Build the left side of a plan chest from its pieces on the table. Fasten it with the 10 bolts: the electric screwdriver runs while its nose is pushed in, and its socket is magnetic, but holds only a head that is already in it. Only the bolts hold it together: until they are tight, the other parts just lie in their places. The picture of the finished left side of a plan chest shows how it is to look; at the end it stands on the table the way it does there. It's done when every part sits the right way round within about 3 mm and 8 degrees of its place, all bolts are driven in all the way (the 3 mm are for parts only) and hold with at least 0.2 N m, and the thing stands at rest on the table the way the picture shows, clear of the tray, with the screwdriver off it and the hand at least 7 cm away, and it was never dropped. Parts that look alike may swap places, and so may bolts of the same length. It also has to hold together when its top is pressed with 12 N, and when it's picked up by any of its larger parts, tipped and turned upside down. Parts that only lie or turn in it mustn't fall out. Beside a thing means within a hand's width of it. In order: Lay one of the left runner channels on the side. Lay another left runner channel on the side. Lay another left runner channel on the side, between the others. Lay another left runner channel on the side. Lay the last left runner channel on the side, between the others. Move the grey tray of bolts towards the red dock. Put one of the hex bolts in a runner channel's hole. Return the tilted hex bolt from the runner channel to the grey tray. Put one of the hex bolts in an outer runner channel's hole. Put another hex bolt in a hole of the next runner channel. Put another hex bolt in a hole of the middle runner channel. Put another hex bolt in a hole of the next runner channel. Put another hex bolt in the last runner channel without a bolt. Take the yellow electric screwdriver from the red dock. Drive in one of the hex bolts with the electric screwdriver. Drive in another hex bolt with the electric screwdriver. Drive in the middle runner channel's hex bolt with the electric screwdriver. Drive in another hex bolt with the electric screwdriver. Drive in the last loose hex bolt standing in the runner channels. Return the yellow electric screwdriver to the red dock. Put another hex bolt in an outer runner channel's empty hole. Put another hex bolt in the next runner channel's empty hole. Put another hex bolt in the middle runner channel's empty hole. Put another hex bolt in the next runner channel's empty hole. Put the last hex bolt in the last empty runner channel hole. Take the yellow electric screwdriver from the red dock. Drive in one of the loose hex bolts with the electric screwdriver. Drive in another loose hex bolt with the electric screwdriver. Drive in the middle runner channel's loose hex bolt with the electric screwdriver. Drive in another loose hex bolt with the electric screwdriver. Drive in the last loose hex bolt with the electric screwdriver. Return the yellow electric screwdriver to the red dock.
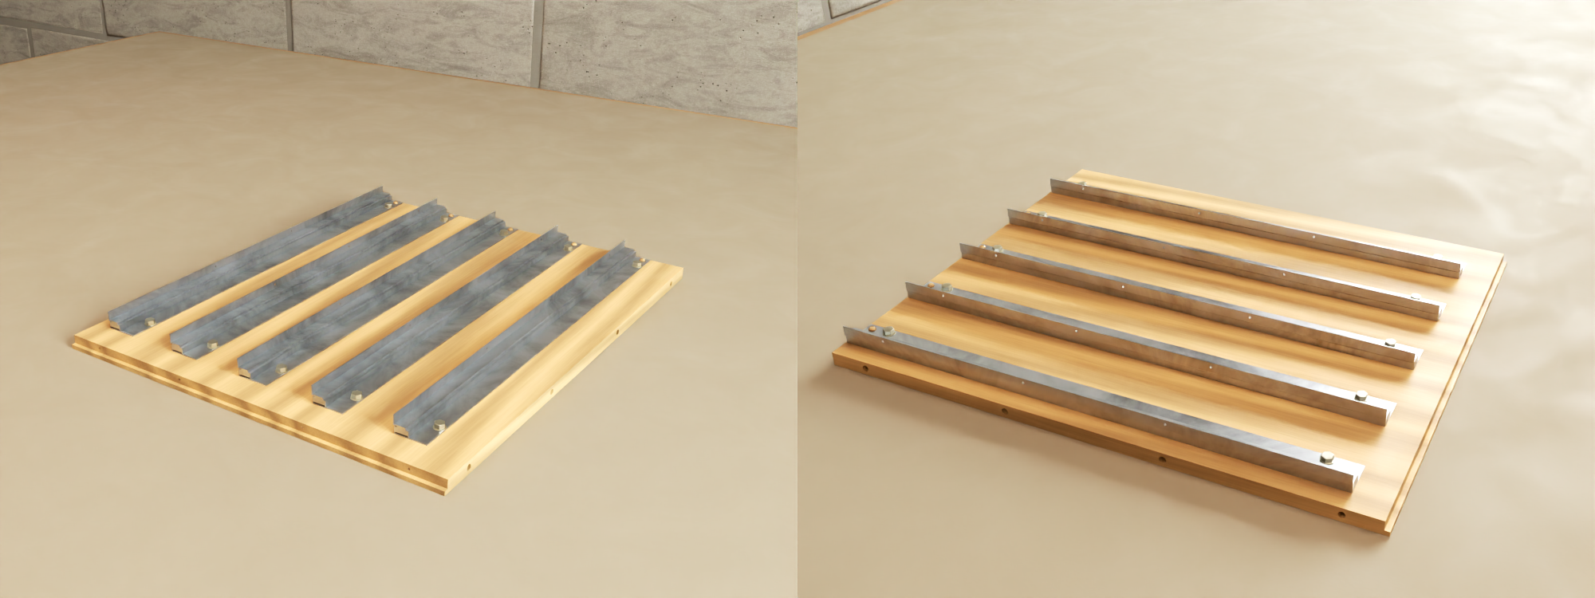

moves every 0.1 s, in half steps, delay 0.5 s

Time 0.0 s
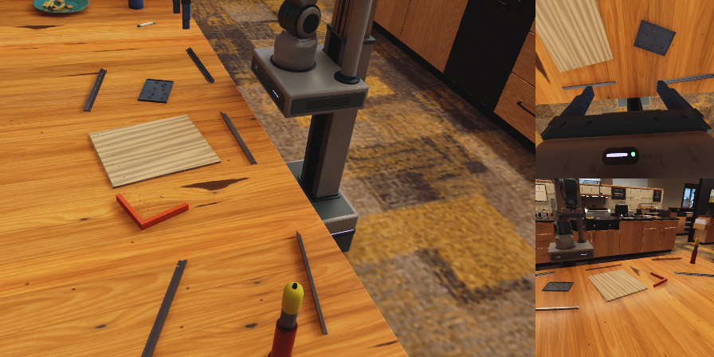C538 R450640606500600500465500594110e524554645

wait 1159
R505506496500494500500
R519524485500482500500
R530540475500472500470
R535548471500466500500
R534546473500464500460
R529538479500470500467
R527536481500472500467
R535546474500466500500
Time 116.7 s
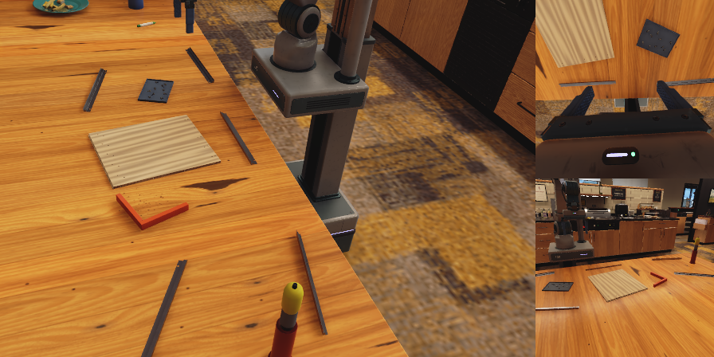C538 R455646603500600500451500587081e525554644

R545556464500458500500
R551564461500450500500
R555568459500446500500
R557572456498446499500
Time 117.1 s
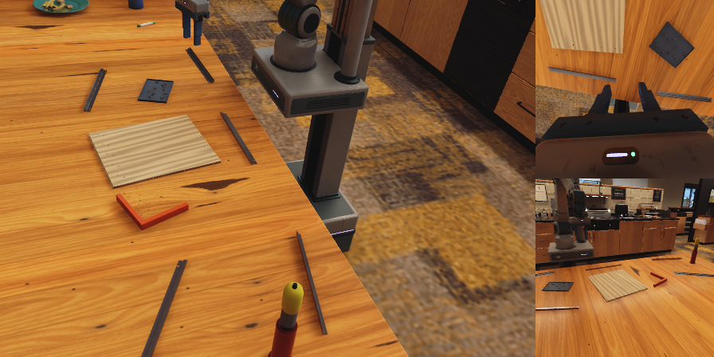C538 R460654598500600500434500575022e524554643

R558576454498446499500
R555578454500444500500
R554578456500444500500
R557578458498446499500
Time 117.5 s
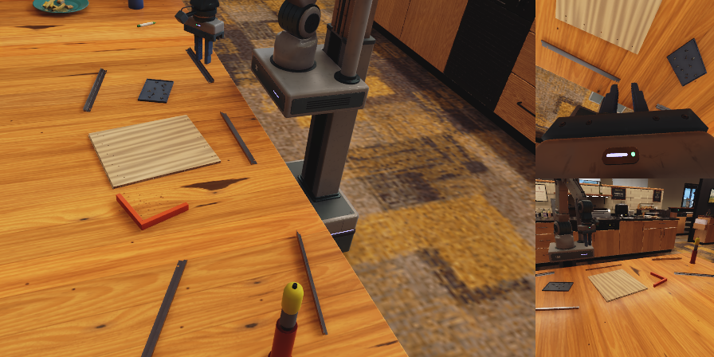C538 R473670589500600500409500542022e522556638

R557576463497446500500
R553572465499448502500
R543566467500456500500
R530560478500472500500
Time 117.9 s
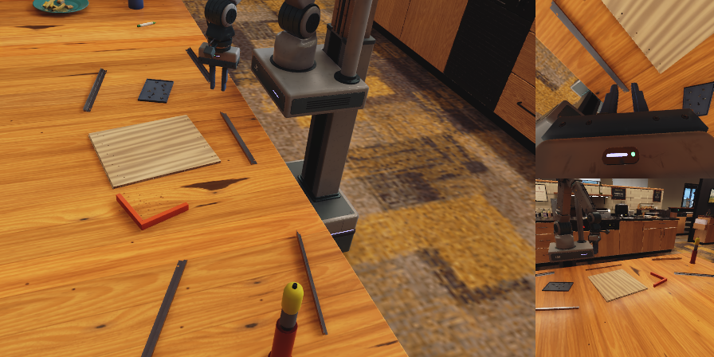C538 R485687579500600501400500501022e516560627

R515552487500486500500
R505542494498494499500
R500530497
hold
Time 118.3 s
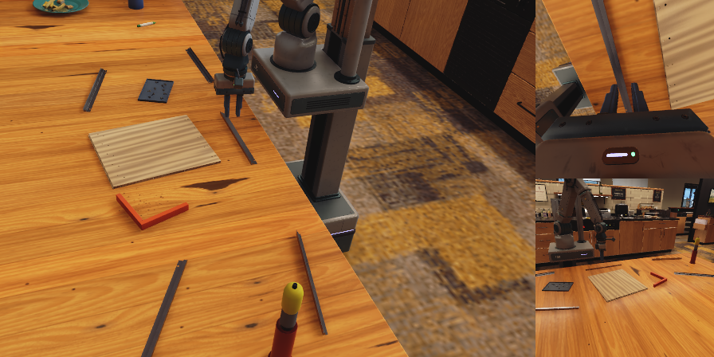C538 R496703571500600501406501466022e511567614

hold
hold
hold
hold
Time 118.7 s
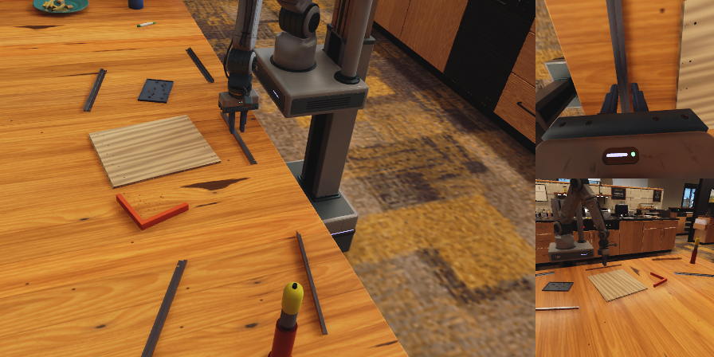C538 R497711570501600500408501462022e508573607

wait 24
R500506500
R500514500
R498518499
R497518500
R499512502
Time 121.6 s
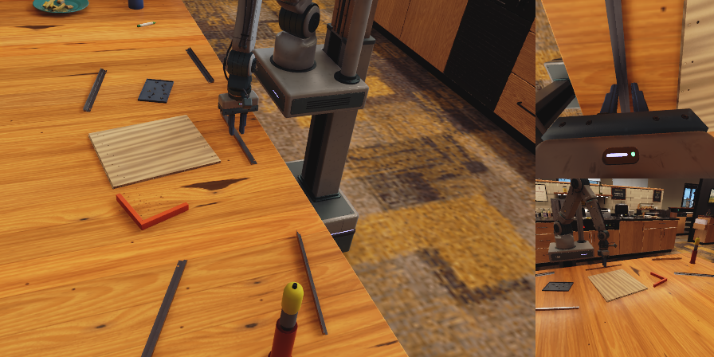C538 R497711570501600500408501462022e508573606

hold
R500502500500500500496
hold
R500502500500500500496
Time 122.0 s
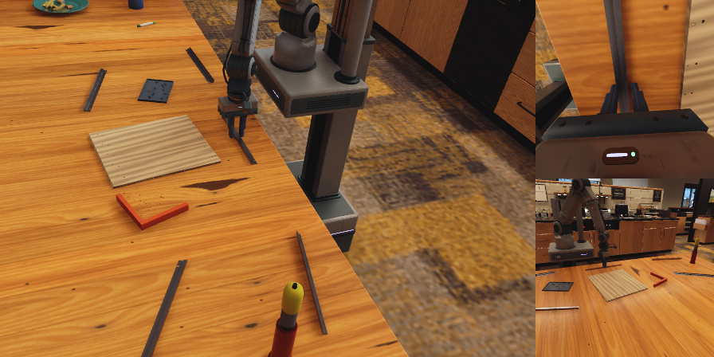C538 R496715570501600500408501462022e507575604

R500502500500500500496
hold
R500502500500500500496
hold
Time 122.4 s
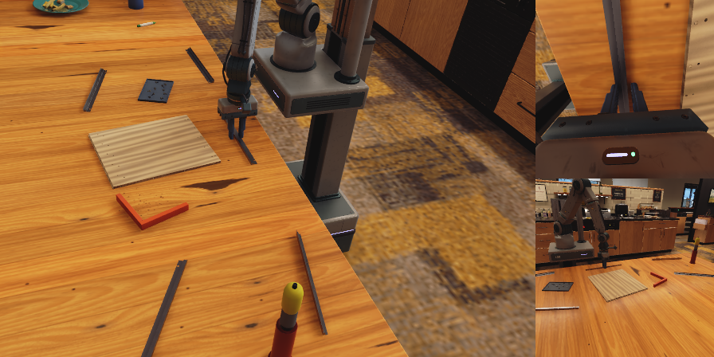C538 R497715570501600500408501462017e507575604

R500502500500500500497
hold
hold
hold
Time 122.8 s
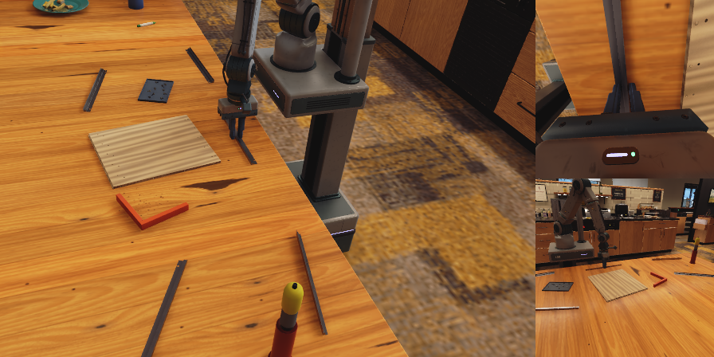C538 R497715570501600500408501462010e507575604

R499502502499500502497
R499502502499500502505
R499502502500500500500
hold
hold
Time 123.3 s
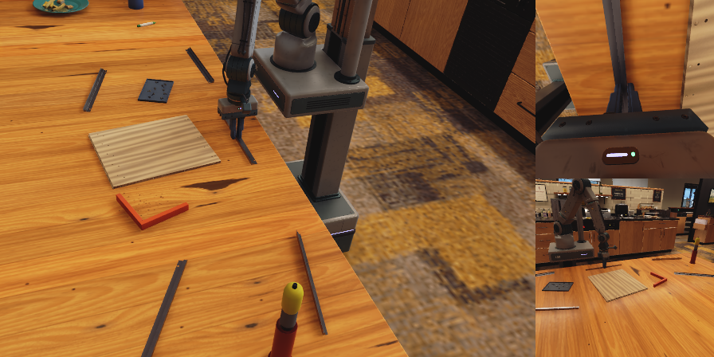C538 R497715570501600500408501462009e506575604

hold
hold
hold
hold
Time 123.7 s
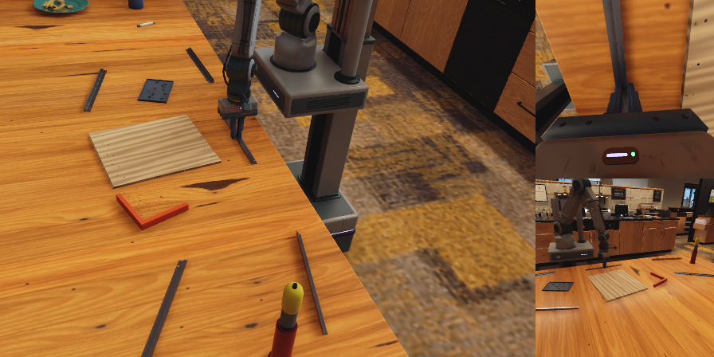C538 R497715570501600500408501462009e507575604

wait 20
R499496502
R497474500
R494450495500504500500
R480442487500514500500
R462452478500528500500
R444474467500544500500
R434494461500554500500
R428502459500556500500
R426502458500556500500
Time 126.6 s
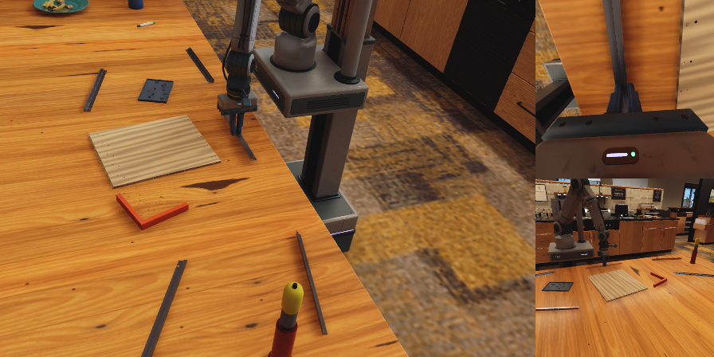C538 R495708569501600500407500464009e508571609

R429502458500558500500
R430504456500558500500
R427504454500558500500
R427500454499558502500e485540463
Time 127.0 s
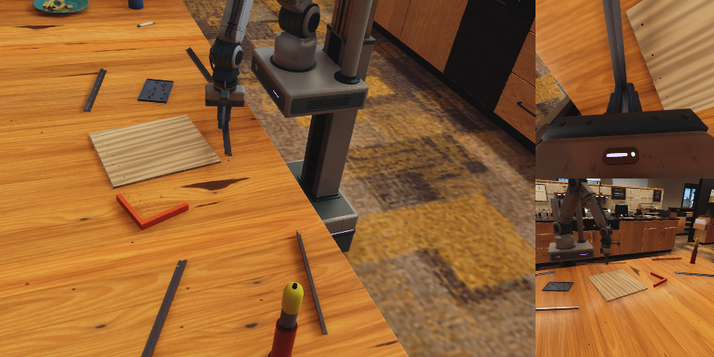C538 R483703562501600500400501498009e505574607

R427498457497556500500
R432496457497554500500
R434498461500552500500
R446504466500546500500
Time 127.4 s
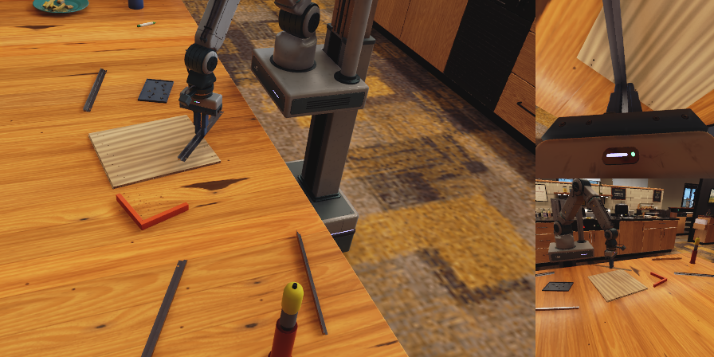C538 R465704551501600500411501546009e500581600

R463520476499532502500
R478532486499518502500
R492534494
R498528499
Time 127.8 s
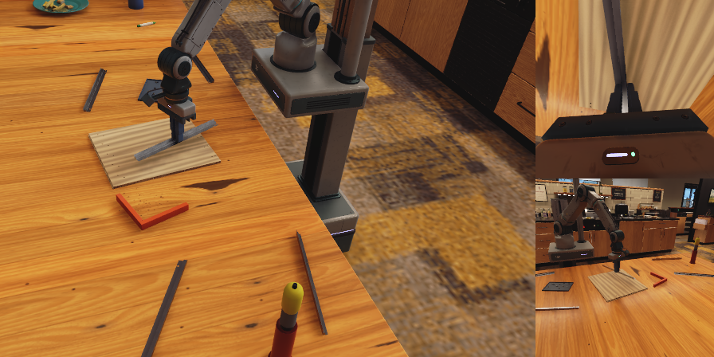C538 R450704542501600499438501578008e496591593

R502514501
R502502501
hold
hold
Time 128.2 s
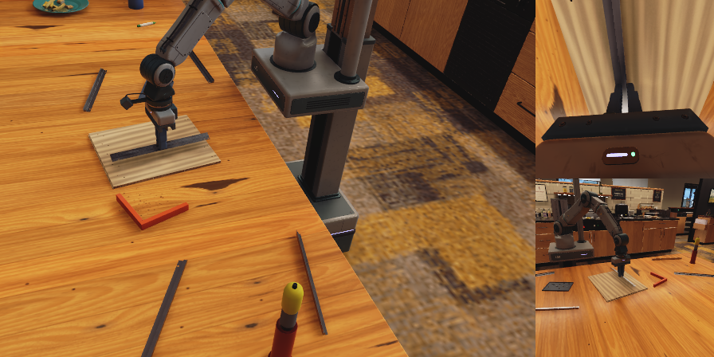C538 R444709538501600499452501587008e494598589

hold
hold
hold
hold
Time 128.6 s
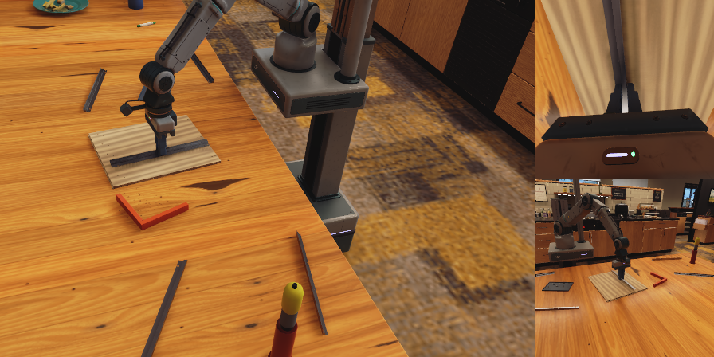C538 R444711538500600499451501587008e493599589

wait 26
R500502503500502500500
R500504503
R500504503
R500504503
R499504502
hold
hold
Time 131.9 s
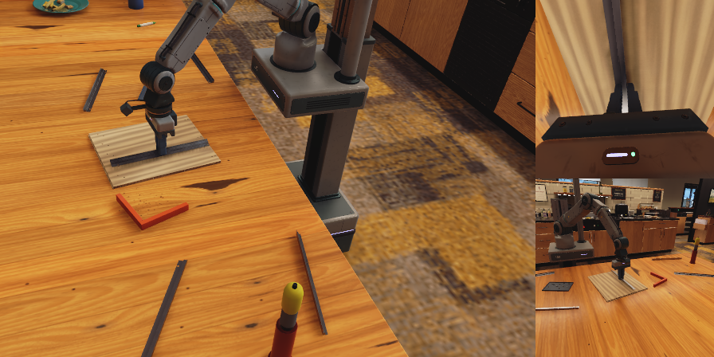C538 R444712539500600499452501588008e493599589

hold
hold
hold
hold
hold
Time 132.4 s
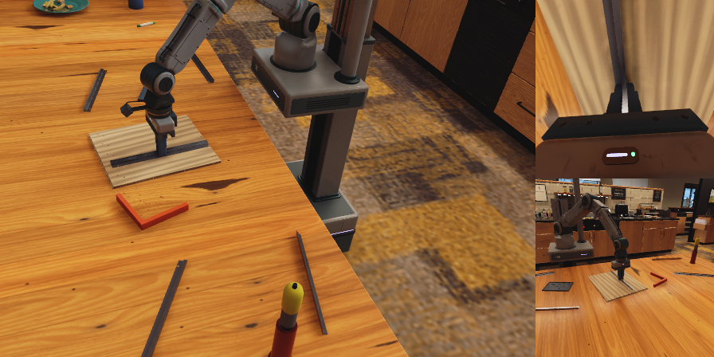C538 R444713539501600498452502588008e493599589

hold
hold
hold
hold
hold
hold
hold
hold
hold
hold
hold
hold
hold
hold
hold
hold
hold
hold
hold
hold
hold
hold
hold
R499500502
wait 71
R500500500
hold
R500500500500498500500
hold
R500500500500500500500
hold
hold
hold
hold
hold
hold
hold
hold
hold
hold
hold
hold
hold
hold
hold
hold
hold
hold
hold
hold
hold
hold
hold
hold
hold
hold
hold
hold
R500500500500500500514
R500500500500500500507
R498500499
hold
R499498502500500500503
R499496502
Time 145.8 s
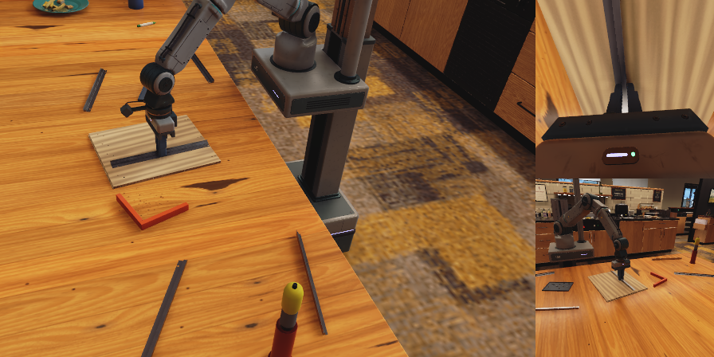C538 R444713539501600499452502587011e493599589

R500494500
R500494500
hold
hold
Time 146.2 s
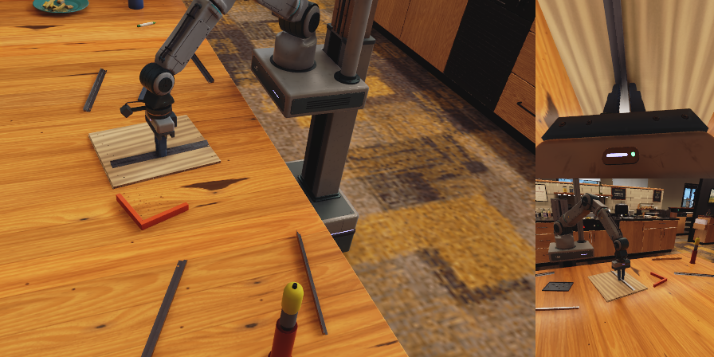C538 R444713539501600499452502587018e493600589

hold
hold
hold
hold
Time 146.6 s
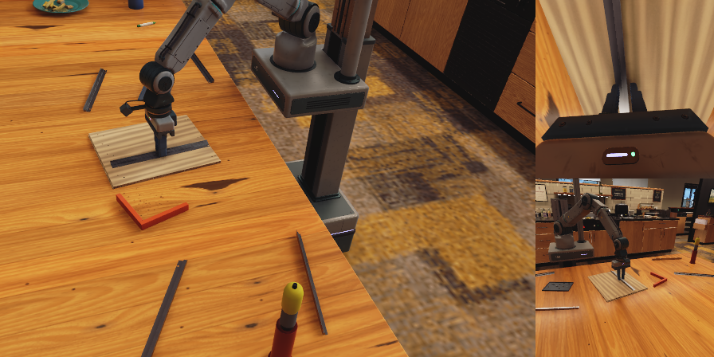C538 R444712539501600499452502587018e493599589

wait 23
R498492503
R494474508500498500500
R483464522500492500500
R464478550500482500500
R449494569500474500505
R441498573500472500500
R439496569500472500500
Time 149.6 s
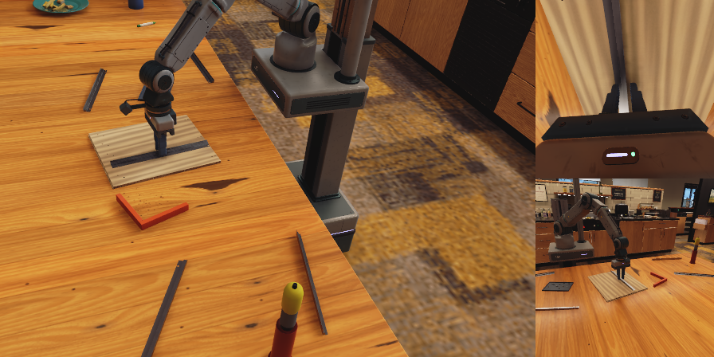C538 R443709539501600499451502587018e493597590

R438498571502472501500
R437498575502470501500
R436496577500470500500e464502543
R434494578500472500503
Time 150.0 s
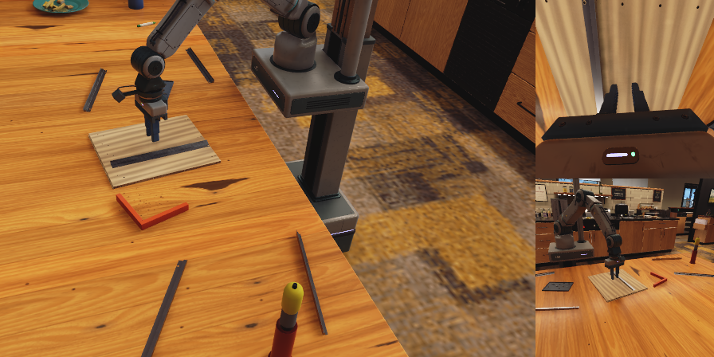C538 R433706552501600499437502578023e487594598

R434498575500472500500
R434498575500472500495
R436496579500472500500
R438496583502470501500
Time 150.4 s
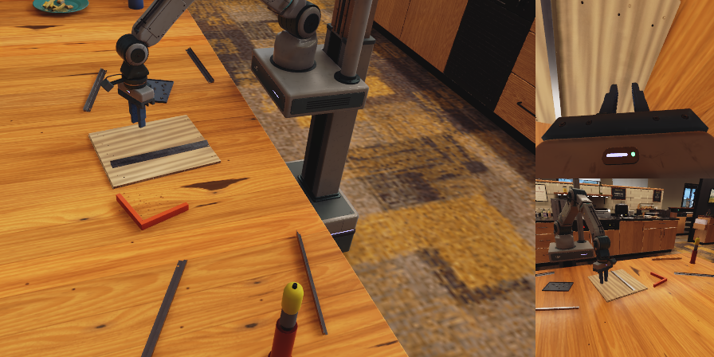C538 R420705568501600499421501562023e478594608

R438498583502470501500
R435498581500472500500
R434496578499472502500
R436494579499472502500
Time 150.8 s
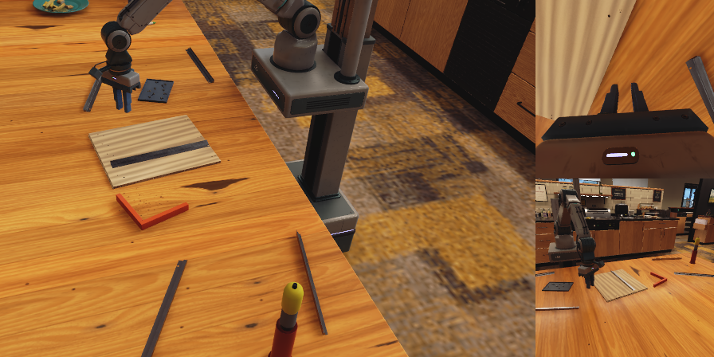C538 R405705585501600499410501543021e470596619

R437492578500472500500
R438496576502472501500
R441498566502474501500
R448506554500478500500
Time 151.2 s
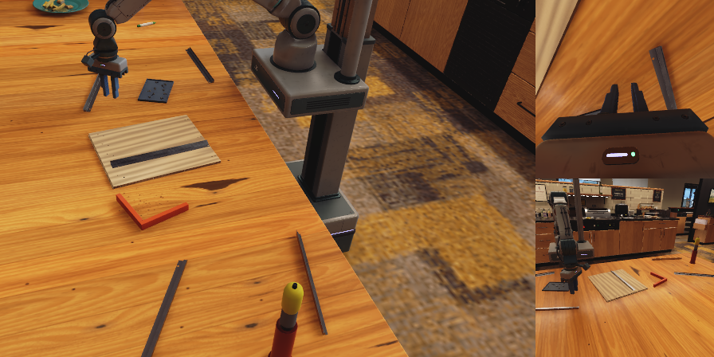C538 R390704605501600499402501520021e462600630

R466522537500484500500
R483534522499492502500
R494534508
R498526503
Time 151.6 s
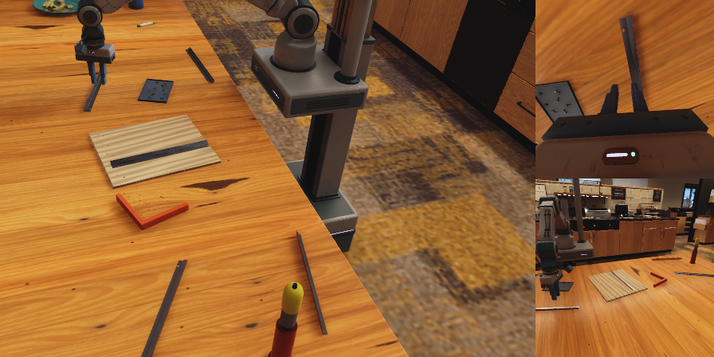C538 R377703621501600500400501499021e456608640

R500514500
hold
hold
hold
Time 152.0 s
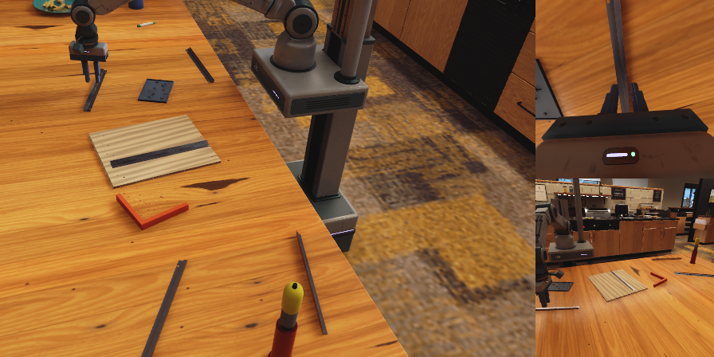C538 R373709625500600499400500494021e452615643

hold
hold
hold
hold
hold
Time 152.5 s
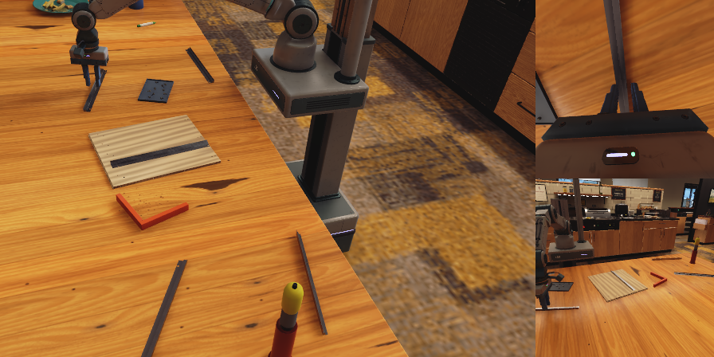C538 R373711625500600499400500494021e452616643

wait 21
R500508500
R500518500
R498522499
R498516499
R500508500
hold
R502502501500500500496
hold
R500502500500500500496
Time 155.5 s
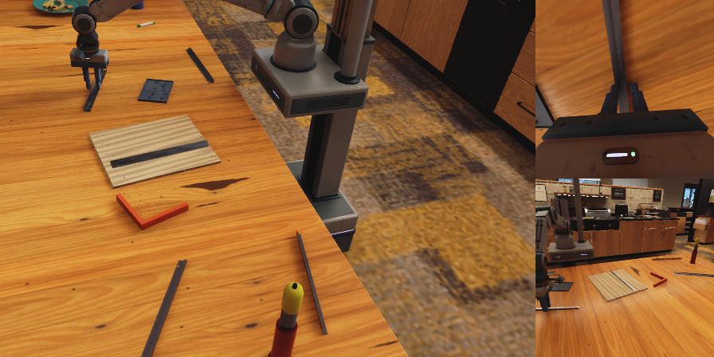C538 R373714624500600499400500494021e451619643

hold
R500502500500500500496
hold
R498502499500500500497
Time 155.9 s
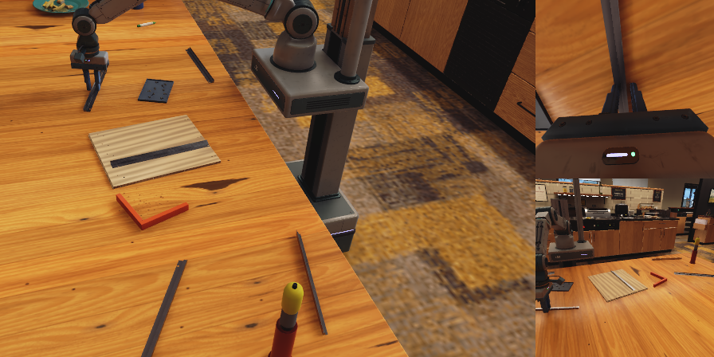C538 R373715624500600499400500494017e451619643

hold
hold
hold
hold
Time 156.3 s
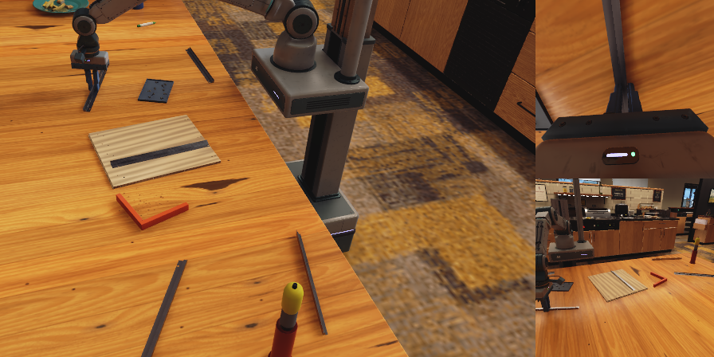C538 R373715624500600500400500494009e451619643

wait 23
R500486500
R500464500
R509446492500506500500
R524442478500514500500
R542458459500524500500
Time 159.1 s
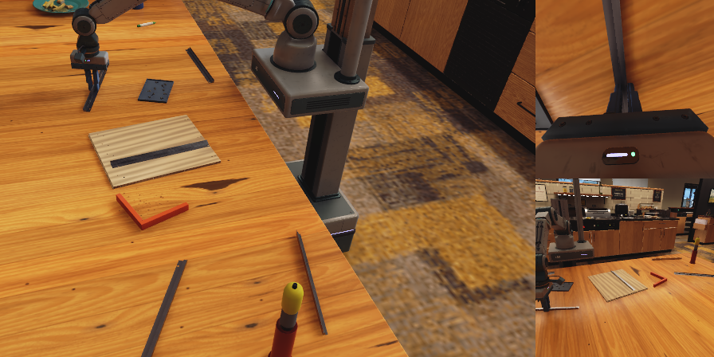C538 R373715624501600500400501494009e451619643

R559482440500536500500
R569496430501544498500
R572498429501546498500
R572496429500546500500
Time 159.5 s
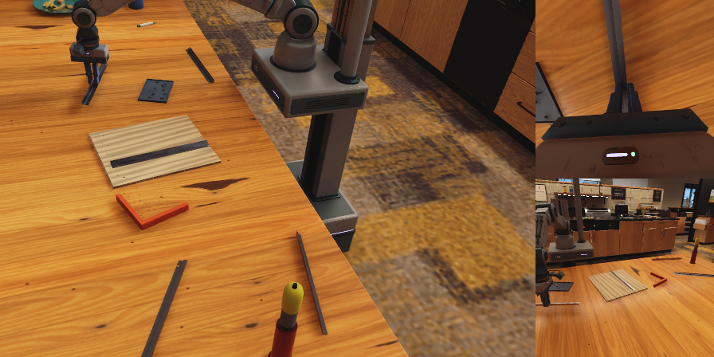C538 R377704621500600499400500501008e454611642

R571498428500544500500
R569500427500544500500
R571502428498546499500e542476442
R572500429498546499500
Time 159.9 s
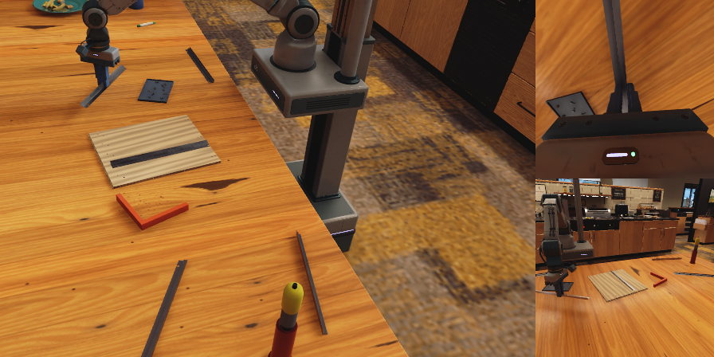C538 R392703606500600500406500533008e462600633

R572496429501544498500
R570496433501542498500
R565500436500540500500
R549514450500532500500
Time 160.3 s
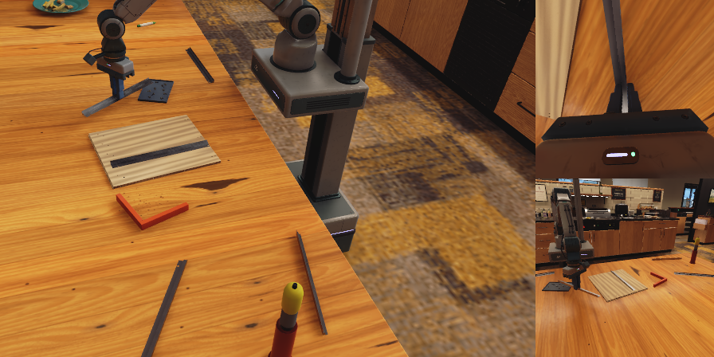C538 R405703593500600499420500560008e471593621

R529532469501520498500
R512540484
R504534495498502499500
R502520501
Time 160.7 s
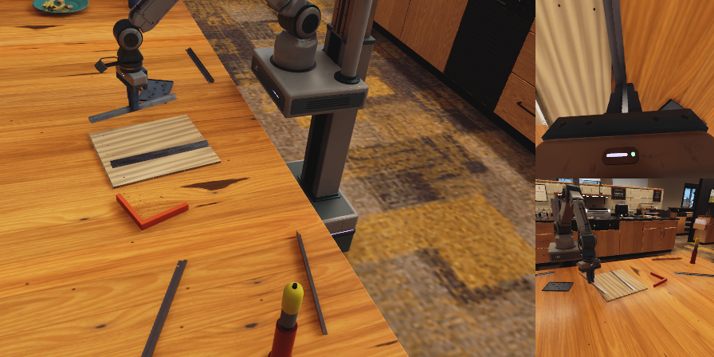C538 R421703576500600499446500584008e481589610

hold
hold
hold
hold
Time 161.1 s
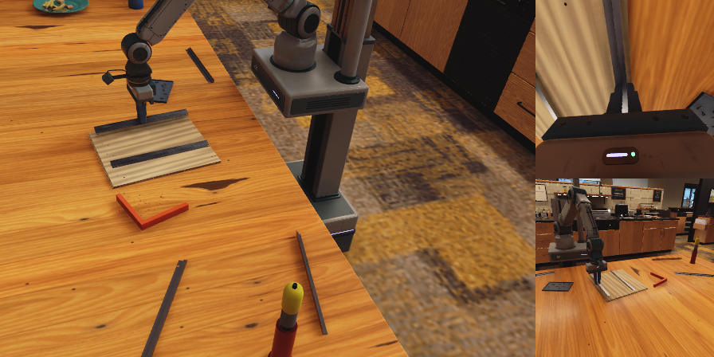C538 R424711573501600499452501588008e481593605

hold
hold
hold
hold
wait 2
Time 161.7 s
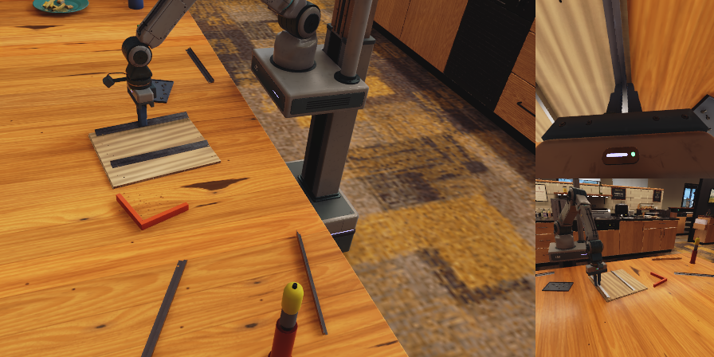C538 R424711573501600499452501587008e481593606

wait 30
R501500498
R505500496
R505500496
hold
hold
hold
hold
hold
hold
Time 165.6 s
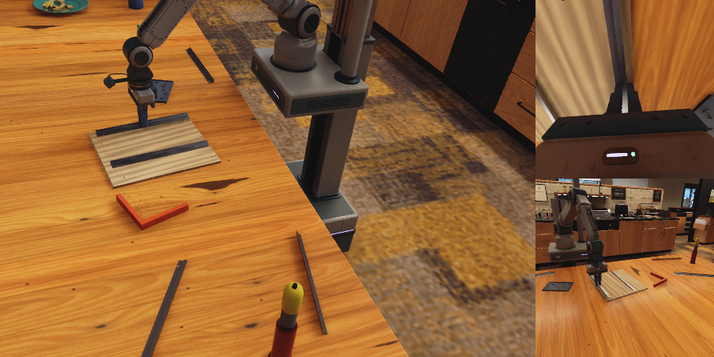C538 R425712573501600499452501587008e481593605

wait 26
R500502500500502503500
R502504501
R502504501
R499504502
hold
hold
hold
hold
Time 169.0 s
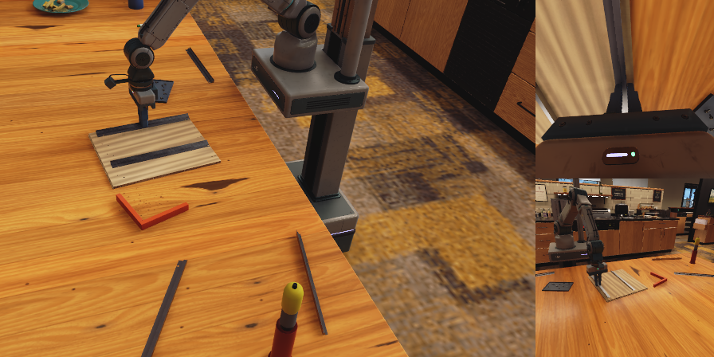C538 R425712573500600499452500588008e481593605

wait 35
R500504503500498500500
hold
hold
hold
hold
hold
hold
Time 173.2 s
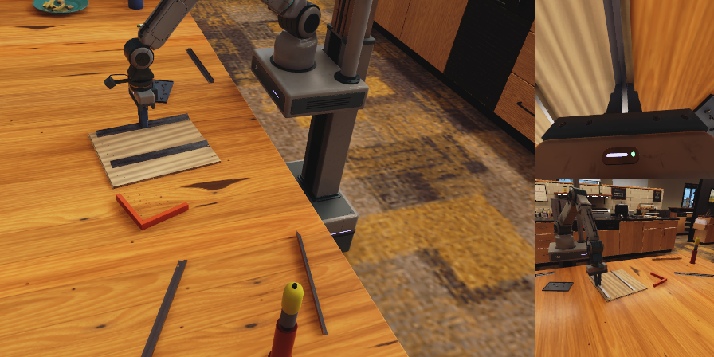C538 R425712573500600499452501588008e481593605

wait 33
R500504503
R500504503500498500500
hold
R500502503
hold
hold
hold
hold
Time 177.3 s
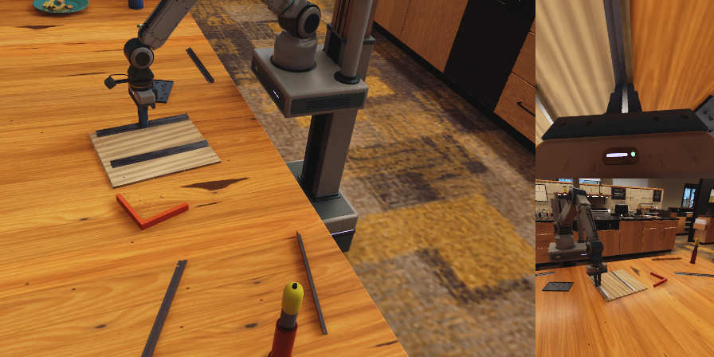C538 R425712573500600499451501587008e481593605

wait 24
R500502503502500501507
R500502500
R501500498500500500505
R501496498
R500492500
hold
hold
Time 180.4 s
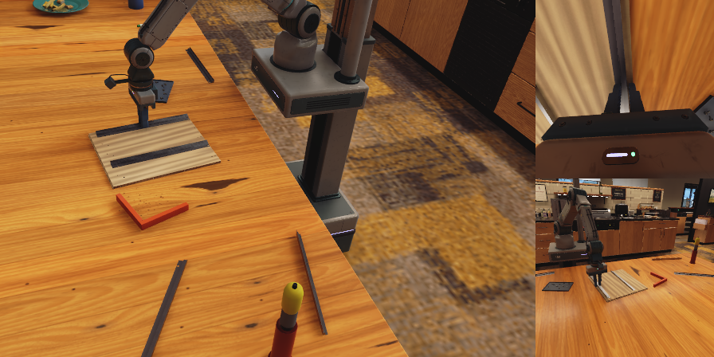C538 R425713573499600499451501587015e481593605

hold
hold
hold
hold
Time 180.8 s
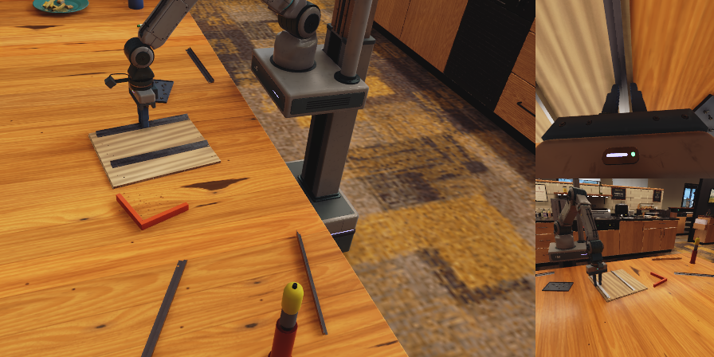C538 R425712573500600499451501587018e481593605

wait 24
R502496501
R501478508500502500500
R504460521500508500500
R514466554500522500500
R525486585501534498505
R527496599500540500500
R527500599500542500500
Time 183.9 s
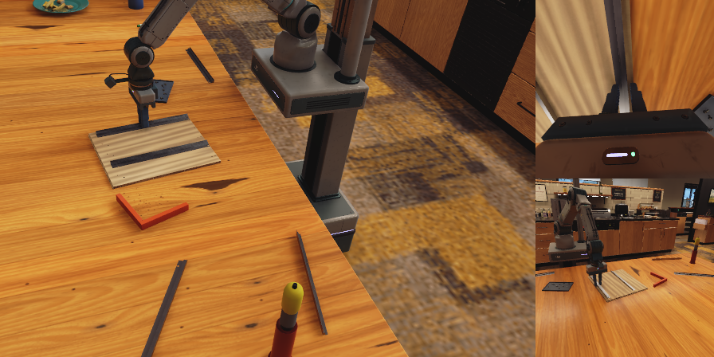C538 R425711573500600499452501587018e482591606

R527500602501542498500
R527500602501542498500
R528498605500542500500
R529498603500542500503
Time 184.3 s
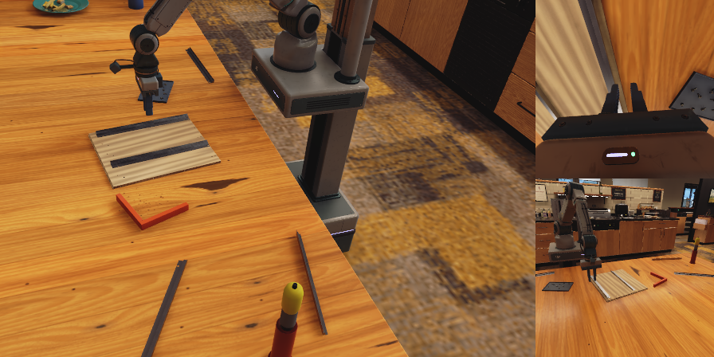C538 R429706587500600499469501595023e486582613

R530498602501542498500
R530498599501542498496
R528496598500542500500
R529498596500540500500
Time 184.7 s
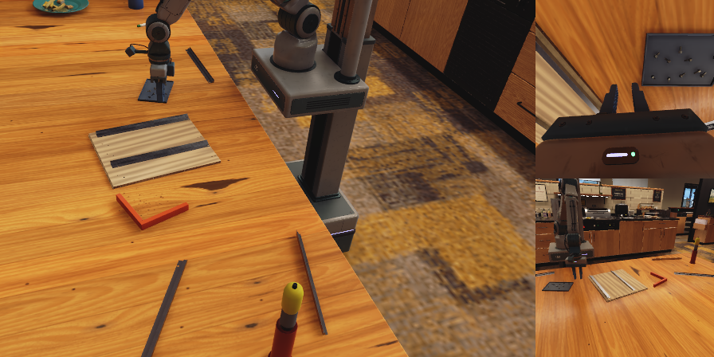C538 R435705609499600499500501600023e488576622

R525498598501540498500
R524496600501542498500
R523494601500542500500
R526492601500542500500
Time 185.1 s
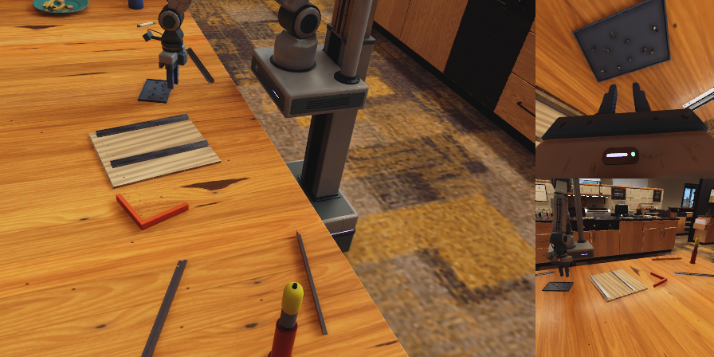C538 R442705634499600499536501593022e489571631

R527494602501542498500
R527498602501540498500
R524500597500540500500
R522504586500536500500
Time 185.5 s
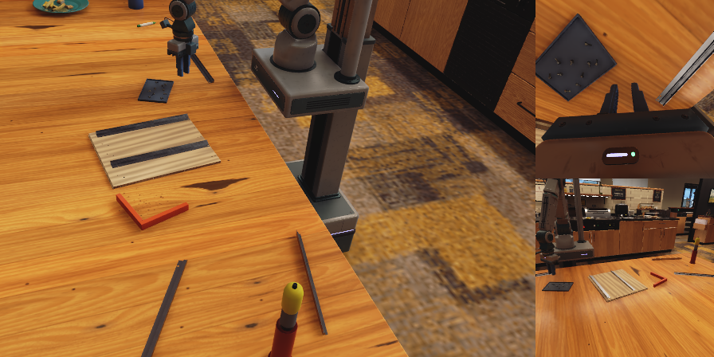C538 R447704656499600499563501578022e489569642

R519516563501526498500
R512530540501518498500
R505534519
R501530508
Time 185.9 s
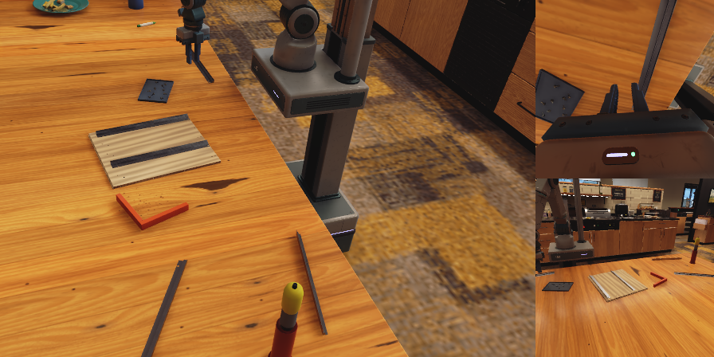C538 R453703675500600499582501558022e488568652

R500518500
R500506500
hold
hold
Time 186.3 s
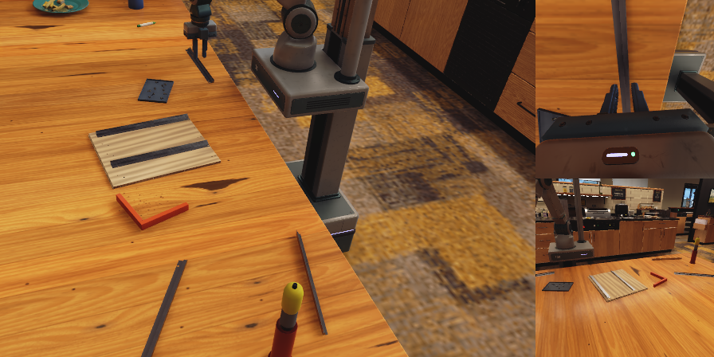C538 R456709688500600500591500541022e483571659

hold
hold
hold
hold
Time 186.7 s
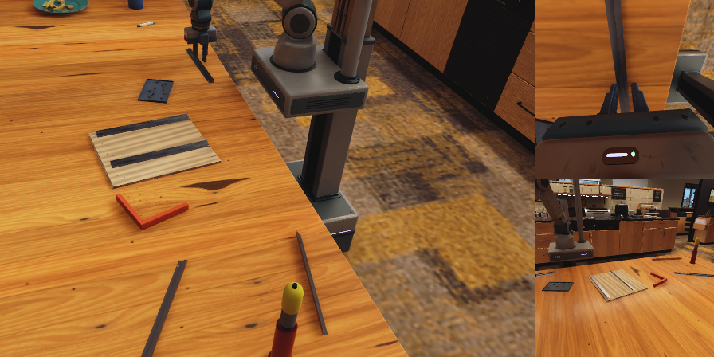C538 R456711688500600500591500542022e482573660

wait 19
R500508500
R502516501
R500520503
R500516503
R500508500
R500502500
hold
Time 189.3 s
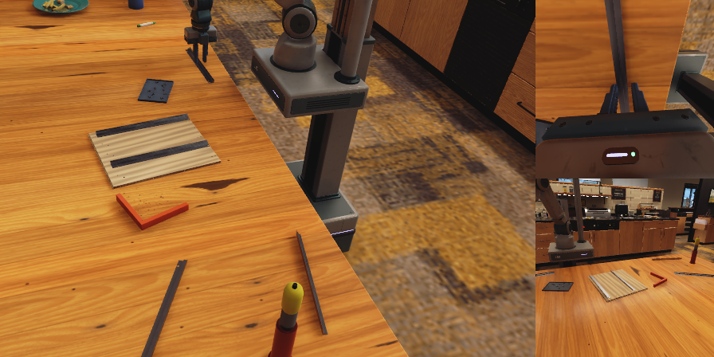C538 R456712688500600500591500542022e481574661

R500502500500500500496
hold
R502502501500500500496
hold
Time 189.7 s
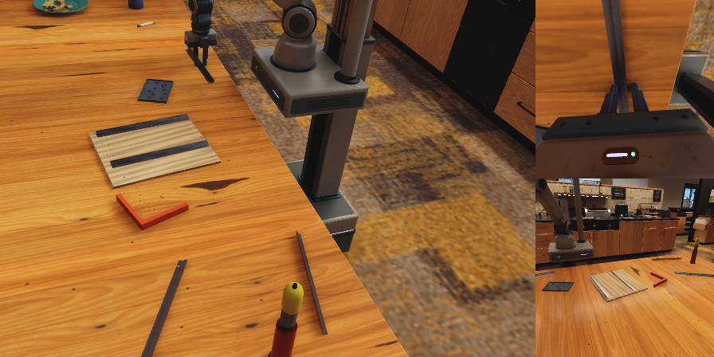C538 R456715688500600500591500542022e479575663

R500502500500500500496
hold
R501502498500500500497
hold
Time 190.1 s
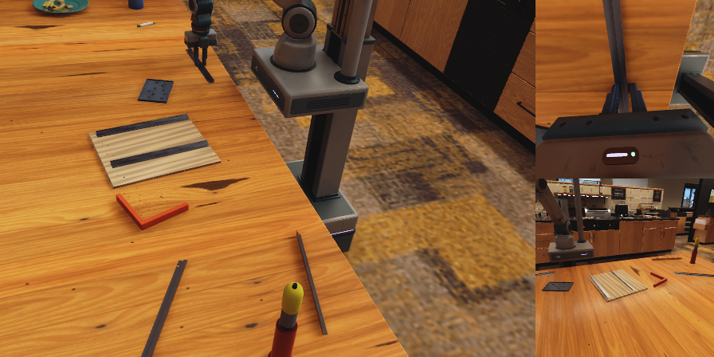C538 R456715688500600500591500542014e479575663

hold
hold
R501502498501500498497
R500502500501500498505
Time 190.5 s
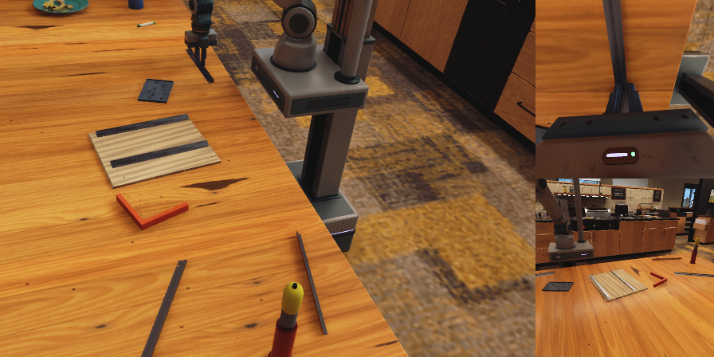C538 R456715688499600500591501542009e480575663

hold
hold
hold
hold
hold
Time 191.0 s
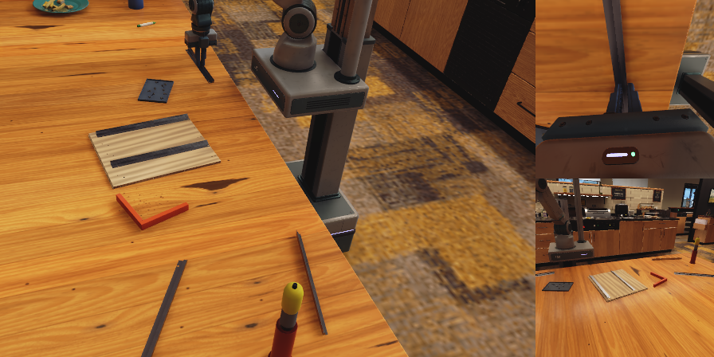C538 R456715688500600500591500542009e479575663

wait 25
R501486498
R502464497
R499446482500494500500
R493444464500488500500e541468451
R486462439500478500500
R482484413500468500500
R480496401500464500500
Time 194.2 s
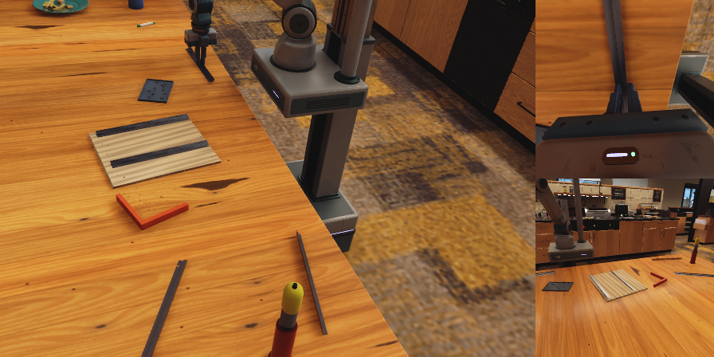C538 R456711688500600500591500542009e482573660

R480498401500462500500
R477498402497462500500
R476498403497464500500
R476498403500464500500
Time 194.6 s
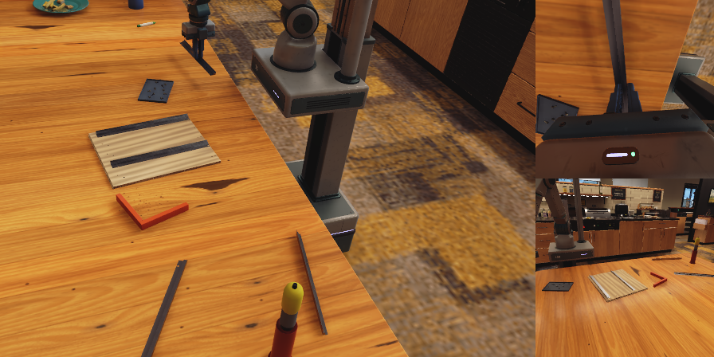C538 R453703672500600500581500559009e489568650

R477498402500462500500
R480500398499462502500
R483500398499462502500
R483500398499462502500
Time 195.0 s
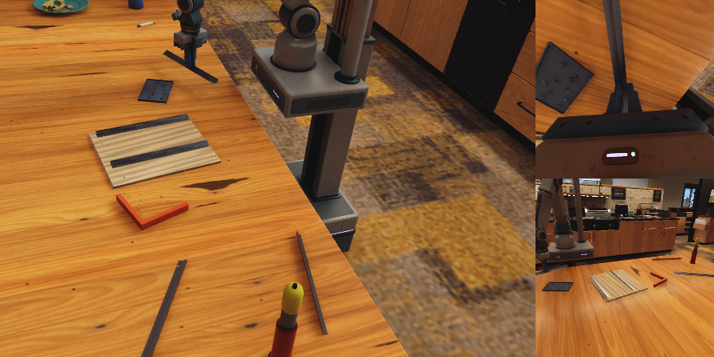C538 R448703651500600500561500579009e491568640

R481500400498464499500
R482500403498464499500
R481500404499462502500
R480502401499462502500e500522454
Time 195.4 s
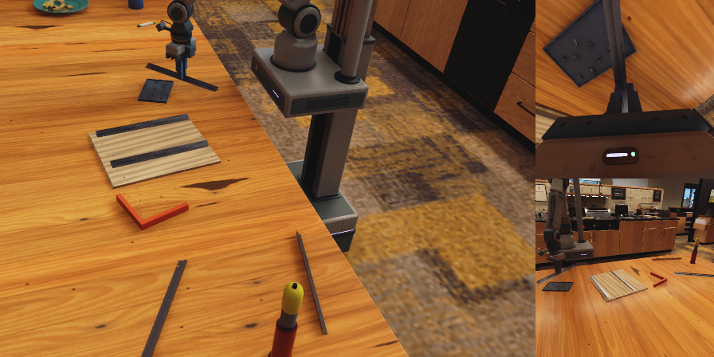C538 R444703629499600500536501593009e492570630

R481504400500464500500
R483502398500464500500
R483500401497464500500
R485498402497464500500
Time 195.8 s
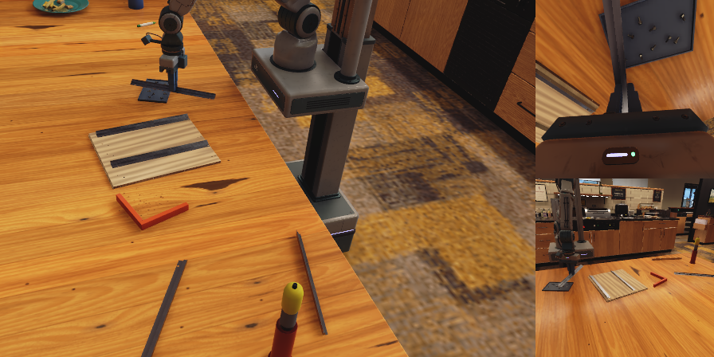C538 R440703607499600499508501600009e492573621

R485498405500462500500
R484496409499464502500
R485498415499468502500
R487512435500476500500
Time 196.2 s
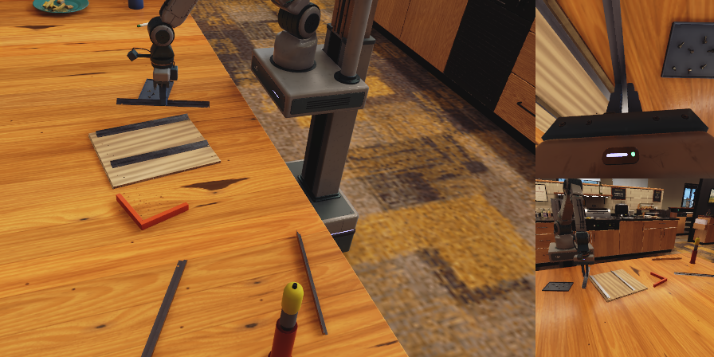C538 R436703588500600499484501599009e491579612

R492532458500484500500
R496538482497492500500
R498530496
R500518500
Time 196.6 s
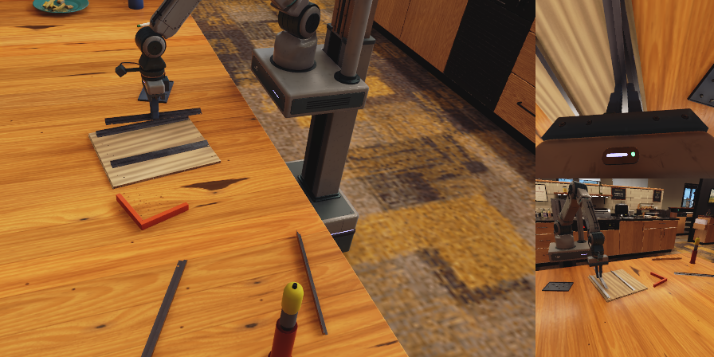C538 R433703568500600498458501591009e489586604

hold
hold
hold
hold
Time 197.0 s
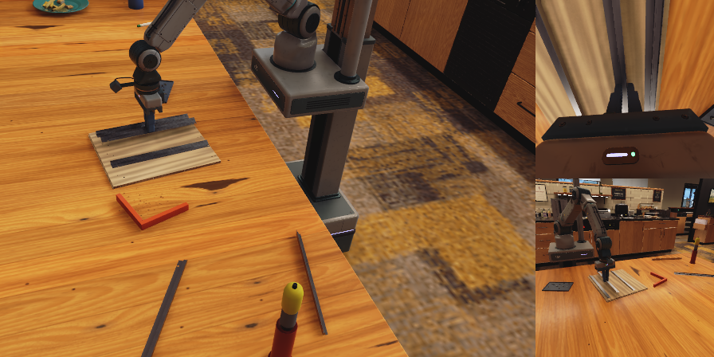C538 R432710562500600498451502587009e486592601

hold
hold
hold
hold
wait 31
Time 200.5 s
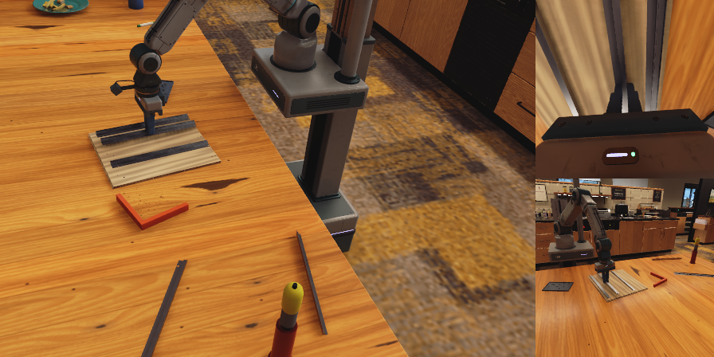C538 R432711562500600498451502587009e485593601

hold
hold
hold
hold
hold
R500500500
R497504500
R496506499
R497506500
R500506500
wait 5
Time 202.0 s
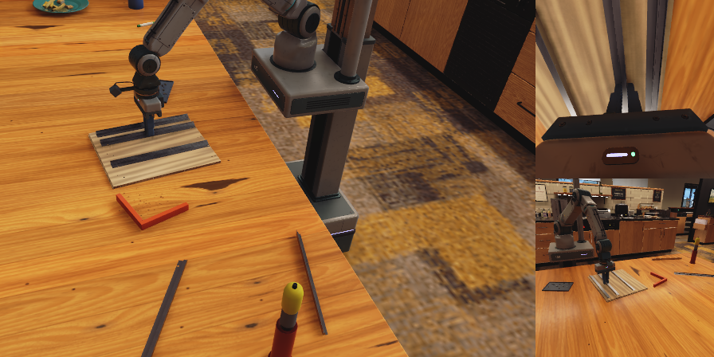C538 R432712562501600498452502587008e484594600

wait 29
R498500499500500500514
R500500500500500500507
hold
hold
R500498500500500500503
R499496502
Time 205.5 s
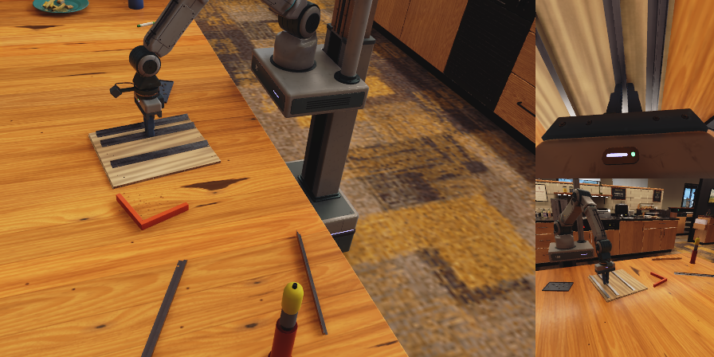C538 R432713562501600498452502587011e484594600

R499494502
hold
hold
hold
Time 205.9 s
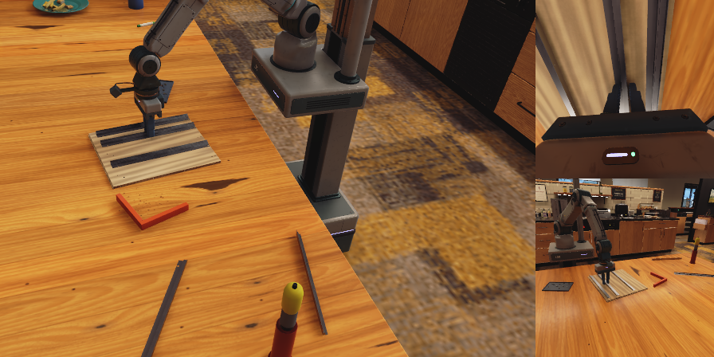C538 R431712562500600498452502587018e484594600

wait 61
R500498500
R500486500
R500470500e502472497
R500458500e499456494
R500456500e496450495
R500464500e496458495
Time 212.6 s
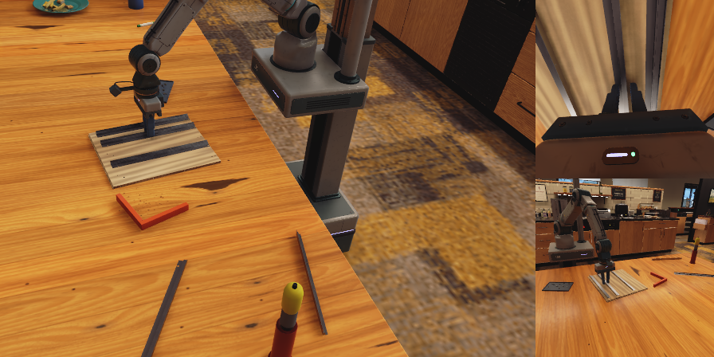C538 R431712562500600498452502587018e485594600

R500478500
hold
hold
hold
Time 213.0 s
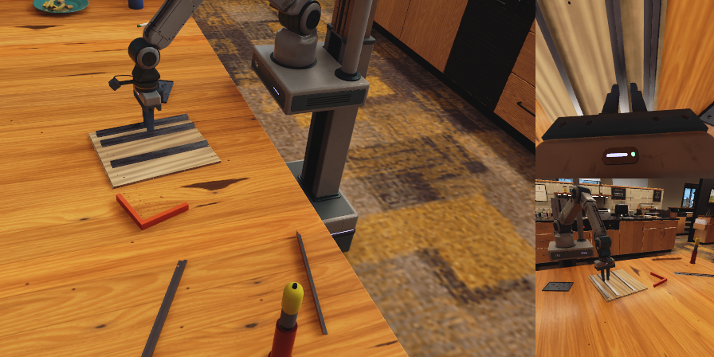C538 R431703562500600498452502587018e485586600

hold
hold
hold
hold
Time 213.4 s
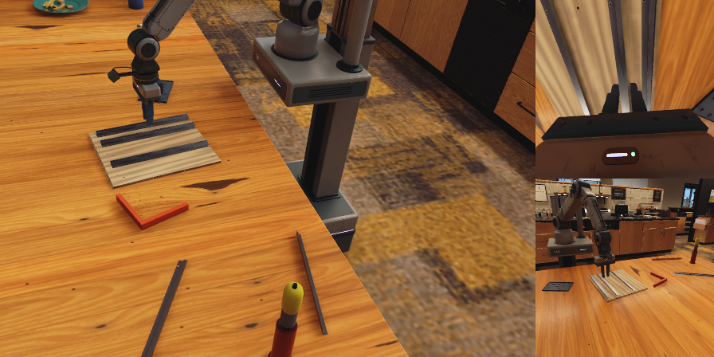C538 R431701562501600498452502587018e485583600

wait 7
R501500508500502500500
R501498534500506500500
R502498560500512500500
R502502582500516500500
R504504596500520500500
R506498603500522500500
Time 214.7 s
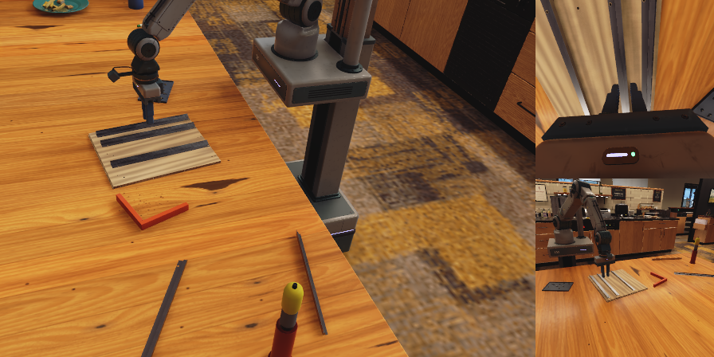C538 R431701563500600498453502588018e485583600

R508494605500520500500
R506496600501520498500
R504500599501522498500
R504502602500522500500
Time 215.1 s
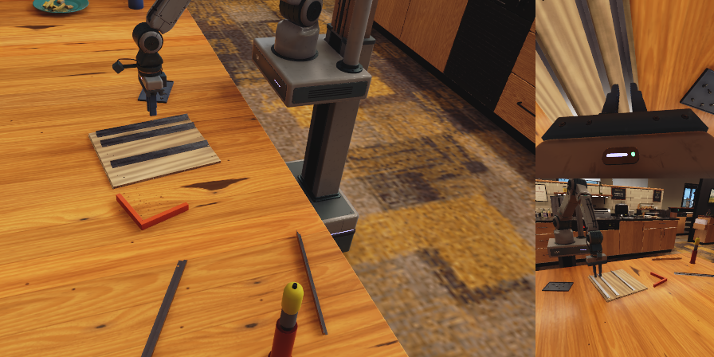C538 R432701579500600498462502593018e485577608

R504502606500520500500
R502502602500520500500
R499500593503520500500
R502498580501516498500
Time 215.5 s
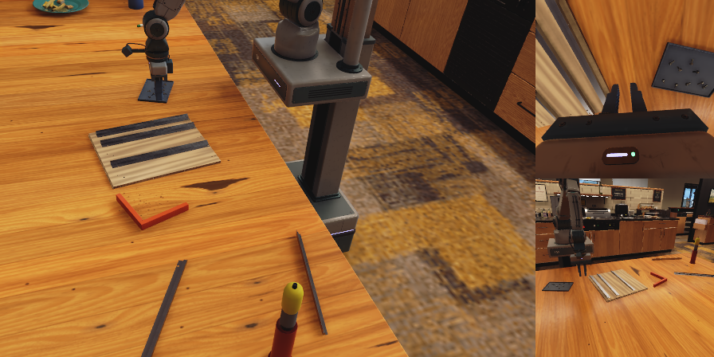C538 R433701601500600498478502598018e483571618

R503498565500514500500
R502500552500510500500
R503500535500506500500
R502500517500504500500
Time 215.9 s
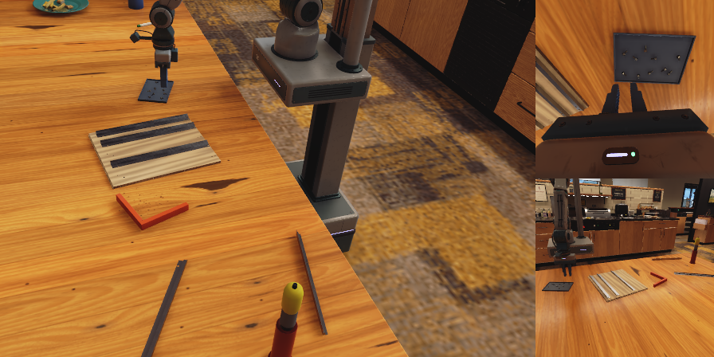C538 R434701625500600498495502600018e481568629

hold
hold
hold
hold
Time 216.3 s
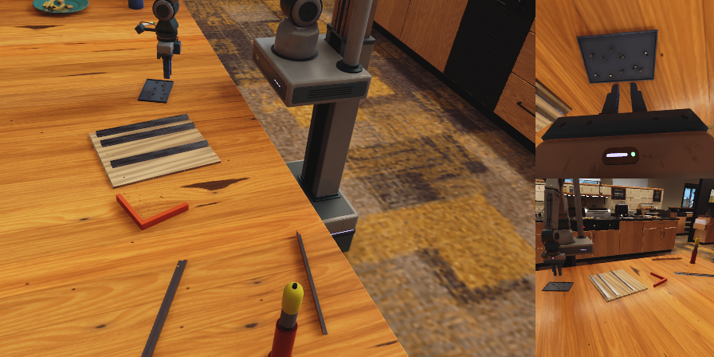C538 R434701635499600497501503600018e480567636

hold
hold
B500500502
R501500496500498500500 B499500507
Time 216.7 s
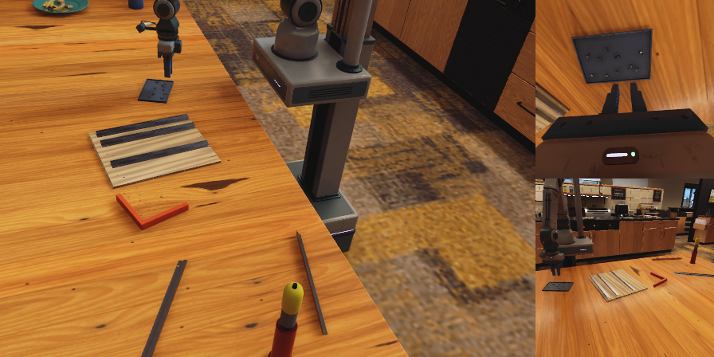C538 R434701635499600498502502600018e480567636

R503500487500496500500 B498500515
R506500476500494500500 B497500524
R508500471502494501500 B497500532
R509500472502494501500 B496500539
R510498475500494500500 B495500545
R508498476500494500500 B494500550
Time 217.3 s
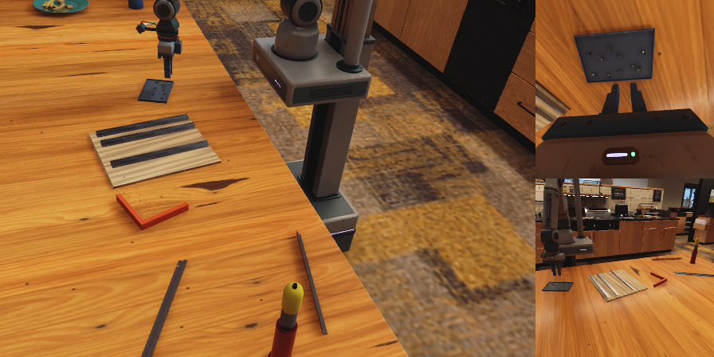C538 R436701630500600498497502600018e481567634

R510500477500494500500 B494500556
R512500479500494500500 B494500562
R512500481500494500500 B493499567
R511500483 B492499571
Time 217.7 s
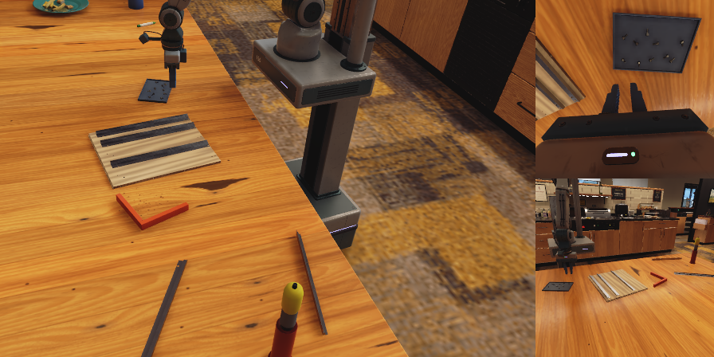C538 R445701611500600498480502598018e488566624

R512500484500496500500 B491499575
R511500486500496500500 B491499578
R510500490500496500500 B491499581
R508500493 B491499582
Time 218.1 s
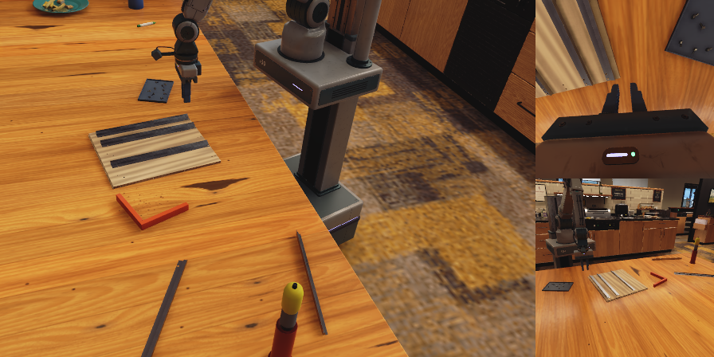C538 R459701591500600498461502592018e500566611

R506500495500498500500 B491499584
R505498496 B491499584
R504498498 B491499584
B491499583
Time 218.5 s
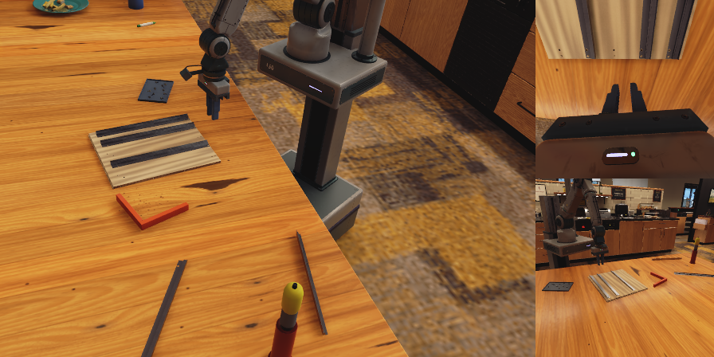C538 R488701568500600498436502577018e519567600

R499500502 B491499581
R496500502 B491499578
R490500503 B492499575
R488500503500502500500 B492499572
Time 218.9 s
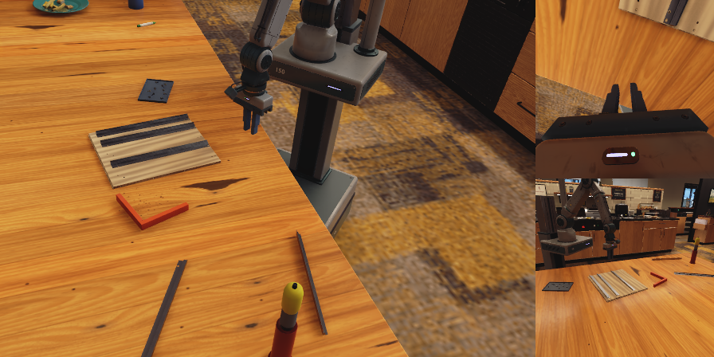C538 R518701555501600499418501557018e540566595

R488500503500504500500 B493499568
R486500502500504500500 B493499563
R482500501500504500500 B494499557
R479500501500504500500 B495499551
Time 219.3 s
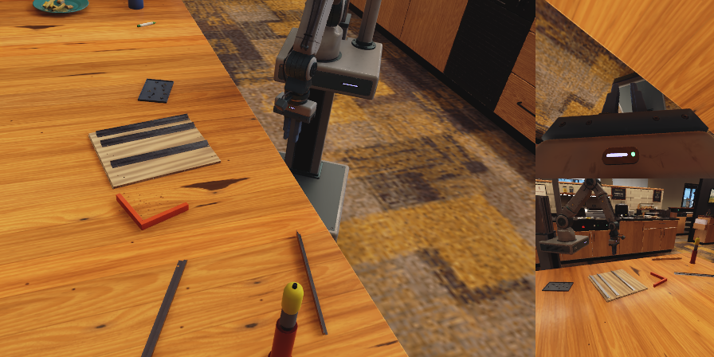C538 R543701552501600499408501539018e559566595

R476500502500506500500 B495499545
R476500499500506500500 B496499539
R476500499500506500500 B497499531
R474500498500506500500 B497499524
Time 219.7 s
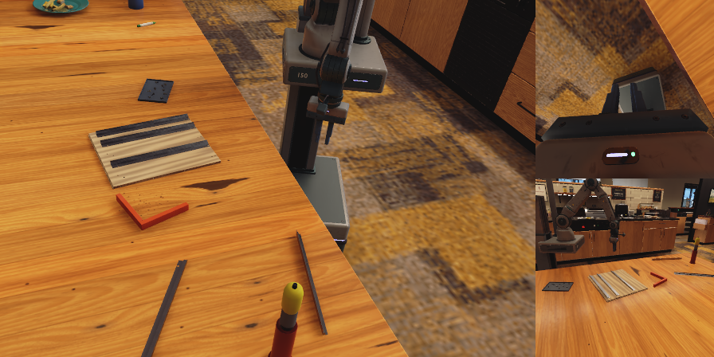C538 R564701553501600499403501523018e573567598

R471500498500506500500 B498499517
R472500501500506500500 B499499510
R471500498501506498500 B502499504
R476500499501506498500 B509499501
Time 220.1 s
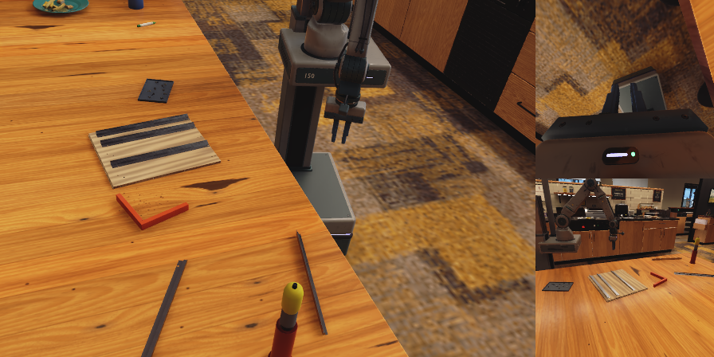C538 R574701555501600499401501516018e579567600

R481500498500504500500 B519499500
B530500502
R501502498 B541500506
R508502499 B550500507
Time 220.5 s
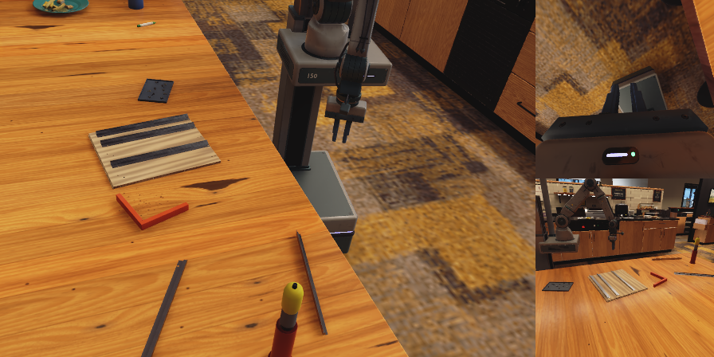C538 R572701555502600499401502517018e578567601

B556500505
R501500498 B561501505
B565501505
B567501504
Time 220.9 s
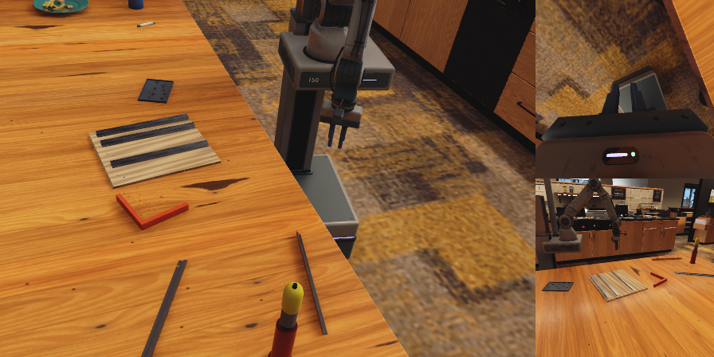C538 R571701543502600499402502519018e578567588

R498500499 B566501502
R497500500 B562501502
R496500502 B557501502
B551501501
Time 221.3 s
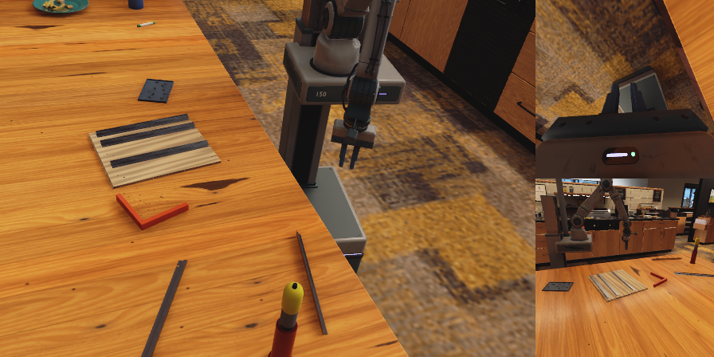C538 R576701518502600499402502519018e584567563

B544501500
R497498500500502500500 B534501499
R496498502 B523501498
R496498502 B511501498
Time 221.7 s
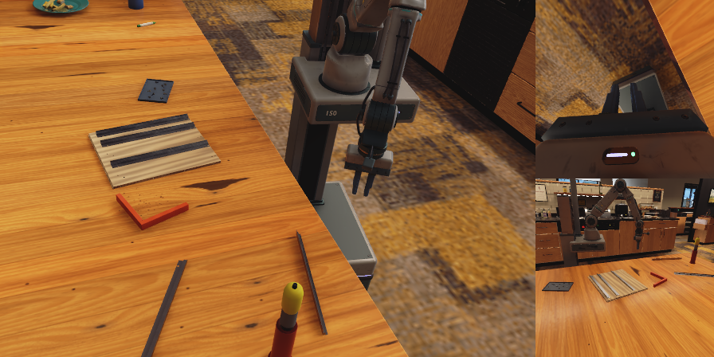C538 R581701490502600499402502519018e589567536

R494498501 B505501494
R489498501498502499500 B506501485
R474500500498506499500 B513500470
R460502499500510500500 B521500456
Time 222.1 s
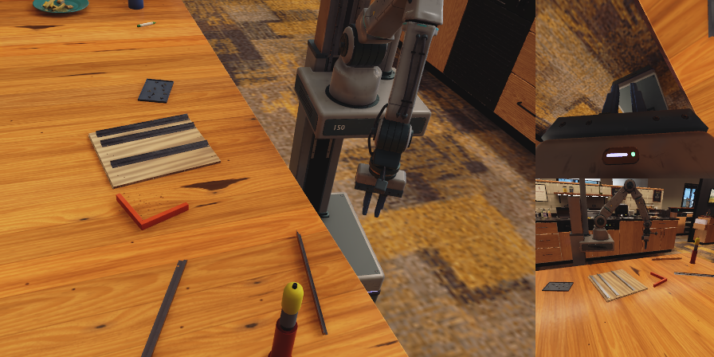C538 R584701475502600500402502519018e592567520

R452502500500512500500 B527499445
R455502503500510500500 B531499436
R459500507500510500500 B534498429
R469500507500508500500 B537498425
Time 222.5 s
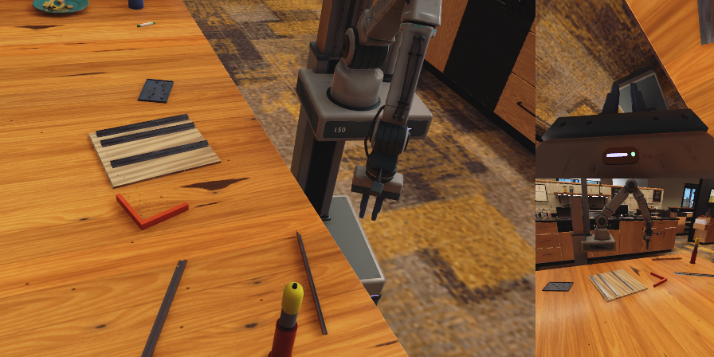C538 R577700472502600499403502525018e587567517

R479500507500506500500 B538498423
R489500504 B537498424
B535498427
R503500500500498500500 B532498434
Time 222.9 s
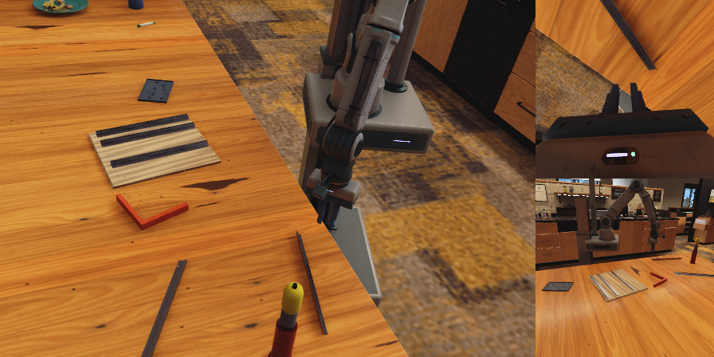C538 R547701464501600498413502549018e569567504

R513500493500496500500 B527498443
R521500486500494500500 B522499454
R529498482500492500500e524500486 B516499469
R538498474500488500500 B509499483
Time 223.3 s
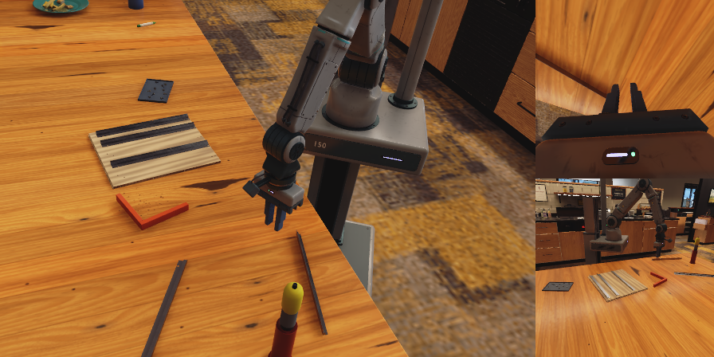C538 R517701460501600498428502569018e548567494

R542500472500488500500
R540500475500490500500
R529500482500492500500
R517500488500494500500
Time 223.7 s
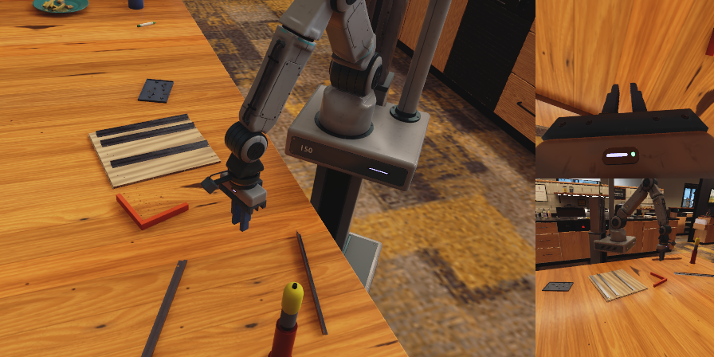C538 R503701456501600498435502576018e538567487

hold
hold
hold
hold
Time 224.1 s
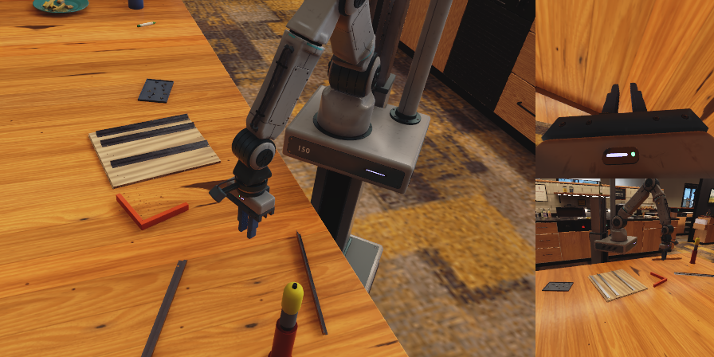C538 R510701452501600498429502571018e542567484

hold
hold
hold
hold
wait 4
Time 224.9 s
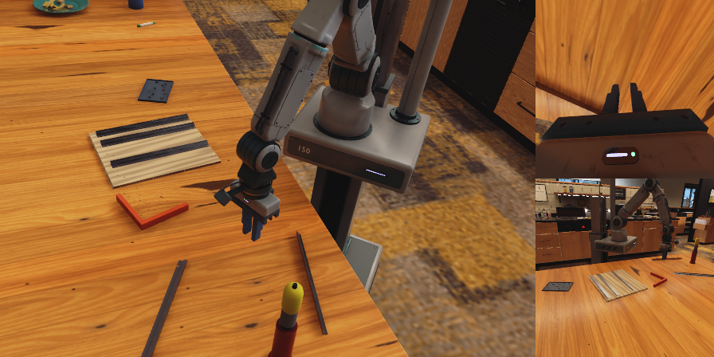C538 R510701451501600498429502570018e542567484

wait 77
R500500500500500500504
R511500493500490500500
R526502482500476500500
R544504473502462501500
R560506468502450501500
R569506463500442500500
R571506461500440500504
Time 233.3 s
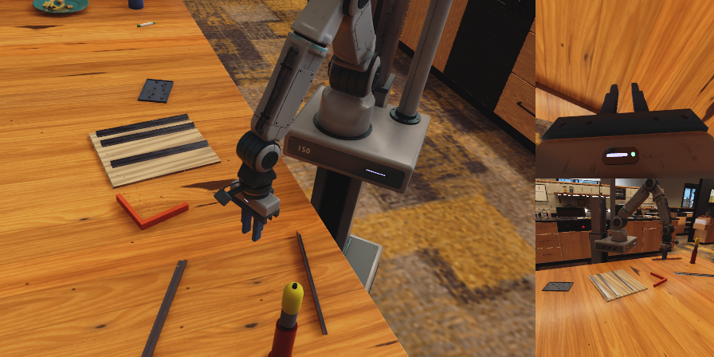C538 R512701450501600498425502566022e542567484

R570506458500442503500
R569504460500444503500
R561504467500450500497
R549508472500458500500
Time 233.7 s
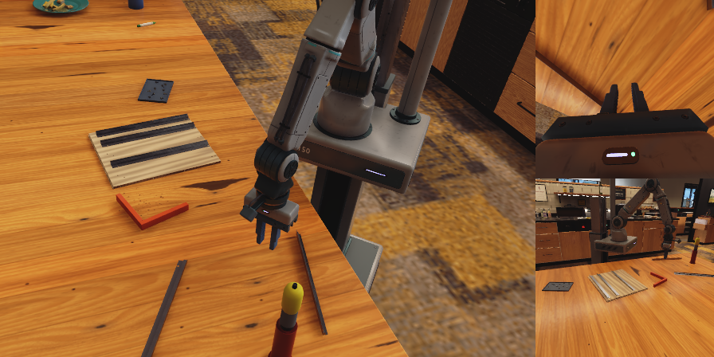C538 R525702443501600499406502533022e547567481

R532518482500472500500
R515526491
R500522497
R497512500
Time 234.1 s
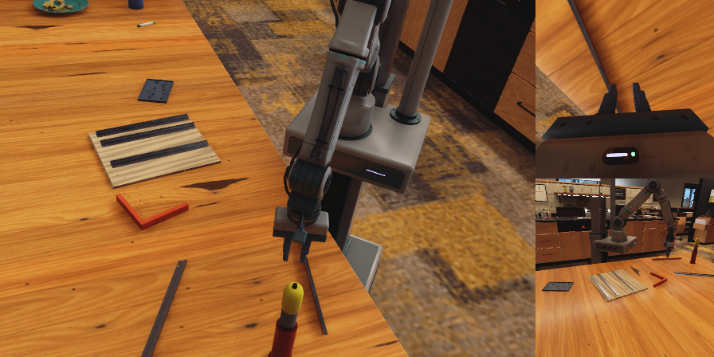C538 R539703435500600500400500494023e553569478

hold
hold
hold
hold
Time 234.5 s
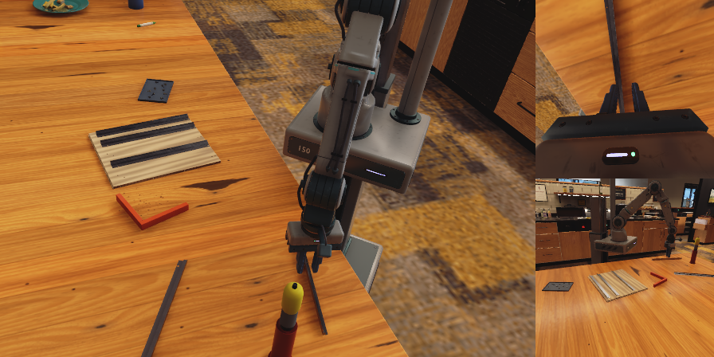C538 R542708433500600500401500485023e554572474

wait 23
R500502500
R503510500
R504516498
R497514498
R487510497
R481504498
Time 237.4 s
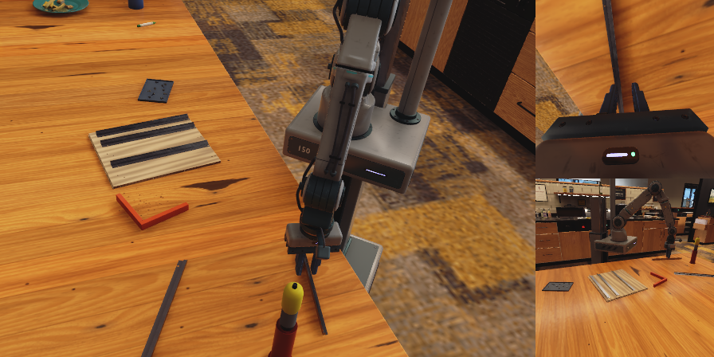C538 R542708433500600500401500485023e554573474

R487500497
R501498498
R516498502500500500503
R520500503
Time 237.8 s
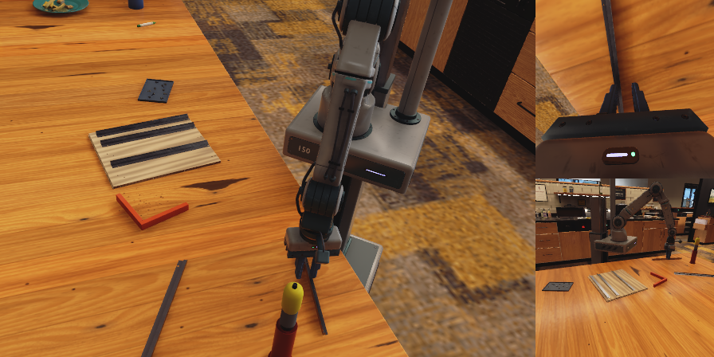C538 R541711432500600500401500485023e553575472

R516502502
R509502502
R503500502500500500503
R500500500500500500497
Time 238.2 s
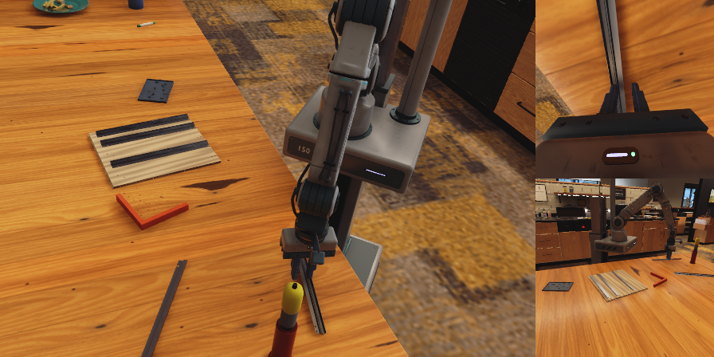C538 R541711432500600500401500485023e553575472

hold
R500500500
hold
hold
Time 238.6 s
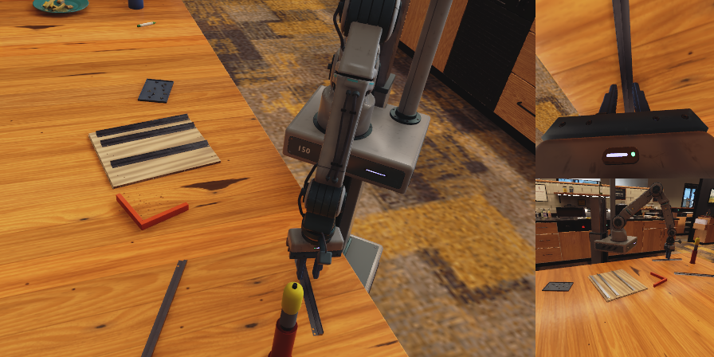C538 R543711433500600500401500485022e554575472

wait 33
R500506500
R499514502
R500518500
R500516500
hold
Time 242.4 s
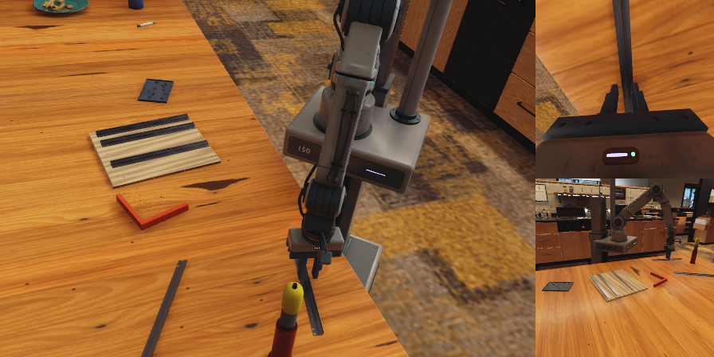C538 R543711433500600500401500485022e554575472

R500502500
R500502500500500500496
hold
R500502500500500500496
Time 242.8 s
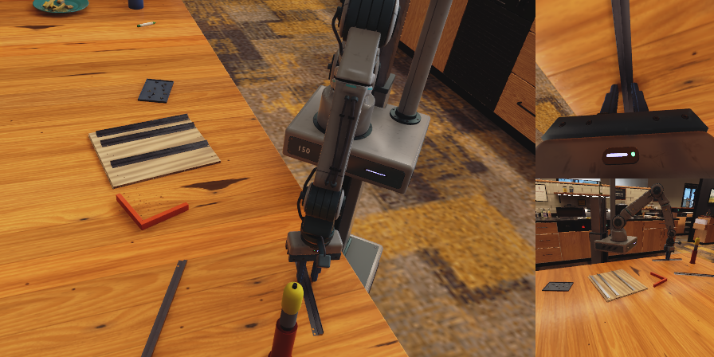C538 R543715433500600500401500485022e554577470

R502502501500500500496
R502500501500500500496
R502502501500500500496
R500502500500500500497
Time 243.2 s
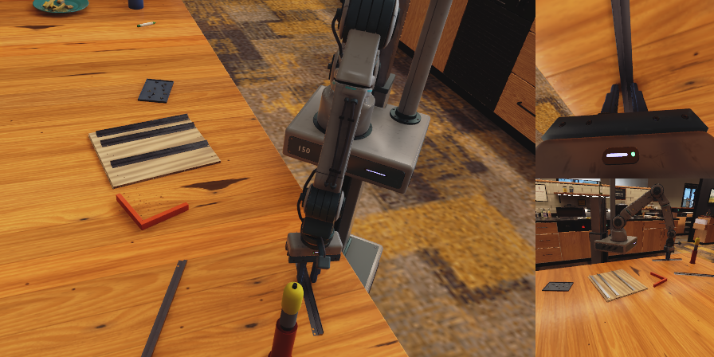C538 R543715433500600500401500485018e554577470

R500500500500500500497
hold
hold
hold
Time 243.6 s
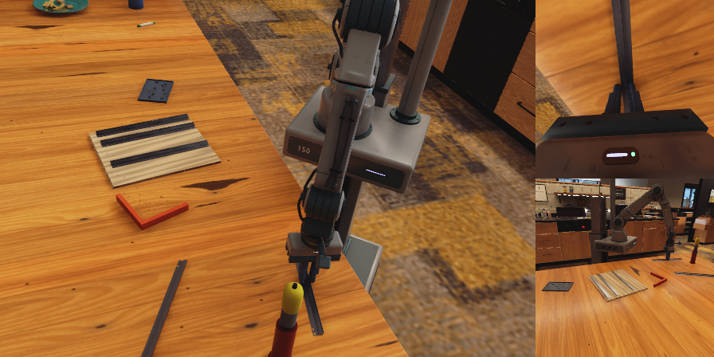C538 R543715433500600500401500485009e554577470

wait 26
R501490498
R501466498
R495448504500508500497
R483446519500526500500
R470460532500542500500
R459478539500552500500
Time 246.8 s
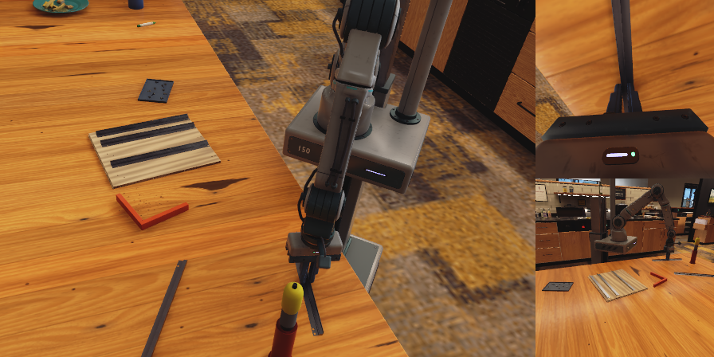C538 R544713433500600500401500485009e554576471

R456494544501558498500
R457500545501560498500
R457500545500560500500
R457498545499560502500
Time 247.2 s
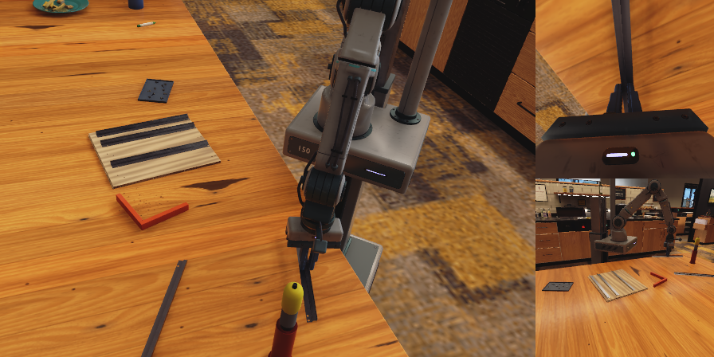C538 R539703437500600500400500508008e555569478

R456496547500560500500
R453496547500560500500
R453498547500560500500
R456500544502560501500
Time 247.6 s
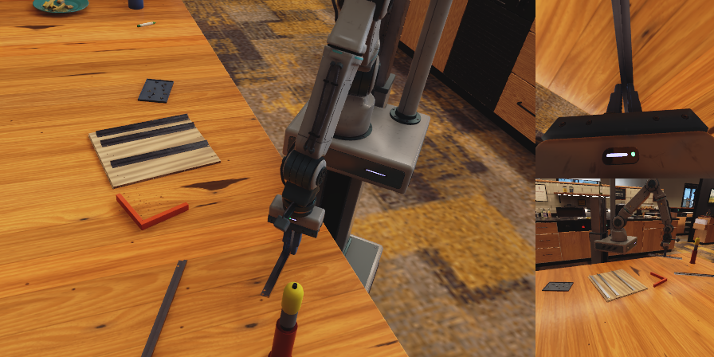C538 R529703447500600500414500551008e552566481

R454500543502560501500
R453498545500558500500
R450498548500558500500
R452498549500560500500
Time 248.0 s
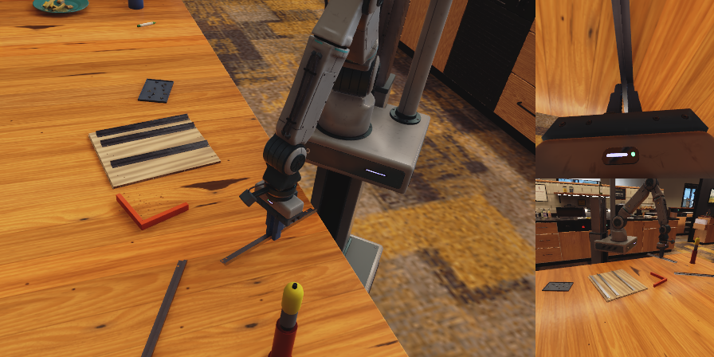C538 R519703458500600500446500584008e548565484

R453500547500560500500
R455502549500560500500e482506501
R455502549500560500500
R456500544500558500500
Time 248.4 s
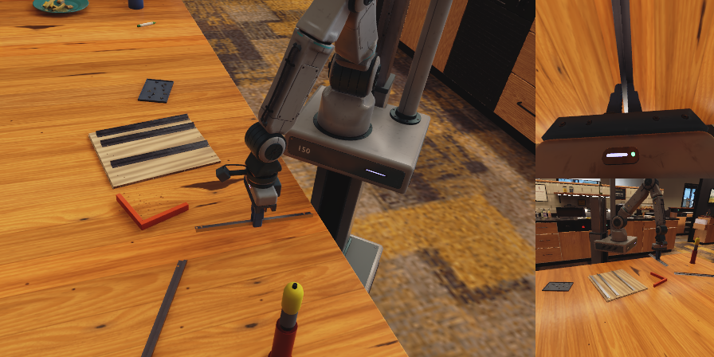C538 R510702466500600500483500599008e544565486

R456498544502558501500
R459500547502560501500
R460500545500560500500
R457500545500560500500
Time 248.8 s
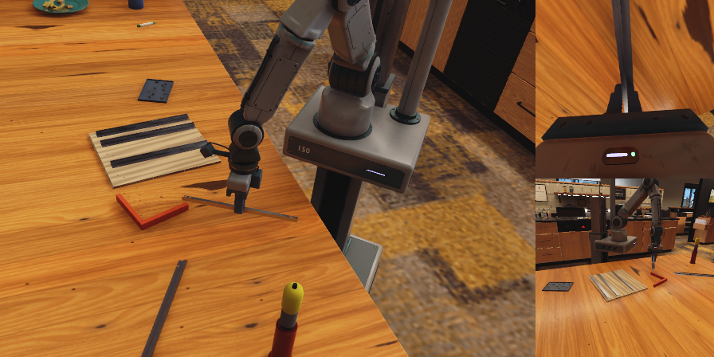C538 R499703478500600500534500594008e539566487

R456500544500560500500
R460500542500560500500
R459498544500558500500
R455496546500558500500
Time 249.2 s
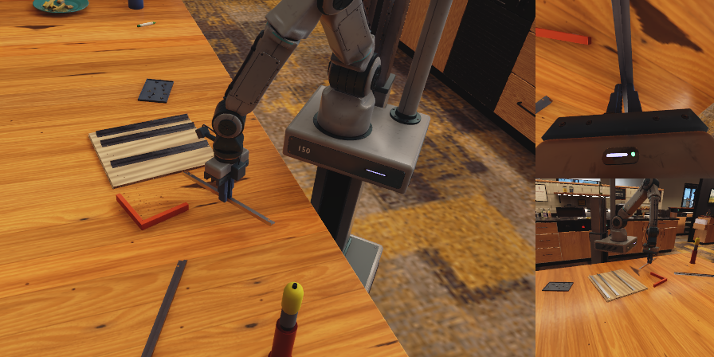C538 R490703488500600500572500569008e534568487

R453498547502560501500
R456500544502560501500
R457500543500560500500
R455500546500560500500
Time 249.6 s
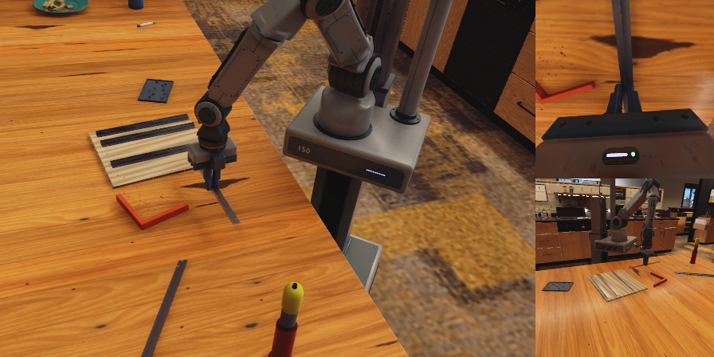C538 R481703498501600500595499530008e529571487

R455500549500560500500
R456498547500558500500
R456498547499558502500
R453500547499560502500
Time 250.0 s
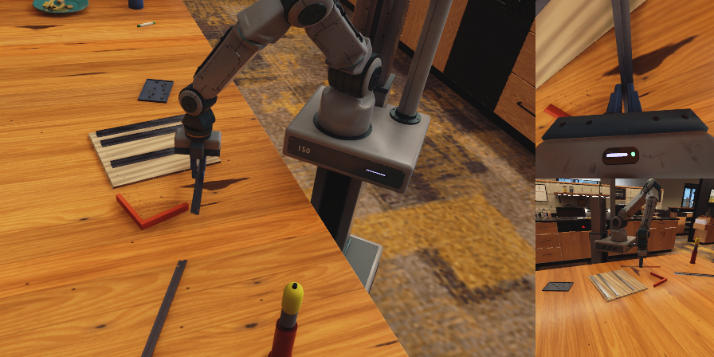C538 R472703506501600500600499490008e523576486

R453500545500558500500
R457500540500554500500
R466508534502548501500
R475524529502536501500
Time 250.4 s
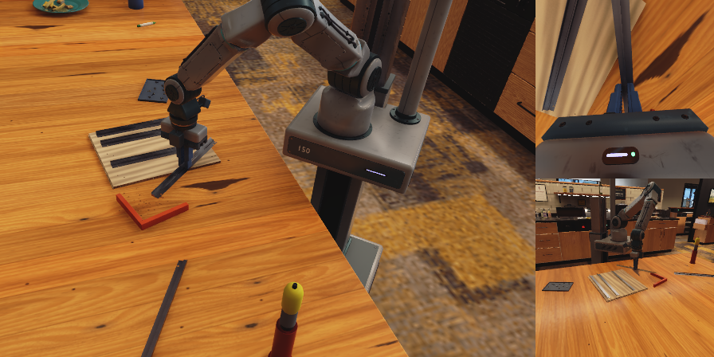C538 R463703517501600500585499447008e516581487

R485536516500520500500e473538499
R492534507500508500500
R499524502
hold
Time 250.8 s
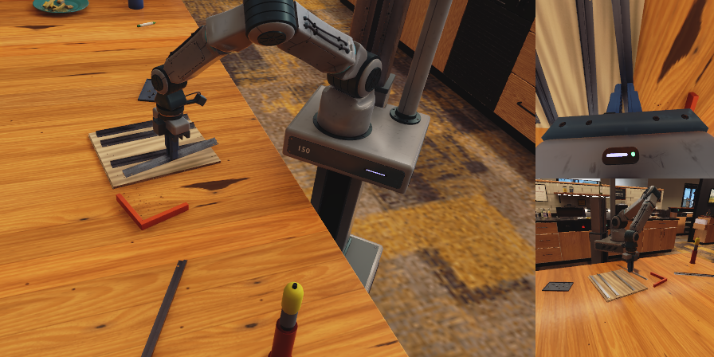C538 R453704526501600500554499416008e508588488

hold
hold
hold
hold
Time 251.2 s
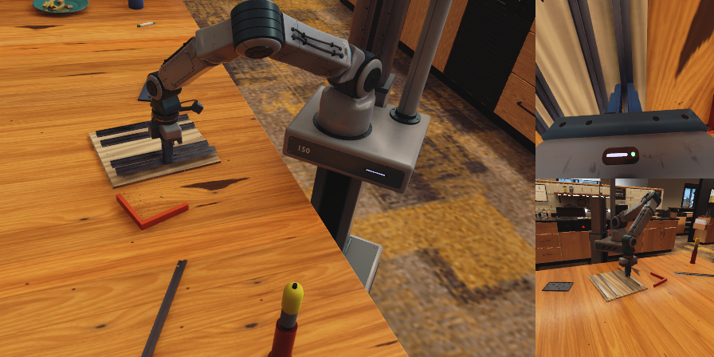C538 R451711528501600500548499412008e504595488

hold
hold
hold
hold
hold
hold
hold
hold
R500500500
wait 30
R501502498
R501508498
R500510497
R500508497
hold
hold
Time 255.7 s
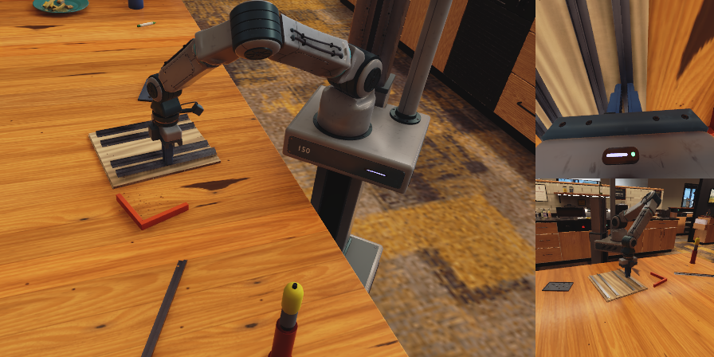C538 R451711528501600500548499413008e504595488

hold
hold
hold
hold
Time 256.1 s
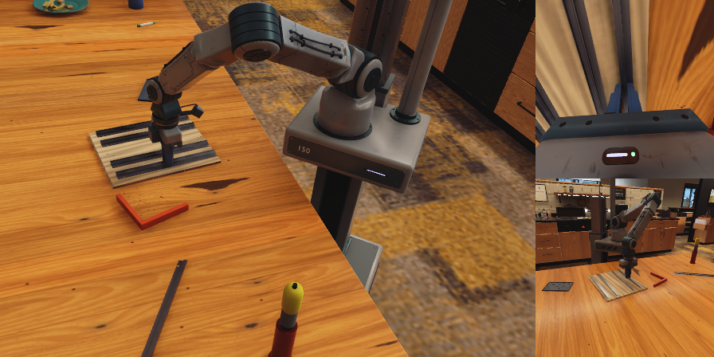C538 R451712527501600500548499413008e503596488

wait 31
R501504498498500499507
hold
R498502499
hold
R500498500500500500504
R501496498
R501494498
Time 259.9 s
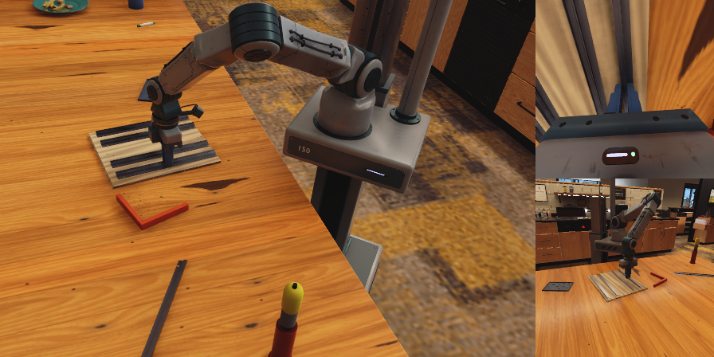C538 R451713527501600499548499413015e503596488

hold
hold
hold
hold
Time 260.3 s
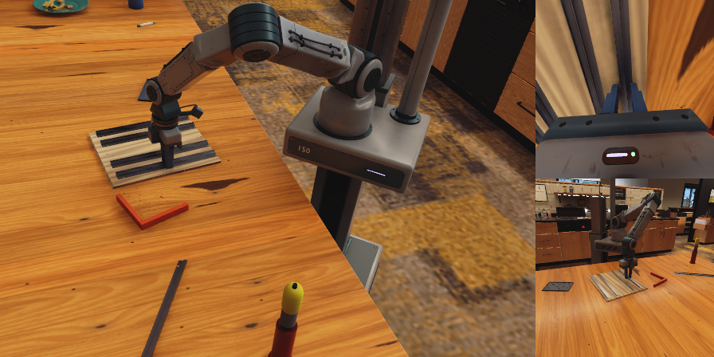C538 R451713527501600499548499413019e503596488

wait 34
R501492498
R503472492
R505462474500494500500
R508472441502486501500
R512488413502482501504
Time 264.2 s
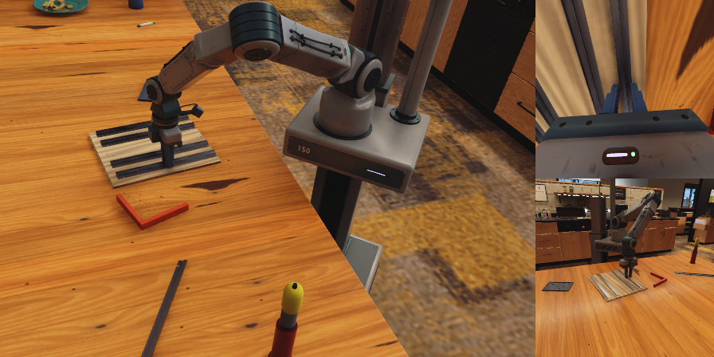C538 R451712527501600499548499413019e504595488

R514496400500480500500
R514500400500478500500
R514502400500478500500
R517502399500478500500e543510460
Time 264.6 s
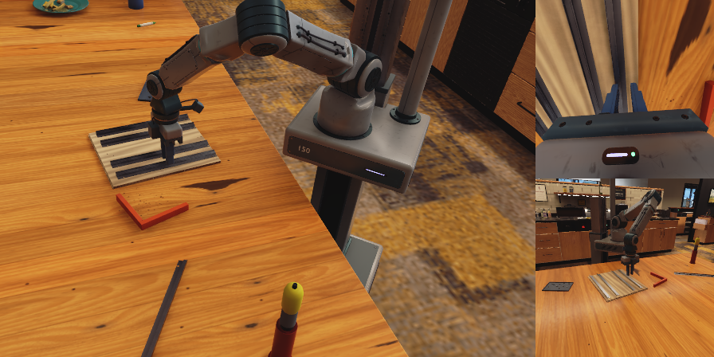C538 R453706518501600500554499416021e509591485

R517502402500478500500
R516502404500478500503
R516500404500480500500
R515498403500480500495
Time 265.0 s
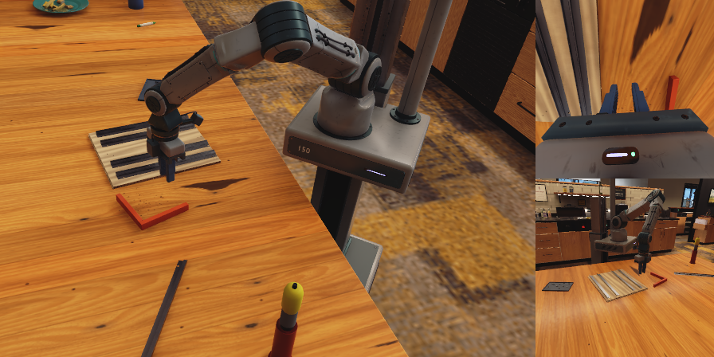C538 R456706496501600500567499426023e519591476

R515496403500478500500
R512494403498478499500
R510496402498478499500
R510500399499478502500
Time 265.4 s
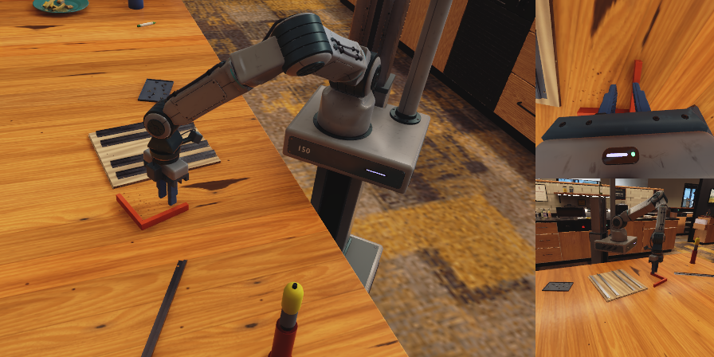C538 R460706475501600501578500438026e528593469

R514500400499480502500
R517500399500480500500e520534477
R514500400500478500500
R514500397500478500500
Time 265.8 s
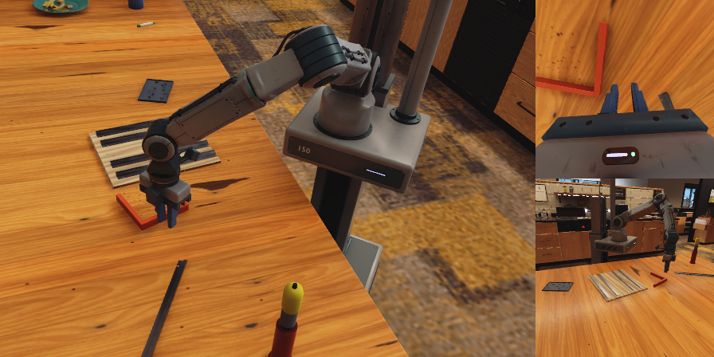C538 R462705456501600500587499450021e533597464

R515498403499478502500
R517498407497478500500
R517494409498480499500
R512500423500484500500
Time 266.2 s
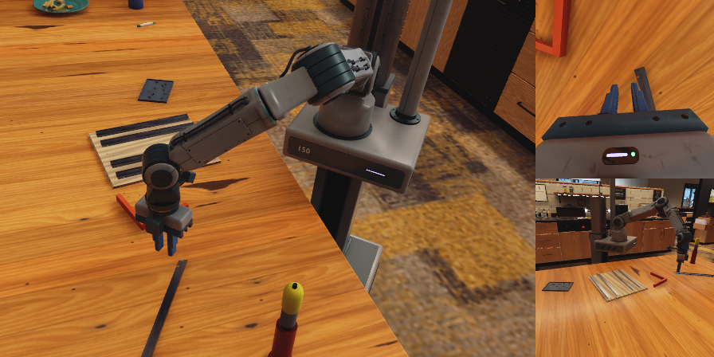C538 R465705431500600501594500466021e537604459

R508518448500490500500
R505532471500494500500
R504532488
R502524497
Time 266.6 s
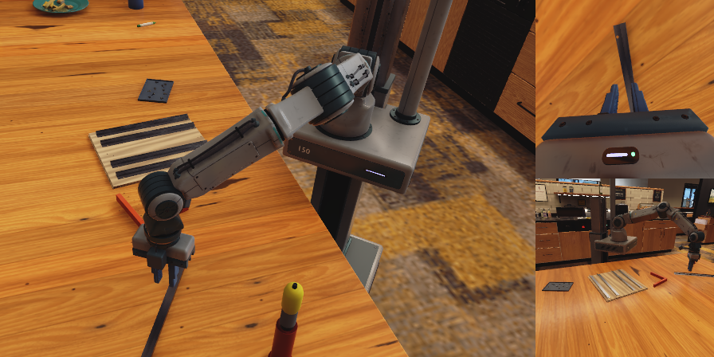C538 R469704411500600501598500482021e536612457

R502512501497500500500
hold
hold
hold
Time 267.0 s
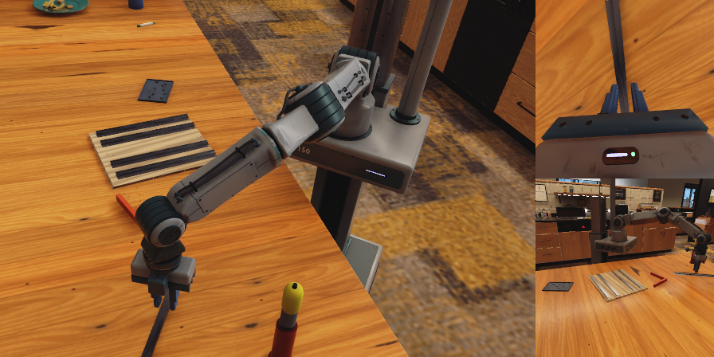C538 R470710405500600501599500485021e534620455

hold
hold
hold
hold
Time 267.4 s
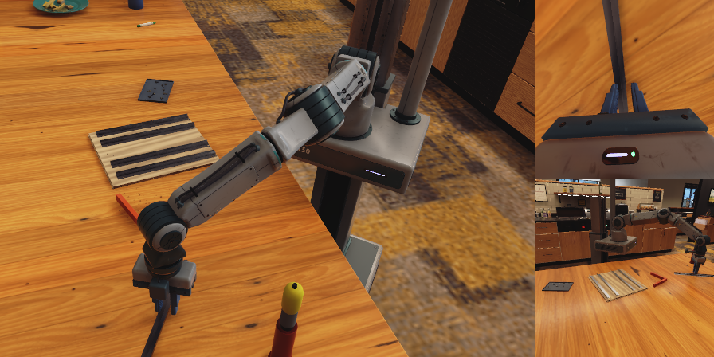C538 R470711405500600500599500485021e534621455

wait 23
R498506499
R496516499
R494520501
R499518502
R502510501
R500504500
hold
R500504500500500500496
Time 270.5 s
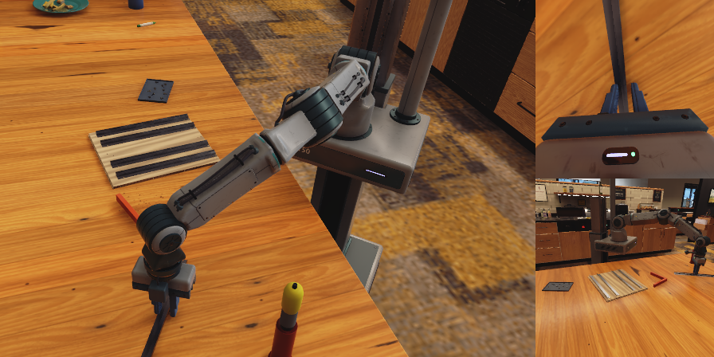C538 R469714405500600500599500485021e533623455

hold
R500504500500500500496
R502504501500500500496
R503504500501502498496
R503504500501502498496
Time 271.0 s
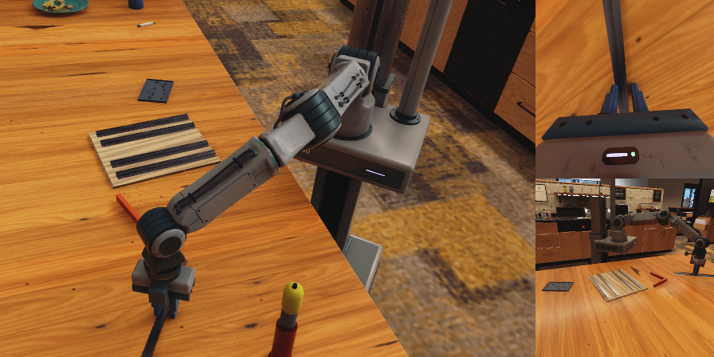C538 R469715405500600500599500485017e533623455

R500504500500500500497
R500504500500500500497
hold
hold
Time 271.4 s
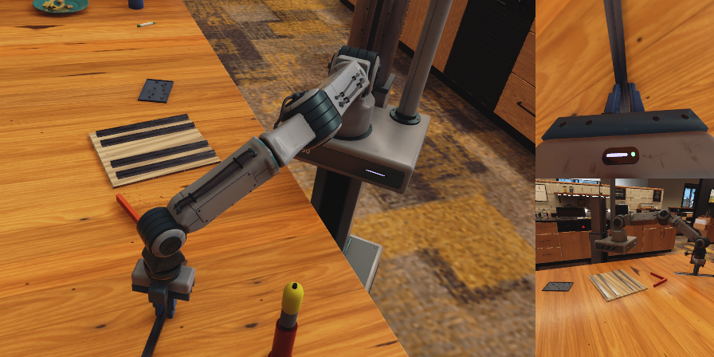C538 R469715405500600501599500485010e533623455

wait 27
R500492500
R502468501
R499446512498494499500
R493438535500484500500e514446505
R486452560500474500500
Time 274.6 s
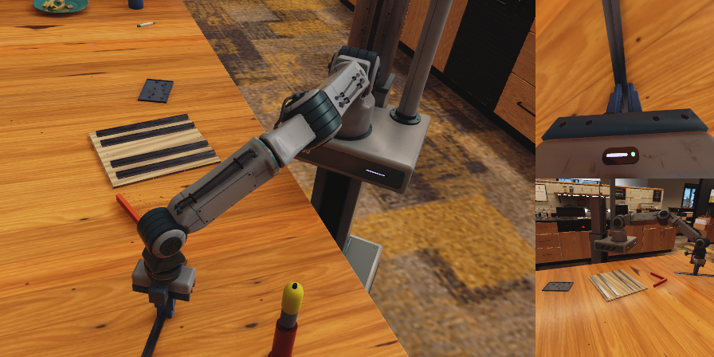C538 R469715405500600501599501485009e533623455

R482474582500464500500
R477492598500456500500
R478498604501454498500
R478498604501454498500
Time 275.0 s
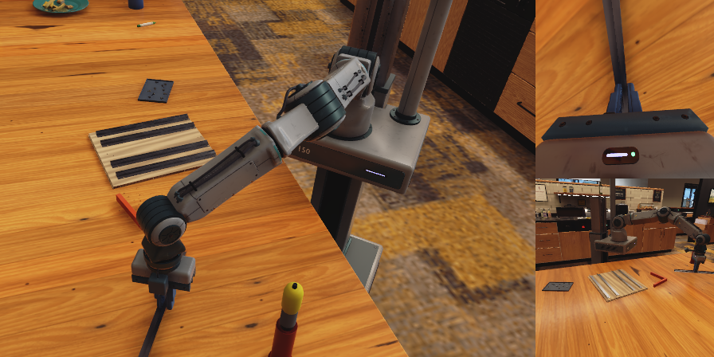C538 R469705409500600500600500490009e535615456

R476496606502454501500
R476496606500454500500
R479498602500454500497
R480500601500456500500
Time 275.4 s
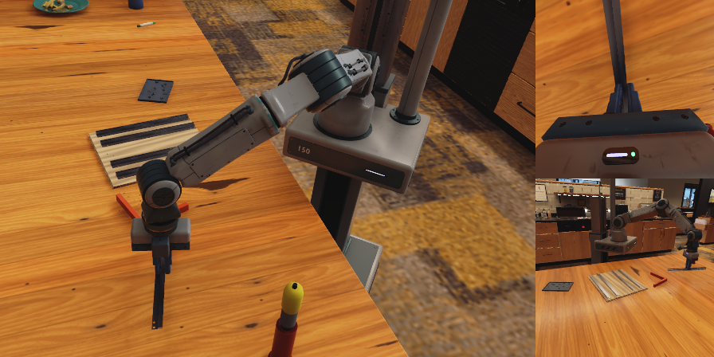C538 R464702429500600500598500521009e534602461

R479500600503454500500e467470540
R477500601503454500500
R478502607500454500500
R477502611500454500500
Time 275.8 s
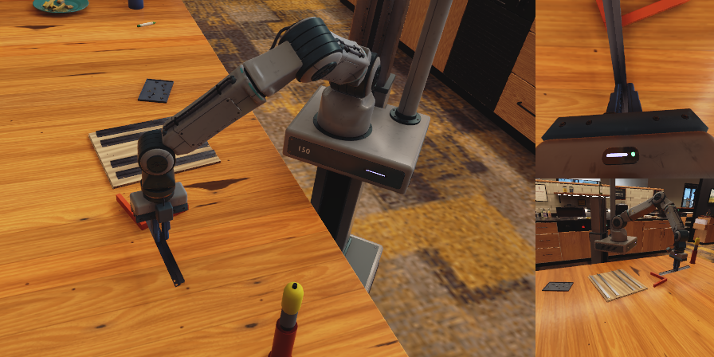C538 R459702451500600499585500553009e527591470

R477500608500456500500
R476502606500456500500
R476502606500454500500
R478502604501454498500
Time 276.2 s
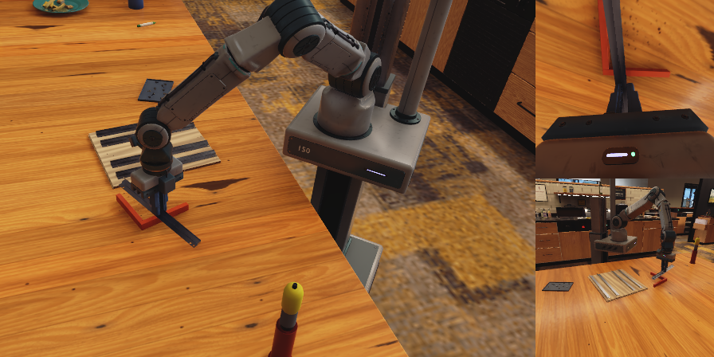C538 R454703477500600500558500582008e519584481

R479500602501454498500
R479500605500454500500
R475498607500456500500
R472496608500456500500
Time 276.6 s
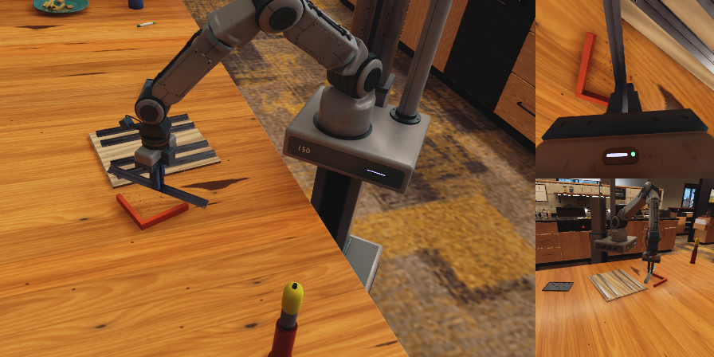C538 R449703497499600499531501595008e509580496

R472498605500454500500
R477500601500456500500
R481502594502458501500
R484510579502464501500e481512554
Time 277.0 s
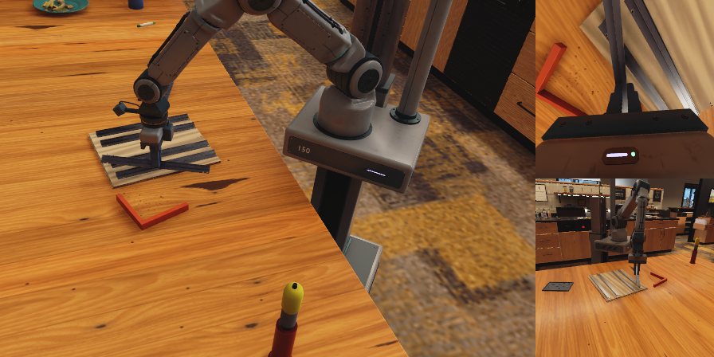C538 R444703520500600500497500600008e501578512

R491524554500476500500
R494534531500486500500
R500534513
R503524502
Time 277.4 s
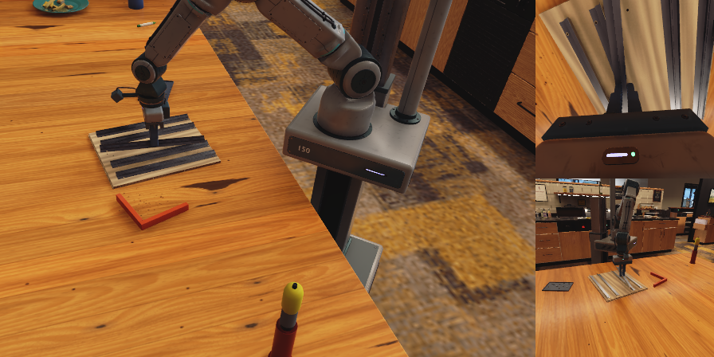C538 R438704544500600500460500592008e495579529

R503512500
hold
hold
hold
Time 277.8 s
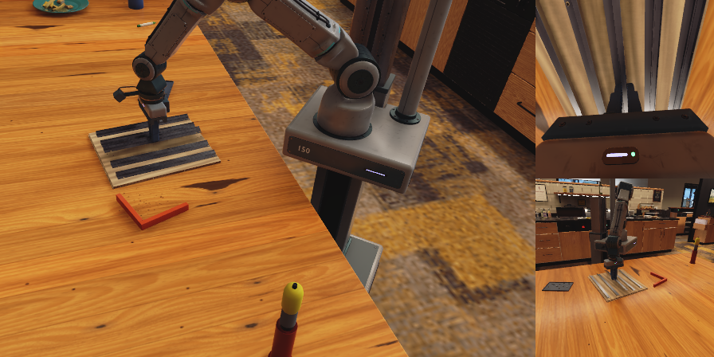C538 R438711550500600500452500588008e491583535

hold
hold
hold
hold
hold
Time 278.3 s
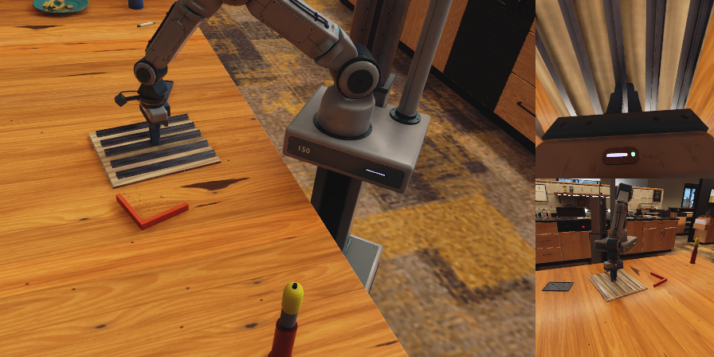C538 R438712550500600500452500588008e491584535

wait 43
R501498498
R504498501500498500500
R506496502
hold
hold
hold
hold
hold
hold
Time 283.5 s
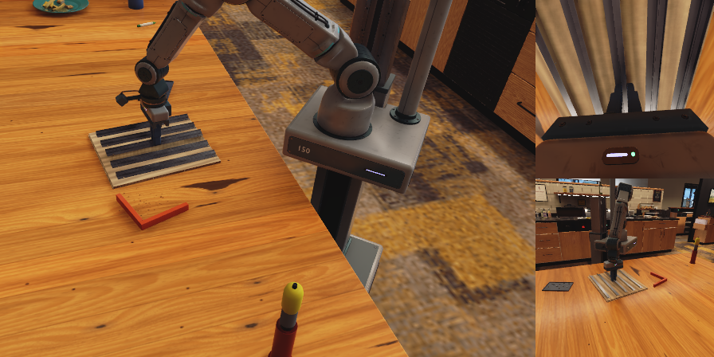C538 R438711550500600500451500587008e491583535

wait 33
R500500500
R500504500
R498506499
R500506500
hold
R502502501
hold
hold
hold
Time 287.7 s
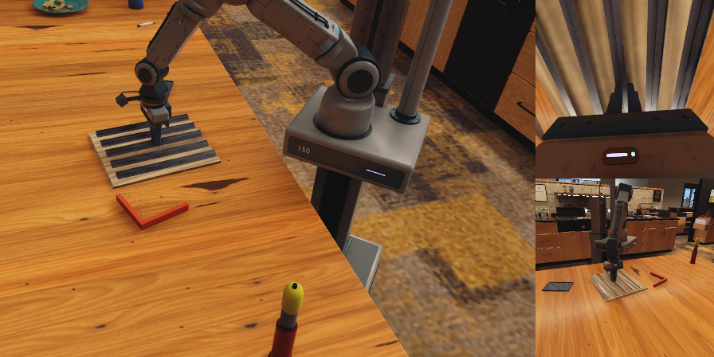C538 R438712550500600500451500587008e491584535

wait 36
R500500500500500500507
hold
R500500500500500500504
R500496500
R502494501
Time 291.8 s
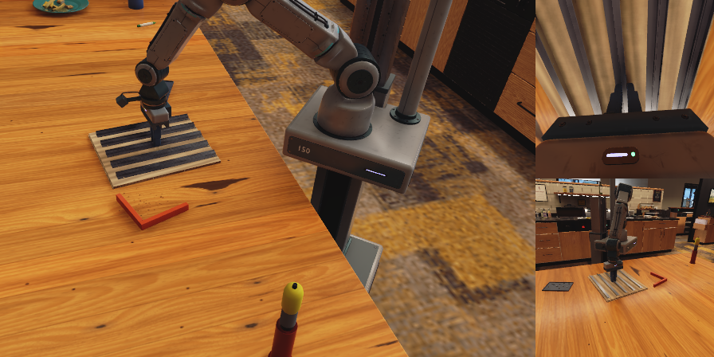C538 R438712551500600500451500587008e491584536

R502494501
hold
hold
hold
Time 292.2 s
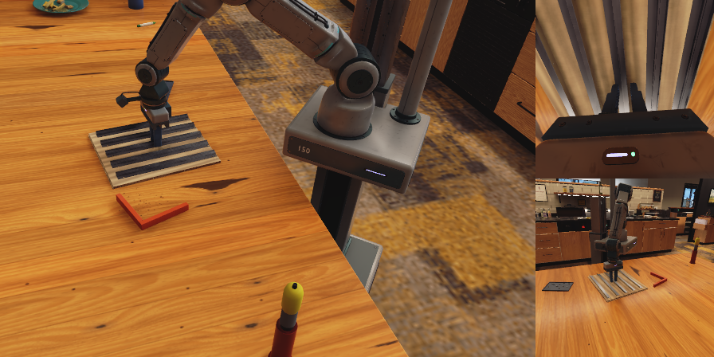C538 R438712551500600500451500587019e491584536

hold
hold
hold
hold
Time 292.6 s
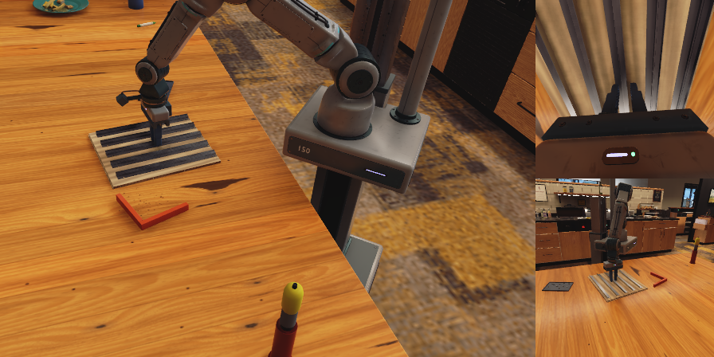C538 R438712551500600500451500587019e491584536

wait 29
R500494500500502500500
R499478507500506500500
R498464519500514500511
R493472542500532500500
R489486560500546500535
R489496560500544500500
R492496549500538500535
R491498544500534500500
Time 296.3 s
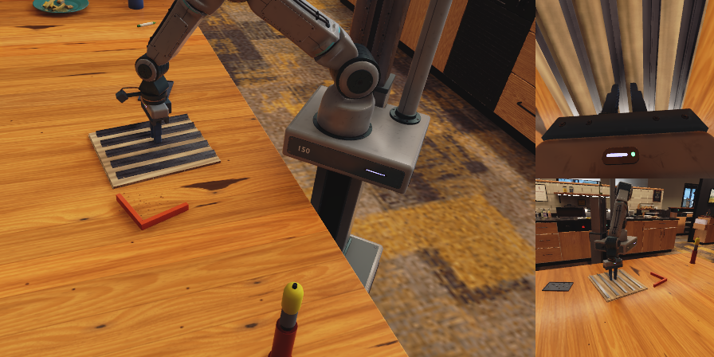C538 R438707553500600500456500590028e493581536

R490498545500534500517
R490498558500542500500
R491500567500550500500
R490500575500556500500e484528518
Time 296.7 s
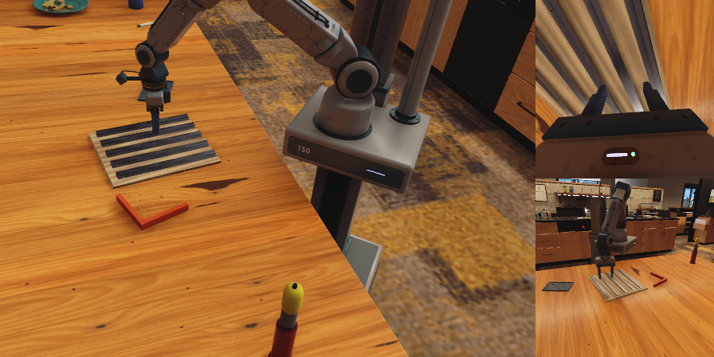C538 R436705566500600500490500599095e491583539

R488498577500558500500
R487498576500558500500
R487498579500558500500
R487498579500558500500
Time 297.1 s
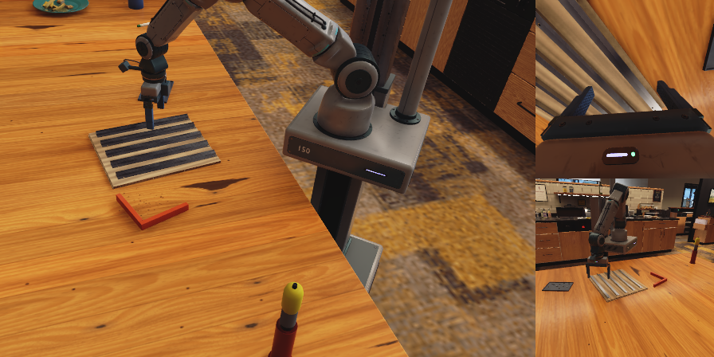C538 R434705577500600500518500598110e489586543

R487498576502558501500
R485496575502558501500
R486496577500558500500
R487496576500556500500
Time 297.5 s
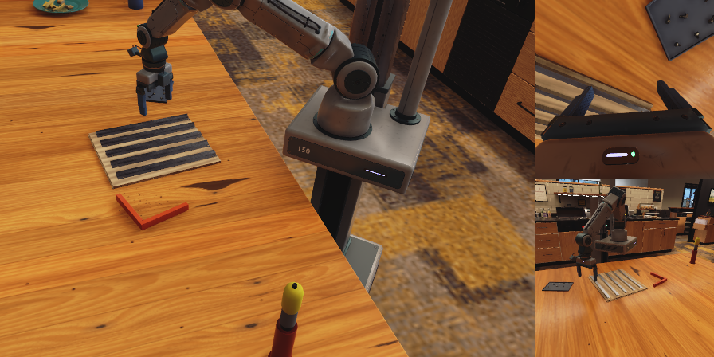C538 R431705596500600499563500577110e485593549

R488496574500556500500
R489498573500554500500
R491504567500548500500
R493518548502536501500
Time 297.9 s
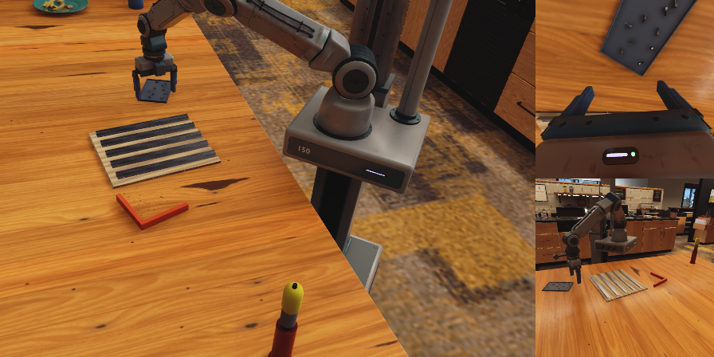C538 R428704613500600500591500542110e482602557

R496532528502522501500
R497536513
R498532506500502500500
R499518502
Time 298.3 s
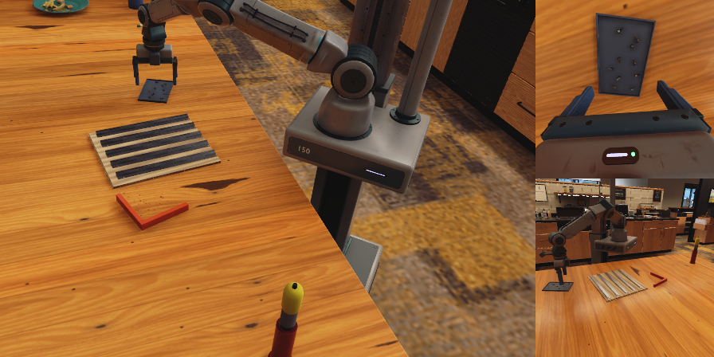C538 R426704627501600500600499509110e481612567

hold
hold
hold
hold
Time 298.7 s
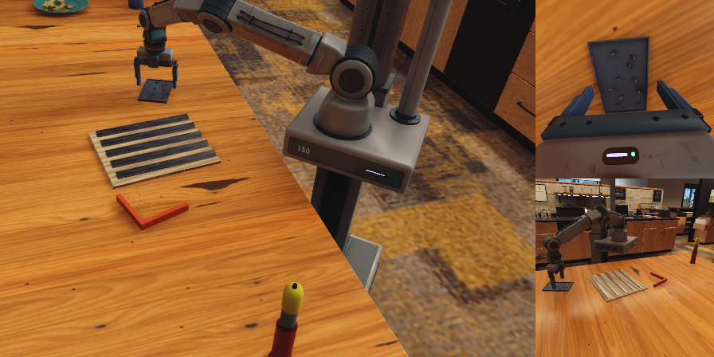C538 R425711631501600500600499499110e481619571

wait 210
R500502500
R497510500
R496516502
R499516502
R500510500
R500504500
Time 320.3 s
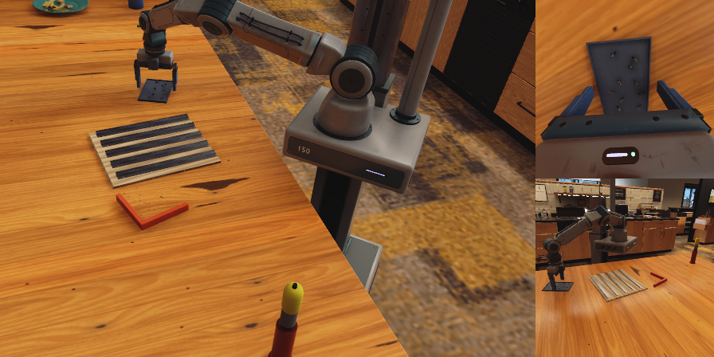C538 R425711631500600500600500499110e481619571

hold
hold
R502500501500502500460
hold
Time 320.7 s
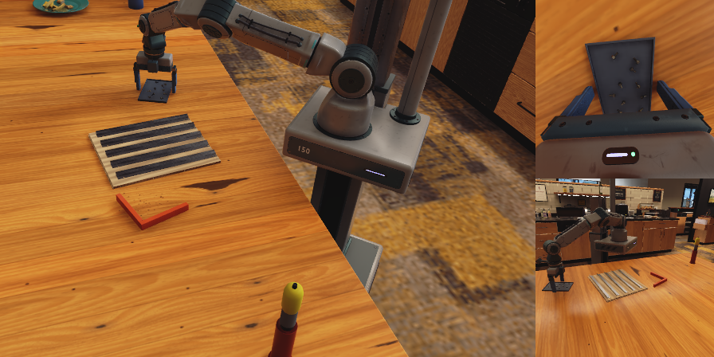C538 R425715631501600500600499499110e480621572

R500500500
hold
hold
hold
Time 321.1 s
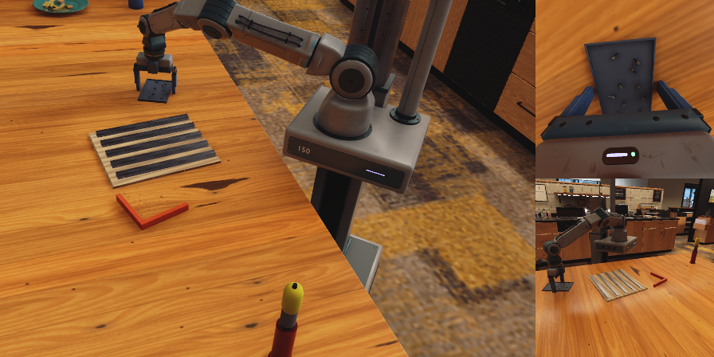C538 R425715631500600500600500498095e480622572

hold
hold
hold
hold
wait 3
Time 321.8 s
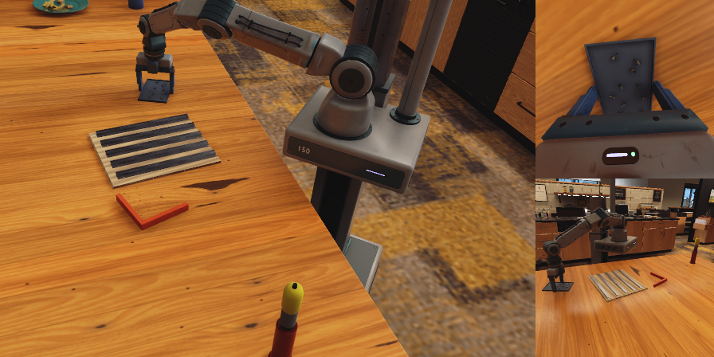C538 R425715631500600500600500498096e481622572

hold
hold
hold
hold
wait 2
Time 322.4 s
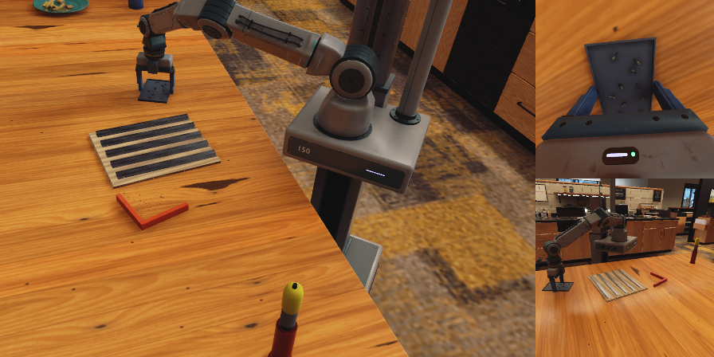C538 R425715631500600500600500498096e481622572

hold
R500500500
hold
hold
hold
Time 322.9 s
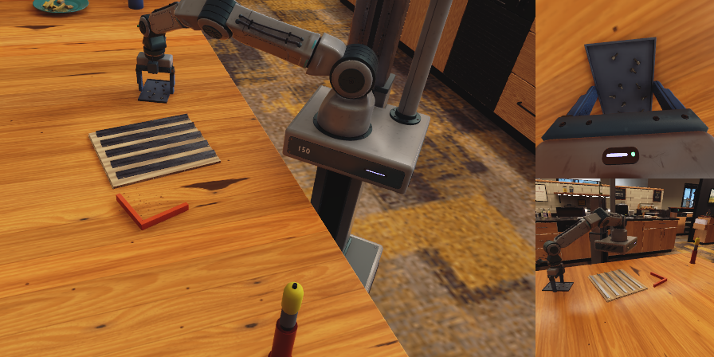C538 R425715631500600500600500498096e481622572

hold
hold
hold
hold
hold
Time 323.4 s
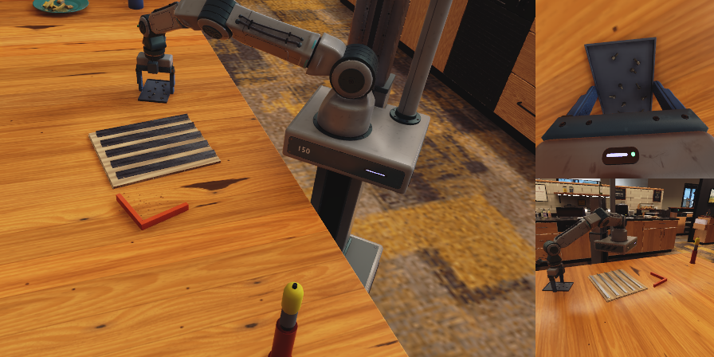C538 R425715631500600500600500498096e481622572

hold
hold
hold
hold
hold
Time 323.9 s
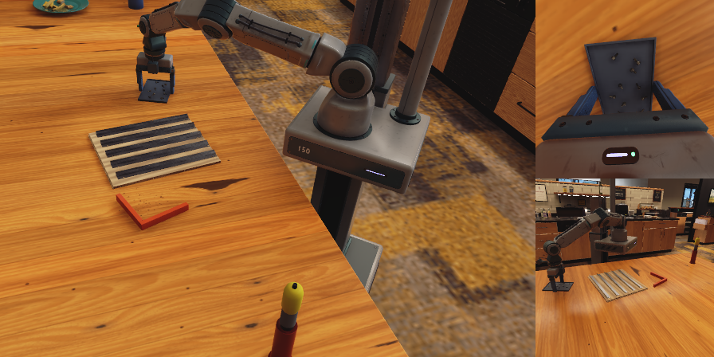C538 R425715631500600500600500498096e481622572

hold
hold
hold
hold
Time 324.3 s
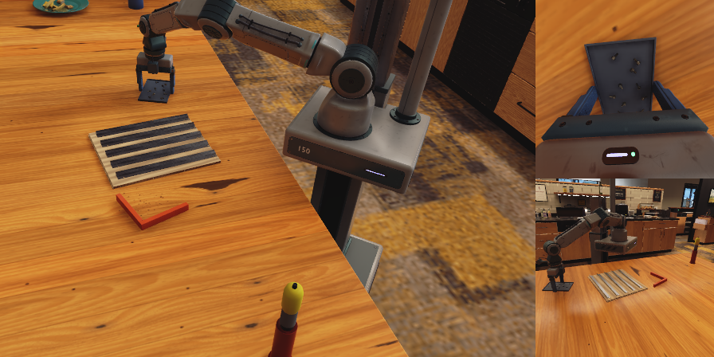C538 R425715631500600500600500498096e481622572

hold
hold
hold
hold
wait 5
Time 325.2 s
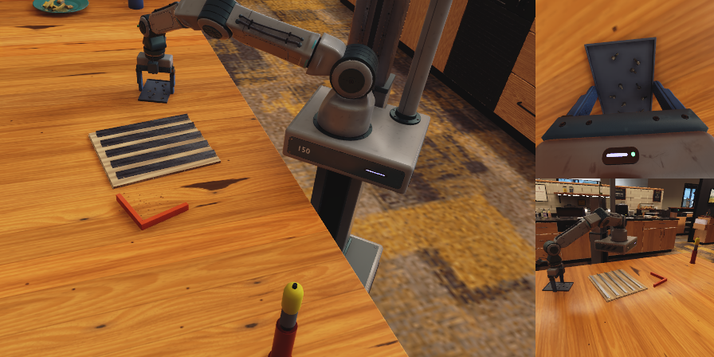C538 R425715631500600500600500498096e481622572

hold
hold
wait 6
R499490502
R499470502
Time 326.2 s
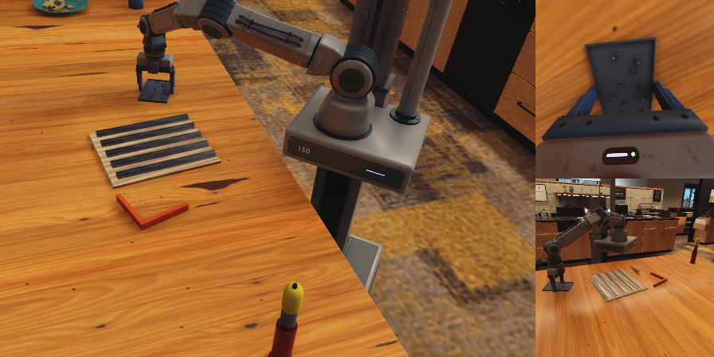C538 R425715631500600500600500498096e481622572

R502450497502494501500
R511438483500486503500
R519452469499478502500
R523474460500470500500
R527490452501466498500e501458456
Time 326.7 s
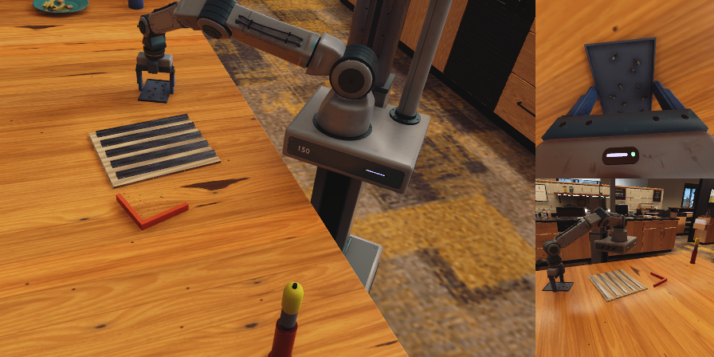C538 R425713631501600500600499498096e481621572

R526494447500464500500
R526494447500464500500
R528492448500464500500
R530494448500464500500
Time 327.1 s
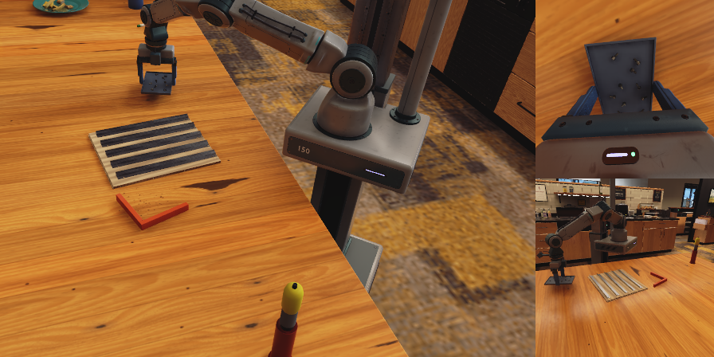C538 R429705624500600500598500518096e482609566

R530494448498464499500
R530494448498464499500
R530494448500464500500
R532492449500464500500
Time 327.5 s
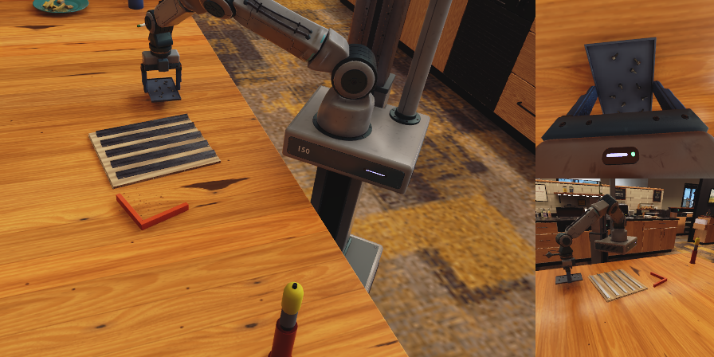C538 R434705614500600500591500541096e483600558

R531492450500464500500
R530492452500464500500
R525492451501464498500
R525492451501464498500
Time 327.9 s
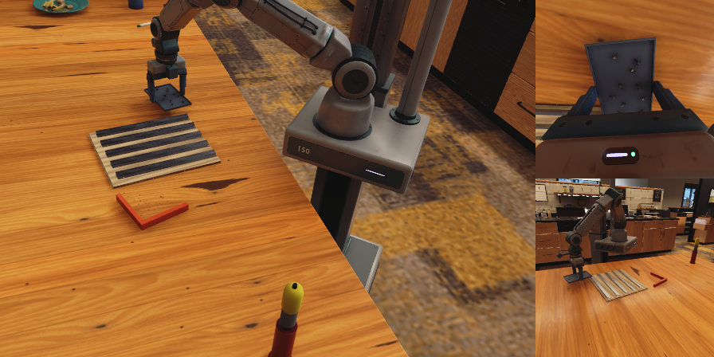C538 R441705601499600500574500567096e487591552

R528494451498464499500
R529496449498464499500
R529496449500466500500
R529496446500464500500
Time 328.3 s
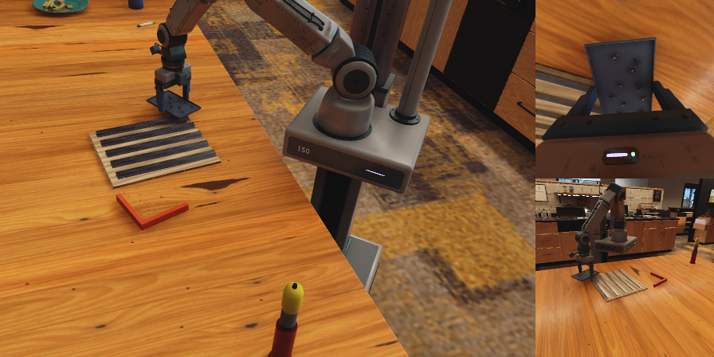C538 R447705591500600501552500585096e491584548

R528494448500464500500
R529494449498464499500
R529494449498464499500
R530492452500464500500
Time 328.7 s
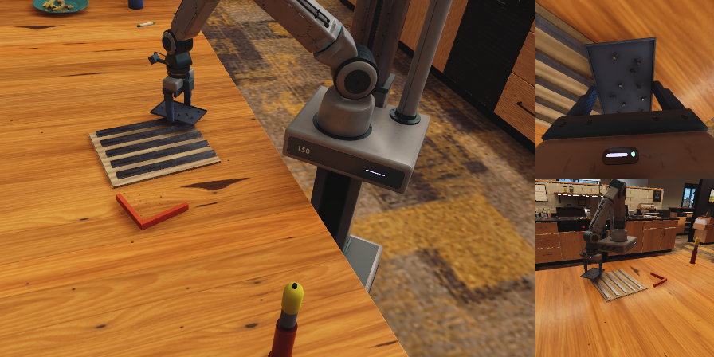C538 R453705580500600500527500596096e495578545

R531492450500464500500
R531494450500464500500
R528496451500464500500
R528496448500464500500
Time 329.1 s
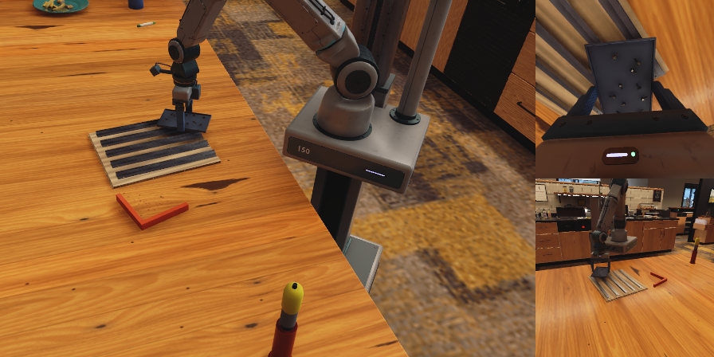C538 R459705568500600500499500600096e499573543

R527498445498464499500
R528498448498464499500
R526494450500464500500
R528492448500464500500
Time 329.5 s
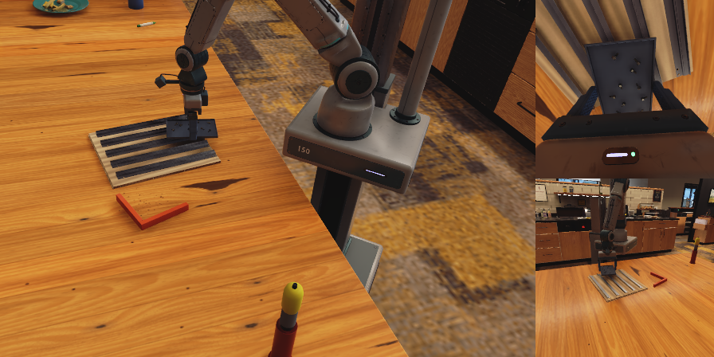C538 R465705559500600500475500597096e503569540

R529494449500464500500
R528496451500464500500
R528494451500464500500
R528492448500464500500
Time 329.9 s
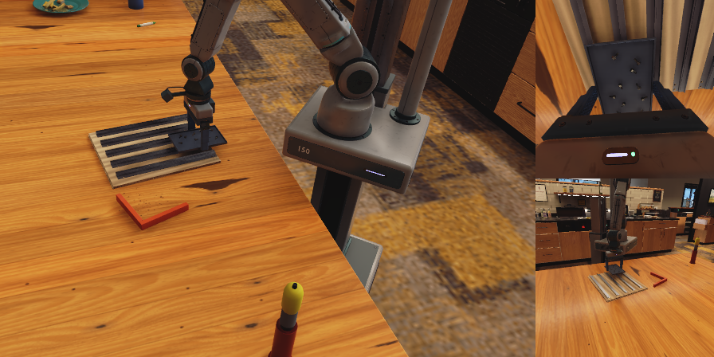C538 R471705546500600500446500584096e506567537

R529494449500464500500
R528496448500464500500
R527494445498464499500
R526494447500464500500
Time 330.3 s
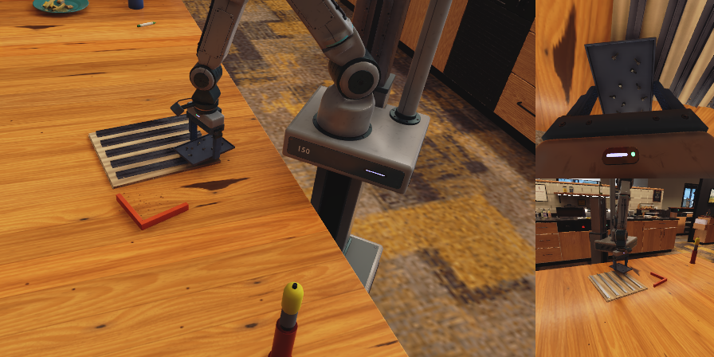C538 R477705535500600500425500566096e509565532

R528498451500464500500
R528498451500464500500
R528494451500464500500
R528492451500464500500
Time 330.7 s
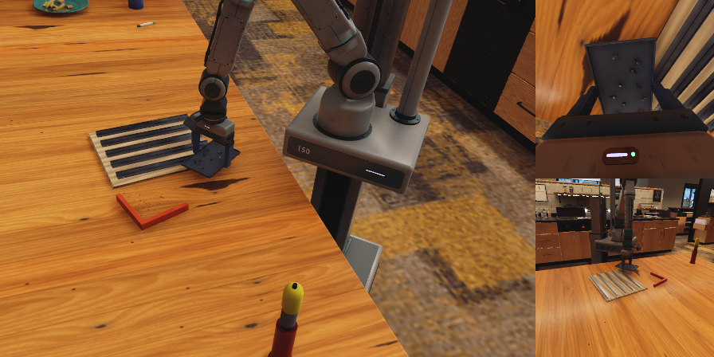C538 R482705524500600500411500546096e511564527

R528492451498464499500
R527492452497464500500
R530492452499464502500
R532492452500464500500
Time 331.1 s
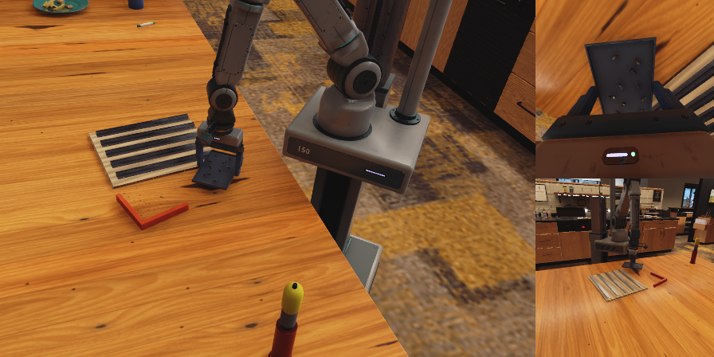C538 R488706514500600500402500520096e514563521

R531496450500464500500
R528498448500464500500
R528496448500464500500
R528494448500464500500e521502463
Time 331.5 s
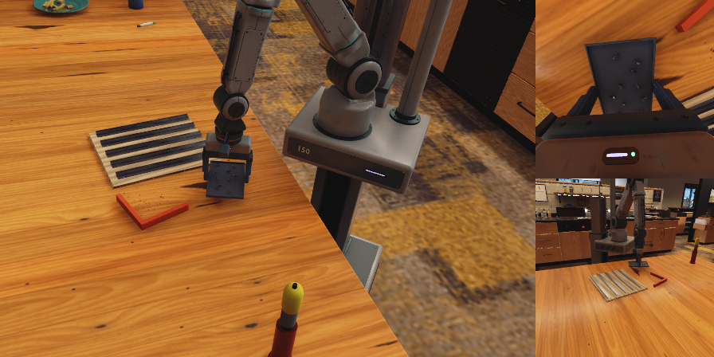C538 R495705503500600499400500492096e518562515

R526494450500464500500
R526494450500464500500
R528494451500464500500
R528494451499464502500
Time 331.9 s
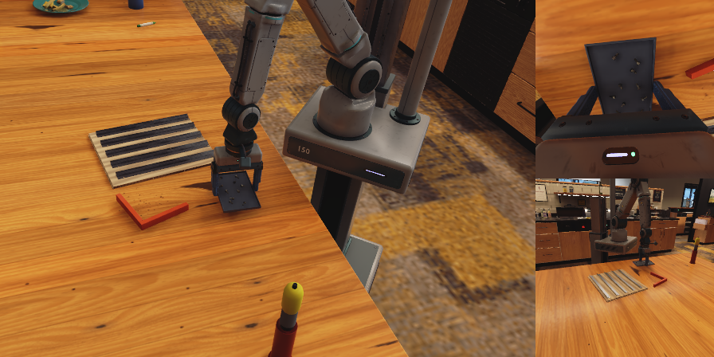C538 R502706490500600500408500461096e521563508

R529496449499464502500
R528496451498464499500
R528496451498464499500
R524496453500466500500
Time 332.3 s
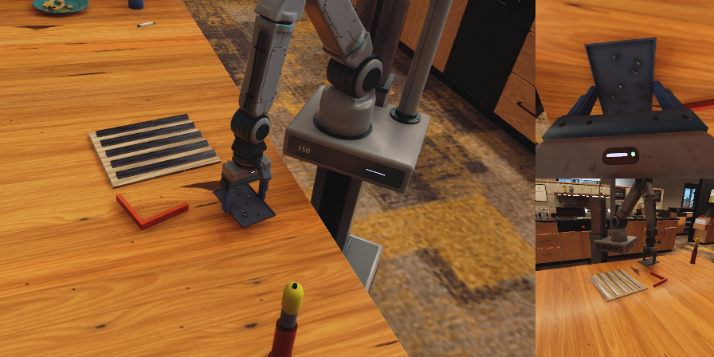C538 R507706481500600500420500440096e525563501

R525496454500470500500
R522496459500472500500
R519498466500474500500
R516504472499478502500
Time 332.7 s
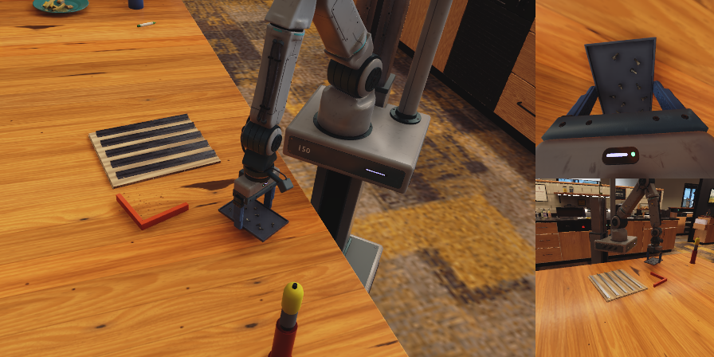C538 R513706470500600499440500420096e528564496

R513514480500484500500
R507522485500490500500
R502524491
R501522498
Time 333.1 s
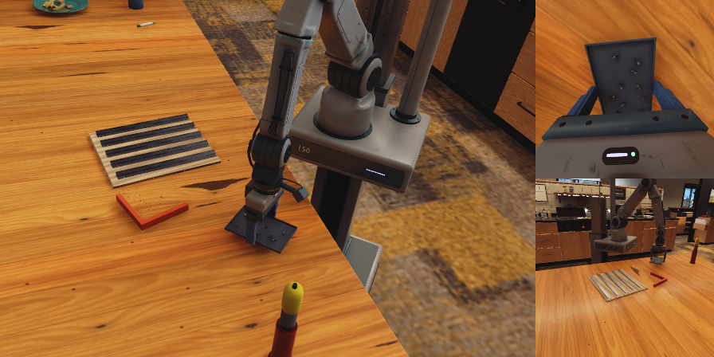C538 R518707460500600500461500408096e531566492

R502514501
R503508500
hold
hold
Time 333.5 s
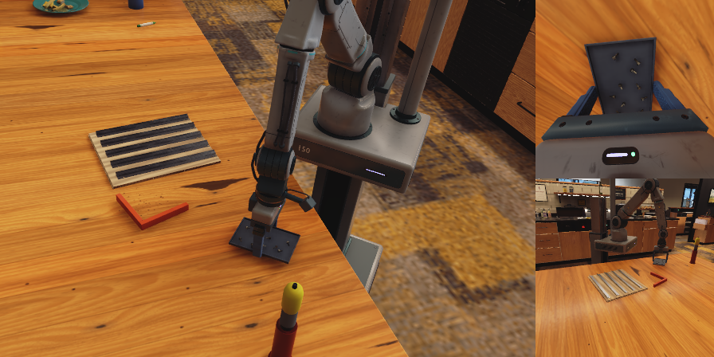C538 R520713457500600500466500406096e530571486

hold
hold
hold
hold
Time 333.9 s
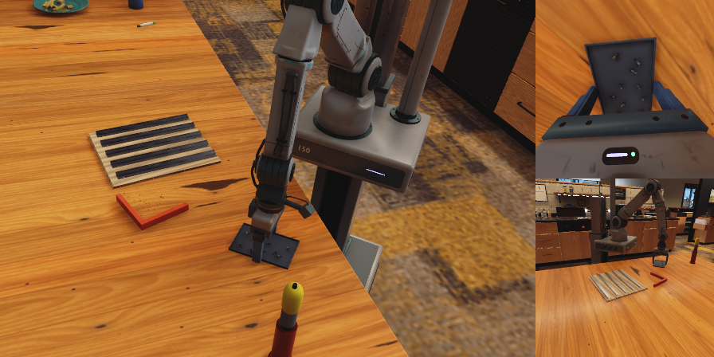C538 R520715457500600500466500406096e530573484

hold
R500502500500498500514
hold
hold
R499502502
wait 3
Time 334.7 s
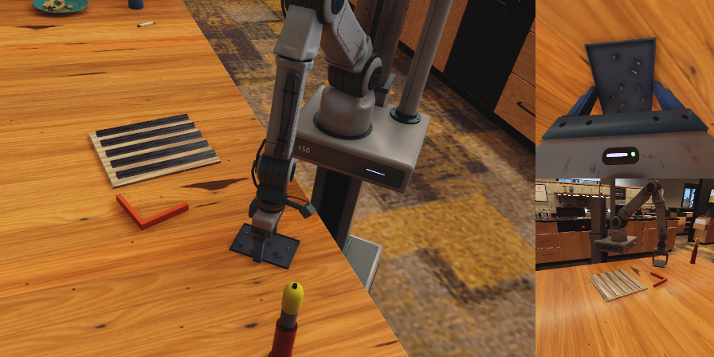C538 R520715457500600500467500405110e530573484

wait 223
R502484501500500500500
R502460501500502500500
R502450501502516507500
R503460502508536516471
R504474501513546520500
R502486504513546520460
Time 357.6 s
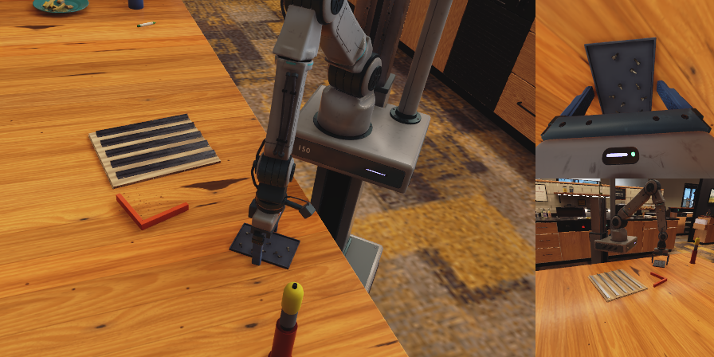C538 R520714457500600500467500406110e530572485

R499494507512540517467
R501496506512530514460
R502496504513528513467
R504498505515530514492
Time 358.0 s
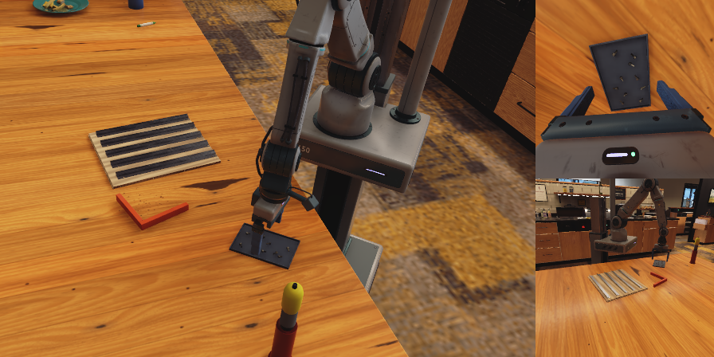C538 R521705457492599506447500415081e543566485

R505496506524534518500
R507494508533536523500
R508496509539520525500e572556447
R507498511542498527500
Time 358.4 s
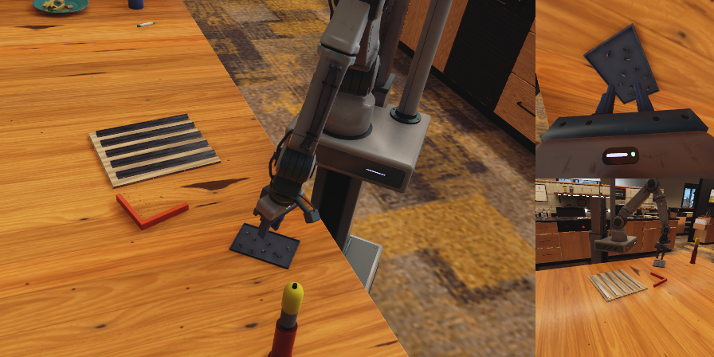C538 R521704458484597516429500430015e555568478

R504498508539476528500
R498500503533462526500
R497500500527454524500
R498502496521448522500
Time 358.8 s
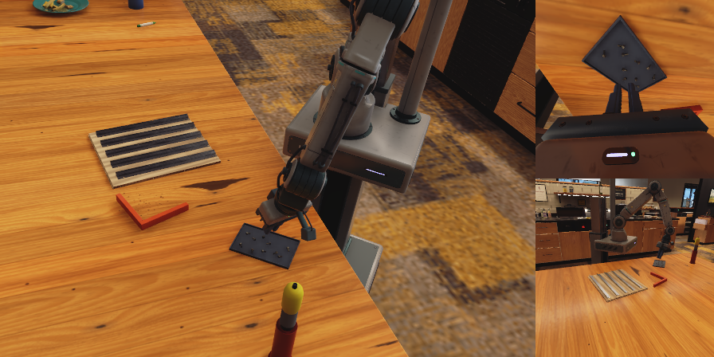C538 R522703460477589539414500450010e567576469

R498504493517446521500
R498504493514446521500
R499504492511446521500
R499504492507448521500
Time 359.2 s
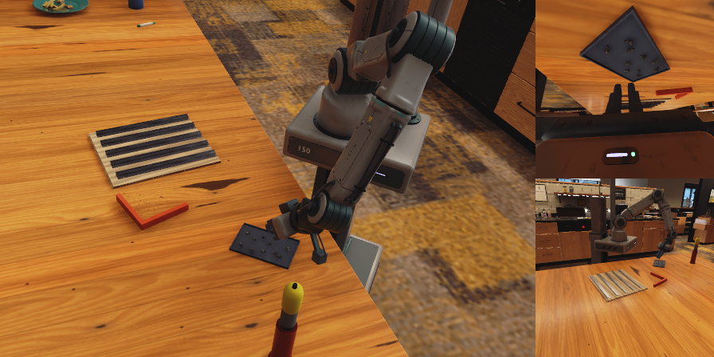C538 R522703461452569554425499434010e585588462

R501508493505454516500
R501516493505462514500
R499524494503476510500
R498530499
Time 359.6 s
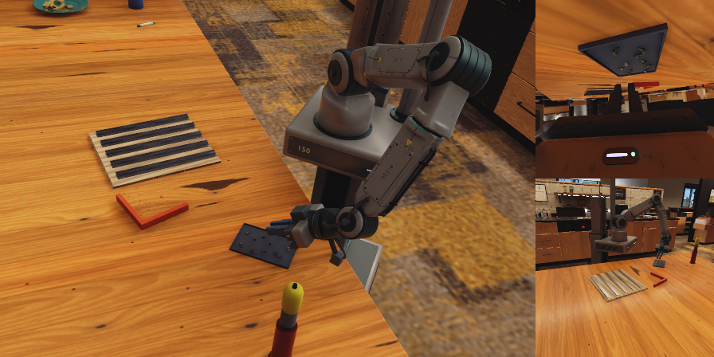C538 R522703460423553536457500410010e606597464

R498524499
hold
hold
hold
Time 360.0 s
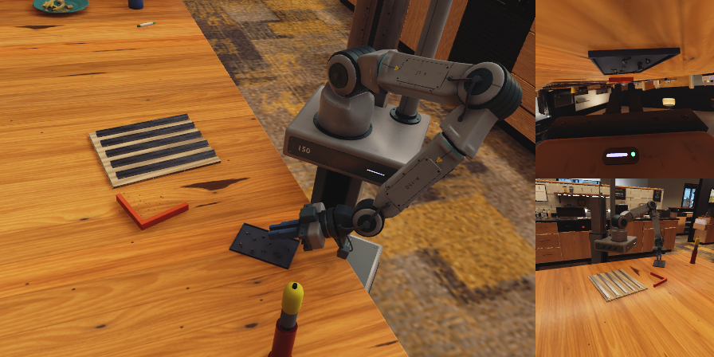C538 R522706458410542511488500401010e625613469

hold
hold
hold
hold
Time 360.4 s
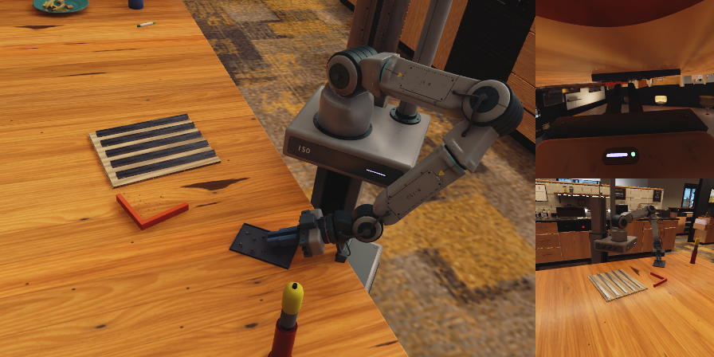C538 R522710458409541510490500401010e626616468

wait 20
R499504502
R499508502
R502510501
R503510500
hold
R500502500
hold
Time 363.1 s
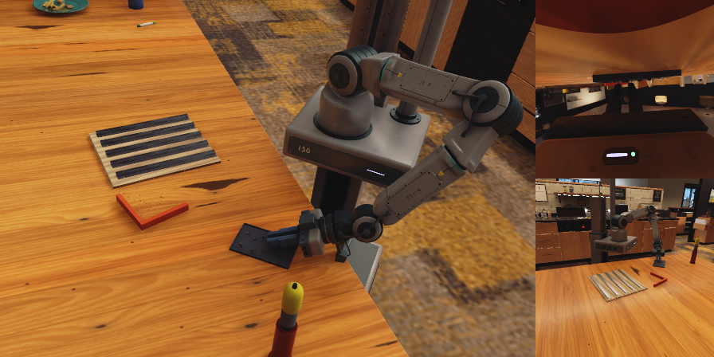C538 R522711458409541510489500401010e626617468

hold
hold
hold
hold
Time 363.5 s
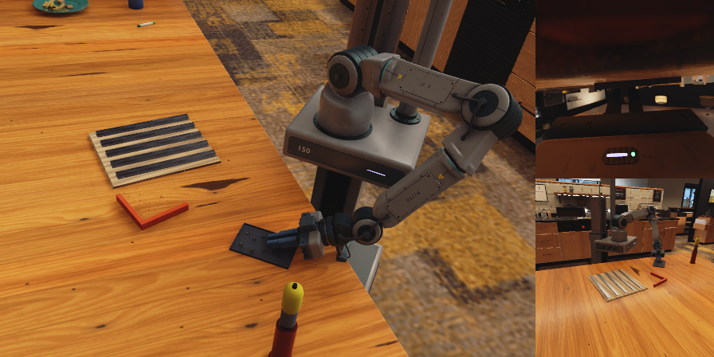C538 R522712458409541510489500401010e626618468

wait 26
R497502500
hold
hold
hold
hold
hold
hold
hold
hold
hold
hold
hold
hold
hold
hold
hold
R500502500500500500497
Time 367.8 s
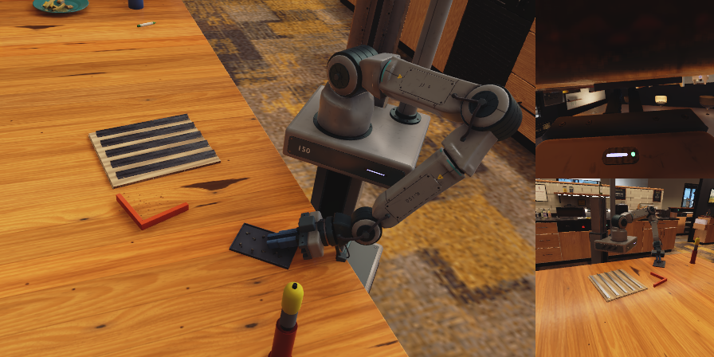C538 R522712458409541510489500401010e626618468

hold
hold
hold
hold
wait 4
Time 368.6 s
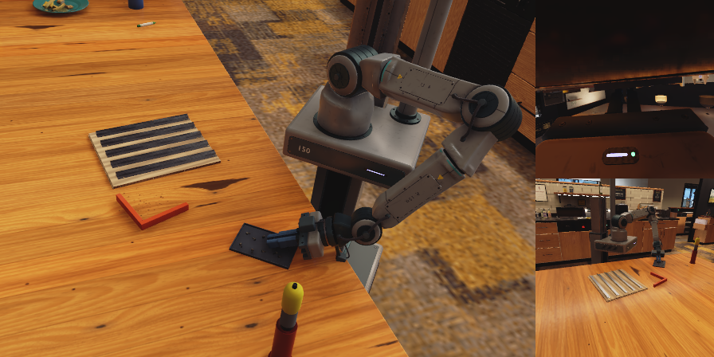C538 R522712458409541510489500401006e626618468

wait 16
R499498502
R494482505500504497500
R486464512498512496500
R468470531497530490500
R451484550495546486500
R441490560492554484500
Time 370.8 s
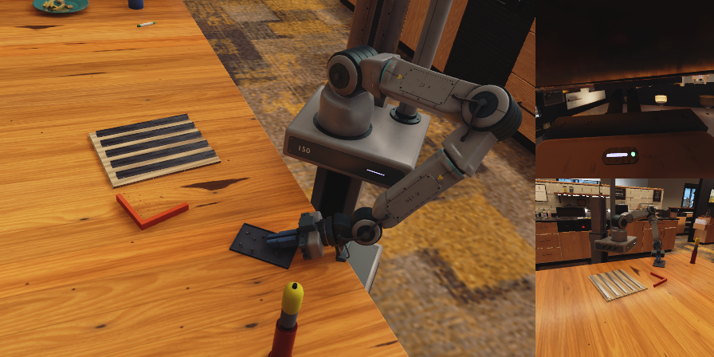C538 R522712458409541510489500401006e626618468

R444490563491556483500
R446490560491556483500
R446492557489556484500
R447494555488556486500
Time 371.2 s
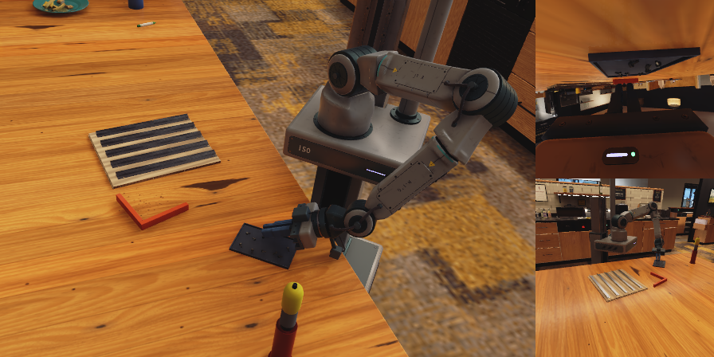C538 R513706466418548531464499407006e611605462

R448494551487556487500
R449496549485556491500
R446498550483556492500
R449500549483554492500
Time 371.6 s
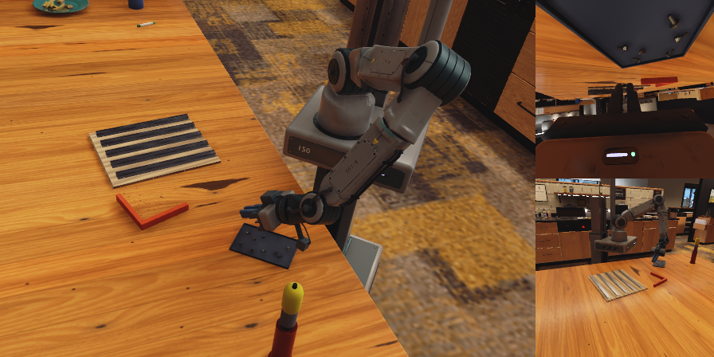C538 R502704479444560556429499430006e580593458

R449502546482554494500e397492539
R447500545482556497500
R444496543481556498500
R444496543482556501500
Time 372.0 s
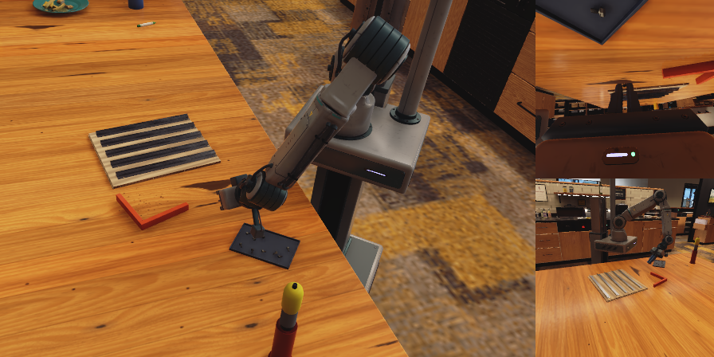C538 R492703488471569566408499461006e552587463

R446496544482556504500
R447498542481554505500
R447500542482554507500
R444500540484556508500
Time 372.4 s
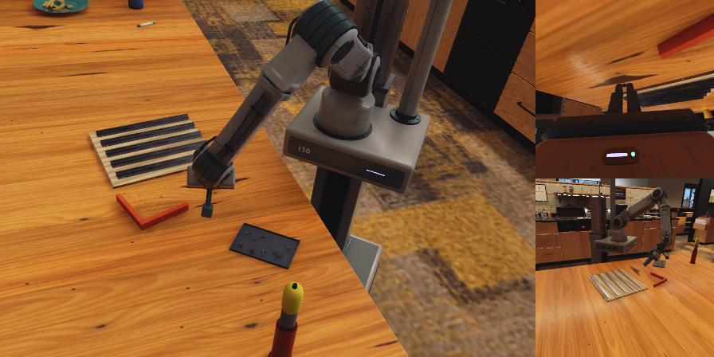C538 R478703499504580560400499507006e530585473

R442500539484556511500
R441498540486554512500
R439498543487554513500
R435500541488556516500
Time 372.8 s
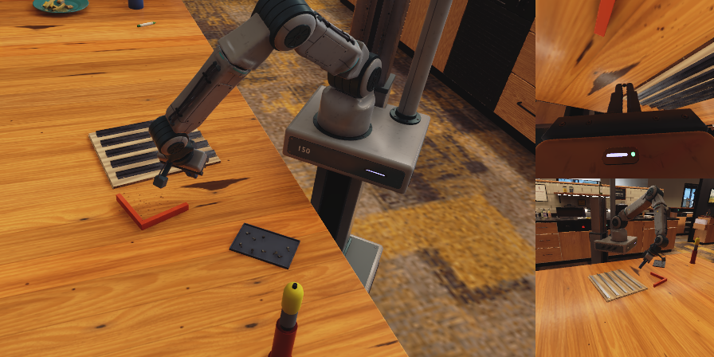C538 R468703508521587545410499543006e513585485

R433500537488556516500
R433500537491556515500
R431502540494554518500e470520535
R430500542495554519500
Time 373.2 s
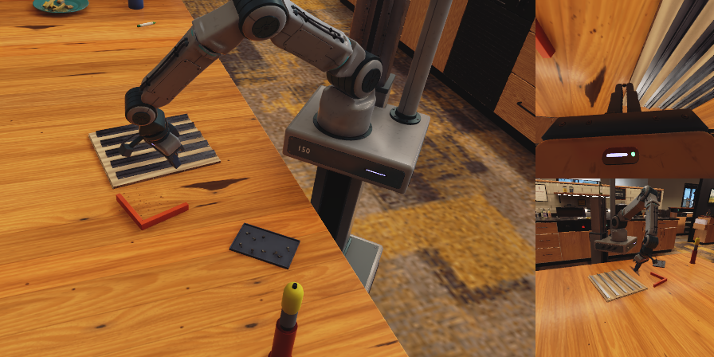C538 R453703518528593523440499580006e502587498

R431498543497556518500
R433500544498556519500
R433502547501554518500
R435502548504554518500
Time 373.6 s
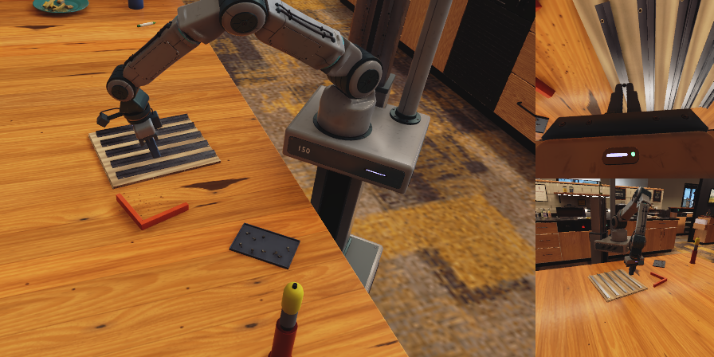C538 R438703526522597506478499598006e494591508

R435506551505556519500
R431506550508556519500
R431506550509554517500
R436506547509550515500
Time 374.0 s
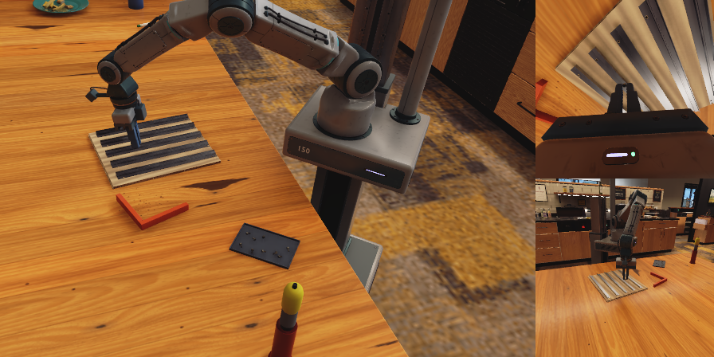C538 R423703536510600499520499598006e489595515

R444506543507546513500
R457514535507536511500
R470520525505526509500
R486524512504514505500
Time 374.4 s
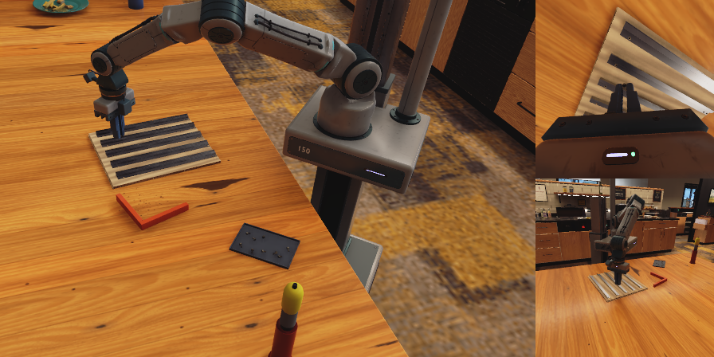C538 R408704548497600504558499581006e484603518

R495522504
R500514500
R500504500
hold
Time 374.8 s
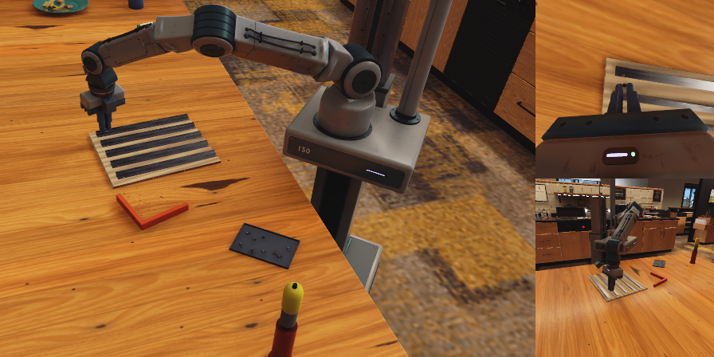C538 R400707554492599509577500564006e480612521

hold
hold
hold
hold
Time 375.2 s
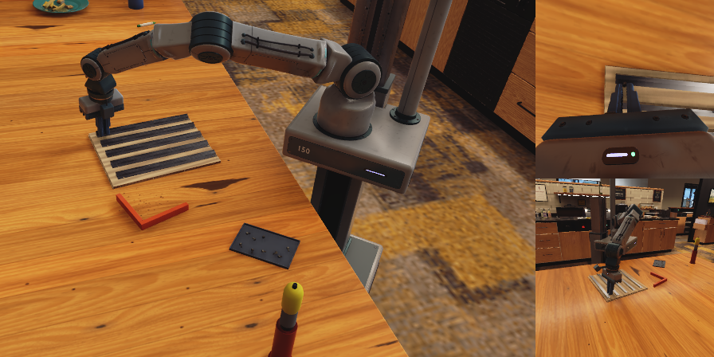C538 R400710554492599510577500564006e480615521

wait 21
R500504500
R501508498
R501508498
R500506500
R500504500
hold
hold
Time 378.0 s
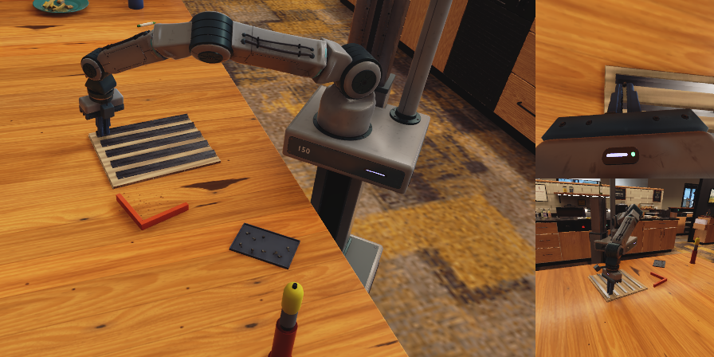C538 R400710554492599510577500564006e480615521

hold
hold
hold
hold
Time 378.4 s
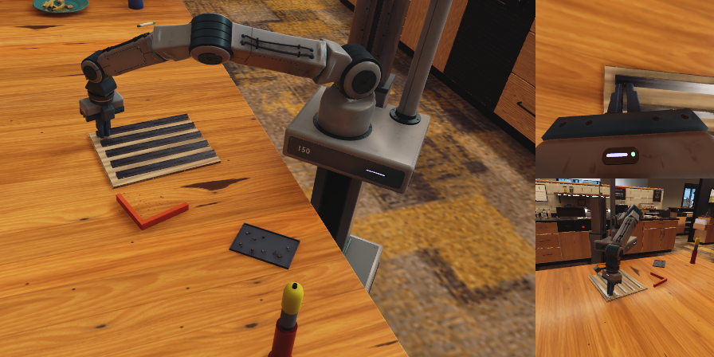C538 R400712554492599510577500564006e479616521

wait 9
R500502500
R500504503
R500504503
R502504501
hold
hold
hold
hold
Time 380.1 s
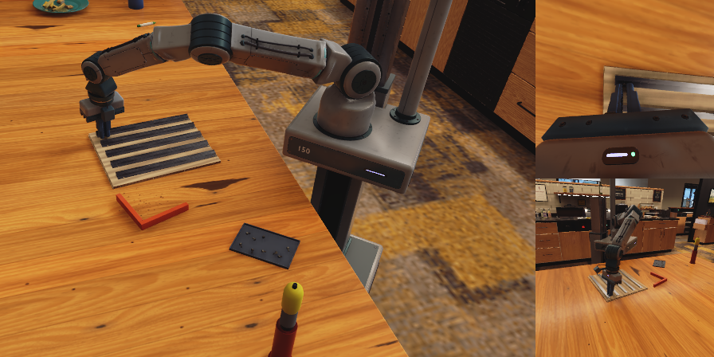C538 R400712555492599510577500564006e479616521

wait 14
R500502500
hold
hold
hold
R500504500
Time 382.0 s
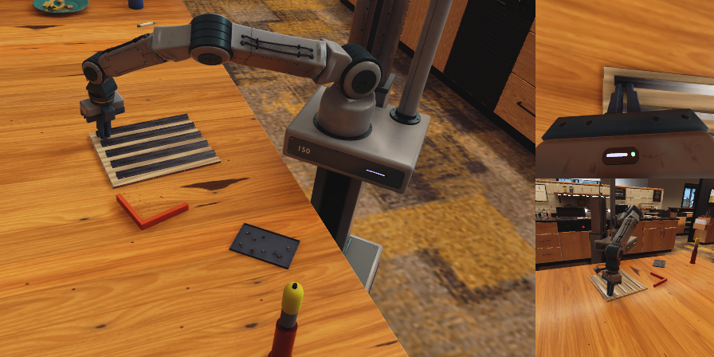C538 R400712555491599510577500564006e479616521

hold
R500502500
hold
hold
hold
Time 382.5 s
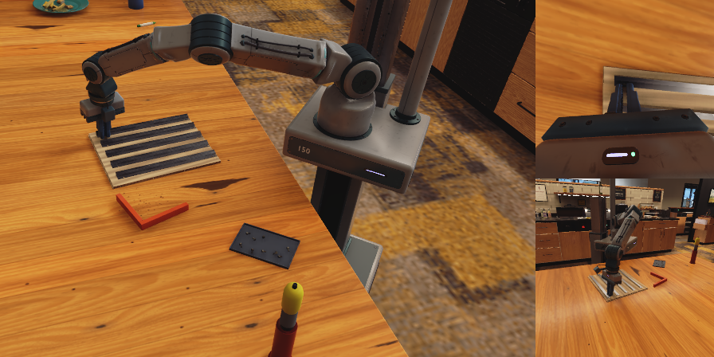C538 R400712555491599510577500564007e479616521

hold
hold
hold
hold
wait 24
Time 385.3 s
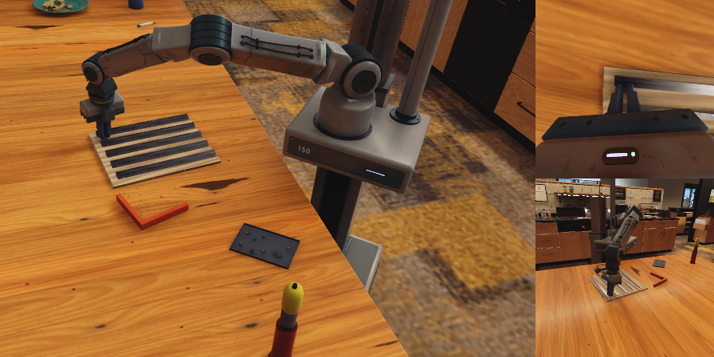C538 R400712554492599510577500564006e479616521

hold
hold
hold
hold
hold
hold
R501500498
hold
R501502498
hold
R500504500
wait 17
R498502499
hold
hold
hold
hold
R501502498
hold
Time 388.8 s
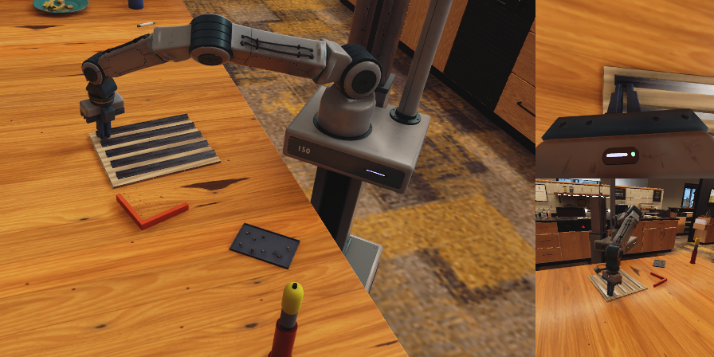C538 R400713554491599510577500564006e479616521

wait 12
R500502500500500500505
hold
hold
hold
hold
hold
hold
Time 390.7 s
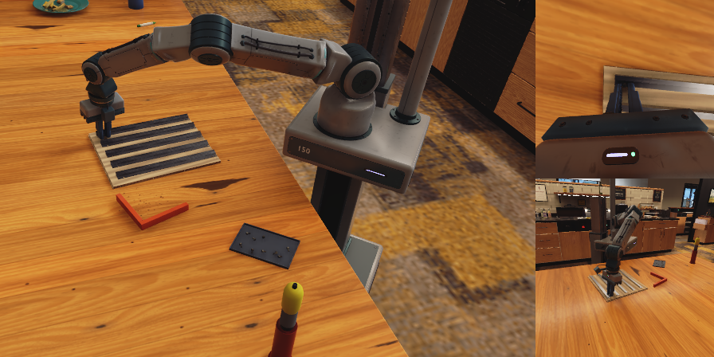C538 R400713554491599510577500564011e479616521

hold
hold
hold
hold
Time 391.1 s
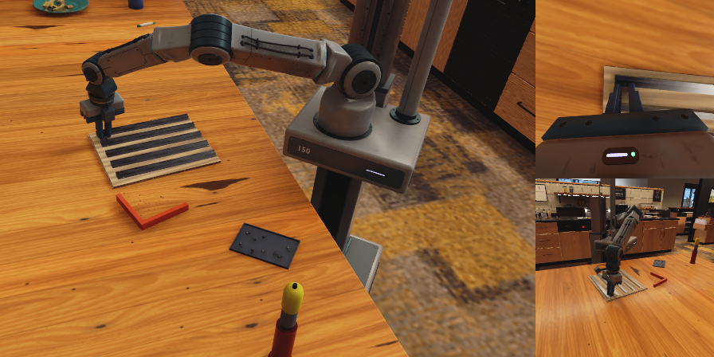C538 R400713554491599510577500564011e479616521

hold
hold
hold
hold
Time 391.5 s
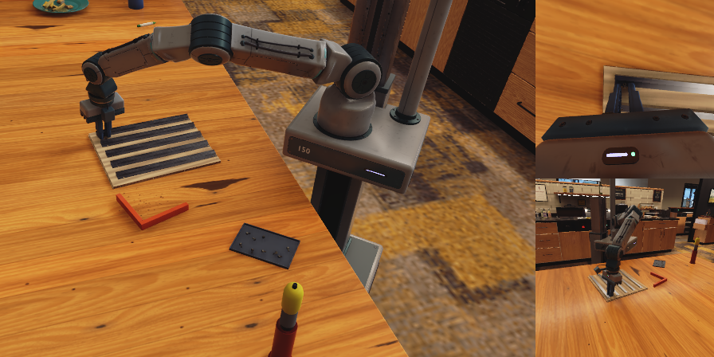C538 R400713554491599510577500564011e479616521

hold
hold
hold
hold
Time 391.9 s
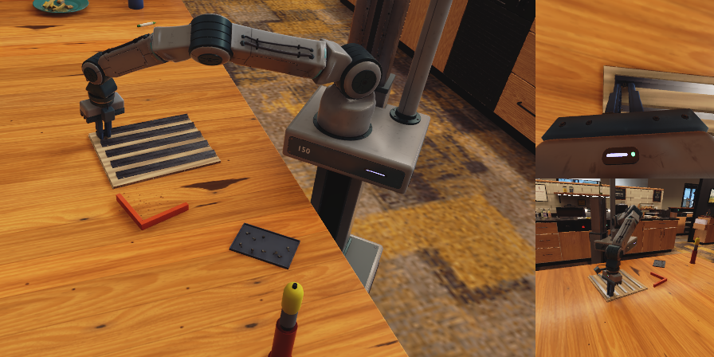C538 R400713554491599510577500564011e479616521

hold
hold
hold
hold
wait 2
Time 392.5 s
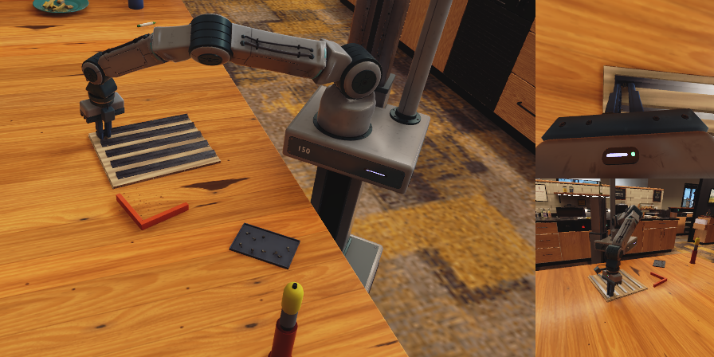C538 R400713554491599510577500564011e479616521

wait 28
R500496500
R500472500
R498452499500504500500e506478492
R498458499497516498500
R498482499495524496500
R499502502495524496500
R499514502497518498500
R497526500
R499530502
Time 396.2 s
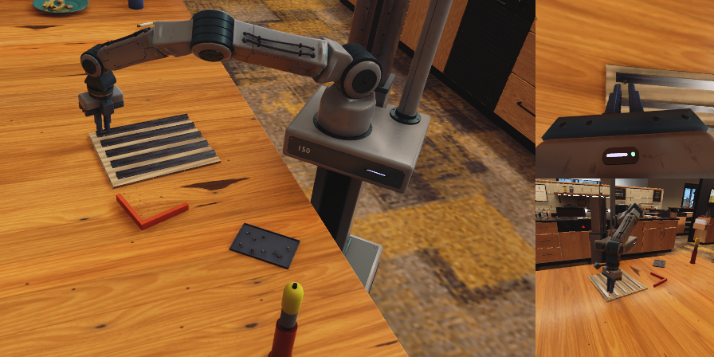C538 R400705554493599509582500558011e480613520

R500518500
hold
hold
hold
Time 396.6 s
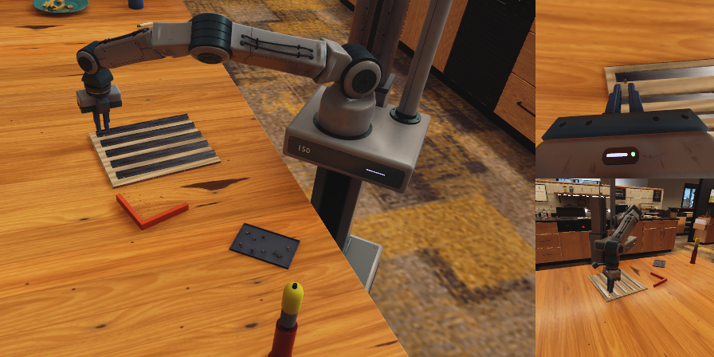C538 R400709554496600508587500549011e479617522

hold
hold
hold
hold
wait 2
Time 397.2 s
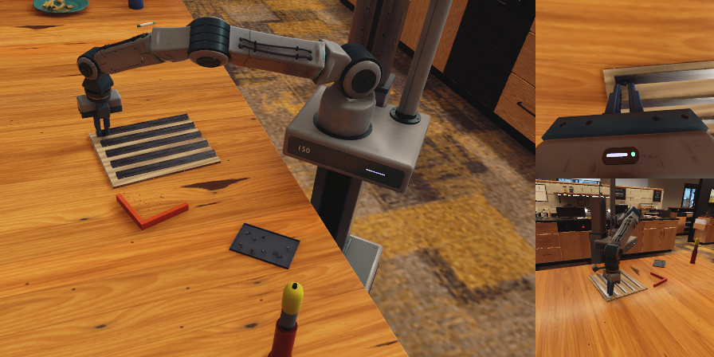C538 R400710554496600508587500549011e478618522

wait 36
R500504500
R502508501
R502510501
R501510498
hold
R500502500
R500500500
hold
hold
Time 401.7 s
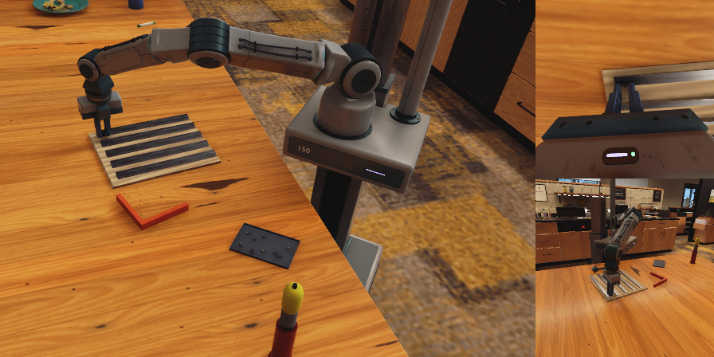C538 R400712555496600508587500549011e478619522

hold
hold
hold
hold
R503502500
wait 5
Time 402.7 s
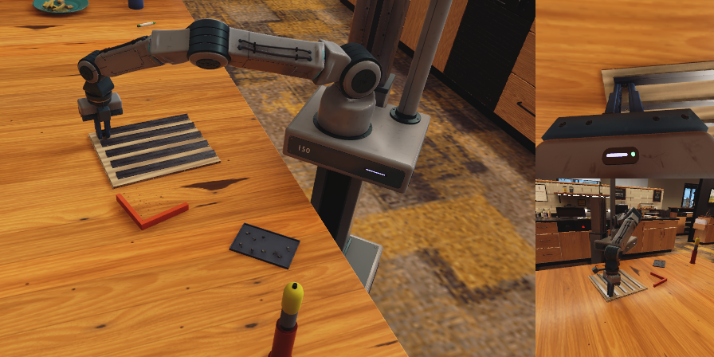C538 R400713554495600508587500549012e478619522

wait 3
R503502500500502500497
hold
R501502498500500500497
R500502500
hold
hold
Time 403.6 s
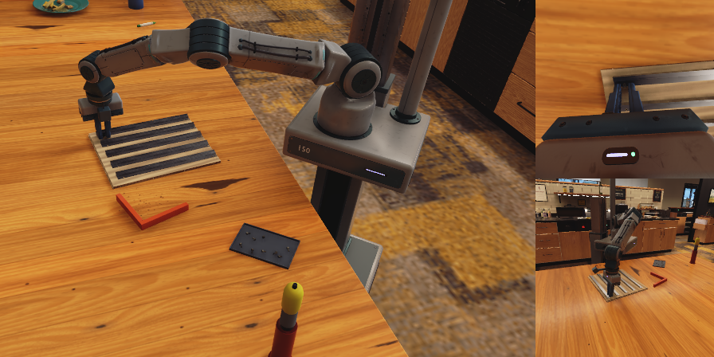C538 R400713554495600508587500549009e478619522

hold
hold
hold
hold
hold
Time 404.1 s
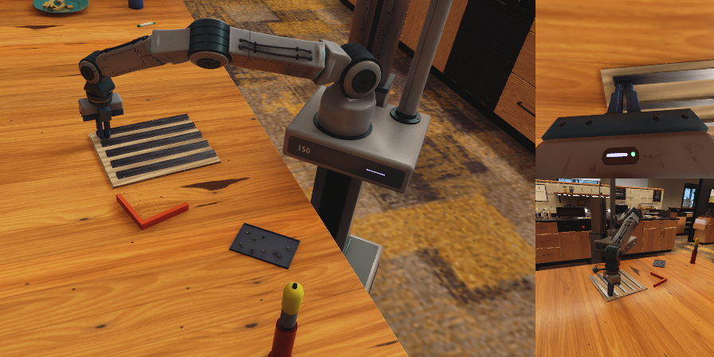C538 R400713554495600508587500549006e478619522

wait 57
R500502500498500499500
R500500500495500496500
R501500498491500495500
R503500500488500493500
R502500501485500491500
R500500500485500491500
R501500498486500492500
R501500498489500494500
R501498498491500495500
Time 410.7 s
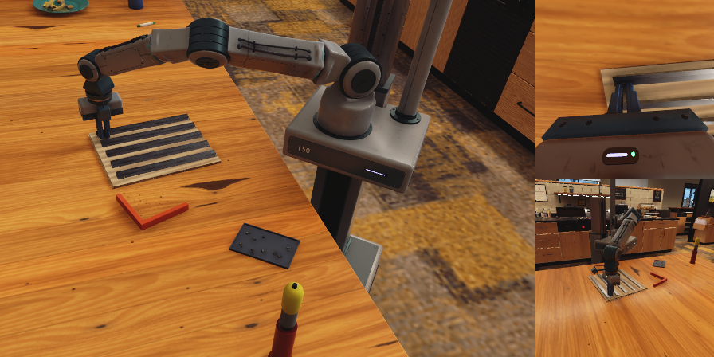C538 R400713554498600503587500549006e477620526

R503498500492500497500
R503498500
R504496498498500499500
R505492496
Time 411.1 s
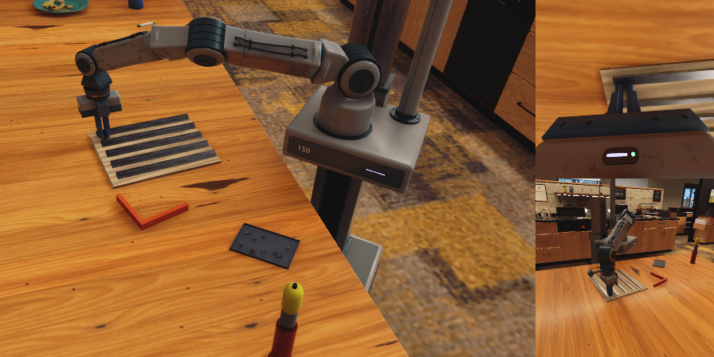C538 R400712554505600492587500549006e476623533

R505490496
R502490497
R500492500
hold
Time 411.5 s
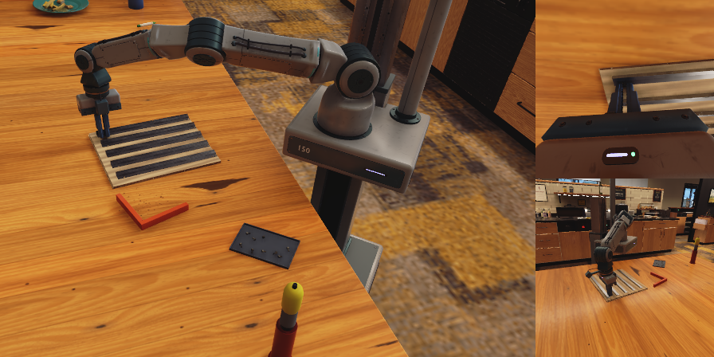C538 R400712554506599489587500549006e476624535

hold
hold
hold
hold
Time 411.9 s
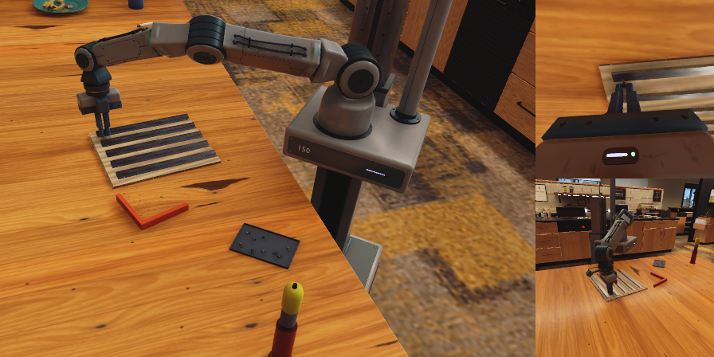C538 R401710553507599488587500549006e476622535

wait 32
R501500498
R512492491500498500500
R527482481500496500500
R550482465500492500500
R570490453500488500500e530432432
R581496441500484500500
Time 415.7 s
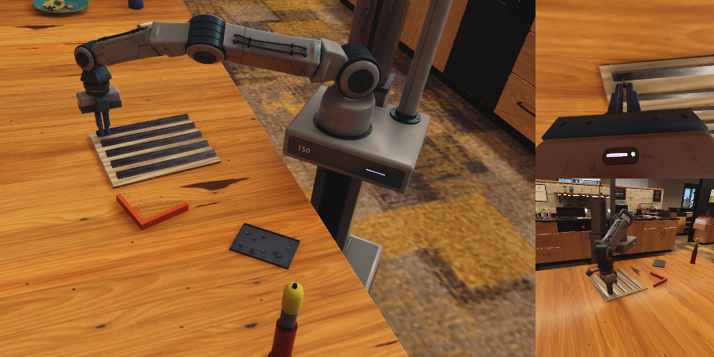C538 R401710553507599488587500549006e476622535

R586498435500484500500
R586498435501484498500
R583498435501484498500
R583498435501486498500
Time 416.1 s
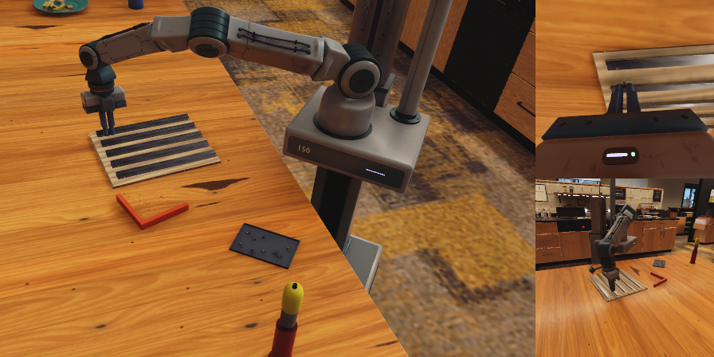C538 R409707548507599488585500553006e480610524

R586498438498486499500
R587498436498484499500e549456457
R584498434501484498500
R583498432501486498500
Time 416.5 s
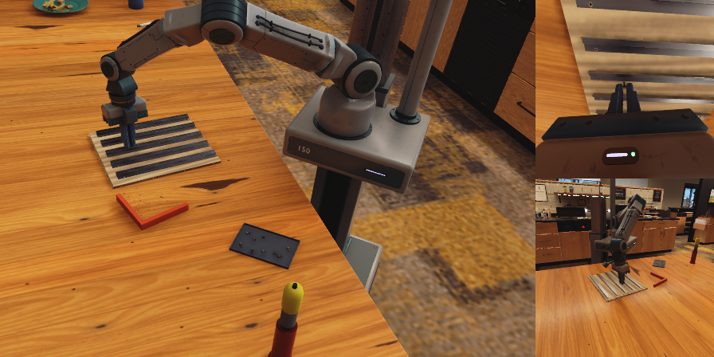C538 R430707532508599490577500564006e490596511

R582498437500486500500
R580498443500484500500
R579498440501484498500
R581498438501486498500
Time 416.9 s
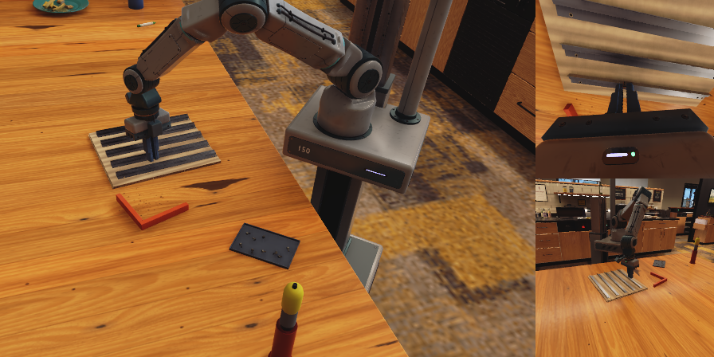C538 R448707518509599490569500572006e500586502

R583498438498486499500
R586498438498484499500
R586498435500484500500
R586498435500486500500
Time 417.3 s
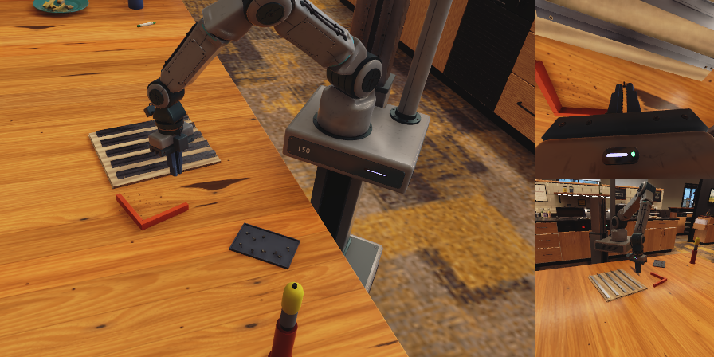C538 R466706505511599492561500579006e511578496

R587500436501486498500
R585500436501484498500e558488471
R585500436498484499500
R586500435498486499500
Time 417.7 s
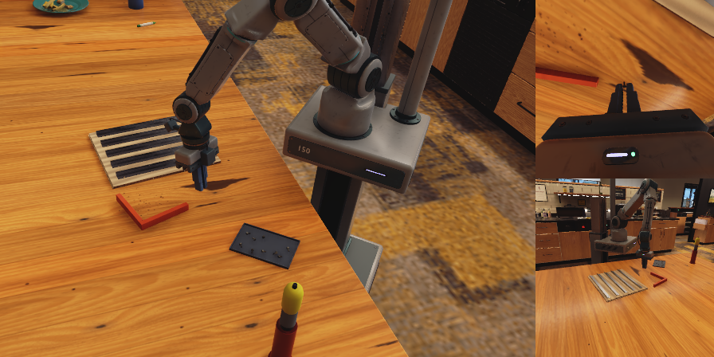C538 R482706493512599493552500585006e522572491

R586500435500486500500
R583500438500486500500
R574498446500486500500
R559502457498490499500
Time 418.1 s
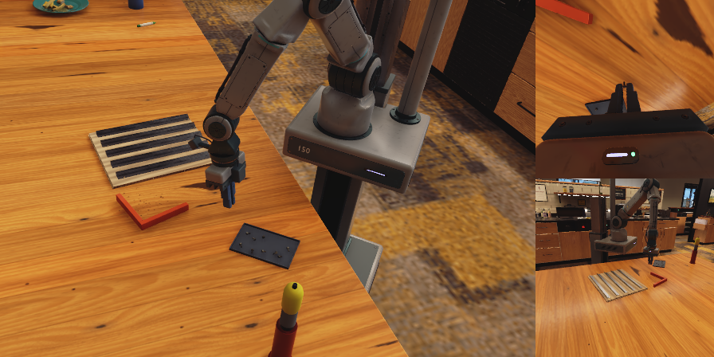C538 R503706477513599494541500591006e535569486

R546510467498492499500
R526518482
R511524493500498500500e499518482
R501520498
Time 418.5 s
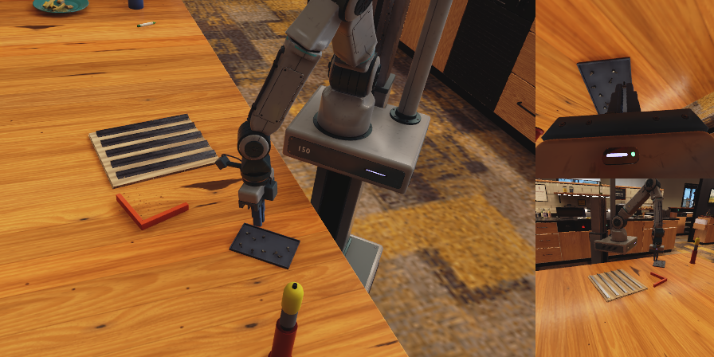C538 R519706465513599496532500595006e547568481

hold
hold
hold
hold
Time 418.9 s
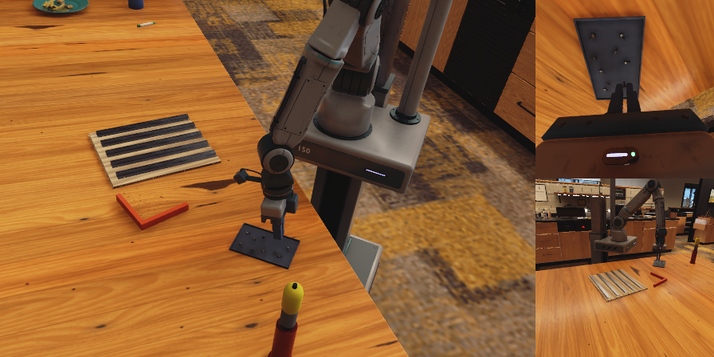C538 R528709459513599496528500596006e549570478

hold
hold
hold
R500502500
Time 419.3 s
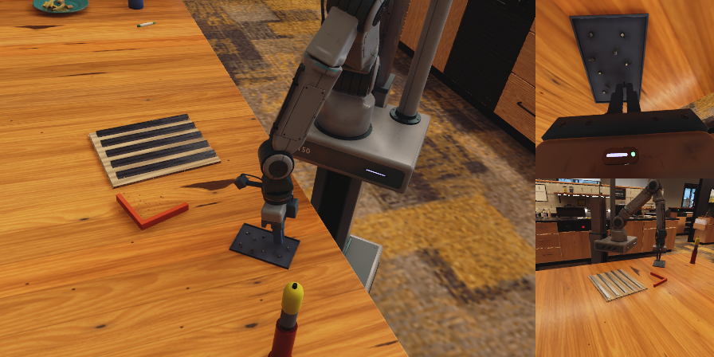C538 R528711459514599496527500596006e549571477

R500506500
R499508502
R497508500500500500505
hold
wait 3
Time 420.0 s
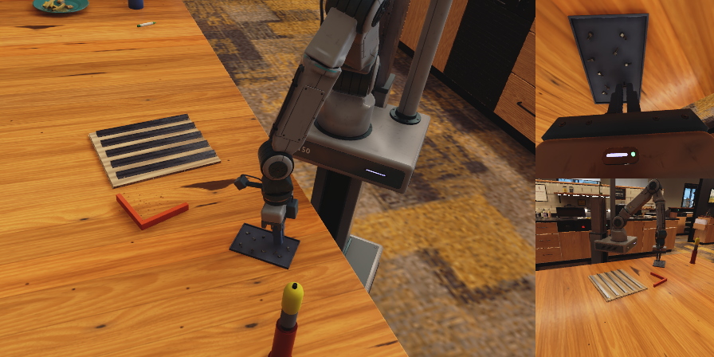C538 R527712459514599496527500596006e548572477

hold
R500500500500500500505
R502498501
R502494501
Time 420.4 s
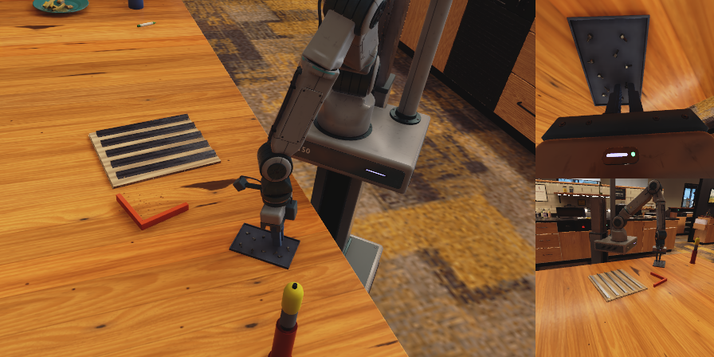C538 R527712459514599496527500596011e548572476

R500488500500500500497
R499484502500500500508
R497484500
R498486499
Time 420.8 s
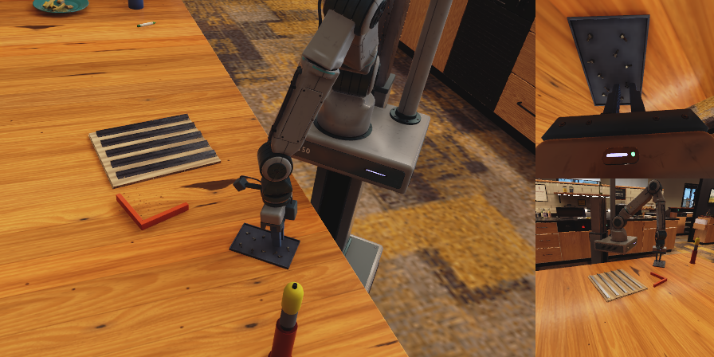C538 R527712459514599496527500596016e548572476

R500490497
hold
hold
hold
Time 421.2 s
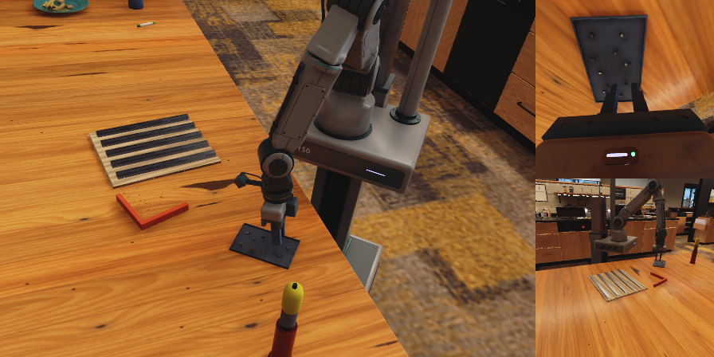C538 R527709459514599496527500596024e549570478

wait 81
R502498501500502500500
R504488501498508493500
R507480501495514486497
R511480499491524475508
R514484495486532469497
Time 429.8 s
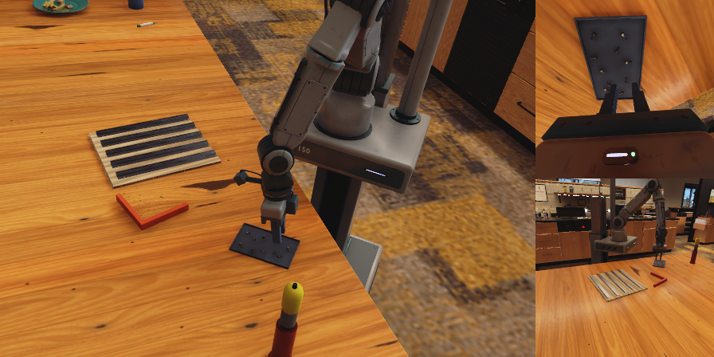C538 R527708459514599496527500596024e550569478

R512490494481536465500
R512492494480536464500
R512494494477536467500
R512494491474538468508
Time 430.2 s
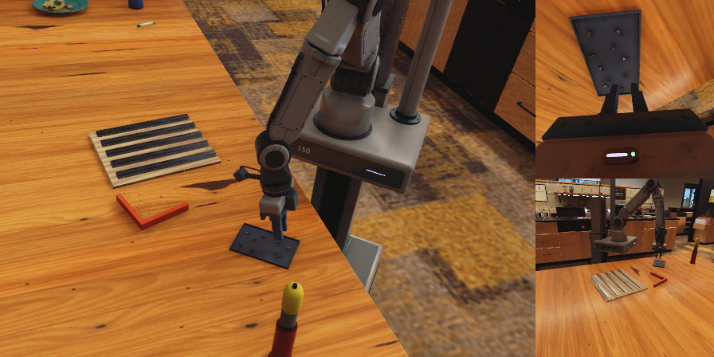C538 R529705459523597491538500593022e547567482

R511496493473538469500
R506500492471538472497e433536511
R506502492468538476500
R503502492467536477500
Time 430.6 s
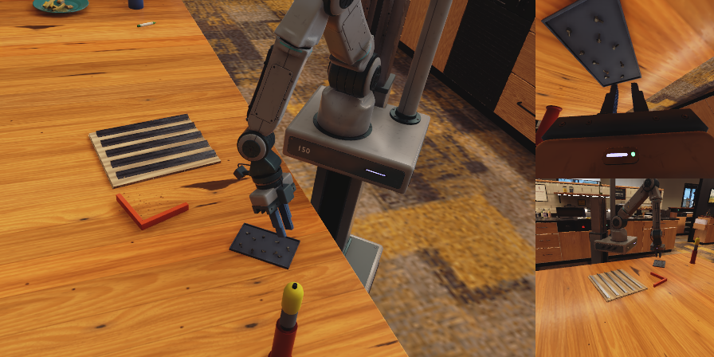C538 R532703457542584465564500577019e532569488

R502504494467534480497
R504508495469532484500
R502518497474528488497
R500528497481520493500
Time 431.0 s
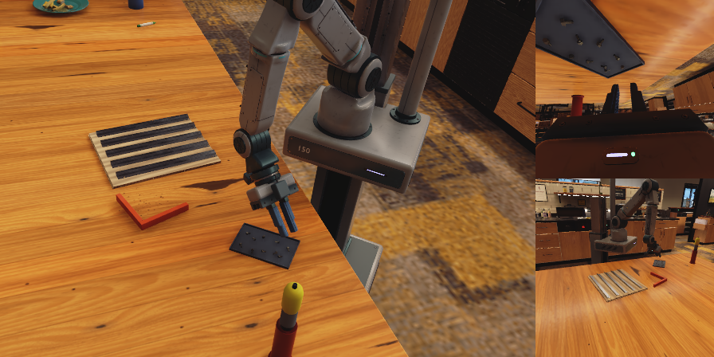C538 R533703456543567439581500558017e517576491

R500530497488510496500
R501526498
R501516498
hold
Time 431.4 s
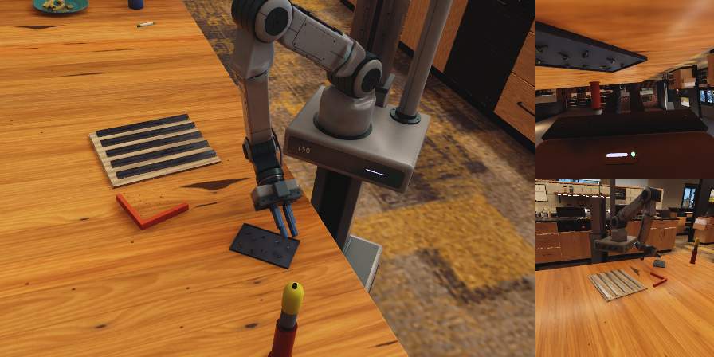C538 R534705454533546417593500537011e503591492

hold
hold
hold
hold
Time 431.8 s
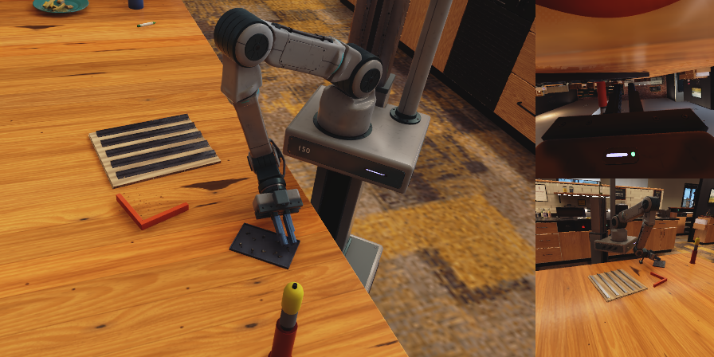C538 R534710454530541414594500533011e498601491

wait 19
R499504502
R500508503
R500510503
R499508502
hold
R500502500
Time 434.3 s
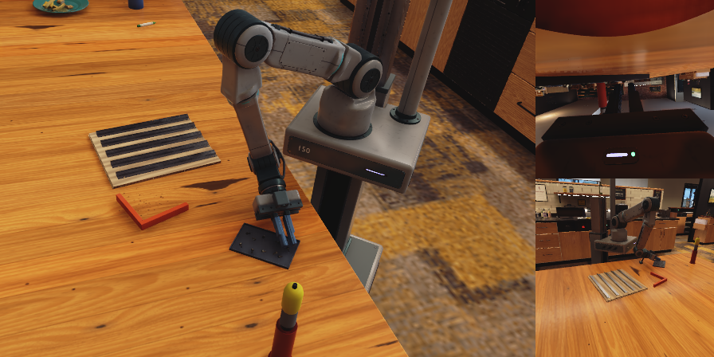C538 R534710454530541414594500533011e498601491

hold
hold
hold
hold
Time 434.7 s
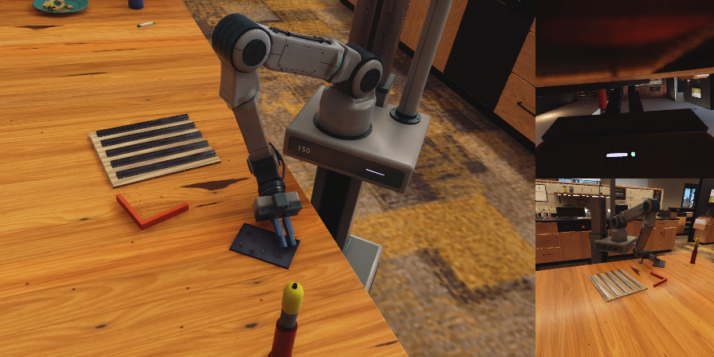C538 R534712454530541414594500533011e497603491

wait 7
R500500500500500500497
hold
R500500500500500500497
hold
hold
hold
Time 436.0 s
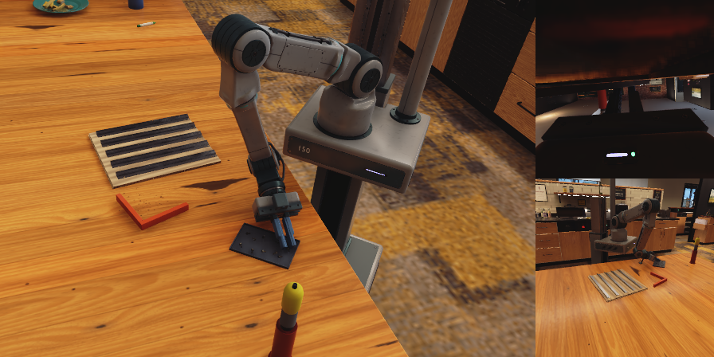C538 R534712454530541414594500533007e497603491

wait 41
R496488502503502500500
R489468504
R465460513508508503500
R429472523515516504500
R407486532519522505500
R402494538522522504500
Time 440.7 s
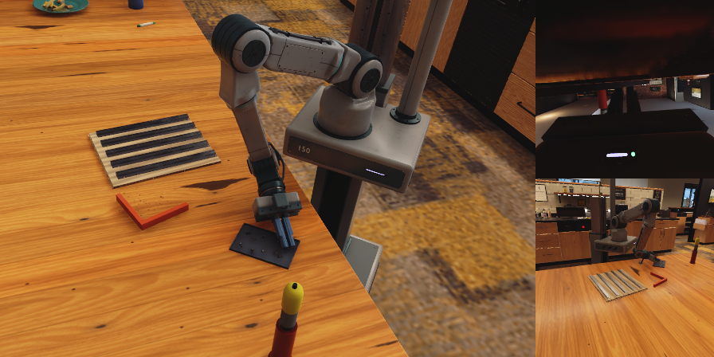C538 R533711455530541414595500532006e497602491

R403494541525522504500
R402492545525522504500
R404494549523520503500
R402496551523518503500
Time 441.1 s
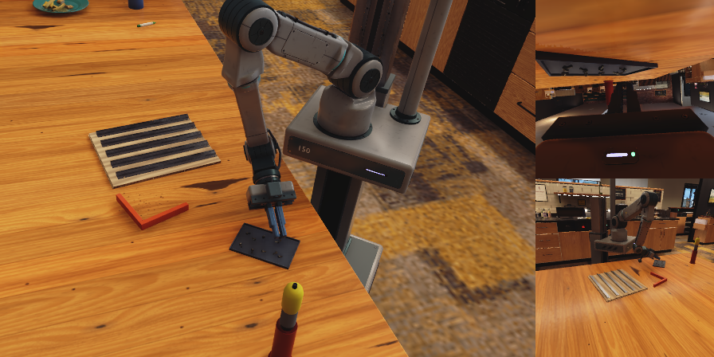C538 R523705458522548415597499524006e501589498

R402498551524518501500
R405498551524516501500
R407498552524512501500
R411498553526510500500
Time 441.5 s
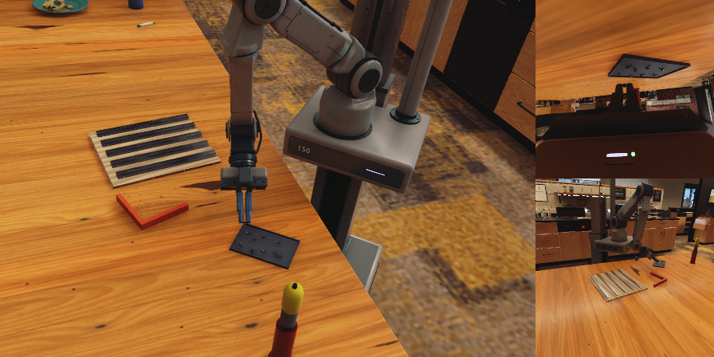C538 R499704469505565424600499506006e504579505

R415498558524508498500
R415500561524506498500
R415500564524502498500
R417500562526500500500e488522483
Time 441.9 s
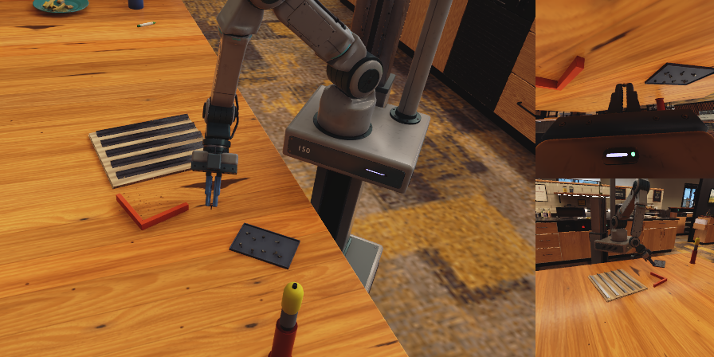C538 R481703479498576435600500496006e506574509

R417498565526498500500
R419496566524494498500
R419496569524492498500
R420500574524490501500
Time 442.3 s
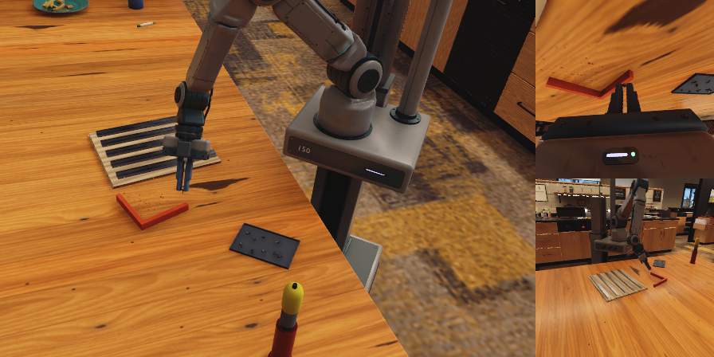C538 R459703494496588452600499491006e504576510

R423502577524486501500
R423500580524484501500
R425500581524484501500
R426500579523482503500e466558511
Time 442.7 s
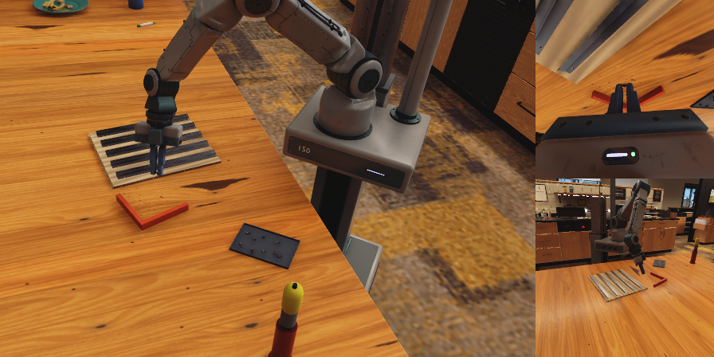C538 R441702509499595469600500495006e500583507

R426502582522480504500
R425506581524478506500
R429508579524478506500
R435508574521480506500
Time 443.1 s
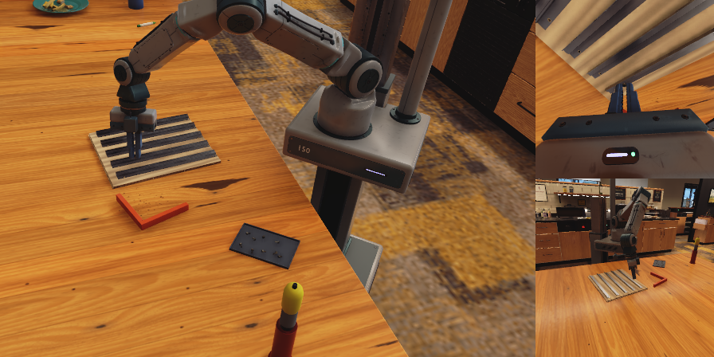C538 R424702526501599487600500506006e492594508

R448512561516482505500
R463520547512486504500
R480524530508492503500
R492526514
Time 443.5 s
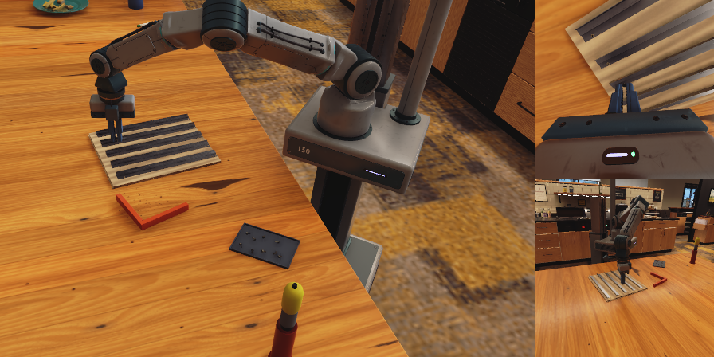C538 R410703541499600502598500520006e484607514

R499520502
R500510497502500501500
hold
hold
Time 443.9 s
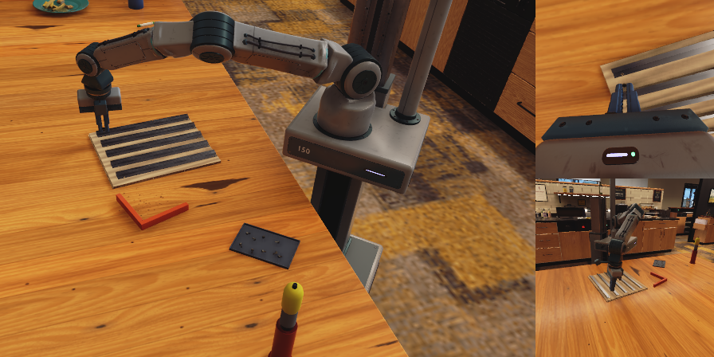C538 R400706554496599513595500532006e480616520

hold
hold
hold
hold
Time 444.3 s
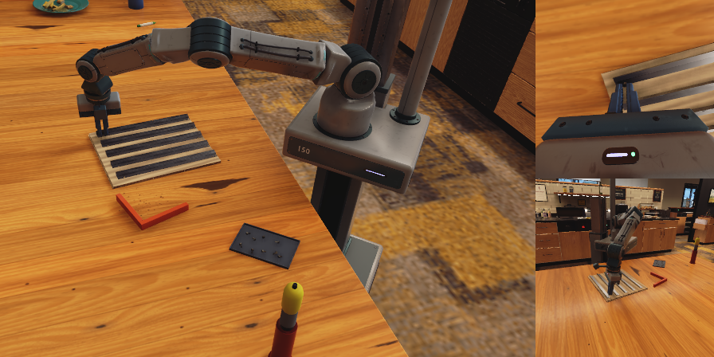C538 R399710554495599514595500532006e479618520

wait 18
R500504500
R502508501
R502508501
R500506500
R500504500
hold
hold
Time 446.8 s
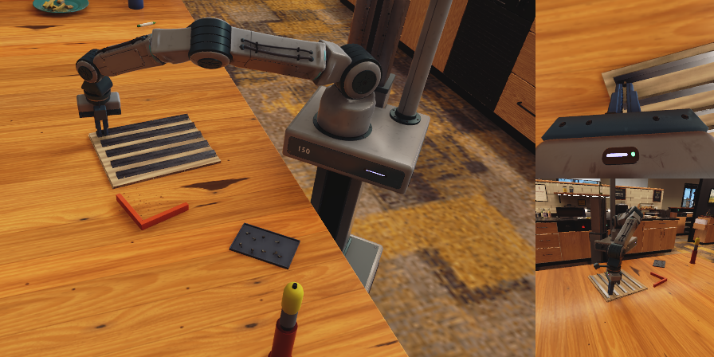C538 R400711554495599514595500532006e479618520

hold
hold
hold
hold
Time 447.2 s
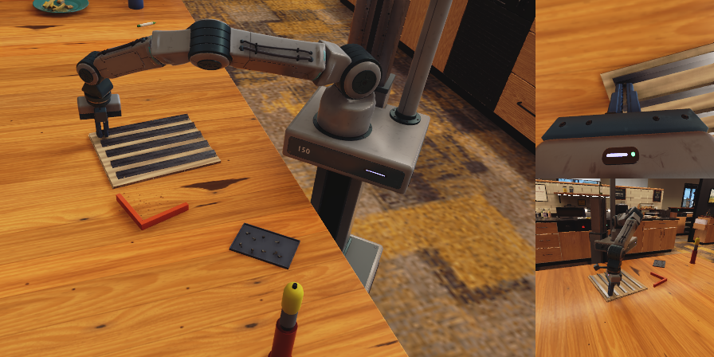C538 R400711554495599514595500532006e479619520

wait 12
R500502500
R500504500
R500506500
hold
R500502500
hold
hold
hold
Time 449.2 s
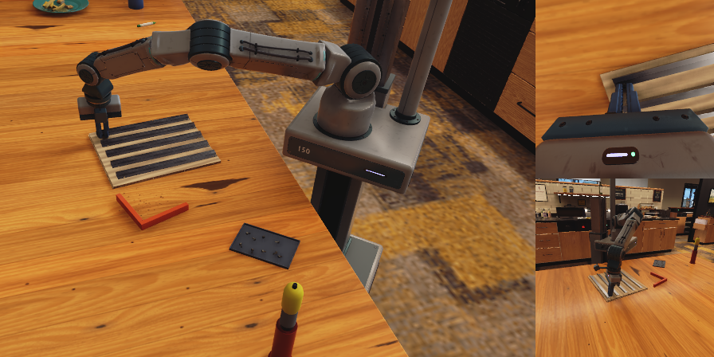C538 R400712554495599514595500532006e479619520

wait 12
R498502499500500500505
hold
hold
hold
hold
hold
hold
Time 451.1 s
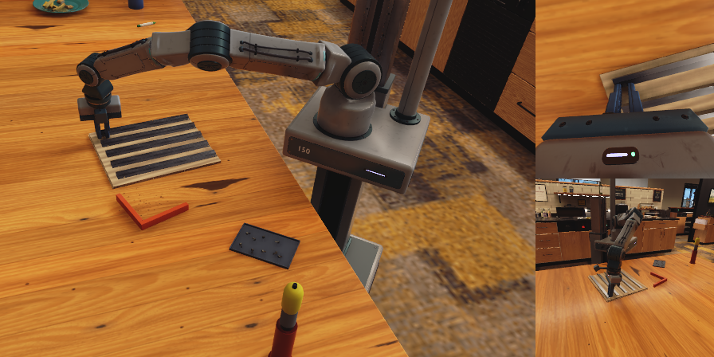C538 R400712554495599514595500532011e479619520

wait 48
R501498498
R505480496498500499500
R512458491496500499500
R535458471490504497500
R559472447482506494500
R575484432478508493500e530436468
R582490430476510492500
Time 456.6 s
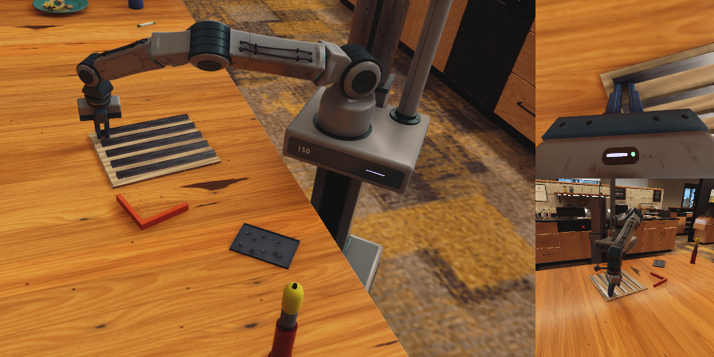C538 R400711554495599514595500532011e479618520

R582494430476510492500
R578498429475508493500
R576498428475508493500
R578496429475508493500
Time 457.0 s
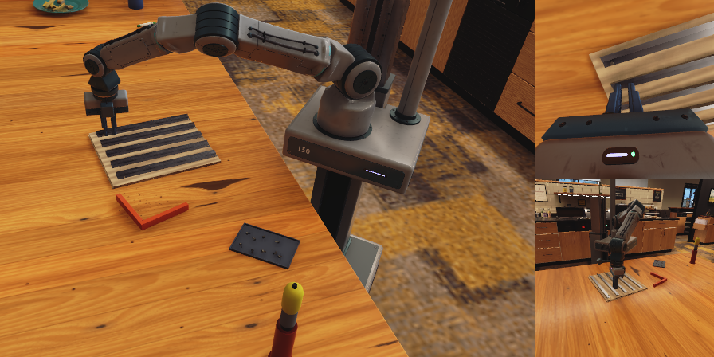C538 R413704542499600500596501527011e484605515

R578496429474508495500
R579496430474508495500
R577498430474510495500
R577500430474510495500e522470504
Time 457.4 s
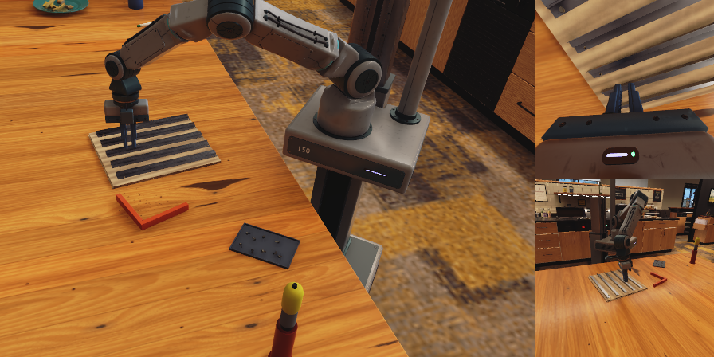C538 R428704529503599484598501522011e491592512

R576500428474508495500
R577500423475508496500
R576500425475508496500
R578500426474508498500
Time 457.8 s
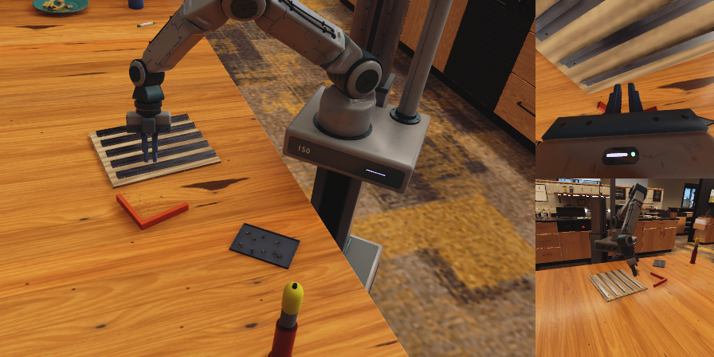C538 R448703511504593462599501514011e497582513

R576498428474508498500
R574496433474508498500
R574498433474508498500
R576498435473508499500
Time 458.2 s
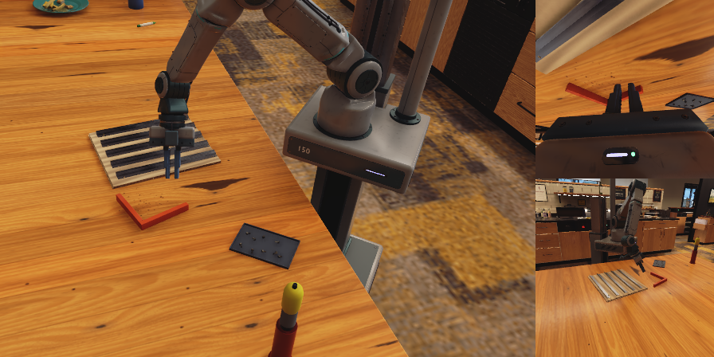C538 R464703495504584445600500508011e501577515

R573500435474508500500
R570502435474508500500
R572502429474508500500
R575502429474508500500
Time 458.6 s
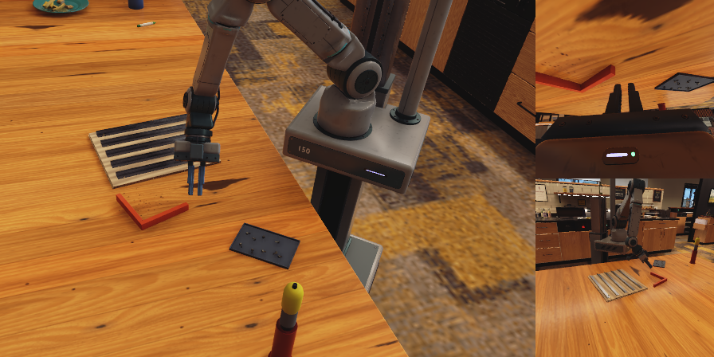C538 R481703479501572430600500501011e502575516

R574504433474508500500
R569506440476508502500
R555512452482508501500
R543518465486506502500
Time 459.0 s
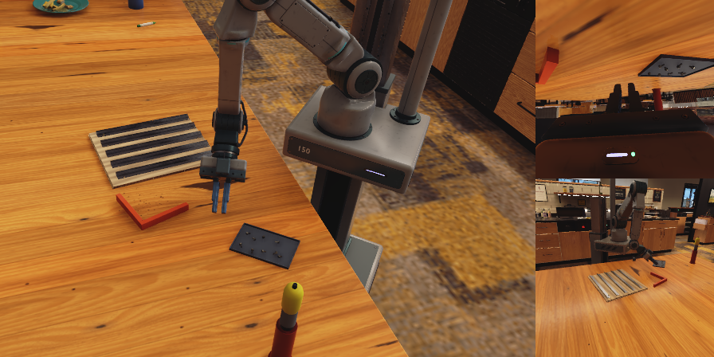C538 R495703466496559419600500496011e500581511

R525524481492502501500
R506528495496500499500
R500520500
hold
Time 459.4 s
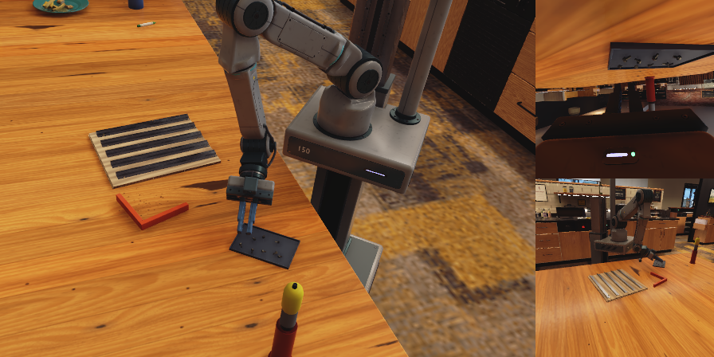C538 R509705453491545411599500490011e497592501

hold
hold
hold
hold
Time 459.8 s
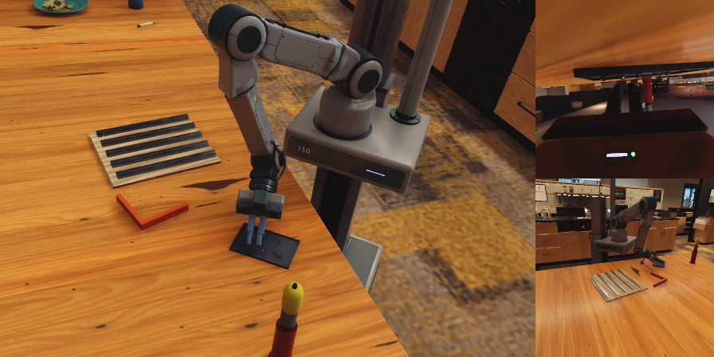C538 R512710451490541409599500489011e494601497

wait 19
R500502500
R500506500
R500510500
R500510500
R500506500
hold
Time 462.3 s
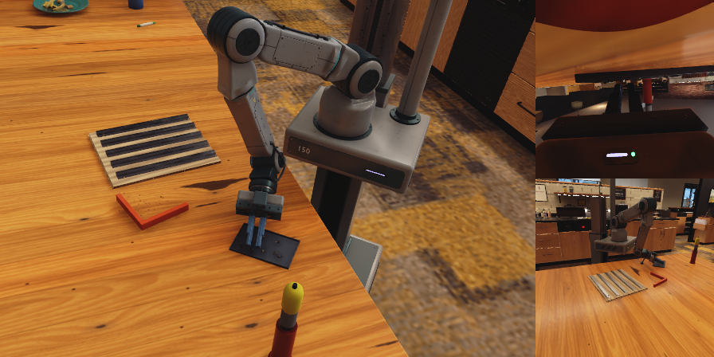C538 R512710451490541409599500489011e494602497

hold
hold
hold
hold
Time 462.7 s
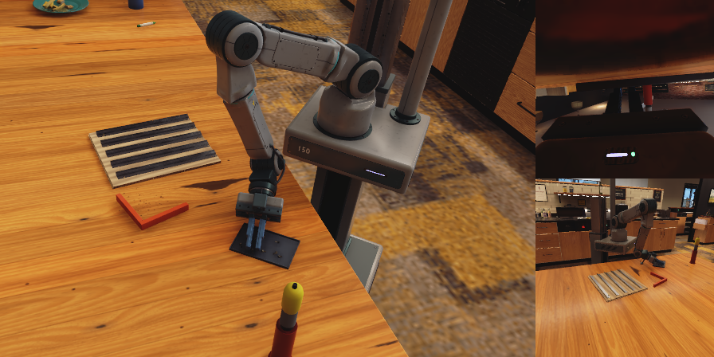C538 R512712451490541409599500489011e493604496

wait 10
R498502499
hold
hold
hold
R500500500
hold
hold
hold
hold
hold
hold
hold
hold
hold
R500500500500500500497
hold
hold
R500500500500500500508
hold
hold
R500500500500500500497
hold
hold
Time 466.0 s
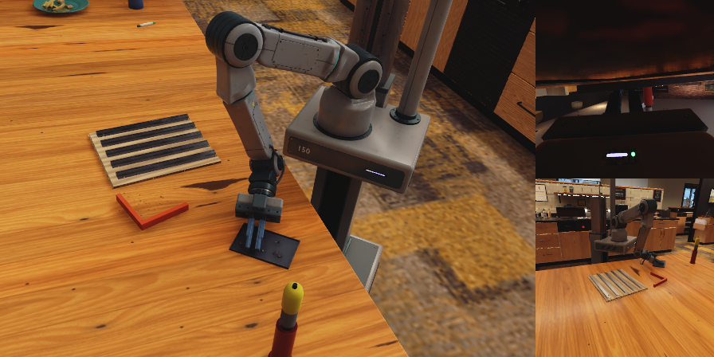C538 R512712451490541409599500489009e493604496

hold
hold
hold
hold
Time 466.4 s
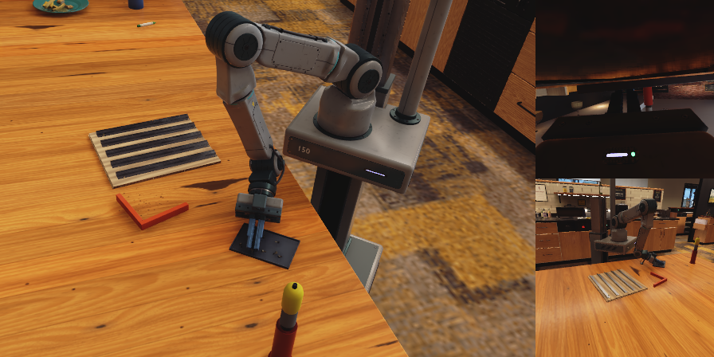C538 R512712451490541409599500489006e493604496

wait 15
R500498500
R496482502503500500500
R487464507506498499500
R464464527513496500500
R439478549521492499500
R427488562524490498500
R423490567527490498500
R421492566528492499500
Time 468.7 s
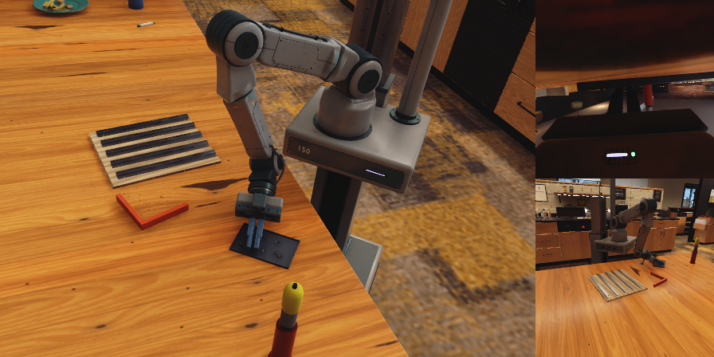C538 R511710451490542410599499489006e495598498

R418490563527492501500
R421492563527490501500
R423494567528490499500
R426496569527490501500
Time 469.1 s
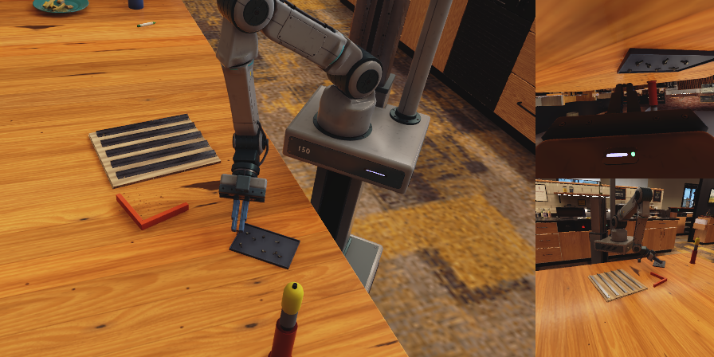C538 R498705462496555417600500495006e499583509

R429498569529490502500
R426498569529492502500
R421498570529492502500
R421500570528490504500e490518480
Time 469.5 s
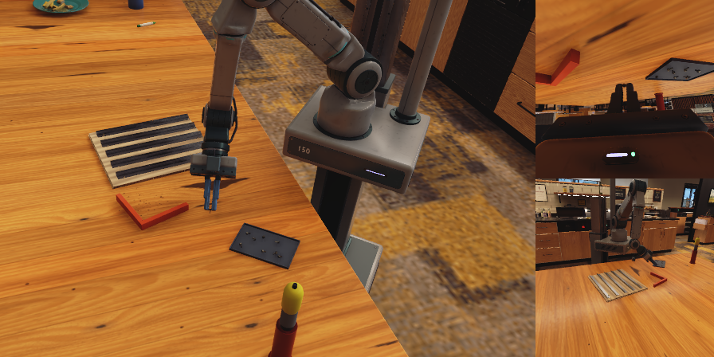C538 R481703476501571430600500502006e502575515

R421500570528490504500
R422500571528490504500
R421502573528490504500
R421502570526490505500
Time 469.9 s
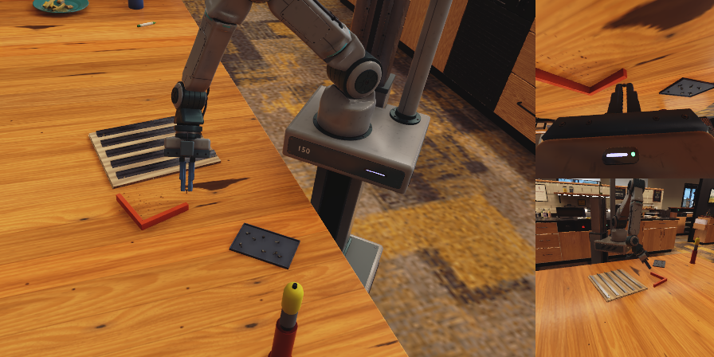C538 R465702492505584447600500508006e502575515

R420502567528492506500
R423502570528492506500
R424504572527490508500
R421504573527490508500
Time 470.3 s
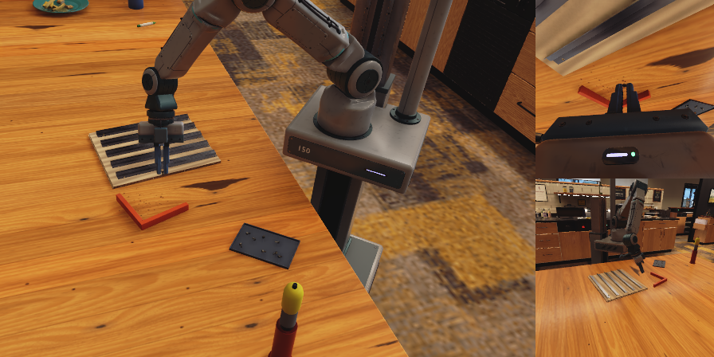C538 R445702510506595468599500517006e498582511

R419504572527490508500
R424508562524492508500
R432512551521492509500
R448518538518494506500
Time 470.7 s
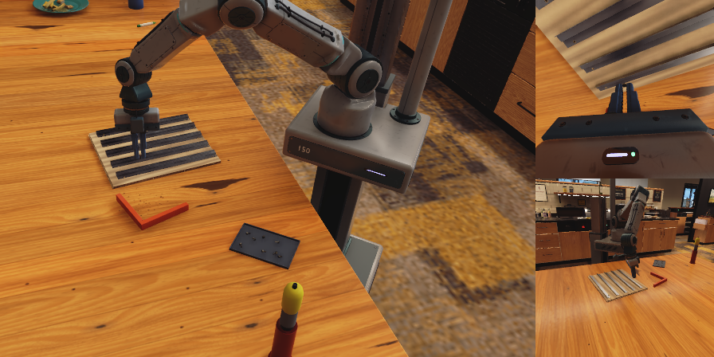C538 R428703525503599488597500524006e493591510

R464524527512496504500
R481526515506498502500
R494526505
R501516498
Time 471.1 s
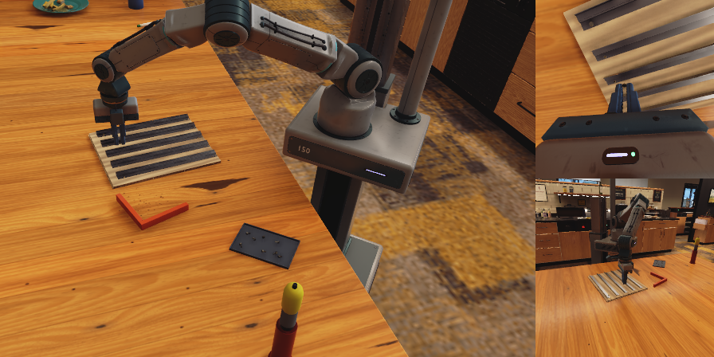C538 R413704538499600505596500530006e486603511

R501506498
R500500500500500503500
hold
R501500498500500500500
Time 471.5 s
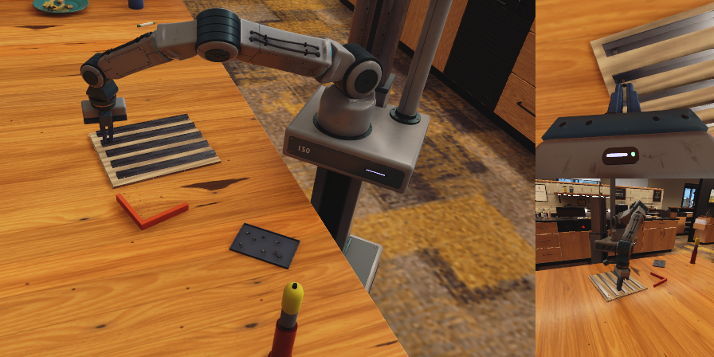C538 R406709543496599512595499532006e483611512

hold
R500500500
hold
hold
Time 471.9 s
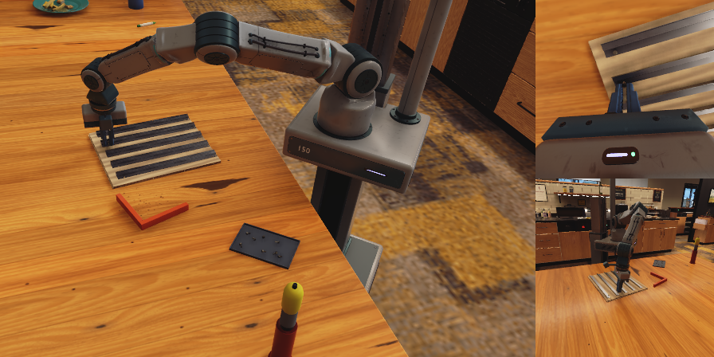C538 R406710543495599513595500532006e483611512

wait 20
R499502502
R499504502
R497506500
R497504500
hold
hold
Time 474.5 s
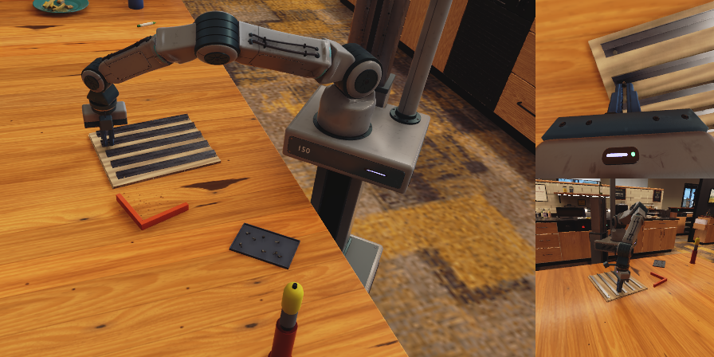C538 R406710543496599513595500532006e483611512

hold
hold
hold
hold
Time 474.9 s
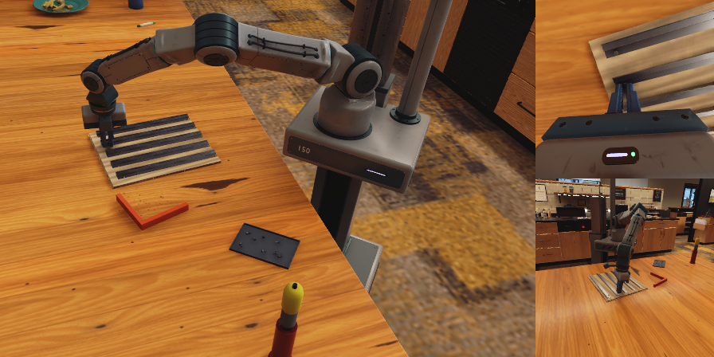C538 R406711543496599513595500532006e483612512

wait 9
R500502500
R502504501
R502504501
R500504500
hold
hold
hold
hold
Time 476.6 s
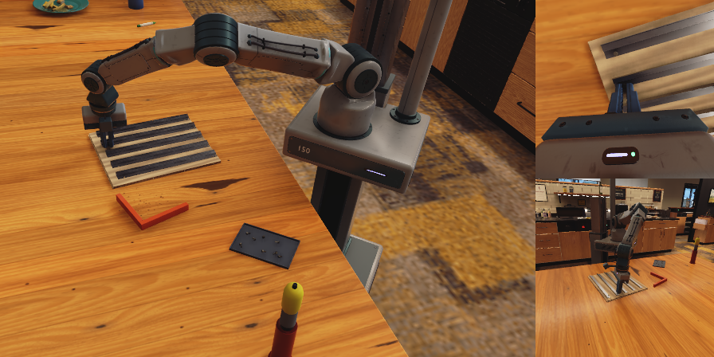C538 R406712543496599513595500532006e483612513

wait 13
R500500500500500500505
hold
hold
hold
hold
hold
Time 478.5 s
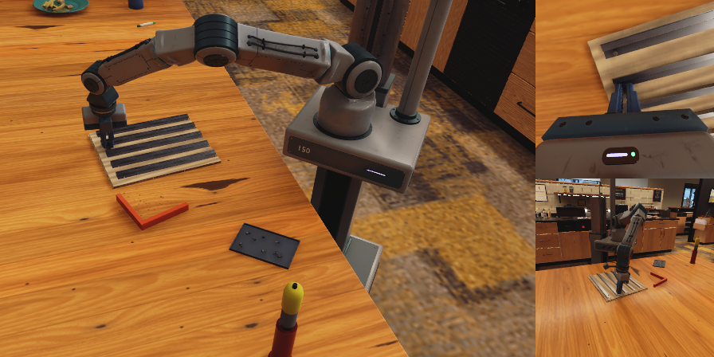C538 R406712543496599513595500532007e482613513

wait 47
R504484498e506490492
R511462496498496499500
R532460472491488495500
R560476445482480491500
R578490429476474489500
R583494425476470489500
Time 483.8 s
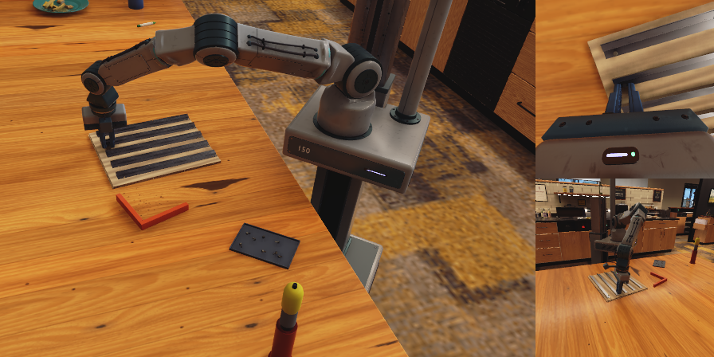C538 R406711543496599513595500532011e483612512

R587494423477470484500
R590494420478470483500e525460494
R587496423478470483500
R583496425479470481500
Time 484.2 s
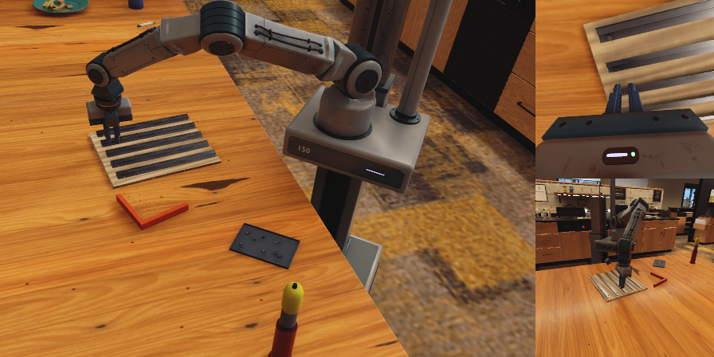C538 R417705533500600501589500545011e488599511

R579496430480470480500
R580494433482470478500
R583496435482470478500
R585496436483470477500
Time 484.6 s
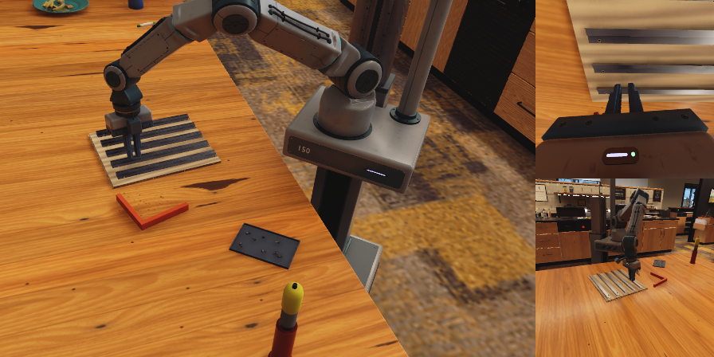C538 R436704516512598485577500564011e494589510

R583496435486470476500
R583496432486470476500
R581496434487470475500
R579494440490470474500
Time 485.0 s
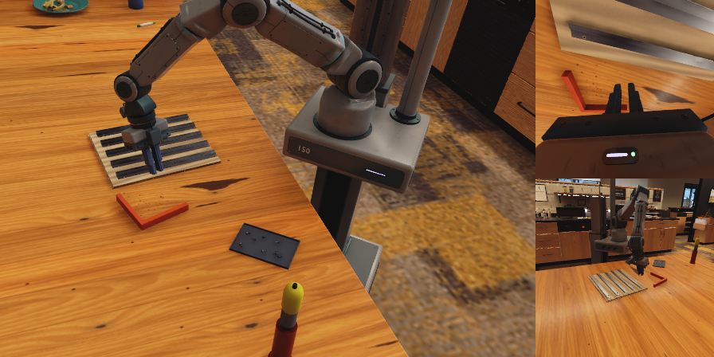C538 R454703501531592477560500580011e496586509

R579496440491470473500e507522462
R580498436492470474500
R581500431494472472500
R581502434495472474500
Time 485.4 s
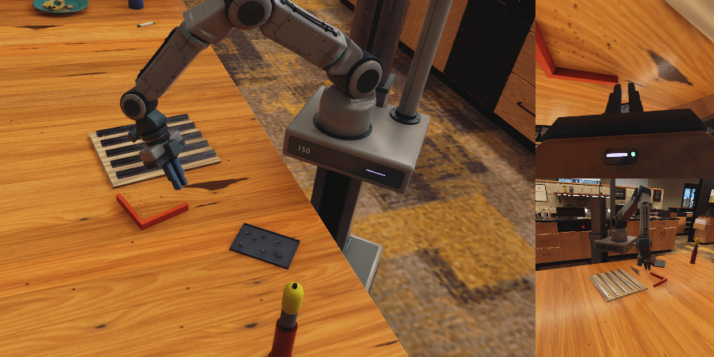C538 R470703489550584476543500590011e498587505

R582506437496470472500
R583508438498470473500
R581508441500472474500
R577506446500474474500
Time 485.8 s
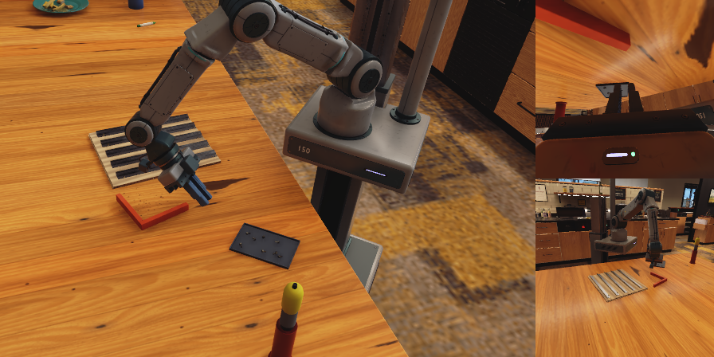C538 R487702475569571485522499598011e499592496

R567510456500478477500
R551516466501482483500
R532522479502490491500
R513530493501496496500
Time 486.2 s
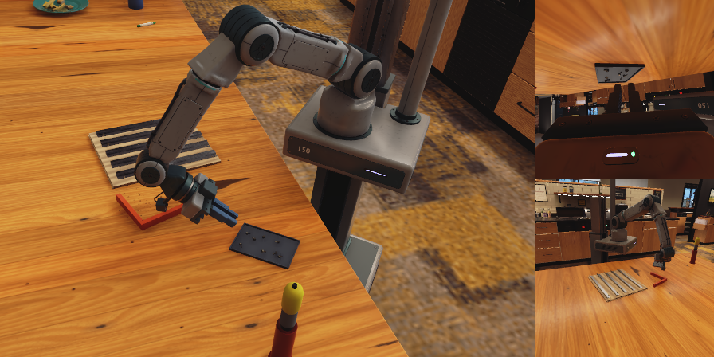C538 R507704459585553503497499600011e502602485

R503524500
hold
hold
hold
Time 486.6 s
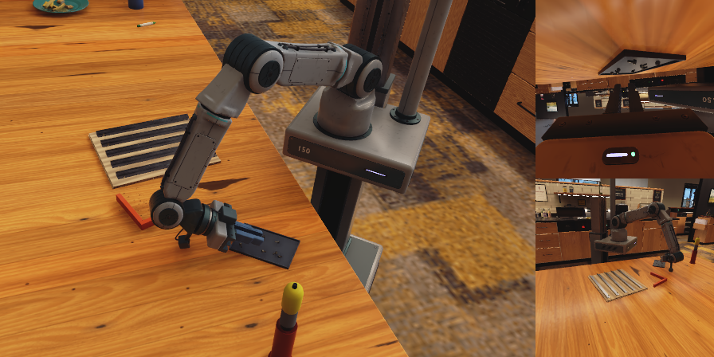C538 R518706452590542515483500599011e504612478

hold
hold
hold
hold
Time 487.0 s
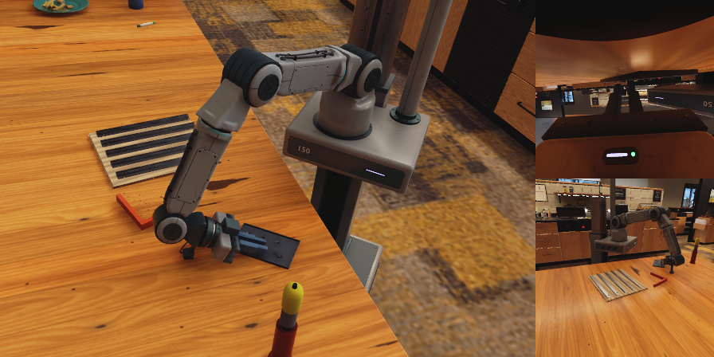C538 R519710451590541516482500598011e504615477

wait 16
R500502500
R500508500
R500510500
R500510500
hold
R500502500
hold
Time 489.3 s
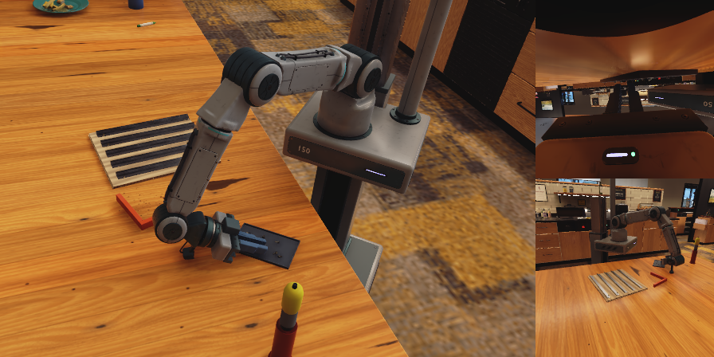C538 R519710451590541516483500598011e504615477

hold
hold
hold
hold
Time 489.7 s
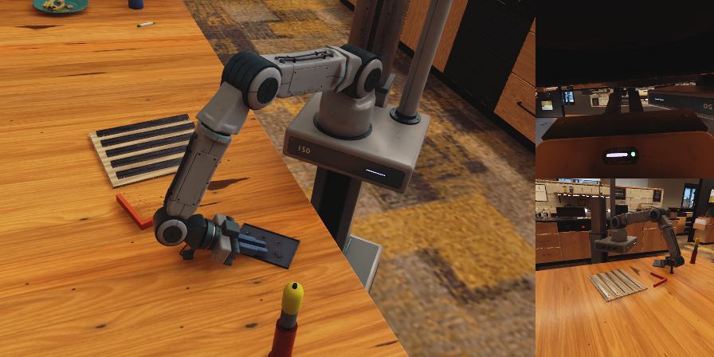C538 R519712451590541516483500598011e504616477

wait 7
R500500500500500500497
hold
R500500500500500500497
hold
hold
hold
hold
hold
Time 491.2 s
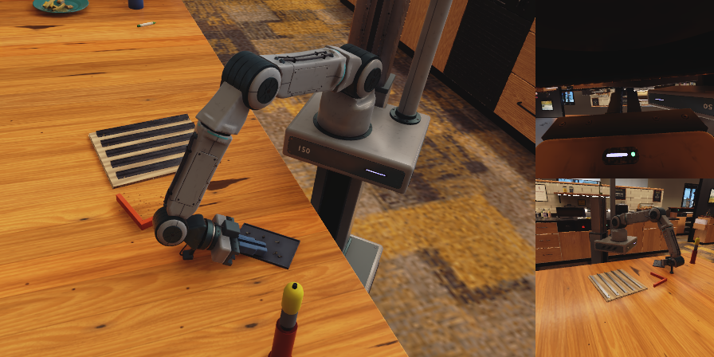C538 R519712451590541516483500598006e504616477

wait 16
R497490500
R491470505499502504500
R475460519500508510500
R451470538498516519500
R427482552498522526500
R418484558498524529500
R418484558500524530500
R418488558501524531500
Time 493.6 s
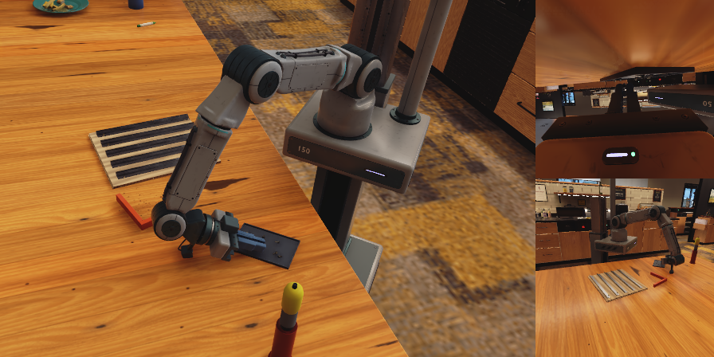C538 R517707453589544514485500599006e504610479

R414494560502522530500
R409498561504522528500
R409500561505524529500
R412502561507524531500e499478527
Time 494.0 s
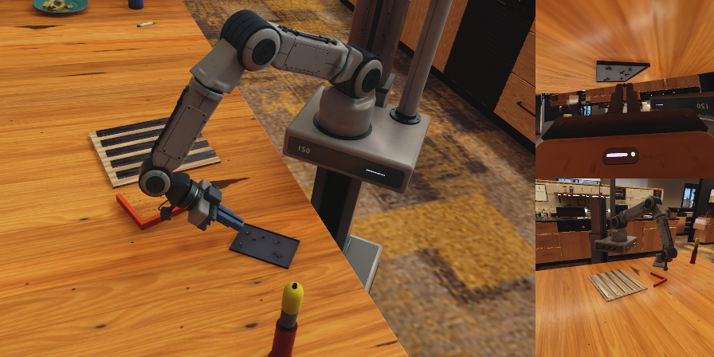C538 R498703467577564496505500600006e501597490

R415502564507524531500
R414502565508524529500
R414500565511524529500
R415500564514524528500
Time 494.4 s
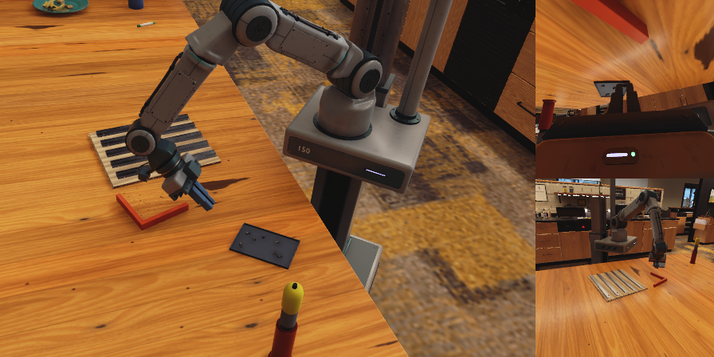C538 R480702478562577487521500598006e499590499

R415500564514524528500
R413500567514524528500
R413500567515524527500
R414502565518524526500
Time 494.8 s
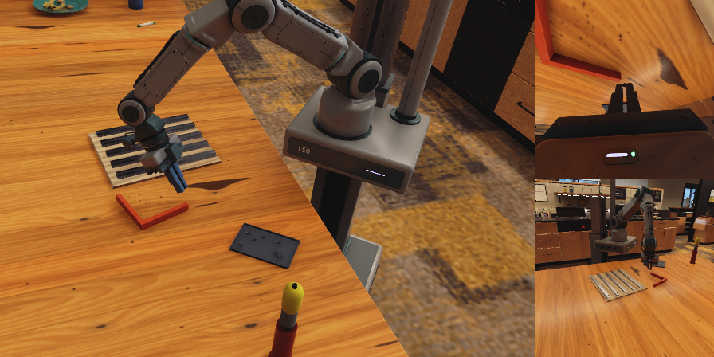C538 R462703493541590483538500592006e499586505

R415504568519524525500
R412506571519524525500
R413508570520524523500
R424510562520522520500
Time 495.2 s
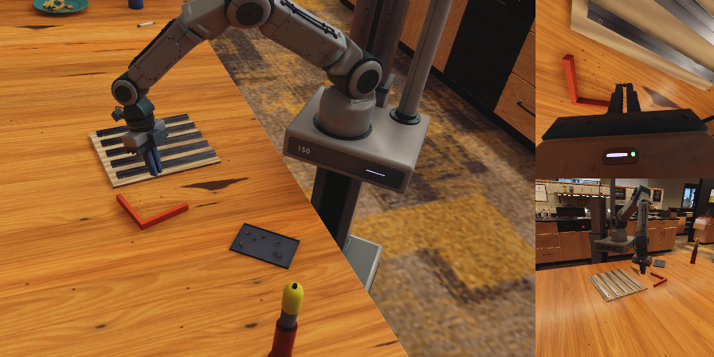C538 R443703507519597487555500584006e497586508

R441514550517518518500
R455520539512514514500
R472522524507508508500
R487524510503504502500
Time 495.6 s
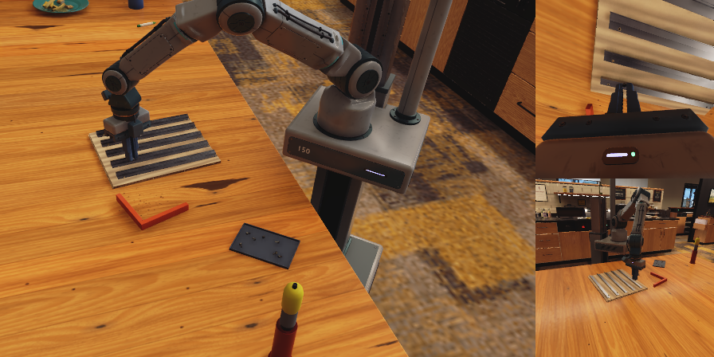C538 R422704524498600502571500571006e493592508

R497520500
R500512497502500501500
hold
hold
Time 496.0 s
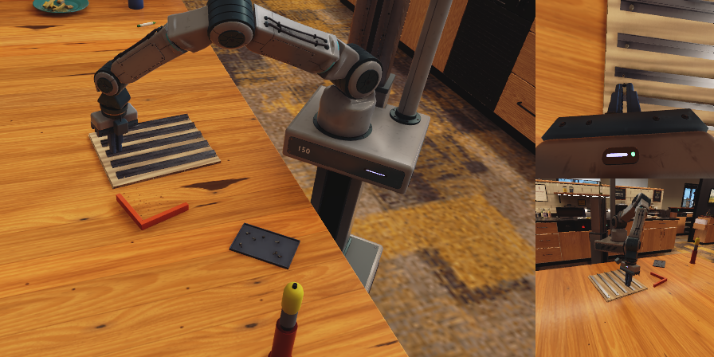C538 R414707531491599509576501565006e489600507

hold
hold
hold
hold
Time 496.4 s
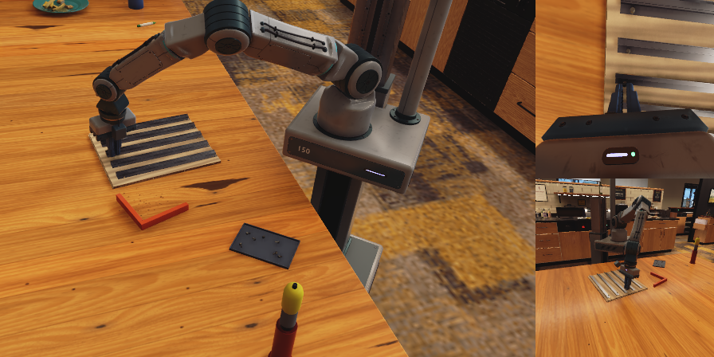C538 R413710531490599510577501564006e489602507

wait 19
R502500501
R500502503
R499504502
R500506500
hold
R502502501
hold
hold
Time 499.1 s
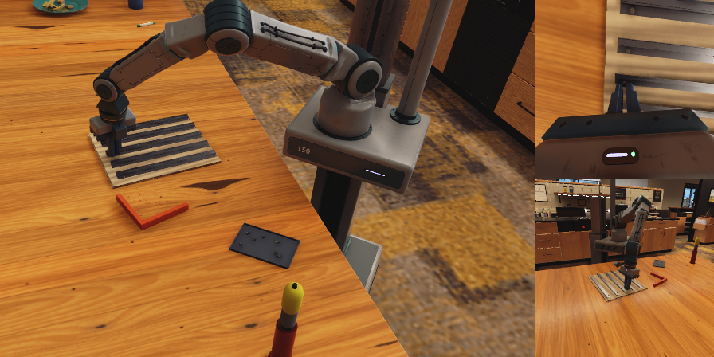C538 R413711531490599510577501564006e488602507

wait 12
R500502500
R498504499
R498506499
hold
R500502500
hold
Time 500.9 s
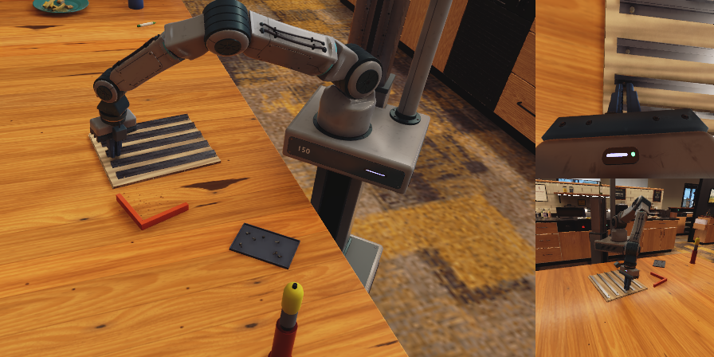C538 R413711532490599510577501564006e488603507

hold
hold
hold
hold
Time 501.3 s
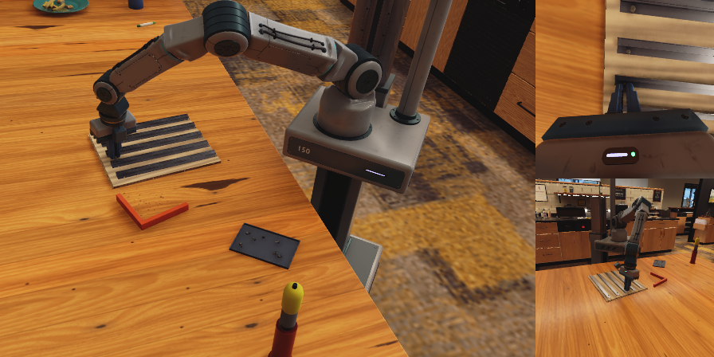C538 R413712531490599511577501564006e488603507

hold
hold
hold
hold
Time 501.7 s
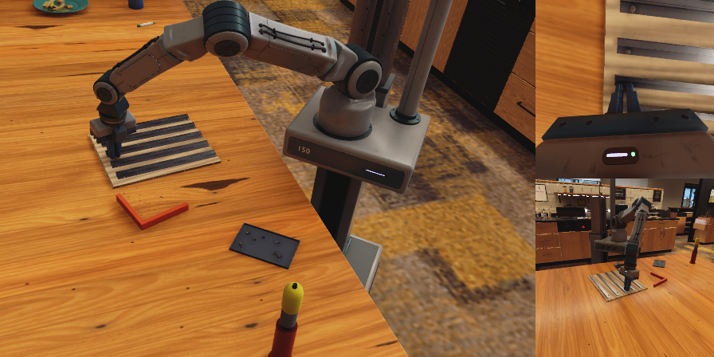C538 R413712532490599511577501564006e488603507

hold
hold
hold
hold
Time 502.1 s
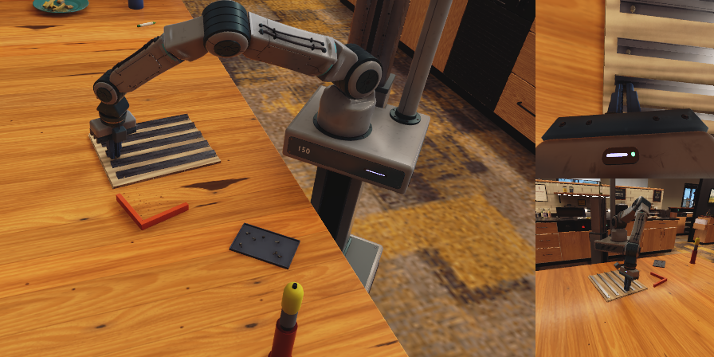C538 R413712532490599511577501564006e488603507

hold
hold
R498500499500500500505
hold
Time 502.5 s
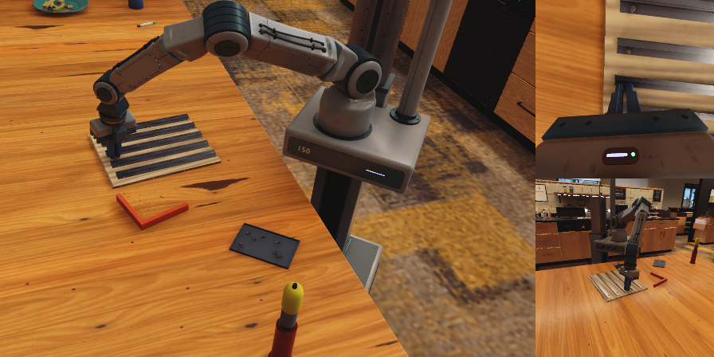C538 R413712532490599511577501564006e488603507

R500500500
hold
hold
hold
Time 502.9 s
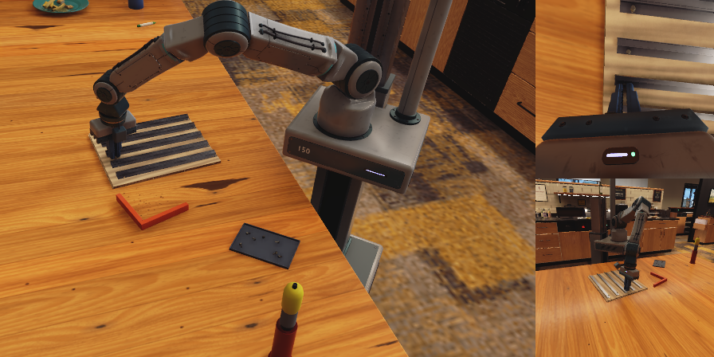C538 R413712531490599511577501564008e488603507

hold
hold
hold
hold
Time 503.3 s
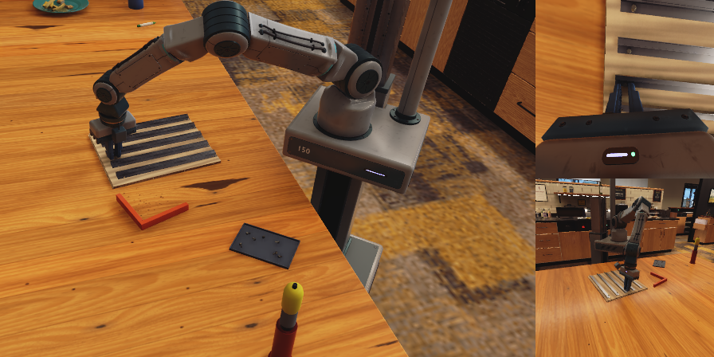C538 R413712531490599511577501564011e488603507

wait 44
R500498500
R504482495498496499500e506488495
R509460492497492498500
R530462480495476494500
R552478469491458488500
R561488464489448484500
R562492462491444483500
R566496460492444481500
R571498461493444479500
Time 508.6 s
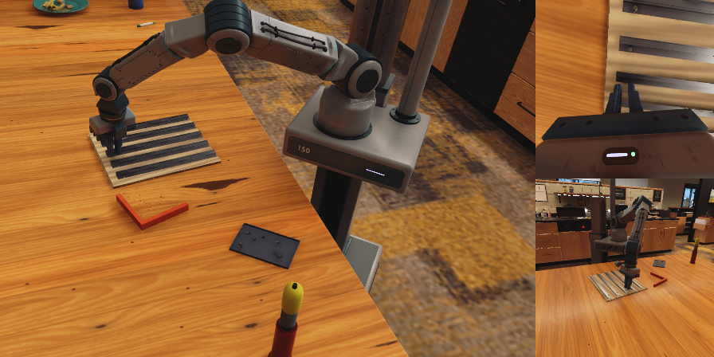C538 R414707530491599509573501568011e490598507

R569498463495444481500
R568498464497444480500
R567498463500444480500
R566496460500446480500
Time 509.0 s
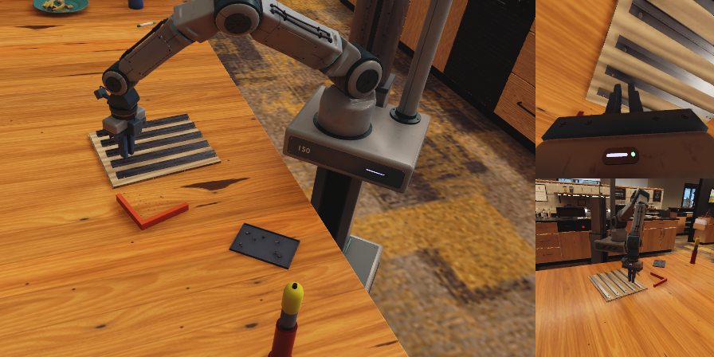C538 R429705521503600499536500593011e494589510

R565496462503446480500
R564498469507444481500
R564498469509444482500
R566496467509446482500
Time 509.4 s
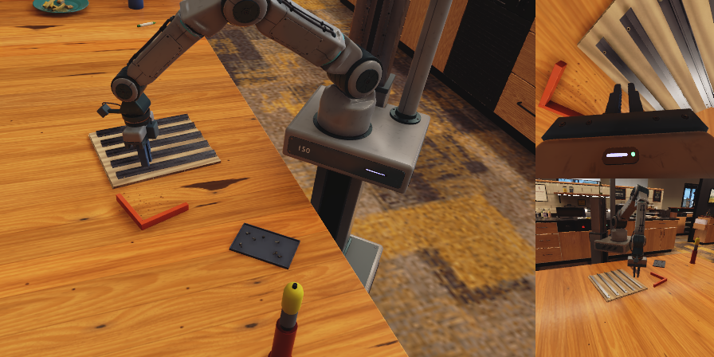C538 R444704512517598502494500600011e497585509

R566496467511444483500
R563498468513444487500
R563500471514444488500
R564500473517446488500
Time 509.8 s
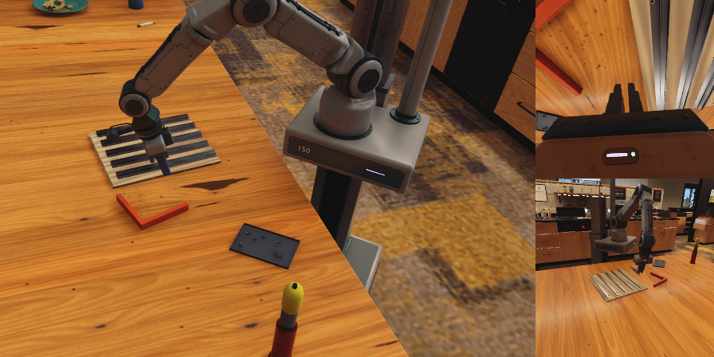C538 R457704506527595513458499591011e502584502

R561500474519446489500
R558502471517444491500
R556500470518444493500e565504442
R554500469518444496500
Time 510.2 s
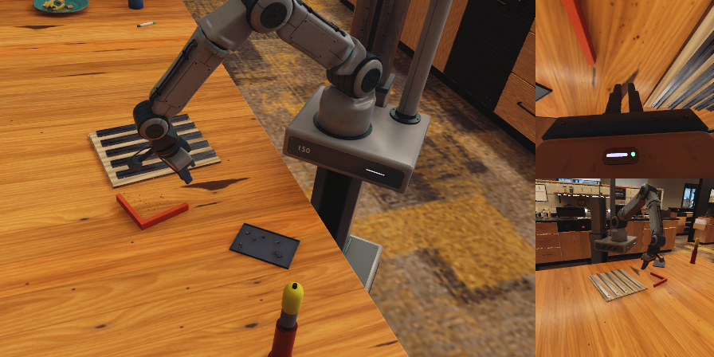C538 R471703499528590533424499566011e510582492

R551498466520444497500
R550498465520444500500
R550498465520446503500
R553500465519446505500
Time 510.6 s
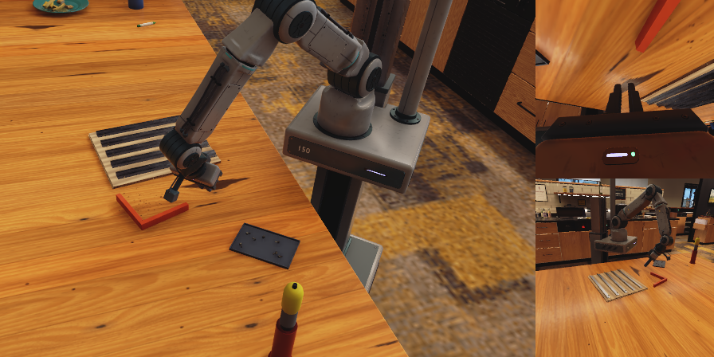C538 R485703492513582556403500524011e522582480

R554500463518444506500
R555500462517444508500
R556504460517444511500
R555508459516444512500
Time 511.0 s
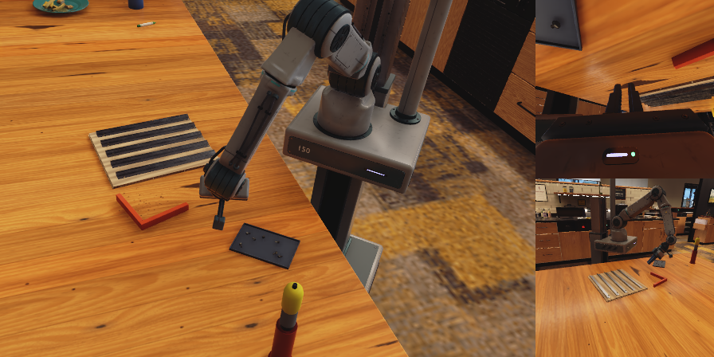C538 R497703484487572568402499481011e540584469

R551506456515444514500
R550504455512446514500
R549502457512446514500
R546502457511448516500
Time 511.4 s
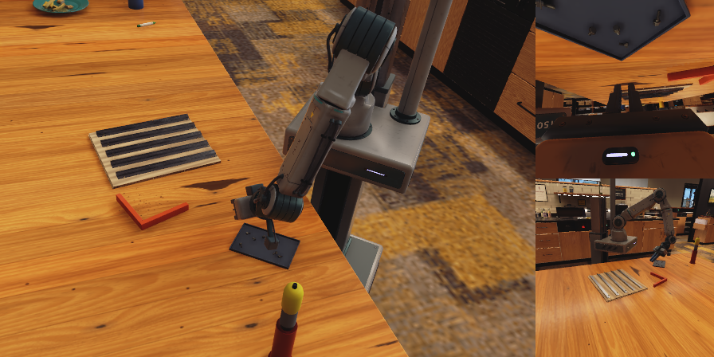C538 R509704476454561564418499442011e561587462

R541508463507456513500
R535516471504466511500
R519524482502480507500
R506528492
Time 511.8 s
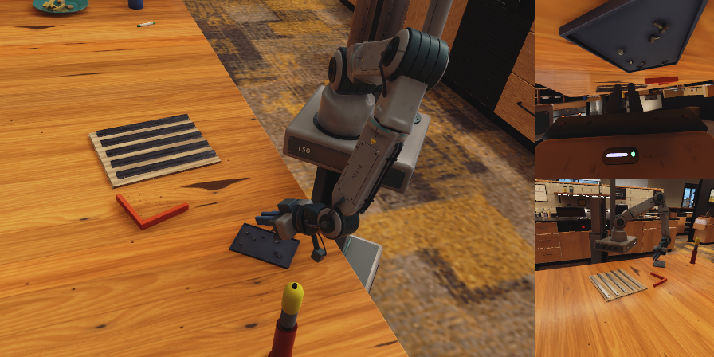C538 R520705466425549544449499414011e585592460

R500520497500498500500
R500508500
hold
hold
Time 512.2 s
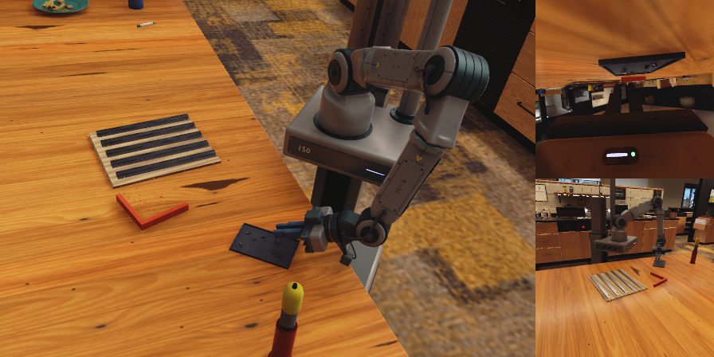C538 R527707460413541525472500404011e601600460

R499500502
hold
hold
hold
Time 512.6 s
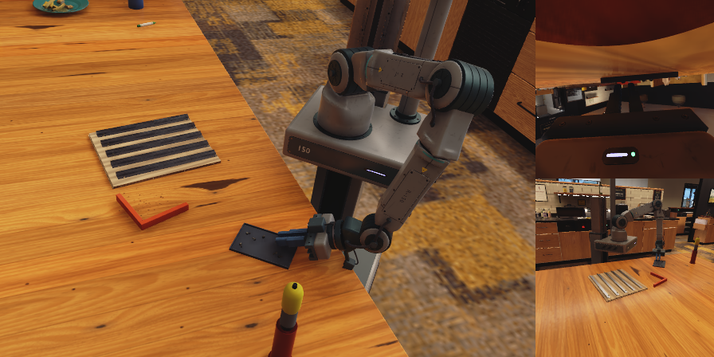C538 R527711459412541524474500403011e601602459

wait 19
R497504500
R496506502
R498508503
R499506502
hold
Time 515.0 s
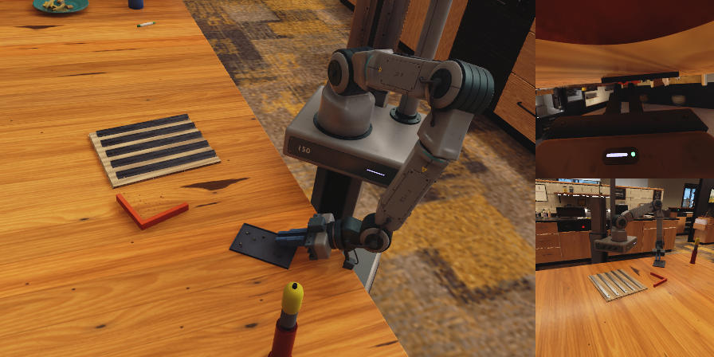C538 R527711460412541524474500403011e601602459

hold
hold
hold
hold
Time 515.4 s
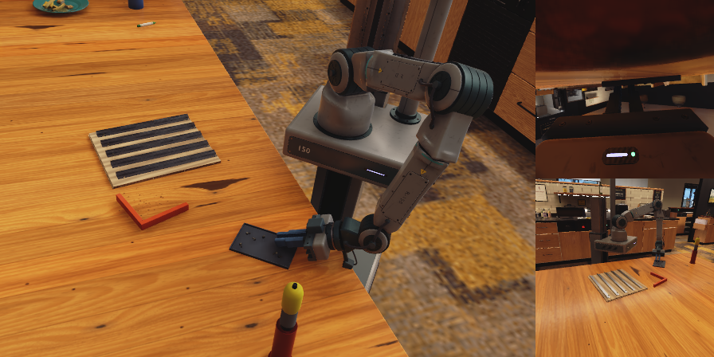C538 R527712460412541524474500403011e601604459

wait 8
R500500500500500500497
R500500500500500500508
R500500500500500500497
hold
hold
hold
hold
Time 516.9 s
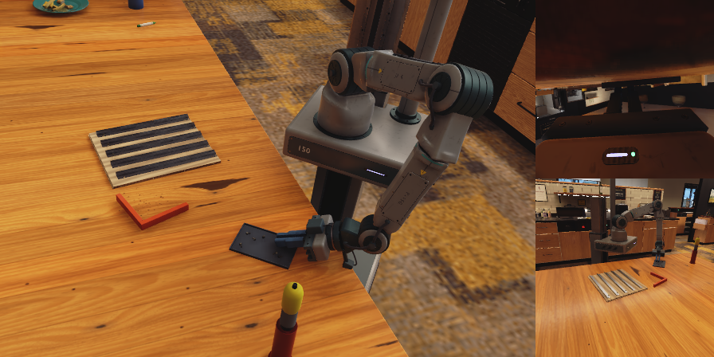C538 R527712460412541524474500403009e601604459

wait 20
R496488505500504500500
R493466509500510497500
R478462518496524492500
R464474530493540487500
R451486538489552484500
R447490540489556484500
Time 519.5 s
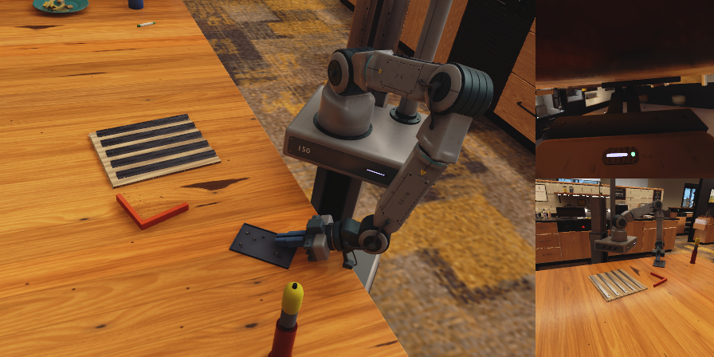C538 R527711460412541525473500404006e601603459

R448492541488556486500
R451494540485556486500
R452494539485556486500
R452494536484556488500
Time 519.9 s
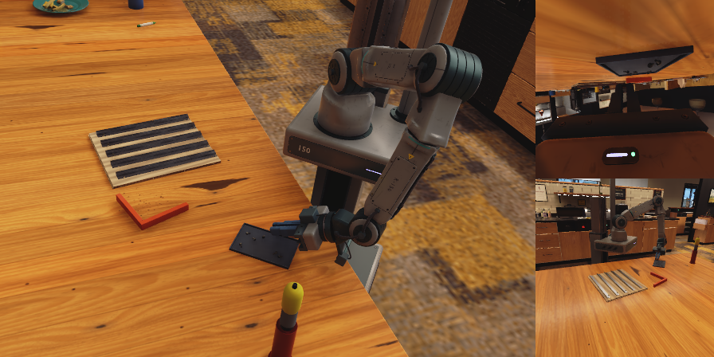C538 R520705466426550545448499415006e584592459

R452494533482556491500
R453496532482556494500
R451498530481556495500
R448498528480556497500
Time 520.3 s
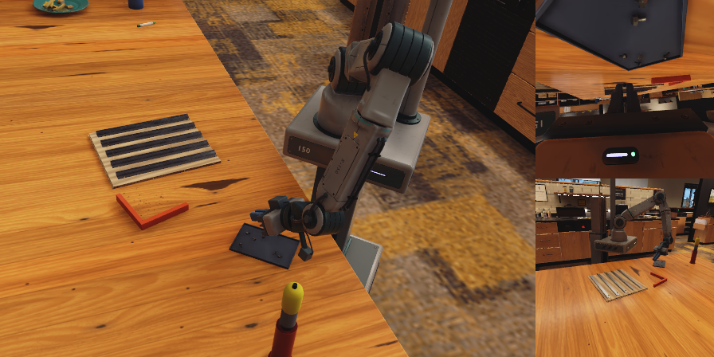C538 R510704474451561563420498440006e560587462

R448498528480556500500
R451500528482556501500
R452500526480556503500
R449500526481556505500
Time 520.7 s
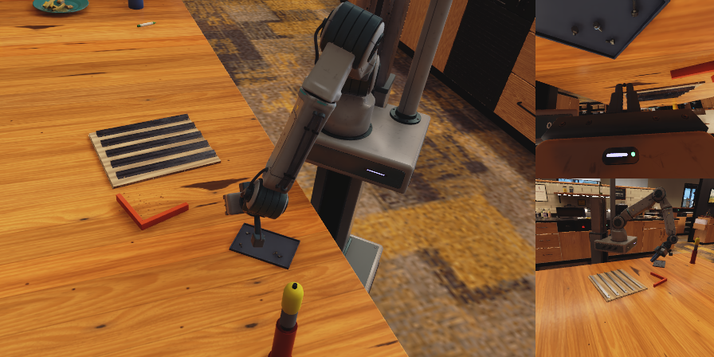C538 R499703481484572568402499479006e540583469

R448500525481556508500
R446500524483556509500
R445500526484556511500
R444500527485556513500
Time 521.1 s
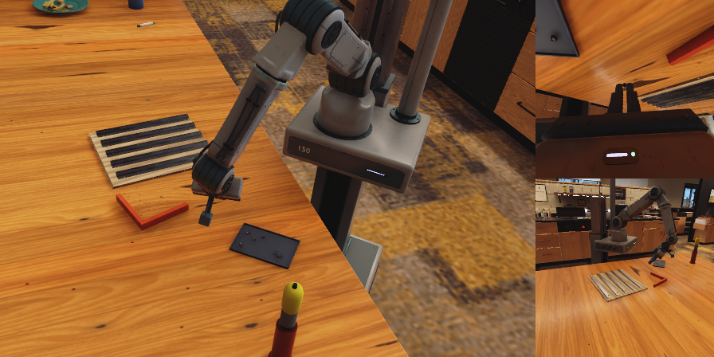C538 R488702487511581557402499521006e524582479

R442500526486556515500
R440498525488556516500
R439500523491556518500
R439500523493556519500
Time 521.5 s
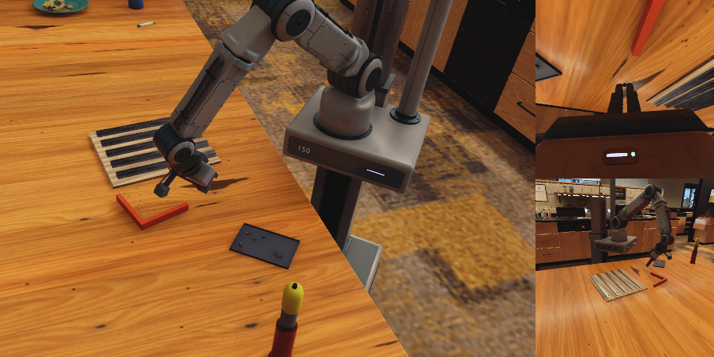C538 R475702493528590535424499564006e512582490

R438502525494554518500
R435504525495554519500
R434504527498556519500
R435502528500556520500
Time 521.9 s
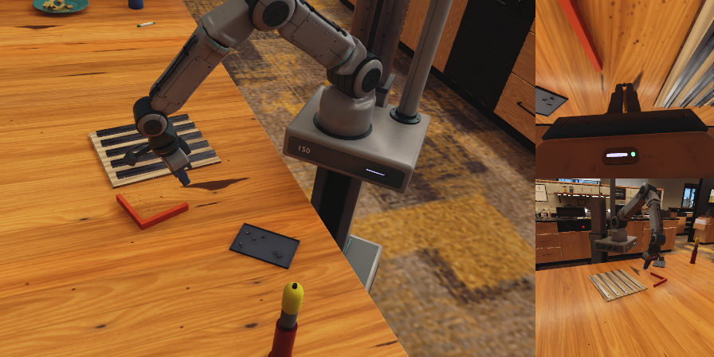C538 R462702499527595514457498590006e505582499

R436502531501556521500
R436502534504556521500
R436504534507556518500e491526485
R434504533509554517500
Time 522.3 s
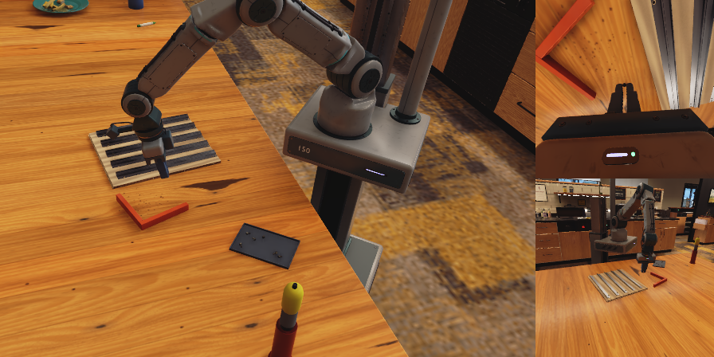C538 R449703504518598503493498600006e501583504

R440506532509552517500
R446506531511550516500
R455512526509542512500
R467518517507530511500
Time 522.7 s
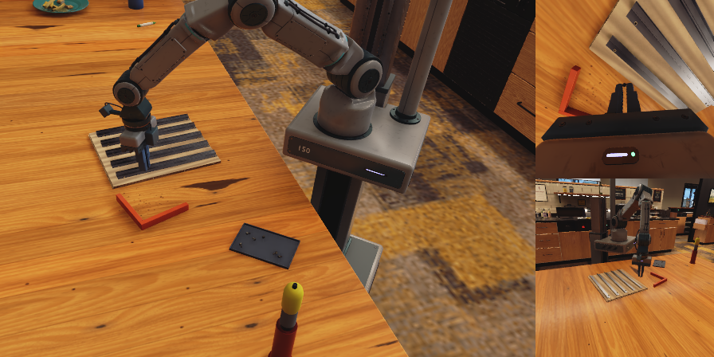C538 R433703512502600501541498591006e498587503

R481522511505518506500
R494524505502508504500
R500518500
R503508500
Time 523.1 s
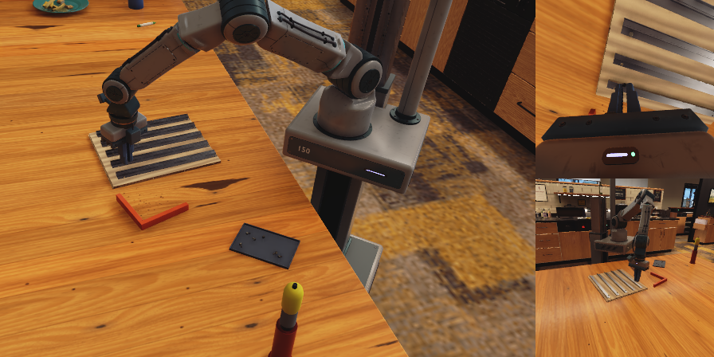C538 R422705518493599509571498570006e496596499

hold
R500500500
hold
hold
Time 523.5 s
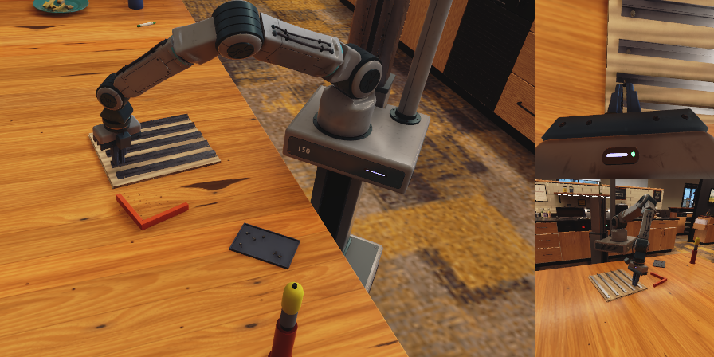C538 R419710520491599512577499564006e494600498

hold
hold
hold
hold
hold
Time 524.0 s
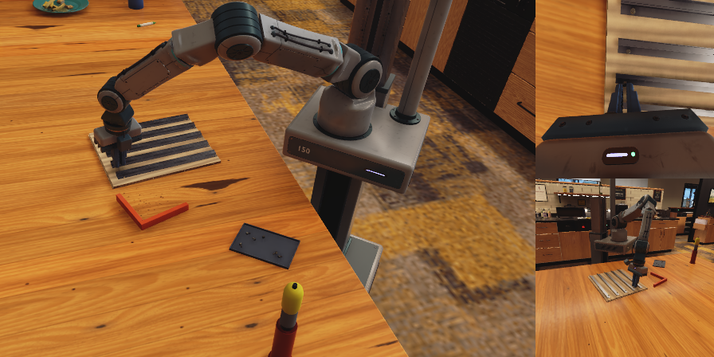C538 R419710520491599512577500564006e494600498

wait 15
R502504501
R502506501
R502506501
R502504501
hold
hold
R500500500
hold
hold
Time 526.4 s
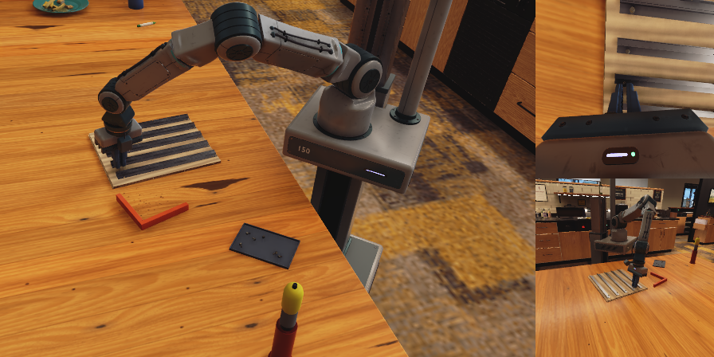C538 R420711520491599512577499564006e494601498

hold
hold
hold
hold
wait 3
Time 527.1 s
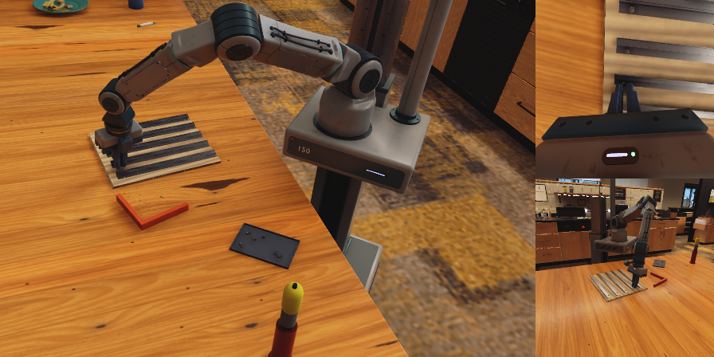C538 R420711520491599512577500564006e494601498

hold
hold
hold
R500502500
R499504502
R499506502
R498504499
hold
R500502500
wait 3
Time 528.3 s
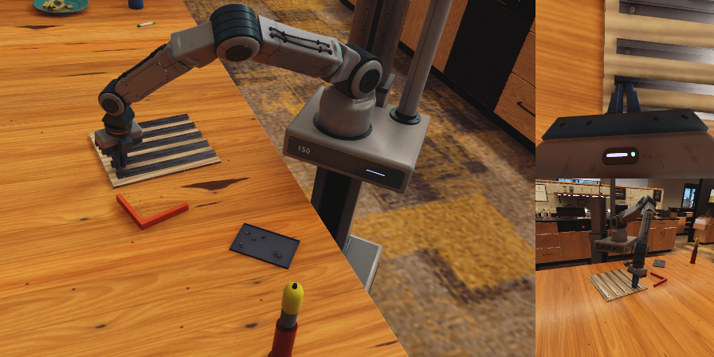C538 R419712520491599512577500564006e493601498

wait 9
R500502500500500500505
hold
hold
R500500500
hold
hold
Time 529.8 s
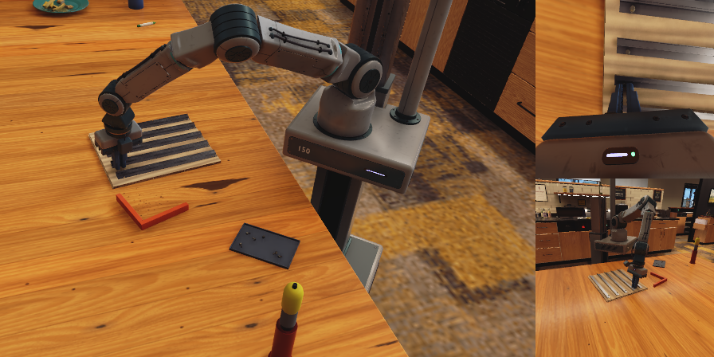C538 R419712520491599512577499564011e493601498

hold
hold
hold
hold
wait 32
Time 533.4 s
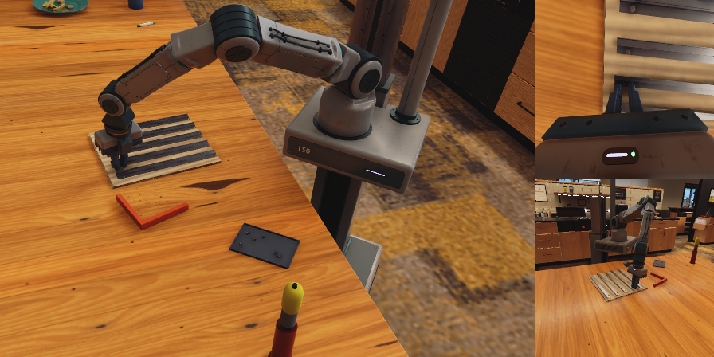C538 R419712520491599512577500564011e493602498

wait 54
R501492498
R504472498498498499500
R517460488495492494500
R547466465487480485500
R574478446479470478503
R589486440475466473500
R591490441478464470497
R592494443479464468500
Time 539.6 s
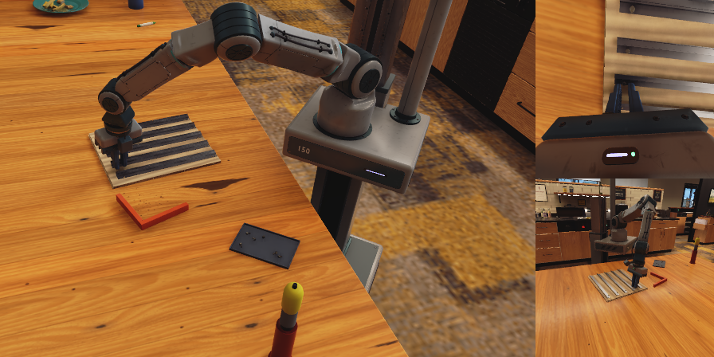C538 R421708519492599510575499566011e495597499

R593494445480464467500
R593494448484464465500e502500494
R591496444487464465500
R594500441488464463500
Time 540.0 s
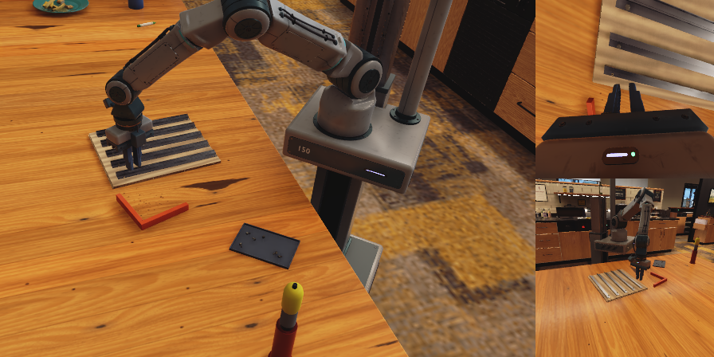C538 R439704507510599494557499582011e498588503

R594500447491464463503
R592498450494464462500
R590498449495464464497
R588498452497464462500
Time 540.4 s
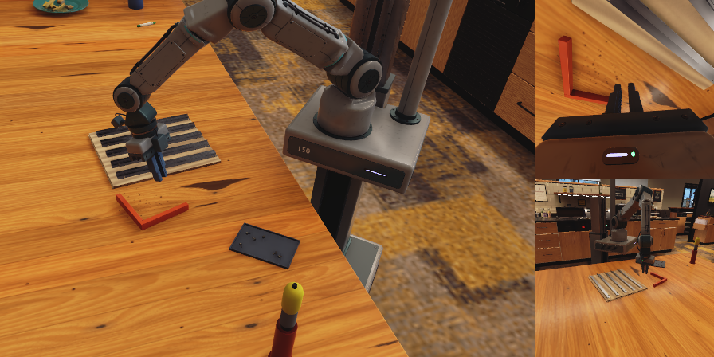C538 R456703496534594488535499594011e499587503

R588498452499464462500
R585500455504464462500
R583502458507464465500
R579506460509466466500
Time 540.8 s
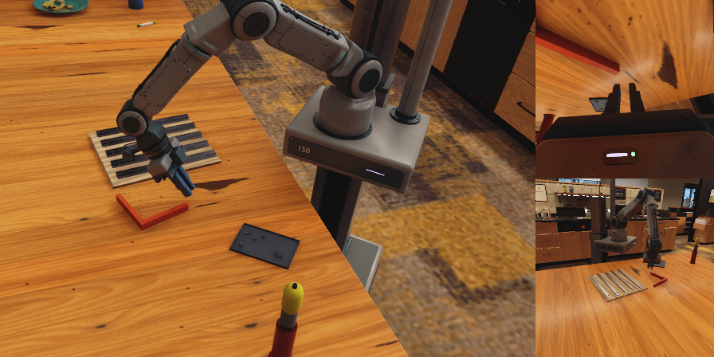C538 R476703485560580496508499600014e500591497

R569510463508472471503
R552518469507478478500
R532524479505484484497
R514530488
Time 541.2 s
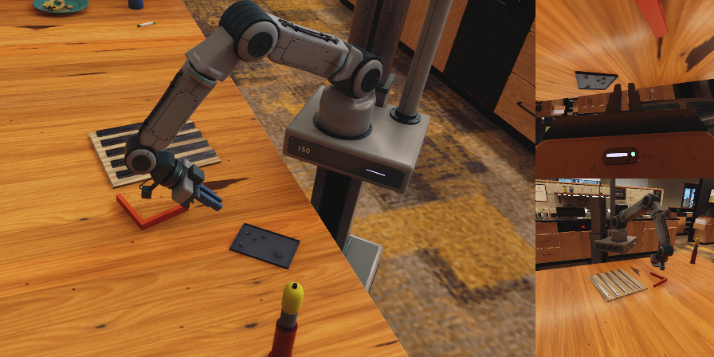C538 R495703474578560516480499598011e501601487

R504526495
R500514500
hold
R500500500
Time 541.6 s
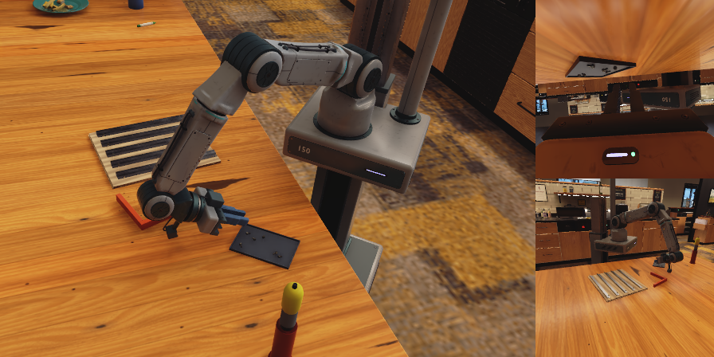C538 R508706467583543535461500592013e504613478

R500500500500500500503
hold
R500500500500500500497
hold
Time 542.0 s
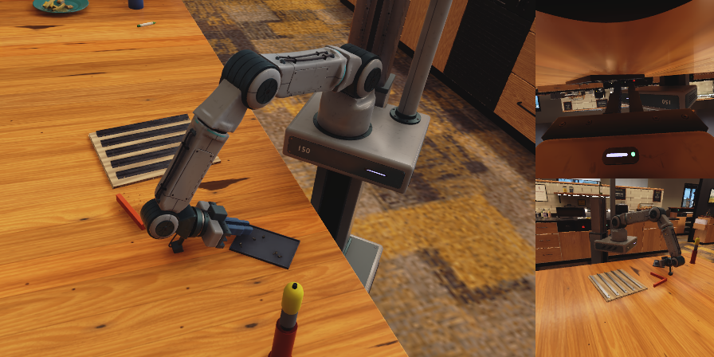C538 R509710466583541537460500591011e503616477

hold
hold
hold
hold
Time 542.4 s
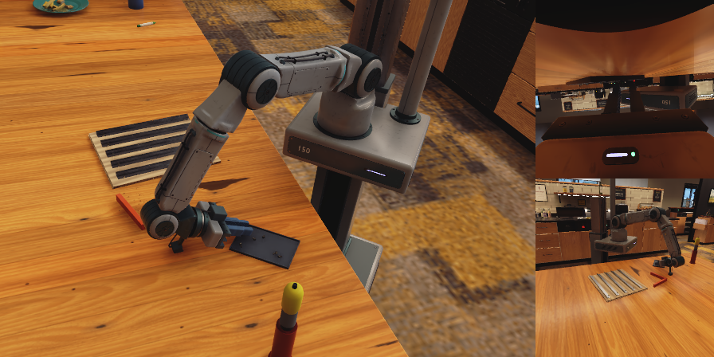C538 R509710466583541537460500591014e503616477

hold
R500500500500500500503
hold
R500500500500500500497
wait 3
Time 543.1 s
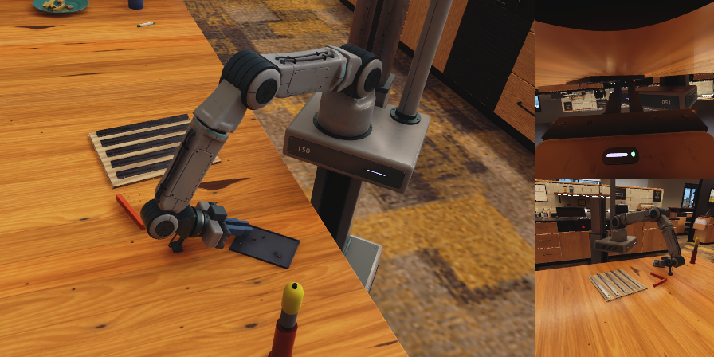C538 R509710466583541537460500592014e503616477

hold
hold
hold
R500498500500500500503
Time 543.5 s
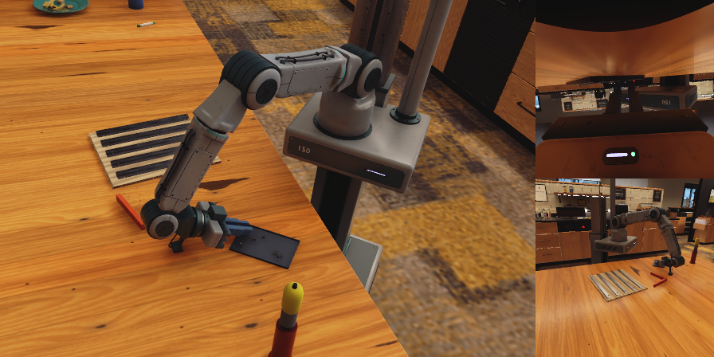C538 R509710466583541537460500592011e503616477

hold
R500500500500500500497
hold
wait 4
R500500500500500500503
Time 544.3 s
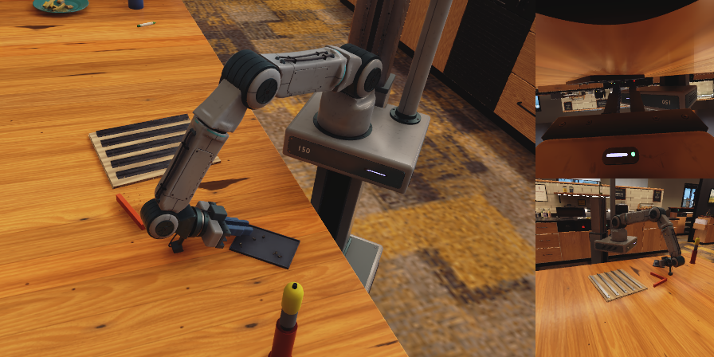C538 R509710466583541537460500592011e503616477

hold
R500502500500500500497
R501506498
R501510498
R501510498
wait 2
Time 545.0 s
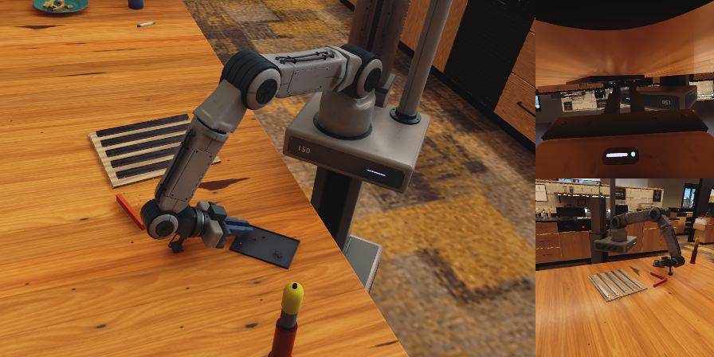C538 R509710466583541537460500592013e503616477

R500500500500500500503
hold
R500500500500500500497
hold
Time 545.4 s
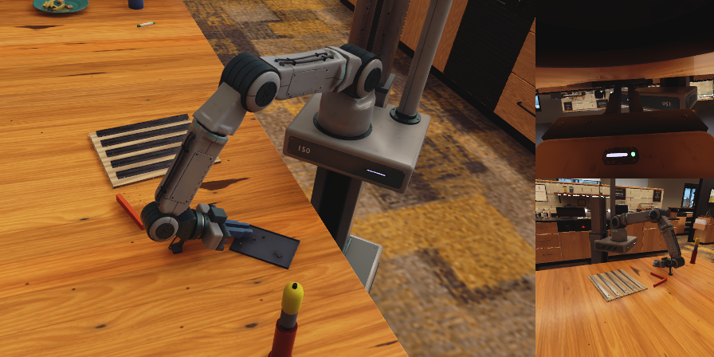C538 R509712466583541537460500591011e503618477

hold
hold
hold
hold
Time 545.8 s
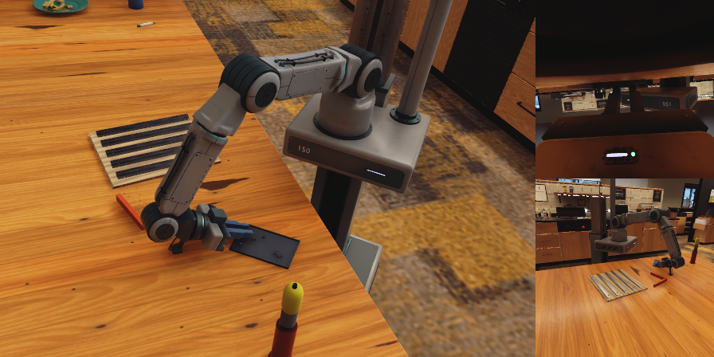C538 R509712466583541537460500591012e503618477

hold
R500500500500500500503
hold
R500500500500500500497
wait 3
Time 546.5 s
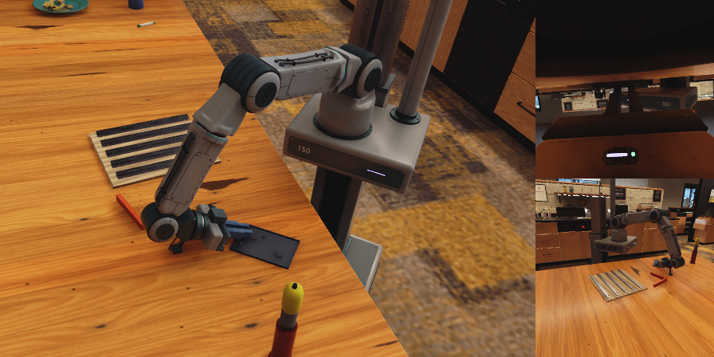C538 R509712465583541537460500591014e503618477

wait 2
R500500500500500500497
R500500500500500500508
R500500500500500500497
R502500501500500500497
hold
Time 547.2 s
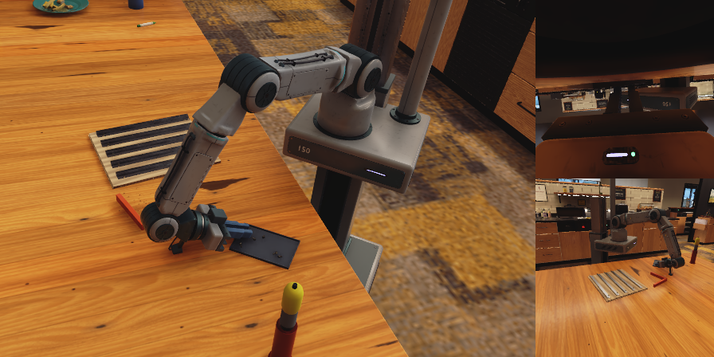C538 R509712465583541537460500591011e503618477

R500500500
hold
hold
hold
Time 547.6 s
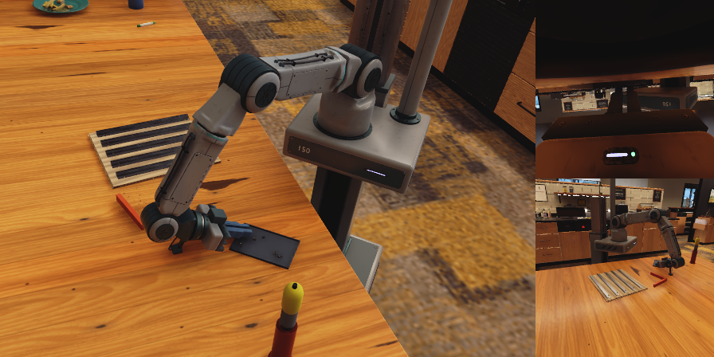C538 R509712466583541537460500591006e503618477

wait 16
R500498500
R496482502500502503500
R487464507498506506500
R459462517494518518500
R431474527491532531500
R416482536491540538500e490426553
R414486540492540539500
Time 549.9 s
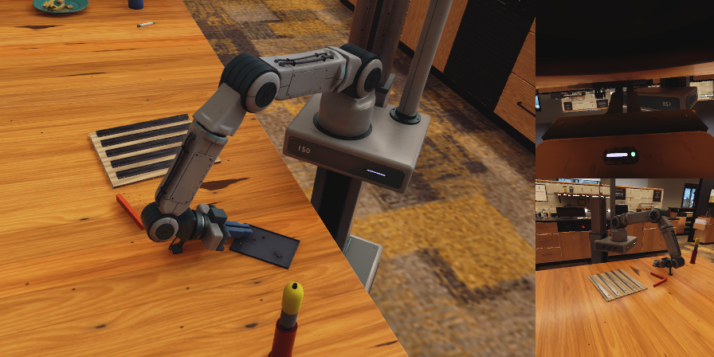C538 R509711466583541536460500592006e503616477

R413490541495540542500
R409494543498540542500
R407494545501540541500
R406494546505540542500
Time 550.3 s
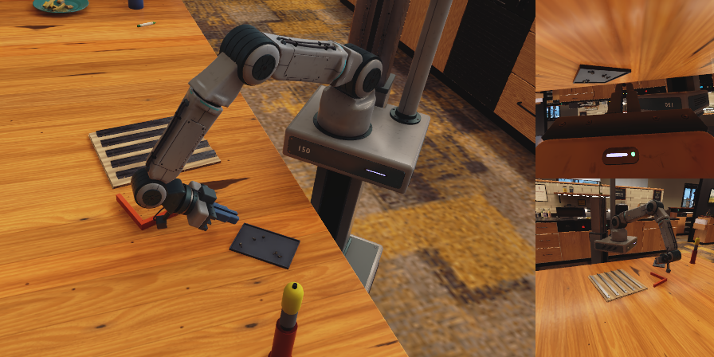C538 R496704471579559516480499598006e501602486

R405494548508540542500
R402498548511540541500
R403502547515540539500
R406504546517540536500
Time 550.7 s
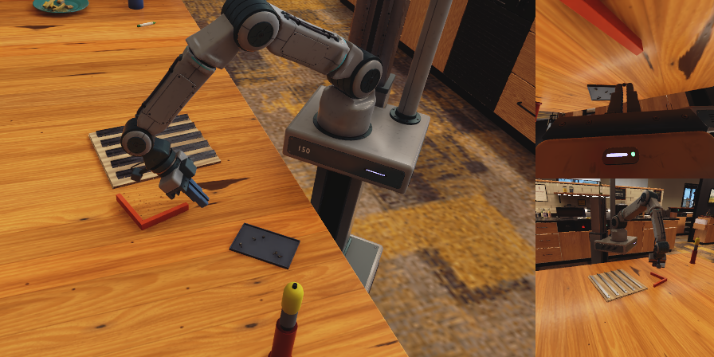C538 R474702482555583492515499599006e501590496

R406506546520540536500
R408508547523540536500
R415508545524538531500
R423508541522534527500
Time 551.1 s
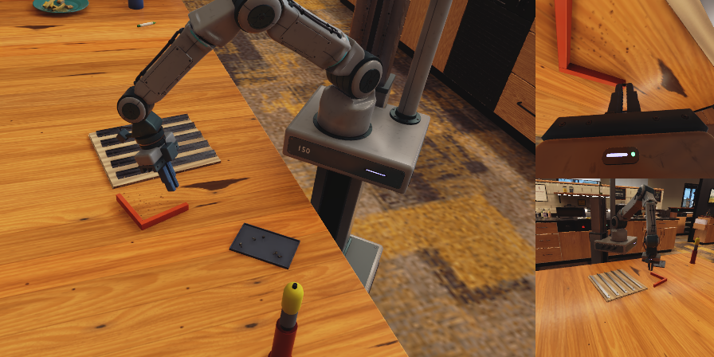C538 R453702493524596489545499590006e502585501

R440518535520526520500
R460526525515518514500
R480528513508510509500
R495526504
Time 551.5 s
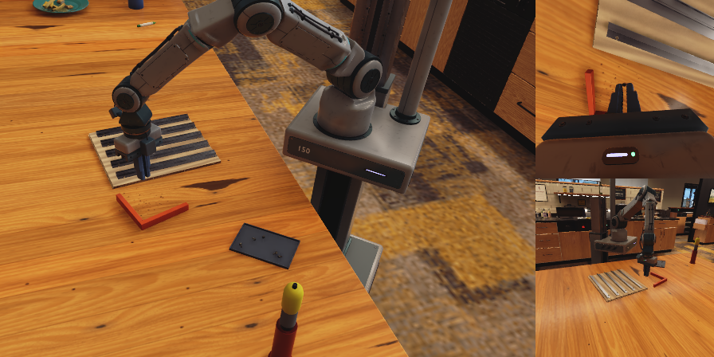C538 R436703502501600500567499575006e502588497

R500516500
hold
R501500498
hold
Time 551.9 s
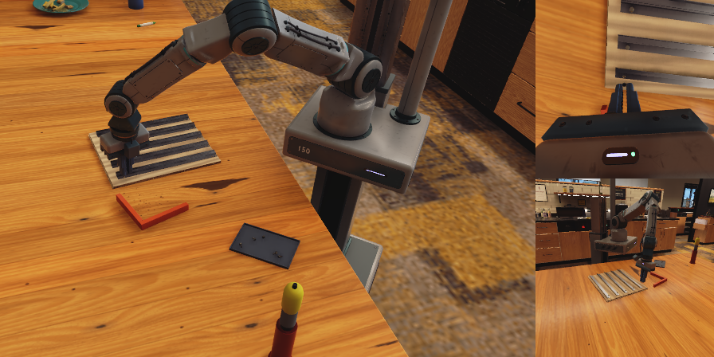C538 R426708508491599511577500564006e501596492

hold
hold
hold
hold
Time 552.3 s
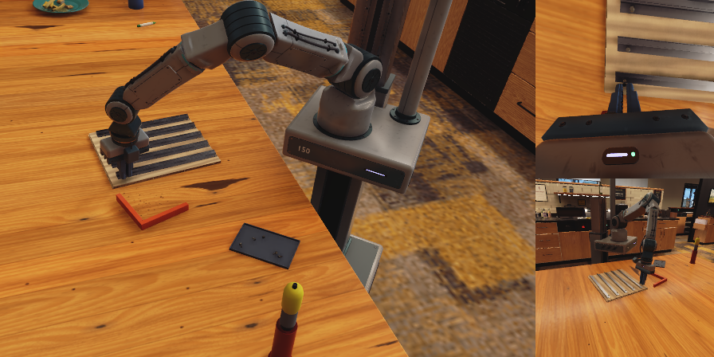C538 R426710508490599511577500564006e500597491

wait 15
R499500502
R498504503
R498506506
hold
hold
hold
hold
hold
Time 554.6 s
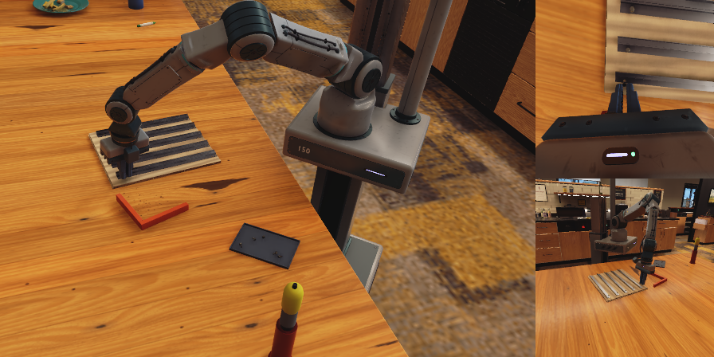C538 R426710508490599511577500564006e499597492

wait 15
R500502500
R499506502
hold
R500502500
hold
hold
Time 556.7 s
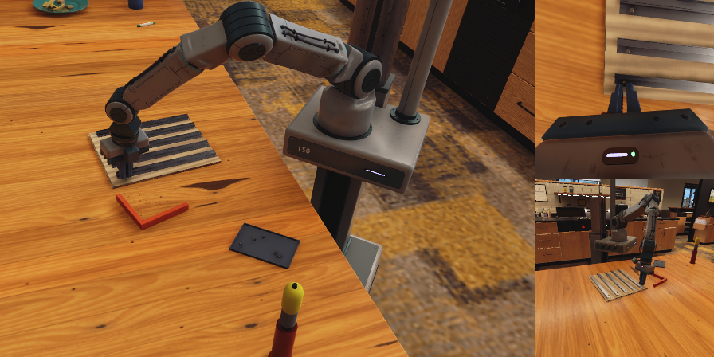C538 R426711508490599511577500564006e499597492

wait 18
R500502500
R500504500
R500506500
hold
R500502500
hold
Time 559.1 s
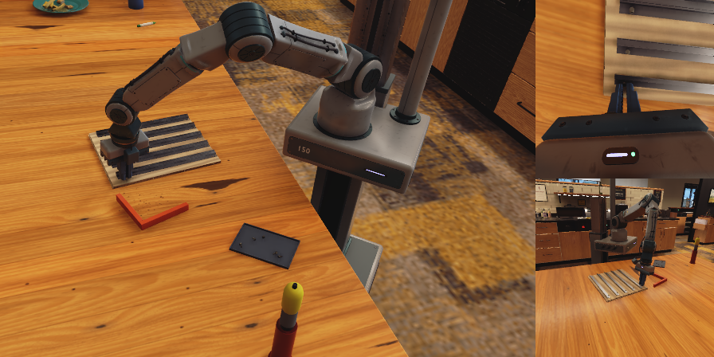C538 R426711508490599511577500564006e499598492

hold
hold
hold
hold
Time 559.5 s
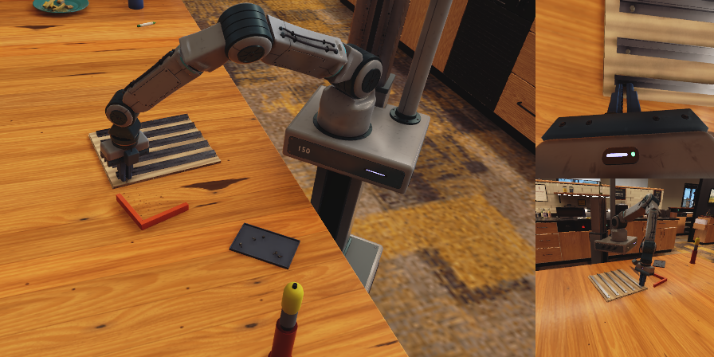C538 R426712508490599511577500564006e499598492

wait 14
R500500500500500500505
hold
hold
hold
hold
hold
hold
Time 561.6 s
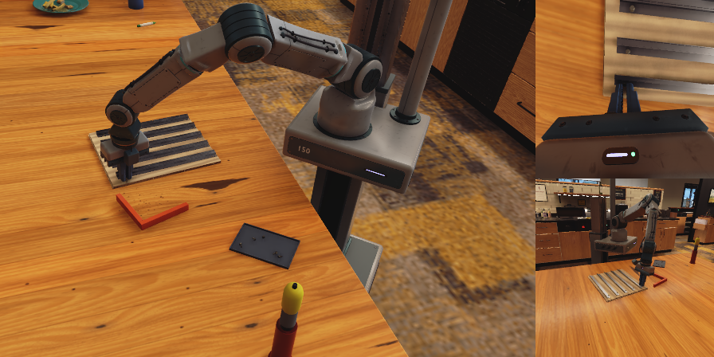C538 R426712508490599511577500564011e499598492

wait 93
R500492500
R501470498
R513450487500498500500e527468488
R535444461498494499500
R552446439500492497506
R555450432500490497500
R552454429498490499522
R552456426498490499500
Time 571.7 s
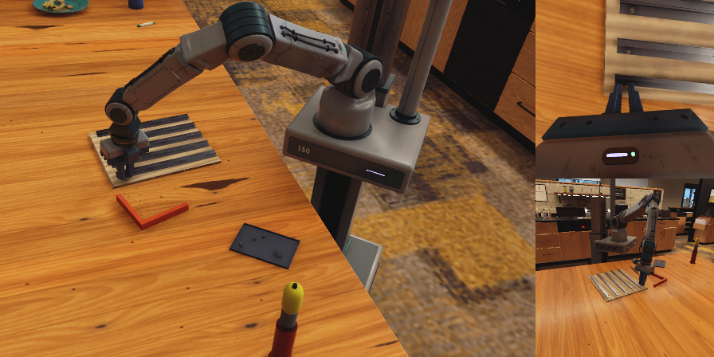C538 R427706507490599511577501564011e502595491

R555458426500490497518
R559458424498490496500
R559458424497490498506
R562460427498490499500
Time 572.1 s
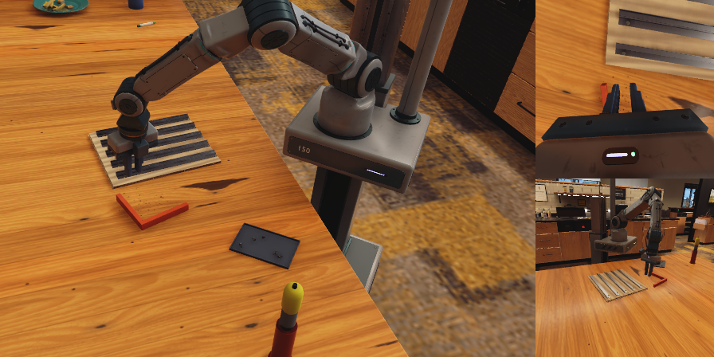C538 R438695493490599509572500570035e514584486

R563462428500490497500
R560464425500490497500
R559464424500490497500
R556466424497490498500
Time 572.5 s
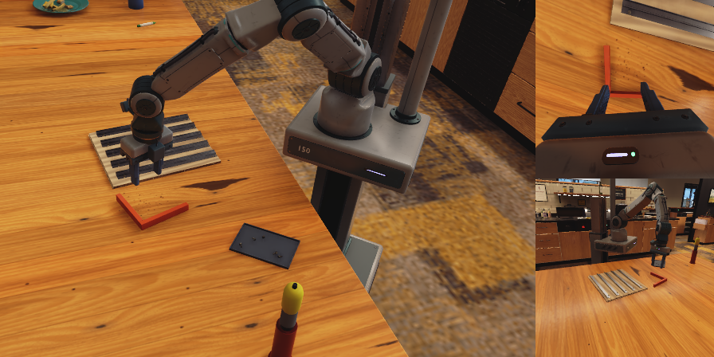C538 R450686476491599507566501575059e527577482

R556464427497490498500
R559464430500490497500
R563464428500490497500
R563464425498490496500
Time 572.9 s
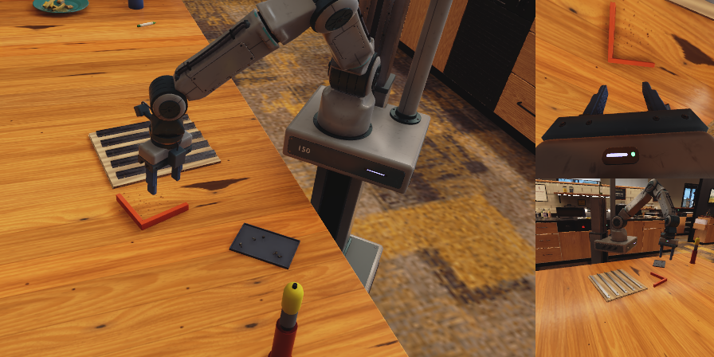C538 R462679462492599506561500579059e539572479

R559464424498490496500e539500489
R557468423498490499500
R560472422498488499500
R559472424500488497500
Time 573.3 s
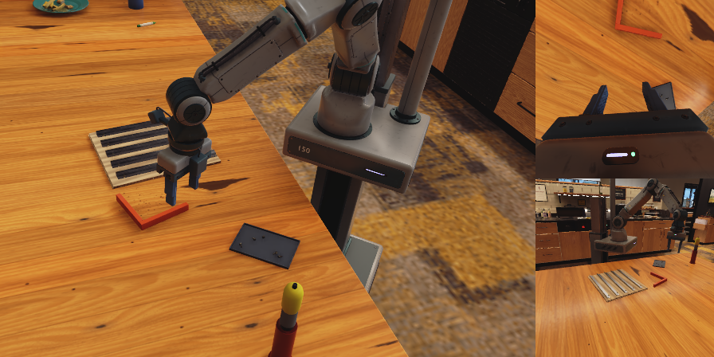C538 R475671446493600505555500584059e549569479

R560470425498490496500
R566472427498490496500
R569472430498490499500
R568472426498490499500
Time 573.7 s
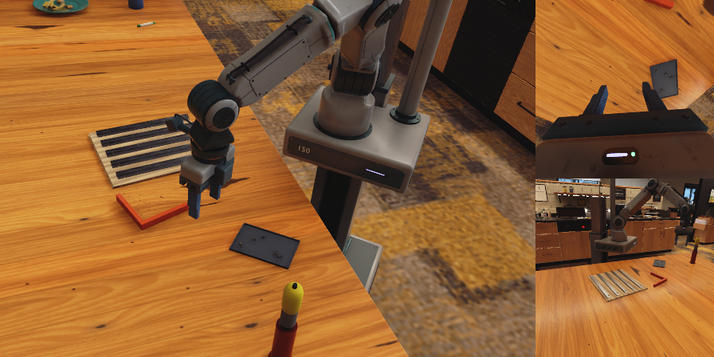C538 R488664430494600503548500588059e556570476

R564474423498488496500
R560474420498488496500
R558476418500490497500
R560484425500490497500
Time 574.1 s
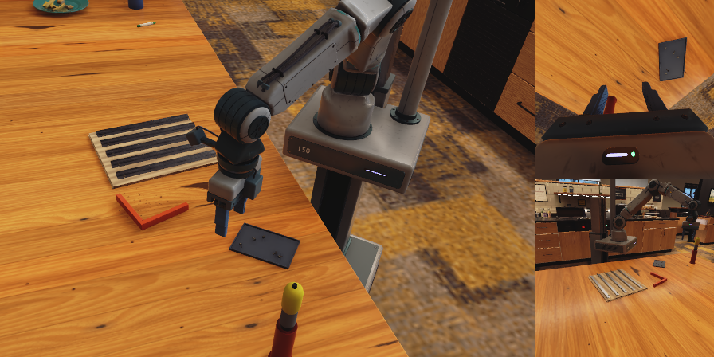C538 R502657414497600502541500591059e562571474

R553492438500490497500
R541502451498492499500
R524514466498496499500
R512524481
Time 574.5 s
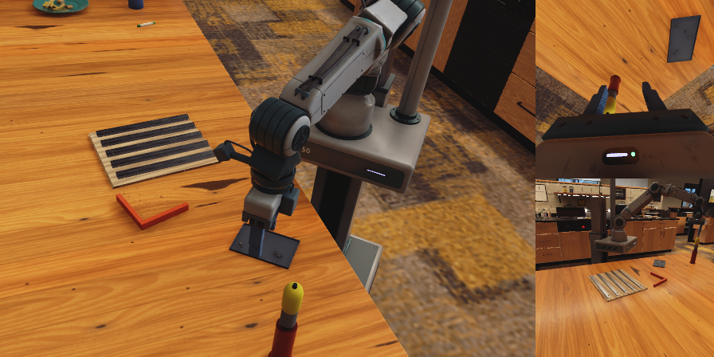C538 R516651396498600501533500594059e564578468

R504524495
R500516500
hold
hold
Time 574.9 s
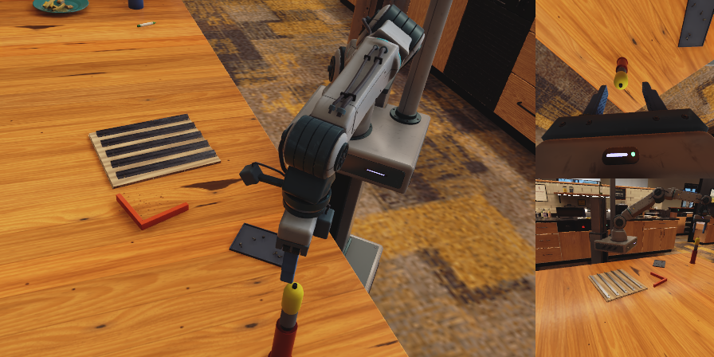C538 R527651383499600501527500596059e564586462

hold
hold
hold
hold
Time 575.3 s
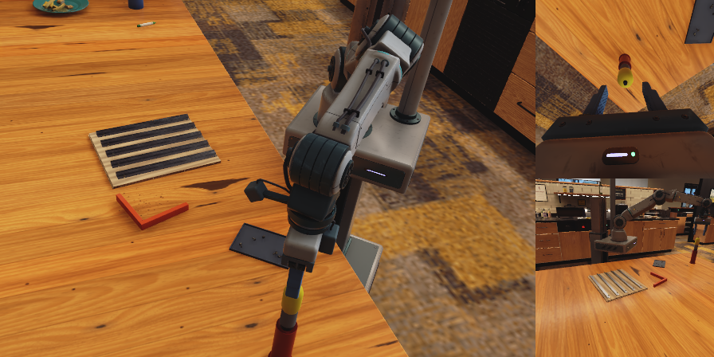C538 R527654382500600500527500596059e564587461

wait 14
R500510500
R499526502
R500544500
R503554500
R502558501
R499558502
R499552502e507518491
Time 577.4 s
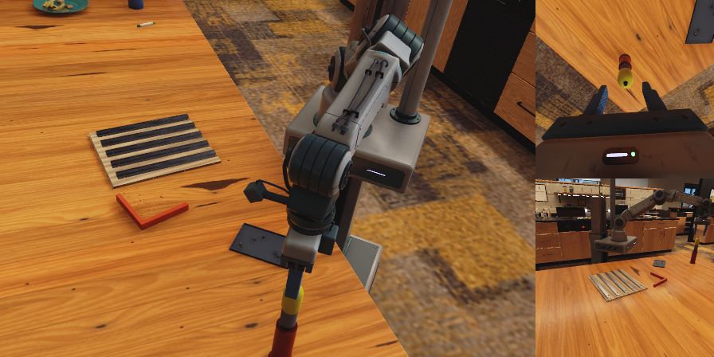C538 R527656382500600500527500596059e564587461

R499540502
R499530502
R499522502
R500514500
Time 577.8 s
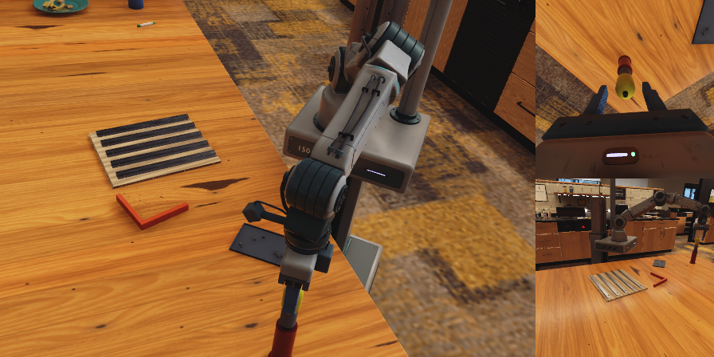C538 R527668382500600501527500596059e565591459

hold
R500502500
R499500502500500500460
R500500500500500500460
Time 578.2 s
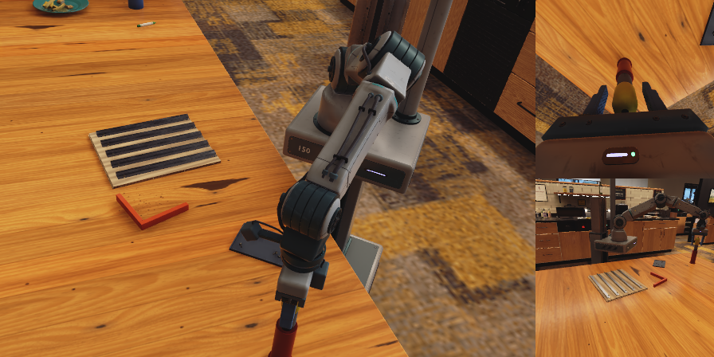C538 R527676383500600500527500596059e566593458

R500500500500500500460
R500500500500500500490
R500500500500500500490
R500500500500500500490
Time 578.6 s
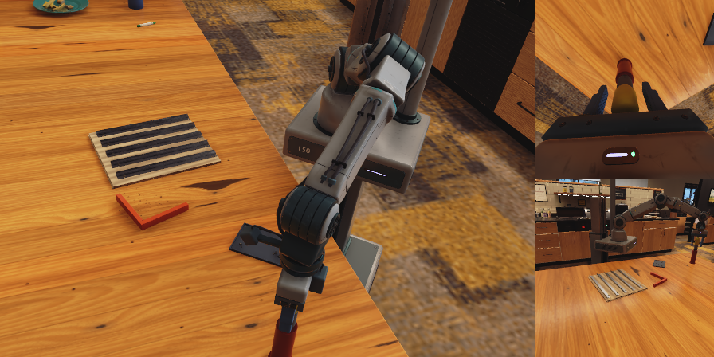C538 R527678383500600500527500596054e566594457

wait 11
R500494500
R500470500
R498438499
R497412500
R499406502
R502410501
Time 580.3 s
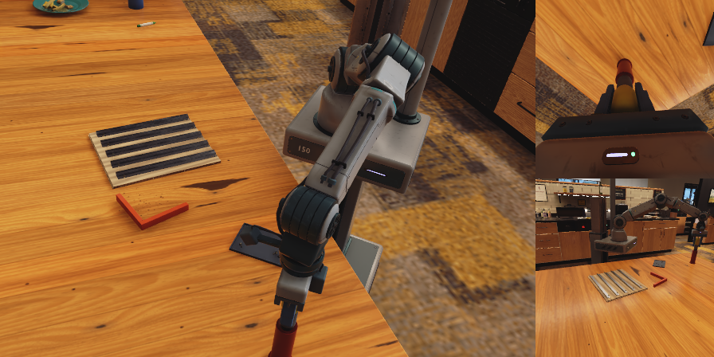C538 R527677383500600500527500596034e566594458

R502418501
R500430500
R498444499
R498468499
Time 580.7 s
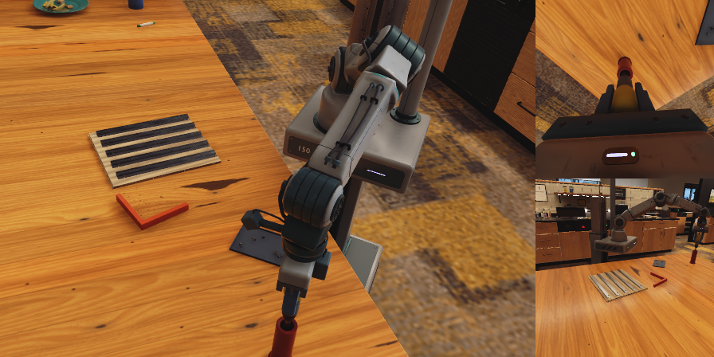C538 R527661383500600500527500596034e565588461

R500488500
hold
hold
hold
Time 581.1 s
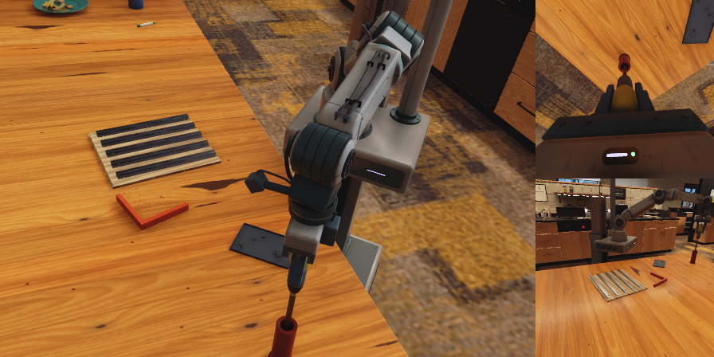C538 R527647383500600500527500596034e563585463

hold
hold
hold
hold
hold
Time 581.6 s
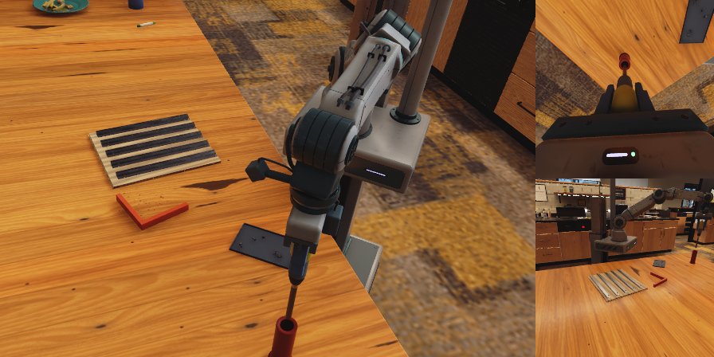C538 R527645382500600500527500596034e563585463

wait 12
R499498502
R488500516
R471504538500498500500
R453508557500496500500
R441510570500494500500e497458533
R436512577500494500500
R436512579500494500500
R434514583500494500500
R434514585500494500500
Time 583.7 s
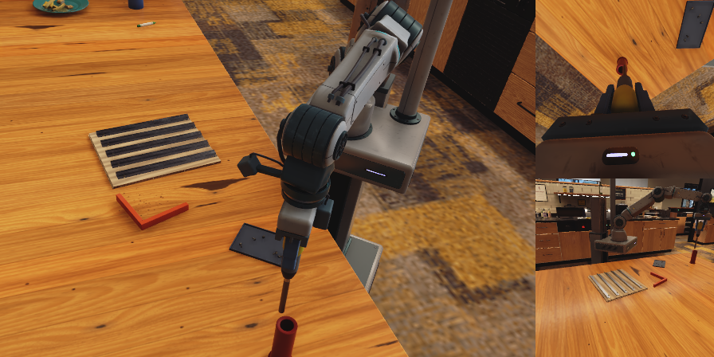C538 R520647391500600500525500597034e563579467

R436514587500494500500
R436514587502494501500
R435514584502494501500
R432510581501494498500
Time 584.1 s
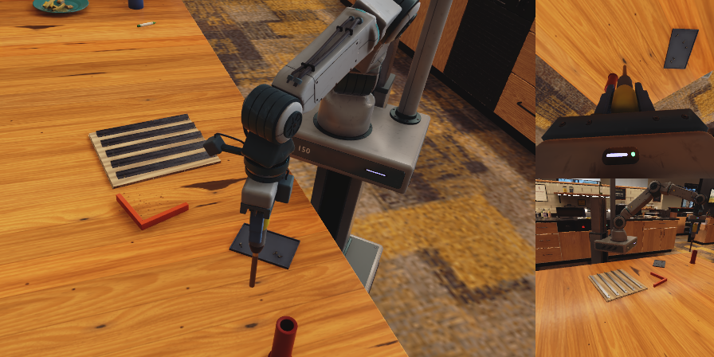C538 R507650407500600500521500598034e560571474

R429510582501494498500
R426514582500494500500
R429514582500494500500
R430508580500494500500e465500516
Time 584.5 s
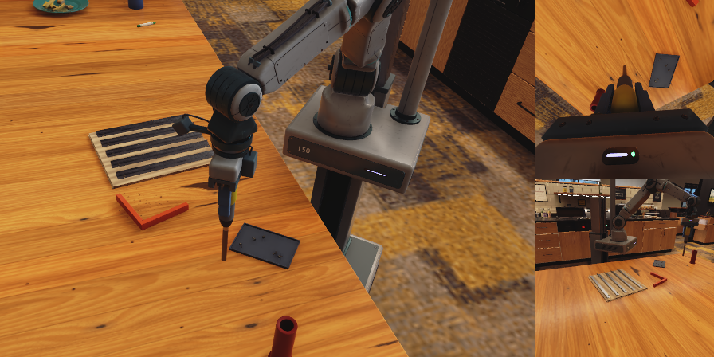C538 R491654427500600500515500599034e554565482

R432508581502494501500
R435514581502494501500
R434516583500494500500
R429514582500494500500
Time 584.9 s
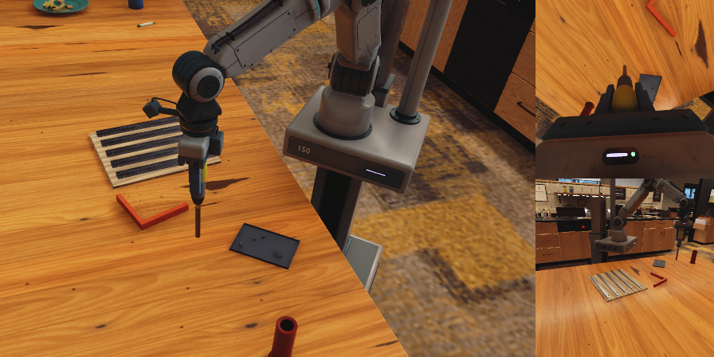C538 R477656443500600500511500599034e545563487

R429514582499494502500
R429516582499494502500
R431516586500494500500
R434516585500494500500
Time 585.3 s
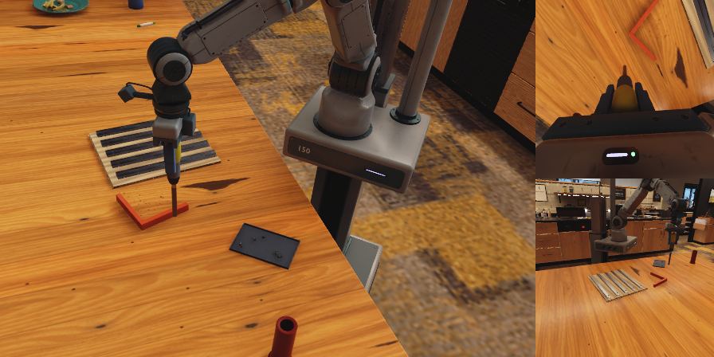C538 R462660461500600500506500600034e537564491

R434514585502494501500
R432514584502494501500
R432514581500494500500
R433516580
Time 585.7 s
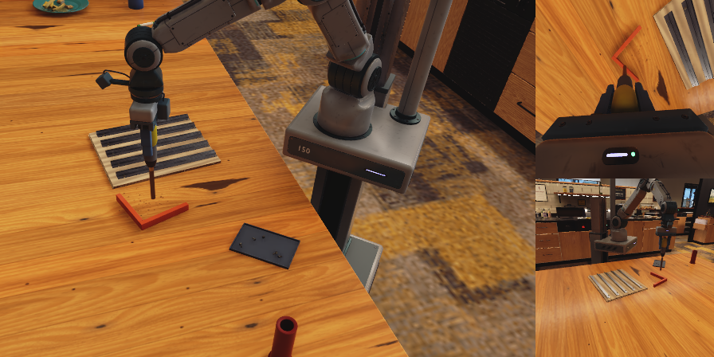C538 R447663479500600499502501600034e525567496

R443516570500496500500
R456516554
R474520530500498503500
R491526511
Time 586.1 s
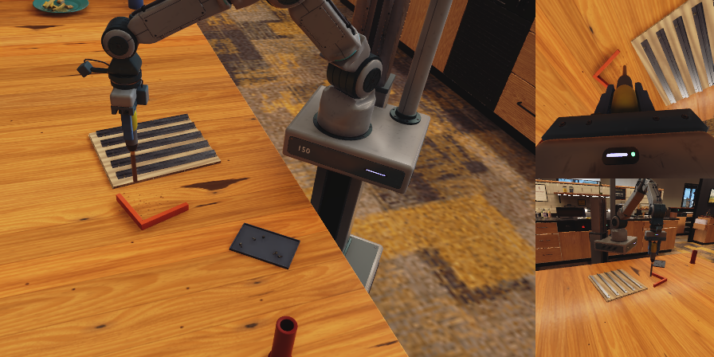C538 R432667497500600500497500600034e512572502

R500518500
R501506498
hold
hold
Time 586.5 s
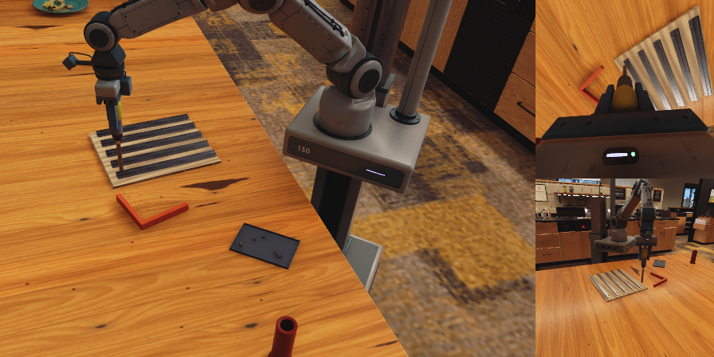C538 R422672509500600500495500600034e503578508

hold
hold
hold
hold
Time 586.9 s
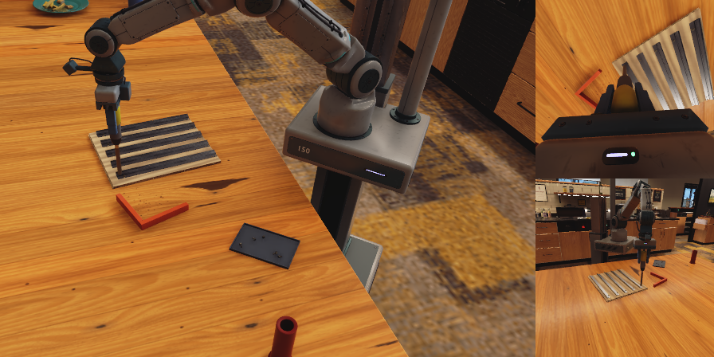C538 R422674509499600500495500600034e503579507

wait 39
R504500501
R509502502
R512502501
R512502501
hold
R501500498
R500500497
hold
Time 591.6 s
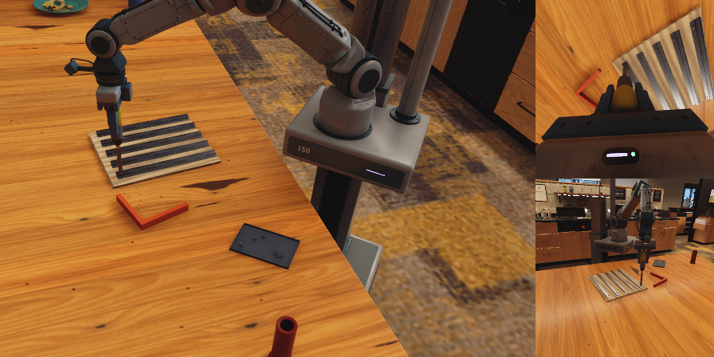C538 R423675509499600500495500600034e504578507

R501500498
hold
R502502501
R500498500 B500500500
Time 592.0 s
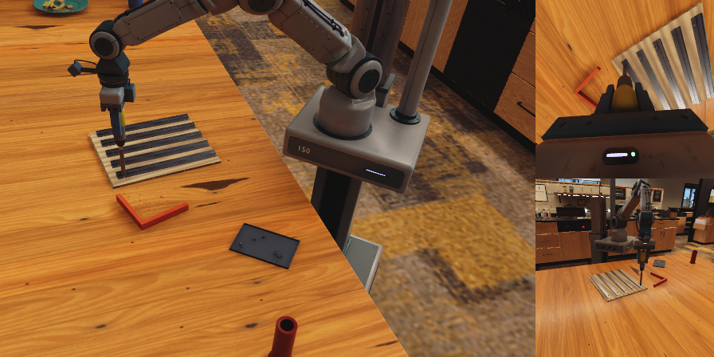C538 R424675509500600500495500600034e504578507

hold
hold
hold
hold
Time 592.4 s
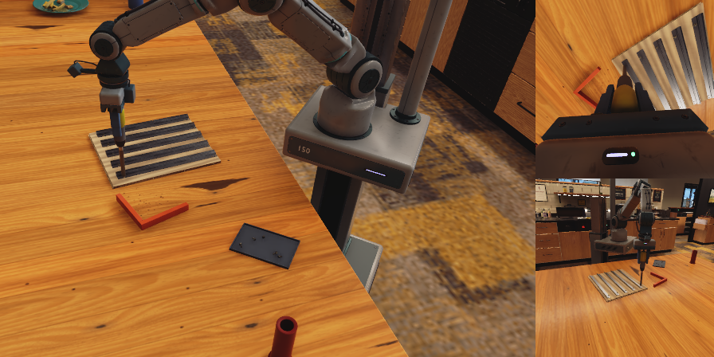C538 R424675509499600500495500600034e504578507

hold
hold
hold
hold
hold
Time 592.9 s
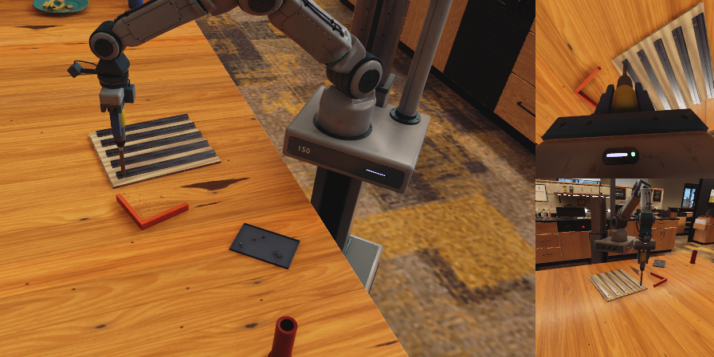C538 R424675509500600500495500600034e504578507

hold
hold
hold
hold
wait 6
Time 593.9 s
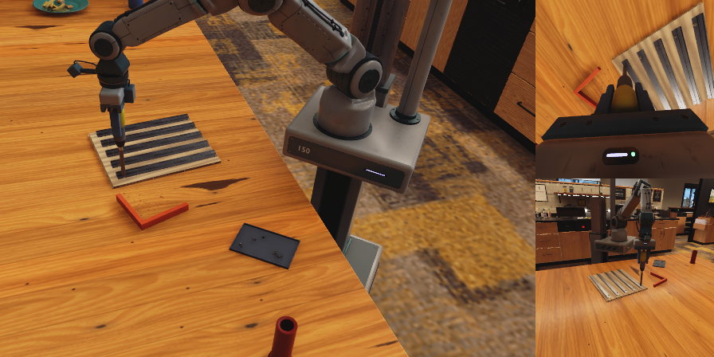C538 R424675509499600500495500600034e504578507

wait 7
R503496500
hold
R500496500
hold
R500498503
R502500501
R502500501
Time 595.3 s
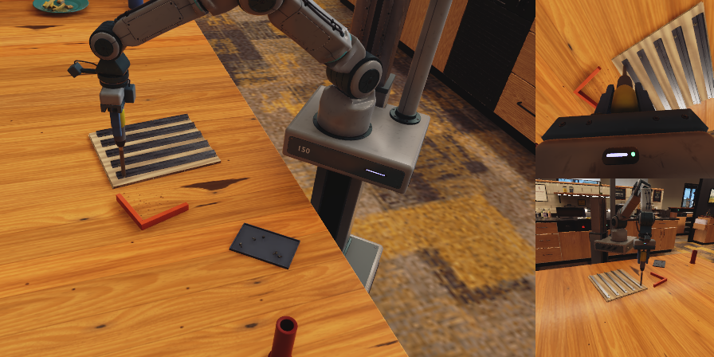C538 R425675509499600500495500600034e504578507

R502502501
hold
R500502500
R500498500
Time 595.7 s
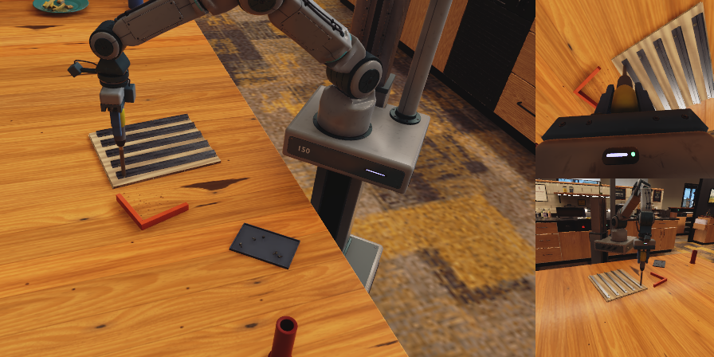C538 R425675509499600500495500600034e504578507

hold
hold
hold
hold
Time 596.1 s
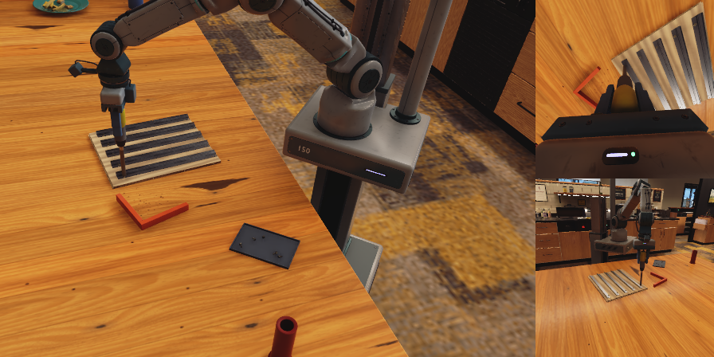C538 R425675509499600500495500600034e504578507

hold
hold
hold
hold
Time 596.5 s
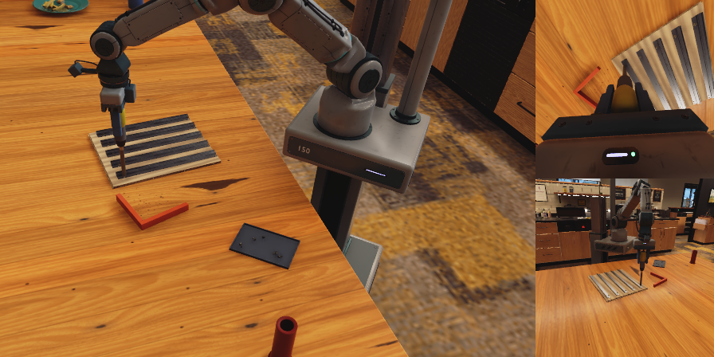C538 R425675509499600500495500600034e504578507

hold
hold
hold
hold
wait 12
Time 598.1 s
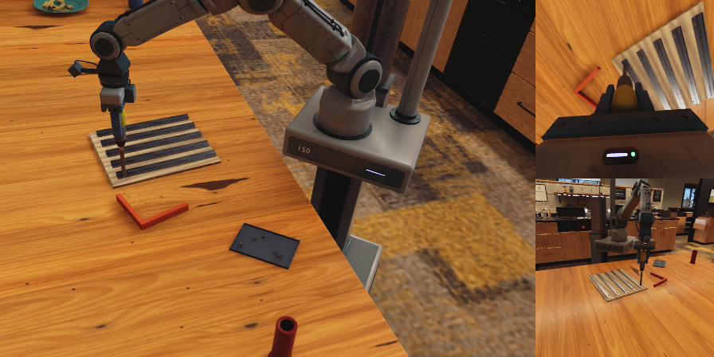C538 R425675509499600500495500600034e504578507

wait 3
R500496500500498500500
R500494500500494500500
R500492500500490500500
R497492500500482500500
R496494499500474500500
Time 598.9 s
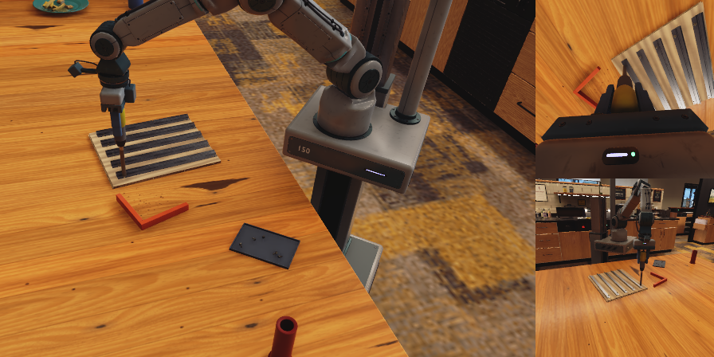C538 R425675509499600500495500600034e504578507

R497498498500470500500
R497498498500470500500
R497496498500470500500
R497496498500470500500
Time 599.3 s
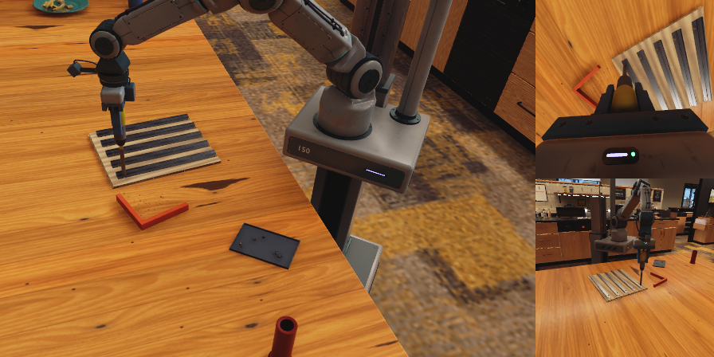C538 R424674509500600500484500599034e504577508

R498498496500472500500
R498498496500476500500
R498498499500482500500
R500498500500486500500
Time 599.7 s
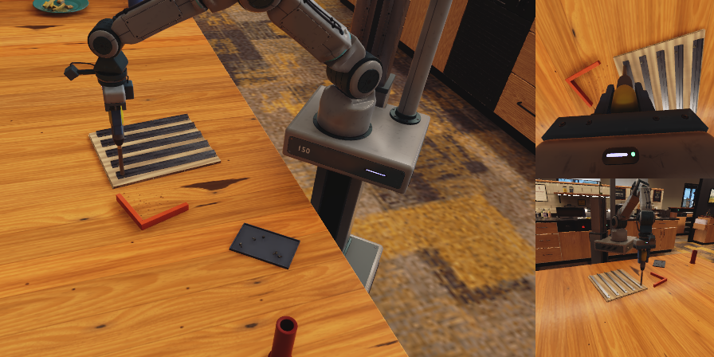C538 R423674509500600500462500592034e503577510

R500498500
R500498500500498500500
hold
hold
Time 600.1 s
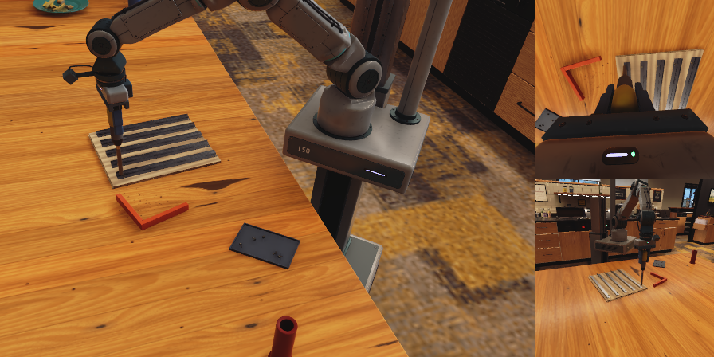C538 R423674508500600500448500585034e503577511

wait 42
R502498501
R504500505
R507502508
R508504506
R508502503
R504502501
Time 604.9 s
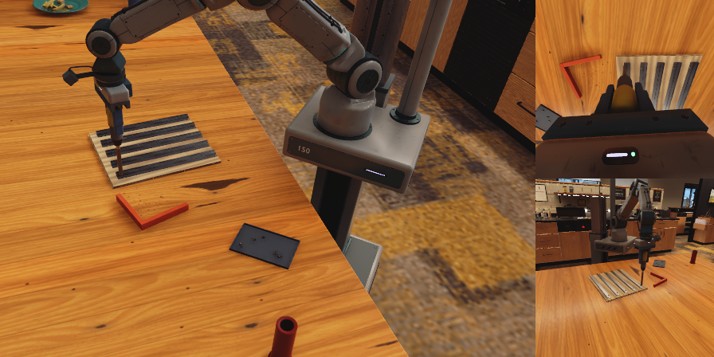C538 R423674508500600500445500584034e502577511

hold
R501500498
R500500500
R500500500
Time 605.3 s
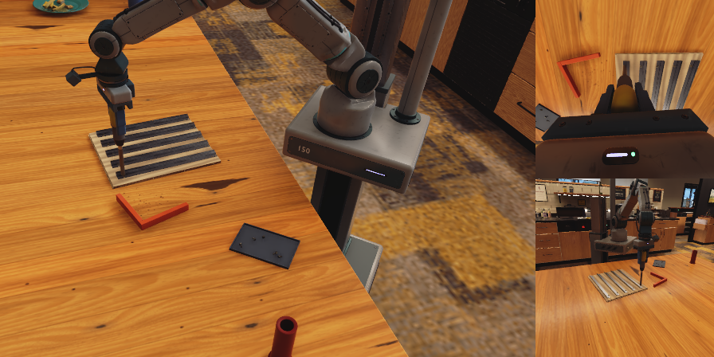C538 R424675510500600500445500584034e503576512

R500502500
hold
R502500501
hold
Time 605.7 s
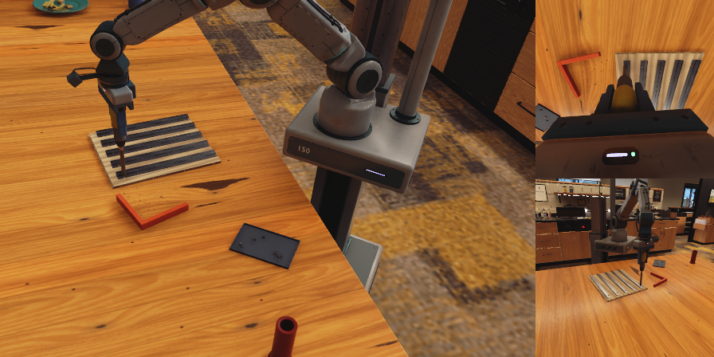C538 R425676509500600500445500583034e503576512

R500498500
hold
hold
hold
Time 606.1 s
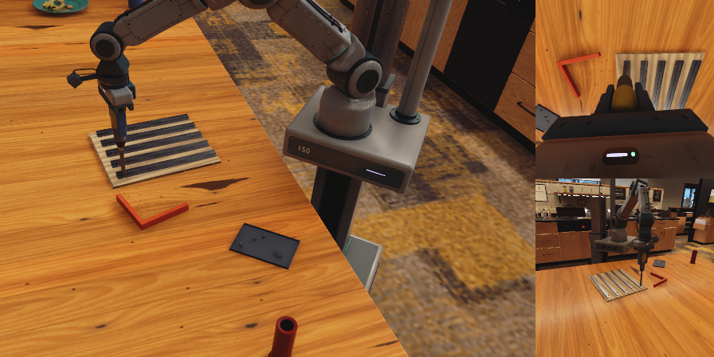C538 R425676509500600499445500583034e503576512

hold
hold
hold
hold
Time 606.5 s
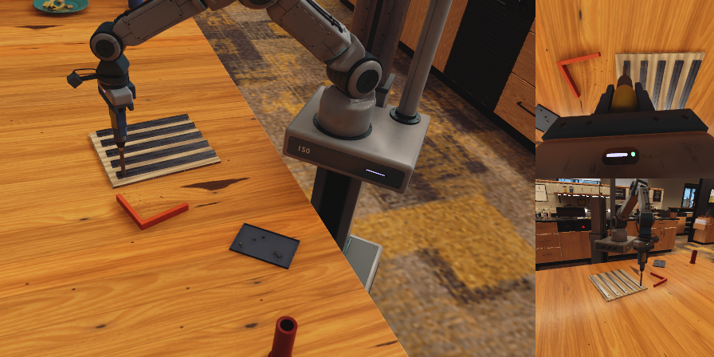C538 R424676509500600500445500584034e503577512

hold
hold
hold
hold
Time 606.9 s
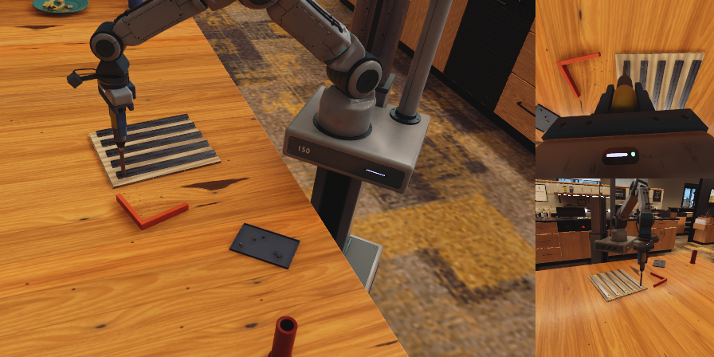C538 R424676509500600500445500584034e503577512

hold
hold
hold
hold
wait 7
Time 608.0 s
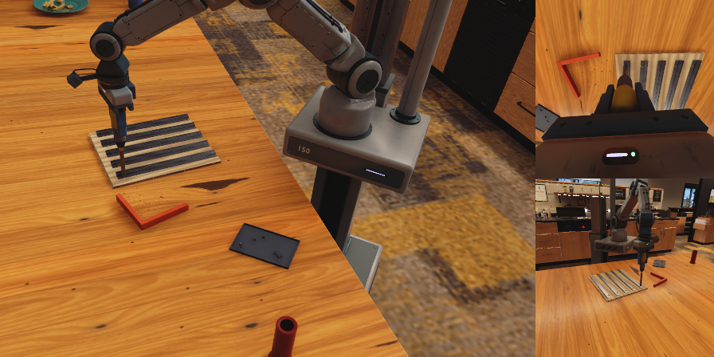C538 R424676509500600500445500584034e503577512

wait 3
R502500501
R503502500
R501506498
R501510498
R500512500
hold
hold
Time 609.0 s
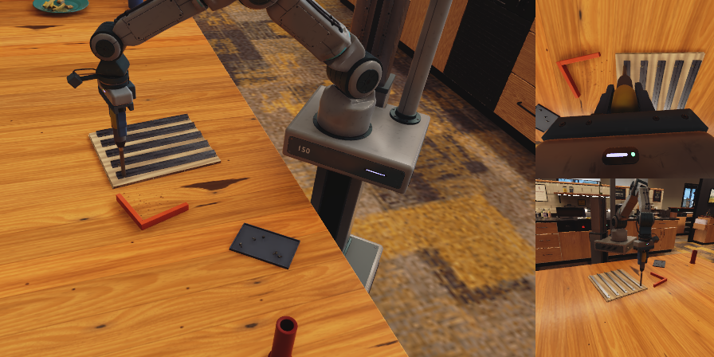C538 R425676509499600500445500584034e503576512

hold
R501510498
hold
R500510500
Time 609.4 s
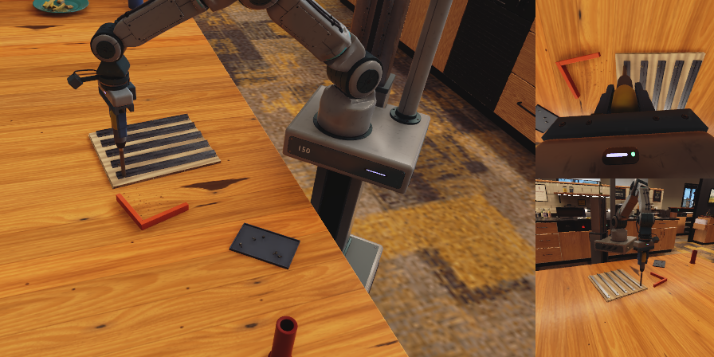C538 R425677509500600500445500583034e502577512

hold
hold
R500510500
hold
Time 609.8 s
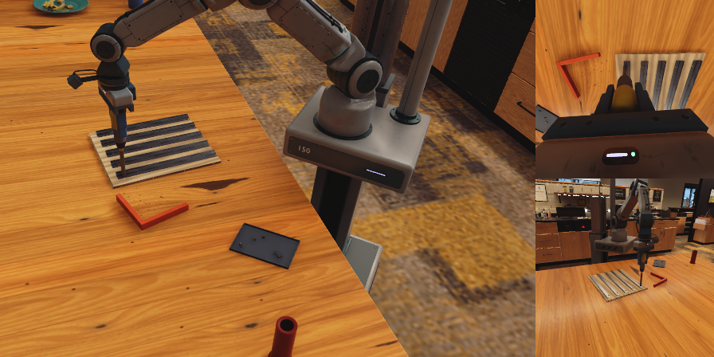C538 R425677509500600500445500584034e503577511

R500510500
hold
R502510501
hold
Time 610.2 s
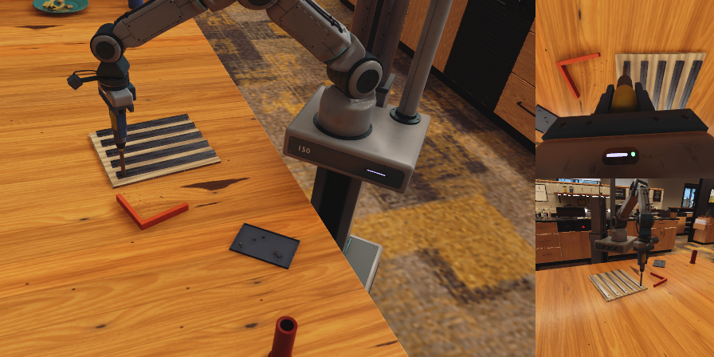C538 R424677509500600500445500583034e502577512

R500510500
hold
hold
R500510500
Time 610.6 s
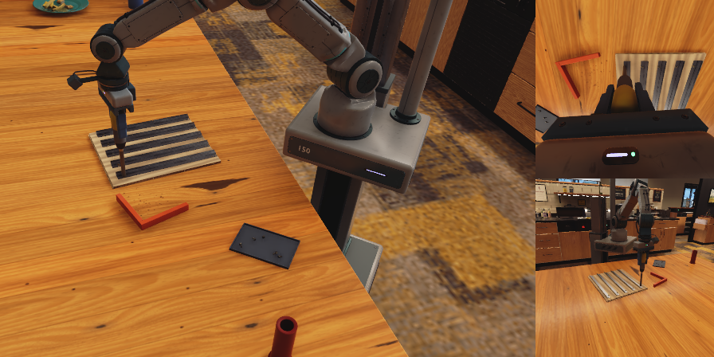C538 R424677509500600500445500583034e502577512

hold
hold
R500510500
hold
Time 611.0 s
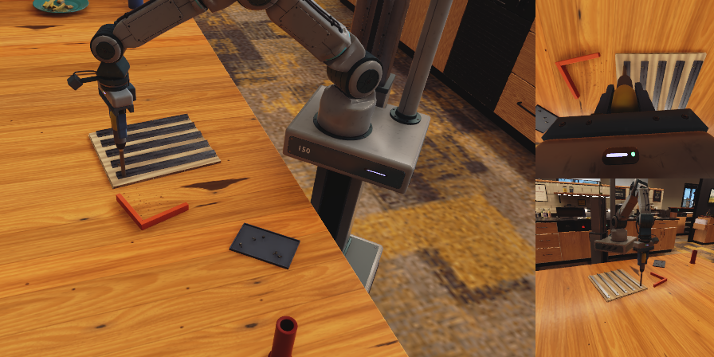C538 R424677509500600500445500583034e502577512

hold
R500510500
hold
hold
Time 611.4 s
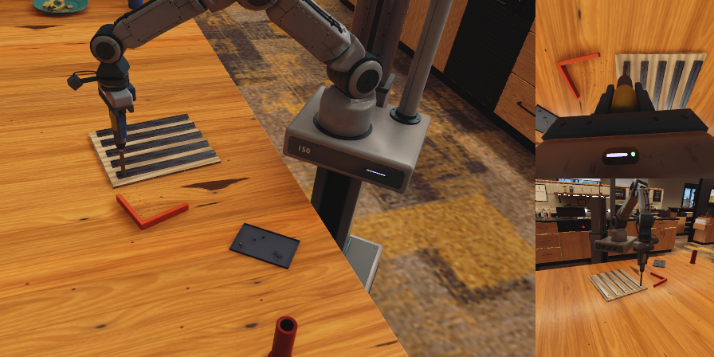C538 R424677509500600499445500583034e502577512

hold
hold
hold
hold
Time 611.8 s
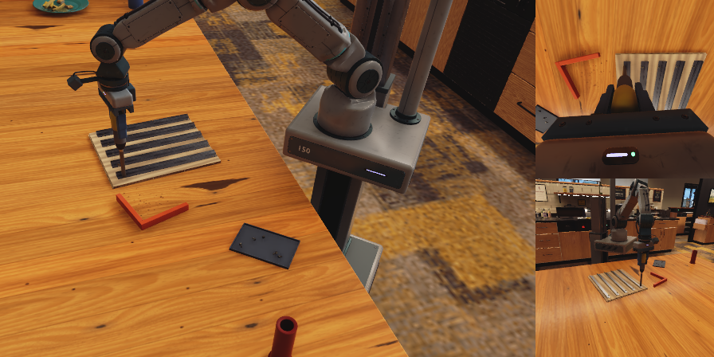C538 R424678509500600499445500583034e502577512

hold
hold
hold
hold
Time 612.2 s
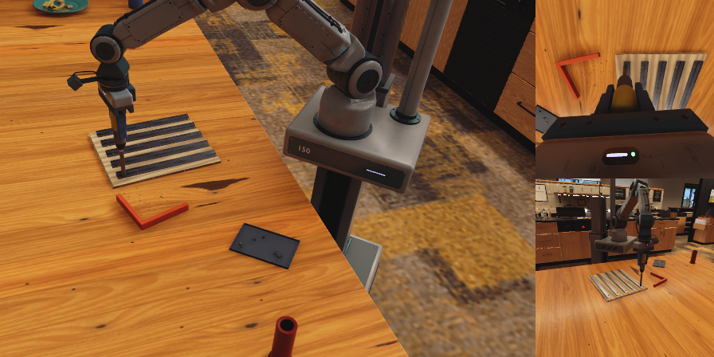C538 R424678509500600500444500583034e502577512

hold
hold
hold
hold
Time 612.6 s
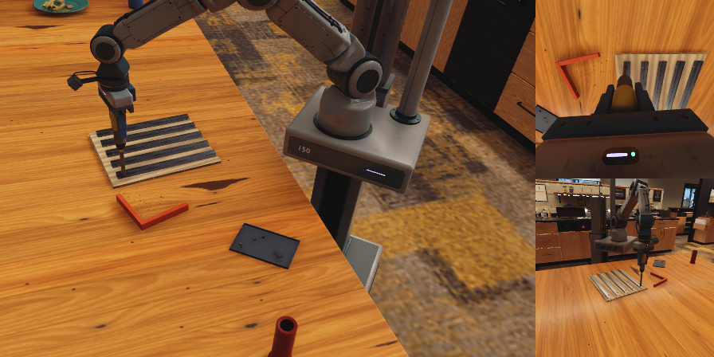C538 R424678509500600499445500583034e502577512

hold
hold
hold
hold
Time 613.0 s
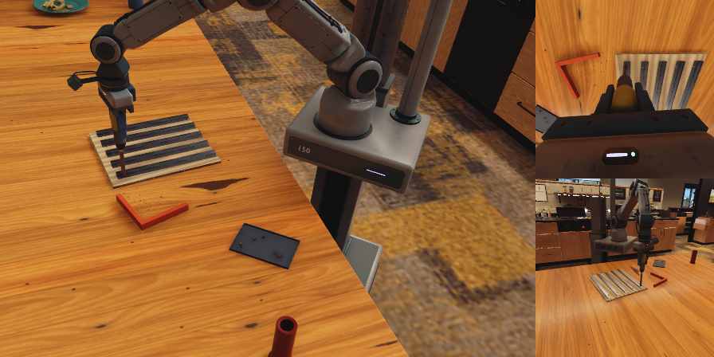C538 R424678509500600499445500583034e502577512

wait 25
R500506500500498500500
R502502501500494500500
R503498500500492500500
R503498500
hold
hold
R502498501
R502498501501500498500
hold
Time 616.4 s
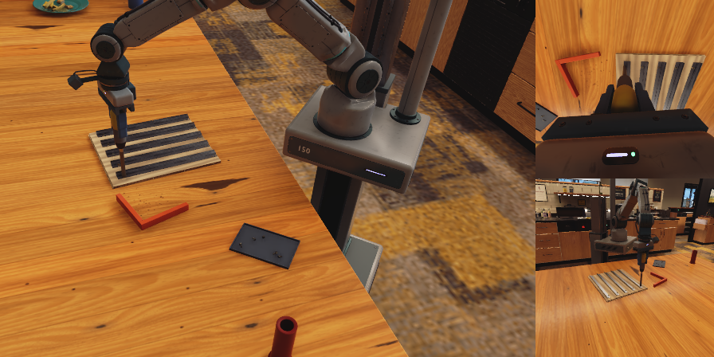C538 R425677509500600499442500581034e503577512

R502496501
hold
R502494501
R500492500
hold
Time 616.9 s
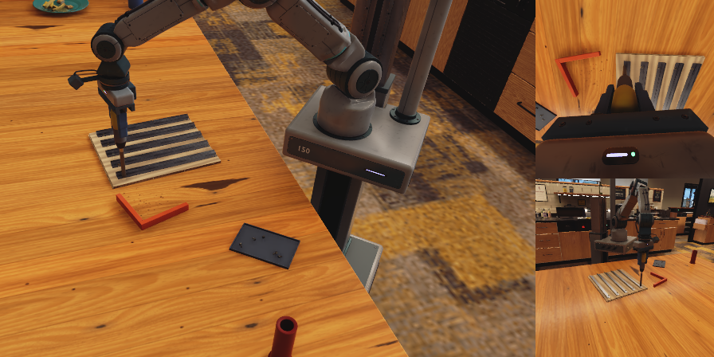C538 R425677509500600499442500581034e503576512

hold
R501498498
hold
hold
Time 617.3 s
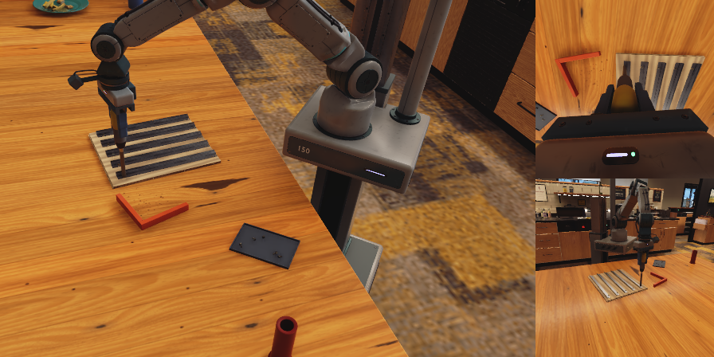C538 R425677509500600499442500581034e503576512

hold
hold
hold
hold
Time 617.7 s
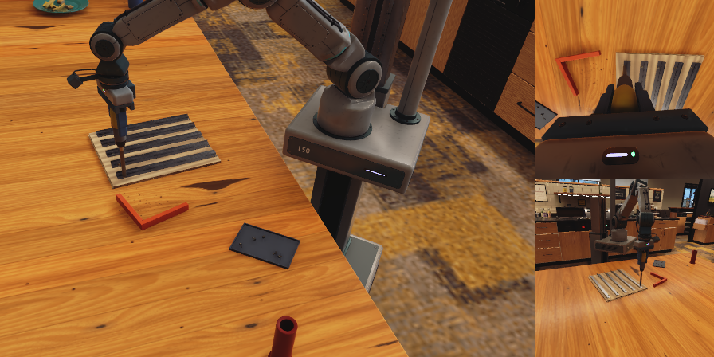C538 R425676509500600500442500581034e503576512

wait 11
R499492502
R496480505498504499500
R492474514496508499500
R486482525492514497500
R480494533491520495500
R478500538489524494500
R479500540486526495500
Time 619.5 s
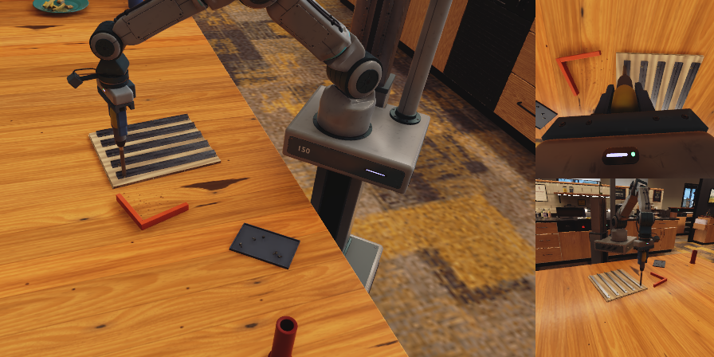C538 R424674510501600499443501582034e503576513

R477500543486526495500
R477498543489524494500
R481502538491520495500
R486502532492518497500
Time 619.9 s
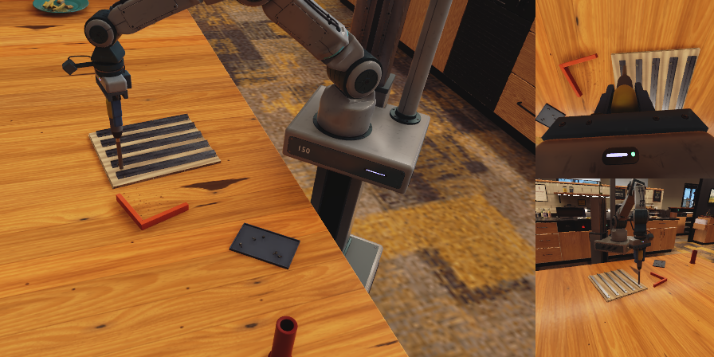C538 R420672517503600491457509590034e499578518

R490502525492516497500
R493504519494514498500
R496508512496508499500
R499508504498504499500
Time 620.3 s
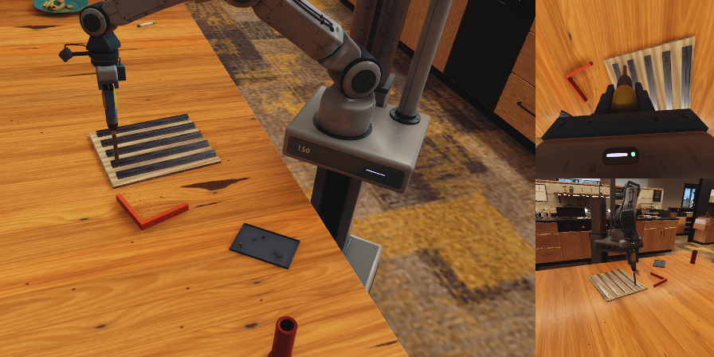C538 R415673525505598483471518594034e494582526

hold
R500500500
hold
hold
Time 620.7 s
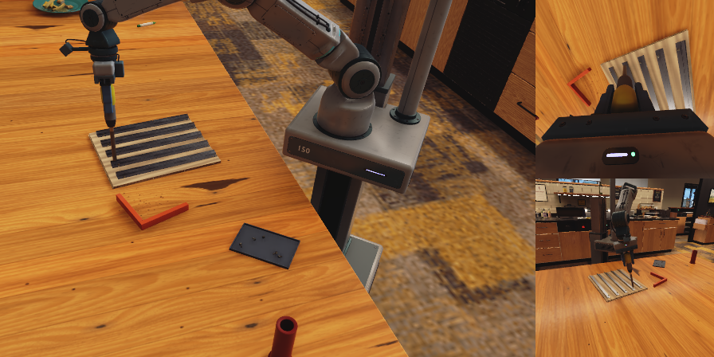C538 R414674529505597478481523596034e492584529

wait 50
R503500500
R508502499
R511502499
R508500499
R506500499
R504500498
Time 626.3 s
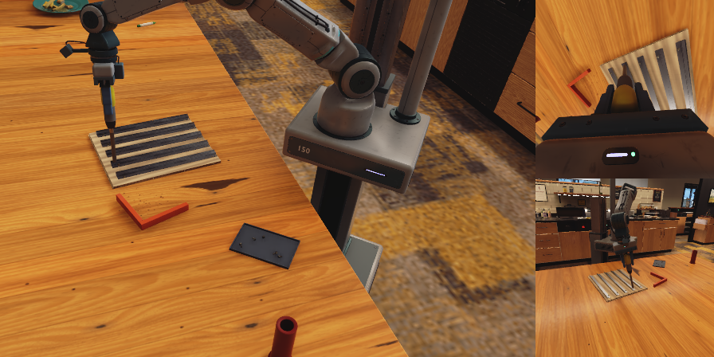C538 R414675530505597478482522596034e491584529

R504500498
hold
hold
R501500498
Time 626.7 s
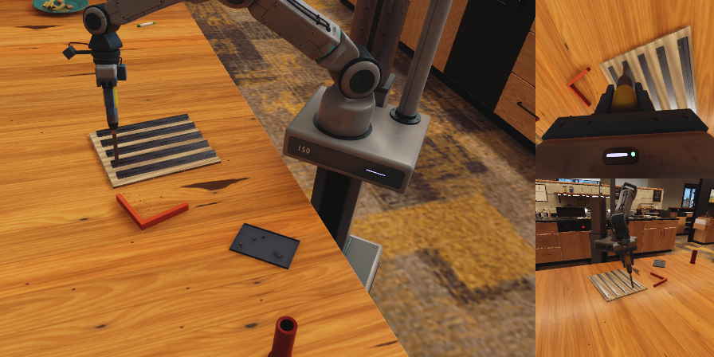C538 R415676529505597478482522596034e492583529

R501502498
R500498500
hold
hold
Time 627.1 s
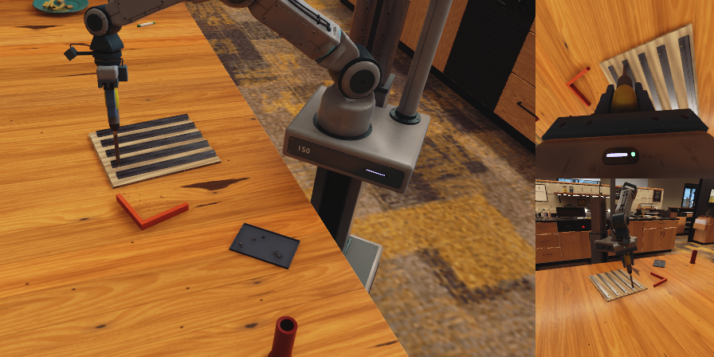C538 R416676529505597478482522596034e492583529

hold
hold
hold
hold
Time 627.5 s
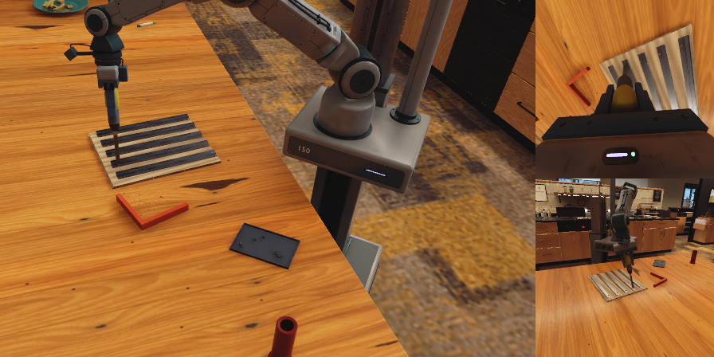C538 R416676529505597478482522596034e492583529

hold
hold
hold
hold
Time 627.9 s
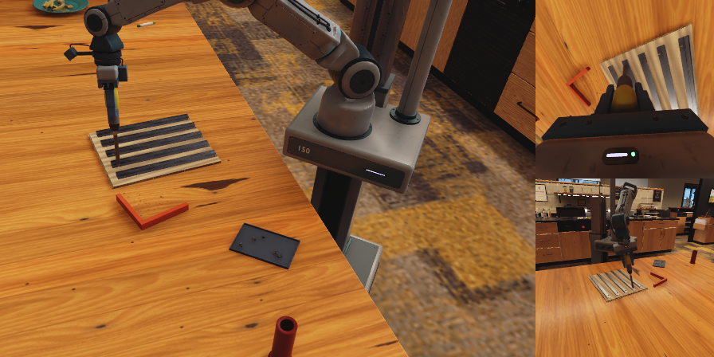C538 R416676529505597478482522596034e492583529

hold
hold
hold
hold
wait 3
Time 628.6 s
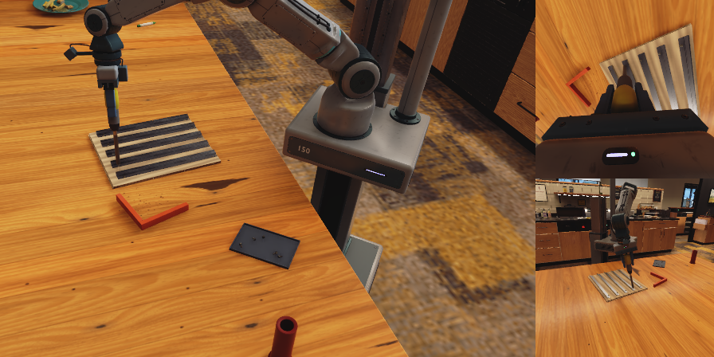C538 R416676529505597478482522596034e492583529

hold
hold
hold
hold
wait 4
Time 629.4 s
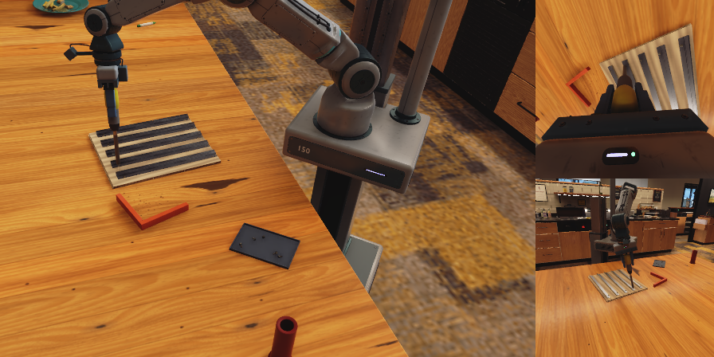C538 R416676529505597478482522596034e492583529

hold
R500496500
R497492500498500499500
R493488502
R486492502501500496500
R483496499501500496500
R488500499500500497500
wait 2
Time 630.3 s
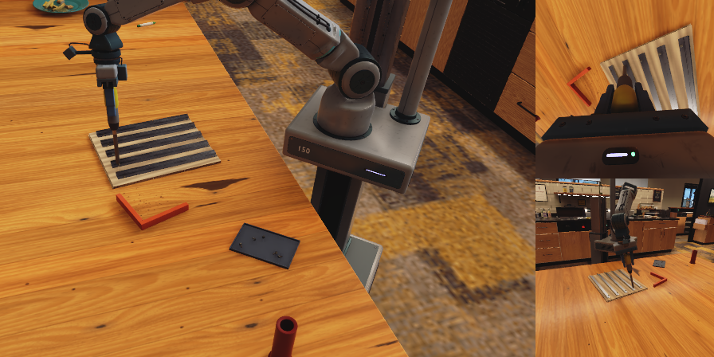C538 R415675529506597478482523596034e492584529

R500498500
hold
hold
hold
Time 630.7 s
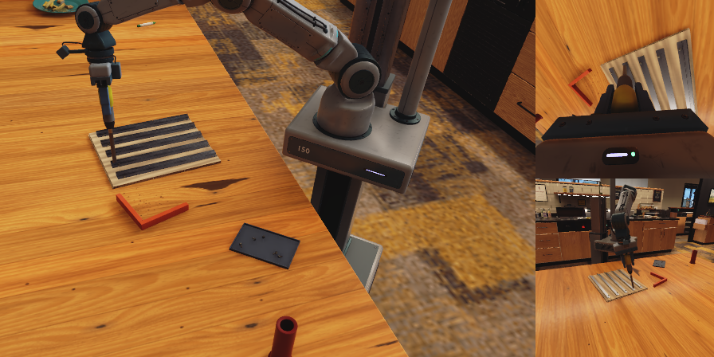C538 R413675529508597478483523596034e490587530

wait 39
R504500501
R509500502
R510500500
R509500502
R509502502
hold
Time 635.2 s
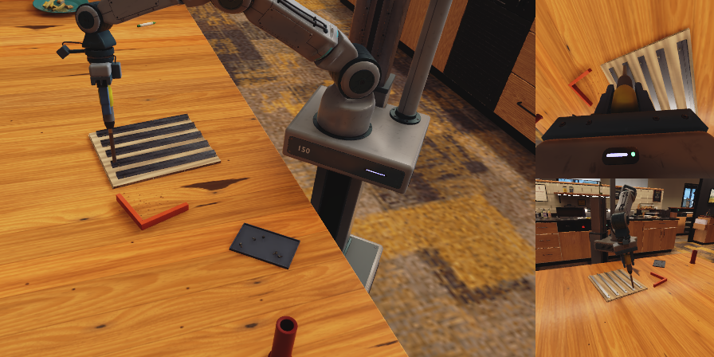C538 R413675529508597478483523596034e490587530

R501500498
R500502500
R500504500
R502502501
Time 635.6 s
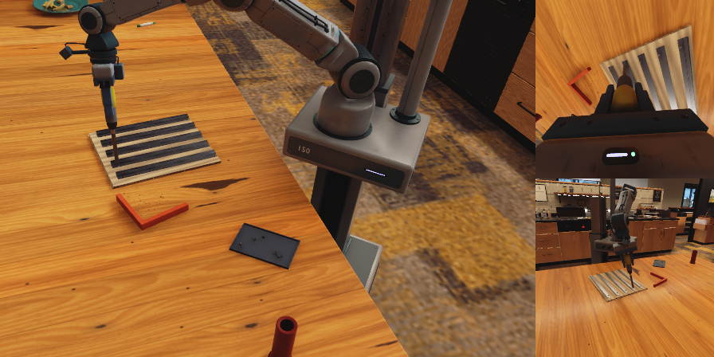C538 R415676530508597478483523596034e491585530

hold
R500496500
hold
hold
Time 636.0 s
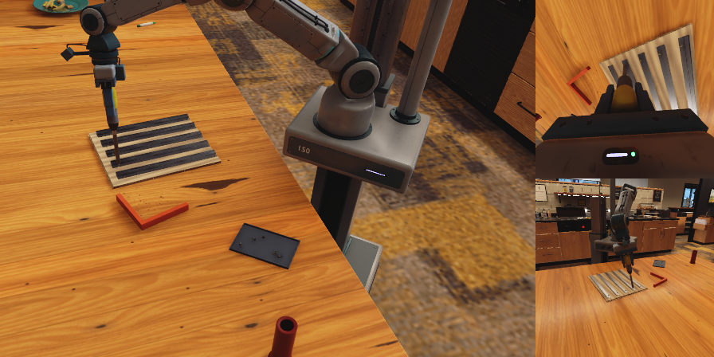C538 R415677529508597478483523596034e491586530

hold
hold
hold
hold
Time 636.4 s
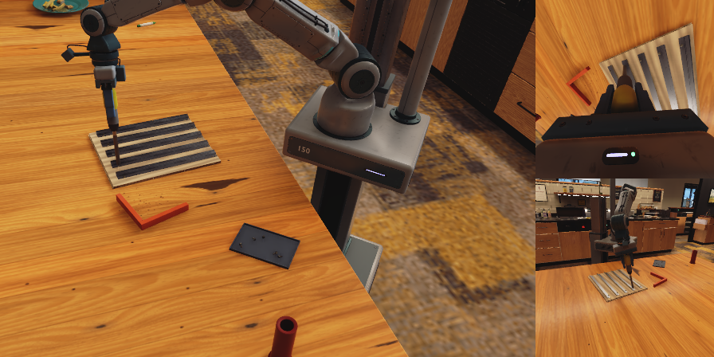C538 R415677529508597478483523596034e491585530

hold
hold
hold
hold
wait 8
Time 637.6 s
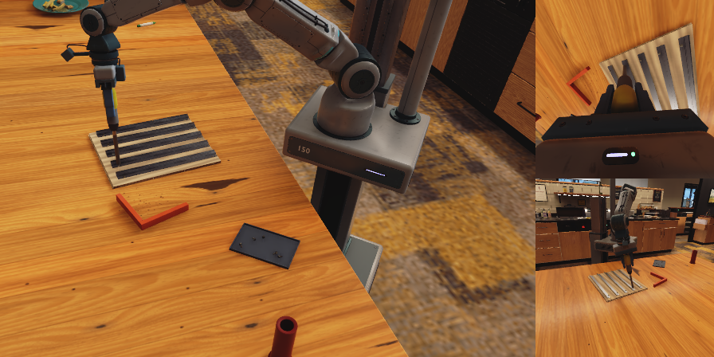C538 R415677529508597478483523596034e491585530

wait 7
R502496501
hold
R500498500
R500500500
R500502500
hold
R500500500
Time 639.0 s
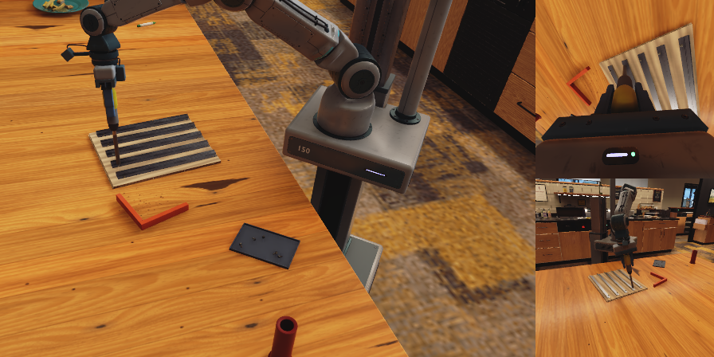C538 R415676529508597478483523596034e491585530

hold
R501500498
hold
R500498500
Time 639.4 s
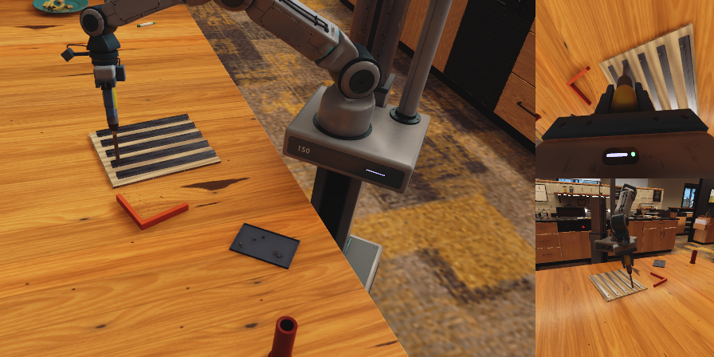C538 R415677529508597478483523596034e491586530

hold
hold
hold
hold
hold
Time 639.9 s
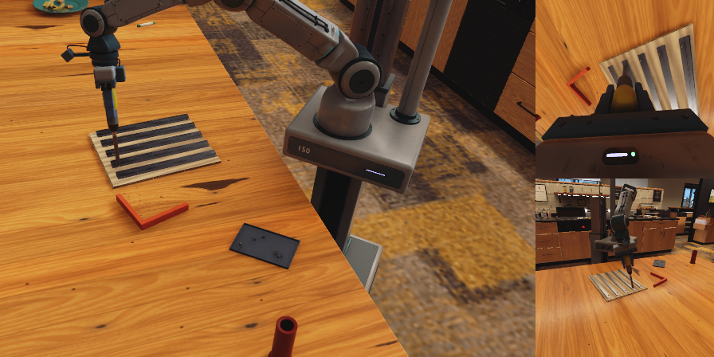C538 R415677529508597478483523596034e490586529

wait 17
R504498495504500501500
R506498489510500503500
R508498483515500504500
R507498481516500505500
R507498481515500504500
R506498482514500505500
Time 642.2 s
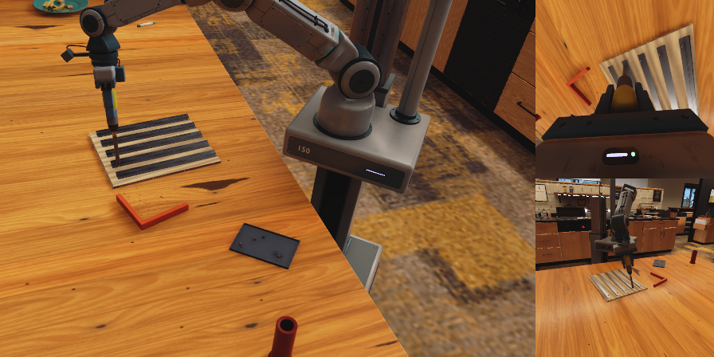C538 R415677529508597478483523596034e491585529

R509498482514500505500
R509500482515500507500
R507500485512500504500
hold
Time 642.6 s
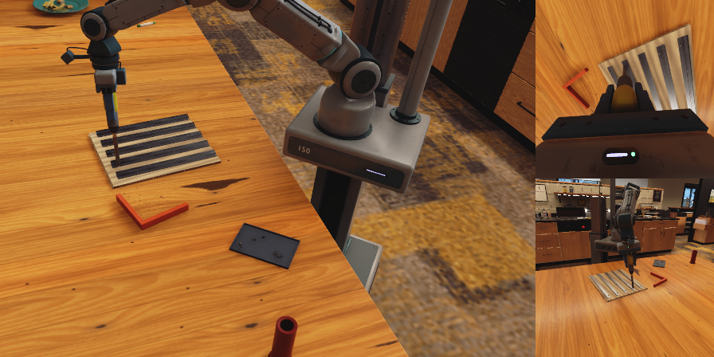C538 R416676525504599488482512598034e494583522

hold
hold
hold
hold
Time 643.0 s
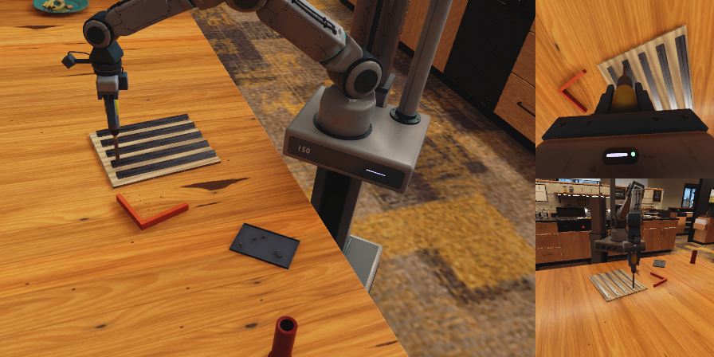C538 R418676521500600499482501598034e498580515

hold
hold
hold
hold
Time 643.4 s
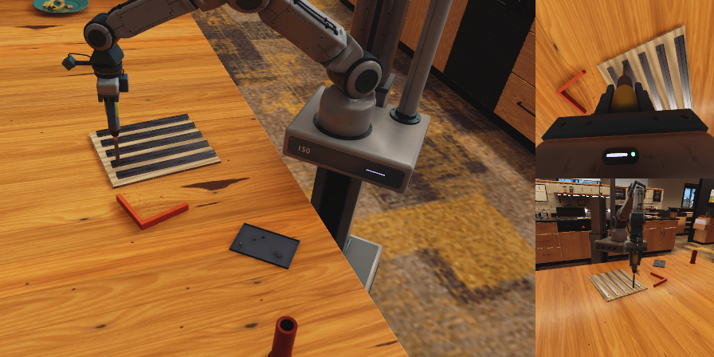C538 R418676521499600500482500598034e498580515

hold
hold
hold
hold
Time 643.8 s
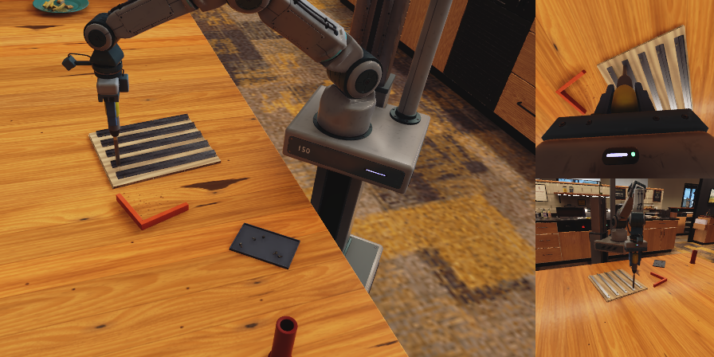C538 R418676521499600500482500598034e498580515

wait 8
R501502498
R501504498
R500508500
R500512500
hold
R500508500
hold
hold
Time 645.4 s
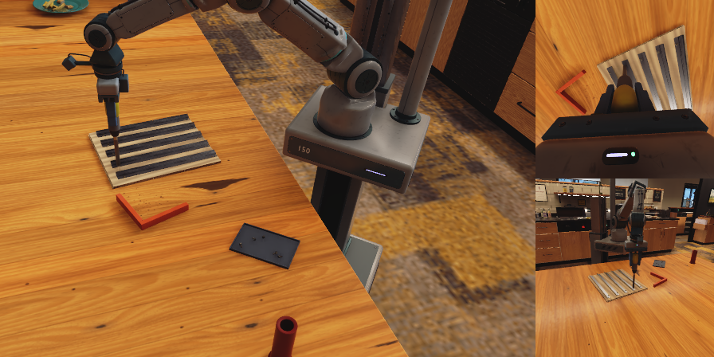C538 R418676521499600500482500598034e498581515

hold
R500508500
hold
R500508500
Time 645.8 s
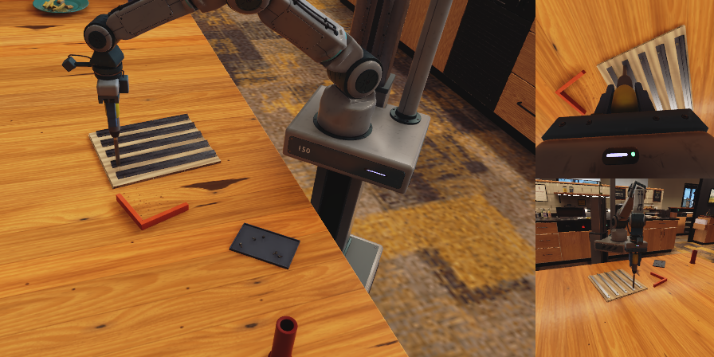C538 R418677521500600500482500598034e498581515

hold
R500508500
hold
hold
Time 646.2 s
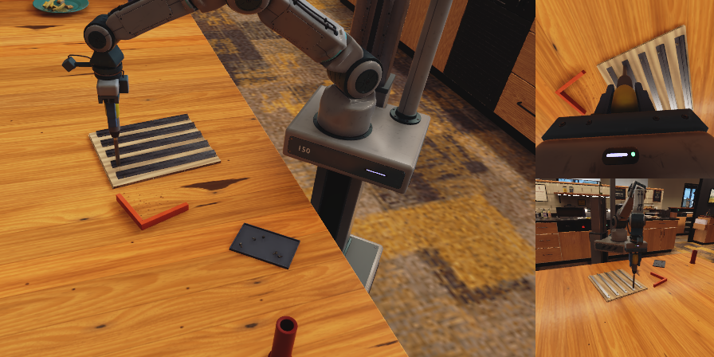C538 R418677521500600500482500598034e498581515

R500508500
R500510500
hold
R500510500
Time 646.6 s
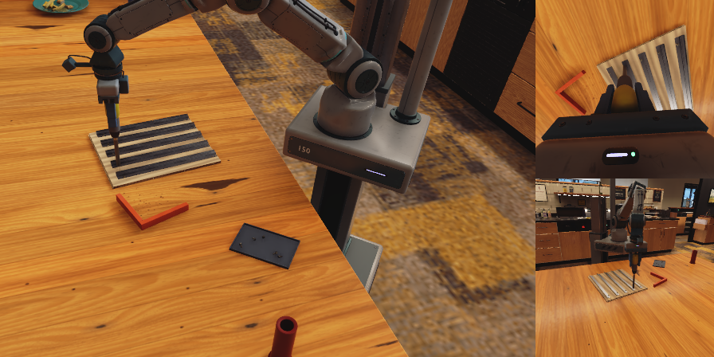C538 R418677521500600500482500598034e498581515

R500512500
hold
hold
hold
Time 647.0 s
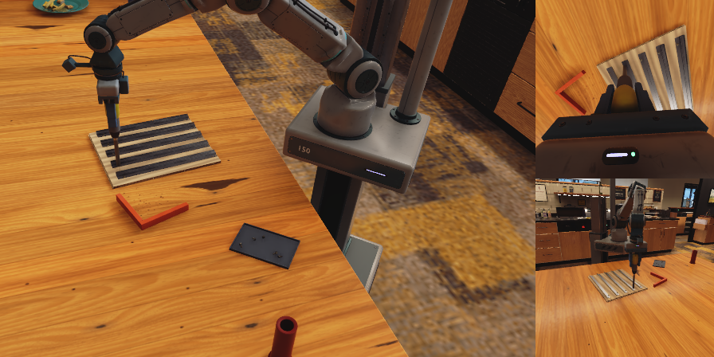C538 R418677521500600500482500598034e498581515

hold
hold
hold
hold
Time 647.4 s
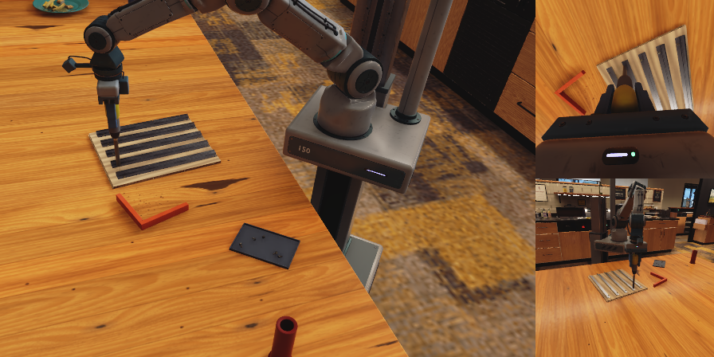C538 R418677521500600500482500598034e498581515

hold
hold
hold
hold
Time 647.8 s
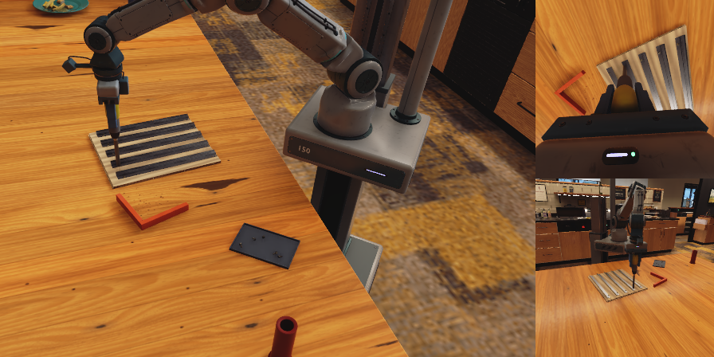C538 R418678521500600500482500598034e498581515

hold
hold
hold
hold
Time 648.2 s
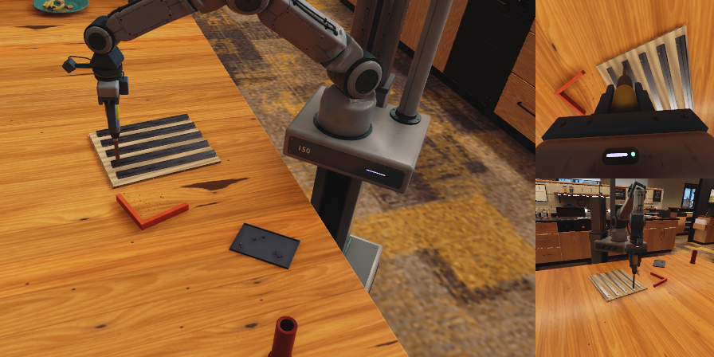C538 R418678521500600500482500598034e498581515

hold
hold
hold
hold
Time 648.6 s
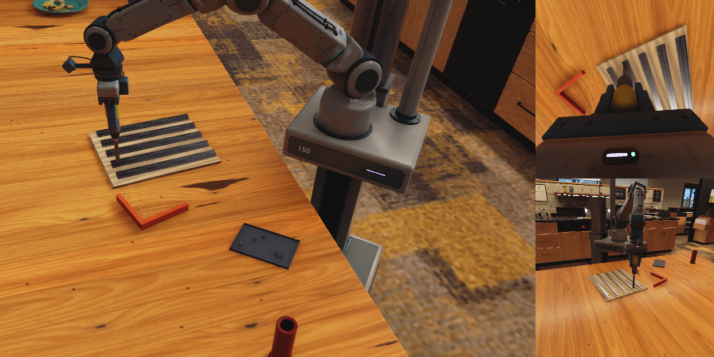C538 R418678521500600500481500598034e498581515

hold
hold
hold
hold
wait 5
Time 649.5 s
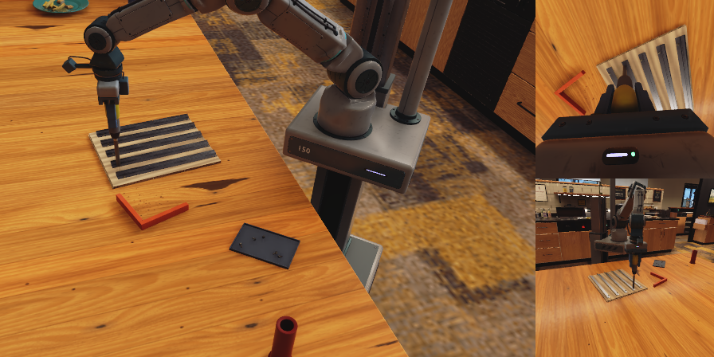C538 R418678521500600500482500598034e498581515

hold
hold
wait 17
R500504500500496500500
R500498500500492500500
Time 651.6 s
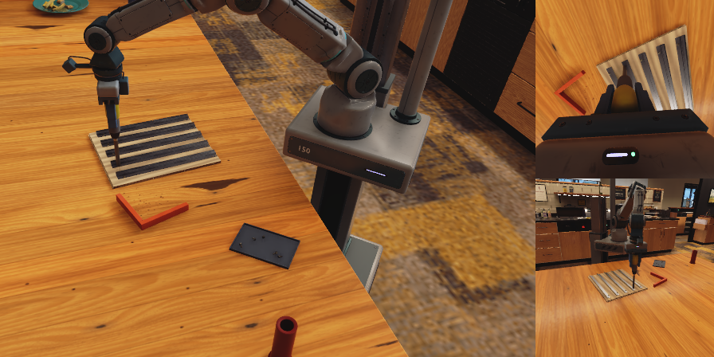C538 R418678521500600500482500598034e498581515

R500498500
R500500500
R500500500
R500498500
R500496500
hold
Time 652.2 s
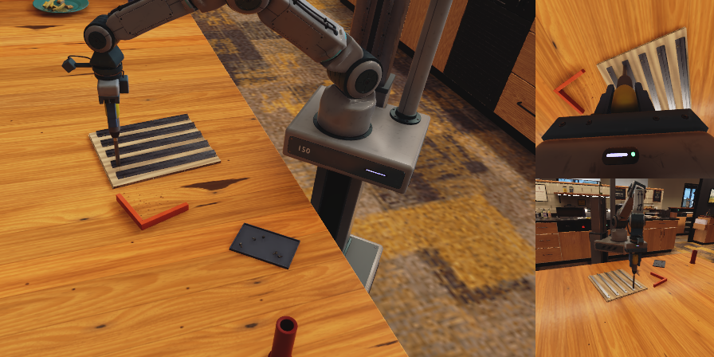C538 R418677521500600500478500598034e498581515

R502494501
R502494501500498500500
hold
R500494500
R500494500
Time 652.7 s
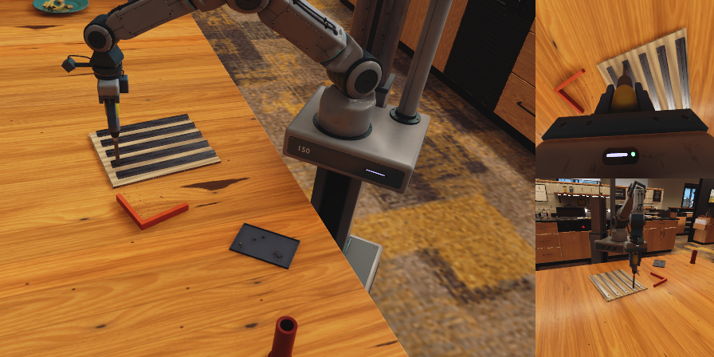C538 R418677521500600500478500598034e498581515

R500496500
hold
hold
hold
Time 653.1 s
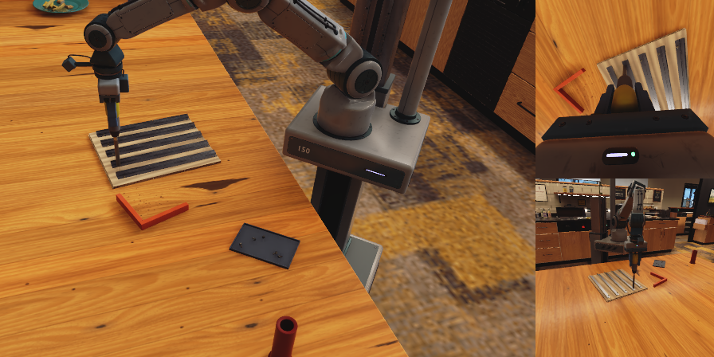C538 R418676521500600500478500597034e498580515

hold
hold
hold
hold
hold
hold
hold
hold
R500498500
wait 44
R500496500
R498484503500498500500
R492472507500494500500
R485478519500484500500
R479492527500476500500
R477500530500474500500
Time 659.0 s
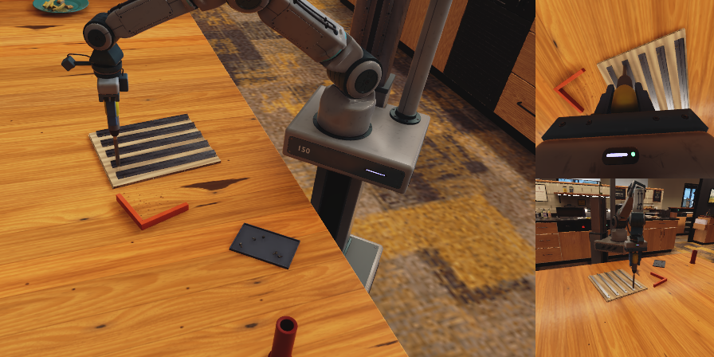C538 R418676521500600500477500597034e498580515

R480498530500474500500
R483496525500476500500
R484498521499482502500
R489504514499488502500
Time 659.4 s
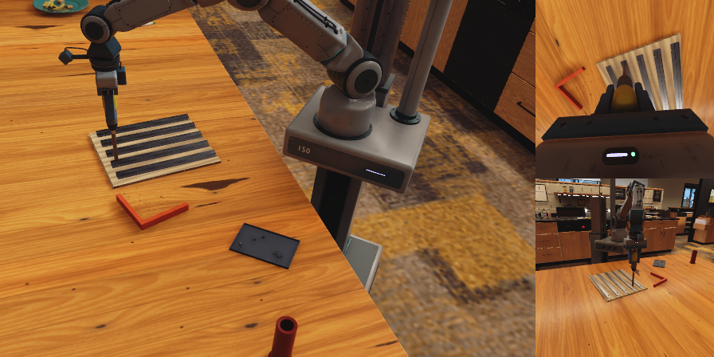C538 R415672525500600500467500594034e497581519

R493508509500492500500
R498506503
R500502500
hold
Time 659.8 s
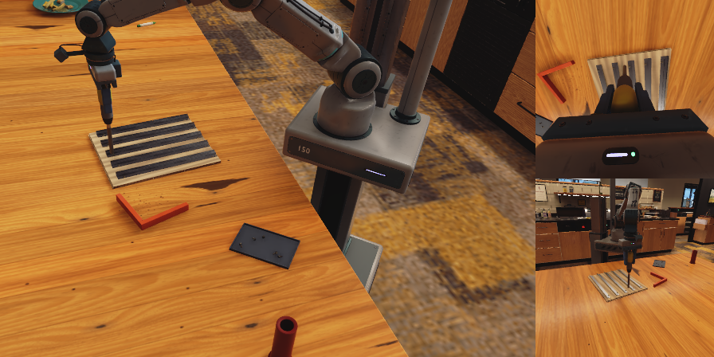C538 R411672530500600500452500588034e493583523

hold
hold
hold
hold
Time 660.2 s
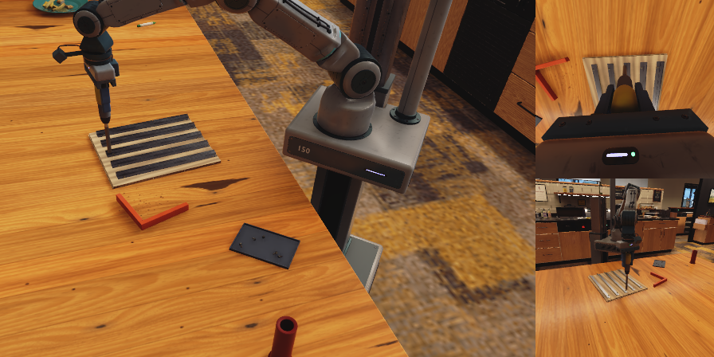C538 R410674531500600499448501585034e492585524

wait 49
R504500501
R508504503
R509504505
R508502506
hold
R503500502
hold
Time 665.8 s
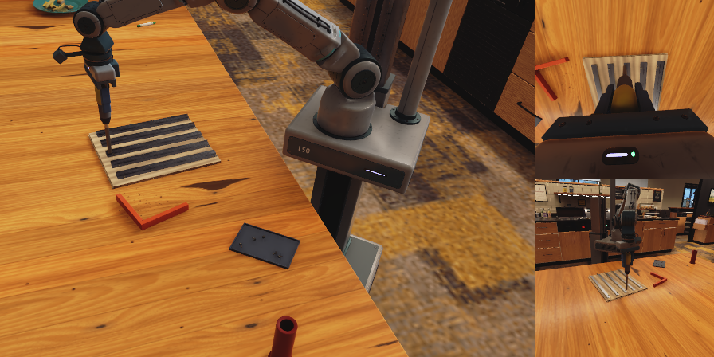C538 R410674531500600499448501585034e493584524

R500500500
hold
R500500500
R500500500
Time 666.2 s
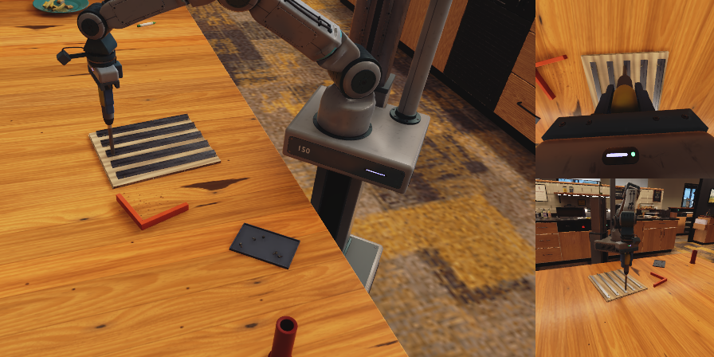C538 R412675532500600499448501585034e493583524

R502500501
R500500500
R500500500
hold
R502500501
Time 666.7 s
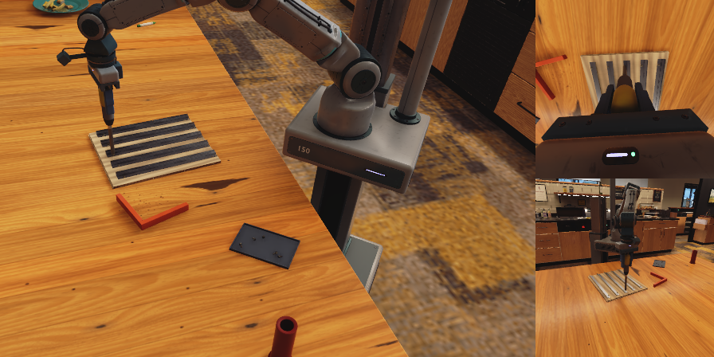C538 R412676532500600499448501585034e493584524

hold
hold
hold
R500498500
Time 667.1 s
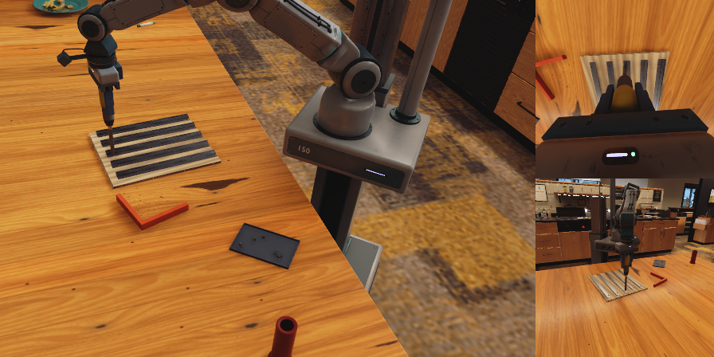C538 R412676532500600499448501585034e493584524

hold
hold
hold
hold
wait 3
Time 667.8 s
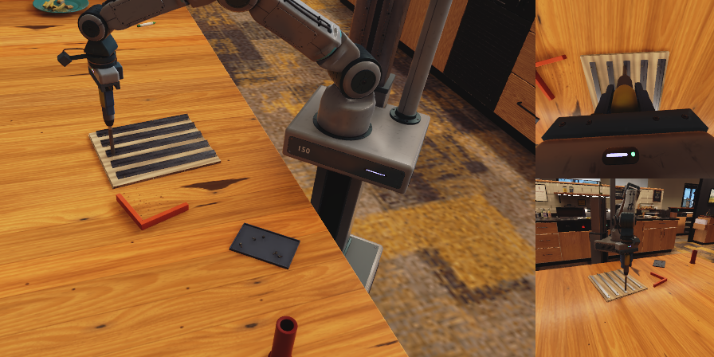C538 R412676533500600499448501585034e493584524

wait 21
R500500500
R500504500
R500508500
R500512500
hold
hold
R500508500
hold
R501510498
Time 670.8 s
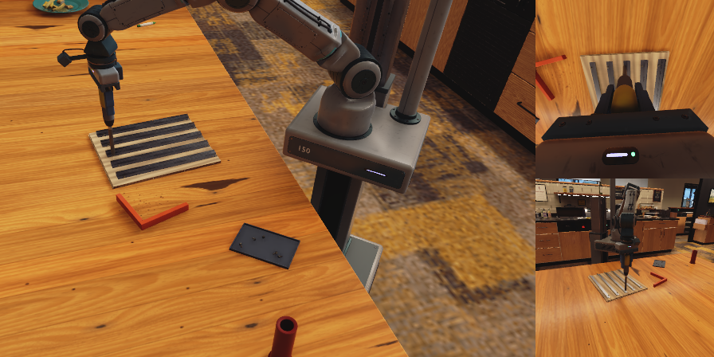C538 R412677533500600499448501585034e492584524

hold
hold
hold
R500510500
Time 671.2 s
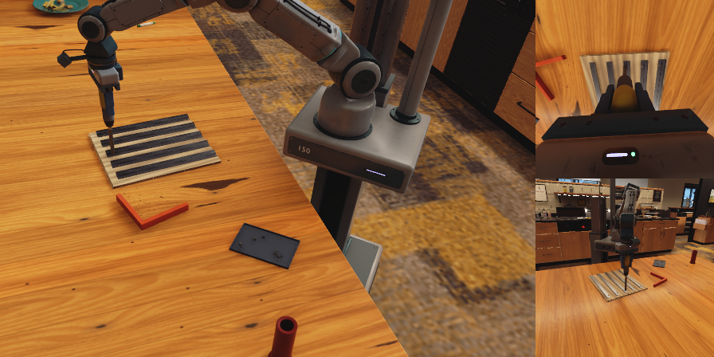C538 R412677533500600499448501585034e492584524

hold
R500510500
hold
hold
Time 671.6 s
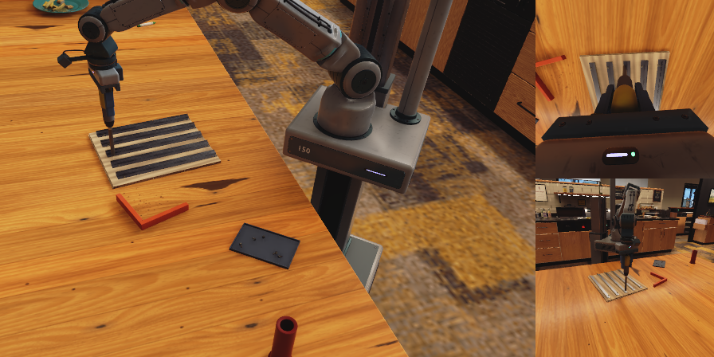C538 R412677532500600499448500585034e492584524

R501510498
R501512498
hold
hold
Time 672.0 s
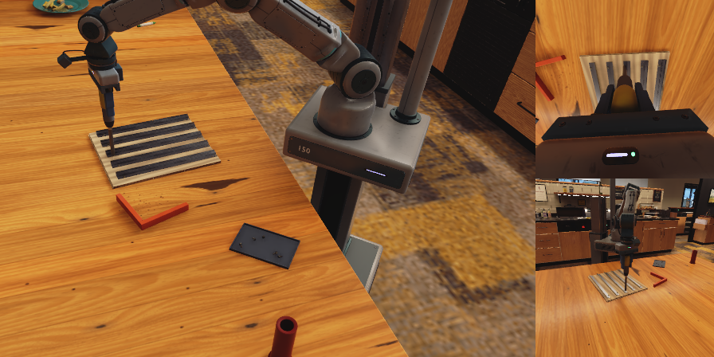C538 R412677532500600499448501585034e492584524

hold
hold
hold
hold
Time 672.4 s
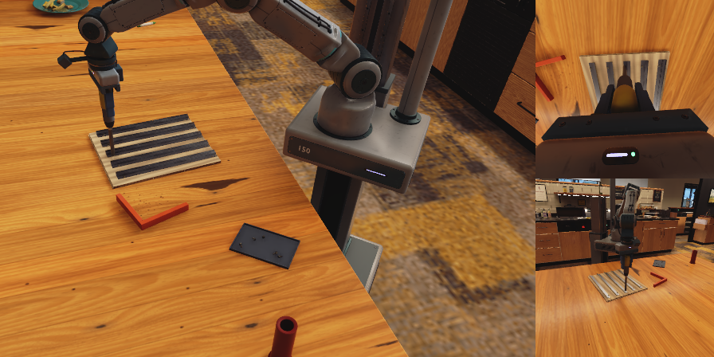C538 R412677532500600500448500585034e492584524

hold
hold
hold
hold
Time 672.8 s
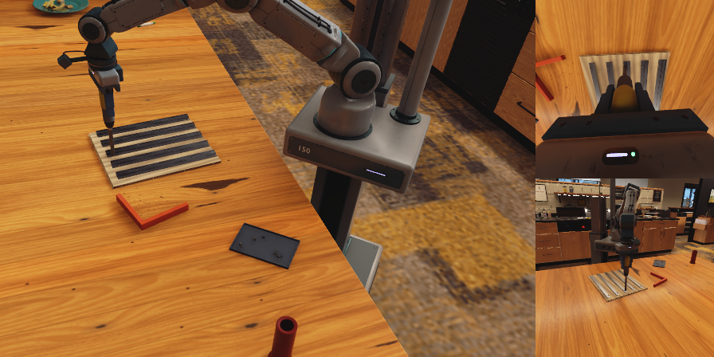C538 R412677532500600500448500585034e492584524

hold
hold
hold
hold
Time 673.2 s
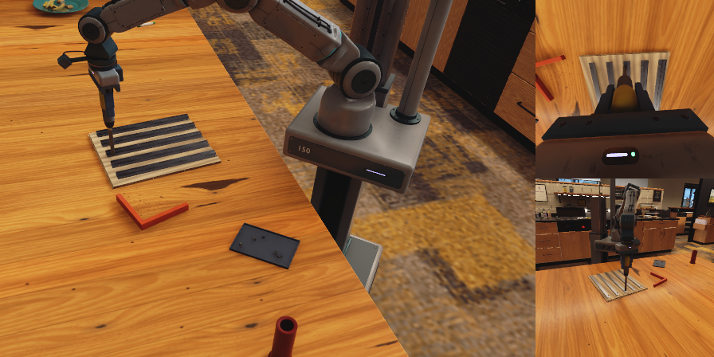C538 R412677532500600500448500585034e492584524

hold
hold
R500508500500502500500
hold
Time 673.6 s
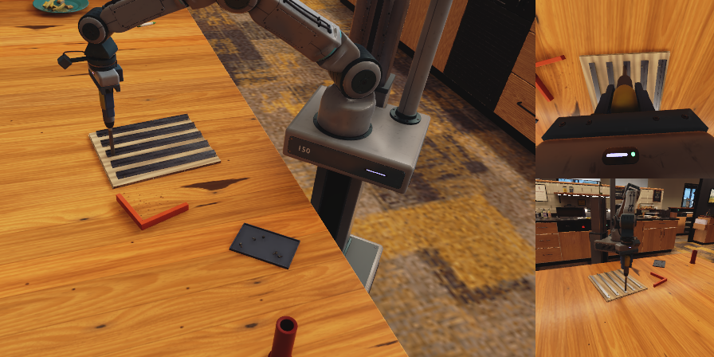C538 R412677532500600500448500585034e492584524

hold
hold
hold
hold
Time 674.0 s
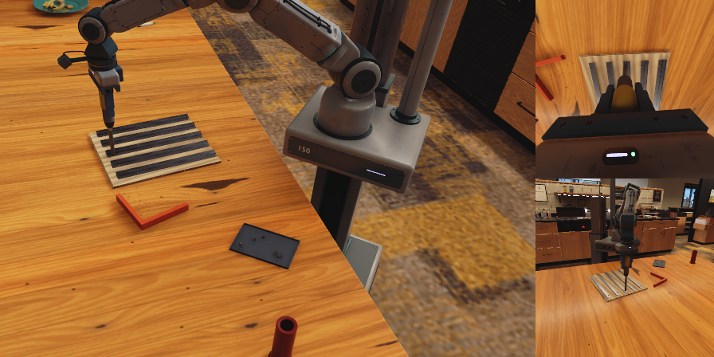C538 R412677532500600499448500585034e492584524

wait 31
R501504498500496500500
R503502500500492500500
R503500500
R502500501500498500500
R500502500
R500500500
hold
hold
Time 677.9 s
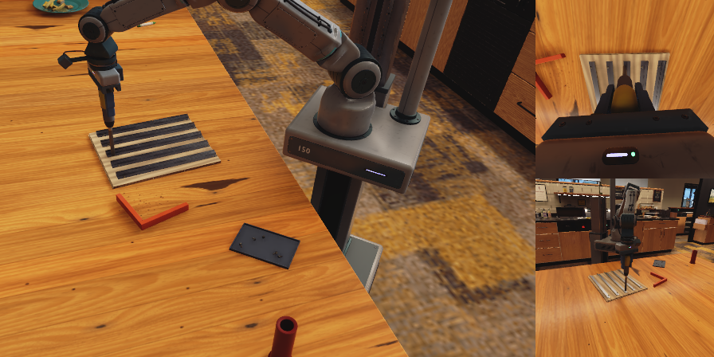C538 R412677532499600500445500584034e493584524

R500498500
hold
R500496500
hold
R500494500
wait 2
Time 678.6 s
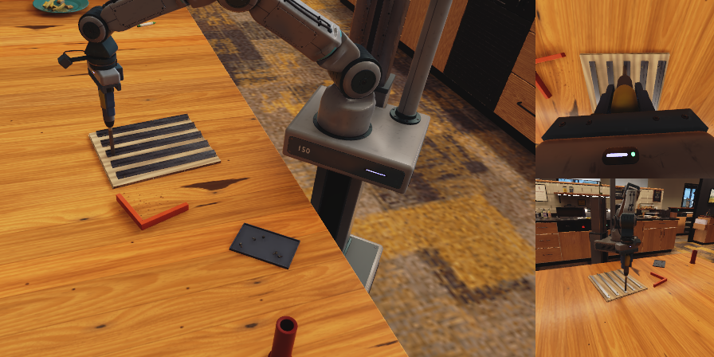C538 R412677532500600500445500583034e493584524

hold
hold
hold
hold
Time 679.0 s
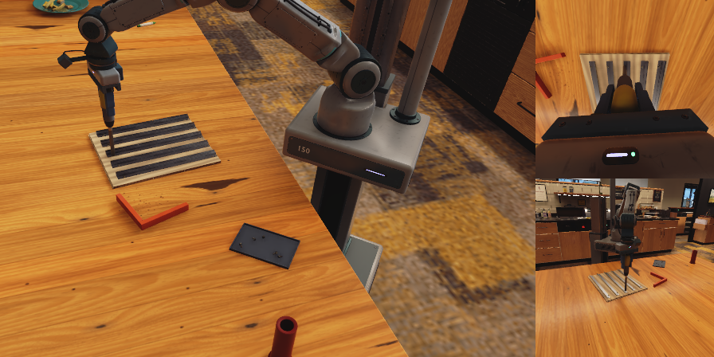C538 R412677532500600500445500583034e493584524

hold
hold
hold
hold
hold
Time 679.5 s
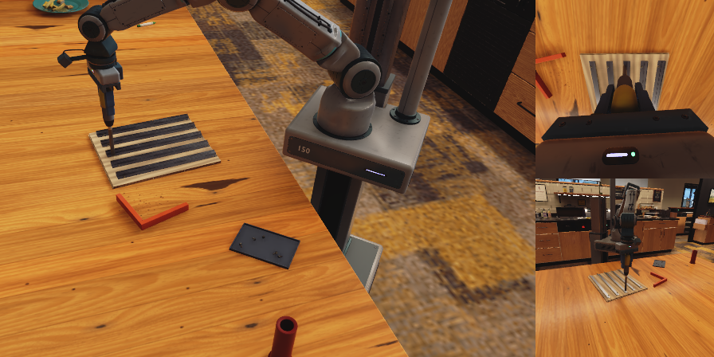C538 R412676532500600500445500583034e493584524

hold
hold
hold
hold
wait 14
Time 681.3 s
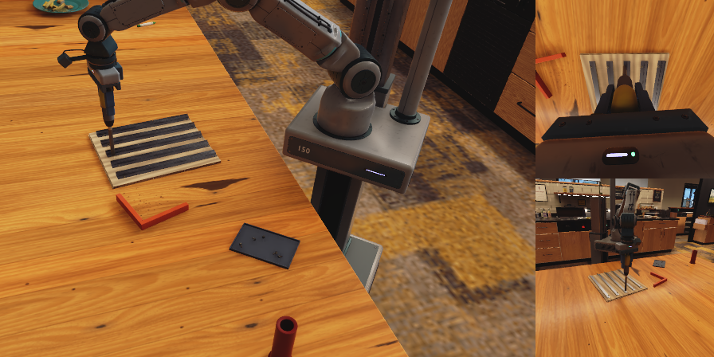C538 R412676532500600500445500583034e493584524

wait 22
R499488502
R496472502
R486472515500506500500
R473484535500514500500
R467496546500518500500
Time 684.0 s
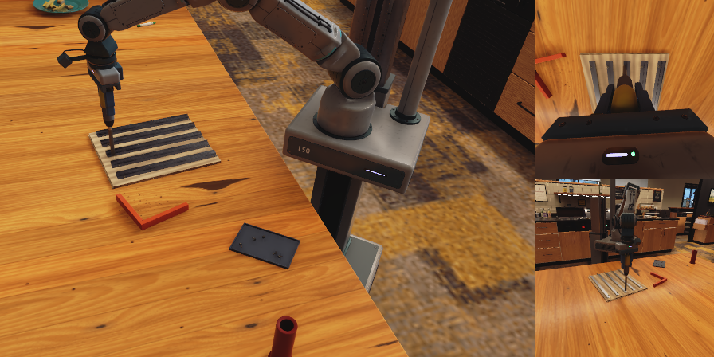C538 R412676532500600500445500583034e493584524

R471500544500516500500
R481502531500510500500
R489508517500506500500
R495510506
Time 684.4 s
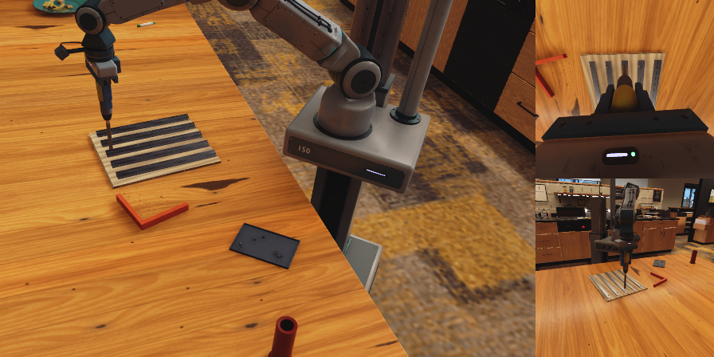C538 R408672536500600500449500586034e492585527

R499504502
R500498500
hold
hold
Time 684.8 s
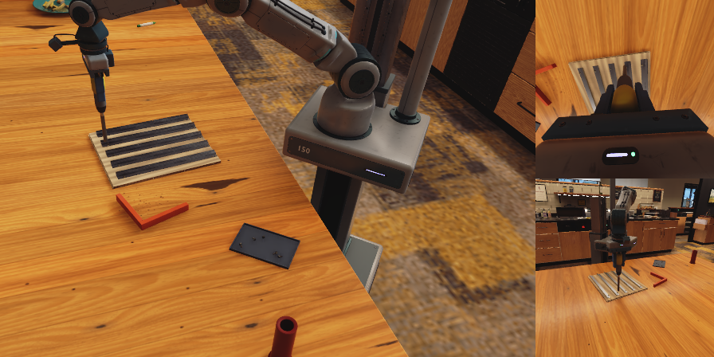C538 R404673543500600500457500590034e488590531

hold
hold
hold
hold
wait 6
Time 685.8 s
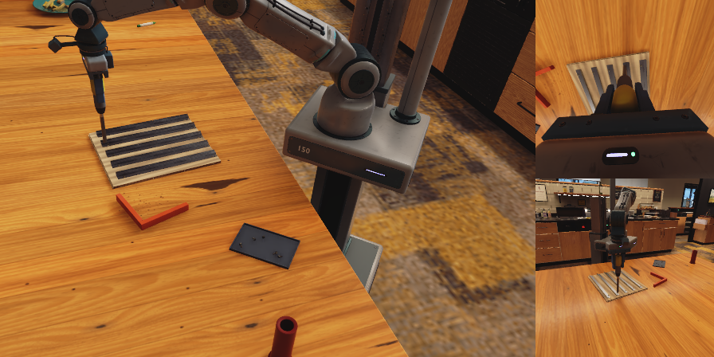C538 R403674543500600500457500590034e487591531

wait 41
R502500501
R508504503
R510504503
R509500502
R506500502
R502502501
R500502500
R501502498
hold
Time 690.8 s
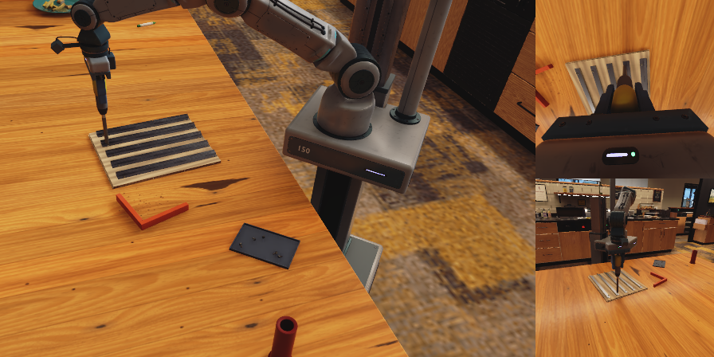C538 R405675544500600500457500590034e488589531

R501500498
R500500500
hold
R502500501
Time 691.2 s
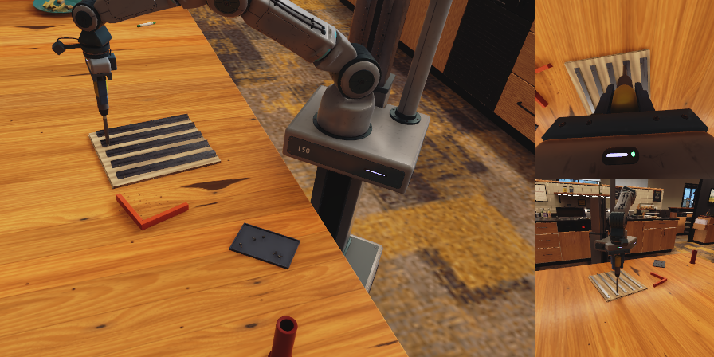C538 R405676544500600500457500590034e488589531

R503502500
R503504500
R501498498
R500498500
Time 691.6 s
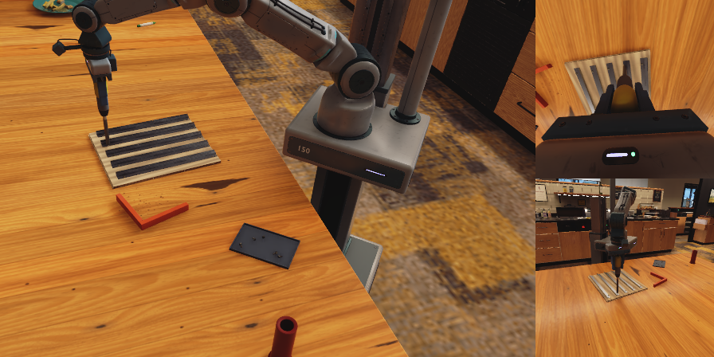C538 R405676544500600500457500590034e488590531

hold
hold
hold
hold
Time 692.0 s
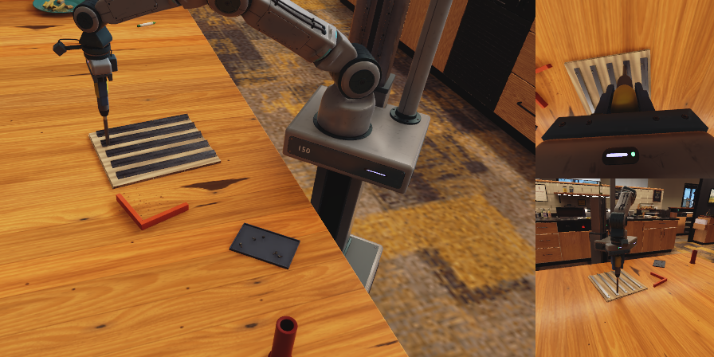C538 R405676544500600500457500590034e488589530

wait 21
R501500498
R501502498
R501506498
R502510501
hold
R500508500
R500508500
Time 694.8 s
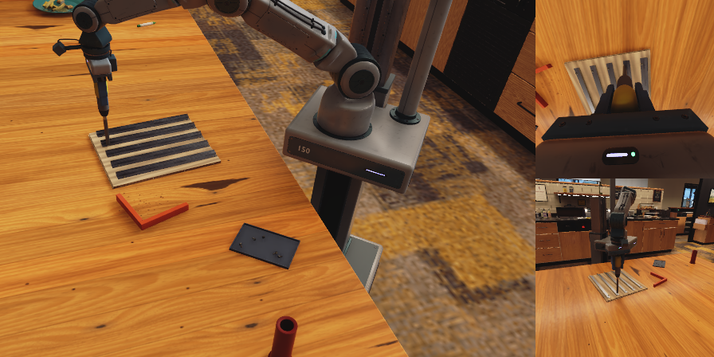C538 R405676544500600500457500590034e488589530

hold
R500508500
hold
hold
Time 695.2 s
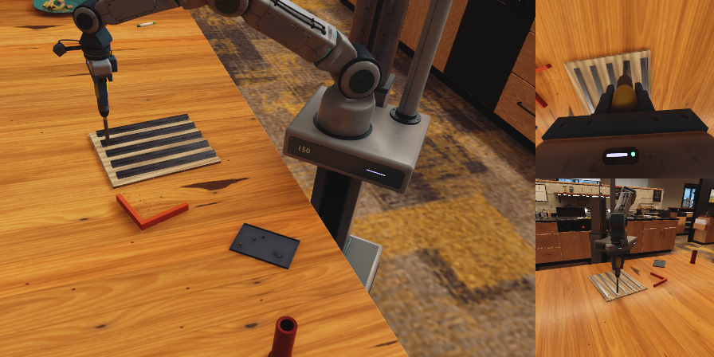C538 R405676544500600500457500590034e488590531

R500508500
hold
hold
hold
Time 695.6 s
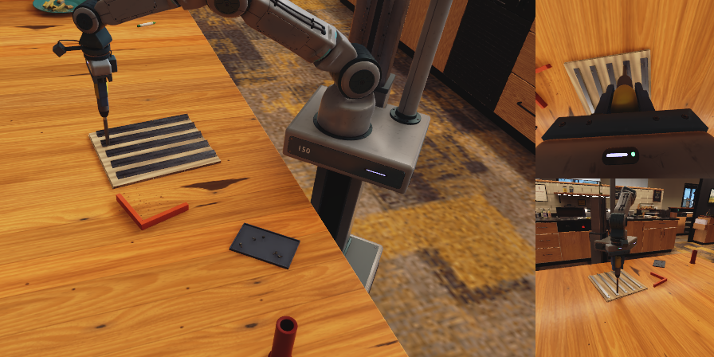C538 R405677544500600500457500590034e488590531

R500508500
hold
hold
R500510500
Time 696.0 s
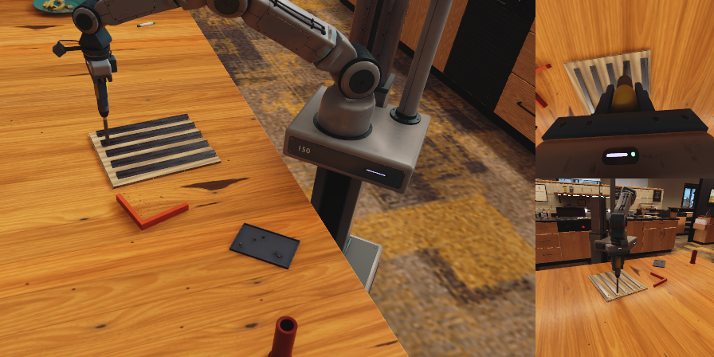C538 R405677544500600500457500590034e488590531

hold
hold
hold
hold
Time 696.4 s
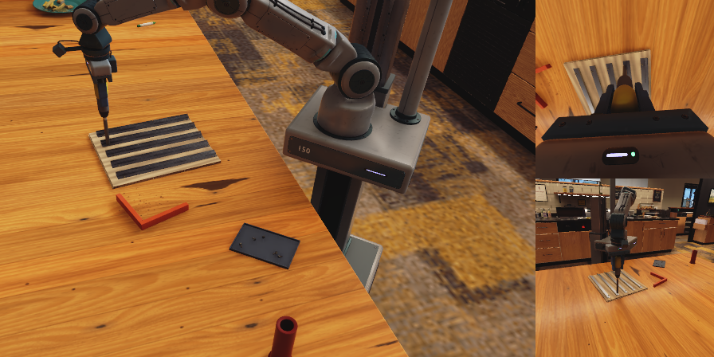C538 R405677544500600500457500590034e488590531

hold
hold
R500508500
hold
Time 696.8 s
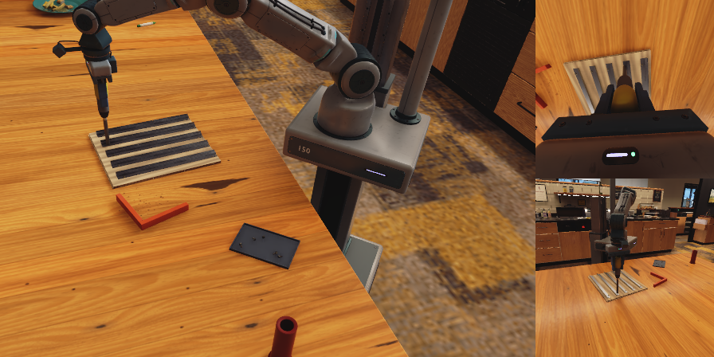C538 R405677544500600500457500590034e488590531

hold
hold
hold
hold
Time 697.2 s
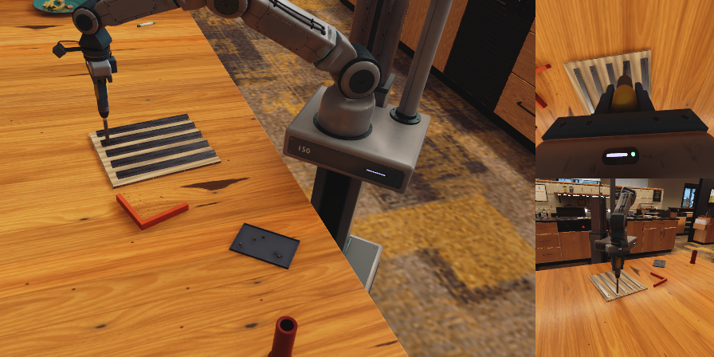C538 R405677544500600500457500590034e488590531

hold
hold
hold
hold
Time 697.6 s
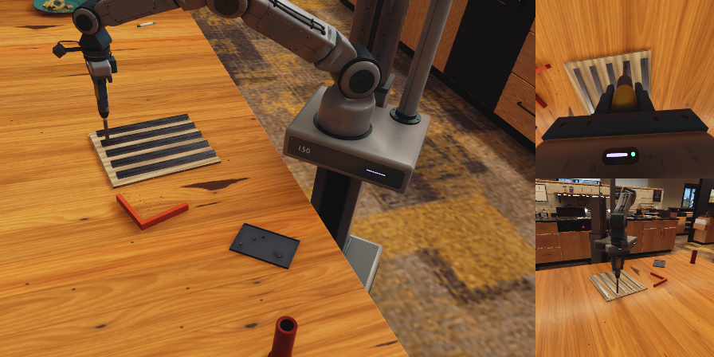C538 R405677544500600500457500590034e487590531

hold
hold
hold
hold
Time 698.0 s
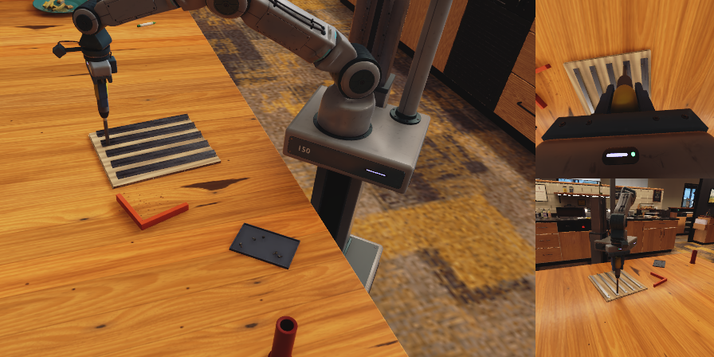C538 R405677544500600500456500590034e488590531

hold
hold
hold
hold
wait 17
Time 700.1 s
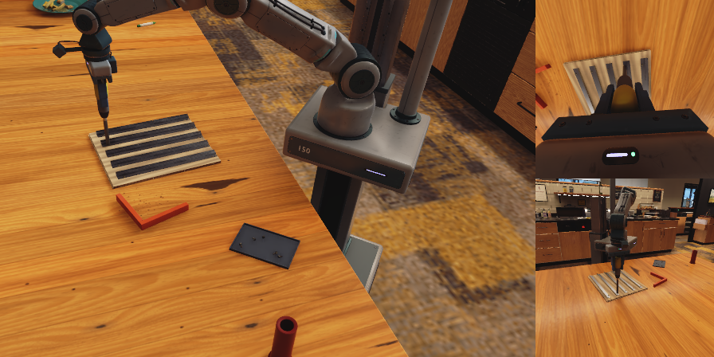C538 R405677544500600500457500590034e487590531

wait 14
R500502500500496500500
R500498500500492500500
hold
R500500500
R500498500
hold
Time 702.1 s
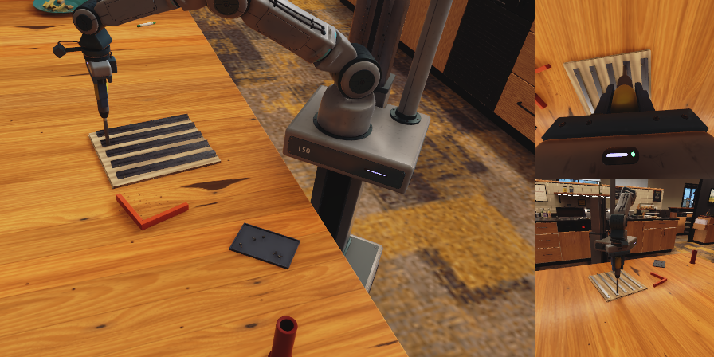C538 R405677544500600500456500590034e488590531

R500496500
hold
hold
R501494498
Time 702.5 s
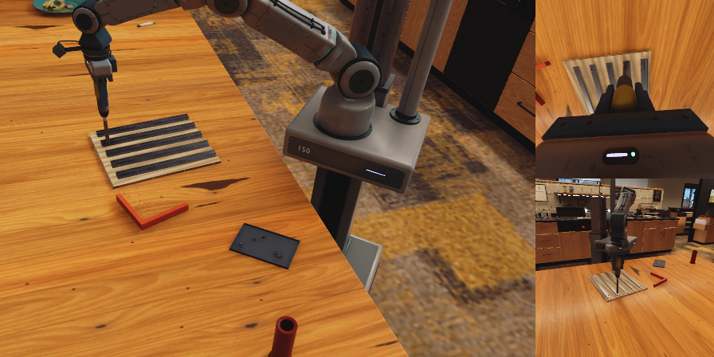C538 R405677544500600500454500589034e488590531

hold
R502492501
R502492501
hold
R501498498
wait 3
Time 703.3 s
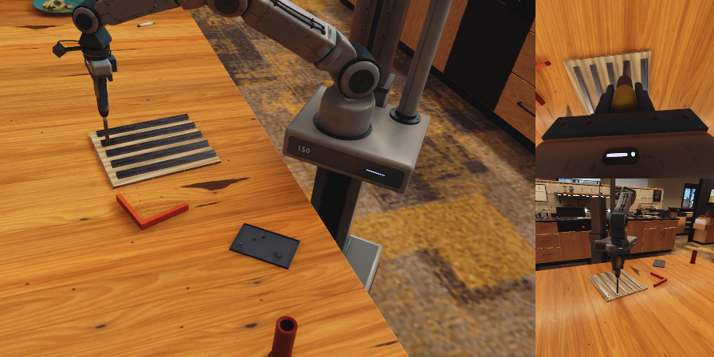C538 R405676544500600500454500589034e488589531

R500498500
hold
hold
hold
hold
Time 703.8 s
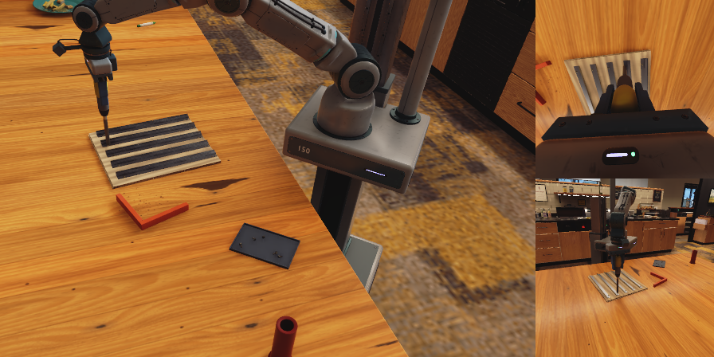C538 R405676544500600500454500589034e488589531

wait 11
R499484502
R495470504
R485474519500506500500
R471490538499514502500
R466500547500516500500
R473500542500514500500
R481504528
R489510517500504500500
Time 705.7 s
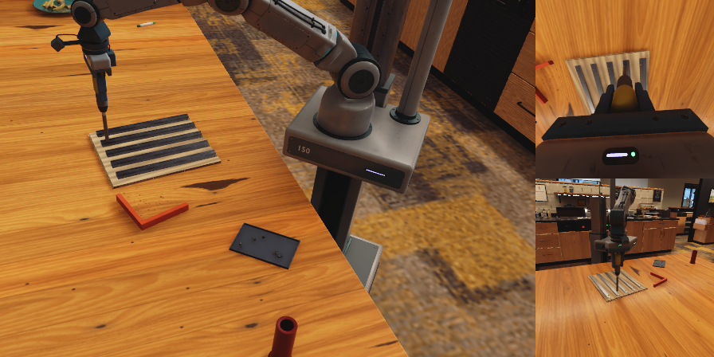C538 R404672545500600500455500589034e488590532

R495508506500502500500
hold
hold
hold
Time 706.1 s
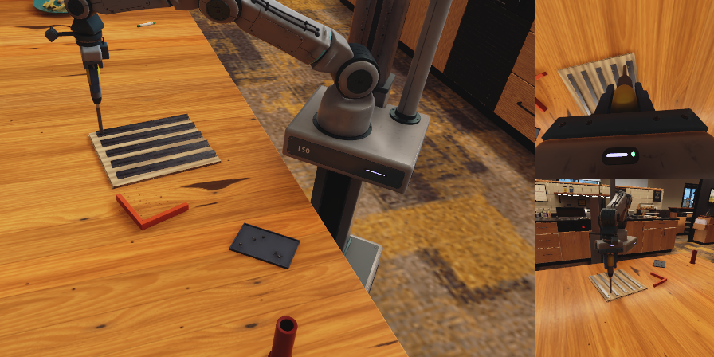C538 R398672554500600500464500593034e483598538

hold
hold
hold
hold
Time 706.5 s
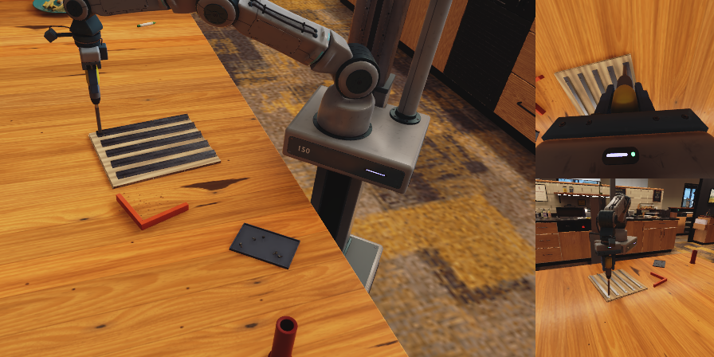C538 R397674555500600500465500594034e482599539

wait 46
R502498501
R504500501
R506502502
R508502503
R508502503
R506502502
hold
R501500498
R501500498
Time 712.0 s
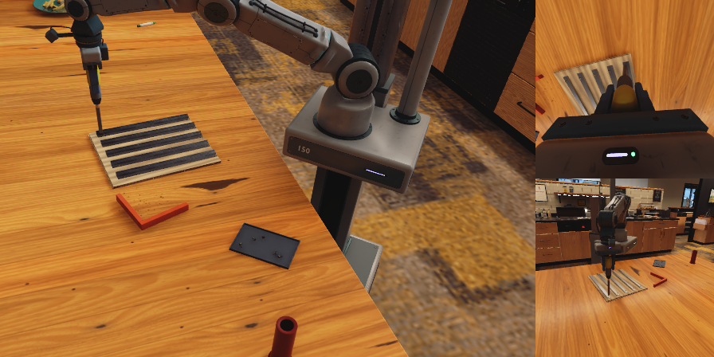C538 R398674555500600500465500594034e483598539

hold
R502500501
R502500501
R500500500
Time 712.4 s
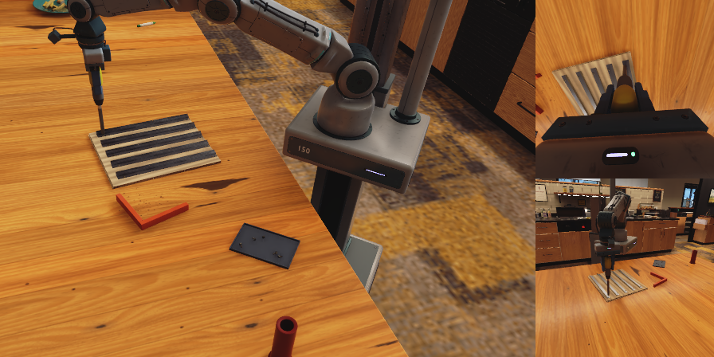C538 R399675556500600500465500594034e483597539

R500500500
hold
R501500498
R503500500
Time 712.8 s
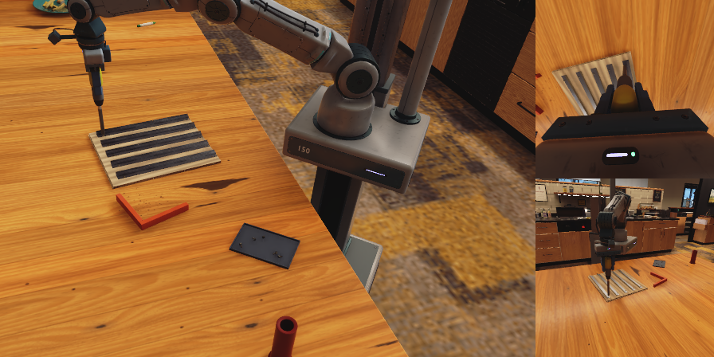C538 R399675556500600500465500594034e483597538

hold
hold
hold
hold
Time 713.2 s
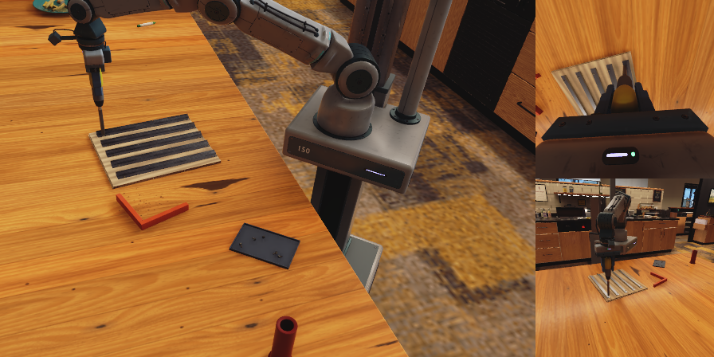C538 R399676556500600499465500594034e483597538

hold
hold
hold
hold
hold
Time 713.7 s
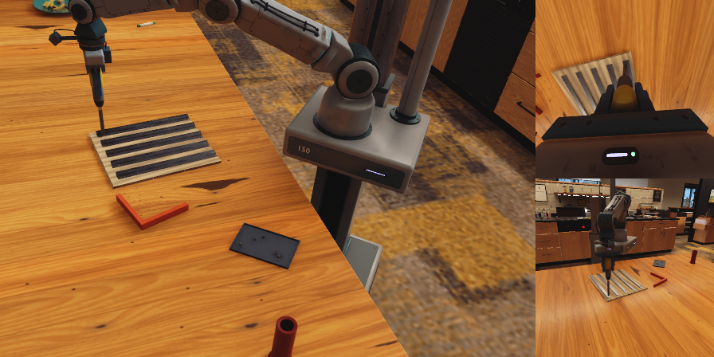C538 R399676556500600499465500594034e483597538

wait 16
R500500500
R500502500
R500506500
R500508500
R500510500
R500510500
R500510500
R500510500
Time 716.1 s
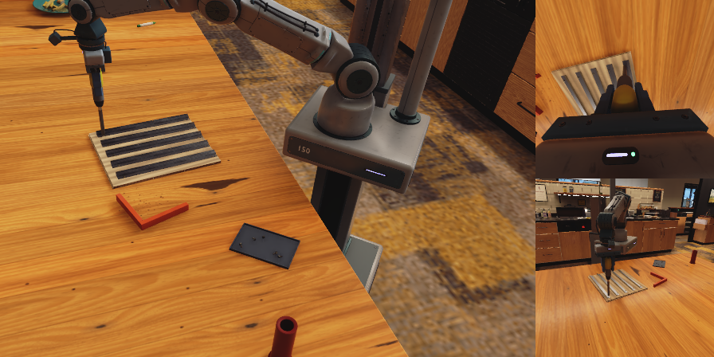C538 R399676556500600499465500594034e483597538

hold
hold
hold
hold
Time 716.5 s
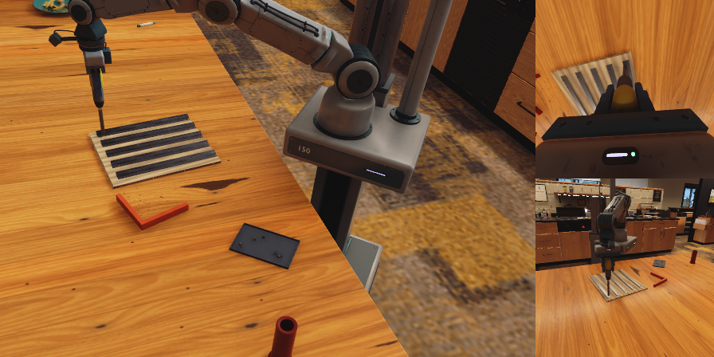C538 R399677556500600499465500594034e483598538

R500510500
R502510501
hold
hold
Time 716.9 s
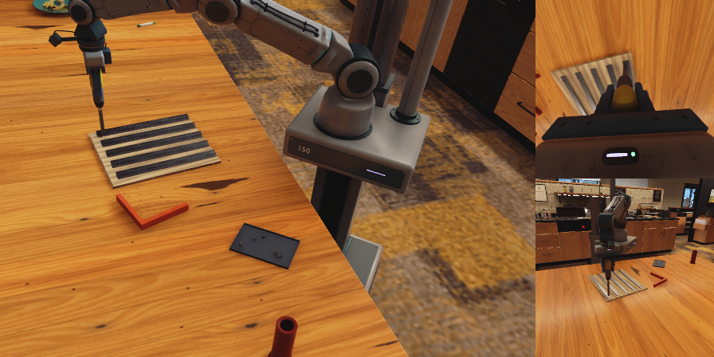C538 R399677556500600499465500594034e483598538

R500510500
hold
R500510500
R500510500
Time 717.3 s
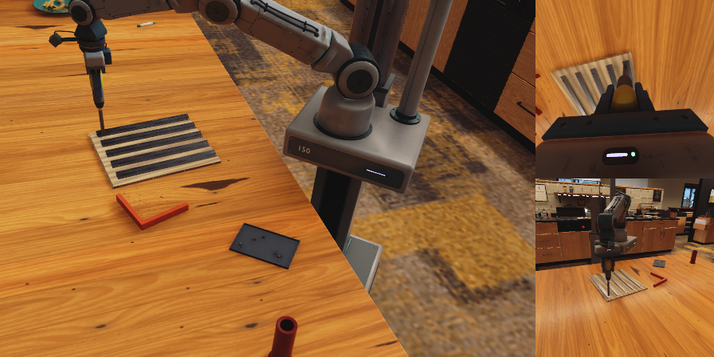C538 R399677556499600499465500594034e483598539

hold
R500512500
hold
hold
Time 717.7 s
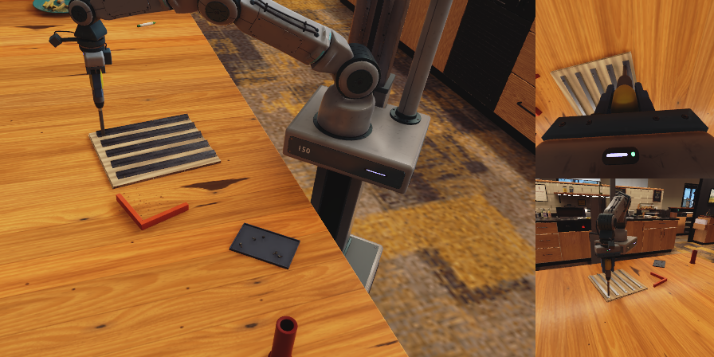C538 R399677556500600499465500594034e483598539

hold
hold
hold
hold
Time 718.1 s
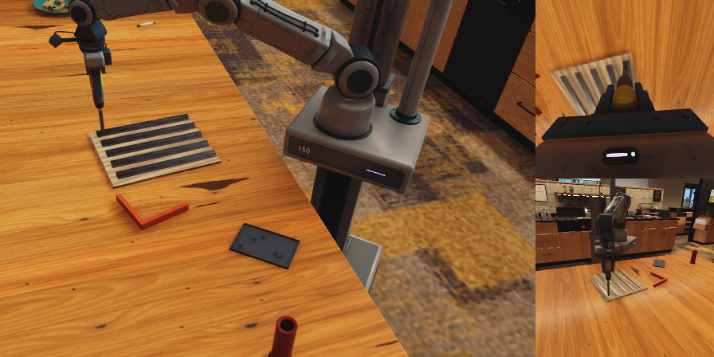C538 R399677556500600499465500594034e483598539

hold
hold
hold
hold
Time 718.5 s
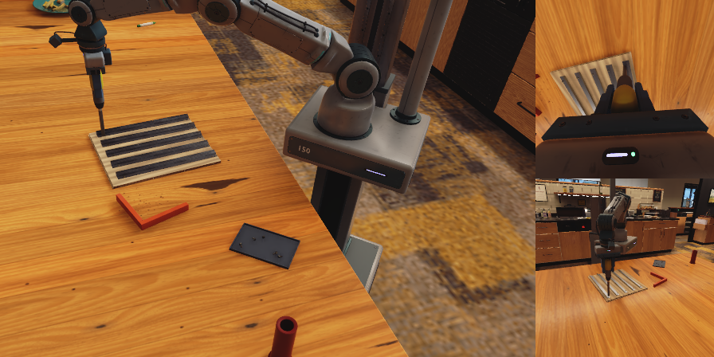C538 R399677556500600499465500594034e483598539

hold
hold
hold
hold
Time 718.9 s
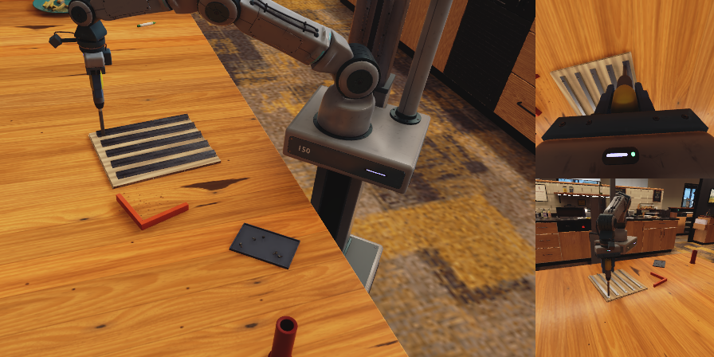C538 R399677556500600499465500594034e483598538

hold
hold
hold
hold
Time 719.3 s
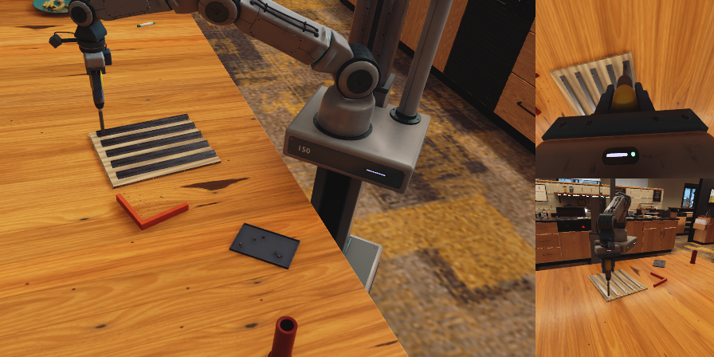C538 R399678556500600499465500593034e483598539

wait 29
R500504500500498500500
R500500500500494500500
R500498500500494500500
hold
R500500500
R503500500
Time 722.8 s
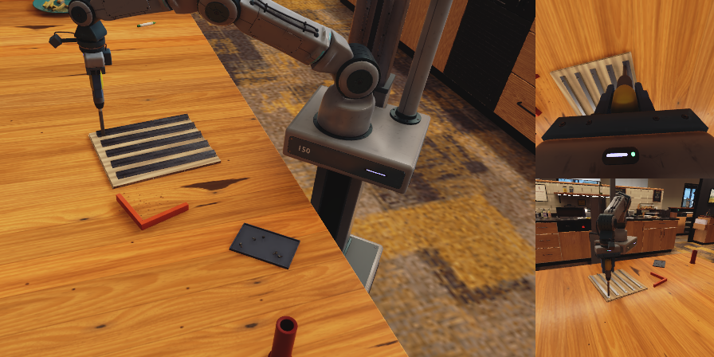C538 R399677556500600499464500593034e483598539

R503498500
hold
hold
R500496500
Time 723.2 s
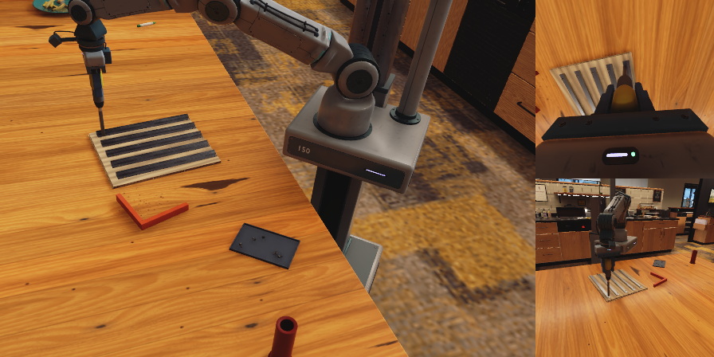C538 R399677556500600499462500592034e483598539

hold
R503496500
R503494500
R500494500
hold
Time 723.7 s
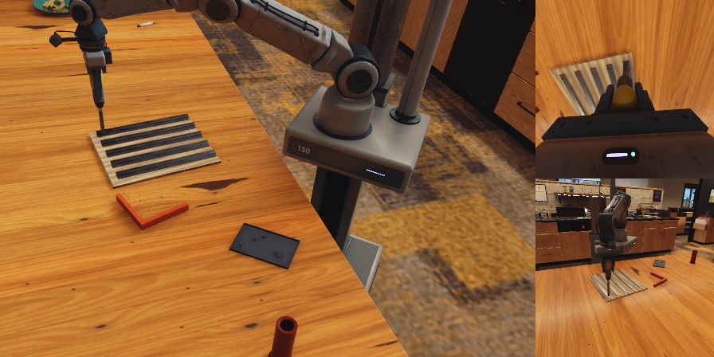C538 R399677556499600499462500592034e483597538

hold
hold
hold
hold
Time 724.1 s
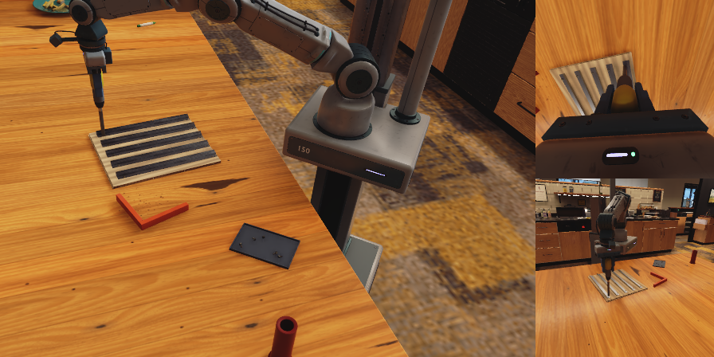C538 R399677556500600500462500592034e483597538

hold
hold
R500494500
R503476500
R503458500
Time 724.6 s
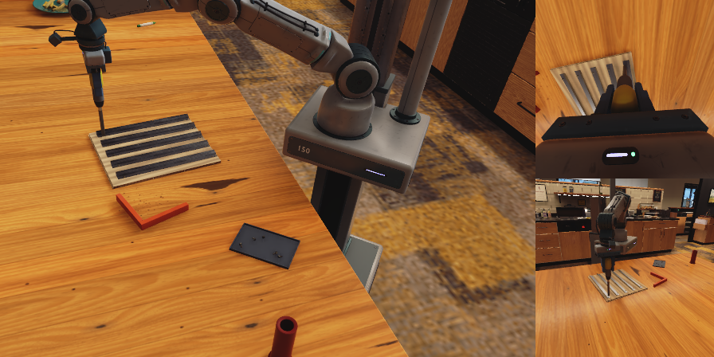C538 R399676556500600499462500592034e483597539

R502456501
R499468502
R499482502
hold
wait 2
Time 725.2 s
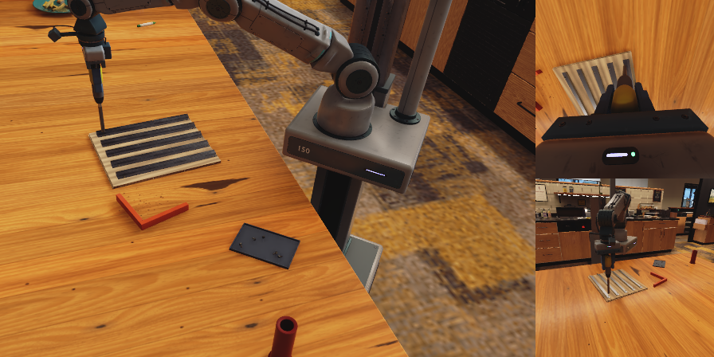C538 R399670556500600499462500592034e484595539

hold
hold
hold
hold
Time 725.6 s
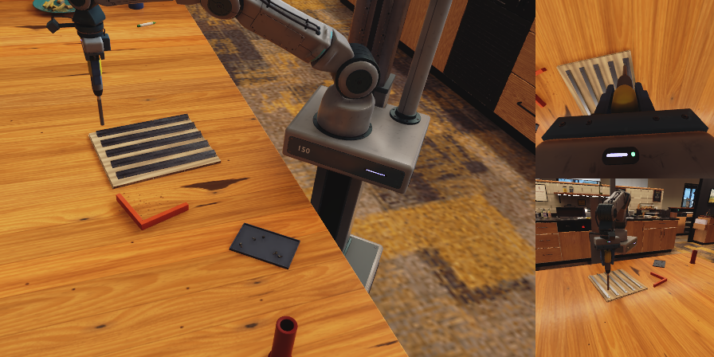C538 R399668556500600499462500592034e485594539

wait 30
R502498497
R516496479
R533494457
R547488435
R556484427
R560484420
R559484417
R561484418
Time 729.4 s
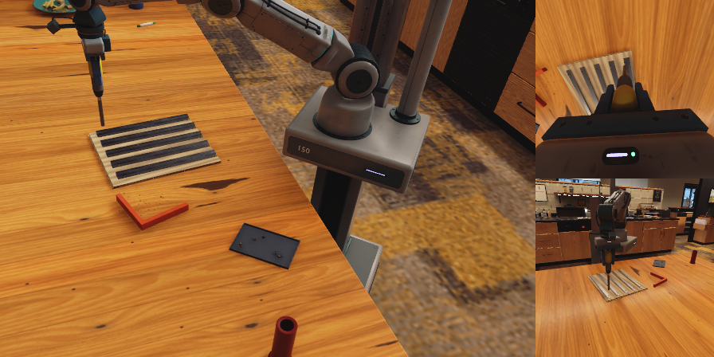C538 R402667551500600499462500592034e487590536

R564484421
R566486417e554460456
R564490413
R563488412
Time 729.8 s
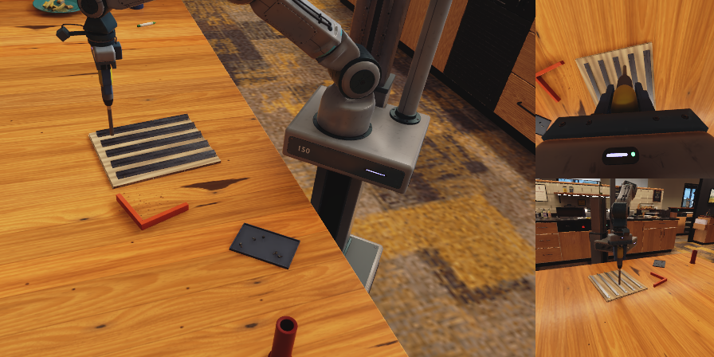C538 R415665534499600500462500592034e498577525

R560484415
R562484417
R564486418
R562486417
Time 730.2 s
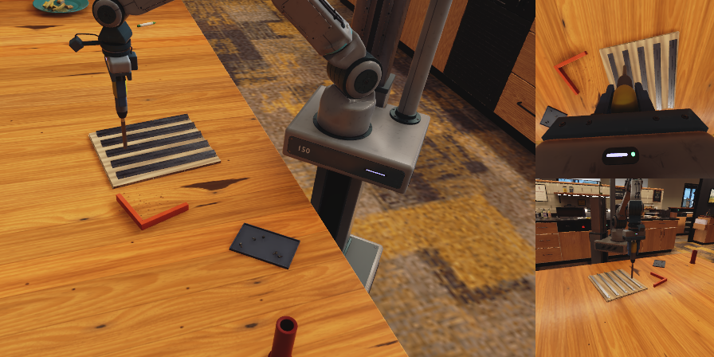C538 R429662516499600499462500592034e510568516

R560484415
R560482415
R563482415
R564484418
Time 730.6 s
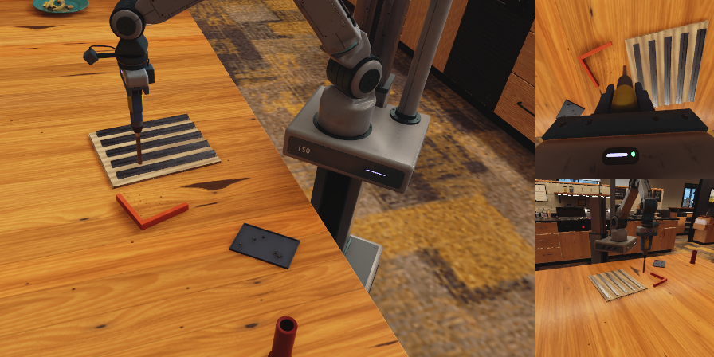C538 R441660500499600500462500592034e521562510

R564488421
R562486419
R561482421
R560484420
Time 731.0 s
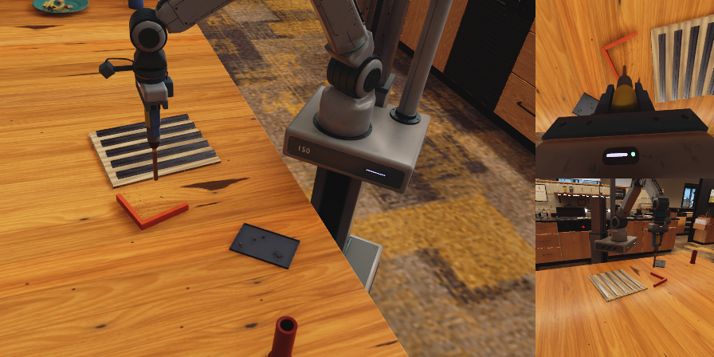C538 R454657481499600500462500593034e531558506

R559488417
R560488415
R559486417
R558484418
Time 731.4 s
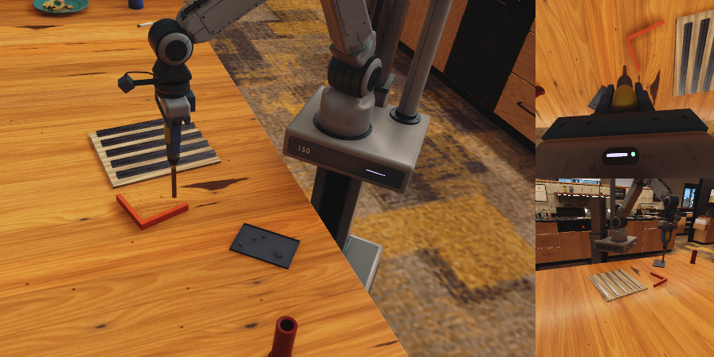C538 R468654464500600500462500592034e538557502

R558486421
R563488422
R567490423
R566490422
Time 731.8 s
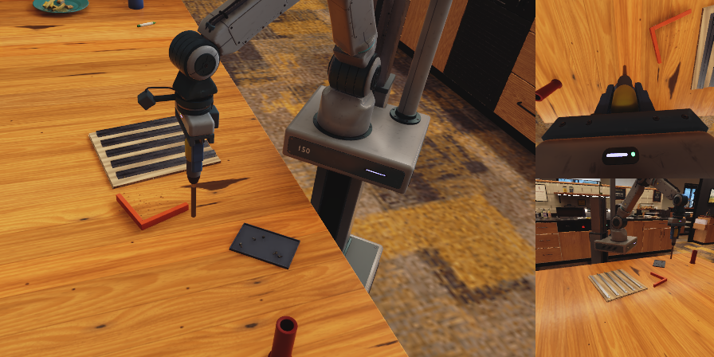C538 R483651443500600500462500593034e544558496

R564488421
R559486417
R555484416
R556484417
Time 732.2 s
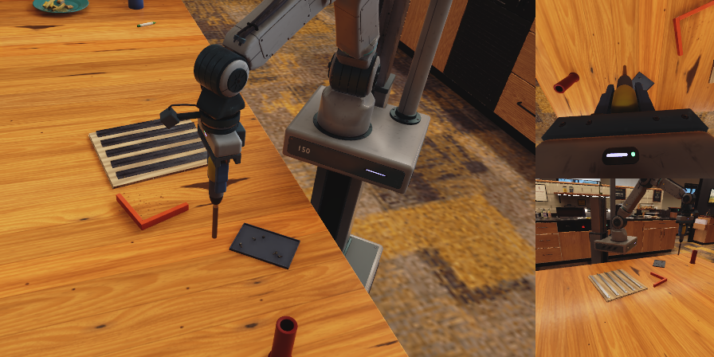C538 R494649428500600500462500593034e549560490

R560484420
R563484422
R562486424
R551494434
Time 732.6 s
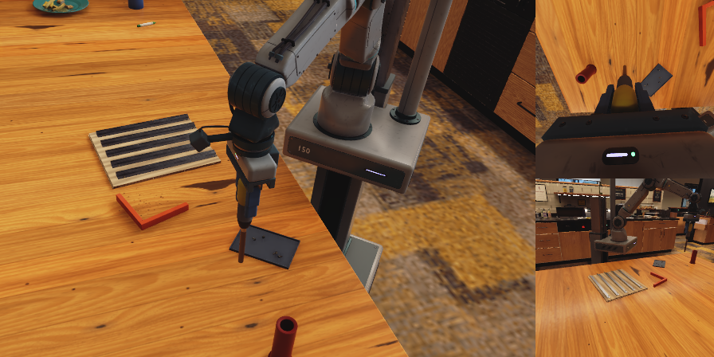C538 R509646408500600500462500593034e553566481

R539502447
R522516469
R510526487
R501518498
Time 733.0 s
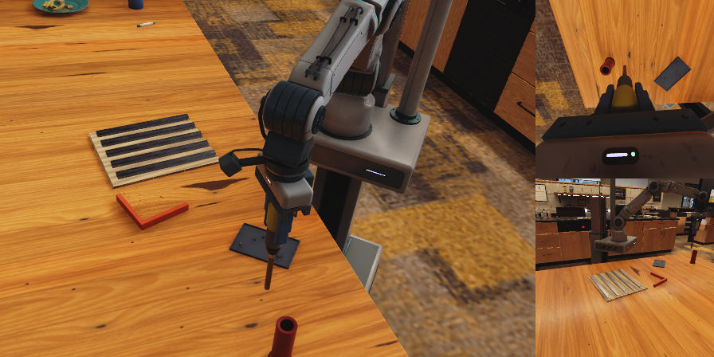C538 R521643393499600500462500593034e557575471

hold
hold
hold
R500498500
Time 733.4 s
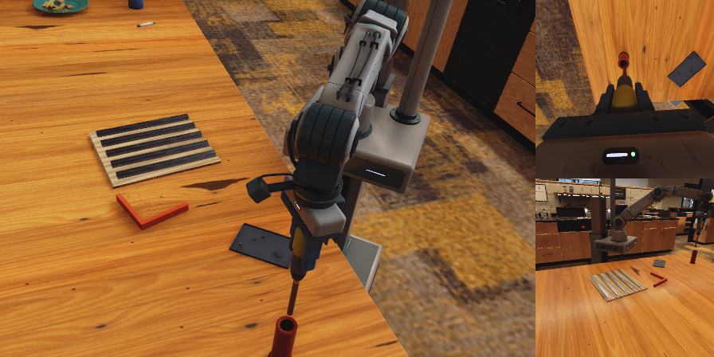C538 R528646383499600500462500593034e558582466

hold
hold
hold
hold
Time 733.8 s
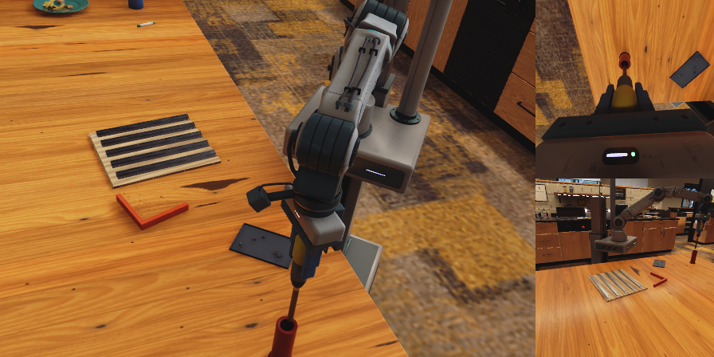C538 R528647383500600500462500592034e557582466

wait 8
R500500500
R497510500
R494524498
R494542498e506514489
R496558499
R500568500
R500572503
R502568501
R502558501
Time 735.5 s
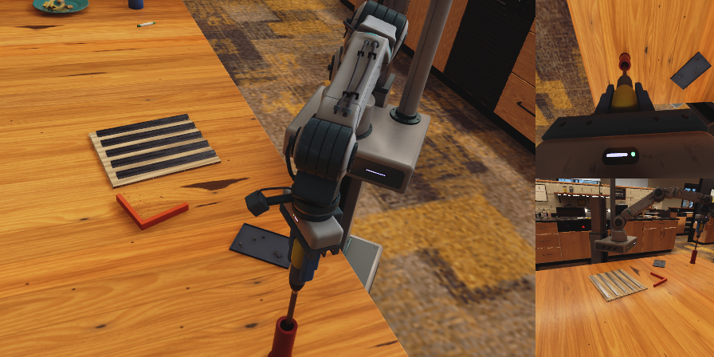C538 R527651382500600500462500592034e558584464

R499542502
R499530502
R500520500
R502516501
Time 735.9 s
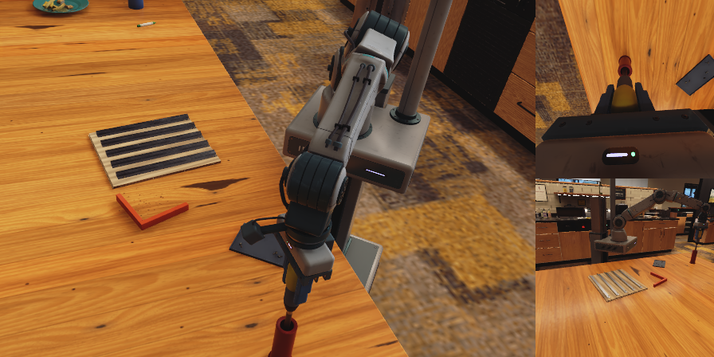C538 R527666382500600500462500592034e558587462

R500508500
hold
R500498500
hold
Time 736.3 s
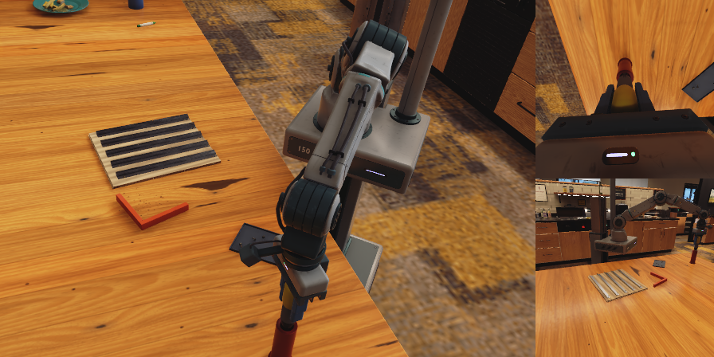C538 R527676382500600500462500592034e558590460

hold
hold
hold
R500500500500500500525
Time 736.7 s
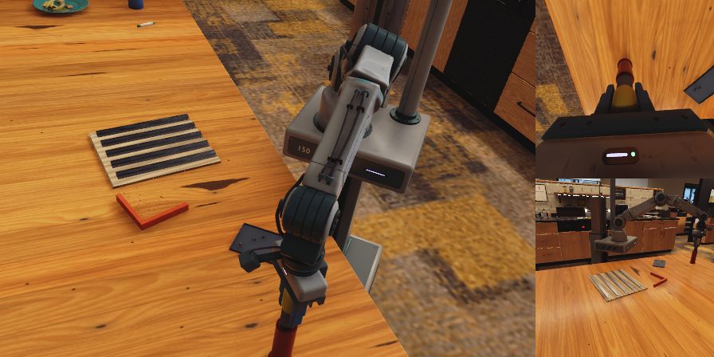C538 R527677382500600500462500592034e558590460

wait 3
R500494500
R500472500
R501450498
R503432500
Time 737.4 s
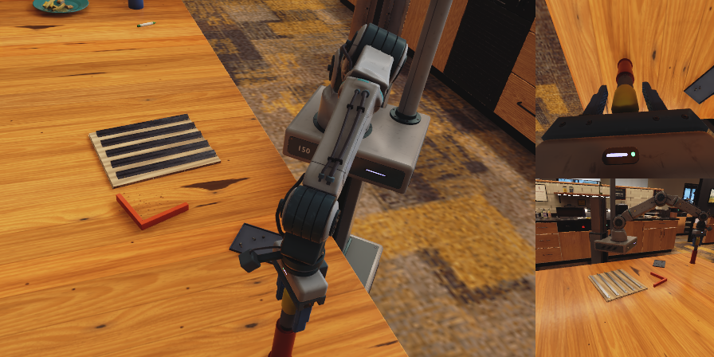C538 R527677382500600500462500592059e558590460

R501426498
R498430499
R498440499
R497454500
R498466503
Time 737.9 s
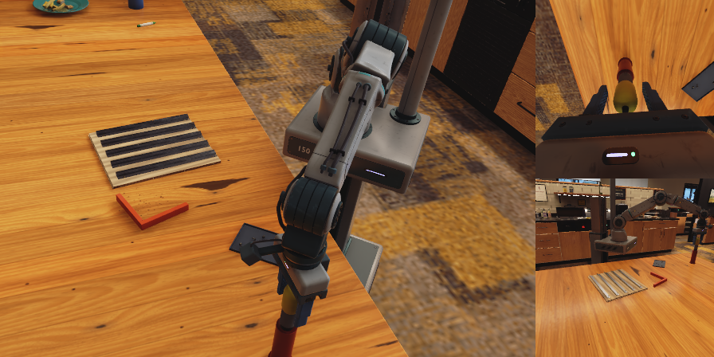C538 R528668382500600500462500592059e558587462

R499482502
hold
hold
hold
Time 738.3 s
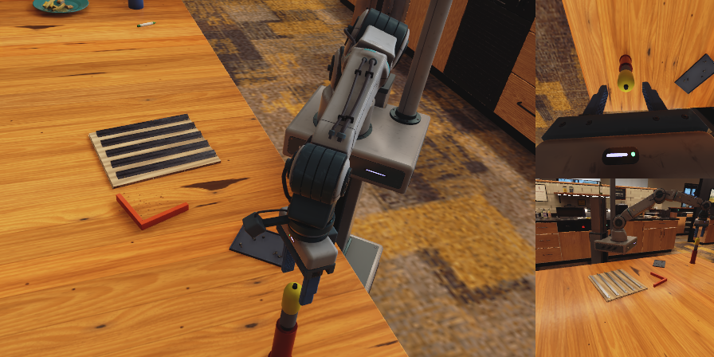C538 R528655382499600500462500592059e558584464

hold
hold
hold
hold
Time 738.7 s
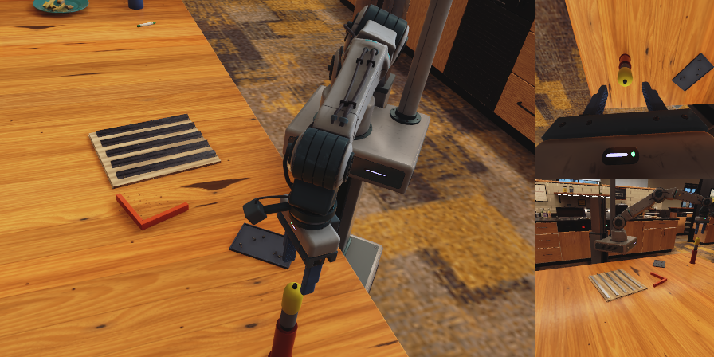C538 R527652382500600500462500592059e558584464

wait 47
R499498502500498500500
R499494517502488494500
R498490539508476486483
R495490559513464480500
R492494569516454477463
R494502574518450476500
R496512578522450479497
R492520579525450481500
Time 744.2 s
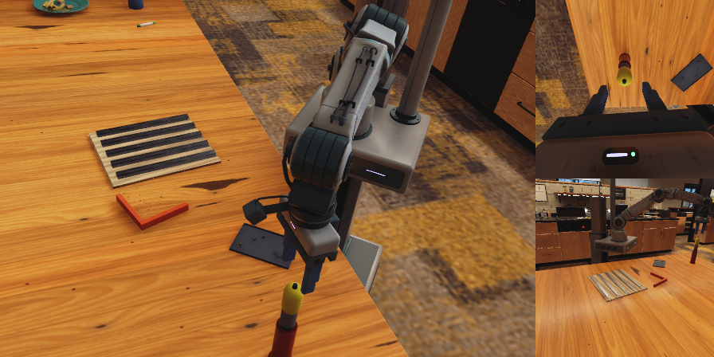C538 R527651385503600501456500590059e556582466

R488524581527450481500
R486534583531450483500
R487542586530448488500
R488548584530448490500
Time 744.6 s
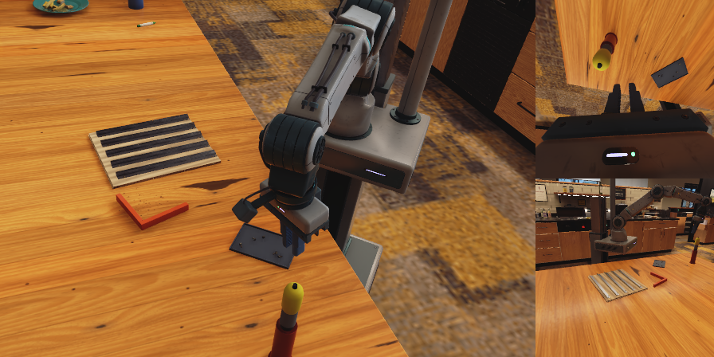C538 R526651399516597517428500570011e550579470

R484552579532448494500
R481562577532448497500
R483568578533450500500
R484572576533450503500
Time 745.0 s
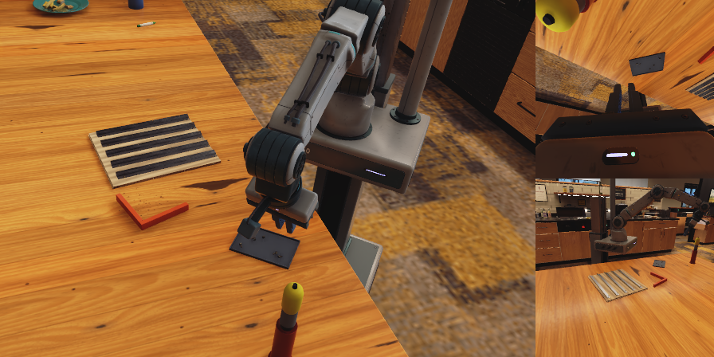C538 R523658417517589543408500538011e547580470

R485576572531450506500
R485580565527452508500
R486580560525456510500
R483580558521460512500
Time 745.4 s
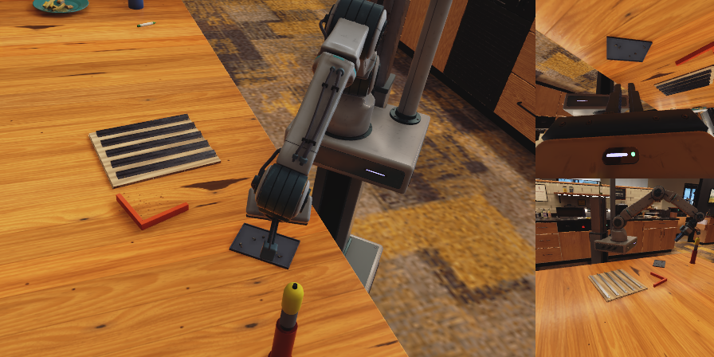C538 R520670435500576565400500500011e550582467

R481576554519464512500
R485568542514470508500
R489562527511478506500
R496550512505488504500
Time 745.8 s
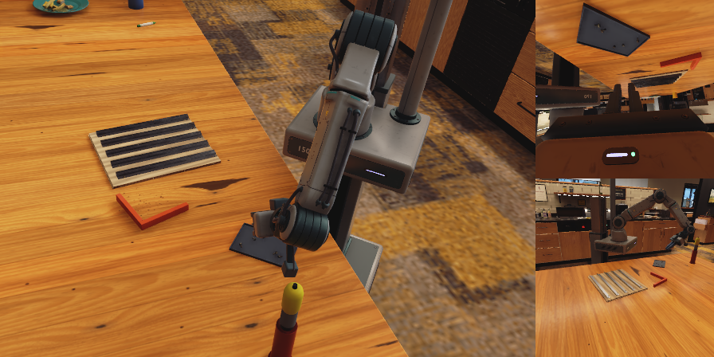C538 R517689452468557576408500461011e556589461

R499540504
R500524500
R501508498500500500500
hold
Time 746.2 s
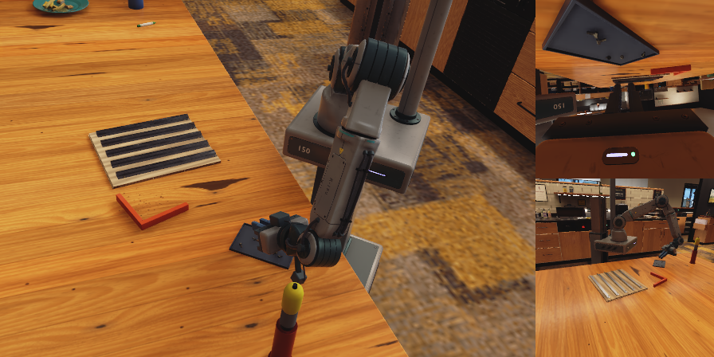C538 R514703460449546572418500442011e562599455

R500500500
hold
hold
hold
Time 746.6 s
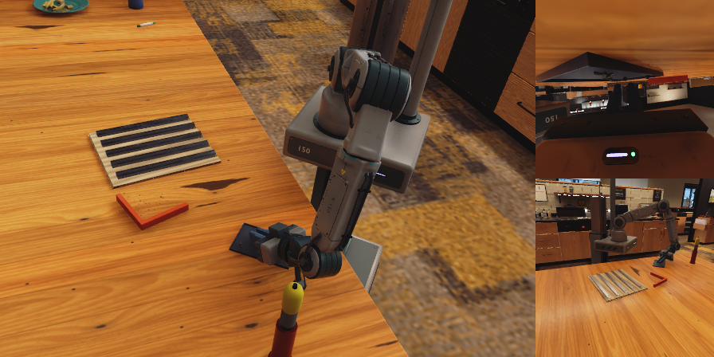C538 R513710461446544571420500440011e562604453

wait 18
R498502499
R497506500
R497510500
R500510500
R501508498
hold
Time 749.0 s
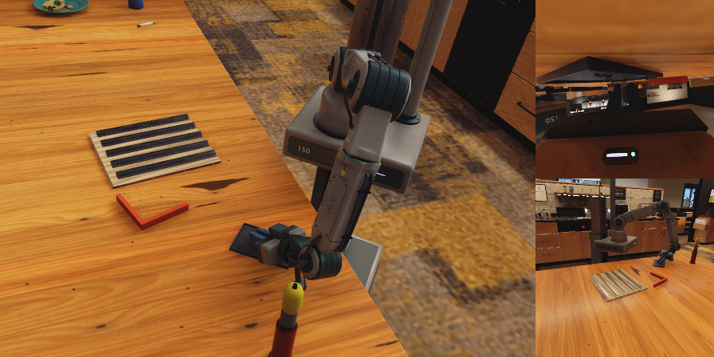C538 R513710461446544571420500440011e562604453

hold
hold
hold
hold
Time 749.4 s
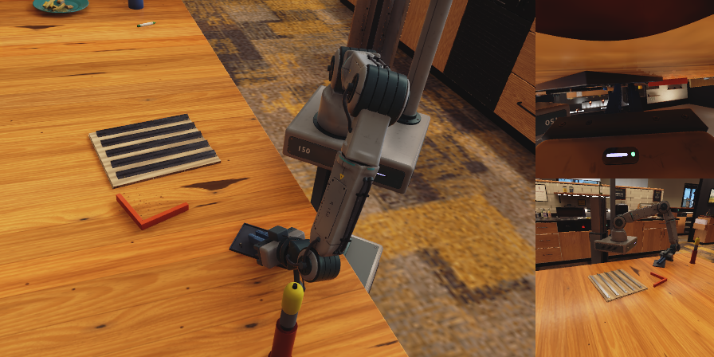C538 R513712461446544571420500440011e562606452

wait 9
R497500500
hold
hold
hold
hold
hold
hold
hold
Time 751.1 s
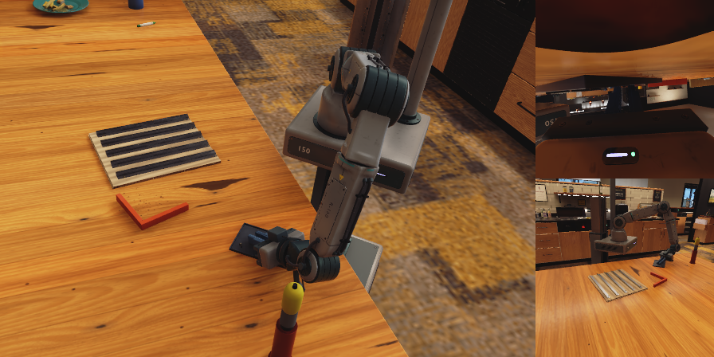C538 R513712461446544571420500440011e562606452

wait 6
R500500500500500500497
hold
R500500500500500500497
hold
hold
hold
hold
hold
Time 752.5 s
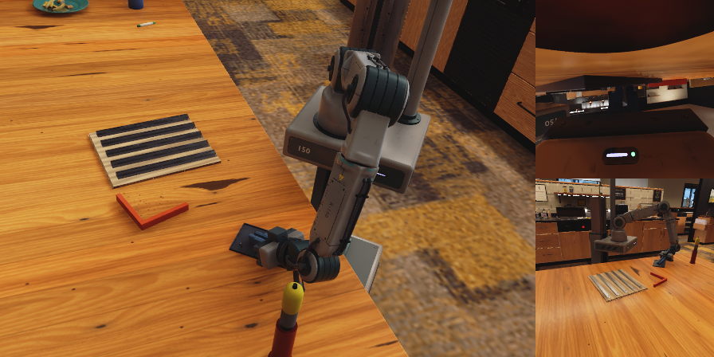C538 R513712461446544571420500440006e562606452

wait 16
R499492502500502500500
R496472505498508499500
R495460514494516498500
R492468529488534496500
R493482542483548492500
R492488547482554491500
R493490548482556494500
R493492545480556497500
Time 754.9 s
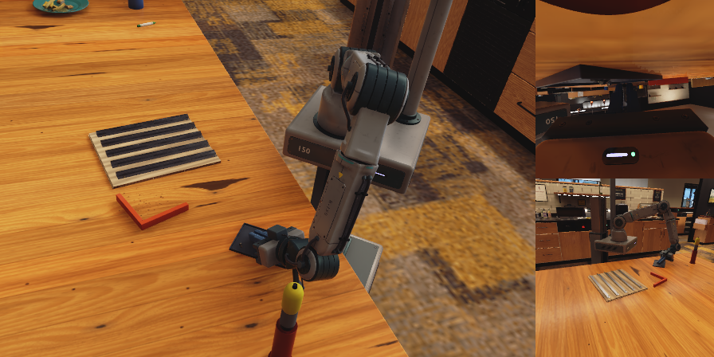C538 R512708462449545573418500443006e560601455

R491494544478556498500
R490496545480554500500
R490498543480554503500
R489498540481556505500
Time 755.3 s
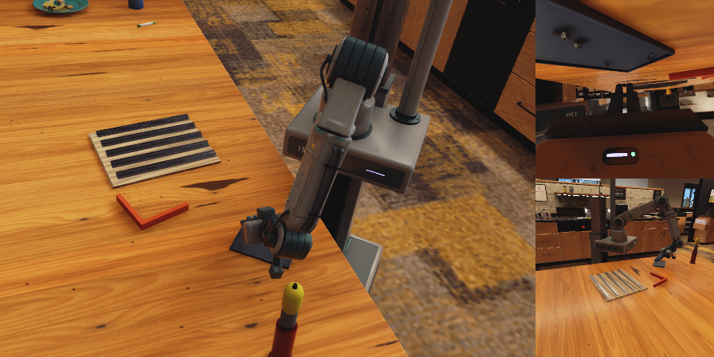C538 R511704472483558580402499480006e545593461

R489496540481556505500
R488496539481554508500
R487496536481554511500
R487498533483556512500
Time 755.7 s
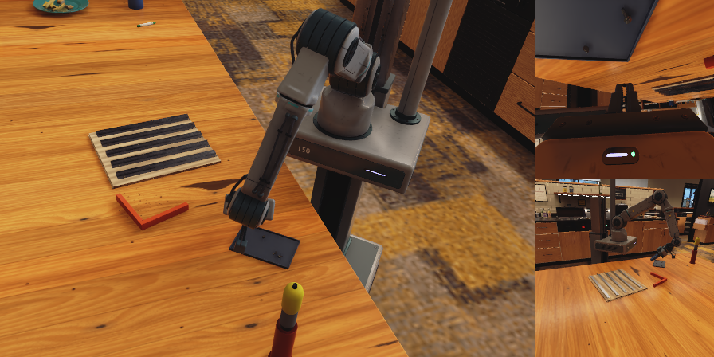C538 R508703482515570570402499522006e532586471

R486498535485556513500
R483498538488554516500
R483498538489554517500e486474547
R480500535489554517500
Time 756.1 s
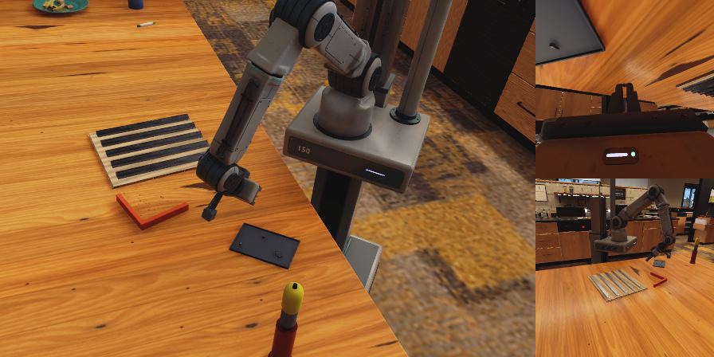C538 R506703490535580548420499560006e523579483

R477502536491554518500
R478498538495556519500
R481496538497556520500
R481500538500554520500
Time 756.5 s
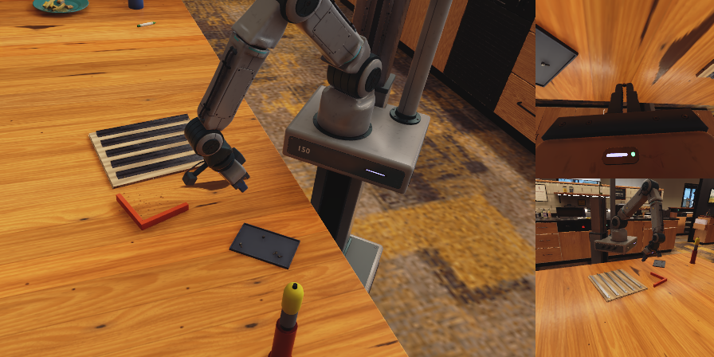C538 R503702497540588527447499585006e519572495

R477504540500554520500
R473504542503554520500
R473502545505554519500
R473502545507554521500
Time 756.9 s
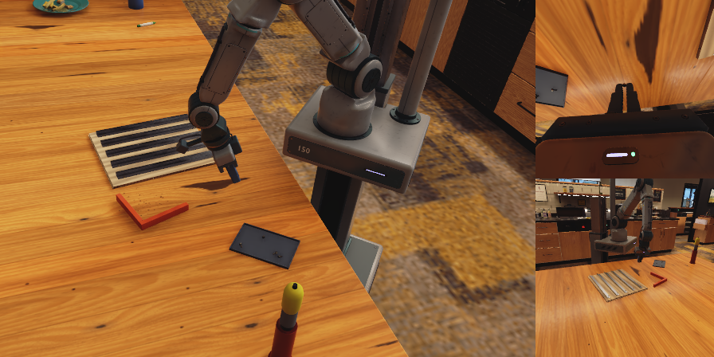C538 R498702505534594506486499599006e517567505

R475502546508554519500
R475502546511554516500
R475504546513554515500
R477506546515554517500
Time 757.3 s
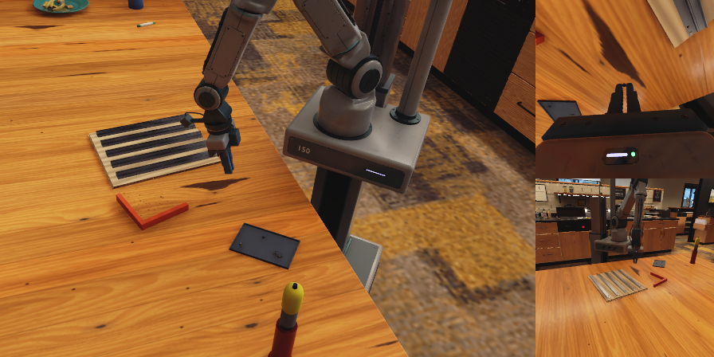C538 R492703516517598495533499594006e516564512

R479506547515554514500
R480504545514550511500
R482506539515544509500
R487512530512534507500
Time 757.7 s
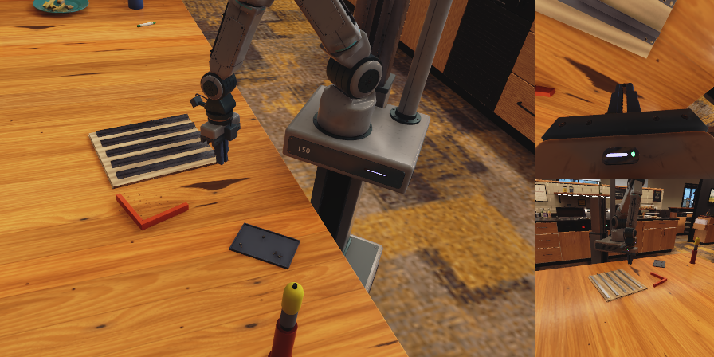C538 R487703524504600498564499577006e516564514

R492520524509524505500
R495524514
R499522502
hold
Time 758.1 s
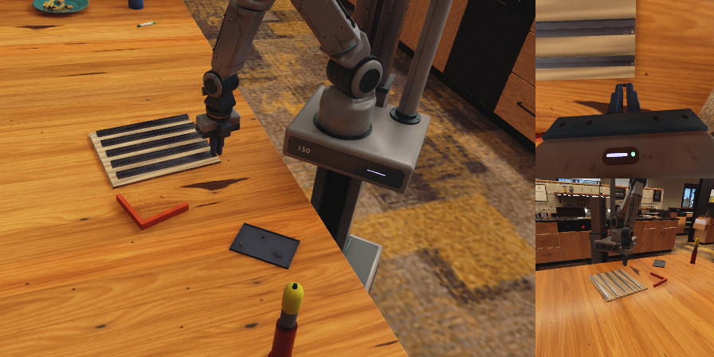C538 R483704535496600509589500546006e515566508

R500502500
hold
R500500500
hold
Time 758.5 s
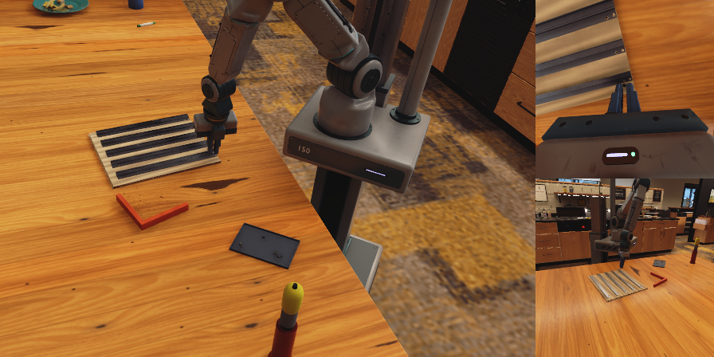C538 R481709539495599515595500532006e511571507

hold
hold
hold
hold
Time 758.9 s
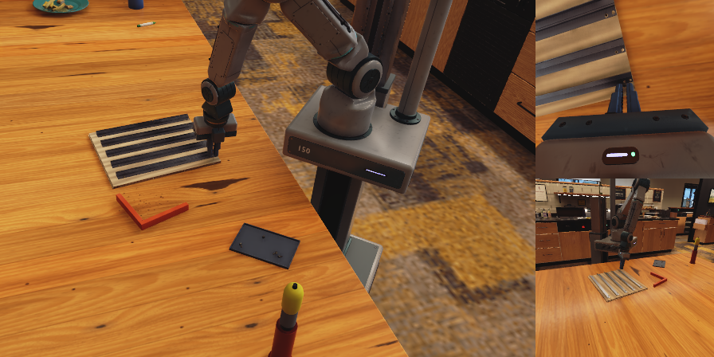C538 R481710538495599515595500533006e511571507

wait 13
R500502500
R500506503
R499508504
R498508503
hold
R500502500
hold
hold
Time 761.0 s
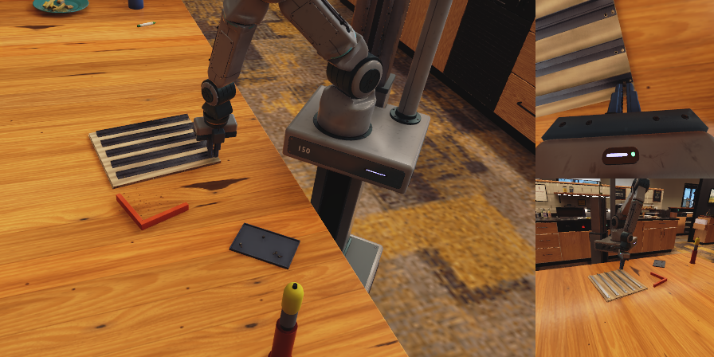C538 R481711539495599515595500533006e510572508

hold
hold
hold
hold
hold
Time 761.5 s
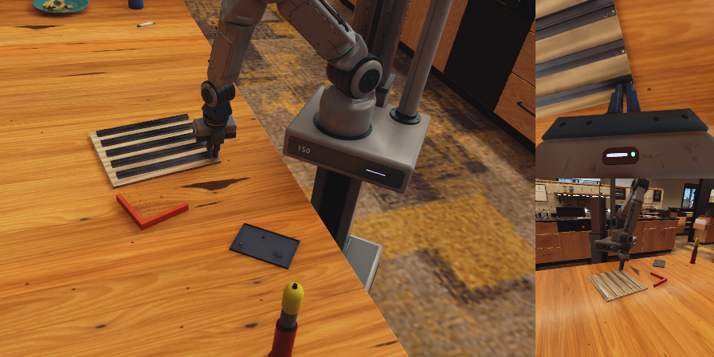C538 R481711539495599515595500533006e509572509

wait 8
R500502500
R502504501
R502506501
hold
R500502500
hold
hold
hold
hold
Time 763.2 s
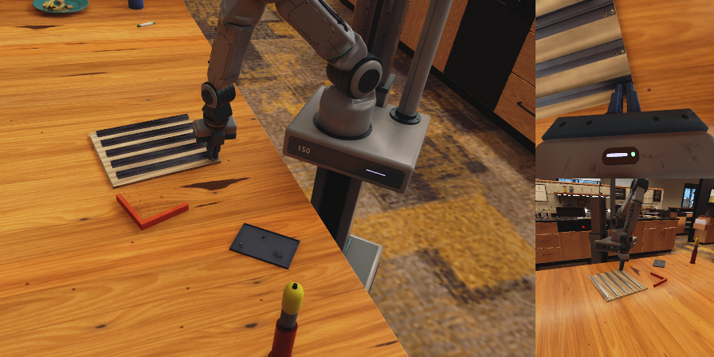C538 R481712539495599515595500533006e508572510

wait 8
R500502500500502500505
hold
R500502500500500500500
hold
hold
hold
hold
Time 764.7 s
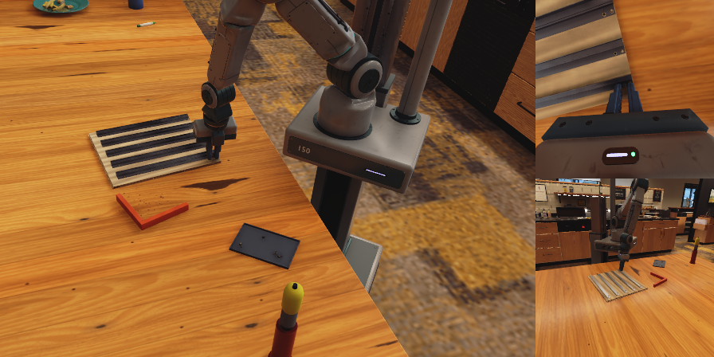C538 R481712539495599515595500532011e508572509

hold
hold
hold
hold
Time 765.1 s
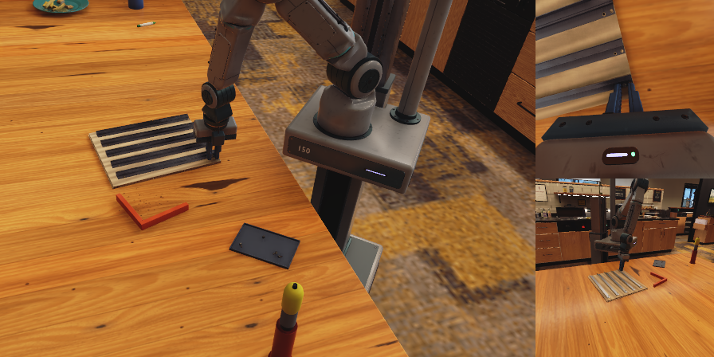C538 R481712539495599515595500532011e508572510

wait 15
R500494500500498500500
R502472497498494499500
R507456485492486497500
R517464462486470492500
R523482447481456488500
R529492439478450486500
R532492439478448483500
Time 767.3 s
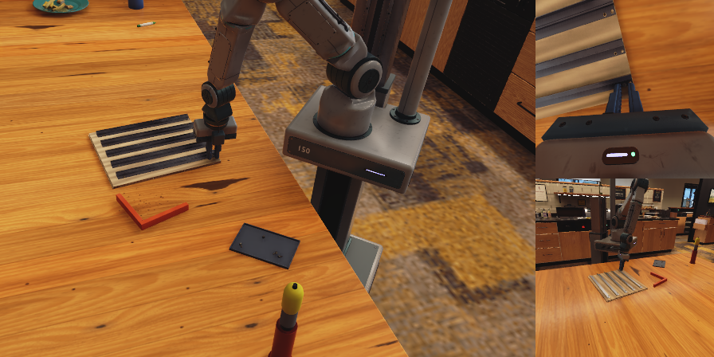C538 R481710539495599514594500534011e510571509

R532492439479448481500e502496504
R531492438482448478500
R532494439483448477500
R532498439486448476500
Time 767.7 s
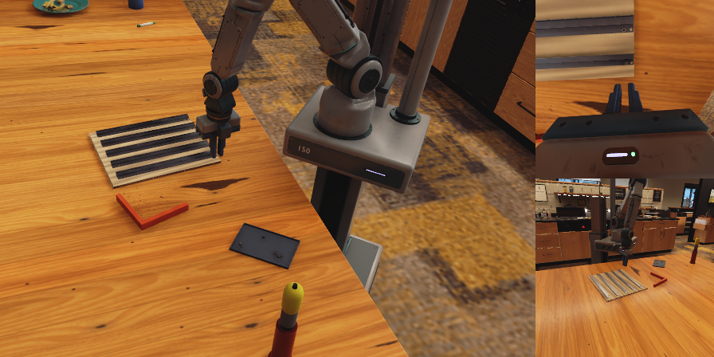C538 R487705527502600498577499564011e515564514

R531500440490448474500
R531498440491448473500
R533498444494448472500
R533500447496448472500
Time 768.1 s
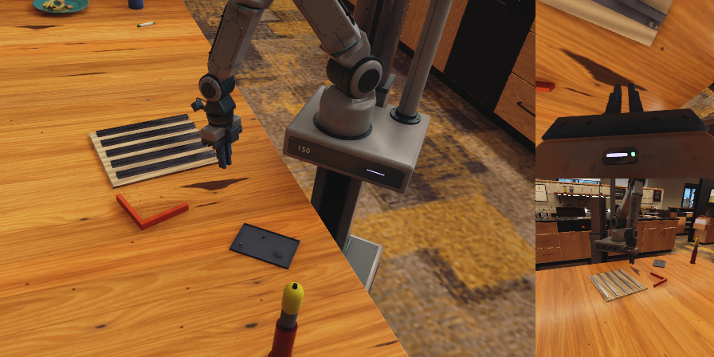C538 R494703514521597490546499589011e515564513

R534500446501448473500
R533500447502448474500
R530500448505448474500
R528500448508450473500
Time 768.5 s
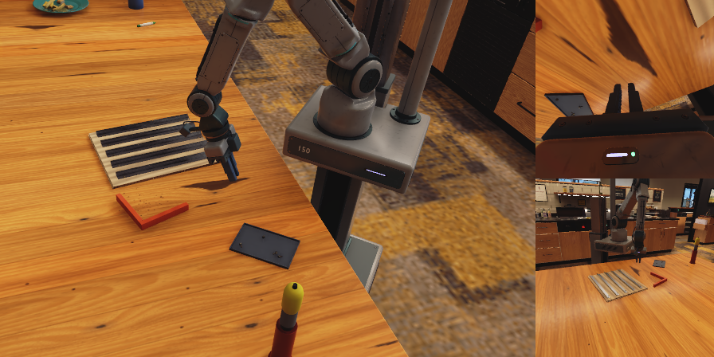C538 R500703502541591496512499599011e513569506

R528500451510450475500
R528500454511448476500
R525500454516448477500
R524502453519448479500
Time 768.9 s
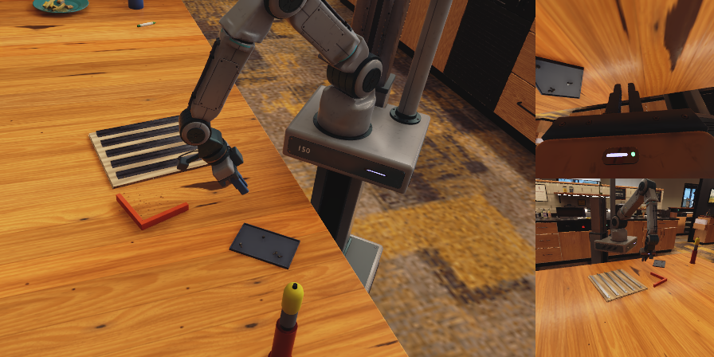C538 R507703489557580520468499595011e514577494

R524504453520448480500
R521506453521448483500
R517508455521450486500
R515510458520456487500
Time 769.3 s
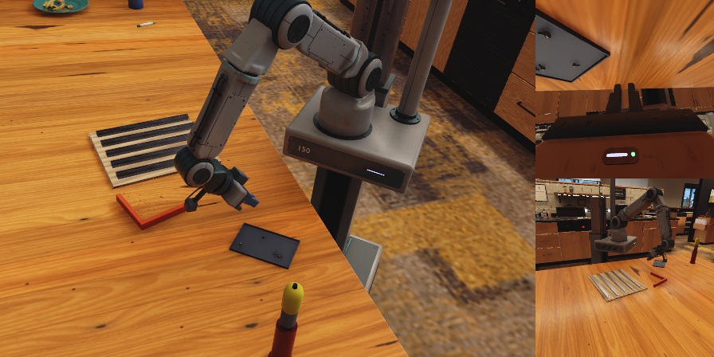C538 R513703479556565551434499575011e517588480

R513516464517462491500
R508520473513472493500
R505526486507486498500
R501526496
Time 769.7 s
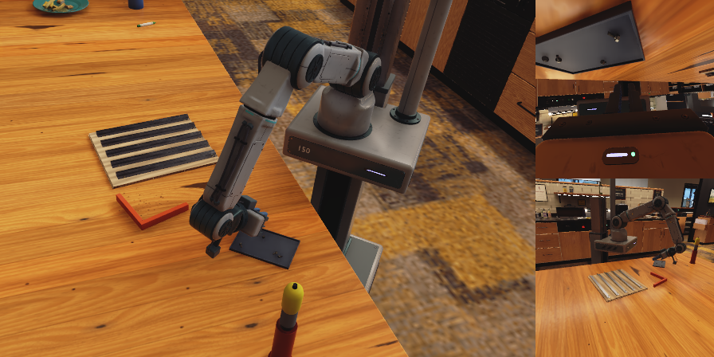C538 R517704468538549578411499545011e525602466

R500516500500500500500
hold
hold
hold
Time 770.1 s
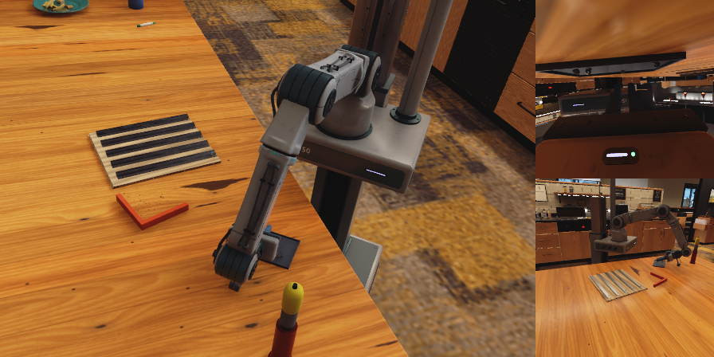C538 R519709464526541587404500529011e530614459

hold
hold
hold
hold
hold
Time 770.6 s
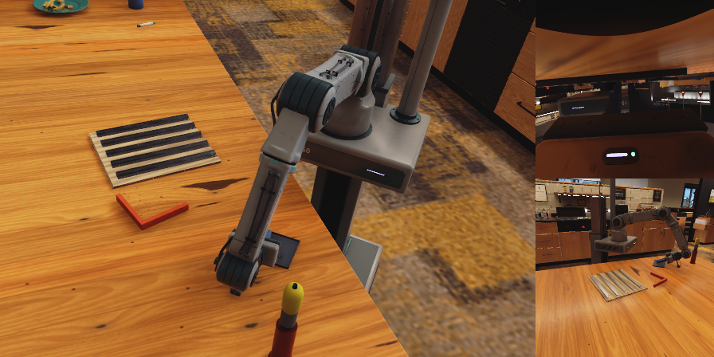C538 R519710464526541587404500529011e530616458

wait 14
R500502500
R500506500
R500508500
R499508502
R499508502
hold
hold
hold
hold
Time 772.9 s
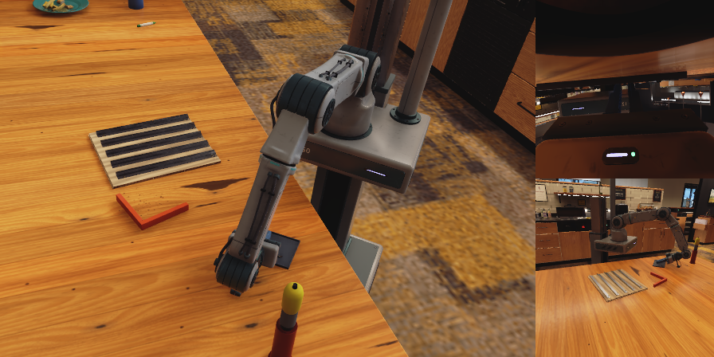C538 R519712464526541587404500529011e530617458

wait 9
R500500500500500500497
hold
R500500500500500500497
hold
hold
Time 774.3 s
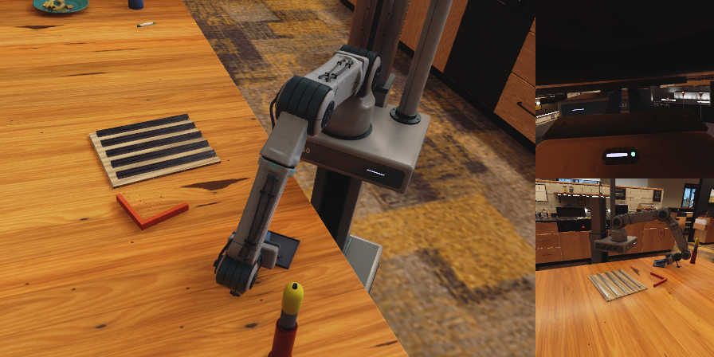C538 R519712464526541587404500529011e530617458

hold
hold
hold
hold
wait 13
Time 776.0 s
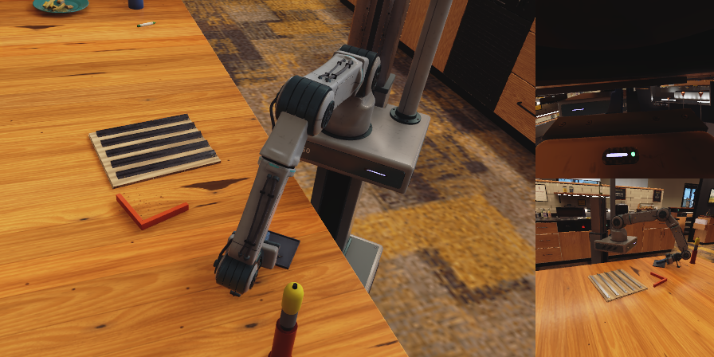C538 R519712464526541587404500529006e530617458

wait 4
R499496502
R499478507497504500500
R496462515493512502500
R487464533487528507500
R479478550481544511500
R476486557477552513500
R476488557478554516500
R474490556478554518500
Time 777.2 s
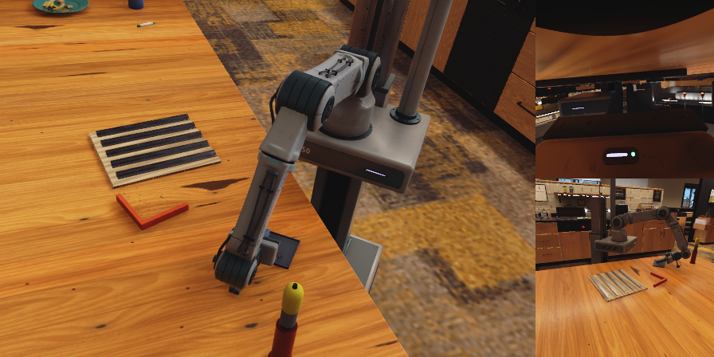C538 R519708465530543585406500533006e529612460

R472492556480552520500
R472492556484552521500
R472494556487554523500
R470496558489554524500
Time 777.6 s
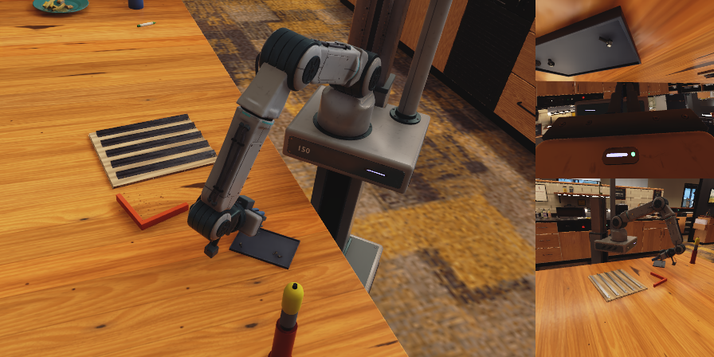C538 R513704478554561558427499568006e519596473

R469496560490552525500
R468496558492552527500
R463498557496552528500
R462498559499552527500
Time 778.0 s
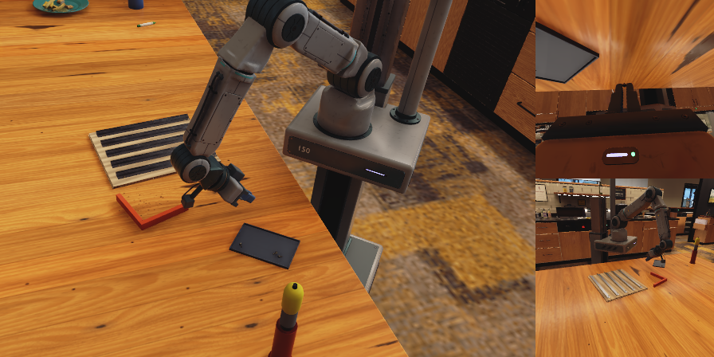C538 R508703489560574531455499589006e512583489

R462498559502552527500
R462500562505552526500
R462502562506552528500
R463504565509552527500
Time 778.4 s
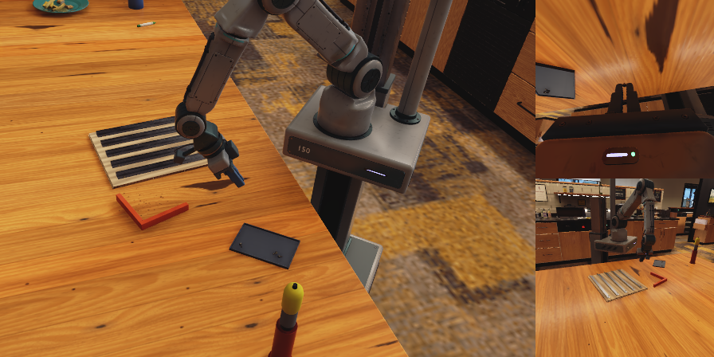C538 R499702504548588501499499600006e511573504

R463506567512552524500
R462504569516552522500
R463502570518552522500
R465502569520552520500
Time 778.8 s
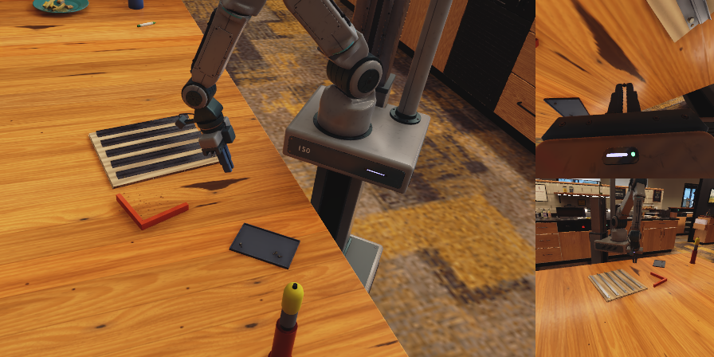C538 R492702516530595490534499594006e511567515

R466506570519552517500
R466508567521550516500
R471508564520544513500
R478512548518534509500
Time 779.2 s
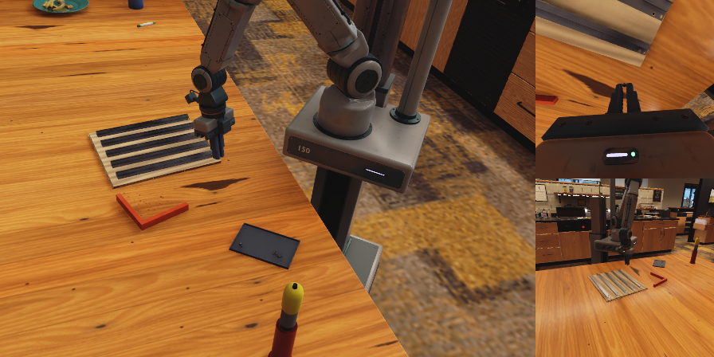C538 R483703533507600494571499570006e512565520

R483518535512526507500
R492522517508514503500
R498522506
R500514497
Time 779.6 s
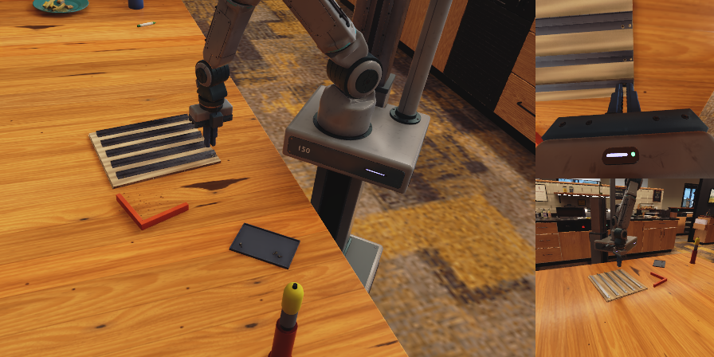C538 R477705547497600508591500540006e510567518

hold
R500500500
hold
hold
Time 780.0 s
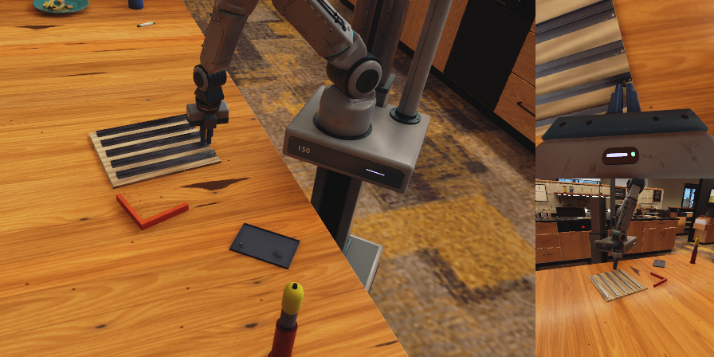C538 R475709550496599513595500532006e505572516

hold
hold
hold
hold
hold
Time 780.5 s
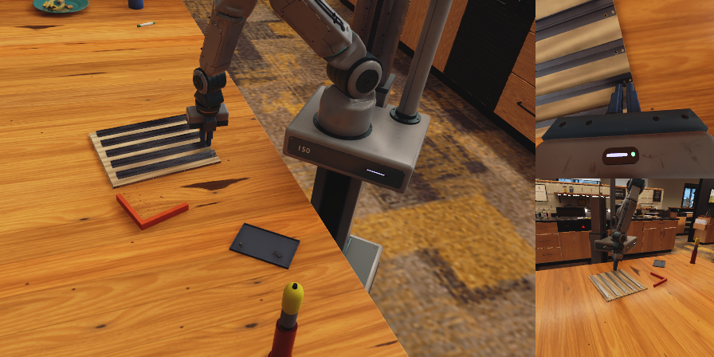C538 R475710550496599513595500532006e505572516

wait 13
R500502500
R500506500
R499508502
R499508502
R500506500
hold
hold
hold
hold
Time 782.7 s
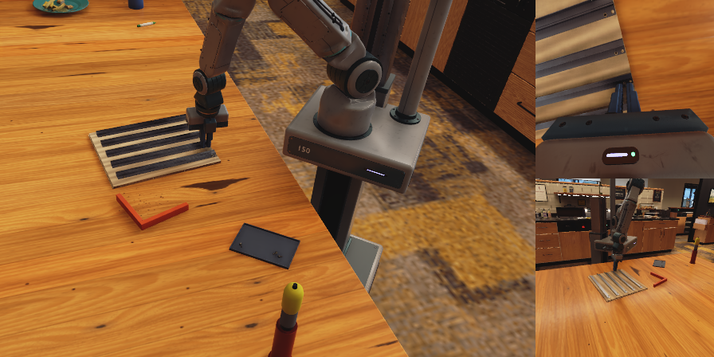C538 R475711551496599513595500532006e504573517

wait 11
R499502502
R500504503
R500506503
R500504500
hold
hold
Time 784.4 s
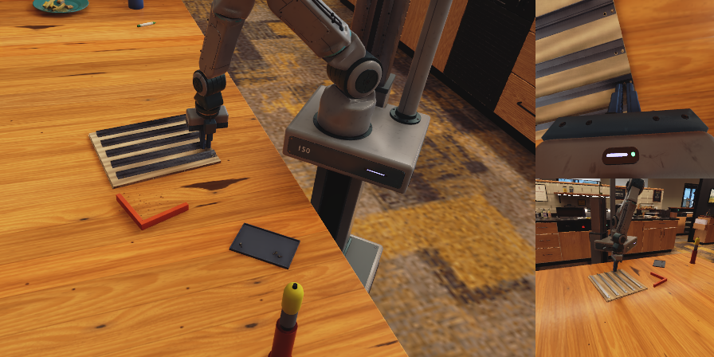C538 R475711551496599513595500532006e503573517

R500502500
hold
hold
hold
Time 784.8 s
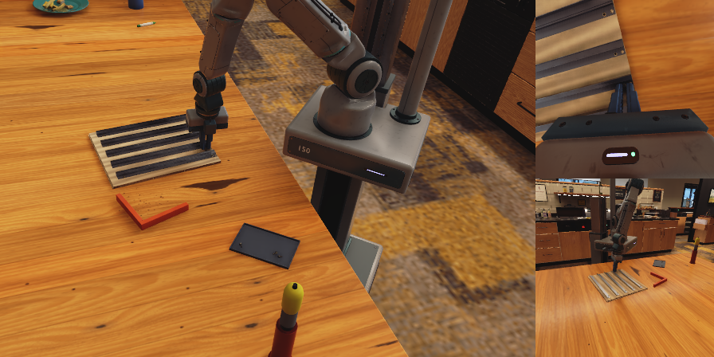C538 R475712551495599514595500532006e503574518

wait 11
R501502498
hold
R500502497
R498502499
hold
hold
hold
hold
hold
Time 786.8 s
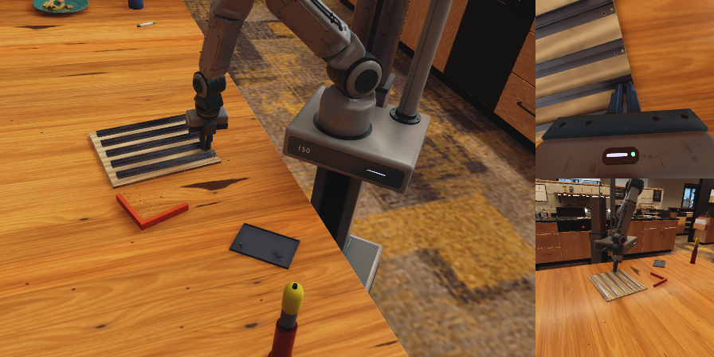C538 R475712551496599514595500532006e503574517

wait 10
R498502499499500502505
hold
hold
hold
hold
hold
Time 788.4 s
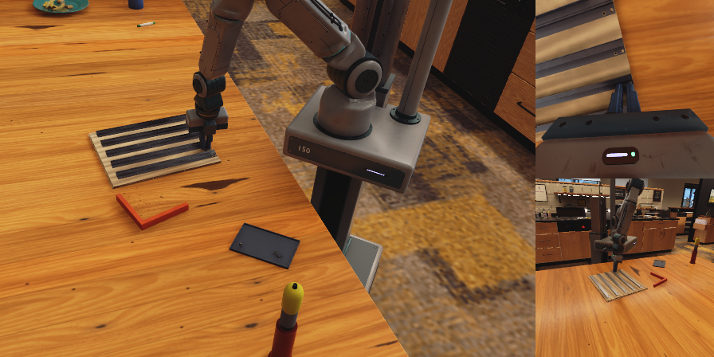C538 R475712551495599514595500532008e503574518

hold
hold
hold
hold
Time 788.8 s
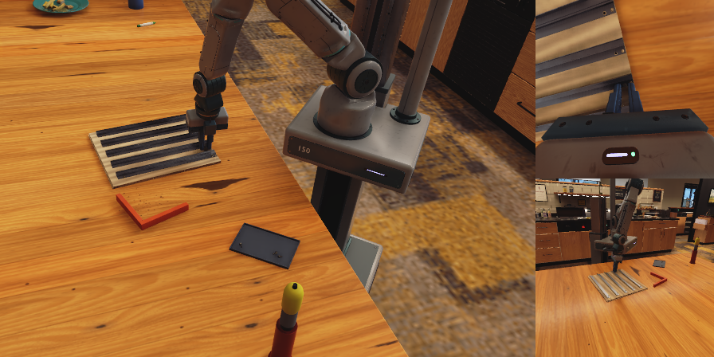C538 R475712550495599513595500532011e503574518

hold
hold
hold
hold
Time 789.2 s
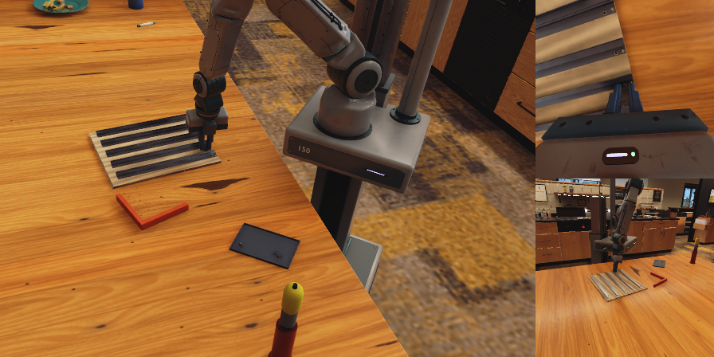C538 R474712550495599513595500532011e503574518

hold
hold
hold
hold
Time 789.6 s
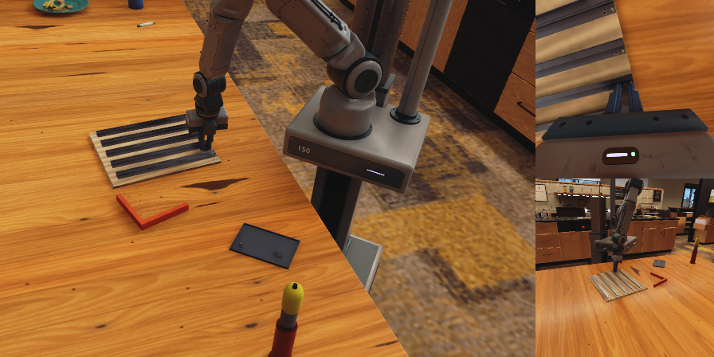C538 R474712550495599513595500532011e503574518

hold
hold
hold
hold
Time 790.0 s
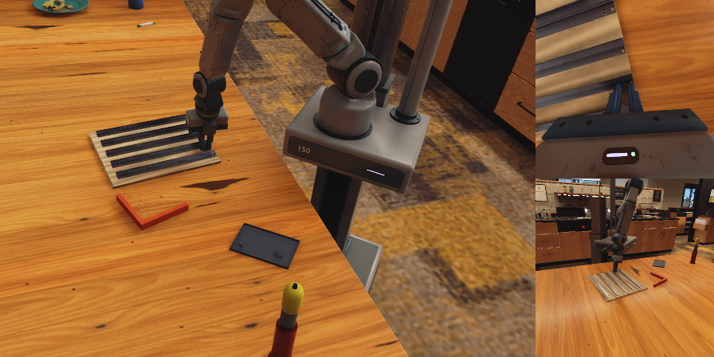C538 R474712550495599513595500532011e503574518

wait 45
R502484497498500499500
R505462491497500498500
R513458464488498496500
R524472430473498492503e530472503
R531486408464498487500
R533492399463498486497
R532494396463498486500
R535494396463498486500
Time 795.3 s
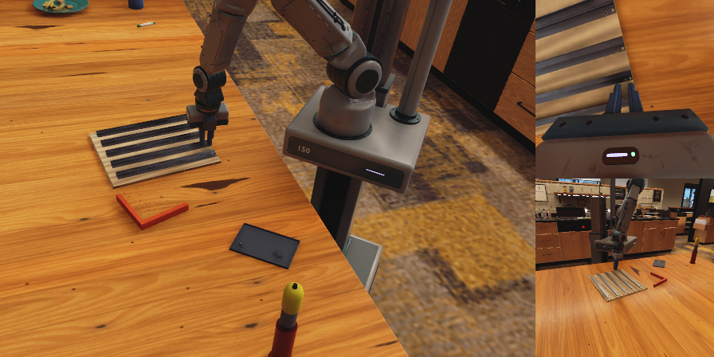C538 R476706547497600509594500533011e508569516

R536492391461496485500
R534492390461496485500
R532494390461498485500
R532498390461498485500
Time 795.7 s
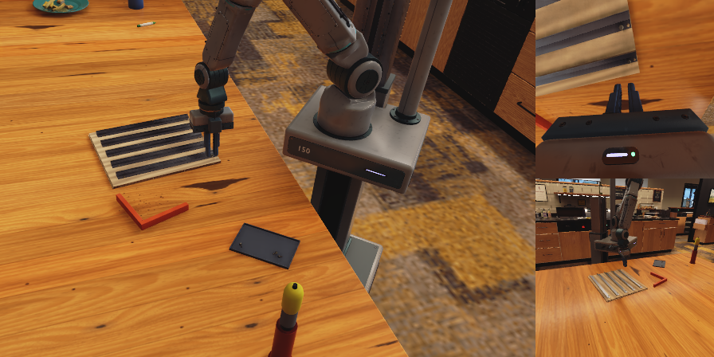C538 R484704523507597479594500534010e511566519

R535500393461498485500
R535502396461498485500
R534504397461498485500
R536504399462498483500
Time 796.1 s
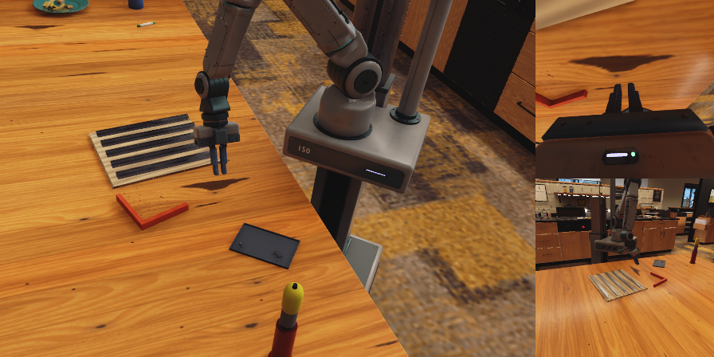C538 R490703502517588456593500536010e508567521

R533504402462498483500
R528506408464498485500
R523512424471498488500
R520520442477500490500
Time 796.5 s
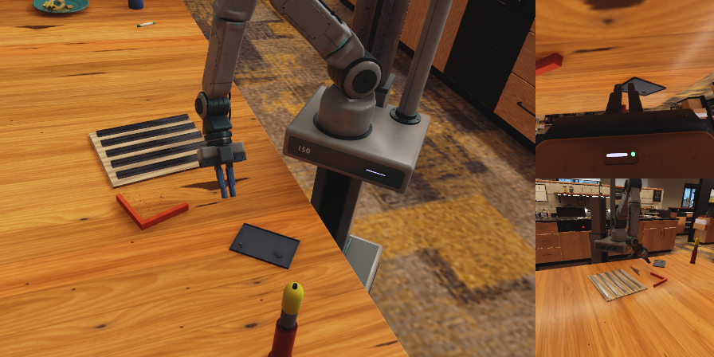C538 R499703477528568432592500538010e500576521

R513526464486500495500
R504528485494500498500
R502518497
R502508501
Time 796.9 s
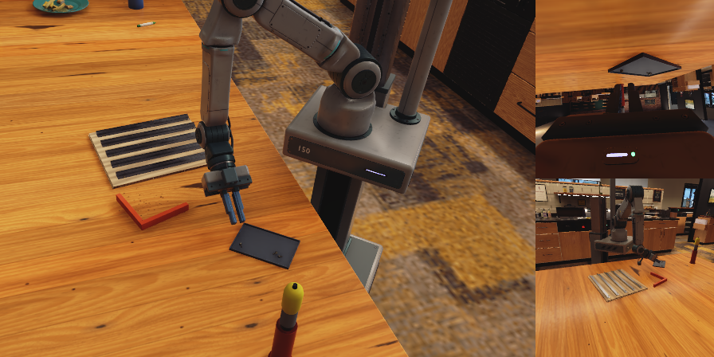C538 R504704460535549420592499540010e491589518

hold
hold
hold
hold
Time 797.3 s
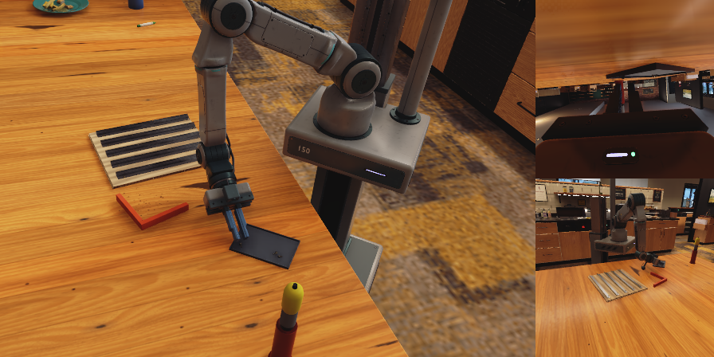C538 R506709455537542417591499541010e487597516

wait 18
R500502500
R498506499
R497508498
R500510497
R501510498
R500506500
hold
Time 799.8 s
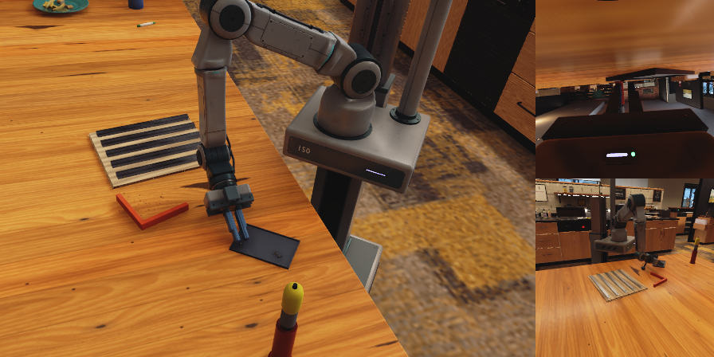C538 R506710455537542417591500540010e487598516

hold
hold
hold
hold
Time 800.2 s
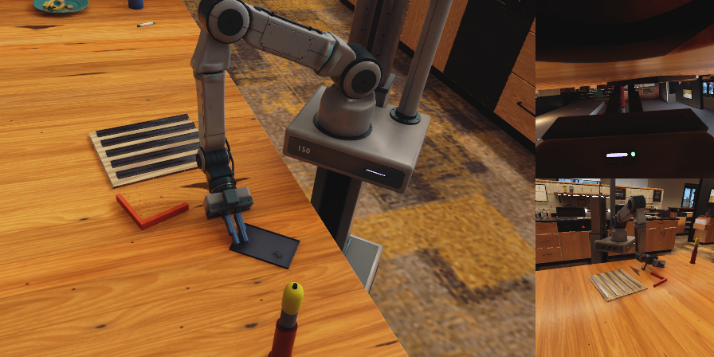C538 R505712455537542417591500540010e486600516

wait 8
R500500500500500500497
R500500500500500500508
R500500500500500500497
hold
hold
hold
hold
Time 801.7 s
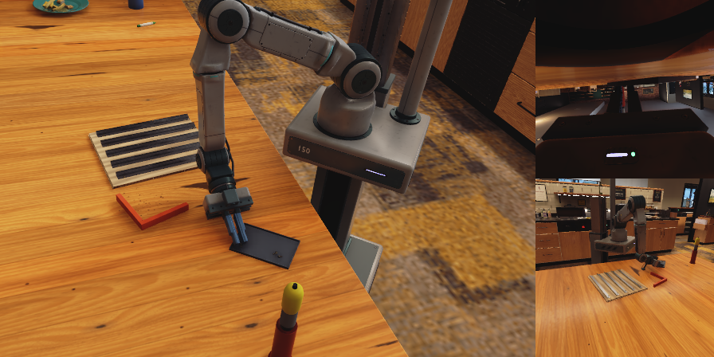C538 R505712455537542417591500540007e486600516

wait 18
R499486504502500501500
R497466510503500502500
R489462534511502506500
R473474568523502510500
R463484590530502513500
R463490600533502513500
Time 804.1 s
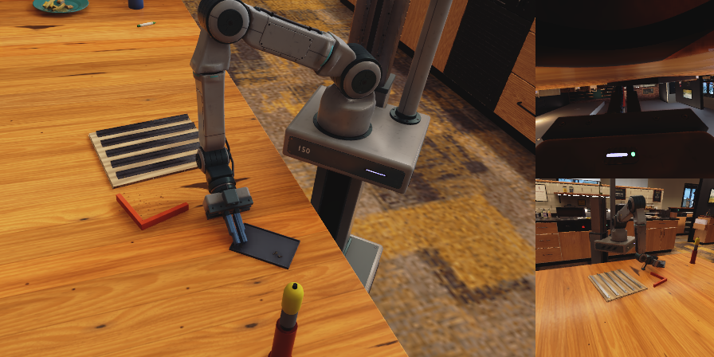C538 R505710456536543418592500540006e487598516

R464494606533502513500
R464494609533502513500
R467494608533502513500
R466496606535502514500
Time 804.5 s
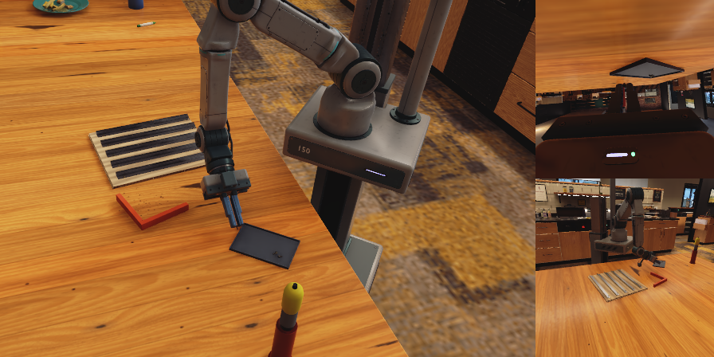C538 R500705468532557424592500539006e494584520

R465496604535502514500
R462496605536502513500
R459498605536502513500
R459500605534502511500
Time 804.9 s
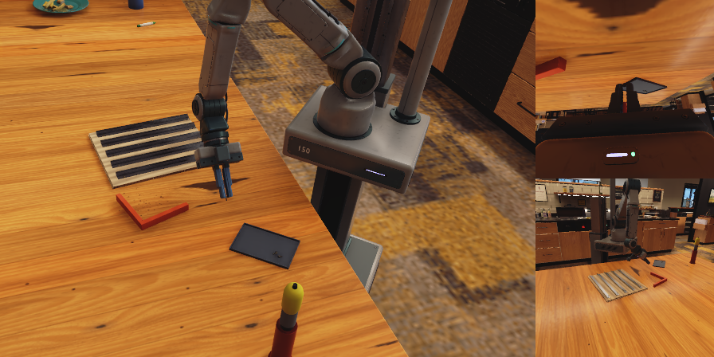C538 R493703492524576440593500537006e501573524

R462502607534502511500
R464504611535500514500
R466506610535500514500
R467508608536502513500
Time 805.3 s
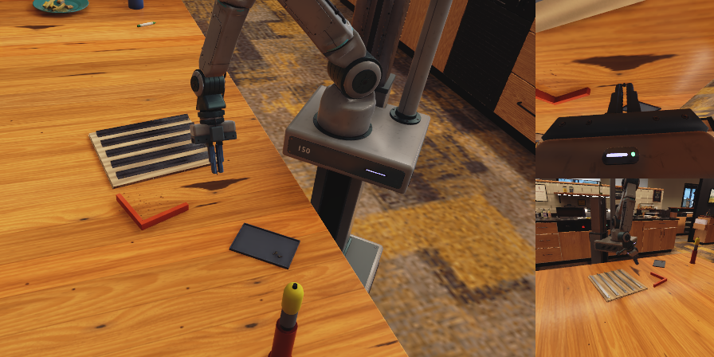C538 R485702514515591461594500535006e507567524

R466510603534502511500
R465508594533502510500
R471514576528502509500
R478522554519502507500
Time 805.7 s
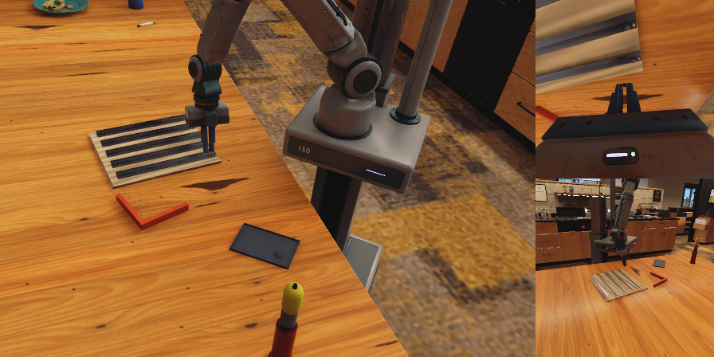C538 R477703538505599484594501534006e508567524

R487526533512500504500
R493526515
R498520503
hold
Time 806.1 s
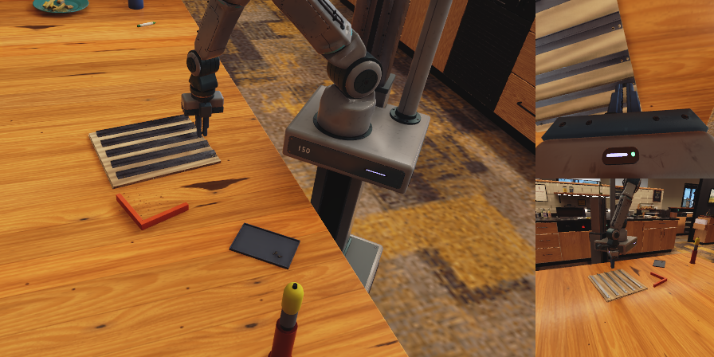C538 R470705558497600507595500532006e504571522

hold
R501500498
hold
hold
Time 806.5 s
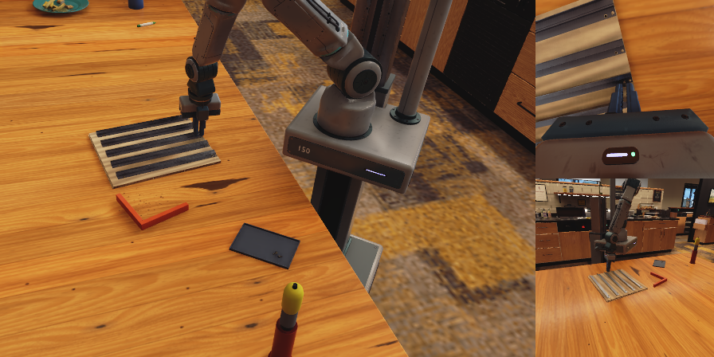C538 R468710562496599512595500533006e500575523

hold
hold
hold
hold
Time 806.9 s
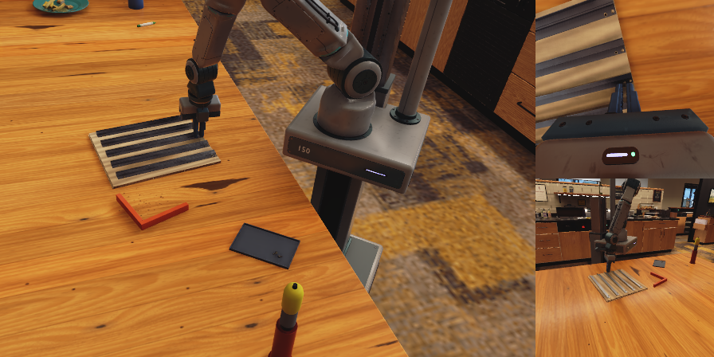C538 R468710562496599512595500532006e500575523

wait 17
R500504503
R500506503
R499506502
R498506499
hold
hold
hold
hold
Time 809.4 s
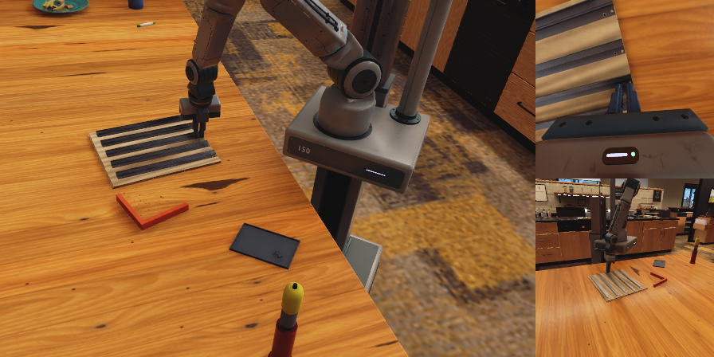C538 R468711562496599512595500532006e499575524

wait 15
R501502498
R501504498
R500504500
hold
hold
hold
hold
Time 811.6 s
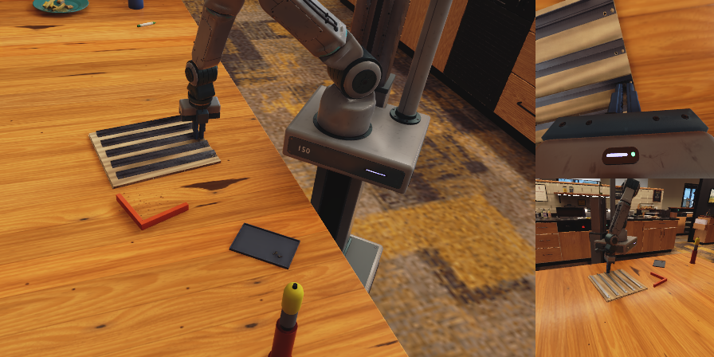C538 R468712562496599512595500532006e499576524

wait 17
R500502500
hold
hold
hold
hold
hold
hold
hold
hold
hold
hold
hold
hold
hold
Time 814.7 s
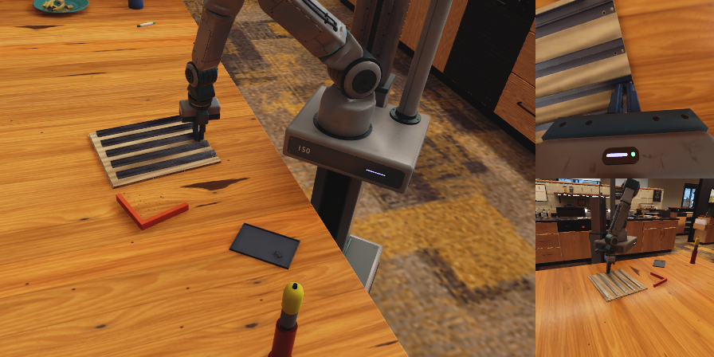C538 R468712562496599512595500532006e499576525

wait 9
R501502498500500500505
hold
R500500500
hold
hold
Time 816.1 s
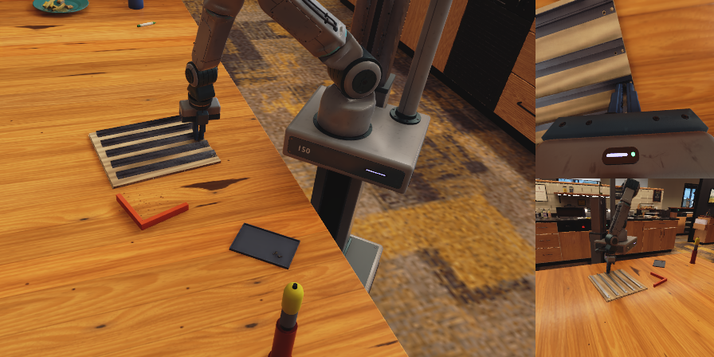C538 R468712562496599512595500532006e498576525

hold
hold
hold
hold
hold
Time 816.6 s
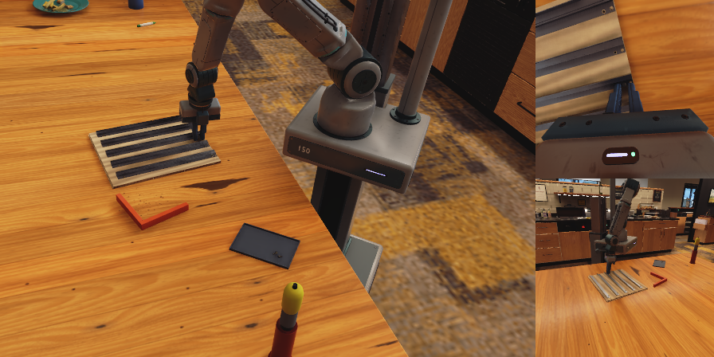C538 R468713562496599512595500532011e498576524

hold
hold
hold
hold
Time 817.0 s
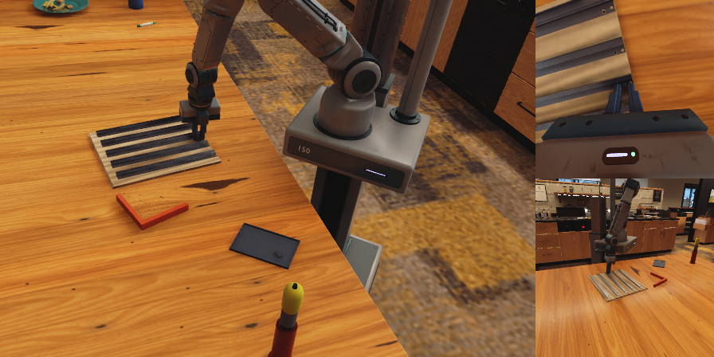C538 R468713562496599512595500532011e498576525

hold
hold
hold
hold
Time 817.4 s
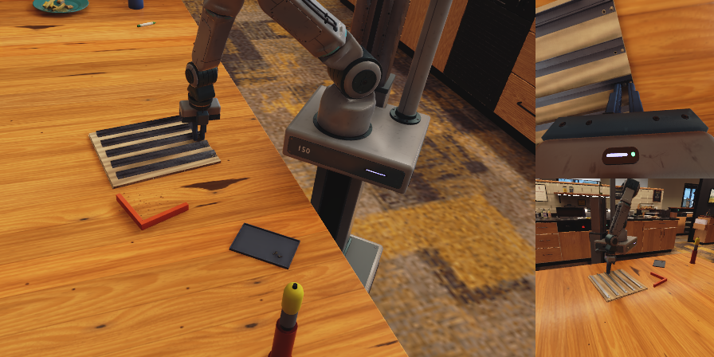C538 R468713562496599512595500532011e498576525

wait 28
R500498500
R501480496500498500500
R503460490500492500500
R512464469500474497500
R523482444501456496508
R528496431501444496500
R531498428501442496515
R529500426501442496500
R528502425501440496509
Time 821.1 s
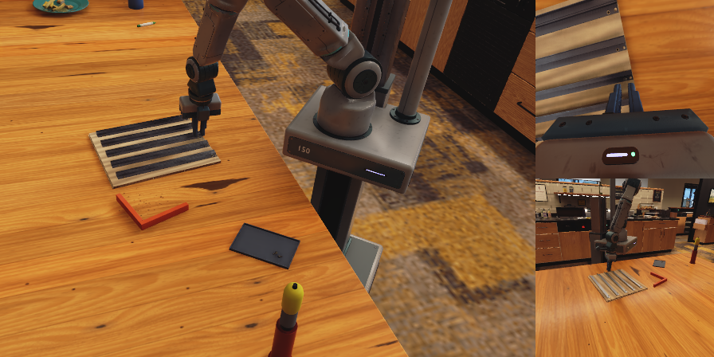C538 R469706559495599512591500541011e503572522

R529500426501440496500
R532498429501442496500
R533498427502442497500
R533496427502442497500
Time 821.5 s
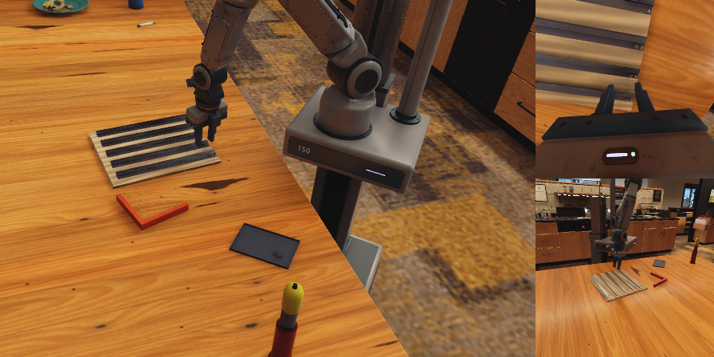C538 R476706543494599510566496575034e510567518

R532496426502442497500
R531494428504442498500
R530496425504442498500
R530498422504442498500
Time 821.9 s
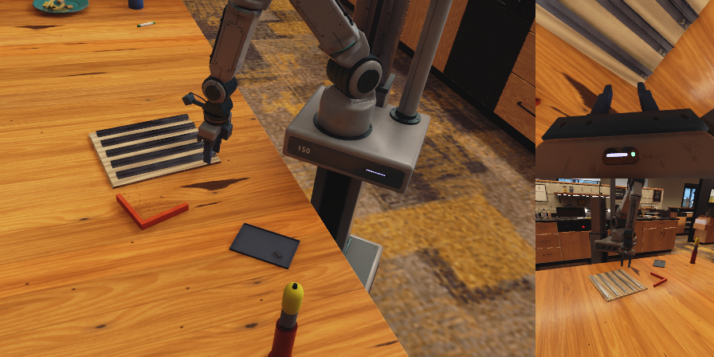C538 R482706527492599508526494596043e515564513

R529498424504442498500
R529500426504442498500
R531500428506442499500
R532500429504440501500
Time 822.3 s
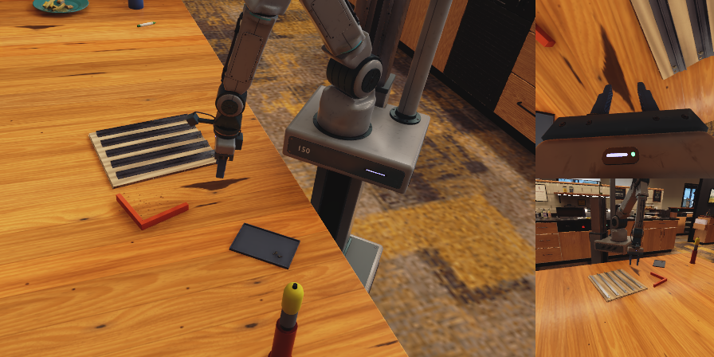C538 R490705509490599507476491597043e523563505

R533500427504440501500
R531498428503442502500
R529498426503442502500
R530500425503442502500
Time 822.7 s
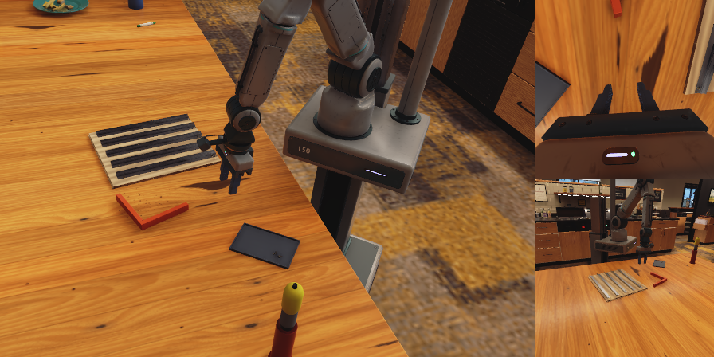C538 R496705494488599506441488580043e532563495

R530500425503442502500
R531500428503442502500
R529498429503442502500
R529496429502442504500
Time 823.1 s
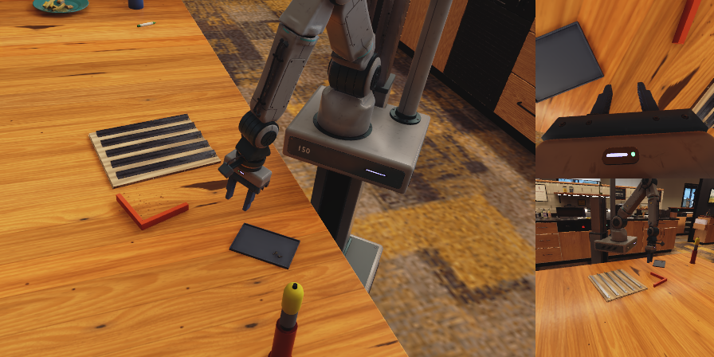C538 R504704476484599503410484540043e540564489

R531496428500444503500
R532500429500446503500
R526506440500454503500
R521512453500462503500
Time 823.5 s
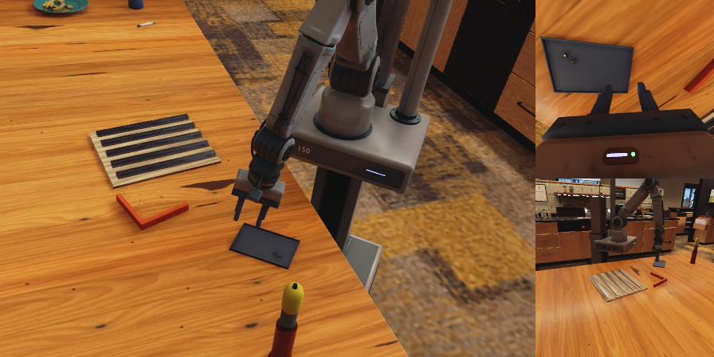C538 R510704460482598498402482497043e547565484

R511520473500478503500
R503526490
R500520500
R499506502498500499500
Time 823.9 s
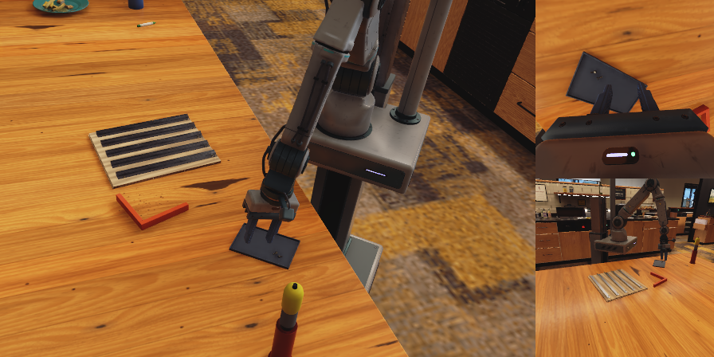C538 R516704447482598492409480464043e550567481

hold
hold
hold
R500500500
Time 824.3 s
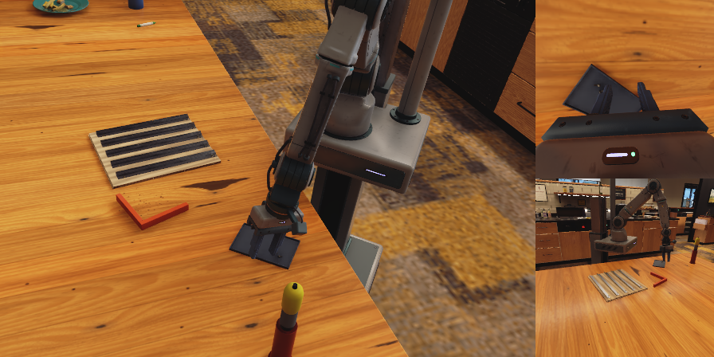C538 R518709444481598491413479455043e550571477

hold
hold
hold
hold
hold
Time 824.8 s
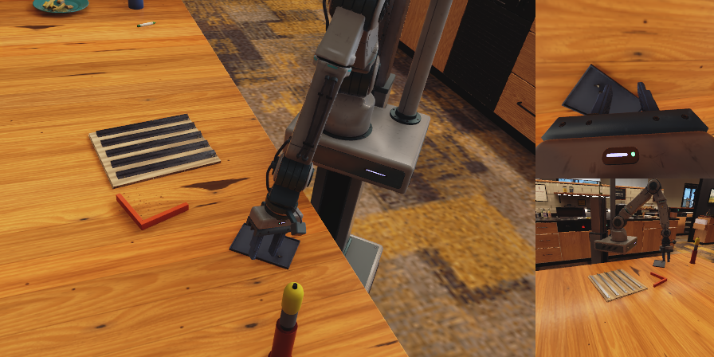C538 R518709444482598490413479455043e550571477

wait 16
R497504508
R493508519
R494512521
R496516512
R499514507
R502506504
R505500504
R508500503
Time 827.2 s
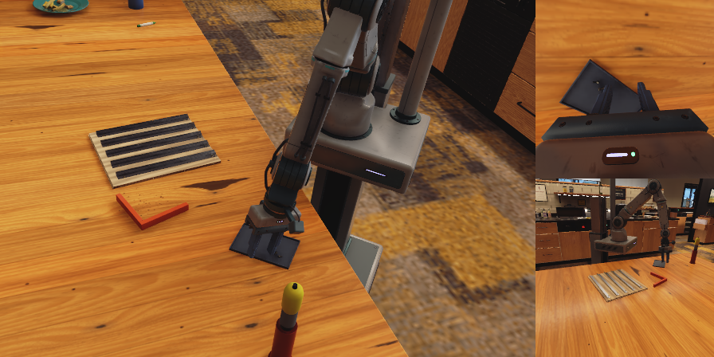C538 R517711447482598490413479455043e548571477

R509500502
R507500501
R506500502
R508500503
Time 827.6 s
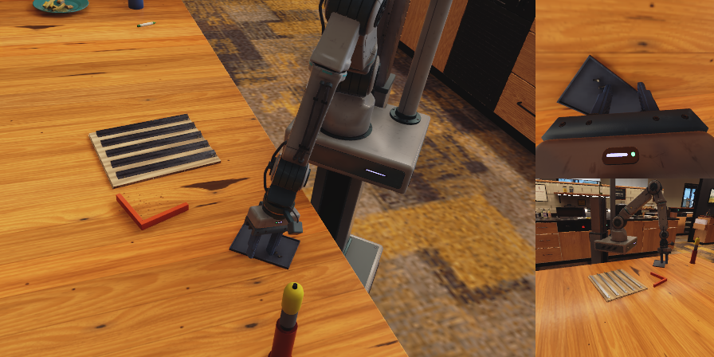C538 R517712448482598490413479455043e548572476

R509500505
R508498503
R508498503
R508498503
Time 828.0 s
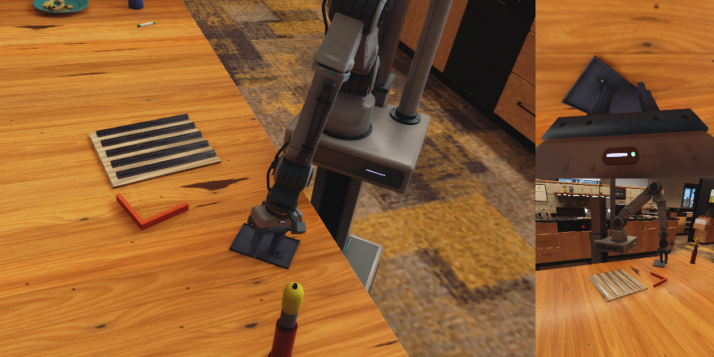C538 R519712448482598490413479455043e550572476

R504494498
R498488493
R498484486
R503482480
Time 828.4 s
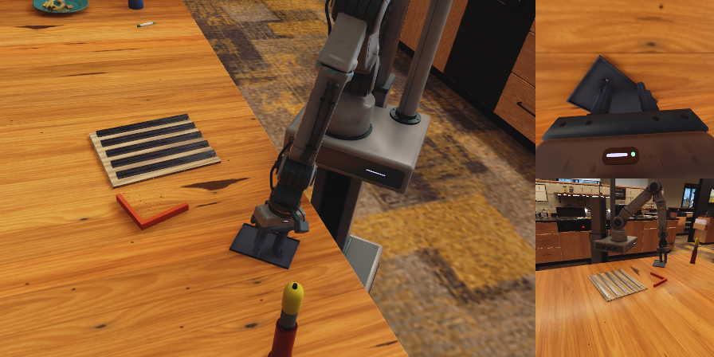C538 R520712449482598490413479455043e551572476

R505486481
hold
hold
hold
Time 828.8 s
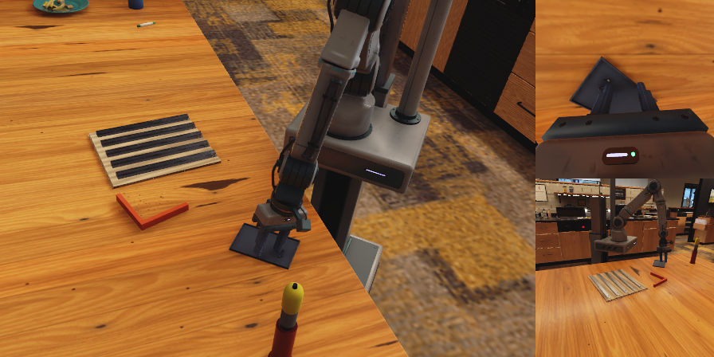C538 R521710448482598490413479455043e552570477

hold
hold
hold
hold
hold
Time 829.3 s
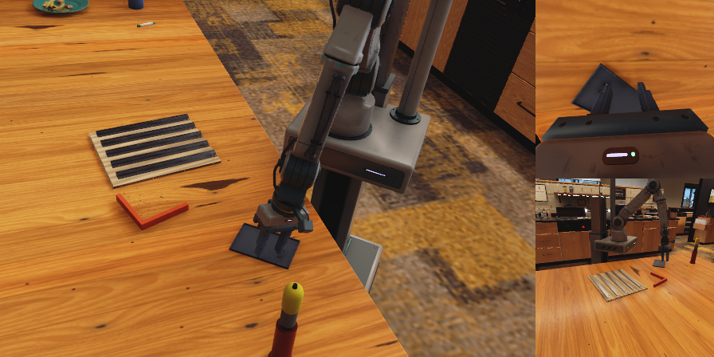C538 R521708445482598490413479455043e553569478

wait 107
R502494501501504498500
R503484502502514497500
R506478505501524496497
R511484509502534494508
R513488510503542490508
R514486511503550487508
R514482511503554487500e504490511
R517482511500556487500
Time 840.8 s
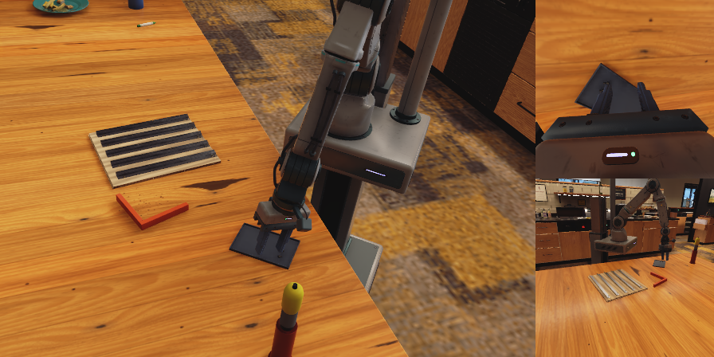C538 R522705446483598493409481464042e553567480

R520484510500554487500
R519486515501552486497
R516492515510534487500
R513500515525496487497
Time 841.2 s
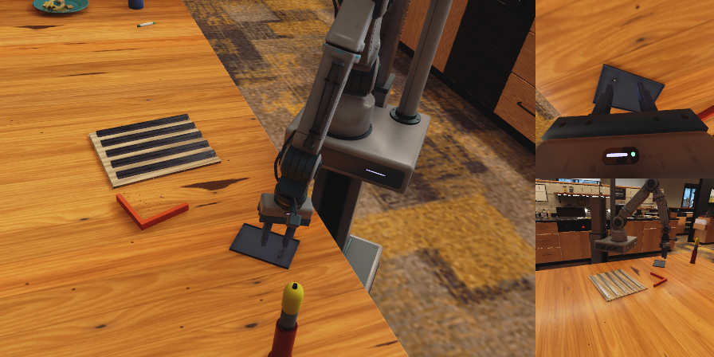C538 R525702448490599500401490499040e554565482

R512508514534468489500
R509510515536456493497
R507508513536454495500
R503508512534452499497
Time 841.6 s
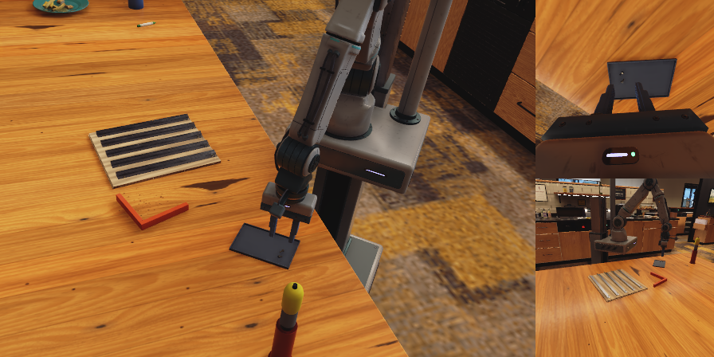C538 R529699451500600504406499534035e553564484

R501508511532450502500
R500506510529450505497
R498504509527450508500
R495504506523448510497
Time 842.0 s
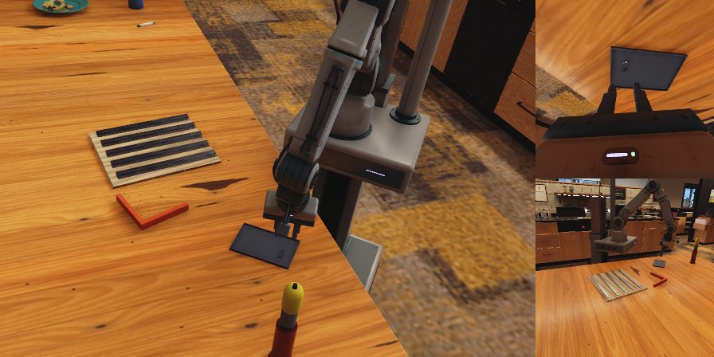C538 R531701454500594534400500501026e555570476

R494504505520448510500
R496504505519446512497
R495502504517446513500
R493500499516446515497e573516493
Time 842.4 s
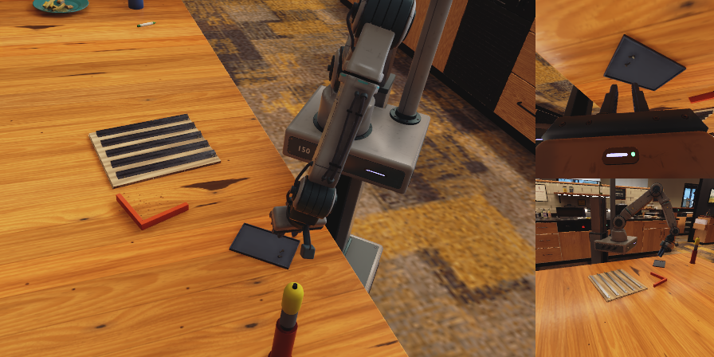C538 R531702456483586548405500468023e563577469

R493502499512446517500
R495502496509446517497
R495502496509446517500
R496502495507446518500
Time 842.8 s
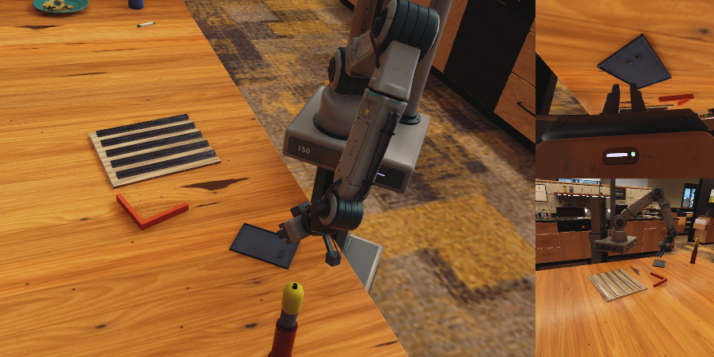C538 R530703457456576548426499433017e574580466

R501502493505444516500
R502500494504444518500
R501502493499448517500
R502502491499454514500
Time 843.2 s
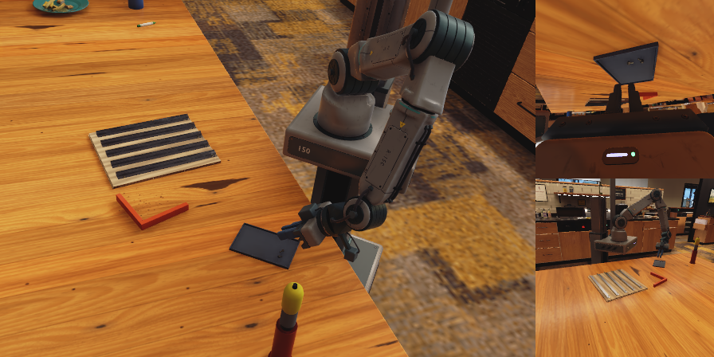C538 R528704457428564527464499407011e592584466

R503502492497458513500
R501500496497462513500e603594550
R502498497499466512500
R499502494498466509500
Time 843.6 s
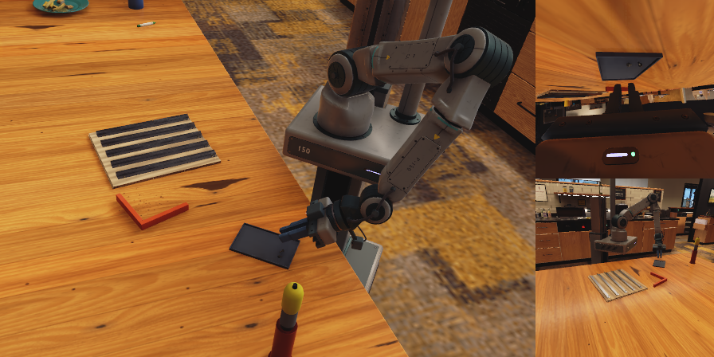C538 R528704455416554496503499400011e617595471

R502508491498466509500e484514478
R505514491497466510500
R505520494497476508500
R502528497499490502500
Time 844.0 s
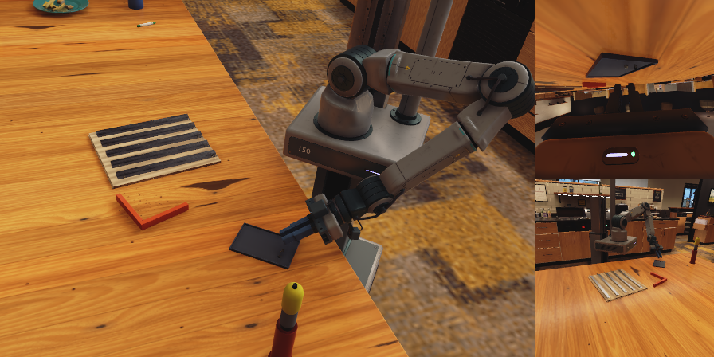C538 R529704454415547475528499404011e637611480

R502522497
R501510498
hold
hold
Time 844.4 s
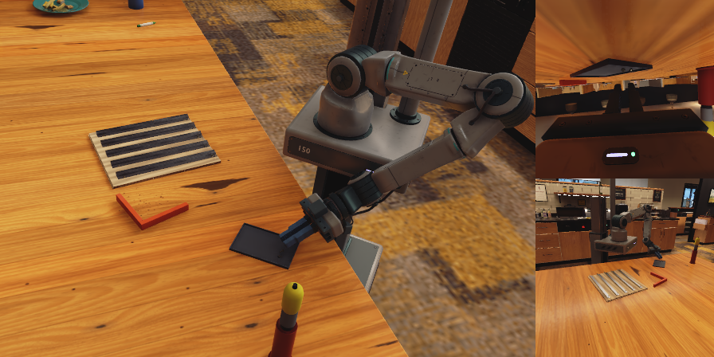C538 R530707452420541456549500413011e634617475

hold
hold
hold
hold
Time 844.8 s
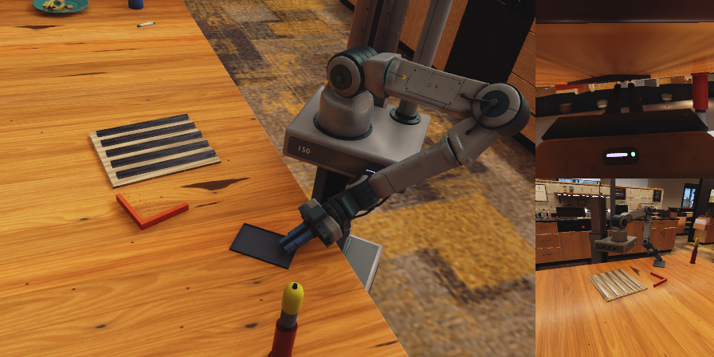C538 R530710452421541455550500413011e634619474

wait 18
R499502502
R498508503
R498512503
R499510502
R500506500
hold
hold
hold
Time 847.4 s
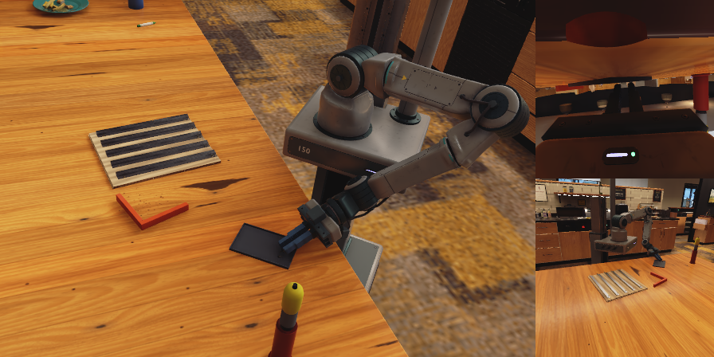C538 R530712452421541455550500413011e634621473

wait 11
R499502502500500500497
hold
R498502499500500500497
Re502502501
hold
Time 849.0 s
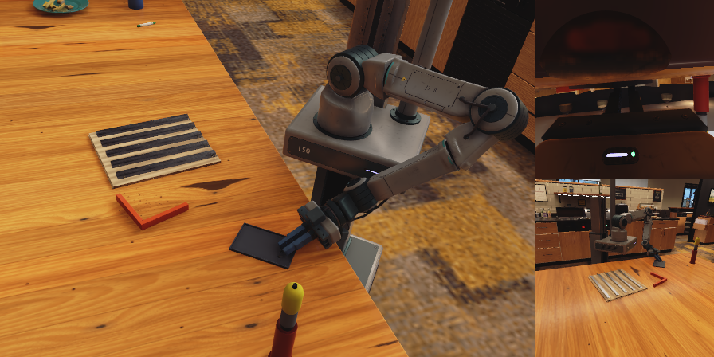C538 R530712453421541455550500413011e634622473

hold
hold
hold
hold
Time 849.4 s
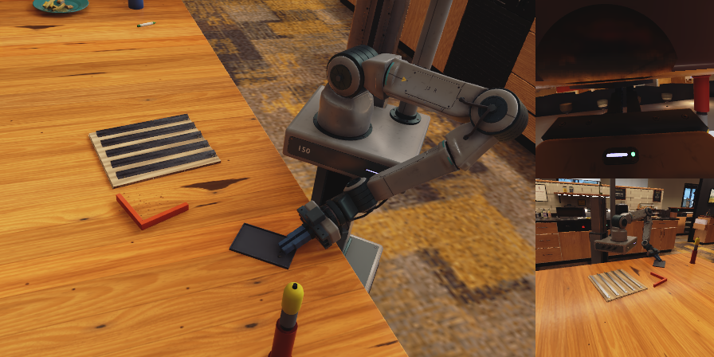C538 R529712453421541455550500413006e634622473

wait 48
R500500500
R498484506500506497500
R495466514501514496500e501456511
R486468525501532496500
R480482535501548493500
R483494535499548492500e534516531
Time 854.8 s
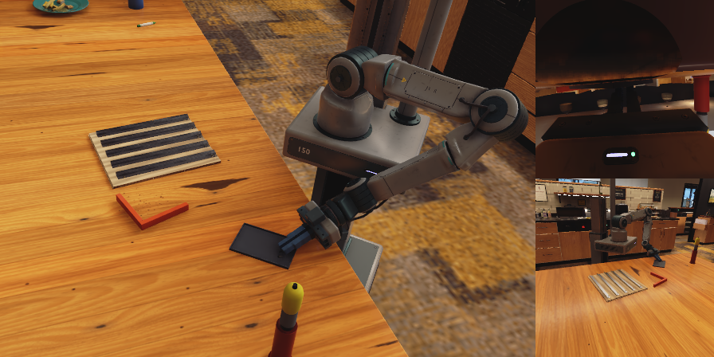C538 R529712453421541455549500413006e634622473

R488498526499538492500e513504513
R490498523501534493500e457456474
R484498531501540493500
R481496541500552490500
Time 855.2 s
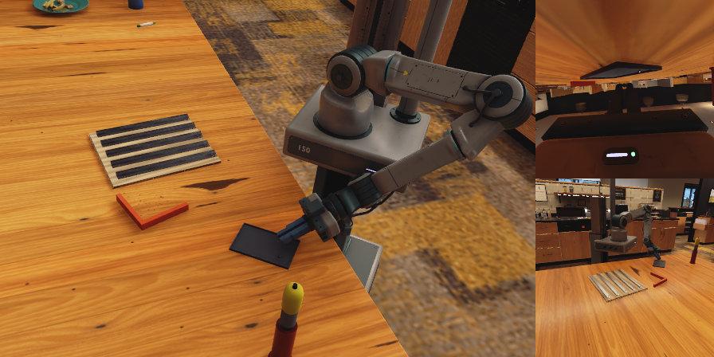C538 R527706458414544474529499404006e636615477

R482494547500558490500
R485494546499560489500
R487496546497560490500
R486496545496560492500
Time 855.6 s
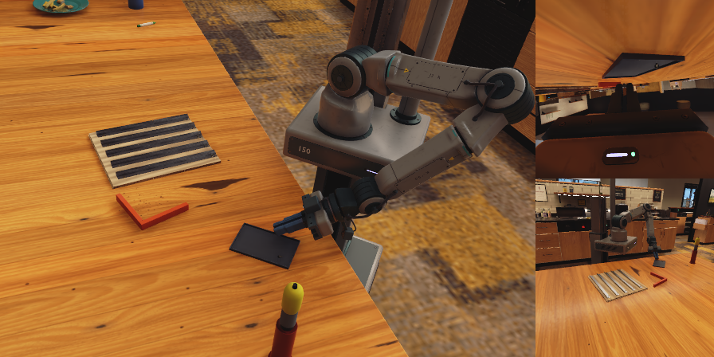C538 R524706465413550503495497400006e628608473

R486496545495560491500
R488496541495558491500
R488496539493558492500
R488498539492560494500e395480505
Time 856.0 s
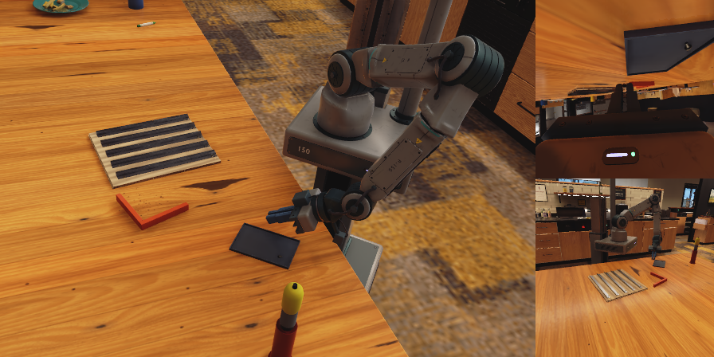C538 R520705475427556539452498412006e598591464

R488498539489560494500
R488498539489558494500
R489498537491558495500
R486496535490558497500
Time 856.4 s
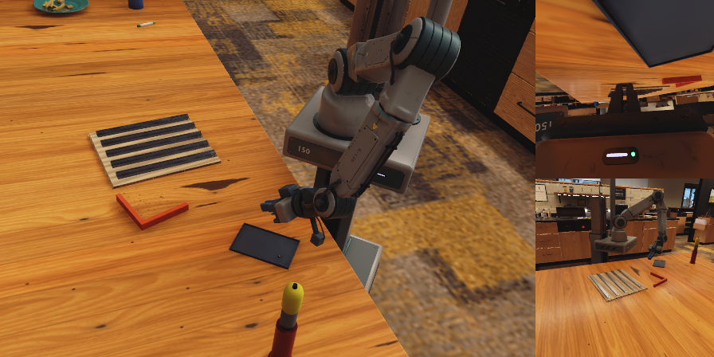C538 R518704483454563563419498442006e576585463

R484496533488558499500
R487496533488558499500
R487498533489558501500
R486498535488558503500
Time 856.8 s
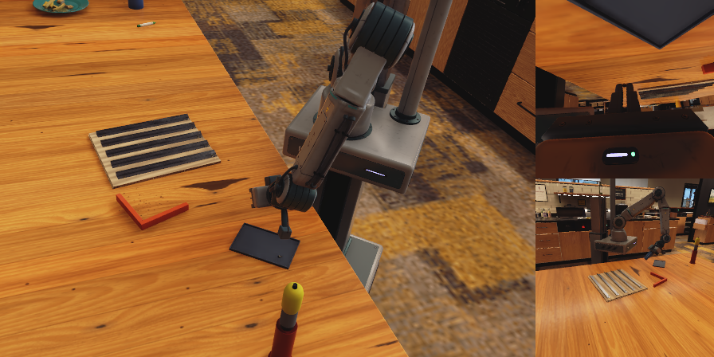C538 R516703491482568571403498477006e556582466

R487498536489558504500
R485498536489560504500
R483500535488558506500
R479500534489558507500
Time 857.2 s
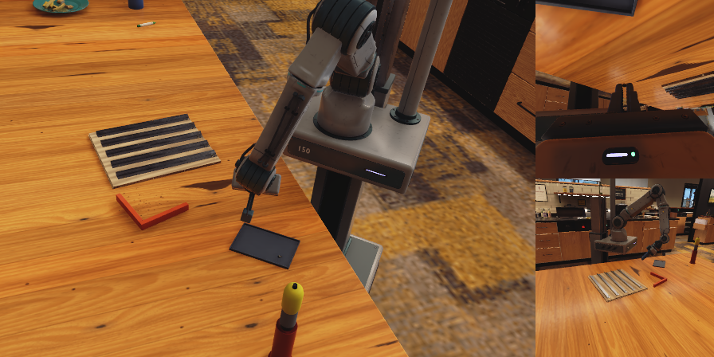C538 R512703499516575564404498527006e540579473

R476498534491558508500
R475498536491558511500
R473498538492558514500
R475498539493556512500
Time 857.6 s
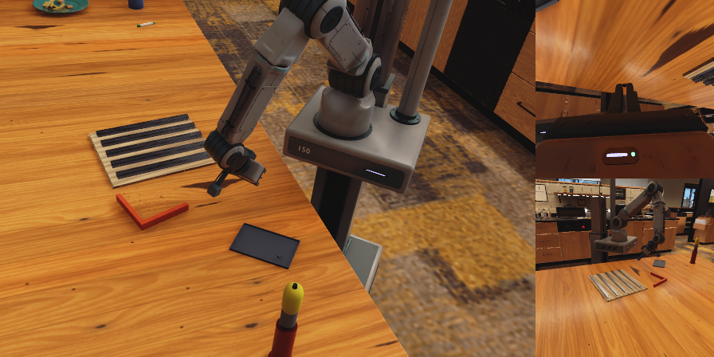C538 R509702506536580547421499561006e527576483

R471500541495556514500
R467500543496556515500
R464500543497556518500
R462500546499556517500e484490543
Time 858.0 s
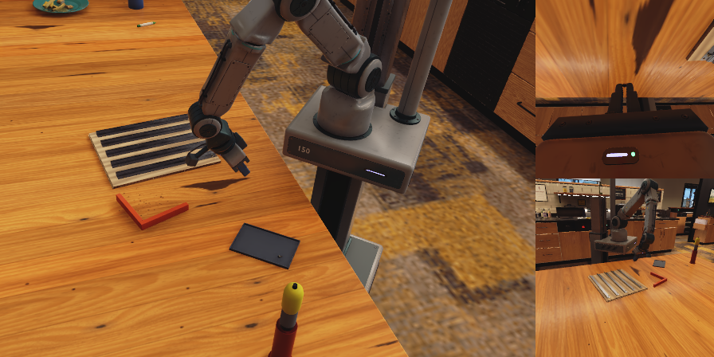C538 R503702513545586524455499589006e517573495

R461500551501556518500
R458502551504556518500
R456502557505556519500
R449504562510556520500
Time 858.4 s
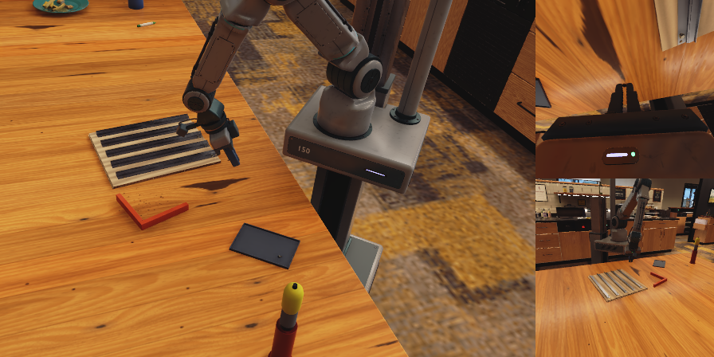C538 R495702524539592500502499600006e511570507

R446504570513554520500
R443502577514554521500
R442502582517554521500
R444504586519552517500
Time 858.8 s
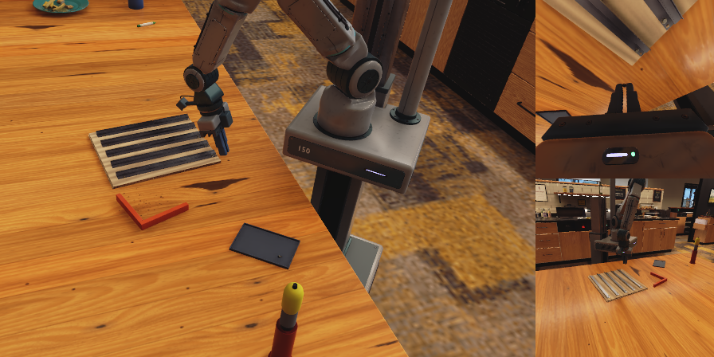C538 R487702534525596490539499592006e508569516

R447506585521550516500
R450506585522546514500
R458510577519538512500
R469520557515528509500
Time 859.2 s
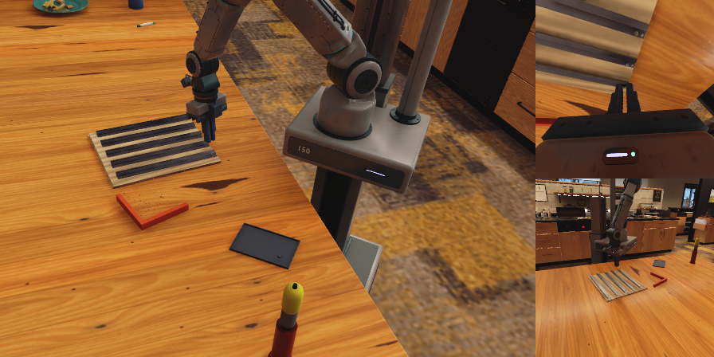C538 R475703551507600494573499568006e505570522

R479526534511516506500
R490526513
R499520502
R501510498500500500500
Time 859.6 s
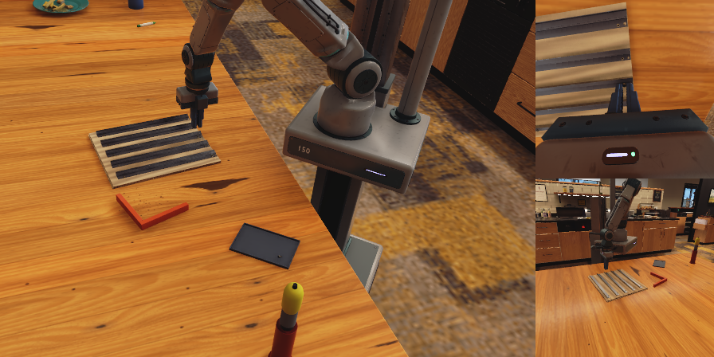C538 R464705569497600508592500539006e499576522

hold
hold
hold
hold
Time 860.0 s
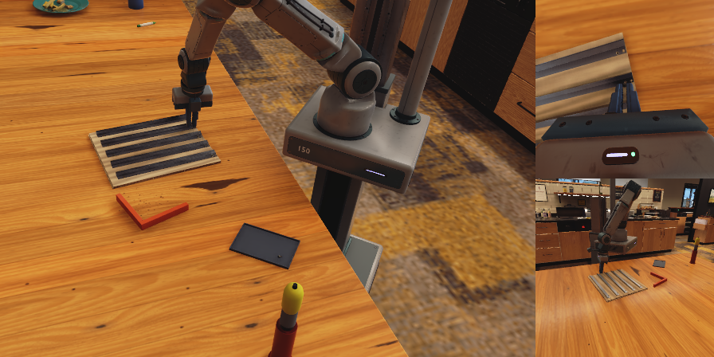C538 R462710573495599513595500533006e495581523

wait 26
R502500501
R502502504
R502506504
R500506503
R500504500
R500502500
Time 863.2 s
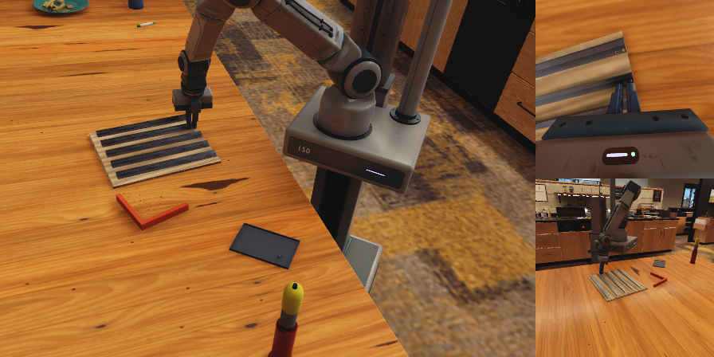C538 R462710573495599513595500532006e495581523

hold
hold
hold
hold
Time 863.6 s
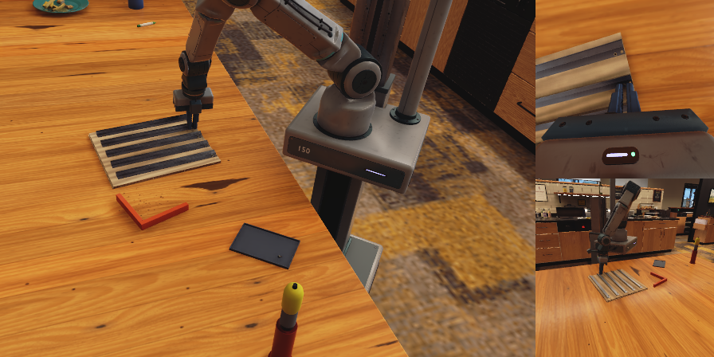C538 R462711574495599513595500532006e494582524

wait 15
R500502497
hold
R500504497
hold
R500502500
hold
hold
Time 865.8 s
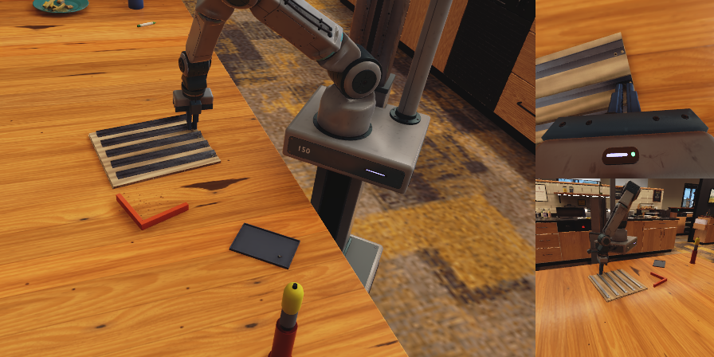C538 R462712574495599513595500532006e494582524

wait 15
R499500502
hold
R500502503
hold
hold
hold
hold
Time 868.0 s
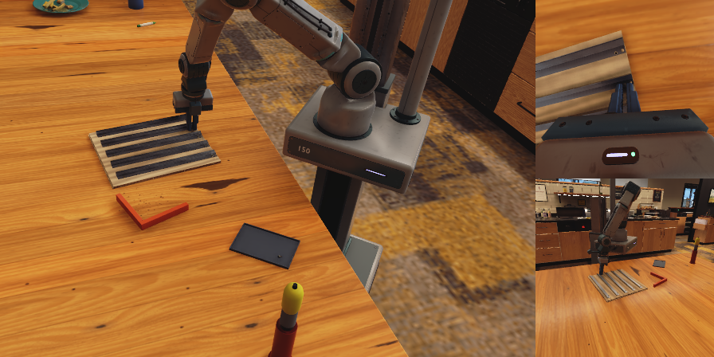C538 R462712574495599513595500532006e494582524

hold
hold
hold
hold
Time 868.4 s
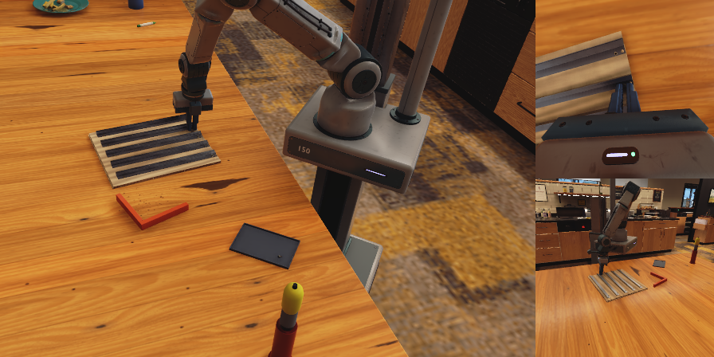C538 R462712574495599513595500532006e494582524

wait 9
R500502500500500500505
hold
hold
hold
hold
hold
hold
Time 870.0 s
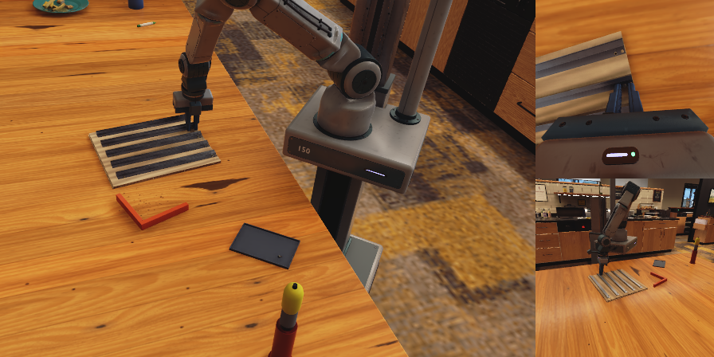C538 R462712574495599513595500532011e494582525

hold
hold
hold
hold
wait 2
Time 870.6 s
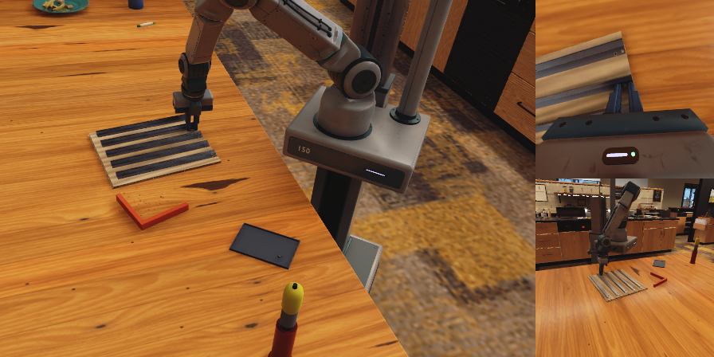C538 R462712574495599513595500532011e494582525

hold
hold
hold
hold
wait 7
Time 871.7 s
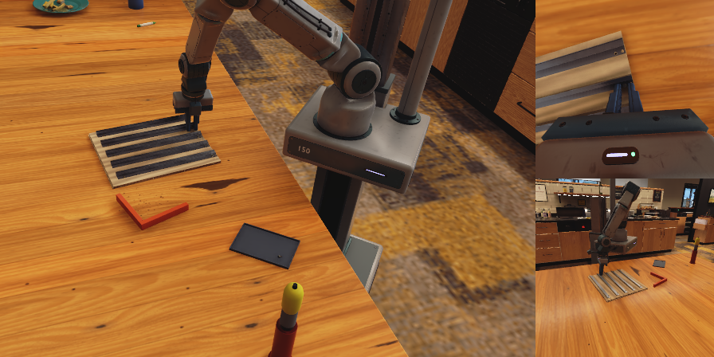C538 R462712574495599513595500532011e494582525

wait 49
R501484498
R503462492498498499500
R514460465492488497500e530470478
R530476432483476492500
R543490409479470488500
R549494404475468486500
R550496402477466484500
R550496402478466483500
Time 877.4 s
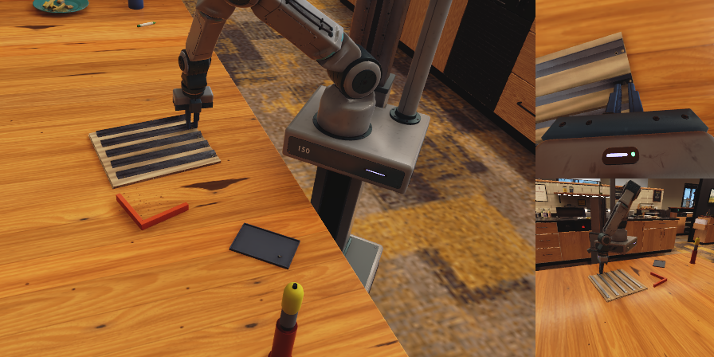C538 R463707571496599510593500536011e498578522

R551494401478466483500
R550492402479466481500
R549492404480466480500
R550494402482466478500
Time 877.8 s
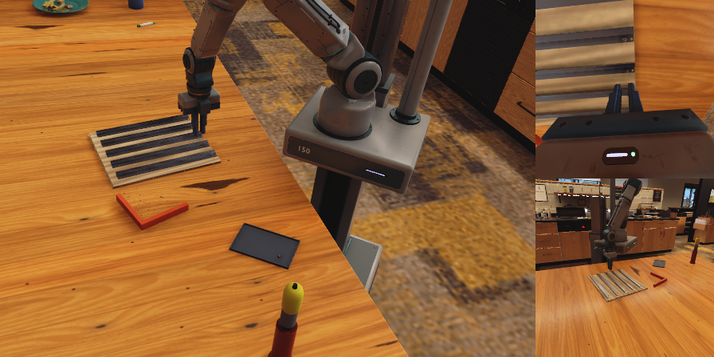C538 R472705553503600495584500554011e504572521

R552496404483466477500
R553496405486468476500
R552498406487468475500
R552498406487466475500
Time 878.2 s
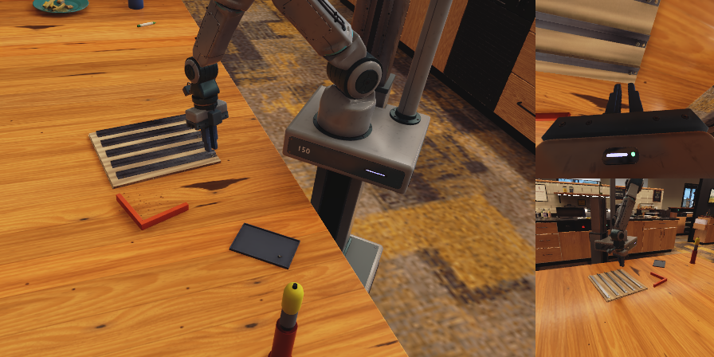C538 R483704532519597483567500574011e507570516

R553500409490466474500
R556500412492466474500
R554500413494466472500
R549498414495468474500
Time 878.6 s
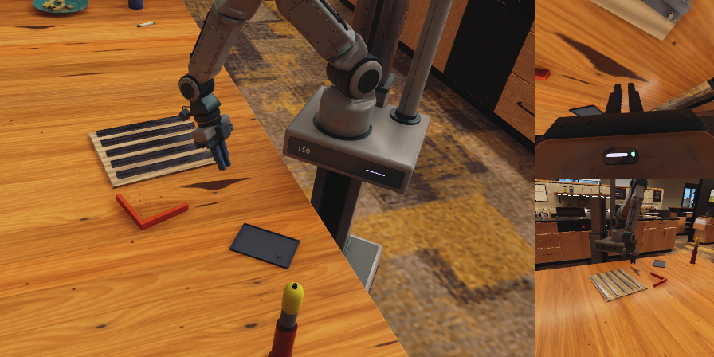C538 R494703510540589480546499589011e509573508

R546500414496468472500e506546439
R550504412498468473500
R551504411501468473500
R547500413501466473500
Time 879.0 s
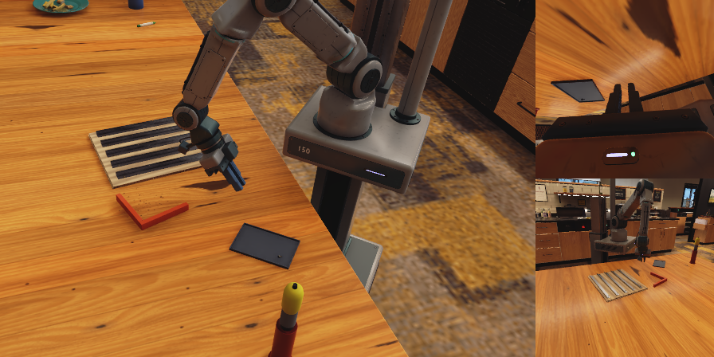C538 R507703488564576489518499598011e509579497

R544502417502468474500
R542508423504470475500
R536514434504474478500
R529520449503480482500
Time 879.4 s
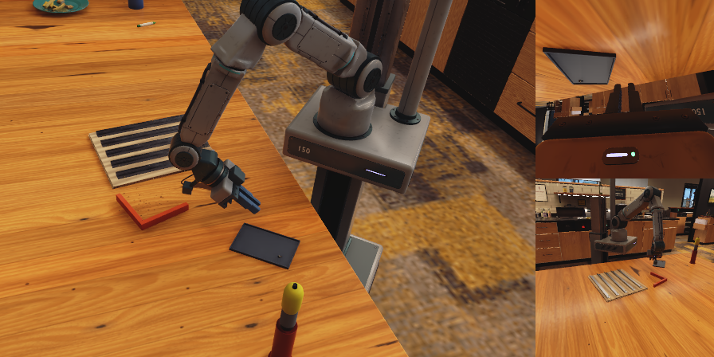C538 R517703471577563504496499600011e511590483

R519524469503488490500
R507528488
R501520498
hold
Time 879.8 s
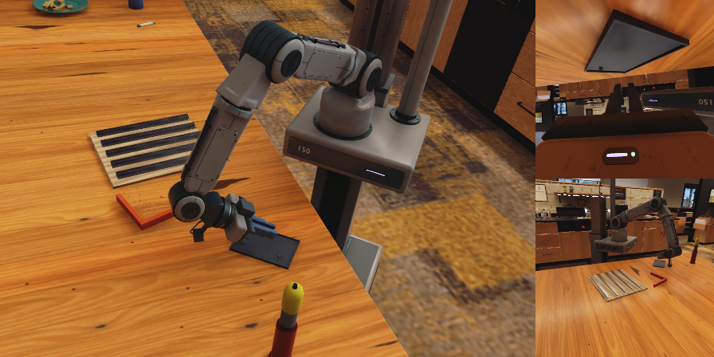C538 R527705452585546527469499595011e514606472

R500502500
hold
hold
hold
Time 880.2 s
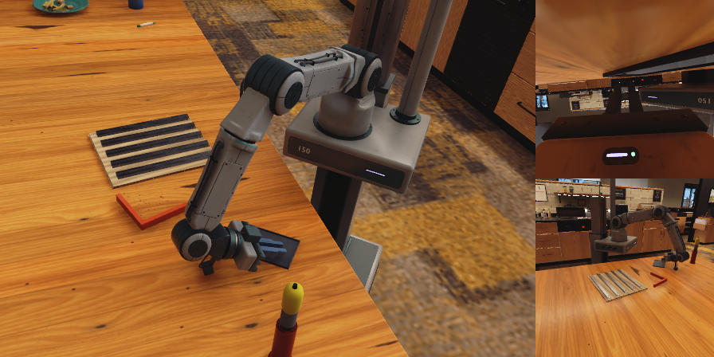C538 R529710448585541533464499593011e514615468

hold
hold
hold
hold
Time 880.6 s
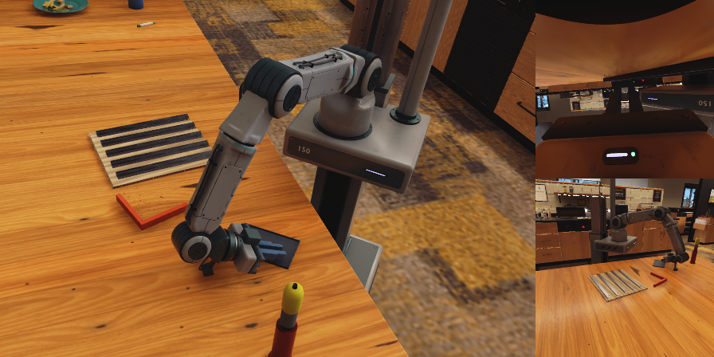C538 R529710448585541532465500593011e514615468

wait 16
R499502502
R499508502
R499512502
R500512500
hold
R500502500
hold
hold
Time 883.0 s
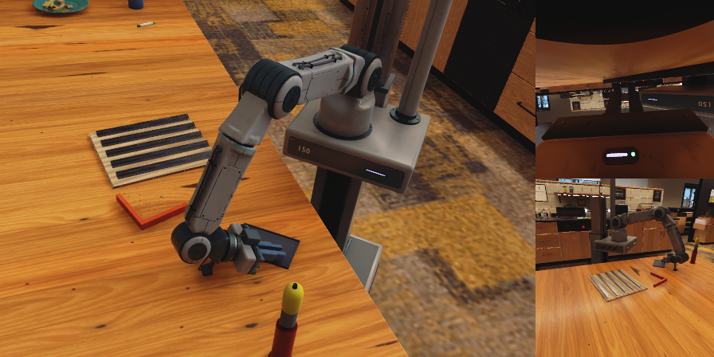C538 R529711448585541533464500593011e514616468

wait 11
R498500499
hold
hold
hold
hold
hold
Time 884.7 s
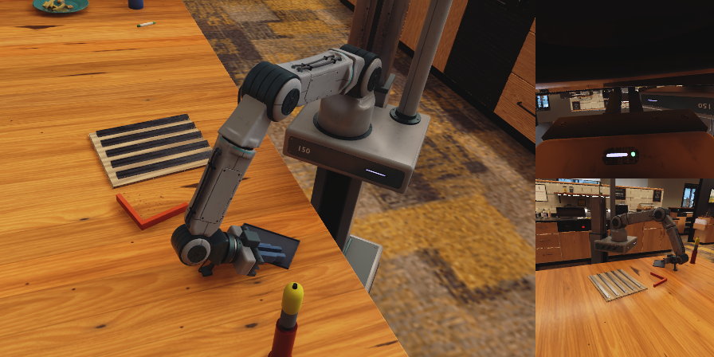C538 R529712448585541532464500593011e514617468

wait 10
R500500500500500500497
hold
R500500500500500500497
hold
hold
hold
hold
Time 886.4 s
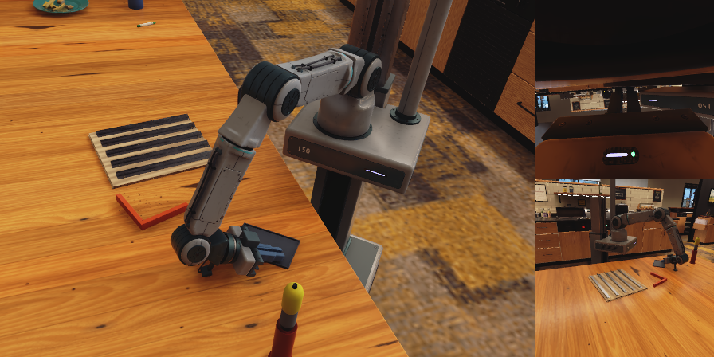C538 R529712448585541532465500593007e514617468

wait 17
R499498502
R496482505
R491462511498504503500
R477462536497514510500
R461476563495524519500
R452486582494530524500
R450490588494532524500
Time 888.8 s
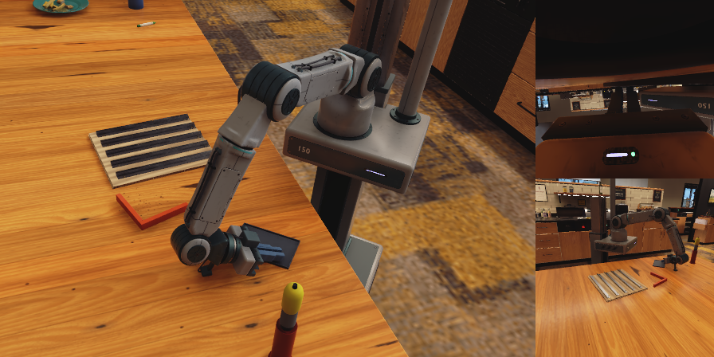C538 R528711449585541533465500593006e514615468

R450494588496530525500
R450494588498530526500
R451494589500530526500e497444553
R452494592503532525500
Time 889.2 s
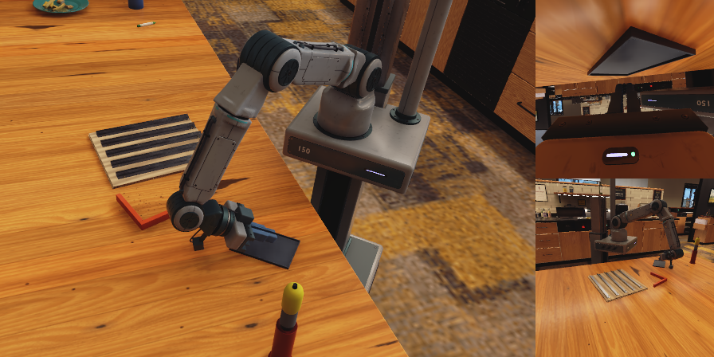C538 R521705461583553517480500598006e511599478

R450496590503532525500
R450496590505530526500
R450496590506530525500
R449496592507530523500
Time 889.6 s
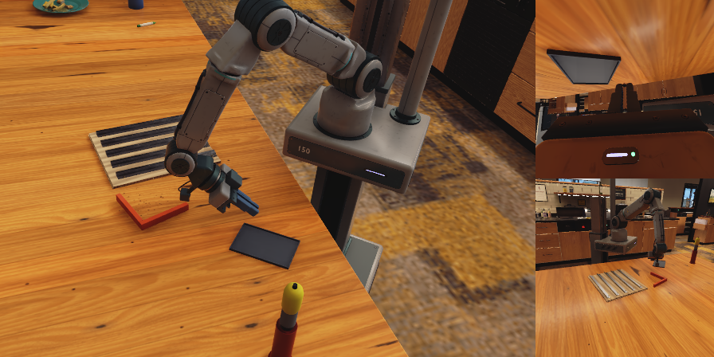C538 R510703480574568497504500600006e508586491

R449498595509530525500
R451498593512532524500
R452500592513532523500
R449504592513530523500
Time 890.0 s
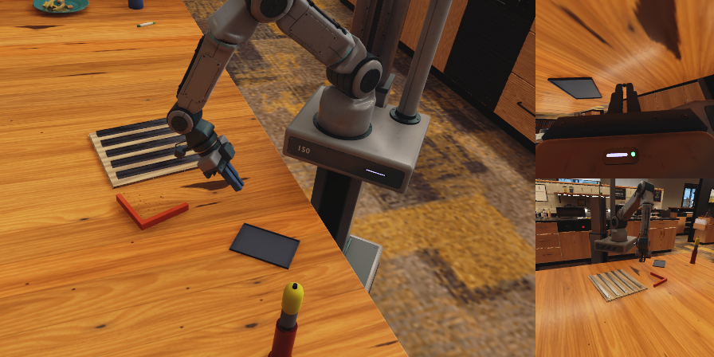C538 R500703500557581483528500596006e507577503

R451504593514530521500
R451500596517532521500
R451500596517532521500
R448500596518532519500
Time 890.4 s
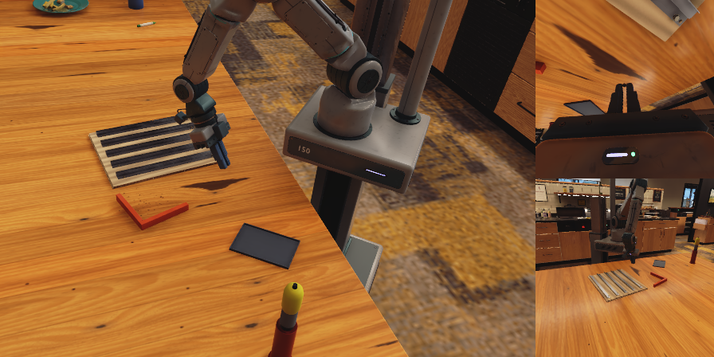C538 R487702523534591479552500585006e506572514

R444502596519532517500
R443502593521530516500
R448506596522530517500e477522507
R451510599523532516500
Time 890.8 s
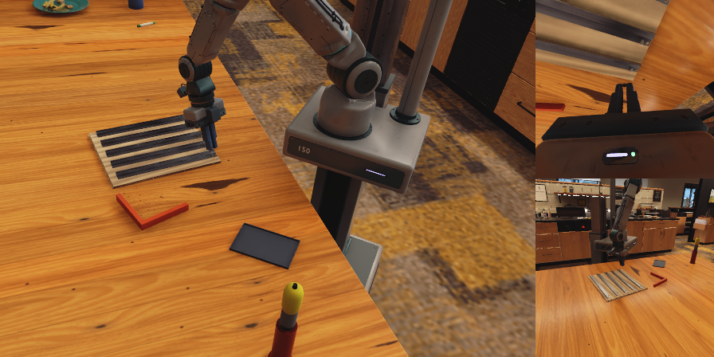C538 R476703544515598484571500570006e504571522

R455510594521530512500
R460508588520526510500
R469512570517522508500
R478520548512516507500
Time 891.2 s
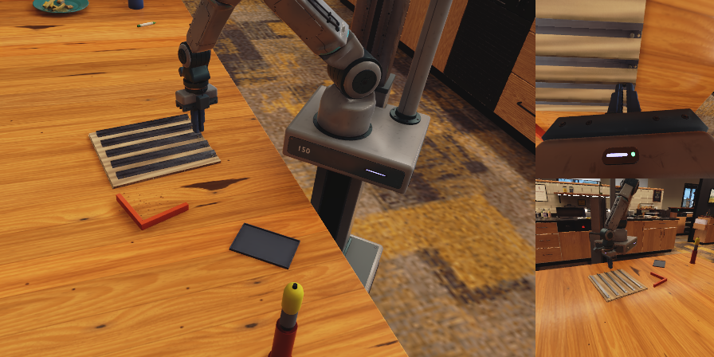C538 R465703565501600497586501552006e500574526

R485524526508508503500
R495522509
R500514500502500501500
hold
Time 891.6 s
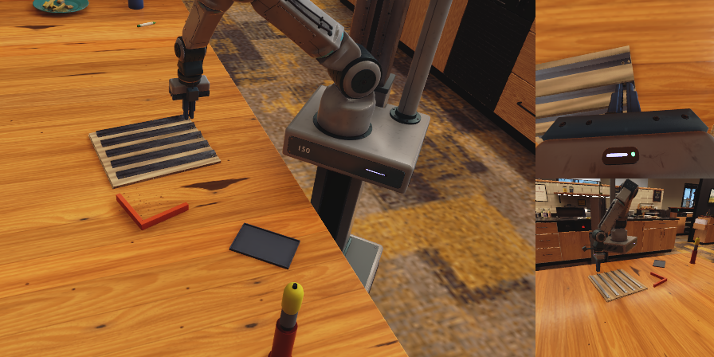C538 R458705581496599510593500536006e494581528

hold
hold
hold
hold
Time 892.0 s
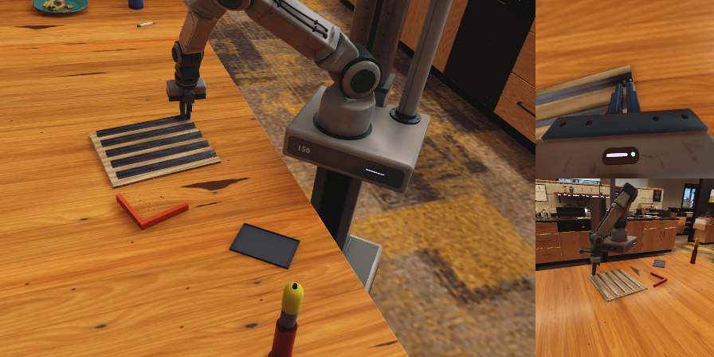C538 R456710585495599514595501532006e491585529

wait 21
R500502500
R499506502
R499508504
R500508503
hold
R500502500
hold
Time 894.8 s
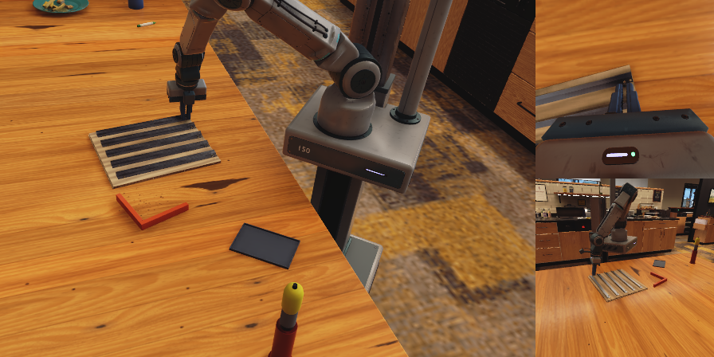C538 R456710585494599514595501532006e491585529

hold
hold
hold
hold
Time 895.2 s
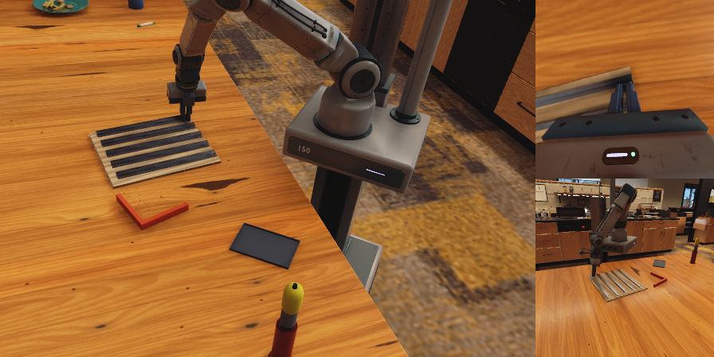C538 R456712585494599514595501532006e490586530

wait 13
R500502500
R501504498
hold
hold
hold
hold
hold
hold
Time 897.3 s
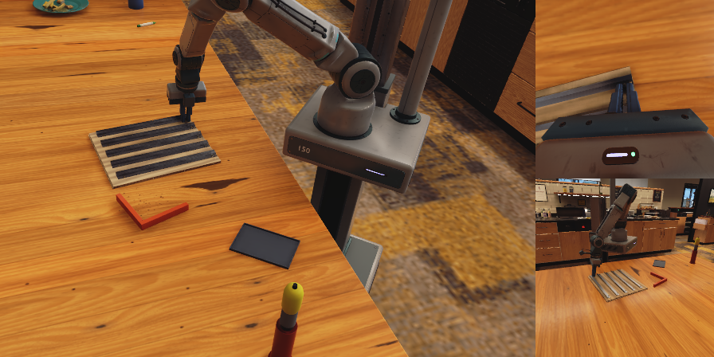C538 R456712585494599514595501532006e490586530

hold
hold
hold
hold
hold
hold
hold
hold
hold
hold
hold
hold
R500500500
hold
R499500502
hold
hold
R500500500
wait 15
R500502500
R501502498
hold
hold
hold
hold
hold
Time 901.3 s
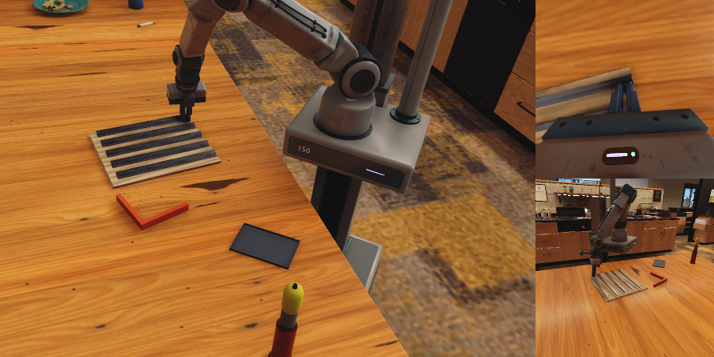C538 R456712585494599514595501532006e490587530

hold
hold
hold
hold
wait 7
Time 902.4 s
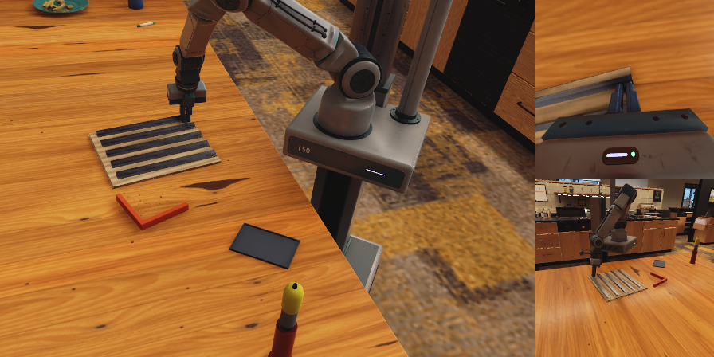C538 R456712585494599514595501532006e490586530

R501502498500500500505
hold
hold
hold
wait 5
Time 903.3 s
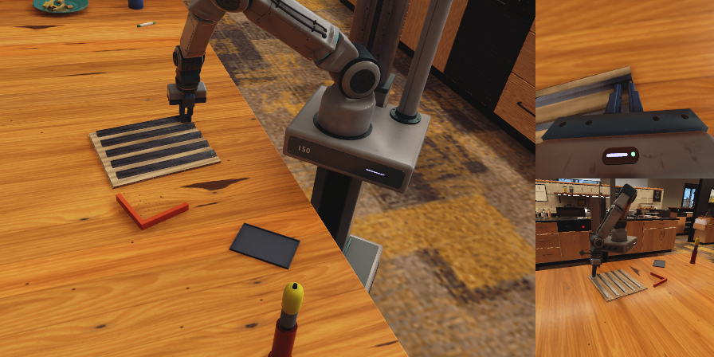C538 R456712585494599514595501532011e490586530

hold
hold
hold
hold
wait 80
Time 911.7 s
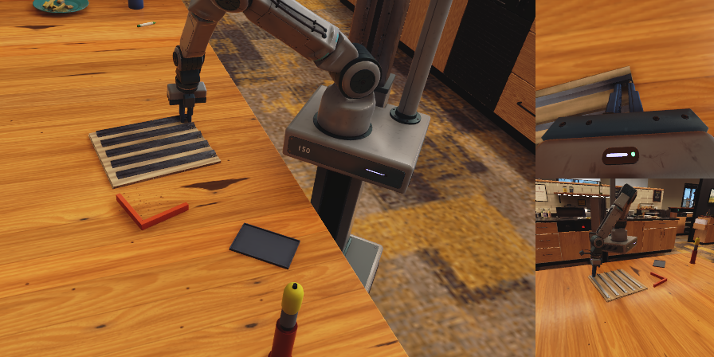C538 R456712585494599514595501532011e490586530

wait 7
R501484498
R503460492500498500500
R510448467498490499500
R519450436498482499503
R528456415498478499500
R537460410498476499511
R540464409498474499500
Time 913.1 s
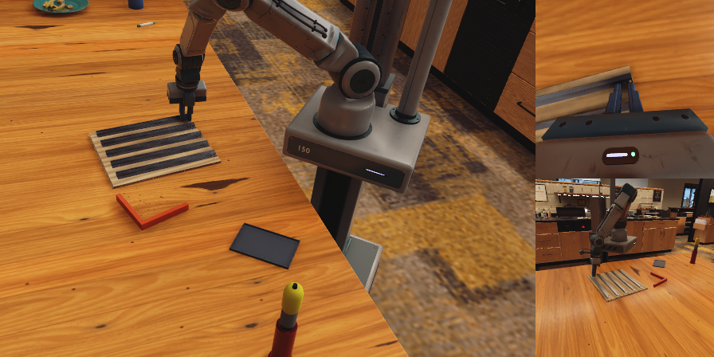C538 R456707584494599514594501534011e492584528

R539466411498474499517
R535466409498474499500
R531466405498474499514
R530466402498474496500
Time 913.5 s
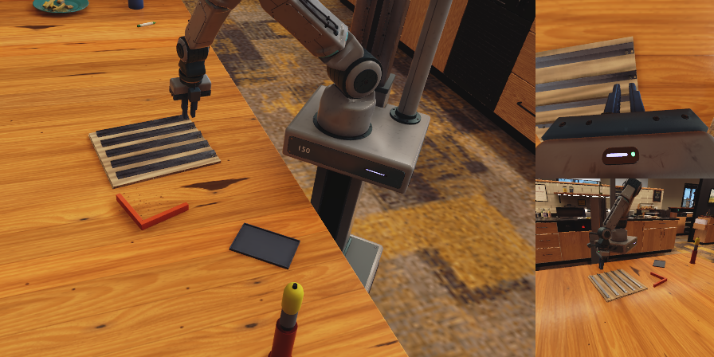C538 R462698568493599512588501547023e504572520

R529466404498476496505
R531466405498476499500
R531466405498474499500
R532468406498474499500
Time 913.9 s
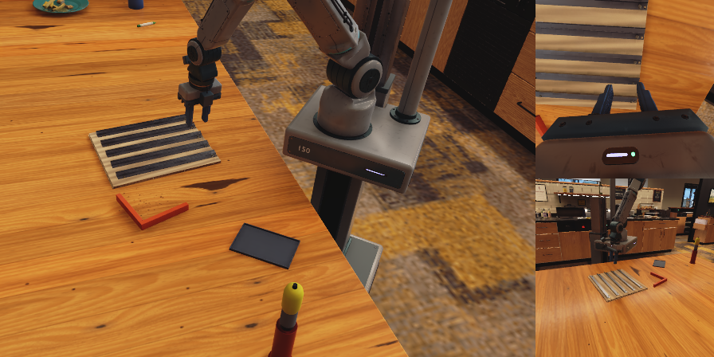C538 R469691548491599509577501564054e519563512

R532470406500474497500
R535470406498474496500
R533468404497474498500e561488489
R532466406498474499500
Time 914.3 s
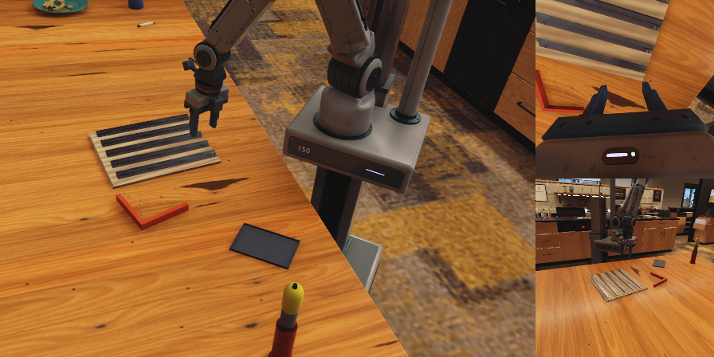C538 R476683527491599506563501578059e534557505

R532466403500474497500
R531472405500474497500
R532480406500472497500
R535478406500472497500
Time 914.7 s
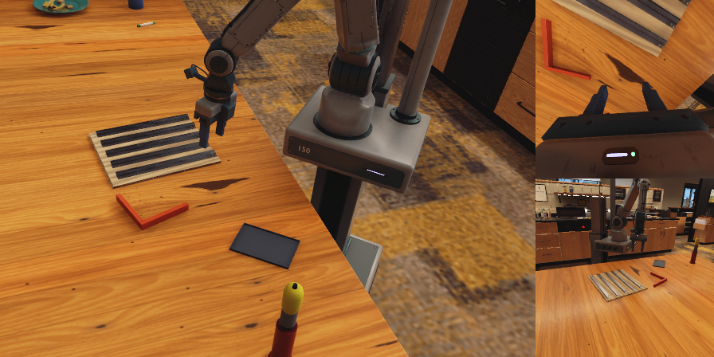C538 R484675503491600503544501590059e548553502

R536474404498474499500
R535476403498474499500
R531480400500474497500
R530480399500474497500
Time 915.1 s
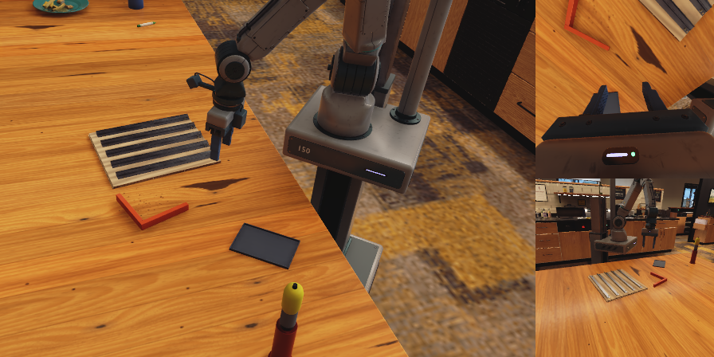C538 R490670485492600502528500596059e558552500

R533478402500474497500
R533476404500472497500
R533476404500472497500
R535476403500474497500
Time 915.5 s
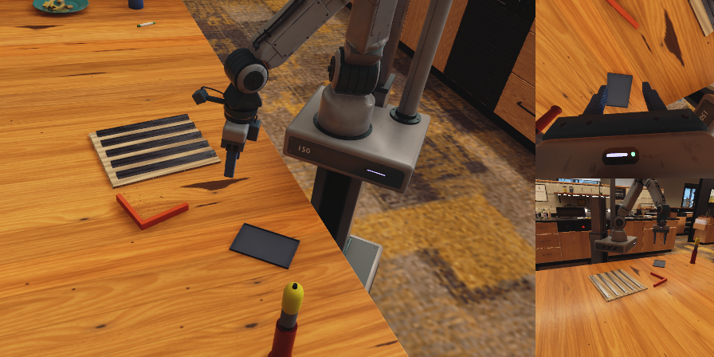C538 R499664461494600501506500600059e563553497

R536476404500474497500
R535476406498474499500
R534478407498474499500
R535478406500472497500
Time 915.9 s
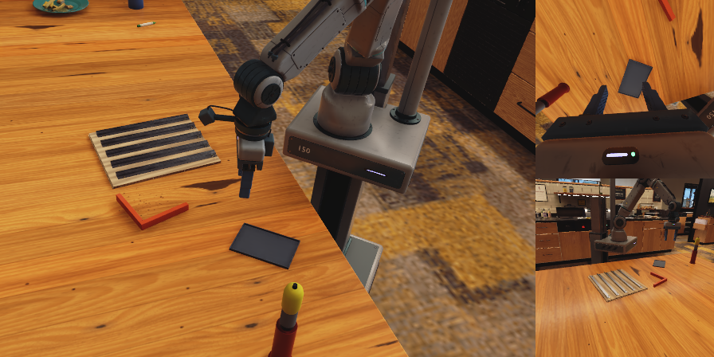C538 R506659440496600500485500599059e566557492

R535480403500472497500
R535482403500474497500
R537482403501474498500
R538484405501474498500
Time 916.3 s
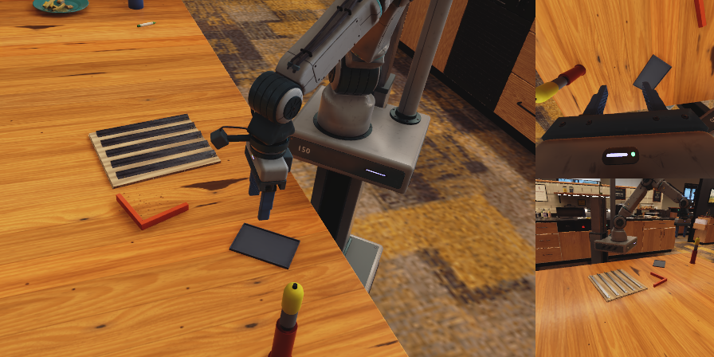C538 R513654421497600499468500595059e567562484

R534488410500474497500
R525500426500478497500
R518514443500484500500
R511526466500490500500
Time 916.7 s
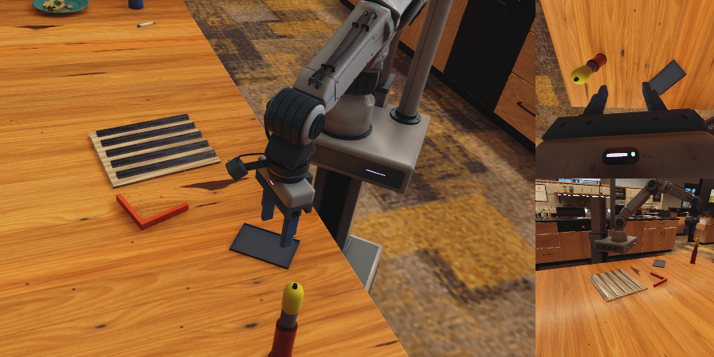C538 R521650400498600500449500586059e566571474

R504530488e505518486
R498524499
hold
hold
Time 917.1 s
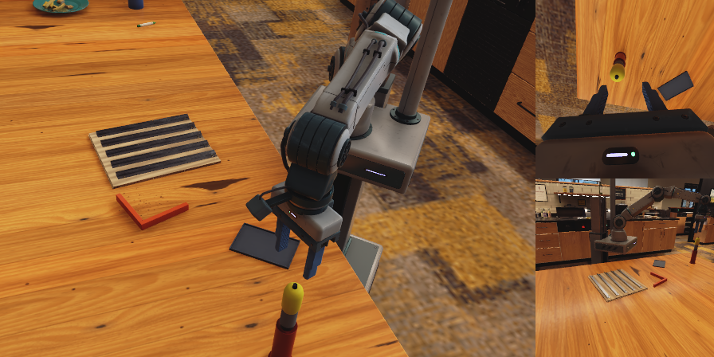C538 R527651383499600501435499576059e562584464

hold
hold
hold
hold
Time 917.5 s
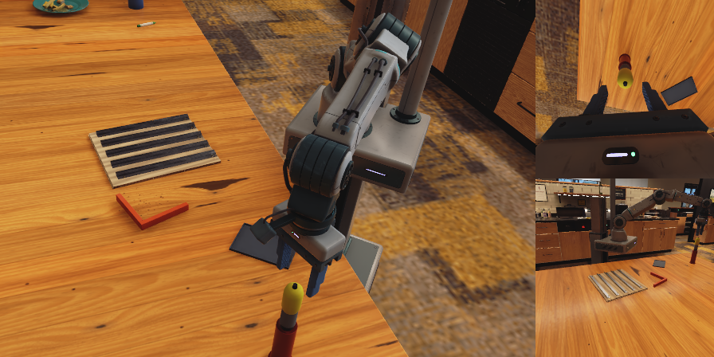C538 R528655382500600500434500575059e563586462

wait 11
R499510502
R500532503
R500554503
R499568504
R498570503
R498560499
R498548499
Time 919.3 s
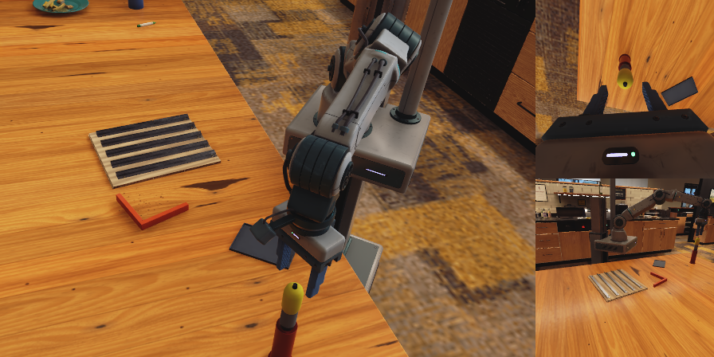C538 R527656382500600500435500576059e563587462

R500534500
R500520500
R500510500
hold
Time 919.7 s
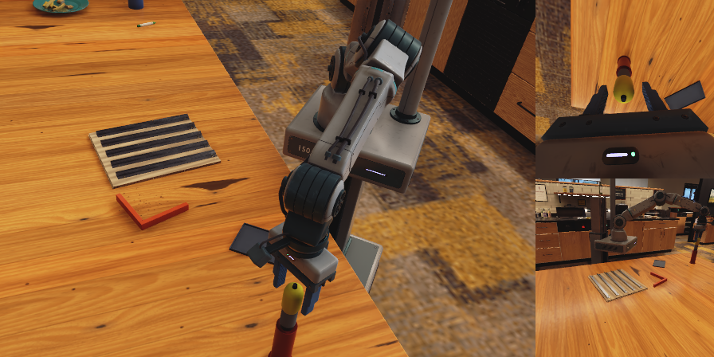C538 R527672382500600500434499576059e563591459

hold
R500498500500500500460
R500498500500500500460
R500500500500500500462
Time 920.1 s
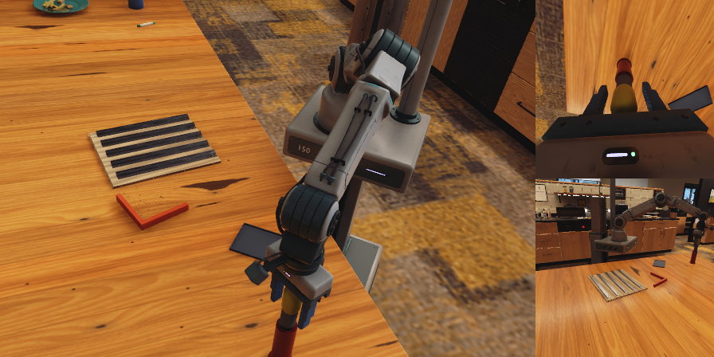C538 R527677382500600500434500576059e563592458

hold
hold
hold
hold
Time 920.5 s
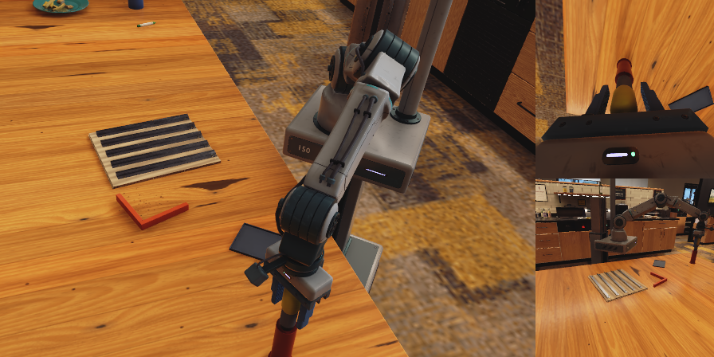C538 R527677382500600500434500575035e563592458

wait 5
R499482502
R497450500
R497420500
R500408500
R502410501
R502414501
R502424501
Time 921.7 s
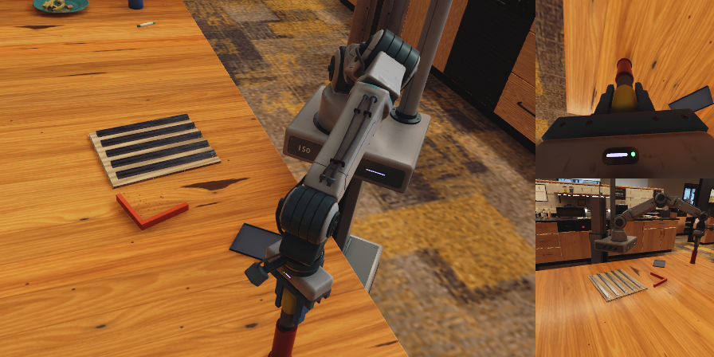C538 R527675382500600501434499576034e563591459

R500436500
R498456499
R497480500
hold
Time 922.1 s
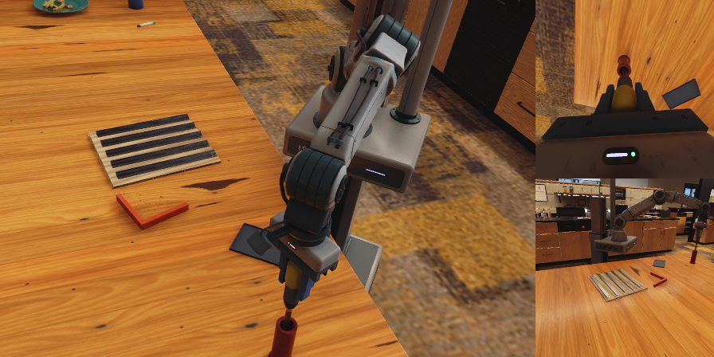C538 R527656383500600500434500576034e562585463

hold
hold
hold
hold
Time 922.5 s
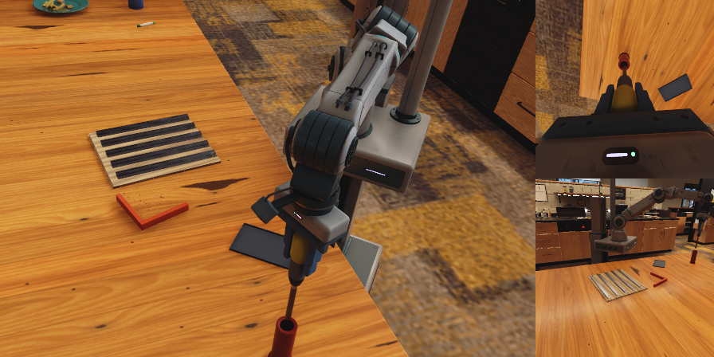C538 R527644382500600500434500576034e561584464

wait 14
R498498509e509494505
R491500531
R484502556500502500500
R476506580
R471512594500502500500
R471514599500502500500
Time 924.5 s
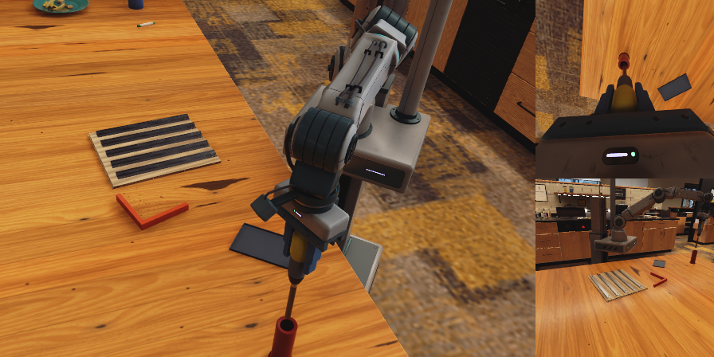C538 R527645383500600500434500576034e562583464

R472514602
R469514605500502500500
R464514606
R463514603
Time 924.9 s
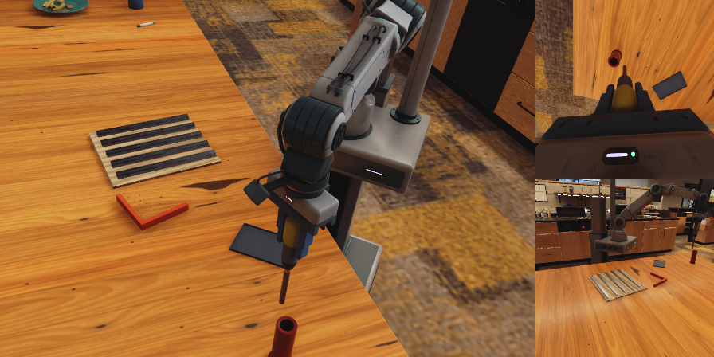C538 R522647399500600500435500576034e565571474

R466514600503502500500
R469512600
R469510602500502500500e495474549
R470510604500502500500
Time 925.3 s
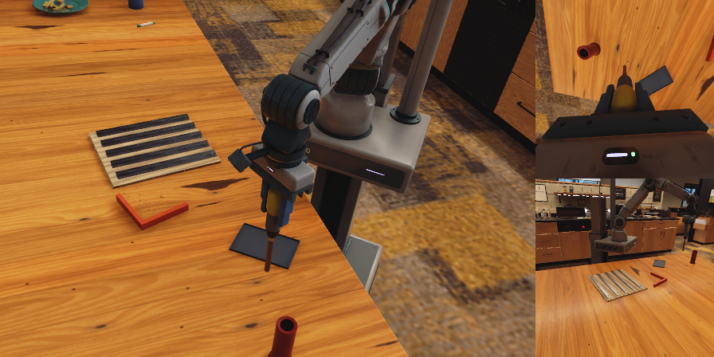C538 R515651421500600499436501577034e564559487

R470512604
R466514603502504501500
R466514600
R469512600
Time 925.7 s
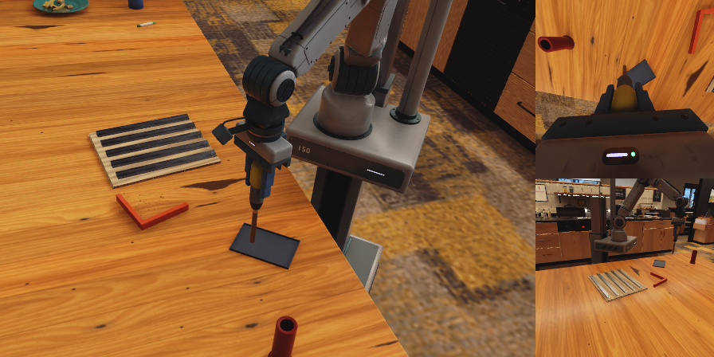C538 R508654444500600499437501578034e562553498

R470510598501502498500
R470510601
R468510604500502500500
R469512602
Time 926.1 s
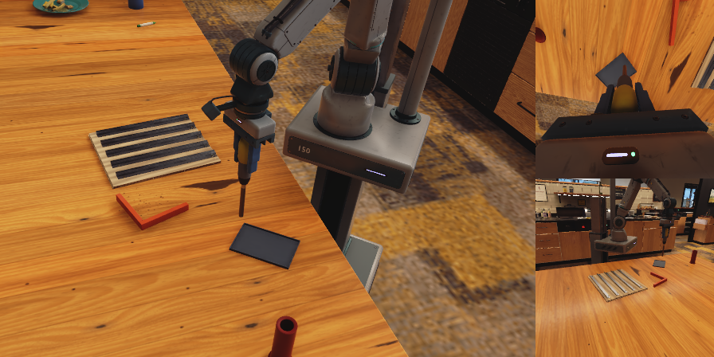C538 R502657463500600500439500579034e560548509

R469514602502502501500
R467512601502504501500
R467512601
R467516601500502500500
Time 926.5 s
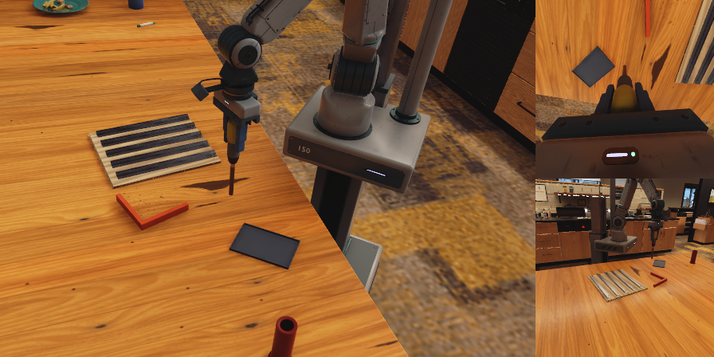C538 R495660485500600500440501580034e556546517

R467518601
R467516598
R469514592500502500500
R473516578
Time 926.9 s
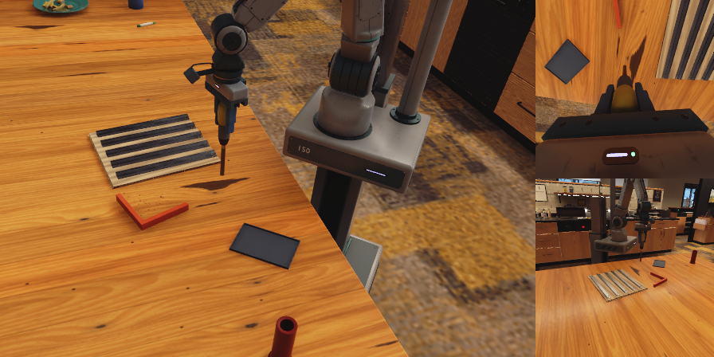C538 R488663507500600499441500581034e552546521

R482520557502502501500
R494526528
R502526507
R503516500
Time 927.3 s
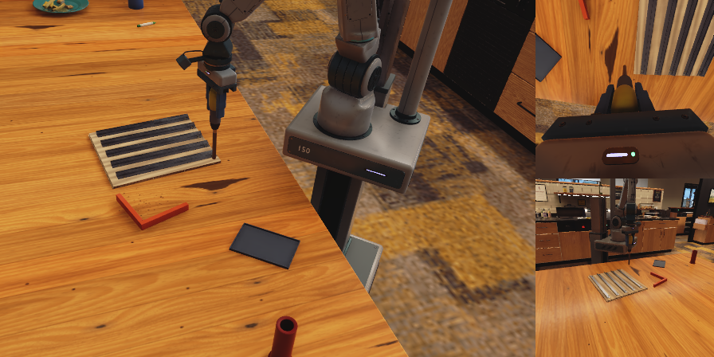C538 R481667529500600499442501581034e543548523

hold
hold
hold
hold
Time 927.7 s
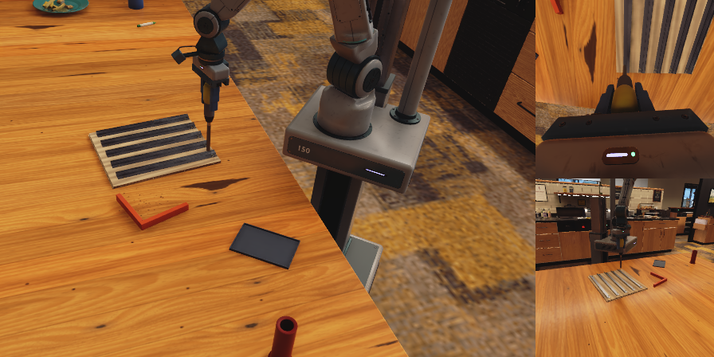C538 R478672539500600499443500582034e536550522

hold
hold
hold
hold
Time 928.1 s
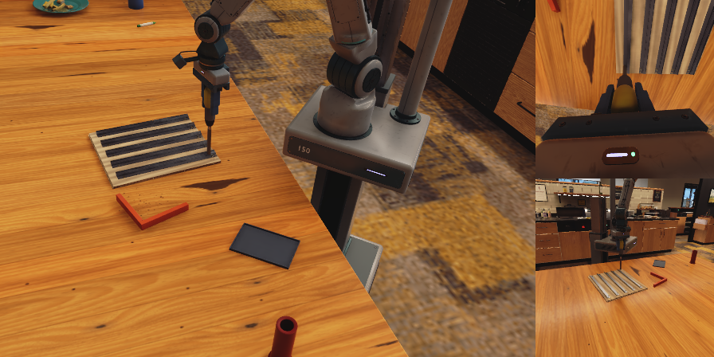C538 R478674539500600499443500582034e536550522

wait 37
R504500501
R508502503
R511502506
R511502506
R509502505
R505502504
R502502501
R500502500
hold
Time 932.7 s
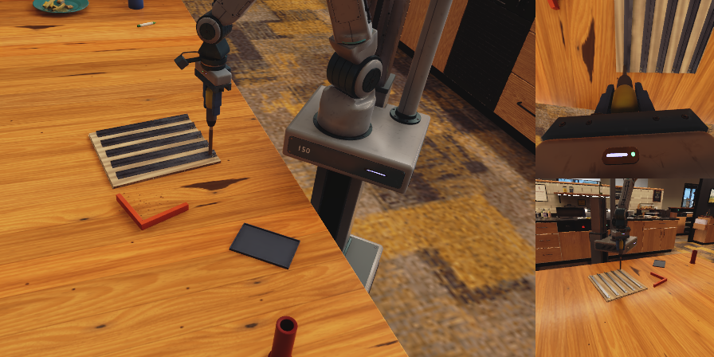C538 R480674540500600500443500582034e536550523

R500498500
hold
hold
hold
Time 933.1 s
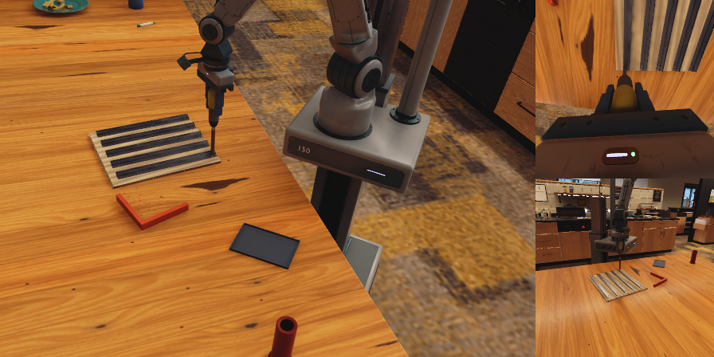C538 R481675540500600499443500582034e536550523

hold
hold
hold
hold
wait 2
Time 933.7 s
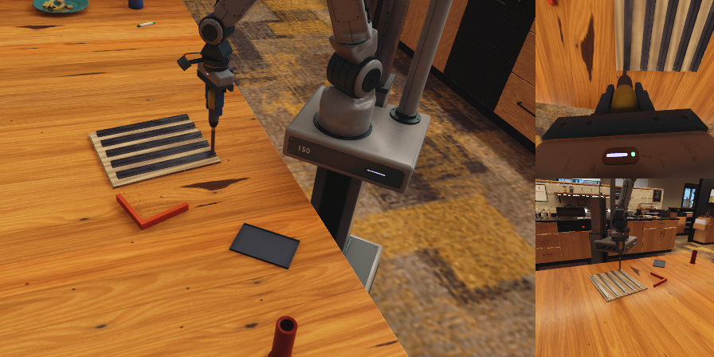C538 R481675540500600499443500582034e536550523

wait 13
R500494500
hold
hold
R500500500
hold
R498500499
R498502499
hold
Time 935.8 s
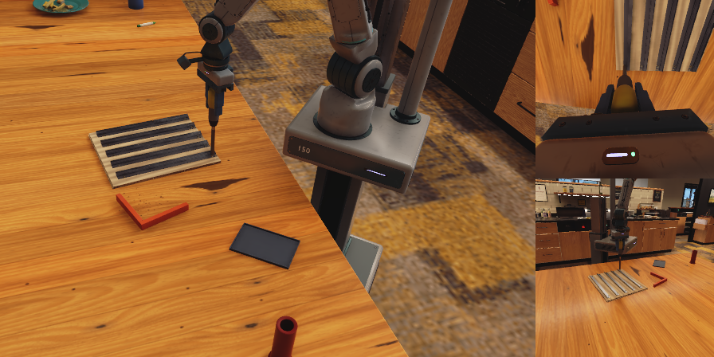C538 R481675540500600500443500582034e536550523

R502500501
R502500501
R500500500
R498500499
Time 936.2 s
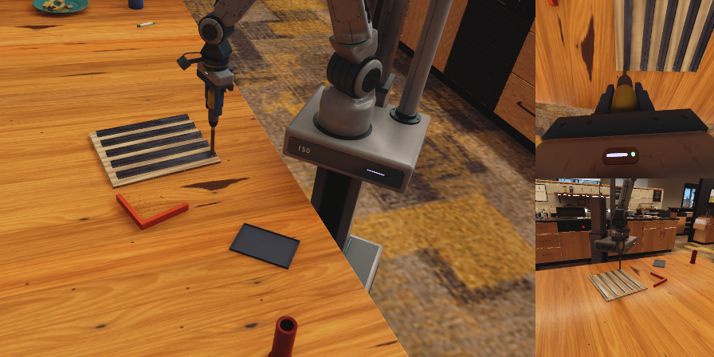C538 R480675540500600499443500582034e536550523

hold
R500500500
hold
hold
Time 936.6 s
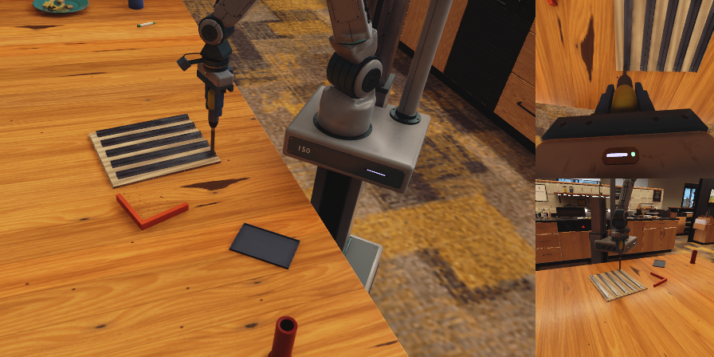C538 R480676540500600499443500582034e535550523

R500498500
hold
hold
hold
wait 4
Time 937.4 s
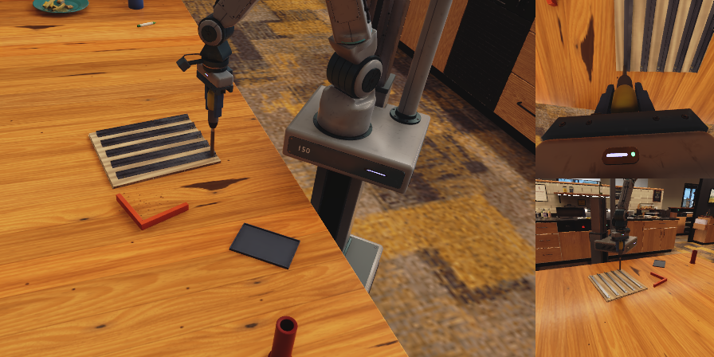C538 R480676540500600499443500582034e535550522

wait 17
R500502500
R499504502
R499508502
R499512502
hold
hold
R502506501
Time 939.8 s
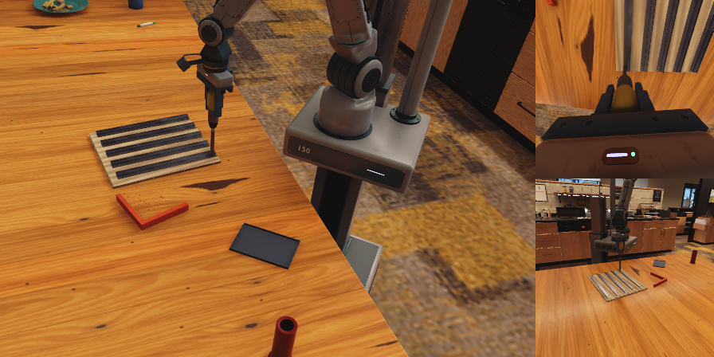C538 R480676540500600499443501582034e535551522

hold
hold
R500508500
hold
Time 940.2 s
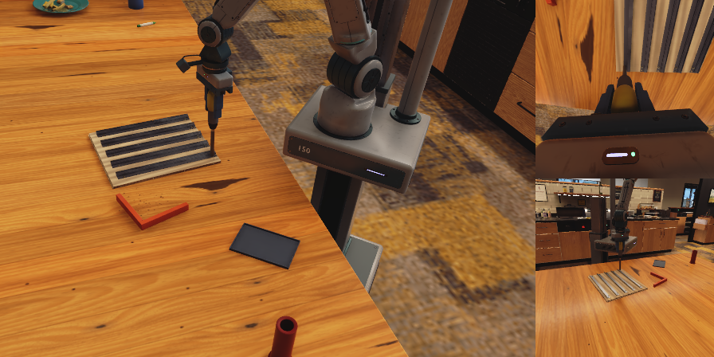C538 R480677540500600499443501582034e534551522

hold
hold
R502508501
hold
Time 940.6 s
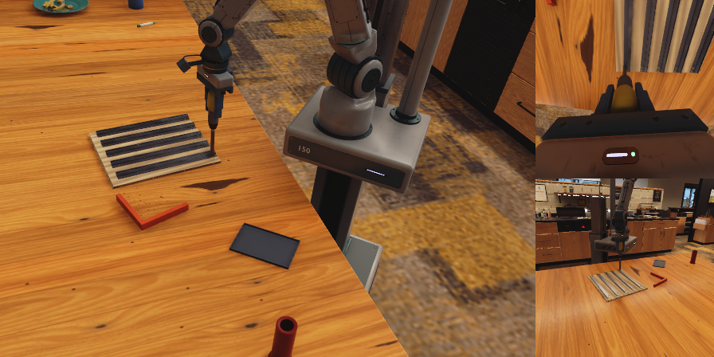C538 R480677540500600499443501582034e534551522

hold
hold
hold
hold
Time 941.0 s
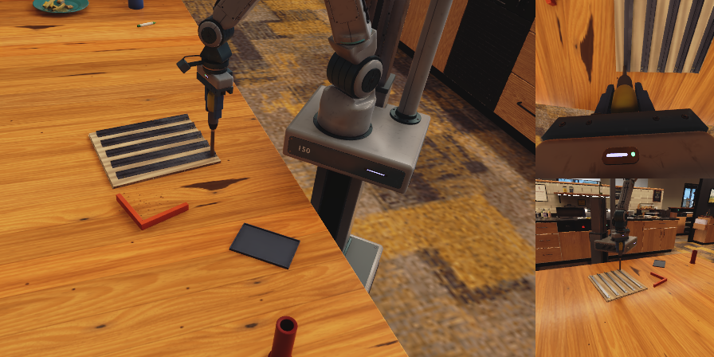C538 R480677540500600499443501582034e534551522

R502508501
hold
R499508502
hold
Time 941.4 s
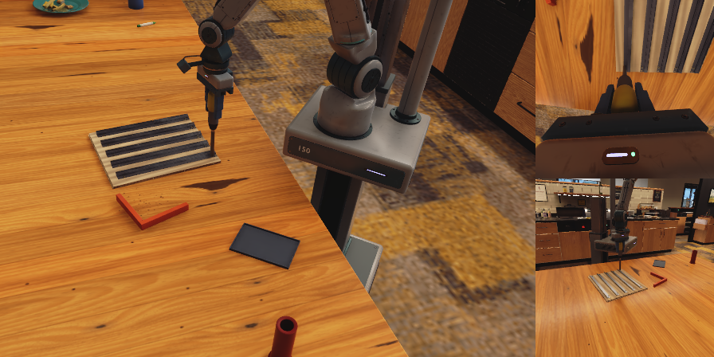C538 R480677540500600499443501582034e534551522

R500508500
hold
R502508501
hold
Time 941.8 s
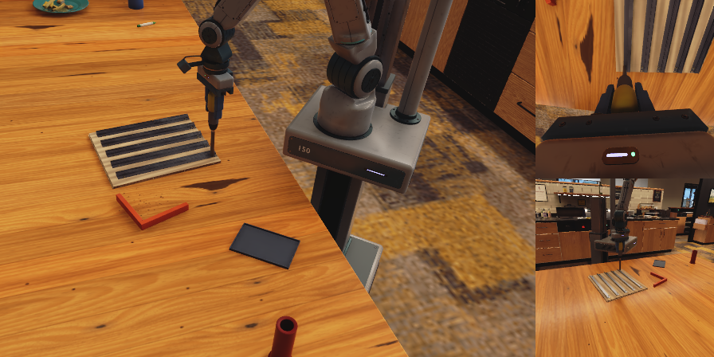C538 R480677540500600499443501582034e534551522

hold
hold
hold
hold
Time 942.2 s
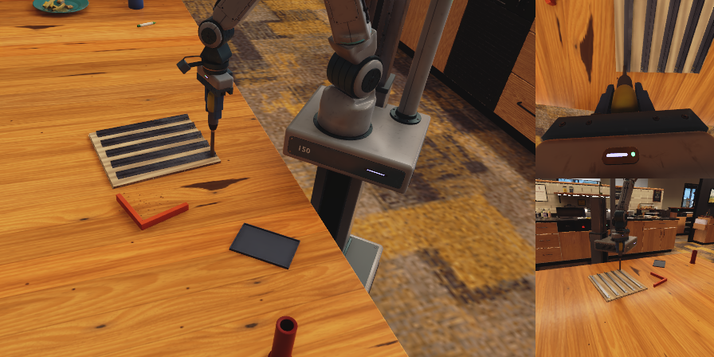C538 R480677540500600499443501582034e534551522

hold
hold
hold
hold
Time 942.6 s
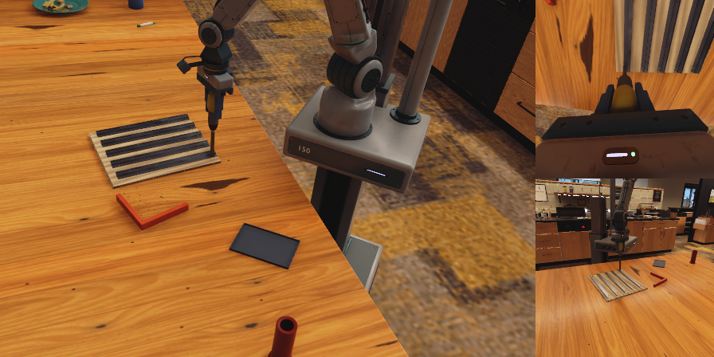C538 R480678540500600499443501582034e534551522

hold
hold
hold
hold
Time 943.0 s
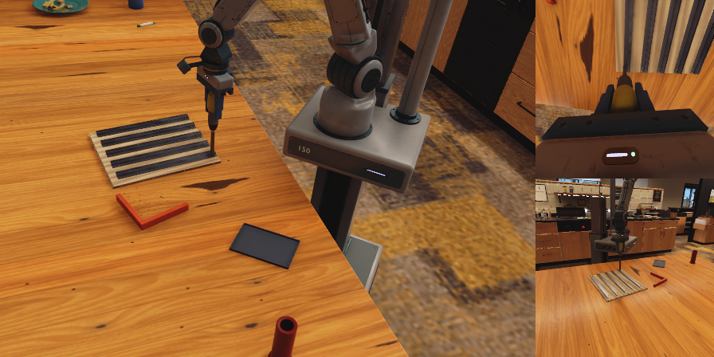C538 R480678540500600499443501582034e534551522

hold
hold
hold
hold
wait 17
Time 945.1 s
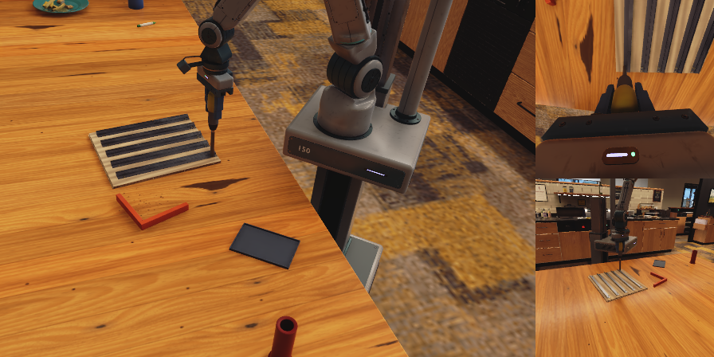C538 R480678540500600499443501582034e534551522

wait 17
R500500500501496498500
R501494498503492500500
R501496498
R500500500500498500500
hold
R500498500
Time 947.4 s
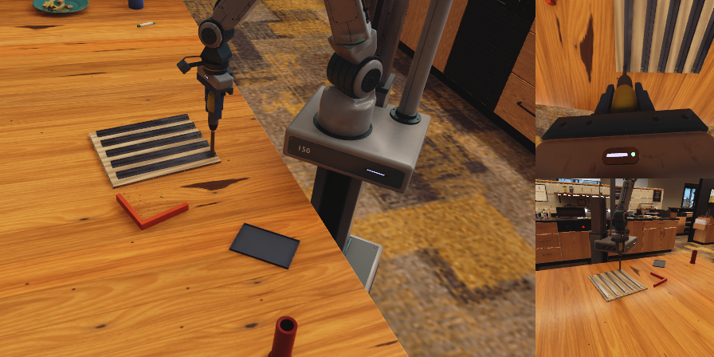C538 R480677540500600499442501581034e534551522

R502496501
hold
hold
R500494500
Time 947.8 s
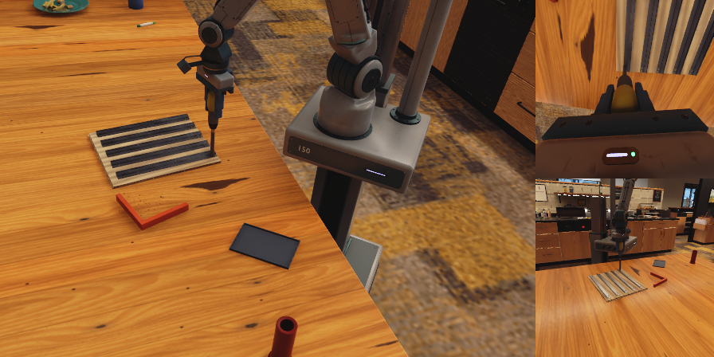C538 R480677540500600499440500580034e534551522

hold
hold
R500496500
hold
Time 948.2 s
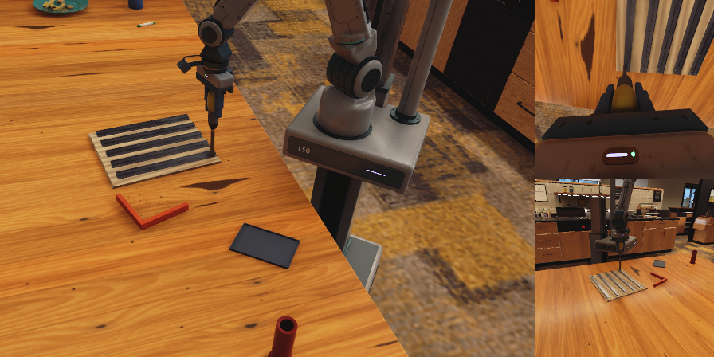C538 R480677540500600499440500580034e535551523

hold
R500498500
hold
hold
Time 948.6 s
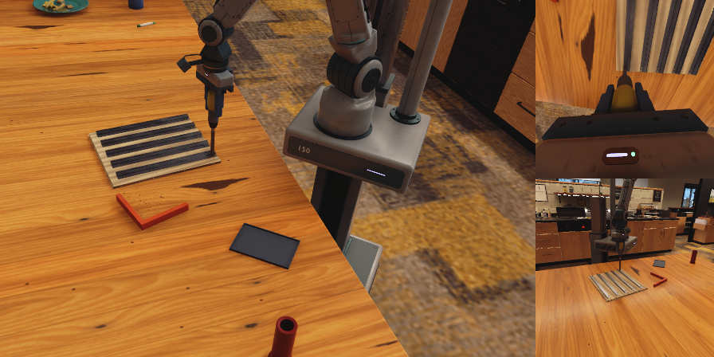C538 R480676540500600500440500580034e535550523

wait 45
R499488504
R495474509
R484474523
R472486539
R467496543
R472500536
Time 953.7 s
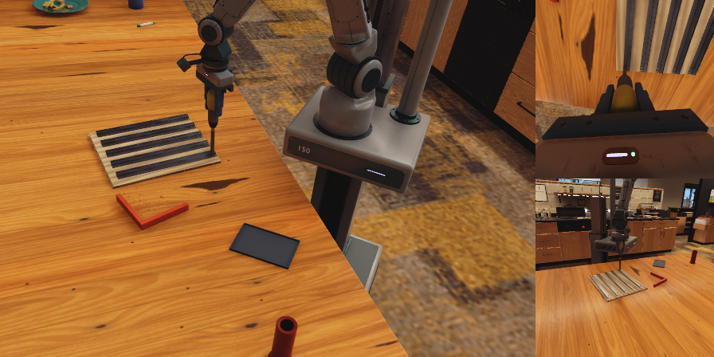C538 R480675540500600500440500580034e536550523

R483504525
R490512513
R495512504
R499504502
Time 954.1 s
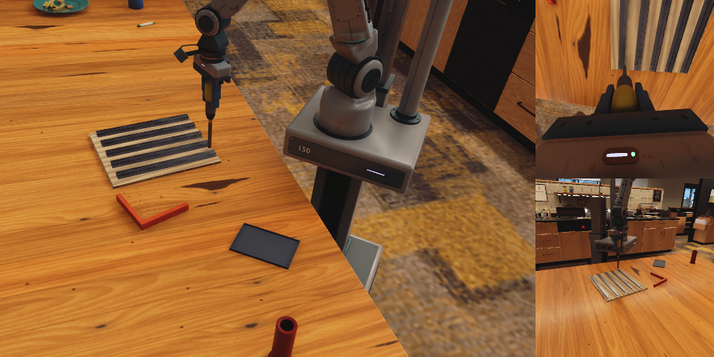C538 R475671547500600499440501580034e533551525

hold
hold
hold
hold
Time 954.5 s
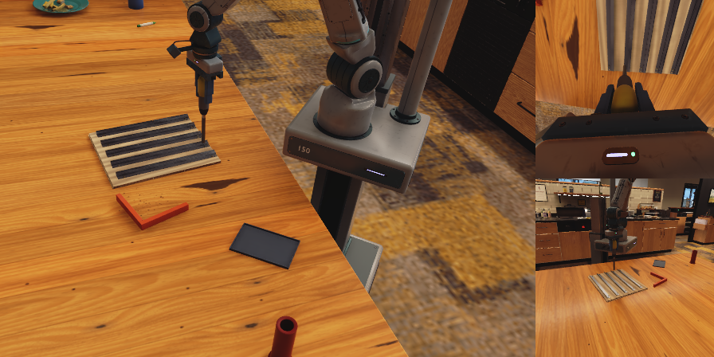C538 R472674551500600500440500580034e529553525

hold
hold
hold
hold
hold
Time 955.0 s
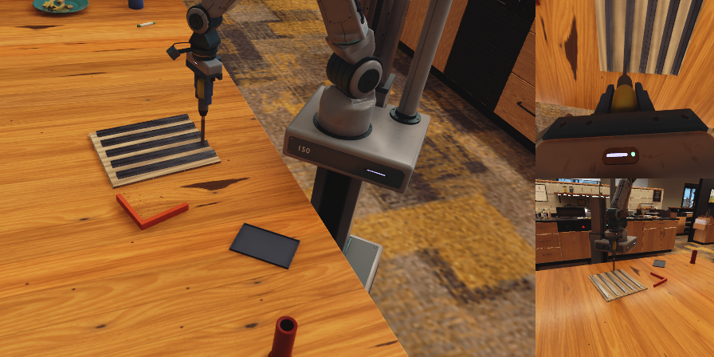C538 R472674551500600500440500580034e529553525

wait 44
R504502501
R507504501
R508502503
R506502505
R505502504
R502502501
R500502500
R500502500
hold
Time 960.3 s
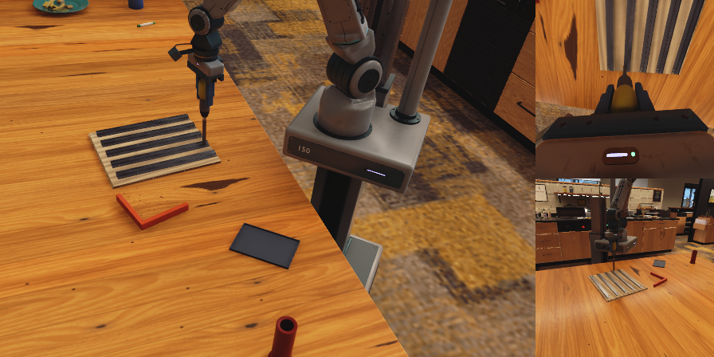C538 R474674552500600500440500580034e529552526

R500500500
R498500499
R498502499
R500498500
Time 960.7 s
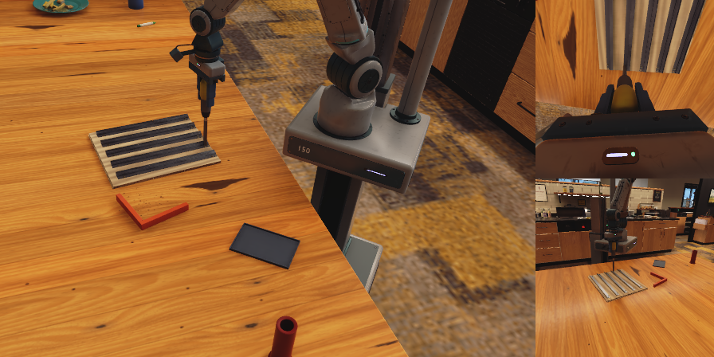C538 R474675552500600499440500580034e529553526

hold
hold
hold
hold
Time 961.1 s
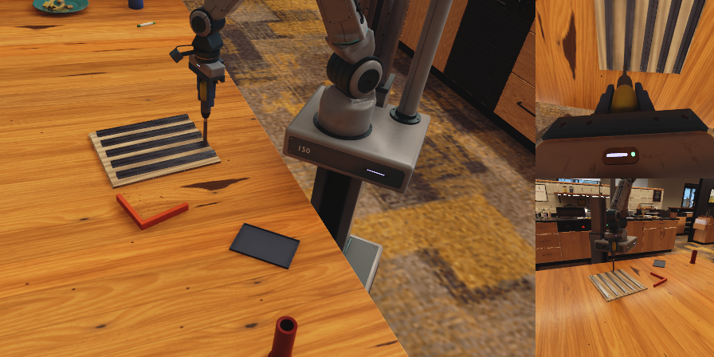C538 R474676552500600500440500580034e528553526

hold
hold
hold
hold
hold
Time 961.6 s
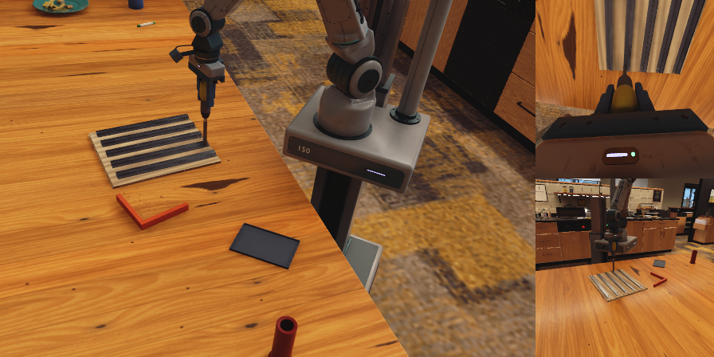C538 R474676552500600500440500580034e528553526

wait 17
R500500500
R500502500
R501506498
R501510498
R501510498
R500508500
hold
R501506498
hold
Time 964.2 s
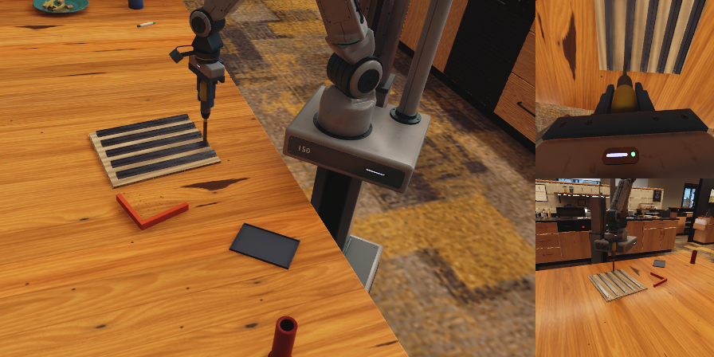C538 R474676552500600500440500580034e528553526

hold
R500506500
hold
hold
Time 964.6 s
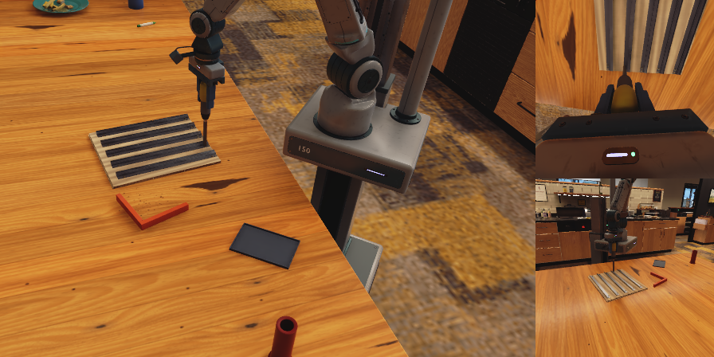C538 R474677552500600500440500580034e528553526

R500506500
hold
R500508500
hold
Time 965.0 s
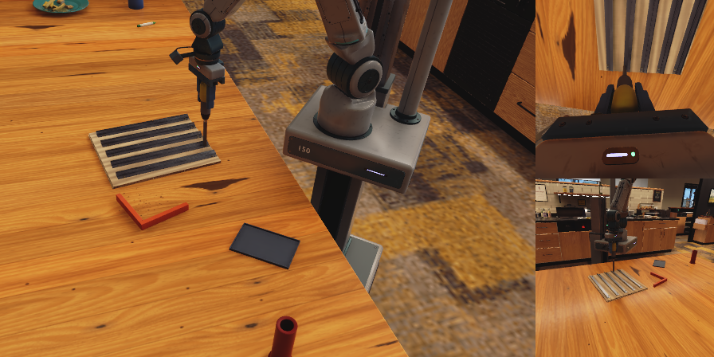C538 R474677552500600499440500580034e527553526

hold
hold
hold
R501508498
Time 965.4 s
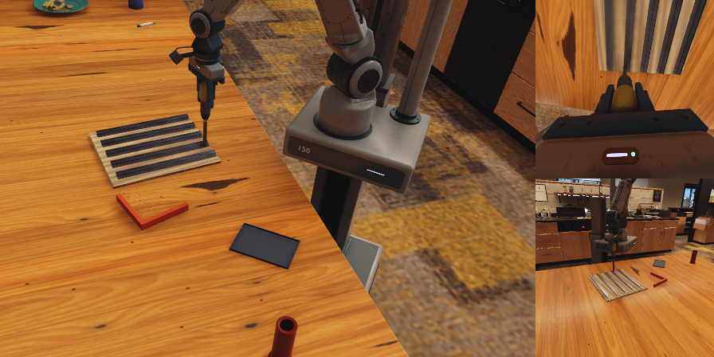C538 R474677552500600499440501580034e527553526

hold
R501508498
hold
R501508498
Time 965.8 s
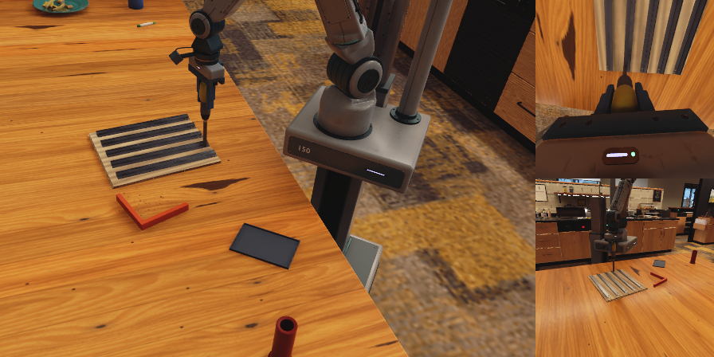C538 R474677552500600499440501580034e527553526

hold
hold
hold
hold
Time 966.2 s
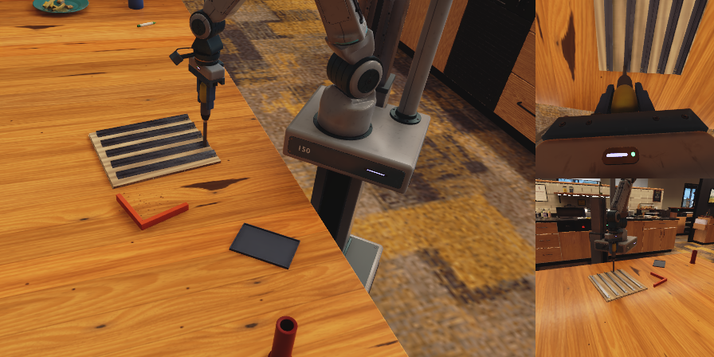C538 R474677552500600500440500580034e527553526

hold
hold
hold
hold
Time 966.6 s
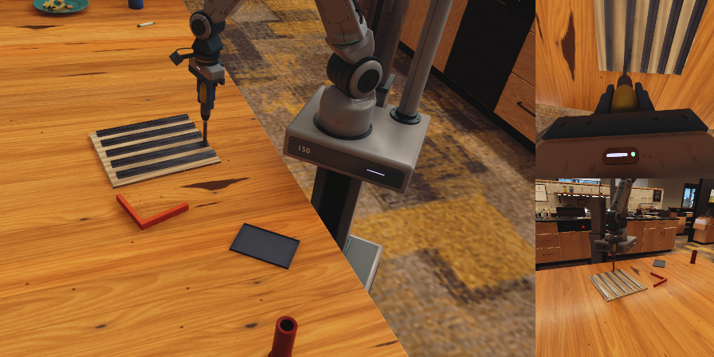C538 R474677552500600500440500580034e527553526

hold
hold
hold
hold
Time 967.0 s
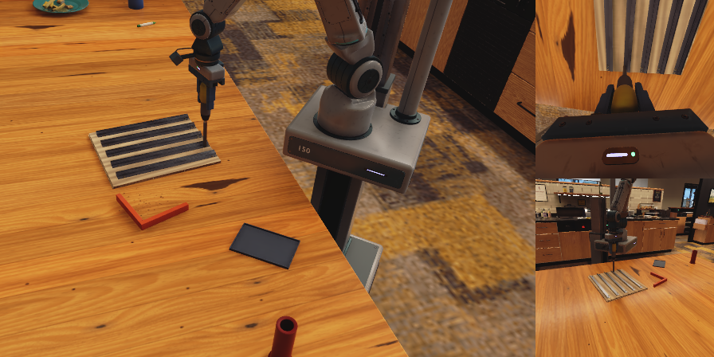C538 R474677552500600500440500580034e527553526

hold
hold
hold
hold
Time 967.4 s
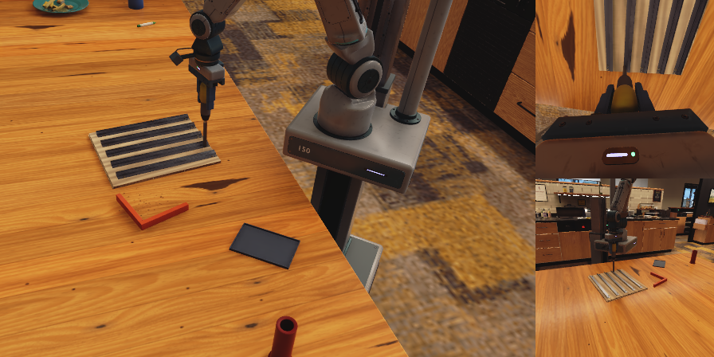C538 R474677552500600500440500580034e527553526

hold
hold
hold
hold
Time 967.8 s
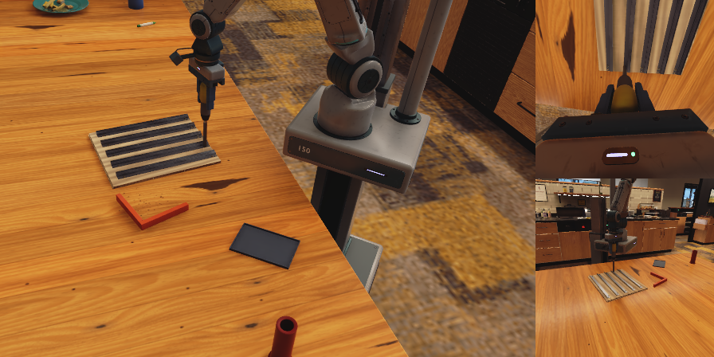C538 R474677552500600500440500580034e527553526

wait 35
R501504498500498500500
R501500498500494500500
R501498498500492500500
R501498498
hold
R500498500
R500496500
hold
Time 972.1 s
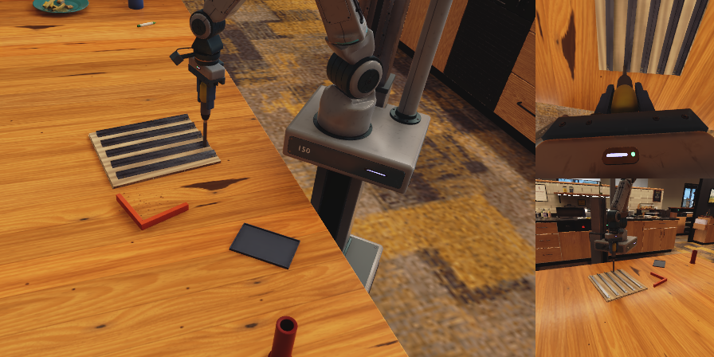C538 R474677551500600500437500578034e528553526

R500494500
R502494501
R502494501
hold
R500496500
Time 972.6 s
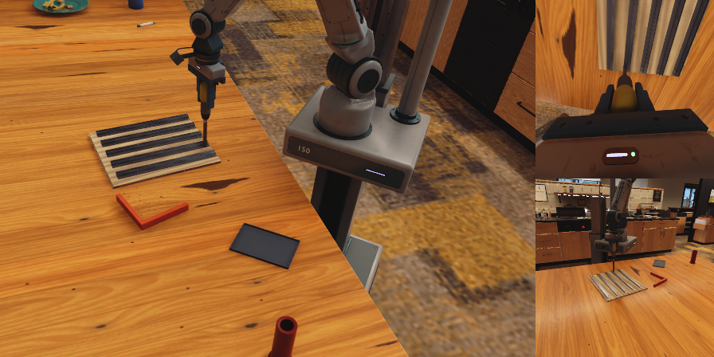C538 R474677551500600500437500577034e528553526

hold
R499498502
hold
hold
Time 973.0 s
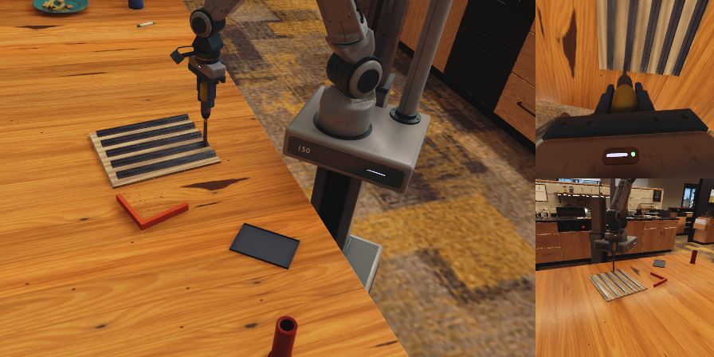C538 R474676552500600500437500577034e529553526

hold
hold
hold
hold
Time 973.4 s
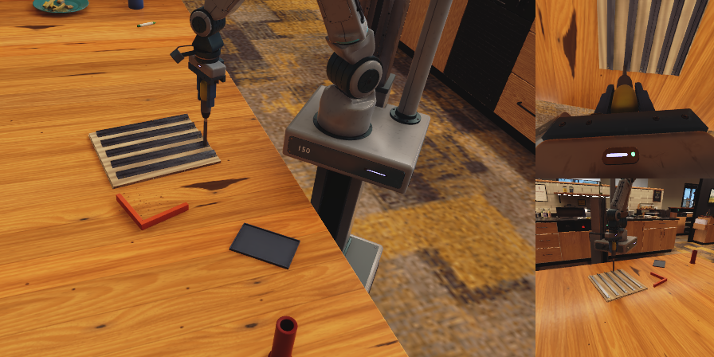C538 R474676552500600500437500577034e529553526

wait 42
R500494500
R498482503498500499500
R493472512
R481482534494500501500
R474496550492500501500
R471500554493500502500
R477500543496500502500
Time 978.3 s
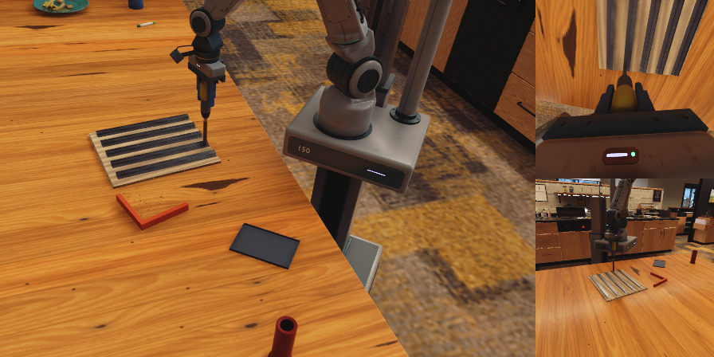C538 R474675552500600500437500577034e529552527

R486504525497500500500
R491508511497500500500
R496506505
hold
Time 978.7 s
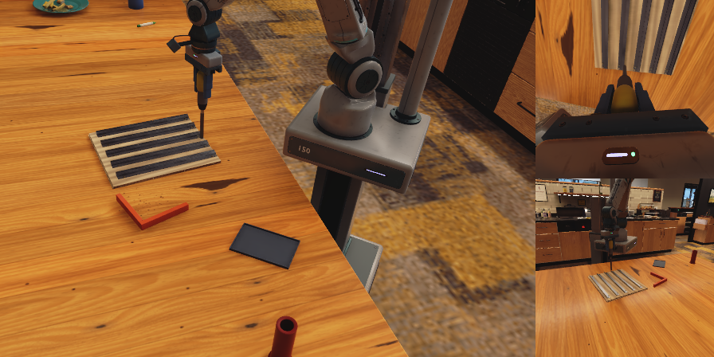C538 R469672561500600495437504577034e525553532

hold
hold
hold
hold
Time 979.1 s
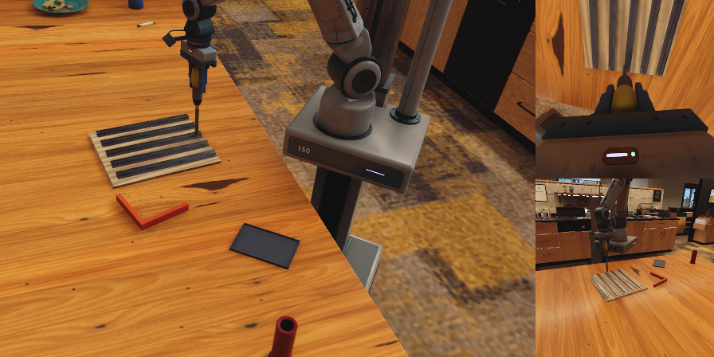C538 R467674565499600493437505577034e521555534

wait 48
R502498501
R503500502
R506502505
R506502505
R508502503
R504502501
hold
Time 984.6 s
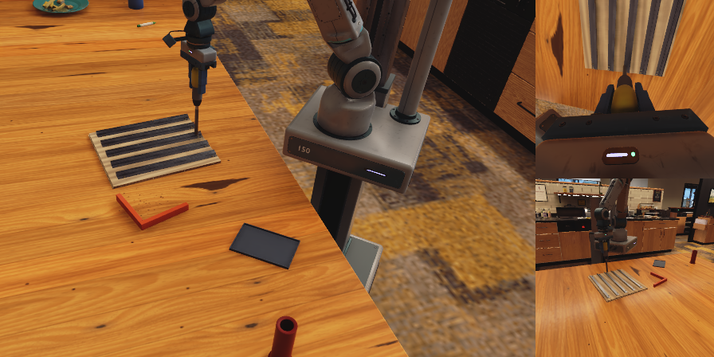C538 R467674565499600493437505577034e521555534

R501502498
R501502498
hold
R498500499
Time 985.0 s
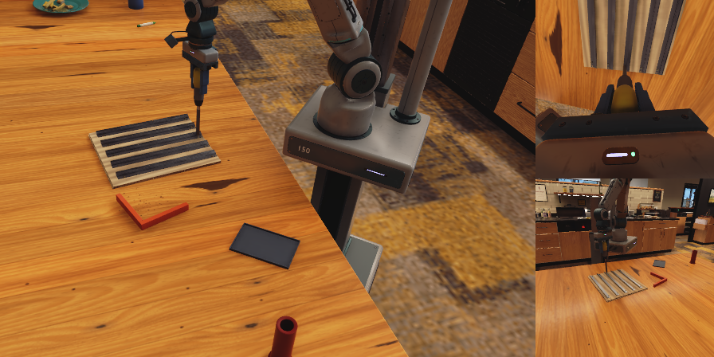C538 R468675566499600493437505577034e522555534

R498502499
R500498500
hold
hold
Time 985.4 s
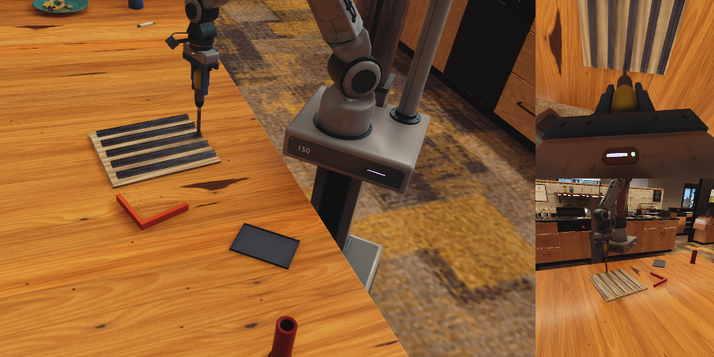C538 R468675566499600493437505577034e521555534

hold
hold
hold
hold
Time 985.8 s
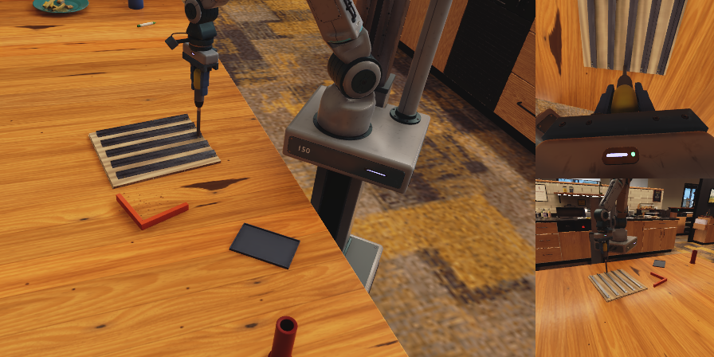C538 R468675566499600493437505577034e521555534

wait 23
R500496500
hold
hold
R500500500
R500502500
hold
R500498500
hold
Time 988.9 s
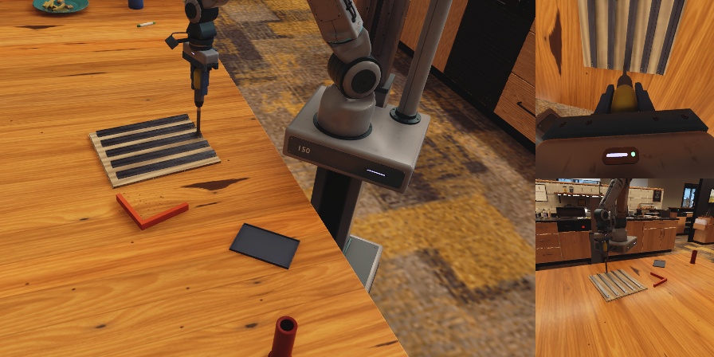C538 R468675566499600493437505577034e521555534

hold
hold
hold
hold
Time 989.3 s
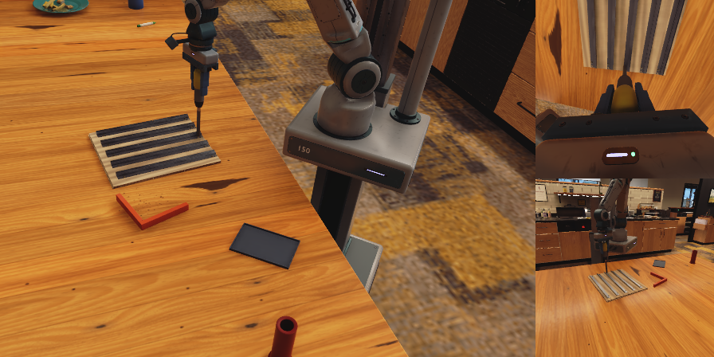C538 R468675566499600493437505577034e521556534

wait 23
R500494500
R500488497503500500500
R496488492506500499500
R492492484508500499500
R492496484508500499500
R495496486506500499500
R498498493
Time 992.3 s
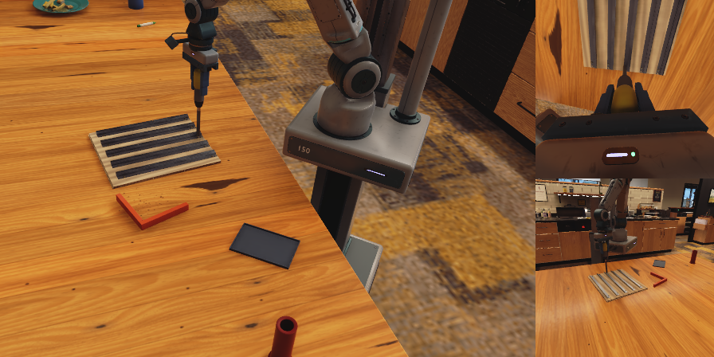C538 R468675566499600493437505577034e522555534

hold
hold
hold
hold
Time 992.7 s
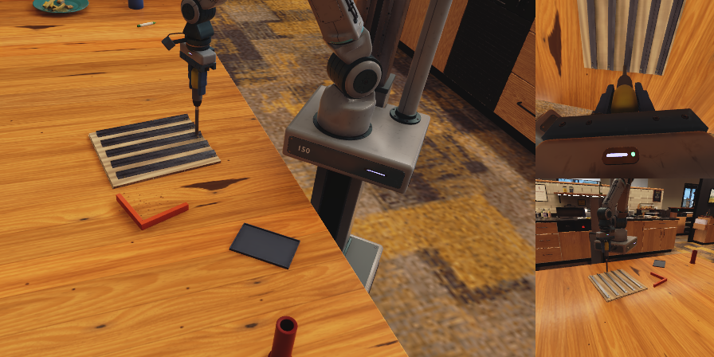C538 R467673562500600499436501577034e523555530

hold
hold
hold
hold
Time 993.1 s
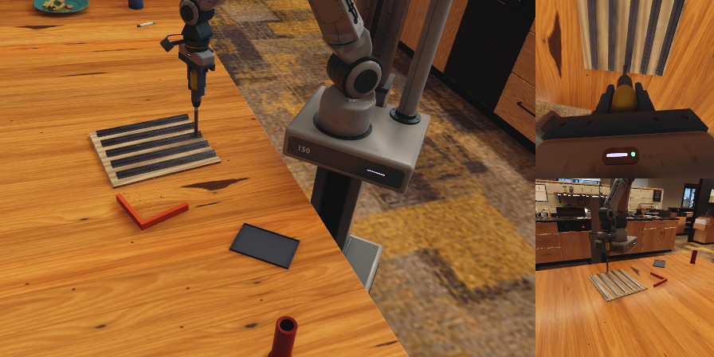C538 R466673562500600499436501577034e522555530

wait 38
R503500502
R508502503
R509502505
R508500503
R503500502
R500502503
hold
R500502500
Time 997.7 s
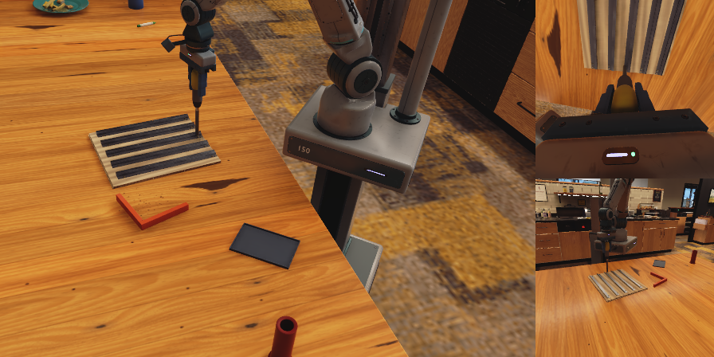C538 R468674563500600499436501577034e523555530

R501502498
hold
R500500500
R500500500
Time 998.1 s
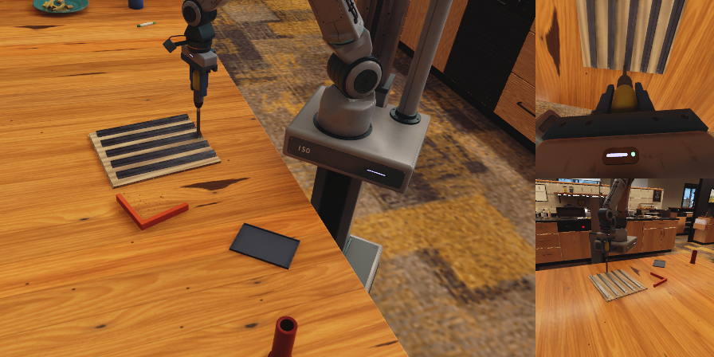C538 R468675563500600499437501577034e522555530

R502502501
R502504501
R500498500
hold
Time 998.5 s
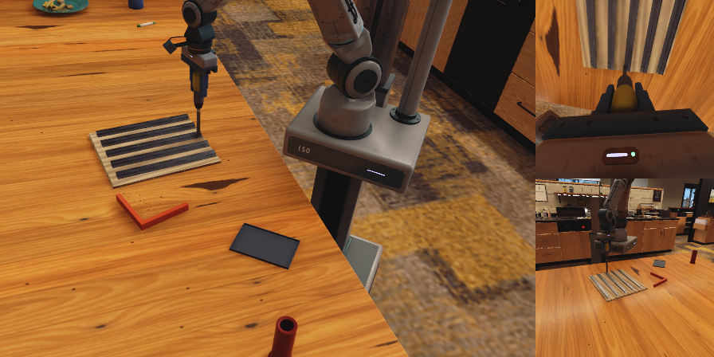C538 R468675563500600499437501577034e522555530

hold
hold
hold
hold
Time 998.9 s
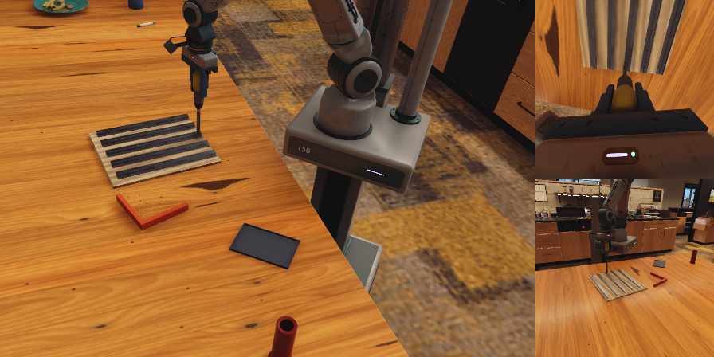C538 R468675563500600499437501577034e522555531

hold
hold
hold
hold
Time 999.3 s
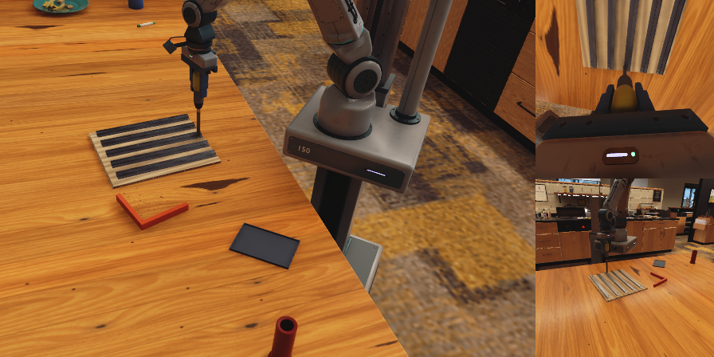C538 R468675563500600499436501577034e522555530

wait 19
R500496500
hold
R500496500
hold
hold
R500500500
R500502500
R500502500
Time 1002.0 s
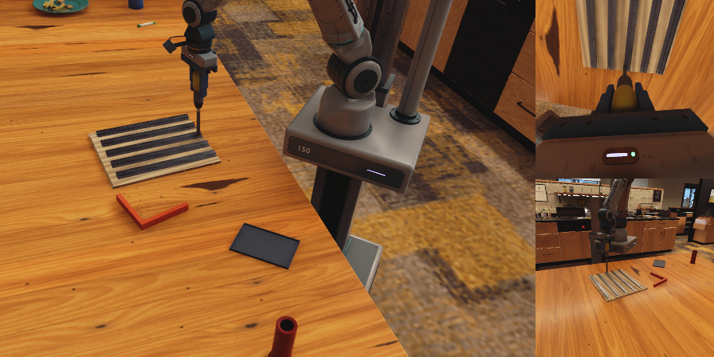C538 R468675563500600499436501577034e522555530

hold
R500498500
hold
hold
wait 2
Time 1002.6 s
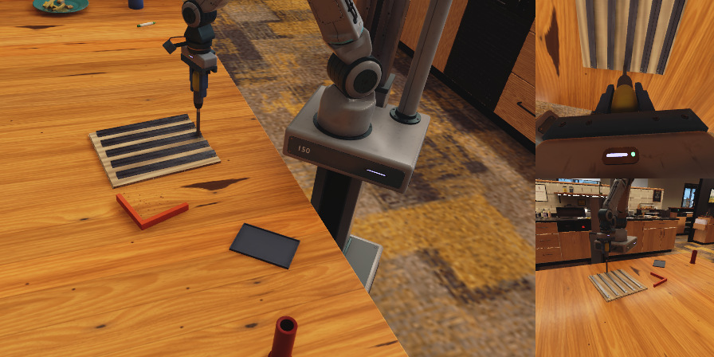C538 R468675563500600499437501577034e522555530

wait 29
R500494500
R500490500
R498490496
R495494491
R493496492
hold
hold
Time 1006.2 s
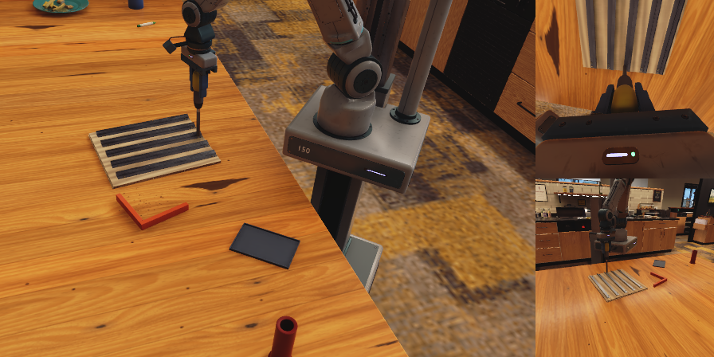C538 R468674563500600499436501577034e522555531

hold
hold
hold
hold
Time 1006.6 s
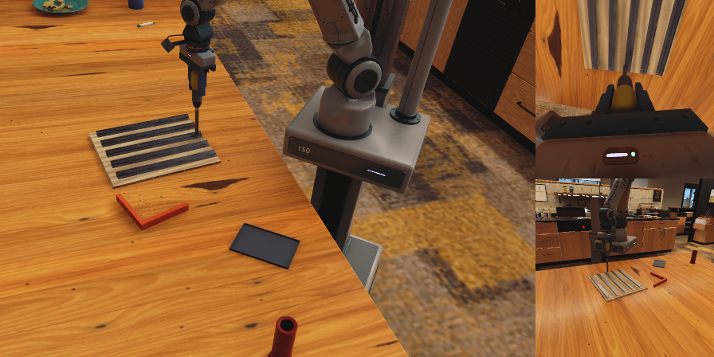C538 R467674562500600499436501577034e523555530

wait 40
R502500501
R505502504
R505502506
R505502506
R502502504
R502502501
R500502500
hold
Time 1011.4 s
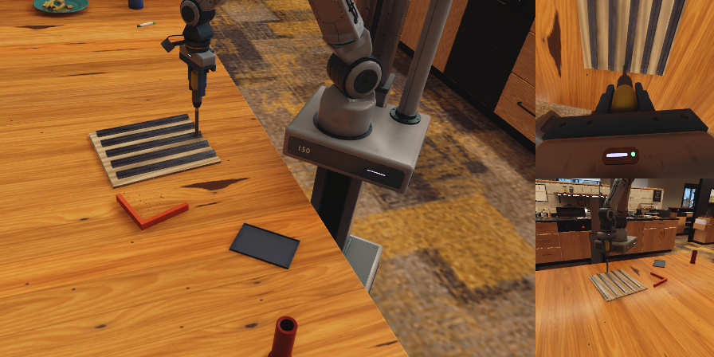C538 R467674563500600499436501577034e522555530

R499500502
R500500503
R502500501
hold
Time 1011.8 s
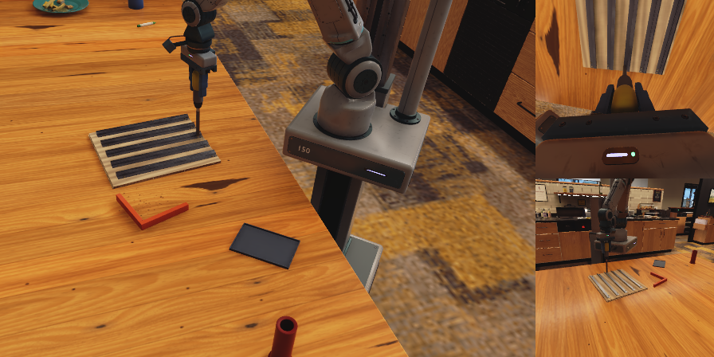C538 R468675563500600499436501577034e522555531

R500500500
hold
R500500500
R500500500
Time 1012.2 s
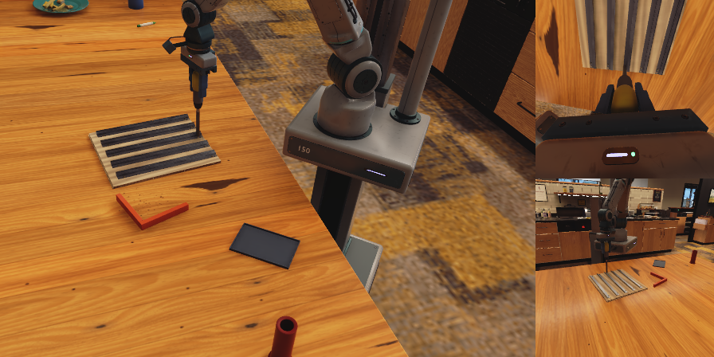C538 R468675563500600499437501577034e522556531

hold
R500498500
hold
hold
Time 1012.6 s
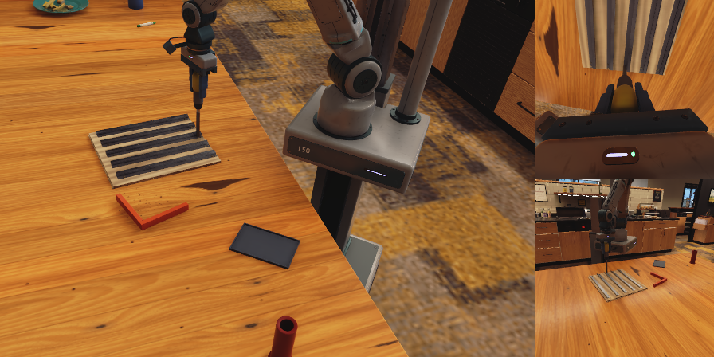C538 R468676563500600499436501577034e521556531

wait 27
R500500500
R500502500
R500506500
R500510500
R500510500
R500508500
hold
R500508500
hold
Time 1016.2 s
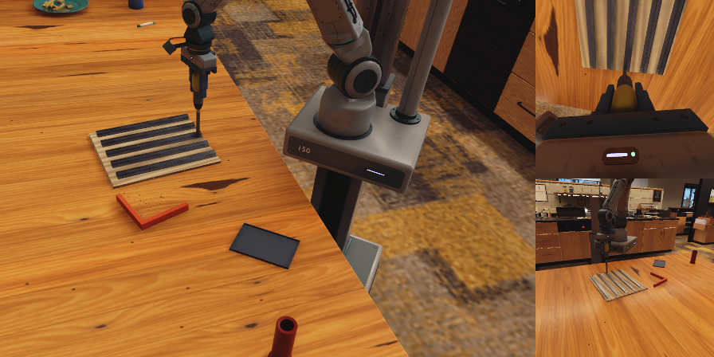C538 R468676563500600499436501577034e521556531

R498508499
hold
R500508497502500501500
hold
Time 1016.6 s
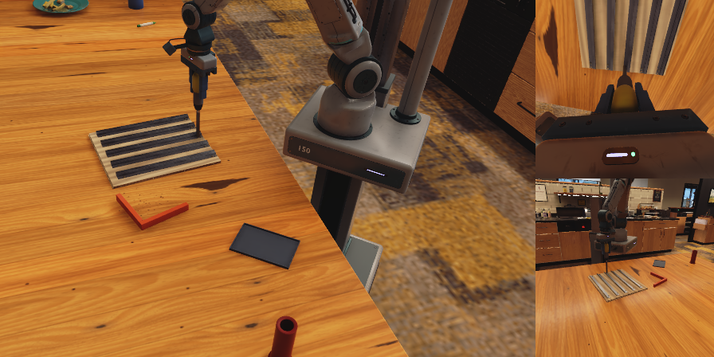C538 R468677563500600499436501577034e520556531

hold
hold
hold
R500506500
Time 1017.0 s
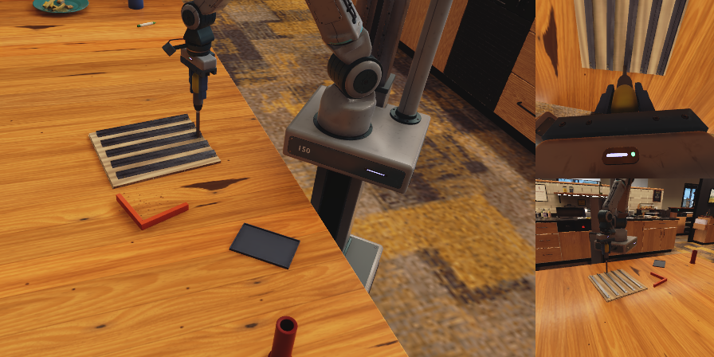C538 R467677563500600499436501577034e520556530

hold
R500508500
hold
R500508500
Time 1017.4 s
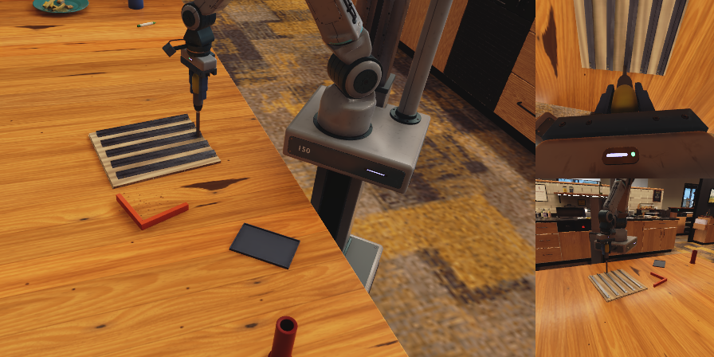C538 R467677563500600500436500577034e520556530

R500508500
hold
R500508500
hold
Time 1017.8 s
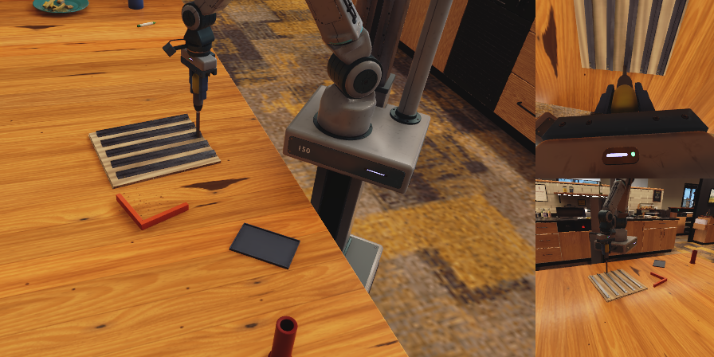C538 R468677563500600499436500577034e520556531

hold
hold
hold
hold
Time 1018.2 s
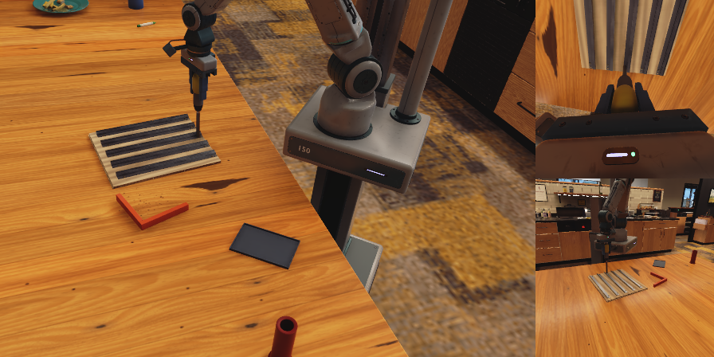C538 R468677563500600499436500577034e520556531

hold
hold
hold
hold
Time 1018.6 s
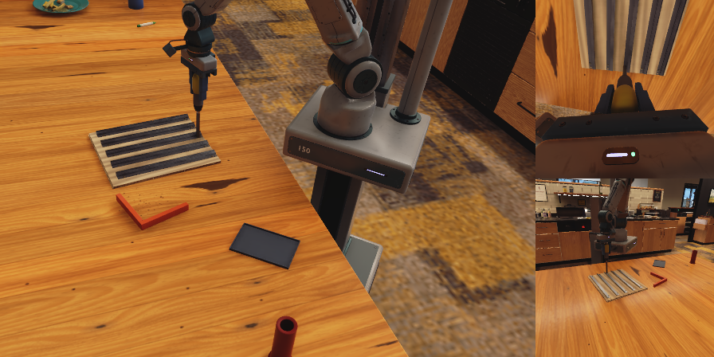C538 R468677563500600499436500577034e520556531

hold
hold
hold
hold
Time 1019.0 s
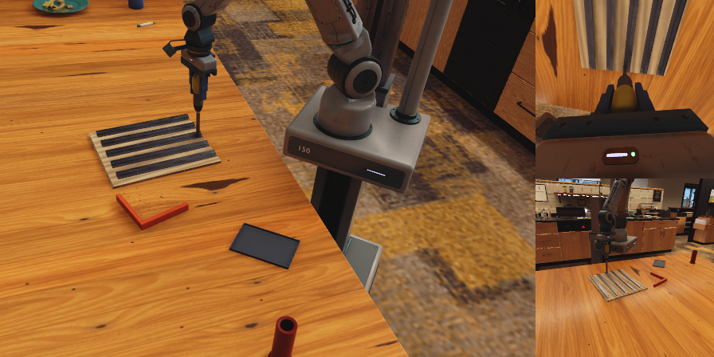C538 R468677563500600499436500577034e520556531

hold
hold
hold
hold
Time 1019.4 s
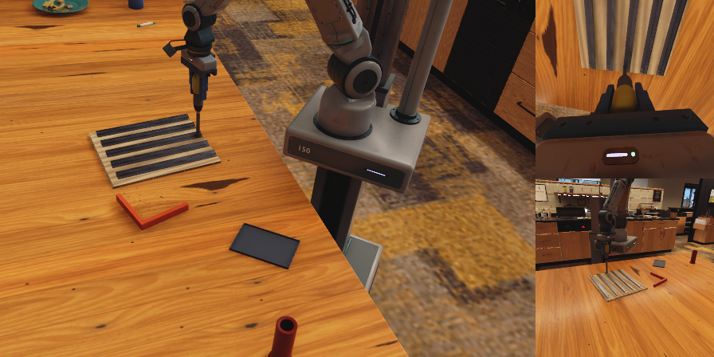C538 R468677563500600499436500577034e520556531

hold
hold
hold
hold
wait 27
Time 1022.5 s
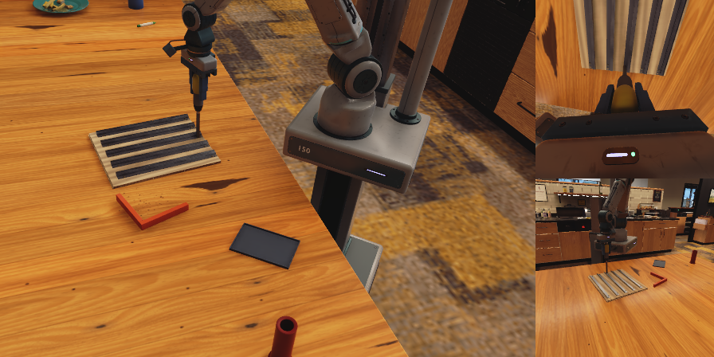C538 R468677563500600499436500577034e520556531

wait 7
R500504500
R500498500500496500500
R500496500500492500500
R500498500
hold
hold
R500498500
hold
R499496502
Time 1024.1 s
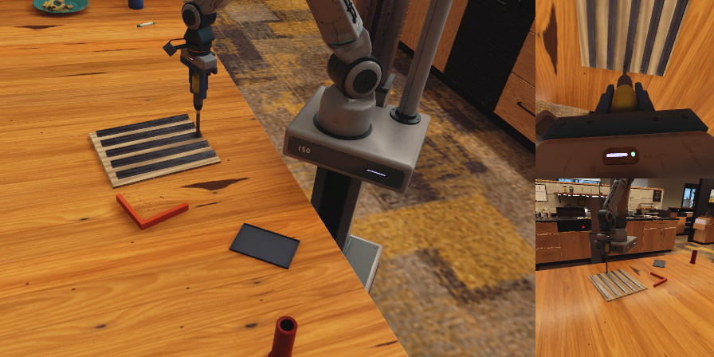C538 R468677563500600499434501575034e521556531

R500496500
hold
R500494500
hold
R500494500
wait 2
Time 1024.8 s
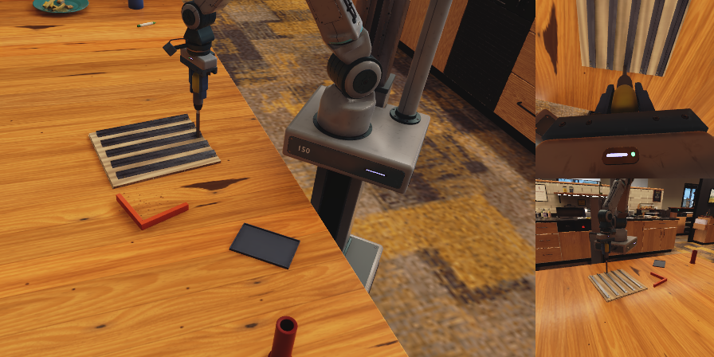C538 R468677563500600499434501575034e521556531

hold
hold
hold
hold
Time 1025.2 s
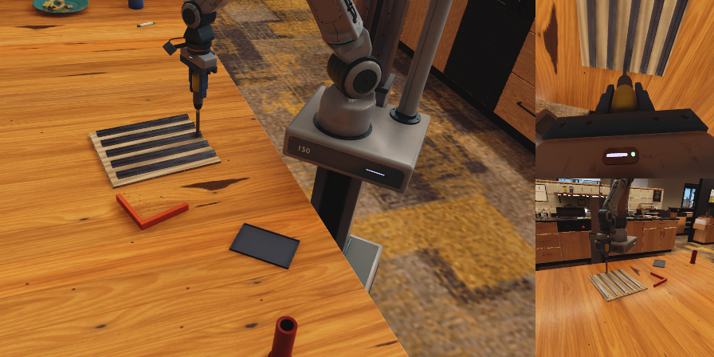C538 R467676563500600499434500575034e522556531

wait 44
R499486502
R495470506
R486474525497500500500
R475490546492500501500
R470500555490500500500
R474502550492500501500
R484504531
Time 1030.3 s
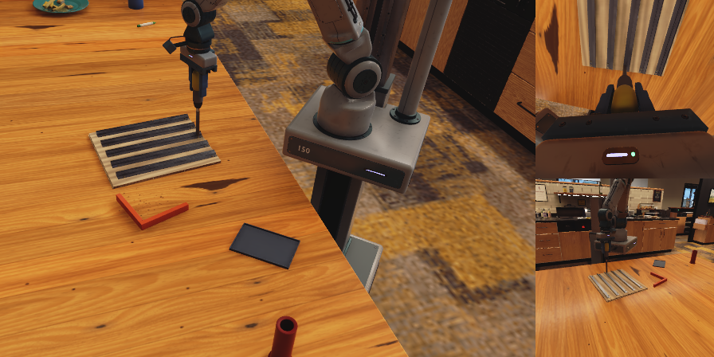C538 R467672564500600499434501575034e523555531

R492510517499500502500
R495508506
hold
hold
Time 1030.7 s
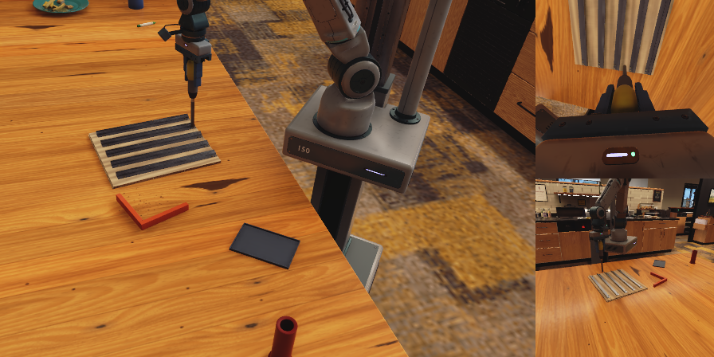C538 R461672575500600493434505575034e517558538

hold
hold
hold
hold
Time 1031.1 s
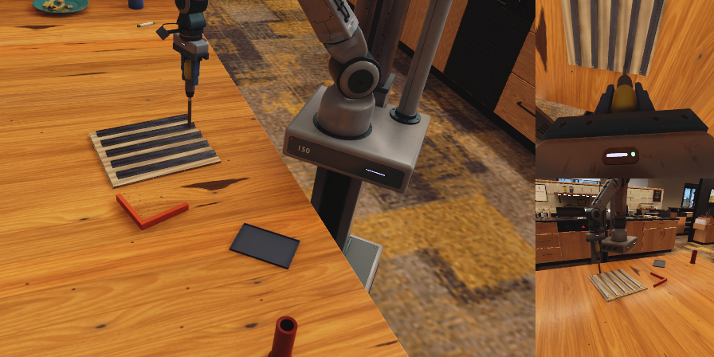C538 R460674576499600492434505575034e515559540

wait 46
R502500501
R505502504
R508502503
R508502506
R506502505
hold
R502500501
R500500500
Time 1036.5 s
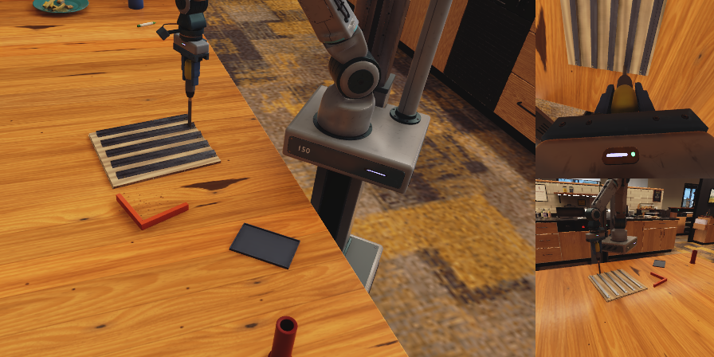C538 R461674577499600492434505575034e515559540

R500502500
hold
R501500498
R501502498
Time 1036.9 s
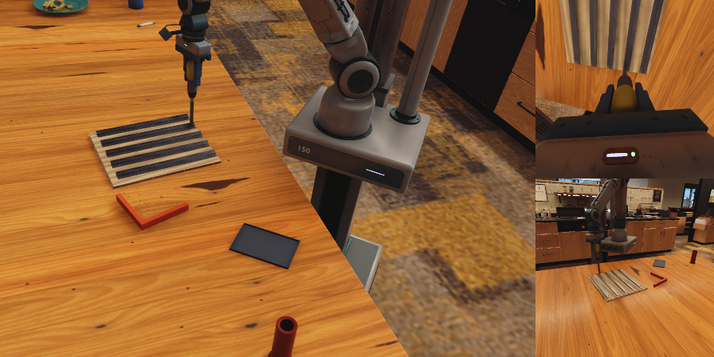C538 R462675577499600492434505575034e515559540

hold
R500500500498500499500
R500498500
R501498498500500500500
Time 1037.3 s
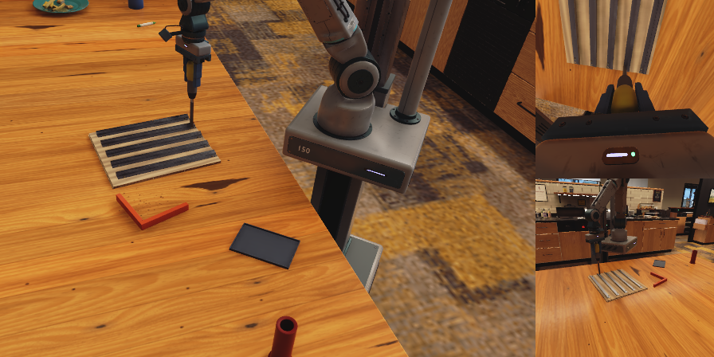C538 R462676577499600492434505575034e514559540

R501498498
hold
hold
hold
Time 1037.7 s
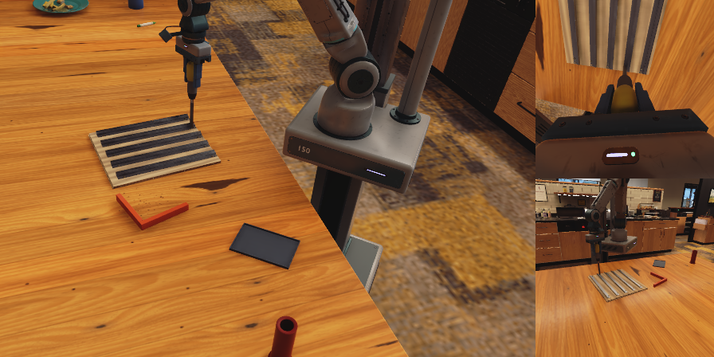C538 R462676577499600492434505575034e514560541

hold
hold
hold
hold
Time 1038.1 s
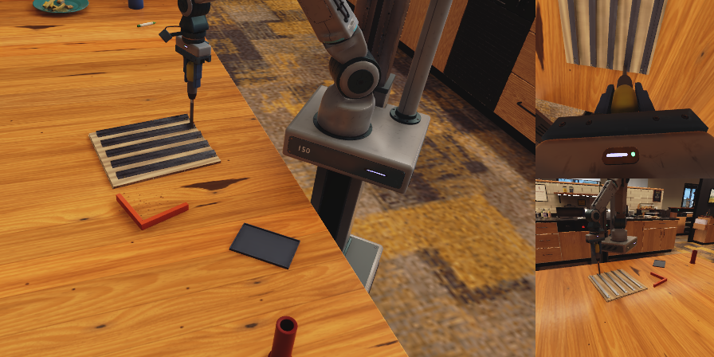C538 R462676577499600493434505575034e514559540

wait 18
R500498497
R499498492504500498500
R500498487507500498500
R499498484508500499500
R500498487506500499500
hold
hold
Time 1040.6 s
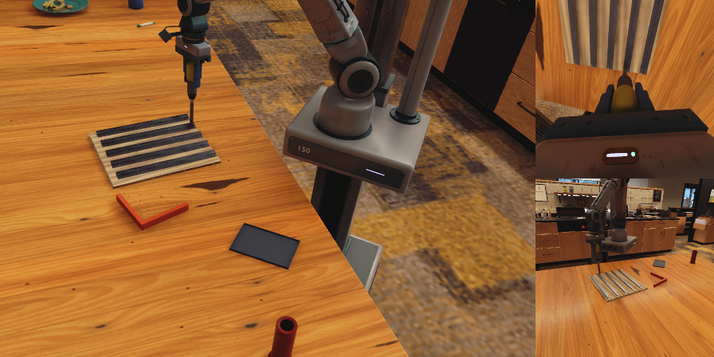C538 R461676577500600494434504575034e514560539

hold
hold
R501498498500500500500
hold
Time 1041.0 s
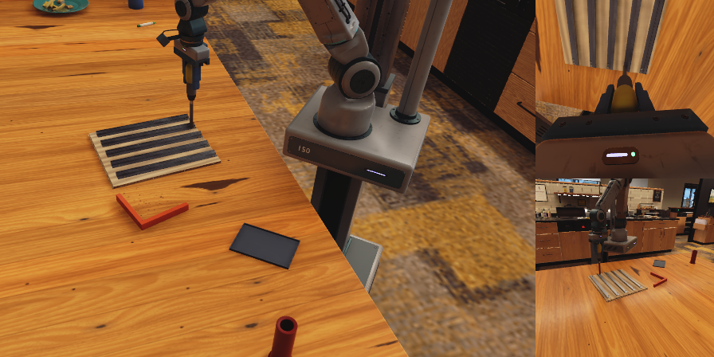C538 R461676575500600499434501575034e515559536

hold
hold
hold
hold
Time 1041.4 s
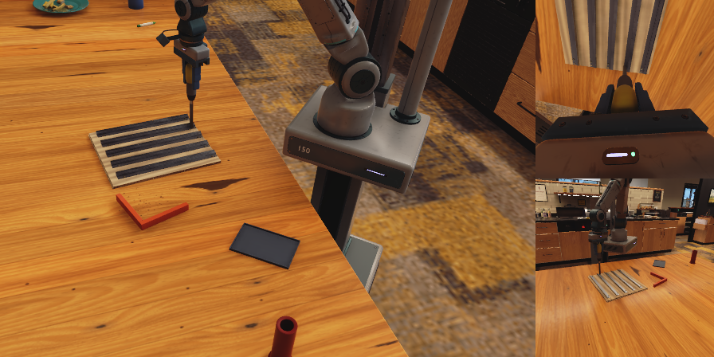C538 R461676574500600500434500575034e515559536

R500498500498500499500
hold
hold
hold
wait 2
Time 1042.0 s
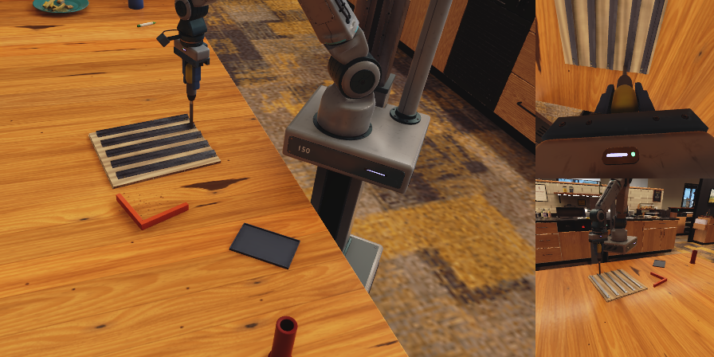C538 R461676575500600499434500575034e515559536

hold
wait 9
R500500500
R502504501
R502506501
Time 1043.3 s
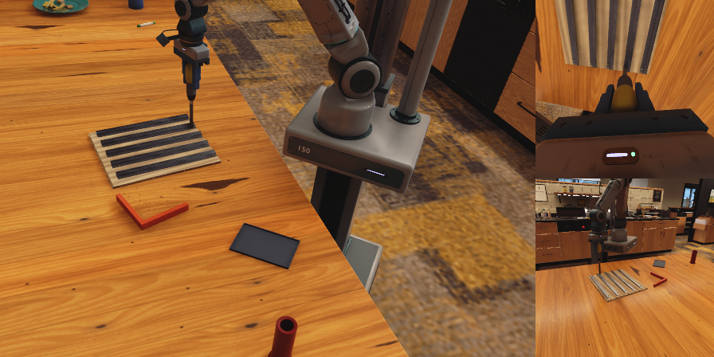C538 R461676575500600499434501575034e515559536

R501510498
hold
hold
R501506498
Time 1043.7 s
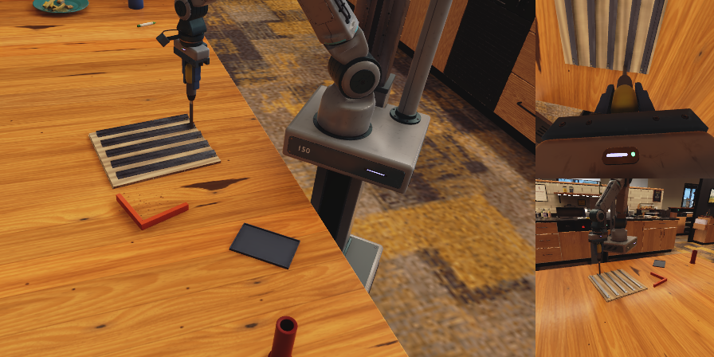C538 R461676575500600499434501575034e515559536

R500508497
hold
R500508500
hold
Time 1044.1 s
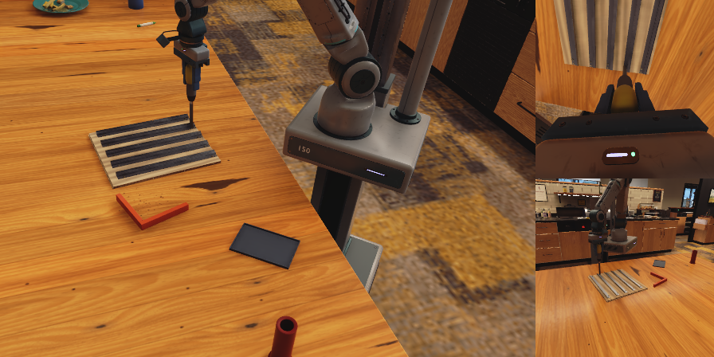C538 R461676575500600499434501575034e514560536

R503508500
hold
R501508498
hold
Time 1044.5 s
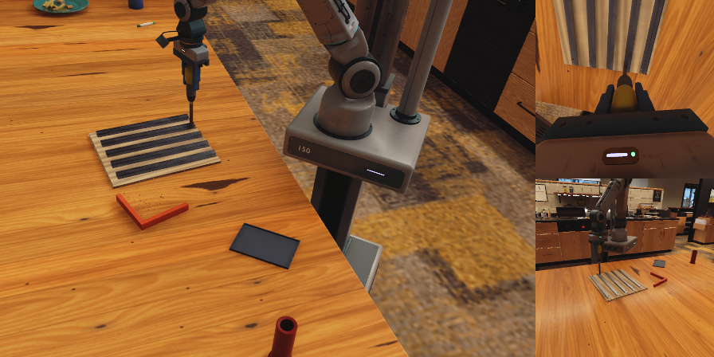C538 R461677575500600499434501575034e514560536

hold
R501508498
hold
R503510500
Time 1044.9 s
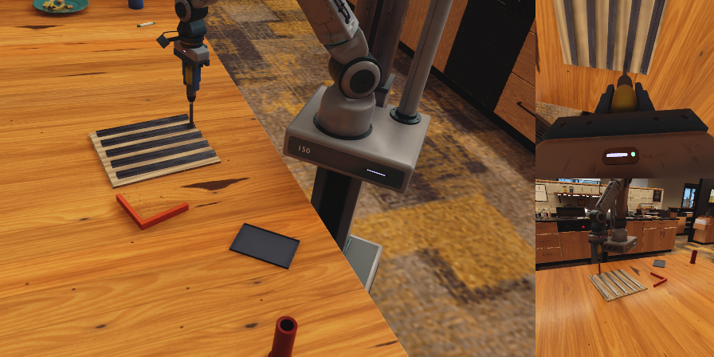C538 R461677575500600499434501575034e514560536

hold
hold
R500508500
hold
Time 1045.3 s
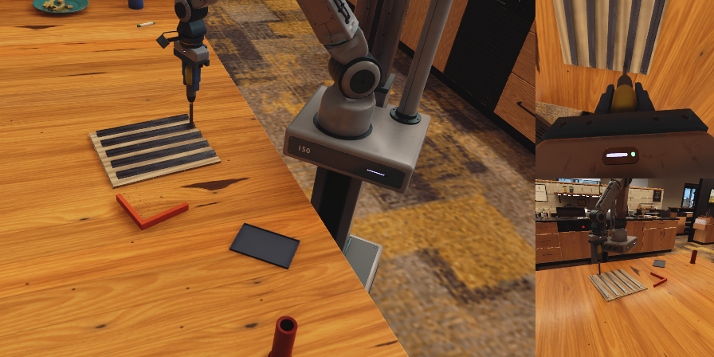C538 R461677575500600499434501575034e514560536

hold
hold
hold
hold
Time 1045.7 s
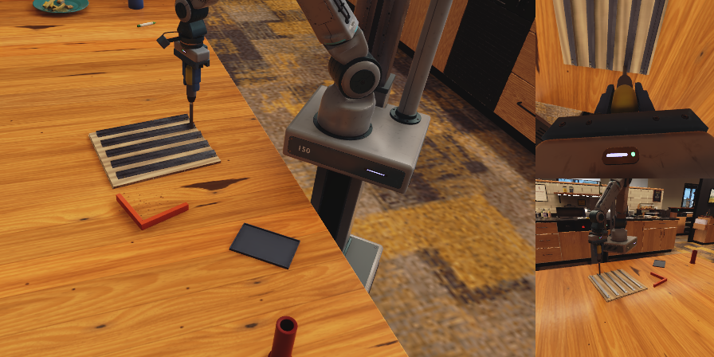C538 R461677575500600499434501575034e514560536

hold
hold
hold
hold
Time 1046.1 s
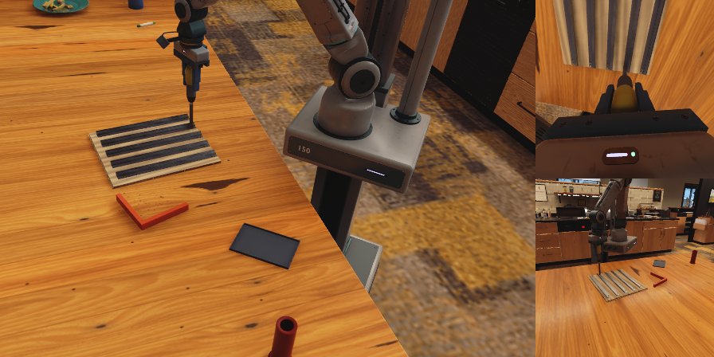C538 R461677575500600499434501575034e514560536

hold
hold
hold
hold
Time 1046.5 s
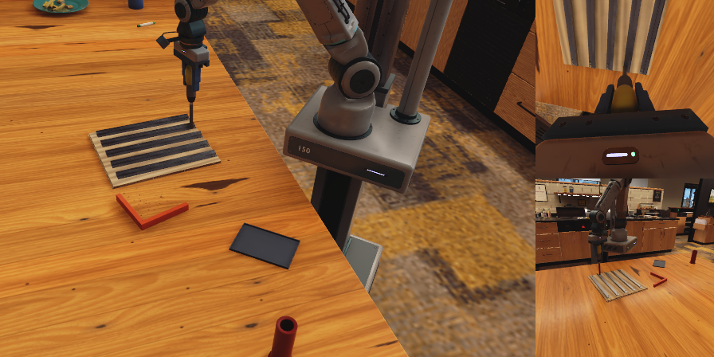C538 R461677575500600499434501575034e514560536

hold
hold
hold
hold
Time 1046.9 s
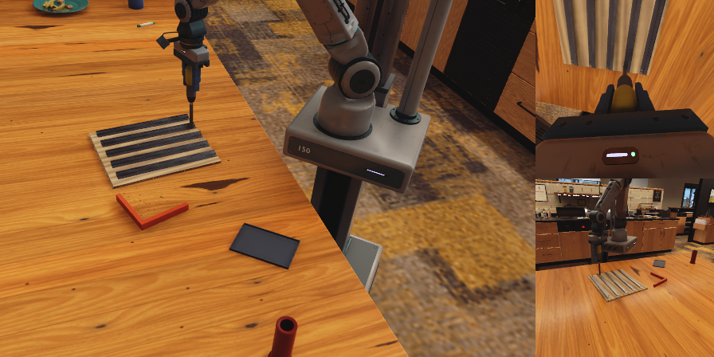C538 R461677575500600499433501575034e514560536

hold
hold
hold
hold
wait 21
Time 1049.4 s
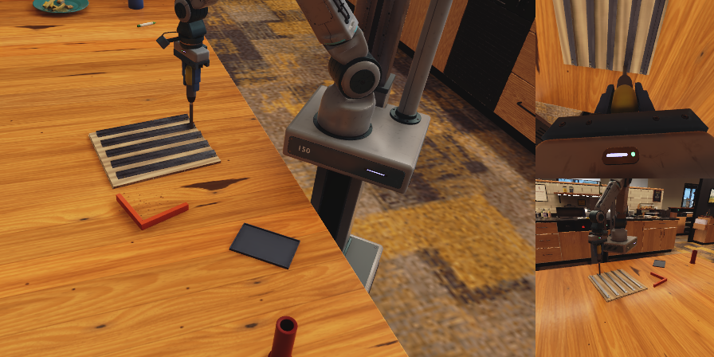C538 R461677575500600499434501575034e514560536

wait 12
R502500501500496500500
R502496501500492500500
hold
R500500500
R501498498
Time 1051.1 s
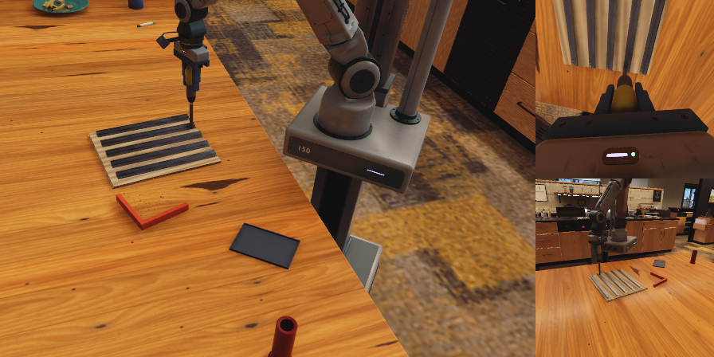C538 R461677575500600499434501575034e514560536

hold
R503496500
hold
R500496500
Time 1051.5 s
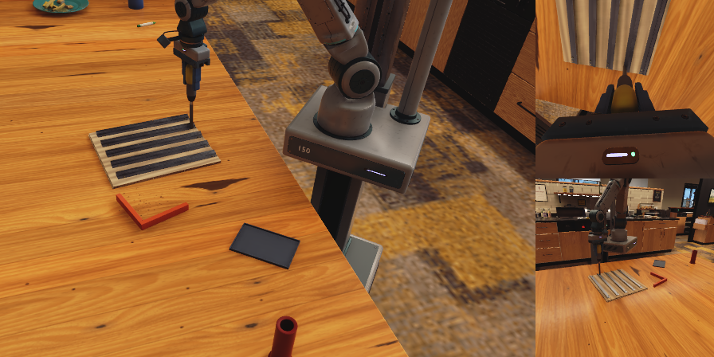C538 R461677575500600499431501573034e514560537

hold
R500494500
hold
R501492498
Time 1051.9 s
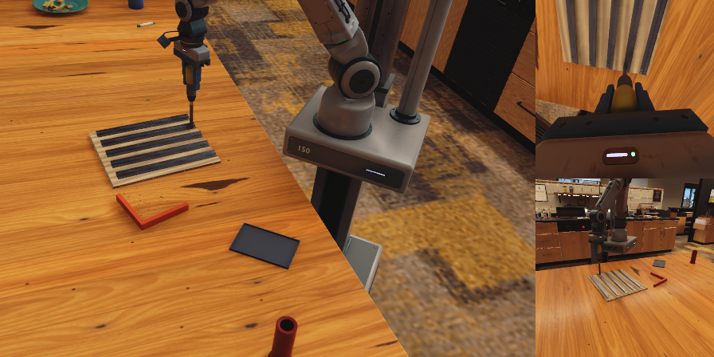C538 R461677575500600499431500573034e515559537

hold
hold
hold
hold
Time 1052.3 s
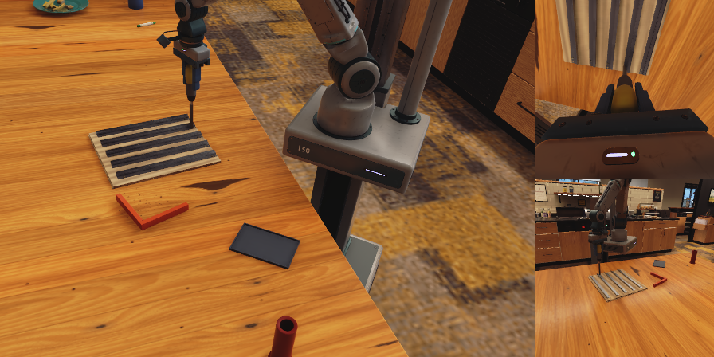C538 R461676575500600499431501573034e515559536

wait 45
R500492503
R499478504
R493472515497500500500
R479482537494500501500
R470496555492500501500
R470504555490500503500
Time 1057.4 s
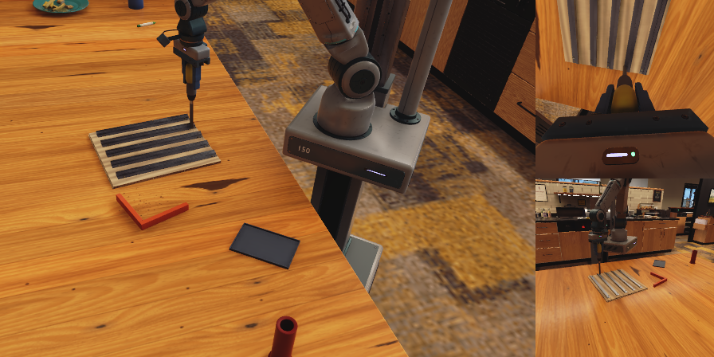C538 R461676575500600499431501573034e515559536

R477504543493500502500
R486506525496500502500
R491508511497500500500
R496504502
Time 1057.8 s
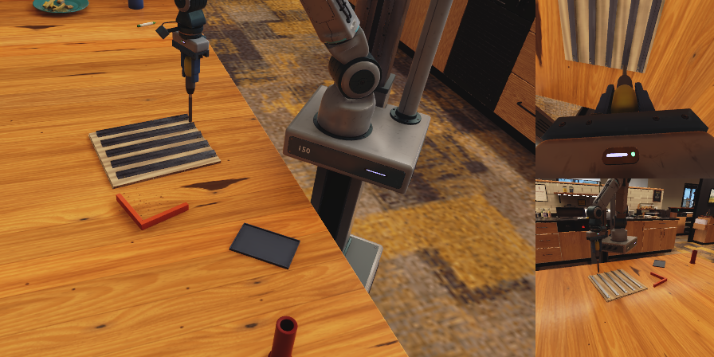C538 R457672582500600495431504572034e513560541

R500500500
hold
hold
hold
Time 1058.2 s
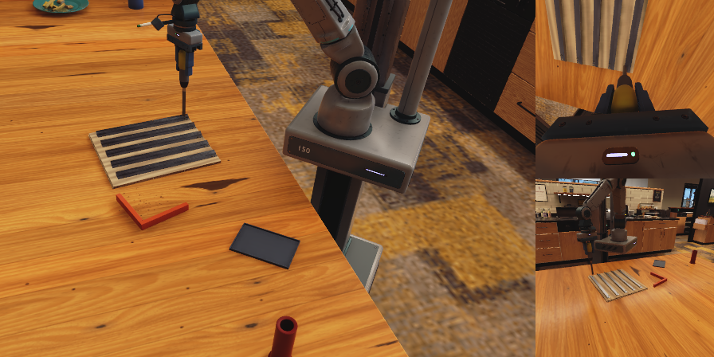C538 R454673588499600491431506572034e509564547

hold
hold
hold
hold
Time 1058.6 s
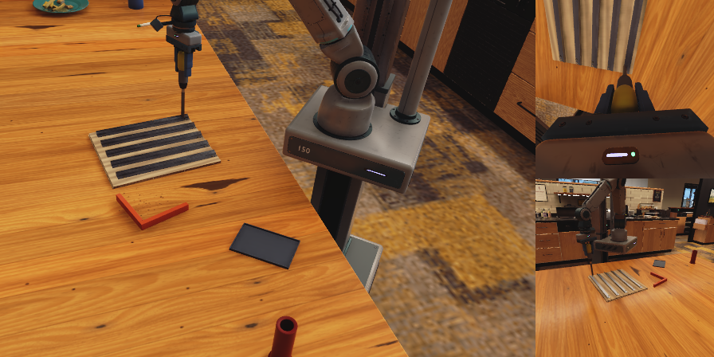C538 R454674588499600491431506572034e508564547

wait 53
R503500502
R508500503
R509500505
R506498505
R505500504
hold
R501502498
R500504500
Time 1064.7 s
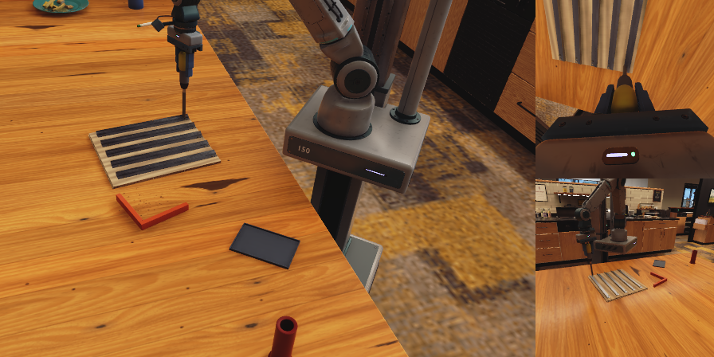C538 R455674589499600491431506572034e509564547

R500504500
hold
R500500497
hold
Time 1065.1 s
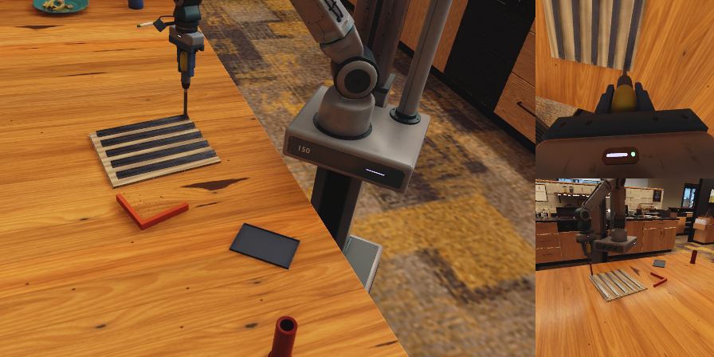C538 R455675589499600491431506572034e509564548

R501500498
R502500501
R502500501
R500500500
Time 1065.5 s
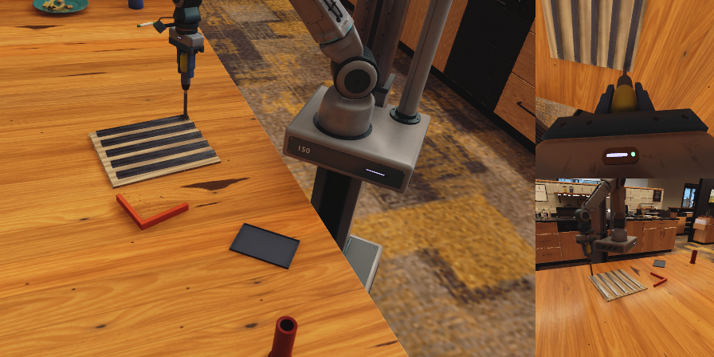C538 R455675589499600491431506572034e508564548

hold
hold
hold
hold
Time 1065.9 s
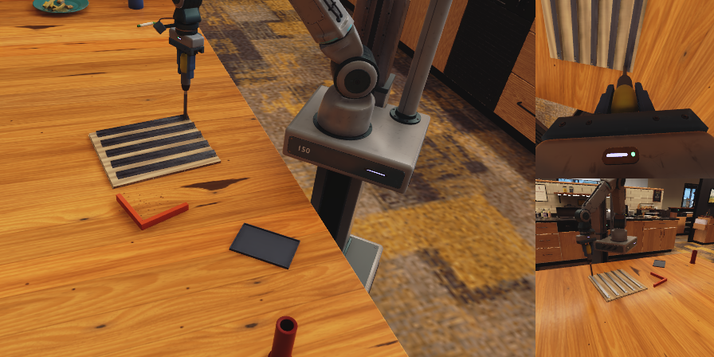C538 R455676589499600491431506572034e508564548

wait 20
R500500497500500500500
R500498490506500499500
R499498484510500500500
R498496483511500499500
R497496488508500499500
hold
hold
hold
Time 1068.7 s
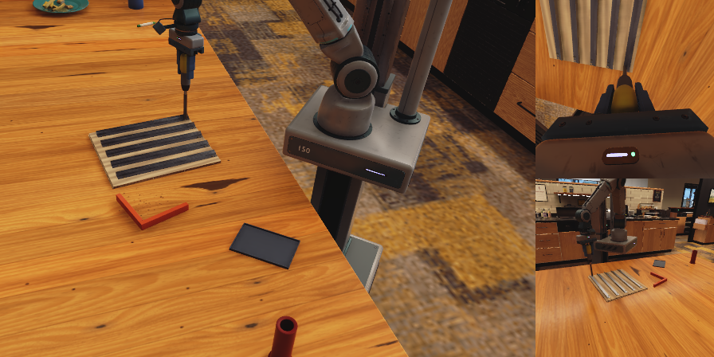C538 R455676588499600496431502573034e509564545

hold
hold
hold
hold
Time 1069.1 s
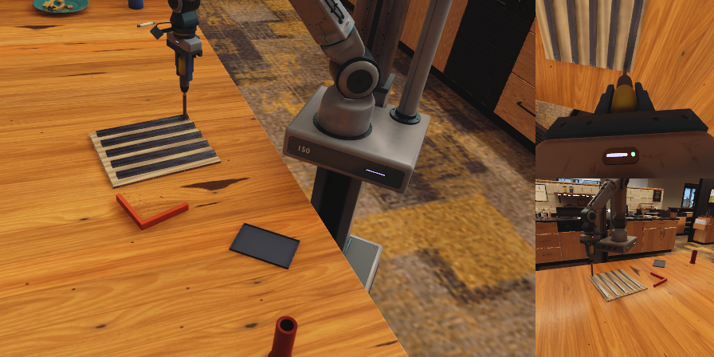C538 R455676586500600500431500573034e509563542

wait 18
R501502498
R502506501
R502510501
R502512501
hold
hold
hold
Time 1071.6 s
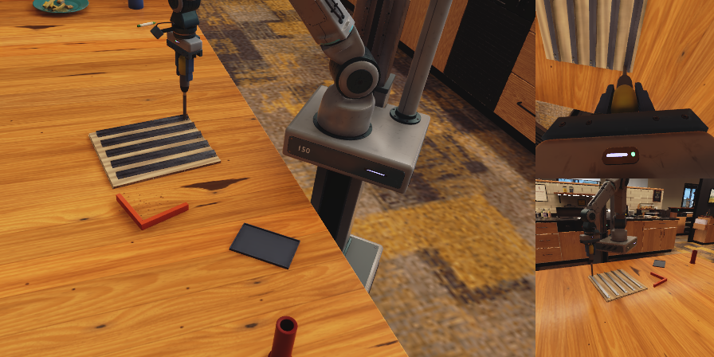C538 R455676586499600500431500573034e509563542

R500508500
hold
R501508498
hold
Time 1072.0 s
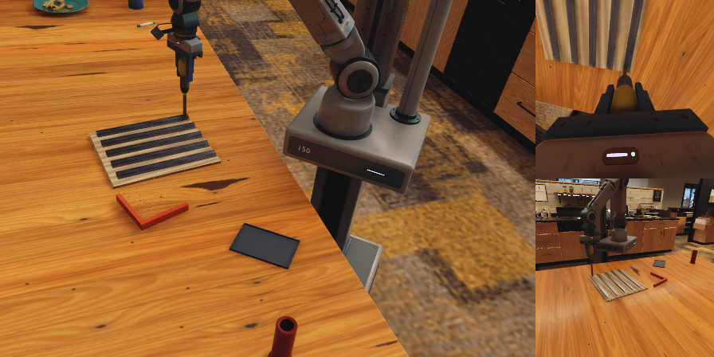C538 R455676586499600499431500573034e509564542

R501508498
hold
R500510500
hold
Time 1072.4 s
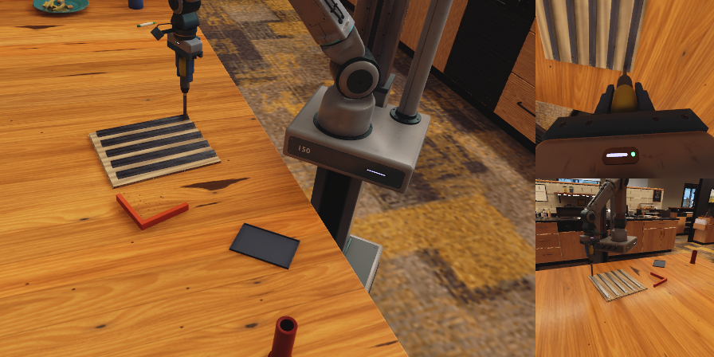C538 R455677586499600499431500573034e509564542

hold
R502508501
hold
hold
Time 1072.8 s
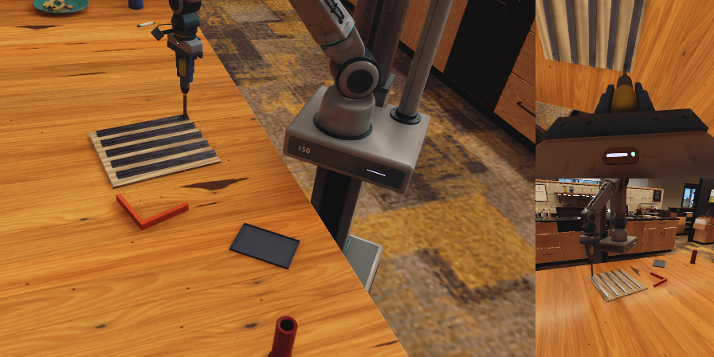C538 R455677586499600499431500573034e509564542

R500510500
hold
hold
hold
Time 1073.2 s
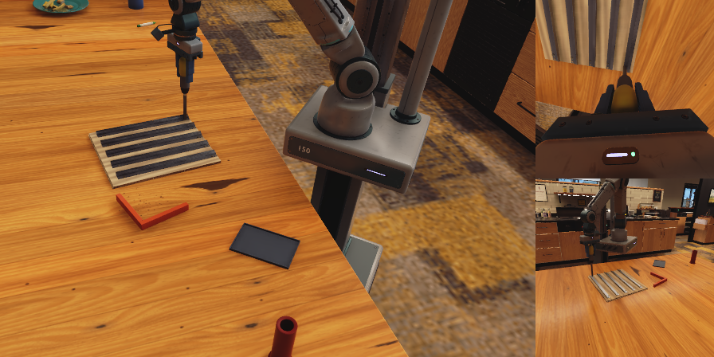C538 R455677586499600499431500573034e509564542

hold
hold
hold
hold
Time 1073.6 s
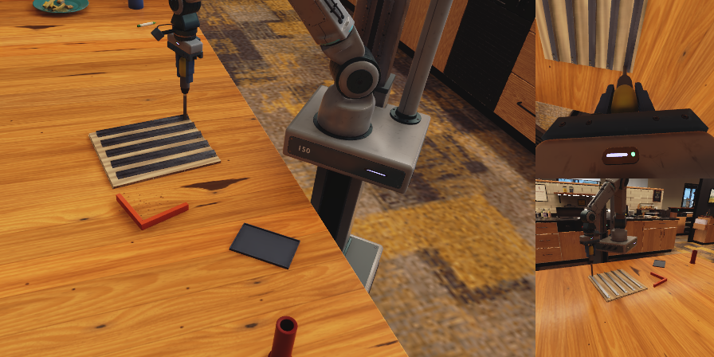C538 R455677586499600499431500573034e508564542

hold
R501508498
hold
hold
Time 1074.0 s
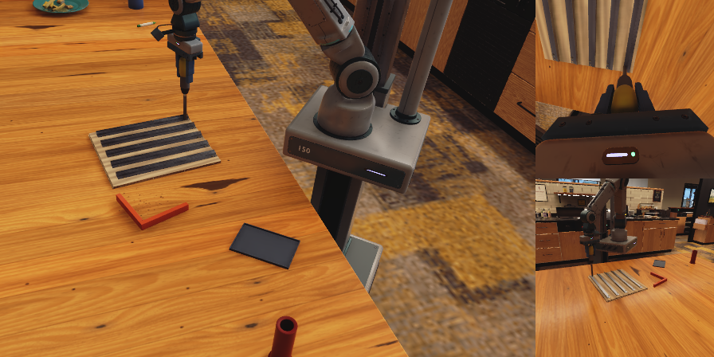C538 R455677586499600499431500573034e508564542

R500508500
hold
hold
hold
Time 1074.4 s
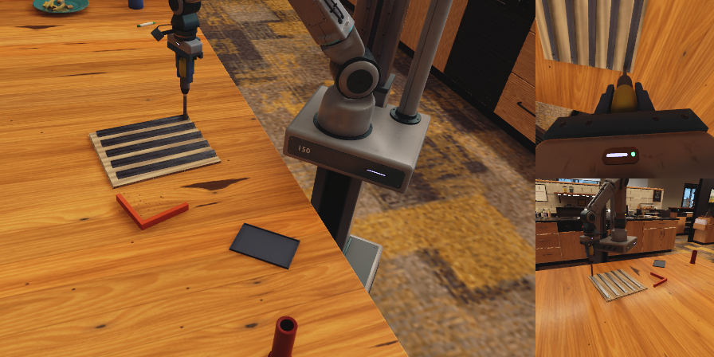C538 R455677586499600500431500573034e508564542

hold
hold
hold
hold
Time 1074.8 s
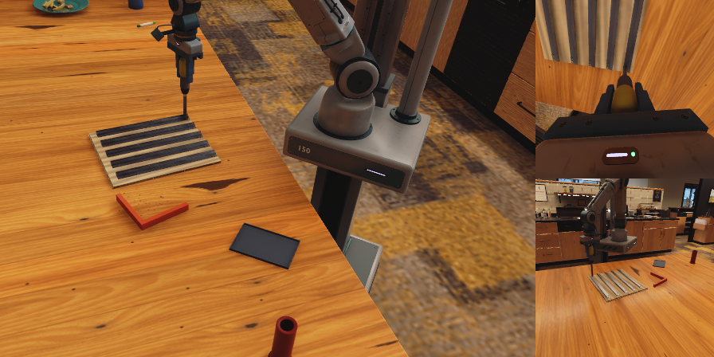C538 R455677586499600499431500573034e508564542

hold
hold
hold
hold
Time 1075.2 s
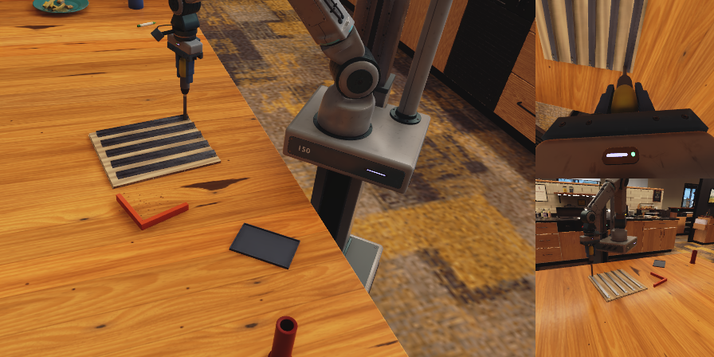C538 R455677586499600500431500572034e508564542

hold
hold
hold
hold
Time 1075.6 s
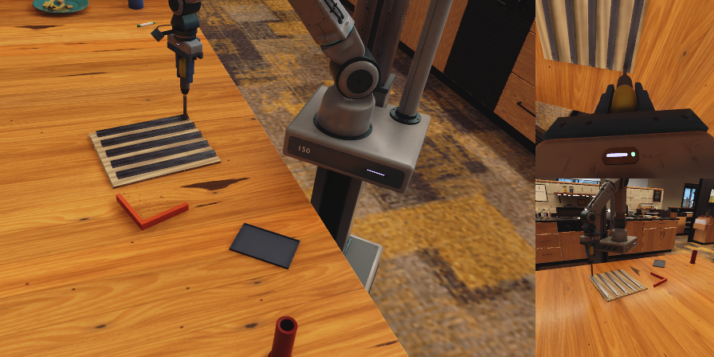C538 R455677586499600499431500573034e508564542

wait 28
R500504500500498500500
R502500501500494500500
R502496501500492500500
R500498500
hold
R500498500
hold
hold
R500496500
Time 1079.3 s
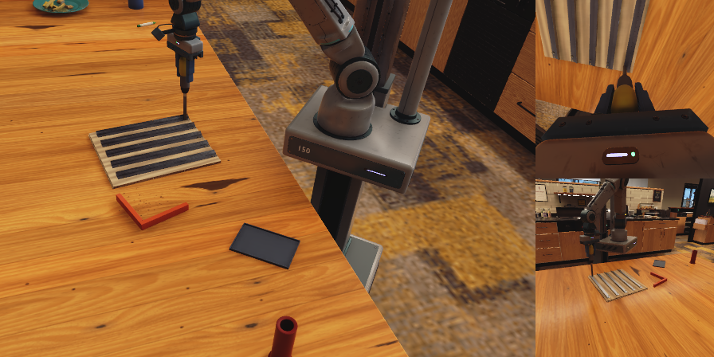C538 R455677586499600499428500570034e509564543

hold
R503494500
hold
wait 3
R500498500
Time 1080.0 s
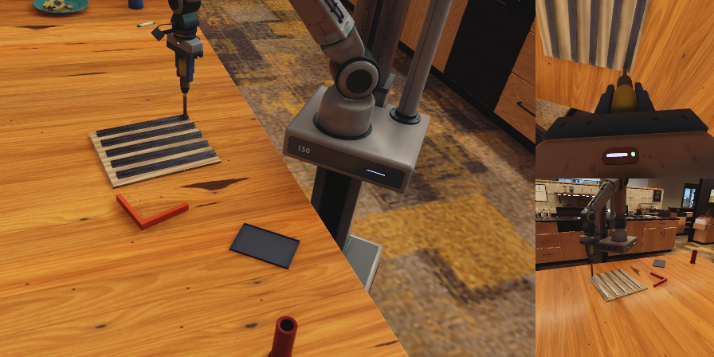C538 R455676586499600499428500570034e509563543

hold
hold
hold
hold
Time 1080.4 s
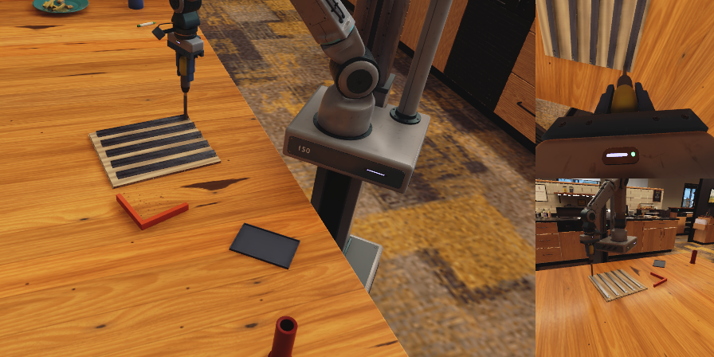C538 R455676586499600499428500570034e509563542

hold
hold
R500484500
R500462503
R502454501
R501462498e513490490
R500476497
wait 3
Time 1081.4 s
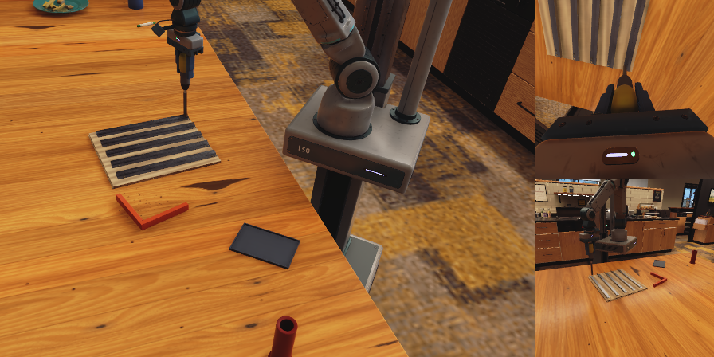C538 R455671587499600500428500570034e512561542

hold
R500498500
hold
hold
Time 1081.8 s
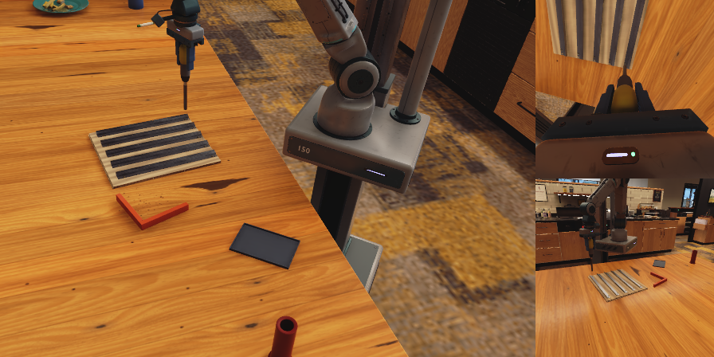C538 R455667586500600499428500570034e513560541

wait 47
R501498498
R508496476
R516492449
R526486424
R531484410
R532486403
R531488400
R533484404
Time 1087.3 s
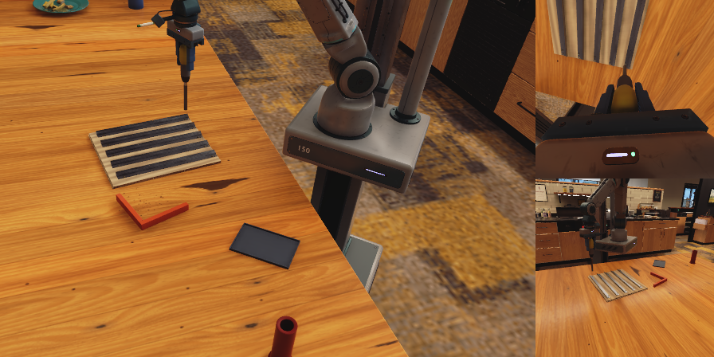C538 R456667583499600499428500570034e516558538

R538482405
R539482404
R540482399
R540486399
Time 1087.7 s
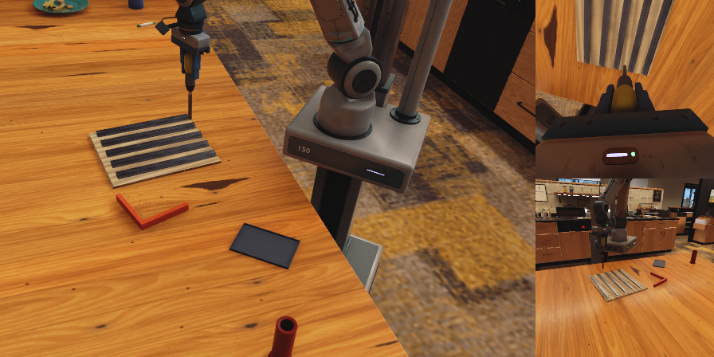C538 R463664563499600500428500570034e528552531

R540490402
R538490405
R536488404
R536488404
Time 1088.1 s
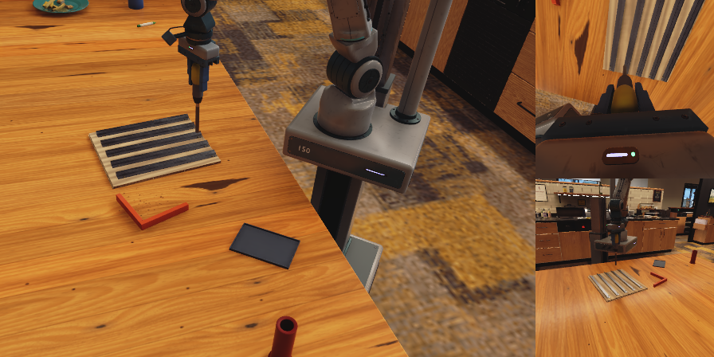C538 R471661542499600500428500570034e541547528

R535488403
R533486402
R534486400
R533486402
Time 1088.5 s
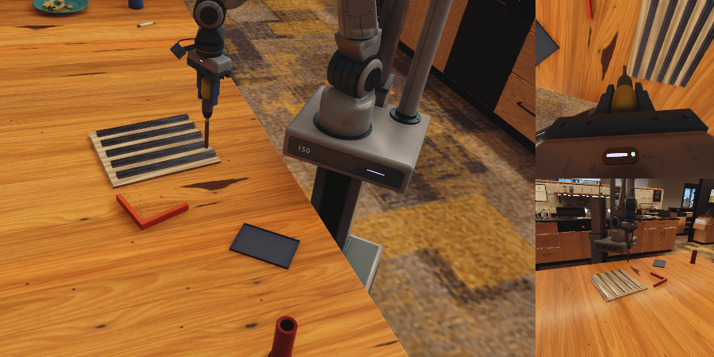C538 R480658518499600500428500570034e549545527

R530490402
R532490403
R535488403
R535486403498500499500
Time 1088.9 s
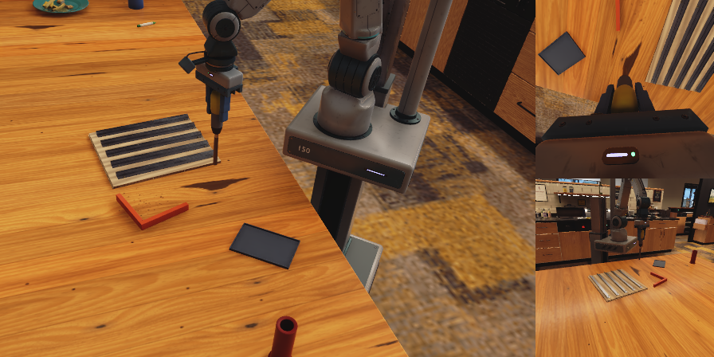C538 R488656497499600500428500570034e554545525

R535486403
R532488403e511514453
R532490403
R532488403
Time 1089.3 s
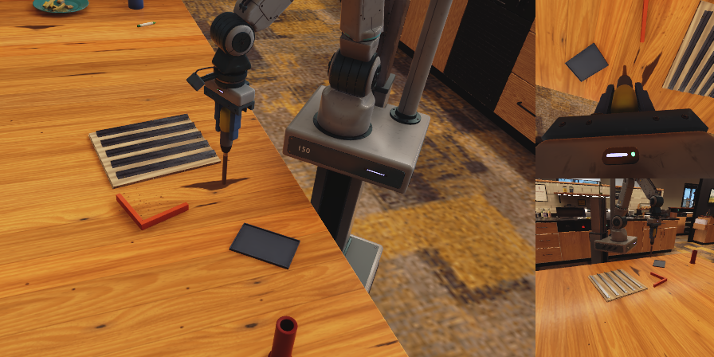C538 R495653475499600500428500570034e555546518

R532484403
R535484403
R534486400
R533486399
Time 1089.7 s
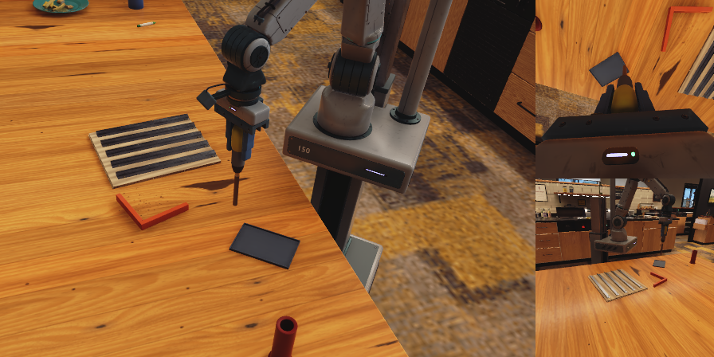C538 R502651454500600500429500570034e557549508

R531484400
R533484404
R537484407
R538488405
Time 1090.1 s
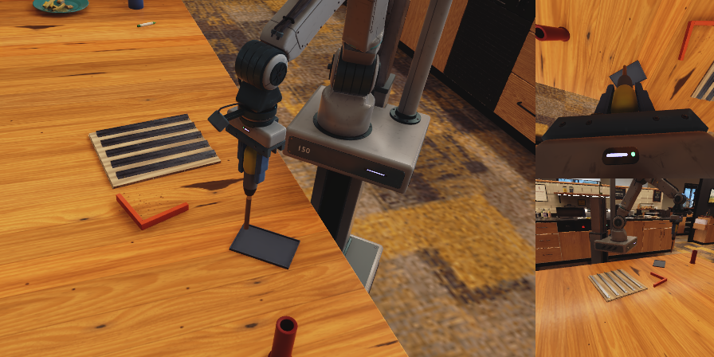C538 R510648432500600500429500570034e558554497

R538490405
R533490409
R529488414
R526494427
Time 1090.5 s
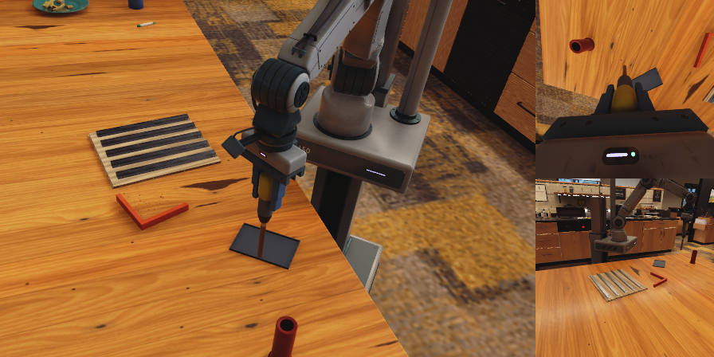C538 R516645414500600500429500570034e559562485

R522504442
R514514465
R507522488
R503516500
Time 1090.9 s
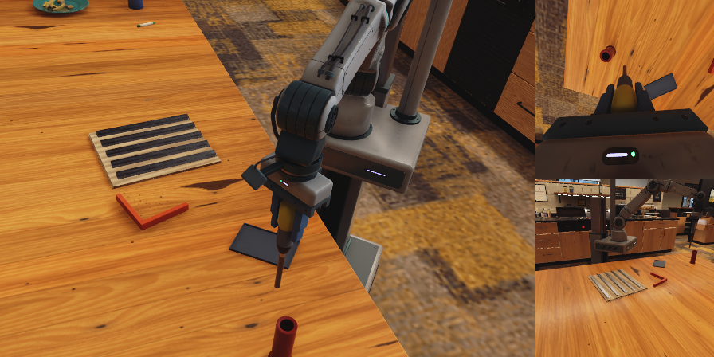C538 R525643391500600500429500570034e559574471

hold
hold
hold
hold
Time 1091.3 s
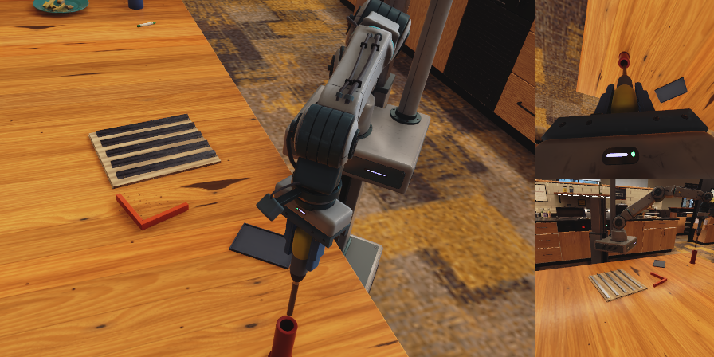C538 R528646382500600500429500570034e558582465

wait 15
R498508499
R496522499
R496540499
R497554500
R497566500
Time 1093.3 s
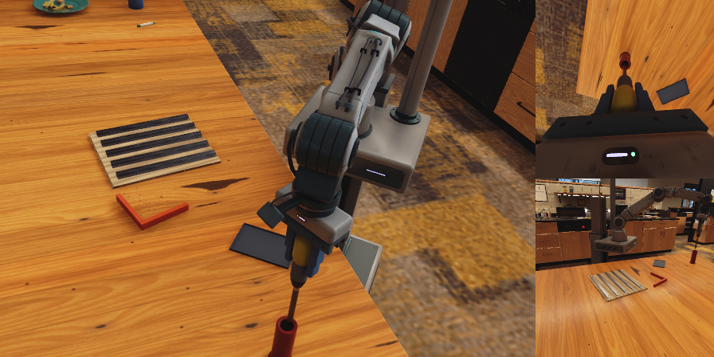C538 R528647383500600500428500570034e559582465

R498572499
R497572498
R498564499
R500546500
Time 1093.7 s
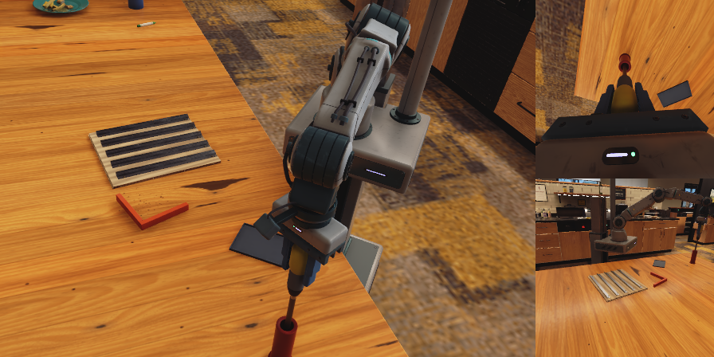C538 R527655382500600500429500570034e558584464

R501530498
R503520500
R502516501
R500508500
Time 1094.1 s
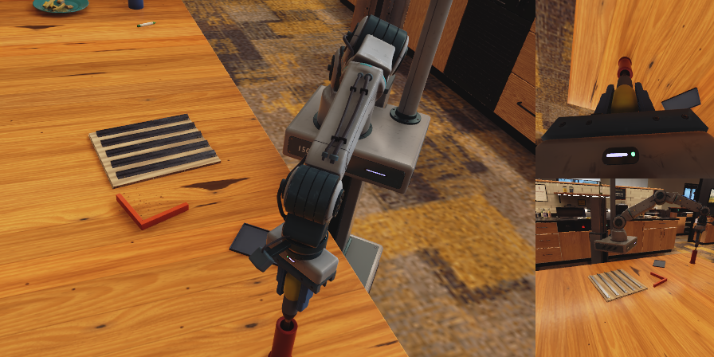C538 R527672382500600500428500570034e558589461

hold
hold
hold
hold
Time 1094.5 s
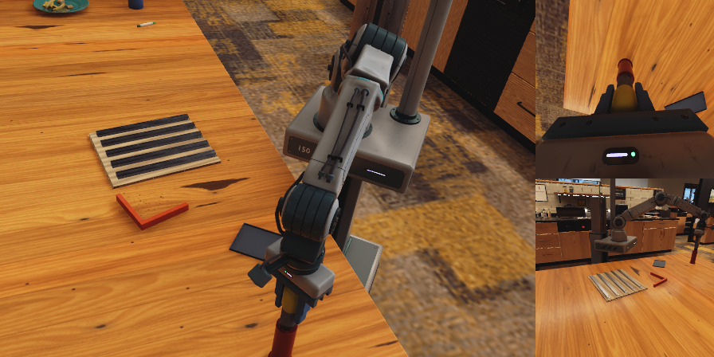C538 R527677382500600500428500570034e558591460

hold
hold
R498502499500500500525
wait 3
R502496501
R502478501
R502454501
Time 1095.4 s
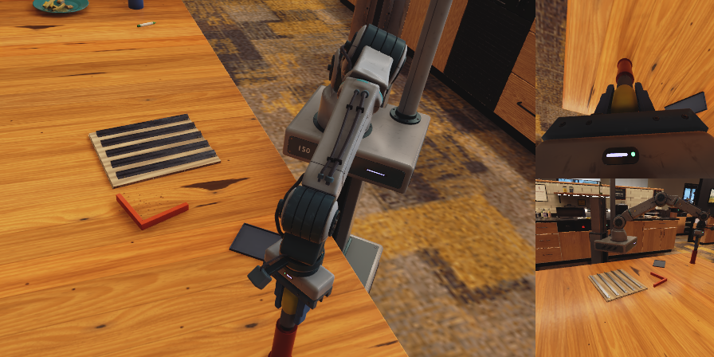C538 R527677382500600501428500570059e558591460

R500436500
R499428502
R500430500
R501436498
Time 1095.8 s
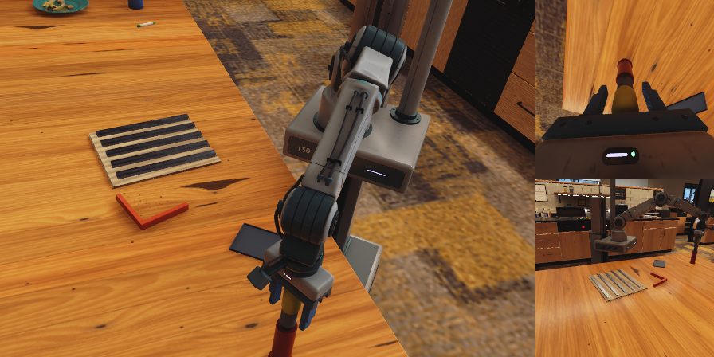C538 R527677382500600500428500570059e558590460

R500448497
R498460499
R497478500
R500492500
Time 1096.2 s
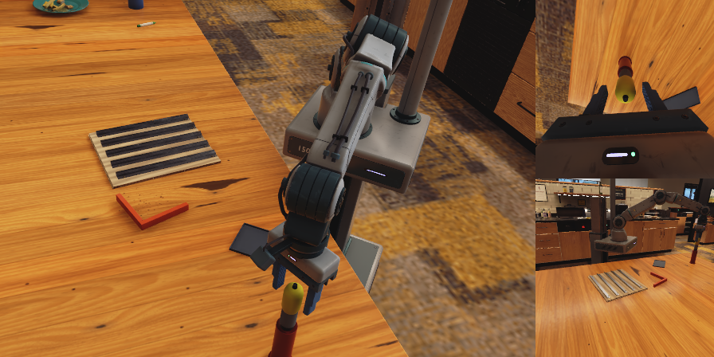C538 R527661382500600500428500570059e558586463

hold
hold
hold
hold
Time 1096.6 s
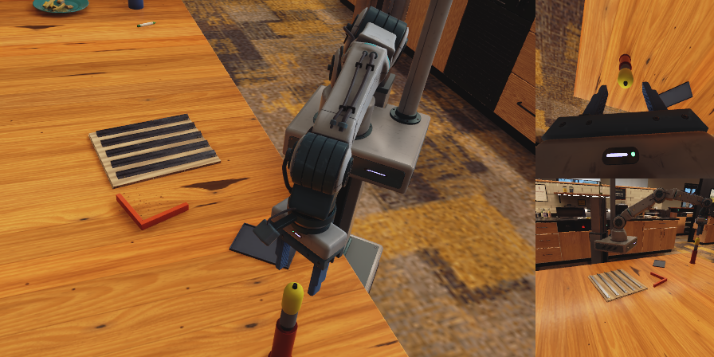C538 R527652382500600500428500570059e557584464

hold
hold
hold
hold
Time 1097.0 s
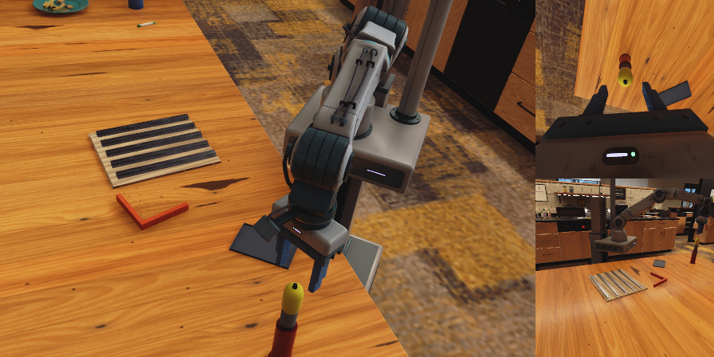C538 R527652382500600500428500570059e557584464

hold
hold
hold
hold
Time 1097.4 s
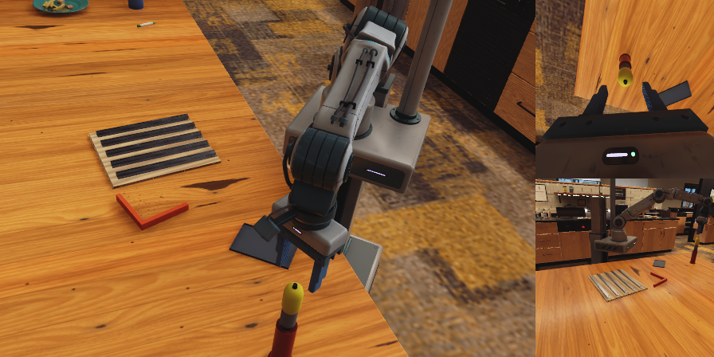C538 R527652382500600500428500570059e557584464

done
